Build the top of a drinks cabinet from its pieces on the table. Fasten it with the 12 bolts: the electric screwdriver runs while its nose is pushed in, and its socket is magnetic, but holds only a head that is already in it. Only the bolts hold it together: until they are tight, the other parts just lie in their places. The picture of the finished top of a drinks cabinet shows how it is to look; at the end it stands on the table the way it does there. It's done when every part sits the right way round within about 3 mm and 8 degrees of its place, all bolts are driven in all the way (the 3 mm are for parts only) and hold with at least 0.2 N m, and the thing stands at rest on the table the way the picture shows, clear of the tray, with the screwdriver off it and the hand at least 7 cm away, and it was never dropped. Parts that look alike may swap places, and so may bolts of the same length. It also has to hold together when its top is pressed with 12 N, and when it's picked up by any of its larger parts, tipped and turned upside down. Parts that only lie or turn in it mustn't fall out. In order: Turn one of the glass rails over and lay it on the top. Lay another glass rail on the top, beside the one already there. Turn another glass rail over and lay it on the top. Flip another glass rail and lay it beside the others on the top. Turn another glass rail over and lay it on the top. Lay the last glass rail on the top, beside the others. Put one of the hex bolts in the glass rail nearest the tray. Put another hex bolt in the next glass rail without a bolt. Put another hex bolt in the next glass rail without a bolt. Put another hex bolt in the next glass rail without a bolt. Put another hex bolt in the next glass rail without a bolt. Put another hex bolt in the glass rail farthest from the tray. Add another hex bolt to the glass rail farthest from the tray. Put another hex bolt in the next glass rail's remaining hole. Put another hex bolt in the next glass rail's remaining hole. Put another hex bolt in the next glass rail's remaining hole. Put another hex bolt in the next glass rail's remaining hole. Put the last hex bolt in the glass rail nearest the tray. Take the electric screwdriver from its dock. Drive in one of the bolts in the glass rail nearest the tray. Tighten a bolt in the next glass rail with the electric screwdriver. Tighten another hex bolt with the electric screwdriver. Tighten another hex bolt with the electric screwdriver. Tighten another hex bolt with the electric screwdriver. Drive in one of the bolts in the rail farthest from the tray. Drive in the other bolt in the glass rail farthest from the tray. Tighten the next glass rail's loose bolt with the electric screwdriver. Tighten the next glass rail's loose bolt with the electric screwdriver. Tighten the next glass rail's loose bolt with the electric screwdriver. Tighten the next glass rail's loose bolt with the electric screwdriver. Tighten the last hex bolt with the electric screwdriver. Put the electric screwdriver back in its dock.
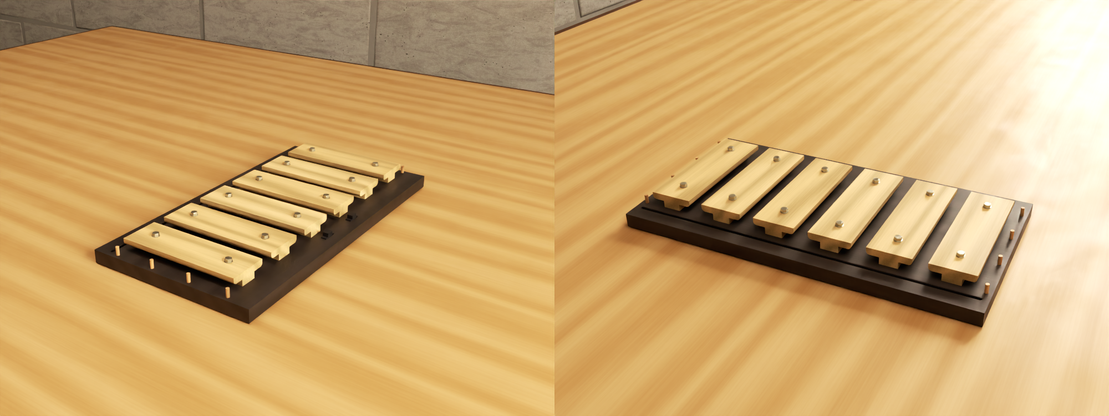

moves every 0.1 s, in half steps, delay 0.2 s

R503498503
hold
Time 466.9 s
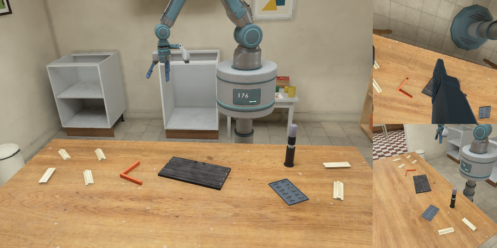C526 R466625636500600500599500485090e527487648

hold
R503496500
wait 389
R509496498
R515494493500496500460
R529488479500492500460
R545482466500490500460
R559476455498486501462
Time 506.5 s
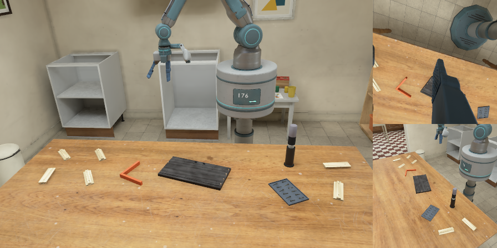C526 R468624635500600500599500487090e528487648

R567474446498482501500
R575474440500482500500
R581476438500482500500
R583476441499480498500
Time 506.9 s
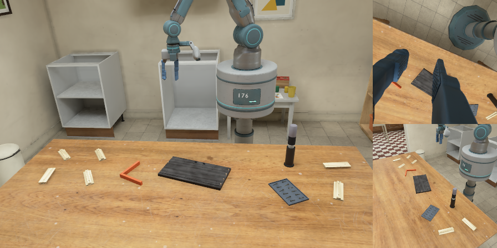C526 R481620624499600500600501498046e537482644

R583474444499480498500
R580476443499482498500
R580478440499480498500
R582480439499480498500
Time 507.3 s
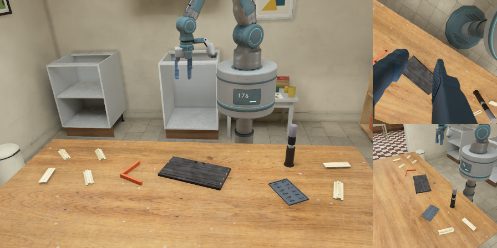C526 R498615611499600500599501513046e550478642

R582482439497480497500
R582484436497480497500
R581486432499480498500
R580488430497480500500
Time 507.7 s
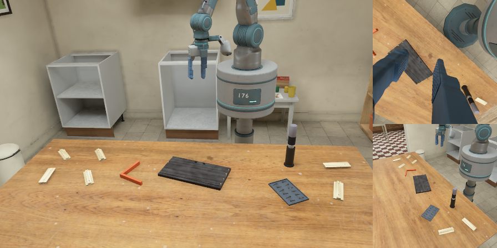C526 R515611597499600500596501527046e560475641

R580492430496482498500
R580494433497482497500
R580494436499480498500
R581496438499480498500
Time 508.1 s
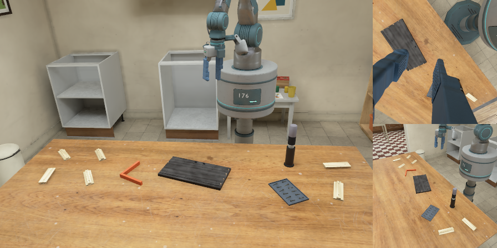C526 R532610582498600499591502541046e566475638

R583500441497480497500
R577502446497482497500
R564502451499484498500
R547500462499488498500
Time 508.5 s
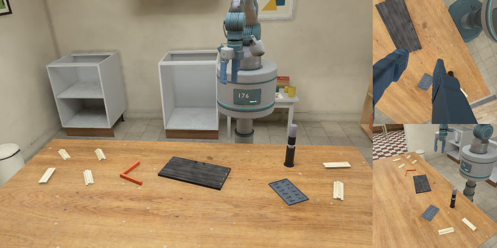C526 R549610569498600499584502554046e570476632

R530500473497492497500
R516498487
R505498496
hold
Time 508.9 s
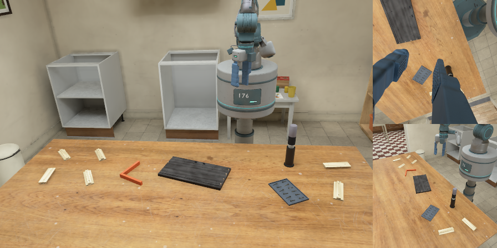C526 R558610561499600499580502560046e573477627

R501498502500500500500
R501498502
hold
hold
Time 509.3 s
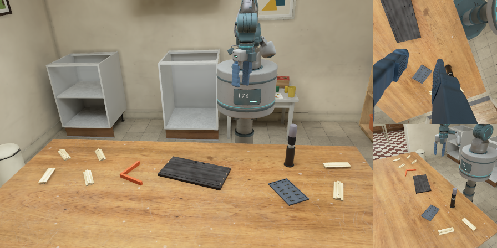C526 R558610561499600499580501560046e573477627

B500498500
B500494500
B500489500
B500483500
B500478500
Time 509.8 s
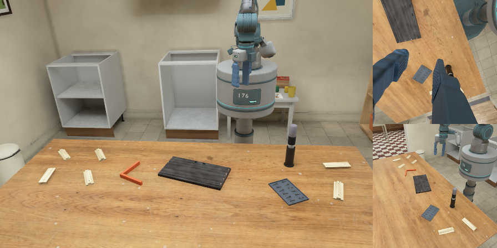C526 R558610561499600499580502560046e572477627

B499473500
B499469500
B499464500
B500459500
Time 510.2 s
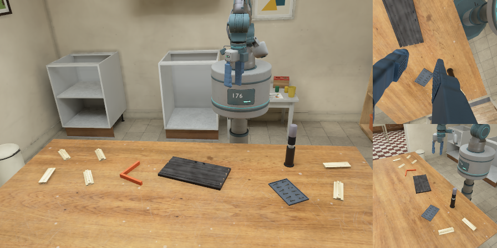C526 R549610562499600499580501560046e563477628

B500455500
B499451501
B499447501
B499443500
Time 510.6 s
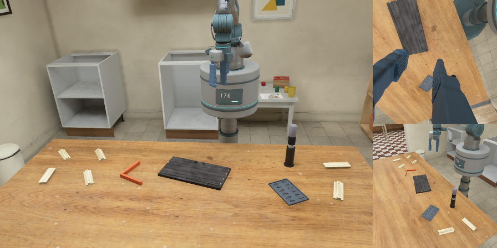C526 R532610565499600499580502560046e546477631

B499440500
B499437500
B499434500
B499431500
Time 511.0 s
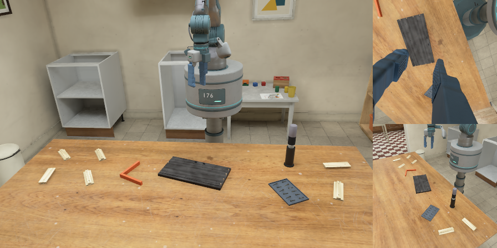C526 R508610569499600499580501560046e522477635

B499430500
B499428500
B499426501
B499425501
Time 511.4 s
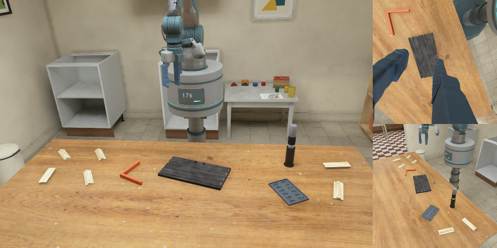C526 R479610573499600499580501560046e493477639

B499425500
B499425500
B499424500
B499424500
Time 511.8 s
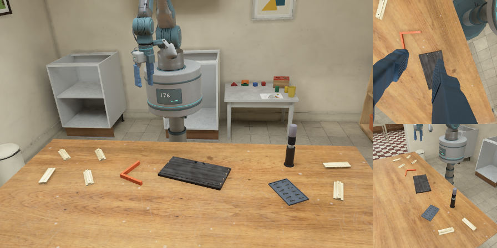C526 R447610578499600499580501560046e462477644

B499426501
B499427501
B499428500
B499430500
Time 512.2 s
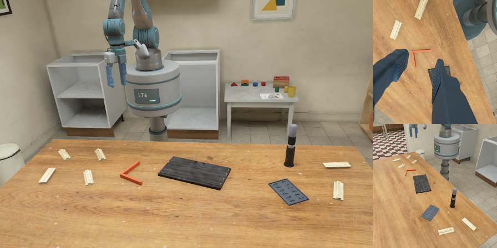C526 R415610583499600499580501560046e430477649

B499432500
B499434500
B499437500
B499441501
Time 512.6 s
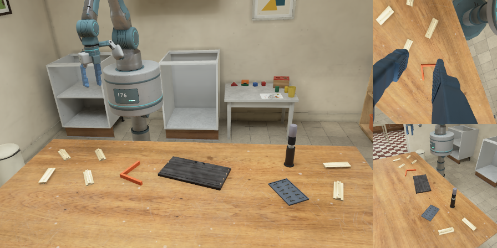C526 R385610588499600499580501561046e400477654

B500444501
B500448500
B499452500
B499456500
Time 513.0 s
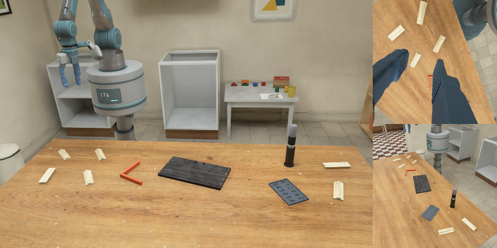C526 R360610592499600499579501561046e374477658

B500460500
B500464500
B499469500
B499474500
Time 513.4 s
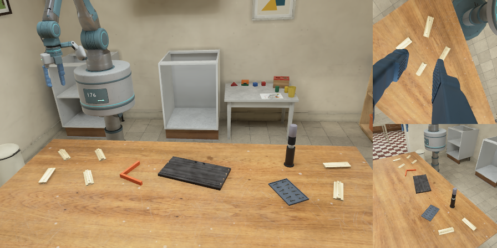C526 R341610595499600499580501561046e355477661

B500479500
B500484500
B500490500
B500495500
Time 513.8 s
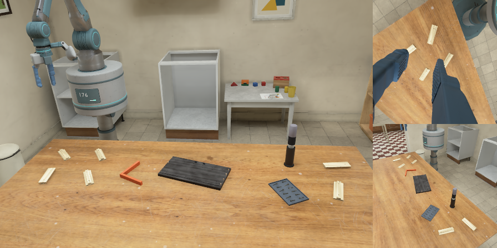C526 R329610597499600499580501561046e343477662

hold
hold
hold
hold
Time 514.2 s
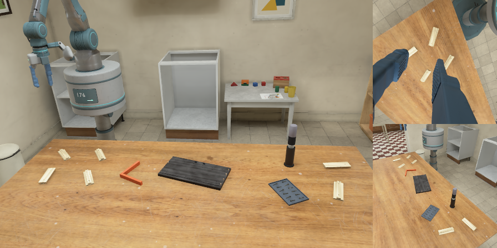C526 R326610597499600499580501561046e340477663

hold
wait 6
R500500503
R500506503e500510497
R501514502e500518497
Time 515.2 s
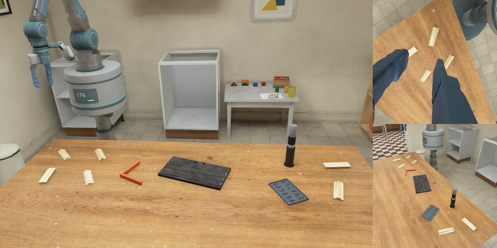C526 R327610597499600499580501561046e341477663

R501522502e500526497
R501528502e500532497
R500536503e499540498
R500542503e500548500
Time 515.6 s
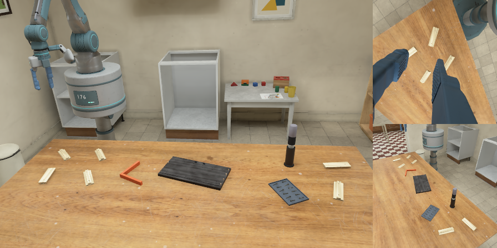C526 R327614597499600499580501561046e341480662

R500548503e500554500
R501554502e500560500
R501560502e500568500
R501566502e501576504
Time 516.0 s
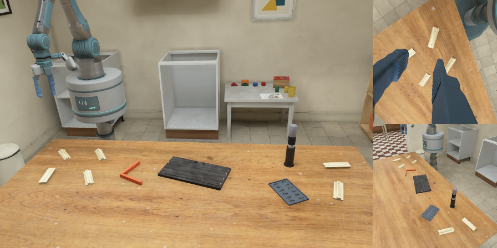C526 R327625597499600499580501561046e340490662

R501568502e502586512
R501572502e504596517
R500574503e504606525
R498576501e508618535
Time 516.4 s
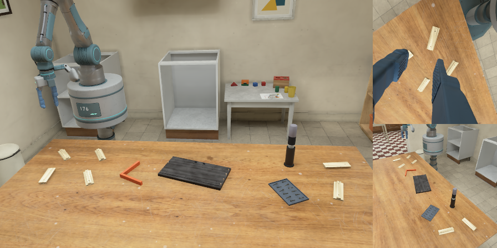C526 R327639597499600498580502561046e340501659

R500576500e509628544
R500578500e510636554
R500576500e513644564
R501576502e515652576
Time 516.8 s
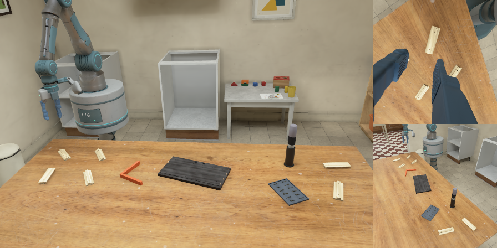C526 R327656597499600498580502561046e339513654

R500574500e518658586
R500570500e520662595
R500566500e521664603
R502562499e522664611
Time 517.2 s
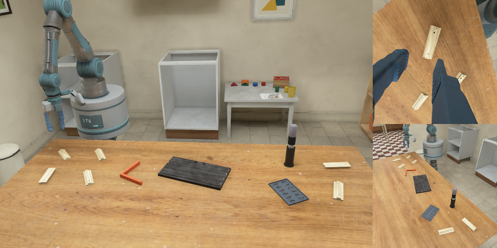C526 R327672597499600497579503561046e338525649

R500556497e524664616
R499550498e524660622
R500544500e525656624
R500538500e525648624
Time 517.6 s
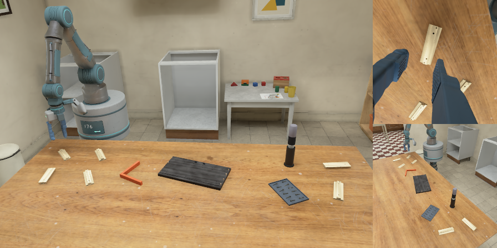C526 R327684597499600497579503561046e337537647

R499530498e524640619
R499522498e523628615
R500514497e522616608
R502506499e519600597
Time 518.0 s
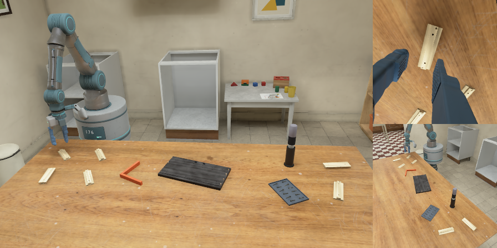C526 R327691597499600497580503561046e338546649

Re516588584
Re516580577
Re516584577
Re515584580
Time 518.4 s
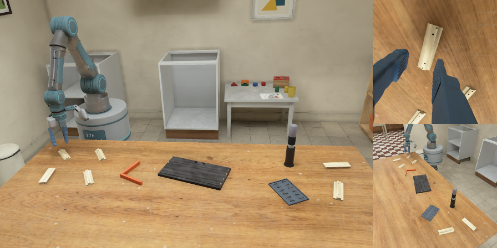C526 R327692597499600497580502561046e339550653

Re517582581
R501504502
R503508503
R503516507502500499481
R504526512
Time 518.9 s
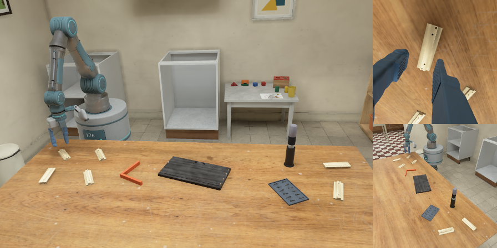C526 R327693597499600499580501561046e338550652

R506534513503500500500
R506536511
R505534509
R502524506
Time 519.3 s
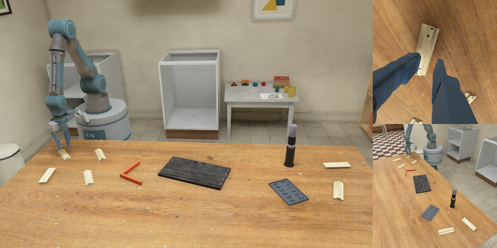C526 R328699599499600500579500561027e338552647

R501514502
R500504500
hold
hold
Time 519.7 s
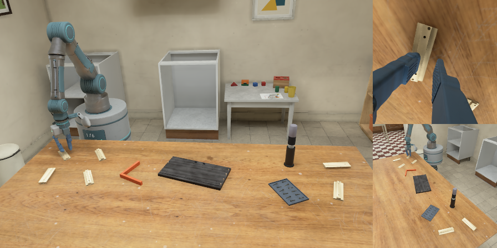C526 R328704600499600500579500561027e337555643

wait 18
R497502500
R490510498497500500500
R486516496
R490518498
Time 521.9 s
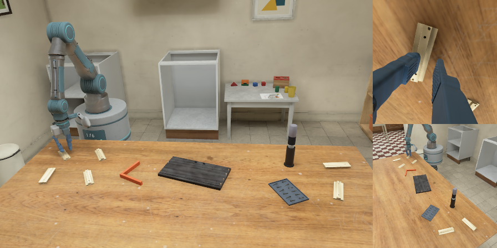C526 R328704599499600500579500561027e337555642

R493516498
R496512498
R496508498
R496506498
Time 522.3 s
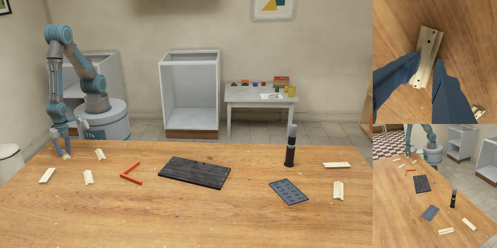C526 R326709599500600499579501561027e335558639

R496506498
R497504497
R497504497
R497506497
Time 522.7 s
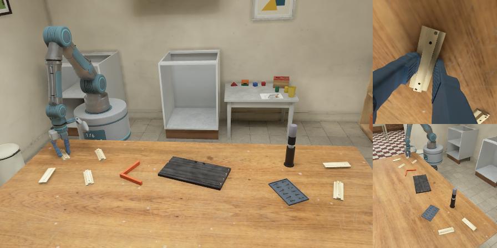C526 R325710598500600499580501561027e334559637

R496506495
hold
hold
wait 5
R495508497
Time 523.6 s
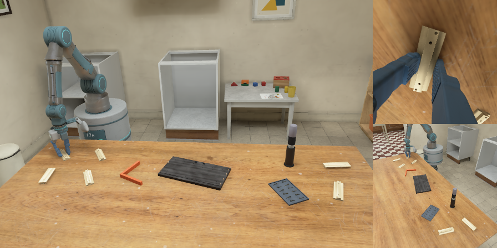C526 R325710598499600499580501561027e334559636

R492508496502500496500
R491506495504500492500
R491506495507500489500
R493504498510500487500
R492504496512500483500
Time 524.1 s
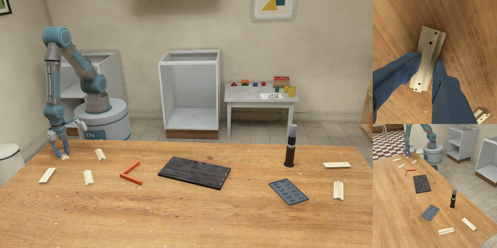C526 R324710597502600501580497561027e333560636

R490502498517502479500
R489502496518502478500
R489500496518500475500
R489500493518500475500
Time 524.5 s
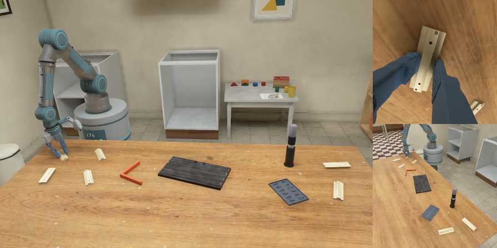C526 R323709596514598511578482559027e328562634

R491500495518500475500
R488500494520500474500
R487500493520500474500
R487502493520502474500
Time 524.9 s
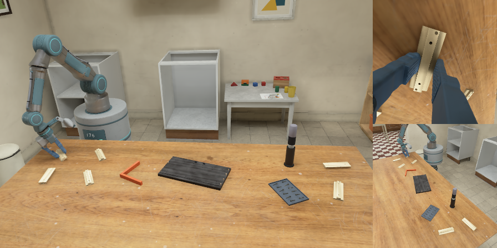C526 R322707596532591524573459555027e321568630

R489502493520502474500
R488504492520500474500
R488504492520500474500
R487506490518500475500
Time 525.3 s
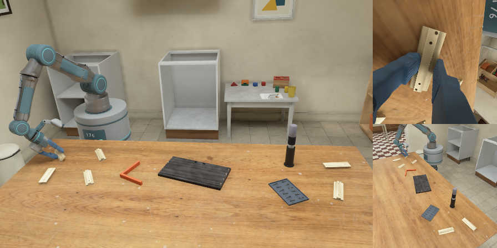C526 R320705594550578538562437547027e313578623

R487506490515500477500
R487506490515500480500
R487508490513502484500
R485508491508502488500
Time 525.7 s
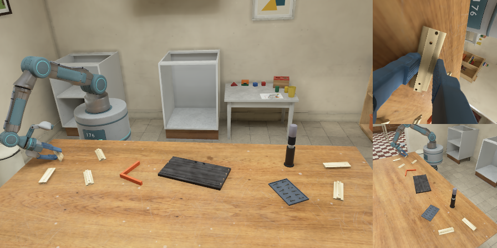C526 R318703593564559549547419536026e306591616

R485508491
R485508491493500508500
R484508490487500518500
R482508491482500525500
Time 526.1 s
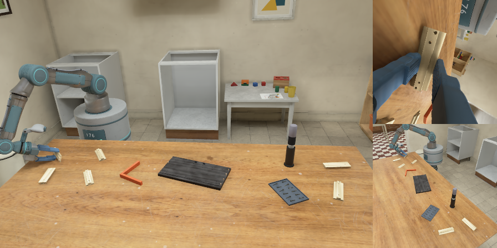C526 R316702592569549553539413530027e302600613

R482508491479500528500
R484508490477500529500
R484506490477500532500
R485502491477500532500
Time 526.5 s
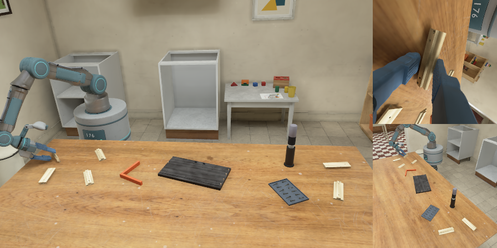C526 R312701588560566545552425540027e304592617

R485498491477500532500
R487494490477500529500
R493494495480500523500
R504500505483500521519
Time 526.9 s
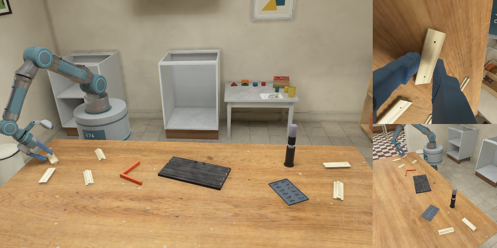C526 R308702586543584533567446550027e310580623

R512504511483500524500
R517504512479500528500
R518504513475500530500
R517504515477500529500
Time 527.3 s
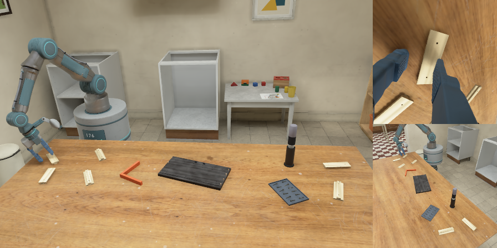C526 R309703587528594521575465556045e316571629

R514502512482500525500
R511500507487500518500
hold
R501498502497500503500
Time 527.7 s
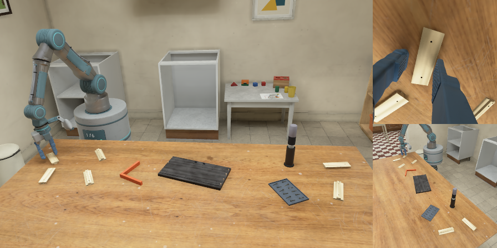C526 R313704589508599506579490560046e325562636

hold
hold
R503498503
hold
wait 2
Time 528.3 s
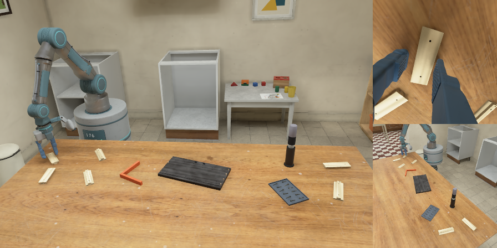C526 R313704589506600503580493560046e327560637

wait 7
R501500502500500500503
R503508503500500500503
R505516503500500500503
R504524502500500500496
R503524500
R499514498
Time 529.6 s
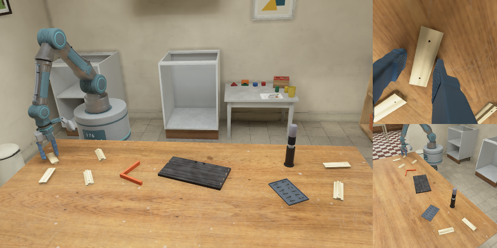C526 R313706590506600504580493560049e326561636

R497504500
R498498501500500500500
hold
R501498502500500500488
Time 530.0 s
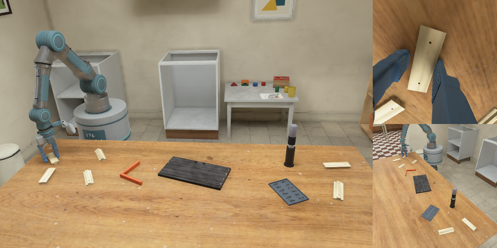C526 R313710589506600504580493560044e326564633

hold
hold
hold
hold
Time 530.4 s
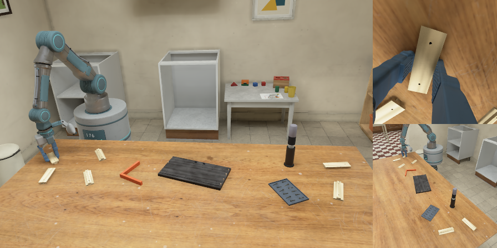C526 R313710589506600504580493560036e325564633

R501498502500500500495
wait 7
R501492502
R501486502
R501476502
R502466499
R502458499
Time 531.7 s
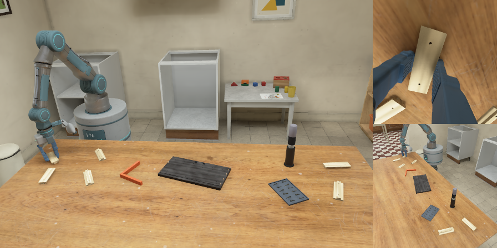C526 R313709589506600504580493560036e326563634

R500456500
R500466503
R500478503
R500490503
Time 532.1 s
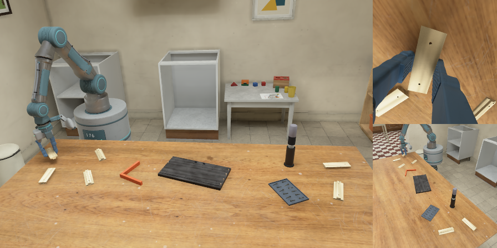C526 R313701589506600504580493560036e328559639

R501494502
hold
hold
hold
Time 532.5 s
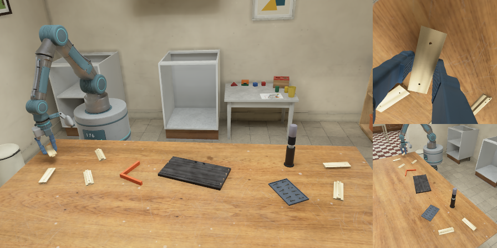C526 R313698589506600504580493560036e328558640

hold
B500506500
B501518500
B503533500
R506498501 B504545500
B505554499
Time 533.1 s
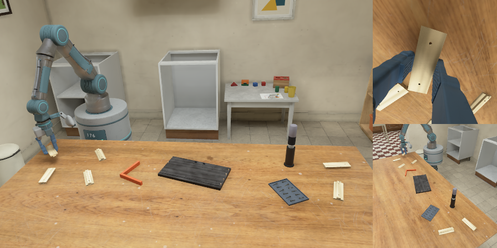C526 R316698589507600504580492560036e331558640

B505559499
B504559499
B504554500
B504546500
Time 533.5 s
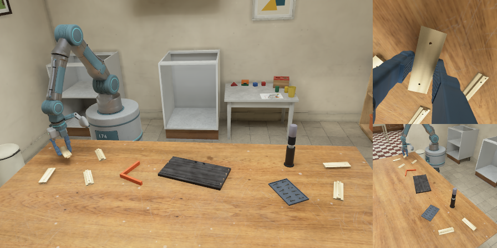C526 R338698584506600504580493560036e353558635

B503535500
B501520500
hold
hold
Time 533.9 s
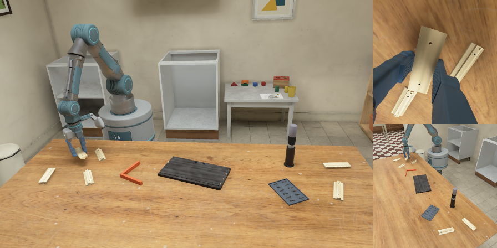C526 R357698579506600504580493560036e372558631

hold
hold
hold
hold
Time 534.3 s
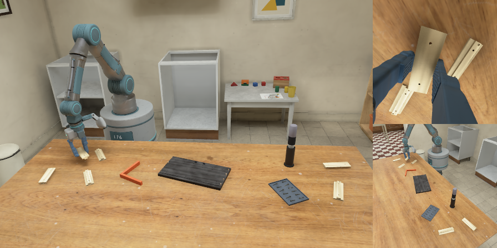C526 R358698579506600504580493560036e374558630

hold
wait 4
R506496501
R514494499500504500500
R529492495498508501500
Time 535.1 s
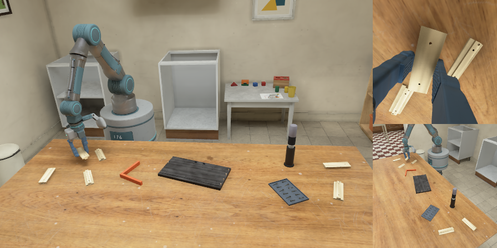C526 R359698579506600504580493560036e374558630

R550490488497514503500
R569486483498518504500
R588482478498522504500
R598484475497524503500
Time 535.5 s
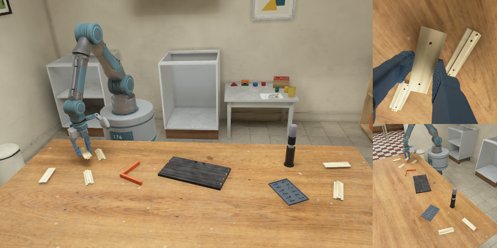C526 R364697577505600503583494555036e377557631

R602488477497526503500
R602492480498526501500
R601492478498526501500
R599492479497524503500
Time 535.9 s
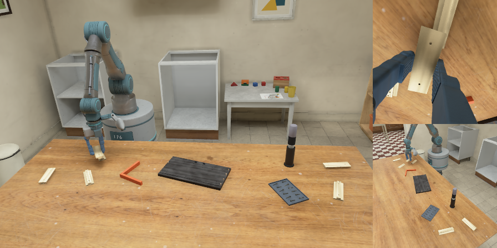C526 R384694572502600501592498539036e388555631

R599496482497524503500
R597498484498526501500
R596498479498526501500
R598496478500526503500
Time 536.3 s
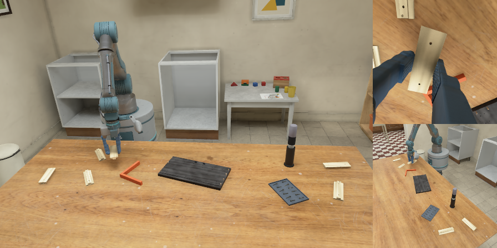C526 R406694568499600499598501521036e399556629

R598496475500524503500
R598498475500524503500
R597500474498526504500
R596502476498526504500
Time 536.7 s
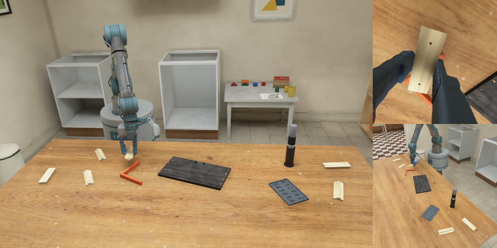C526 R427693563496600500600504502036e411560626

R595504480500524503500
R594504483500524503500
R594506483500526503500
R590510481501524502500
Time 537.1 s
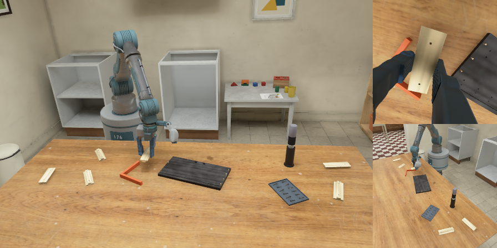C526 R449694557492600501598508482036e423568622

R581516483501522502500
R566522486500518500500
R547526491498514501500
R525524496500508500500
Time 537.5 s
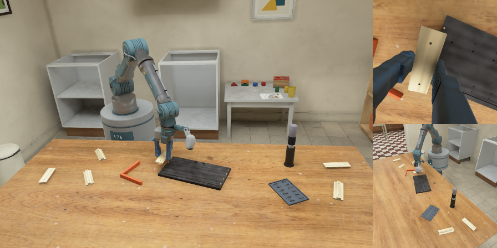C526 R468697553489599504593511465036e434578617

R509518498
R500510500499500498500
R497504503
hold
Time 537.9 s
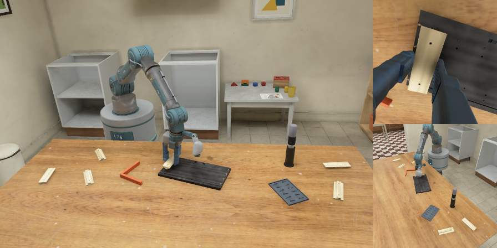C526 R475703551489599505590512459036e439585614

hold
hold
hold
R498496501
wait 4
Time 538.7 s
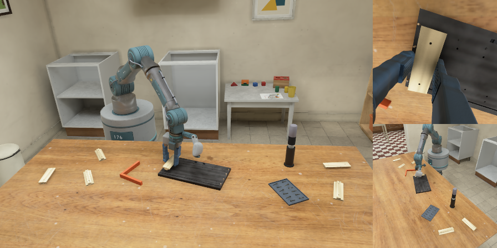C526 R475704551489599505590512459036e439585614

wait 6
R500498503
R500502503500500503500
R498506504
R497510503500500503500
R497508503
R497504503
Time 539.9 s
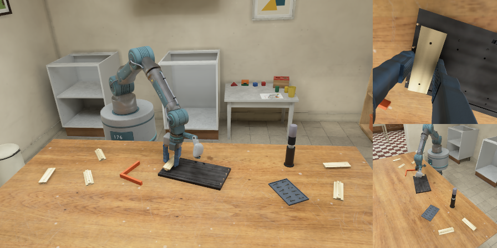C526 R475705551488599505590513459036e440586614

hold
hold
hold
R500498503
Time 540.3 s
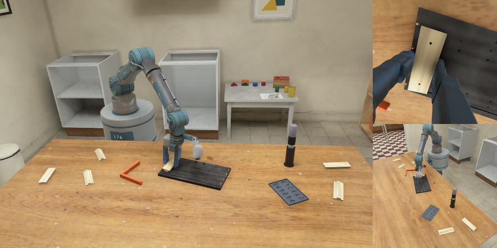C526 R475706551487599505590513459036e440587613

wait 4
R498498501501500502500
hold
hold
R498498501
hold
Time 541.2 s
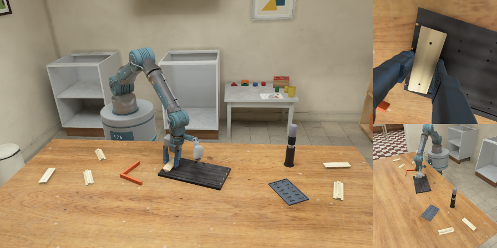C526 R475707551487599505590514459036e440587613

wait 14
R497498503499500498515
hold
hold
R498496501500500500487
hold
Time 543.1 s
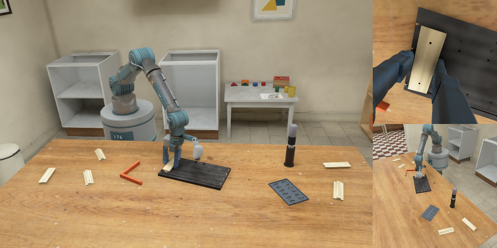C526 R475707551487599505590513459052e440587613

hold
hold
hold
R500498503
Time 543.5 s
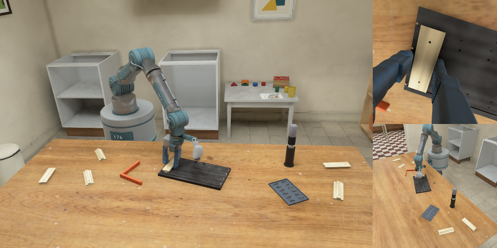C526 R475707551487599505590513459039e440587613

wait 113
R497496503
R497490503
R497482503
R497470503
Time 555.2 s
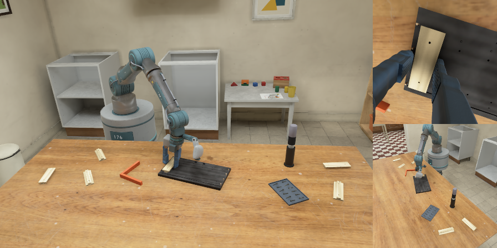C526 R475707551487599505590514459039e440587613

R494464502500500500507
R480458501500498500500
R460460501499496498500
R433470500499494498500
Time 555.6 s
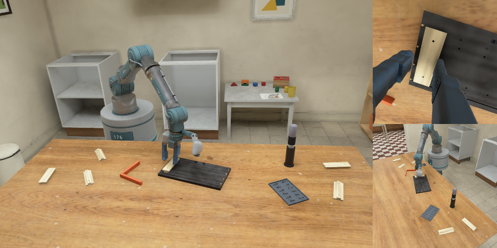C526 R474701552487599505590513459039e439584614

R413478498499494498500
R404484495499494496500
R401484495499492496500
R395488497500492497500
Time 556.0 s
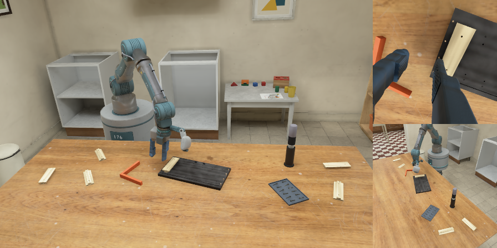C526 R459695551489599503592511463046e431576617

R396488499499492498500
R398488497497492497500
R401486498497492497500
R398492497500492497500
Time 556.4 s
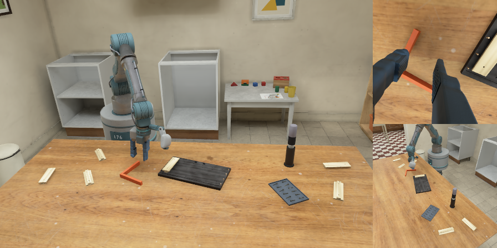C526 R437693550492600502595508469046e418569618

R398496497500492497500
R397496496497492497500
R396494499497492497500
R395496500500492497500
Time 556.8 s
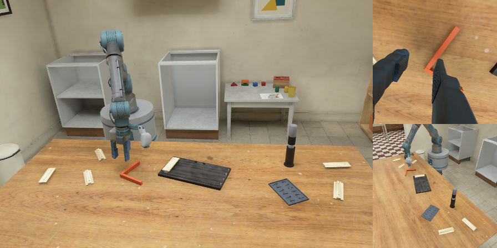C526 R415692549495600501597505474046e406565619

R393498498500492497500
R392500497499492498500
R392500500499492498500
R392500497500492497500
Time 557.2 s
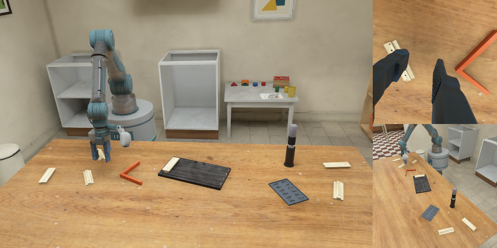C526 R392692548498600500598502481046e395564619

R394500496500492497500
R396502499499492498500
R399504502497492497500
R399504502499492496500
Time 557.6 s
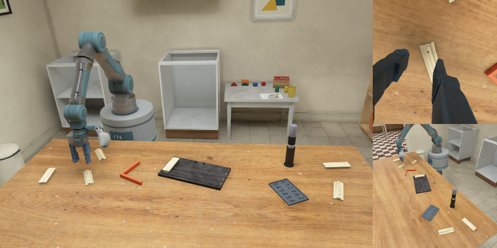C526 R369692547501600499599499487046e382565618

R399506502500492497500
R400510503500492497500
R404512502499492498500
R409516501499494498500
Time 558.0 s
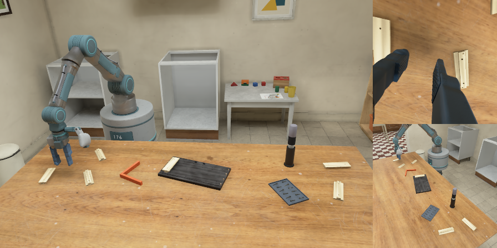C526 R347694547505600499600495493046e370569618

R419520501502494499500
R440526502500496500500
R466526502500496500500
R486520501
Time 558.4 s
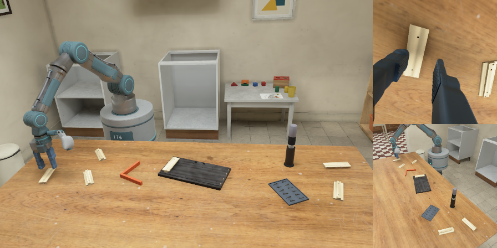C526 R328699547507600500600493498046e359575616

R496514498
R500506500
R501500502
hold
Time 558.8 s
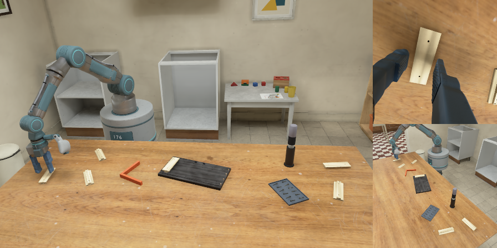C526 R324703547507600500600493500046e355579614

hold
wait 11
R503498500500500500503
R502506499498500501503
R502514496498498501503
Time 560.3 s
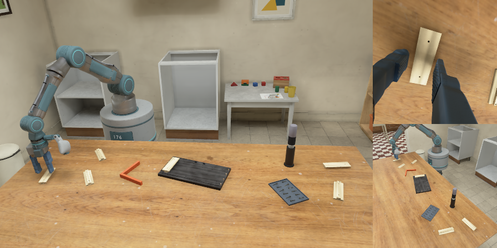C526 R324703547507600500600493500046e355580613

R502522496500498500496
R502528499
R501520502
R498506501
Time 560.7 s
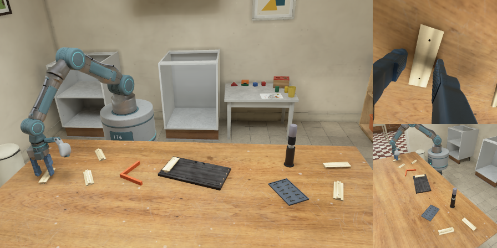C526 R324707546507600500600493501044e355582612

hold
hold
R501498502498500501488
hold
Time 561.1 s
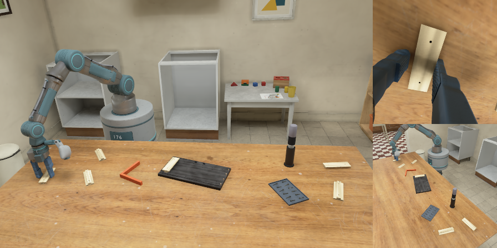C526 R324710546507600500600493500044e354584611

hold
hold
hold
hold
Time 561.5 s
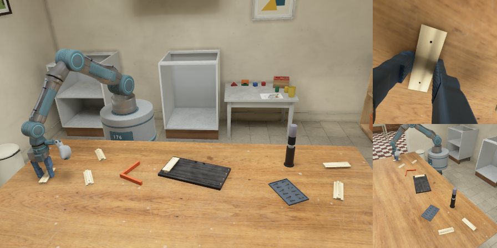C526 R324710546507600499600493501036e354583611

R503498503500500500495
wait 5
R503496500
R503492500
R503484500
R500472500
R501462502
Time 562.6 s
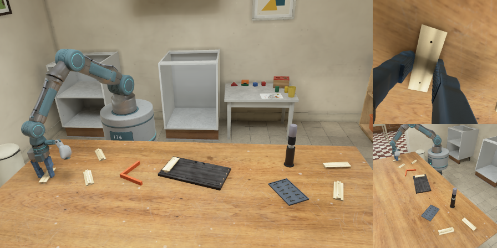C526 R324709546507600499600493500036e354583611

R511454501
R528454503501502502500
R552458501501504502500
R577466503501506502500
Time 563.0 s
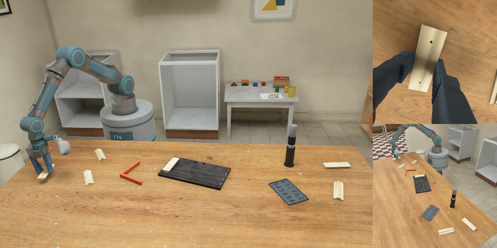C526 R325703546507600499600493501036e355579614

R594472502500506503500
R604478501500508503500
R609486502500508503500
R609494502500508503500
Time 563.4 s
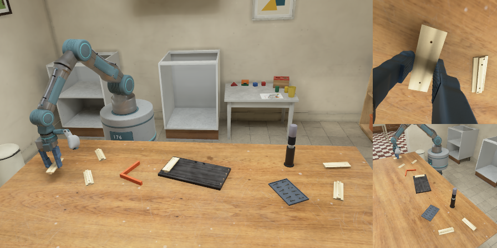C526 R339695546504600499600495496036e365572616

R608496503500508503500
R608496500501508502500
R605494500501506502500
R604494501500506503500
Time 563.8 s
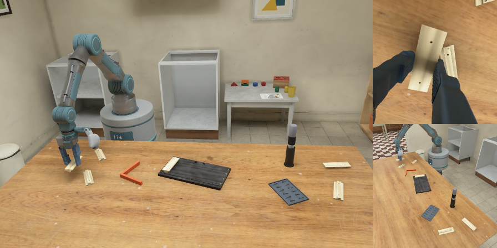C526 R362694546501600499599499490036e378567617

R603494504500508503500
R605496503500508503500
R604498501501508502500
R602498500501508502500
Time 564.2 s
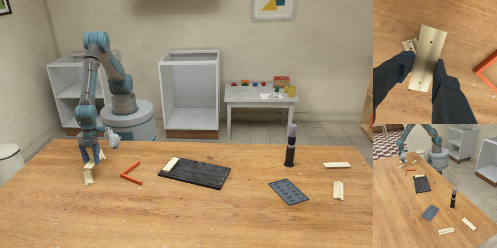C526 R385693546499600499599501484036e390565618

R602498500501508502500
R604498501498508501500
R604496501498508501500
R601496501501508502500
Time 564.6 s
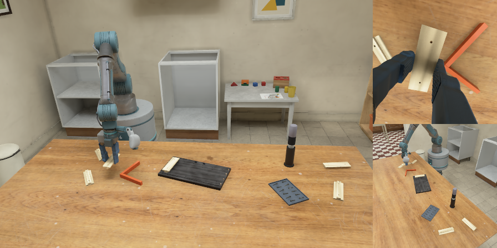C526 R408693546496600500598504478036e401566617

R598498501501506502500
R597498499501506502500
R599498502501508502500
R603498507500508503500
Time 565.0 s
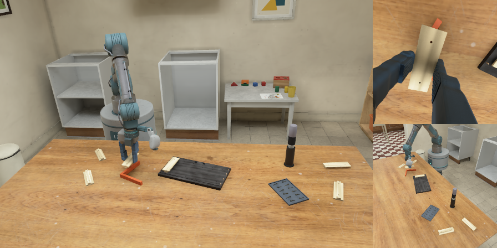C526 R430693546494600501596506473036e413569616

R606504507500508503500
R609508505501508502500
R608510500501508502500
R604510499501508502500
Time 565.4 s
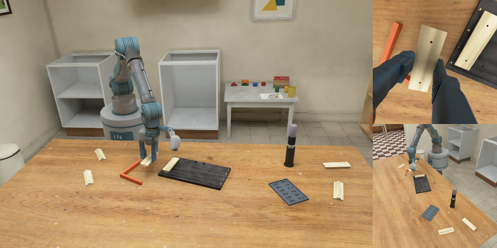C526 R453694546491600502594509467036e425575615

R598510501500508500500
R588514501500506500500
R568520502500504500500
R545524502500502500500
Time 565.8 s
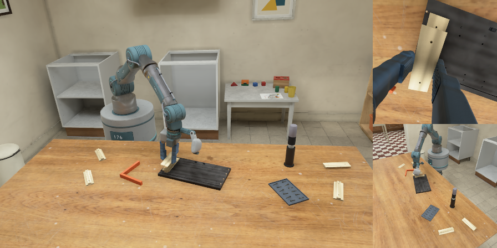C526 R476697546489599504591512461036e438585613

R521520501
R506514501
R498506501
hold
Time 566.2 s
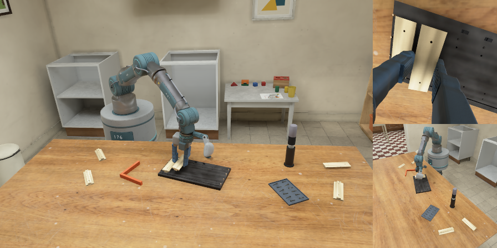C526 R487702546488599505590513459036e445594612

hold
hold
R497498503500502500500
hold
hold
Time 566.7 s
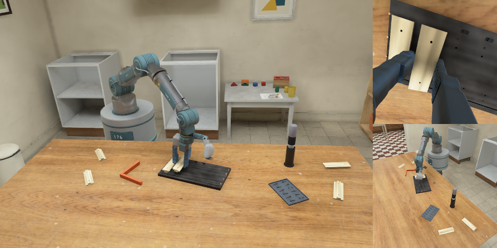C526 R487703546489599505591512459036e445594611

R500496503
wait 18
R497500503
R494504502498500501500
R493510503
R494514502500500503500
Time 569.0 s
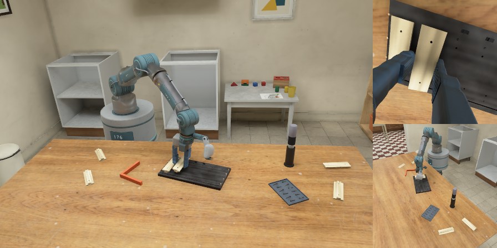C526 R487703546489599505590512459036e445594611

R495514504
hold
R498500504
hold
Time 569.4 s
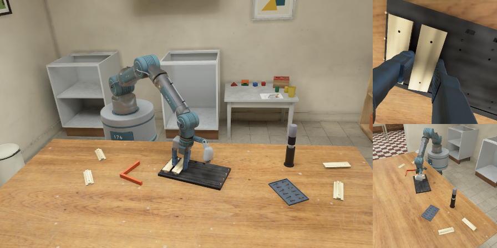C526 R486707546487599504590514459036e446596611

hold
hold
hold
hold
hold
hold
R498498501
hold
hold
hold
hold
hold
hold
hold
hold
R498500501
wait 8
R498500501500500500515
hold
hold
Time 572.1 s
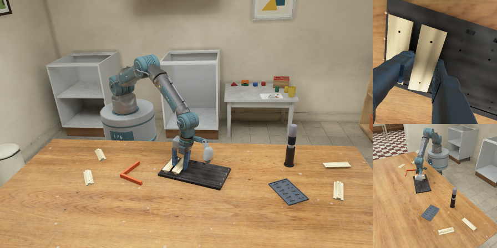C526 R486707546487599505590514459036e446596611

hold
R498500501499500498488
hold
hold
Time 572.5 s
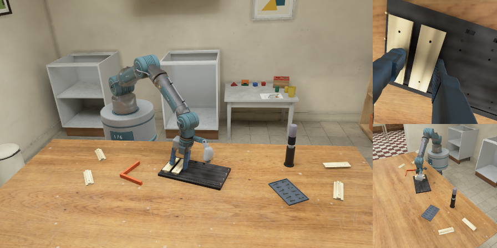C526 R486707546487599505590514459051e446596610

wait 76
R498498501
R498492501
R498482501
R495468504
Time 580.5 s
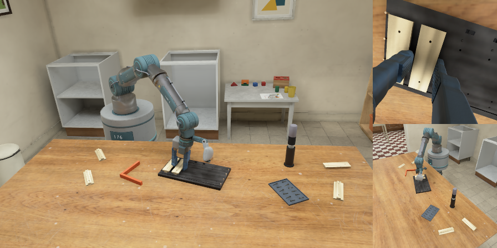C526 R486707546488599504590513459039e446596611

R489460506500500500489
R478458510500496500500
R461462519500492500500
R441468529499486498500
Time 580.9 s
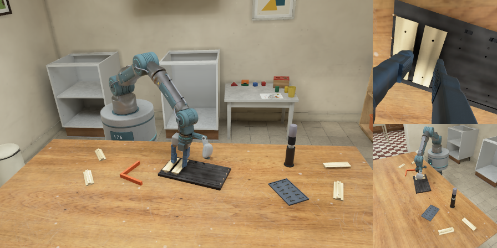C526 R485702546488599504590513459039e444592612

R424474536500482497500
R410480539500478497500
R405488541500478497500
R405488541499478498500
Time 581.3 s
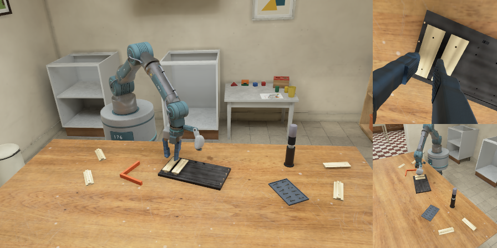C526 R473695551489599502594512468028e437579617

R406488542499478498500
R405490545500478497500
R404494546502478499500
R404496544502476499500
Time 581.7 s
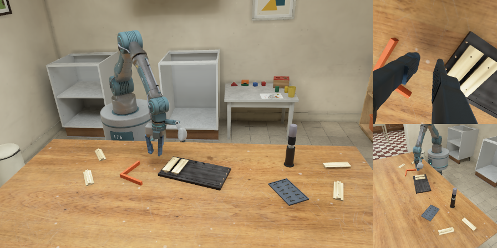C526 R453693560491600499598509484028e425567624

R405498541502476499500
R400500542502478499500
R400502545500478497500
R401500546500478497500
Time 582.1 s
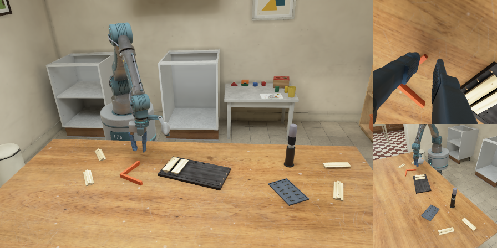C526 R433693569493600498600507502028e414558630

R403500545502478499500
R403504545502478499500
R401508543502478499500
R404508544502478499500
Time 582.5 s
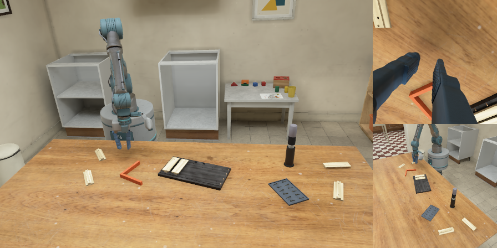C526 R411693578496600498598504519028e403553636

R410510541502478499500
R415516538502480499500
R425522532503484500500
R443528525501488502500
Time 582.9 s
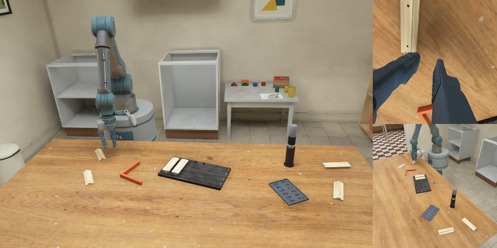C526 R391696588499600498594502535028e392551639

R464528519501492502500
R482522512
R494514505
hold
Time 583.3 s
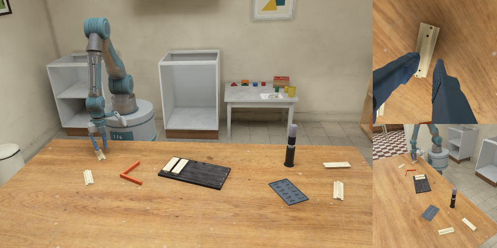C526 R378702593500600499590501544028e385552637

hold
hold
hold
hold
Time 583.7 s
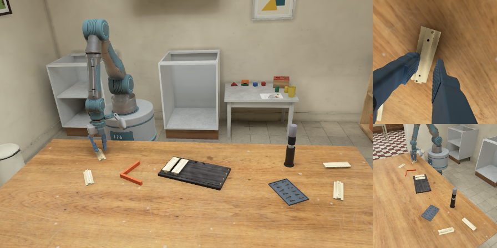C526 R378704594499600499590501545028e385553635

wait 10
R500500500
R500510500500498500500
R501518502500496500500
R500520500
R497518500
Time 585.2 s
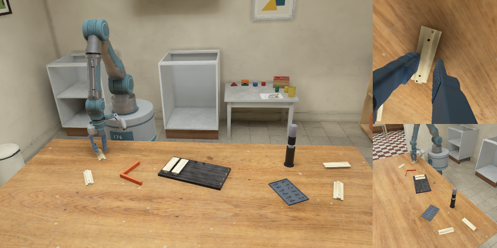C526 R378705593499600499589501545028e385554634

R496516501
R496512501
R497506500
R496504498
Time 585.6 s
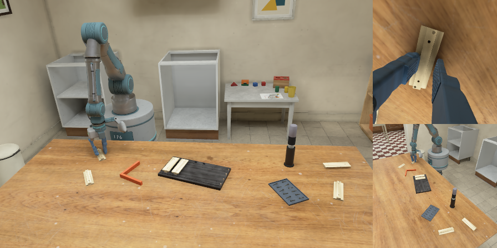C526 R377709593499600499589501546028e384557630

R496502498
R494504499
R493506498
hold
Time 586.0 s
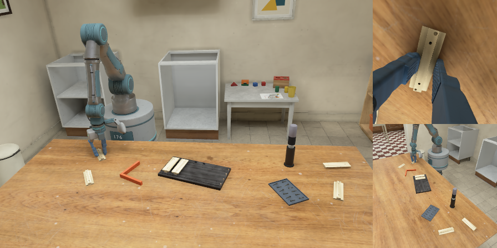C526 R376710593499600499589501546027e383557628

hold
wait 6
R494508499
R493510498500500497500
R492510496502500496500
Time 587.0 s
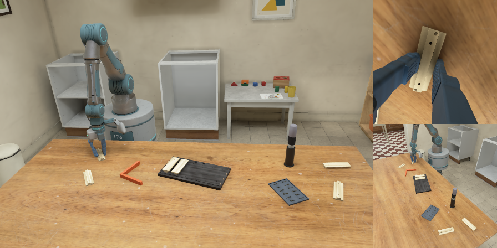C526 R376710593499600499589501546027e383558628

R489510496504500492500
R489508496506500488500
R489506496509500482500
R490504498511500478500
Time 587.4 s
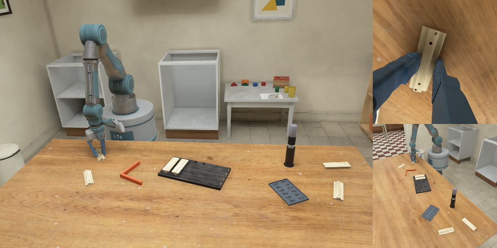C526 R375710592502600501589497546027e382558628

R489504496511500476500
R489504496513500474500
R488504494513500472500
R488504494515500470500
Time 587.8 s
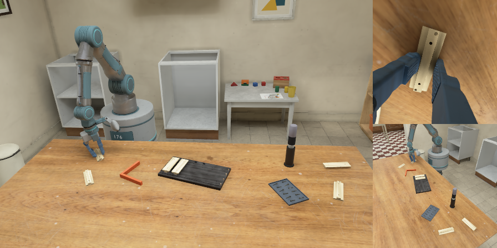C526 R374709592517598508587481545027e376560627

R485504494515500470500
R485504494515500470500
R484506493515500470500
R481506492515500470500
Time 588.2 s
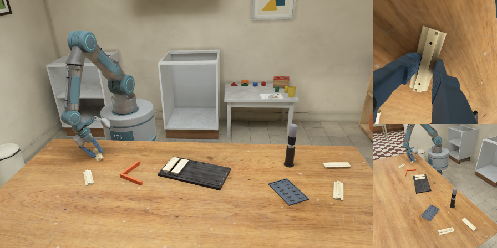C526 R373706591538590519580457542027e368565623

R480506491514500473500
R478508492514500473500
R484508493514500473500
R484508493513502474500
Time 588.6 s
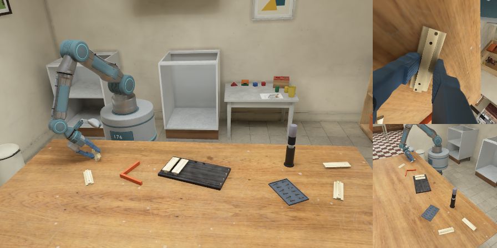C526 R371704590557576530568435535027e358574617

R484508493511502476500
R484508493511500478500
R484508493509500482500
R484508493504500489500
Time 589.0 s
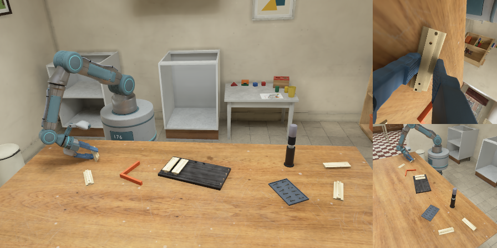C526 R369703589573558537551418526026e350586611

R482508491498500501500
R481508489493500513500
R480508488488500523500
R482508491484500528500
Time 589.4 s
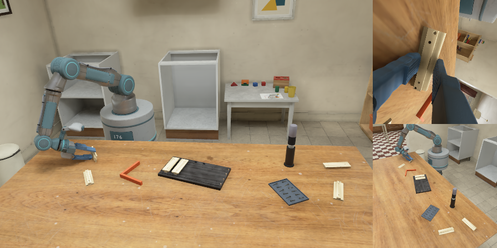C526 R367702588577550540544413523027e346593609

R485498494483500529500
R481494492482500532500
R481492492482500532500
R482492491481500533500
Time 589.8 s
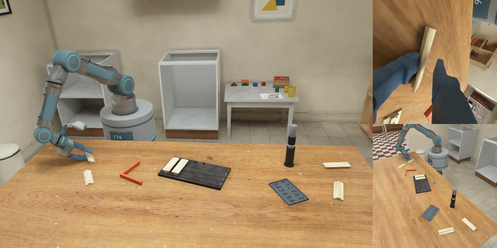C526 R362703586566568534560426531028e349585613

R481492492482500535500
R485494494484500531500
R497500500487500526500
R509504505488500523518
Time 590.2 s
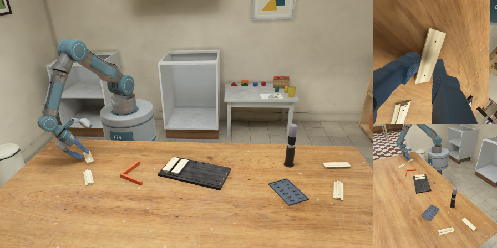C526 R358702583547585524576448539028e356573619

R518506509486500527500
R520506512482500532500
R518504513482500535500
R517502512484500531500
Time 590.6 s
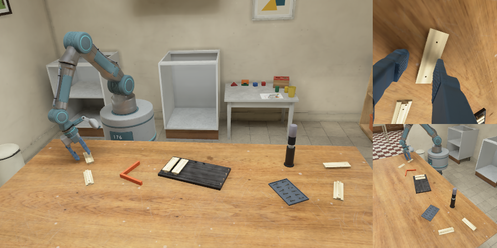C526 R360703584529595514584468544046e363565624

R515502509486500524500
R511500504491500518500
hold
hold
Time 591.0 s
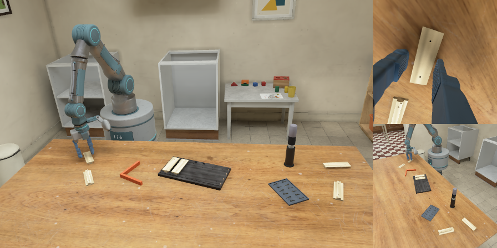C526 R363704586509600503588491546046e373558630

hold
hold
hold
hold
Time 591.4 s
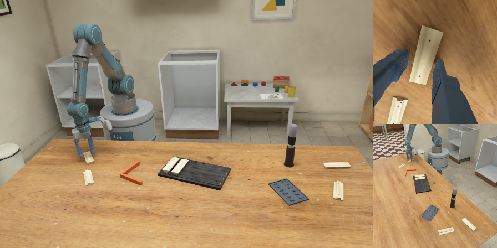C526 R363704586507600503589493546046e375558630

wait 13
R501498502500500500503
R501506502500500500503
R500514503500502500503
R498520504500502500495
R498524504
R498520501
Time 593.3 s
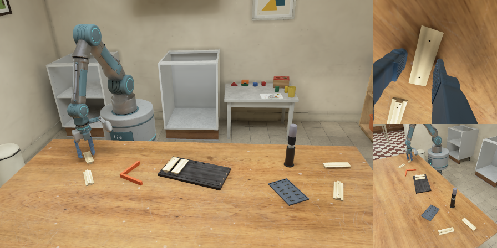C526 R363706586507600503589493545049e374558629

R497508500
R498500501
R500498500
R501498502498500501488
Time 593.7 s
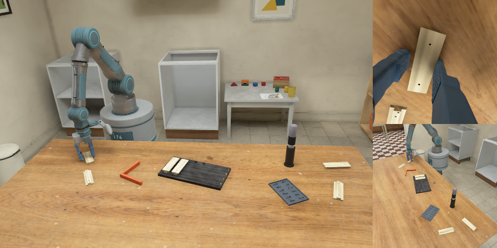C526 R363710586507600503589493545044e373561626

R501498502
hold
hold
hold
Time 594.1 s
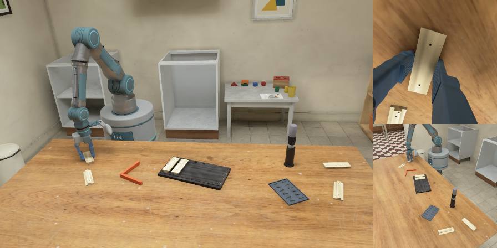C526 R362710586506600502589493545036e373561626

R501498502500500500495
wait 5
R500494500
R500486500
R501474502
R505464503
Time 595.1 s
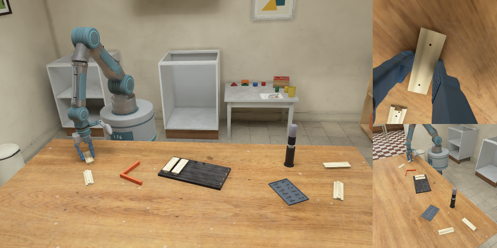C526 R362709586506600502589493545036e373561626

R513458500501502502500
R523458494501504502500
R544462485498508501500
R566468480498512501500
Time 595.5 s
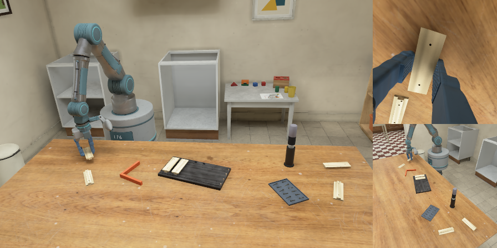C526 R364702586506600502590494544036e375557631

R585474475500516503500
R597480471500518503500
R603486469498518501500
R603490469497520503500
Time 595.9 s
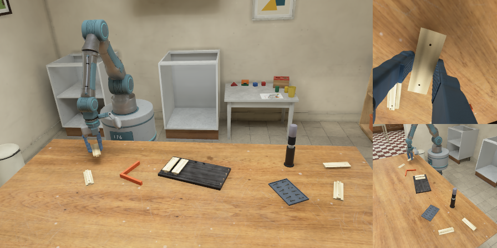C526 R379696581503600502594496535036e384554634

R605490467497520503500
R605490464498518501500
R602492464498518501500
R601496463498520501500
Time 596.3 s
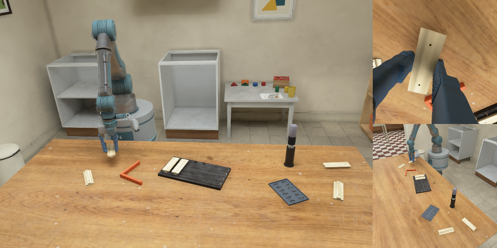C526 R402694573500600500598500521036e396554633

R601498465498520501500
R602498467498520501500
R603498469500518503500
R601498470500518503500
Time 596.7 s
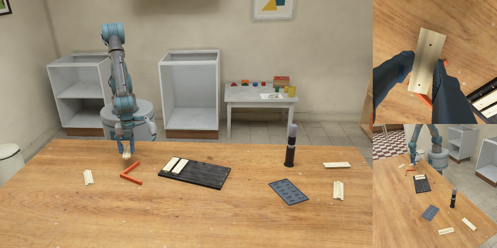C526 R424693565498600500600502506036e407558628

R603498469500520503500
R605500467498520501500
R605502467498518501500
R601502470500518503500
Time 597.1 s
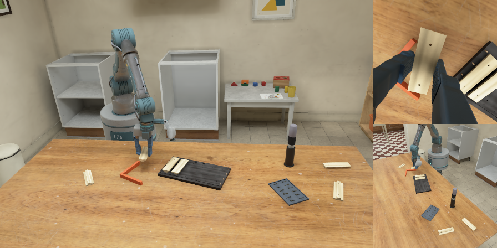C526 R446693558495600501599505491036e419565624

R600502471500520503500
R600502471500520503500
R597504471500518503500
R593508469500518503500
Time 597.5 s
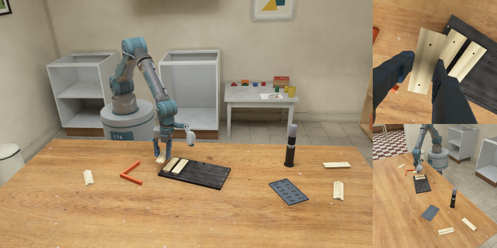C526 R469694551492600502597509477036e432575618

R589514470500518500500
R580516472500516500500
R562520481500512500500
R542524489500508500500
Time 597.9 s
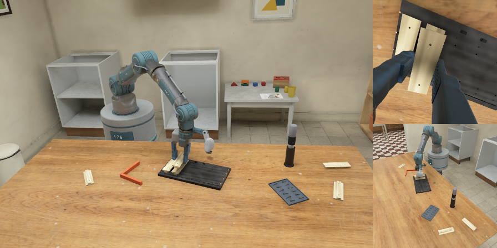C526 R489697544490599505592511464036e444591612

R522522495
R507516497
R499508498
R498500501
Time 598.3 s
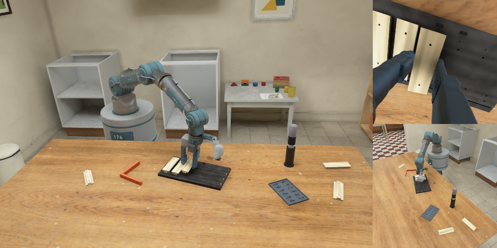C526 R497702542489599506590512459036e450604609

hold
hold
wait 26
R498500501498502501500
R500506503
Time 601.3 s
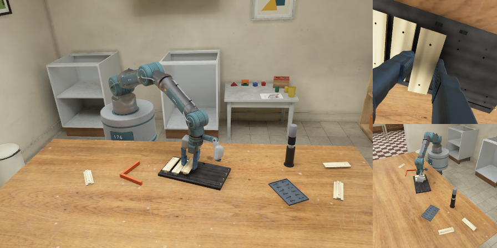C526 R497703541489599505591512459036e450605609

R501510504500500503500
R499514506
R499512506500500503500
R500506503
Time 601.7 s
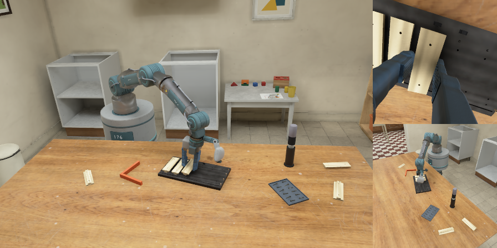C526 R498705541488599505590513459036e451607609

hold
hold
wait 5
R498500501
R497500500
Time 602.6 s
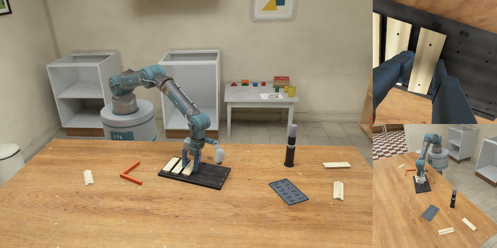C526 R498707542487599505590514459036e452608609

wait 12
R496502501
hold
hold
hold
hold
R496502501498500501515
hold
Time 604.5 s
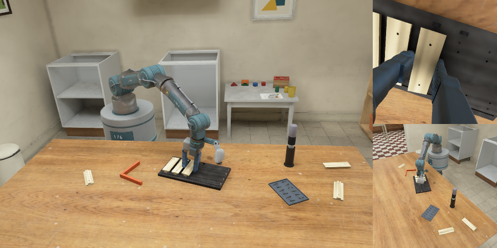C526 R498707542487599505590514459036e452608608

R496502501500500500500
R496502501500500500486
hold
hold
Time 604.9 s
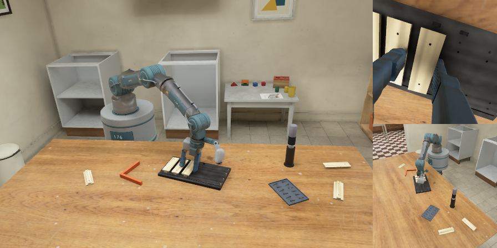C526 R498707542487599505590513459051e452608609

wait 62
R496498501
R496492501
R496482501
R497468503499500498500
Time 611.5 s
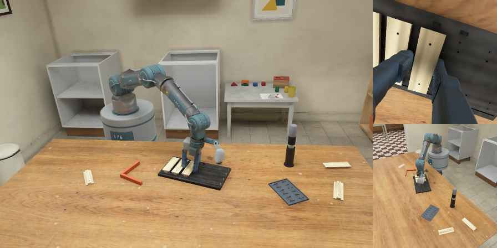C526 R498707542487599505590514459039e452608609

R498462501498500494461
R498466501496500488500
R498476501492500481500
R501488502489500473500
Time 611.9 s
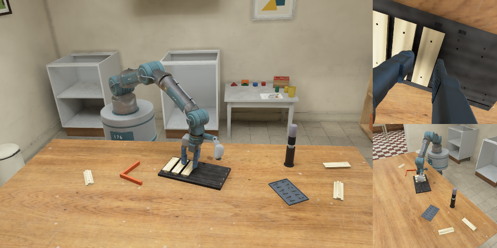C526 R497701541490599504590511459023e450604610

R503494500486500470500
R503496500487500467500
R503496500485500466500
R500496500485500466500
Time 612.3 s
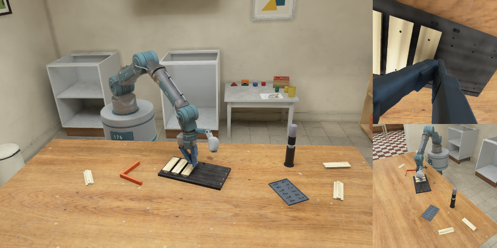C526 R498699541509599495590489459000e444591613

R500496500485500466500
R500498500487500467500
R500500500489500473500
R499504498492500481500
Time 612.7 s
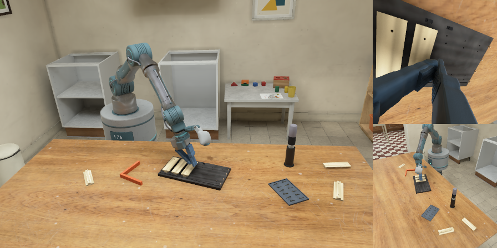C526 R499699541534593484584463461000e437582615

R498508501494500487500
R497514503
R497516503
R498516501
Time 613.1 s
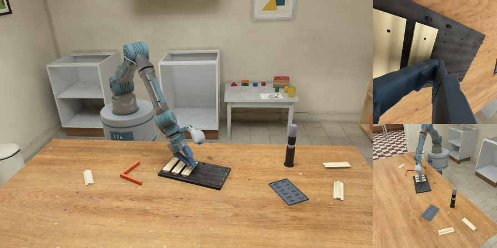C526 R498701540545587479579450464000e434580615

R500512500
R500506503
R500502503
hold
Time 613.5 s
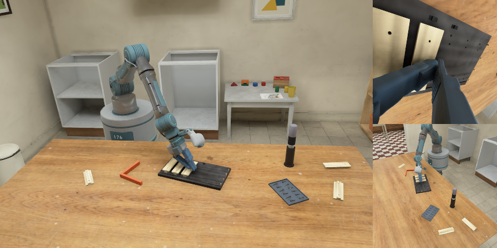C526 R498705540545587479579450464000e434582613

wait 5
R498496504
R497496505
R495496507
R494496505
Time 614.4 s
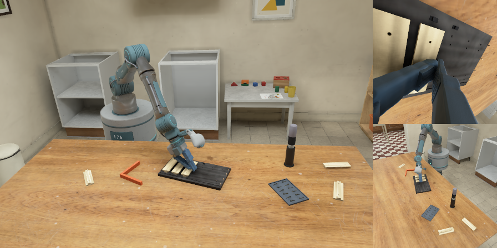C526 R498705540545587479579450464000e435583613

R494496505
R494496505
hold
hold
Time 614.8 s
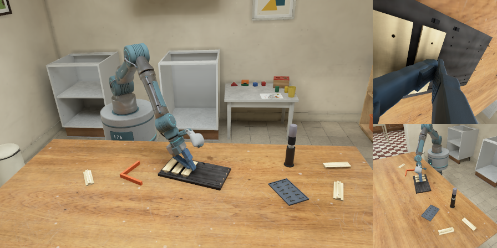C526 R498705541545587479579450464000e434582613

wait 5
R498494504
R498488504
R500474503
R503460500501500504540
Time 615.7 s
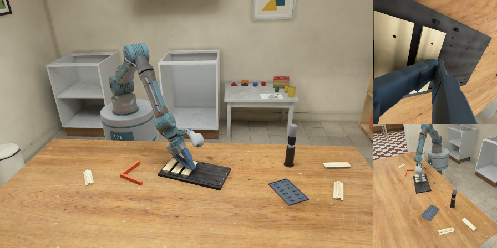C526 R497704541545587479579450464000e434582613

R506462501506498513500
R503472500509498521500
R498486501513500528500
R497494503513502533500
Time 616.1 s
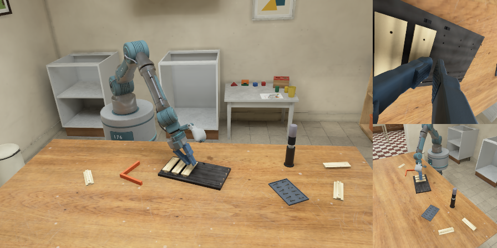C526 R498698541540590482582456463023e434579616

R498500501515500534500
R497502500513500533500
R496500501510500525500
R495498504505500516500
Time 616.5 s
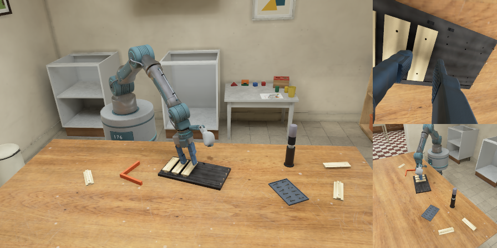C526 R498697541518598492589481460040e440584615

R498496504503500507500
R500496503
hold
hold
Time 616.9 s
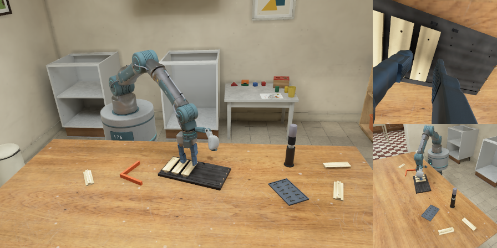C526 R498698541507600497591492459040e444591613

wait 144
R497496503
R490494503
R477490503498496501487
R456486502500492503500
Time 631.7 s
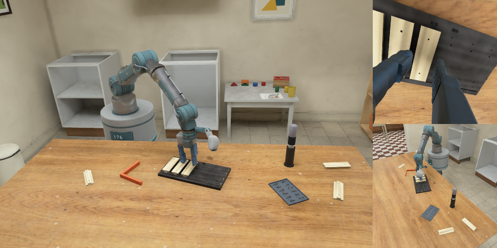C526 R498698541507600496591492459040e444591613

R434486501501488502500
R414486502501484502500
R401486505501482502500
R395488507501480502500
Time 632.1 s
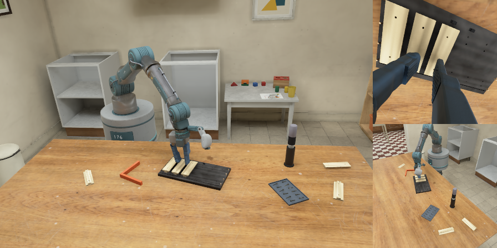C526 R487696541506600497594493465027e439586613

R397492506500480503500
R400492506500480503500
R401492505501480504500
R400492503501482504500
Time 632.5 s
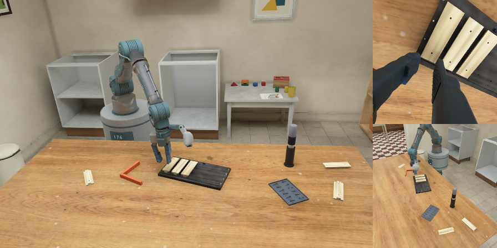C526 R465694542506600498598494480027e428577614

R399494502500482503500
R397494503501480502500
R398494500501480504500
R398496500501480504500
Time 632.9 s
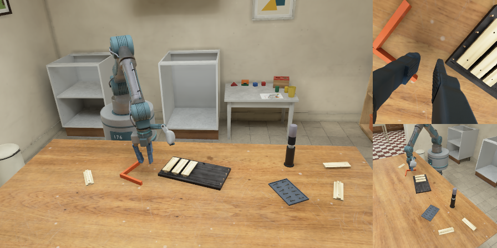C526 R444693542505600498600495494027e418572615

R400498501500480503500
R400502501500482503500
R399506502501482504500
R397506506500480503500
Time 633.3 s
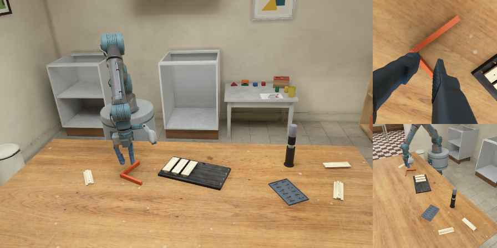C526 R422693542503600499599497510027e407569615

R394506511500480503500
R394506508498480504500
R398510505498482504500
R409516499500482503500
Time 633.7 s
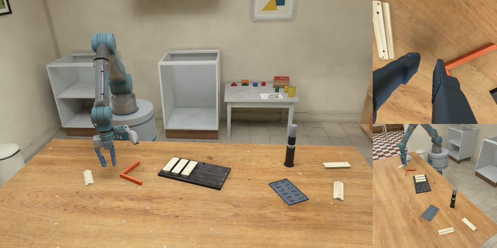C526 R400695543502600499597499524027e397567615

R421520497500484503500
R440524499500488503500
R460526501500494503500
R480522501
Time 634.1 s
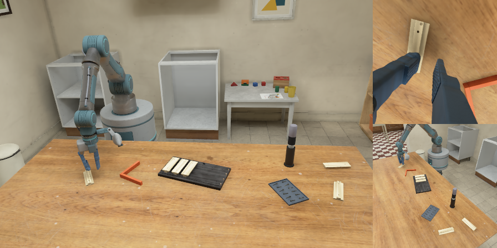C526 R381699543500600499593500537027e388569613

R494516502
hold
R500500503
hold
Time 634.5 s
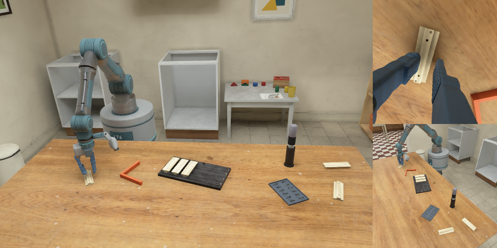C526 R377704543500600499592501538027e385572611

R500498500500498500500
R501498502
hold
hold
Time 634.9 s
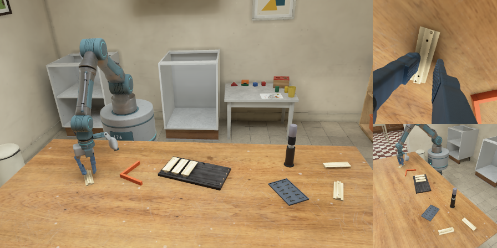C526 R377704543499600499592501539027e385572611

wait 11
R498504501
R497512500500498500500
R496516498
R494516499
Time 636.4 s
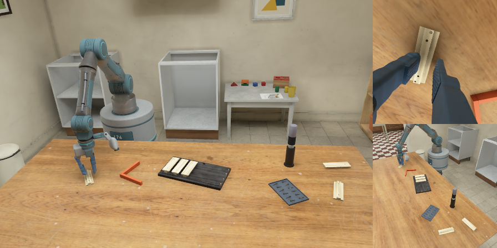C526 R377704543499600499592501539027e385572611

R496514501
R497512500
R496506498
R493502498
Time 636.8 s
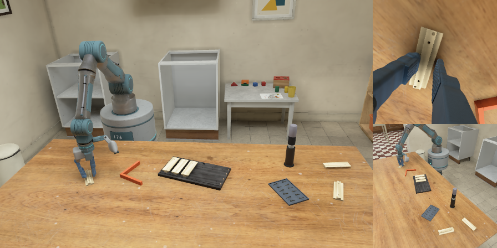C526 R376708542499600499592501540027e384575608

R493502498
R493504498
R496504498
R497502500
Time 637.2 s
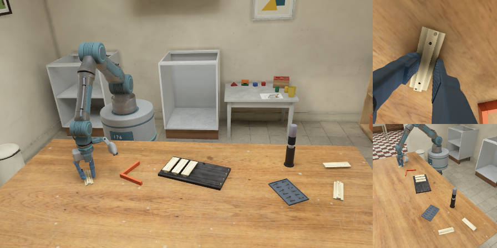C526 R375710542499600499592501540027e383576607

R498504501
hold
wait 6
R494506499500500497500
R490506498502500496500
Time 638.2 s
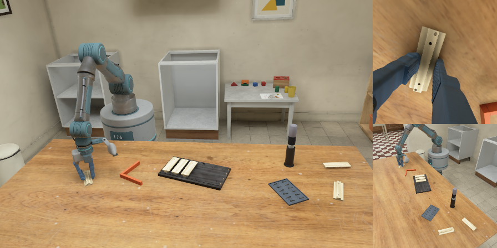C526 R374710541499600499592501540027e383577607

R489506499504500492500
R490504500506500488500
R492502499506500482500
R493500501508500478500
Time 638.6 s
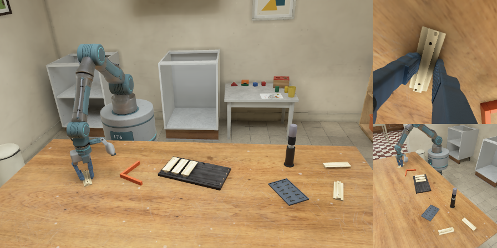C526 R373710541503600500592497540027e382578606

R492498499511500476500
R492498499513500474500
R490498498511500473500
R489496499512500470500
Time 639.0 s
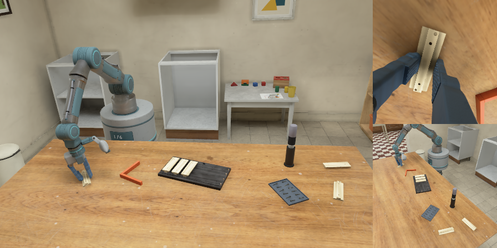C526 R372708540518598507590481539027e377581605

R488496497513500469500
R489496499513500469500
R490496498513500469500
R489498496513500469500
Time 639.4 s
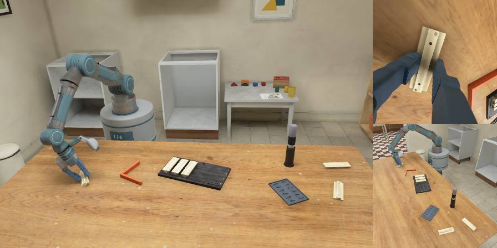C526 R371706539538591516583458536027e369588601

R489498496513500469500
R489500496513500469500
R486500496512500470500
R486500496511502473500
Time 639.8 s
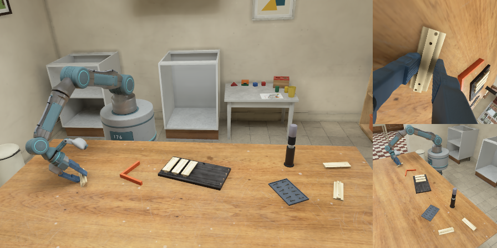C526 R369704539559577526570436531027e360601597

R488502497511502473500
R492502499510500474500
R490502500508500478500
R489502499506500485500
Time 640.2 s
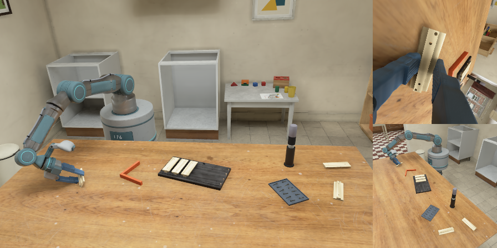C526 R367703538574559532554419523026e353618594

R488502497502500496500
R485502497496500508500
R482502497492500519500
R482500497487500526500
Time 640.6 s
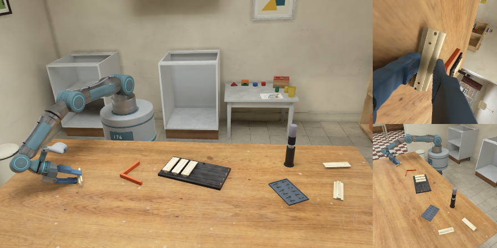C526 R365702537579551534547414520027e350630593

R482500497485500530500
R482500497485500533500
R481500495486500534500
R481498495485500535500
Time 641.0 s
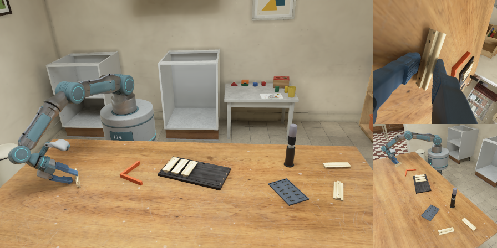C526 R360701535568567529561426527027e351619594

R481496492485500535500
R485492494485500533500
R497496497487500526500
R511500504489500524519
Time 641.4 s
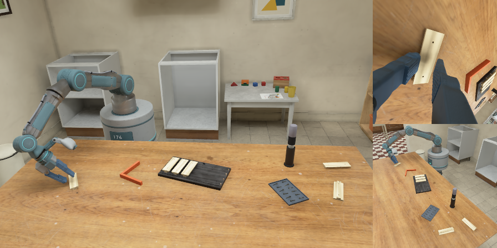C526 R356701533549585521578447534027e356604597

R518502509487500528500
R523502512485500533500
R523500512485500535500
R520500509486500534500
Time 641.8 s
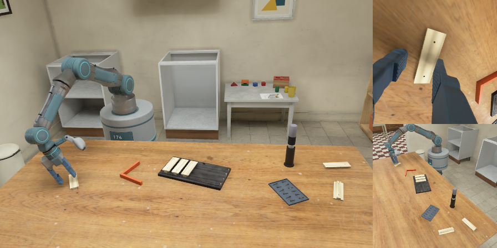C526 R358702534531594513586467538046e363592601

R516500507489500527500
R512502506491500518500
R505500503495500509500
hold
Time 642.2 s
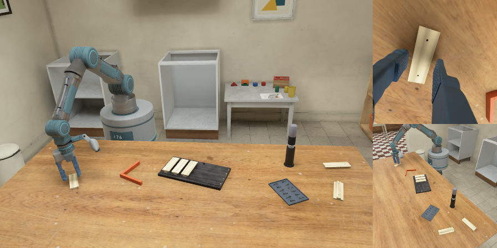C526 R362703536509600503591490540046e373580606

hold
hold
hold
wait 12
R501502502500500500503
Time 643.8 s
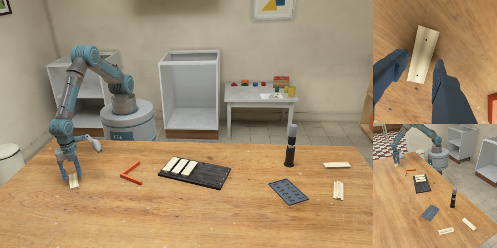C526 R362703536507600502591493540046e375579607

R497510500500500500503
R496520498500500500503
R493526498500500500503
R493524498500500500495
R494514499
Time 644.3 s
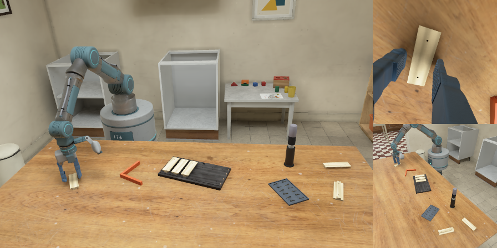C526 R361706535507600502591493540049e374580606

R497504500
R498500501500500500505
hold
hold
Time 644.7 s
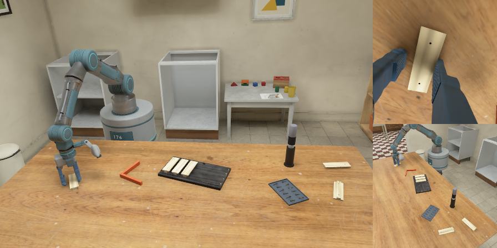C526 R360710535507600502591493540049e373583604

R501496502500500500488
hold
hold
hold
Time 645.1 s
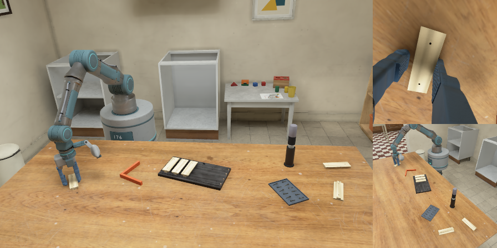C526 R360710535507600503591492540044e373583604

hold
R501498502498500501495
hold
hold
hold
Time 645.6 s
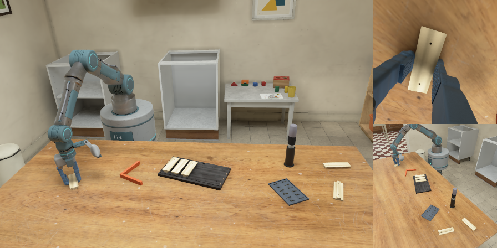C526 R360710535507600502592493540036e373583604

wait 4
R500492503
R500486503
R500476503
R501466502
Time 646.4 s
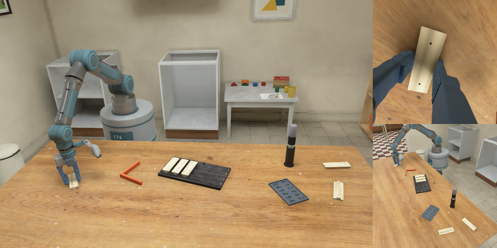C526 R360709535507600502592493540036e373583604

R504458502
R506458501
R503466500
R500480500
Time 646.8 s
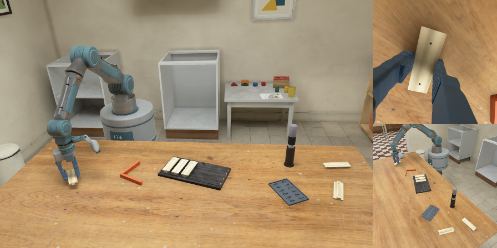C526 R360702535507600502592493540036e374579606

R497490500
hold
R501496502
hold
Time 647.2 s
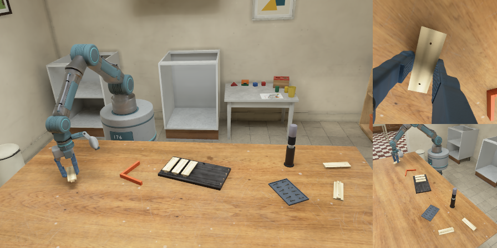C526 R360699535507600502592493540036e374578608

hold
hold
B500503500
B500508500
B500513500
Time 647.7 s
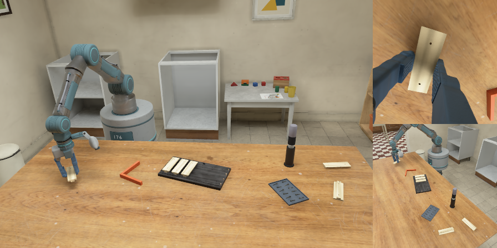C526 R360698534507600502592493540036e374577608

B500518499
B500524499
B500529499
B500534500
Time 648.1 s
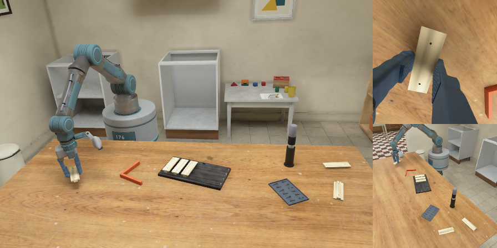C526 R365698534507600502592493540036e379577607

B500539499
B500544499
B500548499
B500552499
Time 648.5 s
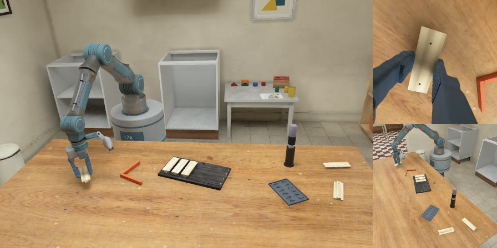C526 R379698532507600502592493539036e393577605

B500556499
B500560499
B500563499
B500566498
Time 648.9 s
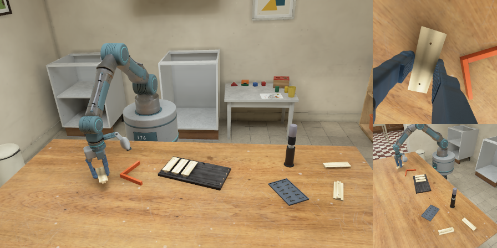C526 R400698529507600502592493539036e415577602

B500568498
B500571498
B500573499
B500574499
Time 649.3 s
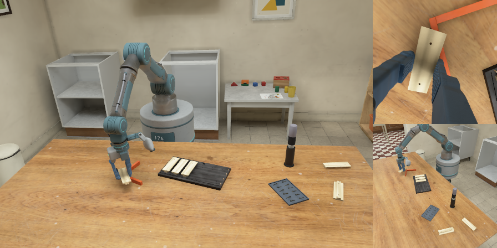C526 R427698525507600502592493539036e442577598

B500574498
B500575498
B500575498
B500575498
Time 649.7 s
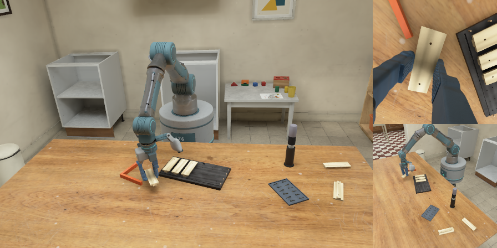C526 R458698520507600502592493538036e473577593

B500575498
B500574499
B500572499
B500570498
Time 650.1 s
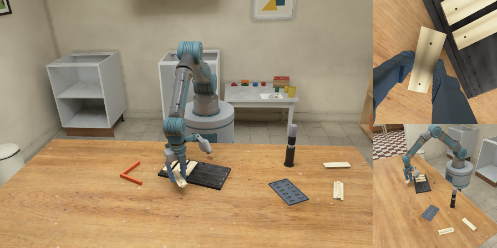C526 R489698515507600502592493538036e505577588

R500498503 B500568498
B500565499
B500562499
B500559499
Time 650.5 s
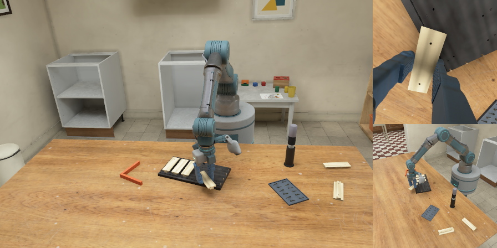C526 R518699511507600502593493537036e534577584

B500556498
B500552498
B500547499
B500543500
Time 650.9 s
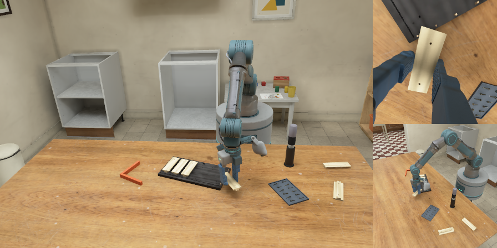C526 R543699507507600502593493537036e559577579

B500538499
B500533499
B500528499
B500523500
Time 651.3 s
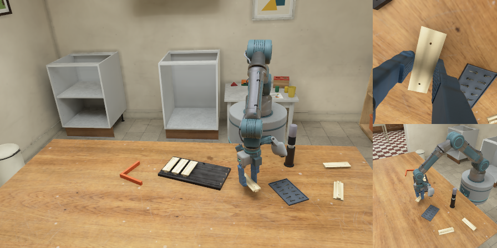C526 R562699503506600502593493537036e578577576

B500518500
B500512500
B500507499
hold
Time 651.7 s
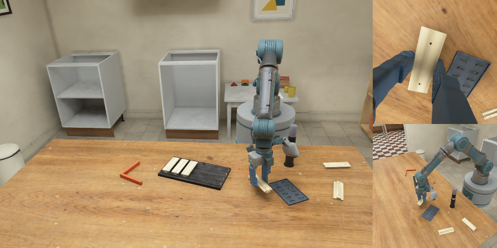C526 R572699502507600502593493537036e588577574

hold
hold
hold
hold
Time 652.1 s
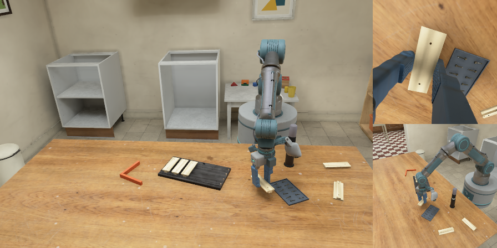C526 R573699501507600502593493536036e589577574

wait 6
R495496504500502500500
R488494507498504501500
R473490517500510503500
R453488528498516504500
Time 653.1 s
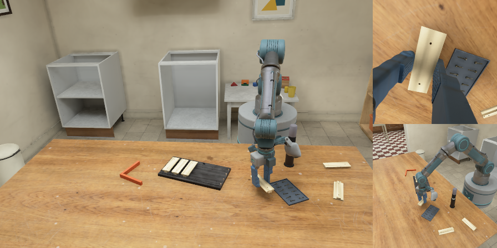C526 R572698502507600502593493536036e589577574

R434486535498522504500
R422488540499526506500
R417490544499528508500
R419494550499530508500
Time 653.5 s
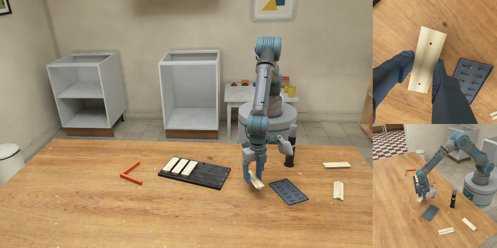C526 R563697507505600500597496525036e585574578

R422494550499530508500
R422496547500530510500
R423498544502530509500
R420498544502530509500
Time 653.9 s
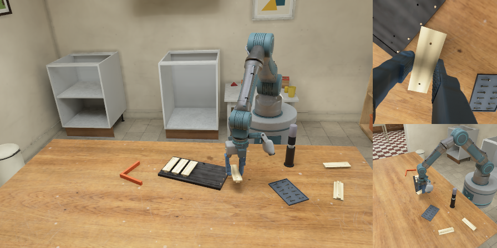C526 R545696516500600499600500503036e578571584

R417498544502530509500
R415500545502530509500
R420506544502528509500
R429512539502526509500
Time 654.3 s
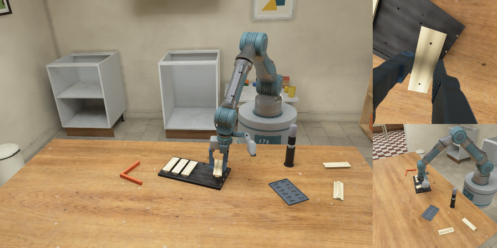C526 R527696526494600501598506481036e571571588

R444518532502520506500
R462524526501514504500
R480524516501508504500
R493518508
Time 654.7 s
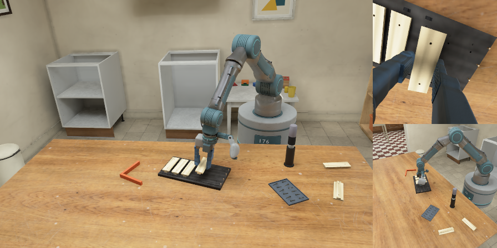C526 R512699534490599504592511463036e564574590

R501510504
hold
R501498502
hold
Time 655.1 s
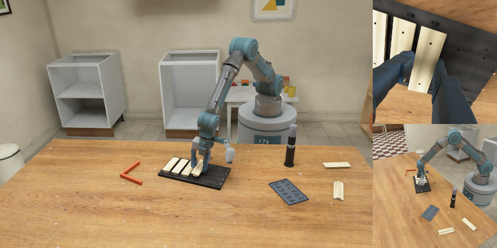C526 R509703536488599505590512459036e562577589

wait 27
R503500500
R503504500
R503510500501502502500
R501512502
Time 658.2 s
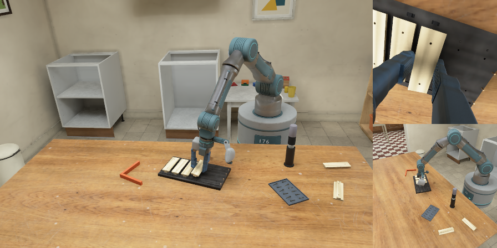C526 R509704536488599505591512459036e561577589

R501508502
R501500502
hold
hold
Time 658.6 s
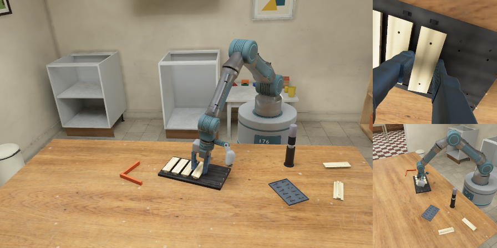C526 R509707536488599505590513459036e561579588

R503498500
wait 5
R500498503
R500498503500500503500
hold
hold
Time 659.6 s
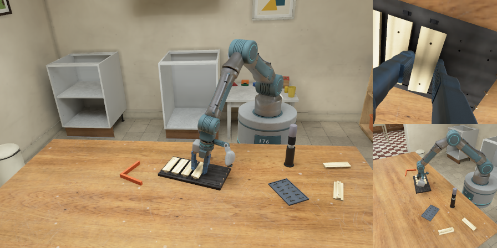C526 R508707536488599505590513459036e561579588

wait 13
R504498502499500498515
hold
hold
hold
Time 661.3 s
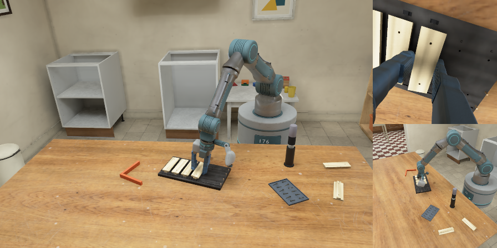C526 R509707536487599505590514459036e561578588

R500498503501500502488
hold
hold
hold
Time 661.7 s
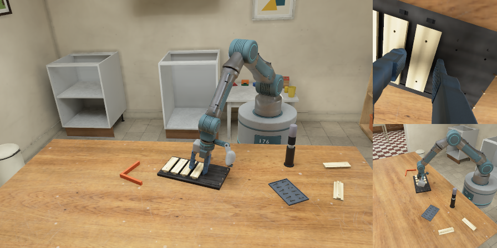C526 R509707536487599505590514459050e561578588

R501498502
hold
hold
hold
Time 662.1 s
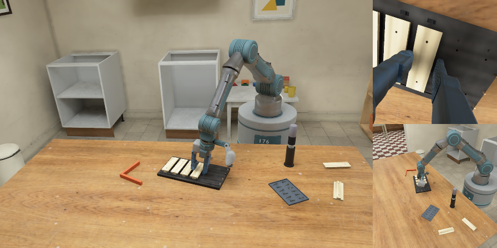C526 R509707536487599505590514459038e561579588

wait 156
R501496502
R501492502
R501482502
R503470500
R508462501500500500489
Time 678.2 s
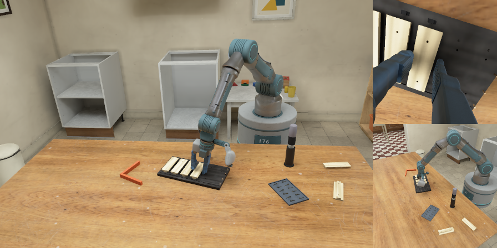C526 R508706536487599505590514459038e561578588

R523458497
R541462490499500498500
R562468481
R582476478500500497500
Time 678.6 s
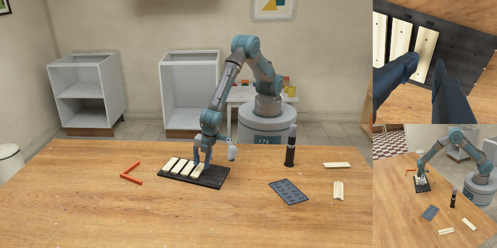C526 R512699536487599505590514459028e564574590

R598482475500500497500
R606486476
R605488477497502497500
R601490478
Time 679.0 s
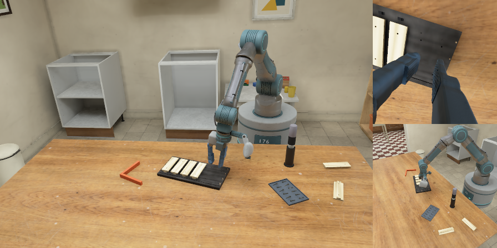C526 R530694530489599505590512459027e573569590

R599490477499500496500
R601490473499500496500
R603492471
R603496471497500497500
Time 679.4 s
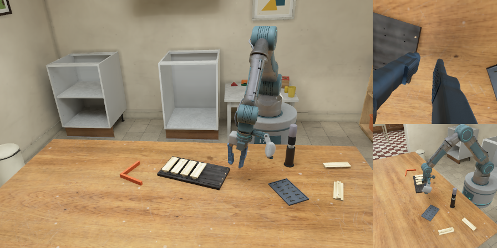C526 R551692525490599504590510458027e584565588

R603496471499500496500
R601496473499502496500
R600500471
R598500472497500497500
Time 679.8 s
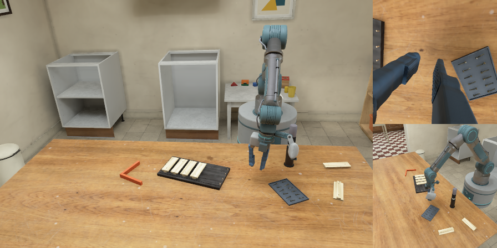C526 R573692518492600503590509457027e594565586

R599500477498500494500
R599500479
R599502477497500497500
R600504471497500497500
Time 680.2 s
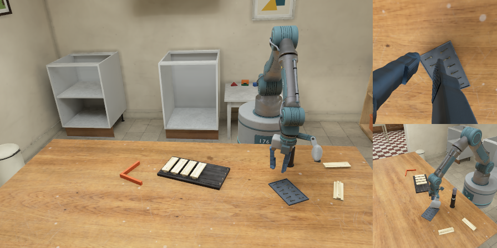C526 R595692512494600503590506457027e604566583

R601504465499500496500
R599502464499500496500
R599506467497502497500
R596510469496502495500
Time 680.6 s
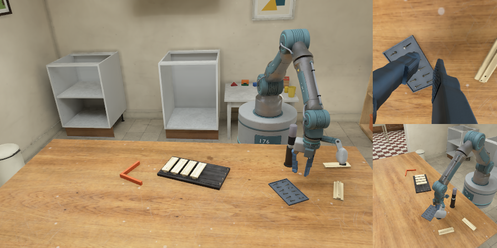C526 R617693505496600502590505456027e614569579

R596510472
R592510475
R589514477497500497500
R577520481
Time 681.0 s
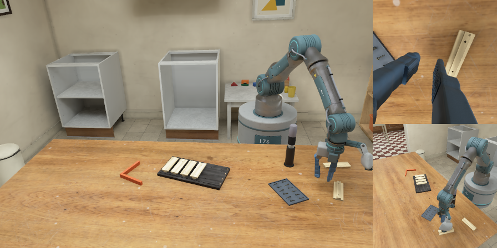C526 R638696498497600501589503455027e624575574

R557524485499500496500
R535524490
R516518497497500497500
R506510501
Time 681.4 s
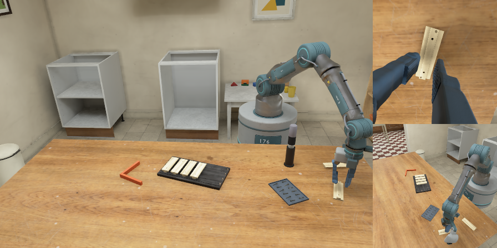C526 R653701494499600501589502455027e632582570

hold
hold
hold
hold
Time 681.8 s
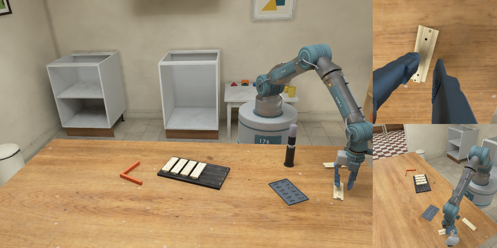C526 R654703494500600500589500455027e634584569

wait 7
R498498501
hold
hold
hold
hold
hold
R497498503
R495508504500498500500
R494518505500496500500
R494520505500496500500
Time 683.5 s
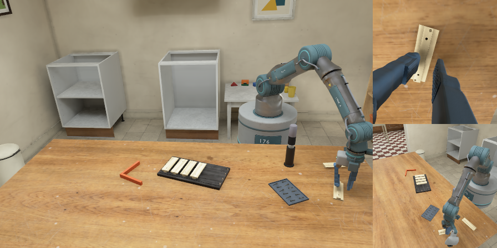C526 R654704494500600500590500455027e633584569

R495518504
R497514505
R495512507
R494506505
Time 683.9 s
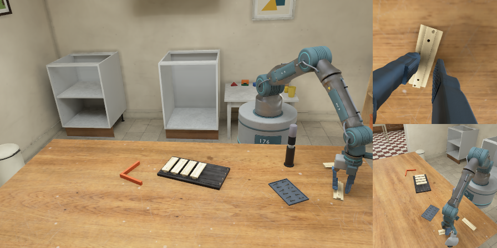C526 R653708494499600500590500457027e633586568

R492504506
R492506506
R491508508
R494504505
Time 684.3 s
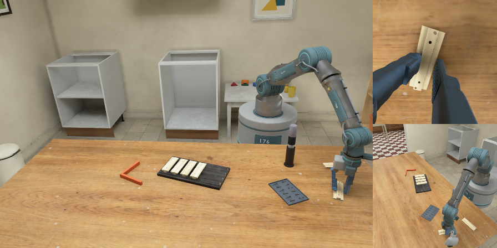C526 R652710495499600500590501457028e633587568

R494506505
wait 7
R494508505
R491510505
R489508506499500496500
R488506507495500491500
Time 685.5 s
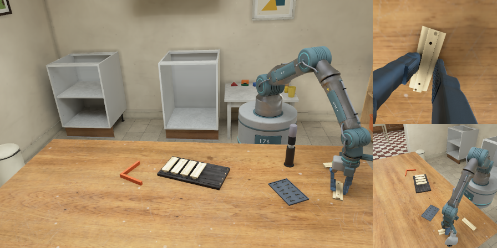C526 R652710495500600500590500457027e633587567

R488506507494500487500
R485504507492500483500
R486504508491500479500
R488502510490498475500
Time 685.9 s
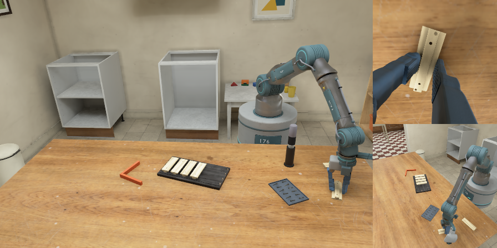C526 R651710495506600496590493457027e631585568

R488500510489498473500
R488500510487500472500
R489500509490500475500
R489502509492500481500
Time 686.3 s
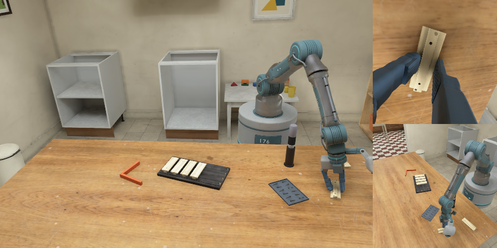C526 R649708496524596488587473459027e624580571

R491504508493500482500
R491504508493500485500
R491506508494500487500
R489506509494500487500
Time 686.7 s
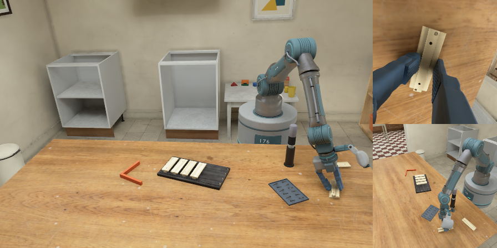C526 R648706496538591481582458461027e618577572

R486506508495498484500
R486506508495498484500
R485506510493500482500
R486506511490502478500
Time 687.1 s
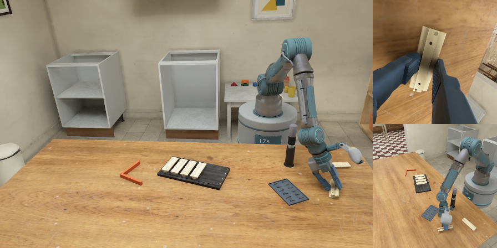C526 R647705497549584477577446464027e614577572

R483506511489500473500
R483506511487500472500
R483506511489500473500
R483506511491500476500
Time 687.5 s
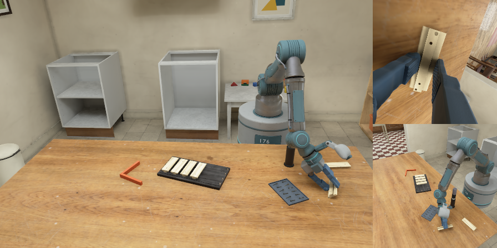C526 R646704497564571470564429470027e608579570

R483506511491500479500
R482506509493500482500
R480504511497500490500
R479504512501500502500
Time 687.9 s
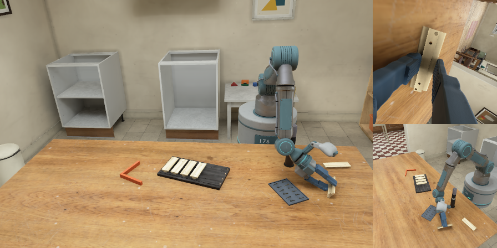C526 R644702498576553464548415478025e601584567

R479506512507500515500
R480506511512500524500
R483506511514500530500
R483506511515500532500
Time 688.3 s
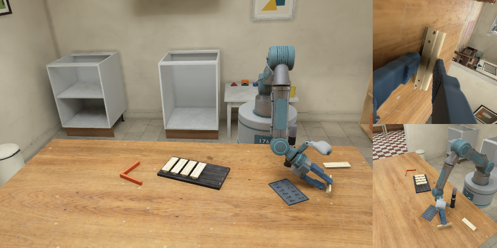C526 R640701500576555464549416477027e598584568

R483504511513500533500
R482502512515500534500
R482498512516500536500
R480494511516500536500
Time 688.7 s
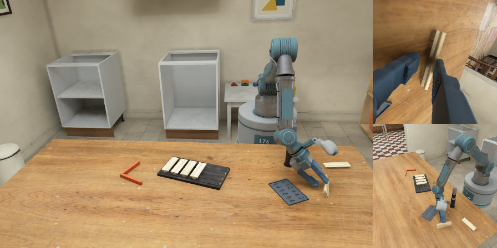C526 R636702502562573471566432469027e601576573

R487492506512502531500
R498496501510502525500
R510502497512500524518
R517504492513498528500
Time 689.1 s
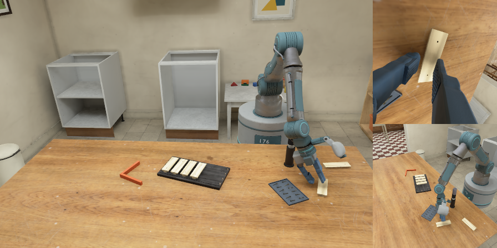C526 R633701503542588480580453462027e607571577

R521506494515500534500
R519504495516500536500
R516502495512500531500
R509502495510500525500
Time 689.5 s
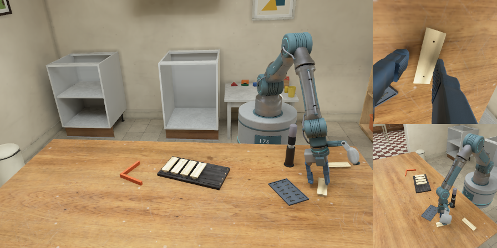C526 R637703502522597490588476459046e616572576

R503500497505502516500
hold
R500498503501500502500
hold
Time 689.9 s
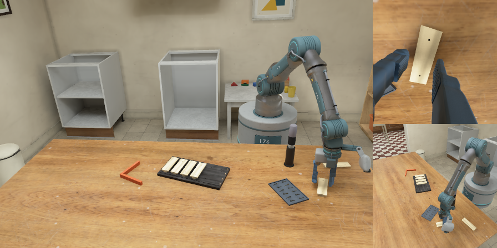C526 R639704500506600496590493457045e623576573

hold
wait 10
R498498501500500500503
R498506501499500498503
R498514504499500498503
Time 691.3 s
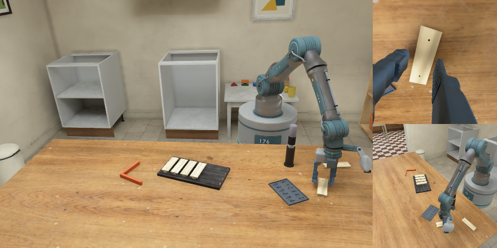C526 R639704501506600497590493457045e623576573

R498522504499500498496
R498522504
R497518505500500500500
R495508504
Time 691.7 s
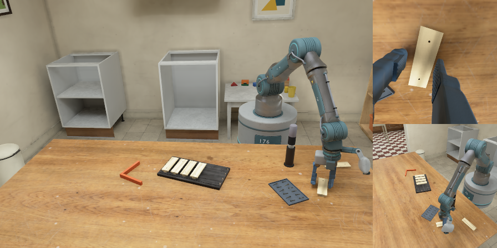C526 R639707501507600496590492458049e623578572

R495502504
R497498503
hold
R498496501500500500488
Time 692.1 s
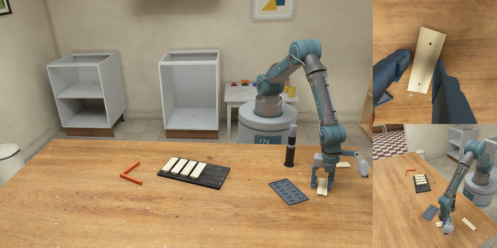C526 R638710501507600496590492458044e623579571

hold
hold
hold
hold
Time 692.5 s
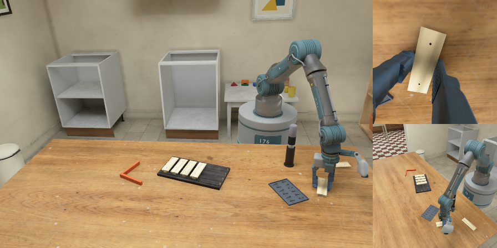C526 R638710501507600497590493458036e623579571

R500498503500500500495
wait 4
R498496501
R498492501
R498486501
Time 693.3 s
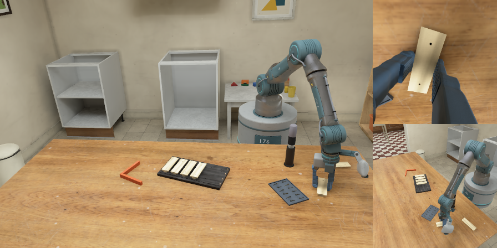C526 R638710501507600497590493458036e623579571

R500476503
R498466504
R491456505
R478454505
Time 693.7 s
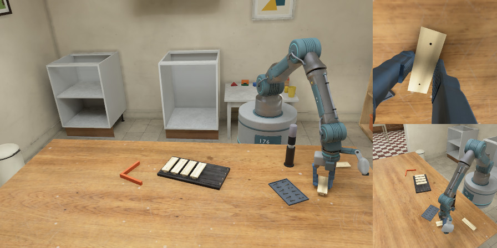C526 R638707501507600497590493458036e623578572

R456460509501500502500
R437466514
R419474521503498503500
R406478527502498506500
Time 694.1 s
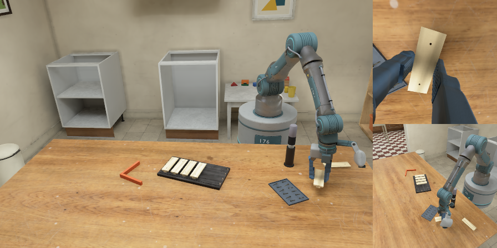C526 R632698503506600497590493458036e620573576

R398484526502500506500
R395486526502500506500
R398492526502500506500
R400494526502500506500
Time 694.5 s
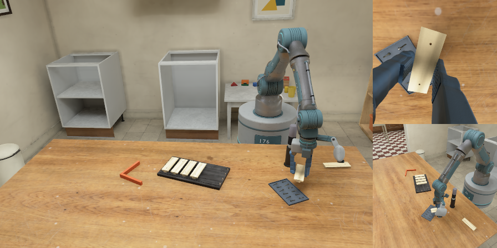C526 R612694507503600498591496458036e611568580

R401494523502500506500
R401494523504500505500
R402494528504500505500
R401494531502500506500
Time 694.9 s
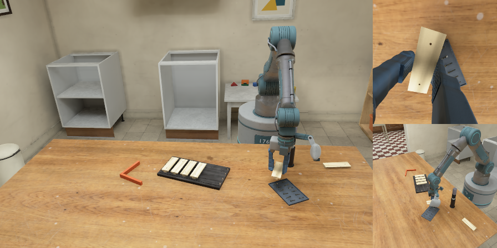C526 R590693512500600500591500458036e602566583

R397496531502500506500
R394500528502500506500
R399502525502500506500
R405500525502500506500
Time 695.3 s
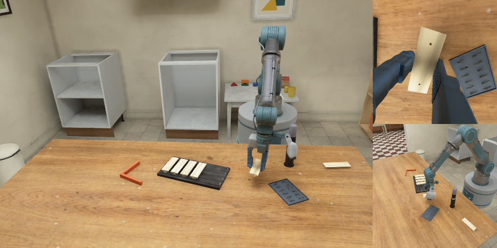C526 R568693519497600502591503458036e592565586

R405502525502500506500
R402504525502500506500
R402508525502500506500
R404510524501498507500
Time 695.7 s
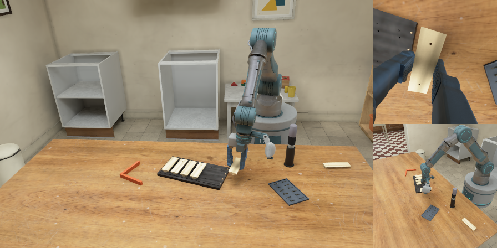C526 R547694524494600503591507459036e582567587

R411516523
R422522521501500504500
R441526516
R460528511501500504500
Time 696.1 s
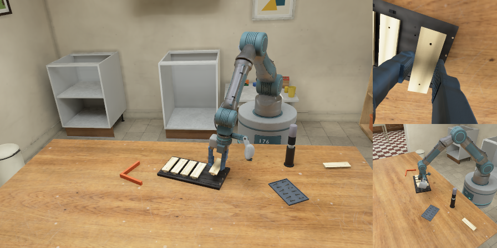C526 R526697529491600504591509460036e572571588

R482522507
R495512504
R500504503
hold
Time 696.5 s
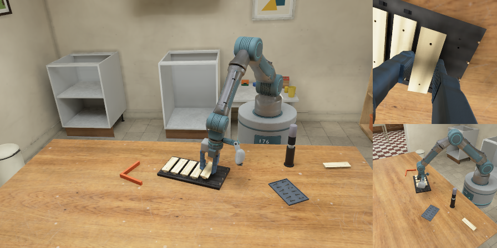C526 R519703531490599505591511460036e567576587

hold
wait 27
R504498502
R504502502500500503500
R505504503
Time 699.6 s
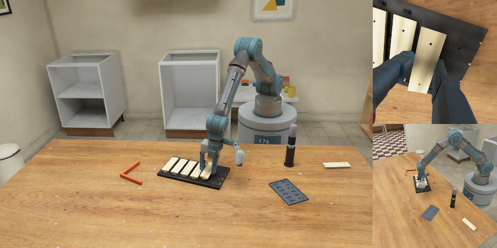C526 R518704531490599505591511460036e566576586

R505508506
R503510507501502502500
hold
R503500500
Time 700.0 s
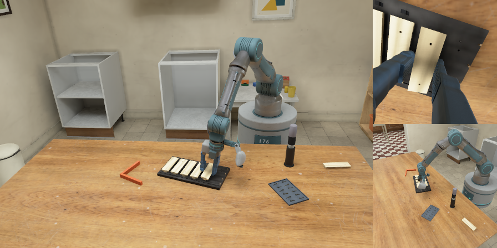C526 R519706532488599505591513459036e566576586

R503498500
hold
hold
hold
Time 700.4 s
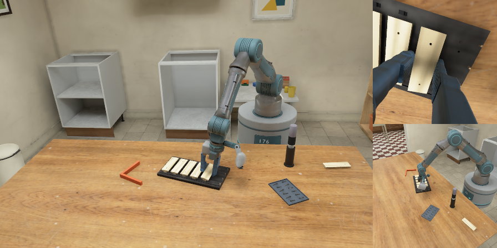C526 R519707532488599505590513459036e566577585

hold
hold
R501496502498500501514
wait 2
R501498502500500500493
hold
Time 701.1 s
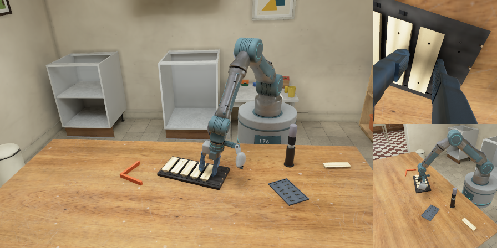C526 R519707532488599505590513459050e566577586

hold
hold
hold
hold
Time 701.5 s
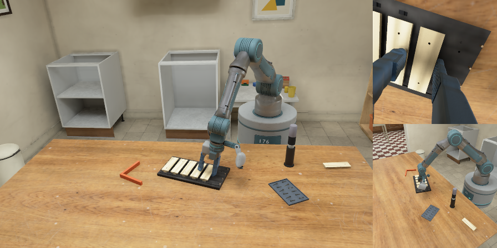C526 R519707532488599505590513459050e566577585

hold
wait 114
R504492502
R504484502
R504472502
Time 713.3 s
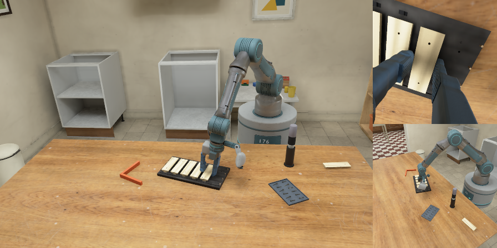C526 R519707532488599505590513459038e566577585

R504464499500498500508
R514458489502494499500
R524454476503490497500
R540456460504484499500
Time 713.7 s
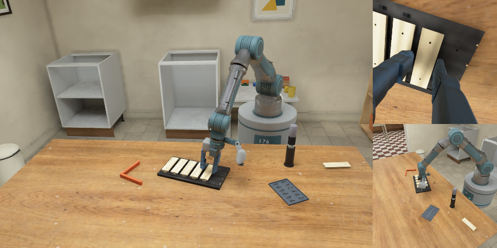C526 R520702532488599505590513459038e568574587

R553462447506476498500
R565468437506472495500
R573472434508470494500
R577474436509468495500
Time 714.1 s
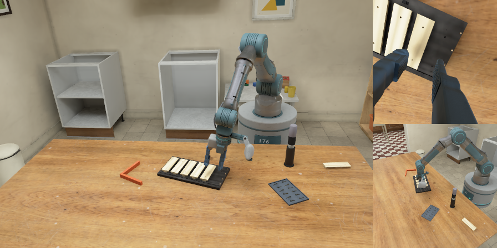C526 R527693523488599506595513471046e573573586

R580478440507466497500
R584482448507466497500
R586488457509466495500
R585494465510466497500
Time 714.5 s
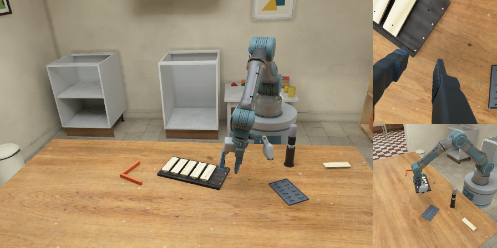C526 R543688509490599510599511495046e581576579

R581494470509466498500
R582492478509466498500
R586488485510466500500
R588490491510466500500
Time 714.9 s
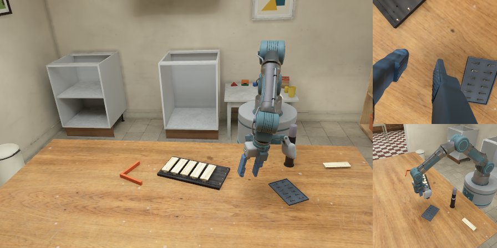C526 R561687501488598514597509522046e590579573

R590492497508466501500
R589498503508466501500
R592502509508466501500
R591504517510466502500
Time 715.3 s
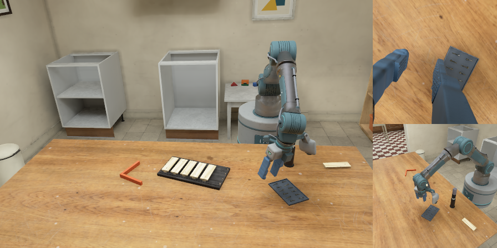C526 R580685498484597518588506546046e601579571

R591504524510466502500
R591504530510466502500
R590504535508466504500
R591502543508468504500
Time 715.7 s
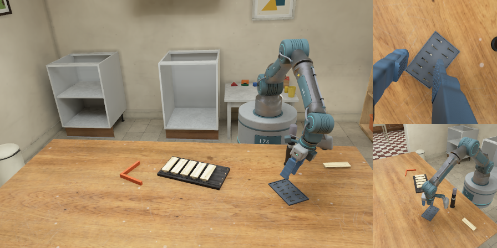C526 R600686501477595519573504568046e613577571

R593500549508468504500
R588502552507468505500
R585504555507470505500
R581506556507470505500
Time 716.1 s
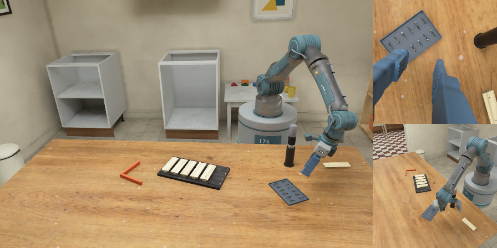C526 R620687509469593518554502584046e625574575

R579506557507472505500
R576508562507474505500
R575512565507474505500
R575514568504474505500
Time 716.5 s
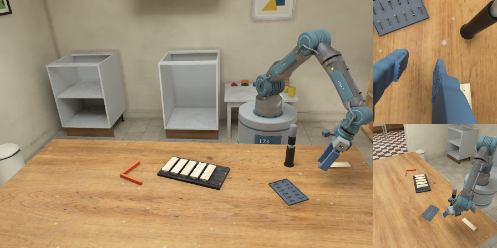C526 R638689521460591514533500594046e637571582

R572514568504476505500
R567518564504478505500
R559526558504480505500
R543530547503484503500
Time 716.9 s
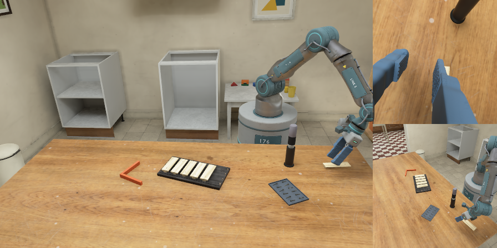C526 R655692535454588508514498599046e648570589

R528530534503490500500
R513524520502496499500
R505516509
R498506504
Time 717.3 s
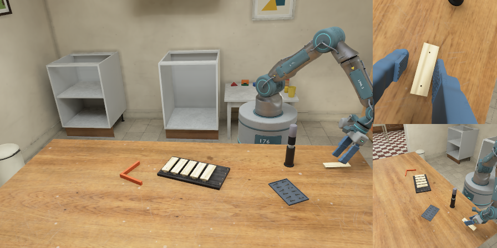C526 R665699545450587504502496600046e657572592

R497500503500500500500
hold
hold
hold
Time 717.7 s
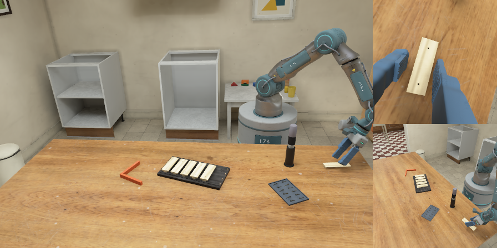C526 R665701546451587504501496600046e658573592

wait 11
R500498503500500500503
R497504503500500500503
R494516505500500500503
R494526505500500500494
R495530504
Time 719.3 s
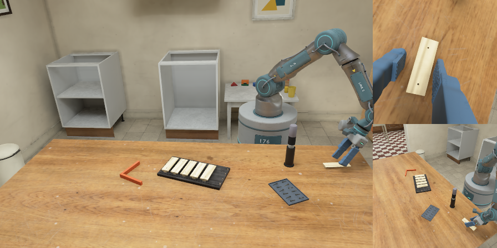C526 R665702546450587504501496600049e658574591

R496522501
R497512500
hold
hold
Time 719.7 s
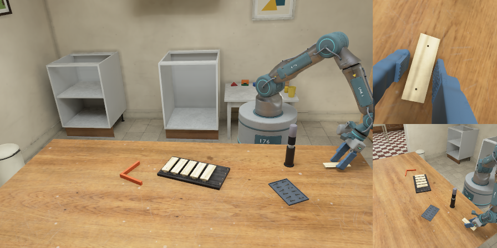C526 R664708546450587504501496600044e660577589

R500500500500498500488
hold
R500500500499500498500
hold
hold
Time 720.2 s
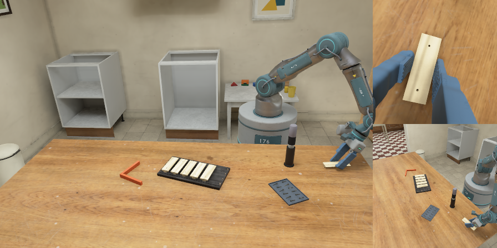C526 R664708546450586504501496600036e660577589

R500500500500500500495
hold
hold
hold
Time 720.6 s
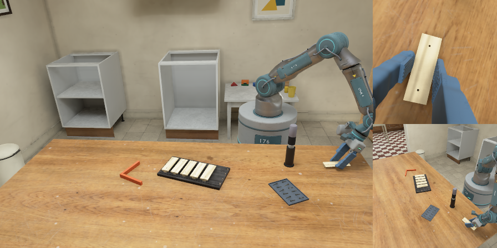C526 R664708546450587505501495600036e660577589

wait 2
R500498500
R500490500
R498480501
R497466503
R493458498500502500500
R483454488500506500500
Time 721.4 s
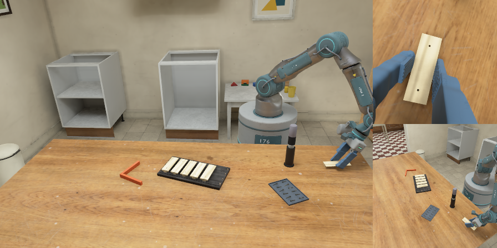C526 R665707546450587504501496600036e660576589

R467456478499512498500
R447460466497520500500
R431466455497526503500
R417474448497532503500
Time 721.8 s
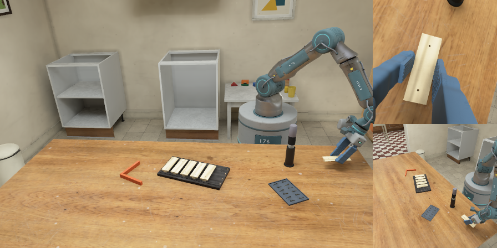C526 R661698543451587506505496600036e654571591

R412480448497534503500
R410482449496534501500
R412484451496536501500
R411486453495536504500
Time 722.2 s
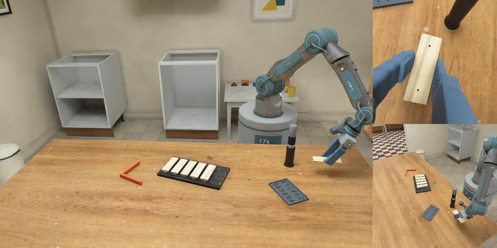C526 R644693532453587516528498596036e644571584

R411490459495536504500
R410494462495536504500
R410494465497536503500
R411492472497536503500
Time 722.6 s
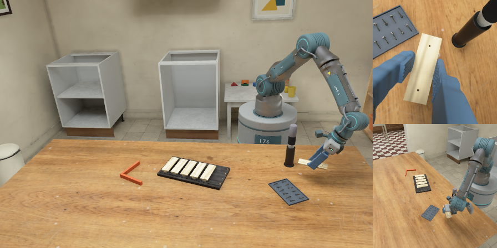C526 R625690522458587526553501585036e632574577

R411490482497536503500
R410490487497536505500
R410492490497536505500
R411494492498536504500
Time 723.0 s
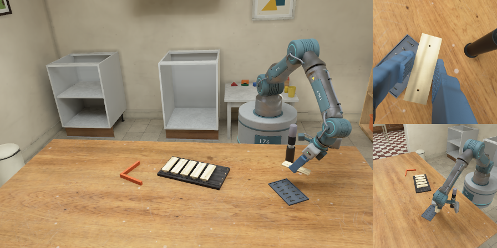C526 R606689515465587535574503567036e620579571

R413496493498536504500
R412500496498536504500
R414500502498536504500
R417500508498536504500
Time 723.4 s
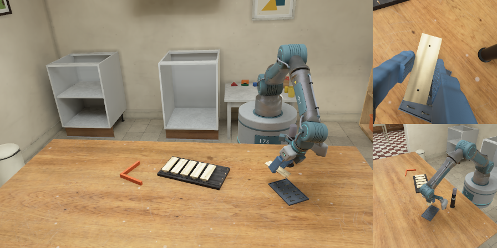C526 R587688513474587542590506544036e607583567

R419500514498536504500
R420502518499536506500
R419504521501536504500
R422506524500536503500
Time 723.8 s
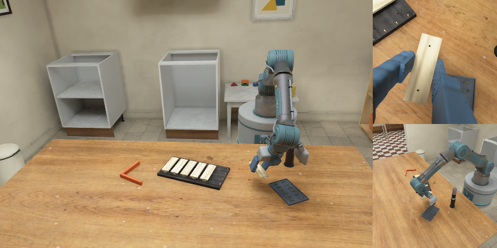C526 R569689514484587547598509517036e595587566

R423510529500536503500
R424514533499536506500
R425518537501534504500
R427524540501532504500
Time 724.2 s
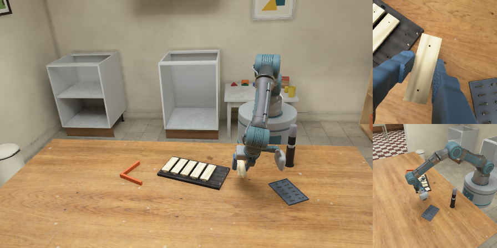C526 R551691519496586550599511490036e582592566

R435530537501530504500
R451532529501522504500
R468530518500514503500
R486522511
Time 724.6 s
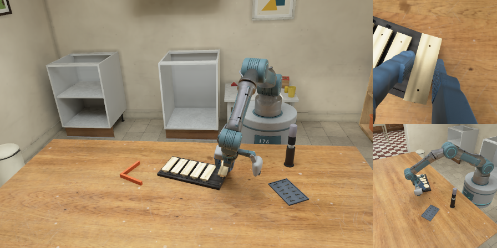C526 R536696527507586551593513465036e570596569

R497514505
hold
hold
hold
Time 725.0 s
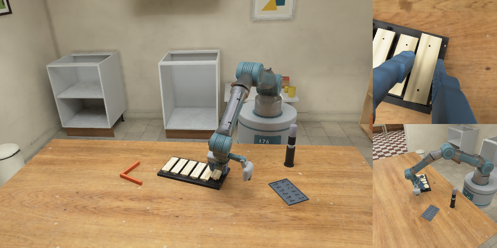C526 R531702529509586550590514459036e566600569

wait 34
R503498500500502500500
R503500497501502502500
R502504496503502503500
R502510496503502503500
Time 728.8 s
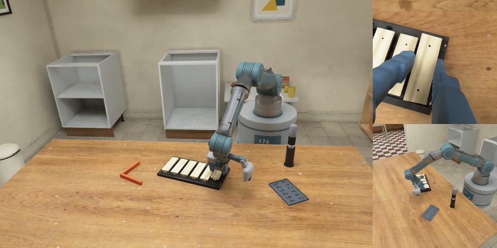C526 R531702529509586550590514459036e566600569

R502512496503502503500
R503508497
R502502499
hold
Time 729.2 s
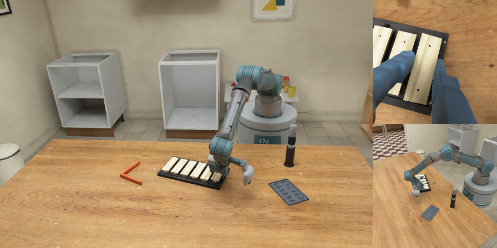C526 R531705528508585552589517458036e566603567

hold
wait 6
R504500502
hold
hold
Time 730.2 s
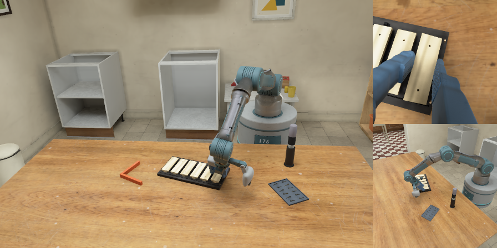C526 R531705528508585552589517458036e566604567

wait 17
R505500503500502500514
hold
R503500503500500500500
R503500503500498500487
hold
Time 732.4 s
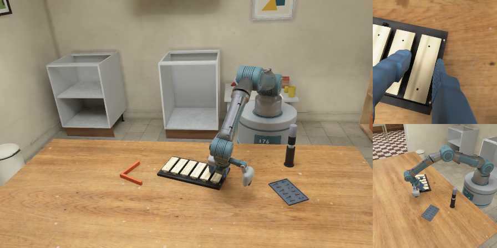C526 R531705528508585552589517457052e566604567

hold
hold
hold
hold
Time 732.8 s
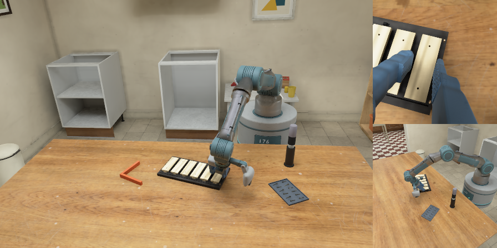C526 R531705528508585552589517458039e566604567

hold
hold
hold
hold
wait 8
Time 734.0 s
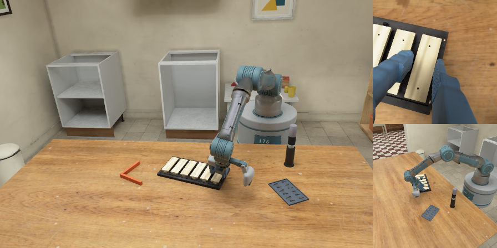C526 R531705528508585552589517458039e566604567

hold
hold
hold
hold
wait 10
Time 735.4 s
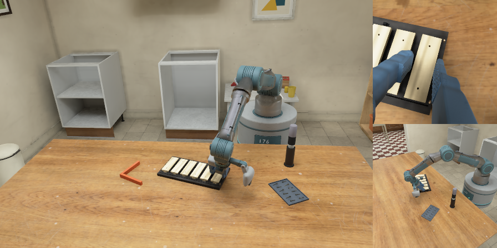C526 R531705528508585552589517458039e566604567

hold
hold
hold
hold
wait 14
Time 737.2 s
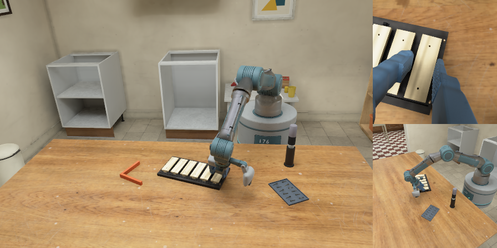C526 R531705528508585552589517458039e566604567

hold
hold
hold
hold
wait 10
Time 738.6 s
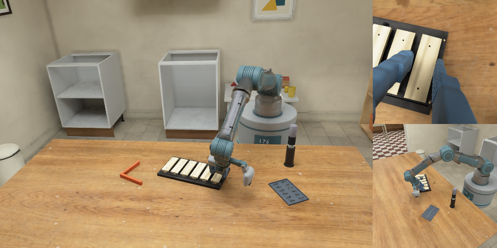C526 R531705528508585552589517458039e566604567

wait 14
R503498503
R503494503
R503488503
R503476503497502500500
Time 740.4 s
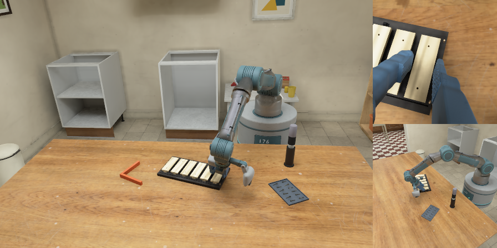C526 R531705528508585552589517458039e566604567

R502468506496502498461
R505468509491502495500
R509474511482502491500
R510482515476502486500
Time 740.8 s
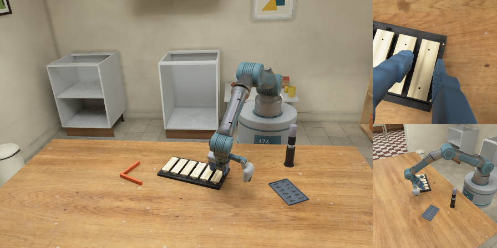C526 R531700528509586550589515457039e566600569

R512490518471504483500
R513496520468504482500
R512496521466504484500
R512498521465504482500
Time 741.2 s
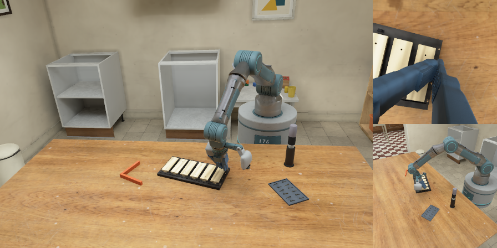C526 R533698531520592532589497454000e565589577

R513500523465504482500
R513500523466504484500
R513496520466504484500
R512496518468504482500
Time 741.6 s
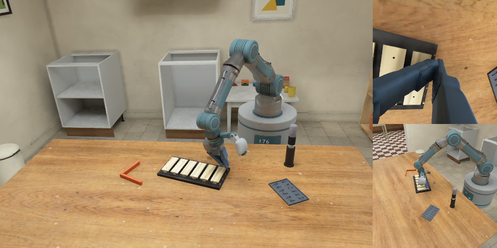C526 R536698536532594508586474455000e562578587

R511500520469504484500
R508504517476504489500
R506510513482502491500
R505514509491502495500
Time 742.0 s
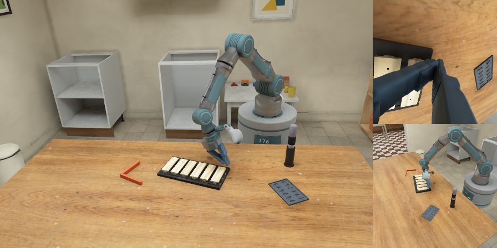C526 R538699540543589485580455461000e558574596

R504518505496500498500
R504516502
R503514500
R503510500
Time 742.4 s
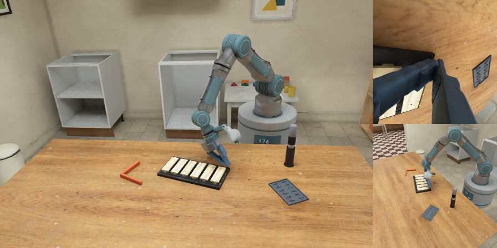C526 R538702541546586479579450464000e555575598

R503506500
R503502500
hold
hold
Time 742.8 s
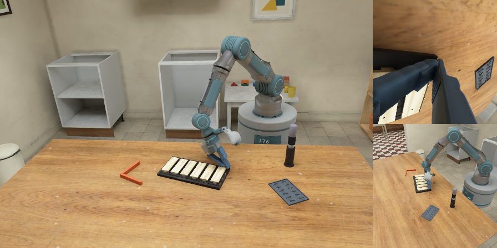C526 R538705541546587479579450464000e554576597

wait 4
R500496503
hold
R498498504
R498498504
R498498504
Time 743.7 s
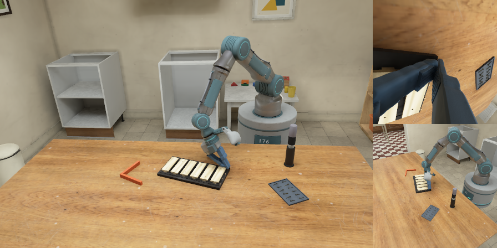C526 R538705541546587479579450464000e554576597

R498496504
R498496501
hold
R500498503498502501500
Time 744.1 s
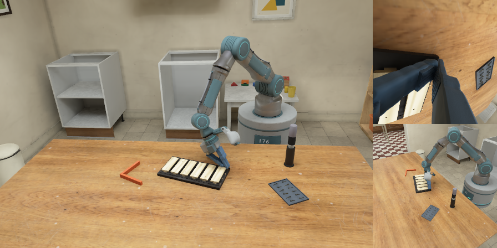C526 R538705541546586479579450464000e553577597

hold
hold
hold
R501496502
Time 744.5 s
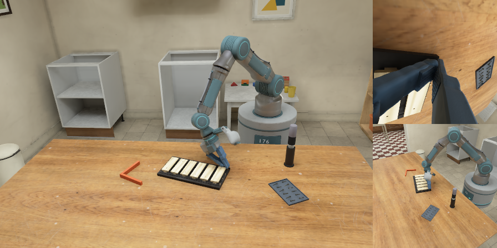C526 R537705541545586478579450464000e553576597

R501492502
R503486500501500502500
R503470497503500503500
R501458492503500507540
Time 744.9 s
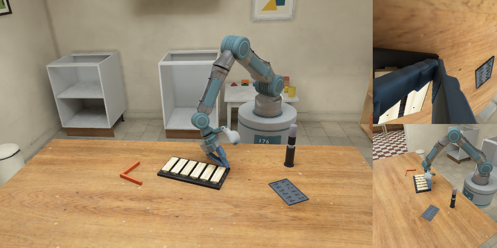C526 R537704541545587478579450464000e554576598

R495462481507500515500
R492478471510500522500
R487492462514500530500
R485500458515498534500
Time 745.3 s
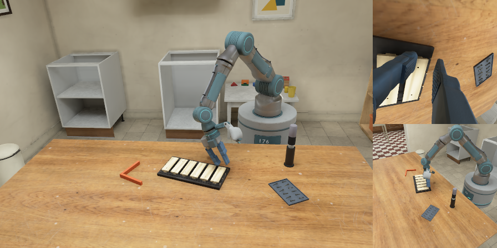C526 R536697538538591482582458462041e558572598

R483502460515498534500
R484500464512500531500
R489498473509500524500
R495498484504500515500
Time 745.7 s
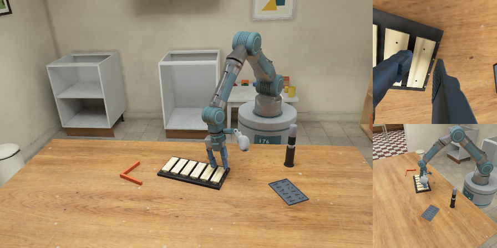C526 R533697529516599493590483459040e566571592

R498498491501500507500
hold
hold
R503496503500500500500
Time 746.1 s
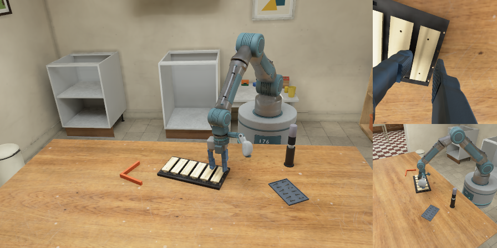C526 R531698526506600496591493459040e569572589

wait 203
R504496499500502500500
R507494497500506500492
R515490493500514500500
R524488491500522500500
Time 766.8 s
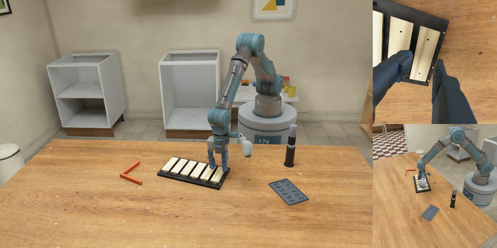C526 R531697526506600496590493458040e569572589

R531490488501528502500
R536492484501534502500
R536494484500536500500
R537494486498536501500
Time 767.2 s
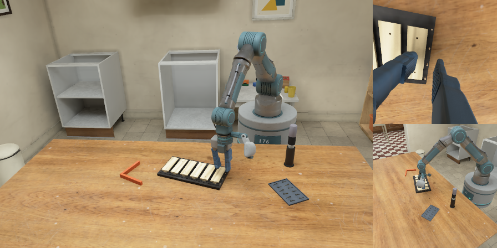C526 R536696524506600496583493445032e572571588

R539494484498538501500
R542494482500538500500
R542494482500536500500
R542496482500536500500
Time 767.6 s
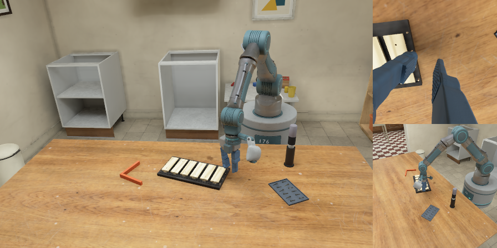C526 R543695520504600494565493424032e576569587

R540496483500536500500
R539498484500536500500
R537498486500538500500
R536498487500538500500
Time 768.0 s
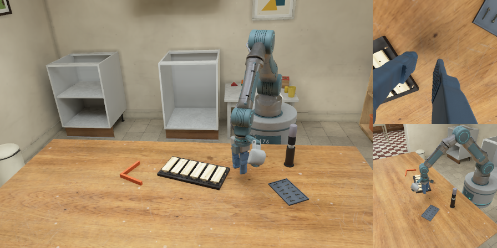C526 R552695516502600494541494409032e581569586

R537498486500536500500
R537500486500536500500
R539502484500536500500
R537500483500536500500
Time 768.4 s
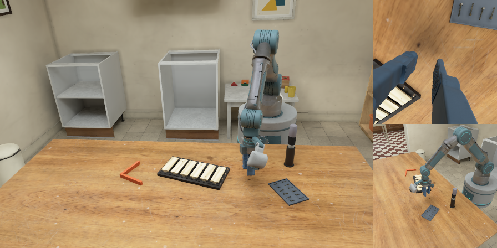C526 R560695512501600494514494401032e585569584

R539498481500536500500
R539498481500538500500
R540498483500538500500
R539500484500536500500
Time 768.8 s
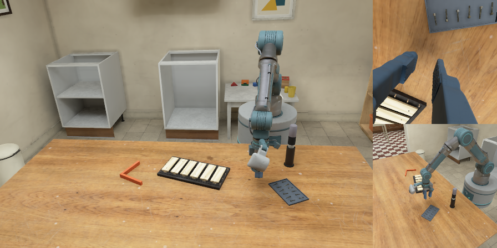C526 R568696508499600494486494401032e590570581

R537500486500536500500
R534502485500536500500
R533500484500536500500
R536500484500538500500
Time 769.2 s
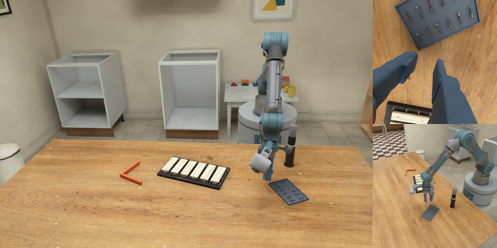C526 R576696504498600495459495409032e594571579

R539502484500538500500
R537504483500536500500
R539504481499536498500
R539504481499536498500
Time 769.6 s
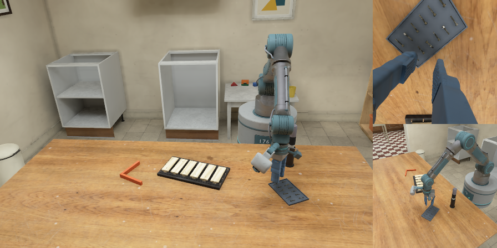C526 R584697500496600496435495424032e598573576

R537502483500536500500
R536504484500538500500
R536508484500536500500
R534510485500534500500
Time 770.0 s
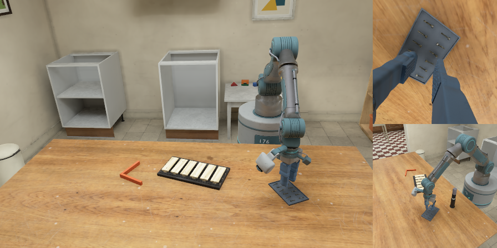C526 R592698496496600497417495444032e602576573

R530512489500530500500
R522518495499522498500
R513518497499512498500
R506512501500506500500
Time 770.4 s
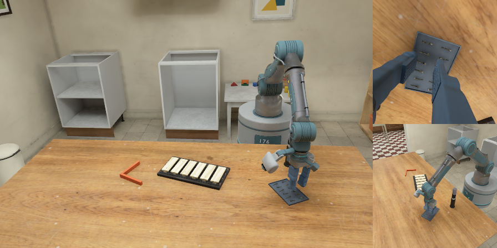C526 R599701493495600499405495468032e606579570

R501506502
hold
R500498503
hold
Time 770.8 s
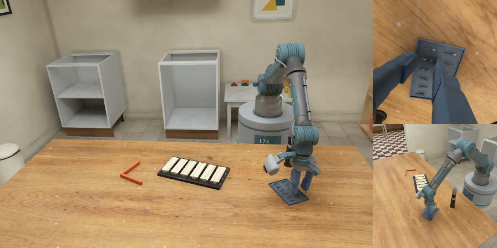C526 R601704492495600499404495474032e607581568

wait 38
R500502500
R500506500
R501512502
R503514503500498500500
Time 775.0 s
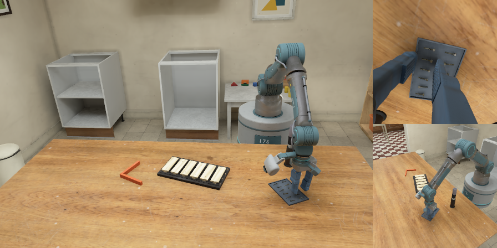C526 R601704492496600499404495474032e607581568

R501514504
R501510504
R505506506
R509500505
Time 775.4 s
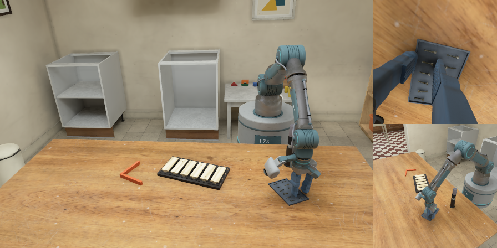C526 R601708492496600499404495473032e607583567

R512498503
R512498503
R511498504
R508496504
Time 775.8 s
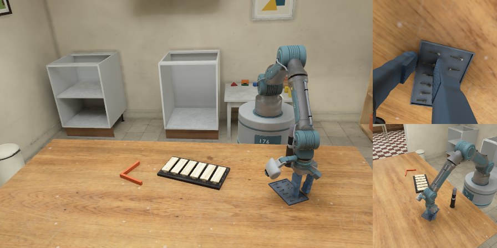C526 R603709493496600499404495473032e608583567

R507494502
R505496503
hold
hold
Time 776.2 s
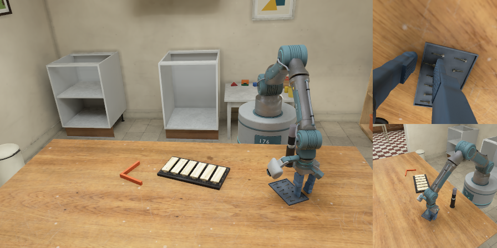C526 R605709493495600499404495473032e609583567

hold
hold
hold
hold
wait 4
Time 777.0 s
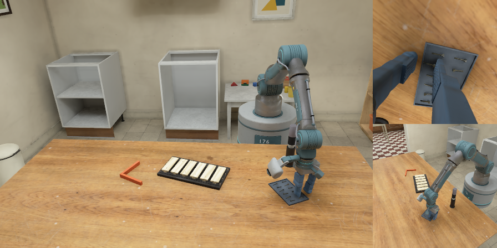C526 R605709493495600499404495473032e609583567

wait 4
R505496503
R505492503
R505490503
R507490505
R508490504
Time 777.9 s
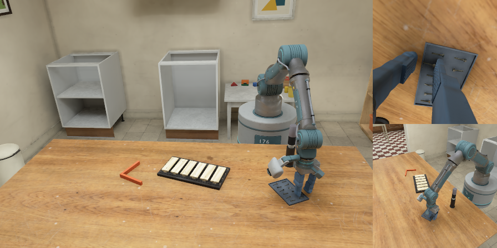C526 R605708493495600499404495473032e609583567

R509490505
R512492506
R511492507
R511496507
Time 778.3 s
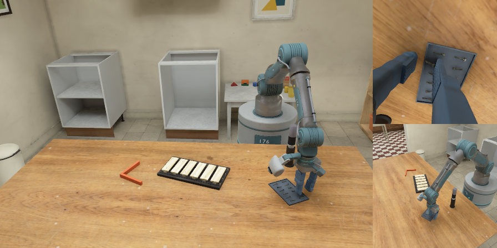C526 R606706493495600499404495473032e610581568

R511498507
R511500507
R509500505
R508502507
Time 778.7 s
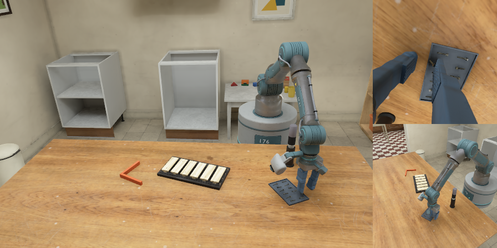C526 R608704494495600499404495473032e611580569

hold
R504504505
hold
hold
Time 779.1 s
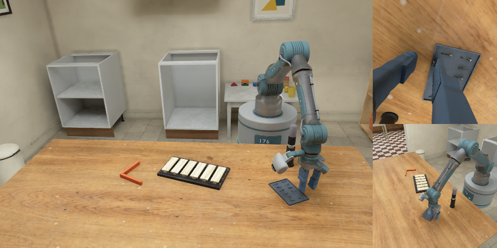C526 R610704494495600499404495473032e612580569

hold
hold
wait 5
R498502504
hold
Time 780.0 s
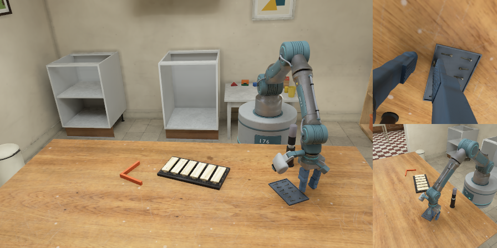C526 R610704494495600499404495473032e612580569

hold
R500502503
hold
hold
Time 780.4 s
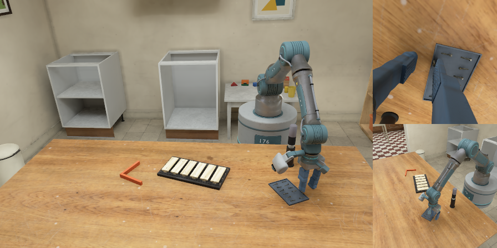C526 R610704494496600499404495473032e612580569

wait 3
R500500503
R501490502
R500482503499500498500
R494486502501500494500
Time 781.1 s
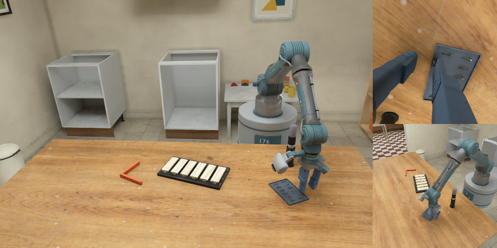C526 R610704494496600499404495473032e612580569

R490498503501500489483
R489510506505500483500
R491510508507502477500
R497510505507502471500
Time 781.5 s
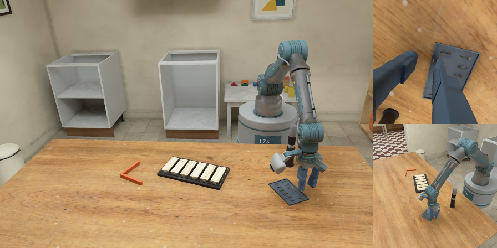C526 R609703495501600500404501473030e610579570

R500512503508500468500
R501514502507500474500
R503514503505500481500
R503512503
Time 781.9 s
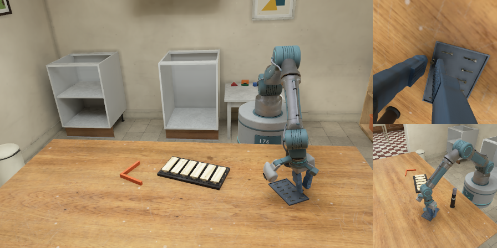C526 R608706495522597506406522474015e603584567

R503510503
R501506502
R501502502
R501502502
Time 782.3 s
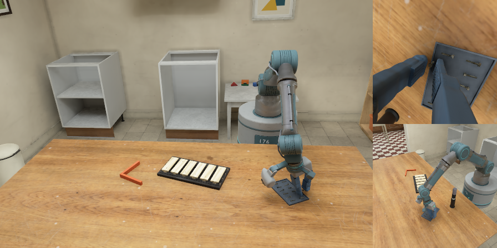C526 R609709495528596507408528474015e600587565

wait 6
R501500502500500500485
hold
hold
hold
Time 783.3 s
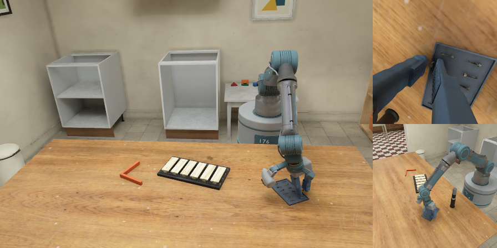C526 R609709495527596507408528475013e600588565

hold
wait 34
R501496502
R501490502
R503476503
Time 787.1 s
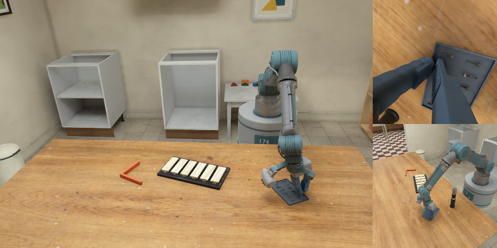C526 R609709495527596507408528475005e600588565

R501464504
R487456506500498503500
R468456511498496504500
R444460517498492507500
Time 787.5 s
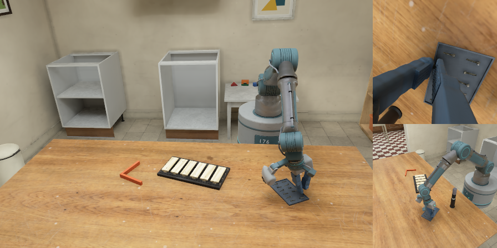C526 R609705495527596507408528474005e600585566

R423470526498490510500
R406480530497488512500
R394484531496486514500
R392490535494484515500
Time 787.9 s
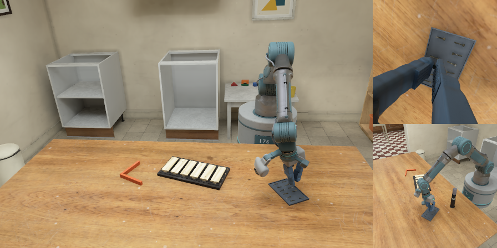C526 R598697499522597507408523469005e597579571

R394492537494484515500
R392494535494486515500
R391496531494486515500
R390500532493486516500
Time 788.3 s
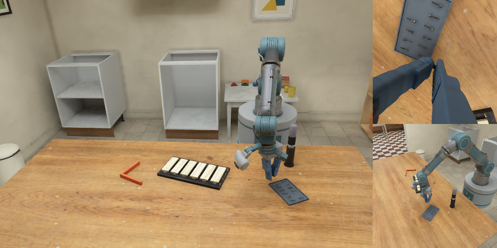C526 R575695506512599504410513458005e589575577

R391502534493486516500
R394500534491486515500
R395500533491484515500
R400502532493486513500
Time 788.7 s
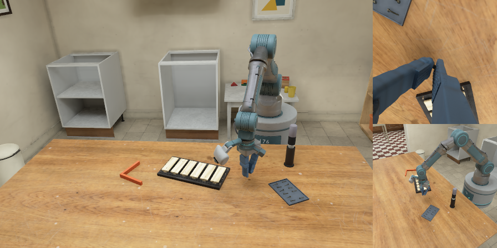C526 R551695513502600500414501449005e581573582

R409506527493486513500
R424514520493490511500
R444520514493492508500
R468520508
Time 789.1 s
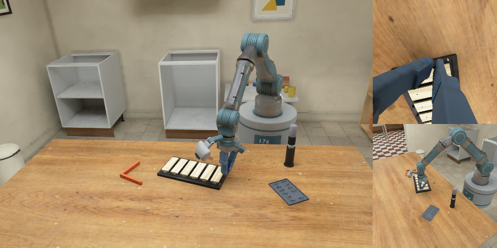C526 R530696519493600494421491440005e572572587

R488516504
R498506501500500503500
hold
hold
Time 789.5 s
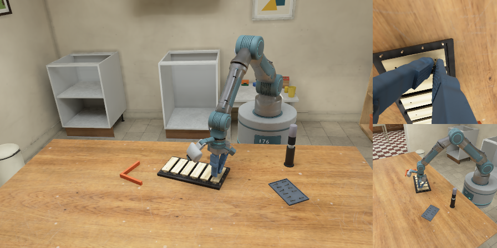C526 R521701521490599491423487437005e568575587

hold
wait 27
R501498502
R499502498495500507500
R493508495490500513500
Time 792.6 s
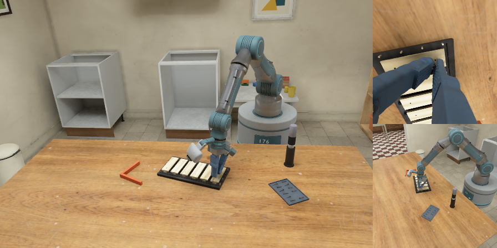C526 R521701521489599491423486437005e568575587

R495508497490500510500
R497504497
R499502498
R501504502
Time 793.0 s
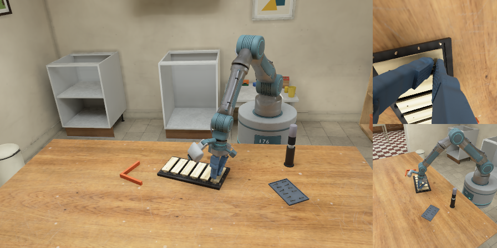C526 R520703520484598486424478438005e569574587

hold
hold
hold
hold
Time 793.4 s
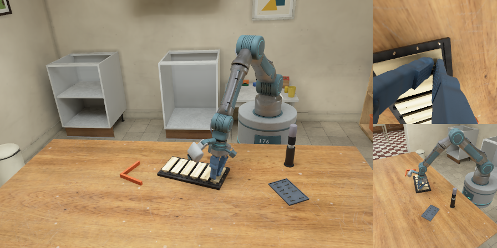C526 R520703520483598485424478438005e568574587

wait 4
R504502502
R507502502
R508502504
hold
R507504505
R507504505
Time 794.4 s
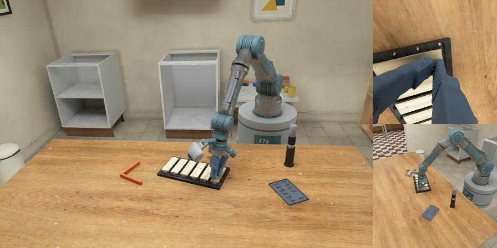C526 R520703520483597485424478439005e569574587

R508504507
R505502506505500496500
R505498503510498490500
R504498502512498486500
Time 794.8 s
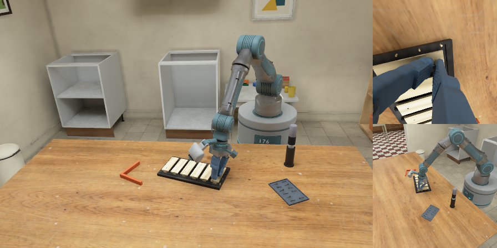C526 R521704520483597485424478439005e569574587

R501498502512500486500
R501498502510500490500
R501498502503500495500
hold
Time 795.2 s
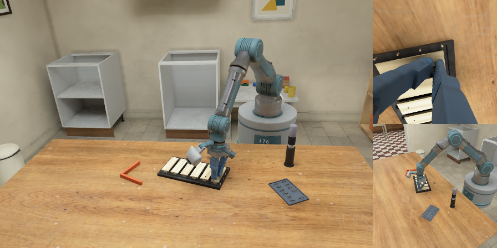C526 R521704520492599493423490437005e566578585

hold
hold
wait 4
R501498502500500500514
R501498502500500500508
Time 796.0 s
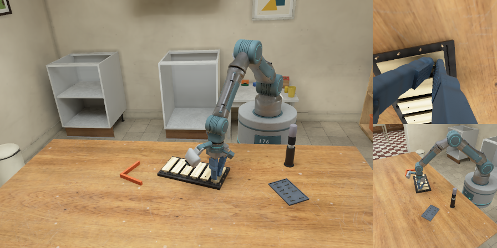C526 R521704520495600495423493437005e566579584

hold
hold
hold
R500496500
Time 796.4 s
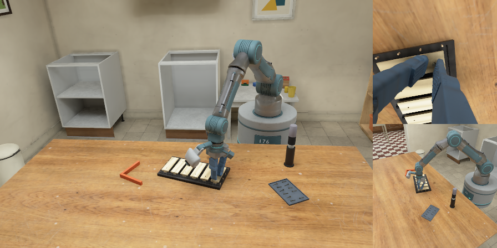C526 R521704520495600495423493437014e566579584

R499494498
hold
hold
hold
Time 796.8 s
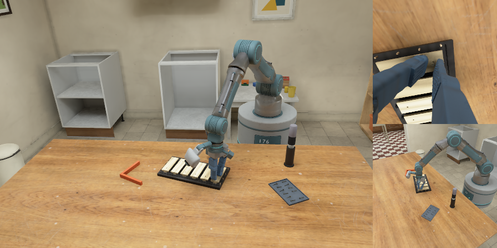C526 R520704520495600495423493437014e565579584

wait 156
R501494502
R501490502
R504482502
R510474500501502502500
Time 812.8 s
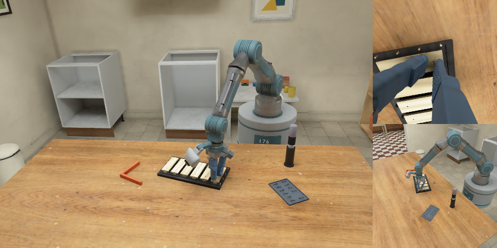C526 R520703520495600495423493437014e565579584

R523470494501502502518
R541468487500504500500
R563472480502506499500
R583480472502508499500
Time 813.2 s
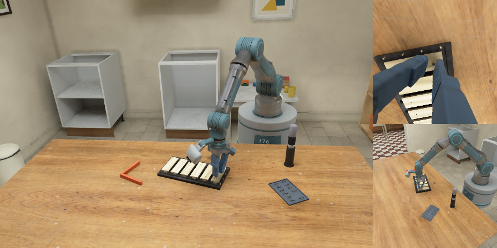C526 R524698519494600495422493437014e568576585

R595490465500510500500
R596498464500510500500
R594502463502510499500
R593504466502510499500
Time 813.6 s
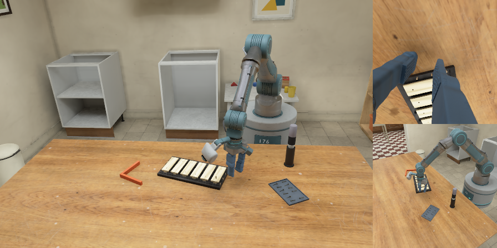C526 R541695512494600496418493443032e577573583

R593502466499510498500
R598500465499510498500
R598500462502510499500
R595504462502510499500
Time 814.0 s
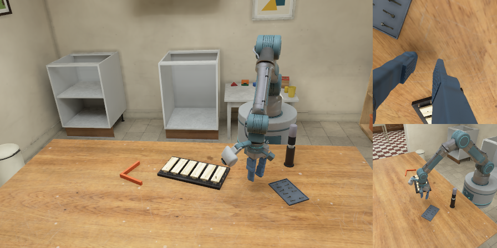C526 R561696504494600497414494449032e586573579

R592506462500510497500
R594506463499510498500
R594508463499510498500
R591512466499510498500
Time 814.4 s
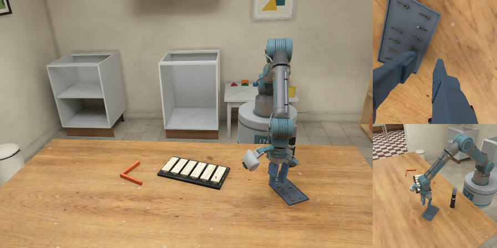C526 R582698496495600499410495456032e596576573

R578518473502508499500
R559522481502506499500
R538522487499504498500
R518516493
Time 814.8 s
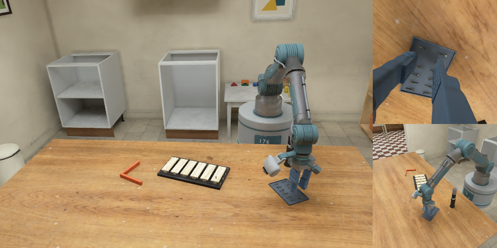C526 R600701489495600500408495462032e606582568

R504508499
hold
R500498503
hold
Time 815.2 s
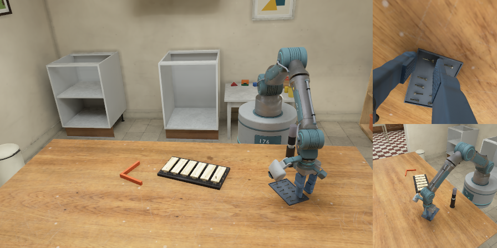C526 R604705487495600499407495463032e608585566

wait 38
R497502503
R494510505
R493514508
R495514507
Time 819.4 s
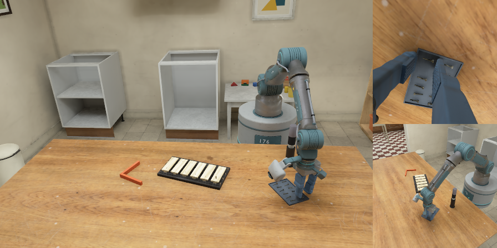C526 R603706487496600499407495463032e608585566

R499510506
R505506506
R509502508
R512498508
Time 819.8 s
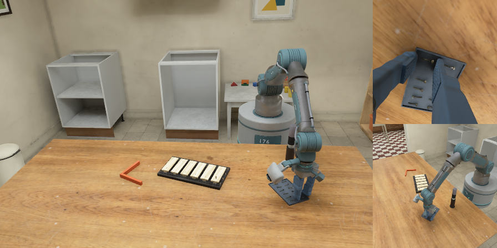C526 R603709488496600499407496463032e608586565

R512496508
R511496507
R507496505
R504496505
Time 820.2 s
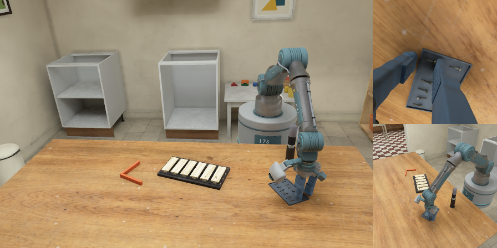C526 R605709490495600499407495463032e609586565

hold
hold
hold
hold
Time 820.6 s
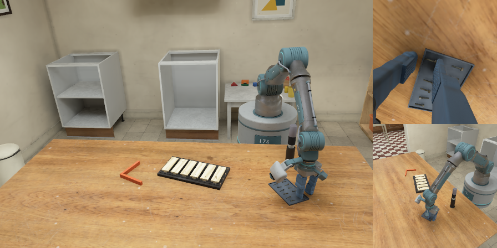C526 R606709490495600499407495463032e610585566

hold
hold
R501498502
R503498503
R503498503
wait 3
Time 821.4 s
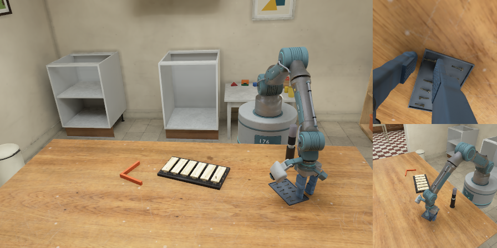C526 R606709490495600499407495464032e610585566

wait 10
R503494503
R505490503
R505488503
R507490505
R509490505
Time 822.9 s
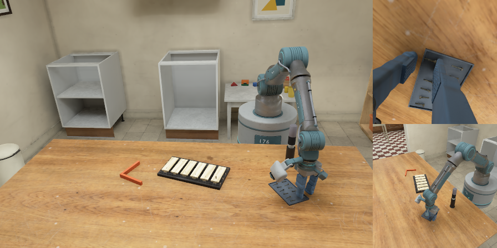C526 R606708490495600499407495464032e610585566

R511490507
R511492507
R511496507
R512498506
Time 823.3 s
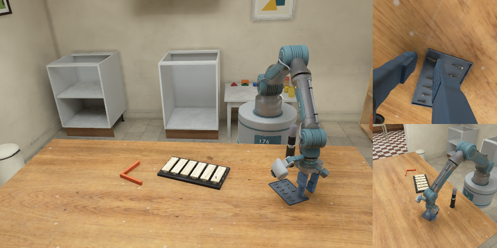C526 R607706490495600498407495464032e611583567

R513500507
R512500508
R511502507
R509502505
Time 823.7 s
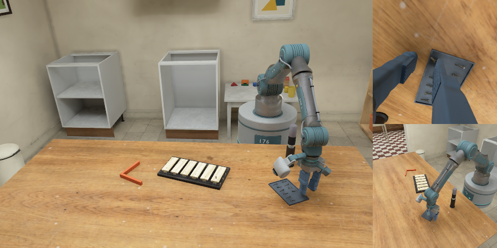C526 R609704491495600498407495464032e612582568

hold
hold
hold
hold
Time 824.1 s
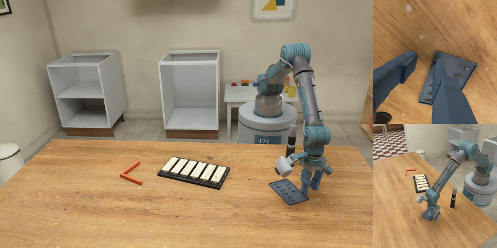C526 R611704491495600499407495463032e612582568

hold
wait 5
R497504505
hold
R497504505
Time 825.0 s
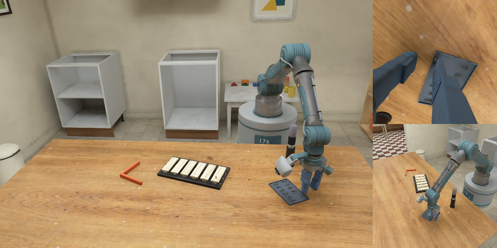C526 R611704491496600499407495463032e612582568

hold
hold
hold
hold
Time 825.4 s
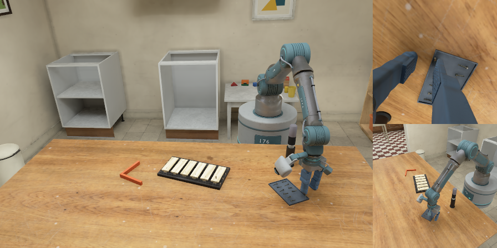C526 R611704492496600499407495463032e612582568

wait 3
R500502503
R501492504
R501482504
R497484503501500494500
R493498498502500490483
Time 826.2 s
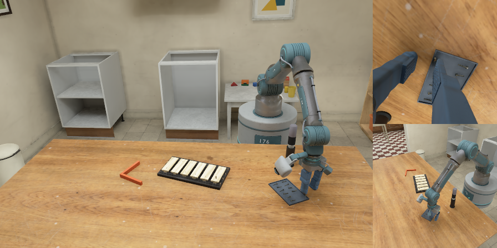C526 R611704492496600499407495463032e612581568

R491508495506498482500
R495512497510498477500
R496512501510500471500
R498514504510502471500
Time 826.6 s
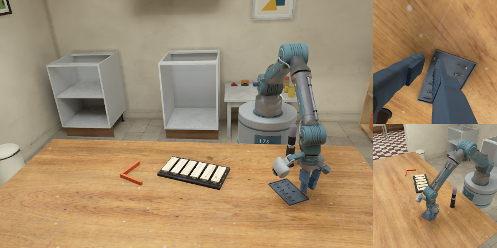C526 R610703491503600501407503463015e609583567

R501514504508500475500
R503514503506500482500
R505512503502500490500
R503508503
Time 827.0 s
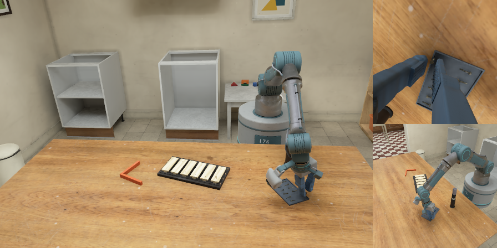C526 R610707491522597509410524464015e602589563

R501506504
hold
R501502502
hold
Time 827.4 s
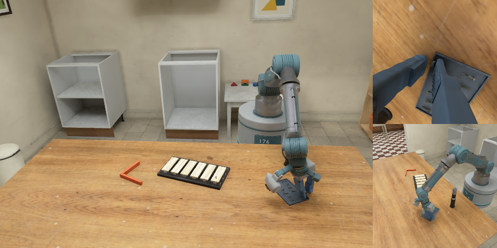C526 R610709491526596510411528464015e601591562

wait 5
R500500503500500500485
hold
hold
hold
hold
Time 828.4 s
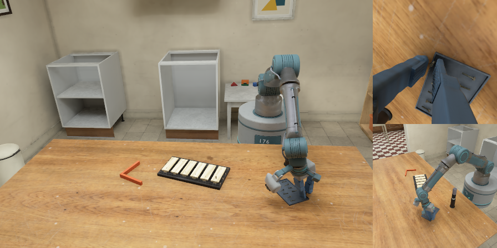C526 R610709491526596510411528464005e601592562

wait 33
R501498502
R501492502
R501482502
R498470504
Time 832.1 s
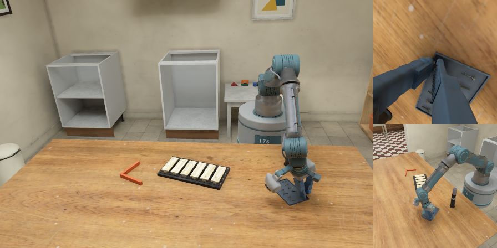C526 R610709491526596510411528464005e601592562

R488458507
R472452513500498503500
R449456520499496506500
R433464528496494508500
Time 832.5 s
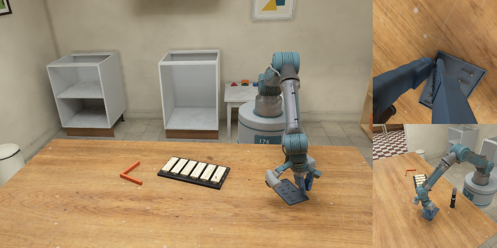C526 R609704492526596510411528464005e601588564

R415476535495492509500
R406484540496490511500
R401490536497490512500
R399492535494492512500
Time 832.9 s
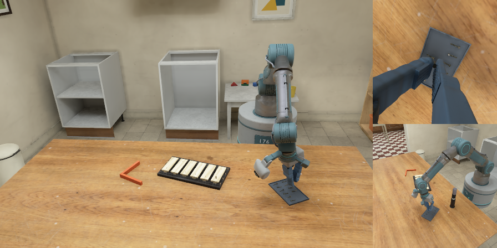C526 R596696497521597508411522460005e596581570

R398494536494492512500
R398494539494490512500
R401496533494490512500
R404496531494492512500
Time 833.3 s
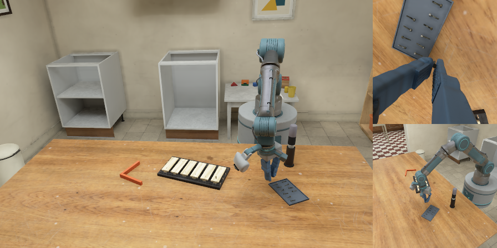C526 R574695505513599506413514453005e588576576

R403494532494492512500
R401492536494490512500
R401494536493490511500
R402496535493492511500
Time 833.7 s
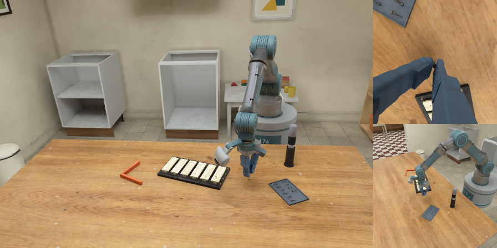C526 R552695512504600502415505447005e580574581

R402500535492492512500
R402502535492492512500
R405508532493492511500
R414516528495492509500
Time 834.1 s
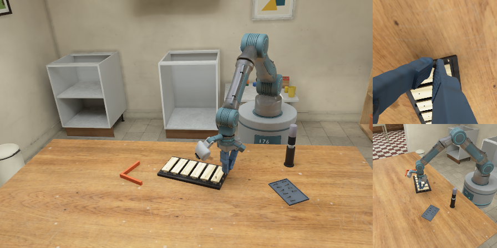C526 R531694519497600496419495441005e572572587

R436522523495494509500
R458522518
R478518510498498504500
R490512503
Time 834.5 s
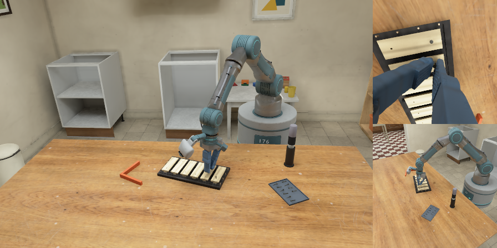C526 R512698525491599492423488437005e564575590

hold
hold
R504498502
hold
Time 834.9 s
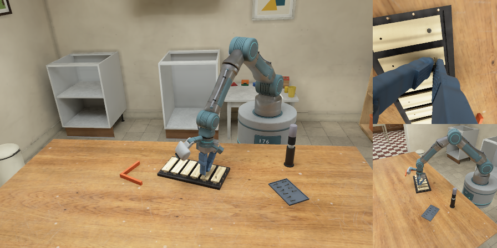C526 R509701526489599491424486436005e562576589

hold
hold
R501496502
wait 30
R503500500497500503500
R503504497495500507500
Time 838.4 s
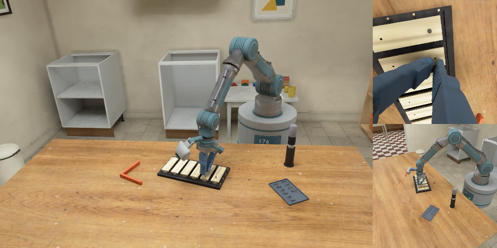C526 R509701527489599491424486436005e562576589

R503504497495500507500
R503504497
R502504499
hold
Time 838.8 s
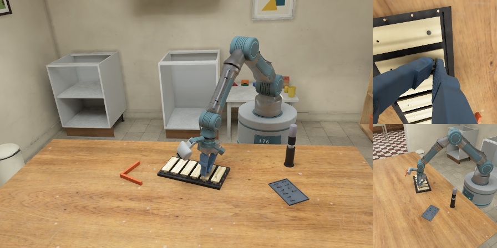C526 R509703526486598488425482437005e562576589

R501500502
hold
hold
hold
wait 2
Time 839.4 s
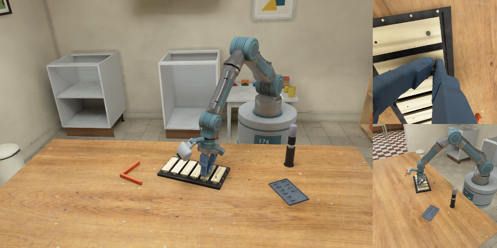C526 R509703526486598488425482437005e562576589

hold
hold
hold
R500500503
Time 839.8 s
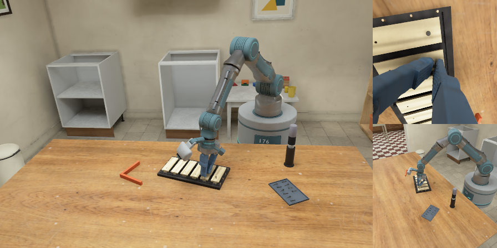C526 R509703526486598488425482437005e562576589

R501500504
R504500505
hold
R505502506
R505500506
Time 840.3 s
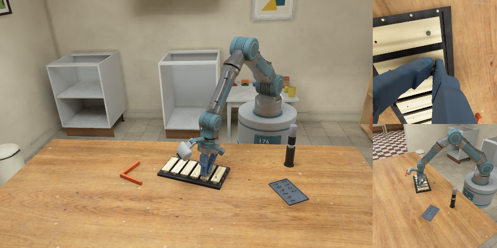C526 R509703526486598488425481437005e562576589

R507498505502500499500
R505496503507500492500
R503498503512500486500
R501500502515500483500
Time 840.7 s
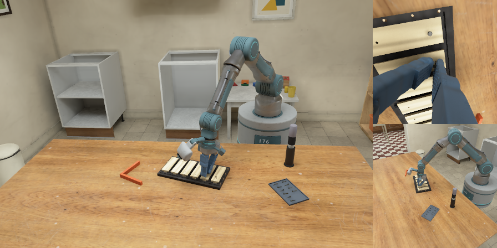C526 R510704526486598488425482437005e562576589

R503500500512500486500
R503498500507500492500
hold
hold
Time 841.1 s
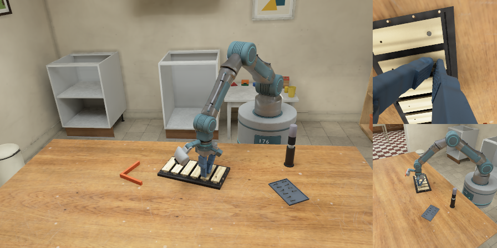C526 R510704526497600497423496436005e559581587

hold
hold
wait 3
R503498503500500500514
R503498503500500500508
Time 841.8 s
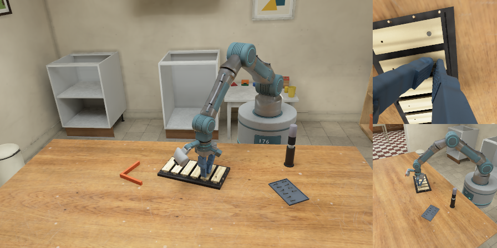C526 R510704526498600498423498436005e559582586

hold
hold
hold
hold
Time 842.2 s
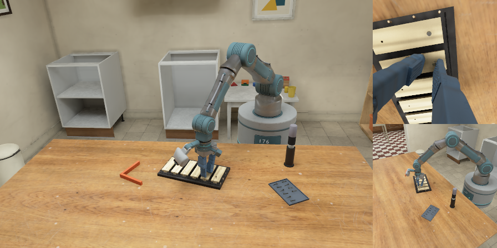C526 R510704526498600498423498436013e559582586

hold
R500498500
R499496498
hold
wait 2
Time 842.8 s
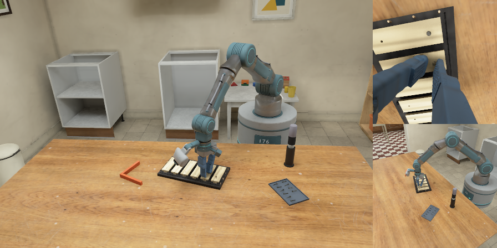C526 R509704526498600498423498436014e559582586

hold
hold
hold
hold
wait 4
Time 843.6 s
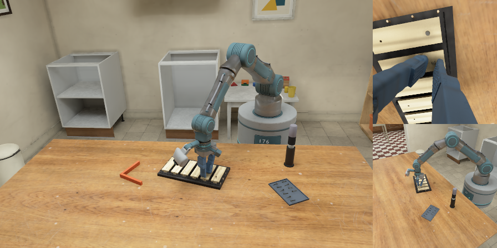C526 R509704526498600498423498436014e559582586

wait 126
R503494500
R503488500
R504480499
R509470498
R522466492500504500518
R543468483498506501500
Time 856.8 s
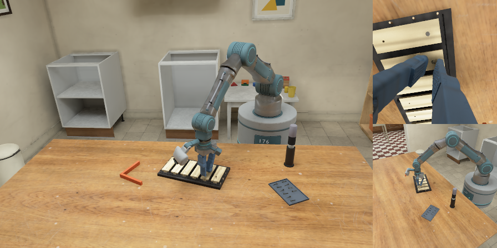C526 R510701526498600498423498436014e559581587

R564472471500508503500
R585482462501510502500
R594490458500510500500
R593494456500510500500
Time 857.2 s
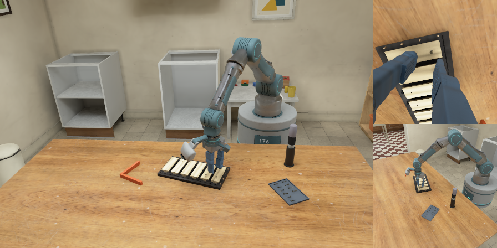C526 R520695521497600498420497440032e565577587

R592494455500512500500
R595494449500512500500
R595496446498510501500
R595498449497510500500
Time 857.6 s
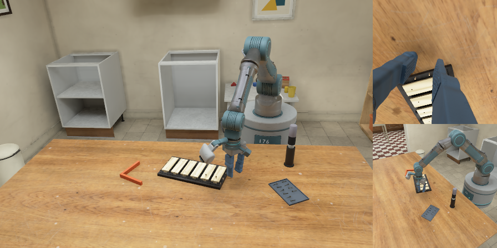C526 R540695510497600499415496447032e575575582

R595502455499512498500
R595506459500512500500
R597510458500510500500
R599508457498510501500
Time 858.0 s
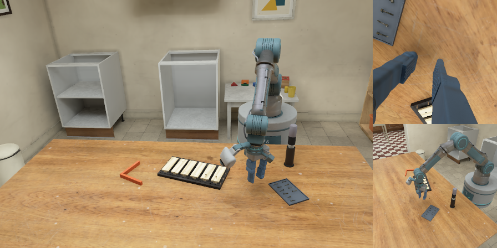C526 R560695499496600499411496454032e586576576

R597510455498510501500
R594516458499510498500
R580520462499510498500
R560522470500508500500
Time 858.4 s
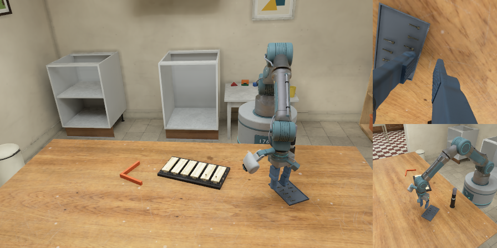C526 R581698489495600499408495462032e596580570

R539522479
R521518488499502498500
R510512497
hold
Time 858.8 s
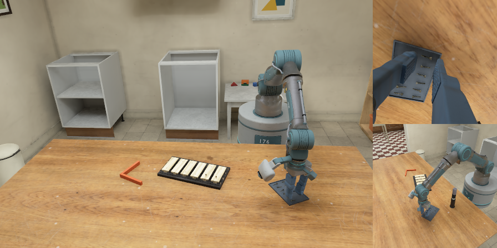C526 R593703483495600500406495466032e603587565

hold
R498498501
hold
hold
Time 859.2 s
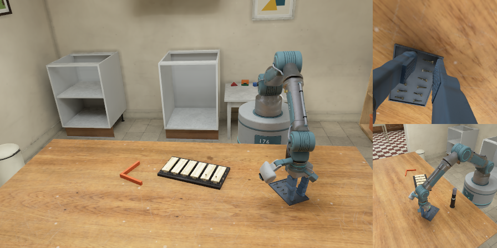C526 R594704483495600499406495466032e604588564

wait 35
R500500503
R498506504500502500500
R498512504
R497516505
R499514506499502498500
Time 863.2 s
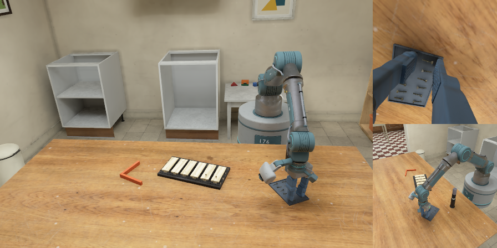C526 R594705483495600499406495467032e603589563

R502508506
R507504505
R511500504
R517500505
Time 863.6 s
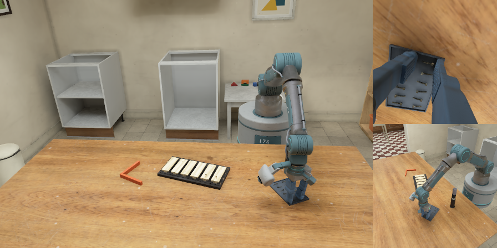C526 R594709484496600499405496468032e603590563

R519500508
R518500509
R518500509
R518500509
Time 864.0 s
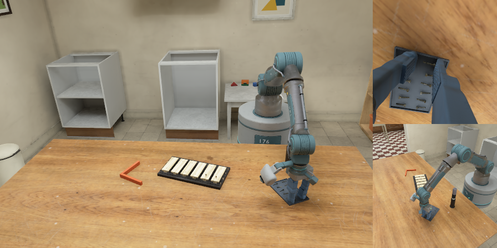C526 R596709484496600498405495468032e604589563

R519500508
R518500509
R519500508
R519500508
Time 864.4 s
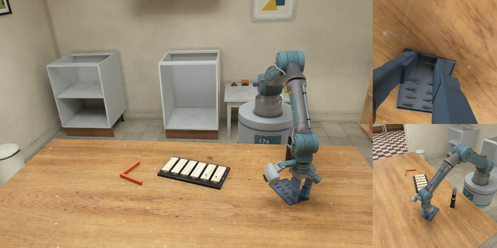C526 R600709486496600498405495468032e606588564

R518500506
R516500507
R516500507
R516500507
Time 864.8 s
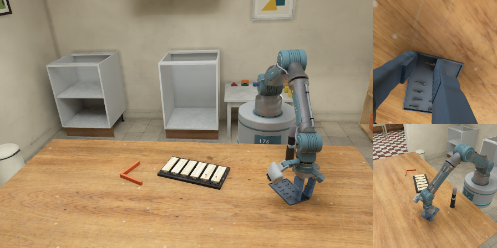C526 R603709487496600498405495468032e608587564

R513500507
R511500507
R507498505
hold
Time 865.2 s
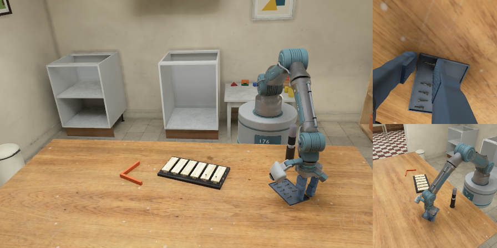C526 R606709488496600498405495468032e610586565

hold
hold
hold
hold
hold
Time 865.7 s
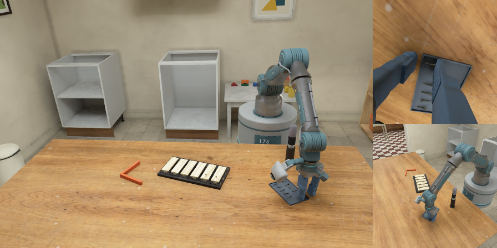C526 R607709488496600499405496468032e610586565

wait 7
R501498502
R501496502
R503494503
R503490503
R504488505
R505488503
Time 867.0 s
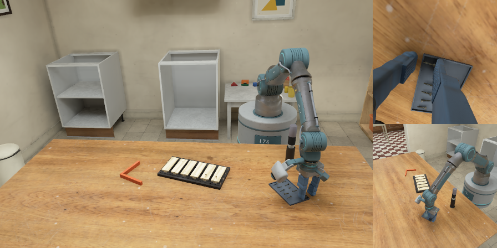C526 R607708488496600499405496468032e610586565

R507488505
R508490504
R509490505
R512494506
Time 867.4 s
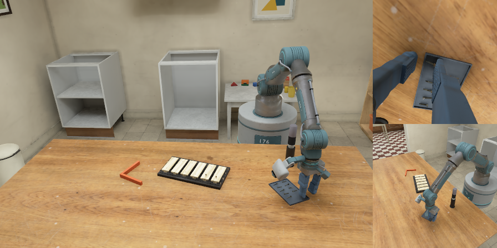C526 R608706489496600499405495468032e611585566

R512496506
R511498507
R509500508
R508502507
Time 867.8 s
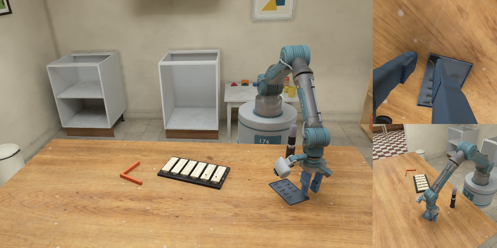C526 R610704489496600498405495468032e612583567

R505502506
hold
hold
hold
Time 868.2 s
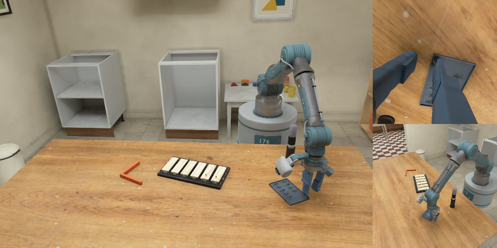C526 R612704490496600498405495468032e613583567

hold
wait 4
R500504503
R503504503
hold
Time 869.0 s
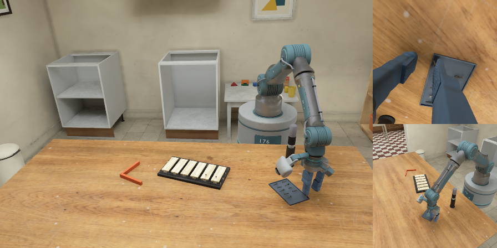C526 R612704490496600498405496468032e613583567

hold
hold
hold
hold
hold
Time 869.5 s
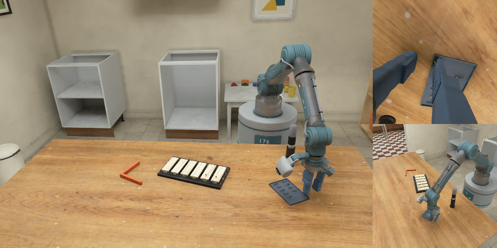C526 R612704490496600499405496468032e613583567

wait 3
R498500501
R497492503
R495486504
R491490505501500494500
R489498506504500489483
R487506506506500482500
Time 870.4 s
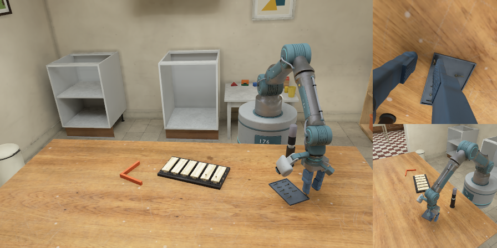C526 R612703490496600499405496468032e613582568

R491510505507500477500
R494512505509500472500
R501512504510500471500
R505512503508500475500
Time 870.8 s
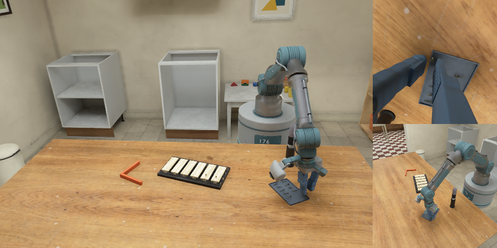C526 R610705491511599504406511468015e607584566

R507514505506500482500
R507512505
R503508503
R501504502
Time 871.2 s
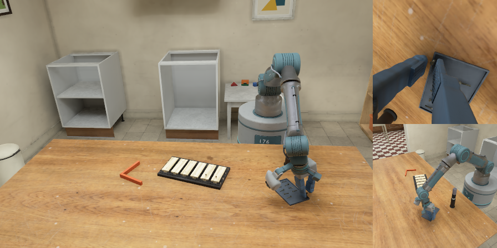C526 R611708491526596509409528469015e602590563

R501502502
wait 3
R501502502499500498500
hold
hold
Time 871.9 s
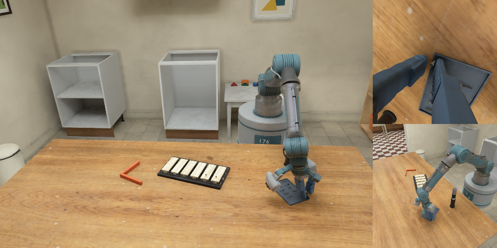C526 R611709491526596509409528469015e602591562

hold
hold
R501500502500500500485
hold
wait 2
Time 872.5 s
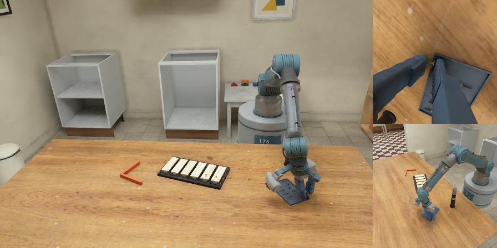C526 R611709491527596509409528469013e602591562

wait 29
R501498502
R501492502
R503478503
R497464505
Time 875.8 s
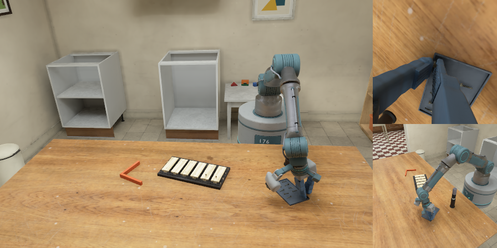C526 R611709491527596509409528469005e602591562

R488456510500496503500
R471458515500490503500
R449460520498482504500
R429466526498476507500
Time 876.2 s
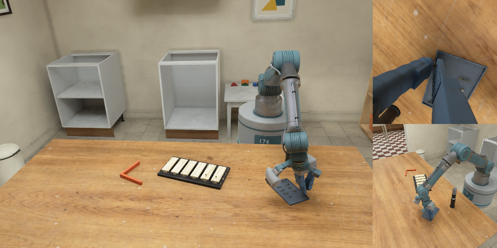C526 R610703492526596509409527468005e602587565

R413476532496470508500
R405486535495468509500
R399488535493466511500
R397488534493466511500
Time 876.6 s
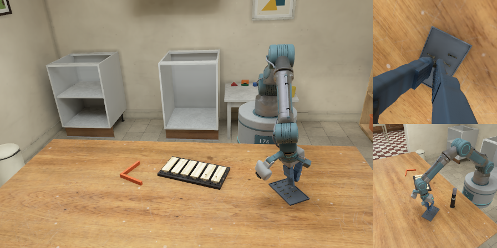C526 R596696497520597511415523452005e597582569

R397490534493466511500
R398494539493464508500
R400494539492464509500
R400496539492466509500
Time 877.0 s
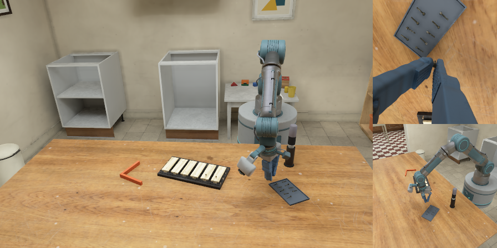C526 R574695504511599509429514431005e589577574

R400496539491466508500
R398496536489466506500
R397494534489466506500
R397496531491466505500
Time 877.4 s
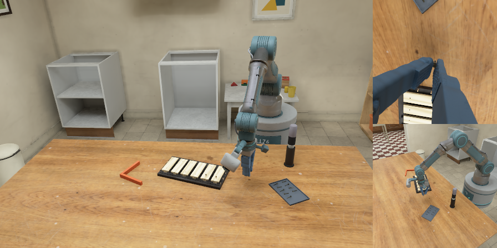C526 R552694513504600505449506414005e580574580

R398498533491466505500
R401504533489466506500
R403506532488466504500
R403508529490466503500
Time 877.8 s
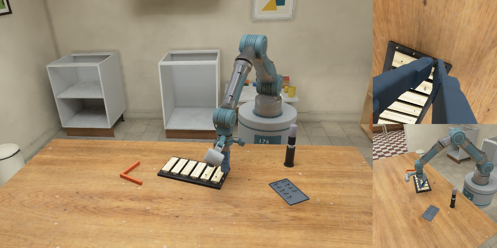C526 R529694520500600498473498404005e570574586

R403510529488468502500
R410512529490470500500
R430516525493476501500
R454518516496484501500
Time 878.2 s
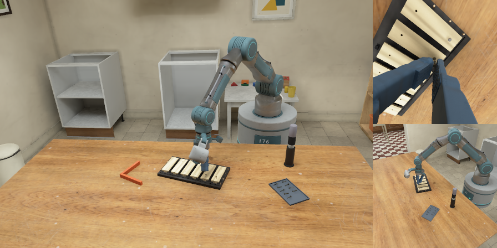C526 R508696526500599490498490401005e559577591

R478516508497492503500
R494512505498496501500
hold
hold
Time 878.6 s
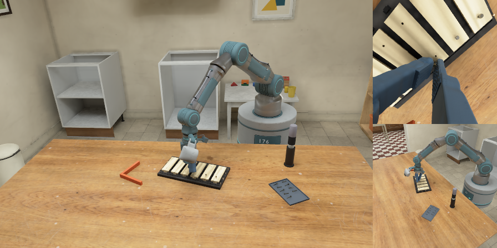C526 R496700530502599486511486402005e552582593

hold
R501498502
hold
hold
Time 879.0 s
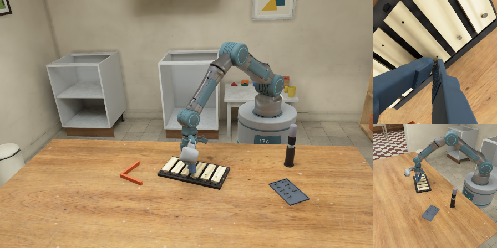C526 R496701530502599486512486402005e551582593

hold
R503496500
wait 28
R506498501498500501500
R512502496
R515504493497500500500
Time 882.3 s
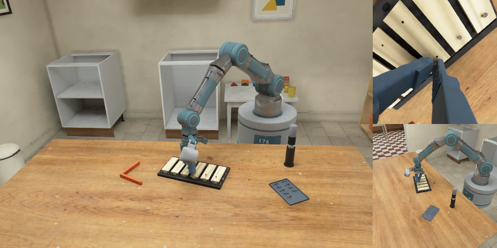C526 R496702530502599486512486402005e551582593

R510506497
R504504502
R503502500
R503502500
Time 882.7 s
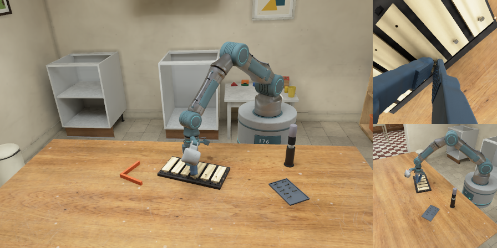C526 R498703529502599484512484402005e552582592

hold
hold
hold
hold
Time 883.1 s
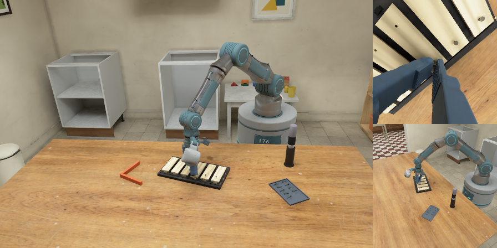C526 R498703529502599484512484402005e552583592

hold
hold
hold
R503502503
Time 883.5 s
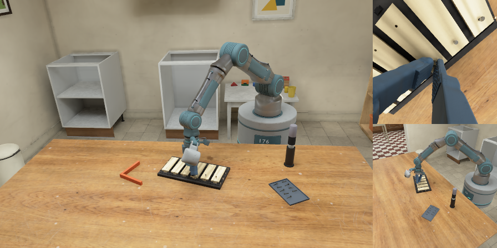C526 R498703529502599484512484402005e552583592

R504502505
hold
R503502507
R503500507
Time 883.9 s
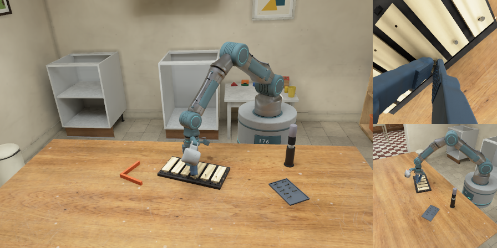C526 R498703529501599484512484402005e552582592

hold
R502500506
hold
R504502505508500501500
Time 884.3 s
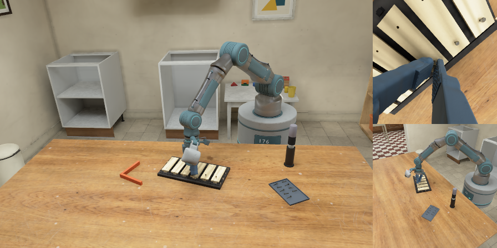C526 R498703529502599484512484402005e552582593

R503502503518500503500
R503502500524500504500
R503504500522500502500
R503504500515500503500
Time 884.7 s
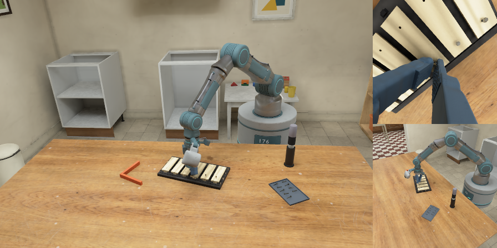C526 R498703530500600492512492401005e552583591

hold
hold
hold
hold
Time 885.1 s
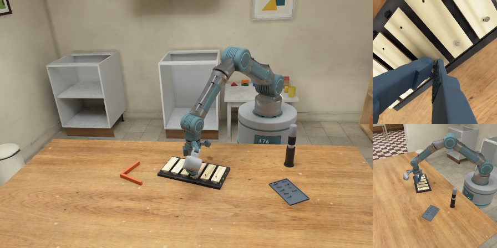C526 R498703529499600501512502401005e553587587

hold
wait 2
R504500502
R504498502494500499500
R503494503486500498500
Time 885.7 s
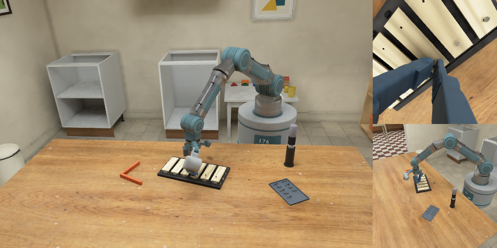C526 R498703529499600501512501401005e553587587

R501488504479500496500
R500486503479500496500
R500488503485500497500
R501494502492500499500
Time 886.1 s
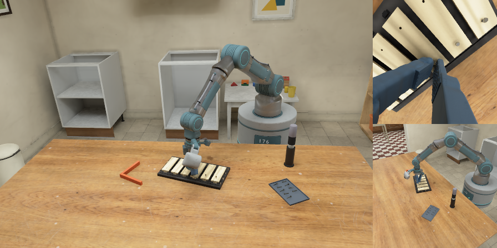C526 R498703530500600493512493401005e553583590

hold
hold
R501496502
hold
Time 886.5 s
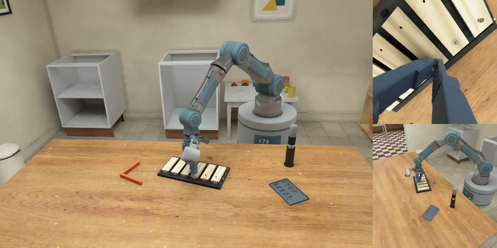C526 R498701530502599485512485402005e552581593

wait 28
R503500497497500500500
R503502495493500501500
R503504495493500501500
R505502496494500499500
R503502497
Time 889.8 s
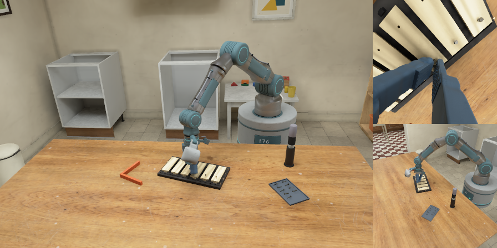C526 R498702529502599483512483402005e552581593

R501500502
R501498502
R501498502
hold
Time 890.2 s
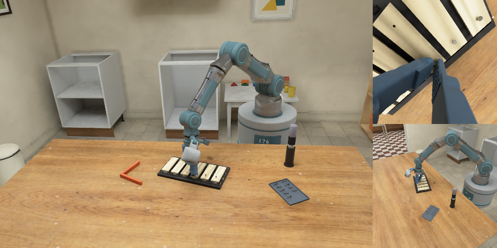C526 R498703528502598481512481403005e552582593

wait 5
R501498504
hold
R502498506
R501498507
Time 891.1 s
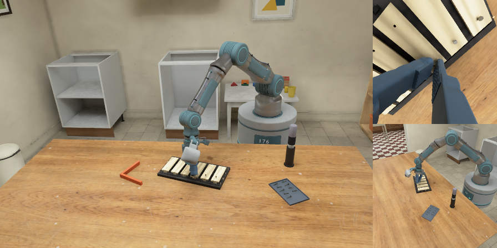C526 R498703528502598481512481403005e551582593

R502500509
R502498506
R501496504
R501496504503500500500
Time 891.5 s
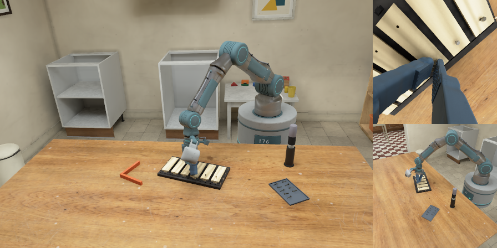C526 R498703529502598481512481403005e551582594

R500498503510500502500
R500498503518500503500
R501500502521500504500
R500498500521500504500
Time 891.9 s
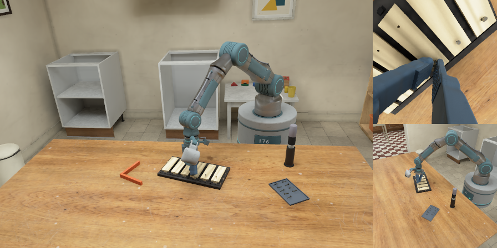C526 R498703530501599486512486402005e551582593

hold
hold
hold
hold
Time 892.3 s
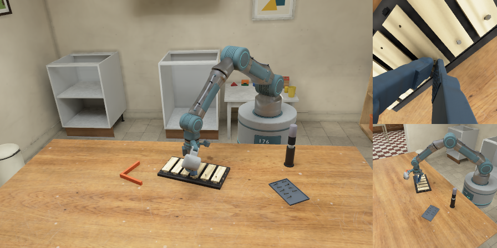C526 R497704529500600497512497401005e552586588

hold
hold
hold
R504498502
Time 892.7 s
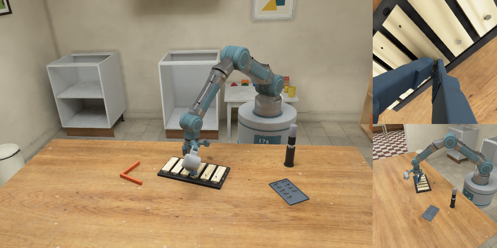C526 R497704529500600497512497401005e552586589

R504500502
hold
hold
hold
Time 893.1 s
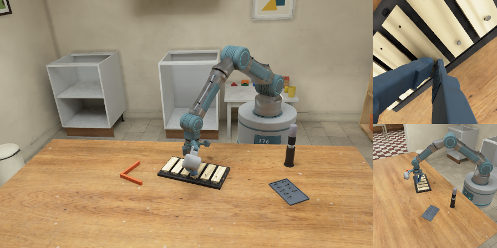C526 R498704529500600497512497401005e552586589

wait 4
R501498502500500500514
R501498502500500500508
hold
hold
hold
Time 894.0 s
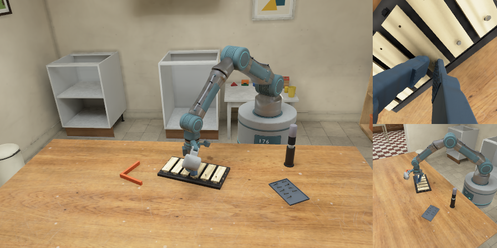C526 R498704529500600497512497401014e552586589

hold
hold
hold
hold
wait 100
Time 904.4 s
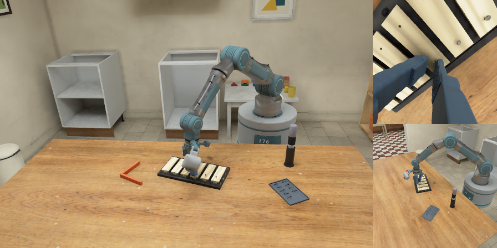C526 R498704529500600497512497401014e552586589

hold
hold
hold
hold
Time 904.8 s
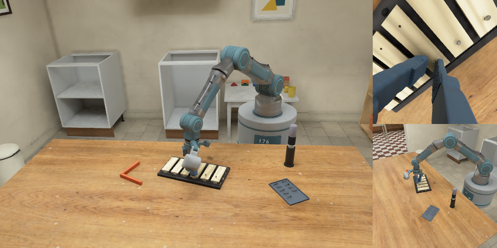C526 R498704529500600497512497401014e552586589

hold
hold
hold
hold
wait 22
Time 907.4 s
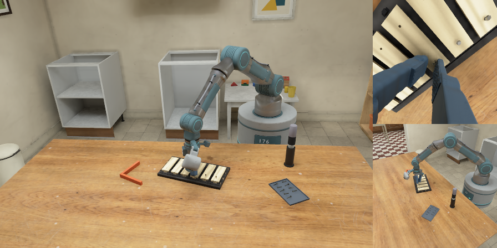C526 R498704529500600497512497401014e552586589

hold
hold
hold
hold
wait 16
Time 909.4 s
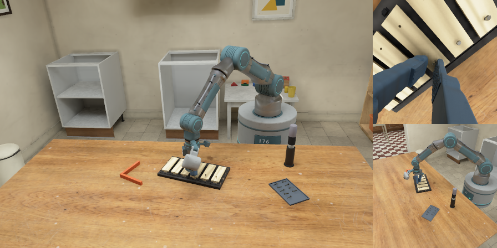C526 R498704529500600497512497401014e552586589

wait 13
R503492500
R503486500
R506476501500498500500
R512470498500496500518
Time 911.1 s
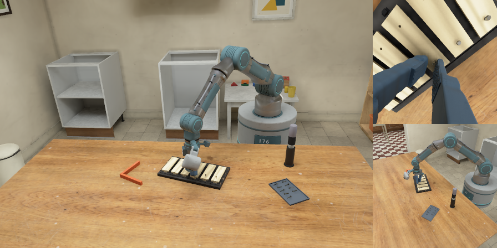C526 R498704529500600497512497401014e552586589

R525466493500490500500
R540468489500482500500
R553476483500474500500
R565482479500468500500
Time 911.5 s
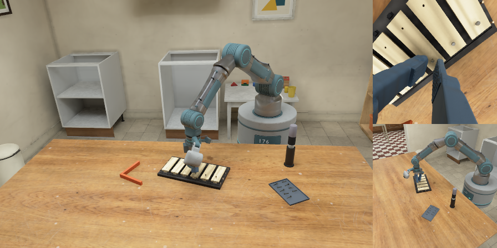C526 R500698529500600497516497401023e555582589

R572490475500466500500
R574492471500464500500
R574496471499464498500
R571496474499464498500
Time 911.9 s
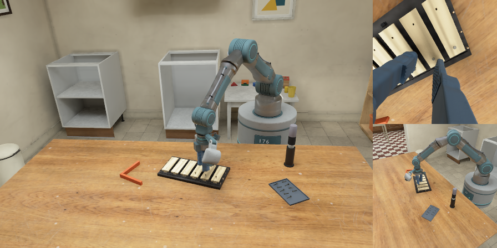C526 R513695524500600497537497407032e562578588

R570496475499464498500
R571496474500464500500
R571496474500464500500
R571496474499464498500
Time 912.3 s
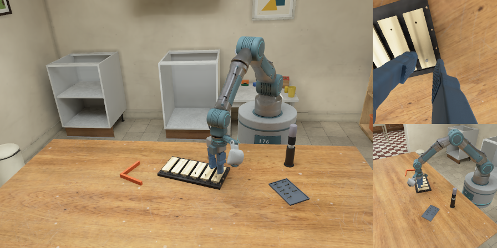C526 R528695517501600497561497421032e569575585

R570496475500464497500
R571498476500464497500
R571498476499466498500
R572498475499466498500
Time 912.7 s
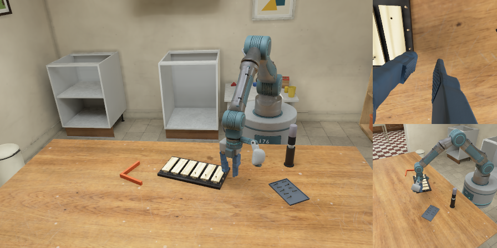C526 R543694511502600498580497441032e577574582

R573498472500464500500
R571500471500464500500
R568502473499464498500
R566502477499464498500
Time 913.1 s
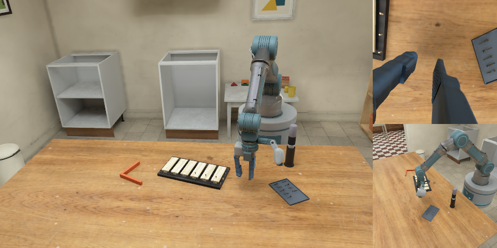C526 R558695505503600498593497464032e584574579

R569502478500464500500
R572504475502464499500
R571508474500464497500
R570512475499464498500
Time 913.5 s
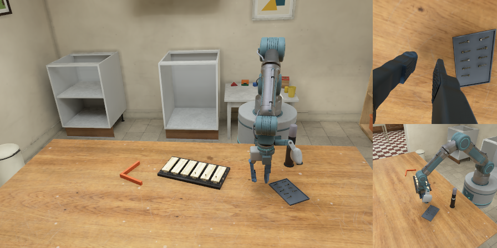C526 R573696500503600499599497491032e591576575

R568514476499466498500
R563520480500468500500
R553522483500472500500
R542522489499480498500
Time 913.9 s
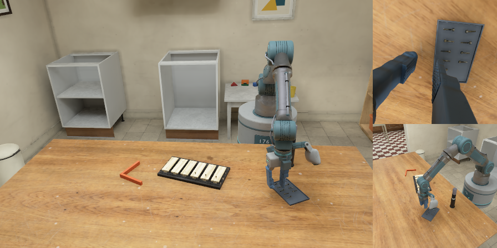C526 R588698494504600500598496517032e598579571

R526520494499488498500
R510514497
R503506500
R501500502
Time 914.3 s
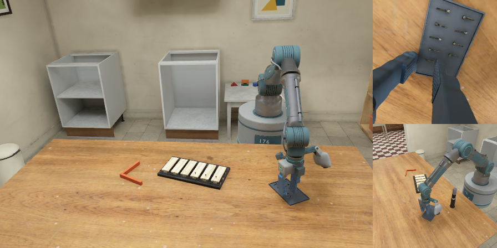C526 R597704491504600501594496533032e603583567

hold
hold
R498498501
R498498501500498500500
hold
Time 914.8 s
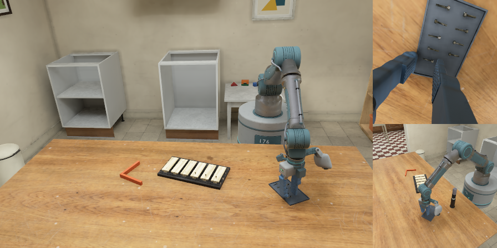C526 R598705490504600501594496533032e603584567

hold
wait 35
R500502503
R501508504500496500500
R499514506
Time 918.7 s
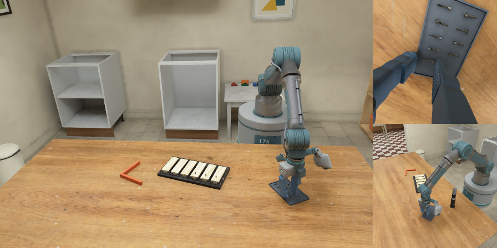C526 R598705490504600501594496534032e603584566

R498514504499496498500
R497508503
R494502499
R490500498
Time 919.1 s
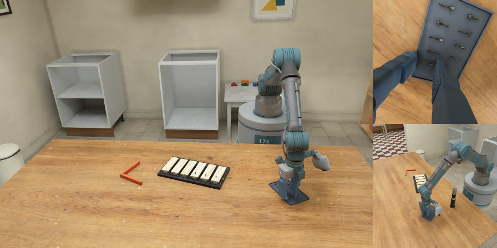C526 R598708491505600501593495537032e602586566

R488500497
R488498497
R490498498
R493498498
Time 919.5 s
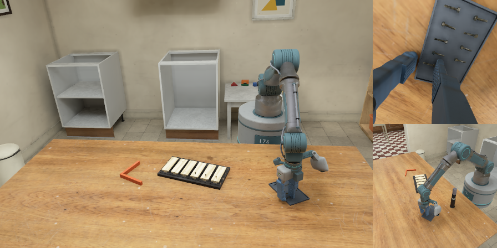C526 R595709490505600501593495537032e601587565

hold
R494498499
hold
hold
hold
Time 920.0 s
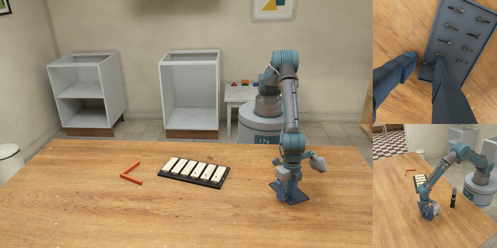C526 R595709490505600501593495537032e601587565

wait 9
R494496499
R494494499
R494492499
R494488499
R492488499
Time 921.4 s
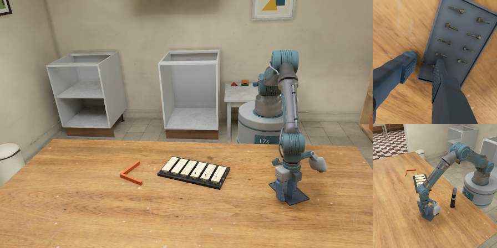C526 R594709489505600501593495537032e600587565

R492488499
R490488498
R488488497
R486490498
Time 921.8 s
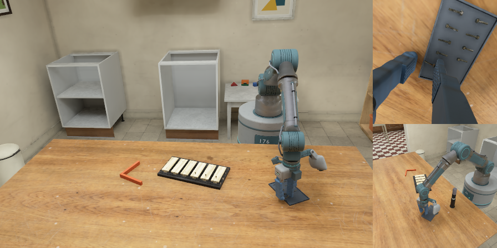C526 R594706489505600501593495537032e600587565

R487494500
R489496499
R490498498
R492498499
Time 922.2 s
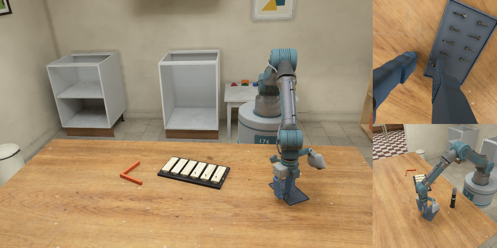C526 R591704489505600501593495537032e599586566

R493498501
R496500501
R498500501
hold
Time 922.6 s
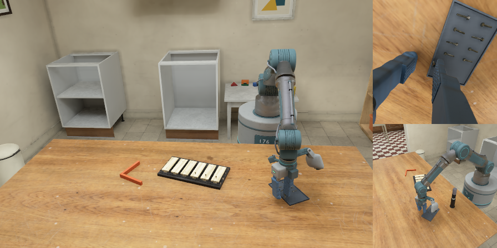C526 R590704488505600501593495537032e598586566

hold
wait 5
R500496503
R500486503
R503480503500500503500
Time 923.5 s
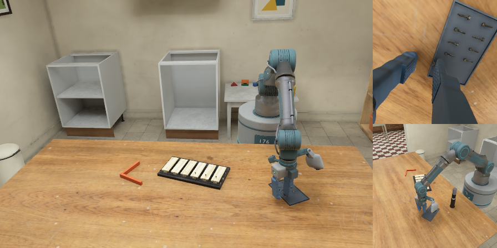C526 R590704488505600501593495537032e598586566

R507488499498500507500
R512500496496500511483
R511508494493502516500
R507510497490502523500
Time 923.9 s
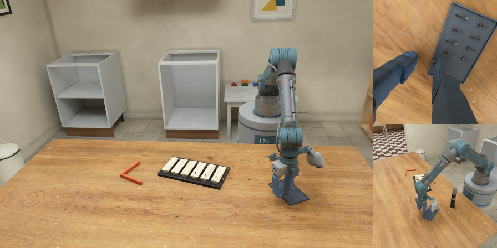C526 R590702488502600500593498537032e599585566

R504512499490500529500
R500512500488500530500
R497514500489500524500
R497514500493498516500
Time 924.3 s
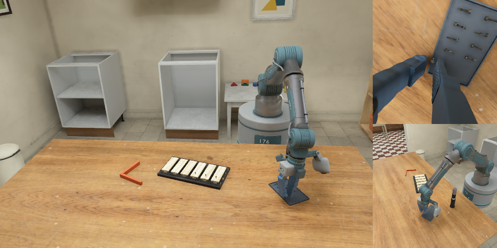C526 R592705487486599495592515536015e606584567

R496512501
R498508501
R497504500
R498502501
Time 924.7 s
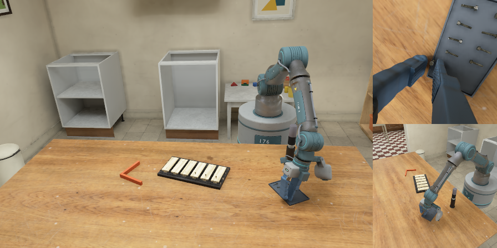C526 R591708486474596489589528535015e609585566

hold
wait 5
R498500501500500500485
hold
hold
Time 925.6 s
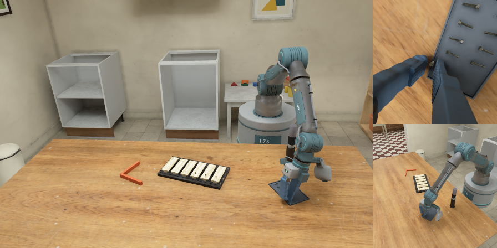C526 R591709486474596489589528535015e609585566

hold
hold
hold
hold
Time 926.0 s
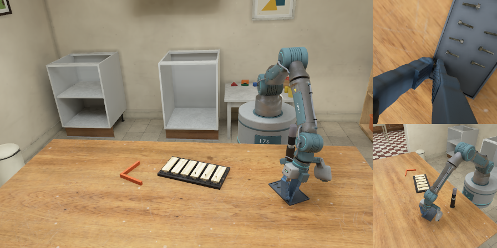C526 R591709486474596489589528535005e609585566

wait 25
R500496503
R498492504
R498480504
R497466503
R492456506500504500500
R484452513502510499500
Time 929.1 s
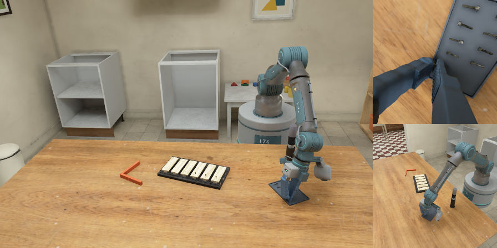C526 R591707486474596489589528535005e609584566

R469454519502518496500
R452464526501526494500
R437474533502532493500
R430482538502534493500
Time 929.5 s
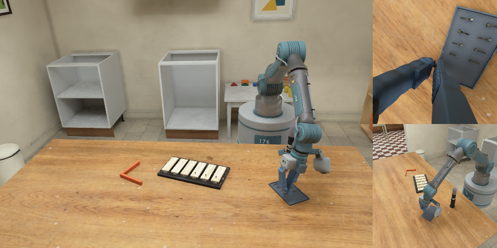C526 R588698488475596492592527529005e607579570

R428486538501536492500
R426492536501536492500
R428494535499536493500
R429492534499536493500
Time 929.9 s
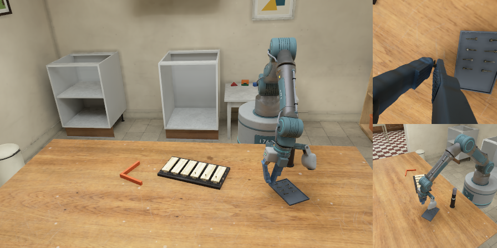C526 R573694495479598498598521505005e599576574

R429492536499536493500
R426494536499536493500
R427494533498536494500
R428494532498536494500
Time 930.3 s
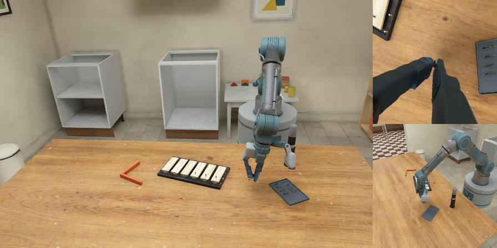C526 R557693503486599503596515478005e589575576

R431494532497536493500
R433496531495536494500
R434498533495536494500
R435500534496536495500
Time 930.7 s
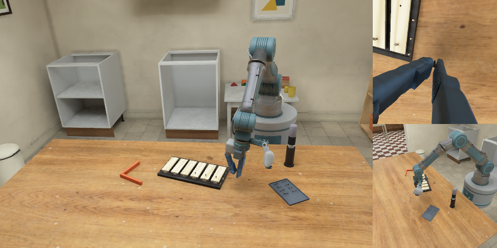C526 R542693510492600504588509452005e579575580

R434500535496536495500
R432502537493536495500
R431502535493536495500
R430500531492536496500
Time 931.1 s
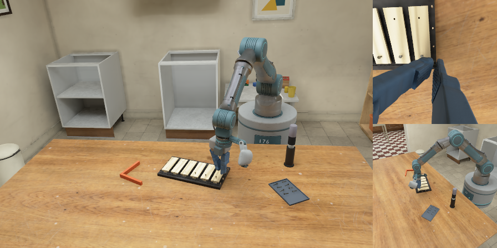C526 R527693517498600502572503430005e570576584

R430498528493536498500
R431500532493536498500
R431502532493536498500
R428504532492538499500
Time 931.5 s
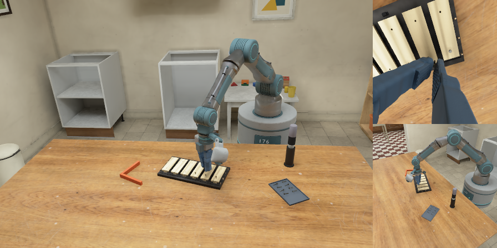C526 R511694523502600496550496413005e561578588

R428510532492536499500
R431514532492534499500
R444518529494528499500
R459520523496522501500
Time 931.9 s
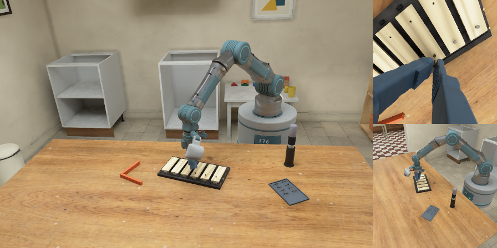C526 R496695530502599490524490403005e552581593

R476518514497514503500
R491514508498506501500
R500506503
hold
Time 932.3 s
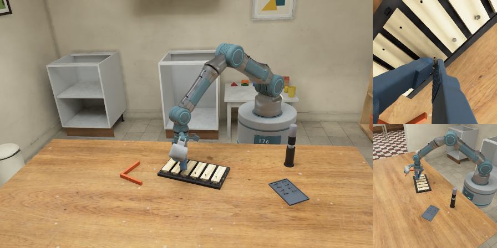C526 R486700535500599486507486401005e547585596

hold
hold
R501496502500502500500
hold
hold
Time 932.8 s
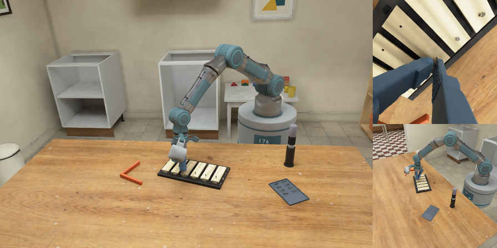C526 R485701535500599486507486401005e546585596

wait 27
R504498502
R507500497494500499500
R509502492489500499500
R508502494489500499500
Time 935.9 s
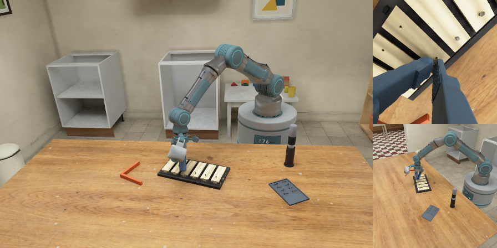C526 R485701535500599486506486401005e546585596

R506502498
R502502499
hold
hold
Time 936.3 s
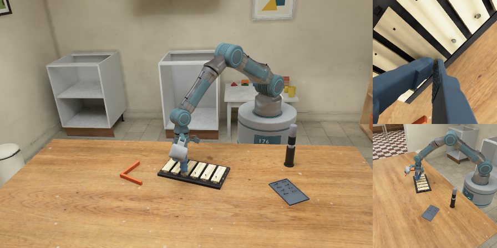C526 R487703534501598480506480402005e546584596

hold
hold
hold
hold
hold
R503498500
hold
R503500503
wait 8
R501500504
R502498506
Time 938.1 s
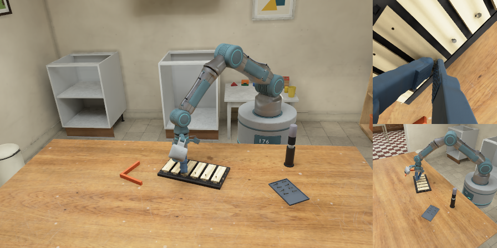C526 R487703534501598480506480402005e546585596

R501498507
hold
R502498506
hold
R504496505504500502500
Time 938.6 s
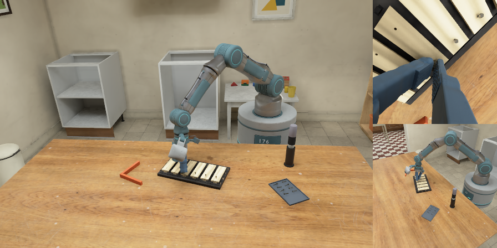C526 R486703534501598480506480402005e546585597

R504498505514500502500
R503498503521500501500
R501498502521500501500
R501500502517500502500
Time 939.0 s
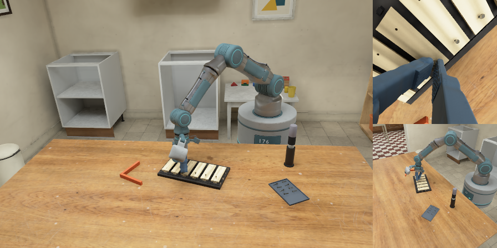C526 R487703535500599484506484401005e546585596

hold
hold
R503498503
hold
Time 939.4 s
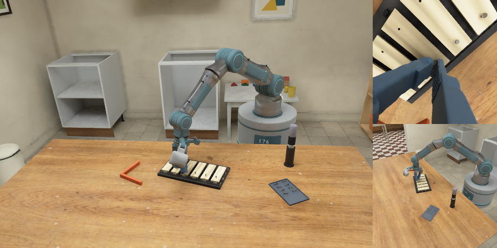C526 R486703535500600496506496400005e546589592

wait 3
R504498502
R504500502
hold
hold
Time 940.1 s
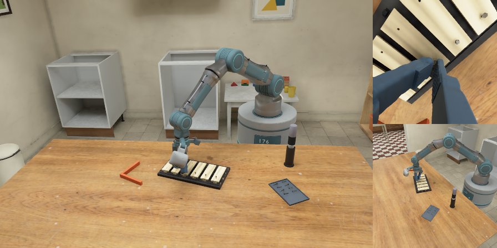C526 R487704535500600496506496400005e547589592

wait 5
R503498503500500500514
R503498503500500500508
hold
hold
hold
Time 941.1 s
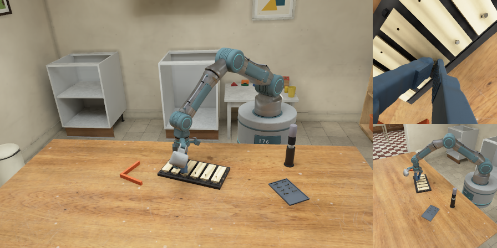C526 R487704535500600496506496400007e547589592

hold
hold
R503498500
R502496499
hold
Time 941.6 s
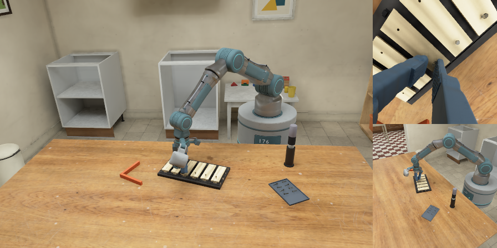C526 R487704535500600496506496400014e547589592

R503496500
hold
hold
hold
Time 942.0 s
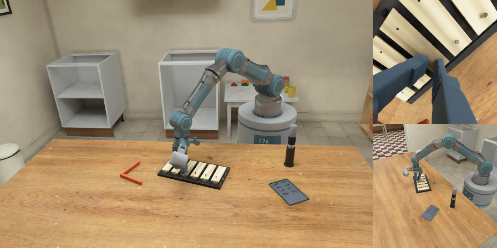C526 R487704534500600496506496400014e547589591

hold
hold
hold
hold
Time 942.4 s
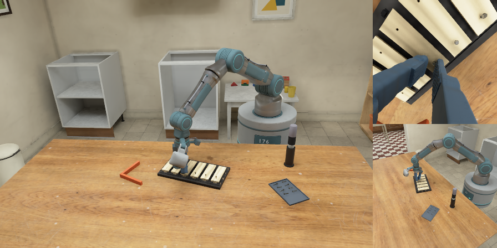C526 R487704534500600496506496400014e547589591

hold
hold
hold
hold
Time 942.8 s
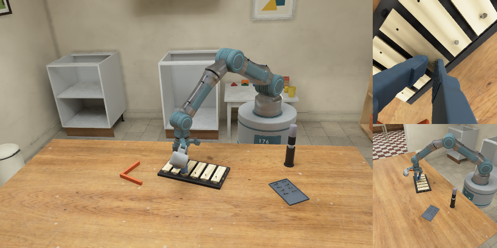C526 R487704534500600496506496400014e547589591

hold
hold
hold
hold
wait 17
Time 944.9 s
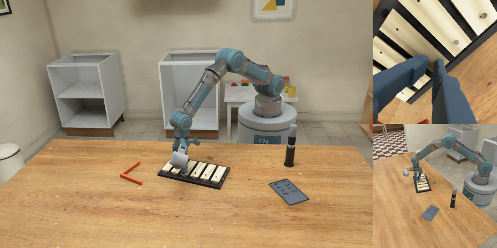C526 R487704534500600496506496400014e547589591

hold
hold
hold
hold
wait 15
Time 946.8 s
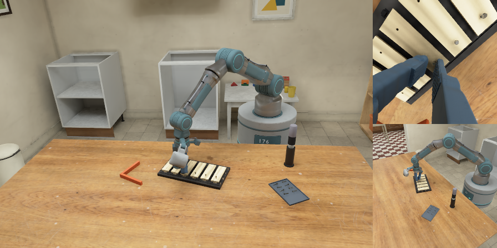C526 R487704534500600496506496400014e547589591

hold
hold
hold
hold
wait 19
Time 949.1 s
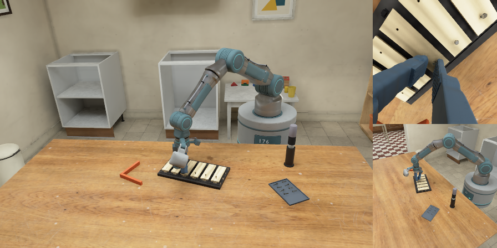C526 R487704534500600496506496400014e547589591

hold
hold
hold
hold
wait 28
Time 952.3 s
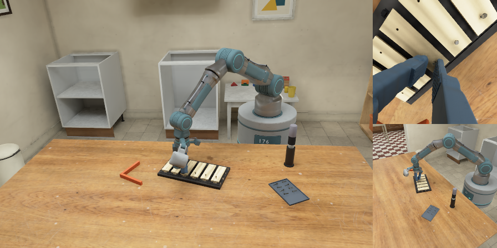C526 R487704534500600496506496400014e547589591

hold
hold
hold
hold
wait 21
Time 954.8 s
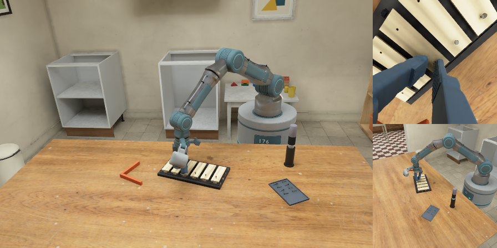C526 R487704534500600496506496400014e547589591

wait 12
R501494502
R501488502
R506478501
R512468498500504500500
R528464493500510500518
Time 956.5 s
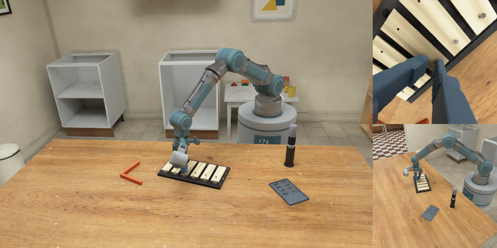C526 R487703534500600496506496400014e547588592

R550464488500516500500
R571470484500524500500
R586478477500530500500
R597488474500534500500
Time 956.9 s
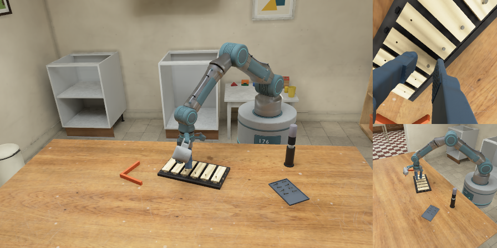C526 R494696532500600496497496400032e551583592

R601494473500536500500
R602496474500536500500
R602496474500534500500
R601496473500534500500
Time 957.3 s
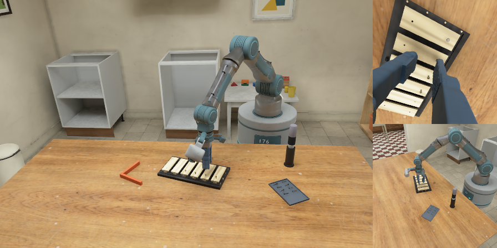C526 R515694526498600496471496404032e562575590

R600496471499536498500
R603496471499536498500
R603496471500536500500
R604498473500536500500
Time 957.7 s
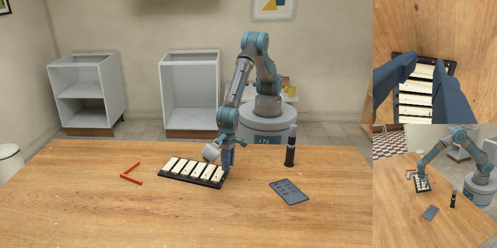C526 R536694520497600496447495416032e574571588

R604504476499536498500
R602508474499536498500
R601510473500534500500
R602510474500534500500
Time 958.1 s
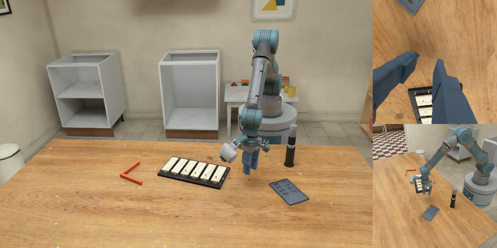C526 R558695514496600497426495433032e585569584

R602508474500536500500
R599508477499536498500
R593514479499534498500
R580520482499530498500
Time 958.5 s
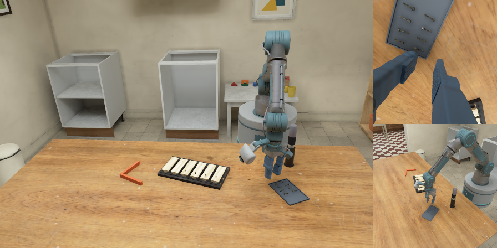C526 R580697508495600498411495455032e596570580

R563524483500522500500
R544522488500514500500
R525516496499508498500
R508510501
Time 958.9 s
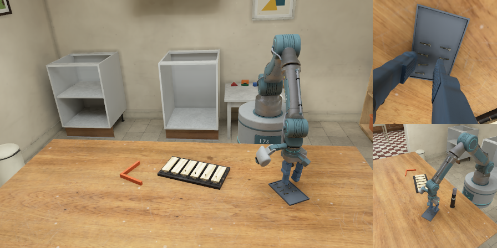C526 R596702503494600499404494474032e604573575

hold
hold
hold
hold
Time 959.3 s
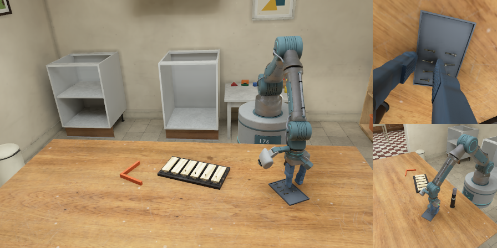C526 R598704503495600499403495476032e606575574

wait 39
R500498503
R500504503
R500510503
R499516506502500499500
R499516506
R500514503
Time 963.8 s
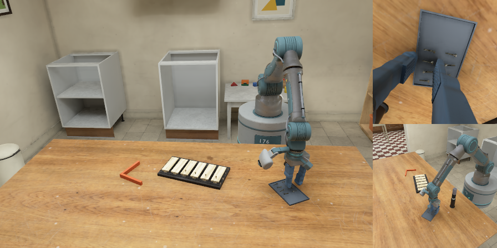C526 R598706503495600499403495476032e606575573

R504508502
R507502502
R509498505
R511496507
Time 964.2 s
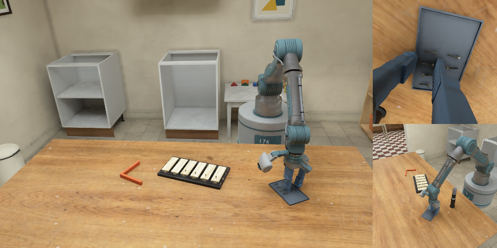C526 R598709503496600499403496476032e606577572

R512496506
R512496503
R508496501
R504498502
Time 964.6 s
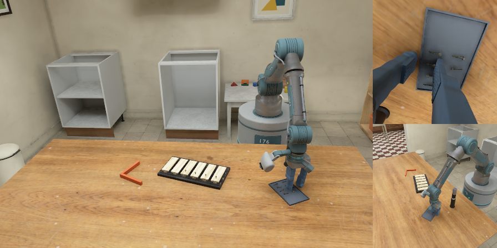C526 R601709504496600499403496476032e607577572

R505498503
hold
hold
R503498503
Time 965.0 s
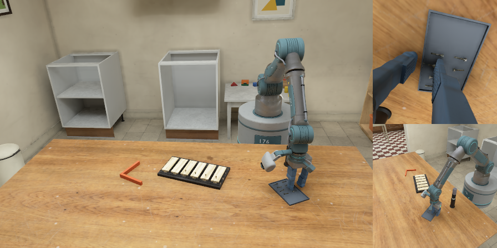C526 R601709504495600499403495476032e607577572

hold
hold
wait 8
R503496503
R504494502
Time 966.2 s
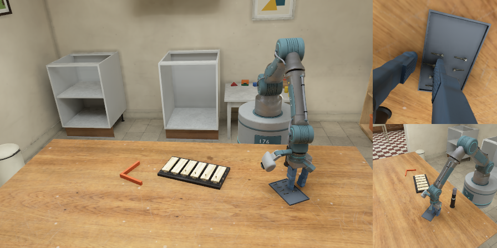C526 R602709504495600499403495476032e607577572

R504492502
R505490503
R508490504
R509490505
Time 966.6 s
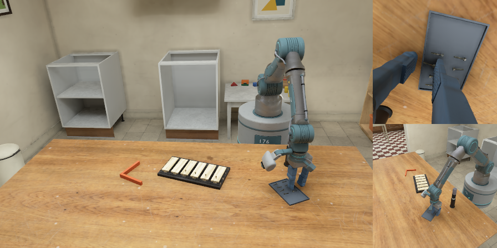C526 R602708504495600499403495476032e607576572

R511490507
R511492507
R511494507
R511496507
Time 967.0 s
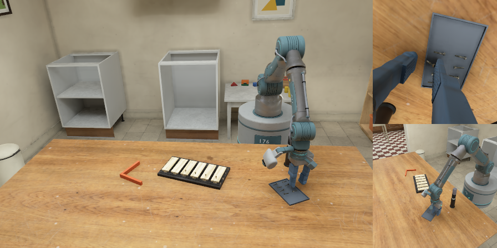C526 R603705505495600499403495476032e608575574

R511498507
R511500507
R509500505
R507500505
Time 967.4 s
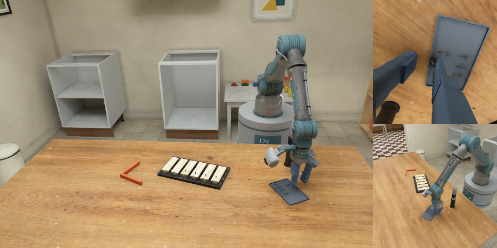C526 R605704505496600499403495476032e609574574

hold
hold
R500502503
hold
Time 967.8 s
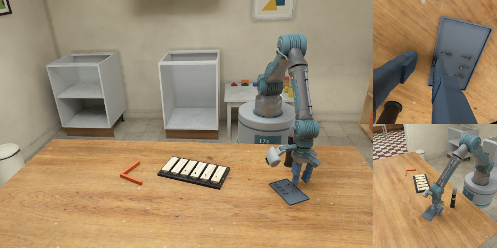C526 R606704505496600499403496476032e610573575

hold
hold
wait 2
R500500503
R500492503
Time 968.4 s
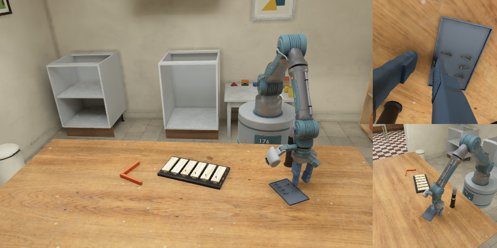C526 R606704505496600499403496476032e610573575

R500482503
R497484503500494497500
R493494503501484492483
R490504503503478488500
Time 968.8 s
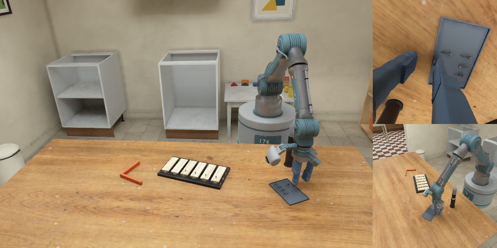C526 R607702506496600499403496476032e610573575

R489506506505478483500
R494510505510486477500
R497512503512494470500
R498516501512498470500
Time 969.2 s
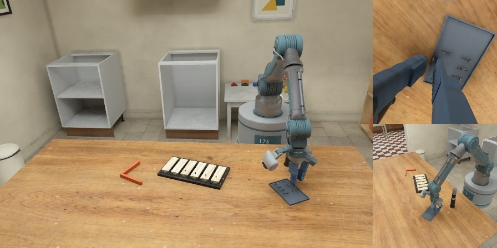C526 R605703506506600502408507461015e606574575

R500516503510500477500
R504514505506500485500
R504512505
R502508506
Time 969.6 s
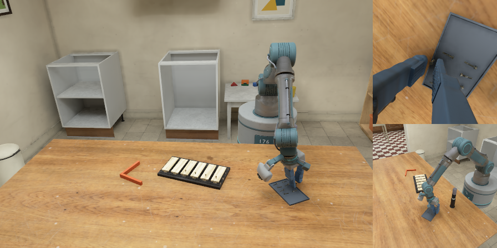C526 R604707506525596511412527461015e599580570

R503504503
hold
hold
hold
hold
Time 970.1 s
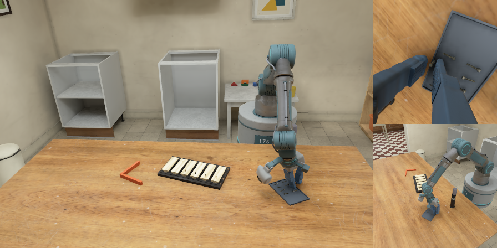C526 R605709507526596511412528462015e598582569

hold
hold
hold
R501500502500500500485
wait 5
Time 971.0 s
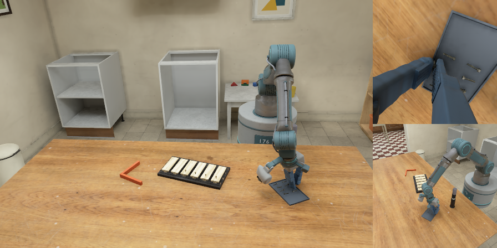C526 R605709507526596511412528462005e598582569

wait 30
R501498502
R501496502
R500488503
R501474504
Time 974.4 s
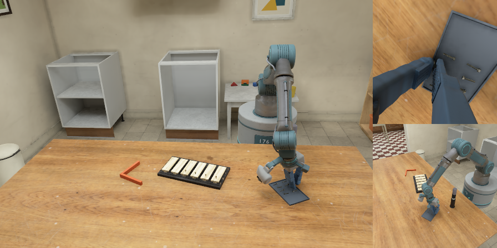C526 R605709507526596511412528462005e598582569

R498462507
R486458508500500503500
R465458510498498504500
R438464519498496504500
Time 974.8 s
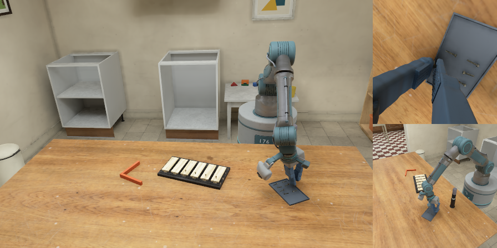C526 R605704507526596511412528462005e599579571

R416472526498496507500
R403480529496496508500
R399482530496496508500
R396484530498496510500
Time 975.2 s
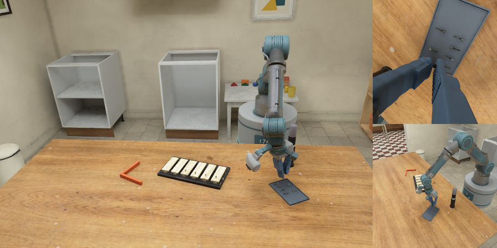C526 R590697512522597510412524459005e594574576

R394488528496496511500
R396492527496494511500
R399496527496494511500
R399494527496496511500
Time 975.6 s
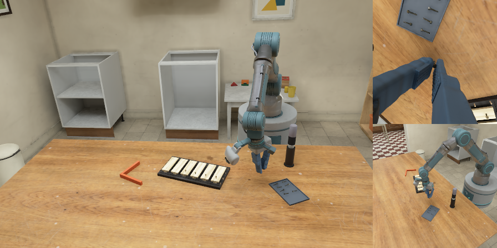C526 R567694518516599507412517455005e585571582

R402492528496496511500
R403492526495496509500
R404494524495494509500
R399496525496494511500
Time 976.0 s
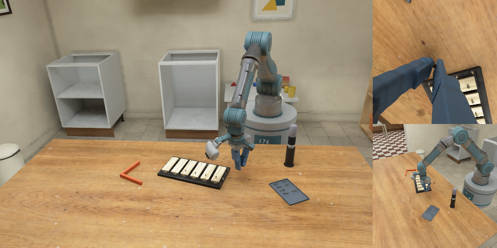C526 R546693523509600504413510452005e577570586

R396496527494496512500
R400498532493496511500
R401500533495496509500
R397500534495496509500
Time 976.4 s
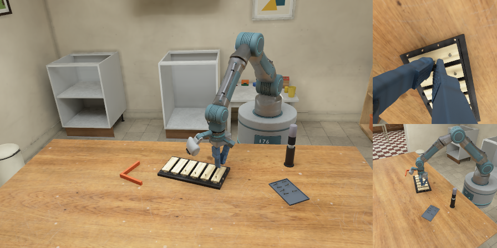C526 R523693529502600501414502448005e568572590

R394502531495496509500
R396502530495496509500
R400506529496496511500
R403510526493496511500
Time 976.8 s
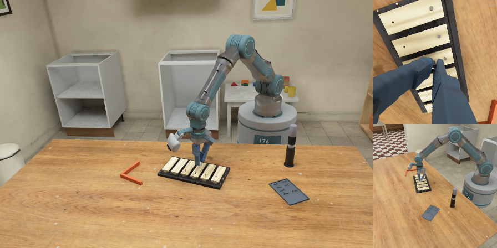C526 R501694536496600497416495446005e559575594

R412516525495496509500
R428520522496496508500
R451522516
R478518508498500504500
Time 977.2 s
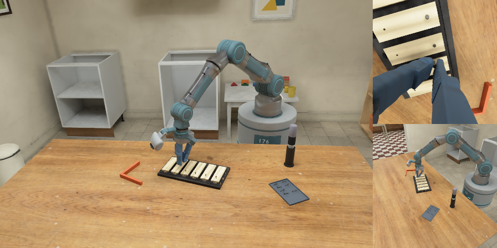C526 R480697541491599493419488443005e549581597

R494510502
R501502502
hold
hold
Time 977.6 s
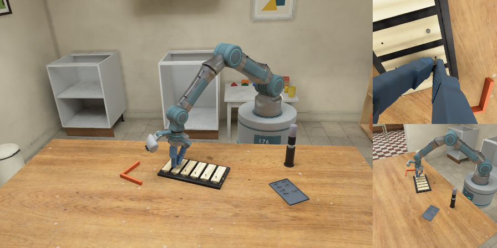C526 R475701543488599492419486443005e545584598

hold
R503496500
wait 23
R501498502498498501500
R502500496493498508500
R501502492490500513500
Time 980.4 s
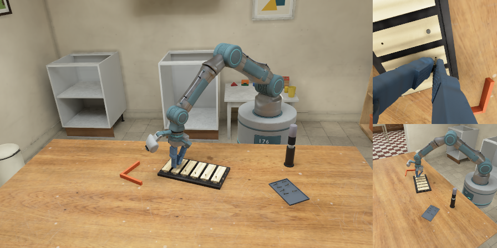C526 R475701543488599492419486443005e545584598

R501504492
R499506496
R499506498
hold
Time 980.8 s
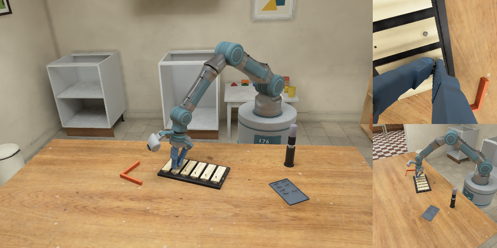C526 R475702541482598487421478443005e546583598

R503500503498500501500
hold
hold
hold
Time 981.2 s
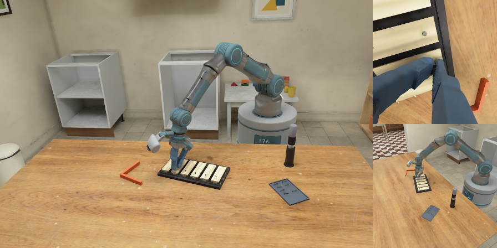C526 R475703541482597487421478443005e546583598

hold
hold
hold
hold
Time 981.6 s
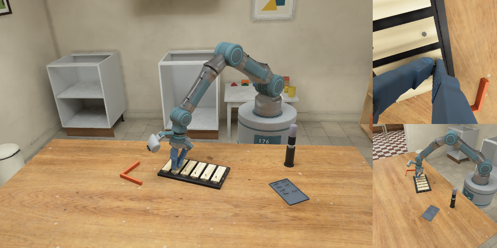C526 R475703541482597487421478443005e546583598

hold
R504500505
R504498505
R507498505
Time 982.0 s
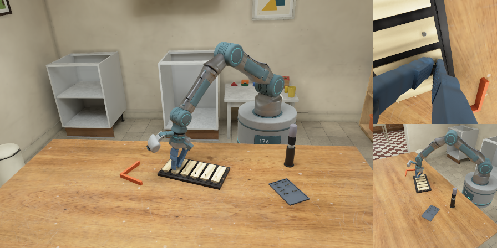C526 R475703541482597487421478443005e546583598

R507498505
R507498505
R505498503
R505498503502500496500
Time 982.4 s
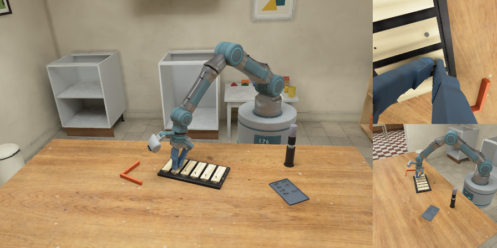C526 R476703541482598487421478443005e546583598

R504498502507498489500
R501498502513498484500
R500500500513500484500
R502500499510502487500
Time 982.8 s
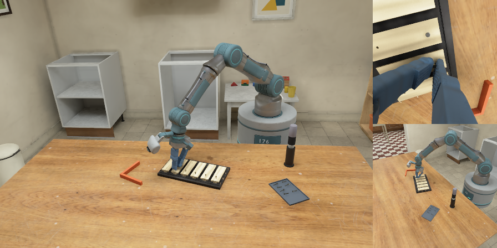C526 R476703541487599490420484442005e545584597

hold
R503496503
hold
hold
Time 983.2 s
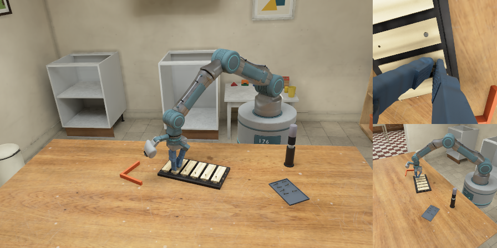C526 R476704541495600496419494442005e542590595

hold
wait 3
R503496500500500500514
R503496500500500500508
hold
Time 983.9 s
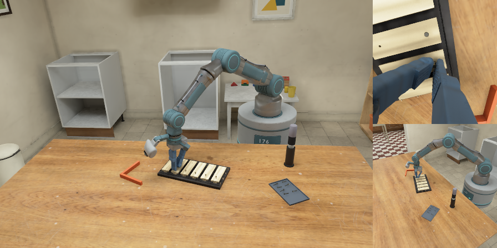C526 R476704541495600496419494442005e543590595

hold
hold
R500496503
R498496501
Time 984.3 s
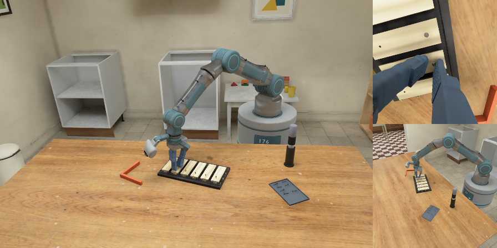C526 R476704541495600496419494442014e543590595

hold
hold
hold
hold
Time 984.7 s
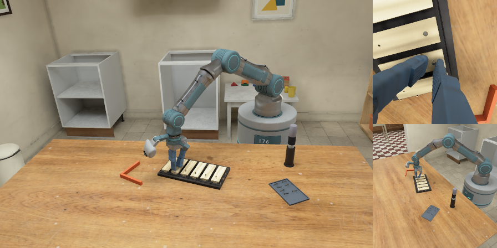C526 R475704541495600496419494442014e542590595

hold
hold
hold
hold
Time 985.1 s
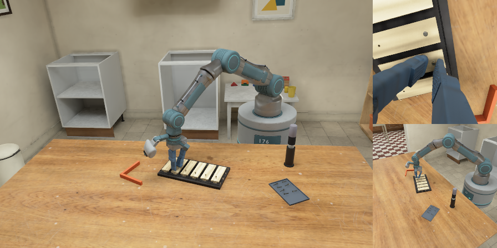C526 R475704541495600496419494442014e542590595

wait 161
R503490503
R504484502
R510474500
R522470495500500500518
R542468489500502500500
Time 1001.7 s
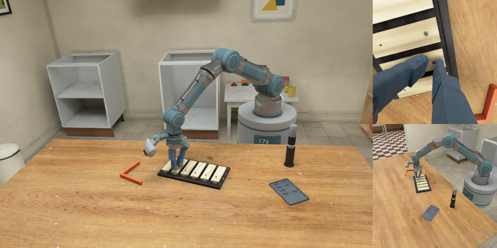C526 R475702541495600496419494442014e543589595

R563468483500504500500
R583474472500506500500
R593480466500506500500
R601488465502506499500
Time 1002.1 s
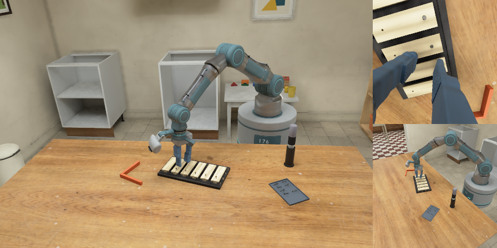C526 R484696539495600496418494443032e549583595

R603492469502506499500
R605496467499506498500
R603498466499506498500
R601500465502506499500
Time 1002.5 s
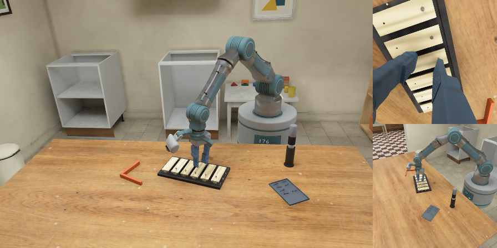C526 R504694531494600497415494447032e560575592

R600504468502506499500
R602500467499506498500
R605496467499506498500
R605496464500506497500
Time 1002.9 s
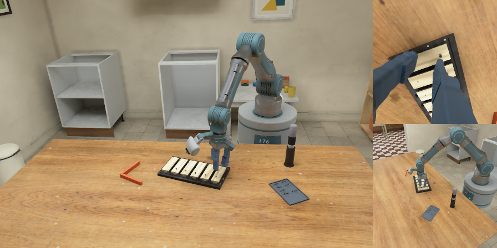C526 R526695523495600497413494451032e571572588

R604498463502506499500
R601498465500506500500
R600500468499506498500
R602502467500506497500
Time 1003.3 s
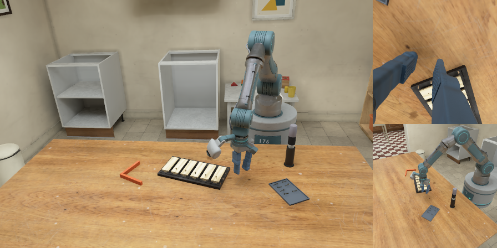C526 R548695515495600498411494456032e581570584

R604506463500506497500
R607512460499506498500
R606516463499506498500
R601520470499506498500
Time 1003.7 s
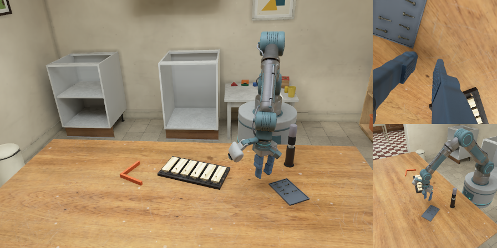C526 R570696508495600498408495460032e592571580

R592522475499506498500
R575524478
R555524482502502499500
R531518488
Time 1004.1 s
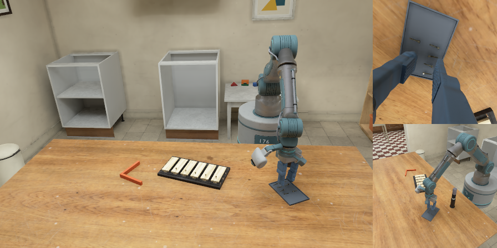C526 R592700500495600498407495465032e603575574

R513510494499502498500
R503504500
hold
hold
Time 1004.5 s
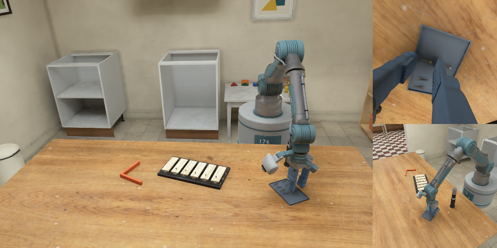C526 R600705497495600499406495466032e607578571

hold
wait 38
R500502503
R499508506
R501512507500502500500
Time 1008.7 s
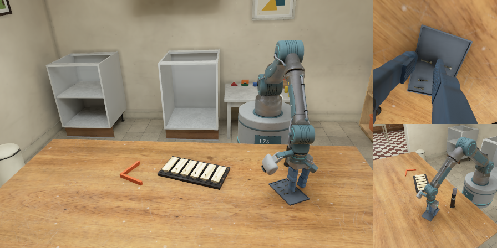C526 R600705497496600499406496466032e606579570

R502512506
R505510506
R507504505
R509498505
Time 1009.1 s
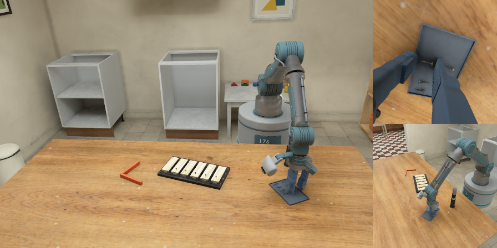C526 R600708498496600499406496467032e606580570

R512496506
R512496506
R511498507
R507498505
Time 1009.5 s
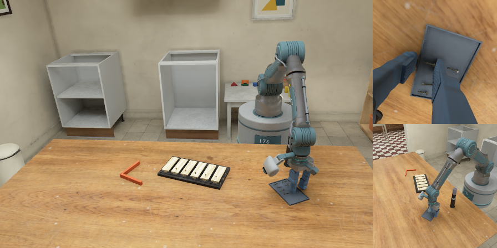C526 R602709499496600499406496467032e608579570

R505498503
hold
hold
hold
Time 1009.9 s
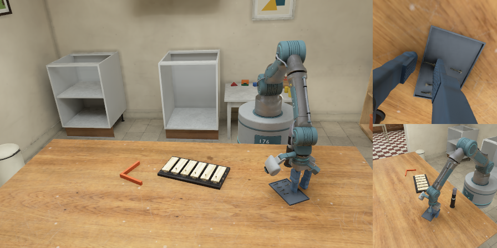C526 R603709499496600498406495467032e608579570

hold
hold
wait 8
R505496503
R507494505
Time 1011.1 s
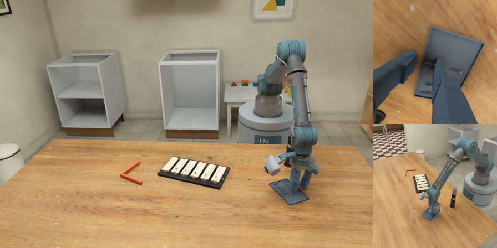C526 R603708499495600498406495467032e608579570

R508492507
R508490507
R509490505
R509492505
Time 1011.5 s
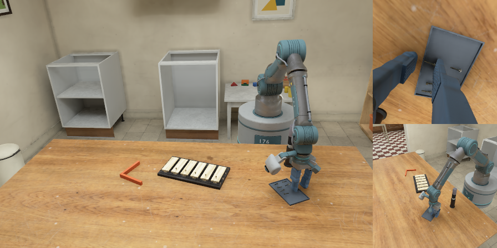C526 R604707499495600498406495467032e609578571

R511494507
R513494507
R513494507
R512496506
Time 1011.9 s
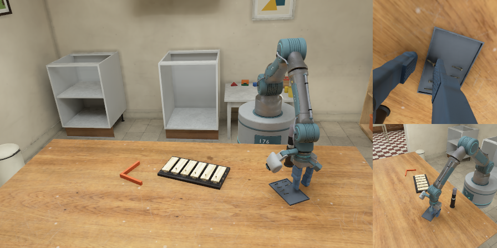C526 R605705500495600498406495467032e609577572

R509498505
R508500507
R507500505
R507500505
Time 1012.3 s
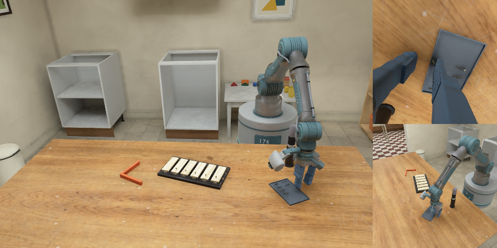C526 R608704501496600498406495467032e610576572

hold
hold
hold
R500502503
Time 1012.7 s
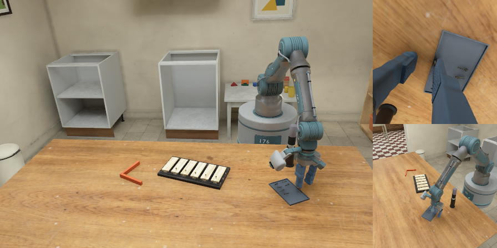C526 R609704501496600498406495467032e611576573

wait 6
R498502504
hold
hold
hold
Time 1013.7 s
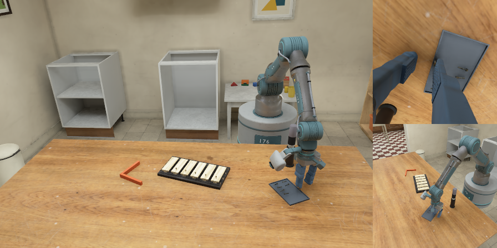C526 R609704501496600498406496467032e611576573

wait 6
R498502501
hold
hold
hold
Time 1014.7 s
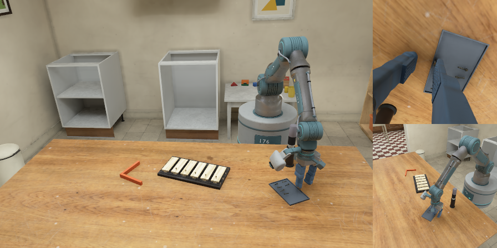C526 R608704501496600498406496467032e611576573

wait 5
R498500504
R498490504
R495482504
R493486503501500494500
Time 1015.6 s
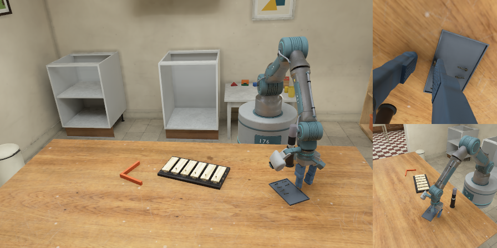C526 R608704501496600499406496467032e611576573

R491498505502500490483
R488508504505500483500
R492510506508500478500
R495512504510500471500
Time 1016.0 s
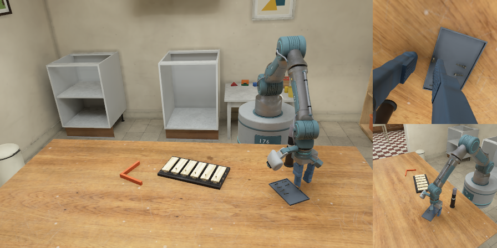C526 R607703501501600500406501467032e609575573

R503514503511500468500
R503516503508500475500
R504514505506500482500
R504512505
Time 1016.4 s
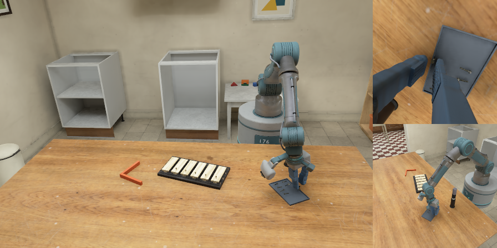C526 R606706502521598507408522468015e602580570

R503508503
R504504502
R501502502
hold
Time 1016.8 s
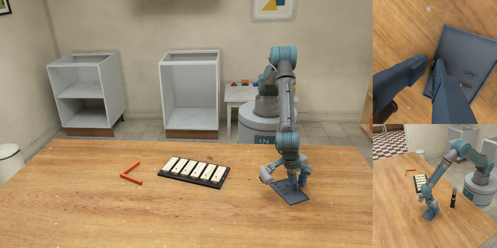C526 R607709502526596509409528468015e599584567

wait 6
R500500503500500500485
hold
hold
hold
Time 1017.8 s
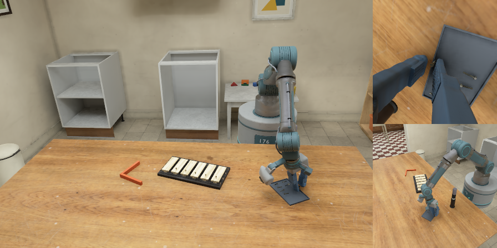C526 R607709502526596509409528468014e599584567

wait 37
R500498503
R501496502
R501488502
R501476502
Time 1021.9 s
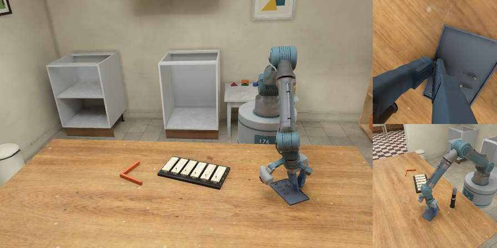C526 R607709502526596509409528468005e599584567

R500464503
R497458503
R496462501
R498472501
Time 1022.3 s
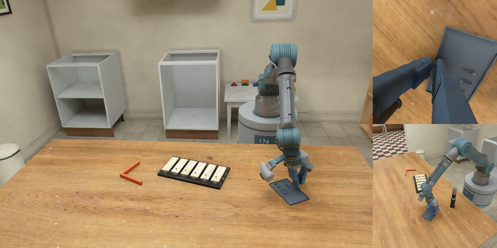C526 R607704502526596509409528468005e600581569

R501482502
hold
hold
hold
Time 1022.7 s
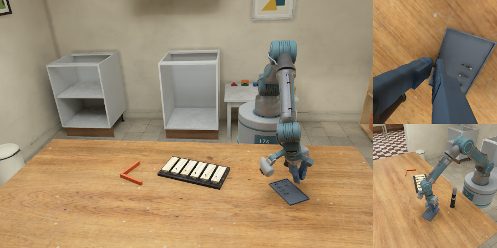C526 R607699502526596509409528468005e600579571

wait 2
B500496500
B500486501
B499473503
B499461504
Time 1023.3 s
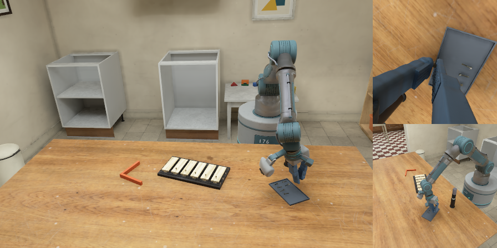C526 R606699503526596509409528468005e599578571

R497496503499502498500 B499451504
B499443505
R498498501 B499438506
B499437506
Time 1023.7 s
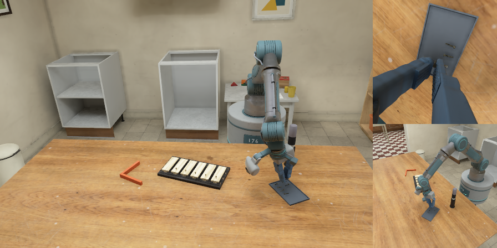C526 R590699506526596509410528468005e585578574

B499439505
B500444505
B500453504
B499463503
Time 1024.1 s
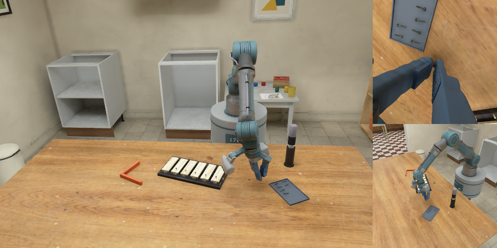C526 R567699511527596510410528466005e560578579

B499476502
B500489501
hold
hold
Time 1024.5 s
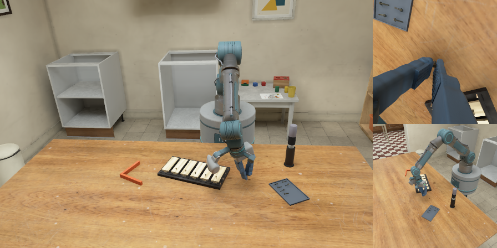C526 R554699513527596510411528465005e545578581

hold
hold
hold
hold
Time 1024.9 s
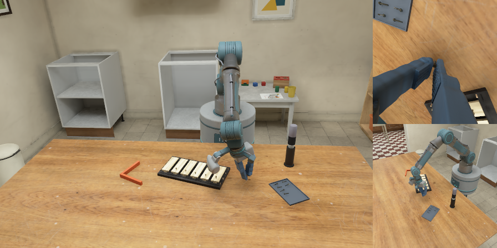C526 R554699513526596510410528465005e544578581

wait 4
R497496503
R489496506498500501500
R476494512498498504500
R454490519498496507500
R434486527496494508500
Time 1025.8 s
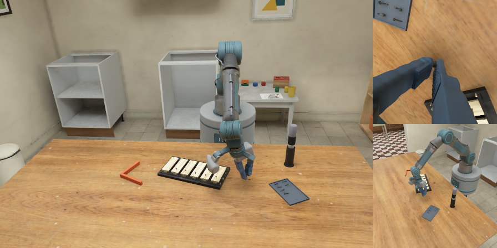C526 R553699513526596510410528465005e544578582

R414482533495492509500
R402482540494490512500
R400484542496490514500
R402486540496492514500
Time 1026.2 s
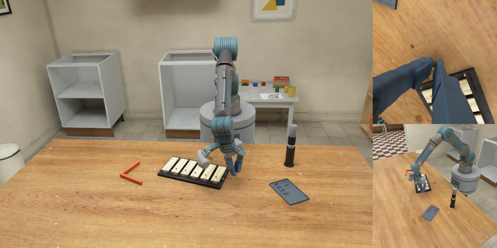C526 R540697518520598508411522461005e539574586

R402492540496492514500
R400494542494490515500
R399496543494490515500
R397494541493492513500
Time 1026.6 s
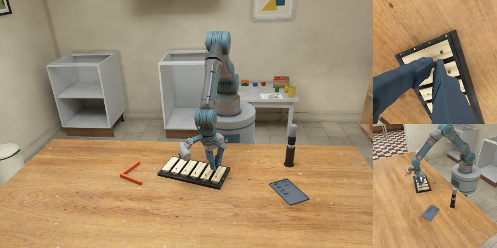C526 R518694527511599505412512454005e532568593

R401494536493492513500
R404494534493490513500
R402498535493490513500
R399504537493492513500
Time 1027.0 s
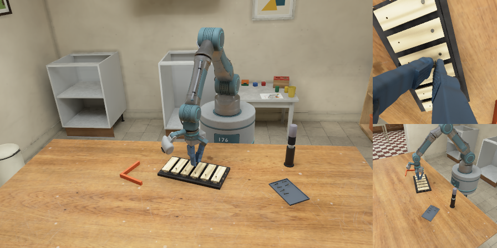C526 R497694535502600500415501448005e525565600

R405510538494492512500
R415516535493492511500
R433520528495494509500
R454520522496496508500
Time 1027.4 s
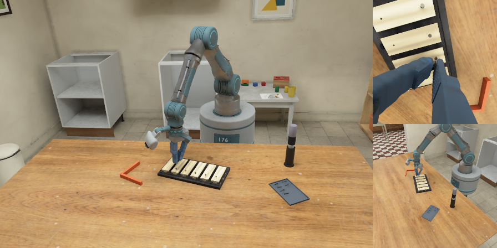C526 R475695543494600495419492442005e517565605

R478518510
R494514505
hold
hold
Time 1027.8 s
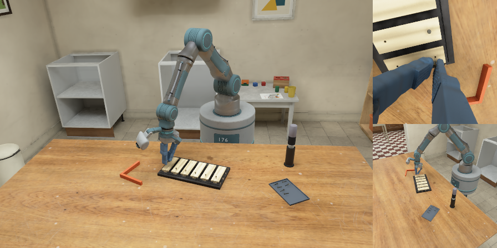C526 R464699547489599491421486440005e511567606

R501496502
hold
hold
hold
hold
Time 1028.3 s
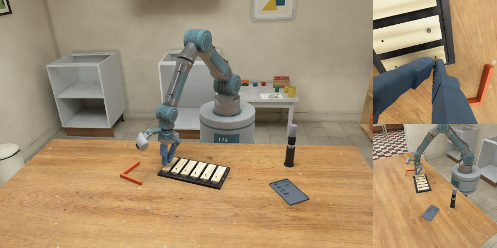C526 R464700547489599492421486440005e511567605

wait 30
R502504499498500501500
R502512493
R502512493
R502508496
R501506502
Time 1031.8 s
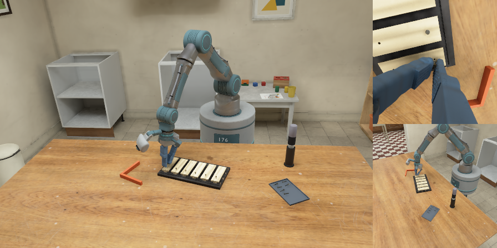C526 R464702546488599491421485440005e510568604

hold
R501504504
hold
hold
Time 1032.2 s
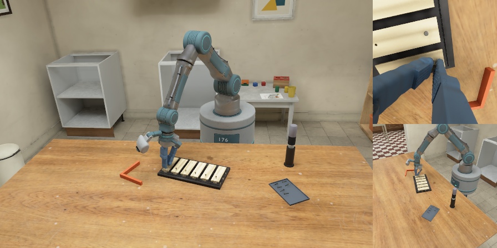C526 R464703546488599491421485440005e510569604

hold
hold
hold
hold
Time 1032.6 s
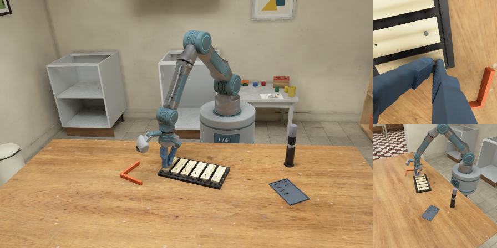C526 R464703546488599490421485440005e510569604

hold
R502502506
R503502507
hold
R506502508
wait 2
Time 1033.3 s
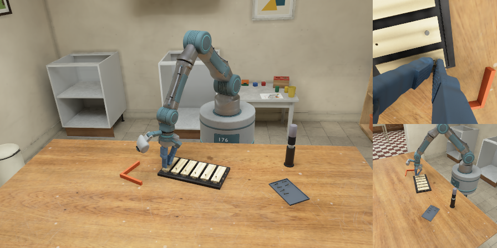C526 R464703546488599490421485440005e510569604

hold
R504498505502500499500
R503500503508500491500
R503500503512500483500
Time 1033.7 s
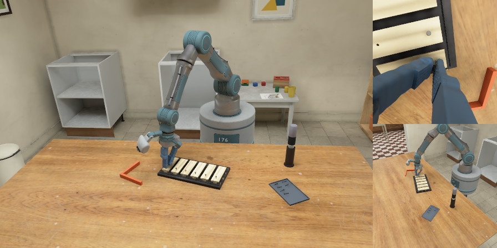C526 R464704547488599491421485440005e510569604

R501500502515500480500
R501498502510500484500
R500498500507500492500
hold
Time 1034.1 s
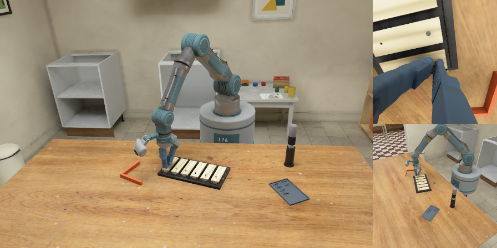C526 R464704547499600499420498439005e507572602

hold
hold
hold
hold
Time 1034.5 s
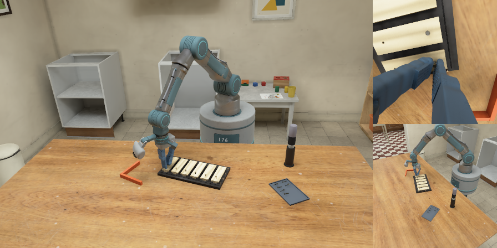C526 R464704547502600502420503439005e506574601

hold
hold
R501498502500500500514
R501498502500500500508
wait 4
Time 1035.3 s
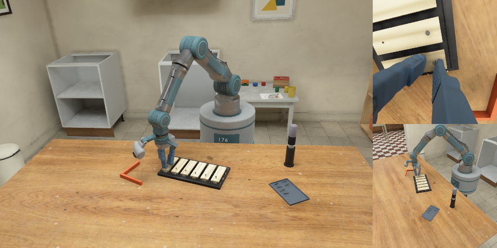C526 R464704547502600502420503439014e506574601

R500498500
hold
hold
hold
hold
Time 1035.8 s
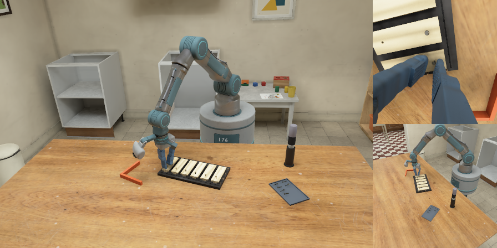C526 R464704547502600502420503439014e505574600

hold
hold
hold
hold
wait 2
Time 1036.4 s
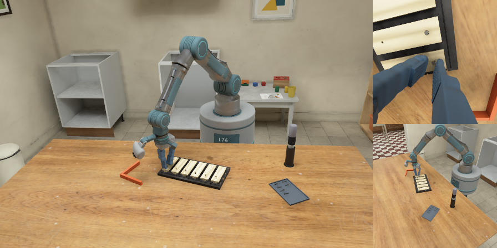C526 R464704547502600502420503439014e505574600

hold
hold
hold
hold
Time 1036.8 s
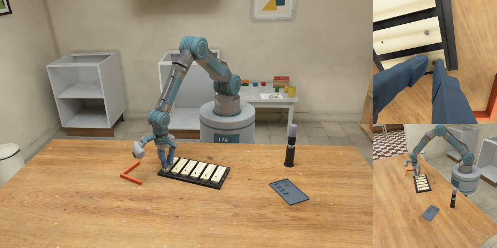C526 R464704547502600502420503439014e505574600

hold
hold
hold
hold
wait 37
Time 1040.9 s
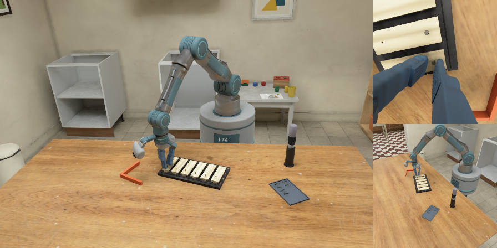C526 R464704547502600502420503439014e505574600

hold
hold
hold
hold
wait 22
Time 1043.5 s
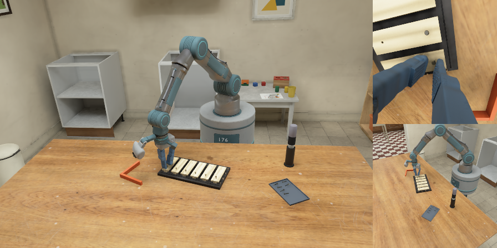C526 R464704547502600502420503439014e505574600

hold
hold
hold
hold
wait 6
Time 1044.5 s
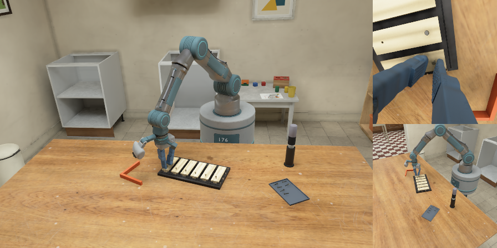C526 R464704547502600502420503439014e505574600

hold
hold
hold
hold
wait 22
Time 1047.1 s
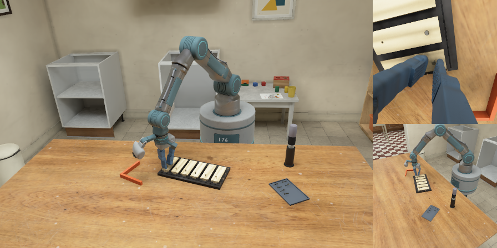C526 R464704547502600502420503439014e505574600

hold
hold
hold
hold
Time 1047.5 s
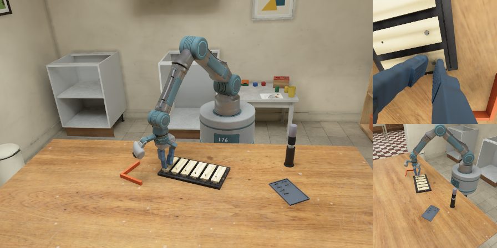C526 R464704547502600502420503439014e505574600

hold
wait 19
R501492502
R501486502
R504476502498498501500
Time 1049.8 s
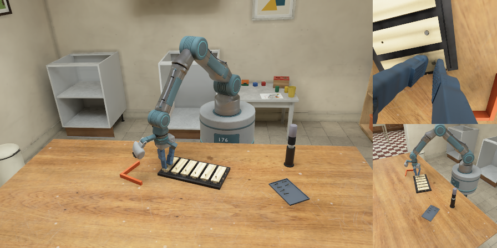C526 R464704547502600502420503439014e505574600

R510470500498494501518
R523470494500486500500
R537474486500478500500
R547480482500470500500
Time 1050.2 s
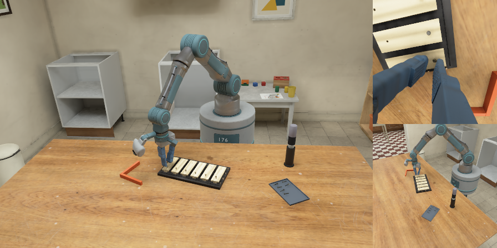C526 R465700547502600501422502438014e507572602

R555486482500466500500
R557490482498464501500
R557492482498462501500
R557492482499462498500
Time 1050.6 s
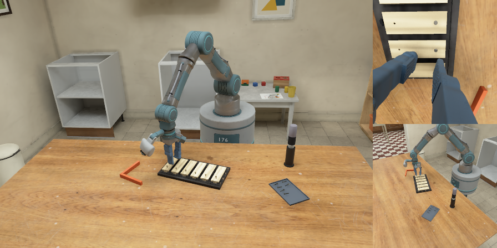C526 R474696543501600502436502423032e513569602

R560494482499462498500
R560494482497462500500
R562492481497462500500
R562492481500462500500
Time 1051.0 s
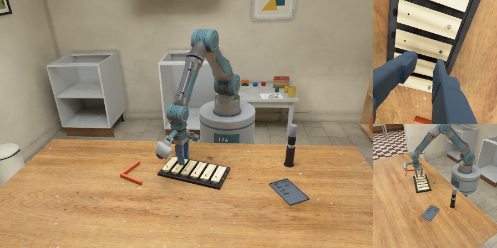C526 R486695539500600501461501408032e520567600

R562494481500462500500
R562498481499464498500
R560498482499464498500
R559500484499462498500
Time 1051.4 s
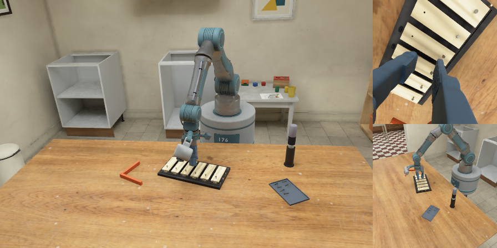C526 R499694534500600501489501401032e527565599

R560500482499462498500
R559500481499462498500
R561500480499462498500
R559500481499464498500
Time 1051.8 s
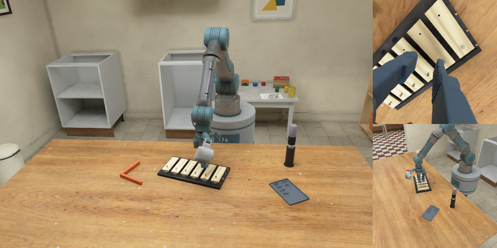C526 R512695530500600500517500401032e533565597

R559500481499464498500
R559500481499462498500
R559498481499462498500
R560498482499464498500
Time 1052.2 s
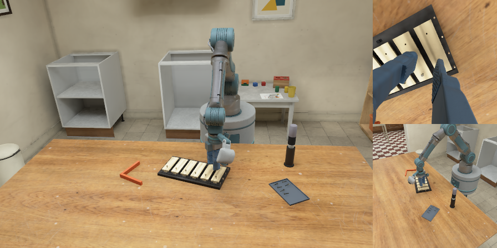C526 R525695525500600500544500410032e539566594

R560498485497462497500
R559498484497462497500
R557498482499462498500
R559500481499464498500
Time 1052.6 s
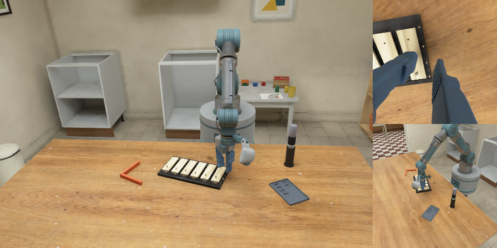C526 R537695521501600499568499426032e545567592

R561500484499464498500
R561498484499462498500
R560498482499462498500
R559500481500462497500
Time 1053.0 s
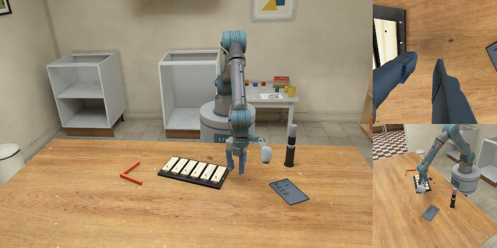C526 R550696517502600499585498448032e551569590

R558500479500462497500
R558502479499462498500
R557504482499464498500
R559506484500464497500
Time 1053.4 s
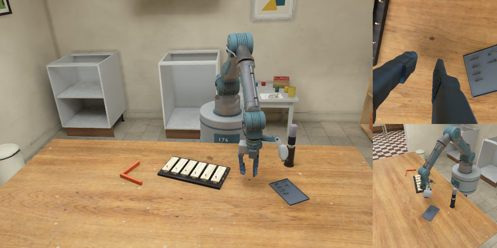C526 R563696512503600500597497475032e557572587

R557508482500462497500
R558506479499462498500
R556506481499462498500
R555508482500464497500
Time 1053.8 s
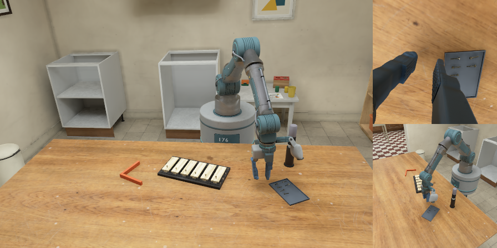C526 R576698508504600501600496503032e563576583

R553514483500466497500
R544518485499470498500
R535520490499476498500
R519518495499486498500
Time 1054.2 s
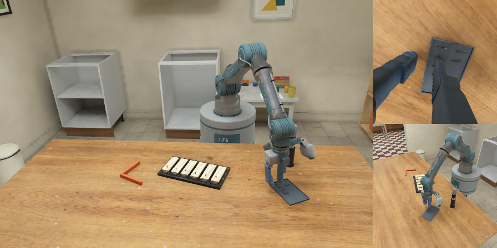C526 R588700503504600502595495530032e569583580

R506514498500494500500
R501508502
hold
R498496501499500498500
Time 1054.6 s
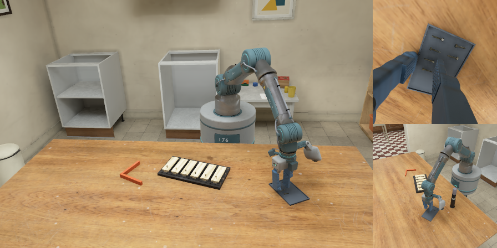C526 R593705501504600502591495542032e572587577

hold
hold
hold
hold
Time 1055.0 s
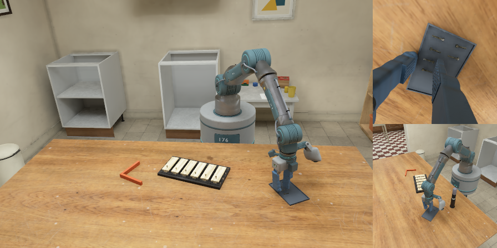C526 R593705501504600502591495542032e572587577

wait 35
R500498503
R501502504500506500500
R503506503500512500500
R503510503498512501500
R501514504497510500500
R497510503
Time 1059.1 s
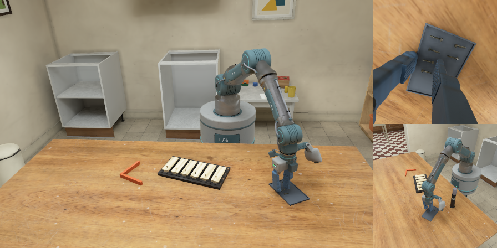C526 R594706502504600502592495538032e573588577

R492504499
R490498498500500500500
R489498499
R489496499
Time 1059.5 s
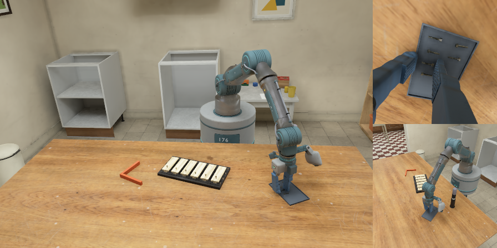C526 R594709501504600501594496534032e573588576

R489496499
R492496499
R493498501
hold
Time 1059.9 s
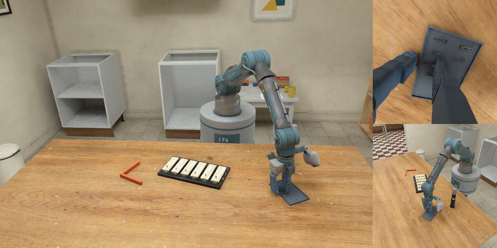C526 R592709501504600501594496534032e572589576

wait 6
R497496503
R496496501
hold
hold
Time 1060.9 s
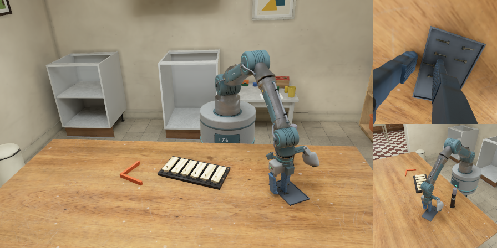C526 R591709501504600501594496534032e571589576

hold
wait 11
R496496501
R496494501
R493490501
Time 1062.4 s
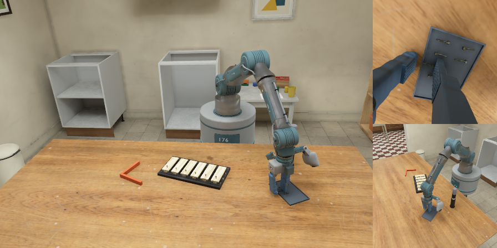C526 R591709501505600501594495534032e571589576

R492488499
R490486498
R489488499
R486490498
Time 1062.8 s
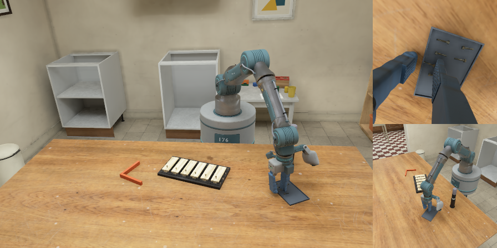C526 R590707500505600501594495534032e571588576

R486492498
R486494498
R486498498
R487500500
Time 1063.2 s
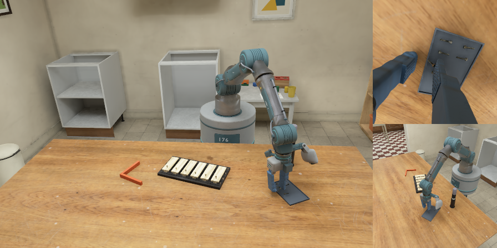C526 R589705500505600501594495534032e570587576

R490500500
R493502501
R493502501
hold
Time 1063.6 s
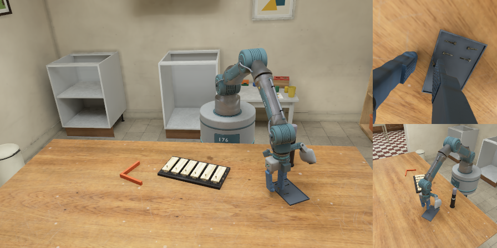C526 R587704499505600501594495534032e569587576

hold
hold
hold
hold
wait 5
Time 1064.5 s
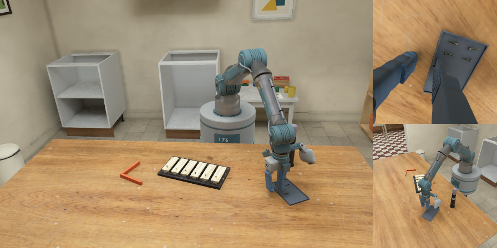C526 R586704499504600501594496534032e568587576

R498504504
hold
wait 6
R498498504
R500488503
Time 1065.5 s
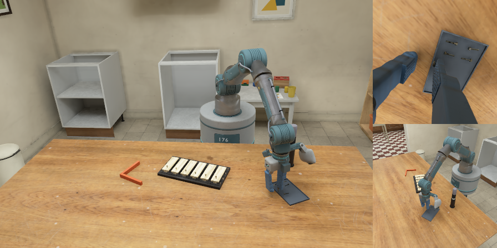C526 R586704499504600501594496534032e568587576

R501484502500500503500
R507490502496500508483
R508502504494500515500
R507510505492500522500
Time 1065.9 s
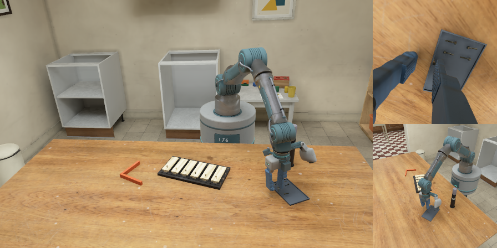C526 R586702499503600501594497534032e569586577

R501512504490500526500
R500512503490500529500
R497512500490500526500
R496514498491500520500
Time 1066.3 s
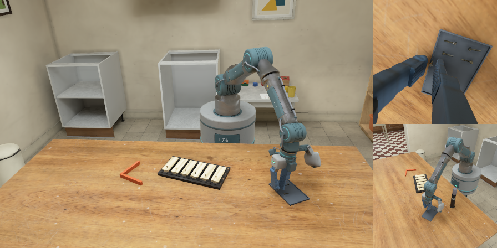C526 R588705499486599495593515533015e575586578

R496512498494500512500
R496512501
R497508503
R498502501
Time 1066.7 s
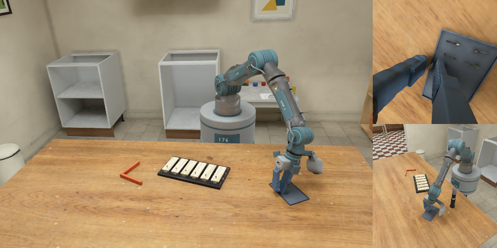C526 R587709499474596490590528532015e580589578

R498502501
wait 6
R498502501500500500485
hold
hold
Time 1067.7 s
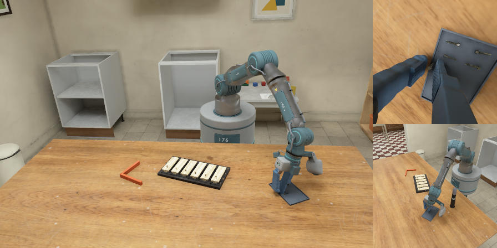C526 R587709499474596490590528532015e580590577

hold
hold
hold
hold
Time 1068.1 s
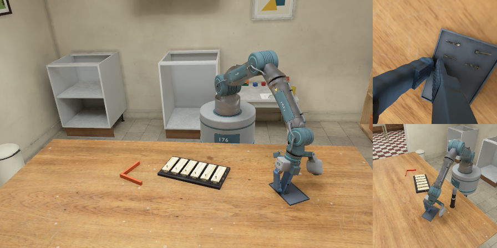C526 R587709499473596490590528532005e580590577

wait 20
R497498503
R497492503
R498480501
R497466503
R488456510500498497500
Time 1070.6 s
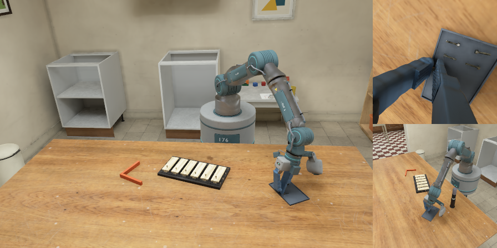C526 R587709499474596490590528532005e580590577

R474456518
R452458526502498496500
R434466533502496493500
R419474542504494492500
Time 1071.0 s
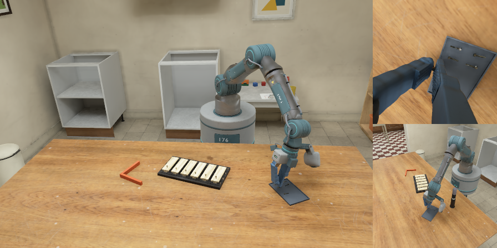C526 R583700501475596490590527533005e578584581

R410480551505494491500
R411484556505494491500
R414486556504494492500
R413492552505492493500
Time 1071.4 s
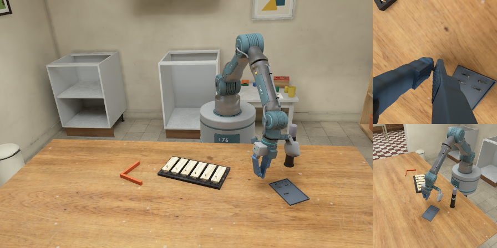C526 R566695510482598491590520538005e567573587

R409496550507492492500
R406496550505494491500
R406494550504494492500
R409494550505494493500
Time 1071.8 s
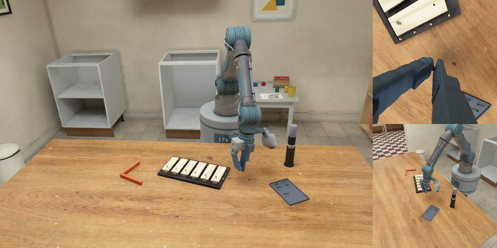C526 R547694521489599494589513544005e555565593

R412496550507494492500
R411500556507494492500
R410502560505492493500
R411500559505492493500
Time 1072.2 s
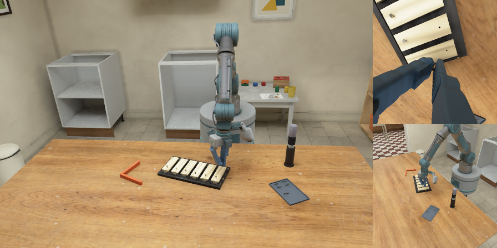C526 R527694532496600497587505548005e543561599

R413500555507494492500
R413498552508494494500
R413496552506494495500
R413496555505494493500
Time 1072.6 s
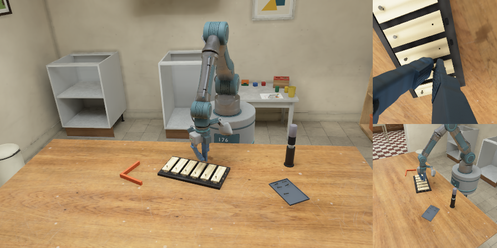C526 R508694544502600500585498553005e532560604

R411498556507492492500
R410508551508492494500
R417516546506494495500
R432522537505496496500
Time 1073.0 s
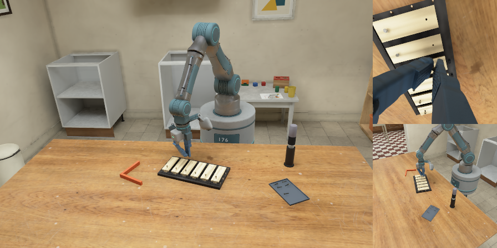C526 R489694555509600504581491558005e520561608

R453524528504496499500
R476520514
R492514506
R500506503
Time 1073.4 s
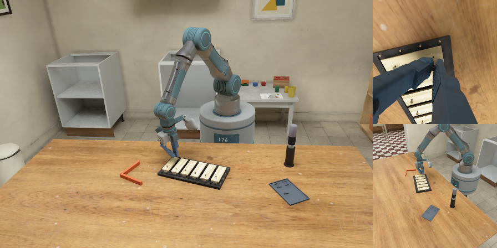C526 R475700562512599508579486560005e510566608

R501500502500500500500
hold
hold
hold
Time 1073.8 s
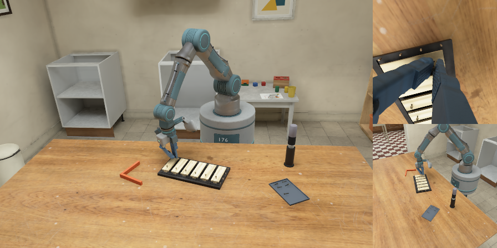C526 R475701563511599508579486560005e509567607

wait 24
R505500506503500495500
R507504512508500488500
R506506511508500488500
R505506506
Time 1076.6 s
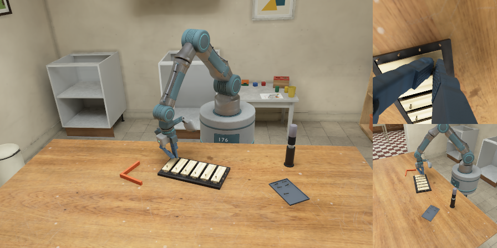C526 R475702563514599510578483560005e508568607

R503504503
R503502503
hold
hold
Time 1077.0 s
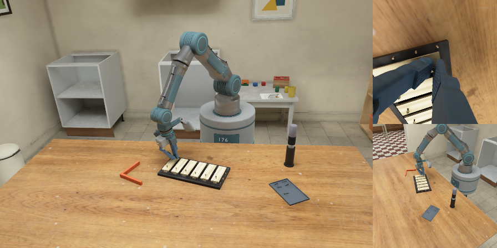C526 R475703564518598513577478559005e506570605

hold
hold
hold
hold
hold
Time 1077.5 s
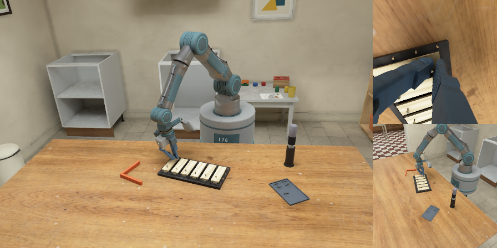C526 R475703564518598513577478559005e506570605

hold
R502500499
R500500497
R499500496
R497500497
R497500497
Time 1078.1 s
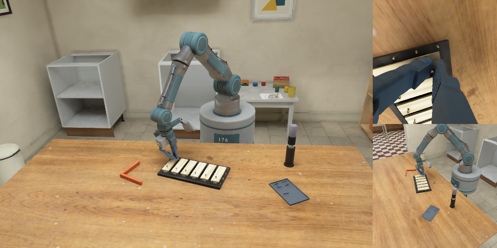C526 R475703564518597513577478559005e506570605

R497502497
R497500497
R499500498497500503500
R501500502493500508500
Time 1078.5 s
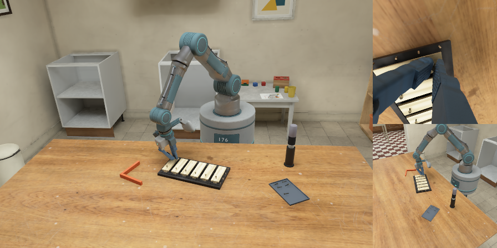C526 R475703563518597513577478559005e505571605

R503502503488500514500
R504502502488500517500
R503500500488500514500
R503498500493500508500
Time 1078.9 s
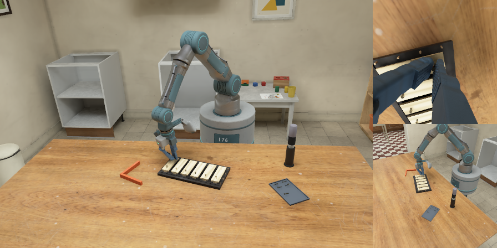C526 R474704563512599509578485560005e507569606

hold
hold
hold
hold
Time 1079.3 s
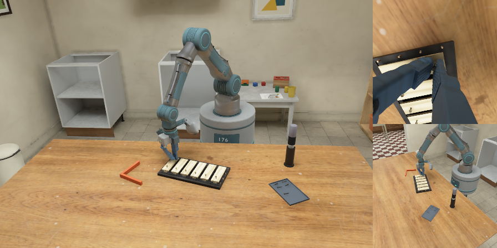C526 R475704563506600504579493561005e509566608

hold
hold
hold
R501498502500500500514
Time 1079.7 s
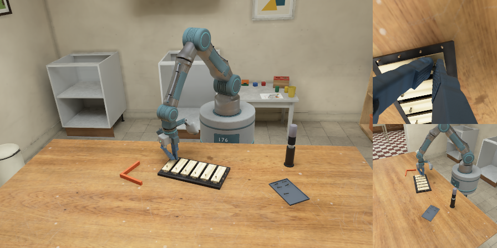C526 R475704563506600504579493561005e509566608

R501498502500500500508
hold
hold
hold
R503496503
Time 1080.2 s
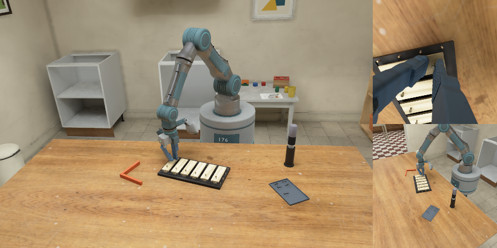C526 R475704563506600504579493561014e509566608

R504496505
hold
R504496502
hold
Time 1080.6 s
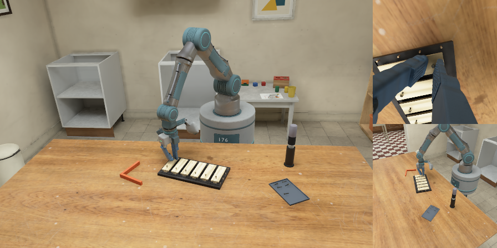C526 R475704563506600504579493561014e510566608

hold
hold
hold
hold
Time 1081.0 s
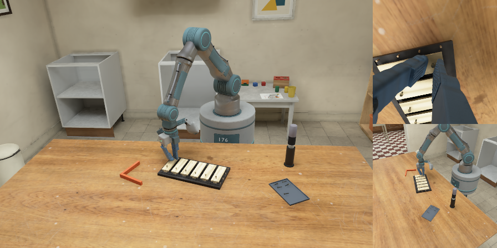C526 R475704563506600504579493561014e510566608

hold
hold
hold
hold
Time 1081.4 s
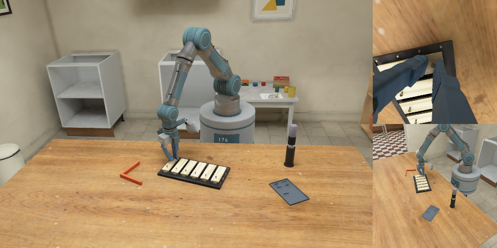C526 R475704563506600504579493561014e510566608

hold
hold
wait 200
R501492502
R501484502
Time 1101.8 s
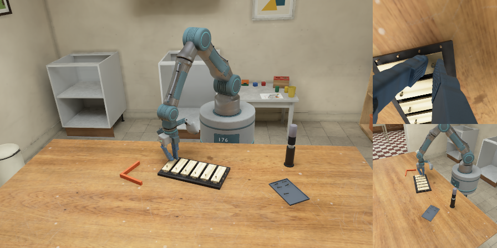C526 R475704563506600504579493561014e510566608

R507476497
R515470490500500500518
R529466472
R541464455
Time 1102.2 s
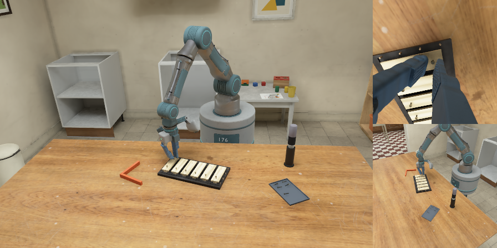C526 R476700563506600504579493561014e511565609

R552470437498502501500
R563476429
R569482426
R572486430500502500500
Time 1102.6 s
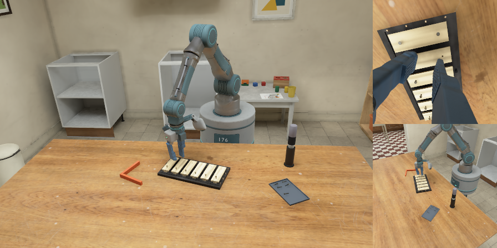C526 R485694552505600503580494560032e517563607

R575490430
R579492429
R580492430
R580492433497502500500
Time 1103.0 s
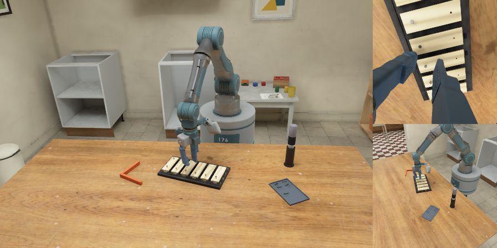C526 R500692536505600504581494559032e525564600

R584494438
R586496441497502500500
R590494446
R592496452500502500500
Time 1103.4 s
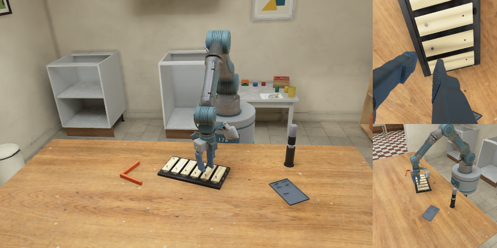C526 R518691521505600503581494558032e533568593

R597496458
R599498464497502500500
R600502471
R599504477499502498500
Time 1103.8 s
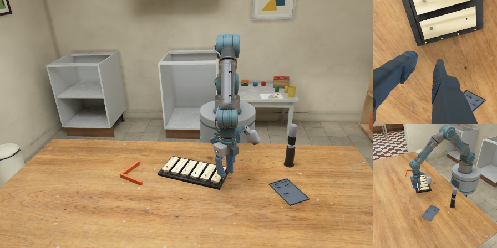C526 R538690511504600504582495557032e543572587

R602504480499502498500
R604506486499502498500
R607504493499502498500
R610506499500502500500
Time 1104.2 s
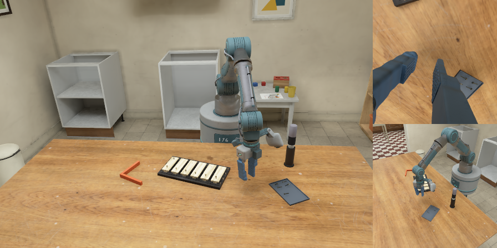C526 R560692505504600503583495555032e554575584

R606512504497502500500
R598520511497502500500
R591526517499502498500
R583530520
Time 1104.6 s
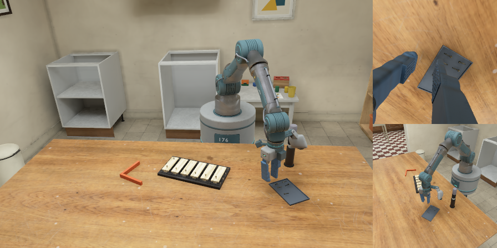C526 R584694505503600502584496554032e566578582

R566530519499502498500
R548530512
R528524509
R514516504
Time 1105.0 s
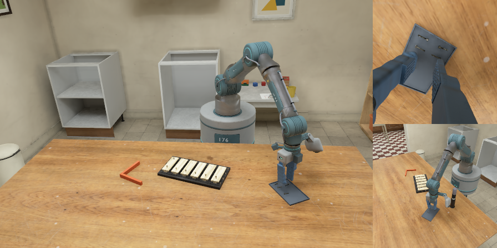C526 R600701508503600502585496553032e575581582

hold
hold
hold
hold
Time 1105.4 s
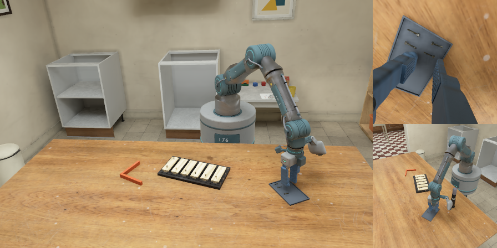C526 R603705509504600502585496553032e578584581

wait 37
R498500501
R500504503
R500510503
R500514503
R498514501
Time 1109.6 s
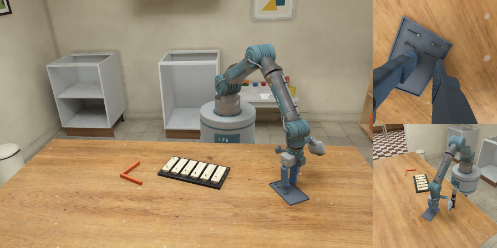C526 R603705509504600502585496553032e578584581

R494506499
R492500499
R489498496
R487498493502500499500
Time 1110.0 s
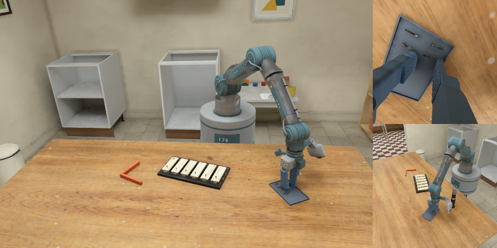C526 R603709509504600502585496553032e578585580

R485496491
R482498491
R482498494
R484498493
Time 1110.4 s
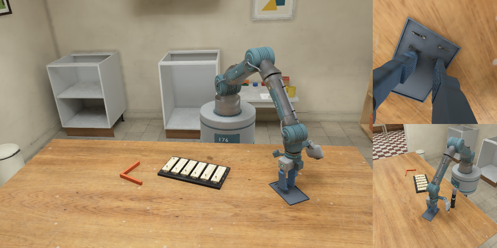C526 R601709507504600502585495553032e576586579

R487498493
R485498491
R484496493
R482496494
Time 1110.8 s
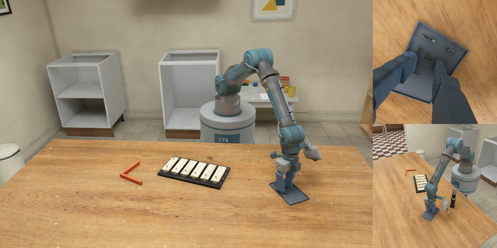C526 R597709505504600502585495553032e575587577

R482498494
R485498494
R488498494
R489496496
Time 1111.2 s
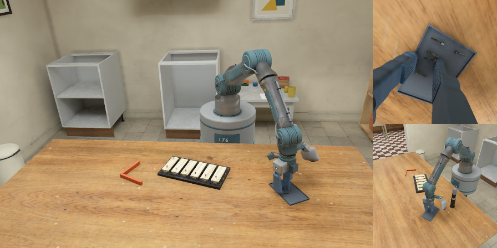C526 R594709503504600502585495553032e573588576

R489496496
R490496498
R493498501
R496498501
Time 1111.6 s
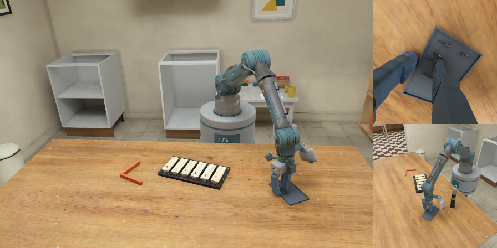C526 R592709502504600502585495553032e572589576

hold
hold
hold
hold
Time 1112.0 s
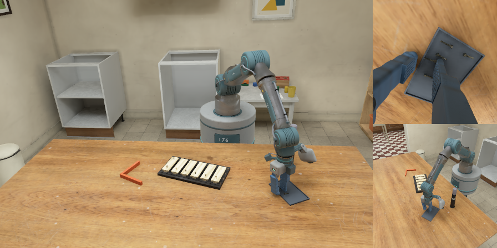C526 R591709501504600502585495553032e571589576

hold
hold
R497498500
hold
hold
R496498501
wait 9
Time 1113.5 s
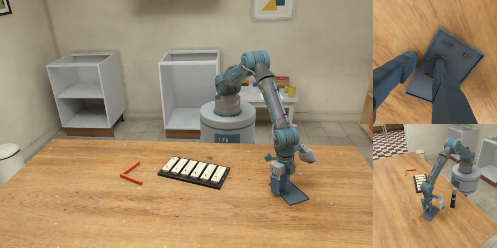C526 R591709501505600502585495553032e571589575

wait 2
R494496499
R493492498
R493488498
R492486496
R489486496
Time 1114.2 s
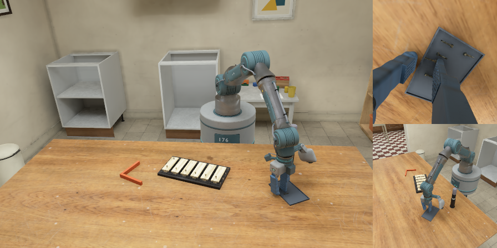C526 R591708501505600503585495553032e571589575

R489488496
R486490496498500501500
R488494497
R489496496
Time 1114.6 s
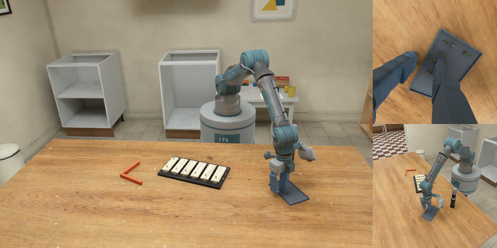C526 R590706500505600503585495553032e570588576

R489498496
R489500496
R490502498
R492502499
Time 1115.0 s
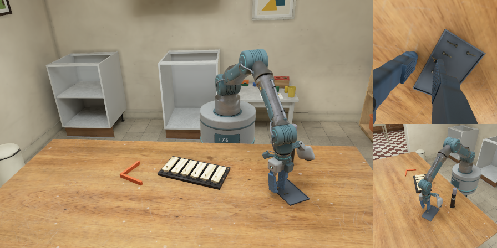C526 R588704499504600502585495553032e569588576

R493504501
R496504501
hold
hold
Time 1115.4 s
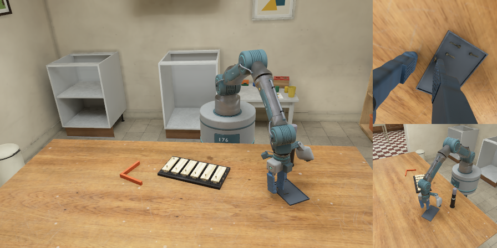C526 R586704498504600502585495553032e569588575

hold
hold
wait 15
R498504504
hold
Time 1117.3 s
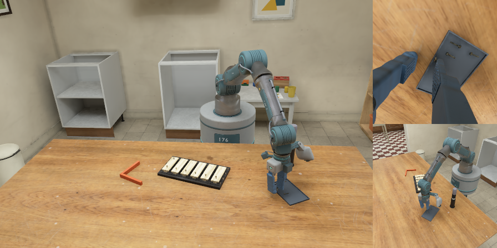C526 R586704498504600502585495553032e569588575

hold
hold
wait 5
R501504504
hold
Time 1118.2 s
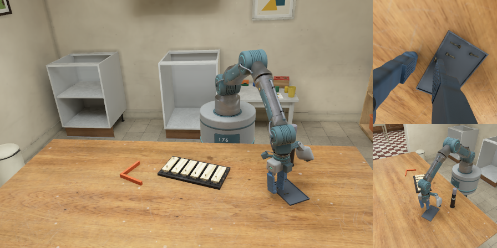C526 R586704498504600502585495553032e569588575

hold
hold
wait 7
R500496503
R501486504
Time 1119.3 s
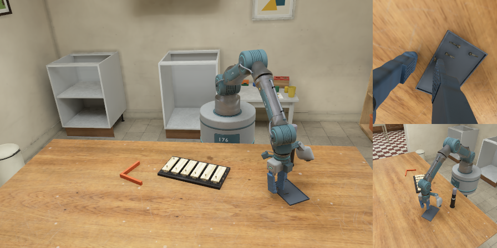C526 R587704498504600502585495553032e569588576

R501482504498506501500
R501488504497514505500
R500498503495522509500
R503504503493528511500
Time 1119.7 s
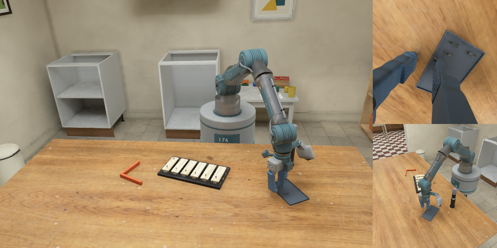C526 R587702498504600502586496551032e569587576

R500506503493526516483
R498512501490514526500
R498516501488506530500
R497516500488502530500
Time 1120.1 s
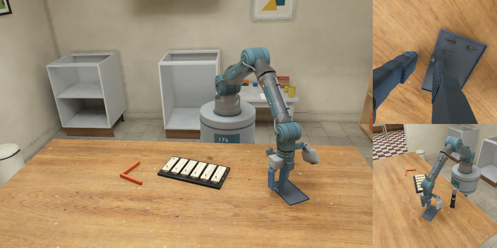C526 R587703499495600498594506535032e572586578

R496512498490500523500
R494514499
R494512502
R494506502
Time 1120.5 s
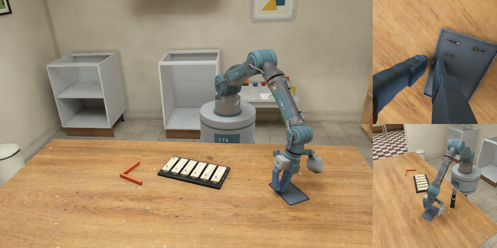C526 R587707498475596491591527531015e580589578

hold
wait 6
R497500503500500500485
hold
hold
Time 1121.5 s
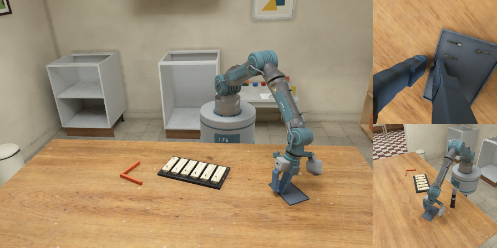C526 R587709498474596490591528531015e580590577

hold
hold
hold
hold
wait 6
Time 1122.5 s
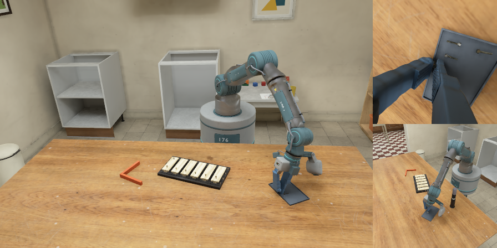C526 R587709498474596490591528531005e580590577

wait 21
R498498501
R500492500
R499478498
R497466500
R486458508500498500500
R472458520502498499500
R453460530503496495500
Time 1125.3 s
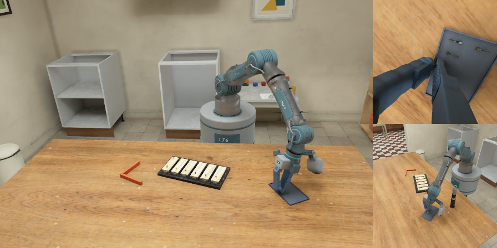C526 R586705498474596490591528531005e579588578

R434466540504494492500
R421474545502494490500
R415480548504494489500
R412486550505492491500
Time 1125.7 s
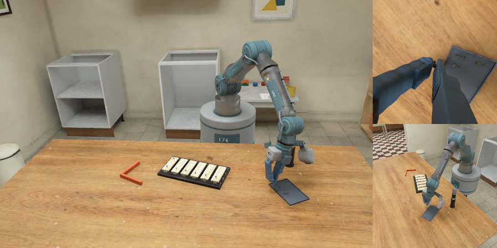C526 R577698503477597491591525534005e573578584

R410488554505492491500
R412492553505494491500
R413494552507494492500
R413496552507492492500
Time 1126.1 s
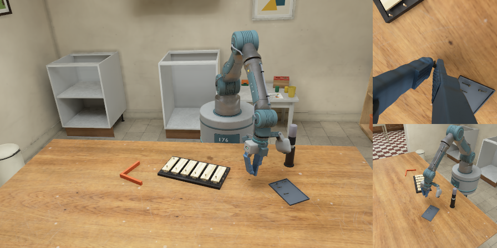C526 R559695514485599492590517540005e560568590

R415494553505492491500
R413496555505492491500
R413498555507494492500
R412498553507494492500
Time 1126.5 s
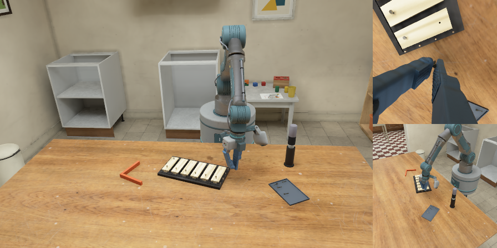C526 R540694525493600495588508546005e549563596

R412498550507492492500
R409500553507492492500
R409504555507492492500
R409504553507492492500
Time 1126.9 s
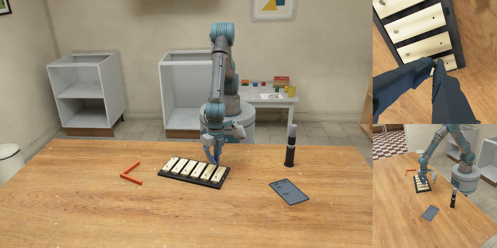C526 R521694536500600499586501551005e537561601

R412506550507492492500
R416508549508494494500
R425512547506494495500
R440518538505494496500
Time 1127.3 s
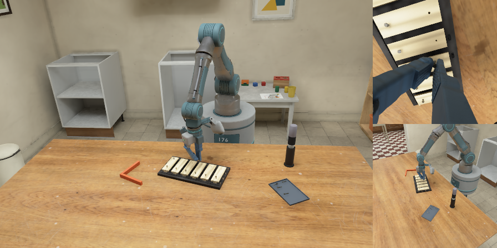C526 R501696547507600503582492556005e525562604

R457520527503496497500
R476516514
R491510508
R500504503
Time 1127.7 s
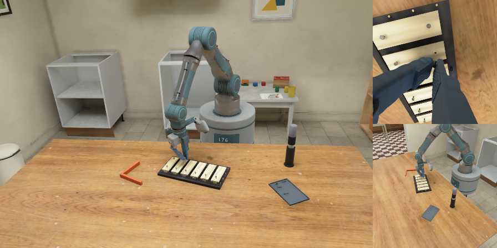C526 R487700555511599507580487559005e516565604

hold
hold
hold
hold
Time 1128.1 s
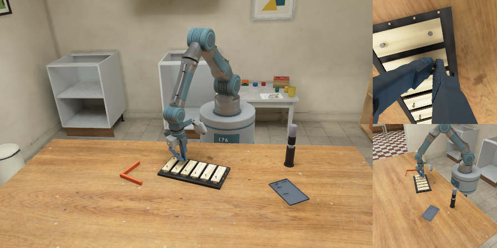C526 R486701556511599507580487559005e514566604

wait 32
R505500506503500497500
R509502511505498493500
R509504511
R506506508502500499500
R504504505
R503502500
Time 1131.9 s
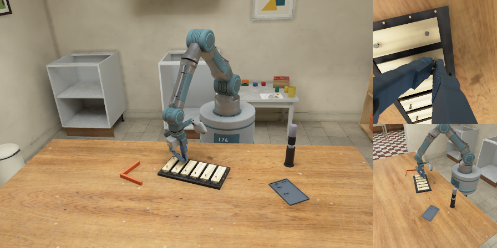C526 R487702557514599510579483559005e514567603

hold
hold
R501500502
hold
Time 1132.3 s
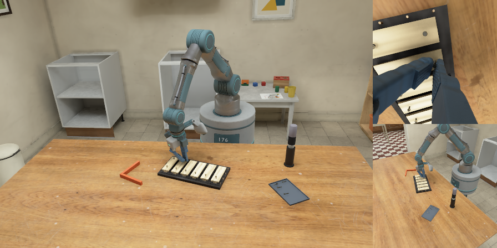C526 R487703558514599510579483559005e514568603

hold
hold
hold
hold
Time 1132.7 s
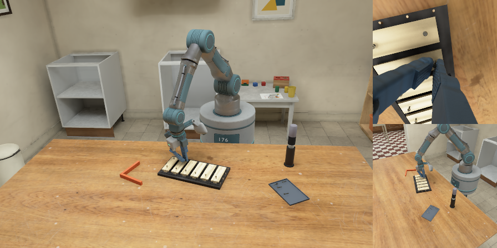C526 R487703558514599510579483559005e514568603

R502498499
hold
R500498500
R500498500
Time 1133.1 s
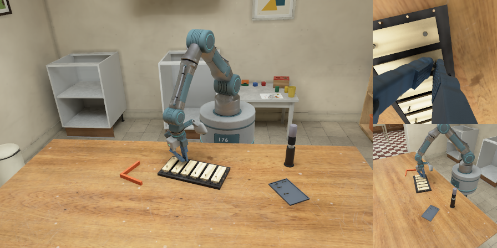C526 R487703558514599510579483559005e514568603

R500498500
R500498500
R500498500
R500498500497500503500
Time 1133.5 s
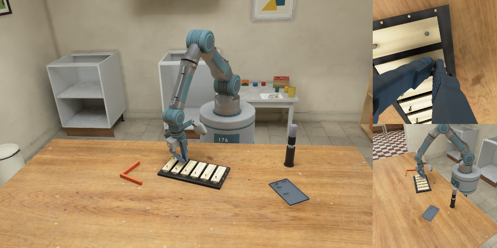C526 R487703557514599510579483559005e513568603

R501498502492500509500
R503498503487500516500
R504498502487500518500
R503498500488500514500
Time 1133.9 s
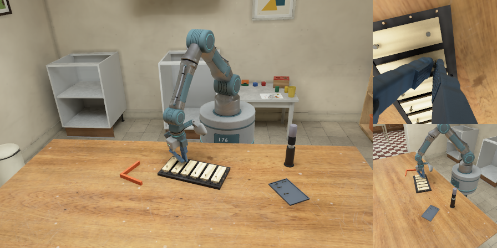C526 R487704557511599508579487560005e514567603

R503498500493500508500
hold
hold
hold
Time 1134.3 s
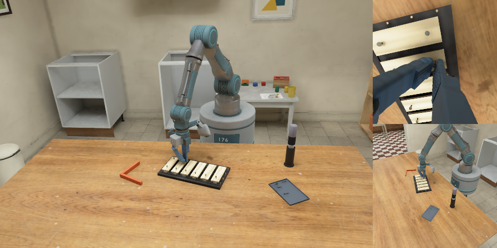C526 R487704557501600500580500560005e518563606

hold
hold
hold
hold
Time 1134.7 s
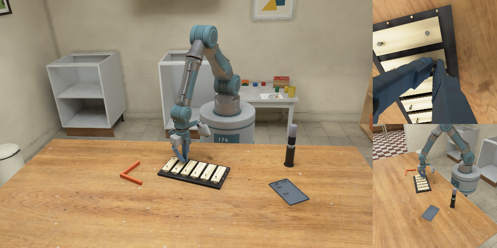C526 R487704557501600500580500560005e518563606

R501498502500500500514
R501498502500500500508
hold
hold
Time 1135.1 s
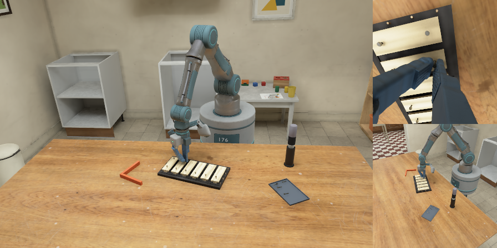C526 R487704557501600500580500560005e518563606

hold
R504496502
R505496503
R504496505
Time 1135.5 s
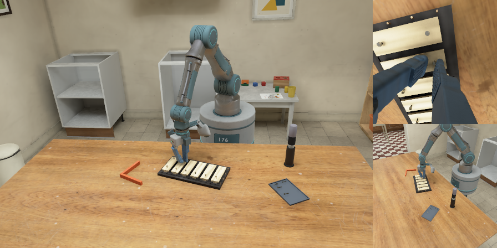C526 R487704557501600500580499560014e518563606

hold
hold
hold
hold
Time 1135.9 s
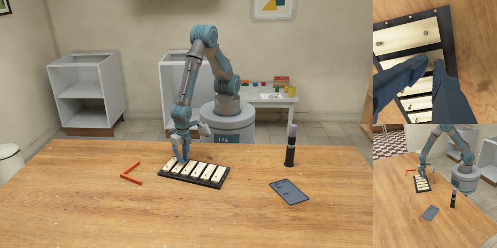C526 R487703557501600500580499560014e518563606

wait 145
R501494502
R501488502
R506478498
R511470491501500502518
R523466481501502502500
R538464467500504500500
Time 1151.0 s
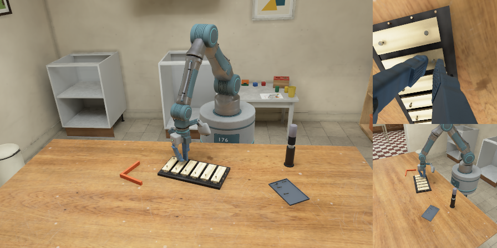C526 R487701557501600500580500560014e519562607

R558470454
R573480441502504499500
R581488435502506499500
R585490440499506498500
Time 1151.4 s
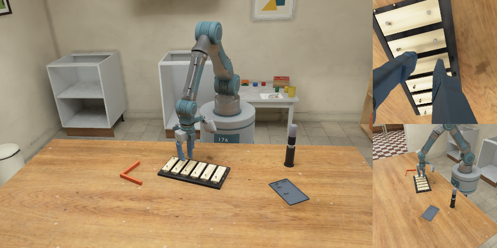C526 R495695550500600500581500559032e525560607

R589490444499506498500
R593490446499506498500
R592496449500506497500
R590498453500506497500
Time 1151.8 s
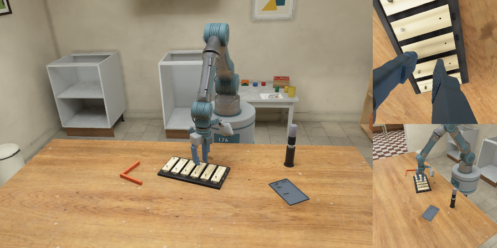C526 R513693537501600501584499555032e533562601

R592500455499506498500
R594500458499506498500
R597504461500506497500
R599508464499506496500
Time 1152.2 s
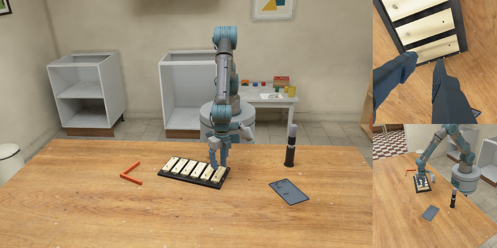C526 R533692525501600501586498551032e543565595

R600510468497506497500
R600508471499506498500
R599510477500506497500
R599512482500506497500
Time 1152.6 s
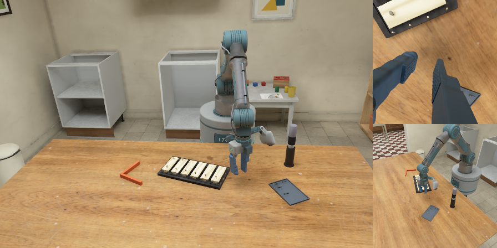C526 R554694517503600501588497546032e552569590

R596516489499506498500
R593520494499506498500
R578526499
R561526500500504497500
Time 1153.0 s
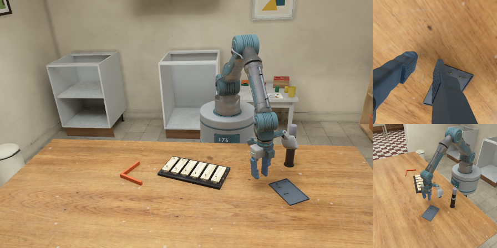C526 R576697513503600502591497542032e563574586

R537522501
R517516502
R504508505
R500502503499500498500
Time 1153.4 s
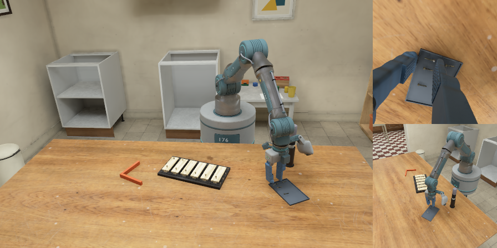C526 R589703512504600502592496539032e570579583

hold
hold
hold
hold
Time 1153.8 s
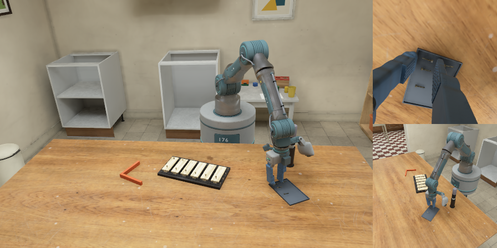C526 R590705512504600502592495539032e571579582

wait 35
R500498503
R498502504499494498500
R497508505497488500500
R498512504498488501500
R498512501500490500500
R494508499
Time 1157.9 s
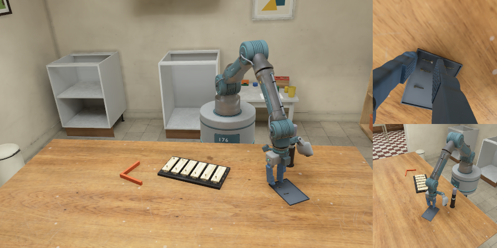C526 R590706513504600501590495543032e571579582

R490504498
R490500498
R489498496
R486498496
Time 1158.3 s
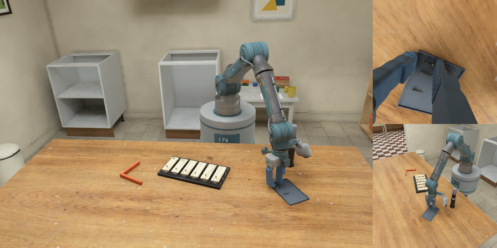C526 R589708512504600502588495547032e571581581

R488496497
R492496499
R494496499
hold
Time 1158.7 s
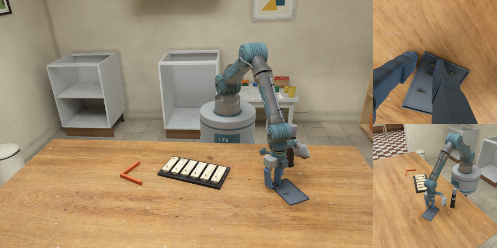C526 R587709511504600502588495547032e569581580

hold
hold
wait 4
R501498504
R506498508
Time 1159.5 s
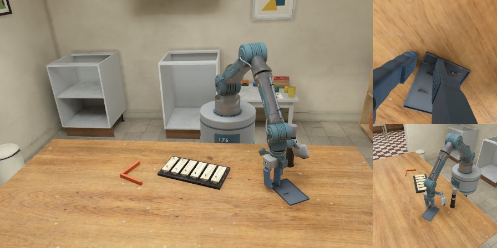C526 R587708511505600502588495547032e569581580

R508498507
R504500505
hold
R496500501
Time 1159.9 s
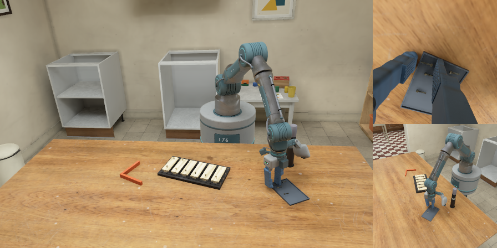C526 R588709512504600502588495547032e570581581

R493500501
R490500500
hold
hold
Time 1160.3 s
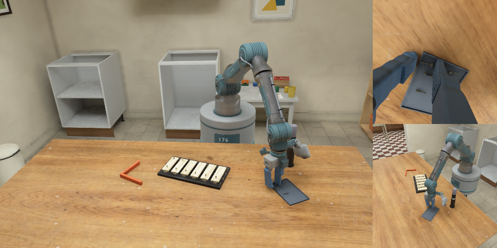C526 R587709511504600502588495547032e570581581

R496500501
hold
hold
hold
hold
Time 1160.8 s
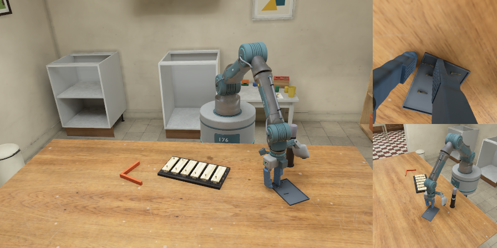C526 R587709511504600502588495547032e569581580

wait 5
R497498503
R494496502
R494494502
R494488499
R493486498
R492486496
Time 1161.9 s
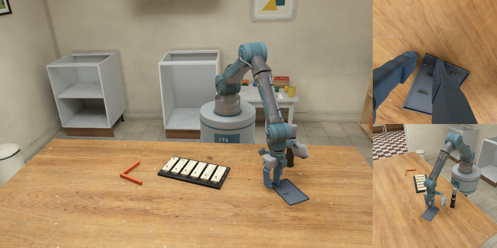C526 R586708511504600502588495547032e569581581

R489490496
R488490494
R486492496
R486496496
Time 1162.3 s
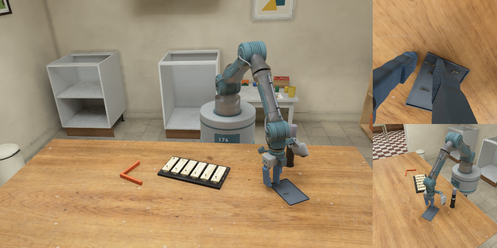C526 R585706511505600502588495547032e568580581

R486498496
R489500496
R490502498
R493504501
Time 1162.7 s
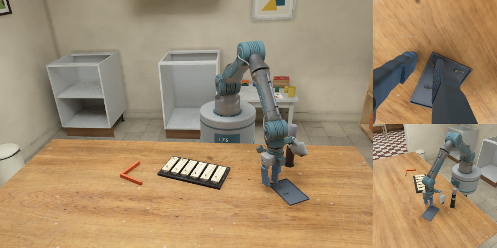C526 R583704510505600502588495547032e567580581

hold
hold
hold
hold
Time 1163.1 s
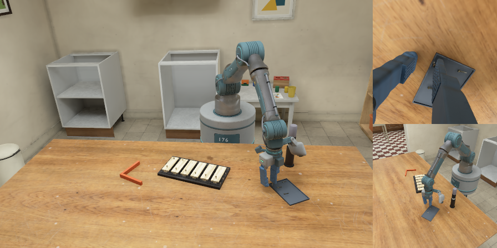C526 R582704509505600501588495547032e566580581

hold
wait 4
R497504503
hold
hold
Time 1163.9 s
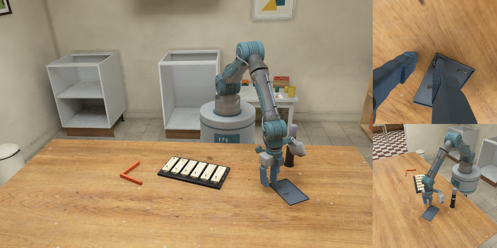C526 R582704509504600501588496547032e566580581

R500502503
hold
hold
hold
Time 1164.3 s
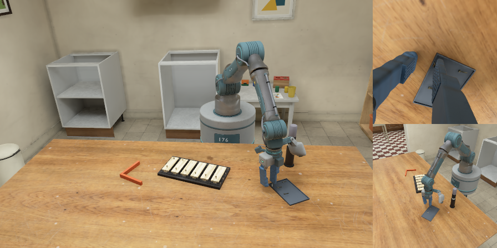C526 R582704509504600501588495547032e566580581

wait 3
R500496503
R500486503
R503486503497506503500
R507492505495512507483
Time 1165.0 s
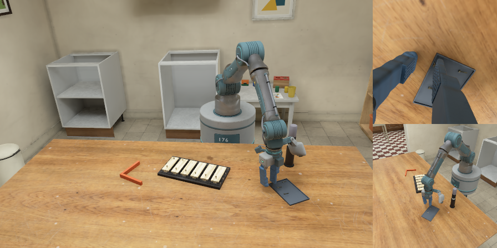C526 R582704509504600502588495547032e566580581

R509502505494516512500
R509506505493518516500
R505510506490514523500
R500510503488506530500
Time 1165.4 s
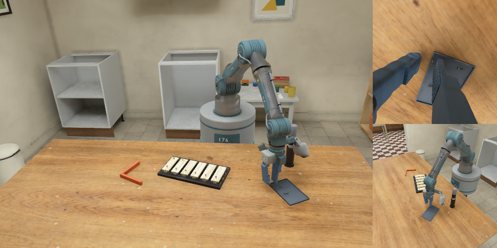C526 R583703509498600498592503539014e569578583

R498512501490502529500
R497514500490500523500
R494514499493498513500
R494512499
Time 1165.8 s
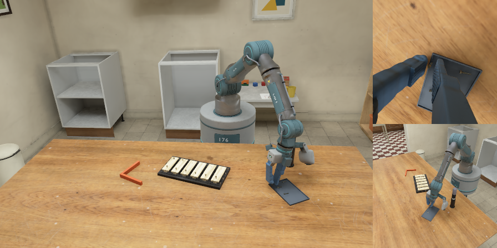C526 R584706509478597492591523533015e576580583

R496508501
R498504501500500500500
R498502501
hold
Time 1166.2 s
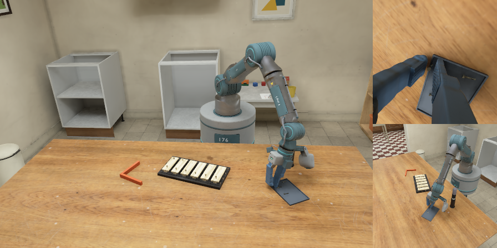C526 R583709509474596489590528533015e578582582

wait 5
R498500501500500500485
hold
hold
hold
hold
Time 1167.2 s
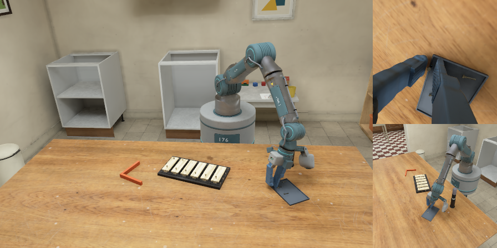C526 R583709509474596490590528533006e578582582

hold
hold
hold
hold
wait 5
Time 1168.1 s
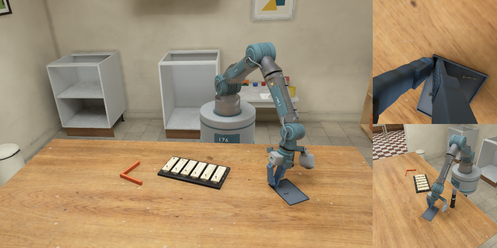C526 R583709509474596490590528533005e578582582

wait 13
R498498501
R500490503
R498478504
R495466504
R485458504
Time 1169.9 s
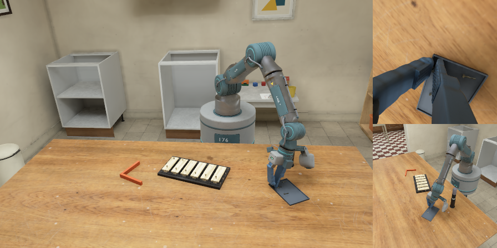C526 R583708509474596490590528533005e578582582

R473456501502498496500
R454456504502496493500
R435460506504494492500
R418468512505492491500
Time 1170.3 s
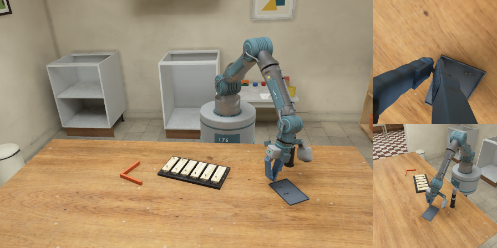C526 R579700509476597490590526535005e575577585

R407476516506492488500
R404484521506492488500
R405488525507490489500
R404490531505490491500
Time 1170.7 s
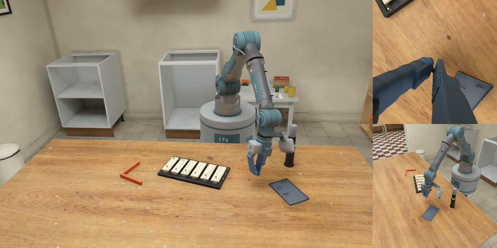C526 R561694512485598492590517541005e564570589

R404490536505490491500
R406492542507492489500
R407496547507492489500
R410496551508492491500
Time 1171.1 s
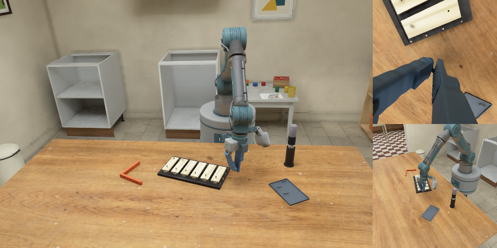C526 R541692518493600495587508548005e551566593

R414496556508490491500
R420500560507490492500
R424502561507492492500
R425506566507494492500
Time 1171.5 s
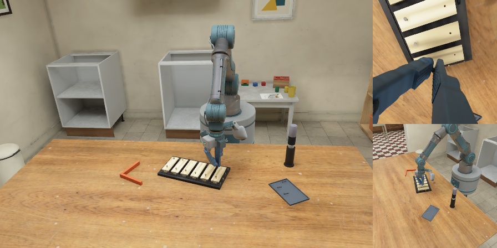C526 R522692529502600500584499554005e539563597

R425508570507492492500
R431512568508492494500
R441514560508494494500
R458522549506496495500
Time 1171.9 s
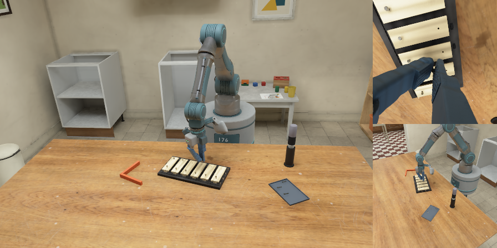C526 R505694544508600504580491559005e528562602

R475524536503496497500
R489520519
R496512508501500502500
hold
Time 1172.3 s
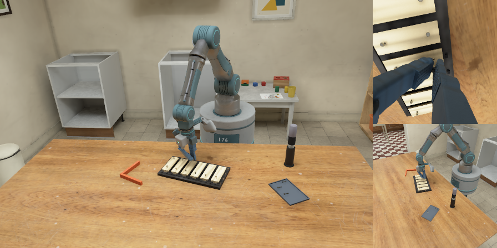C526 R497699553512599508578486561005e521564603

R501500502
hold
hold
hold
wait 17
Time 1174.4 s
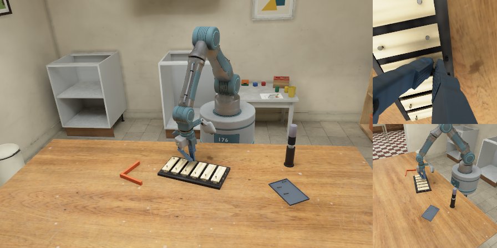C526 R497701553511599508578486561005e520565603

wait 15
R507504505505500493500
R510510510510498487500
R509512508508498488500
R505508506503500495500
R503504503
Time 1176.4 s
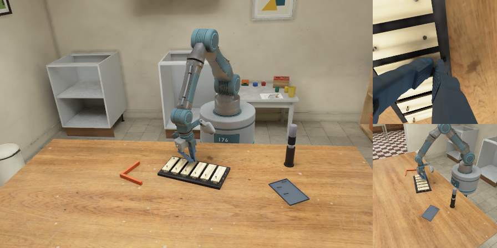C526 R498702554517598513576479561005e518567601

R501504502
hold
hold
hold
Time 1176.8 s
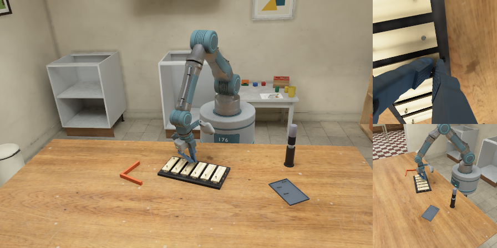C526 R498703555518597513576477561005e517568600

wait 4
R500504500
R499504498
R497502497
hold
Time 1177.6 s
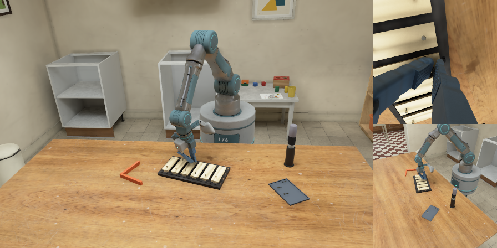C526 R498703554518597514576477561005e517568600

R499502498
R499502498
R499502498
R499502498
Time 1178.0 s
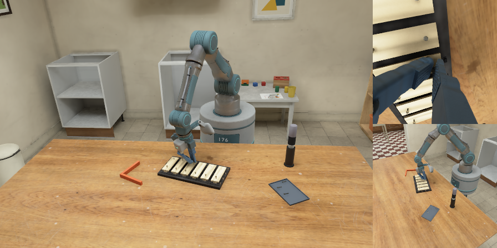C526 R497703554518597514576477561005e517569599

R499502498497500505500
R500502500492500509500
R503498503488500514500
R503498503487500516500
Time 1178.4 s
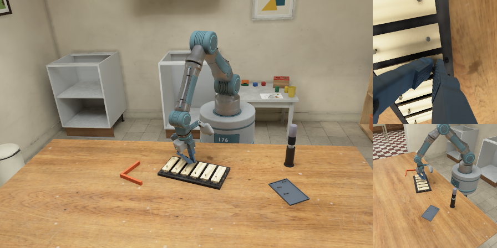C526 R497704553517598513576479561005e517569599

R503498500490500513500
R501498502495500507500
hold
hold
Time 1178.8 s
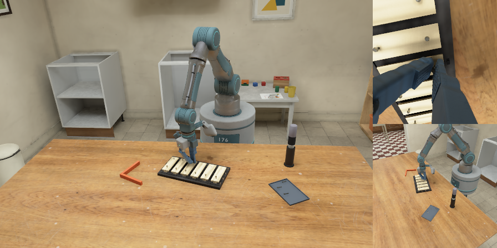C526 R497704553507600505578492562005e521565602

hold
hold
hold
hold
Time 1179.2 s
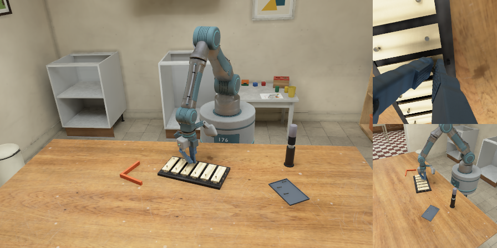C526 R497704554507600504578492562005e521564602

hold
R503498500500500500514
R503498500500500500508
hold
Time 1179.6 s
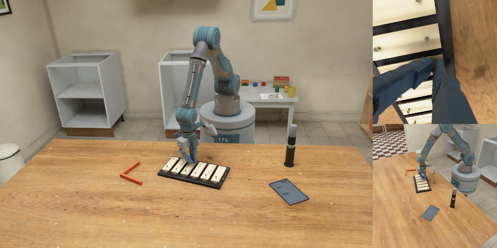C526 R497704554507600504578492562005e521564602

hold
hold
R503496503
R504496505
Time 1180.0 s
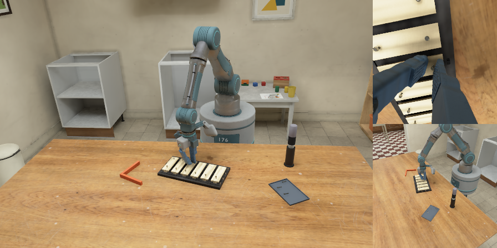C526 R497704553507600504578492562014e521565602

hold
hold
hold
hold
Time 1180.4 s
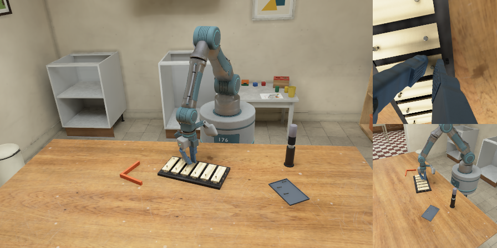C526 R497704554507600504578492562014e521564603

hold
hold
hold
hold
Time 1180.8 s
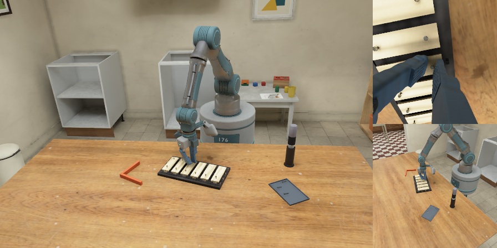C526 R497704554507600504578492562014e521564603

hold
hold
hold
hold
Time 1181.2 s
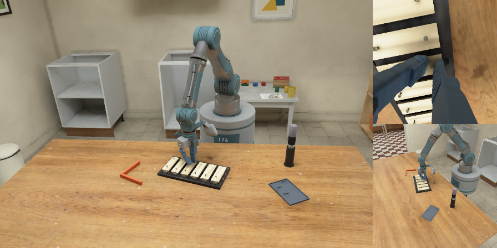C526 R497704554507600504578492562014e521564603

hold
hold
hold
hold
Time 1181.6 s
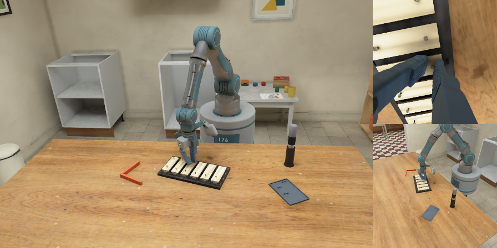C526 R497704554507600504578492562014e521564603

hold
hold
hold
hold
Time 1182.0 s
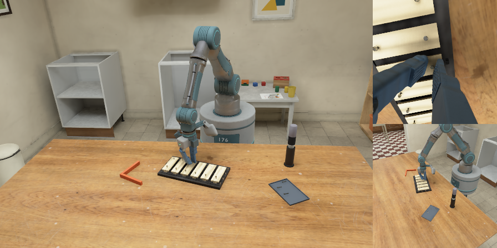C526 R497704554507600504578492562014e521564603

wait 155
R501496502
R501490502
R503482500
R507472499498504501500
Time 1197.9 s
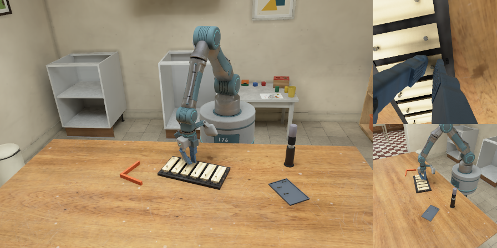C526 R497704554507600504578492562014e521564603

R515468493498508501518
R529468485500514500500
R540472476500522500500
R550478470500530500500
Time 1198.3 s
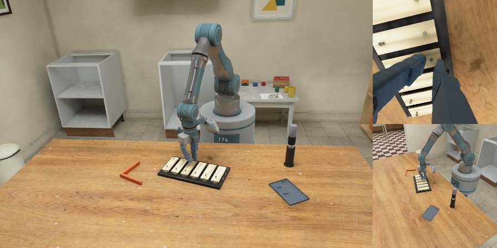C526 R499698553506600503581493559032e523562605

R559486465500534500500
R563490460500536500500
R566494460500536500500
R565496463498534501500
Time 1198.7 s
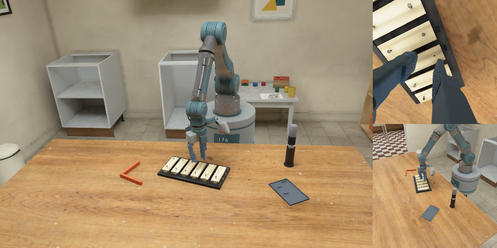C526 R510694545507600502592493539032e529560604

R562496463498534501500
R561494461499536498500
R561496461499536498500
R561500458497536500500
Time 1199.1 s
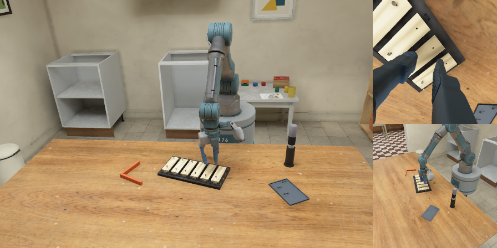C526 R524694537506600501599494513032e536561601

R563502460498536501500
R561500461500536500500
R561498464499534498500
R561500467497534500500
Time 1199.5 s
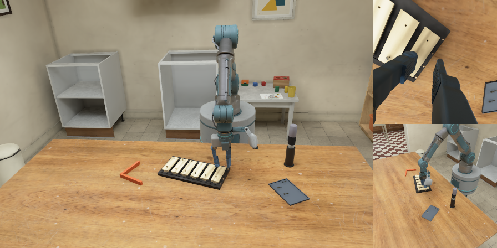C526 R537694528505600499599494486032e542563597

R562502468500536500500
R564500464500536500500
R562500463499534498500
R562502466497534500500
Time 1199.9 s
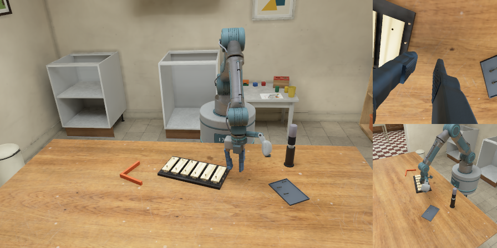C526 R550695520505600498591495460032e549566592

R561504464498536501500
R561504461500536500500
R560504460499536498500
R561504458499536498500
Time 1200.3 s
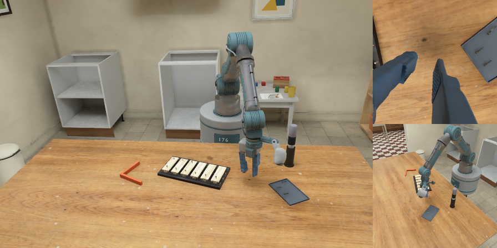C526 R564696511503600497578495437032e556570588

R563504460500534500500
R564506461500534500500
R561510464499536498500
R556514465497534500500
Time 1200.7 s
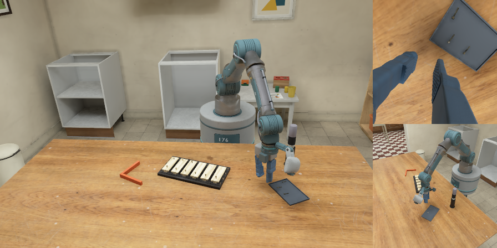C526 R577697502502600497558496419032e563577582

R552518469498530501500
R541522475500524500500
R529520482499516498500
R514514492499508498500
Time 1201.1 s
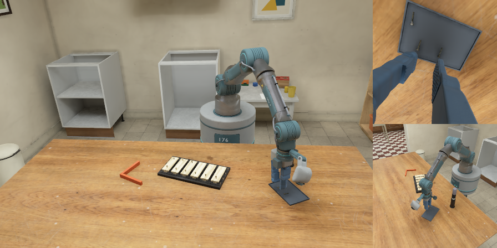C526 R590701495501600496537496407032e570586577

R506508501
hold
hold
hold
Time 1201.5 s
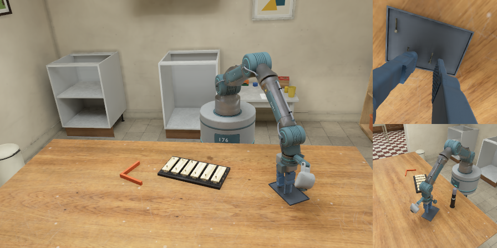C526 R593705493501600496531496405032e573591575

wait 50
R497498503
R498502504
R497508505497502500500
R498512504
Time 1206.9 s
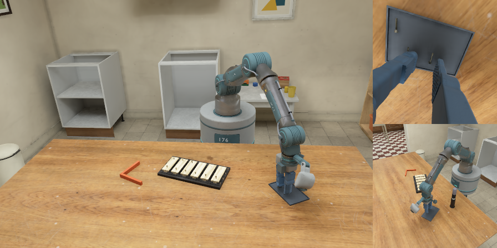C526 R593705493501600496532496405032e573591575

R497512503
R497510503
R495508507
R496502508500506500500
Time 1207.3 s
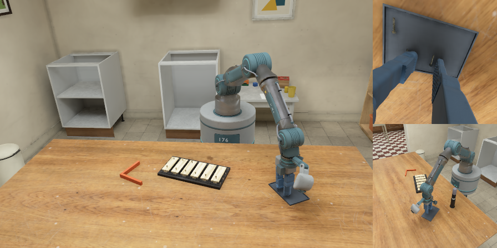C526 R592708493501600495531495405032e573591574

R498498510500516500500
R499498511500522500500
R499498511500526500500
R498496510500528500500
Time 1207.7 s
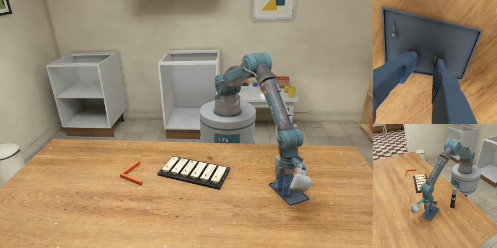C526 R592709495501600495523495403032e573591575

R495496509500530500500
R495496509500530500500
R496496508500528500500
R498496510500528500500
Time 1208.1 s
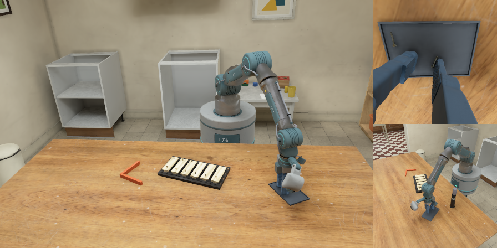C526 R591709496500600495502495400032e573590575

R499496508500528500500
R499498508500528500500
R498500510500528500500
R499498511500528500500
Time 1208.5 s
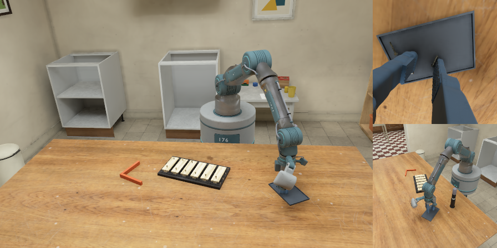C526 R591709498499600495481495402032e573589576

R500496510500530500500
R500498510500530500500
R499500508500528500500
R501498507500528500500
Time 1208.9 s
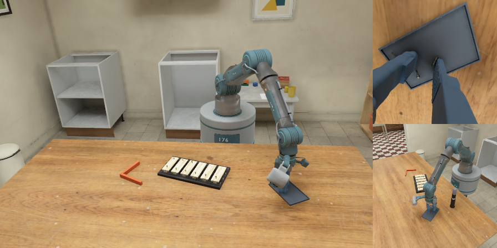C526 R592709499498600495459495409032e574588577

R501496507500528500500
R502496509500528500500
R505496509500528500500
R505496509500528500500
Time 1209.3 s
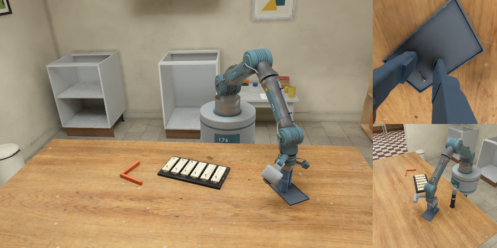C526 R592710501497600496441495419032e574588577

R505496509500528500500
R503496507500524500500
R502496506500518500500
R500498503500510500500
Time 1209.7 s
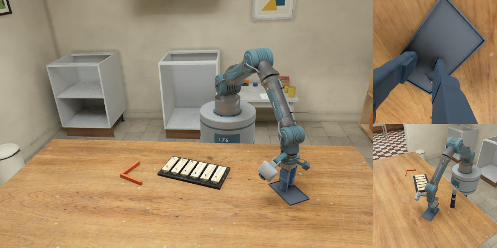C526 R593709502497600497425495434032e575587578

hold
hold
hold
R500496503
hold
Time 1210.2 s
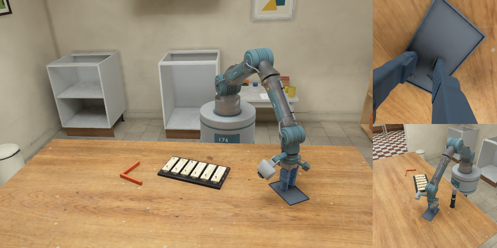C526 R594709502496600497421495439032e575587578

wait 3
R498496501
R498492501
R498486501
R498480501500496500500
R499478498500492500500
R501480492500484500500
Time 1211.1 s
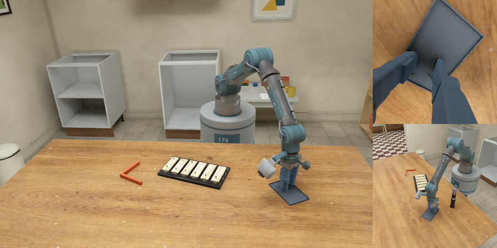C526 R594708502496600497421495438032e575587578

R502484486500476500500
R503488482500468500500
R507490479500464500500
R505490478499462498500
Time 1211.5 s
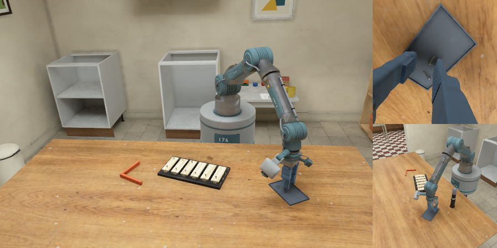C526 R594704500496600497431495428032e575586578

R505490478499462498500
R502490478497462500500
R504492479498462501500
R505492481500462500500
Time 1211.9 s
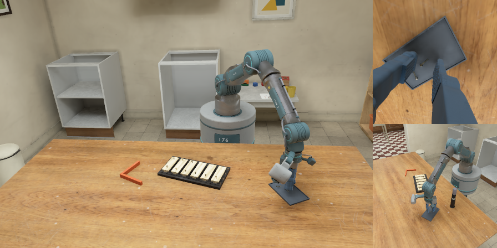C526 R595703495498600496454495411032e575589577

R506494482500462500500
R505494483499462498500
R504496486499464498500
R503494485499464498500
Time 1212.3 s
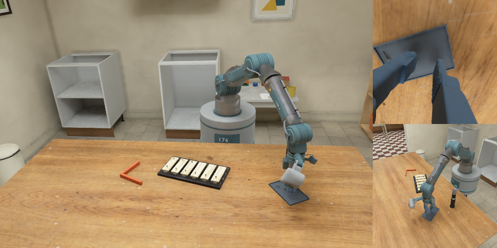C526 R597702490499600495482495402032e576592575

R503496485500462500500
R503496485500462500500
R502496486500462500500
R502494486499462498500
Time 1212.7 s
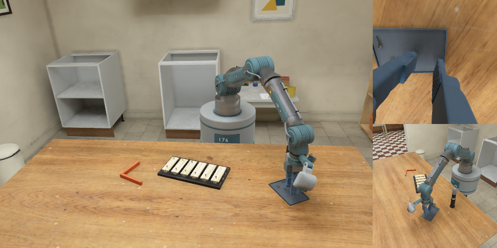C526 R598702486500600495510495401032e576595573

R501494489499464498500
R501496492500464500500
R502494493500462500500
R502494493499462498500
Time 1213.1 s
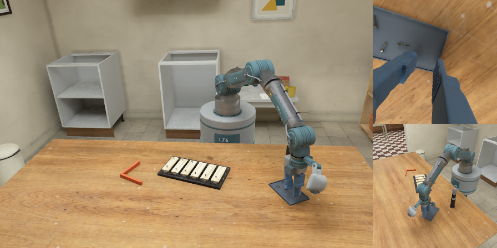C526 R598701483502600495538495408032e575598571

R502494493499462498500
R502496493500462500500
R502498493500464500500
R499498496500464500500
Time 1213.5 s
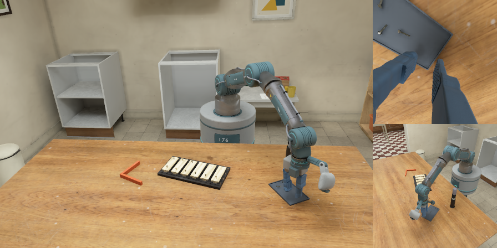C526 R599701481503600496563495422032e575601570

R499496498500462500500
R500496500500462500500
R500496500499462498500
R500498500500462497500
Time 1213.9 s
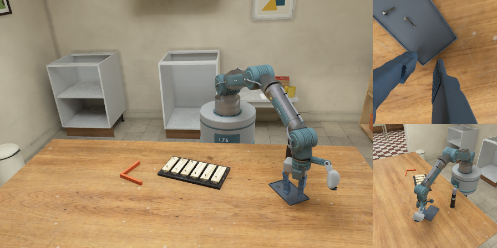C526 R600701480504600497582495443032e575604569

R502498499500464500500
R502498499500464500500
R501496502500462500500
R498498504500462500500
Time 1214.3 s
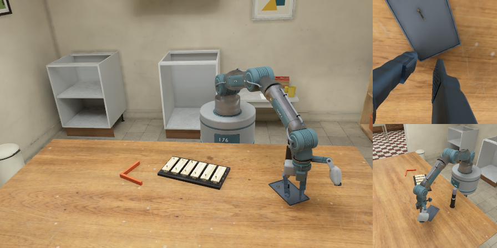C526 R600701479505600498595495469032e575605568

R498498504500462500500
R499498506500462500500
R498498507500462500500
R499496508500464500500
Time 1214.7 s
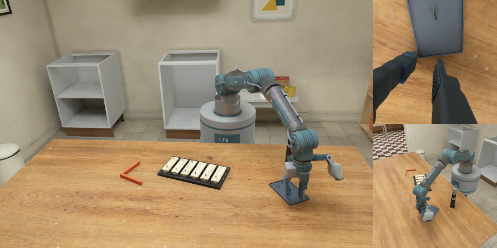C526 R600701479505600499600495497032e575607568

R499496508500464500500
R498496510500462500500
R496498511500462500500
R495496509500462500500
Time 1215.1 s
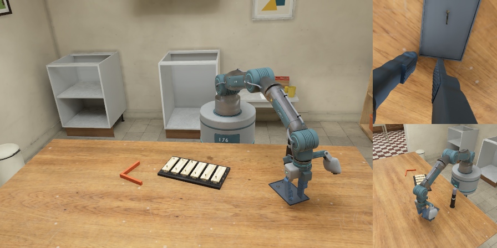C526 R600701480505600501597495525032e576607568

R494498512500462500500
R494500512502464499500
R496498514500464500500
R496498514500462500500
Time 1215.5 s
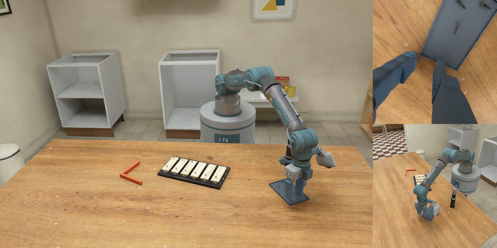C526 R600701482504600502585495552032e575605568

R497496515500462500500
R497498515500462500500
R495498517500462500500
R494498518500462500500
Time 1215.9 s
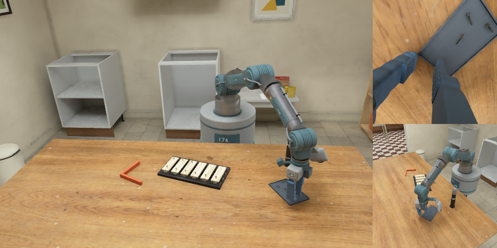C526 R599702485504600503567495574032e575603569

R494498518500464500500
R497498518500464500500
R496500521501462502500
R493498521500462500500
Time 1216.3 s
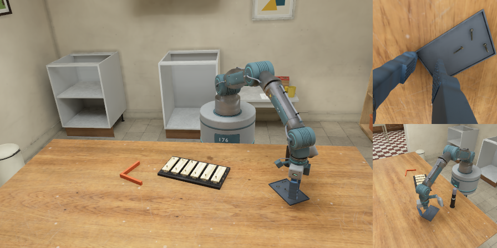C526 R598702488502600504544496590032e575600571

R493498521500462500500
R492500519500464500500
R495502522500464500500
R493502523500462500500
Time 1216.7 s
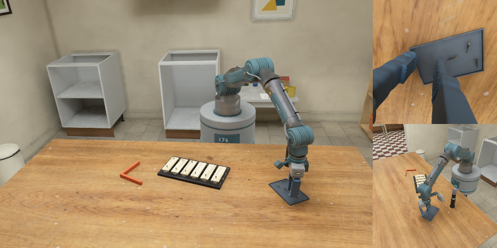C526 R597702492501600504516496599032e575596572

R493500526500462500500
R493502526501462502500
R493500526500462500500
R493502526500462500500
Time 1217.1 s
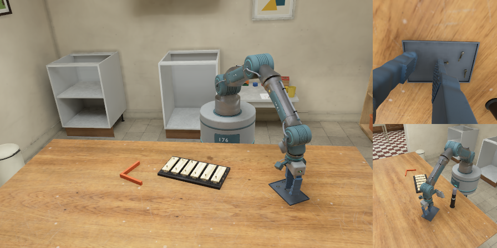C526 R596704497500600504488496599032e575593574

R492502525500464500500
R493500523500468500500
R495500522500474500500
R495498517501482502500
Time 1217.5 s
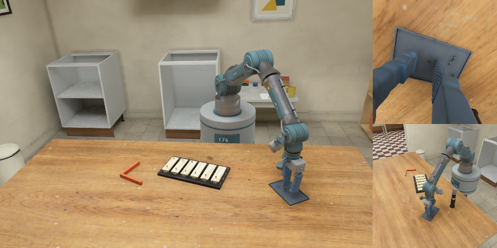C526 R595705502498600504461496592032e575589577

R498498510500490500500
R499498506500496500500
hold
hold
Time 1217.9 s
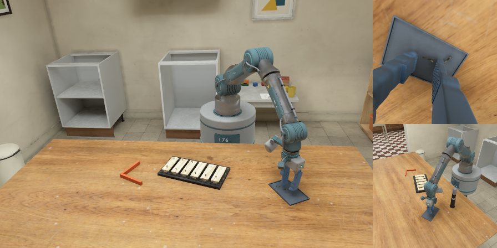C526 R595705504498600503450496586032e575586578

hold
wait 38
R498500501500504500500
R496504501500512500500
R494510499500516500500
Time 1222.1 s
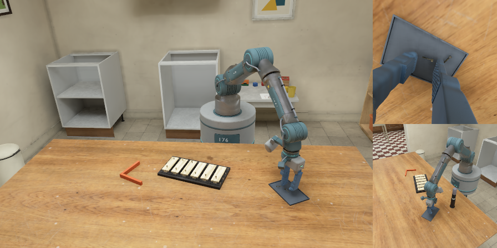C526 R595705504497600504450495587032e575586578

R494512499499516498500
R497512500499512498500
R499506498
R502502493
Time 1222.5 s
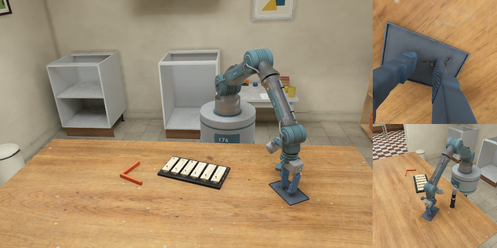C526 R594708504498600504460496592032e575588577

R505498491
R507498489
R507496487
R506496485
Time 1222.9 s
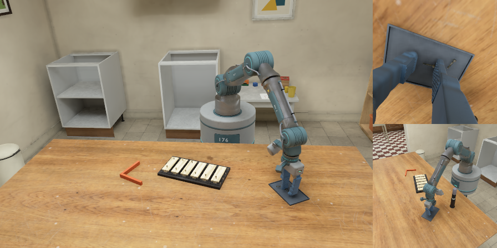C526 R595709502498600504461496592032e575590576

R506496485
R506496488
R506496485
R505496483
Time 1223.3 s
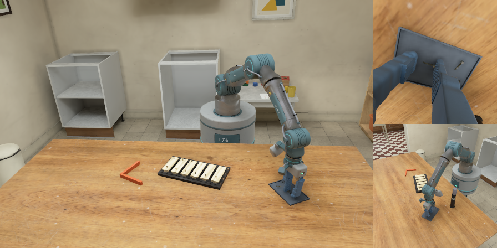C526 R596709499498600504461496592032e576593574

R504500486
R506498485
R507498484
R507498487
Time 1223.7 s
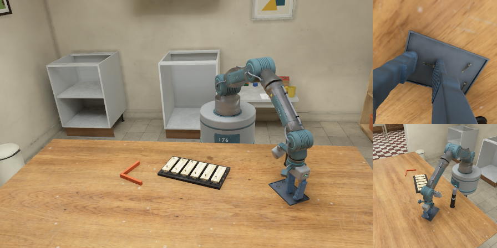C526 R598709495498600504461496592032e577596573

R507498487
R506496488
R506498488
R503498488
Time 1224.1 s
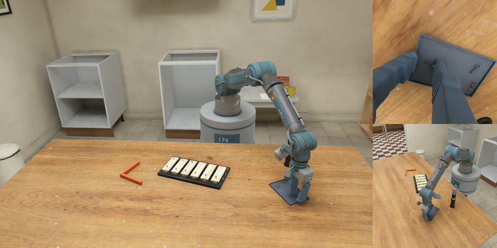C526 R600709491498600504461496592032e578600571

R501498489
R501498494
R500496497
R500494500
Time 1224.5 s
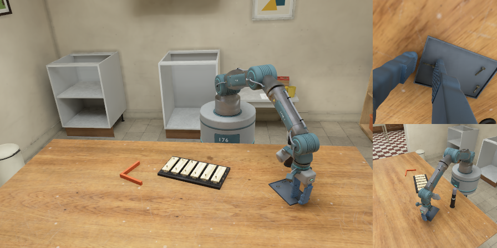C526 R601709488498600504461496592032e578604570

hold
hold
hold
hold
hold
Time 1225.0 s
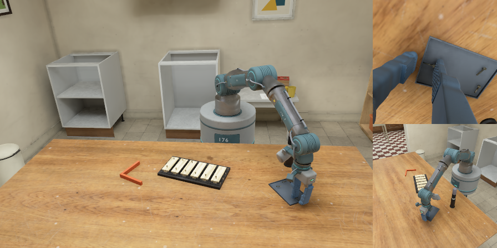C526 R601709488498600504461496592032e578604569

R500496500
hold
hold
hold
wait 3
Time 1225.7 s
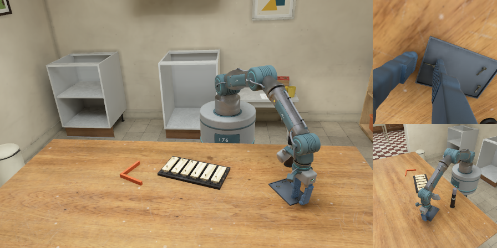C526 R601709488498600504461496592032e578605569

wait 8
R499496498
R499494498
R500492497
R502490496
R503490495
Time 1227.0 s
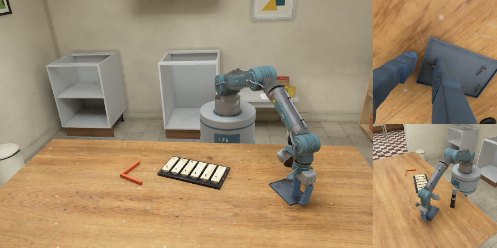C526 R601708488498600504461495592032e578605569

R505490493
R505490491
R504492489
R503496488
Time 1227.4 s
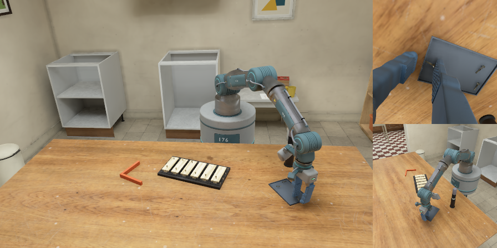C526 R601706487498600504461495592032e578606569

R502500490
R502502493
R501504494
R501504494
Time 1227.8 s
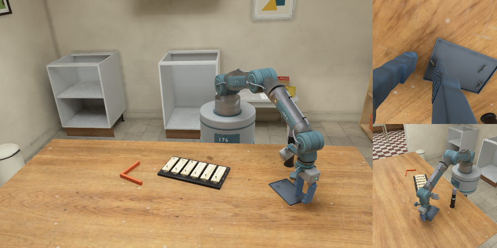C526 R602704485498600504461496592032e579608568

R500504497
hold
hold
hold
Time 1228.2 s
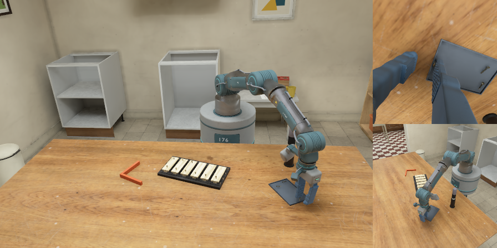C526 R603704483498600504461496592032e579610568

hold
hold
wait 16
R498504507
hold
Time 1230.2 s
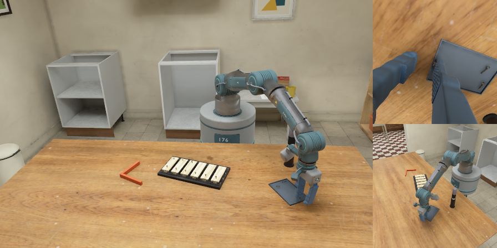C526 R603704483498600504461496592032e579610568

hold
hold
hold
hold
hold
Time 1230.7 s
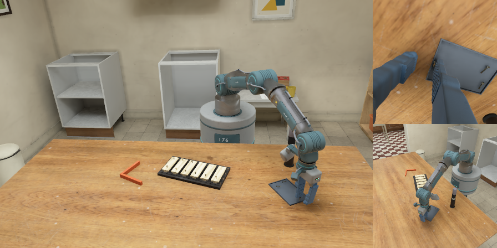C526 R603704483498600503461496592032e579609568

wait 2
R498500504
R500492503
R500486503
R501490507495500497500
R502498512488500494483
R501504514481500492500
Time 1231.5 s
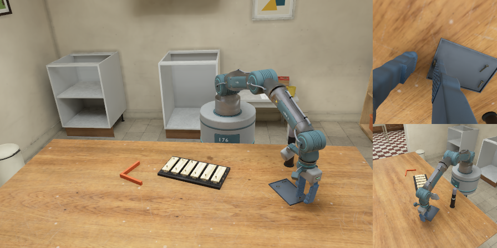C526 R603703483499600503461496592032e579609568

R503508510477502490500
R502510506473502489500
R500512503472500487500
R500512503476500489500
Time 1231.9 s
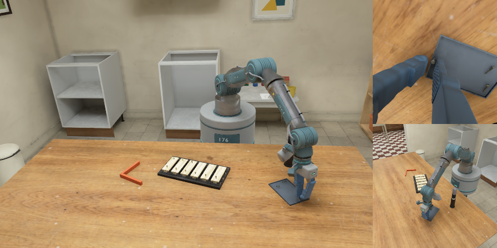C526 R604705485505599489462512592015e578597573

R500512500484500493500
R499510498
R499508498
R500504500
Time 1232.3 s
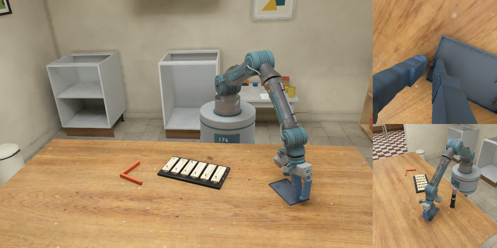C526 R604708485511596473463529588015e576590576

R500502500
hold
hold
hold
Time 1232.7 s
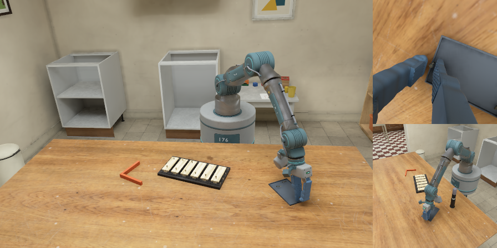C526 R604709484511596474463529588015e576591576

hold
hold
hold
hold
R500500503500500500485
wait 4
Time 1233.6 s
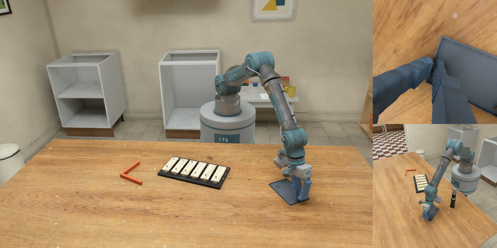C526 R604709484511596474463529588006e576591576

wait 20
R501498502
R500494500
R501482502
R500470500
R491458505500504500500
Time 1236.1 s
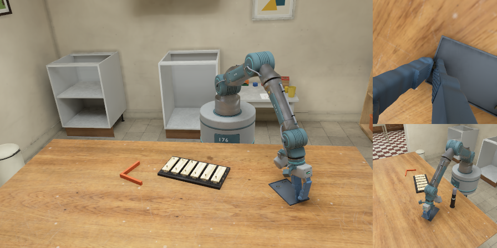C526 R604709484511596474463528589005e576591576

R477458513503508500500
R459458528504516502500
R441462542507522502500
R426470552510528502500
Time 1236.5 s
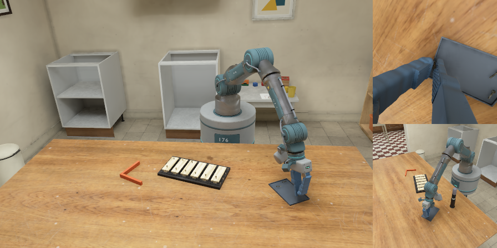C526 R602702485510596474466528590005e575586578

R413478555512532503500
R410484554512534503500
R410488554512536503500
R412490553511536501500
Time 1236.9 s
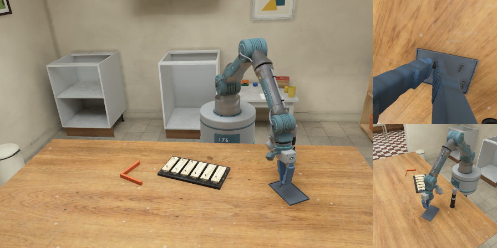C526 R588696495504598478484522596005e569576584

R412492553513536500500
R414492556513534500500
R418494561512534498500
R415494563512534498500
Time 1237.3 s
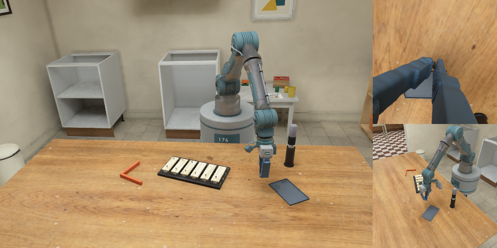C526 R569694506500599486510514599005e561570589

R410492560512534498500
R408496558512536498500
R411498559510536497500
R415502558511534494500
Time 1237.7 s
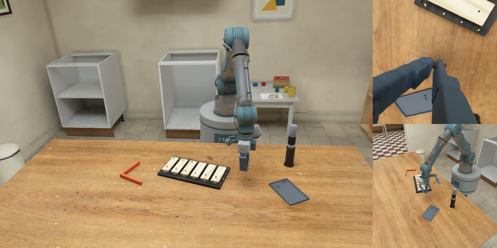C526 R550693519499600495535505594005e552565594

R416504555511534494500
R417506554509534495500
R420506554509534495500
R423506551509532495500
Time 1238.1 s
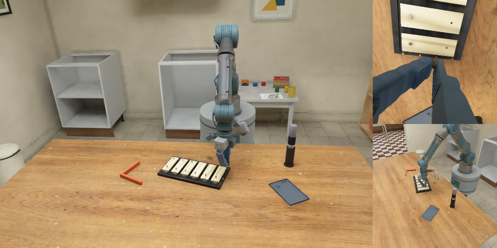C526 R532694531503600502558497581005e542563597

R430512546508530494500
R444518539506526495500
R458522531505518496500
R477520519502510499500
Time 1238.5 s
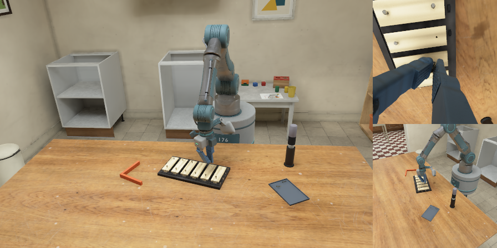C526 R515696542509599506576489564005e531563600

R489514509
R500506503501502502500
hold
hold
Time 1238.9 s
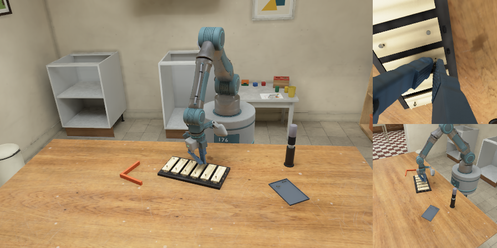C526 R509701546512599507581486557005e526565599

hold
hold
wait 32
R502500506
R503504510500500497500
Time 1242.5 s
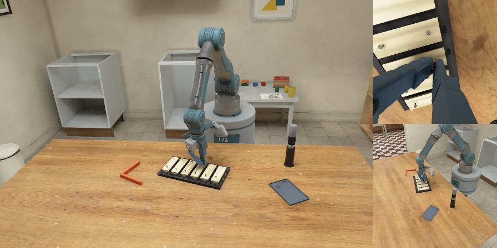C526 R509701546511599508582486556005e526565599

R506506511
R505506506
R505504503
R503502503
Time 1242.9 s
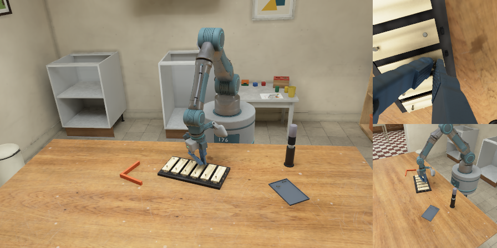C526 R509702547513599508581485556005e526566599

R501500502
hold
R501498502
hold
hold
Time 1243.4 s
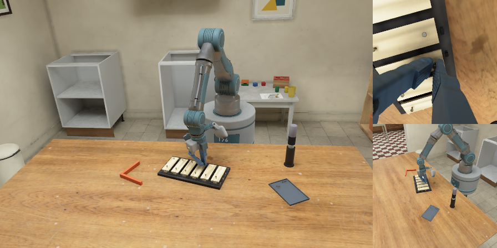C526 R510703547513599508581485556005e526566598

hold
hold
R501500502
hold
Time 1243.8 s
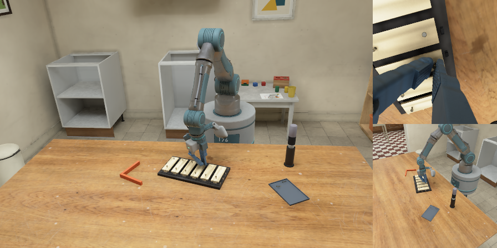C526 R510703548513599508581485556005e526566598

hold
hold
hold
hold
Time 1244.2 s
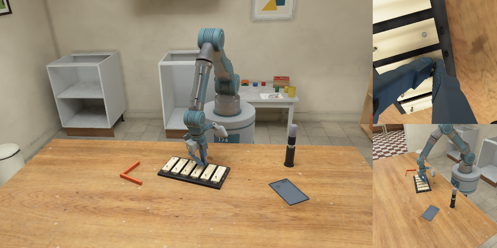C526 R510703548513599508581485556005e526566598

hold
hold
hold
hold
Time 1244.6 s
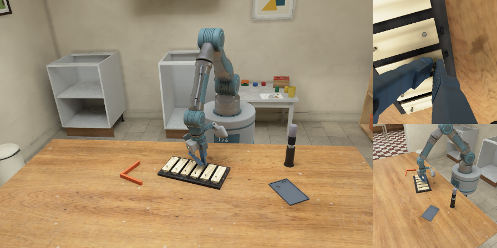C526 R510703548513599508581485556005e526566598

R498500501
hold
hold
R498500501
hold
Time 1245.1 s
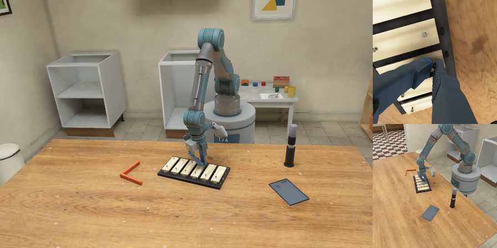C526 R509703547513599508581485556005e525566598

R497502500
R497502500498500501500
R497502500493500508500
R498502501488500517500
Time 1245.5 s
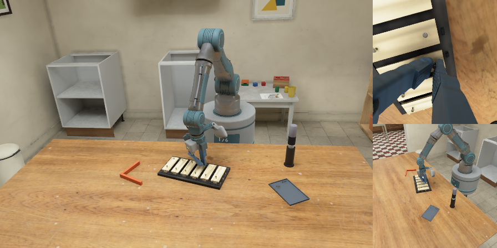C526 R509703547513599508581485556005e525566598

R501502504486500521500
R503502503488500517500
R503502503493500511500
hold
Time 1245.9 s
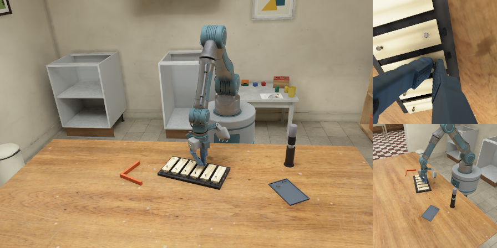C526 R509704547501600500582499557005e528563600

hold
hold
hold
hold
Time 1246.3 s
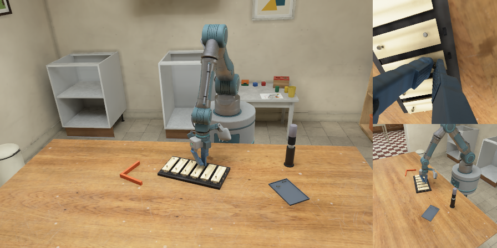C526 R509704547498600498582502556005e530562601

hold
hold
R500498503500500500514
R500498503500500500508
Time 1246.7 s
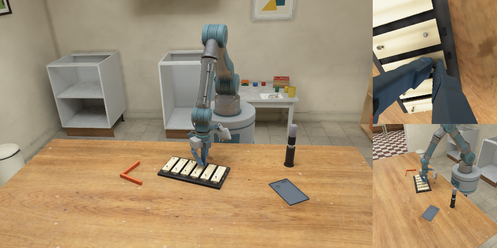C526 R509704547498600498582502556005e530562601

hold
hold
hold
R504498502
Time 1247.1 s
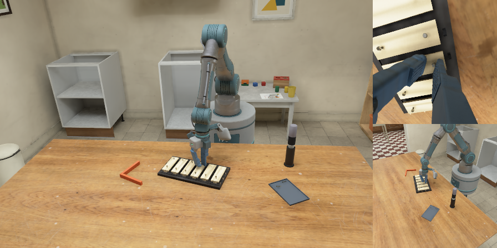C526 R509704547499600498582502556014e530562601

R505498503
hold
R503496503
hold
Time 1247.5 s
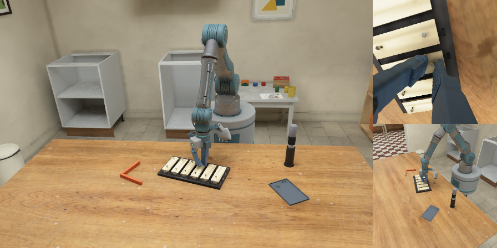C526 R509704548498600498582502556014e530562601

hold
R501498502
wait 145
R501494502
R503490503
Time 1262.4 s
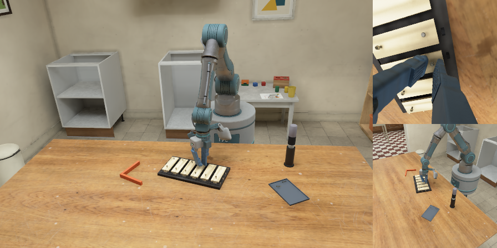C526 R509704548498600498582502556014e530562601

R504480502
R504472499500502500518
R512470493500508500500
R522472490500516500500
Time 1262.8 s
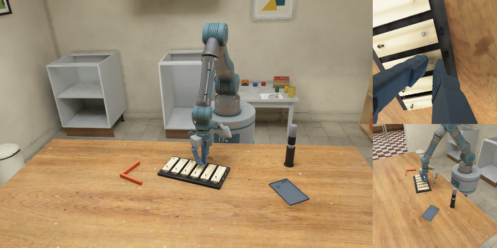C526 R510701548498600498583502556014e531561602

R533478484500524500500
R543484481502532499500
R546492478500536497500
R549494478499536498500
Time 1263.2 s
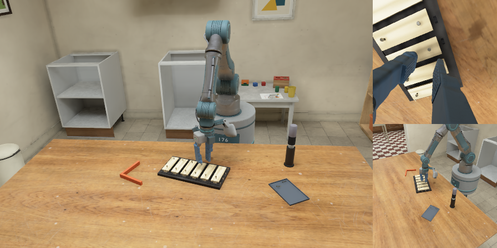C526 R515696545498600499590502544032e534559604

R549496478499534498500
R549496478499534498500
R546498478500536497500
R545496476500536497500
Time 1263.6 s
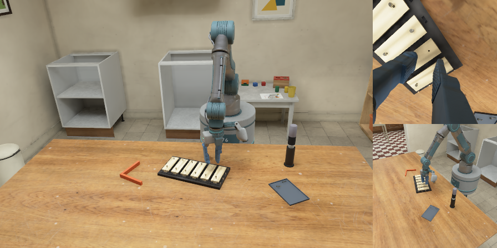C526 R526695540499600499598501519032e539559602

R545498476499536498500
R548500477499536498500
R550500476499536498500
R551498474499536498500
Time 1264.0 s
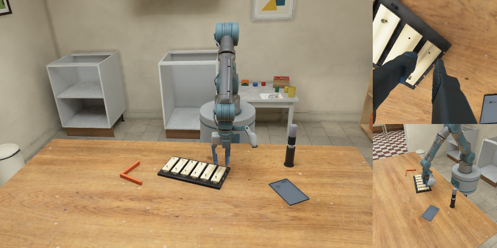C526 R535696534500600499600500491032e544561599

R552498476499534498500
R550498476499534498500
R548500477499536498500
R547500475499536498500
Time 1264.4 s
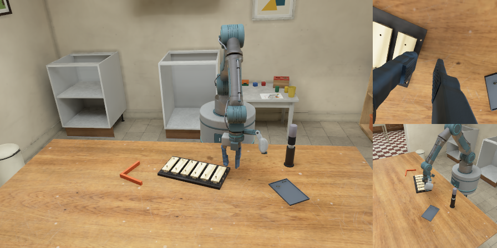C526 R547696529500600499594499465032e549563596

R547502475499536498500
R547502475497536497500
R547500475497534497500
R547500475499534498500
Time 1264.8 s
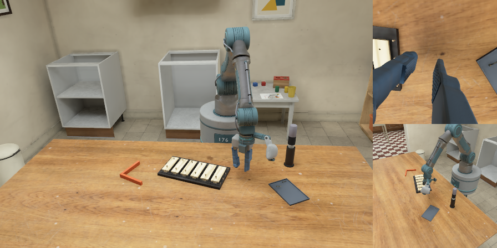C526 R557697523501600499580499440032e554566593

R548500477499536498500
R548502480497536500500
R546504481497536500500
R548504480499536498500
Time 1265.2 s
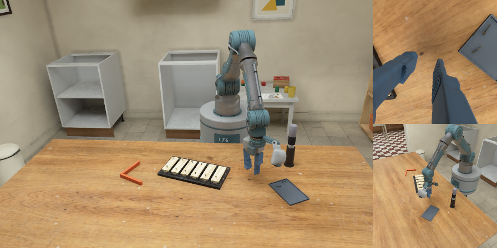C526 R567697517501600498561497421032e559569590

R546504478499534498500
R546504478497534500500
R544506478497534500500
R542512476499534498500
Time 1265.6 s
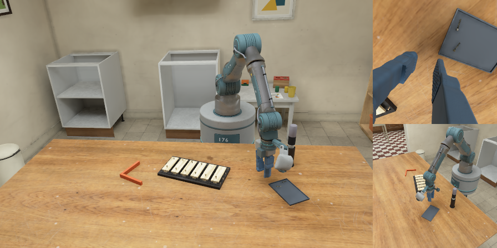C526 R578699512501600497538497408032e564572587

R536516478499530498500
R530518483497522500500
R518516491497514500500
R507514497
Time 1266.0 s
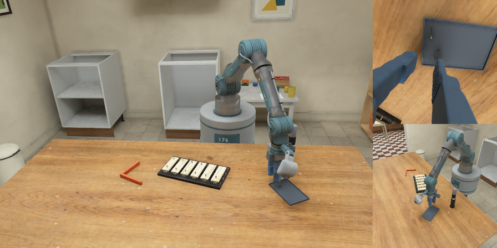C526 R587702507500600496515496401032e569578583

R502506499
hold
hold
hold
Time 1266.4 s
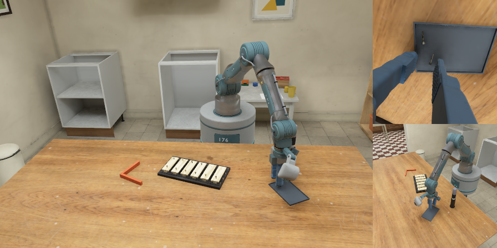C526 R588705506500600495511495401032e571580581

R498498501
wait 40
R498500504
R497504503500502500500
R497510503
R498514501500502497500
R498514504
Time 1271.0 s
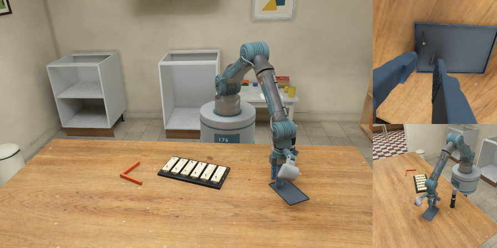C526 R588706506500600495510495401032e571581581

R498508504
R499502506500504500500
R499498508500512500500
R498496510500518500500
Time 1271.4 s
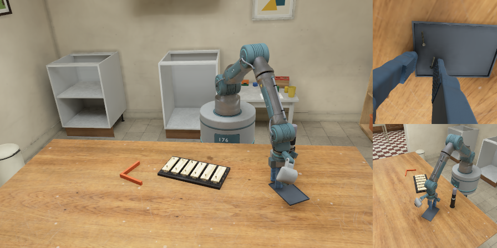C526 R588709506501600495510495401032e571582580

R496496508500524500500
R498498507500528500500
R499498508500530500500
R500496510500528500500
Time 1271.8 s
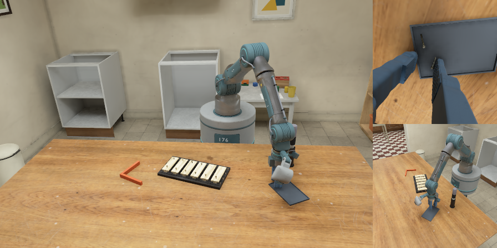C526 R588709508500600496494496400032e571582580

R499496508498528501500
R501498507498530501500
R501498507500530500500
R499498508500528500500
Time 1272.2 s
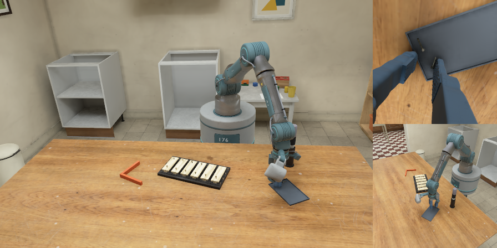C526 R588709509499600495473495404032e572581581

R499498508500528500500
R502496509500528500500
R502496509500528500500
R501496507500526500500
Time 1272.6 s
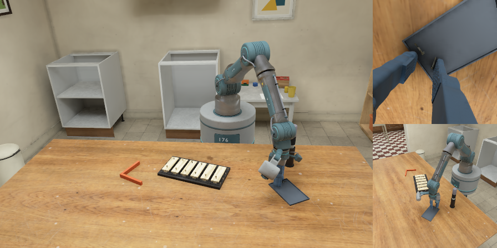C526 R589709511498600496452495412032e572580582

R501496504500520500500
R500496503500514500500
R500498503
hold
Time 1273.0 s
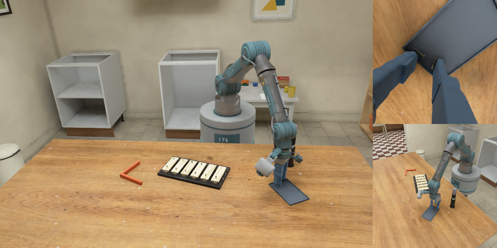C526 R589709511497600496438495422032e573580582

hold
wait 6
R498494501
R498492501
R498486501500498500500
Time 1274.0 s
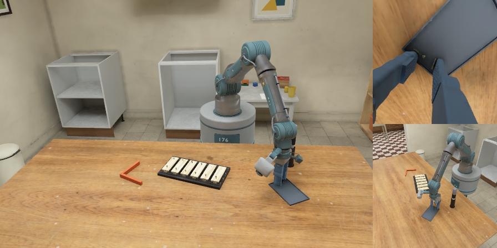C526 R589709512497600496437495423032e573580582

R497480500500496500500
R499478496500490500500
R502480490500482500500
R504484486500472500500
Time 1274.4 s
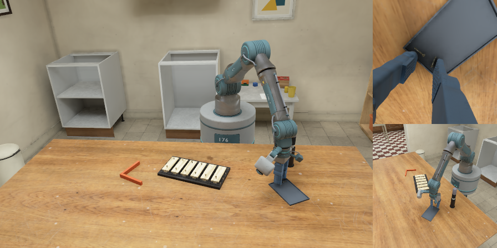C526 R589707511497600496438495422032e573579583

R503488482500466500500
R504492479500464500500
R504494476500462500500
R504492476499462498500
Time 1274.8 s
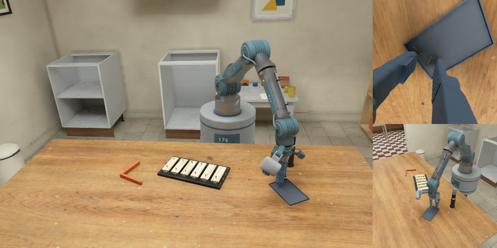C526 R590704508498600496454495411032e573579583

R502492478499462498500
R502492480500464500500
R503492482500464500500
R502492483499462498500
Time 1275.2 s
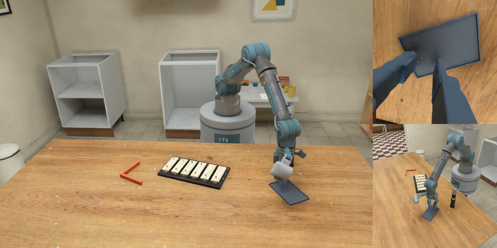C526 R591703503499600495481495402032e573582580

R502494483499462498500
R503494485500462500500
R503494485500462500500
R503494485499464498500
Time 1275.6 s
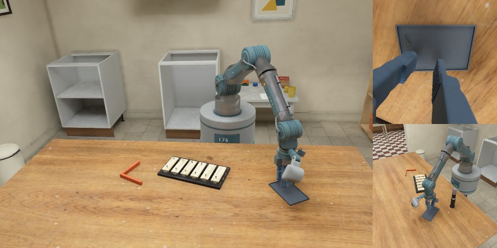C526 R592702498501600495509495401032e572585579

R502496486499464498500
R500496487500462500500
R500496487500462500500
R500496490500462500500
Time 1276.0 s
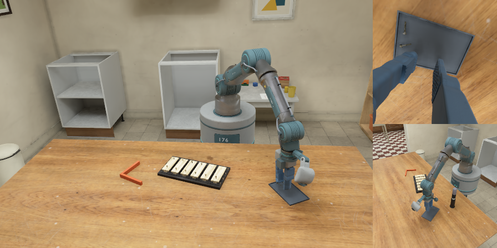C526 R593701495502600496537495407032e572587577

R501496492500462500500
R501496492499464498500
R499496493499464498500
R498496494500462500500
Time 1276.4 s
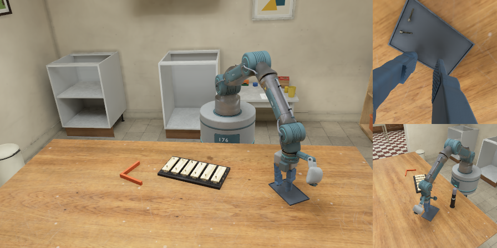C526 R593701492502600497562496422032e572590575

R499496493500462500500
R499498493500464500500
R499498496500464500500
R500496497499462498500
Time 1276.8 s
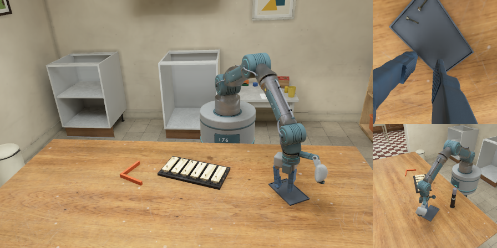C526 R593701490503600497582496442032e572592574

R499496498499462498500
R499496498500462500500
R497498500500462500500
R497498500500464500500
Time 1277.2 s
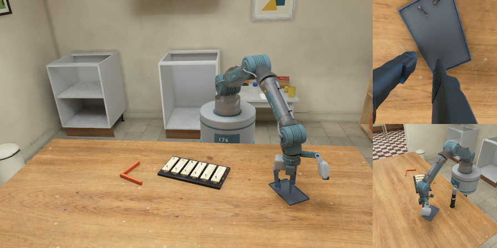C526 R593701489504600498594495468032e572593573

R496498501500464500500
R497496503500462500500
R497496503500462500500
R497498503500462500500
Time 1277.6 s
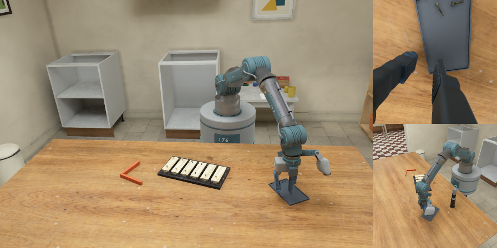C526 R593701488504600499600496495032e572595572

R498498504500462500500
R499498506500464500500
R498496507500464500500
R497496505500462500500
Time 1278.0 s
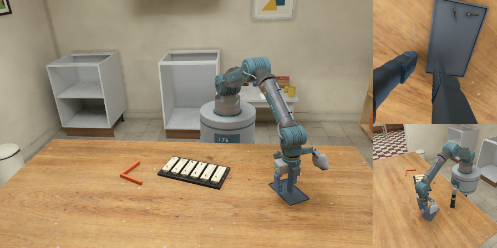C526 R593701488504600501597496524032e572595572

R495494507500462500500
R496496508500462500500
R498498510500464500500
R497500512500464500500
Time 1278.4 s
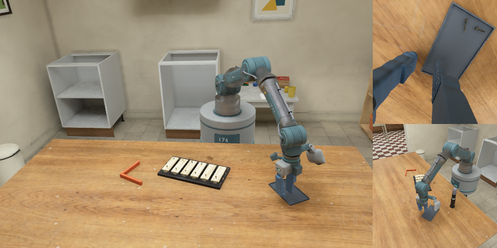C526 R592701489504600502586496551032e572595572

R497500512500462500500
R496498511502462499500
R496498511502462499500
R494498515500462500500
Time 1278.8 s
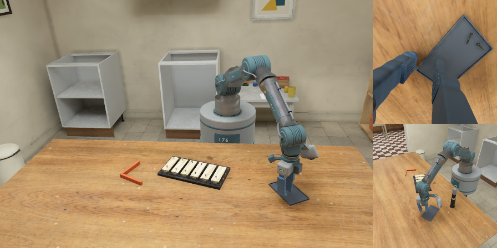C526 R592702491503600502568496573032e572594573

R495496517500464500500
R495496517500464500500
R494500515500462500500
R494500518500462500500
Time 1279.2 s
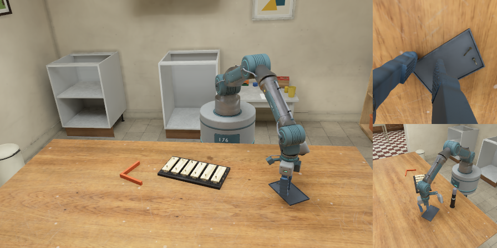C526 R591702494502600504545496589032e572592574

R492498519500462500500
R493496521500464500500
R493496521500464500500
R493498521500462500500
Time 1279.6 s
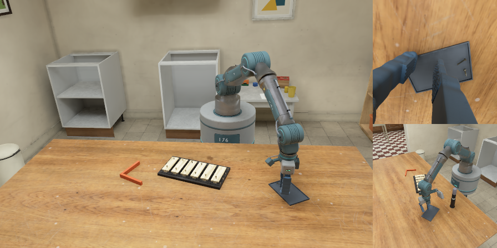C526 R590702497501600504518496598032e572590575

R493500521500462500500
R493500521500462500500
R492500525500462500500
R490502526500464500500
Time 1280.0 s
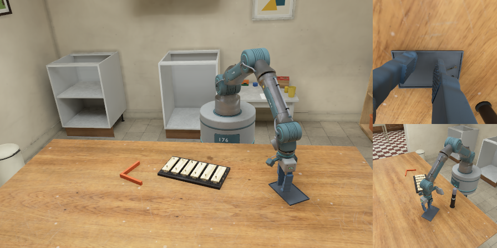C526 R589702501500600504489496599032e571587577

R492502525500464500500
R493504526500462500500
R493504529500462500500
R493502529500464500500
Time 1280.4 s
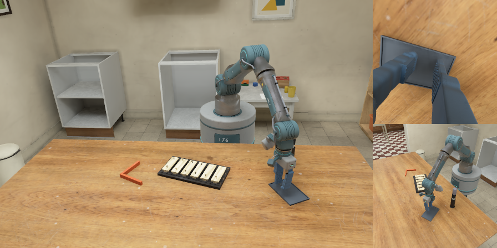C526 R588703506499600504462496592032e571583579

R493500523500468500500
R494500518500474500500
R497498512500484500500
R499498508501492502500
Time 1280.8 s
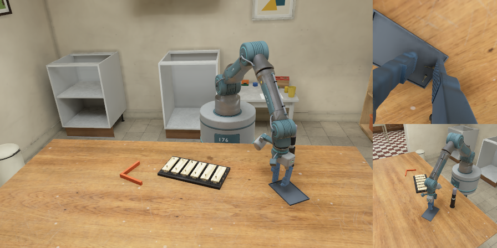C526 R587704511498600503438496579032e571580582

hold
R498498501500498500500
hold
hold
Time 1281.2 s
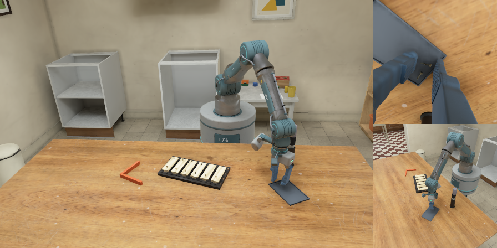C526 R586705513497600503432496573032e571579582

R500496503
hold
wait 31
R500500503500502500500
R501506504500508500500
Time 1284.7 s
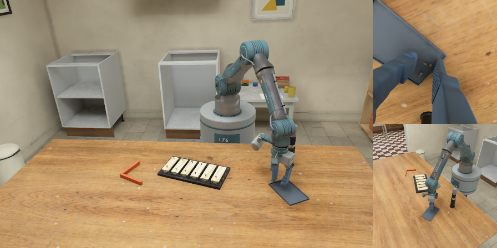C526 R586705513497600503432496573032e571579582

R504510505500512500500
R505512506500514500500
R504512505500510500500
R503508500
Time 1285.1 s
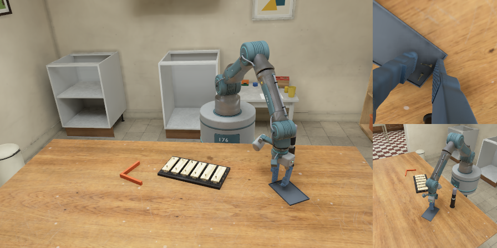C526 R587707513497600503437496577032e571580582

R503504495499504498500
R507500492499506498500
R508498491500506500500
R508498488500508500500
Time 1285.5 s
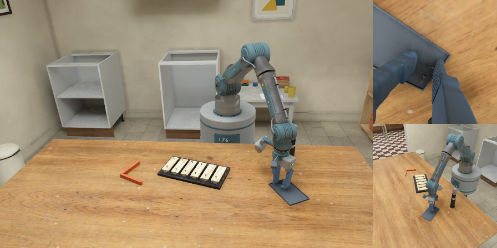C526 R588709512498600503440496580032e572582581

R508498488500508500500
R508498488500508500500
R508498488498508501500
R508496488497508500500
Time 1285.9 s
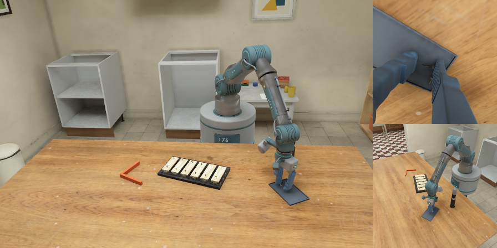C526 R590709510498600504445496583032e573584579

R508496488499508498500
R507498487500510500500
R507498484500510500500
R509498485500508500500
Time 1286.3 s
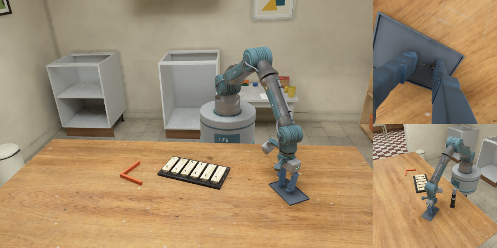C526 R593709507498600504450496587032e574586578

R507496487500508500500
R506498488499508498500
R506498488499508498500
R506496485500508500500
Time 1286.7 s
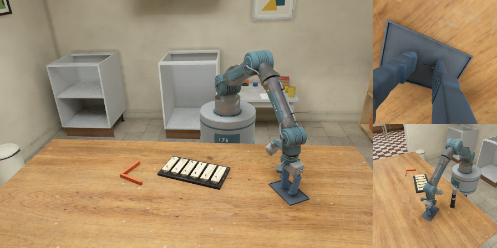C526 R594709503498600504457496590032e575589576

R507496484500506500500
R507498484
R506498485
R506496485
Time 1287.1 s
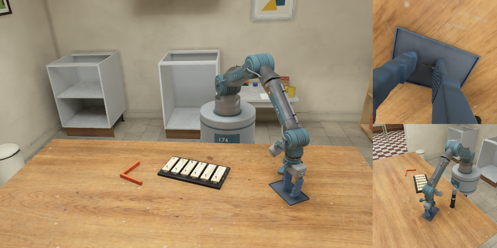C526 R596709499498600504461496592032e576592575

R506496485
R504498486
R504498486
R504496486
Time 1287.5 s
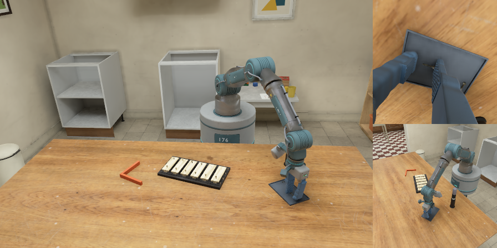C526 R598709496499600504461496592032e577596573

R507496487
R506496485
R506496485
R506496485
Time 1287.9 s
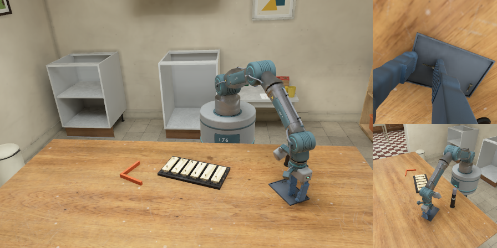C526 R599709492499600504461496592032e577599571

R506496488
R505498491
R502498493
R502498496
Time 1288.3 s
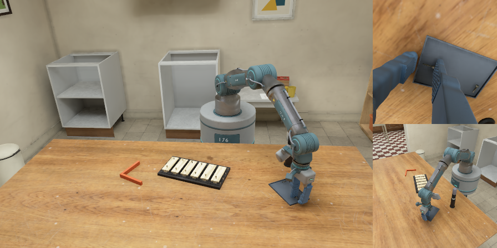C526 R600709489499600504461496592032e578603570

R499496498
hold
hold
hold
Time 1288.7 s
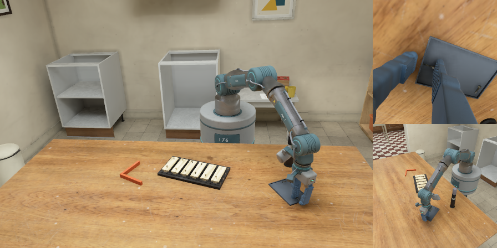C526 R601709488499600504461495592032e578605569

hold
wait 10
R500494500
R502490499
R500486497
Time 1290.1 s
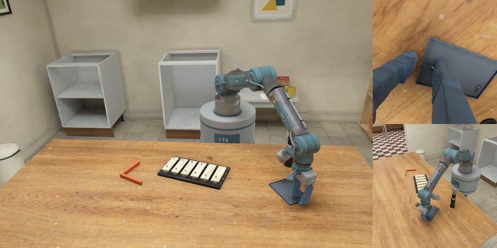C526 R601709488498600504461495592032e578605569

R502486496
R503488495
R504488492
R504490492
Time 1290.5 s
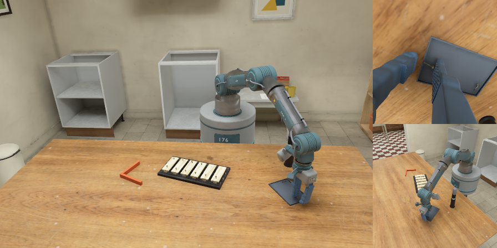C526 R601707488498600505461495592032e578605569

R504494492
R504496492
R502498493
R502502493
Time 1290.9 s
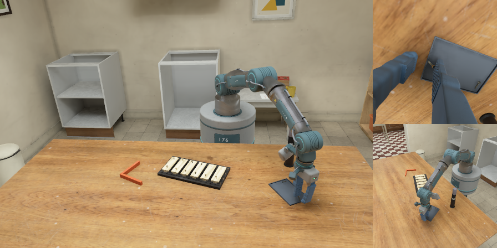C526 R602705486498600504461495592032e579606569

R501502494
R500502497
R500504500
hold
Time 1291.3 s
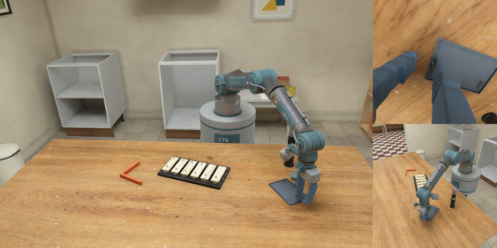C526 R603704484499600504461496592032e579608568

hold
hold
hold
hold
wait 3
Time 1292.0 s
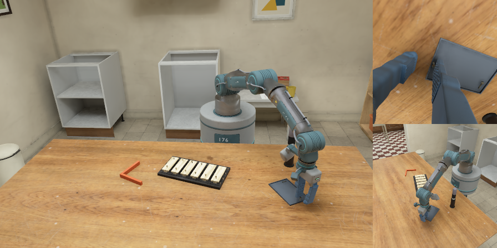C526 R603704484499600504461496592032e579609568

hold
R498504504
hold
hold
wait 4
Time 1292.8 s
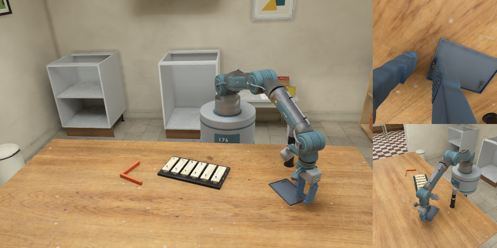C526 R603704484499600504461496592032e579609568

hold
hold
hold
hold
R495504504
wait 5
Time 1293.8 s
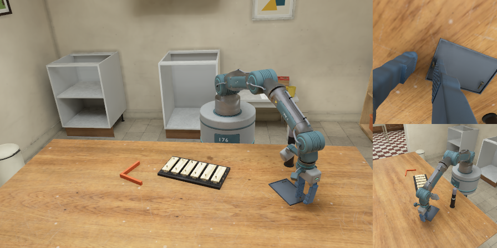C526 R603704484499600504461496592032e579609568

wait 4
R498498504
R498488504
R501484507497500500500
R502488512493500498483
R504498515488500494500
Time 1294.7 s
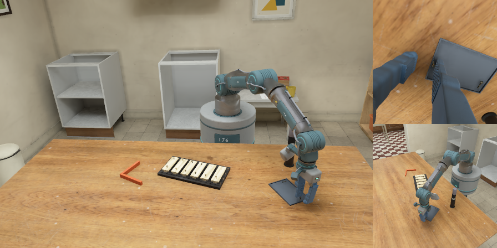C526 R603703484499600504461496592032e579608568

R508504517484498493500
R507508512478498489500
R502512506472500487500
R498514501472500487500
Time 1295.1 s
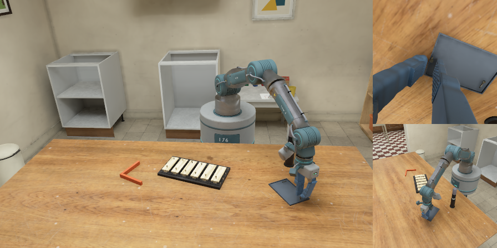C526 R605704486503600494460507591015e579599572

R498514501476500489500
R499516498484500493500
R500512497
R500508497
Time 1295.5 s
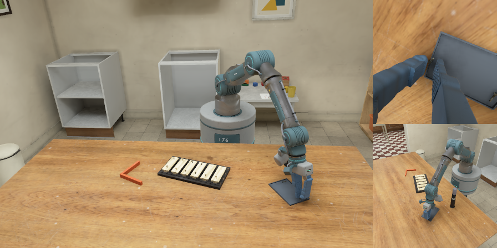C526 R605708486511596475462528588015e576589577

R500504500
R498504501
hold
R498502501
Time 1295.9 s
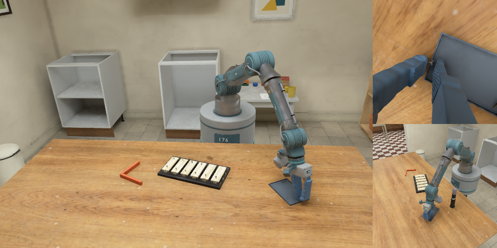C526 R605709486512596473462529588015e576590576

hold
hold
hold
hold
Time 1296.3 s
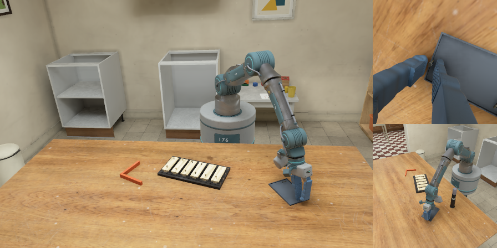C526 R605709485512596474462529588015e576590576

R498502501500500500485
hold
hold
hold
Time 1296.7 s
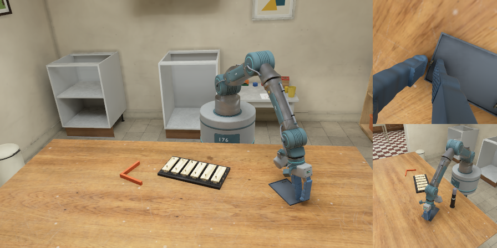C526 R605709485512596474462529588014e576590576

hold
hold
hold
hold
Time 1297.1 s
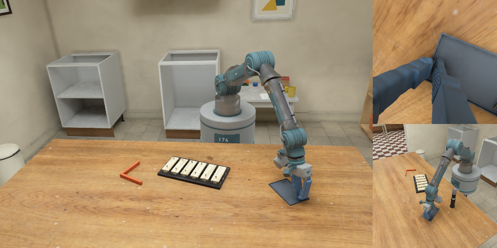C526 R605709485512596474462529588005e576590576

hold
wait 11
R498498501
R498492501
R498480501
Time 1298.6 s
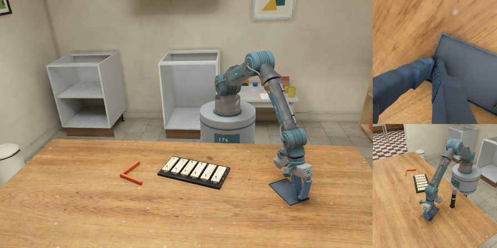C526 R605709485512596474462529588005e576590576

R497466503500502500500
R489454509500506500500
R477452519503510500500
R458456531507518502500
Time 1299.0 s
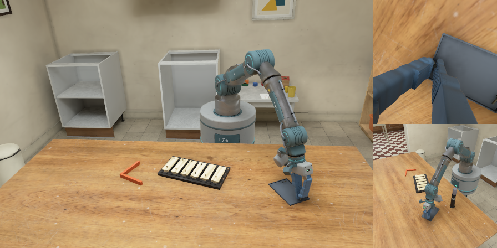C526 R605706485512596474462529588005e576588577

R443466541508524504500
R431480548510530502500
R425488553512534503500
R423492551512534503500
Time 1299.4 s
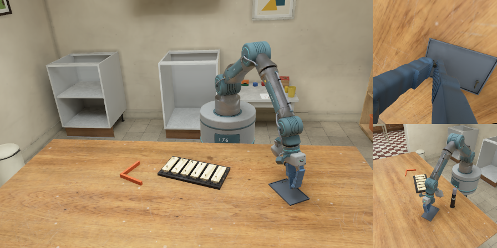C526 R597697491508597476473526593005e573580582

R425490550511534501500
R425492550511534501500
R422494553511534501500
R422498550513534500500
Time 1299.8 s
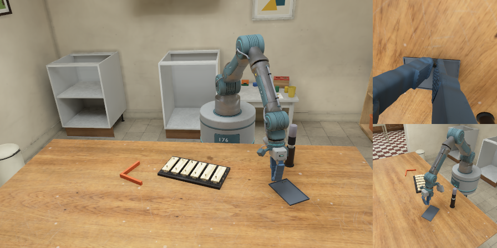C526 R581696502502598482498518598005e566573587

R421498548512536498500
R422496550512536498500
R423494551512534498500
R425494550510534497500
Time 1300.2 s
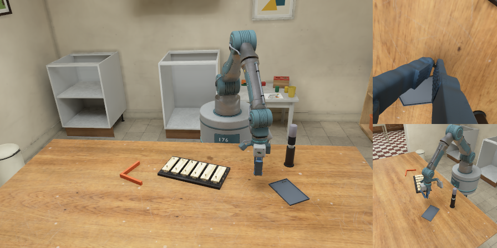C526 R564695512499600491524509597005e559569590

R426498549512534496500
R426498552511534494500
R427498553509534495500
R427498556509534495500
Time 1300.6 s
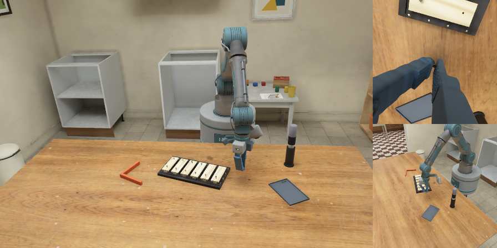C526 R548695523500600499548501588005e550565593

R429502555509534495500
R431510548508532494500
R437516540508530494500
R451520532506524495500
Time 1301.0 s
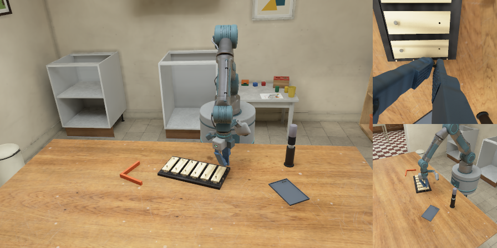C526 R532695534506600505569493572005e541563597

R465518523503516497500
R481516515
R492510506500502500500
R498504501
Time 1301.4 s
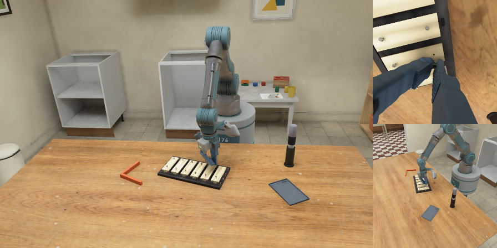C526 R521700541511599507580487558005e533565597

hold
R501498502
hold
hold
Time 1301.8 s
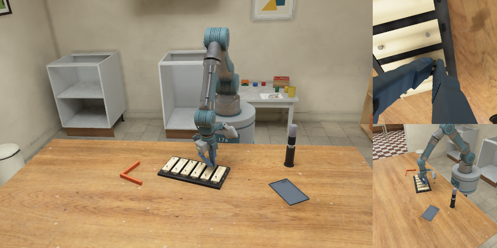C526 R520701542511599507581487557005e532565597

hold
hold
hold
hold
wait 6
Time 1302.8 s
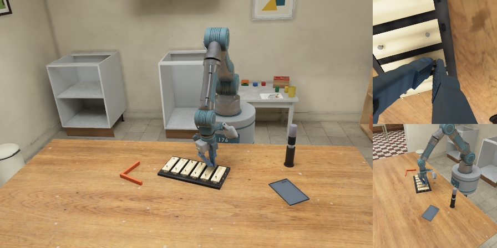C526 R520701542511599507581487558005e532565597

hold
hold
hold
hold
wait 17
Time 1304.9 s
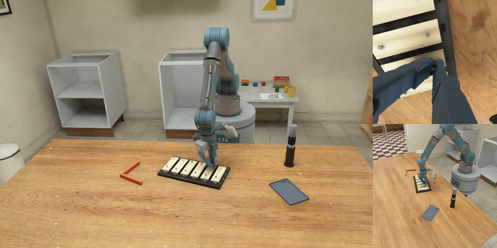C526 R520701542511599507581487558005e532565597

R503498503502500499500
R508500504508500491500
R512502506513500484500
R511504504510500487500
R507504502
R504502502
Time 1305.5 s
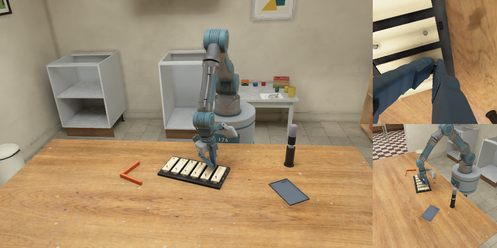C526 R521702542517598512580479557005e530568594

R503502503
hold
hold
hold
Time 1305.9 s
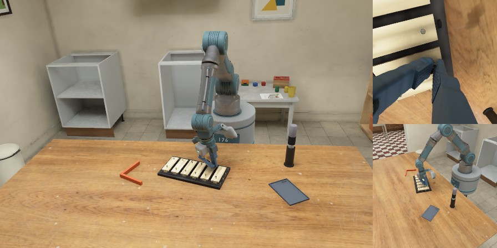C526 R522703542520597514579476556005e530569593

hold
hold
R500500500
hold
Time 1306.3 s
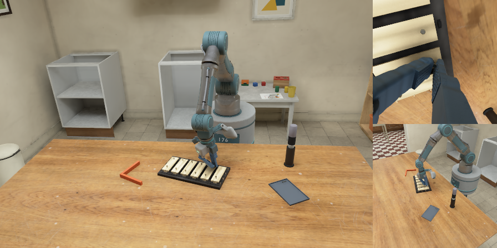C526 R522703542520597514579476556005e530569593

R500502500500500497500
hold
hold
hold
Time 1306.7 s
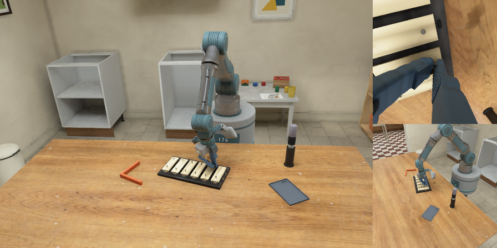C526 R522703542520597514579475556005e529569593

hold
R500502503498500501500
hold
hold
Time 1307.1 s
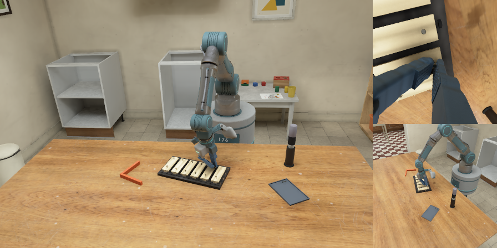C526 R522703542521597514579475556005e529569593

hold
R498502501
hold
R497502500
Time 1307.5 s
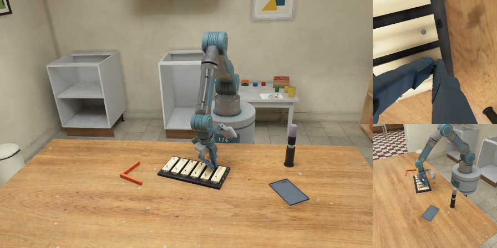C526 R522703542520597514579475556005e529569593

R497502500
R496502498
R494502499
R493500498
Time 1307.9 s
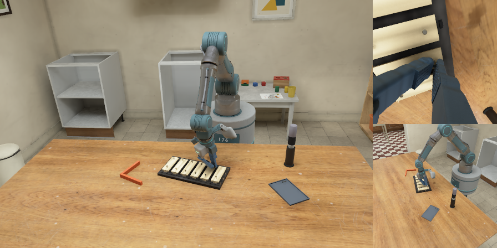C526 R522703542521597514579475556005e529570593

R494500499498500504500
R497500500493500511500
R503500503488500514500
R503498503488500517500
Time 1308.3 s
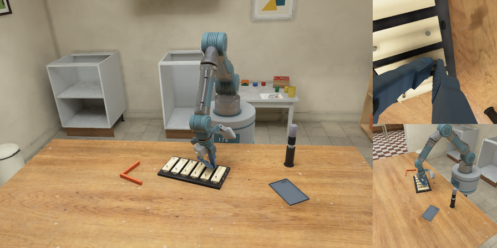C526 R520703541520597514579476556005e529570593

R503498503490500513500
hold
R501498502
hold
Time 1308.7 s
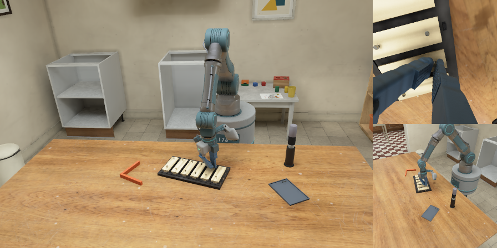C526 R521704541509599506581489557005e533566596

hold
hold
hold
hold
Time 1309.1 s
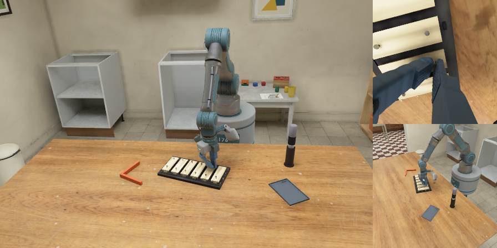C526 R521704541509599506581490558005e533566596

hold
R501498502500500500514
R501498502500500500508
hold
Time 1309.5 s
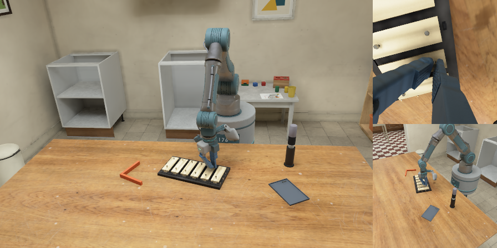C526 R521704541509599506581490558005e533566596

hold
hold
hold
hold
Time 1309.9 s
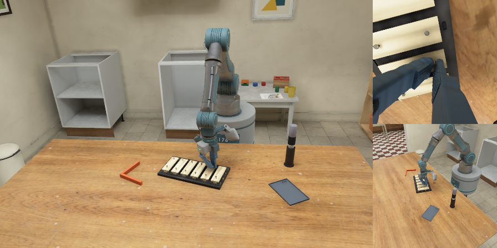C526 R521704541509599506581489558005e533566596

hold
hold
R501496502
R503496503
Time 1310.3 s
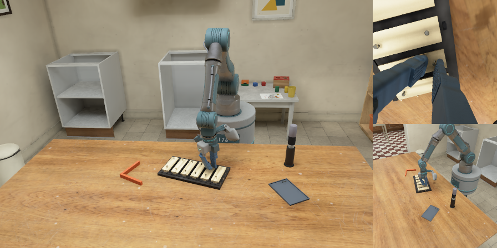C526 R521704541509599506581489558014e533566596

hold
hold
hold
hold
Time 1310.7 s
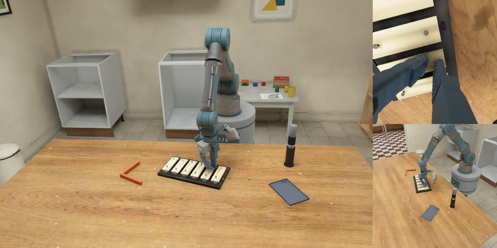C526 R521704542509599506581489558014e533566596

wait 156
R503494500
R503492500
R501486502
R501480502
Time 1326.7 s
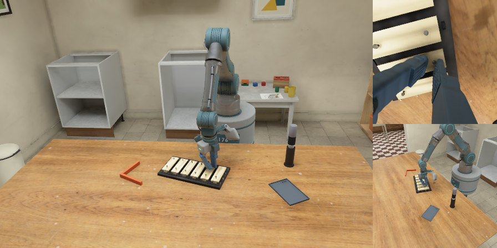C526 R521703542509599506581489558014e533566596

R501476502
R501476502
R500480503
R501484502
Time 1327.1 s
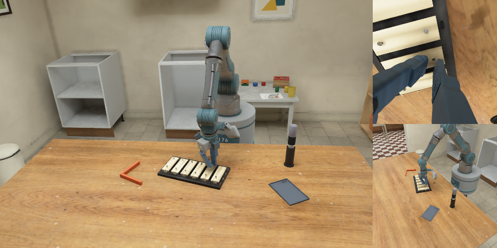C526 R521700541509599506581490558014e534564598

hold
R501496502
hold
hold
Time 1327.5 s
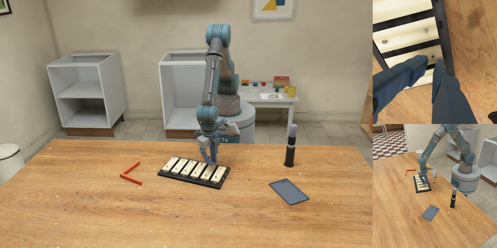C526 R521697541509599505581490558014e534562600

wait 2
B500508500
B499523499
B498538498
B498547498
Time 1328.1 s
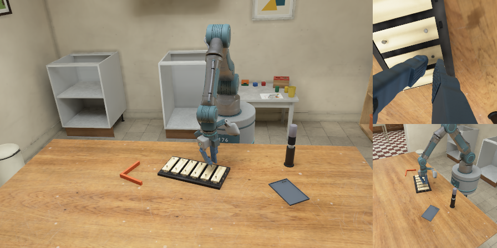C526 R522697541509599506581489558014e535562599

B498548499
B499541499
B499527499
hold
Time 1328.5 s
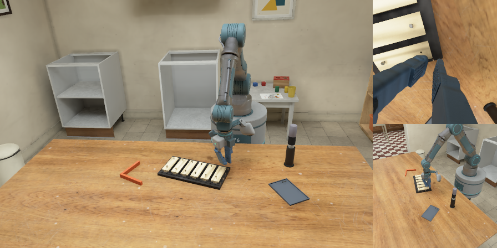C526 R540697540509599506581490557014e553562598

hold
hold
hold
hold
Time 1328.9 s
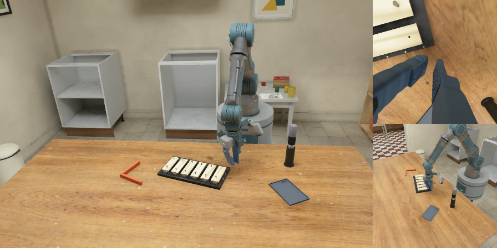C526 R546697539509599506582490557014e560562597

hold
hold
hold
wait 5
R504496502500504500500
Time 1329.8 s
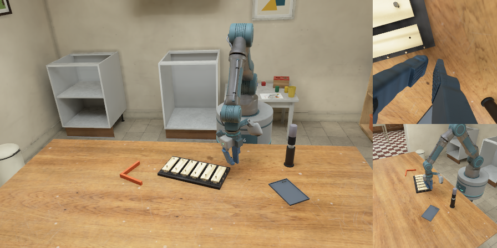C526 R546697539509599506581489557014e560562597

R507496499500510500518
R512496496500518500500
R513496494498526501500
R515496493498532501500
R518496491500536500500
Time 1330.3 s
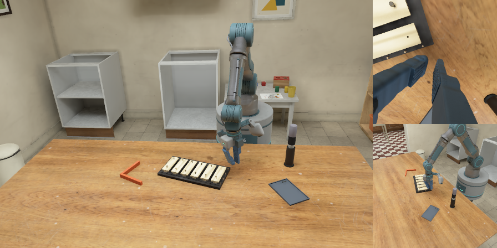C526 R548697539509599505585489551016e560562597

R520494489500536500500
R520496489498536501500
R521496491498536501500
R521496491500538500500
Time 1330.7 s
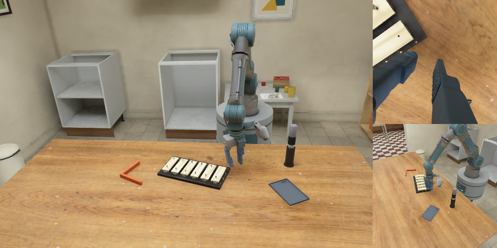C526 R551696536510599503596490527032e562562597

R521496491500538500500
R521496491498536501500
R519498492498536501500
R518498491500536500500
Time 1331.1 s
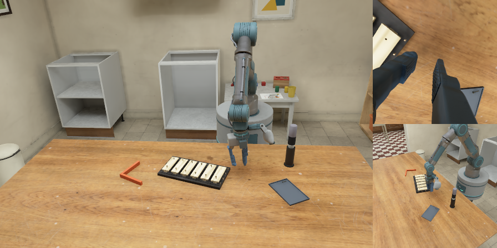C526 R555696534510600500600490499032e564562597

R518498491500536500500
R518496491498536501500
R518496491498536501500
R519498492500536500500
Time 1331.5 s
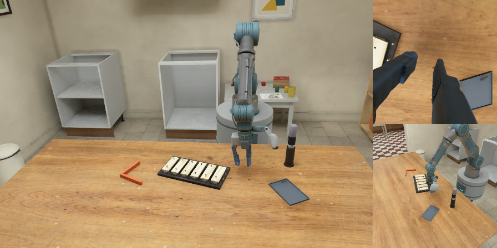C526 R559696532509600497596491472032e566562597

R519500492500538500500
R519500492500538500500
R519498492500536500500
R521498491500536500500
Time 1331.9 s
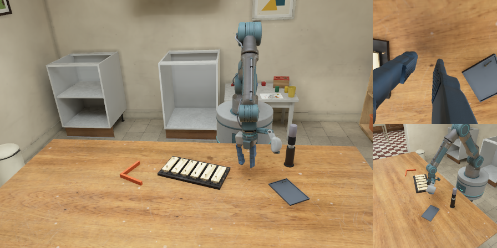C526 R563696530507600495584492447032e569561596

R521500491498536501500
R521500491498536501500
R521500494500536500500
R519500492500538500500
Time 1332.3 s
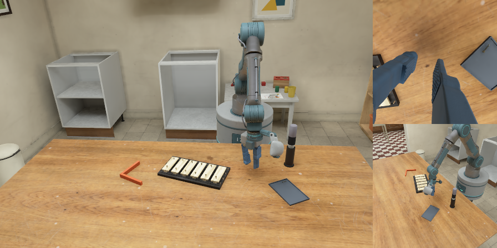C526 R568696527505600493566492425032e572562595

R518500491500538500500
R518500491500536500500
R518502491500536500500
R520502489501536502500
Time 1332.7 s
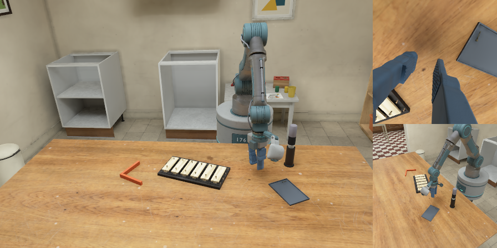C526 R572697525503600493543492410032e574563594

R518500491501536502500
R518498493500536500500
R516500495500536500500
R517500492500538500500
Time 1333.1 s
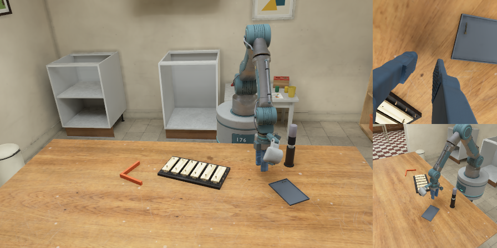C526 R576698523501600493516493402032e577564592

R518500491500538500500
R519498492500536500500
R521498494500536500500
R519500492500536500500
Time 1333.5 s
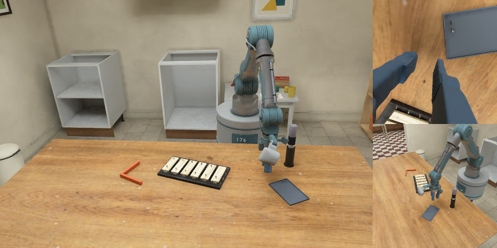C526 R580698521499600494488493401032e579565591

R519500492500536500500
R518502493502538499500
R517502492502538499500
R517502492500536500500
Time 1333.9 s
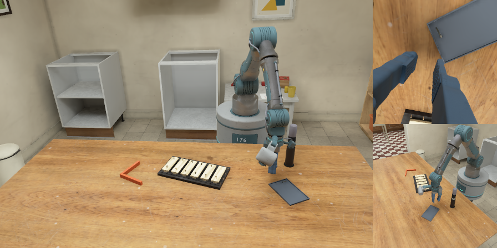C526 R584699519497600494462494408032e582567589

R519500492500536500500
R521500491499536498500
R520502489499536498500
R518504491500536500500
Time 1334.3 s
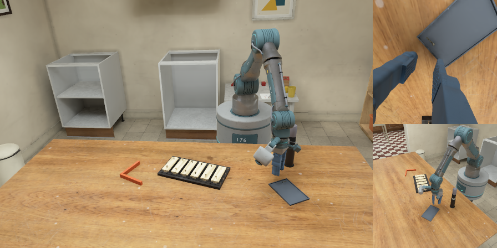C526 R588699516496600496437495422032e585569587

R519506492500536500500
R518508493502534499500
R512510496502526499500
R509514498500518500500
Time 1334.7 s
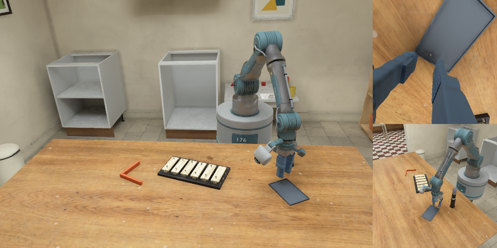C526 R593701514496600497418495442032e587571585

R504514502499510498500
R501510502499504498500
hold
hold
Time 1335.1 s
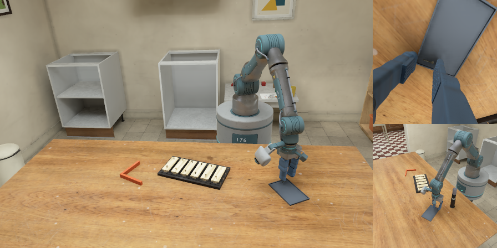C526 R595704513496600498411496455032e588574583

hold
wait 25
R498500501
R498504501
R497510503
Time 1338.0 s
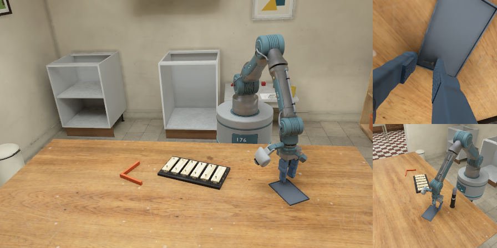C526 R595705513496600498410496456032e588574583

R496512501498500501500
R497512500
R501510502
R504506505
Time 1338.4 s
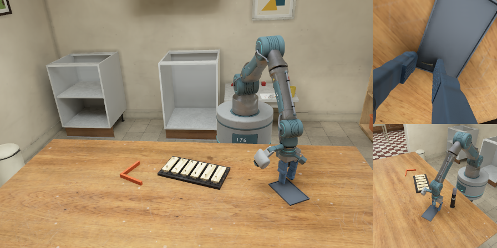C526 R595707513496600498410495456032e588575582

R509500508
R512498508
R509498508
R505498506
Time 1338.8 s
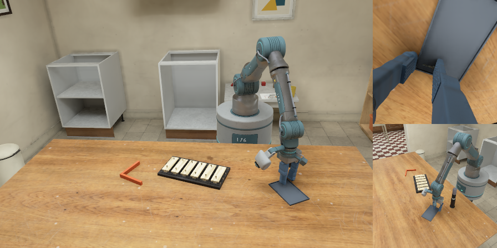C526 R596709514496600497410495456032e589576581

R504496505
R504496505
hold
hold
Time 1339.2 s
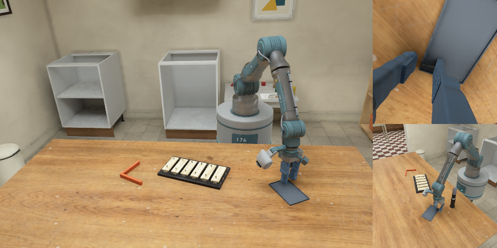C526 R598709514496600497410495456032e590576581

hold
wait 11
R503494503
R504492505
R505490506
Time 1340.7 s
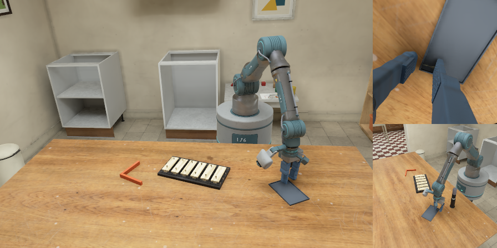C526 R598709515496600497410495456032e590575582

R505490506
R506488508
R508488507
R509490505
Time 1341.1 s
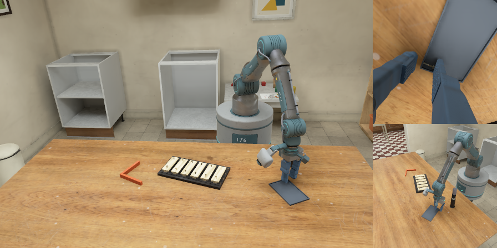C526 R598707515496600497410495456032e590574583

R509492505
R509494505
R511496507
R508498507
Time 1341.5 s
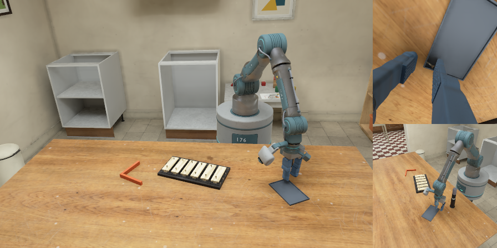C526 R600705516496600497410495456032e591573584

R508500507
R506502508
R505502506
hold
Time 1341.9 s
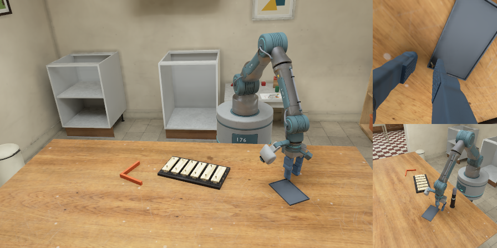C526 R601704516496600497410495456032e592573584

hold
hold
hold
hold
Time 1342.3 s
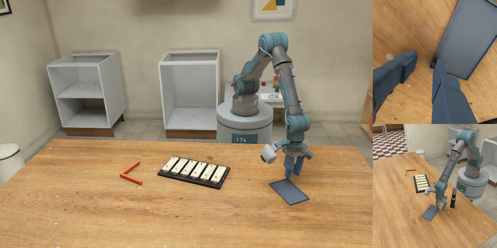C526 R602704517496600497410495456032e592572585

hold
hold
hold
R500504503
R501504504
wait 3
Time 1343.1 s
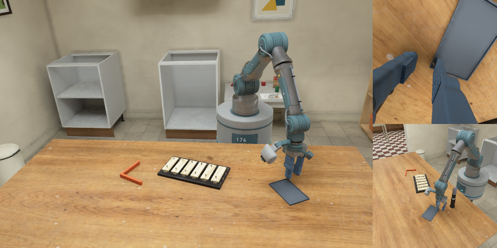C526 R602704517496600497410495456032e592572585

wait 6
R500498503
R498488501
R499486498502502496500
R495490494504502492483
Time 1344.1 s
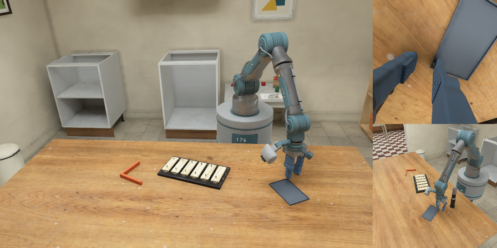C526 R603704517496600498410495456032e592572585

R492502493506502488500
R492508493509502482500
R496510498513502474500
R498512501515502470500
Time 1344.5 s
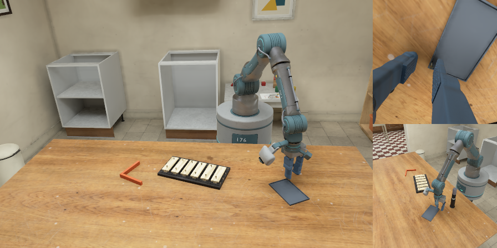C526 R602703515502600501410503457020e590573584

R500514503511500473500
R503516503508500478500
R503514503504500486500
R503512503
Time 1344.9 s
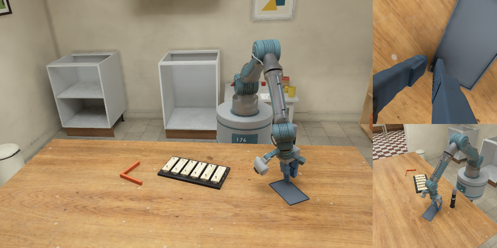C526 R602707515522597510412524459015e584578579

R503506503
R503504503
R501502502
R501502502
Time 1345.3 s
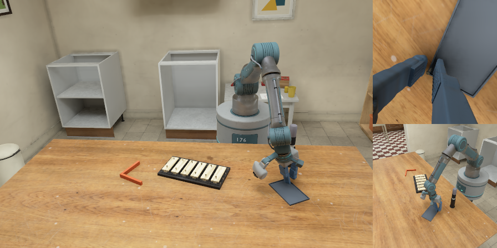C526 R602709515526596511413528459015e582581576

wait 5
R501502502500500500485
hold
hold
hold
hold
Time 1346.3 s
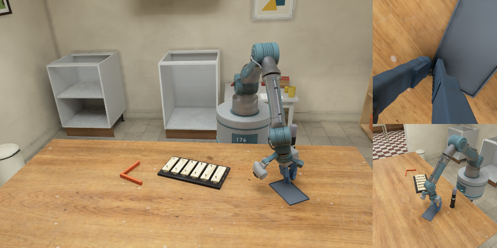C526 R602709515525596512413528459005e582581576

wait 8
R501500502
R500498503
R501490504
R501476504
R498462504500498500500
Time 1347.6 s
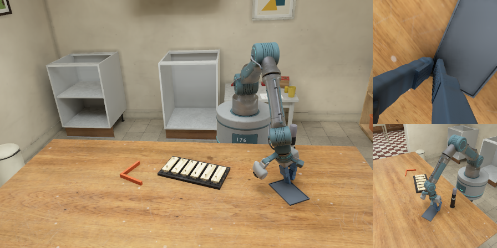C526 R602709515525596512413528459005e582581576

R495454504500492500500
R489458506501486502500
R481470508500478503500
R473482508498470504500
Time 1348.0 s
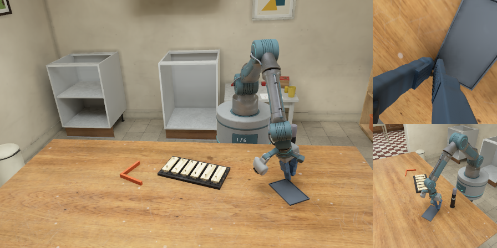C526 R602703516525596512414528457005e582577579

R470488511497466503500
R470490511497464503500
R468492511497464505500
R468492511497462505500
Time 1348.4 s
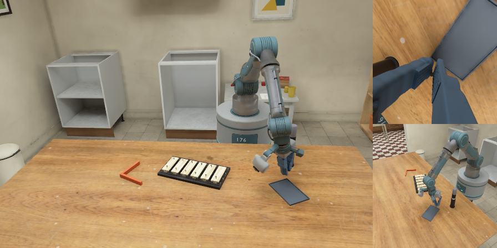C526 R597698517520597516424526440005e581575581

R472492513495462504500
R472492513497462503500
R470494514497464503500
R469496512497464503500
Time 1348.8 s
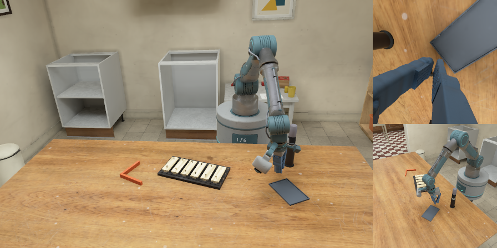C526 R591697519513598517444522420005e580574582

R469496509494464502500
R469496509494462502500
R470496511496462501500
R470496511496464501500
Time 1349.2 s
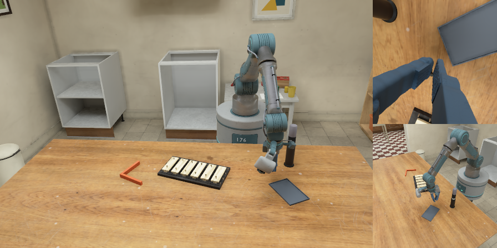C526 R584696521506598517468518407005e579572584

R468496511496464501500
R468496511496464501500
R470494511496462501500
R473494511494462499500
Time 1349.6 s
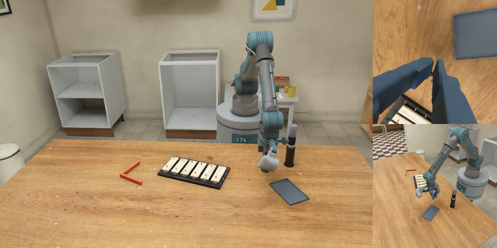C526 R578696523501599515495515401005e578570586

R472494510494464499500
R471496508494464499500
R471496508496462498500
R470496511496462498500
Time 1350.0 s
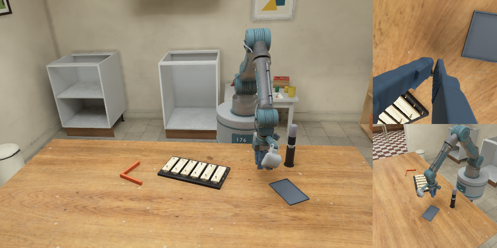C526 R571695525497599510523511403005e576567589

R472496513496464498500
R472496513496464498500
R473498511496464498500
R473498511496464498500
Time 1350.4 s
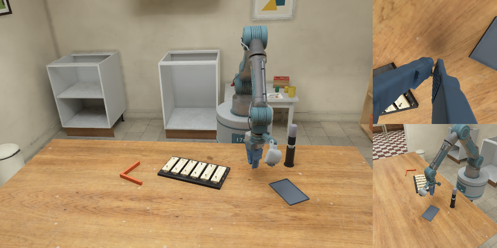C526 R565695527496600506549507413005e573565592

R471498508496464498500
R471496508497462497500
R472496507497462497500
R473498508496464495500
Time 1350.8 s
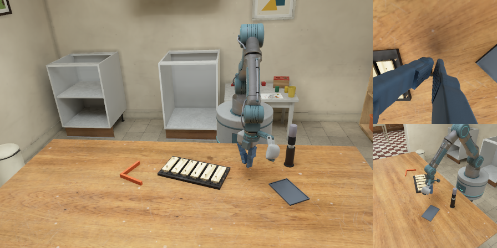C526 R559695529497600502571504430005e570563594

R473500511498464494500
R472500513499462496500
R473500511499462496500
R475498510499464496500
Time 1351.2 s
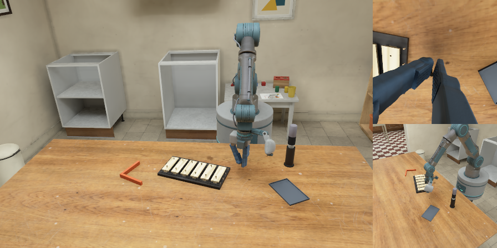C526 R553695531500600499588500453005e566562596

R475498510499464496500
R476498512499462496500
R472500513499462496500
R472500513499464496500
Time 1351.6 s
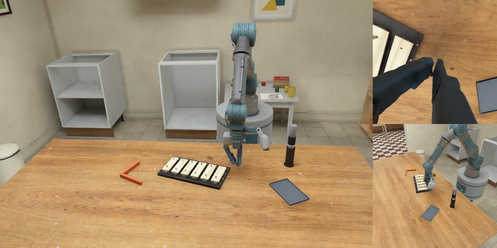C526 R547695533503600499598496479005e562562597

R470500511500464497500
R473500511502462496500
R473500511502462496500
R473500511502464496500
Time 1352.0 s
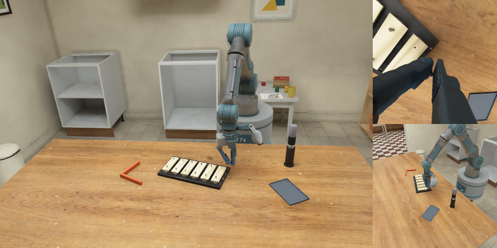C526 R541696535507600500600493507005e558563597

R473500511502464496500
R473502511502462496500
R473504511502464496500
R476508509502468496500
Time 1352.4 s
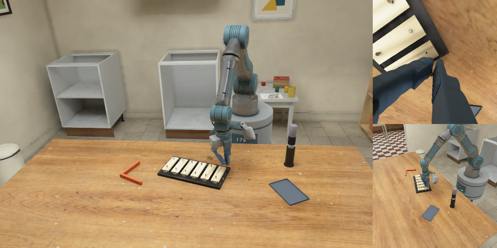C526 R535696537510599503593490535005e554564597

R483514508502474499500
R489518509500482500500
R495516507500492500500
R500510503500498500500
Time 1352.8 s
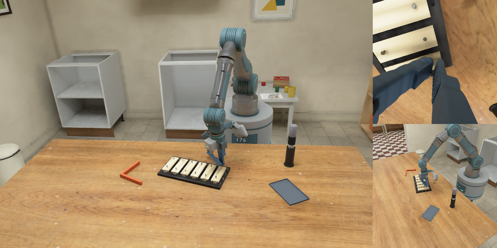C526 R530699539511599507582486556005e550567595

hold
hold
hold
hold
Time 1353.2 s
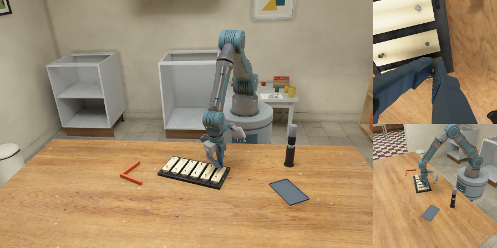C526 R529702539511599508579486559005e549568594

R501498502500498500500
hold
R501498502500500500500
hold
hold
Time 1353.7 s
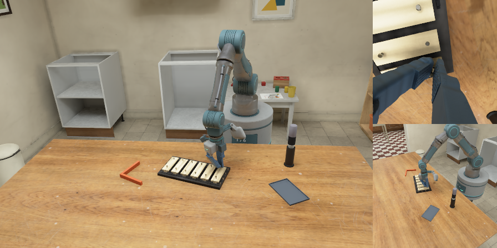C526 R529702539511599508579486560005e549568594

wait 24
R503498503502500499500
R506498508505500493500
R510500510507498489500
R509504508505498493500
R507504505
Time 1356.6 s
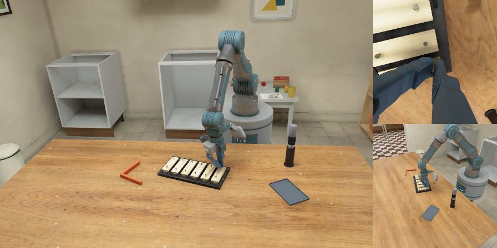C526 R530702540514598510578482559005e548569593

R504502502
R501502502
hold
hold
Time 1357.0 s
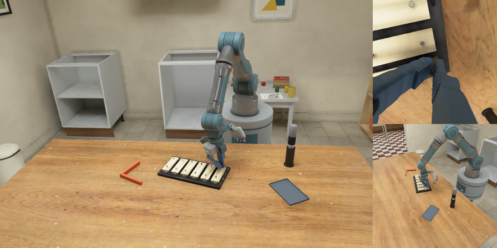C526 R530703541516598512578480560005e548570592

hold
hold
hold
hold
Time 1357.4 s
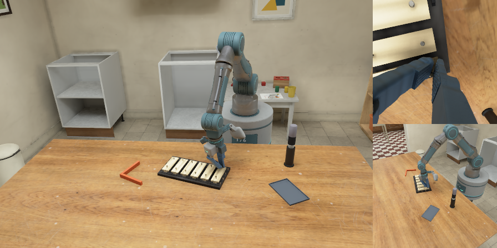C526 R530703541516598512578480560005e548570592

hold
hold
R500500500
R499498498
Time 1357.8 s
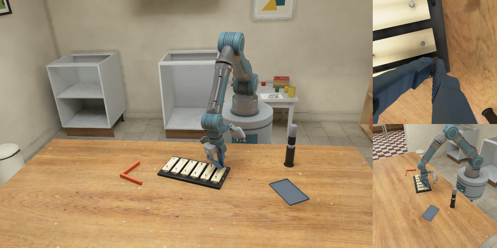C526 R530703541516598512578480560005e548570592

hold
R499500498
R497498497
hold
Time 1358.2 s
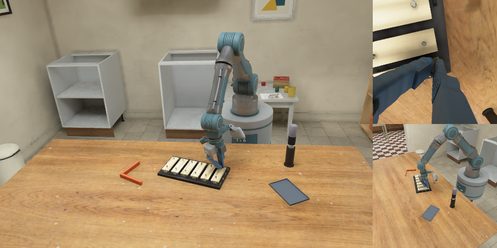C526 R530703540516598512578480560005e548571592

R497498500
R497498500497500505500
R500498500492500512500
R501498502487500516500
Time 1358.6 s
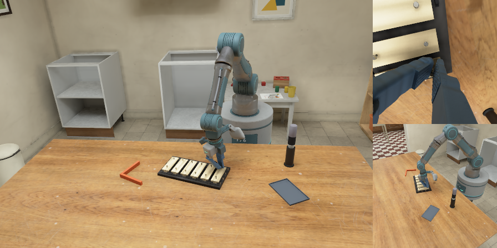C526 R529703540516598512578480560005e547571592

R503498503485500517500
R503498503492500512500
R503498500497500505500
hold
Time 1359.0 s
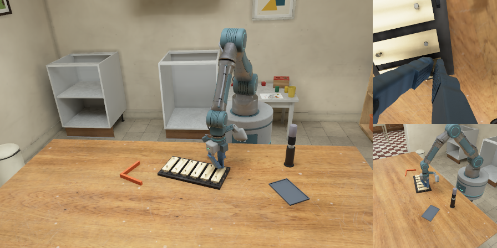C526 R529703540505600503579494561005e551567595

hold
hold
hold
hold
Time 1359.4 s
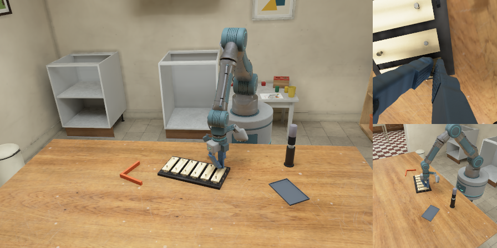C526 R529703540504600503579495561005e551566595

hold
R503500503
R503502503
hold
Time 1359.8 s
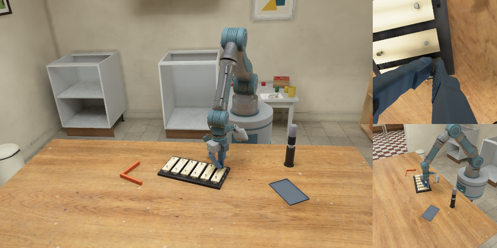C526 R529703540504600503579495561005e551566595

hold
hold
hold
hold
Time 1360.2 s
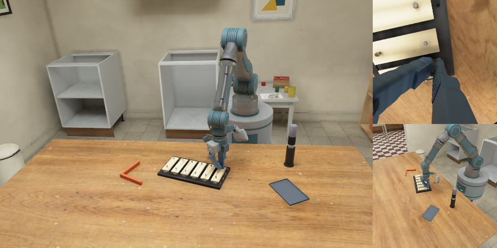C526 R530704540504600503579495561005e551567595

hold
hold
R501498502500500500514
R501498502500500500508
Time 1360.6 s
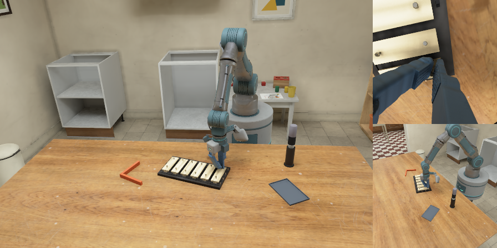C526 R530704540504600503579495561005e551567595

hold
hold
R501496502
R503496503
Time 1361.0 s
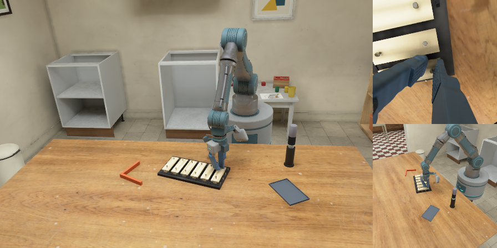C526 R530704540504600503579495561014e551567595

hold
R504496502
hold
hold
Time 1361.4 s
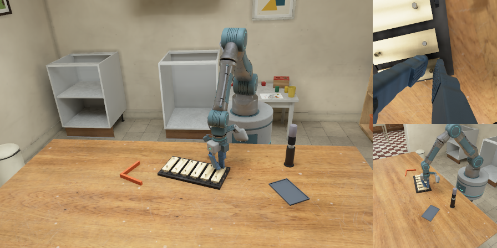C526 R530704540504600503579495561014e552566595

hold
hold
hold
hold
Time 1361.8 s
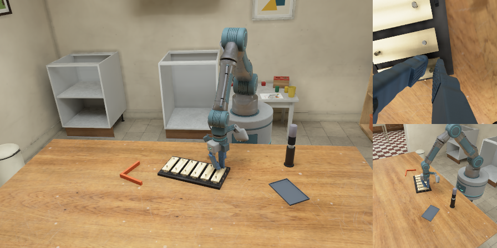C526 R530704540504600503579495561014e552566595

hold
hold
hold
hold
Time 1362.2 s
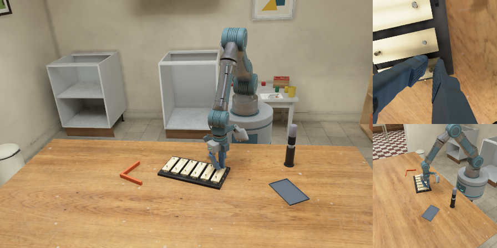C526 R530704540504600503579495561014e552566595

hold
hold
hold
hold
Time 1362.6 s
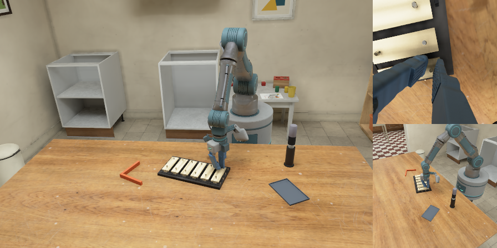C526 R530704540504600503579495561014e552566595

hold
hold
hold
hold
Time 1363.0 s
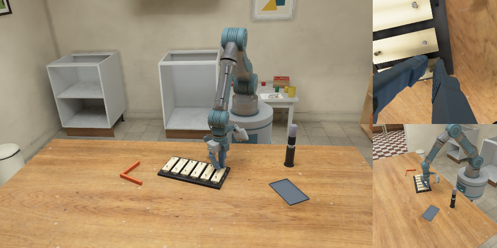C526 R530704540504600503579495561014e552566595

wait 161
R501494502
R500488500
R500474500
R501462502
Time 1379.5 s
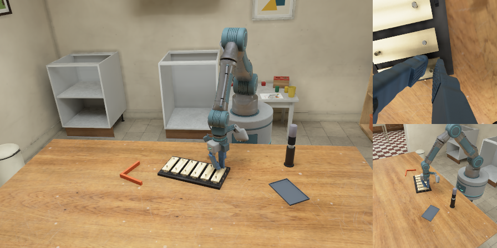C526 R530703540504600503579495561014e552566595

R503454503500502500500
R505454503501504502540
R511458504505512503540
R519466505509518505540
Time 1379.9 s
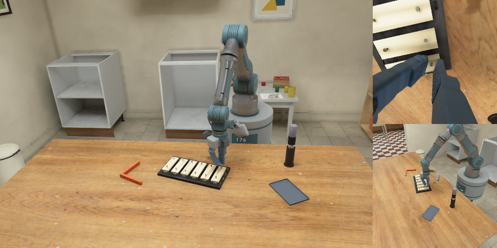C526 R530697540504600503580495560014e553563599

R525472506511524507527
R531476506513530507500
R533480506515532509500
R535484508516532507500
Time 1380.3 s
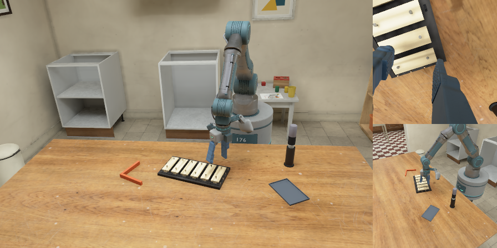C526 R533689541501600508587495550072e557560601

R536484510517532505500
R535484508517532505500
R535486508518532503500
R536486507517532502500
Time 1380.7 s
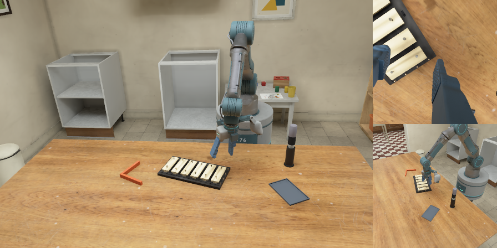C526 R541686542499598519596496526072e561561599

R536486507517532502500
R536486507517532499500
R535486508517532499500
R534486511517534499500
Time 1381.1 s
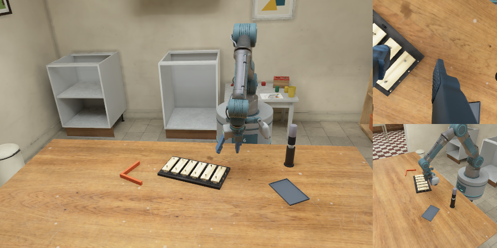C526 R548683543503595531600496502072e564563595

R537486508517534496500
R539486507516532495500
R538484506516532495500
R539484507518532493500
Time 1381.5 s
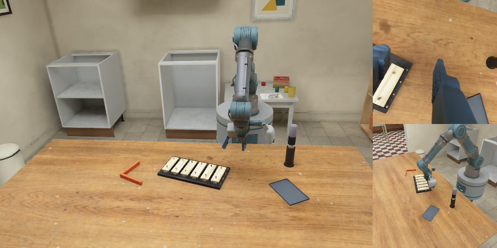C526 R556680545513590541597497476072e564566592

R541488506517532492500
R539490504515534490500
R538488506515534490500
R536486507514532489500
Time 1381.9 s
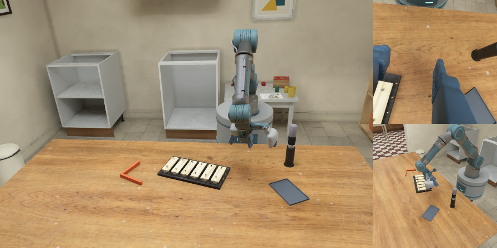C526 R564678545528584547588497453072e563568590

R539486507514532489500
R541486506514534489500
R541484506511534488500
R538484506510532487500
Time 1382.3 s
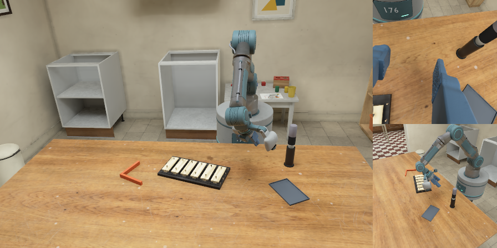C526 R572675546546576547574497432072e561569589

R537486504510532484500
R537488501510534484500
R538488500509534485500
R541488500507532484500
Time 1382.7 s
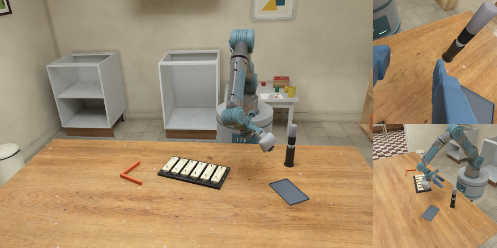C526 R581673547563567539554498416072e559568591

R540488501507532484500
R538490503506532485500
R538490503505534483500
R537490501503534482500
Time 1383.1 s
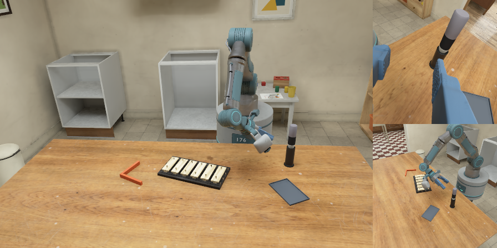C526 R589671546579556526532499405072e558566593

R536490500502532483500
R536492500502532483500
R533492499502530483500
R528492500500526484500
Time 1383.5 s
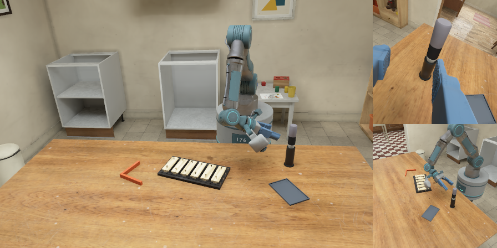C526 R597669546589545506507499400072e557564596

R520494502500520490500
R511496501501512494500
R506496501500506497500
hold
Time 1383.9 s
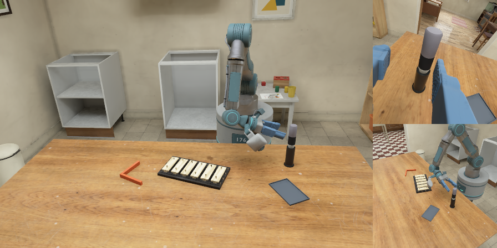C526 R603668546593536489488500401072e558562598

hold
hold
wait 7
R506500501
R514502502
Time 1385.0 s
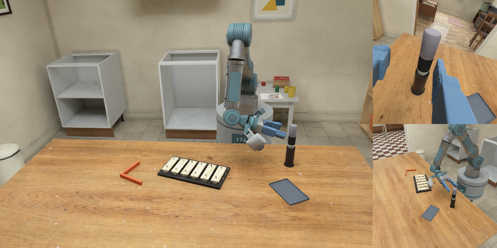C526 R604668546593535486485500401072e558562598

R526508500
R540512496497500500500
R546514494
R546514496
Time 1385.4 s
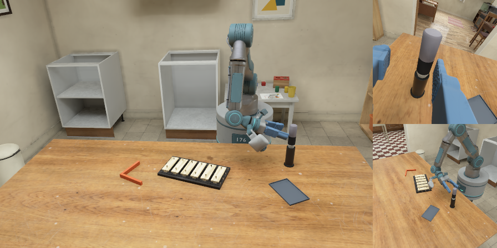C526 R607669545593535486485500401072e559563597

R538512500
R530510502
R520506502
R515502503
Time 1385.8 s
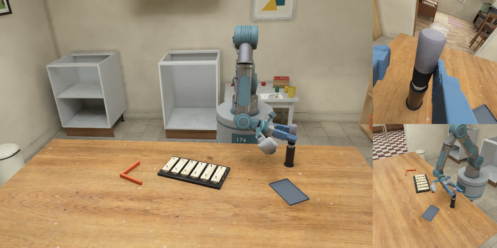C526 R617673544593535486485499401072e564564593

R508500504
R504500502
hold
R501498502500500500460
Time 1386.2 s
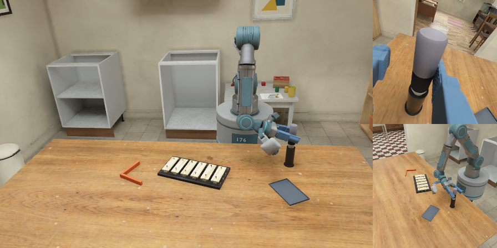C526 R619674544593535486485499401072e566565592

R500496503500500500460
R500496503500500500460
R500498503500500500460
R500498503500500500468
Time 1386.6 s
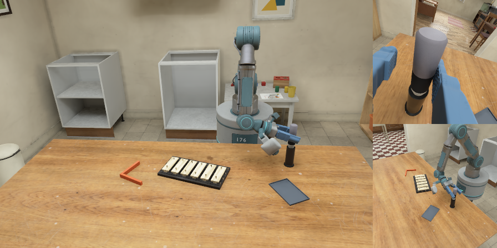C526 R619674544593535486485499401047e566565592

hold
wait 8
R498496501
R500492500
R499480498
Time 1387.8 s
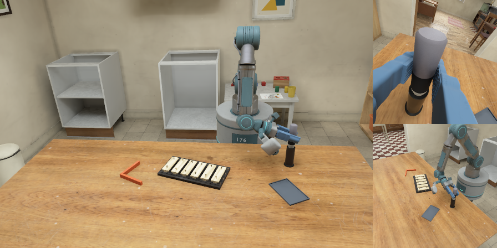C526 R619674544593535486485499401031e566565592

R497466500
R498450501
R500436500
R502424499
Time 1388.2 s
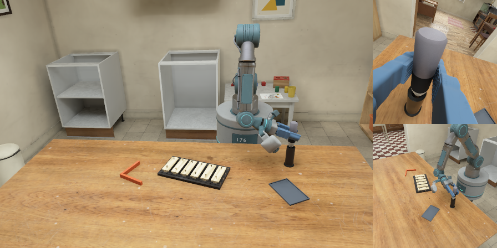C526 R619669544593535486485499401031e566563595

R500418500
R500418500
R498422501
R500438503
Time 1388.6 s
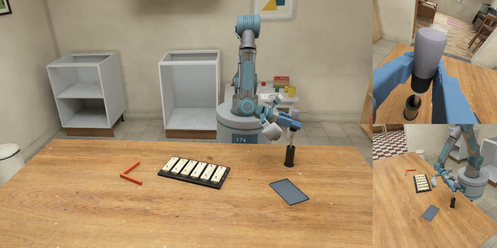C526 R619653544593535486485499401031e569555606

R502460506
R502480506
R500490503
hold
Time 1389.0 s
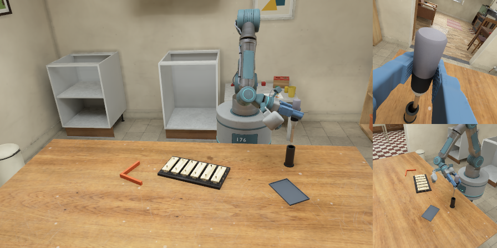C526 R619643544593535486485499401031e570550615

hold
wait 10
R497496503
R487496500500502500500
R472496497500506500500
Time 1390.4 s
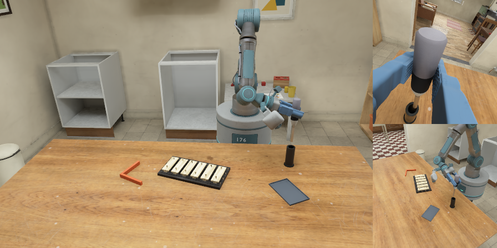C526 R619642544593535486485499401031e570550616

R448496490502512499500
R425494486502518499500
R407496483500522500500
R399498483500524500500
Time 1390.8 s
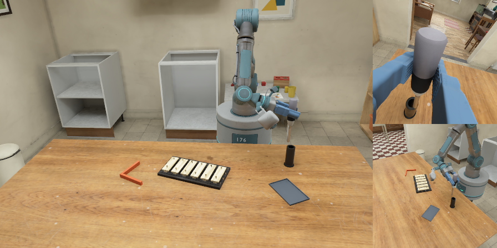C526 R613642543592534482480500402031e568549616

R397502483502524499500
R395506484503524500500
R397508483501524502500
R399508483500524500500
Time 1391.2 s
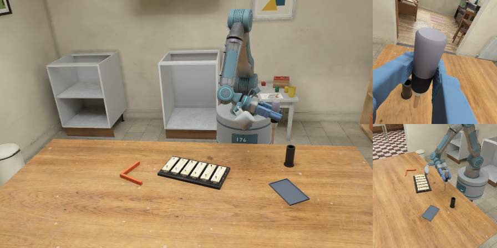C526 R592642539588533466464500407031e560550618

R401510485500524500500
R398510485500526500500
R398514485500526500500
R397518483502524499500
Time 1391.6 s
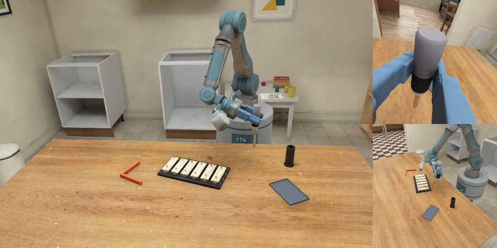C526 R570645535581533452449501414031e552552619

R399522483502524499500
R405526484501524502500
R420532490501520502500
R437536495500516500500
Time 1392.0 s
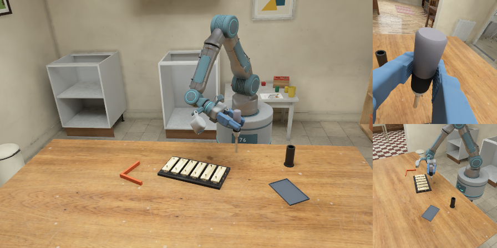C526 R547649532572533438434502425031e542556618

R461540496500510500500
R480536498500506500500
R496526498
R500516500
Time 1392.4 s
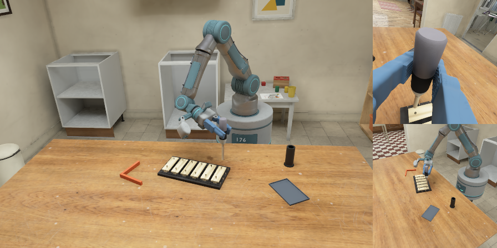C526 R533657530564533431426502433031e533561615

R503506500
hold
hold
R503496503
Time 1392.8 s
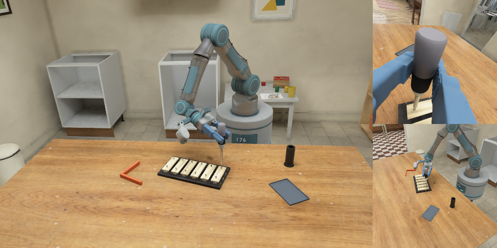C526 R532662530563533430425502434031e531564613

hold
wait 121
R501500502
R501508502
R500514503501502502500
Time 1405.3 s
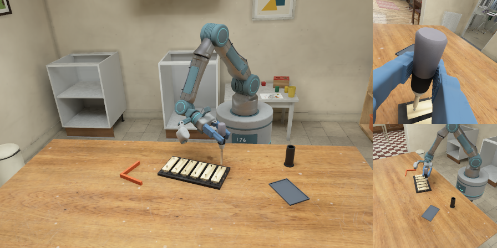C526 R532662530563533430425502434031e531563613

R503512503
R503508503
hold
hold
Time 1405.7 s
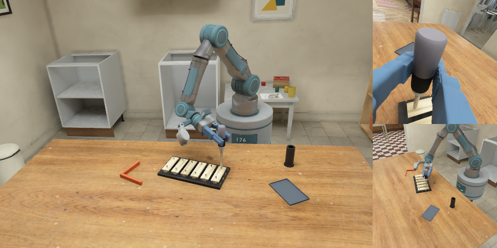C526 R532665530562533429425502434031e530565612

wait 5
R503498503
R503500503
R503502503
R501502502
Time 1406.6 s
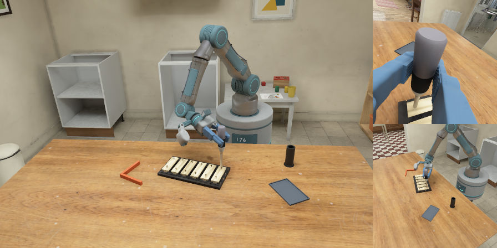C526 R532665530562534430425502434031e530565612

R503502500
R503502500
R503502503
R503502503
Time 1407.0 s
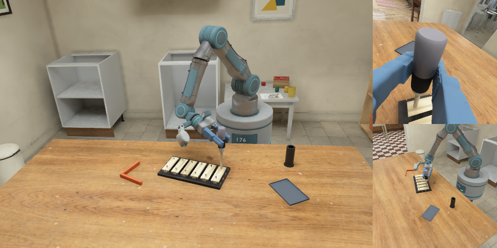C526 R532667530563534430425502434031e529566612

R501502502
hold
R501502502
R504502502500500500500
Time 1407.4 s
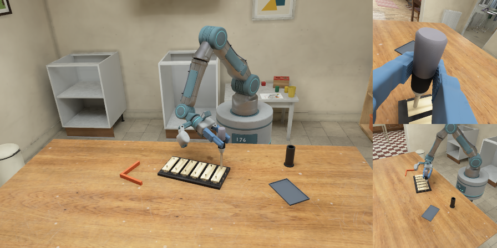C526 R532667530563534430425502434031e529566611

R504504502
hold
hold
hold
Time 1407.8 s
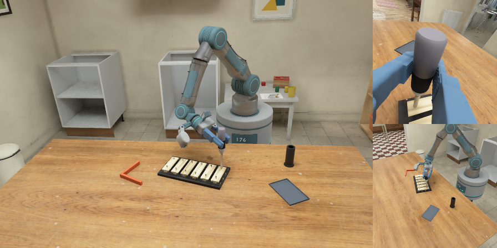C526 R532668530563534430425502434031e529566611

hold
R503504503
hold
hold
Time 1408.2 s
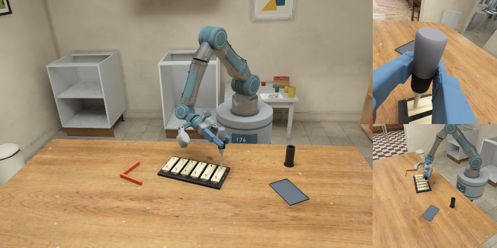C526 R532668530563534430425502434031e529566611

hold
hold
R503504500
hold
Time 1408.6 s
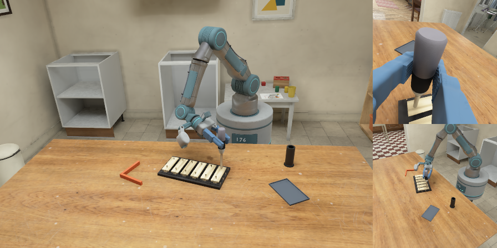C526 R532668530563533430425502434031e528567611

hold
hold
hold
hold
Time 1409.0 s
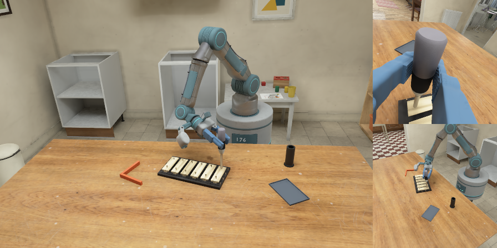C526 R532668530563534430425503434031e528567611

R503504503
hold
hold
hold
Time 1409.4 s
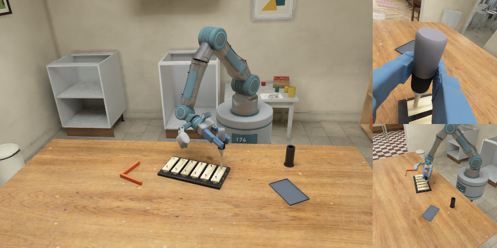C526 R532668530563533430425503434031e528567611

R504504502
hold
hold
hold
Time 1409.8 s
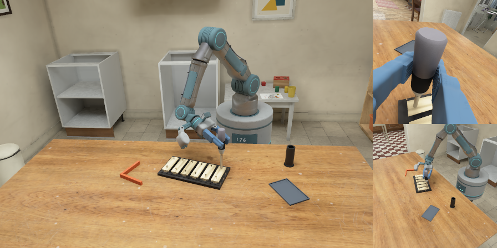C526 R532668530563533430425503434031e528567611

hold
hold
R504504502
hold
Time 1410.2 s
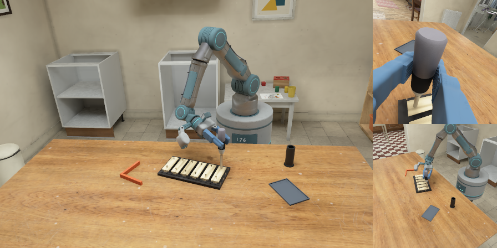C526 R532668530563533430425503434031e528567611

hold
hold
hold
R503504503
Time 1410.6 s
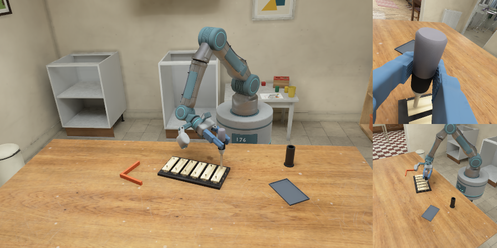C526 R532669530563534430425502434031e528567611

hold
hold
hold
hold
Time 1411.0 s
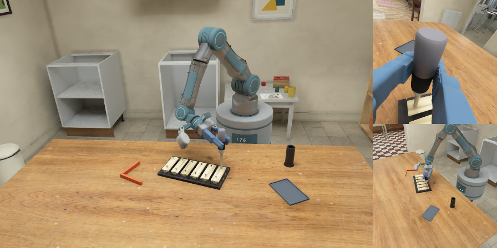C526 R532669530563533430425502434031e528567610

R503504500
hold
hold
hold
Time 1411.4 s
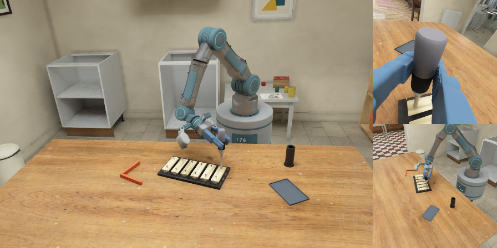C526 R532669530563533430425503434031e528567610

hold
hold
R504504502
hold
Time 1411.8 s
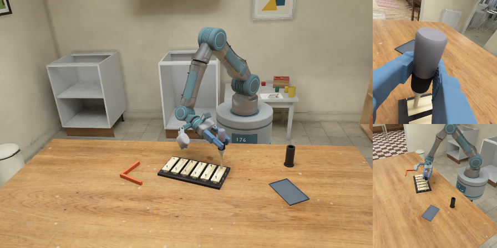C526 R532669530563533430425503434031e528567610

hold
hold
hold
hold
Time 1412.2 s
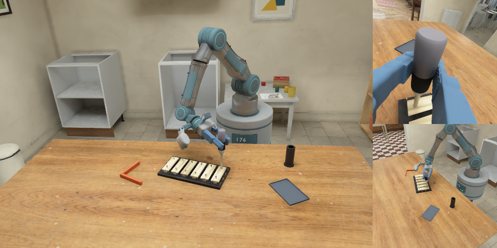C526 R532669530563534430425503434031e528567610

hold
R503504503
hold
hold
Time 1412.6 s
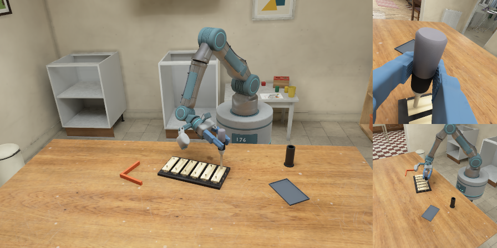C526 R532669530563534430425503434031e528567610

hold
hold
hold
hold
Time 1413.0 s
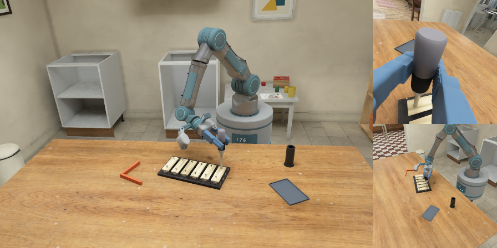C526 R532669530563533430425503434031e528568610

R503504500
hold
hold
hold
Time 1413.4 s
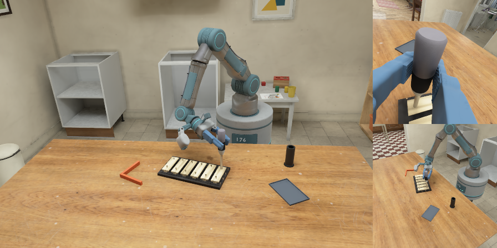C526 R532670530563533430425503434031e527568610

hold
hold
hold
hold
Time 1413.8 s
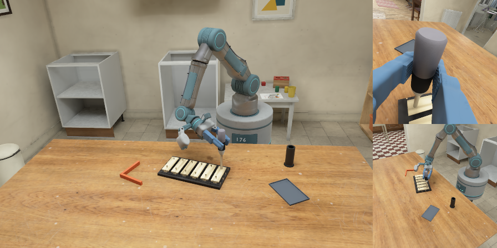C526 R532670530563533430425503434031e528568610

hold
hold
hold
hold
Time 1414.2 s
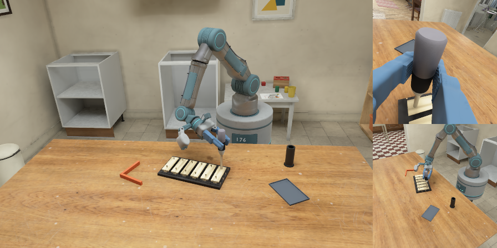C526 R532670530563533430425503434031e528568610

hold
hold
hold
R503502500502500499500
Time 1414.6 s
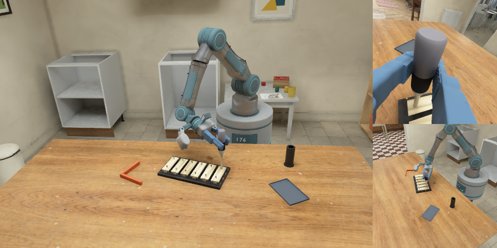C526 R532670530563533430425503434031e528568610

R497500497505498496500
R490500490510498490500
R481506482516500482500
R474510477522502477500
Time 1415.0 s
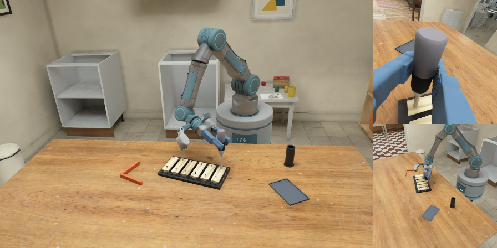C526 R531669529564534431425505434031e527568610

R471512477523502474500
R474512480520502477500
R477510485516502482500
R487504490512502490500
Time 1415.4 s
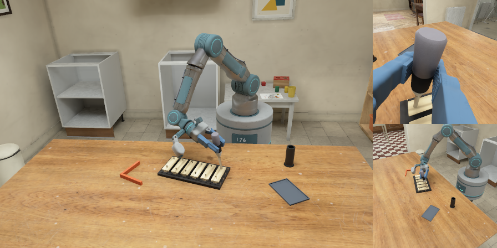C526 R526671524570532436429527436031e522575606

R497496497
R503486503
R505478506497500503500
R506476508495498504500
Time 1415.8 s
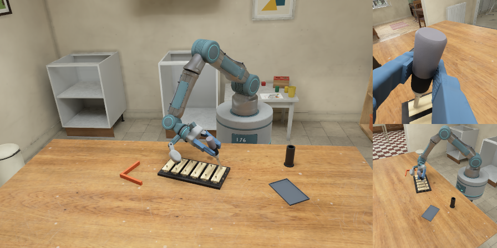C526 R522672522572531438431540439031e520579603

R505480506494500505500
R503484510493500508500
R501484520490500510500
R500480528487500516500
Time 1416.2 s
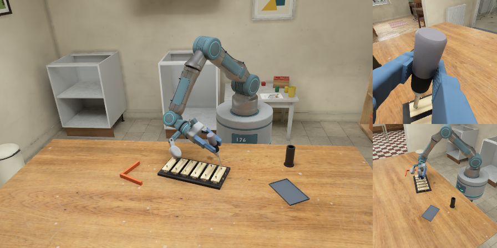C526 R523668523571531437430535438031e522576605

R499478534482500519500
R499478537481498521500
R496480534482498519500
R497484528485500517500
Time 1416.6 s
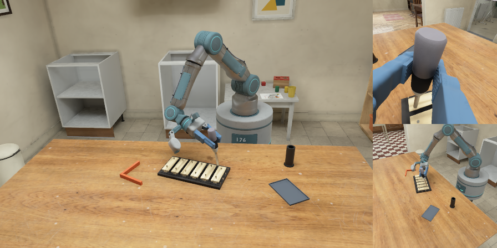C526 R523665528567533434427521435031e524570610

R498488520492500512500
R497492512495500507500
hold
R503496503
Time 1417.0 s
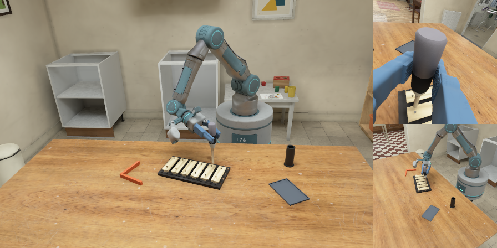C526 R522662534563534430425504434031e526566615

hold
R503496503
hold
hold
hold
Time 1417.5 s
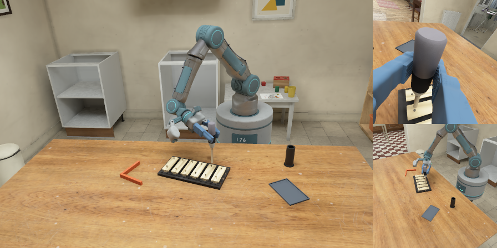C526 R521662534563534430425503434031e526566616

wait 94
R500500503
R497506505
R495512507
R498512504
R503508503
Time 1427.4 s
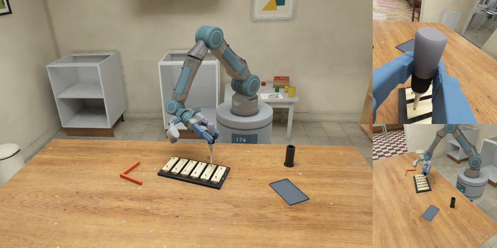C526 R520664535563533430425503434031e525566616

hold
hold
hold
hold
hold
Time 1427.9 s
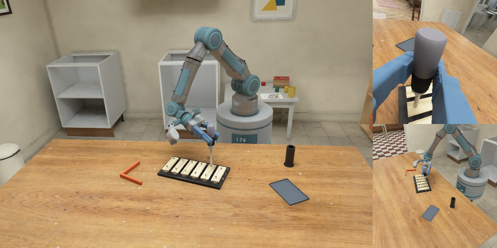C526 R520666535563534430425503434031e524567615

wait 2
R501498502
R501502502
R501504502
R503504500
R504504502
R504504502
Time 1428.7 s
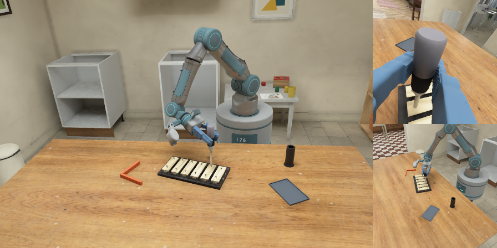C526 R520666535563533430425503434031e523568615

hold
hold
R504502502
hold
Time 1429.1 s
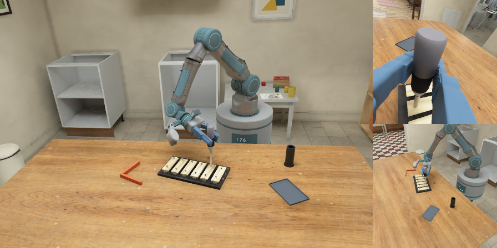C526 R520667535563534430425503434031e523568615

R504504502
hold
hold
hold
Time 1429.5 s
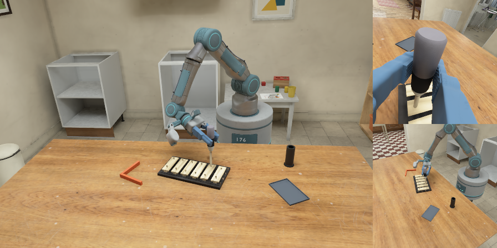C526 R520667535563534430425503434031e523568615

R501502502
R501504502
hold
hold
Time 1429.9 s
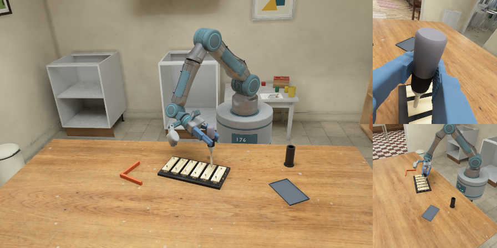C526 R520667535563533430425503434031e522569614

hold
R503504503
hold
hold
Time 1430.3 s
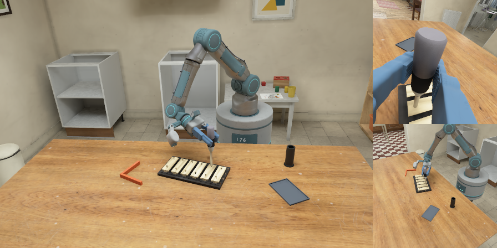C526 R520668535563533430425503434031e522569614

R503504500
hold
hold
hold
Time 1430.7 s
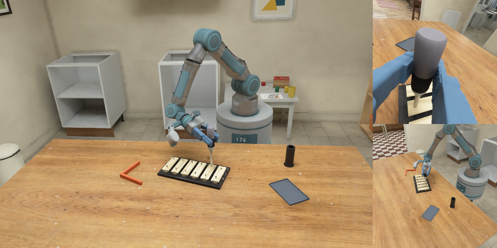C526 R520668535563533430425503434031e522569614

R503504503
hold
hold
hold
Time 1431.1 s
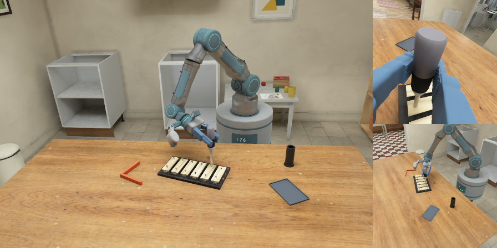C526 R520668535563533430425503434031e522569614

hold
R501504502
hold
hold
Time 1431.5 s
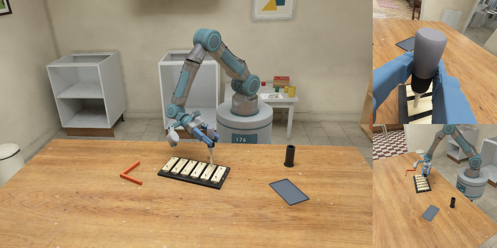C526 R520668535563533430425503434031e522569614

hold
hold
R504504502
hold
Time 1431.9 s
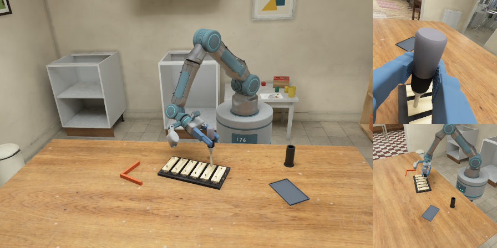C526 R520668535564533430425504434031e522569614

hold
hold
R501504502
hold
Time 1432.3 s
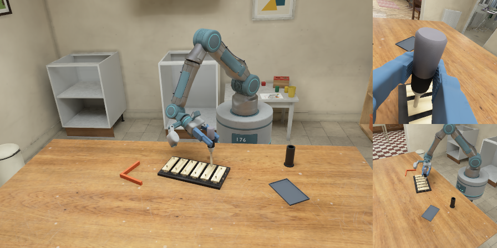C526 R520668535563533430425503434031e522569614

hold
hold
hold
hold
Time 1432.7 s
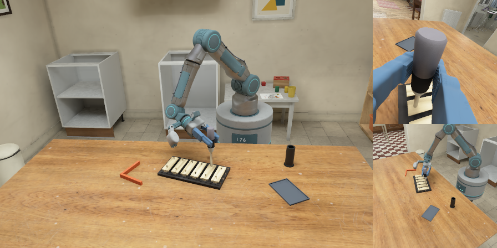C526 R520669535564533430425504434031e522570614

hold
R503504503
hold
hold
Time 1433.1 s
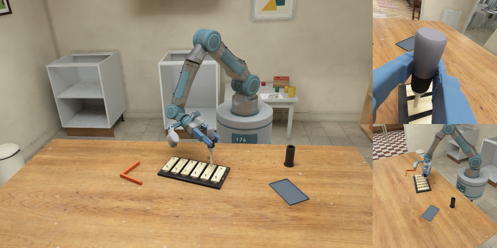C526 R520669535563533430425504434031e522570614

hold
hold
R503504500
hold
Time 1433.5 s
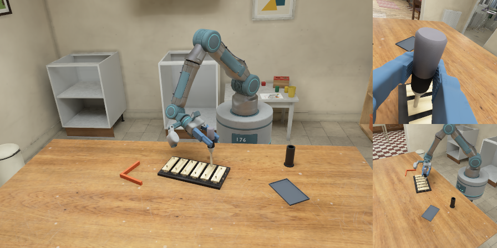C526 R520669535563533430425503434031e522570614

hold
hold
hold
hold
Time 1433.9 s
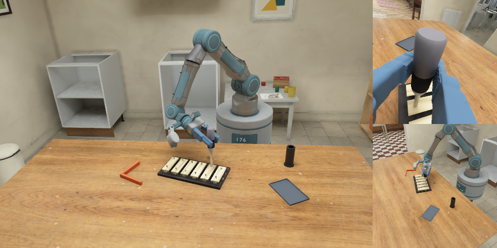C526 R520669535563533430425504434031e522570614

R503504503
hold
hold
hold
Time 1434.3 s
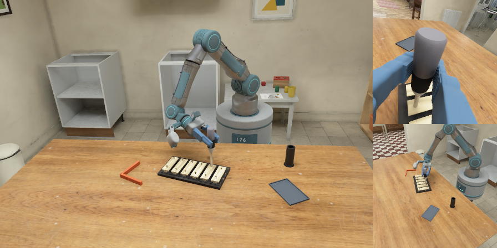C526 R520669535563533430425503434031e522570614

hold
hold
hold
R501504502
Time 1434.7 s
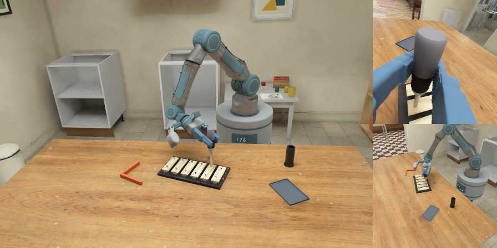C526 R520669535563533430425503434031e522570614

hold
hold
hold
hold
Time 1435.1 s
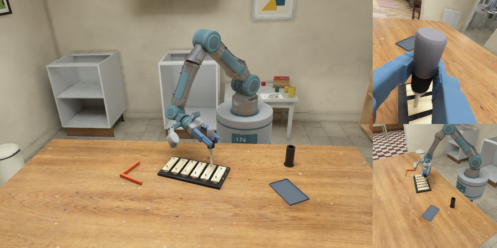C526 R520669535564533430425504434031e521570613

hold
hold
R504504502
hold
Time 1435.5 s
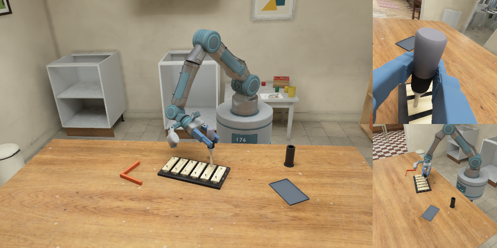C526 R520669535564533430425504434031e521570613

hold
hold
hold
R501502502
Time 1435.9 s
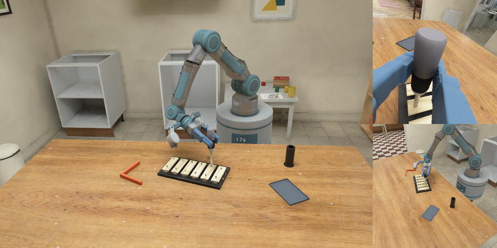C526 R520670535564533431426503433031e521570613

hold
hold
hold
hold
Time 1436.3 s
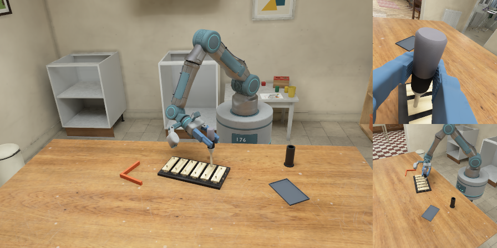C526 R520670535564533430425503434031e521570613

hold
hold
R497500497503502497500
R491498489508502494500
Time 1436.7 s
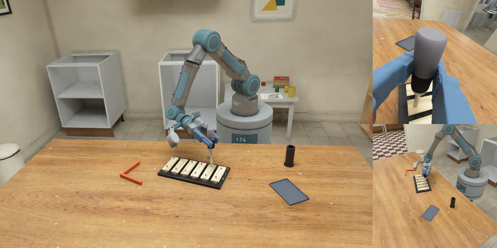C526 R520670535564533430425503434031e521570613

R483500483514500486500
R477504478519500479500
R473508476521502475500
R474510474520502477500
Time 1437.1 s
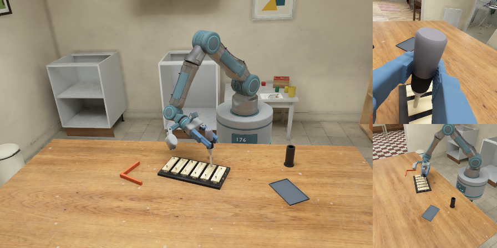C526 R518669533566534433426513434031e520572612

R478508479516502482500
R485506484512504486500
R491496492
R497488497
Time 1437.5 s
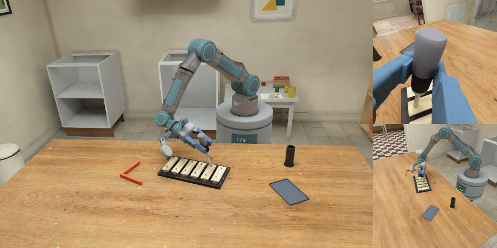C526 R512672528572532438430536438031e515580607

R503480503497500503500
R508476509497498505500
R506480511497500505500
R502484512495500507500
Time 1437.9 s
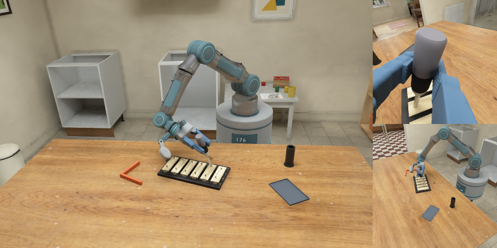C526 R511671526571531437430538439031e515581607

R499484518492500509500
R498480527488500514500
R496478534484500518500
R496480537481498521500
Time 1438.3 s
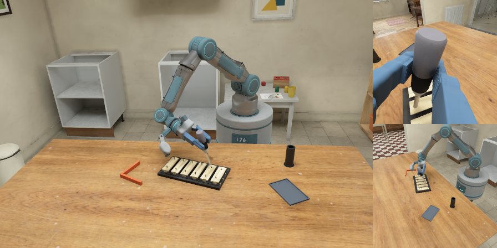C526 R511668529570532436428532438031e517577610

R498482535481498521500
R499482531484500518500
R499486524490500513500
R500490516493498508500
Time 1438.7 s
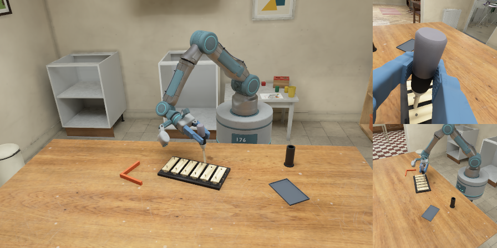C526 R510664536565533432425512435031e519571616

hold
R503496503498500501500
hold
hold
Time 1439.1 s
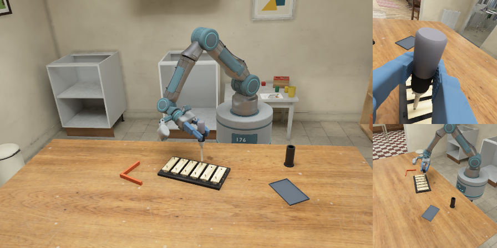C526 R510662539563534430425503434031e520568619

hold
hold
hold
hold
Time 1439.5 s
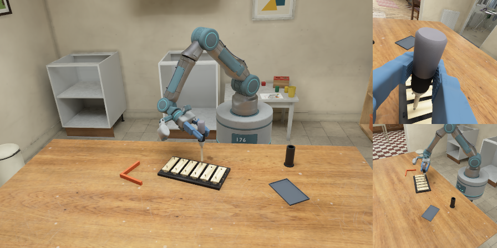C526 R510662539563534430425502434031e520568619

hold
hold
hold
hold
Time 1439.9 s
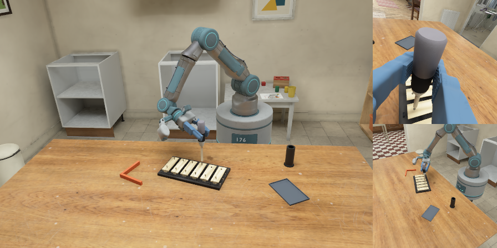C526 R510662539563534430425502434031e520568619

hold
R501496502
hold
hold
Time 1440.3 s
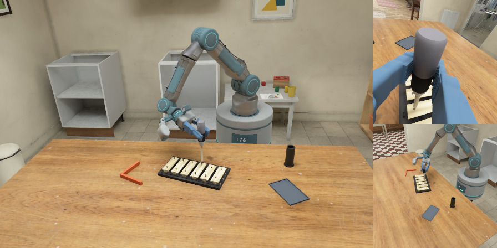C526 R510662539563534430425502434031e520568619

hold
hold
hold
hold
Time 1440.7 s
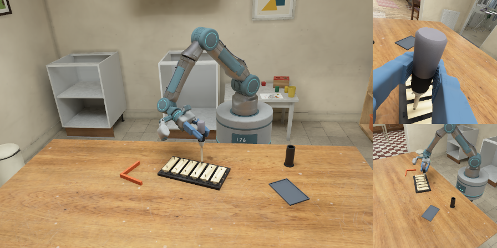C526 R510662539563534430425502434031e520568619

hold
hold
hold
hold
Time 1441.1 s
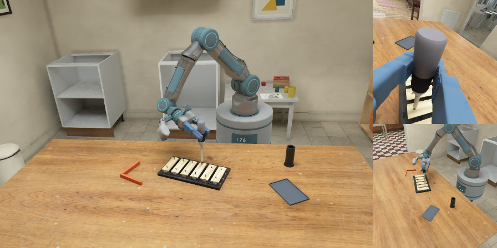C526 R510662539563534430425502434031e520568619

hold
hold
hold
hold
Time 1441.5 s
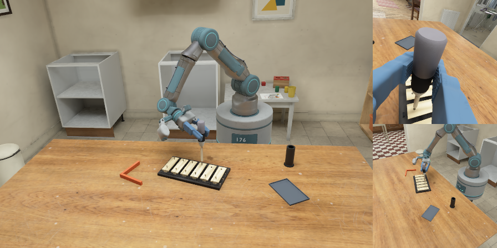C526 R510662539563534430425502434031e520568619

hold
hold
hold
hold
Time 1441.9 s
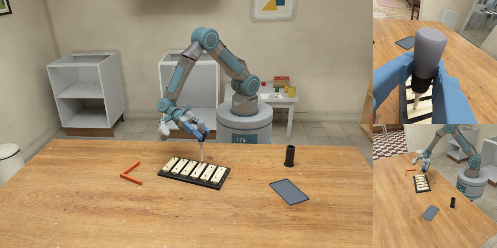C526 R510662539563534430425502434031e520568619

hold
hold
hold
hold
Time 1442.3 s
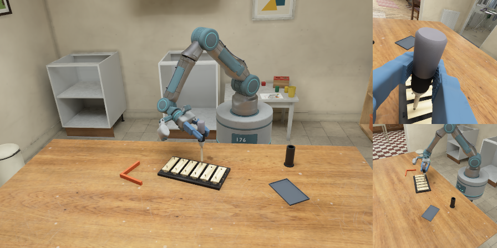C526 R510662539563534430425502434031e520568619

hold
hold
hold
hold
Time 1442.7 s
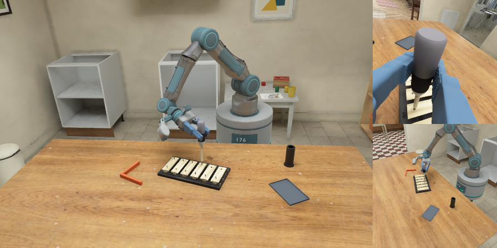C526 R510662539563534430425502434031e520568619

hold
hold
hold
hold
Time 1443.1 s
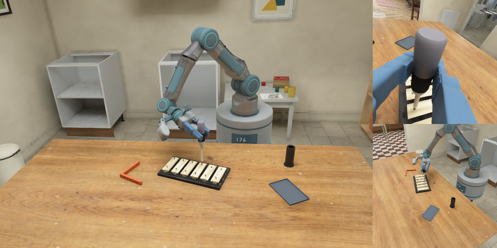C526 R510662539563534430425502434031e520568619

hold
hold
hold
hold
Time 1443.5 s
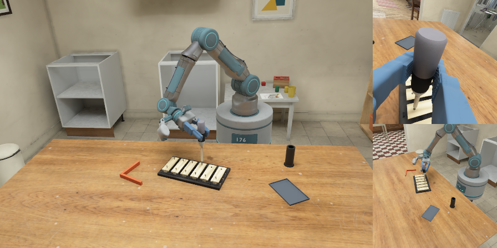C526 R510662539563534430425502434031e520568619

hold
hold
hold
hold
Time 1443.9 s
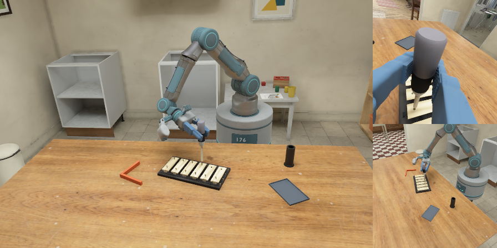C526 R510662539563534430425502434031e520568619

hold
hold
hold
hold
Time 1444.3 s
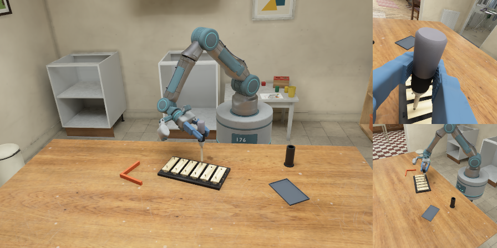C526 R510662539563534430425502434031e520568619

hold
hold
hold
hold
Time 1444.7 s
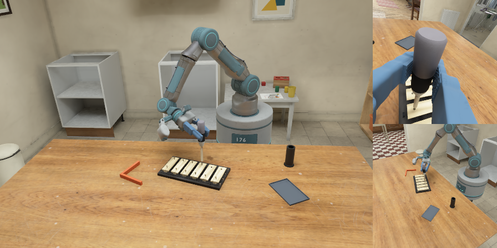C526 R510662539563534430425502434031e520568619

R500500503
R498508504
R498512504
R500510503
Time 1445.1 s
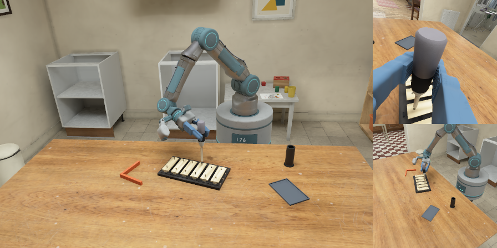C526 R510663539563534430425502434031e520568619

R501504502
hold
hold
hold
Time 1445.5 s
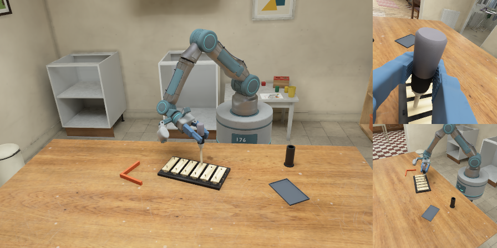C526 R509665540563533430425502434031e518570618

hold
hold
hold
R503496503
hold
R504496502
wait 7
R503498503
R503500503
R503502503
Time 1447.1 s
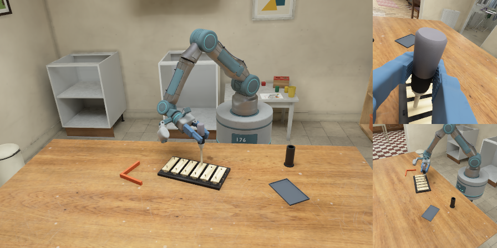C526 R509665540563534430425502434031e518570618

R503502500
R503504500
R503506503
hold
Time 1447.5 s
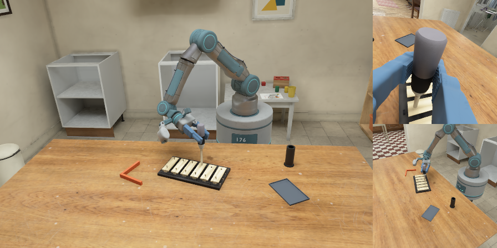C526 R509666540563533430425502434031e518570618

hold
hold
R501504502
hold
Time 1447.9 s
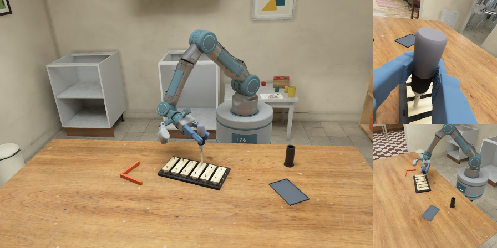C526 R509667540563533430425502434031e517571618

R504502502502500499500
hold
R504504502
hold
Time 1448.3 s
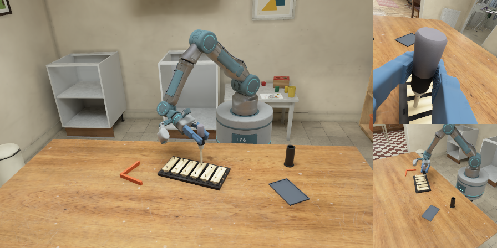C526 R509667540563534430425503434031e517571618

hold
hold
R503504503
hold
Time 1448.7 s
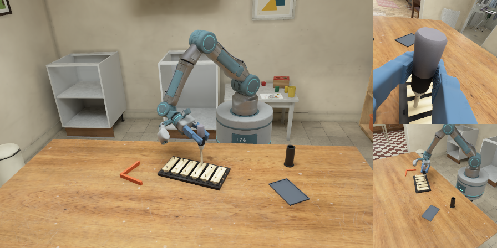C526 R509667540563533430425503434031e517571617

hold
R504504502
hold
hold
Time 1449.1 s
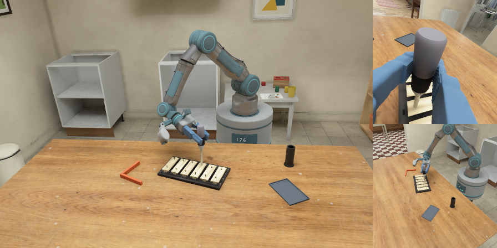C526 R509668540563533430425502434031e517571617

hold
hold
R503504503
hold
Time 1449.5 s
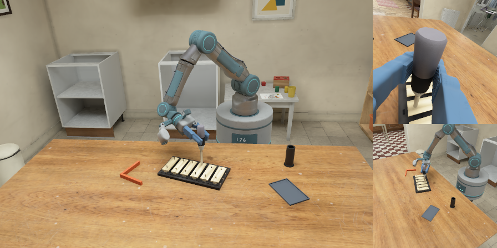C526 R509668539563533430425502434031e517571617

hold
hold
R504504502
hold
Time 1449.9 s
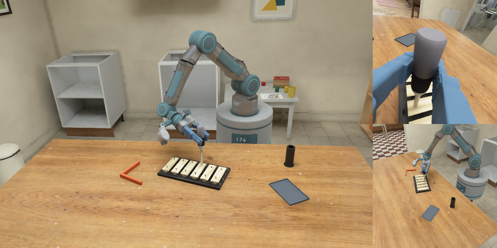C526 R509668540563533430425503434031e517572617

hold
R504504505
hold
hold
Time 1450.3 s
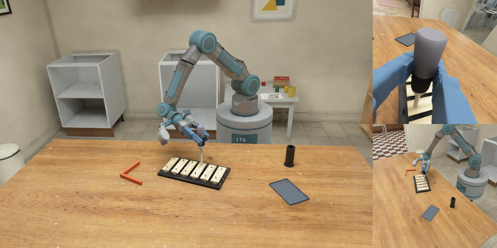C526 R509668539563534430425503434031e517572617

hold
R504504502
hold
hold
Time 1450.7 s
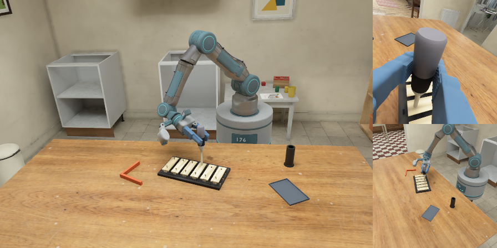C526 R509668540563533430425502434031e517572617

R503504503
hold
hold
hold
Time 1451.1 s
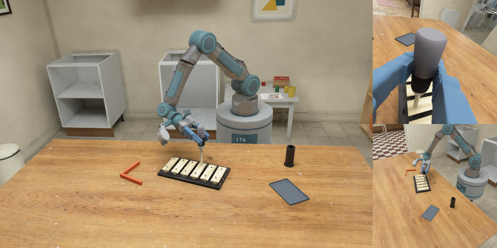C526 R509668540563533430425502434031e517572617

hold
R504504502
hold
hold
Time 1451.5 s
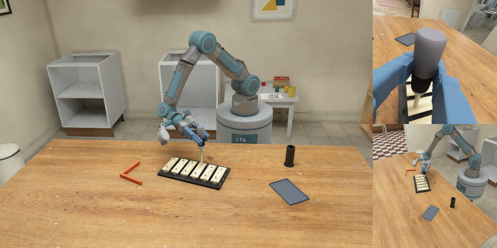C526 R509669540563533430425503434031e517572617

hold
R504504505
hold
hold
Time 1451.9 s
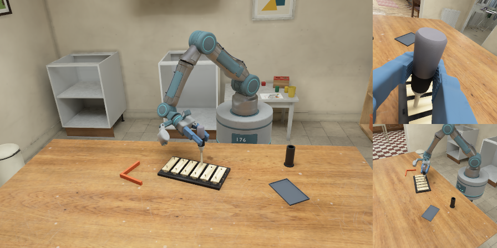C526 R509669539563534430425503434031e517572617

R504504502
hold
hold
hold
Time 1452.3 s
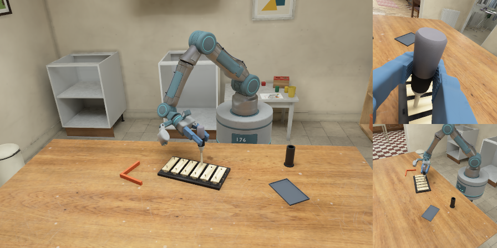C526 R509669540563533430425502434031e517572617

hold
R503504503
hold
hold
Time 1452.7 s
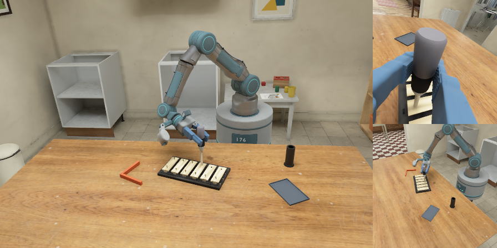C526 R509669539563534430425502434031e517572617

hold
R505504503
hold
hold
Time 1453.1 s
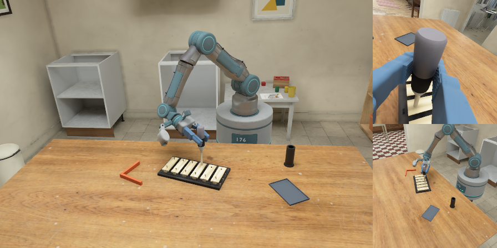C526 R509669540563533430425503434031e516572617

hold
R503504503
hold
hold
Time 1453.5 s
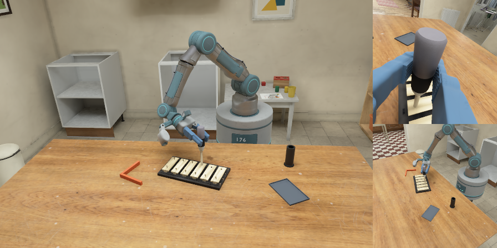C526 R509669540563533430425502434031e516572617

hold
R504504502
hold
hold
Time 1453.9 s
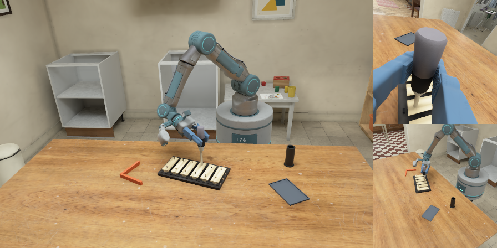C526 R509669540563533430425502434031e516572617

hold
R504504505
hold
R503504503
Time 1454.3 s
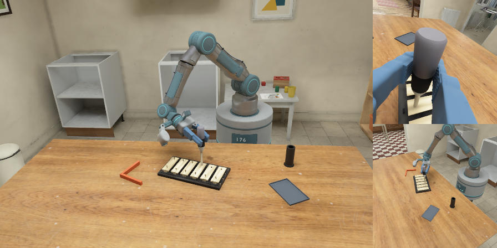C526 R509669539563533430425503434031e516572617

hold
hold
hold
hold
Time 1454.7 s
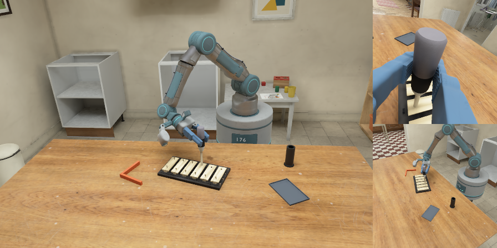C526 R509670540563533430425502434031e516572617

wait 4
R503502500502500499500
R497500497506500495500
R490498490511500488500
R481502482518500481500
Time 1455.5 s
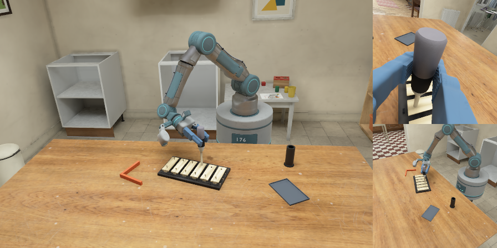C526 R509669539563533430425503434031e516573617

R476506476522500477500
R474510474524502476500
R475512479520502477500
R481510482515502480500
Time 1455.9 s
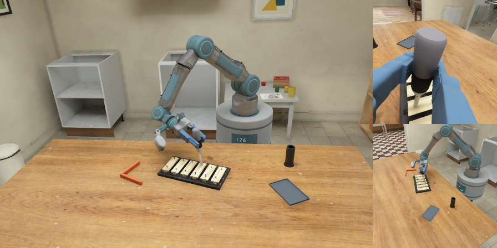C526 R505670535568533435427521435031e513578613

R487506487512502486500
R496498495
R503490500
R507480505495502504500
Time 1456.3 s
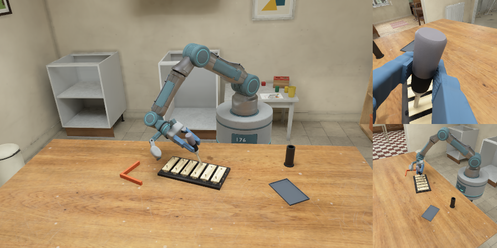C526 R500672531573531439432540439031e508586610

R508478507494500505500
R505480509495500507500
R503484510495500507500
R501480517492500509500
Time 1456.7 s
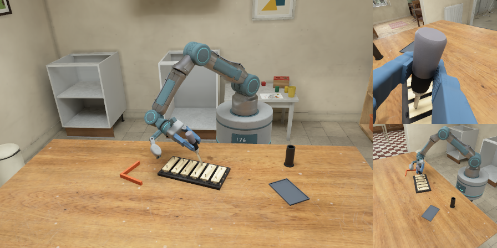C526 R500670532572531437430537439031e510583611

R497478525487498516500
R494478533482498519500
R494480538481500521500
R496482537482500519500
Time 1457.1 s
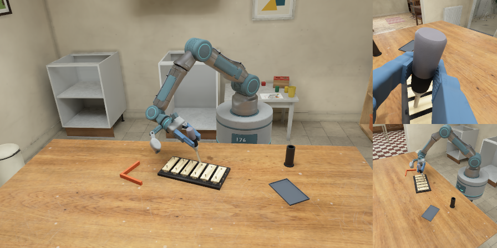C526 R500667535569532435428527436031e512579614

R498484532485500517500
R500488523490500513500
R503490516493500508500
hold
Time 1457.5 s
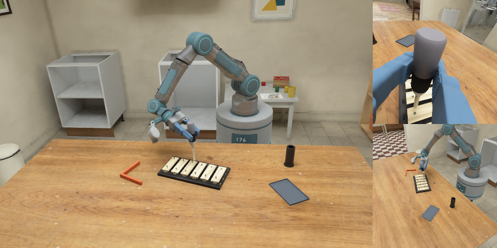C526 R499663542564533431425508434031e514573620

hold
hold
hold
hold
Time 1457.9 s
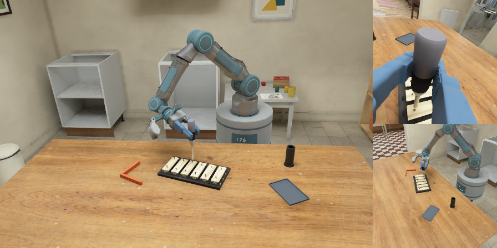C526 R499663544563533430425503434031e514572622

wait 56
R500498503
R498504507
R496508508
R498510507
R500508503501498502500
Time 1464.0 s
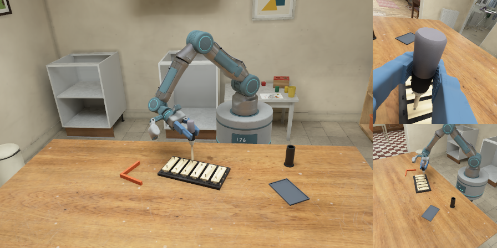C526 R498664545563533430425503434031e514572622

hold
R503498503
hold
hold
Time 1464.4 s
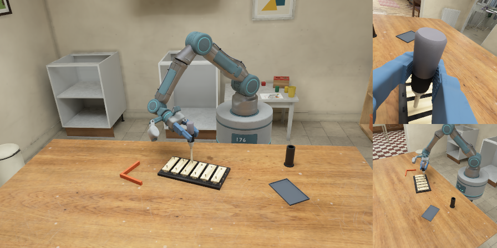C526 R498666545563534431426503433031e512574621

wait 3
R504496502
R506496501
R507496499
hold
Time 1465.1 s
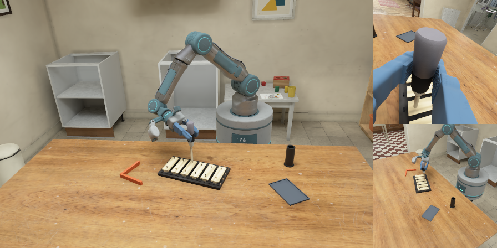C526 R498666545563534431425503433031e512573621

hold
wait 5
R500500503
R500502503
R501502502
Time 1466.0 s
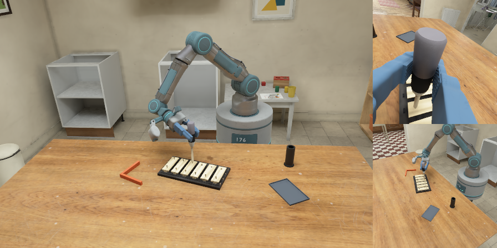C526 R498666545563534431425503433031e513573621

R503502500
R503502503
R503504503
hold
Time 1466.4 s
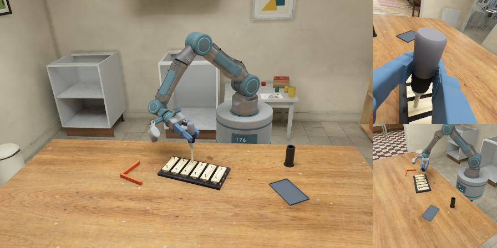C526 R498667545564534431425503433031e512574621

R503502500
hold
R503502503
R503502503
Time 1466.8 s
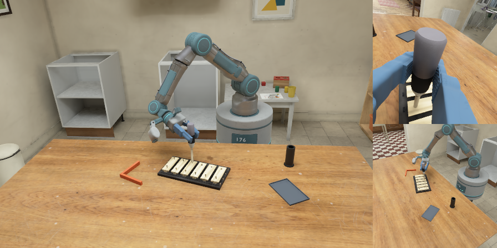C526 R498667545563534431425503433031e512574621

hold
hold
R504502502
R504504502
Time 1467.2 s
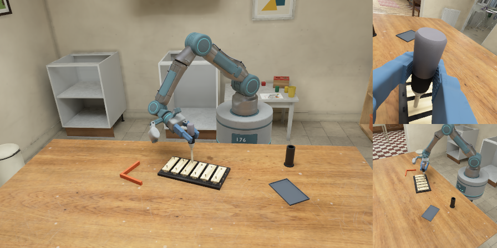C526 R498668545563534430425503433031e512575621

hold
R503502503
hold
hold
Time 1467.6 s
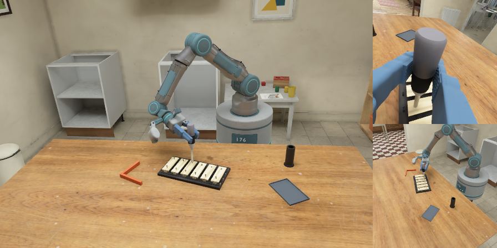C526 R498668545563534431425503433031e512575621

hold
R504504502
hold
hold
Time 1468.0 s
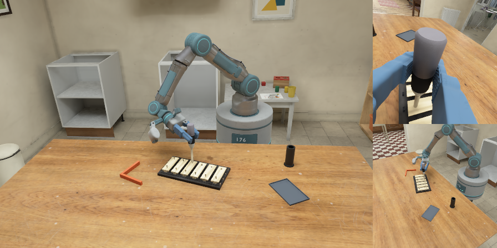C526 R498668545563534430425503433031e511575621

hold
hold
hold
hold
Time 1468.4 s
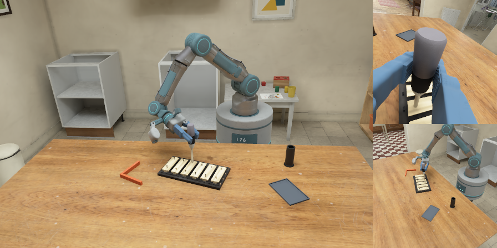C526 R498668545563534431425503433031e511575620

R503504503
hold
hold
hold
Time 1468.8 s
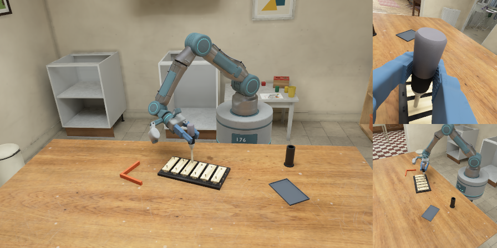C526 R498668545563534431425503433031e511575620

hold
hold
hold
hold
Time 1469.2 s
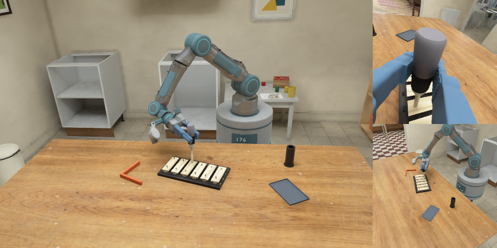C526 R498668545563534430425503433031e511575620

R504504502
hold
hold
hold
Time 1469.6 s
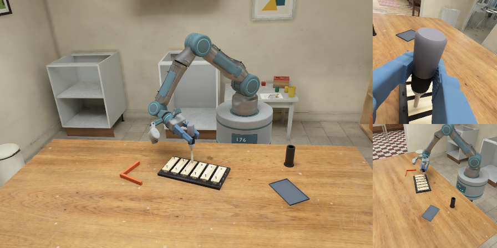C526 R498669545563534430425503433031e511575620

hold
hold
hold
R503504503
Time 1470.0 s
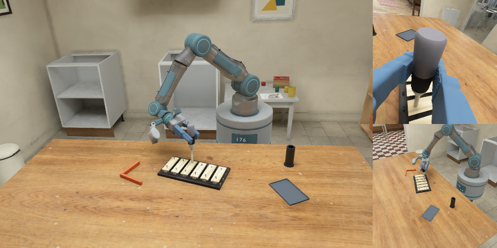C526 R498669545563534431425503433031e511575620

hold
hold
hold
hold
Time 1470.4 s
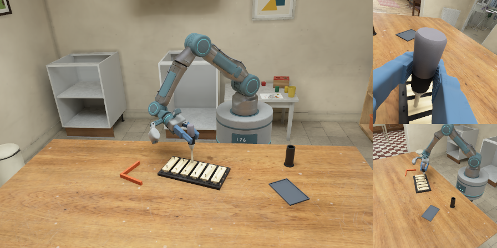C526 R498669545563534430425503433031e511575620

hold
hold
R504504502
hold
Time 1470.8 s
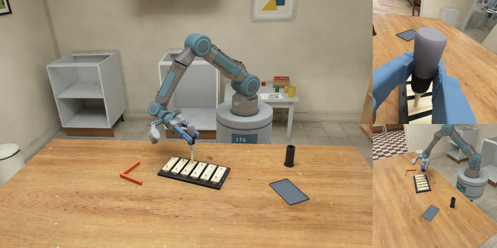C526 R498669545563534430425503433031e511575620

hold
hold
hold
R503504503
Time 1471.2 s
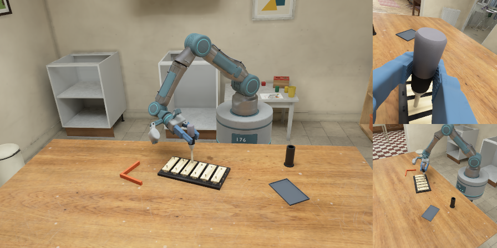C526 R498669545563534431425503433031e511575620

hold
hold
hold
hold
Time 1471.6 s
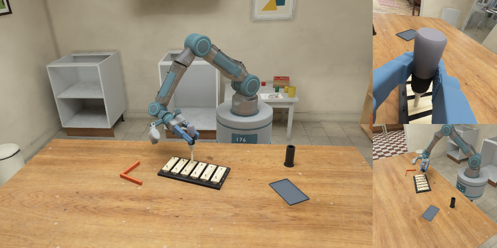C526 R498669545564534430425503433031e511576620

hold
R504504502
hold
hold
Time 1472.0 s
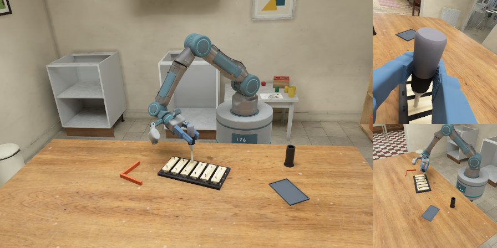C526 R498669545564534430425503433031e511576620

hold
hold
hold
R503504503
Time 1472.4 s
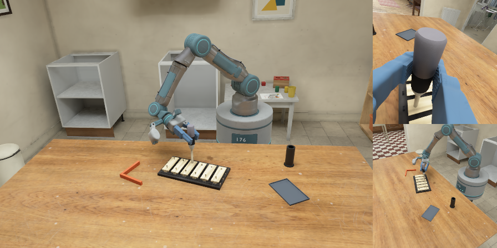C526 R498669545563534431425503433031e511576620

hold
hold
hold
hold
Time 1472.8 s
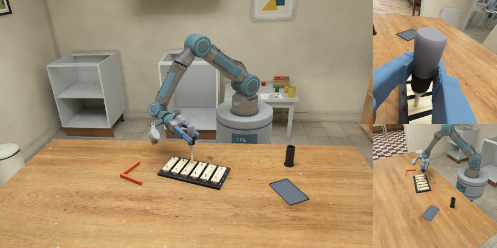C526 R498670545564534431426503433031e511576620

R504504502
hold
hold
hold
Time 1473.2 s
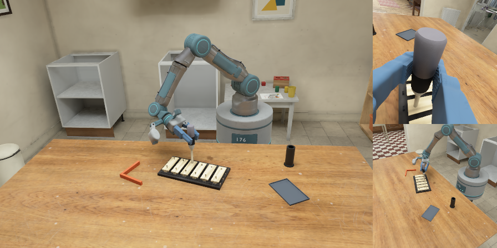C526 R498670545564534431426503433031e511576620

hold
hold
hold
hold
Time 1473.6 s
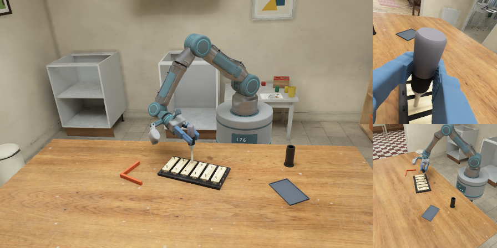C526 R498670545563534431426503433031e511576620

hold
hold
hold
hold
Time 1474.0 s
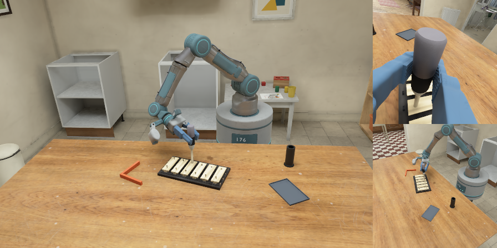C526 R498670545563534431425503433031e511576620

R499500498503502497500
R492496493508502491500
R483498485513502484500
R475502479519500479500
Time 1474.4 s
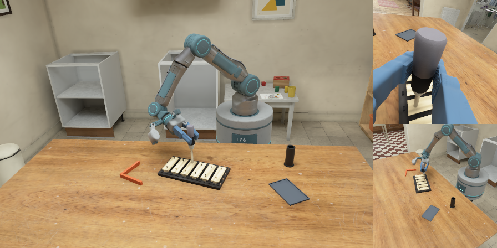C526 R497669544564534431425505434031e511576620

R474508474522500477500
R474510474522502477500
R478510479519504479500
R483506485513504484500
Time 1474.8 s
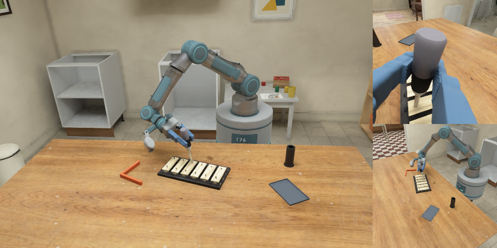C526 R492671539570533437428528436031e507583616

R492498491505502491500
R500490497
R504482502497502503500
R508474507495500504500
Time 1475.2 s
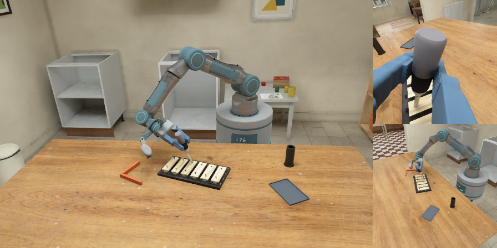C526 R488672536572532439431540440031e503590613

R506476508495500504500
R502484509497500505500
R498484517493500508500
R497480525487500513500
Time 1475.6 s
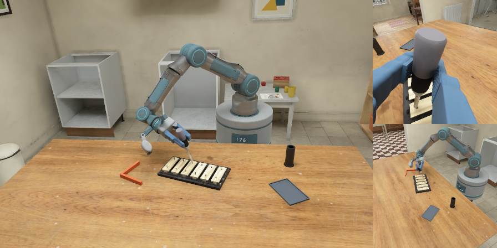C526 R489669537571532437430536439031e505586614

R496478534484500518500
R493478536482498522500
R495480535482498522500
R496482534484500518500
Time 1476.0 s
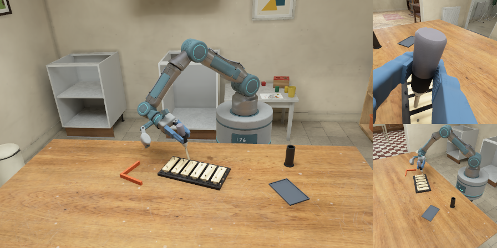C526 R488665543567533434426522436031e507581619

R500484526487500513500
R501490517492500509500
hold
R503496503
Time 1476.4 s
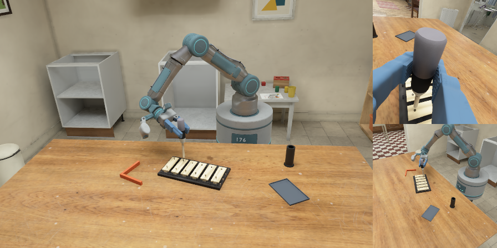C526 R487662549563534430425505434031e509576624

hold
hold
R503496503498500501500
hold
hold
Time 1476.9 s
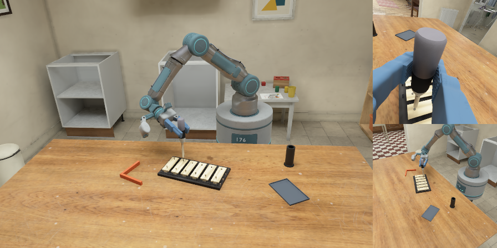C526 R487662549563534430425504434031e509575625

R503496500
hold
hold
hold
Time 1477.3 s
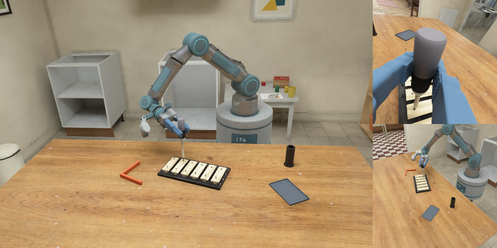C526 R487662549563534430425503434031e509575625

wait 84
R501500504
R499508508
R500512510
R502510506500498500500
R503504503
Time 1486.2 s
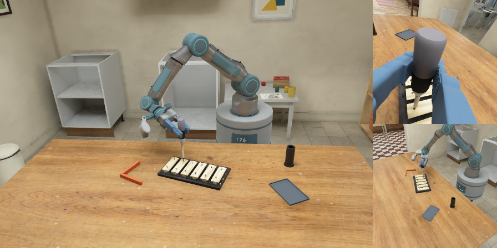C526 R487663550563534430425503434031e508576625

hold
hold
hold
hold
hold
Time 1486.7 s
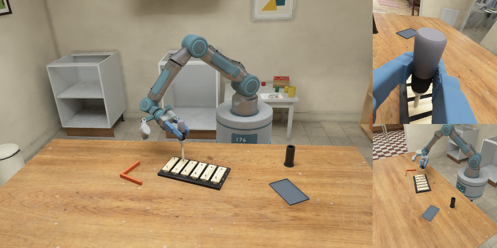C526 R487665550563534430425503434031e507577624

hold
R503498500
R503500500
R503502500
R501502502
R503502503
R503502503
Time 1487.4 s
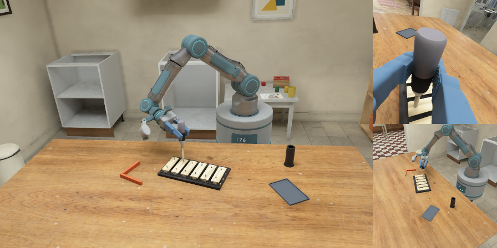C526 R487666550563534430425503434031e507578624

hold
R501500502
R501502502
R503504503
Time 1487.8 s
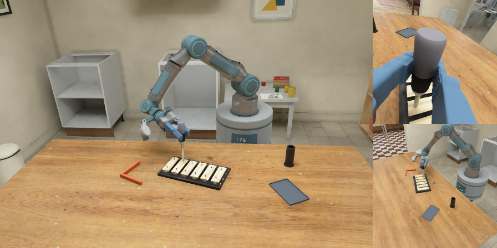C526 R487667550563534430425503434031e507578624

hold
hold
R504502502
hold
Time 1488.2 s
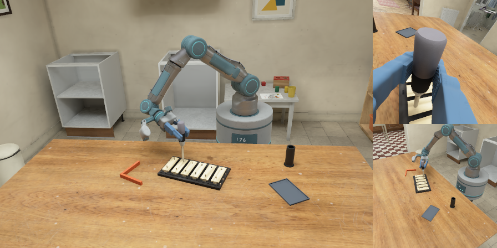C526 R487667550563533430425502434031e506578624

R504504502
hold
hold
hold
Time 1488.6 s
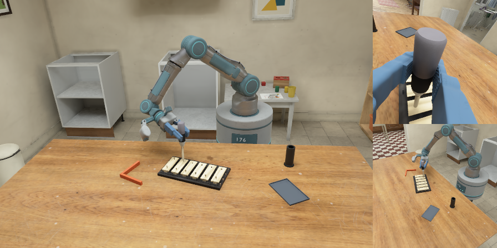C526 R487668550563534430425502434031e506578624

hold
hold
R503504503
hold
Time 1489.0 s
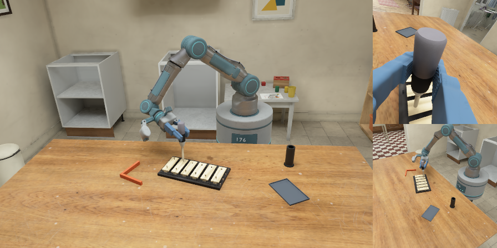C526 R487668550563534430425502434031e506579624

hold
hold
hold
hold
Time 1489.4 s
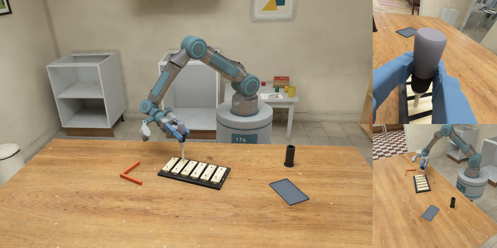C526 R487668550563533430425502434031e506579624

R504504502
hold
hold
hold
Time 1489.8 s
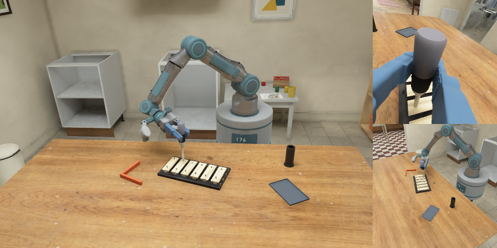C526 R487668550563534430425502434031e506579624

hold
hold
R503504503
hold
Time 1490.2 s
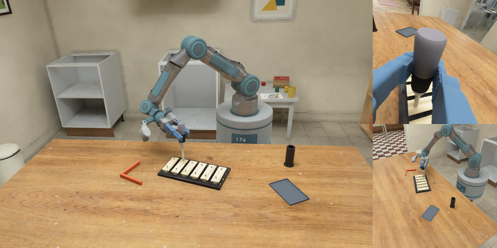C526 R487668550563534430425502434031e506579624

hold
hold
hold
hold
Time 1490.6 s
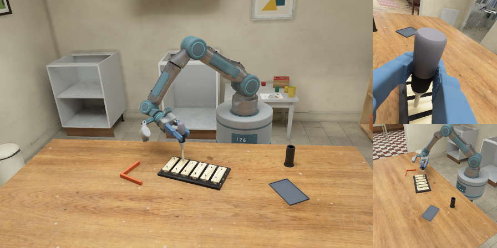C526 R487669550563533430425503434031e506579624

hold
R504504502
hold
hold
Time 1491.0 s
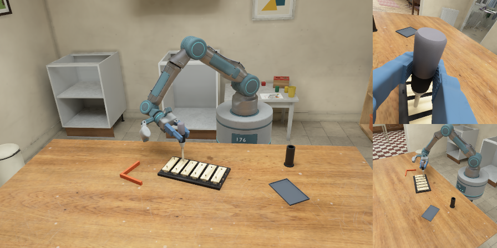C526 R487669550563533430425503434031e506579624

hold
hold
hold
hold
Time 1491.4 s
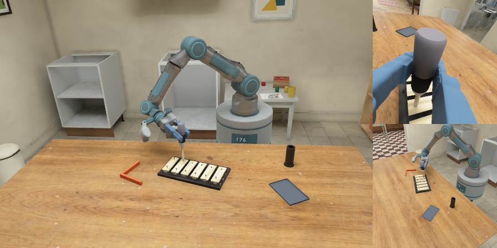C526 R487669550563534430425502434031e506579624

hold
R504504502
hold
hold
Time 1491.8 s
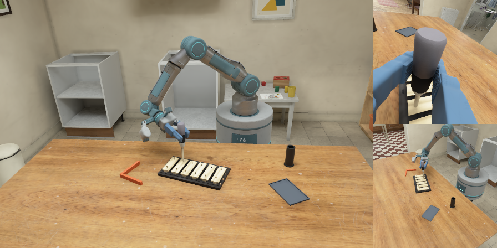C526 R487669550563534430425502434031e506579624

hold
hold
hold
hold
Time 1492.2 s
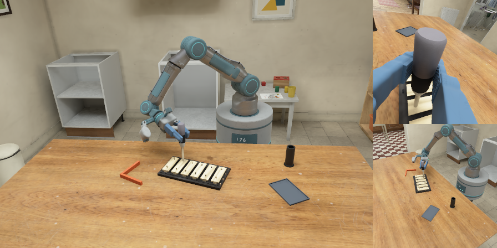C526 R487669550563534430425502434031e506579624

R503504503
hold
hold
hold
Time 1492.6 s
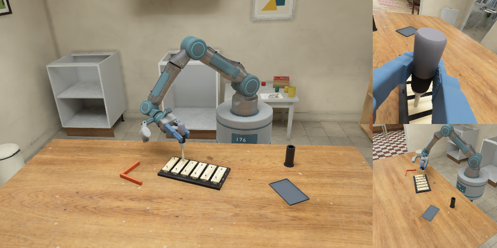C526 R487669550563534430425502434031e506579624

R504502502
hold
hold
hold
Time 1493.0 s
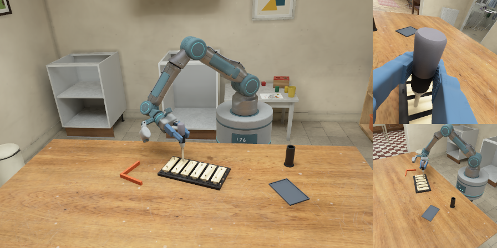C526 R487669550563534430425503434031e506579624

hold
R503504503
hold
R504502502
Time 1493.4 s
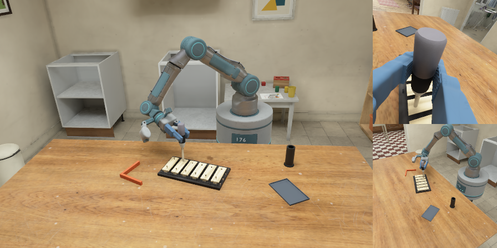C526 R487669550563534430425502434031e506579624

hold
R504502502
hold
R503504503
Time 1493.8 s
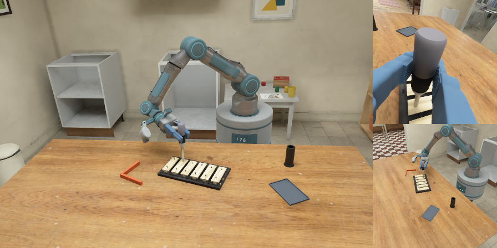C526 R487669550564534431426502433031e505580623

hold
hold
hold
hold
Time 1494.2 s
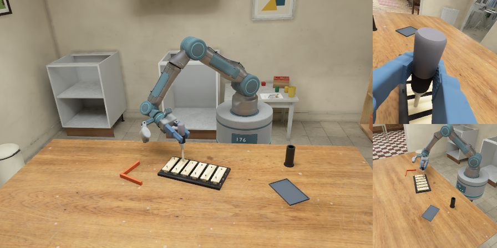C526 R487670550563533430425502434031e505580623

hold
hold
hold
hold
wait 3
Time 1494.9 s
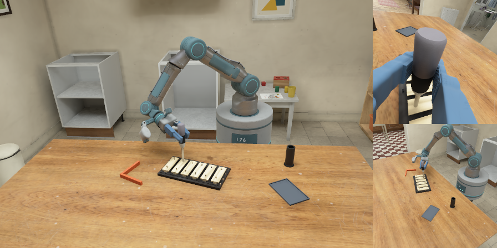C526 R487670550563533430425502434031e505580623

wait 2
R503502500
R499498496505502496500
R492496491511502491500
R483500483516500485500
R476506476521500478500
R472508474523502474500
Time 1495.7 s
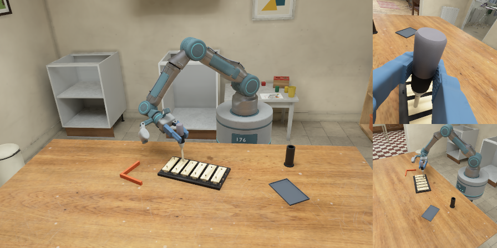C526 R485669548564534432425509434031e505580623

R471510477521502475500
R477508480518502481500
R483504485513502487500
R492496491505502493500
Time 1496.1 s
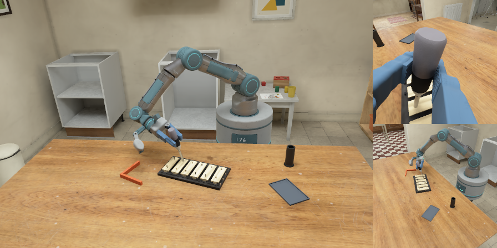C526 R479672543571532438430535438031e500591618

R499488498
R505480503497502503500
R510476510497502505500
R509480511497500505500
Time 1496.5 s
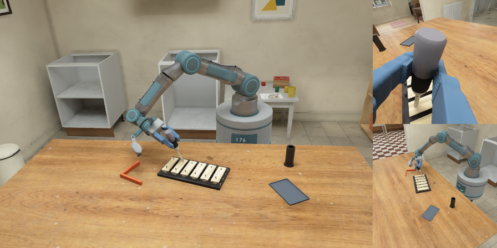C526 R477671541572531438431540440031e498595616

R503484510497498505500
R500484516492498509500
R500478526487500513500
R499476534484500518500
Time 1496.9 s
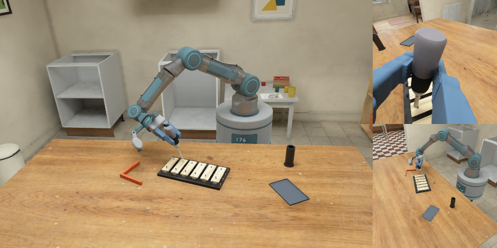C526 R478668543571532437429535438031e500591618

R498480535481500521500
R496484534481500521500
R496484534484500518500
R498486527490498513500
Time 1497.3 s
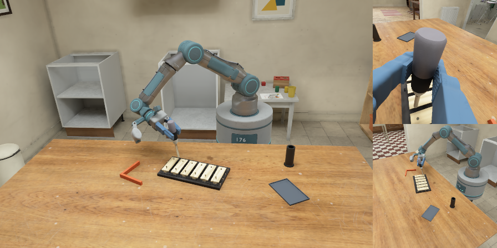C526 R477664549566533432425516435031e502584623

R501488517493498508500
R502494509497500505500
hold
R503496500500500500500
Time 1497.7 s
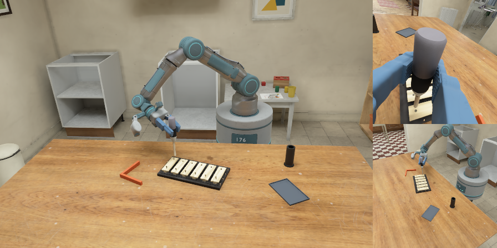C526 R476662554563534430425504434031e503580627

R503496500
hold
hold
hold
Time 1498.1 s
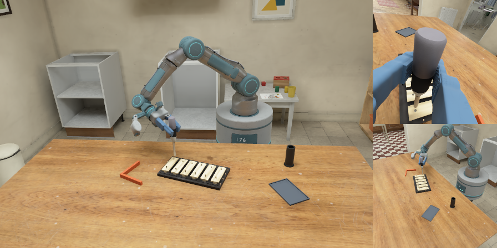C526 R477663554563534430425504434031e504580627

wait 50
R500498503
R494504505
R491510508
R495512507
R500508503
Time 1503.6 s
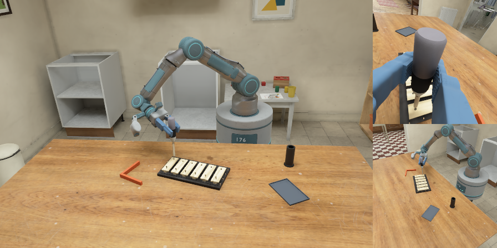C526 R475664554563534430425504434031e503581627

hold
hold
hold
hold
hold
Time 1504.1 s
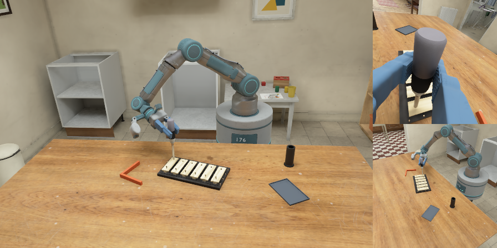C526 R475666555563534430425504434031e502582627

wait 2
R504498502
R504502502
R504502502
R501502502
R501502502
R501502502
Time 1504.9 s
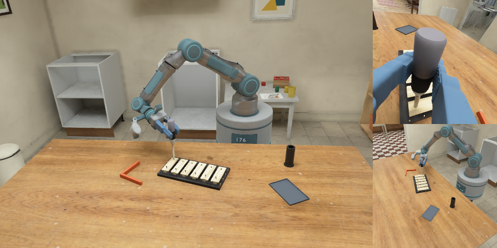C526 R475666555563534430425504434031e501583627

R503502503500498500500
R503504503
hold
hold
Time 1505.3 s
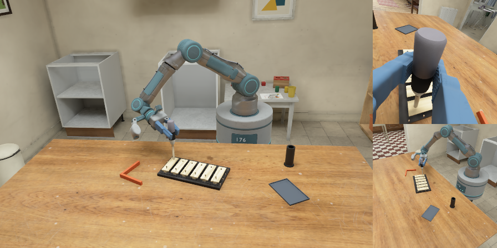C526 R475667555563534430425503434031e501583627

R504502502
R504504502
hold
hold
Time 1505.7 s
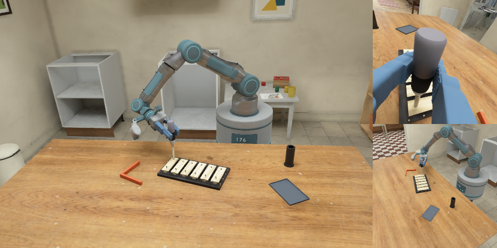C526 R475668555563534430425503434031e501584627

hold
hold
R503504503
hold
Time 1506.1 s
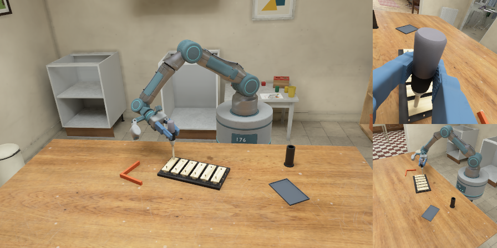C526 R475668555563534430425503434031e501584627

hold
hold
hold
R504504502
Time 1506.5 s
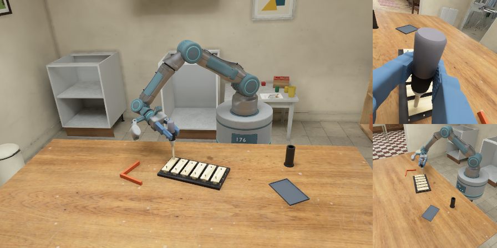C526 R475668555563533430425503434031e500584627

hold
hold
hold
hold
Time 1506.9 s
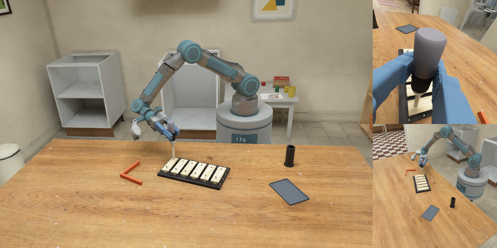C526 R475668555563534430425503434031e500584627

hold
R503504503
hold
hold
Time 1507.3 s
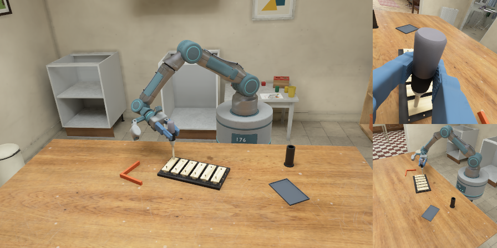C526 R475668555563534430425503434031e500584627

hold
hold
hold
R504504502
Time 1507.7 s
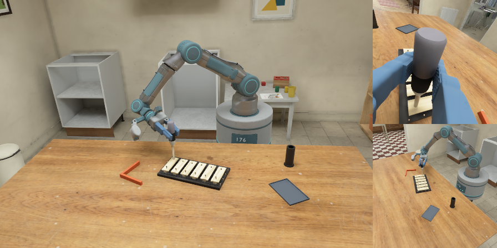C526 R475668555563534430425503434031e500585627

hold
hold
hold
hold
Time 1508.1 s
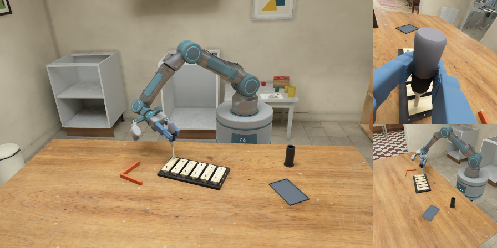C526 R475669555563534430425503434031e500585627

hold
hold
hold
R503504503
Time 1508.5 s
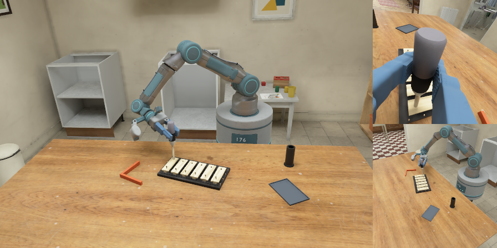C526 R475669555563534430425503434031e500585627

hold
hold
hold
hold
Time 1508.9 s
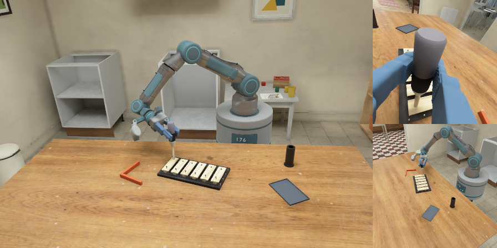C526 R475669555563534430425503434031e500585627

hold
R504504502
hold
hold
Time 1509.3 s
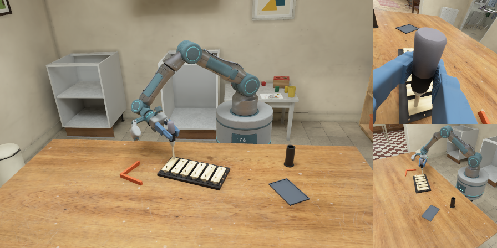C526 R475669555563533430425503434031e500585627

hold
hold
hold
hold
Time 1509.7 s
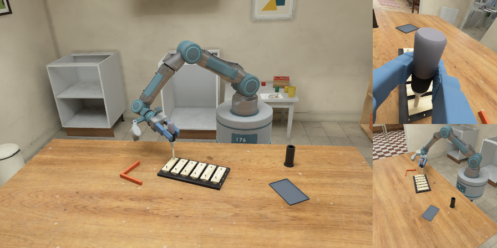C526 R475669555563534430425503434031e500585626

hold
R504504502
hold
hold
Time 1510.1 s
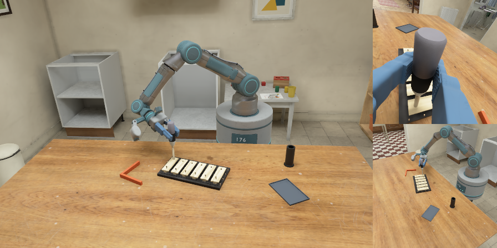C526 R475669555563534430425503434031e500585626

hold
hold
hold
R503504503
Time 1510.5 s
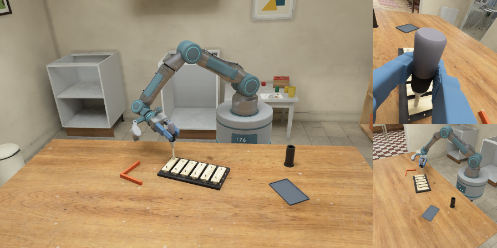C526 R475669555563534430425503434031e500585626

hold
hold
hold
hold
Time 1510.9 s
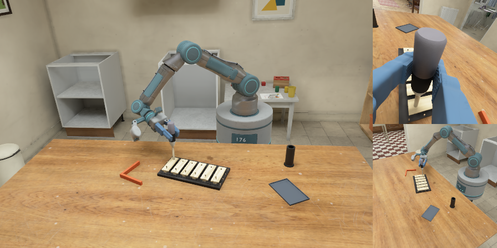C526 R475670555563534430425503434031e500585626

hold
hold
R504504502
hold
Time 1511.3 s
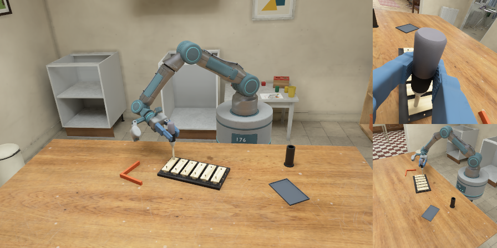C526 R475670555563534430425503434031e500585626

hold
hold
hold
hold
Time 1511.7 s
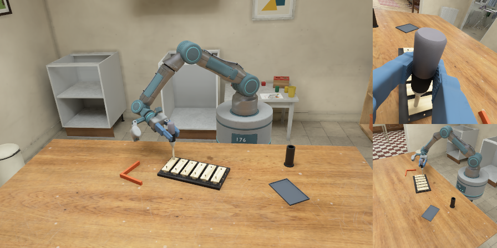C526 R475670555563534430425503434031e500585626

hold
hold
hold
hold
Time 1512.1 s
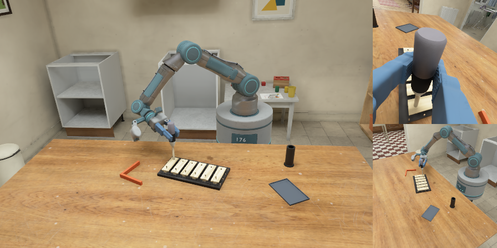C526 R475670555563534430425503434031e500585626

hold
hold
hold
hold
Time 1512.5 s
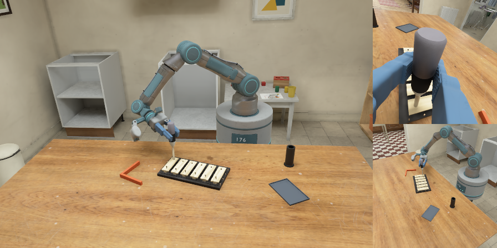C526 R475670555563534430425503434031e500585626

hold
R500502500502502499500
R496498495506502495500
R490498488511500488500
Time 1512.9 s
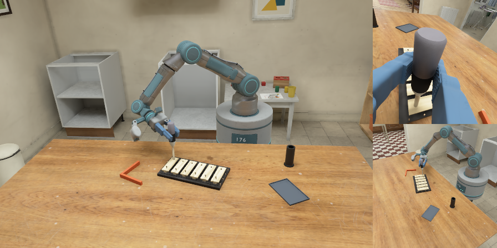C526 R475670555563534430425503434031e500585626

R481502479516500482500
R474506474522502477500
R473508473521502475500
R476508476520502477500
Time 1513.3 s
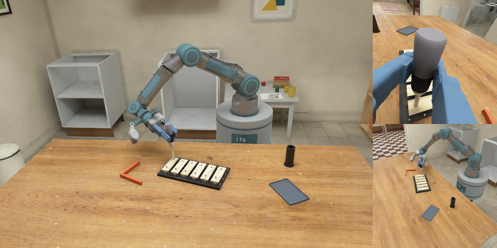C526 R472669552566534433426515434031e498589624

R481508482513502482500
R488502489508502488500
R496494495503502495500
R503486500500502500500
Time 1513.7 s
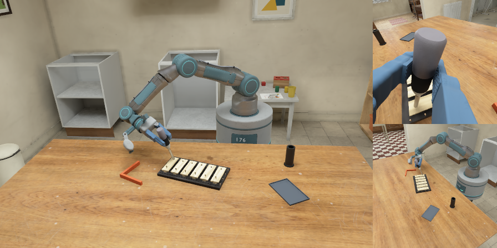C526 R466672547572532439431538438031e493601620

R509478505497502503500
R509478505494500505500
R505482503495500507500
R502486496495500507500
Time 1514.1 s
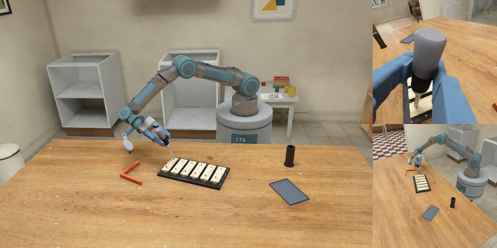C526 R466670546572532438431539440031e494600620

R503482488490500510500
R505480481487500516500
R507480474482500519500
R509480472481500521500
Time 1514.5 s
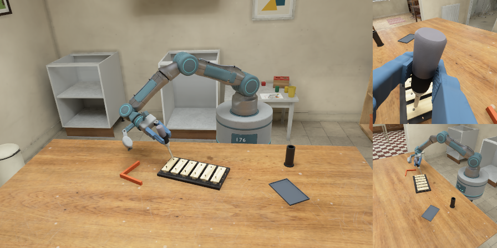C526 R466668545570532436429531438031e495597620

R507482474482500519500
R507482479485500517500
R506486485490500513500
R505490493493500508500
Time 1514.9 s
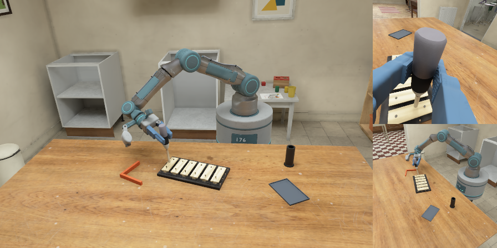C526 R468664539565534432425512435031e498593619

hold
R501494502
R501496502
hold
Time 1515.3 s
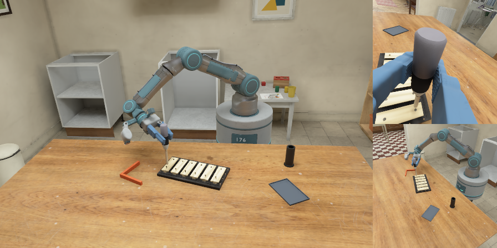C526 R468663536563534430425503434031e500591618

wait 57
R500498503
R494504505
R494508505
R498510504
R501504502
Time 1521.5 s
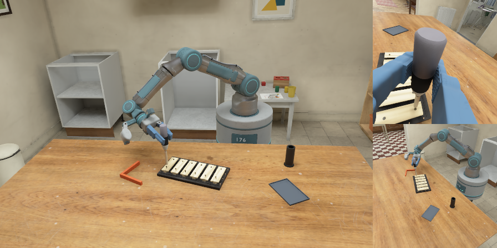C526 R467664537563534430425503434031e499592618

hold
R501496502
hold
hold
hold
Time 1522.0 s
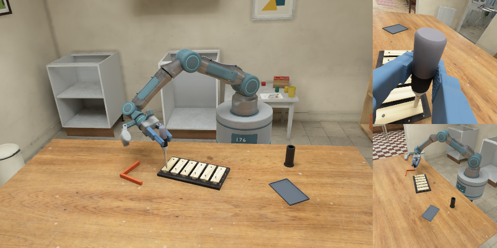C526 R467666537563534430425504434031e498593618

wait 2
R503496503
R503500503
R503502503
R504502502
R504502502
R503504503
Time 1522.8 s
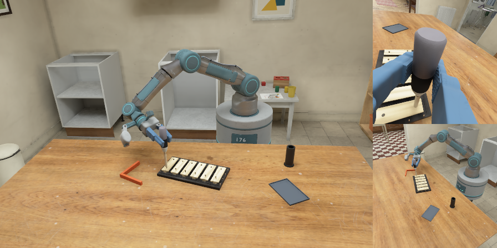C526 R467666537563534430425504434031e498594618

hold
R503502503
hold
hold
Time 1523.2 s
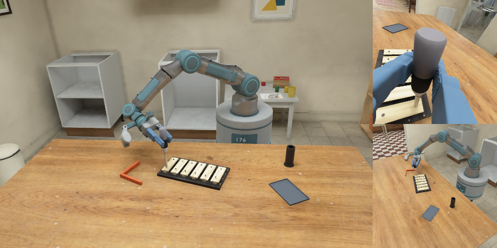C526 R467667537563534430425503434031e498594618

R503504500
hold
hold
R503502503
R503504503
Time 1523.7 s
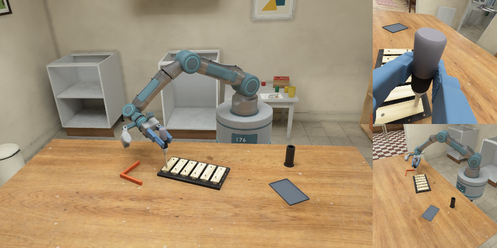C526 R467668537563534430425504434031e497595618

hold
hold
hold
hold
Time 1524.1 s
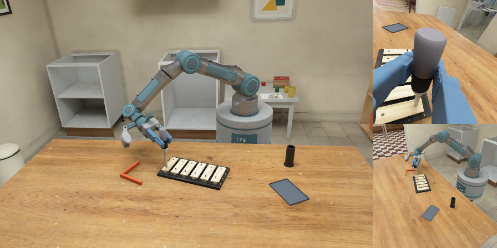C526 R467668537563534430425503434031e497595618

R503504503
hold
hold
R504504502501500502500
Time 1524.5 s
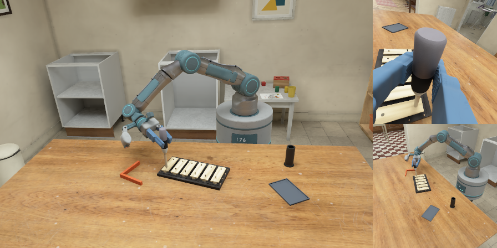C526 R467668537563534430425503434031e497595618

hold
hold
hold
hold
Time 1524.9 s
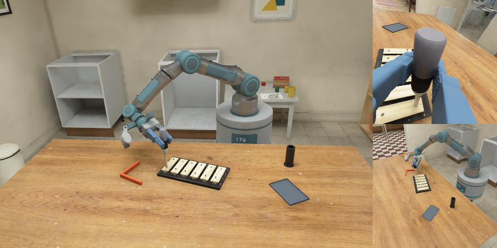C526 R467668537563534430425503434031e497595618

hold
R503504503
hold
hold
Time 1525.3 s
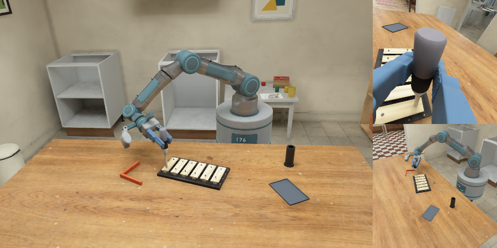C526 R467668537563534430425503434031e497595618

hold
hold
hold
R503504503
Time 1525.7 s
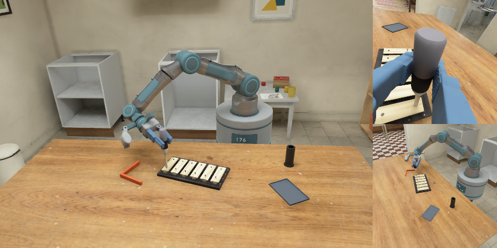C526 R467668537563534430425503434031e497595618

hold
hold
hold
hold
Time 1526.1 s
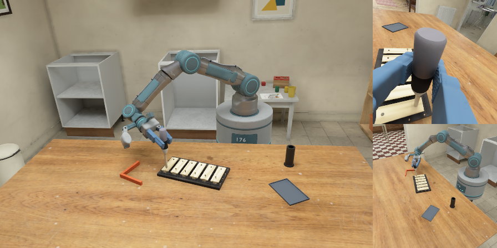C526 R467669537563534430425503434031e497595618

R504504502
hold
hold
hold
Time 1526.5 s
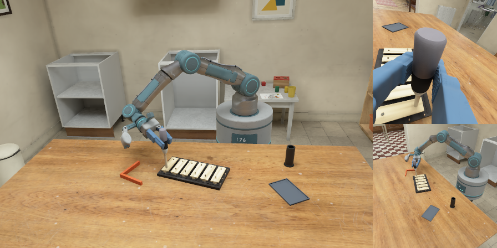C526 R467669537563534430425503434031e497595618

hold
R501504502
hold
hold
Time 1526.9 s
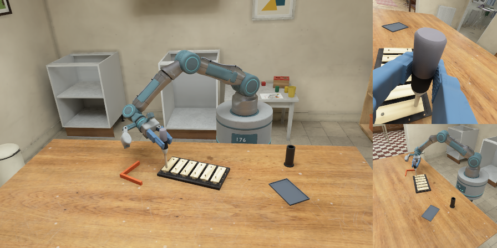C526 R467669537563534430425503434031e497595618

hold
hold
R504504502
hold
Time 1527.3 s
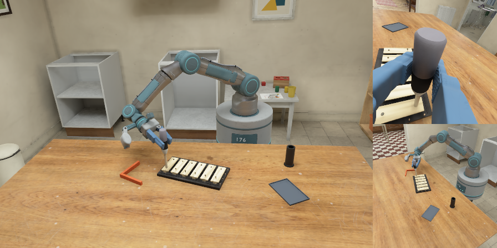C526 R467669537563534430425504434031e497595618

hold
hold
hold
hold
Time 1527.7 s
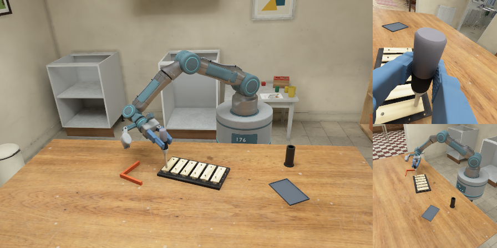C526 R467669537563534430425503434031e497595618

hold
R503504503
hold
hold
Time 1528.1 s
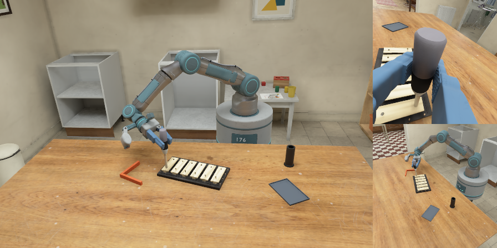C526 R467669537563534430425503434031e497595618

hold
hold
hold
hold
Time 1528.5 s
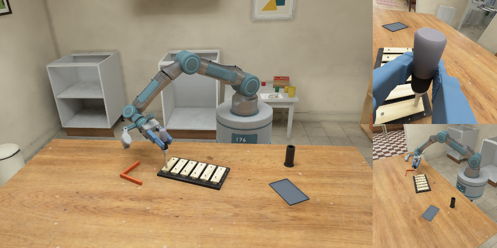C526 R467669537563534430425503434031e497596618

R503504500
hold
hold
hold
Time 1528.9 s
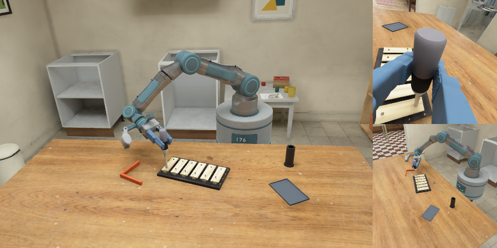C526 R467669537563534430425503434031e497596618

hold
R503504503
hold
hold
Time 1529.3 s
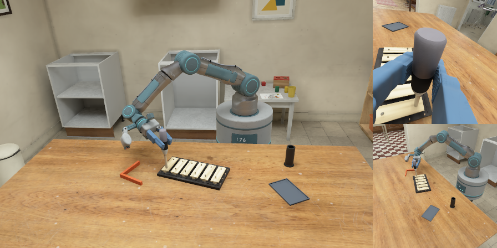C526 R467670537563534430425504434031e497596618

hold
hold
hold
hold
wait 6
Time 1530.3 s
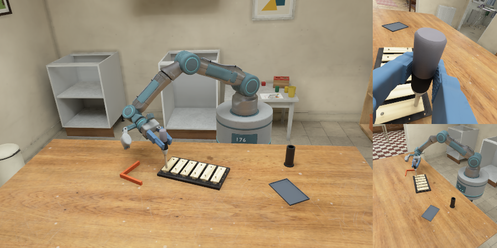C526 R467670537563534430425504434031e497596618

hold
hold
hold
R508498504498500504500
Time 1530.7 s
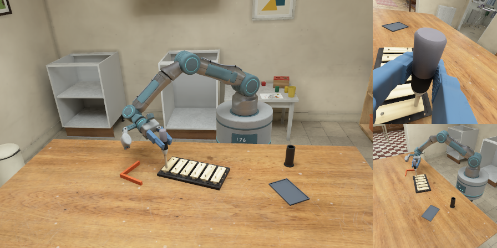C526 R467670537563534430425504434031e497596618

R515494509495500509500
R524492517487500516500
R530494525481500521500
R534496529479500525500
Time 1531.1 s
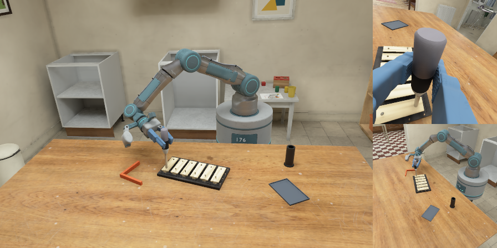C526 R468669538561535429425498434031e498593618

R534500529479498525500
R528500526482496522500
R522500521487496516500
R514496514493498508500
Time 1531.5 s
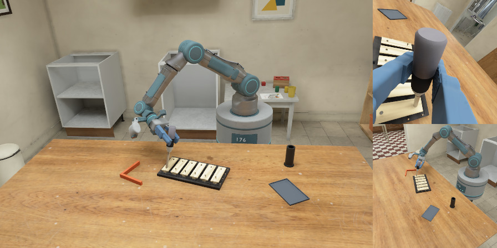C526 R475669544554533423427473437031e503584623

R506490508
R501484502503498497500
R497480497505498496500
R499482496505500496500
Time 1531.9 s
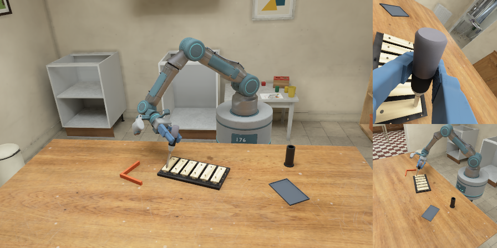C526 R477668546553532422429466438031e504581625

R502484496503500495500
R506484488507500492500
R507484477511500488500
R509486467516502482500
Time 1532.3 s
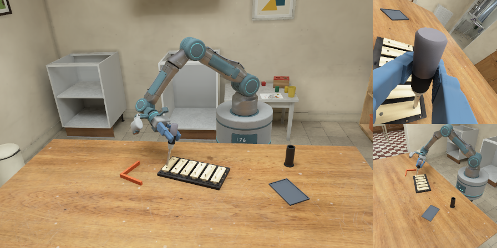C526 R476666544555533423428471436031e505580624

R508488463519502479500
R508490463518500481500
R511490466516500482500
R510492474513500484500
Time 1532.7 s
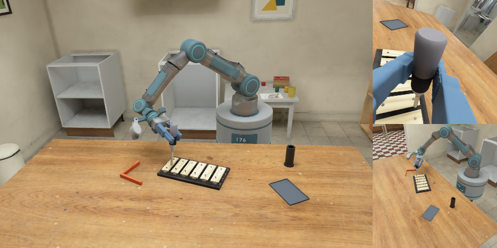C526 R477664537559535427425490434031e505582620

R507492484508502491500
R504494492503502495500
hold
R501496502
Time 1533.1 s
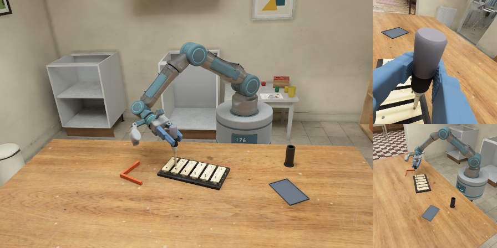C526 R479663531562535430425502434031e505585616

hold
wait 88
R499502506
R499508508501498502500
R499510508
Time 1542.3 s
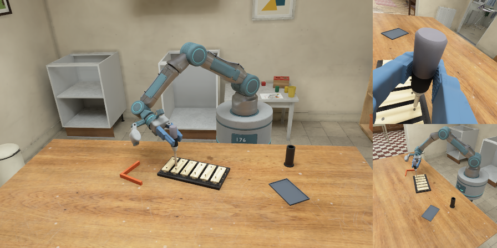C526 R479663531562534430425503434031e505585616

R502508506
R503504503
hold
hold
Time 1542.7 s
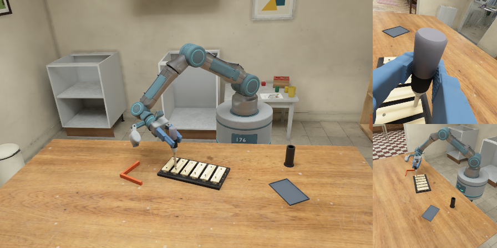C526 R478665532563535431425503434031e504586616

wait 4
R503496500
R502496499
R502496499
hold
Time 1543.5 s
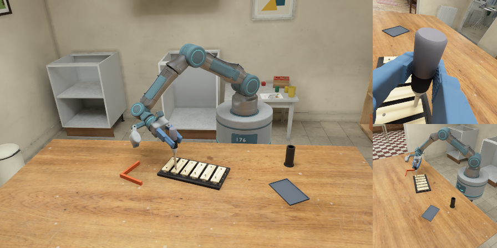C526 R478666532563535431425503434031e504587615

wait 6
R503498503
R503502503
R501504502
R501504502
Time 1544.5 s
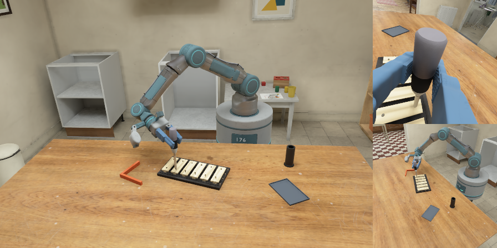C526 R478666532563535431425503434031e504587615

R503502500
R504502502
R503504503
hold
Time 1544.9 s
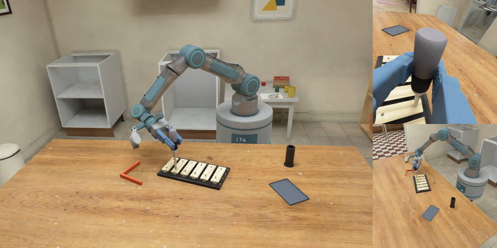C526 R478667532563535431425503434031e504588615

R501504502
hold
hold
R504504502
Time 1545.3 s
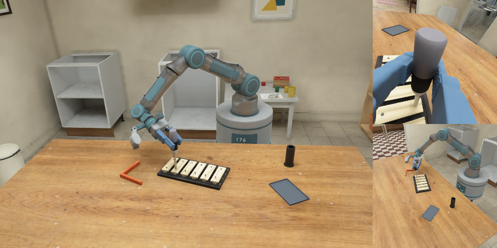C526 R478668532563535431425503434031e503588615

hold
hold
R503504503
hold
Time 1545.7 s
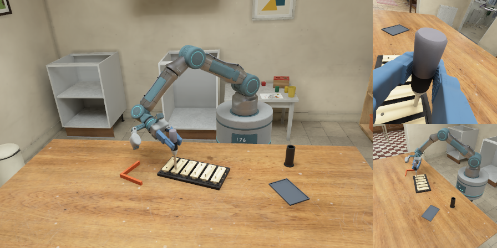C526 R478668532563535431425503434031e503588615

hold
R504504502
hold
hold
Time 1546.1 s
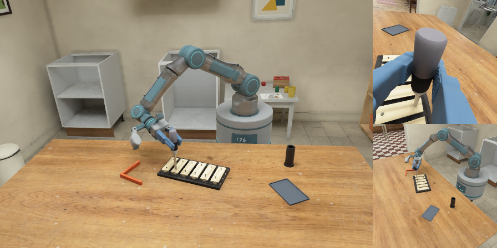C526 R478668532563535431425503434031e503588615

hold
R503504503
hold
hold
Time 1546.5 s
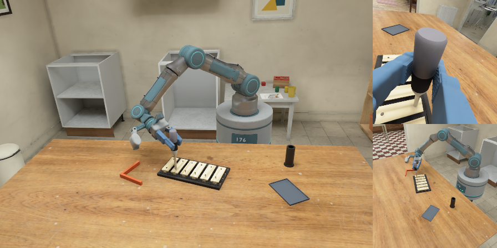C526 R478668532563535431425503434031e503588615

R503504500
R503506500
hold
hold
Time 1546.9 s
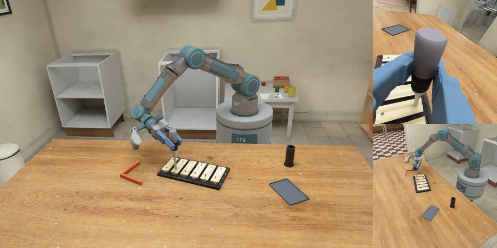C526 R478668532563535431425503434031e503589615

hold
hold
hold
hold
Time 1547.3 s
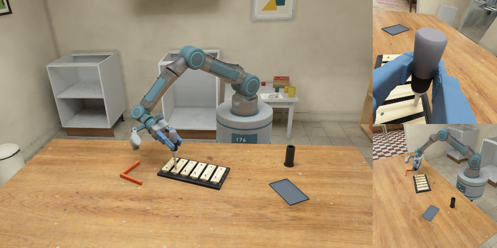C526 R478669532563535431425503434031e503589615

R504504502
hold
R503506503
R503504503
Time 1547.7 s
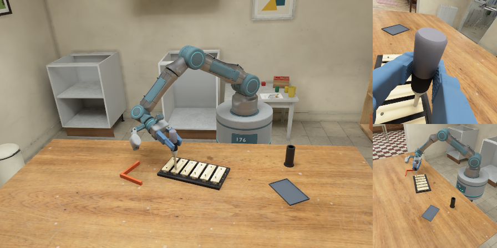C526 R478669532563535431425503434031e503589615

hold
R504504502
hold
hold
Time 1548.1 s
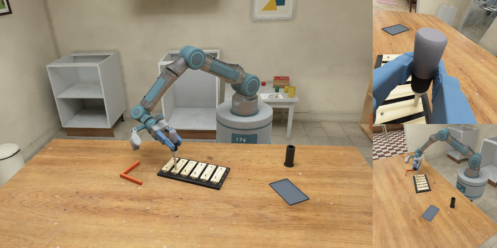C526 R478669532563535431425503434031e503589615

hold
R503506503
hold
hold
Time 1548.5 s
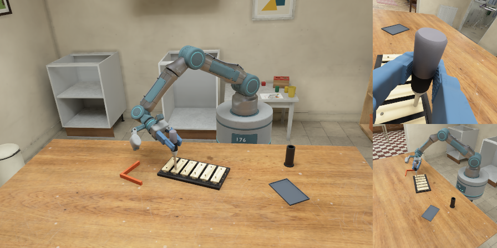C526 R478669532563535431425503434031e503589615

hold
R504504502
hold
hold
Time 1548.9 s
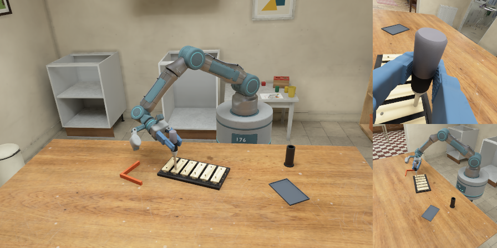C526 R478669532563535431425503434031e503589615

R504506502
hold
hold
hold
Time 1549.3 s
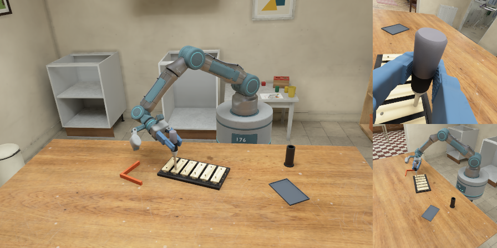C526 R478669532563535431425503434031e503589614

hold
hold
hold
hold
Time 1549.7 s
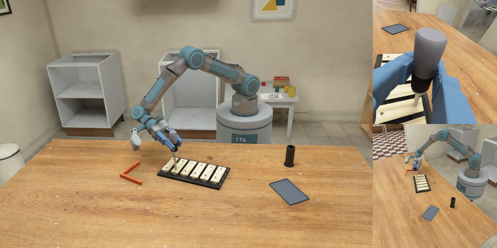C526 R478669532563535431425503434031e503589614

hold
R503506503
hold
R504504502
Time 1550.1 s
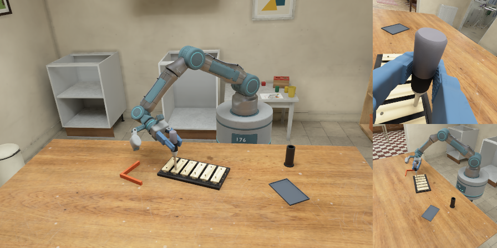C526 R478670532563535431425503434031e503589614

hold
R504504502
hold
hold
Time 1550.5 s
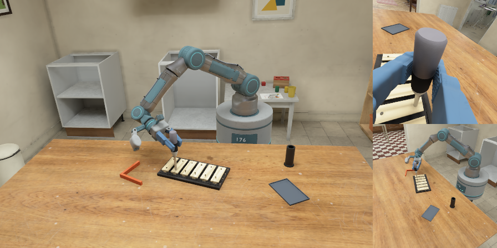C526 R478670532563535431425503434031e503589614

hold
hold
hold
R504506502
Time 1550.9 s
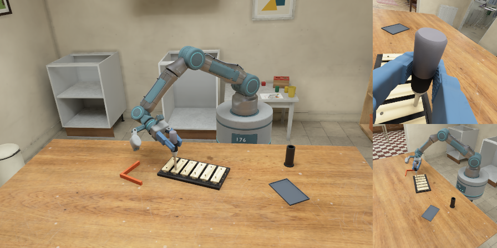C526 R478670532563535431425503434031e503589614

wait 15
R505502503497500503500
R510496510492502506500
R517492517487502513500
R526494526481500521500
R532498531479498525500
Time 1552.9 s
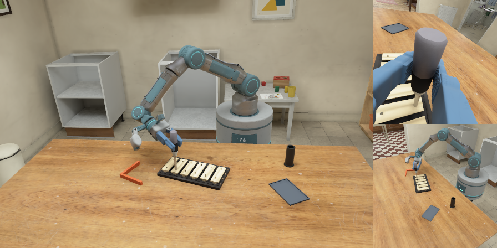C526 R479669533562535429425500434031e503588615

R536502532477498526500
R534504529480498523500
R526504523487498518500
R517500515493498511500
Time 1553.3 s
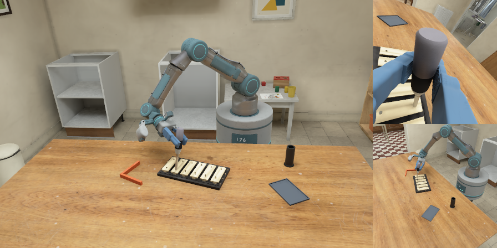C526 R485669538555533423426476437031e507580620

R509494508498498504500
R505488503502498499500
R499480498505498496500
R498476494505500493500
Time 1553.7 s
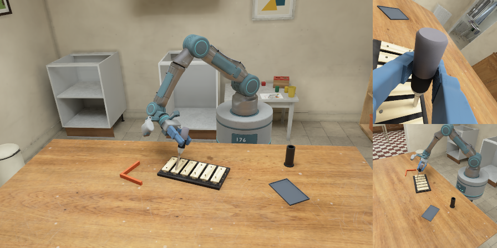C526 R488669541552532421429464439031e509577621

R502482493503500495500
R504486489505500493500
R505486481510500490500
R509486472516500485500
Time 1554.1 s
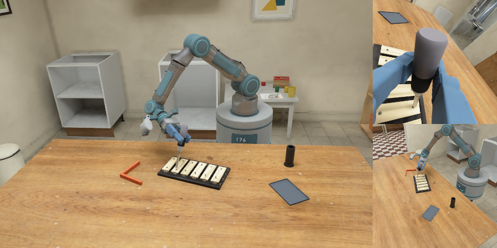C526 R488666540554532422428469437031e510576621

R511488466518500481500
R510490461519500479500
R508490463518502481500
R508490468513502484500
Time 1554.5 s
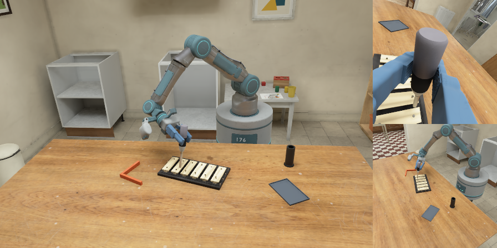C526 R489664534558534426426484435031e511577618

R507490479508500488500
R504494489505500493500
hold
hold
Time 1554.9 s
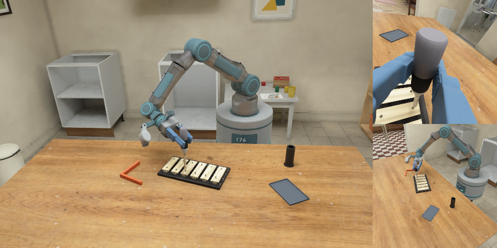C526 R490663527562534430425501434031e511580613

hold
hold
hold
hold
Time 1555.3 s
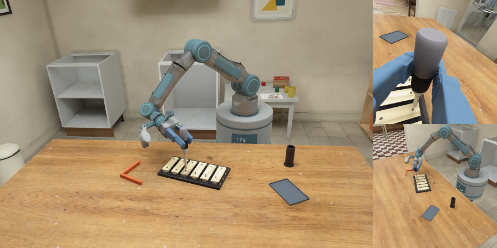C526 R490663526562534430425502434031e511580613

R503496503502500499500
hold
hold
hold
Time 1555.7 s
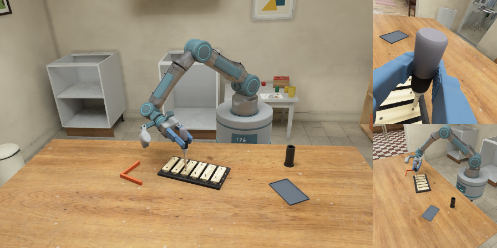C526 R490663526562534430425502434031e511581613

hold
hold
hold
hold
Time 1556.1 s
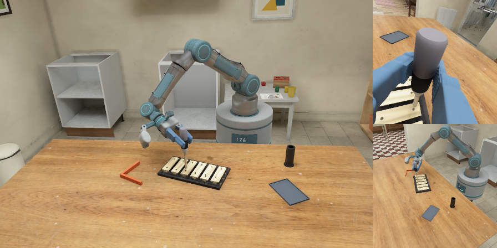C526 R490663526562534430425503434031e511581613

hold
hold
hold
hold
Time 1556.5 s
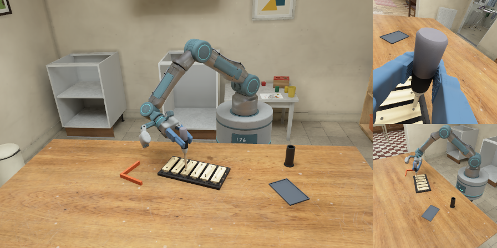C526 R490663526562534430425503434031e511581613

hold
hold
hold
hold
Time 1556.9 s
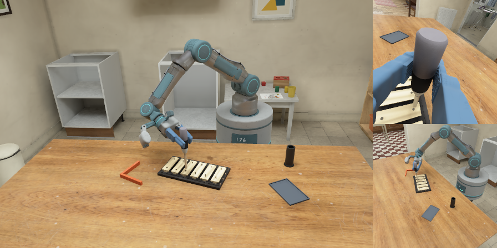C526 R490663526562534430425503434031e511581613

hold
hold
hold
hold
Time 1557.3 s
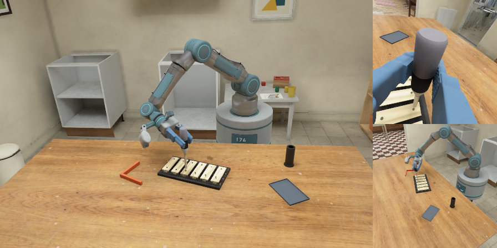C526 R490663526562534430425503434031e511581613

hold
hold
hold
hold
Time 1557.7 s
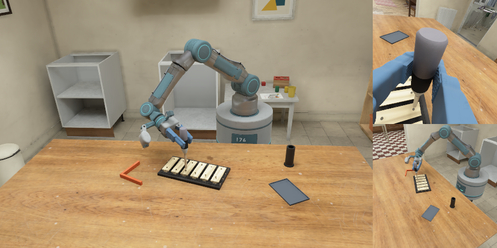C526 R490663526562534430425503434031e511581613

hold
hold
hold
hold
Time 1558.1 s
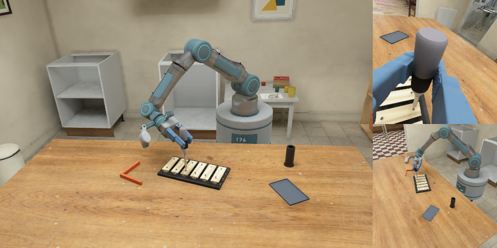C526 R490663526562534430425503434031e511581613

hold
hold
hold
hold
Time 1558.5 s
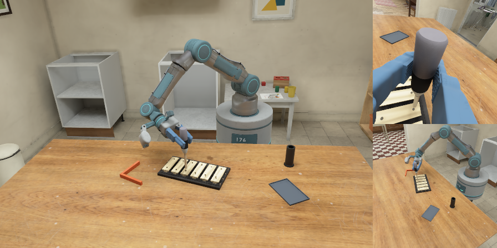C526 R490663526562534430425503434031e511581613

hold
hold
hold
hold
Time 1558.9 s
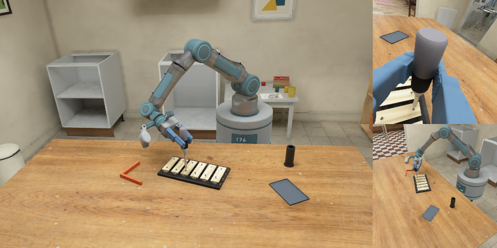C526 R490663526562534430425503434031e511581613

hold
hold
hold
hold
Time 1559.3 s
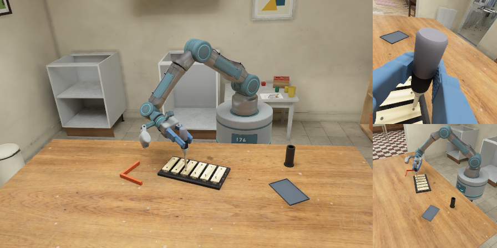C526 R490663526562534430425503434031e511581613

hold
hold
hold
hold
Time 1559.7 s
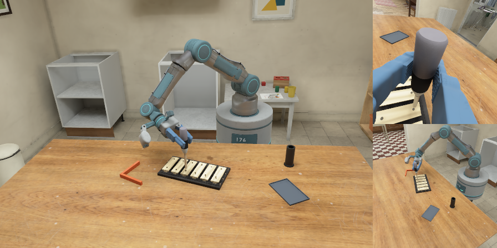C526 R490663526562534430425503434031e511581613

hold
hold
hold
hold
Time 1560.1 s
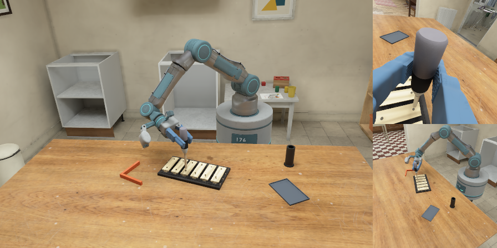C526 R490663526562534430425503434031e511581613

hold
hold
hold
hold
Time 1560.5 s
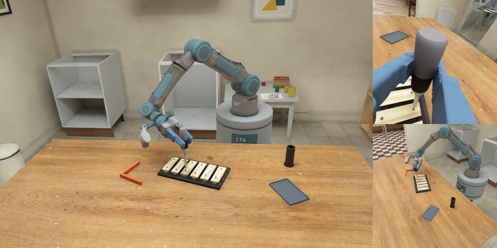C526 R490663526562534430425503434031e511581613

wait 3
R501500504
R499506508500500503500
R499510511
R502508509
R504504505
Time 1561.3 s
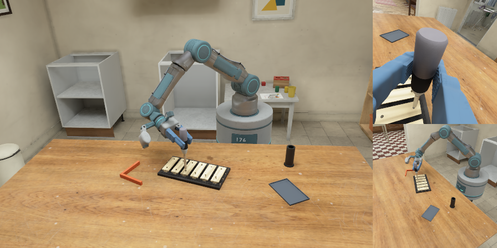C526 R490664527562535430425502434031e510581613

hold
R501496502
hold
hold
hold
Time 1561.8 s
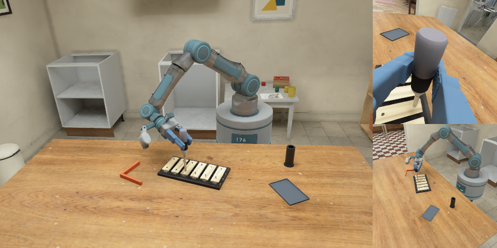C526 R490666528562535430425502434031e510581613

hold
hold
R504496502
R506496501
hold
R503496500
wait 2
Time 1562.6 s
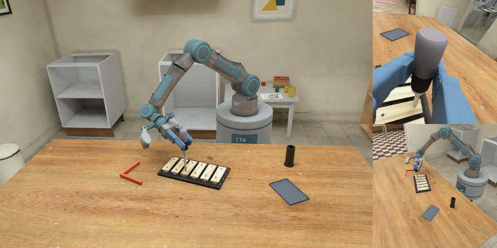C526 R490666527562535430425502434031e510581613

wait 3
R503498503
R503500503
R501502502
R501502502
R501502502
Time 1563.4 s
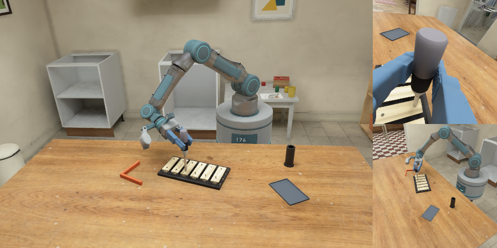C526 R490666527562535430425502434031e510582613

R503504503
hold
hold
R501504502
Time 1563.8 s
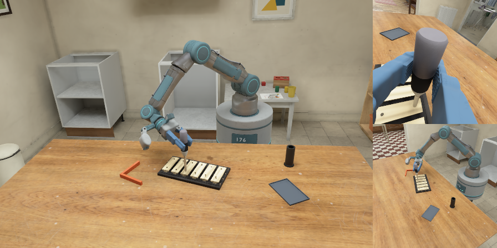C526 R490667527562535430425501434031e509582613

hold
hold
R504502502
R504504502
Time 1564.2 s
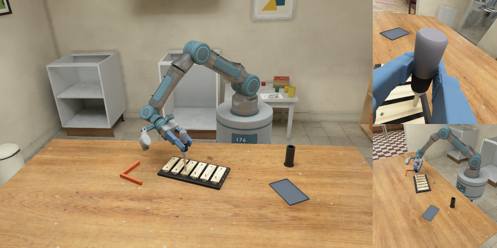C526 R490667527562535430425502434031e509583612

hold
hold
hold
R503502503
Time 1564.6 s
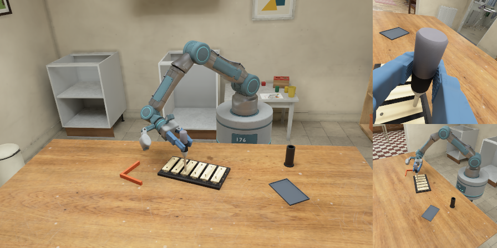C526 R490668527562535430425502434031e509583612

R503504503
hold
hold
hold
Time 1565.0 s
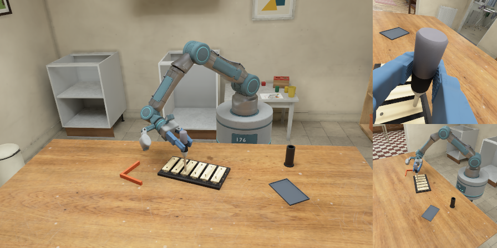C526 R490668527562535430425501434031e509583612

R504504502
hold
hold
R503504503
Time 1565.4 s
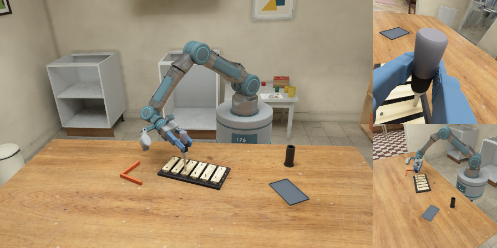C526 R490668527562535430425501434031e509583612

hold
hold
R504504502
hold
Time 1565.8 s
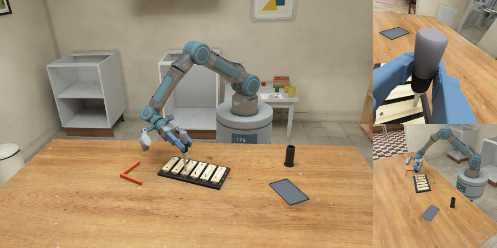C526 R490668527562534430425502434031e509583612

hold
R503504503
hold
hold
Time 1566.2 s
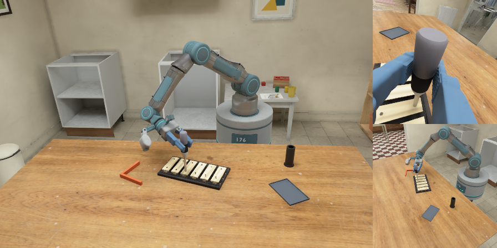C526 R490668527562535430425501434031e509583612

R504504502
hold
R504504502
hold
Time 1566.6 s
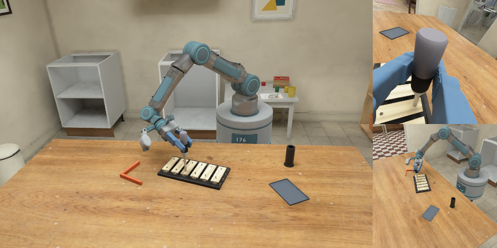C526 R490669527562535430425502434031e509583612

hold
R503506503
hold
R503504503
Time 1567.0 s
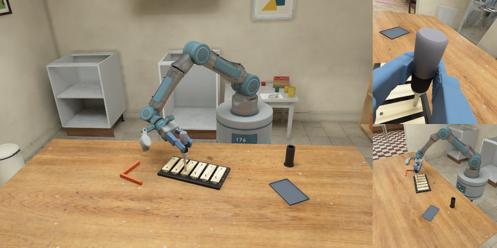C526 R490669527562535430425502434031e509583612

hold
hold
R504504502
hold
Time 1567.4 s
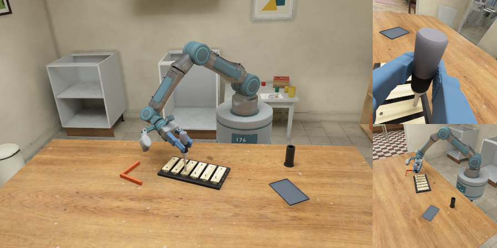C526 R490669527562534430425502434031e509583612

hold
hold
R503506503
hold
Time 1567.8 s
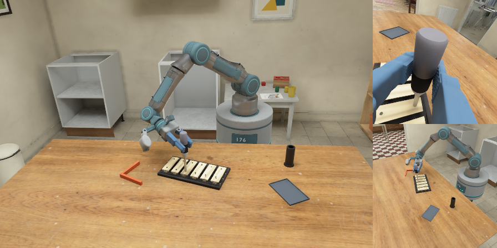C526 R490669527562535430425502434031e509583612

R504504502
hold
hold
R503504503
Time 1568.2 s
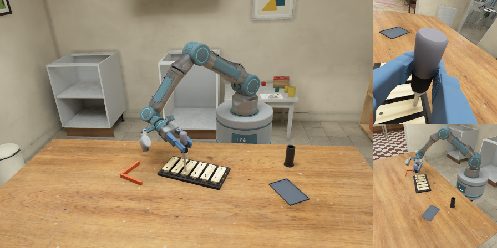C526 R490669527562535430425502434031e509584612

hold
hold
R504506502
hold
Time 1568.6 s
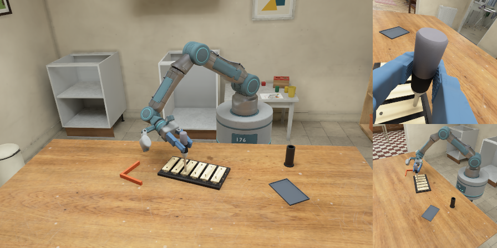C526 R490669527562535430425502434031e509584612

R504504502
hold
hold
hold
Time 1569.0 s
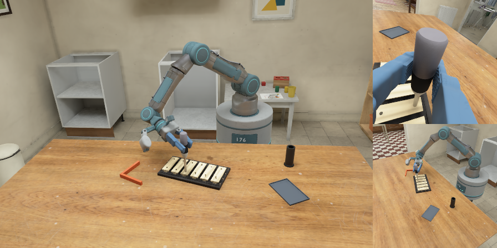C526 R490669527562535430425502434031e509584612

R503504503
hold
hold
R504506502
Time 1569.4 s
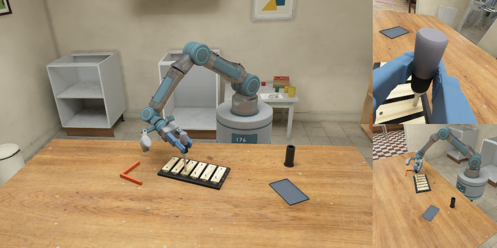C526 R490669527562535430425502434031e509584612

hold
R504504502
hold
hold
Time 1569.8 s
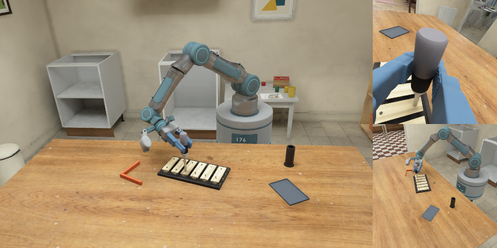C526 R490670527562535430425502434031e508584612

hold
hold
hold
R504506502
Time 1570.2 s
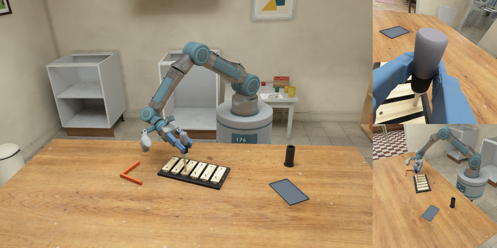C526 R490670527562535430425502434031e508584612

hold
R503504503
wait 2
R504504502
hold
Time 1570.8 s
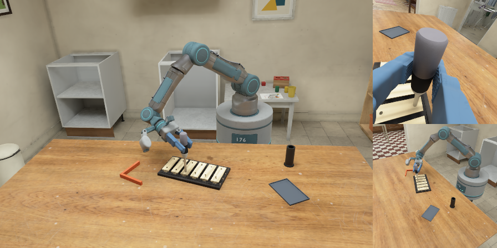C526 R490670527562535430425502434031e508584612

hold
hold
hold
hold
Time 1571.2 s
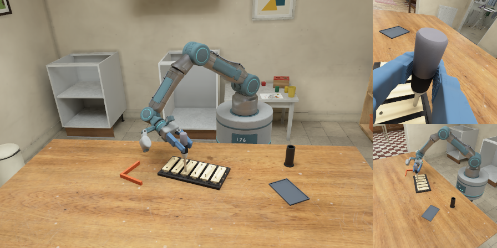C526 R490670527562535430425502434031e508584612

R505502503500498500500
R511496507497498505500
R517494512490498510500
R528494521484500518500
R533498528479500522500
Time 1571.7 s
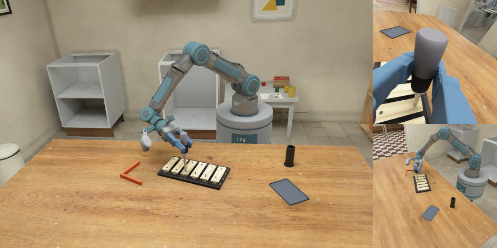C526 R490669528562535430425500434031e509583612

R537502530477498526500
R535504528480496523500
R529504523485496517500
R519502518490498510500
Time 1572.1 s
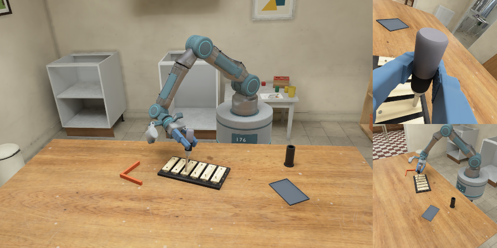C526 R496669533555534424426477436031e513576616

R512498511497498505500
R505492506502498499500
R499484498506498495500
R496480495505500493500
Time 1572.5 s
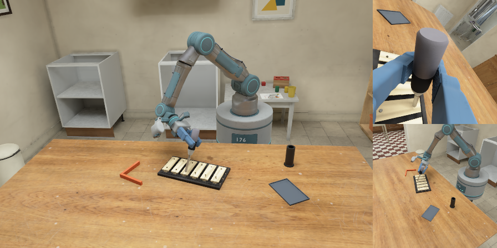C526 R500669536552532421430463439031e515573618

R499482493503500495500
R504486492505500493500
R506484482510500490500
R509482472514500486500
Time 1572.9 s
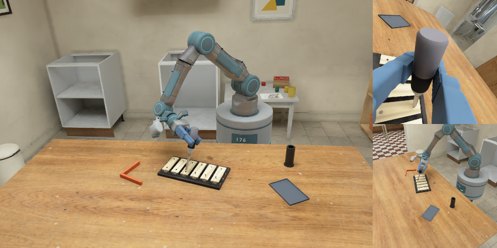C526 R499667535554533423429469437031e515573618

R508486465516500482500
R507488464518500481500
R507488464518500481500
R508486468515502483500
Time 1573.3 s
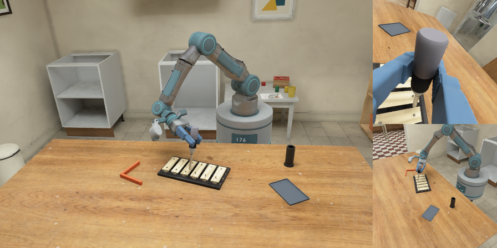C526 R500664529558534426427483434031e516573615

R508488478510502487500
R506492488507500492500
R503496495
hold
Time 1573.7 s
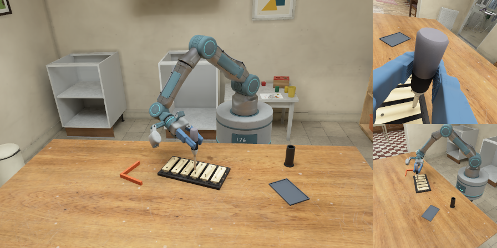C526 R502663522562535430425500433031e517576611

hold
hold
hold
hold
hold
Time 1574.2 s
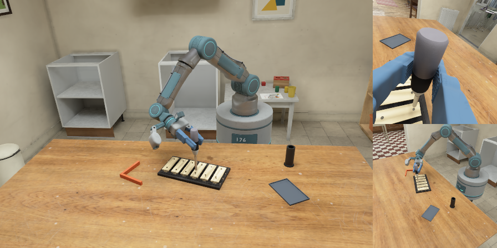C526 R502663521563535430426502433031e517577610

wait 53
R501498504
R498504507500502500500
R496510508
R498512507
R501508504
hold
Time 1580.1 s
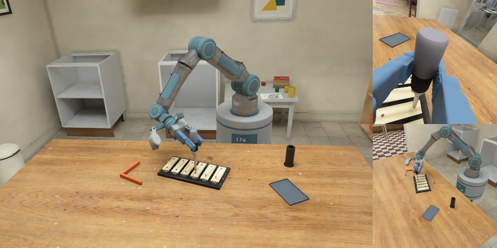C526 R501665522562534430425501434031e516577610

hold
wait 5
R503496500
R500496500
hold
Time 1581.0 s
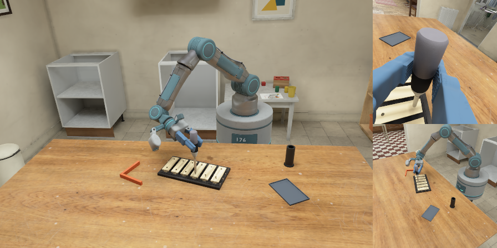C526 R501666522562535430425502434031e515578610

hold
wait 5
R503498500
R503502500
R501504502
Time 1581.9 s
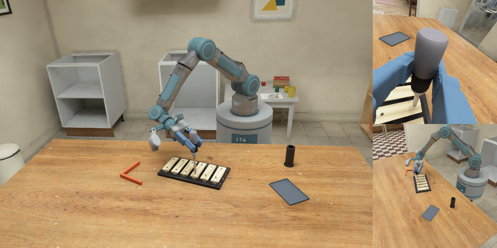C526 R501666522562535430425502434031e515578610

R503504503
R503504503500500503500
hold
R501504502
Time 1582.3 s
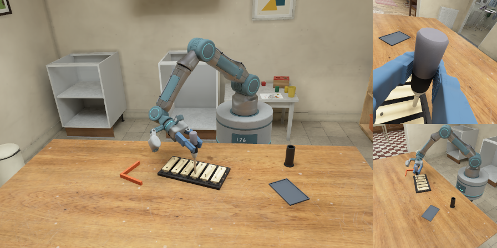C526 R501667522563534430425502434031e515579609

hold
R501502502
hold
R501502502
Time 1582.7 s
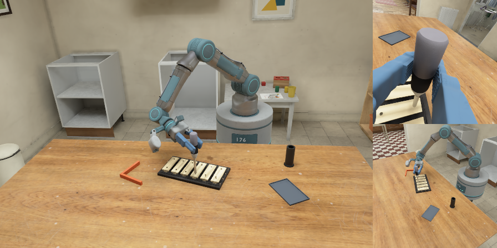C526 R501667522562534430425501434031e515579609

hold
R503504503
hold
R501502502
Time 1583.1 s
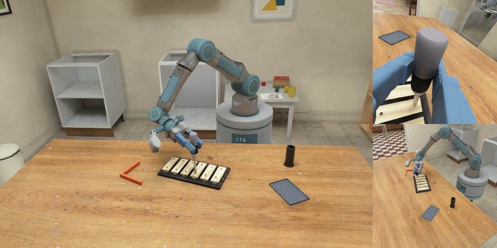C526 R501668522562535430425501434031e514579609

hold
hold
R503504503
hold
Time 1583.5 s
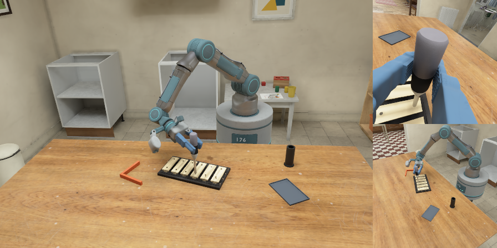C526 R501668522563535430425502434031e514580609

R501502502
hold
hold
R503504503
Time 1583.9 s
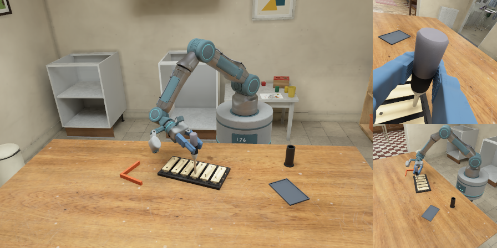C526 R501668522562535430425501434031e514580609

hold
hold
R501502502
hold
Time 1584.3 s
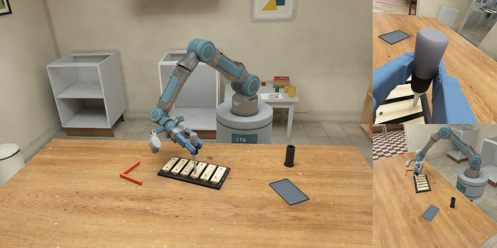C526 R501668522562534430425501434031e514580609

hold
hold
R501504502
hold
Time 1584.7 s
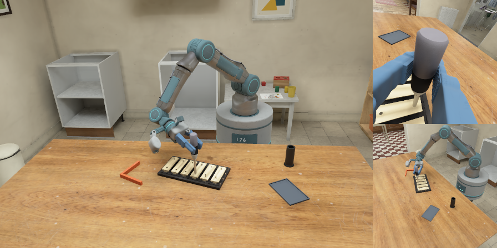C526 R501668522562534430425501434031e514580609

hold
hold
hold
hold
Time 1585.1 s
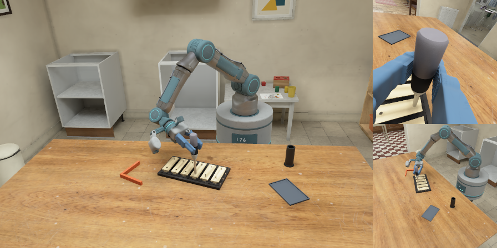C526 R501669522562534430425501434031e514580609

hold
hold
R503504503
hold
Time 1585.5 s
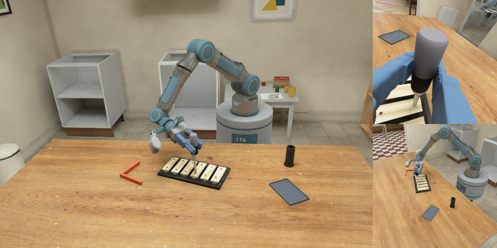C526 R501669522562534430425502434031e514580609

hold
hold
hold
R501504502
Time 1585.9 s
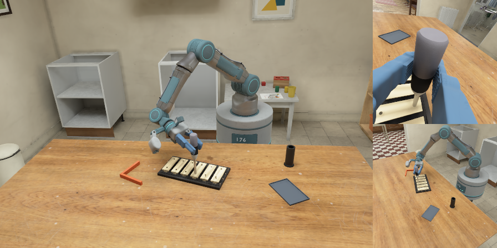C526 R501669522562534430425501434031e514580609

hold
hold
hold
hold
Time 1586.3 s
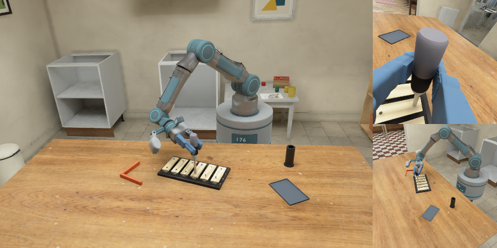C526 R501669522562534430425501434031e514580609

hold
hold
R503504503
hold
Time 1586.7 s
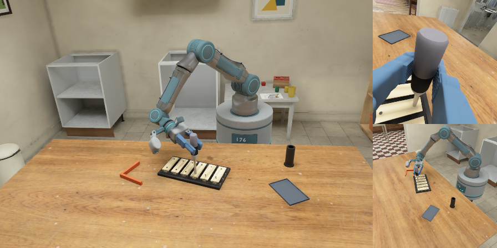C526 R501669522562534430425501434031e514580609

hold
hold
R501504502
hold
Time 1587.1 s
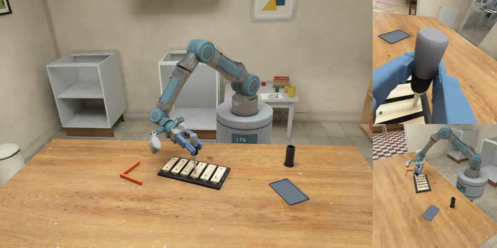C526 R501669522562534430425501434031e514580609

hold
hold
hold
R501504502
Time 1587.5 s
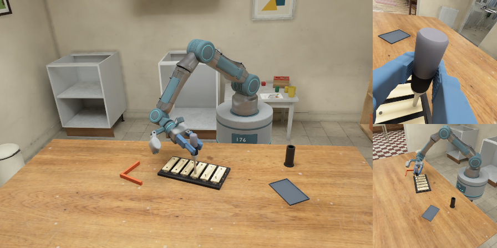C526 R501669522562534430425501434031e514580609

hold
hold
hold
hold
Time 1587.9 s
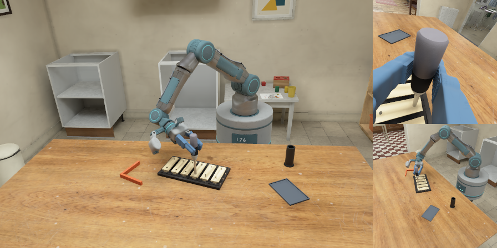C526 R501670522562535430425502434031e514581609

R503504503
hold
hold
hold
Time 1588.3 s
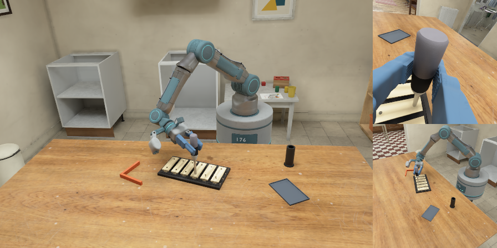C526 R501670522562534430425501434031e514581609

hold
hold
R501504502
hold
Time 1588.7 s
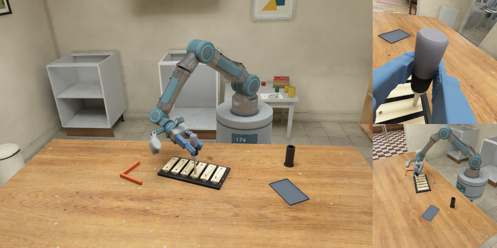C526 R501670522562535430425501434031e514581609

hold
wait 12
R507500505497500505500
R512494511492500509500
R521492519485500517500
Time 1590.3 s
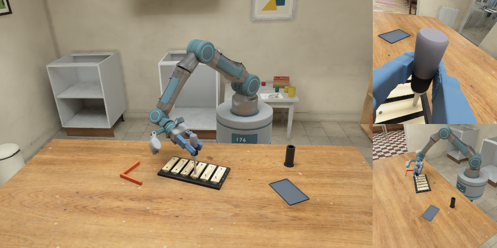C526 R501670522562535430425501434031e514581608

R530494527480500523500
R534498529479500528500
R535500531480498526500
R531502526482498522500
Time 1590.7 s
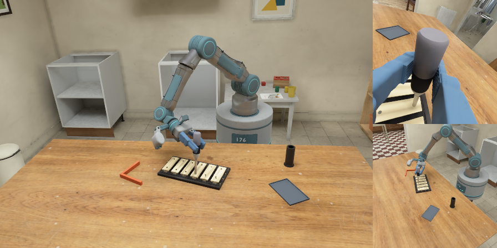C526 R505669526558534426425486435031e517575611

R525502521485498517500
R516498513493498511500
R508494507
R503486503503498497500
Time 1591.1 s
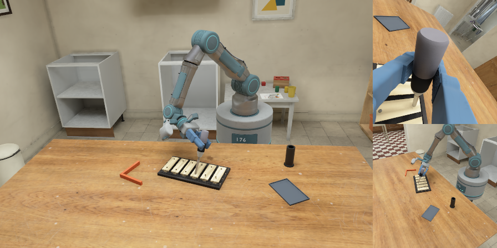C526 R511669531552532421429464439031e520571614

R497478500505500493500
R496478495506500495500
R501484492505500496500
R504488486507500492500
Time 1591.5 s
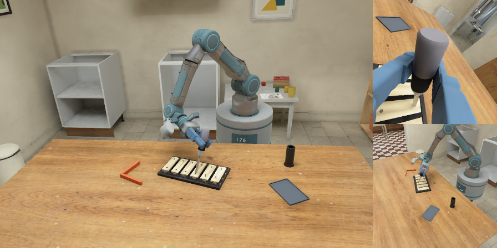C526 R511667531553533422429466438031e521569615

R505488478510500487500
R508486468515500483500
R511488463518500481500
R513488462518500481500
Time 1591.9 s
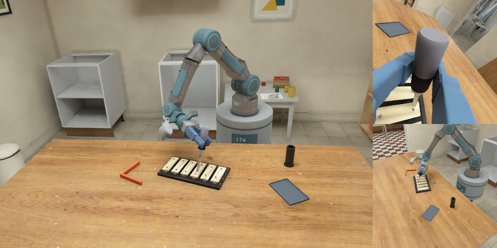C526 R511665527555534424428474436031e522569614

R510486464518502481500
R507488474513502484500
R503492485508500491500
R501494492503500495500
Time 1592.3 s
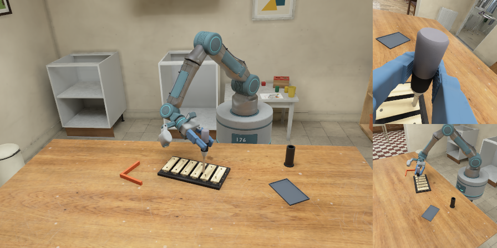C526 R513663519560535428425494434031e523572609

hold
hold
R503496503
hold
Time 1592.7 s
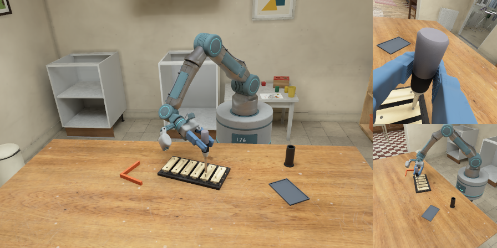C526 R513663516562535430425500434031e523573607

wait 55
R501500504
R499508506501500502500
R499512506
R500510503
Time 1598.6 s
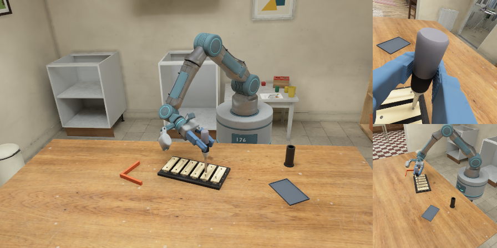C526 R513663516562535429425500434031e522573607

R501504502
hold
hold
hold
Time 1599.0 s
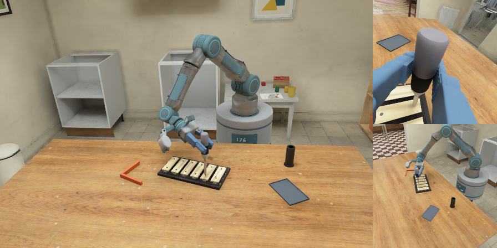C526 R512666517562535430425500434031e521575607

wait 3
R503496503
hold
R503498503
R501502502
R503504500
R503504500
R503504503
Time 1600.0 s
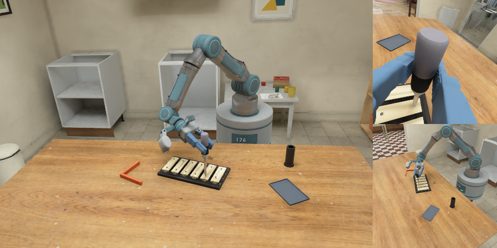C526 R512666517562535430425500434031e521575607

hold
R503504503
hold
R504504502
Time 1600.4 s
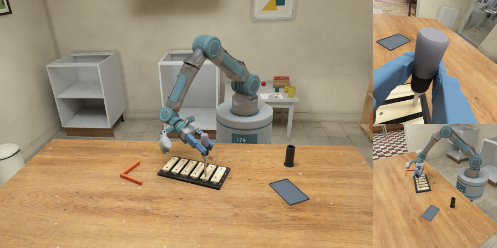C526 R512667517562535429425500434031e521575606

R504504502
hold
R503504503
hold
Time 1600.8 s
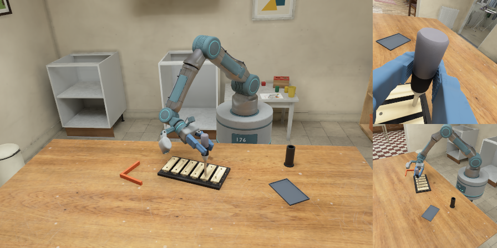C526 R512667517562535429425500434031e521576606

hold
R503504503
hold
hold
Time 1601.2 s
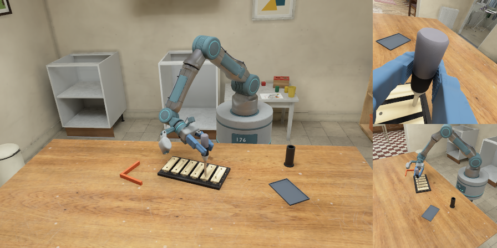C526 R512668517562535429425500434031e521576606

R503504503
R504506502
hold
hold
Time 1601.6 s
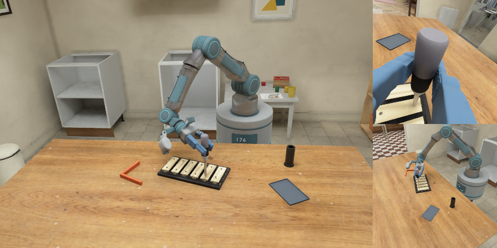C526 R512668517562535429425500434031e521576606

hold
R503504503
hold
hold
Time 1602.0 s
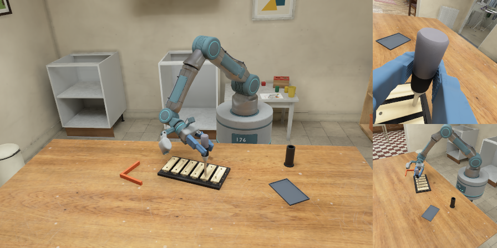C526 R512668517562535429425500434031e521576606

hold
R503506503
hold
R503504503
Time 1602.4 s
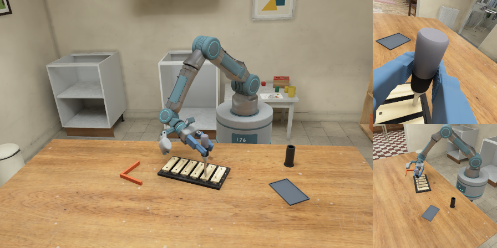C526 R512668517562535429425500434031e520576606

hold
R504504502
hold
hold
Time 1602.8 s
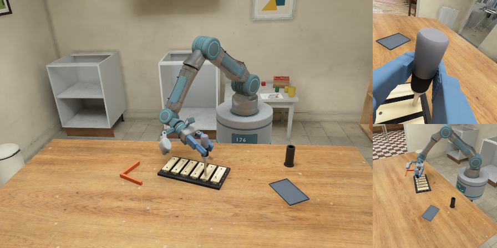C526 R512668517562535429425500434031e520576606

R503504503
hold
hold
hold
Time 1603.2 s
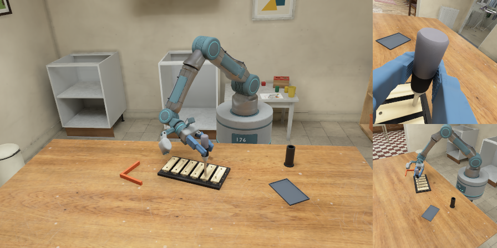C526 R512668517562535429425500434031e520576606

R503506503
hold
hold
hold
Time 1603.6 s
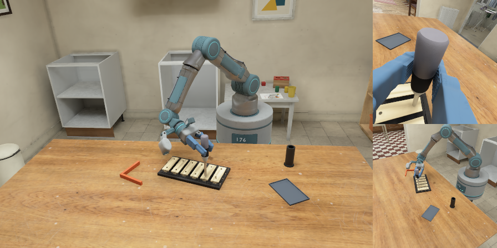C526 R512669517562535429425500434031e520577606

hold
hold
hold
hold
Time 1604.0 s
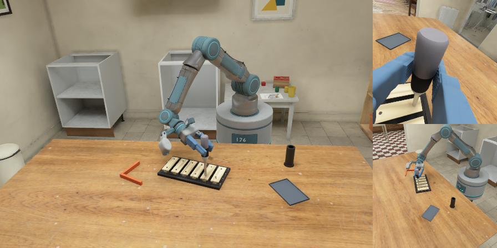C526 R512669517562535429425500434031e520577606

R504504502
hold
hold
R503504503
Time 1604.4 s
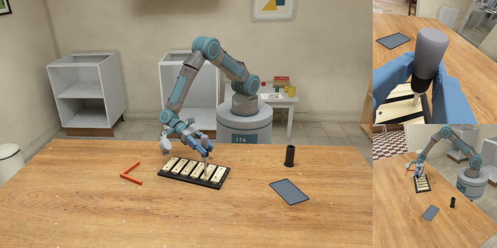C526 R512669517562535429425500434031e520577606

hold
hold
hold
R503506503
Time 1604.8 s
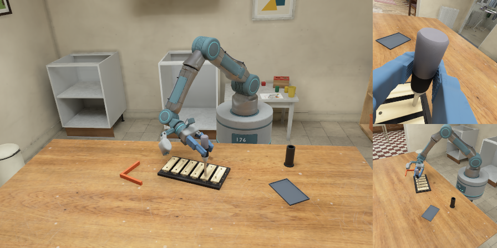C526 R512669517562535429425500434031e520577606

hold
R504504502
hold
hold
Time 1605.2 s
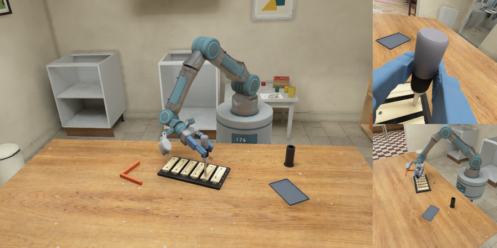C526 R512669517562535429425500434031e520577606

R503504503
hold
hold
hold
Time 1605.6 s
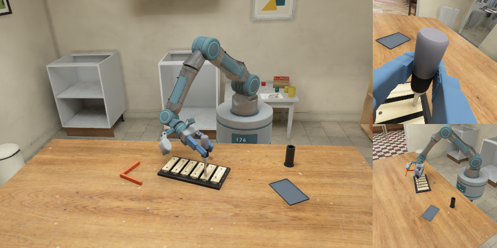C526 R512669517562535429425500434031e520577606

hold
R503504503
hold
hold
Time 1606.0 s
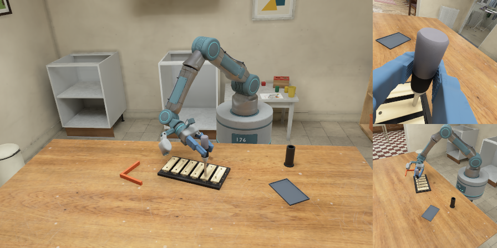C526 R512669517562535429425500434031e520577606

R504504502
hold
R503504503
R503504503
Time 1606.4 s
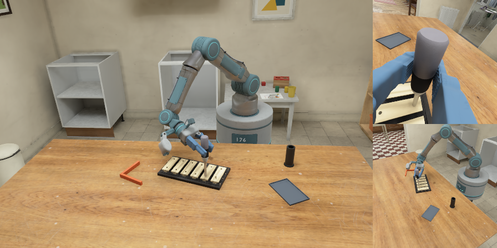C526 R512670517562535429425500434031e520577606

hold
hold
hold
R501506502
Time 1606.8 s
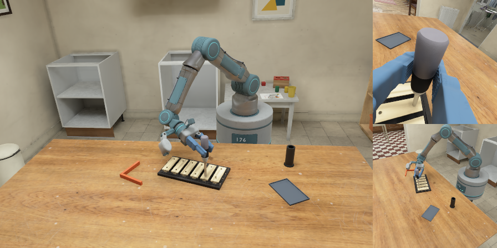C526 R512670517562535430425500434031e520577605

hold
R504504502
hold
hold
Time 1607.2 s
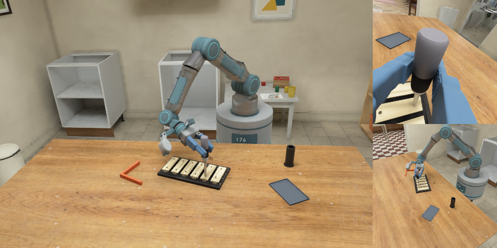C526 R512670517562535430425500434031e520577605

hold
hold
hold
hold
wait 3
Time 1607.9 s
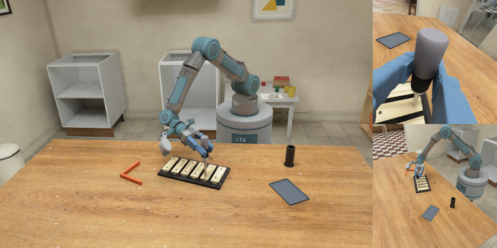C526 R512670517562535430425500434031e520577605

R508498507497500505500
R513492513490498510500
R523492522484498518500
R530496527480500523500
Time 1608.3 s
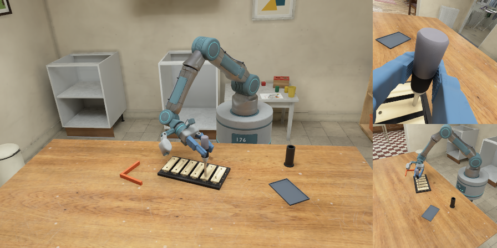C526 R513670517561535429425499434031e520576606

R535500531477500526500
R535504531479498525500
R528504526483496521500
R522500518491496515500
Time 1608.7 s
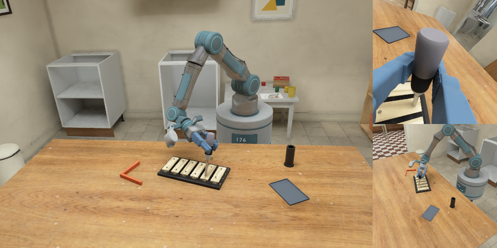C526 R518669522555534424426477437031e524571609

R512496511495498507500
R505488506
R498480501505500496500
R497478497506500495500
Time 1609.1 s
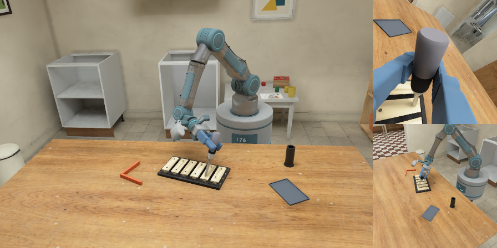C526 R522669526552532421431462439031e526568611

R499482493506500495500
R502488490503500495500
R505486483508500491500
R507484477512500486500
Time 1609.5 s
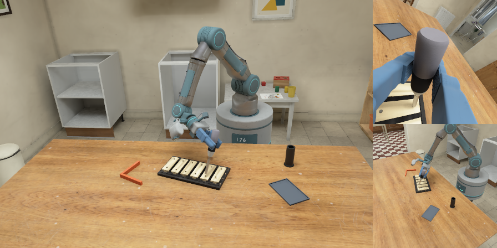C526 R522666525553533422429467437031e527567612

R509486467516500482500
R511490460519500479500
R510490461518500481500
R508490468516502482500
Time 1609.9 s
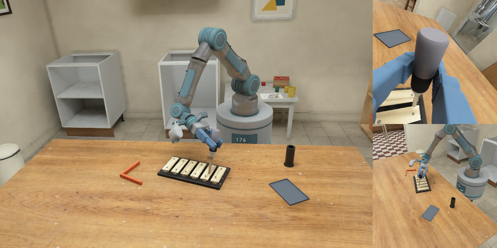C526 R523664520557534425427480435031e528568609

R505492478512502486500
R504494486507500492500
R503496495503500497500
hold
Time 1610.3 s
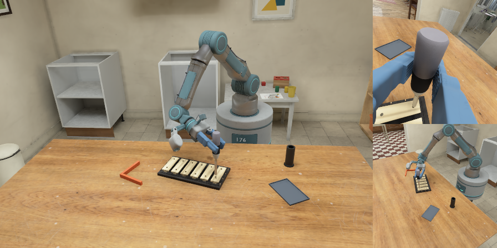C526 R524663512561535429425498434031e528571605

hold
hold
R501496502
hold
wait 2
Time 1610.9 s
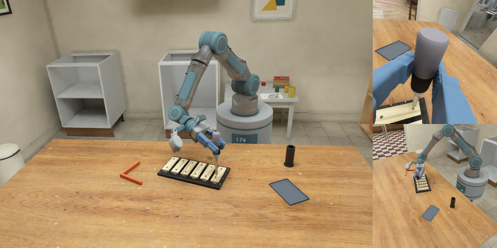C526 R524663511562535430425500434031e529571604

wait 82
R501498502
R498502504502500499500
R497508505
R498510504
R500506503
R503500503
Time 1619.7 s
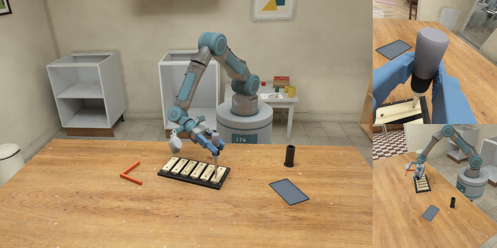C526 R524665512562535430425501434031e528572604

hold
hold
R501496502
hold
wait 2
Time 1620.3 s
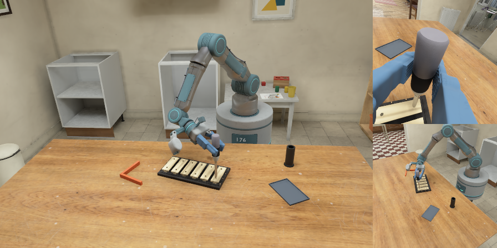C526 R524666512562535430425500434031e527573604

R501498502
R501502502
R501506502
R501506502
R503506503
hold
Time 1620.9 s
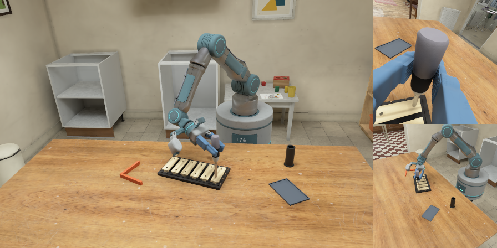C526 R523667512562535430425501434031e527573603

hold
R503504500
R503504503500500500500
hold
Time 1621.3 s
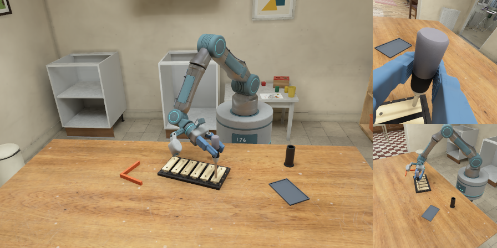C526 R523667512562535430425501434031e526574603

R503502503
R504504502
hold
hold
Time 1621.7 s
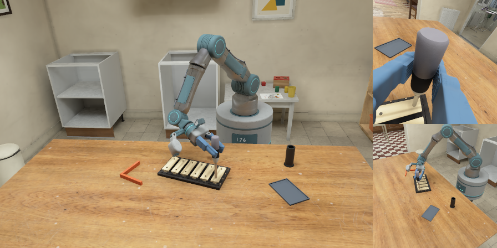C526 R523668512562535430425501434031e526574603

R504504502
hold
hold
hold
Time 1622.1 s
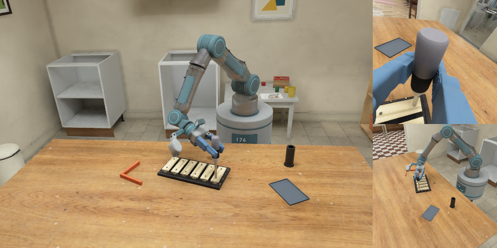C526 R523668512562535430425501434031e526574603

R503504503
hold
hold
R504504502
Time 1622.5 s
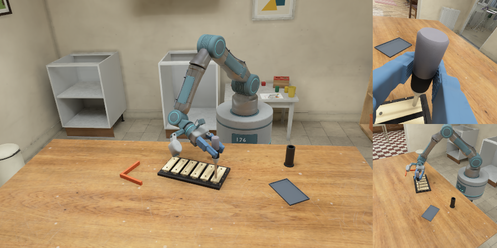C526 R523668512562535430425501434031e526574603

hold
hold
hold
R504504502
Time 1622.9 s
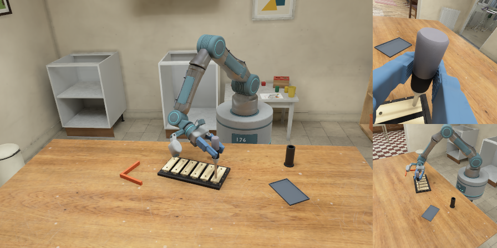C526 R523668512562535430425501434031e526574603

hold
R503504503
R503504503
hold
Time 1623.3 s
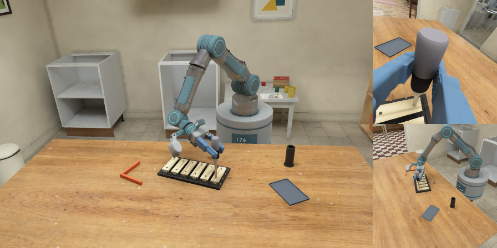C526 R523668511562535430425501434031e526574602

R504504502
hold
hold
hold
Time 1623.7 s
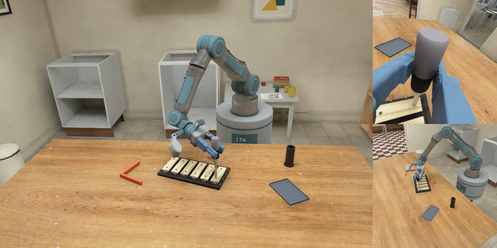C526 R523669512562535430425501434031e526575602

hold
R504504502
hold
hold
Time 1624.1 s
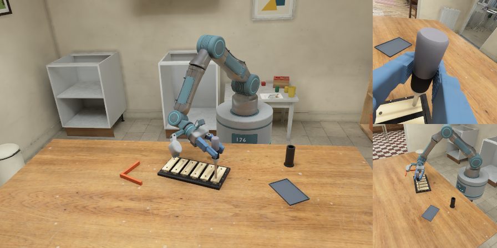C526 R523669512562535430425501434031e526575602

R504504502
hold
hold
hold
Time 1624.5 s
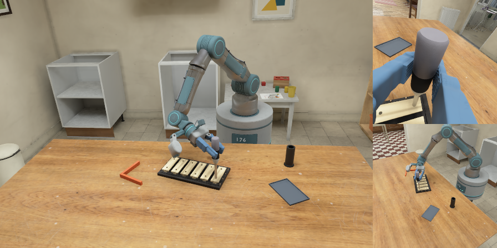C526 R523669511562535430425501434031e526575602

hold
R504504502
hold
hold
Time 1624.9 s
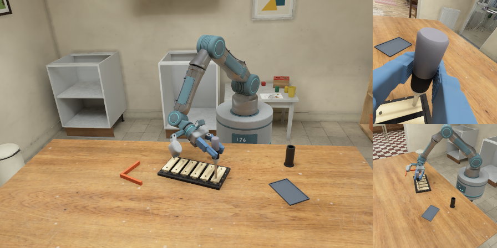C526 R523669512562535430425501434031e526575602

R503504503
hold
hold
R504504502
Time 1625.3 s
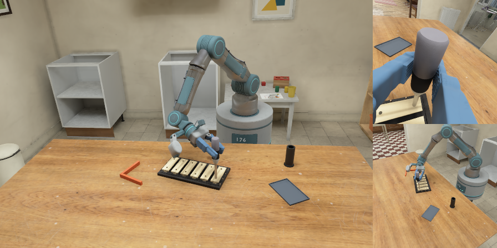C526 R523669512562535430425501434031e526575602

hold
hold
hold
hold
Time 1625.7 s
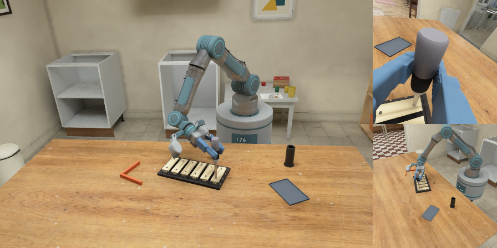C526 R523669512562535430425501434031e526575602

R504504502
hold
R503504503
hold
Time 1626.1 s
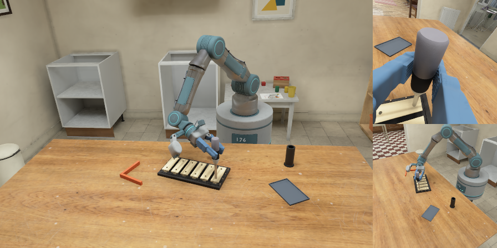C526 R523669511562535430425501434031e526575602

hold
R504504502
hold
R504504502
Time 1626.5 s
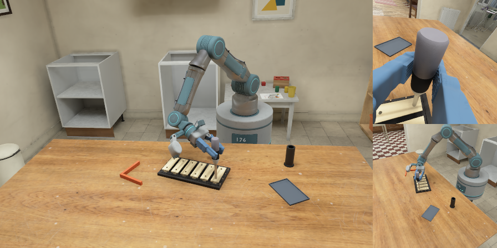C526 R523669512562535430425501434031e525575602

hold
hold
R504504502
hold
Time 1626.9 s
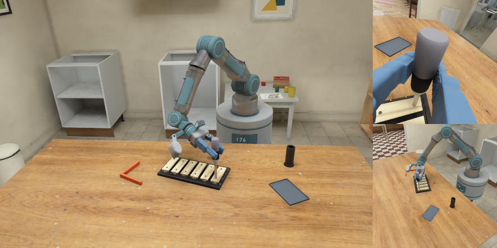C526 R523669512562535430425501434031e525575602

hold
R504504502
hold
hold
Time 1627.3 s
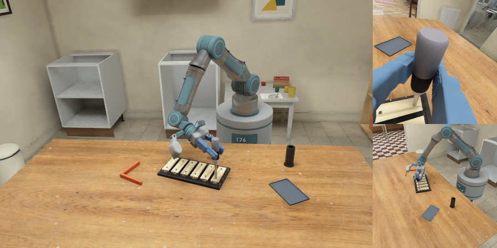C526 R523670512562535430425501434031e525575602

R501506502
hold
R504504502
hold
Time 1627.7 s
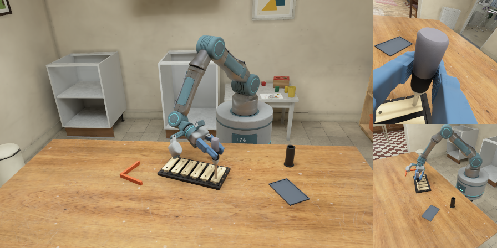C526 R523670512562535430425501434031e525575602

hold
hold
hold
hold
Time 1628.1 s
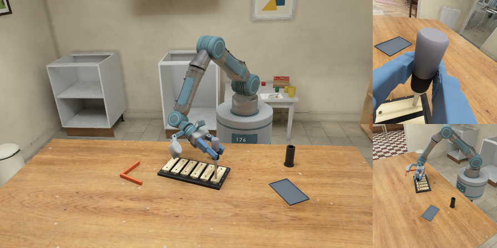C526 R523670512562535430425501434031e525575602

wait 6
R504504502498500501500
R508498507495500507500
R514494514490500510500
R523494522484500518500
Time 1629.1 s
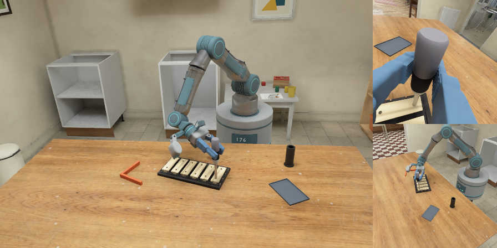C526 R523670512562535430425501434031e525575602

R531498529479500525500
R534500529479498528500
R535502528480498526500
R529504523483498521500
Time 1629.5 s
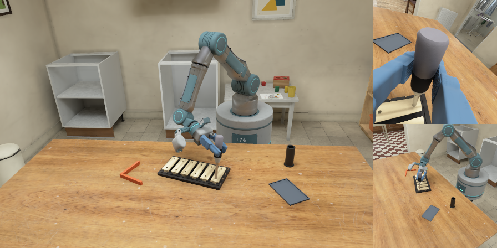C526 R527669516557534425425484436031e529570605

R522504518487498516500
R512500511493498508500
R507492505
R503486500503498497500
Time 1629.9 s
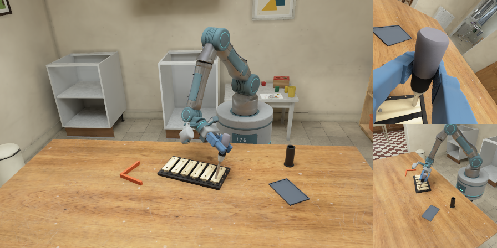C526 R533669520552532421429464439031e532567607

R499478498505500496500
R497474497503500497500
R495470497503500495500
R492458491507500492500
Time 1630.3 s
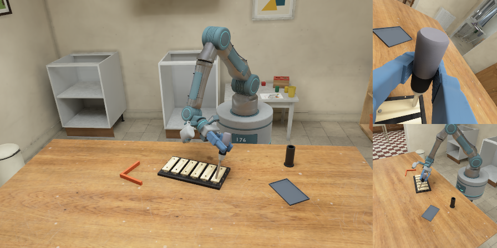C526 R533668520553533422430465438031e533566608

R489444486512500486500
R482434481516500482500
R475432479519500479500
R475432479519500479500
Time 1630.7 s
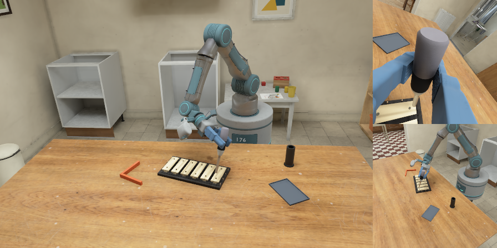C526 R531659518555533424428473436031e535563611

R477436480518500481500
R483452488512500486500
R489470493507502489500
R496484498503502495500
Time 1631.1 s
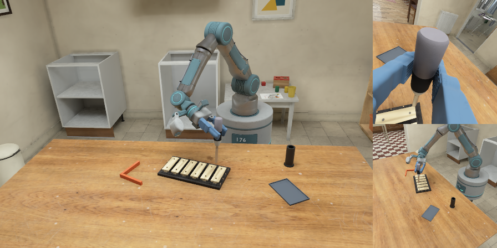C526 R526646513561535429425494434031e536562612

R501492502
hold
hold
hold
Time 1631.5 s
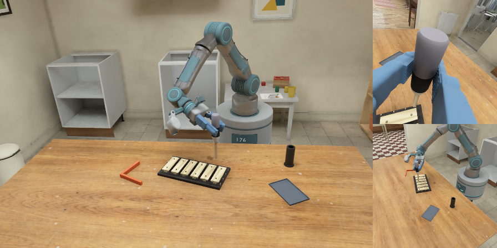C526 R524642512562535430425500434031e535562612

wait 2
R512494506500498500500
R525492508500494500500
R548488515500490500500
R569486522500486500500
R589484531502482499500
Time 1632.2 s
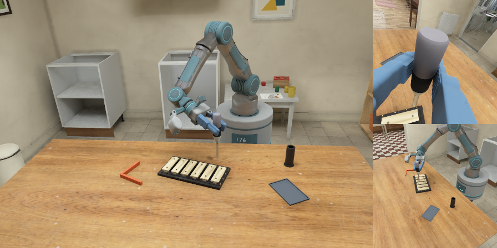C526 R526642513563535431426500433031e536561613

R598484536502478499500
R605488539500476500500
R605490539500476500500
R606490536500478500500
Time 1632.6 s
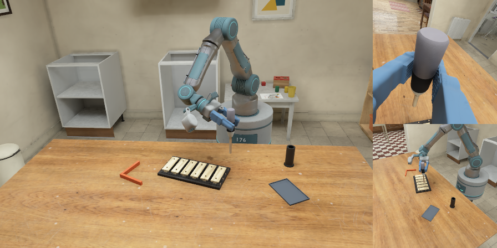C526 R543639518571535439435501424031e543556615

R606492533500478500500
R606494536500478500500
R603496538500476500500
R601498537502476499500
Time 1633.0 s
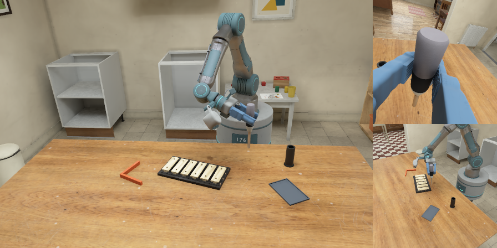C526 R566638525580535451448500415031e552552617

R600500532502478499500
R600502535500478500500
R601506539500478500500
R598510539500478500500
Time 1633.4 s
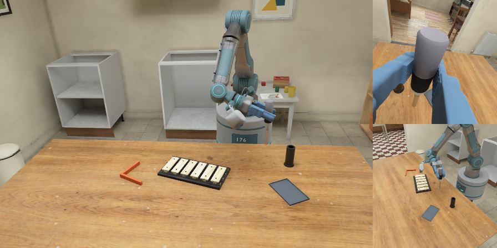C526 R588638532587535465463500407031e560550617

R593512539500478500500
R579516531500482500500
R564520525502486499500
R541518516502490499500
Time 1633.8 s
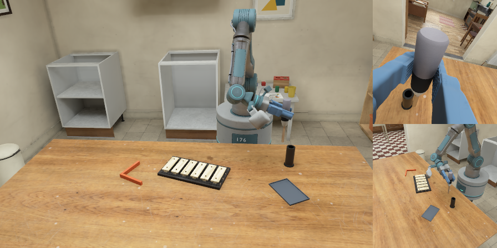C526 R609641540591535479478500402031e567550617

R519514508
R504506505
hold
hold
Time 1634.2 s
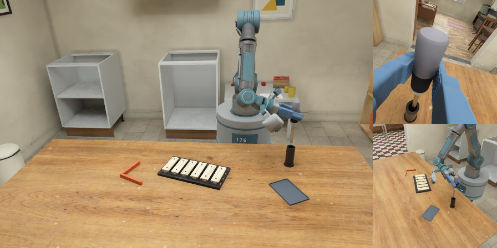C526 R619645543593535487485501401031e570551613

hold
hold
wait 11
R501500502
R501504502
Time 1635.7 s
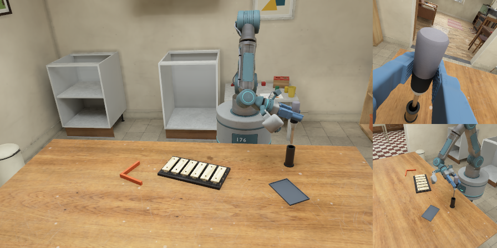C526 R619646544593535486485501401031e570551613

R500516503498500501500
R500534503
R500548503
R501556504
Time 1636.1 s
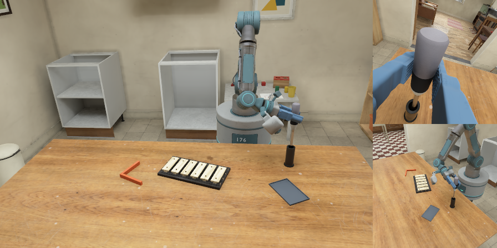C526 R619648544593535486485500401031e570552612

R501560504
R499562506
R498558504
R498552501
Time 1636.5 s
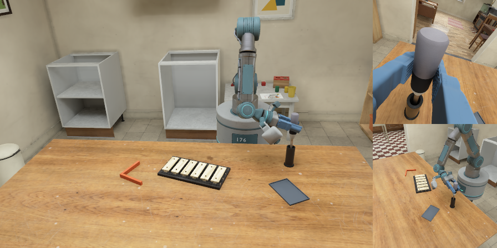C526 R619662544593535486486500401031e568557603

R500540503
R500524503
R500512503
R498506501
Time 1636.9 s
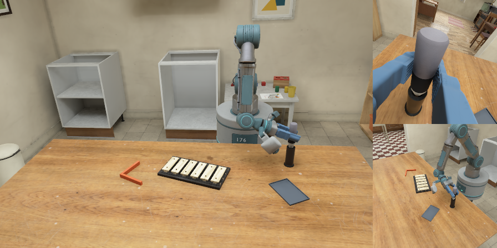C526 R619672544593535486485500401031e566564594

R498502501
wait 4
R498498501500500500529
R498500501
hold
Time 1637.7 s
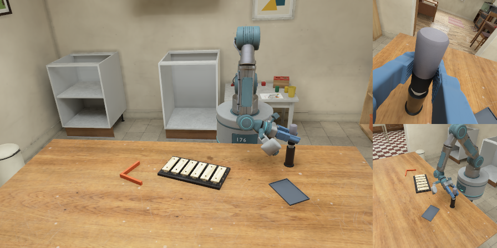C526 R619674544593535486485500401031e566565592

R500498503
hold
hold
hold
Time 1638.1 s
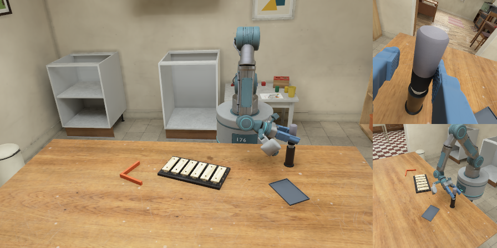C526 R619674544593535486485500401060e566565592

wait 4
R498498501
R494496499
R480490501
R464484503
R445478505
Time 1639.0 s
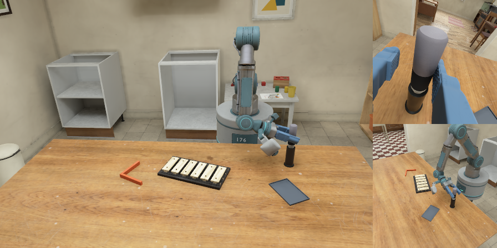C526 R618674544593535486485500401060e566565592

R437472507
R447476507
R465484508
R484492505
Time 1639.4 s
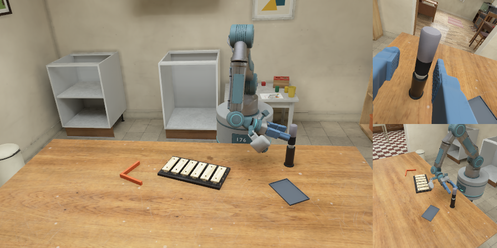C526 R606669545593535486485500401060e560563596

hold
hold
hold
hold
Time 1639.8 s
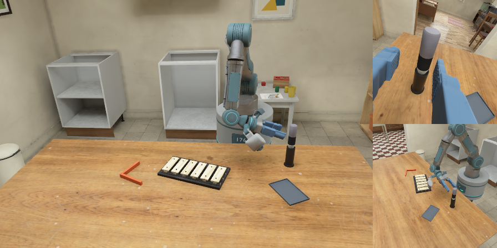C526 R603668545593535486485500401060e558562598

hold
hold
hold
hold
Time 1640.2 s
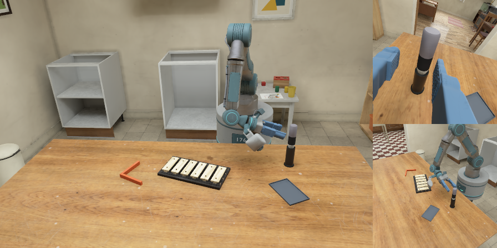C526 R603668545593535486485500401060e558562598

hold
hold
hold
hold
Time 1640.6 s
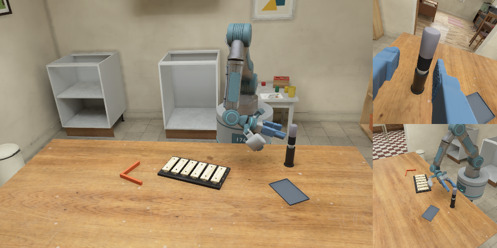C526 R603668545593535486485500401060e558562598

done
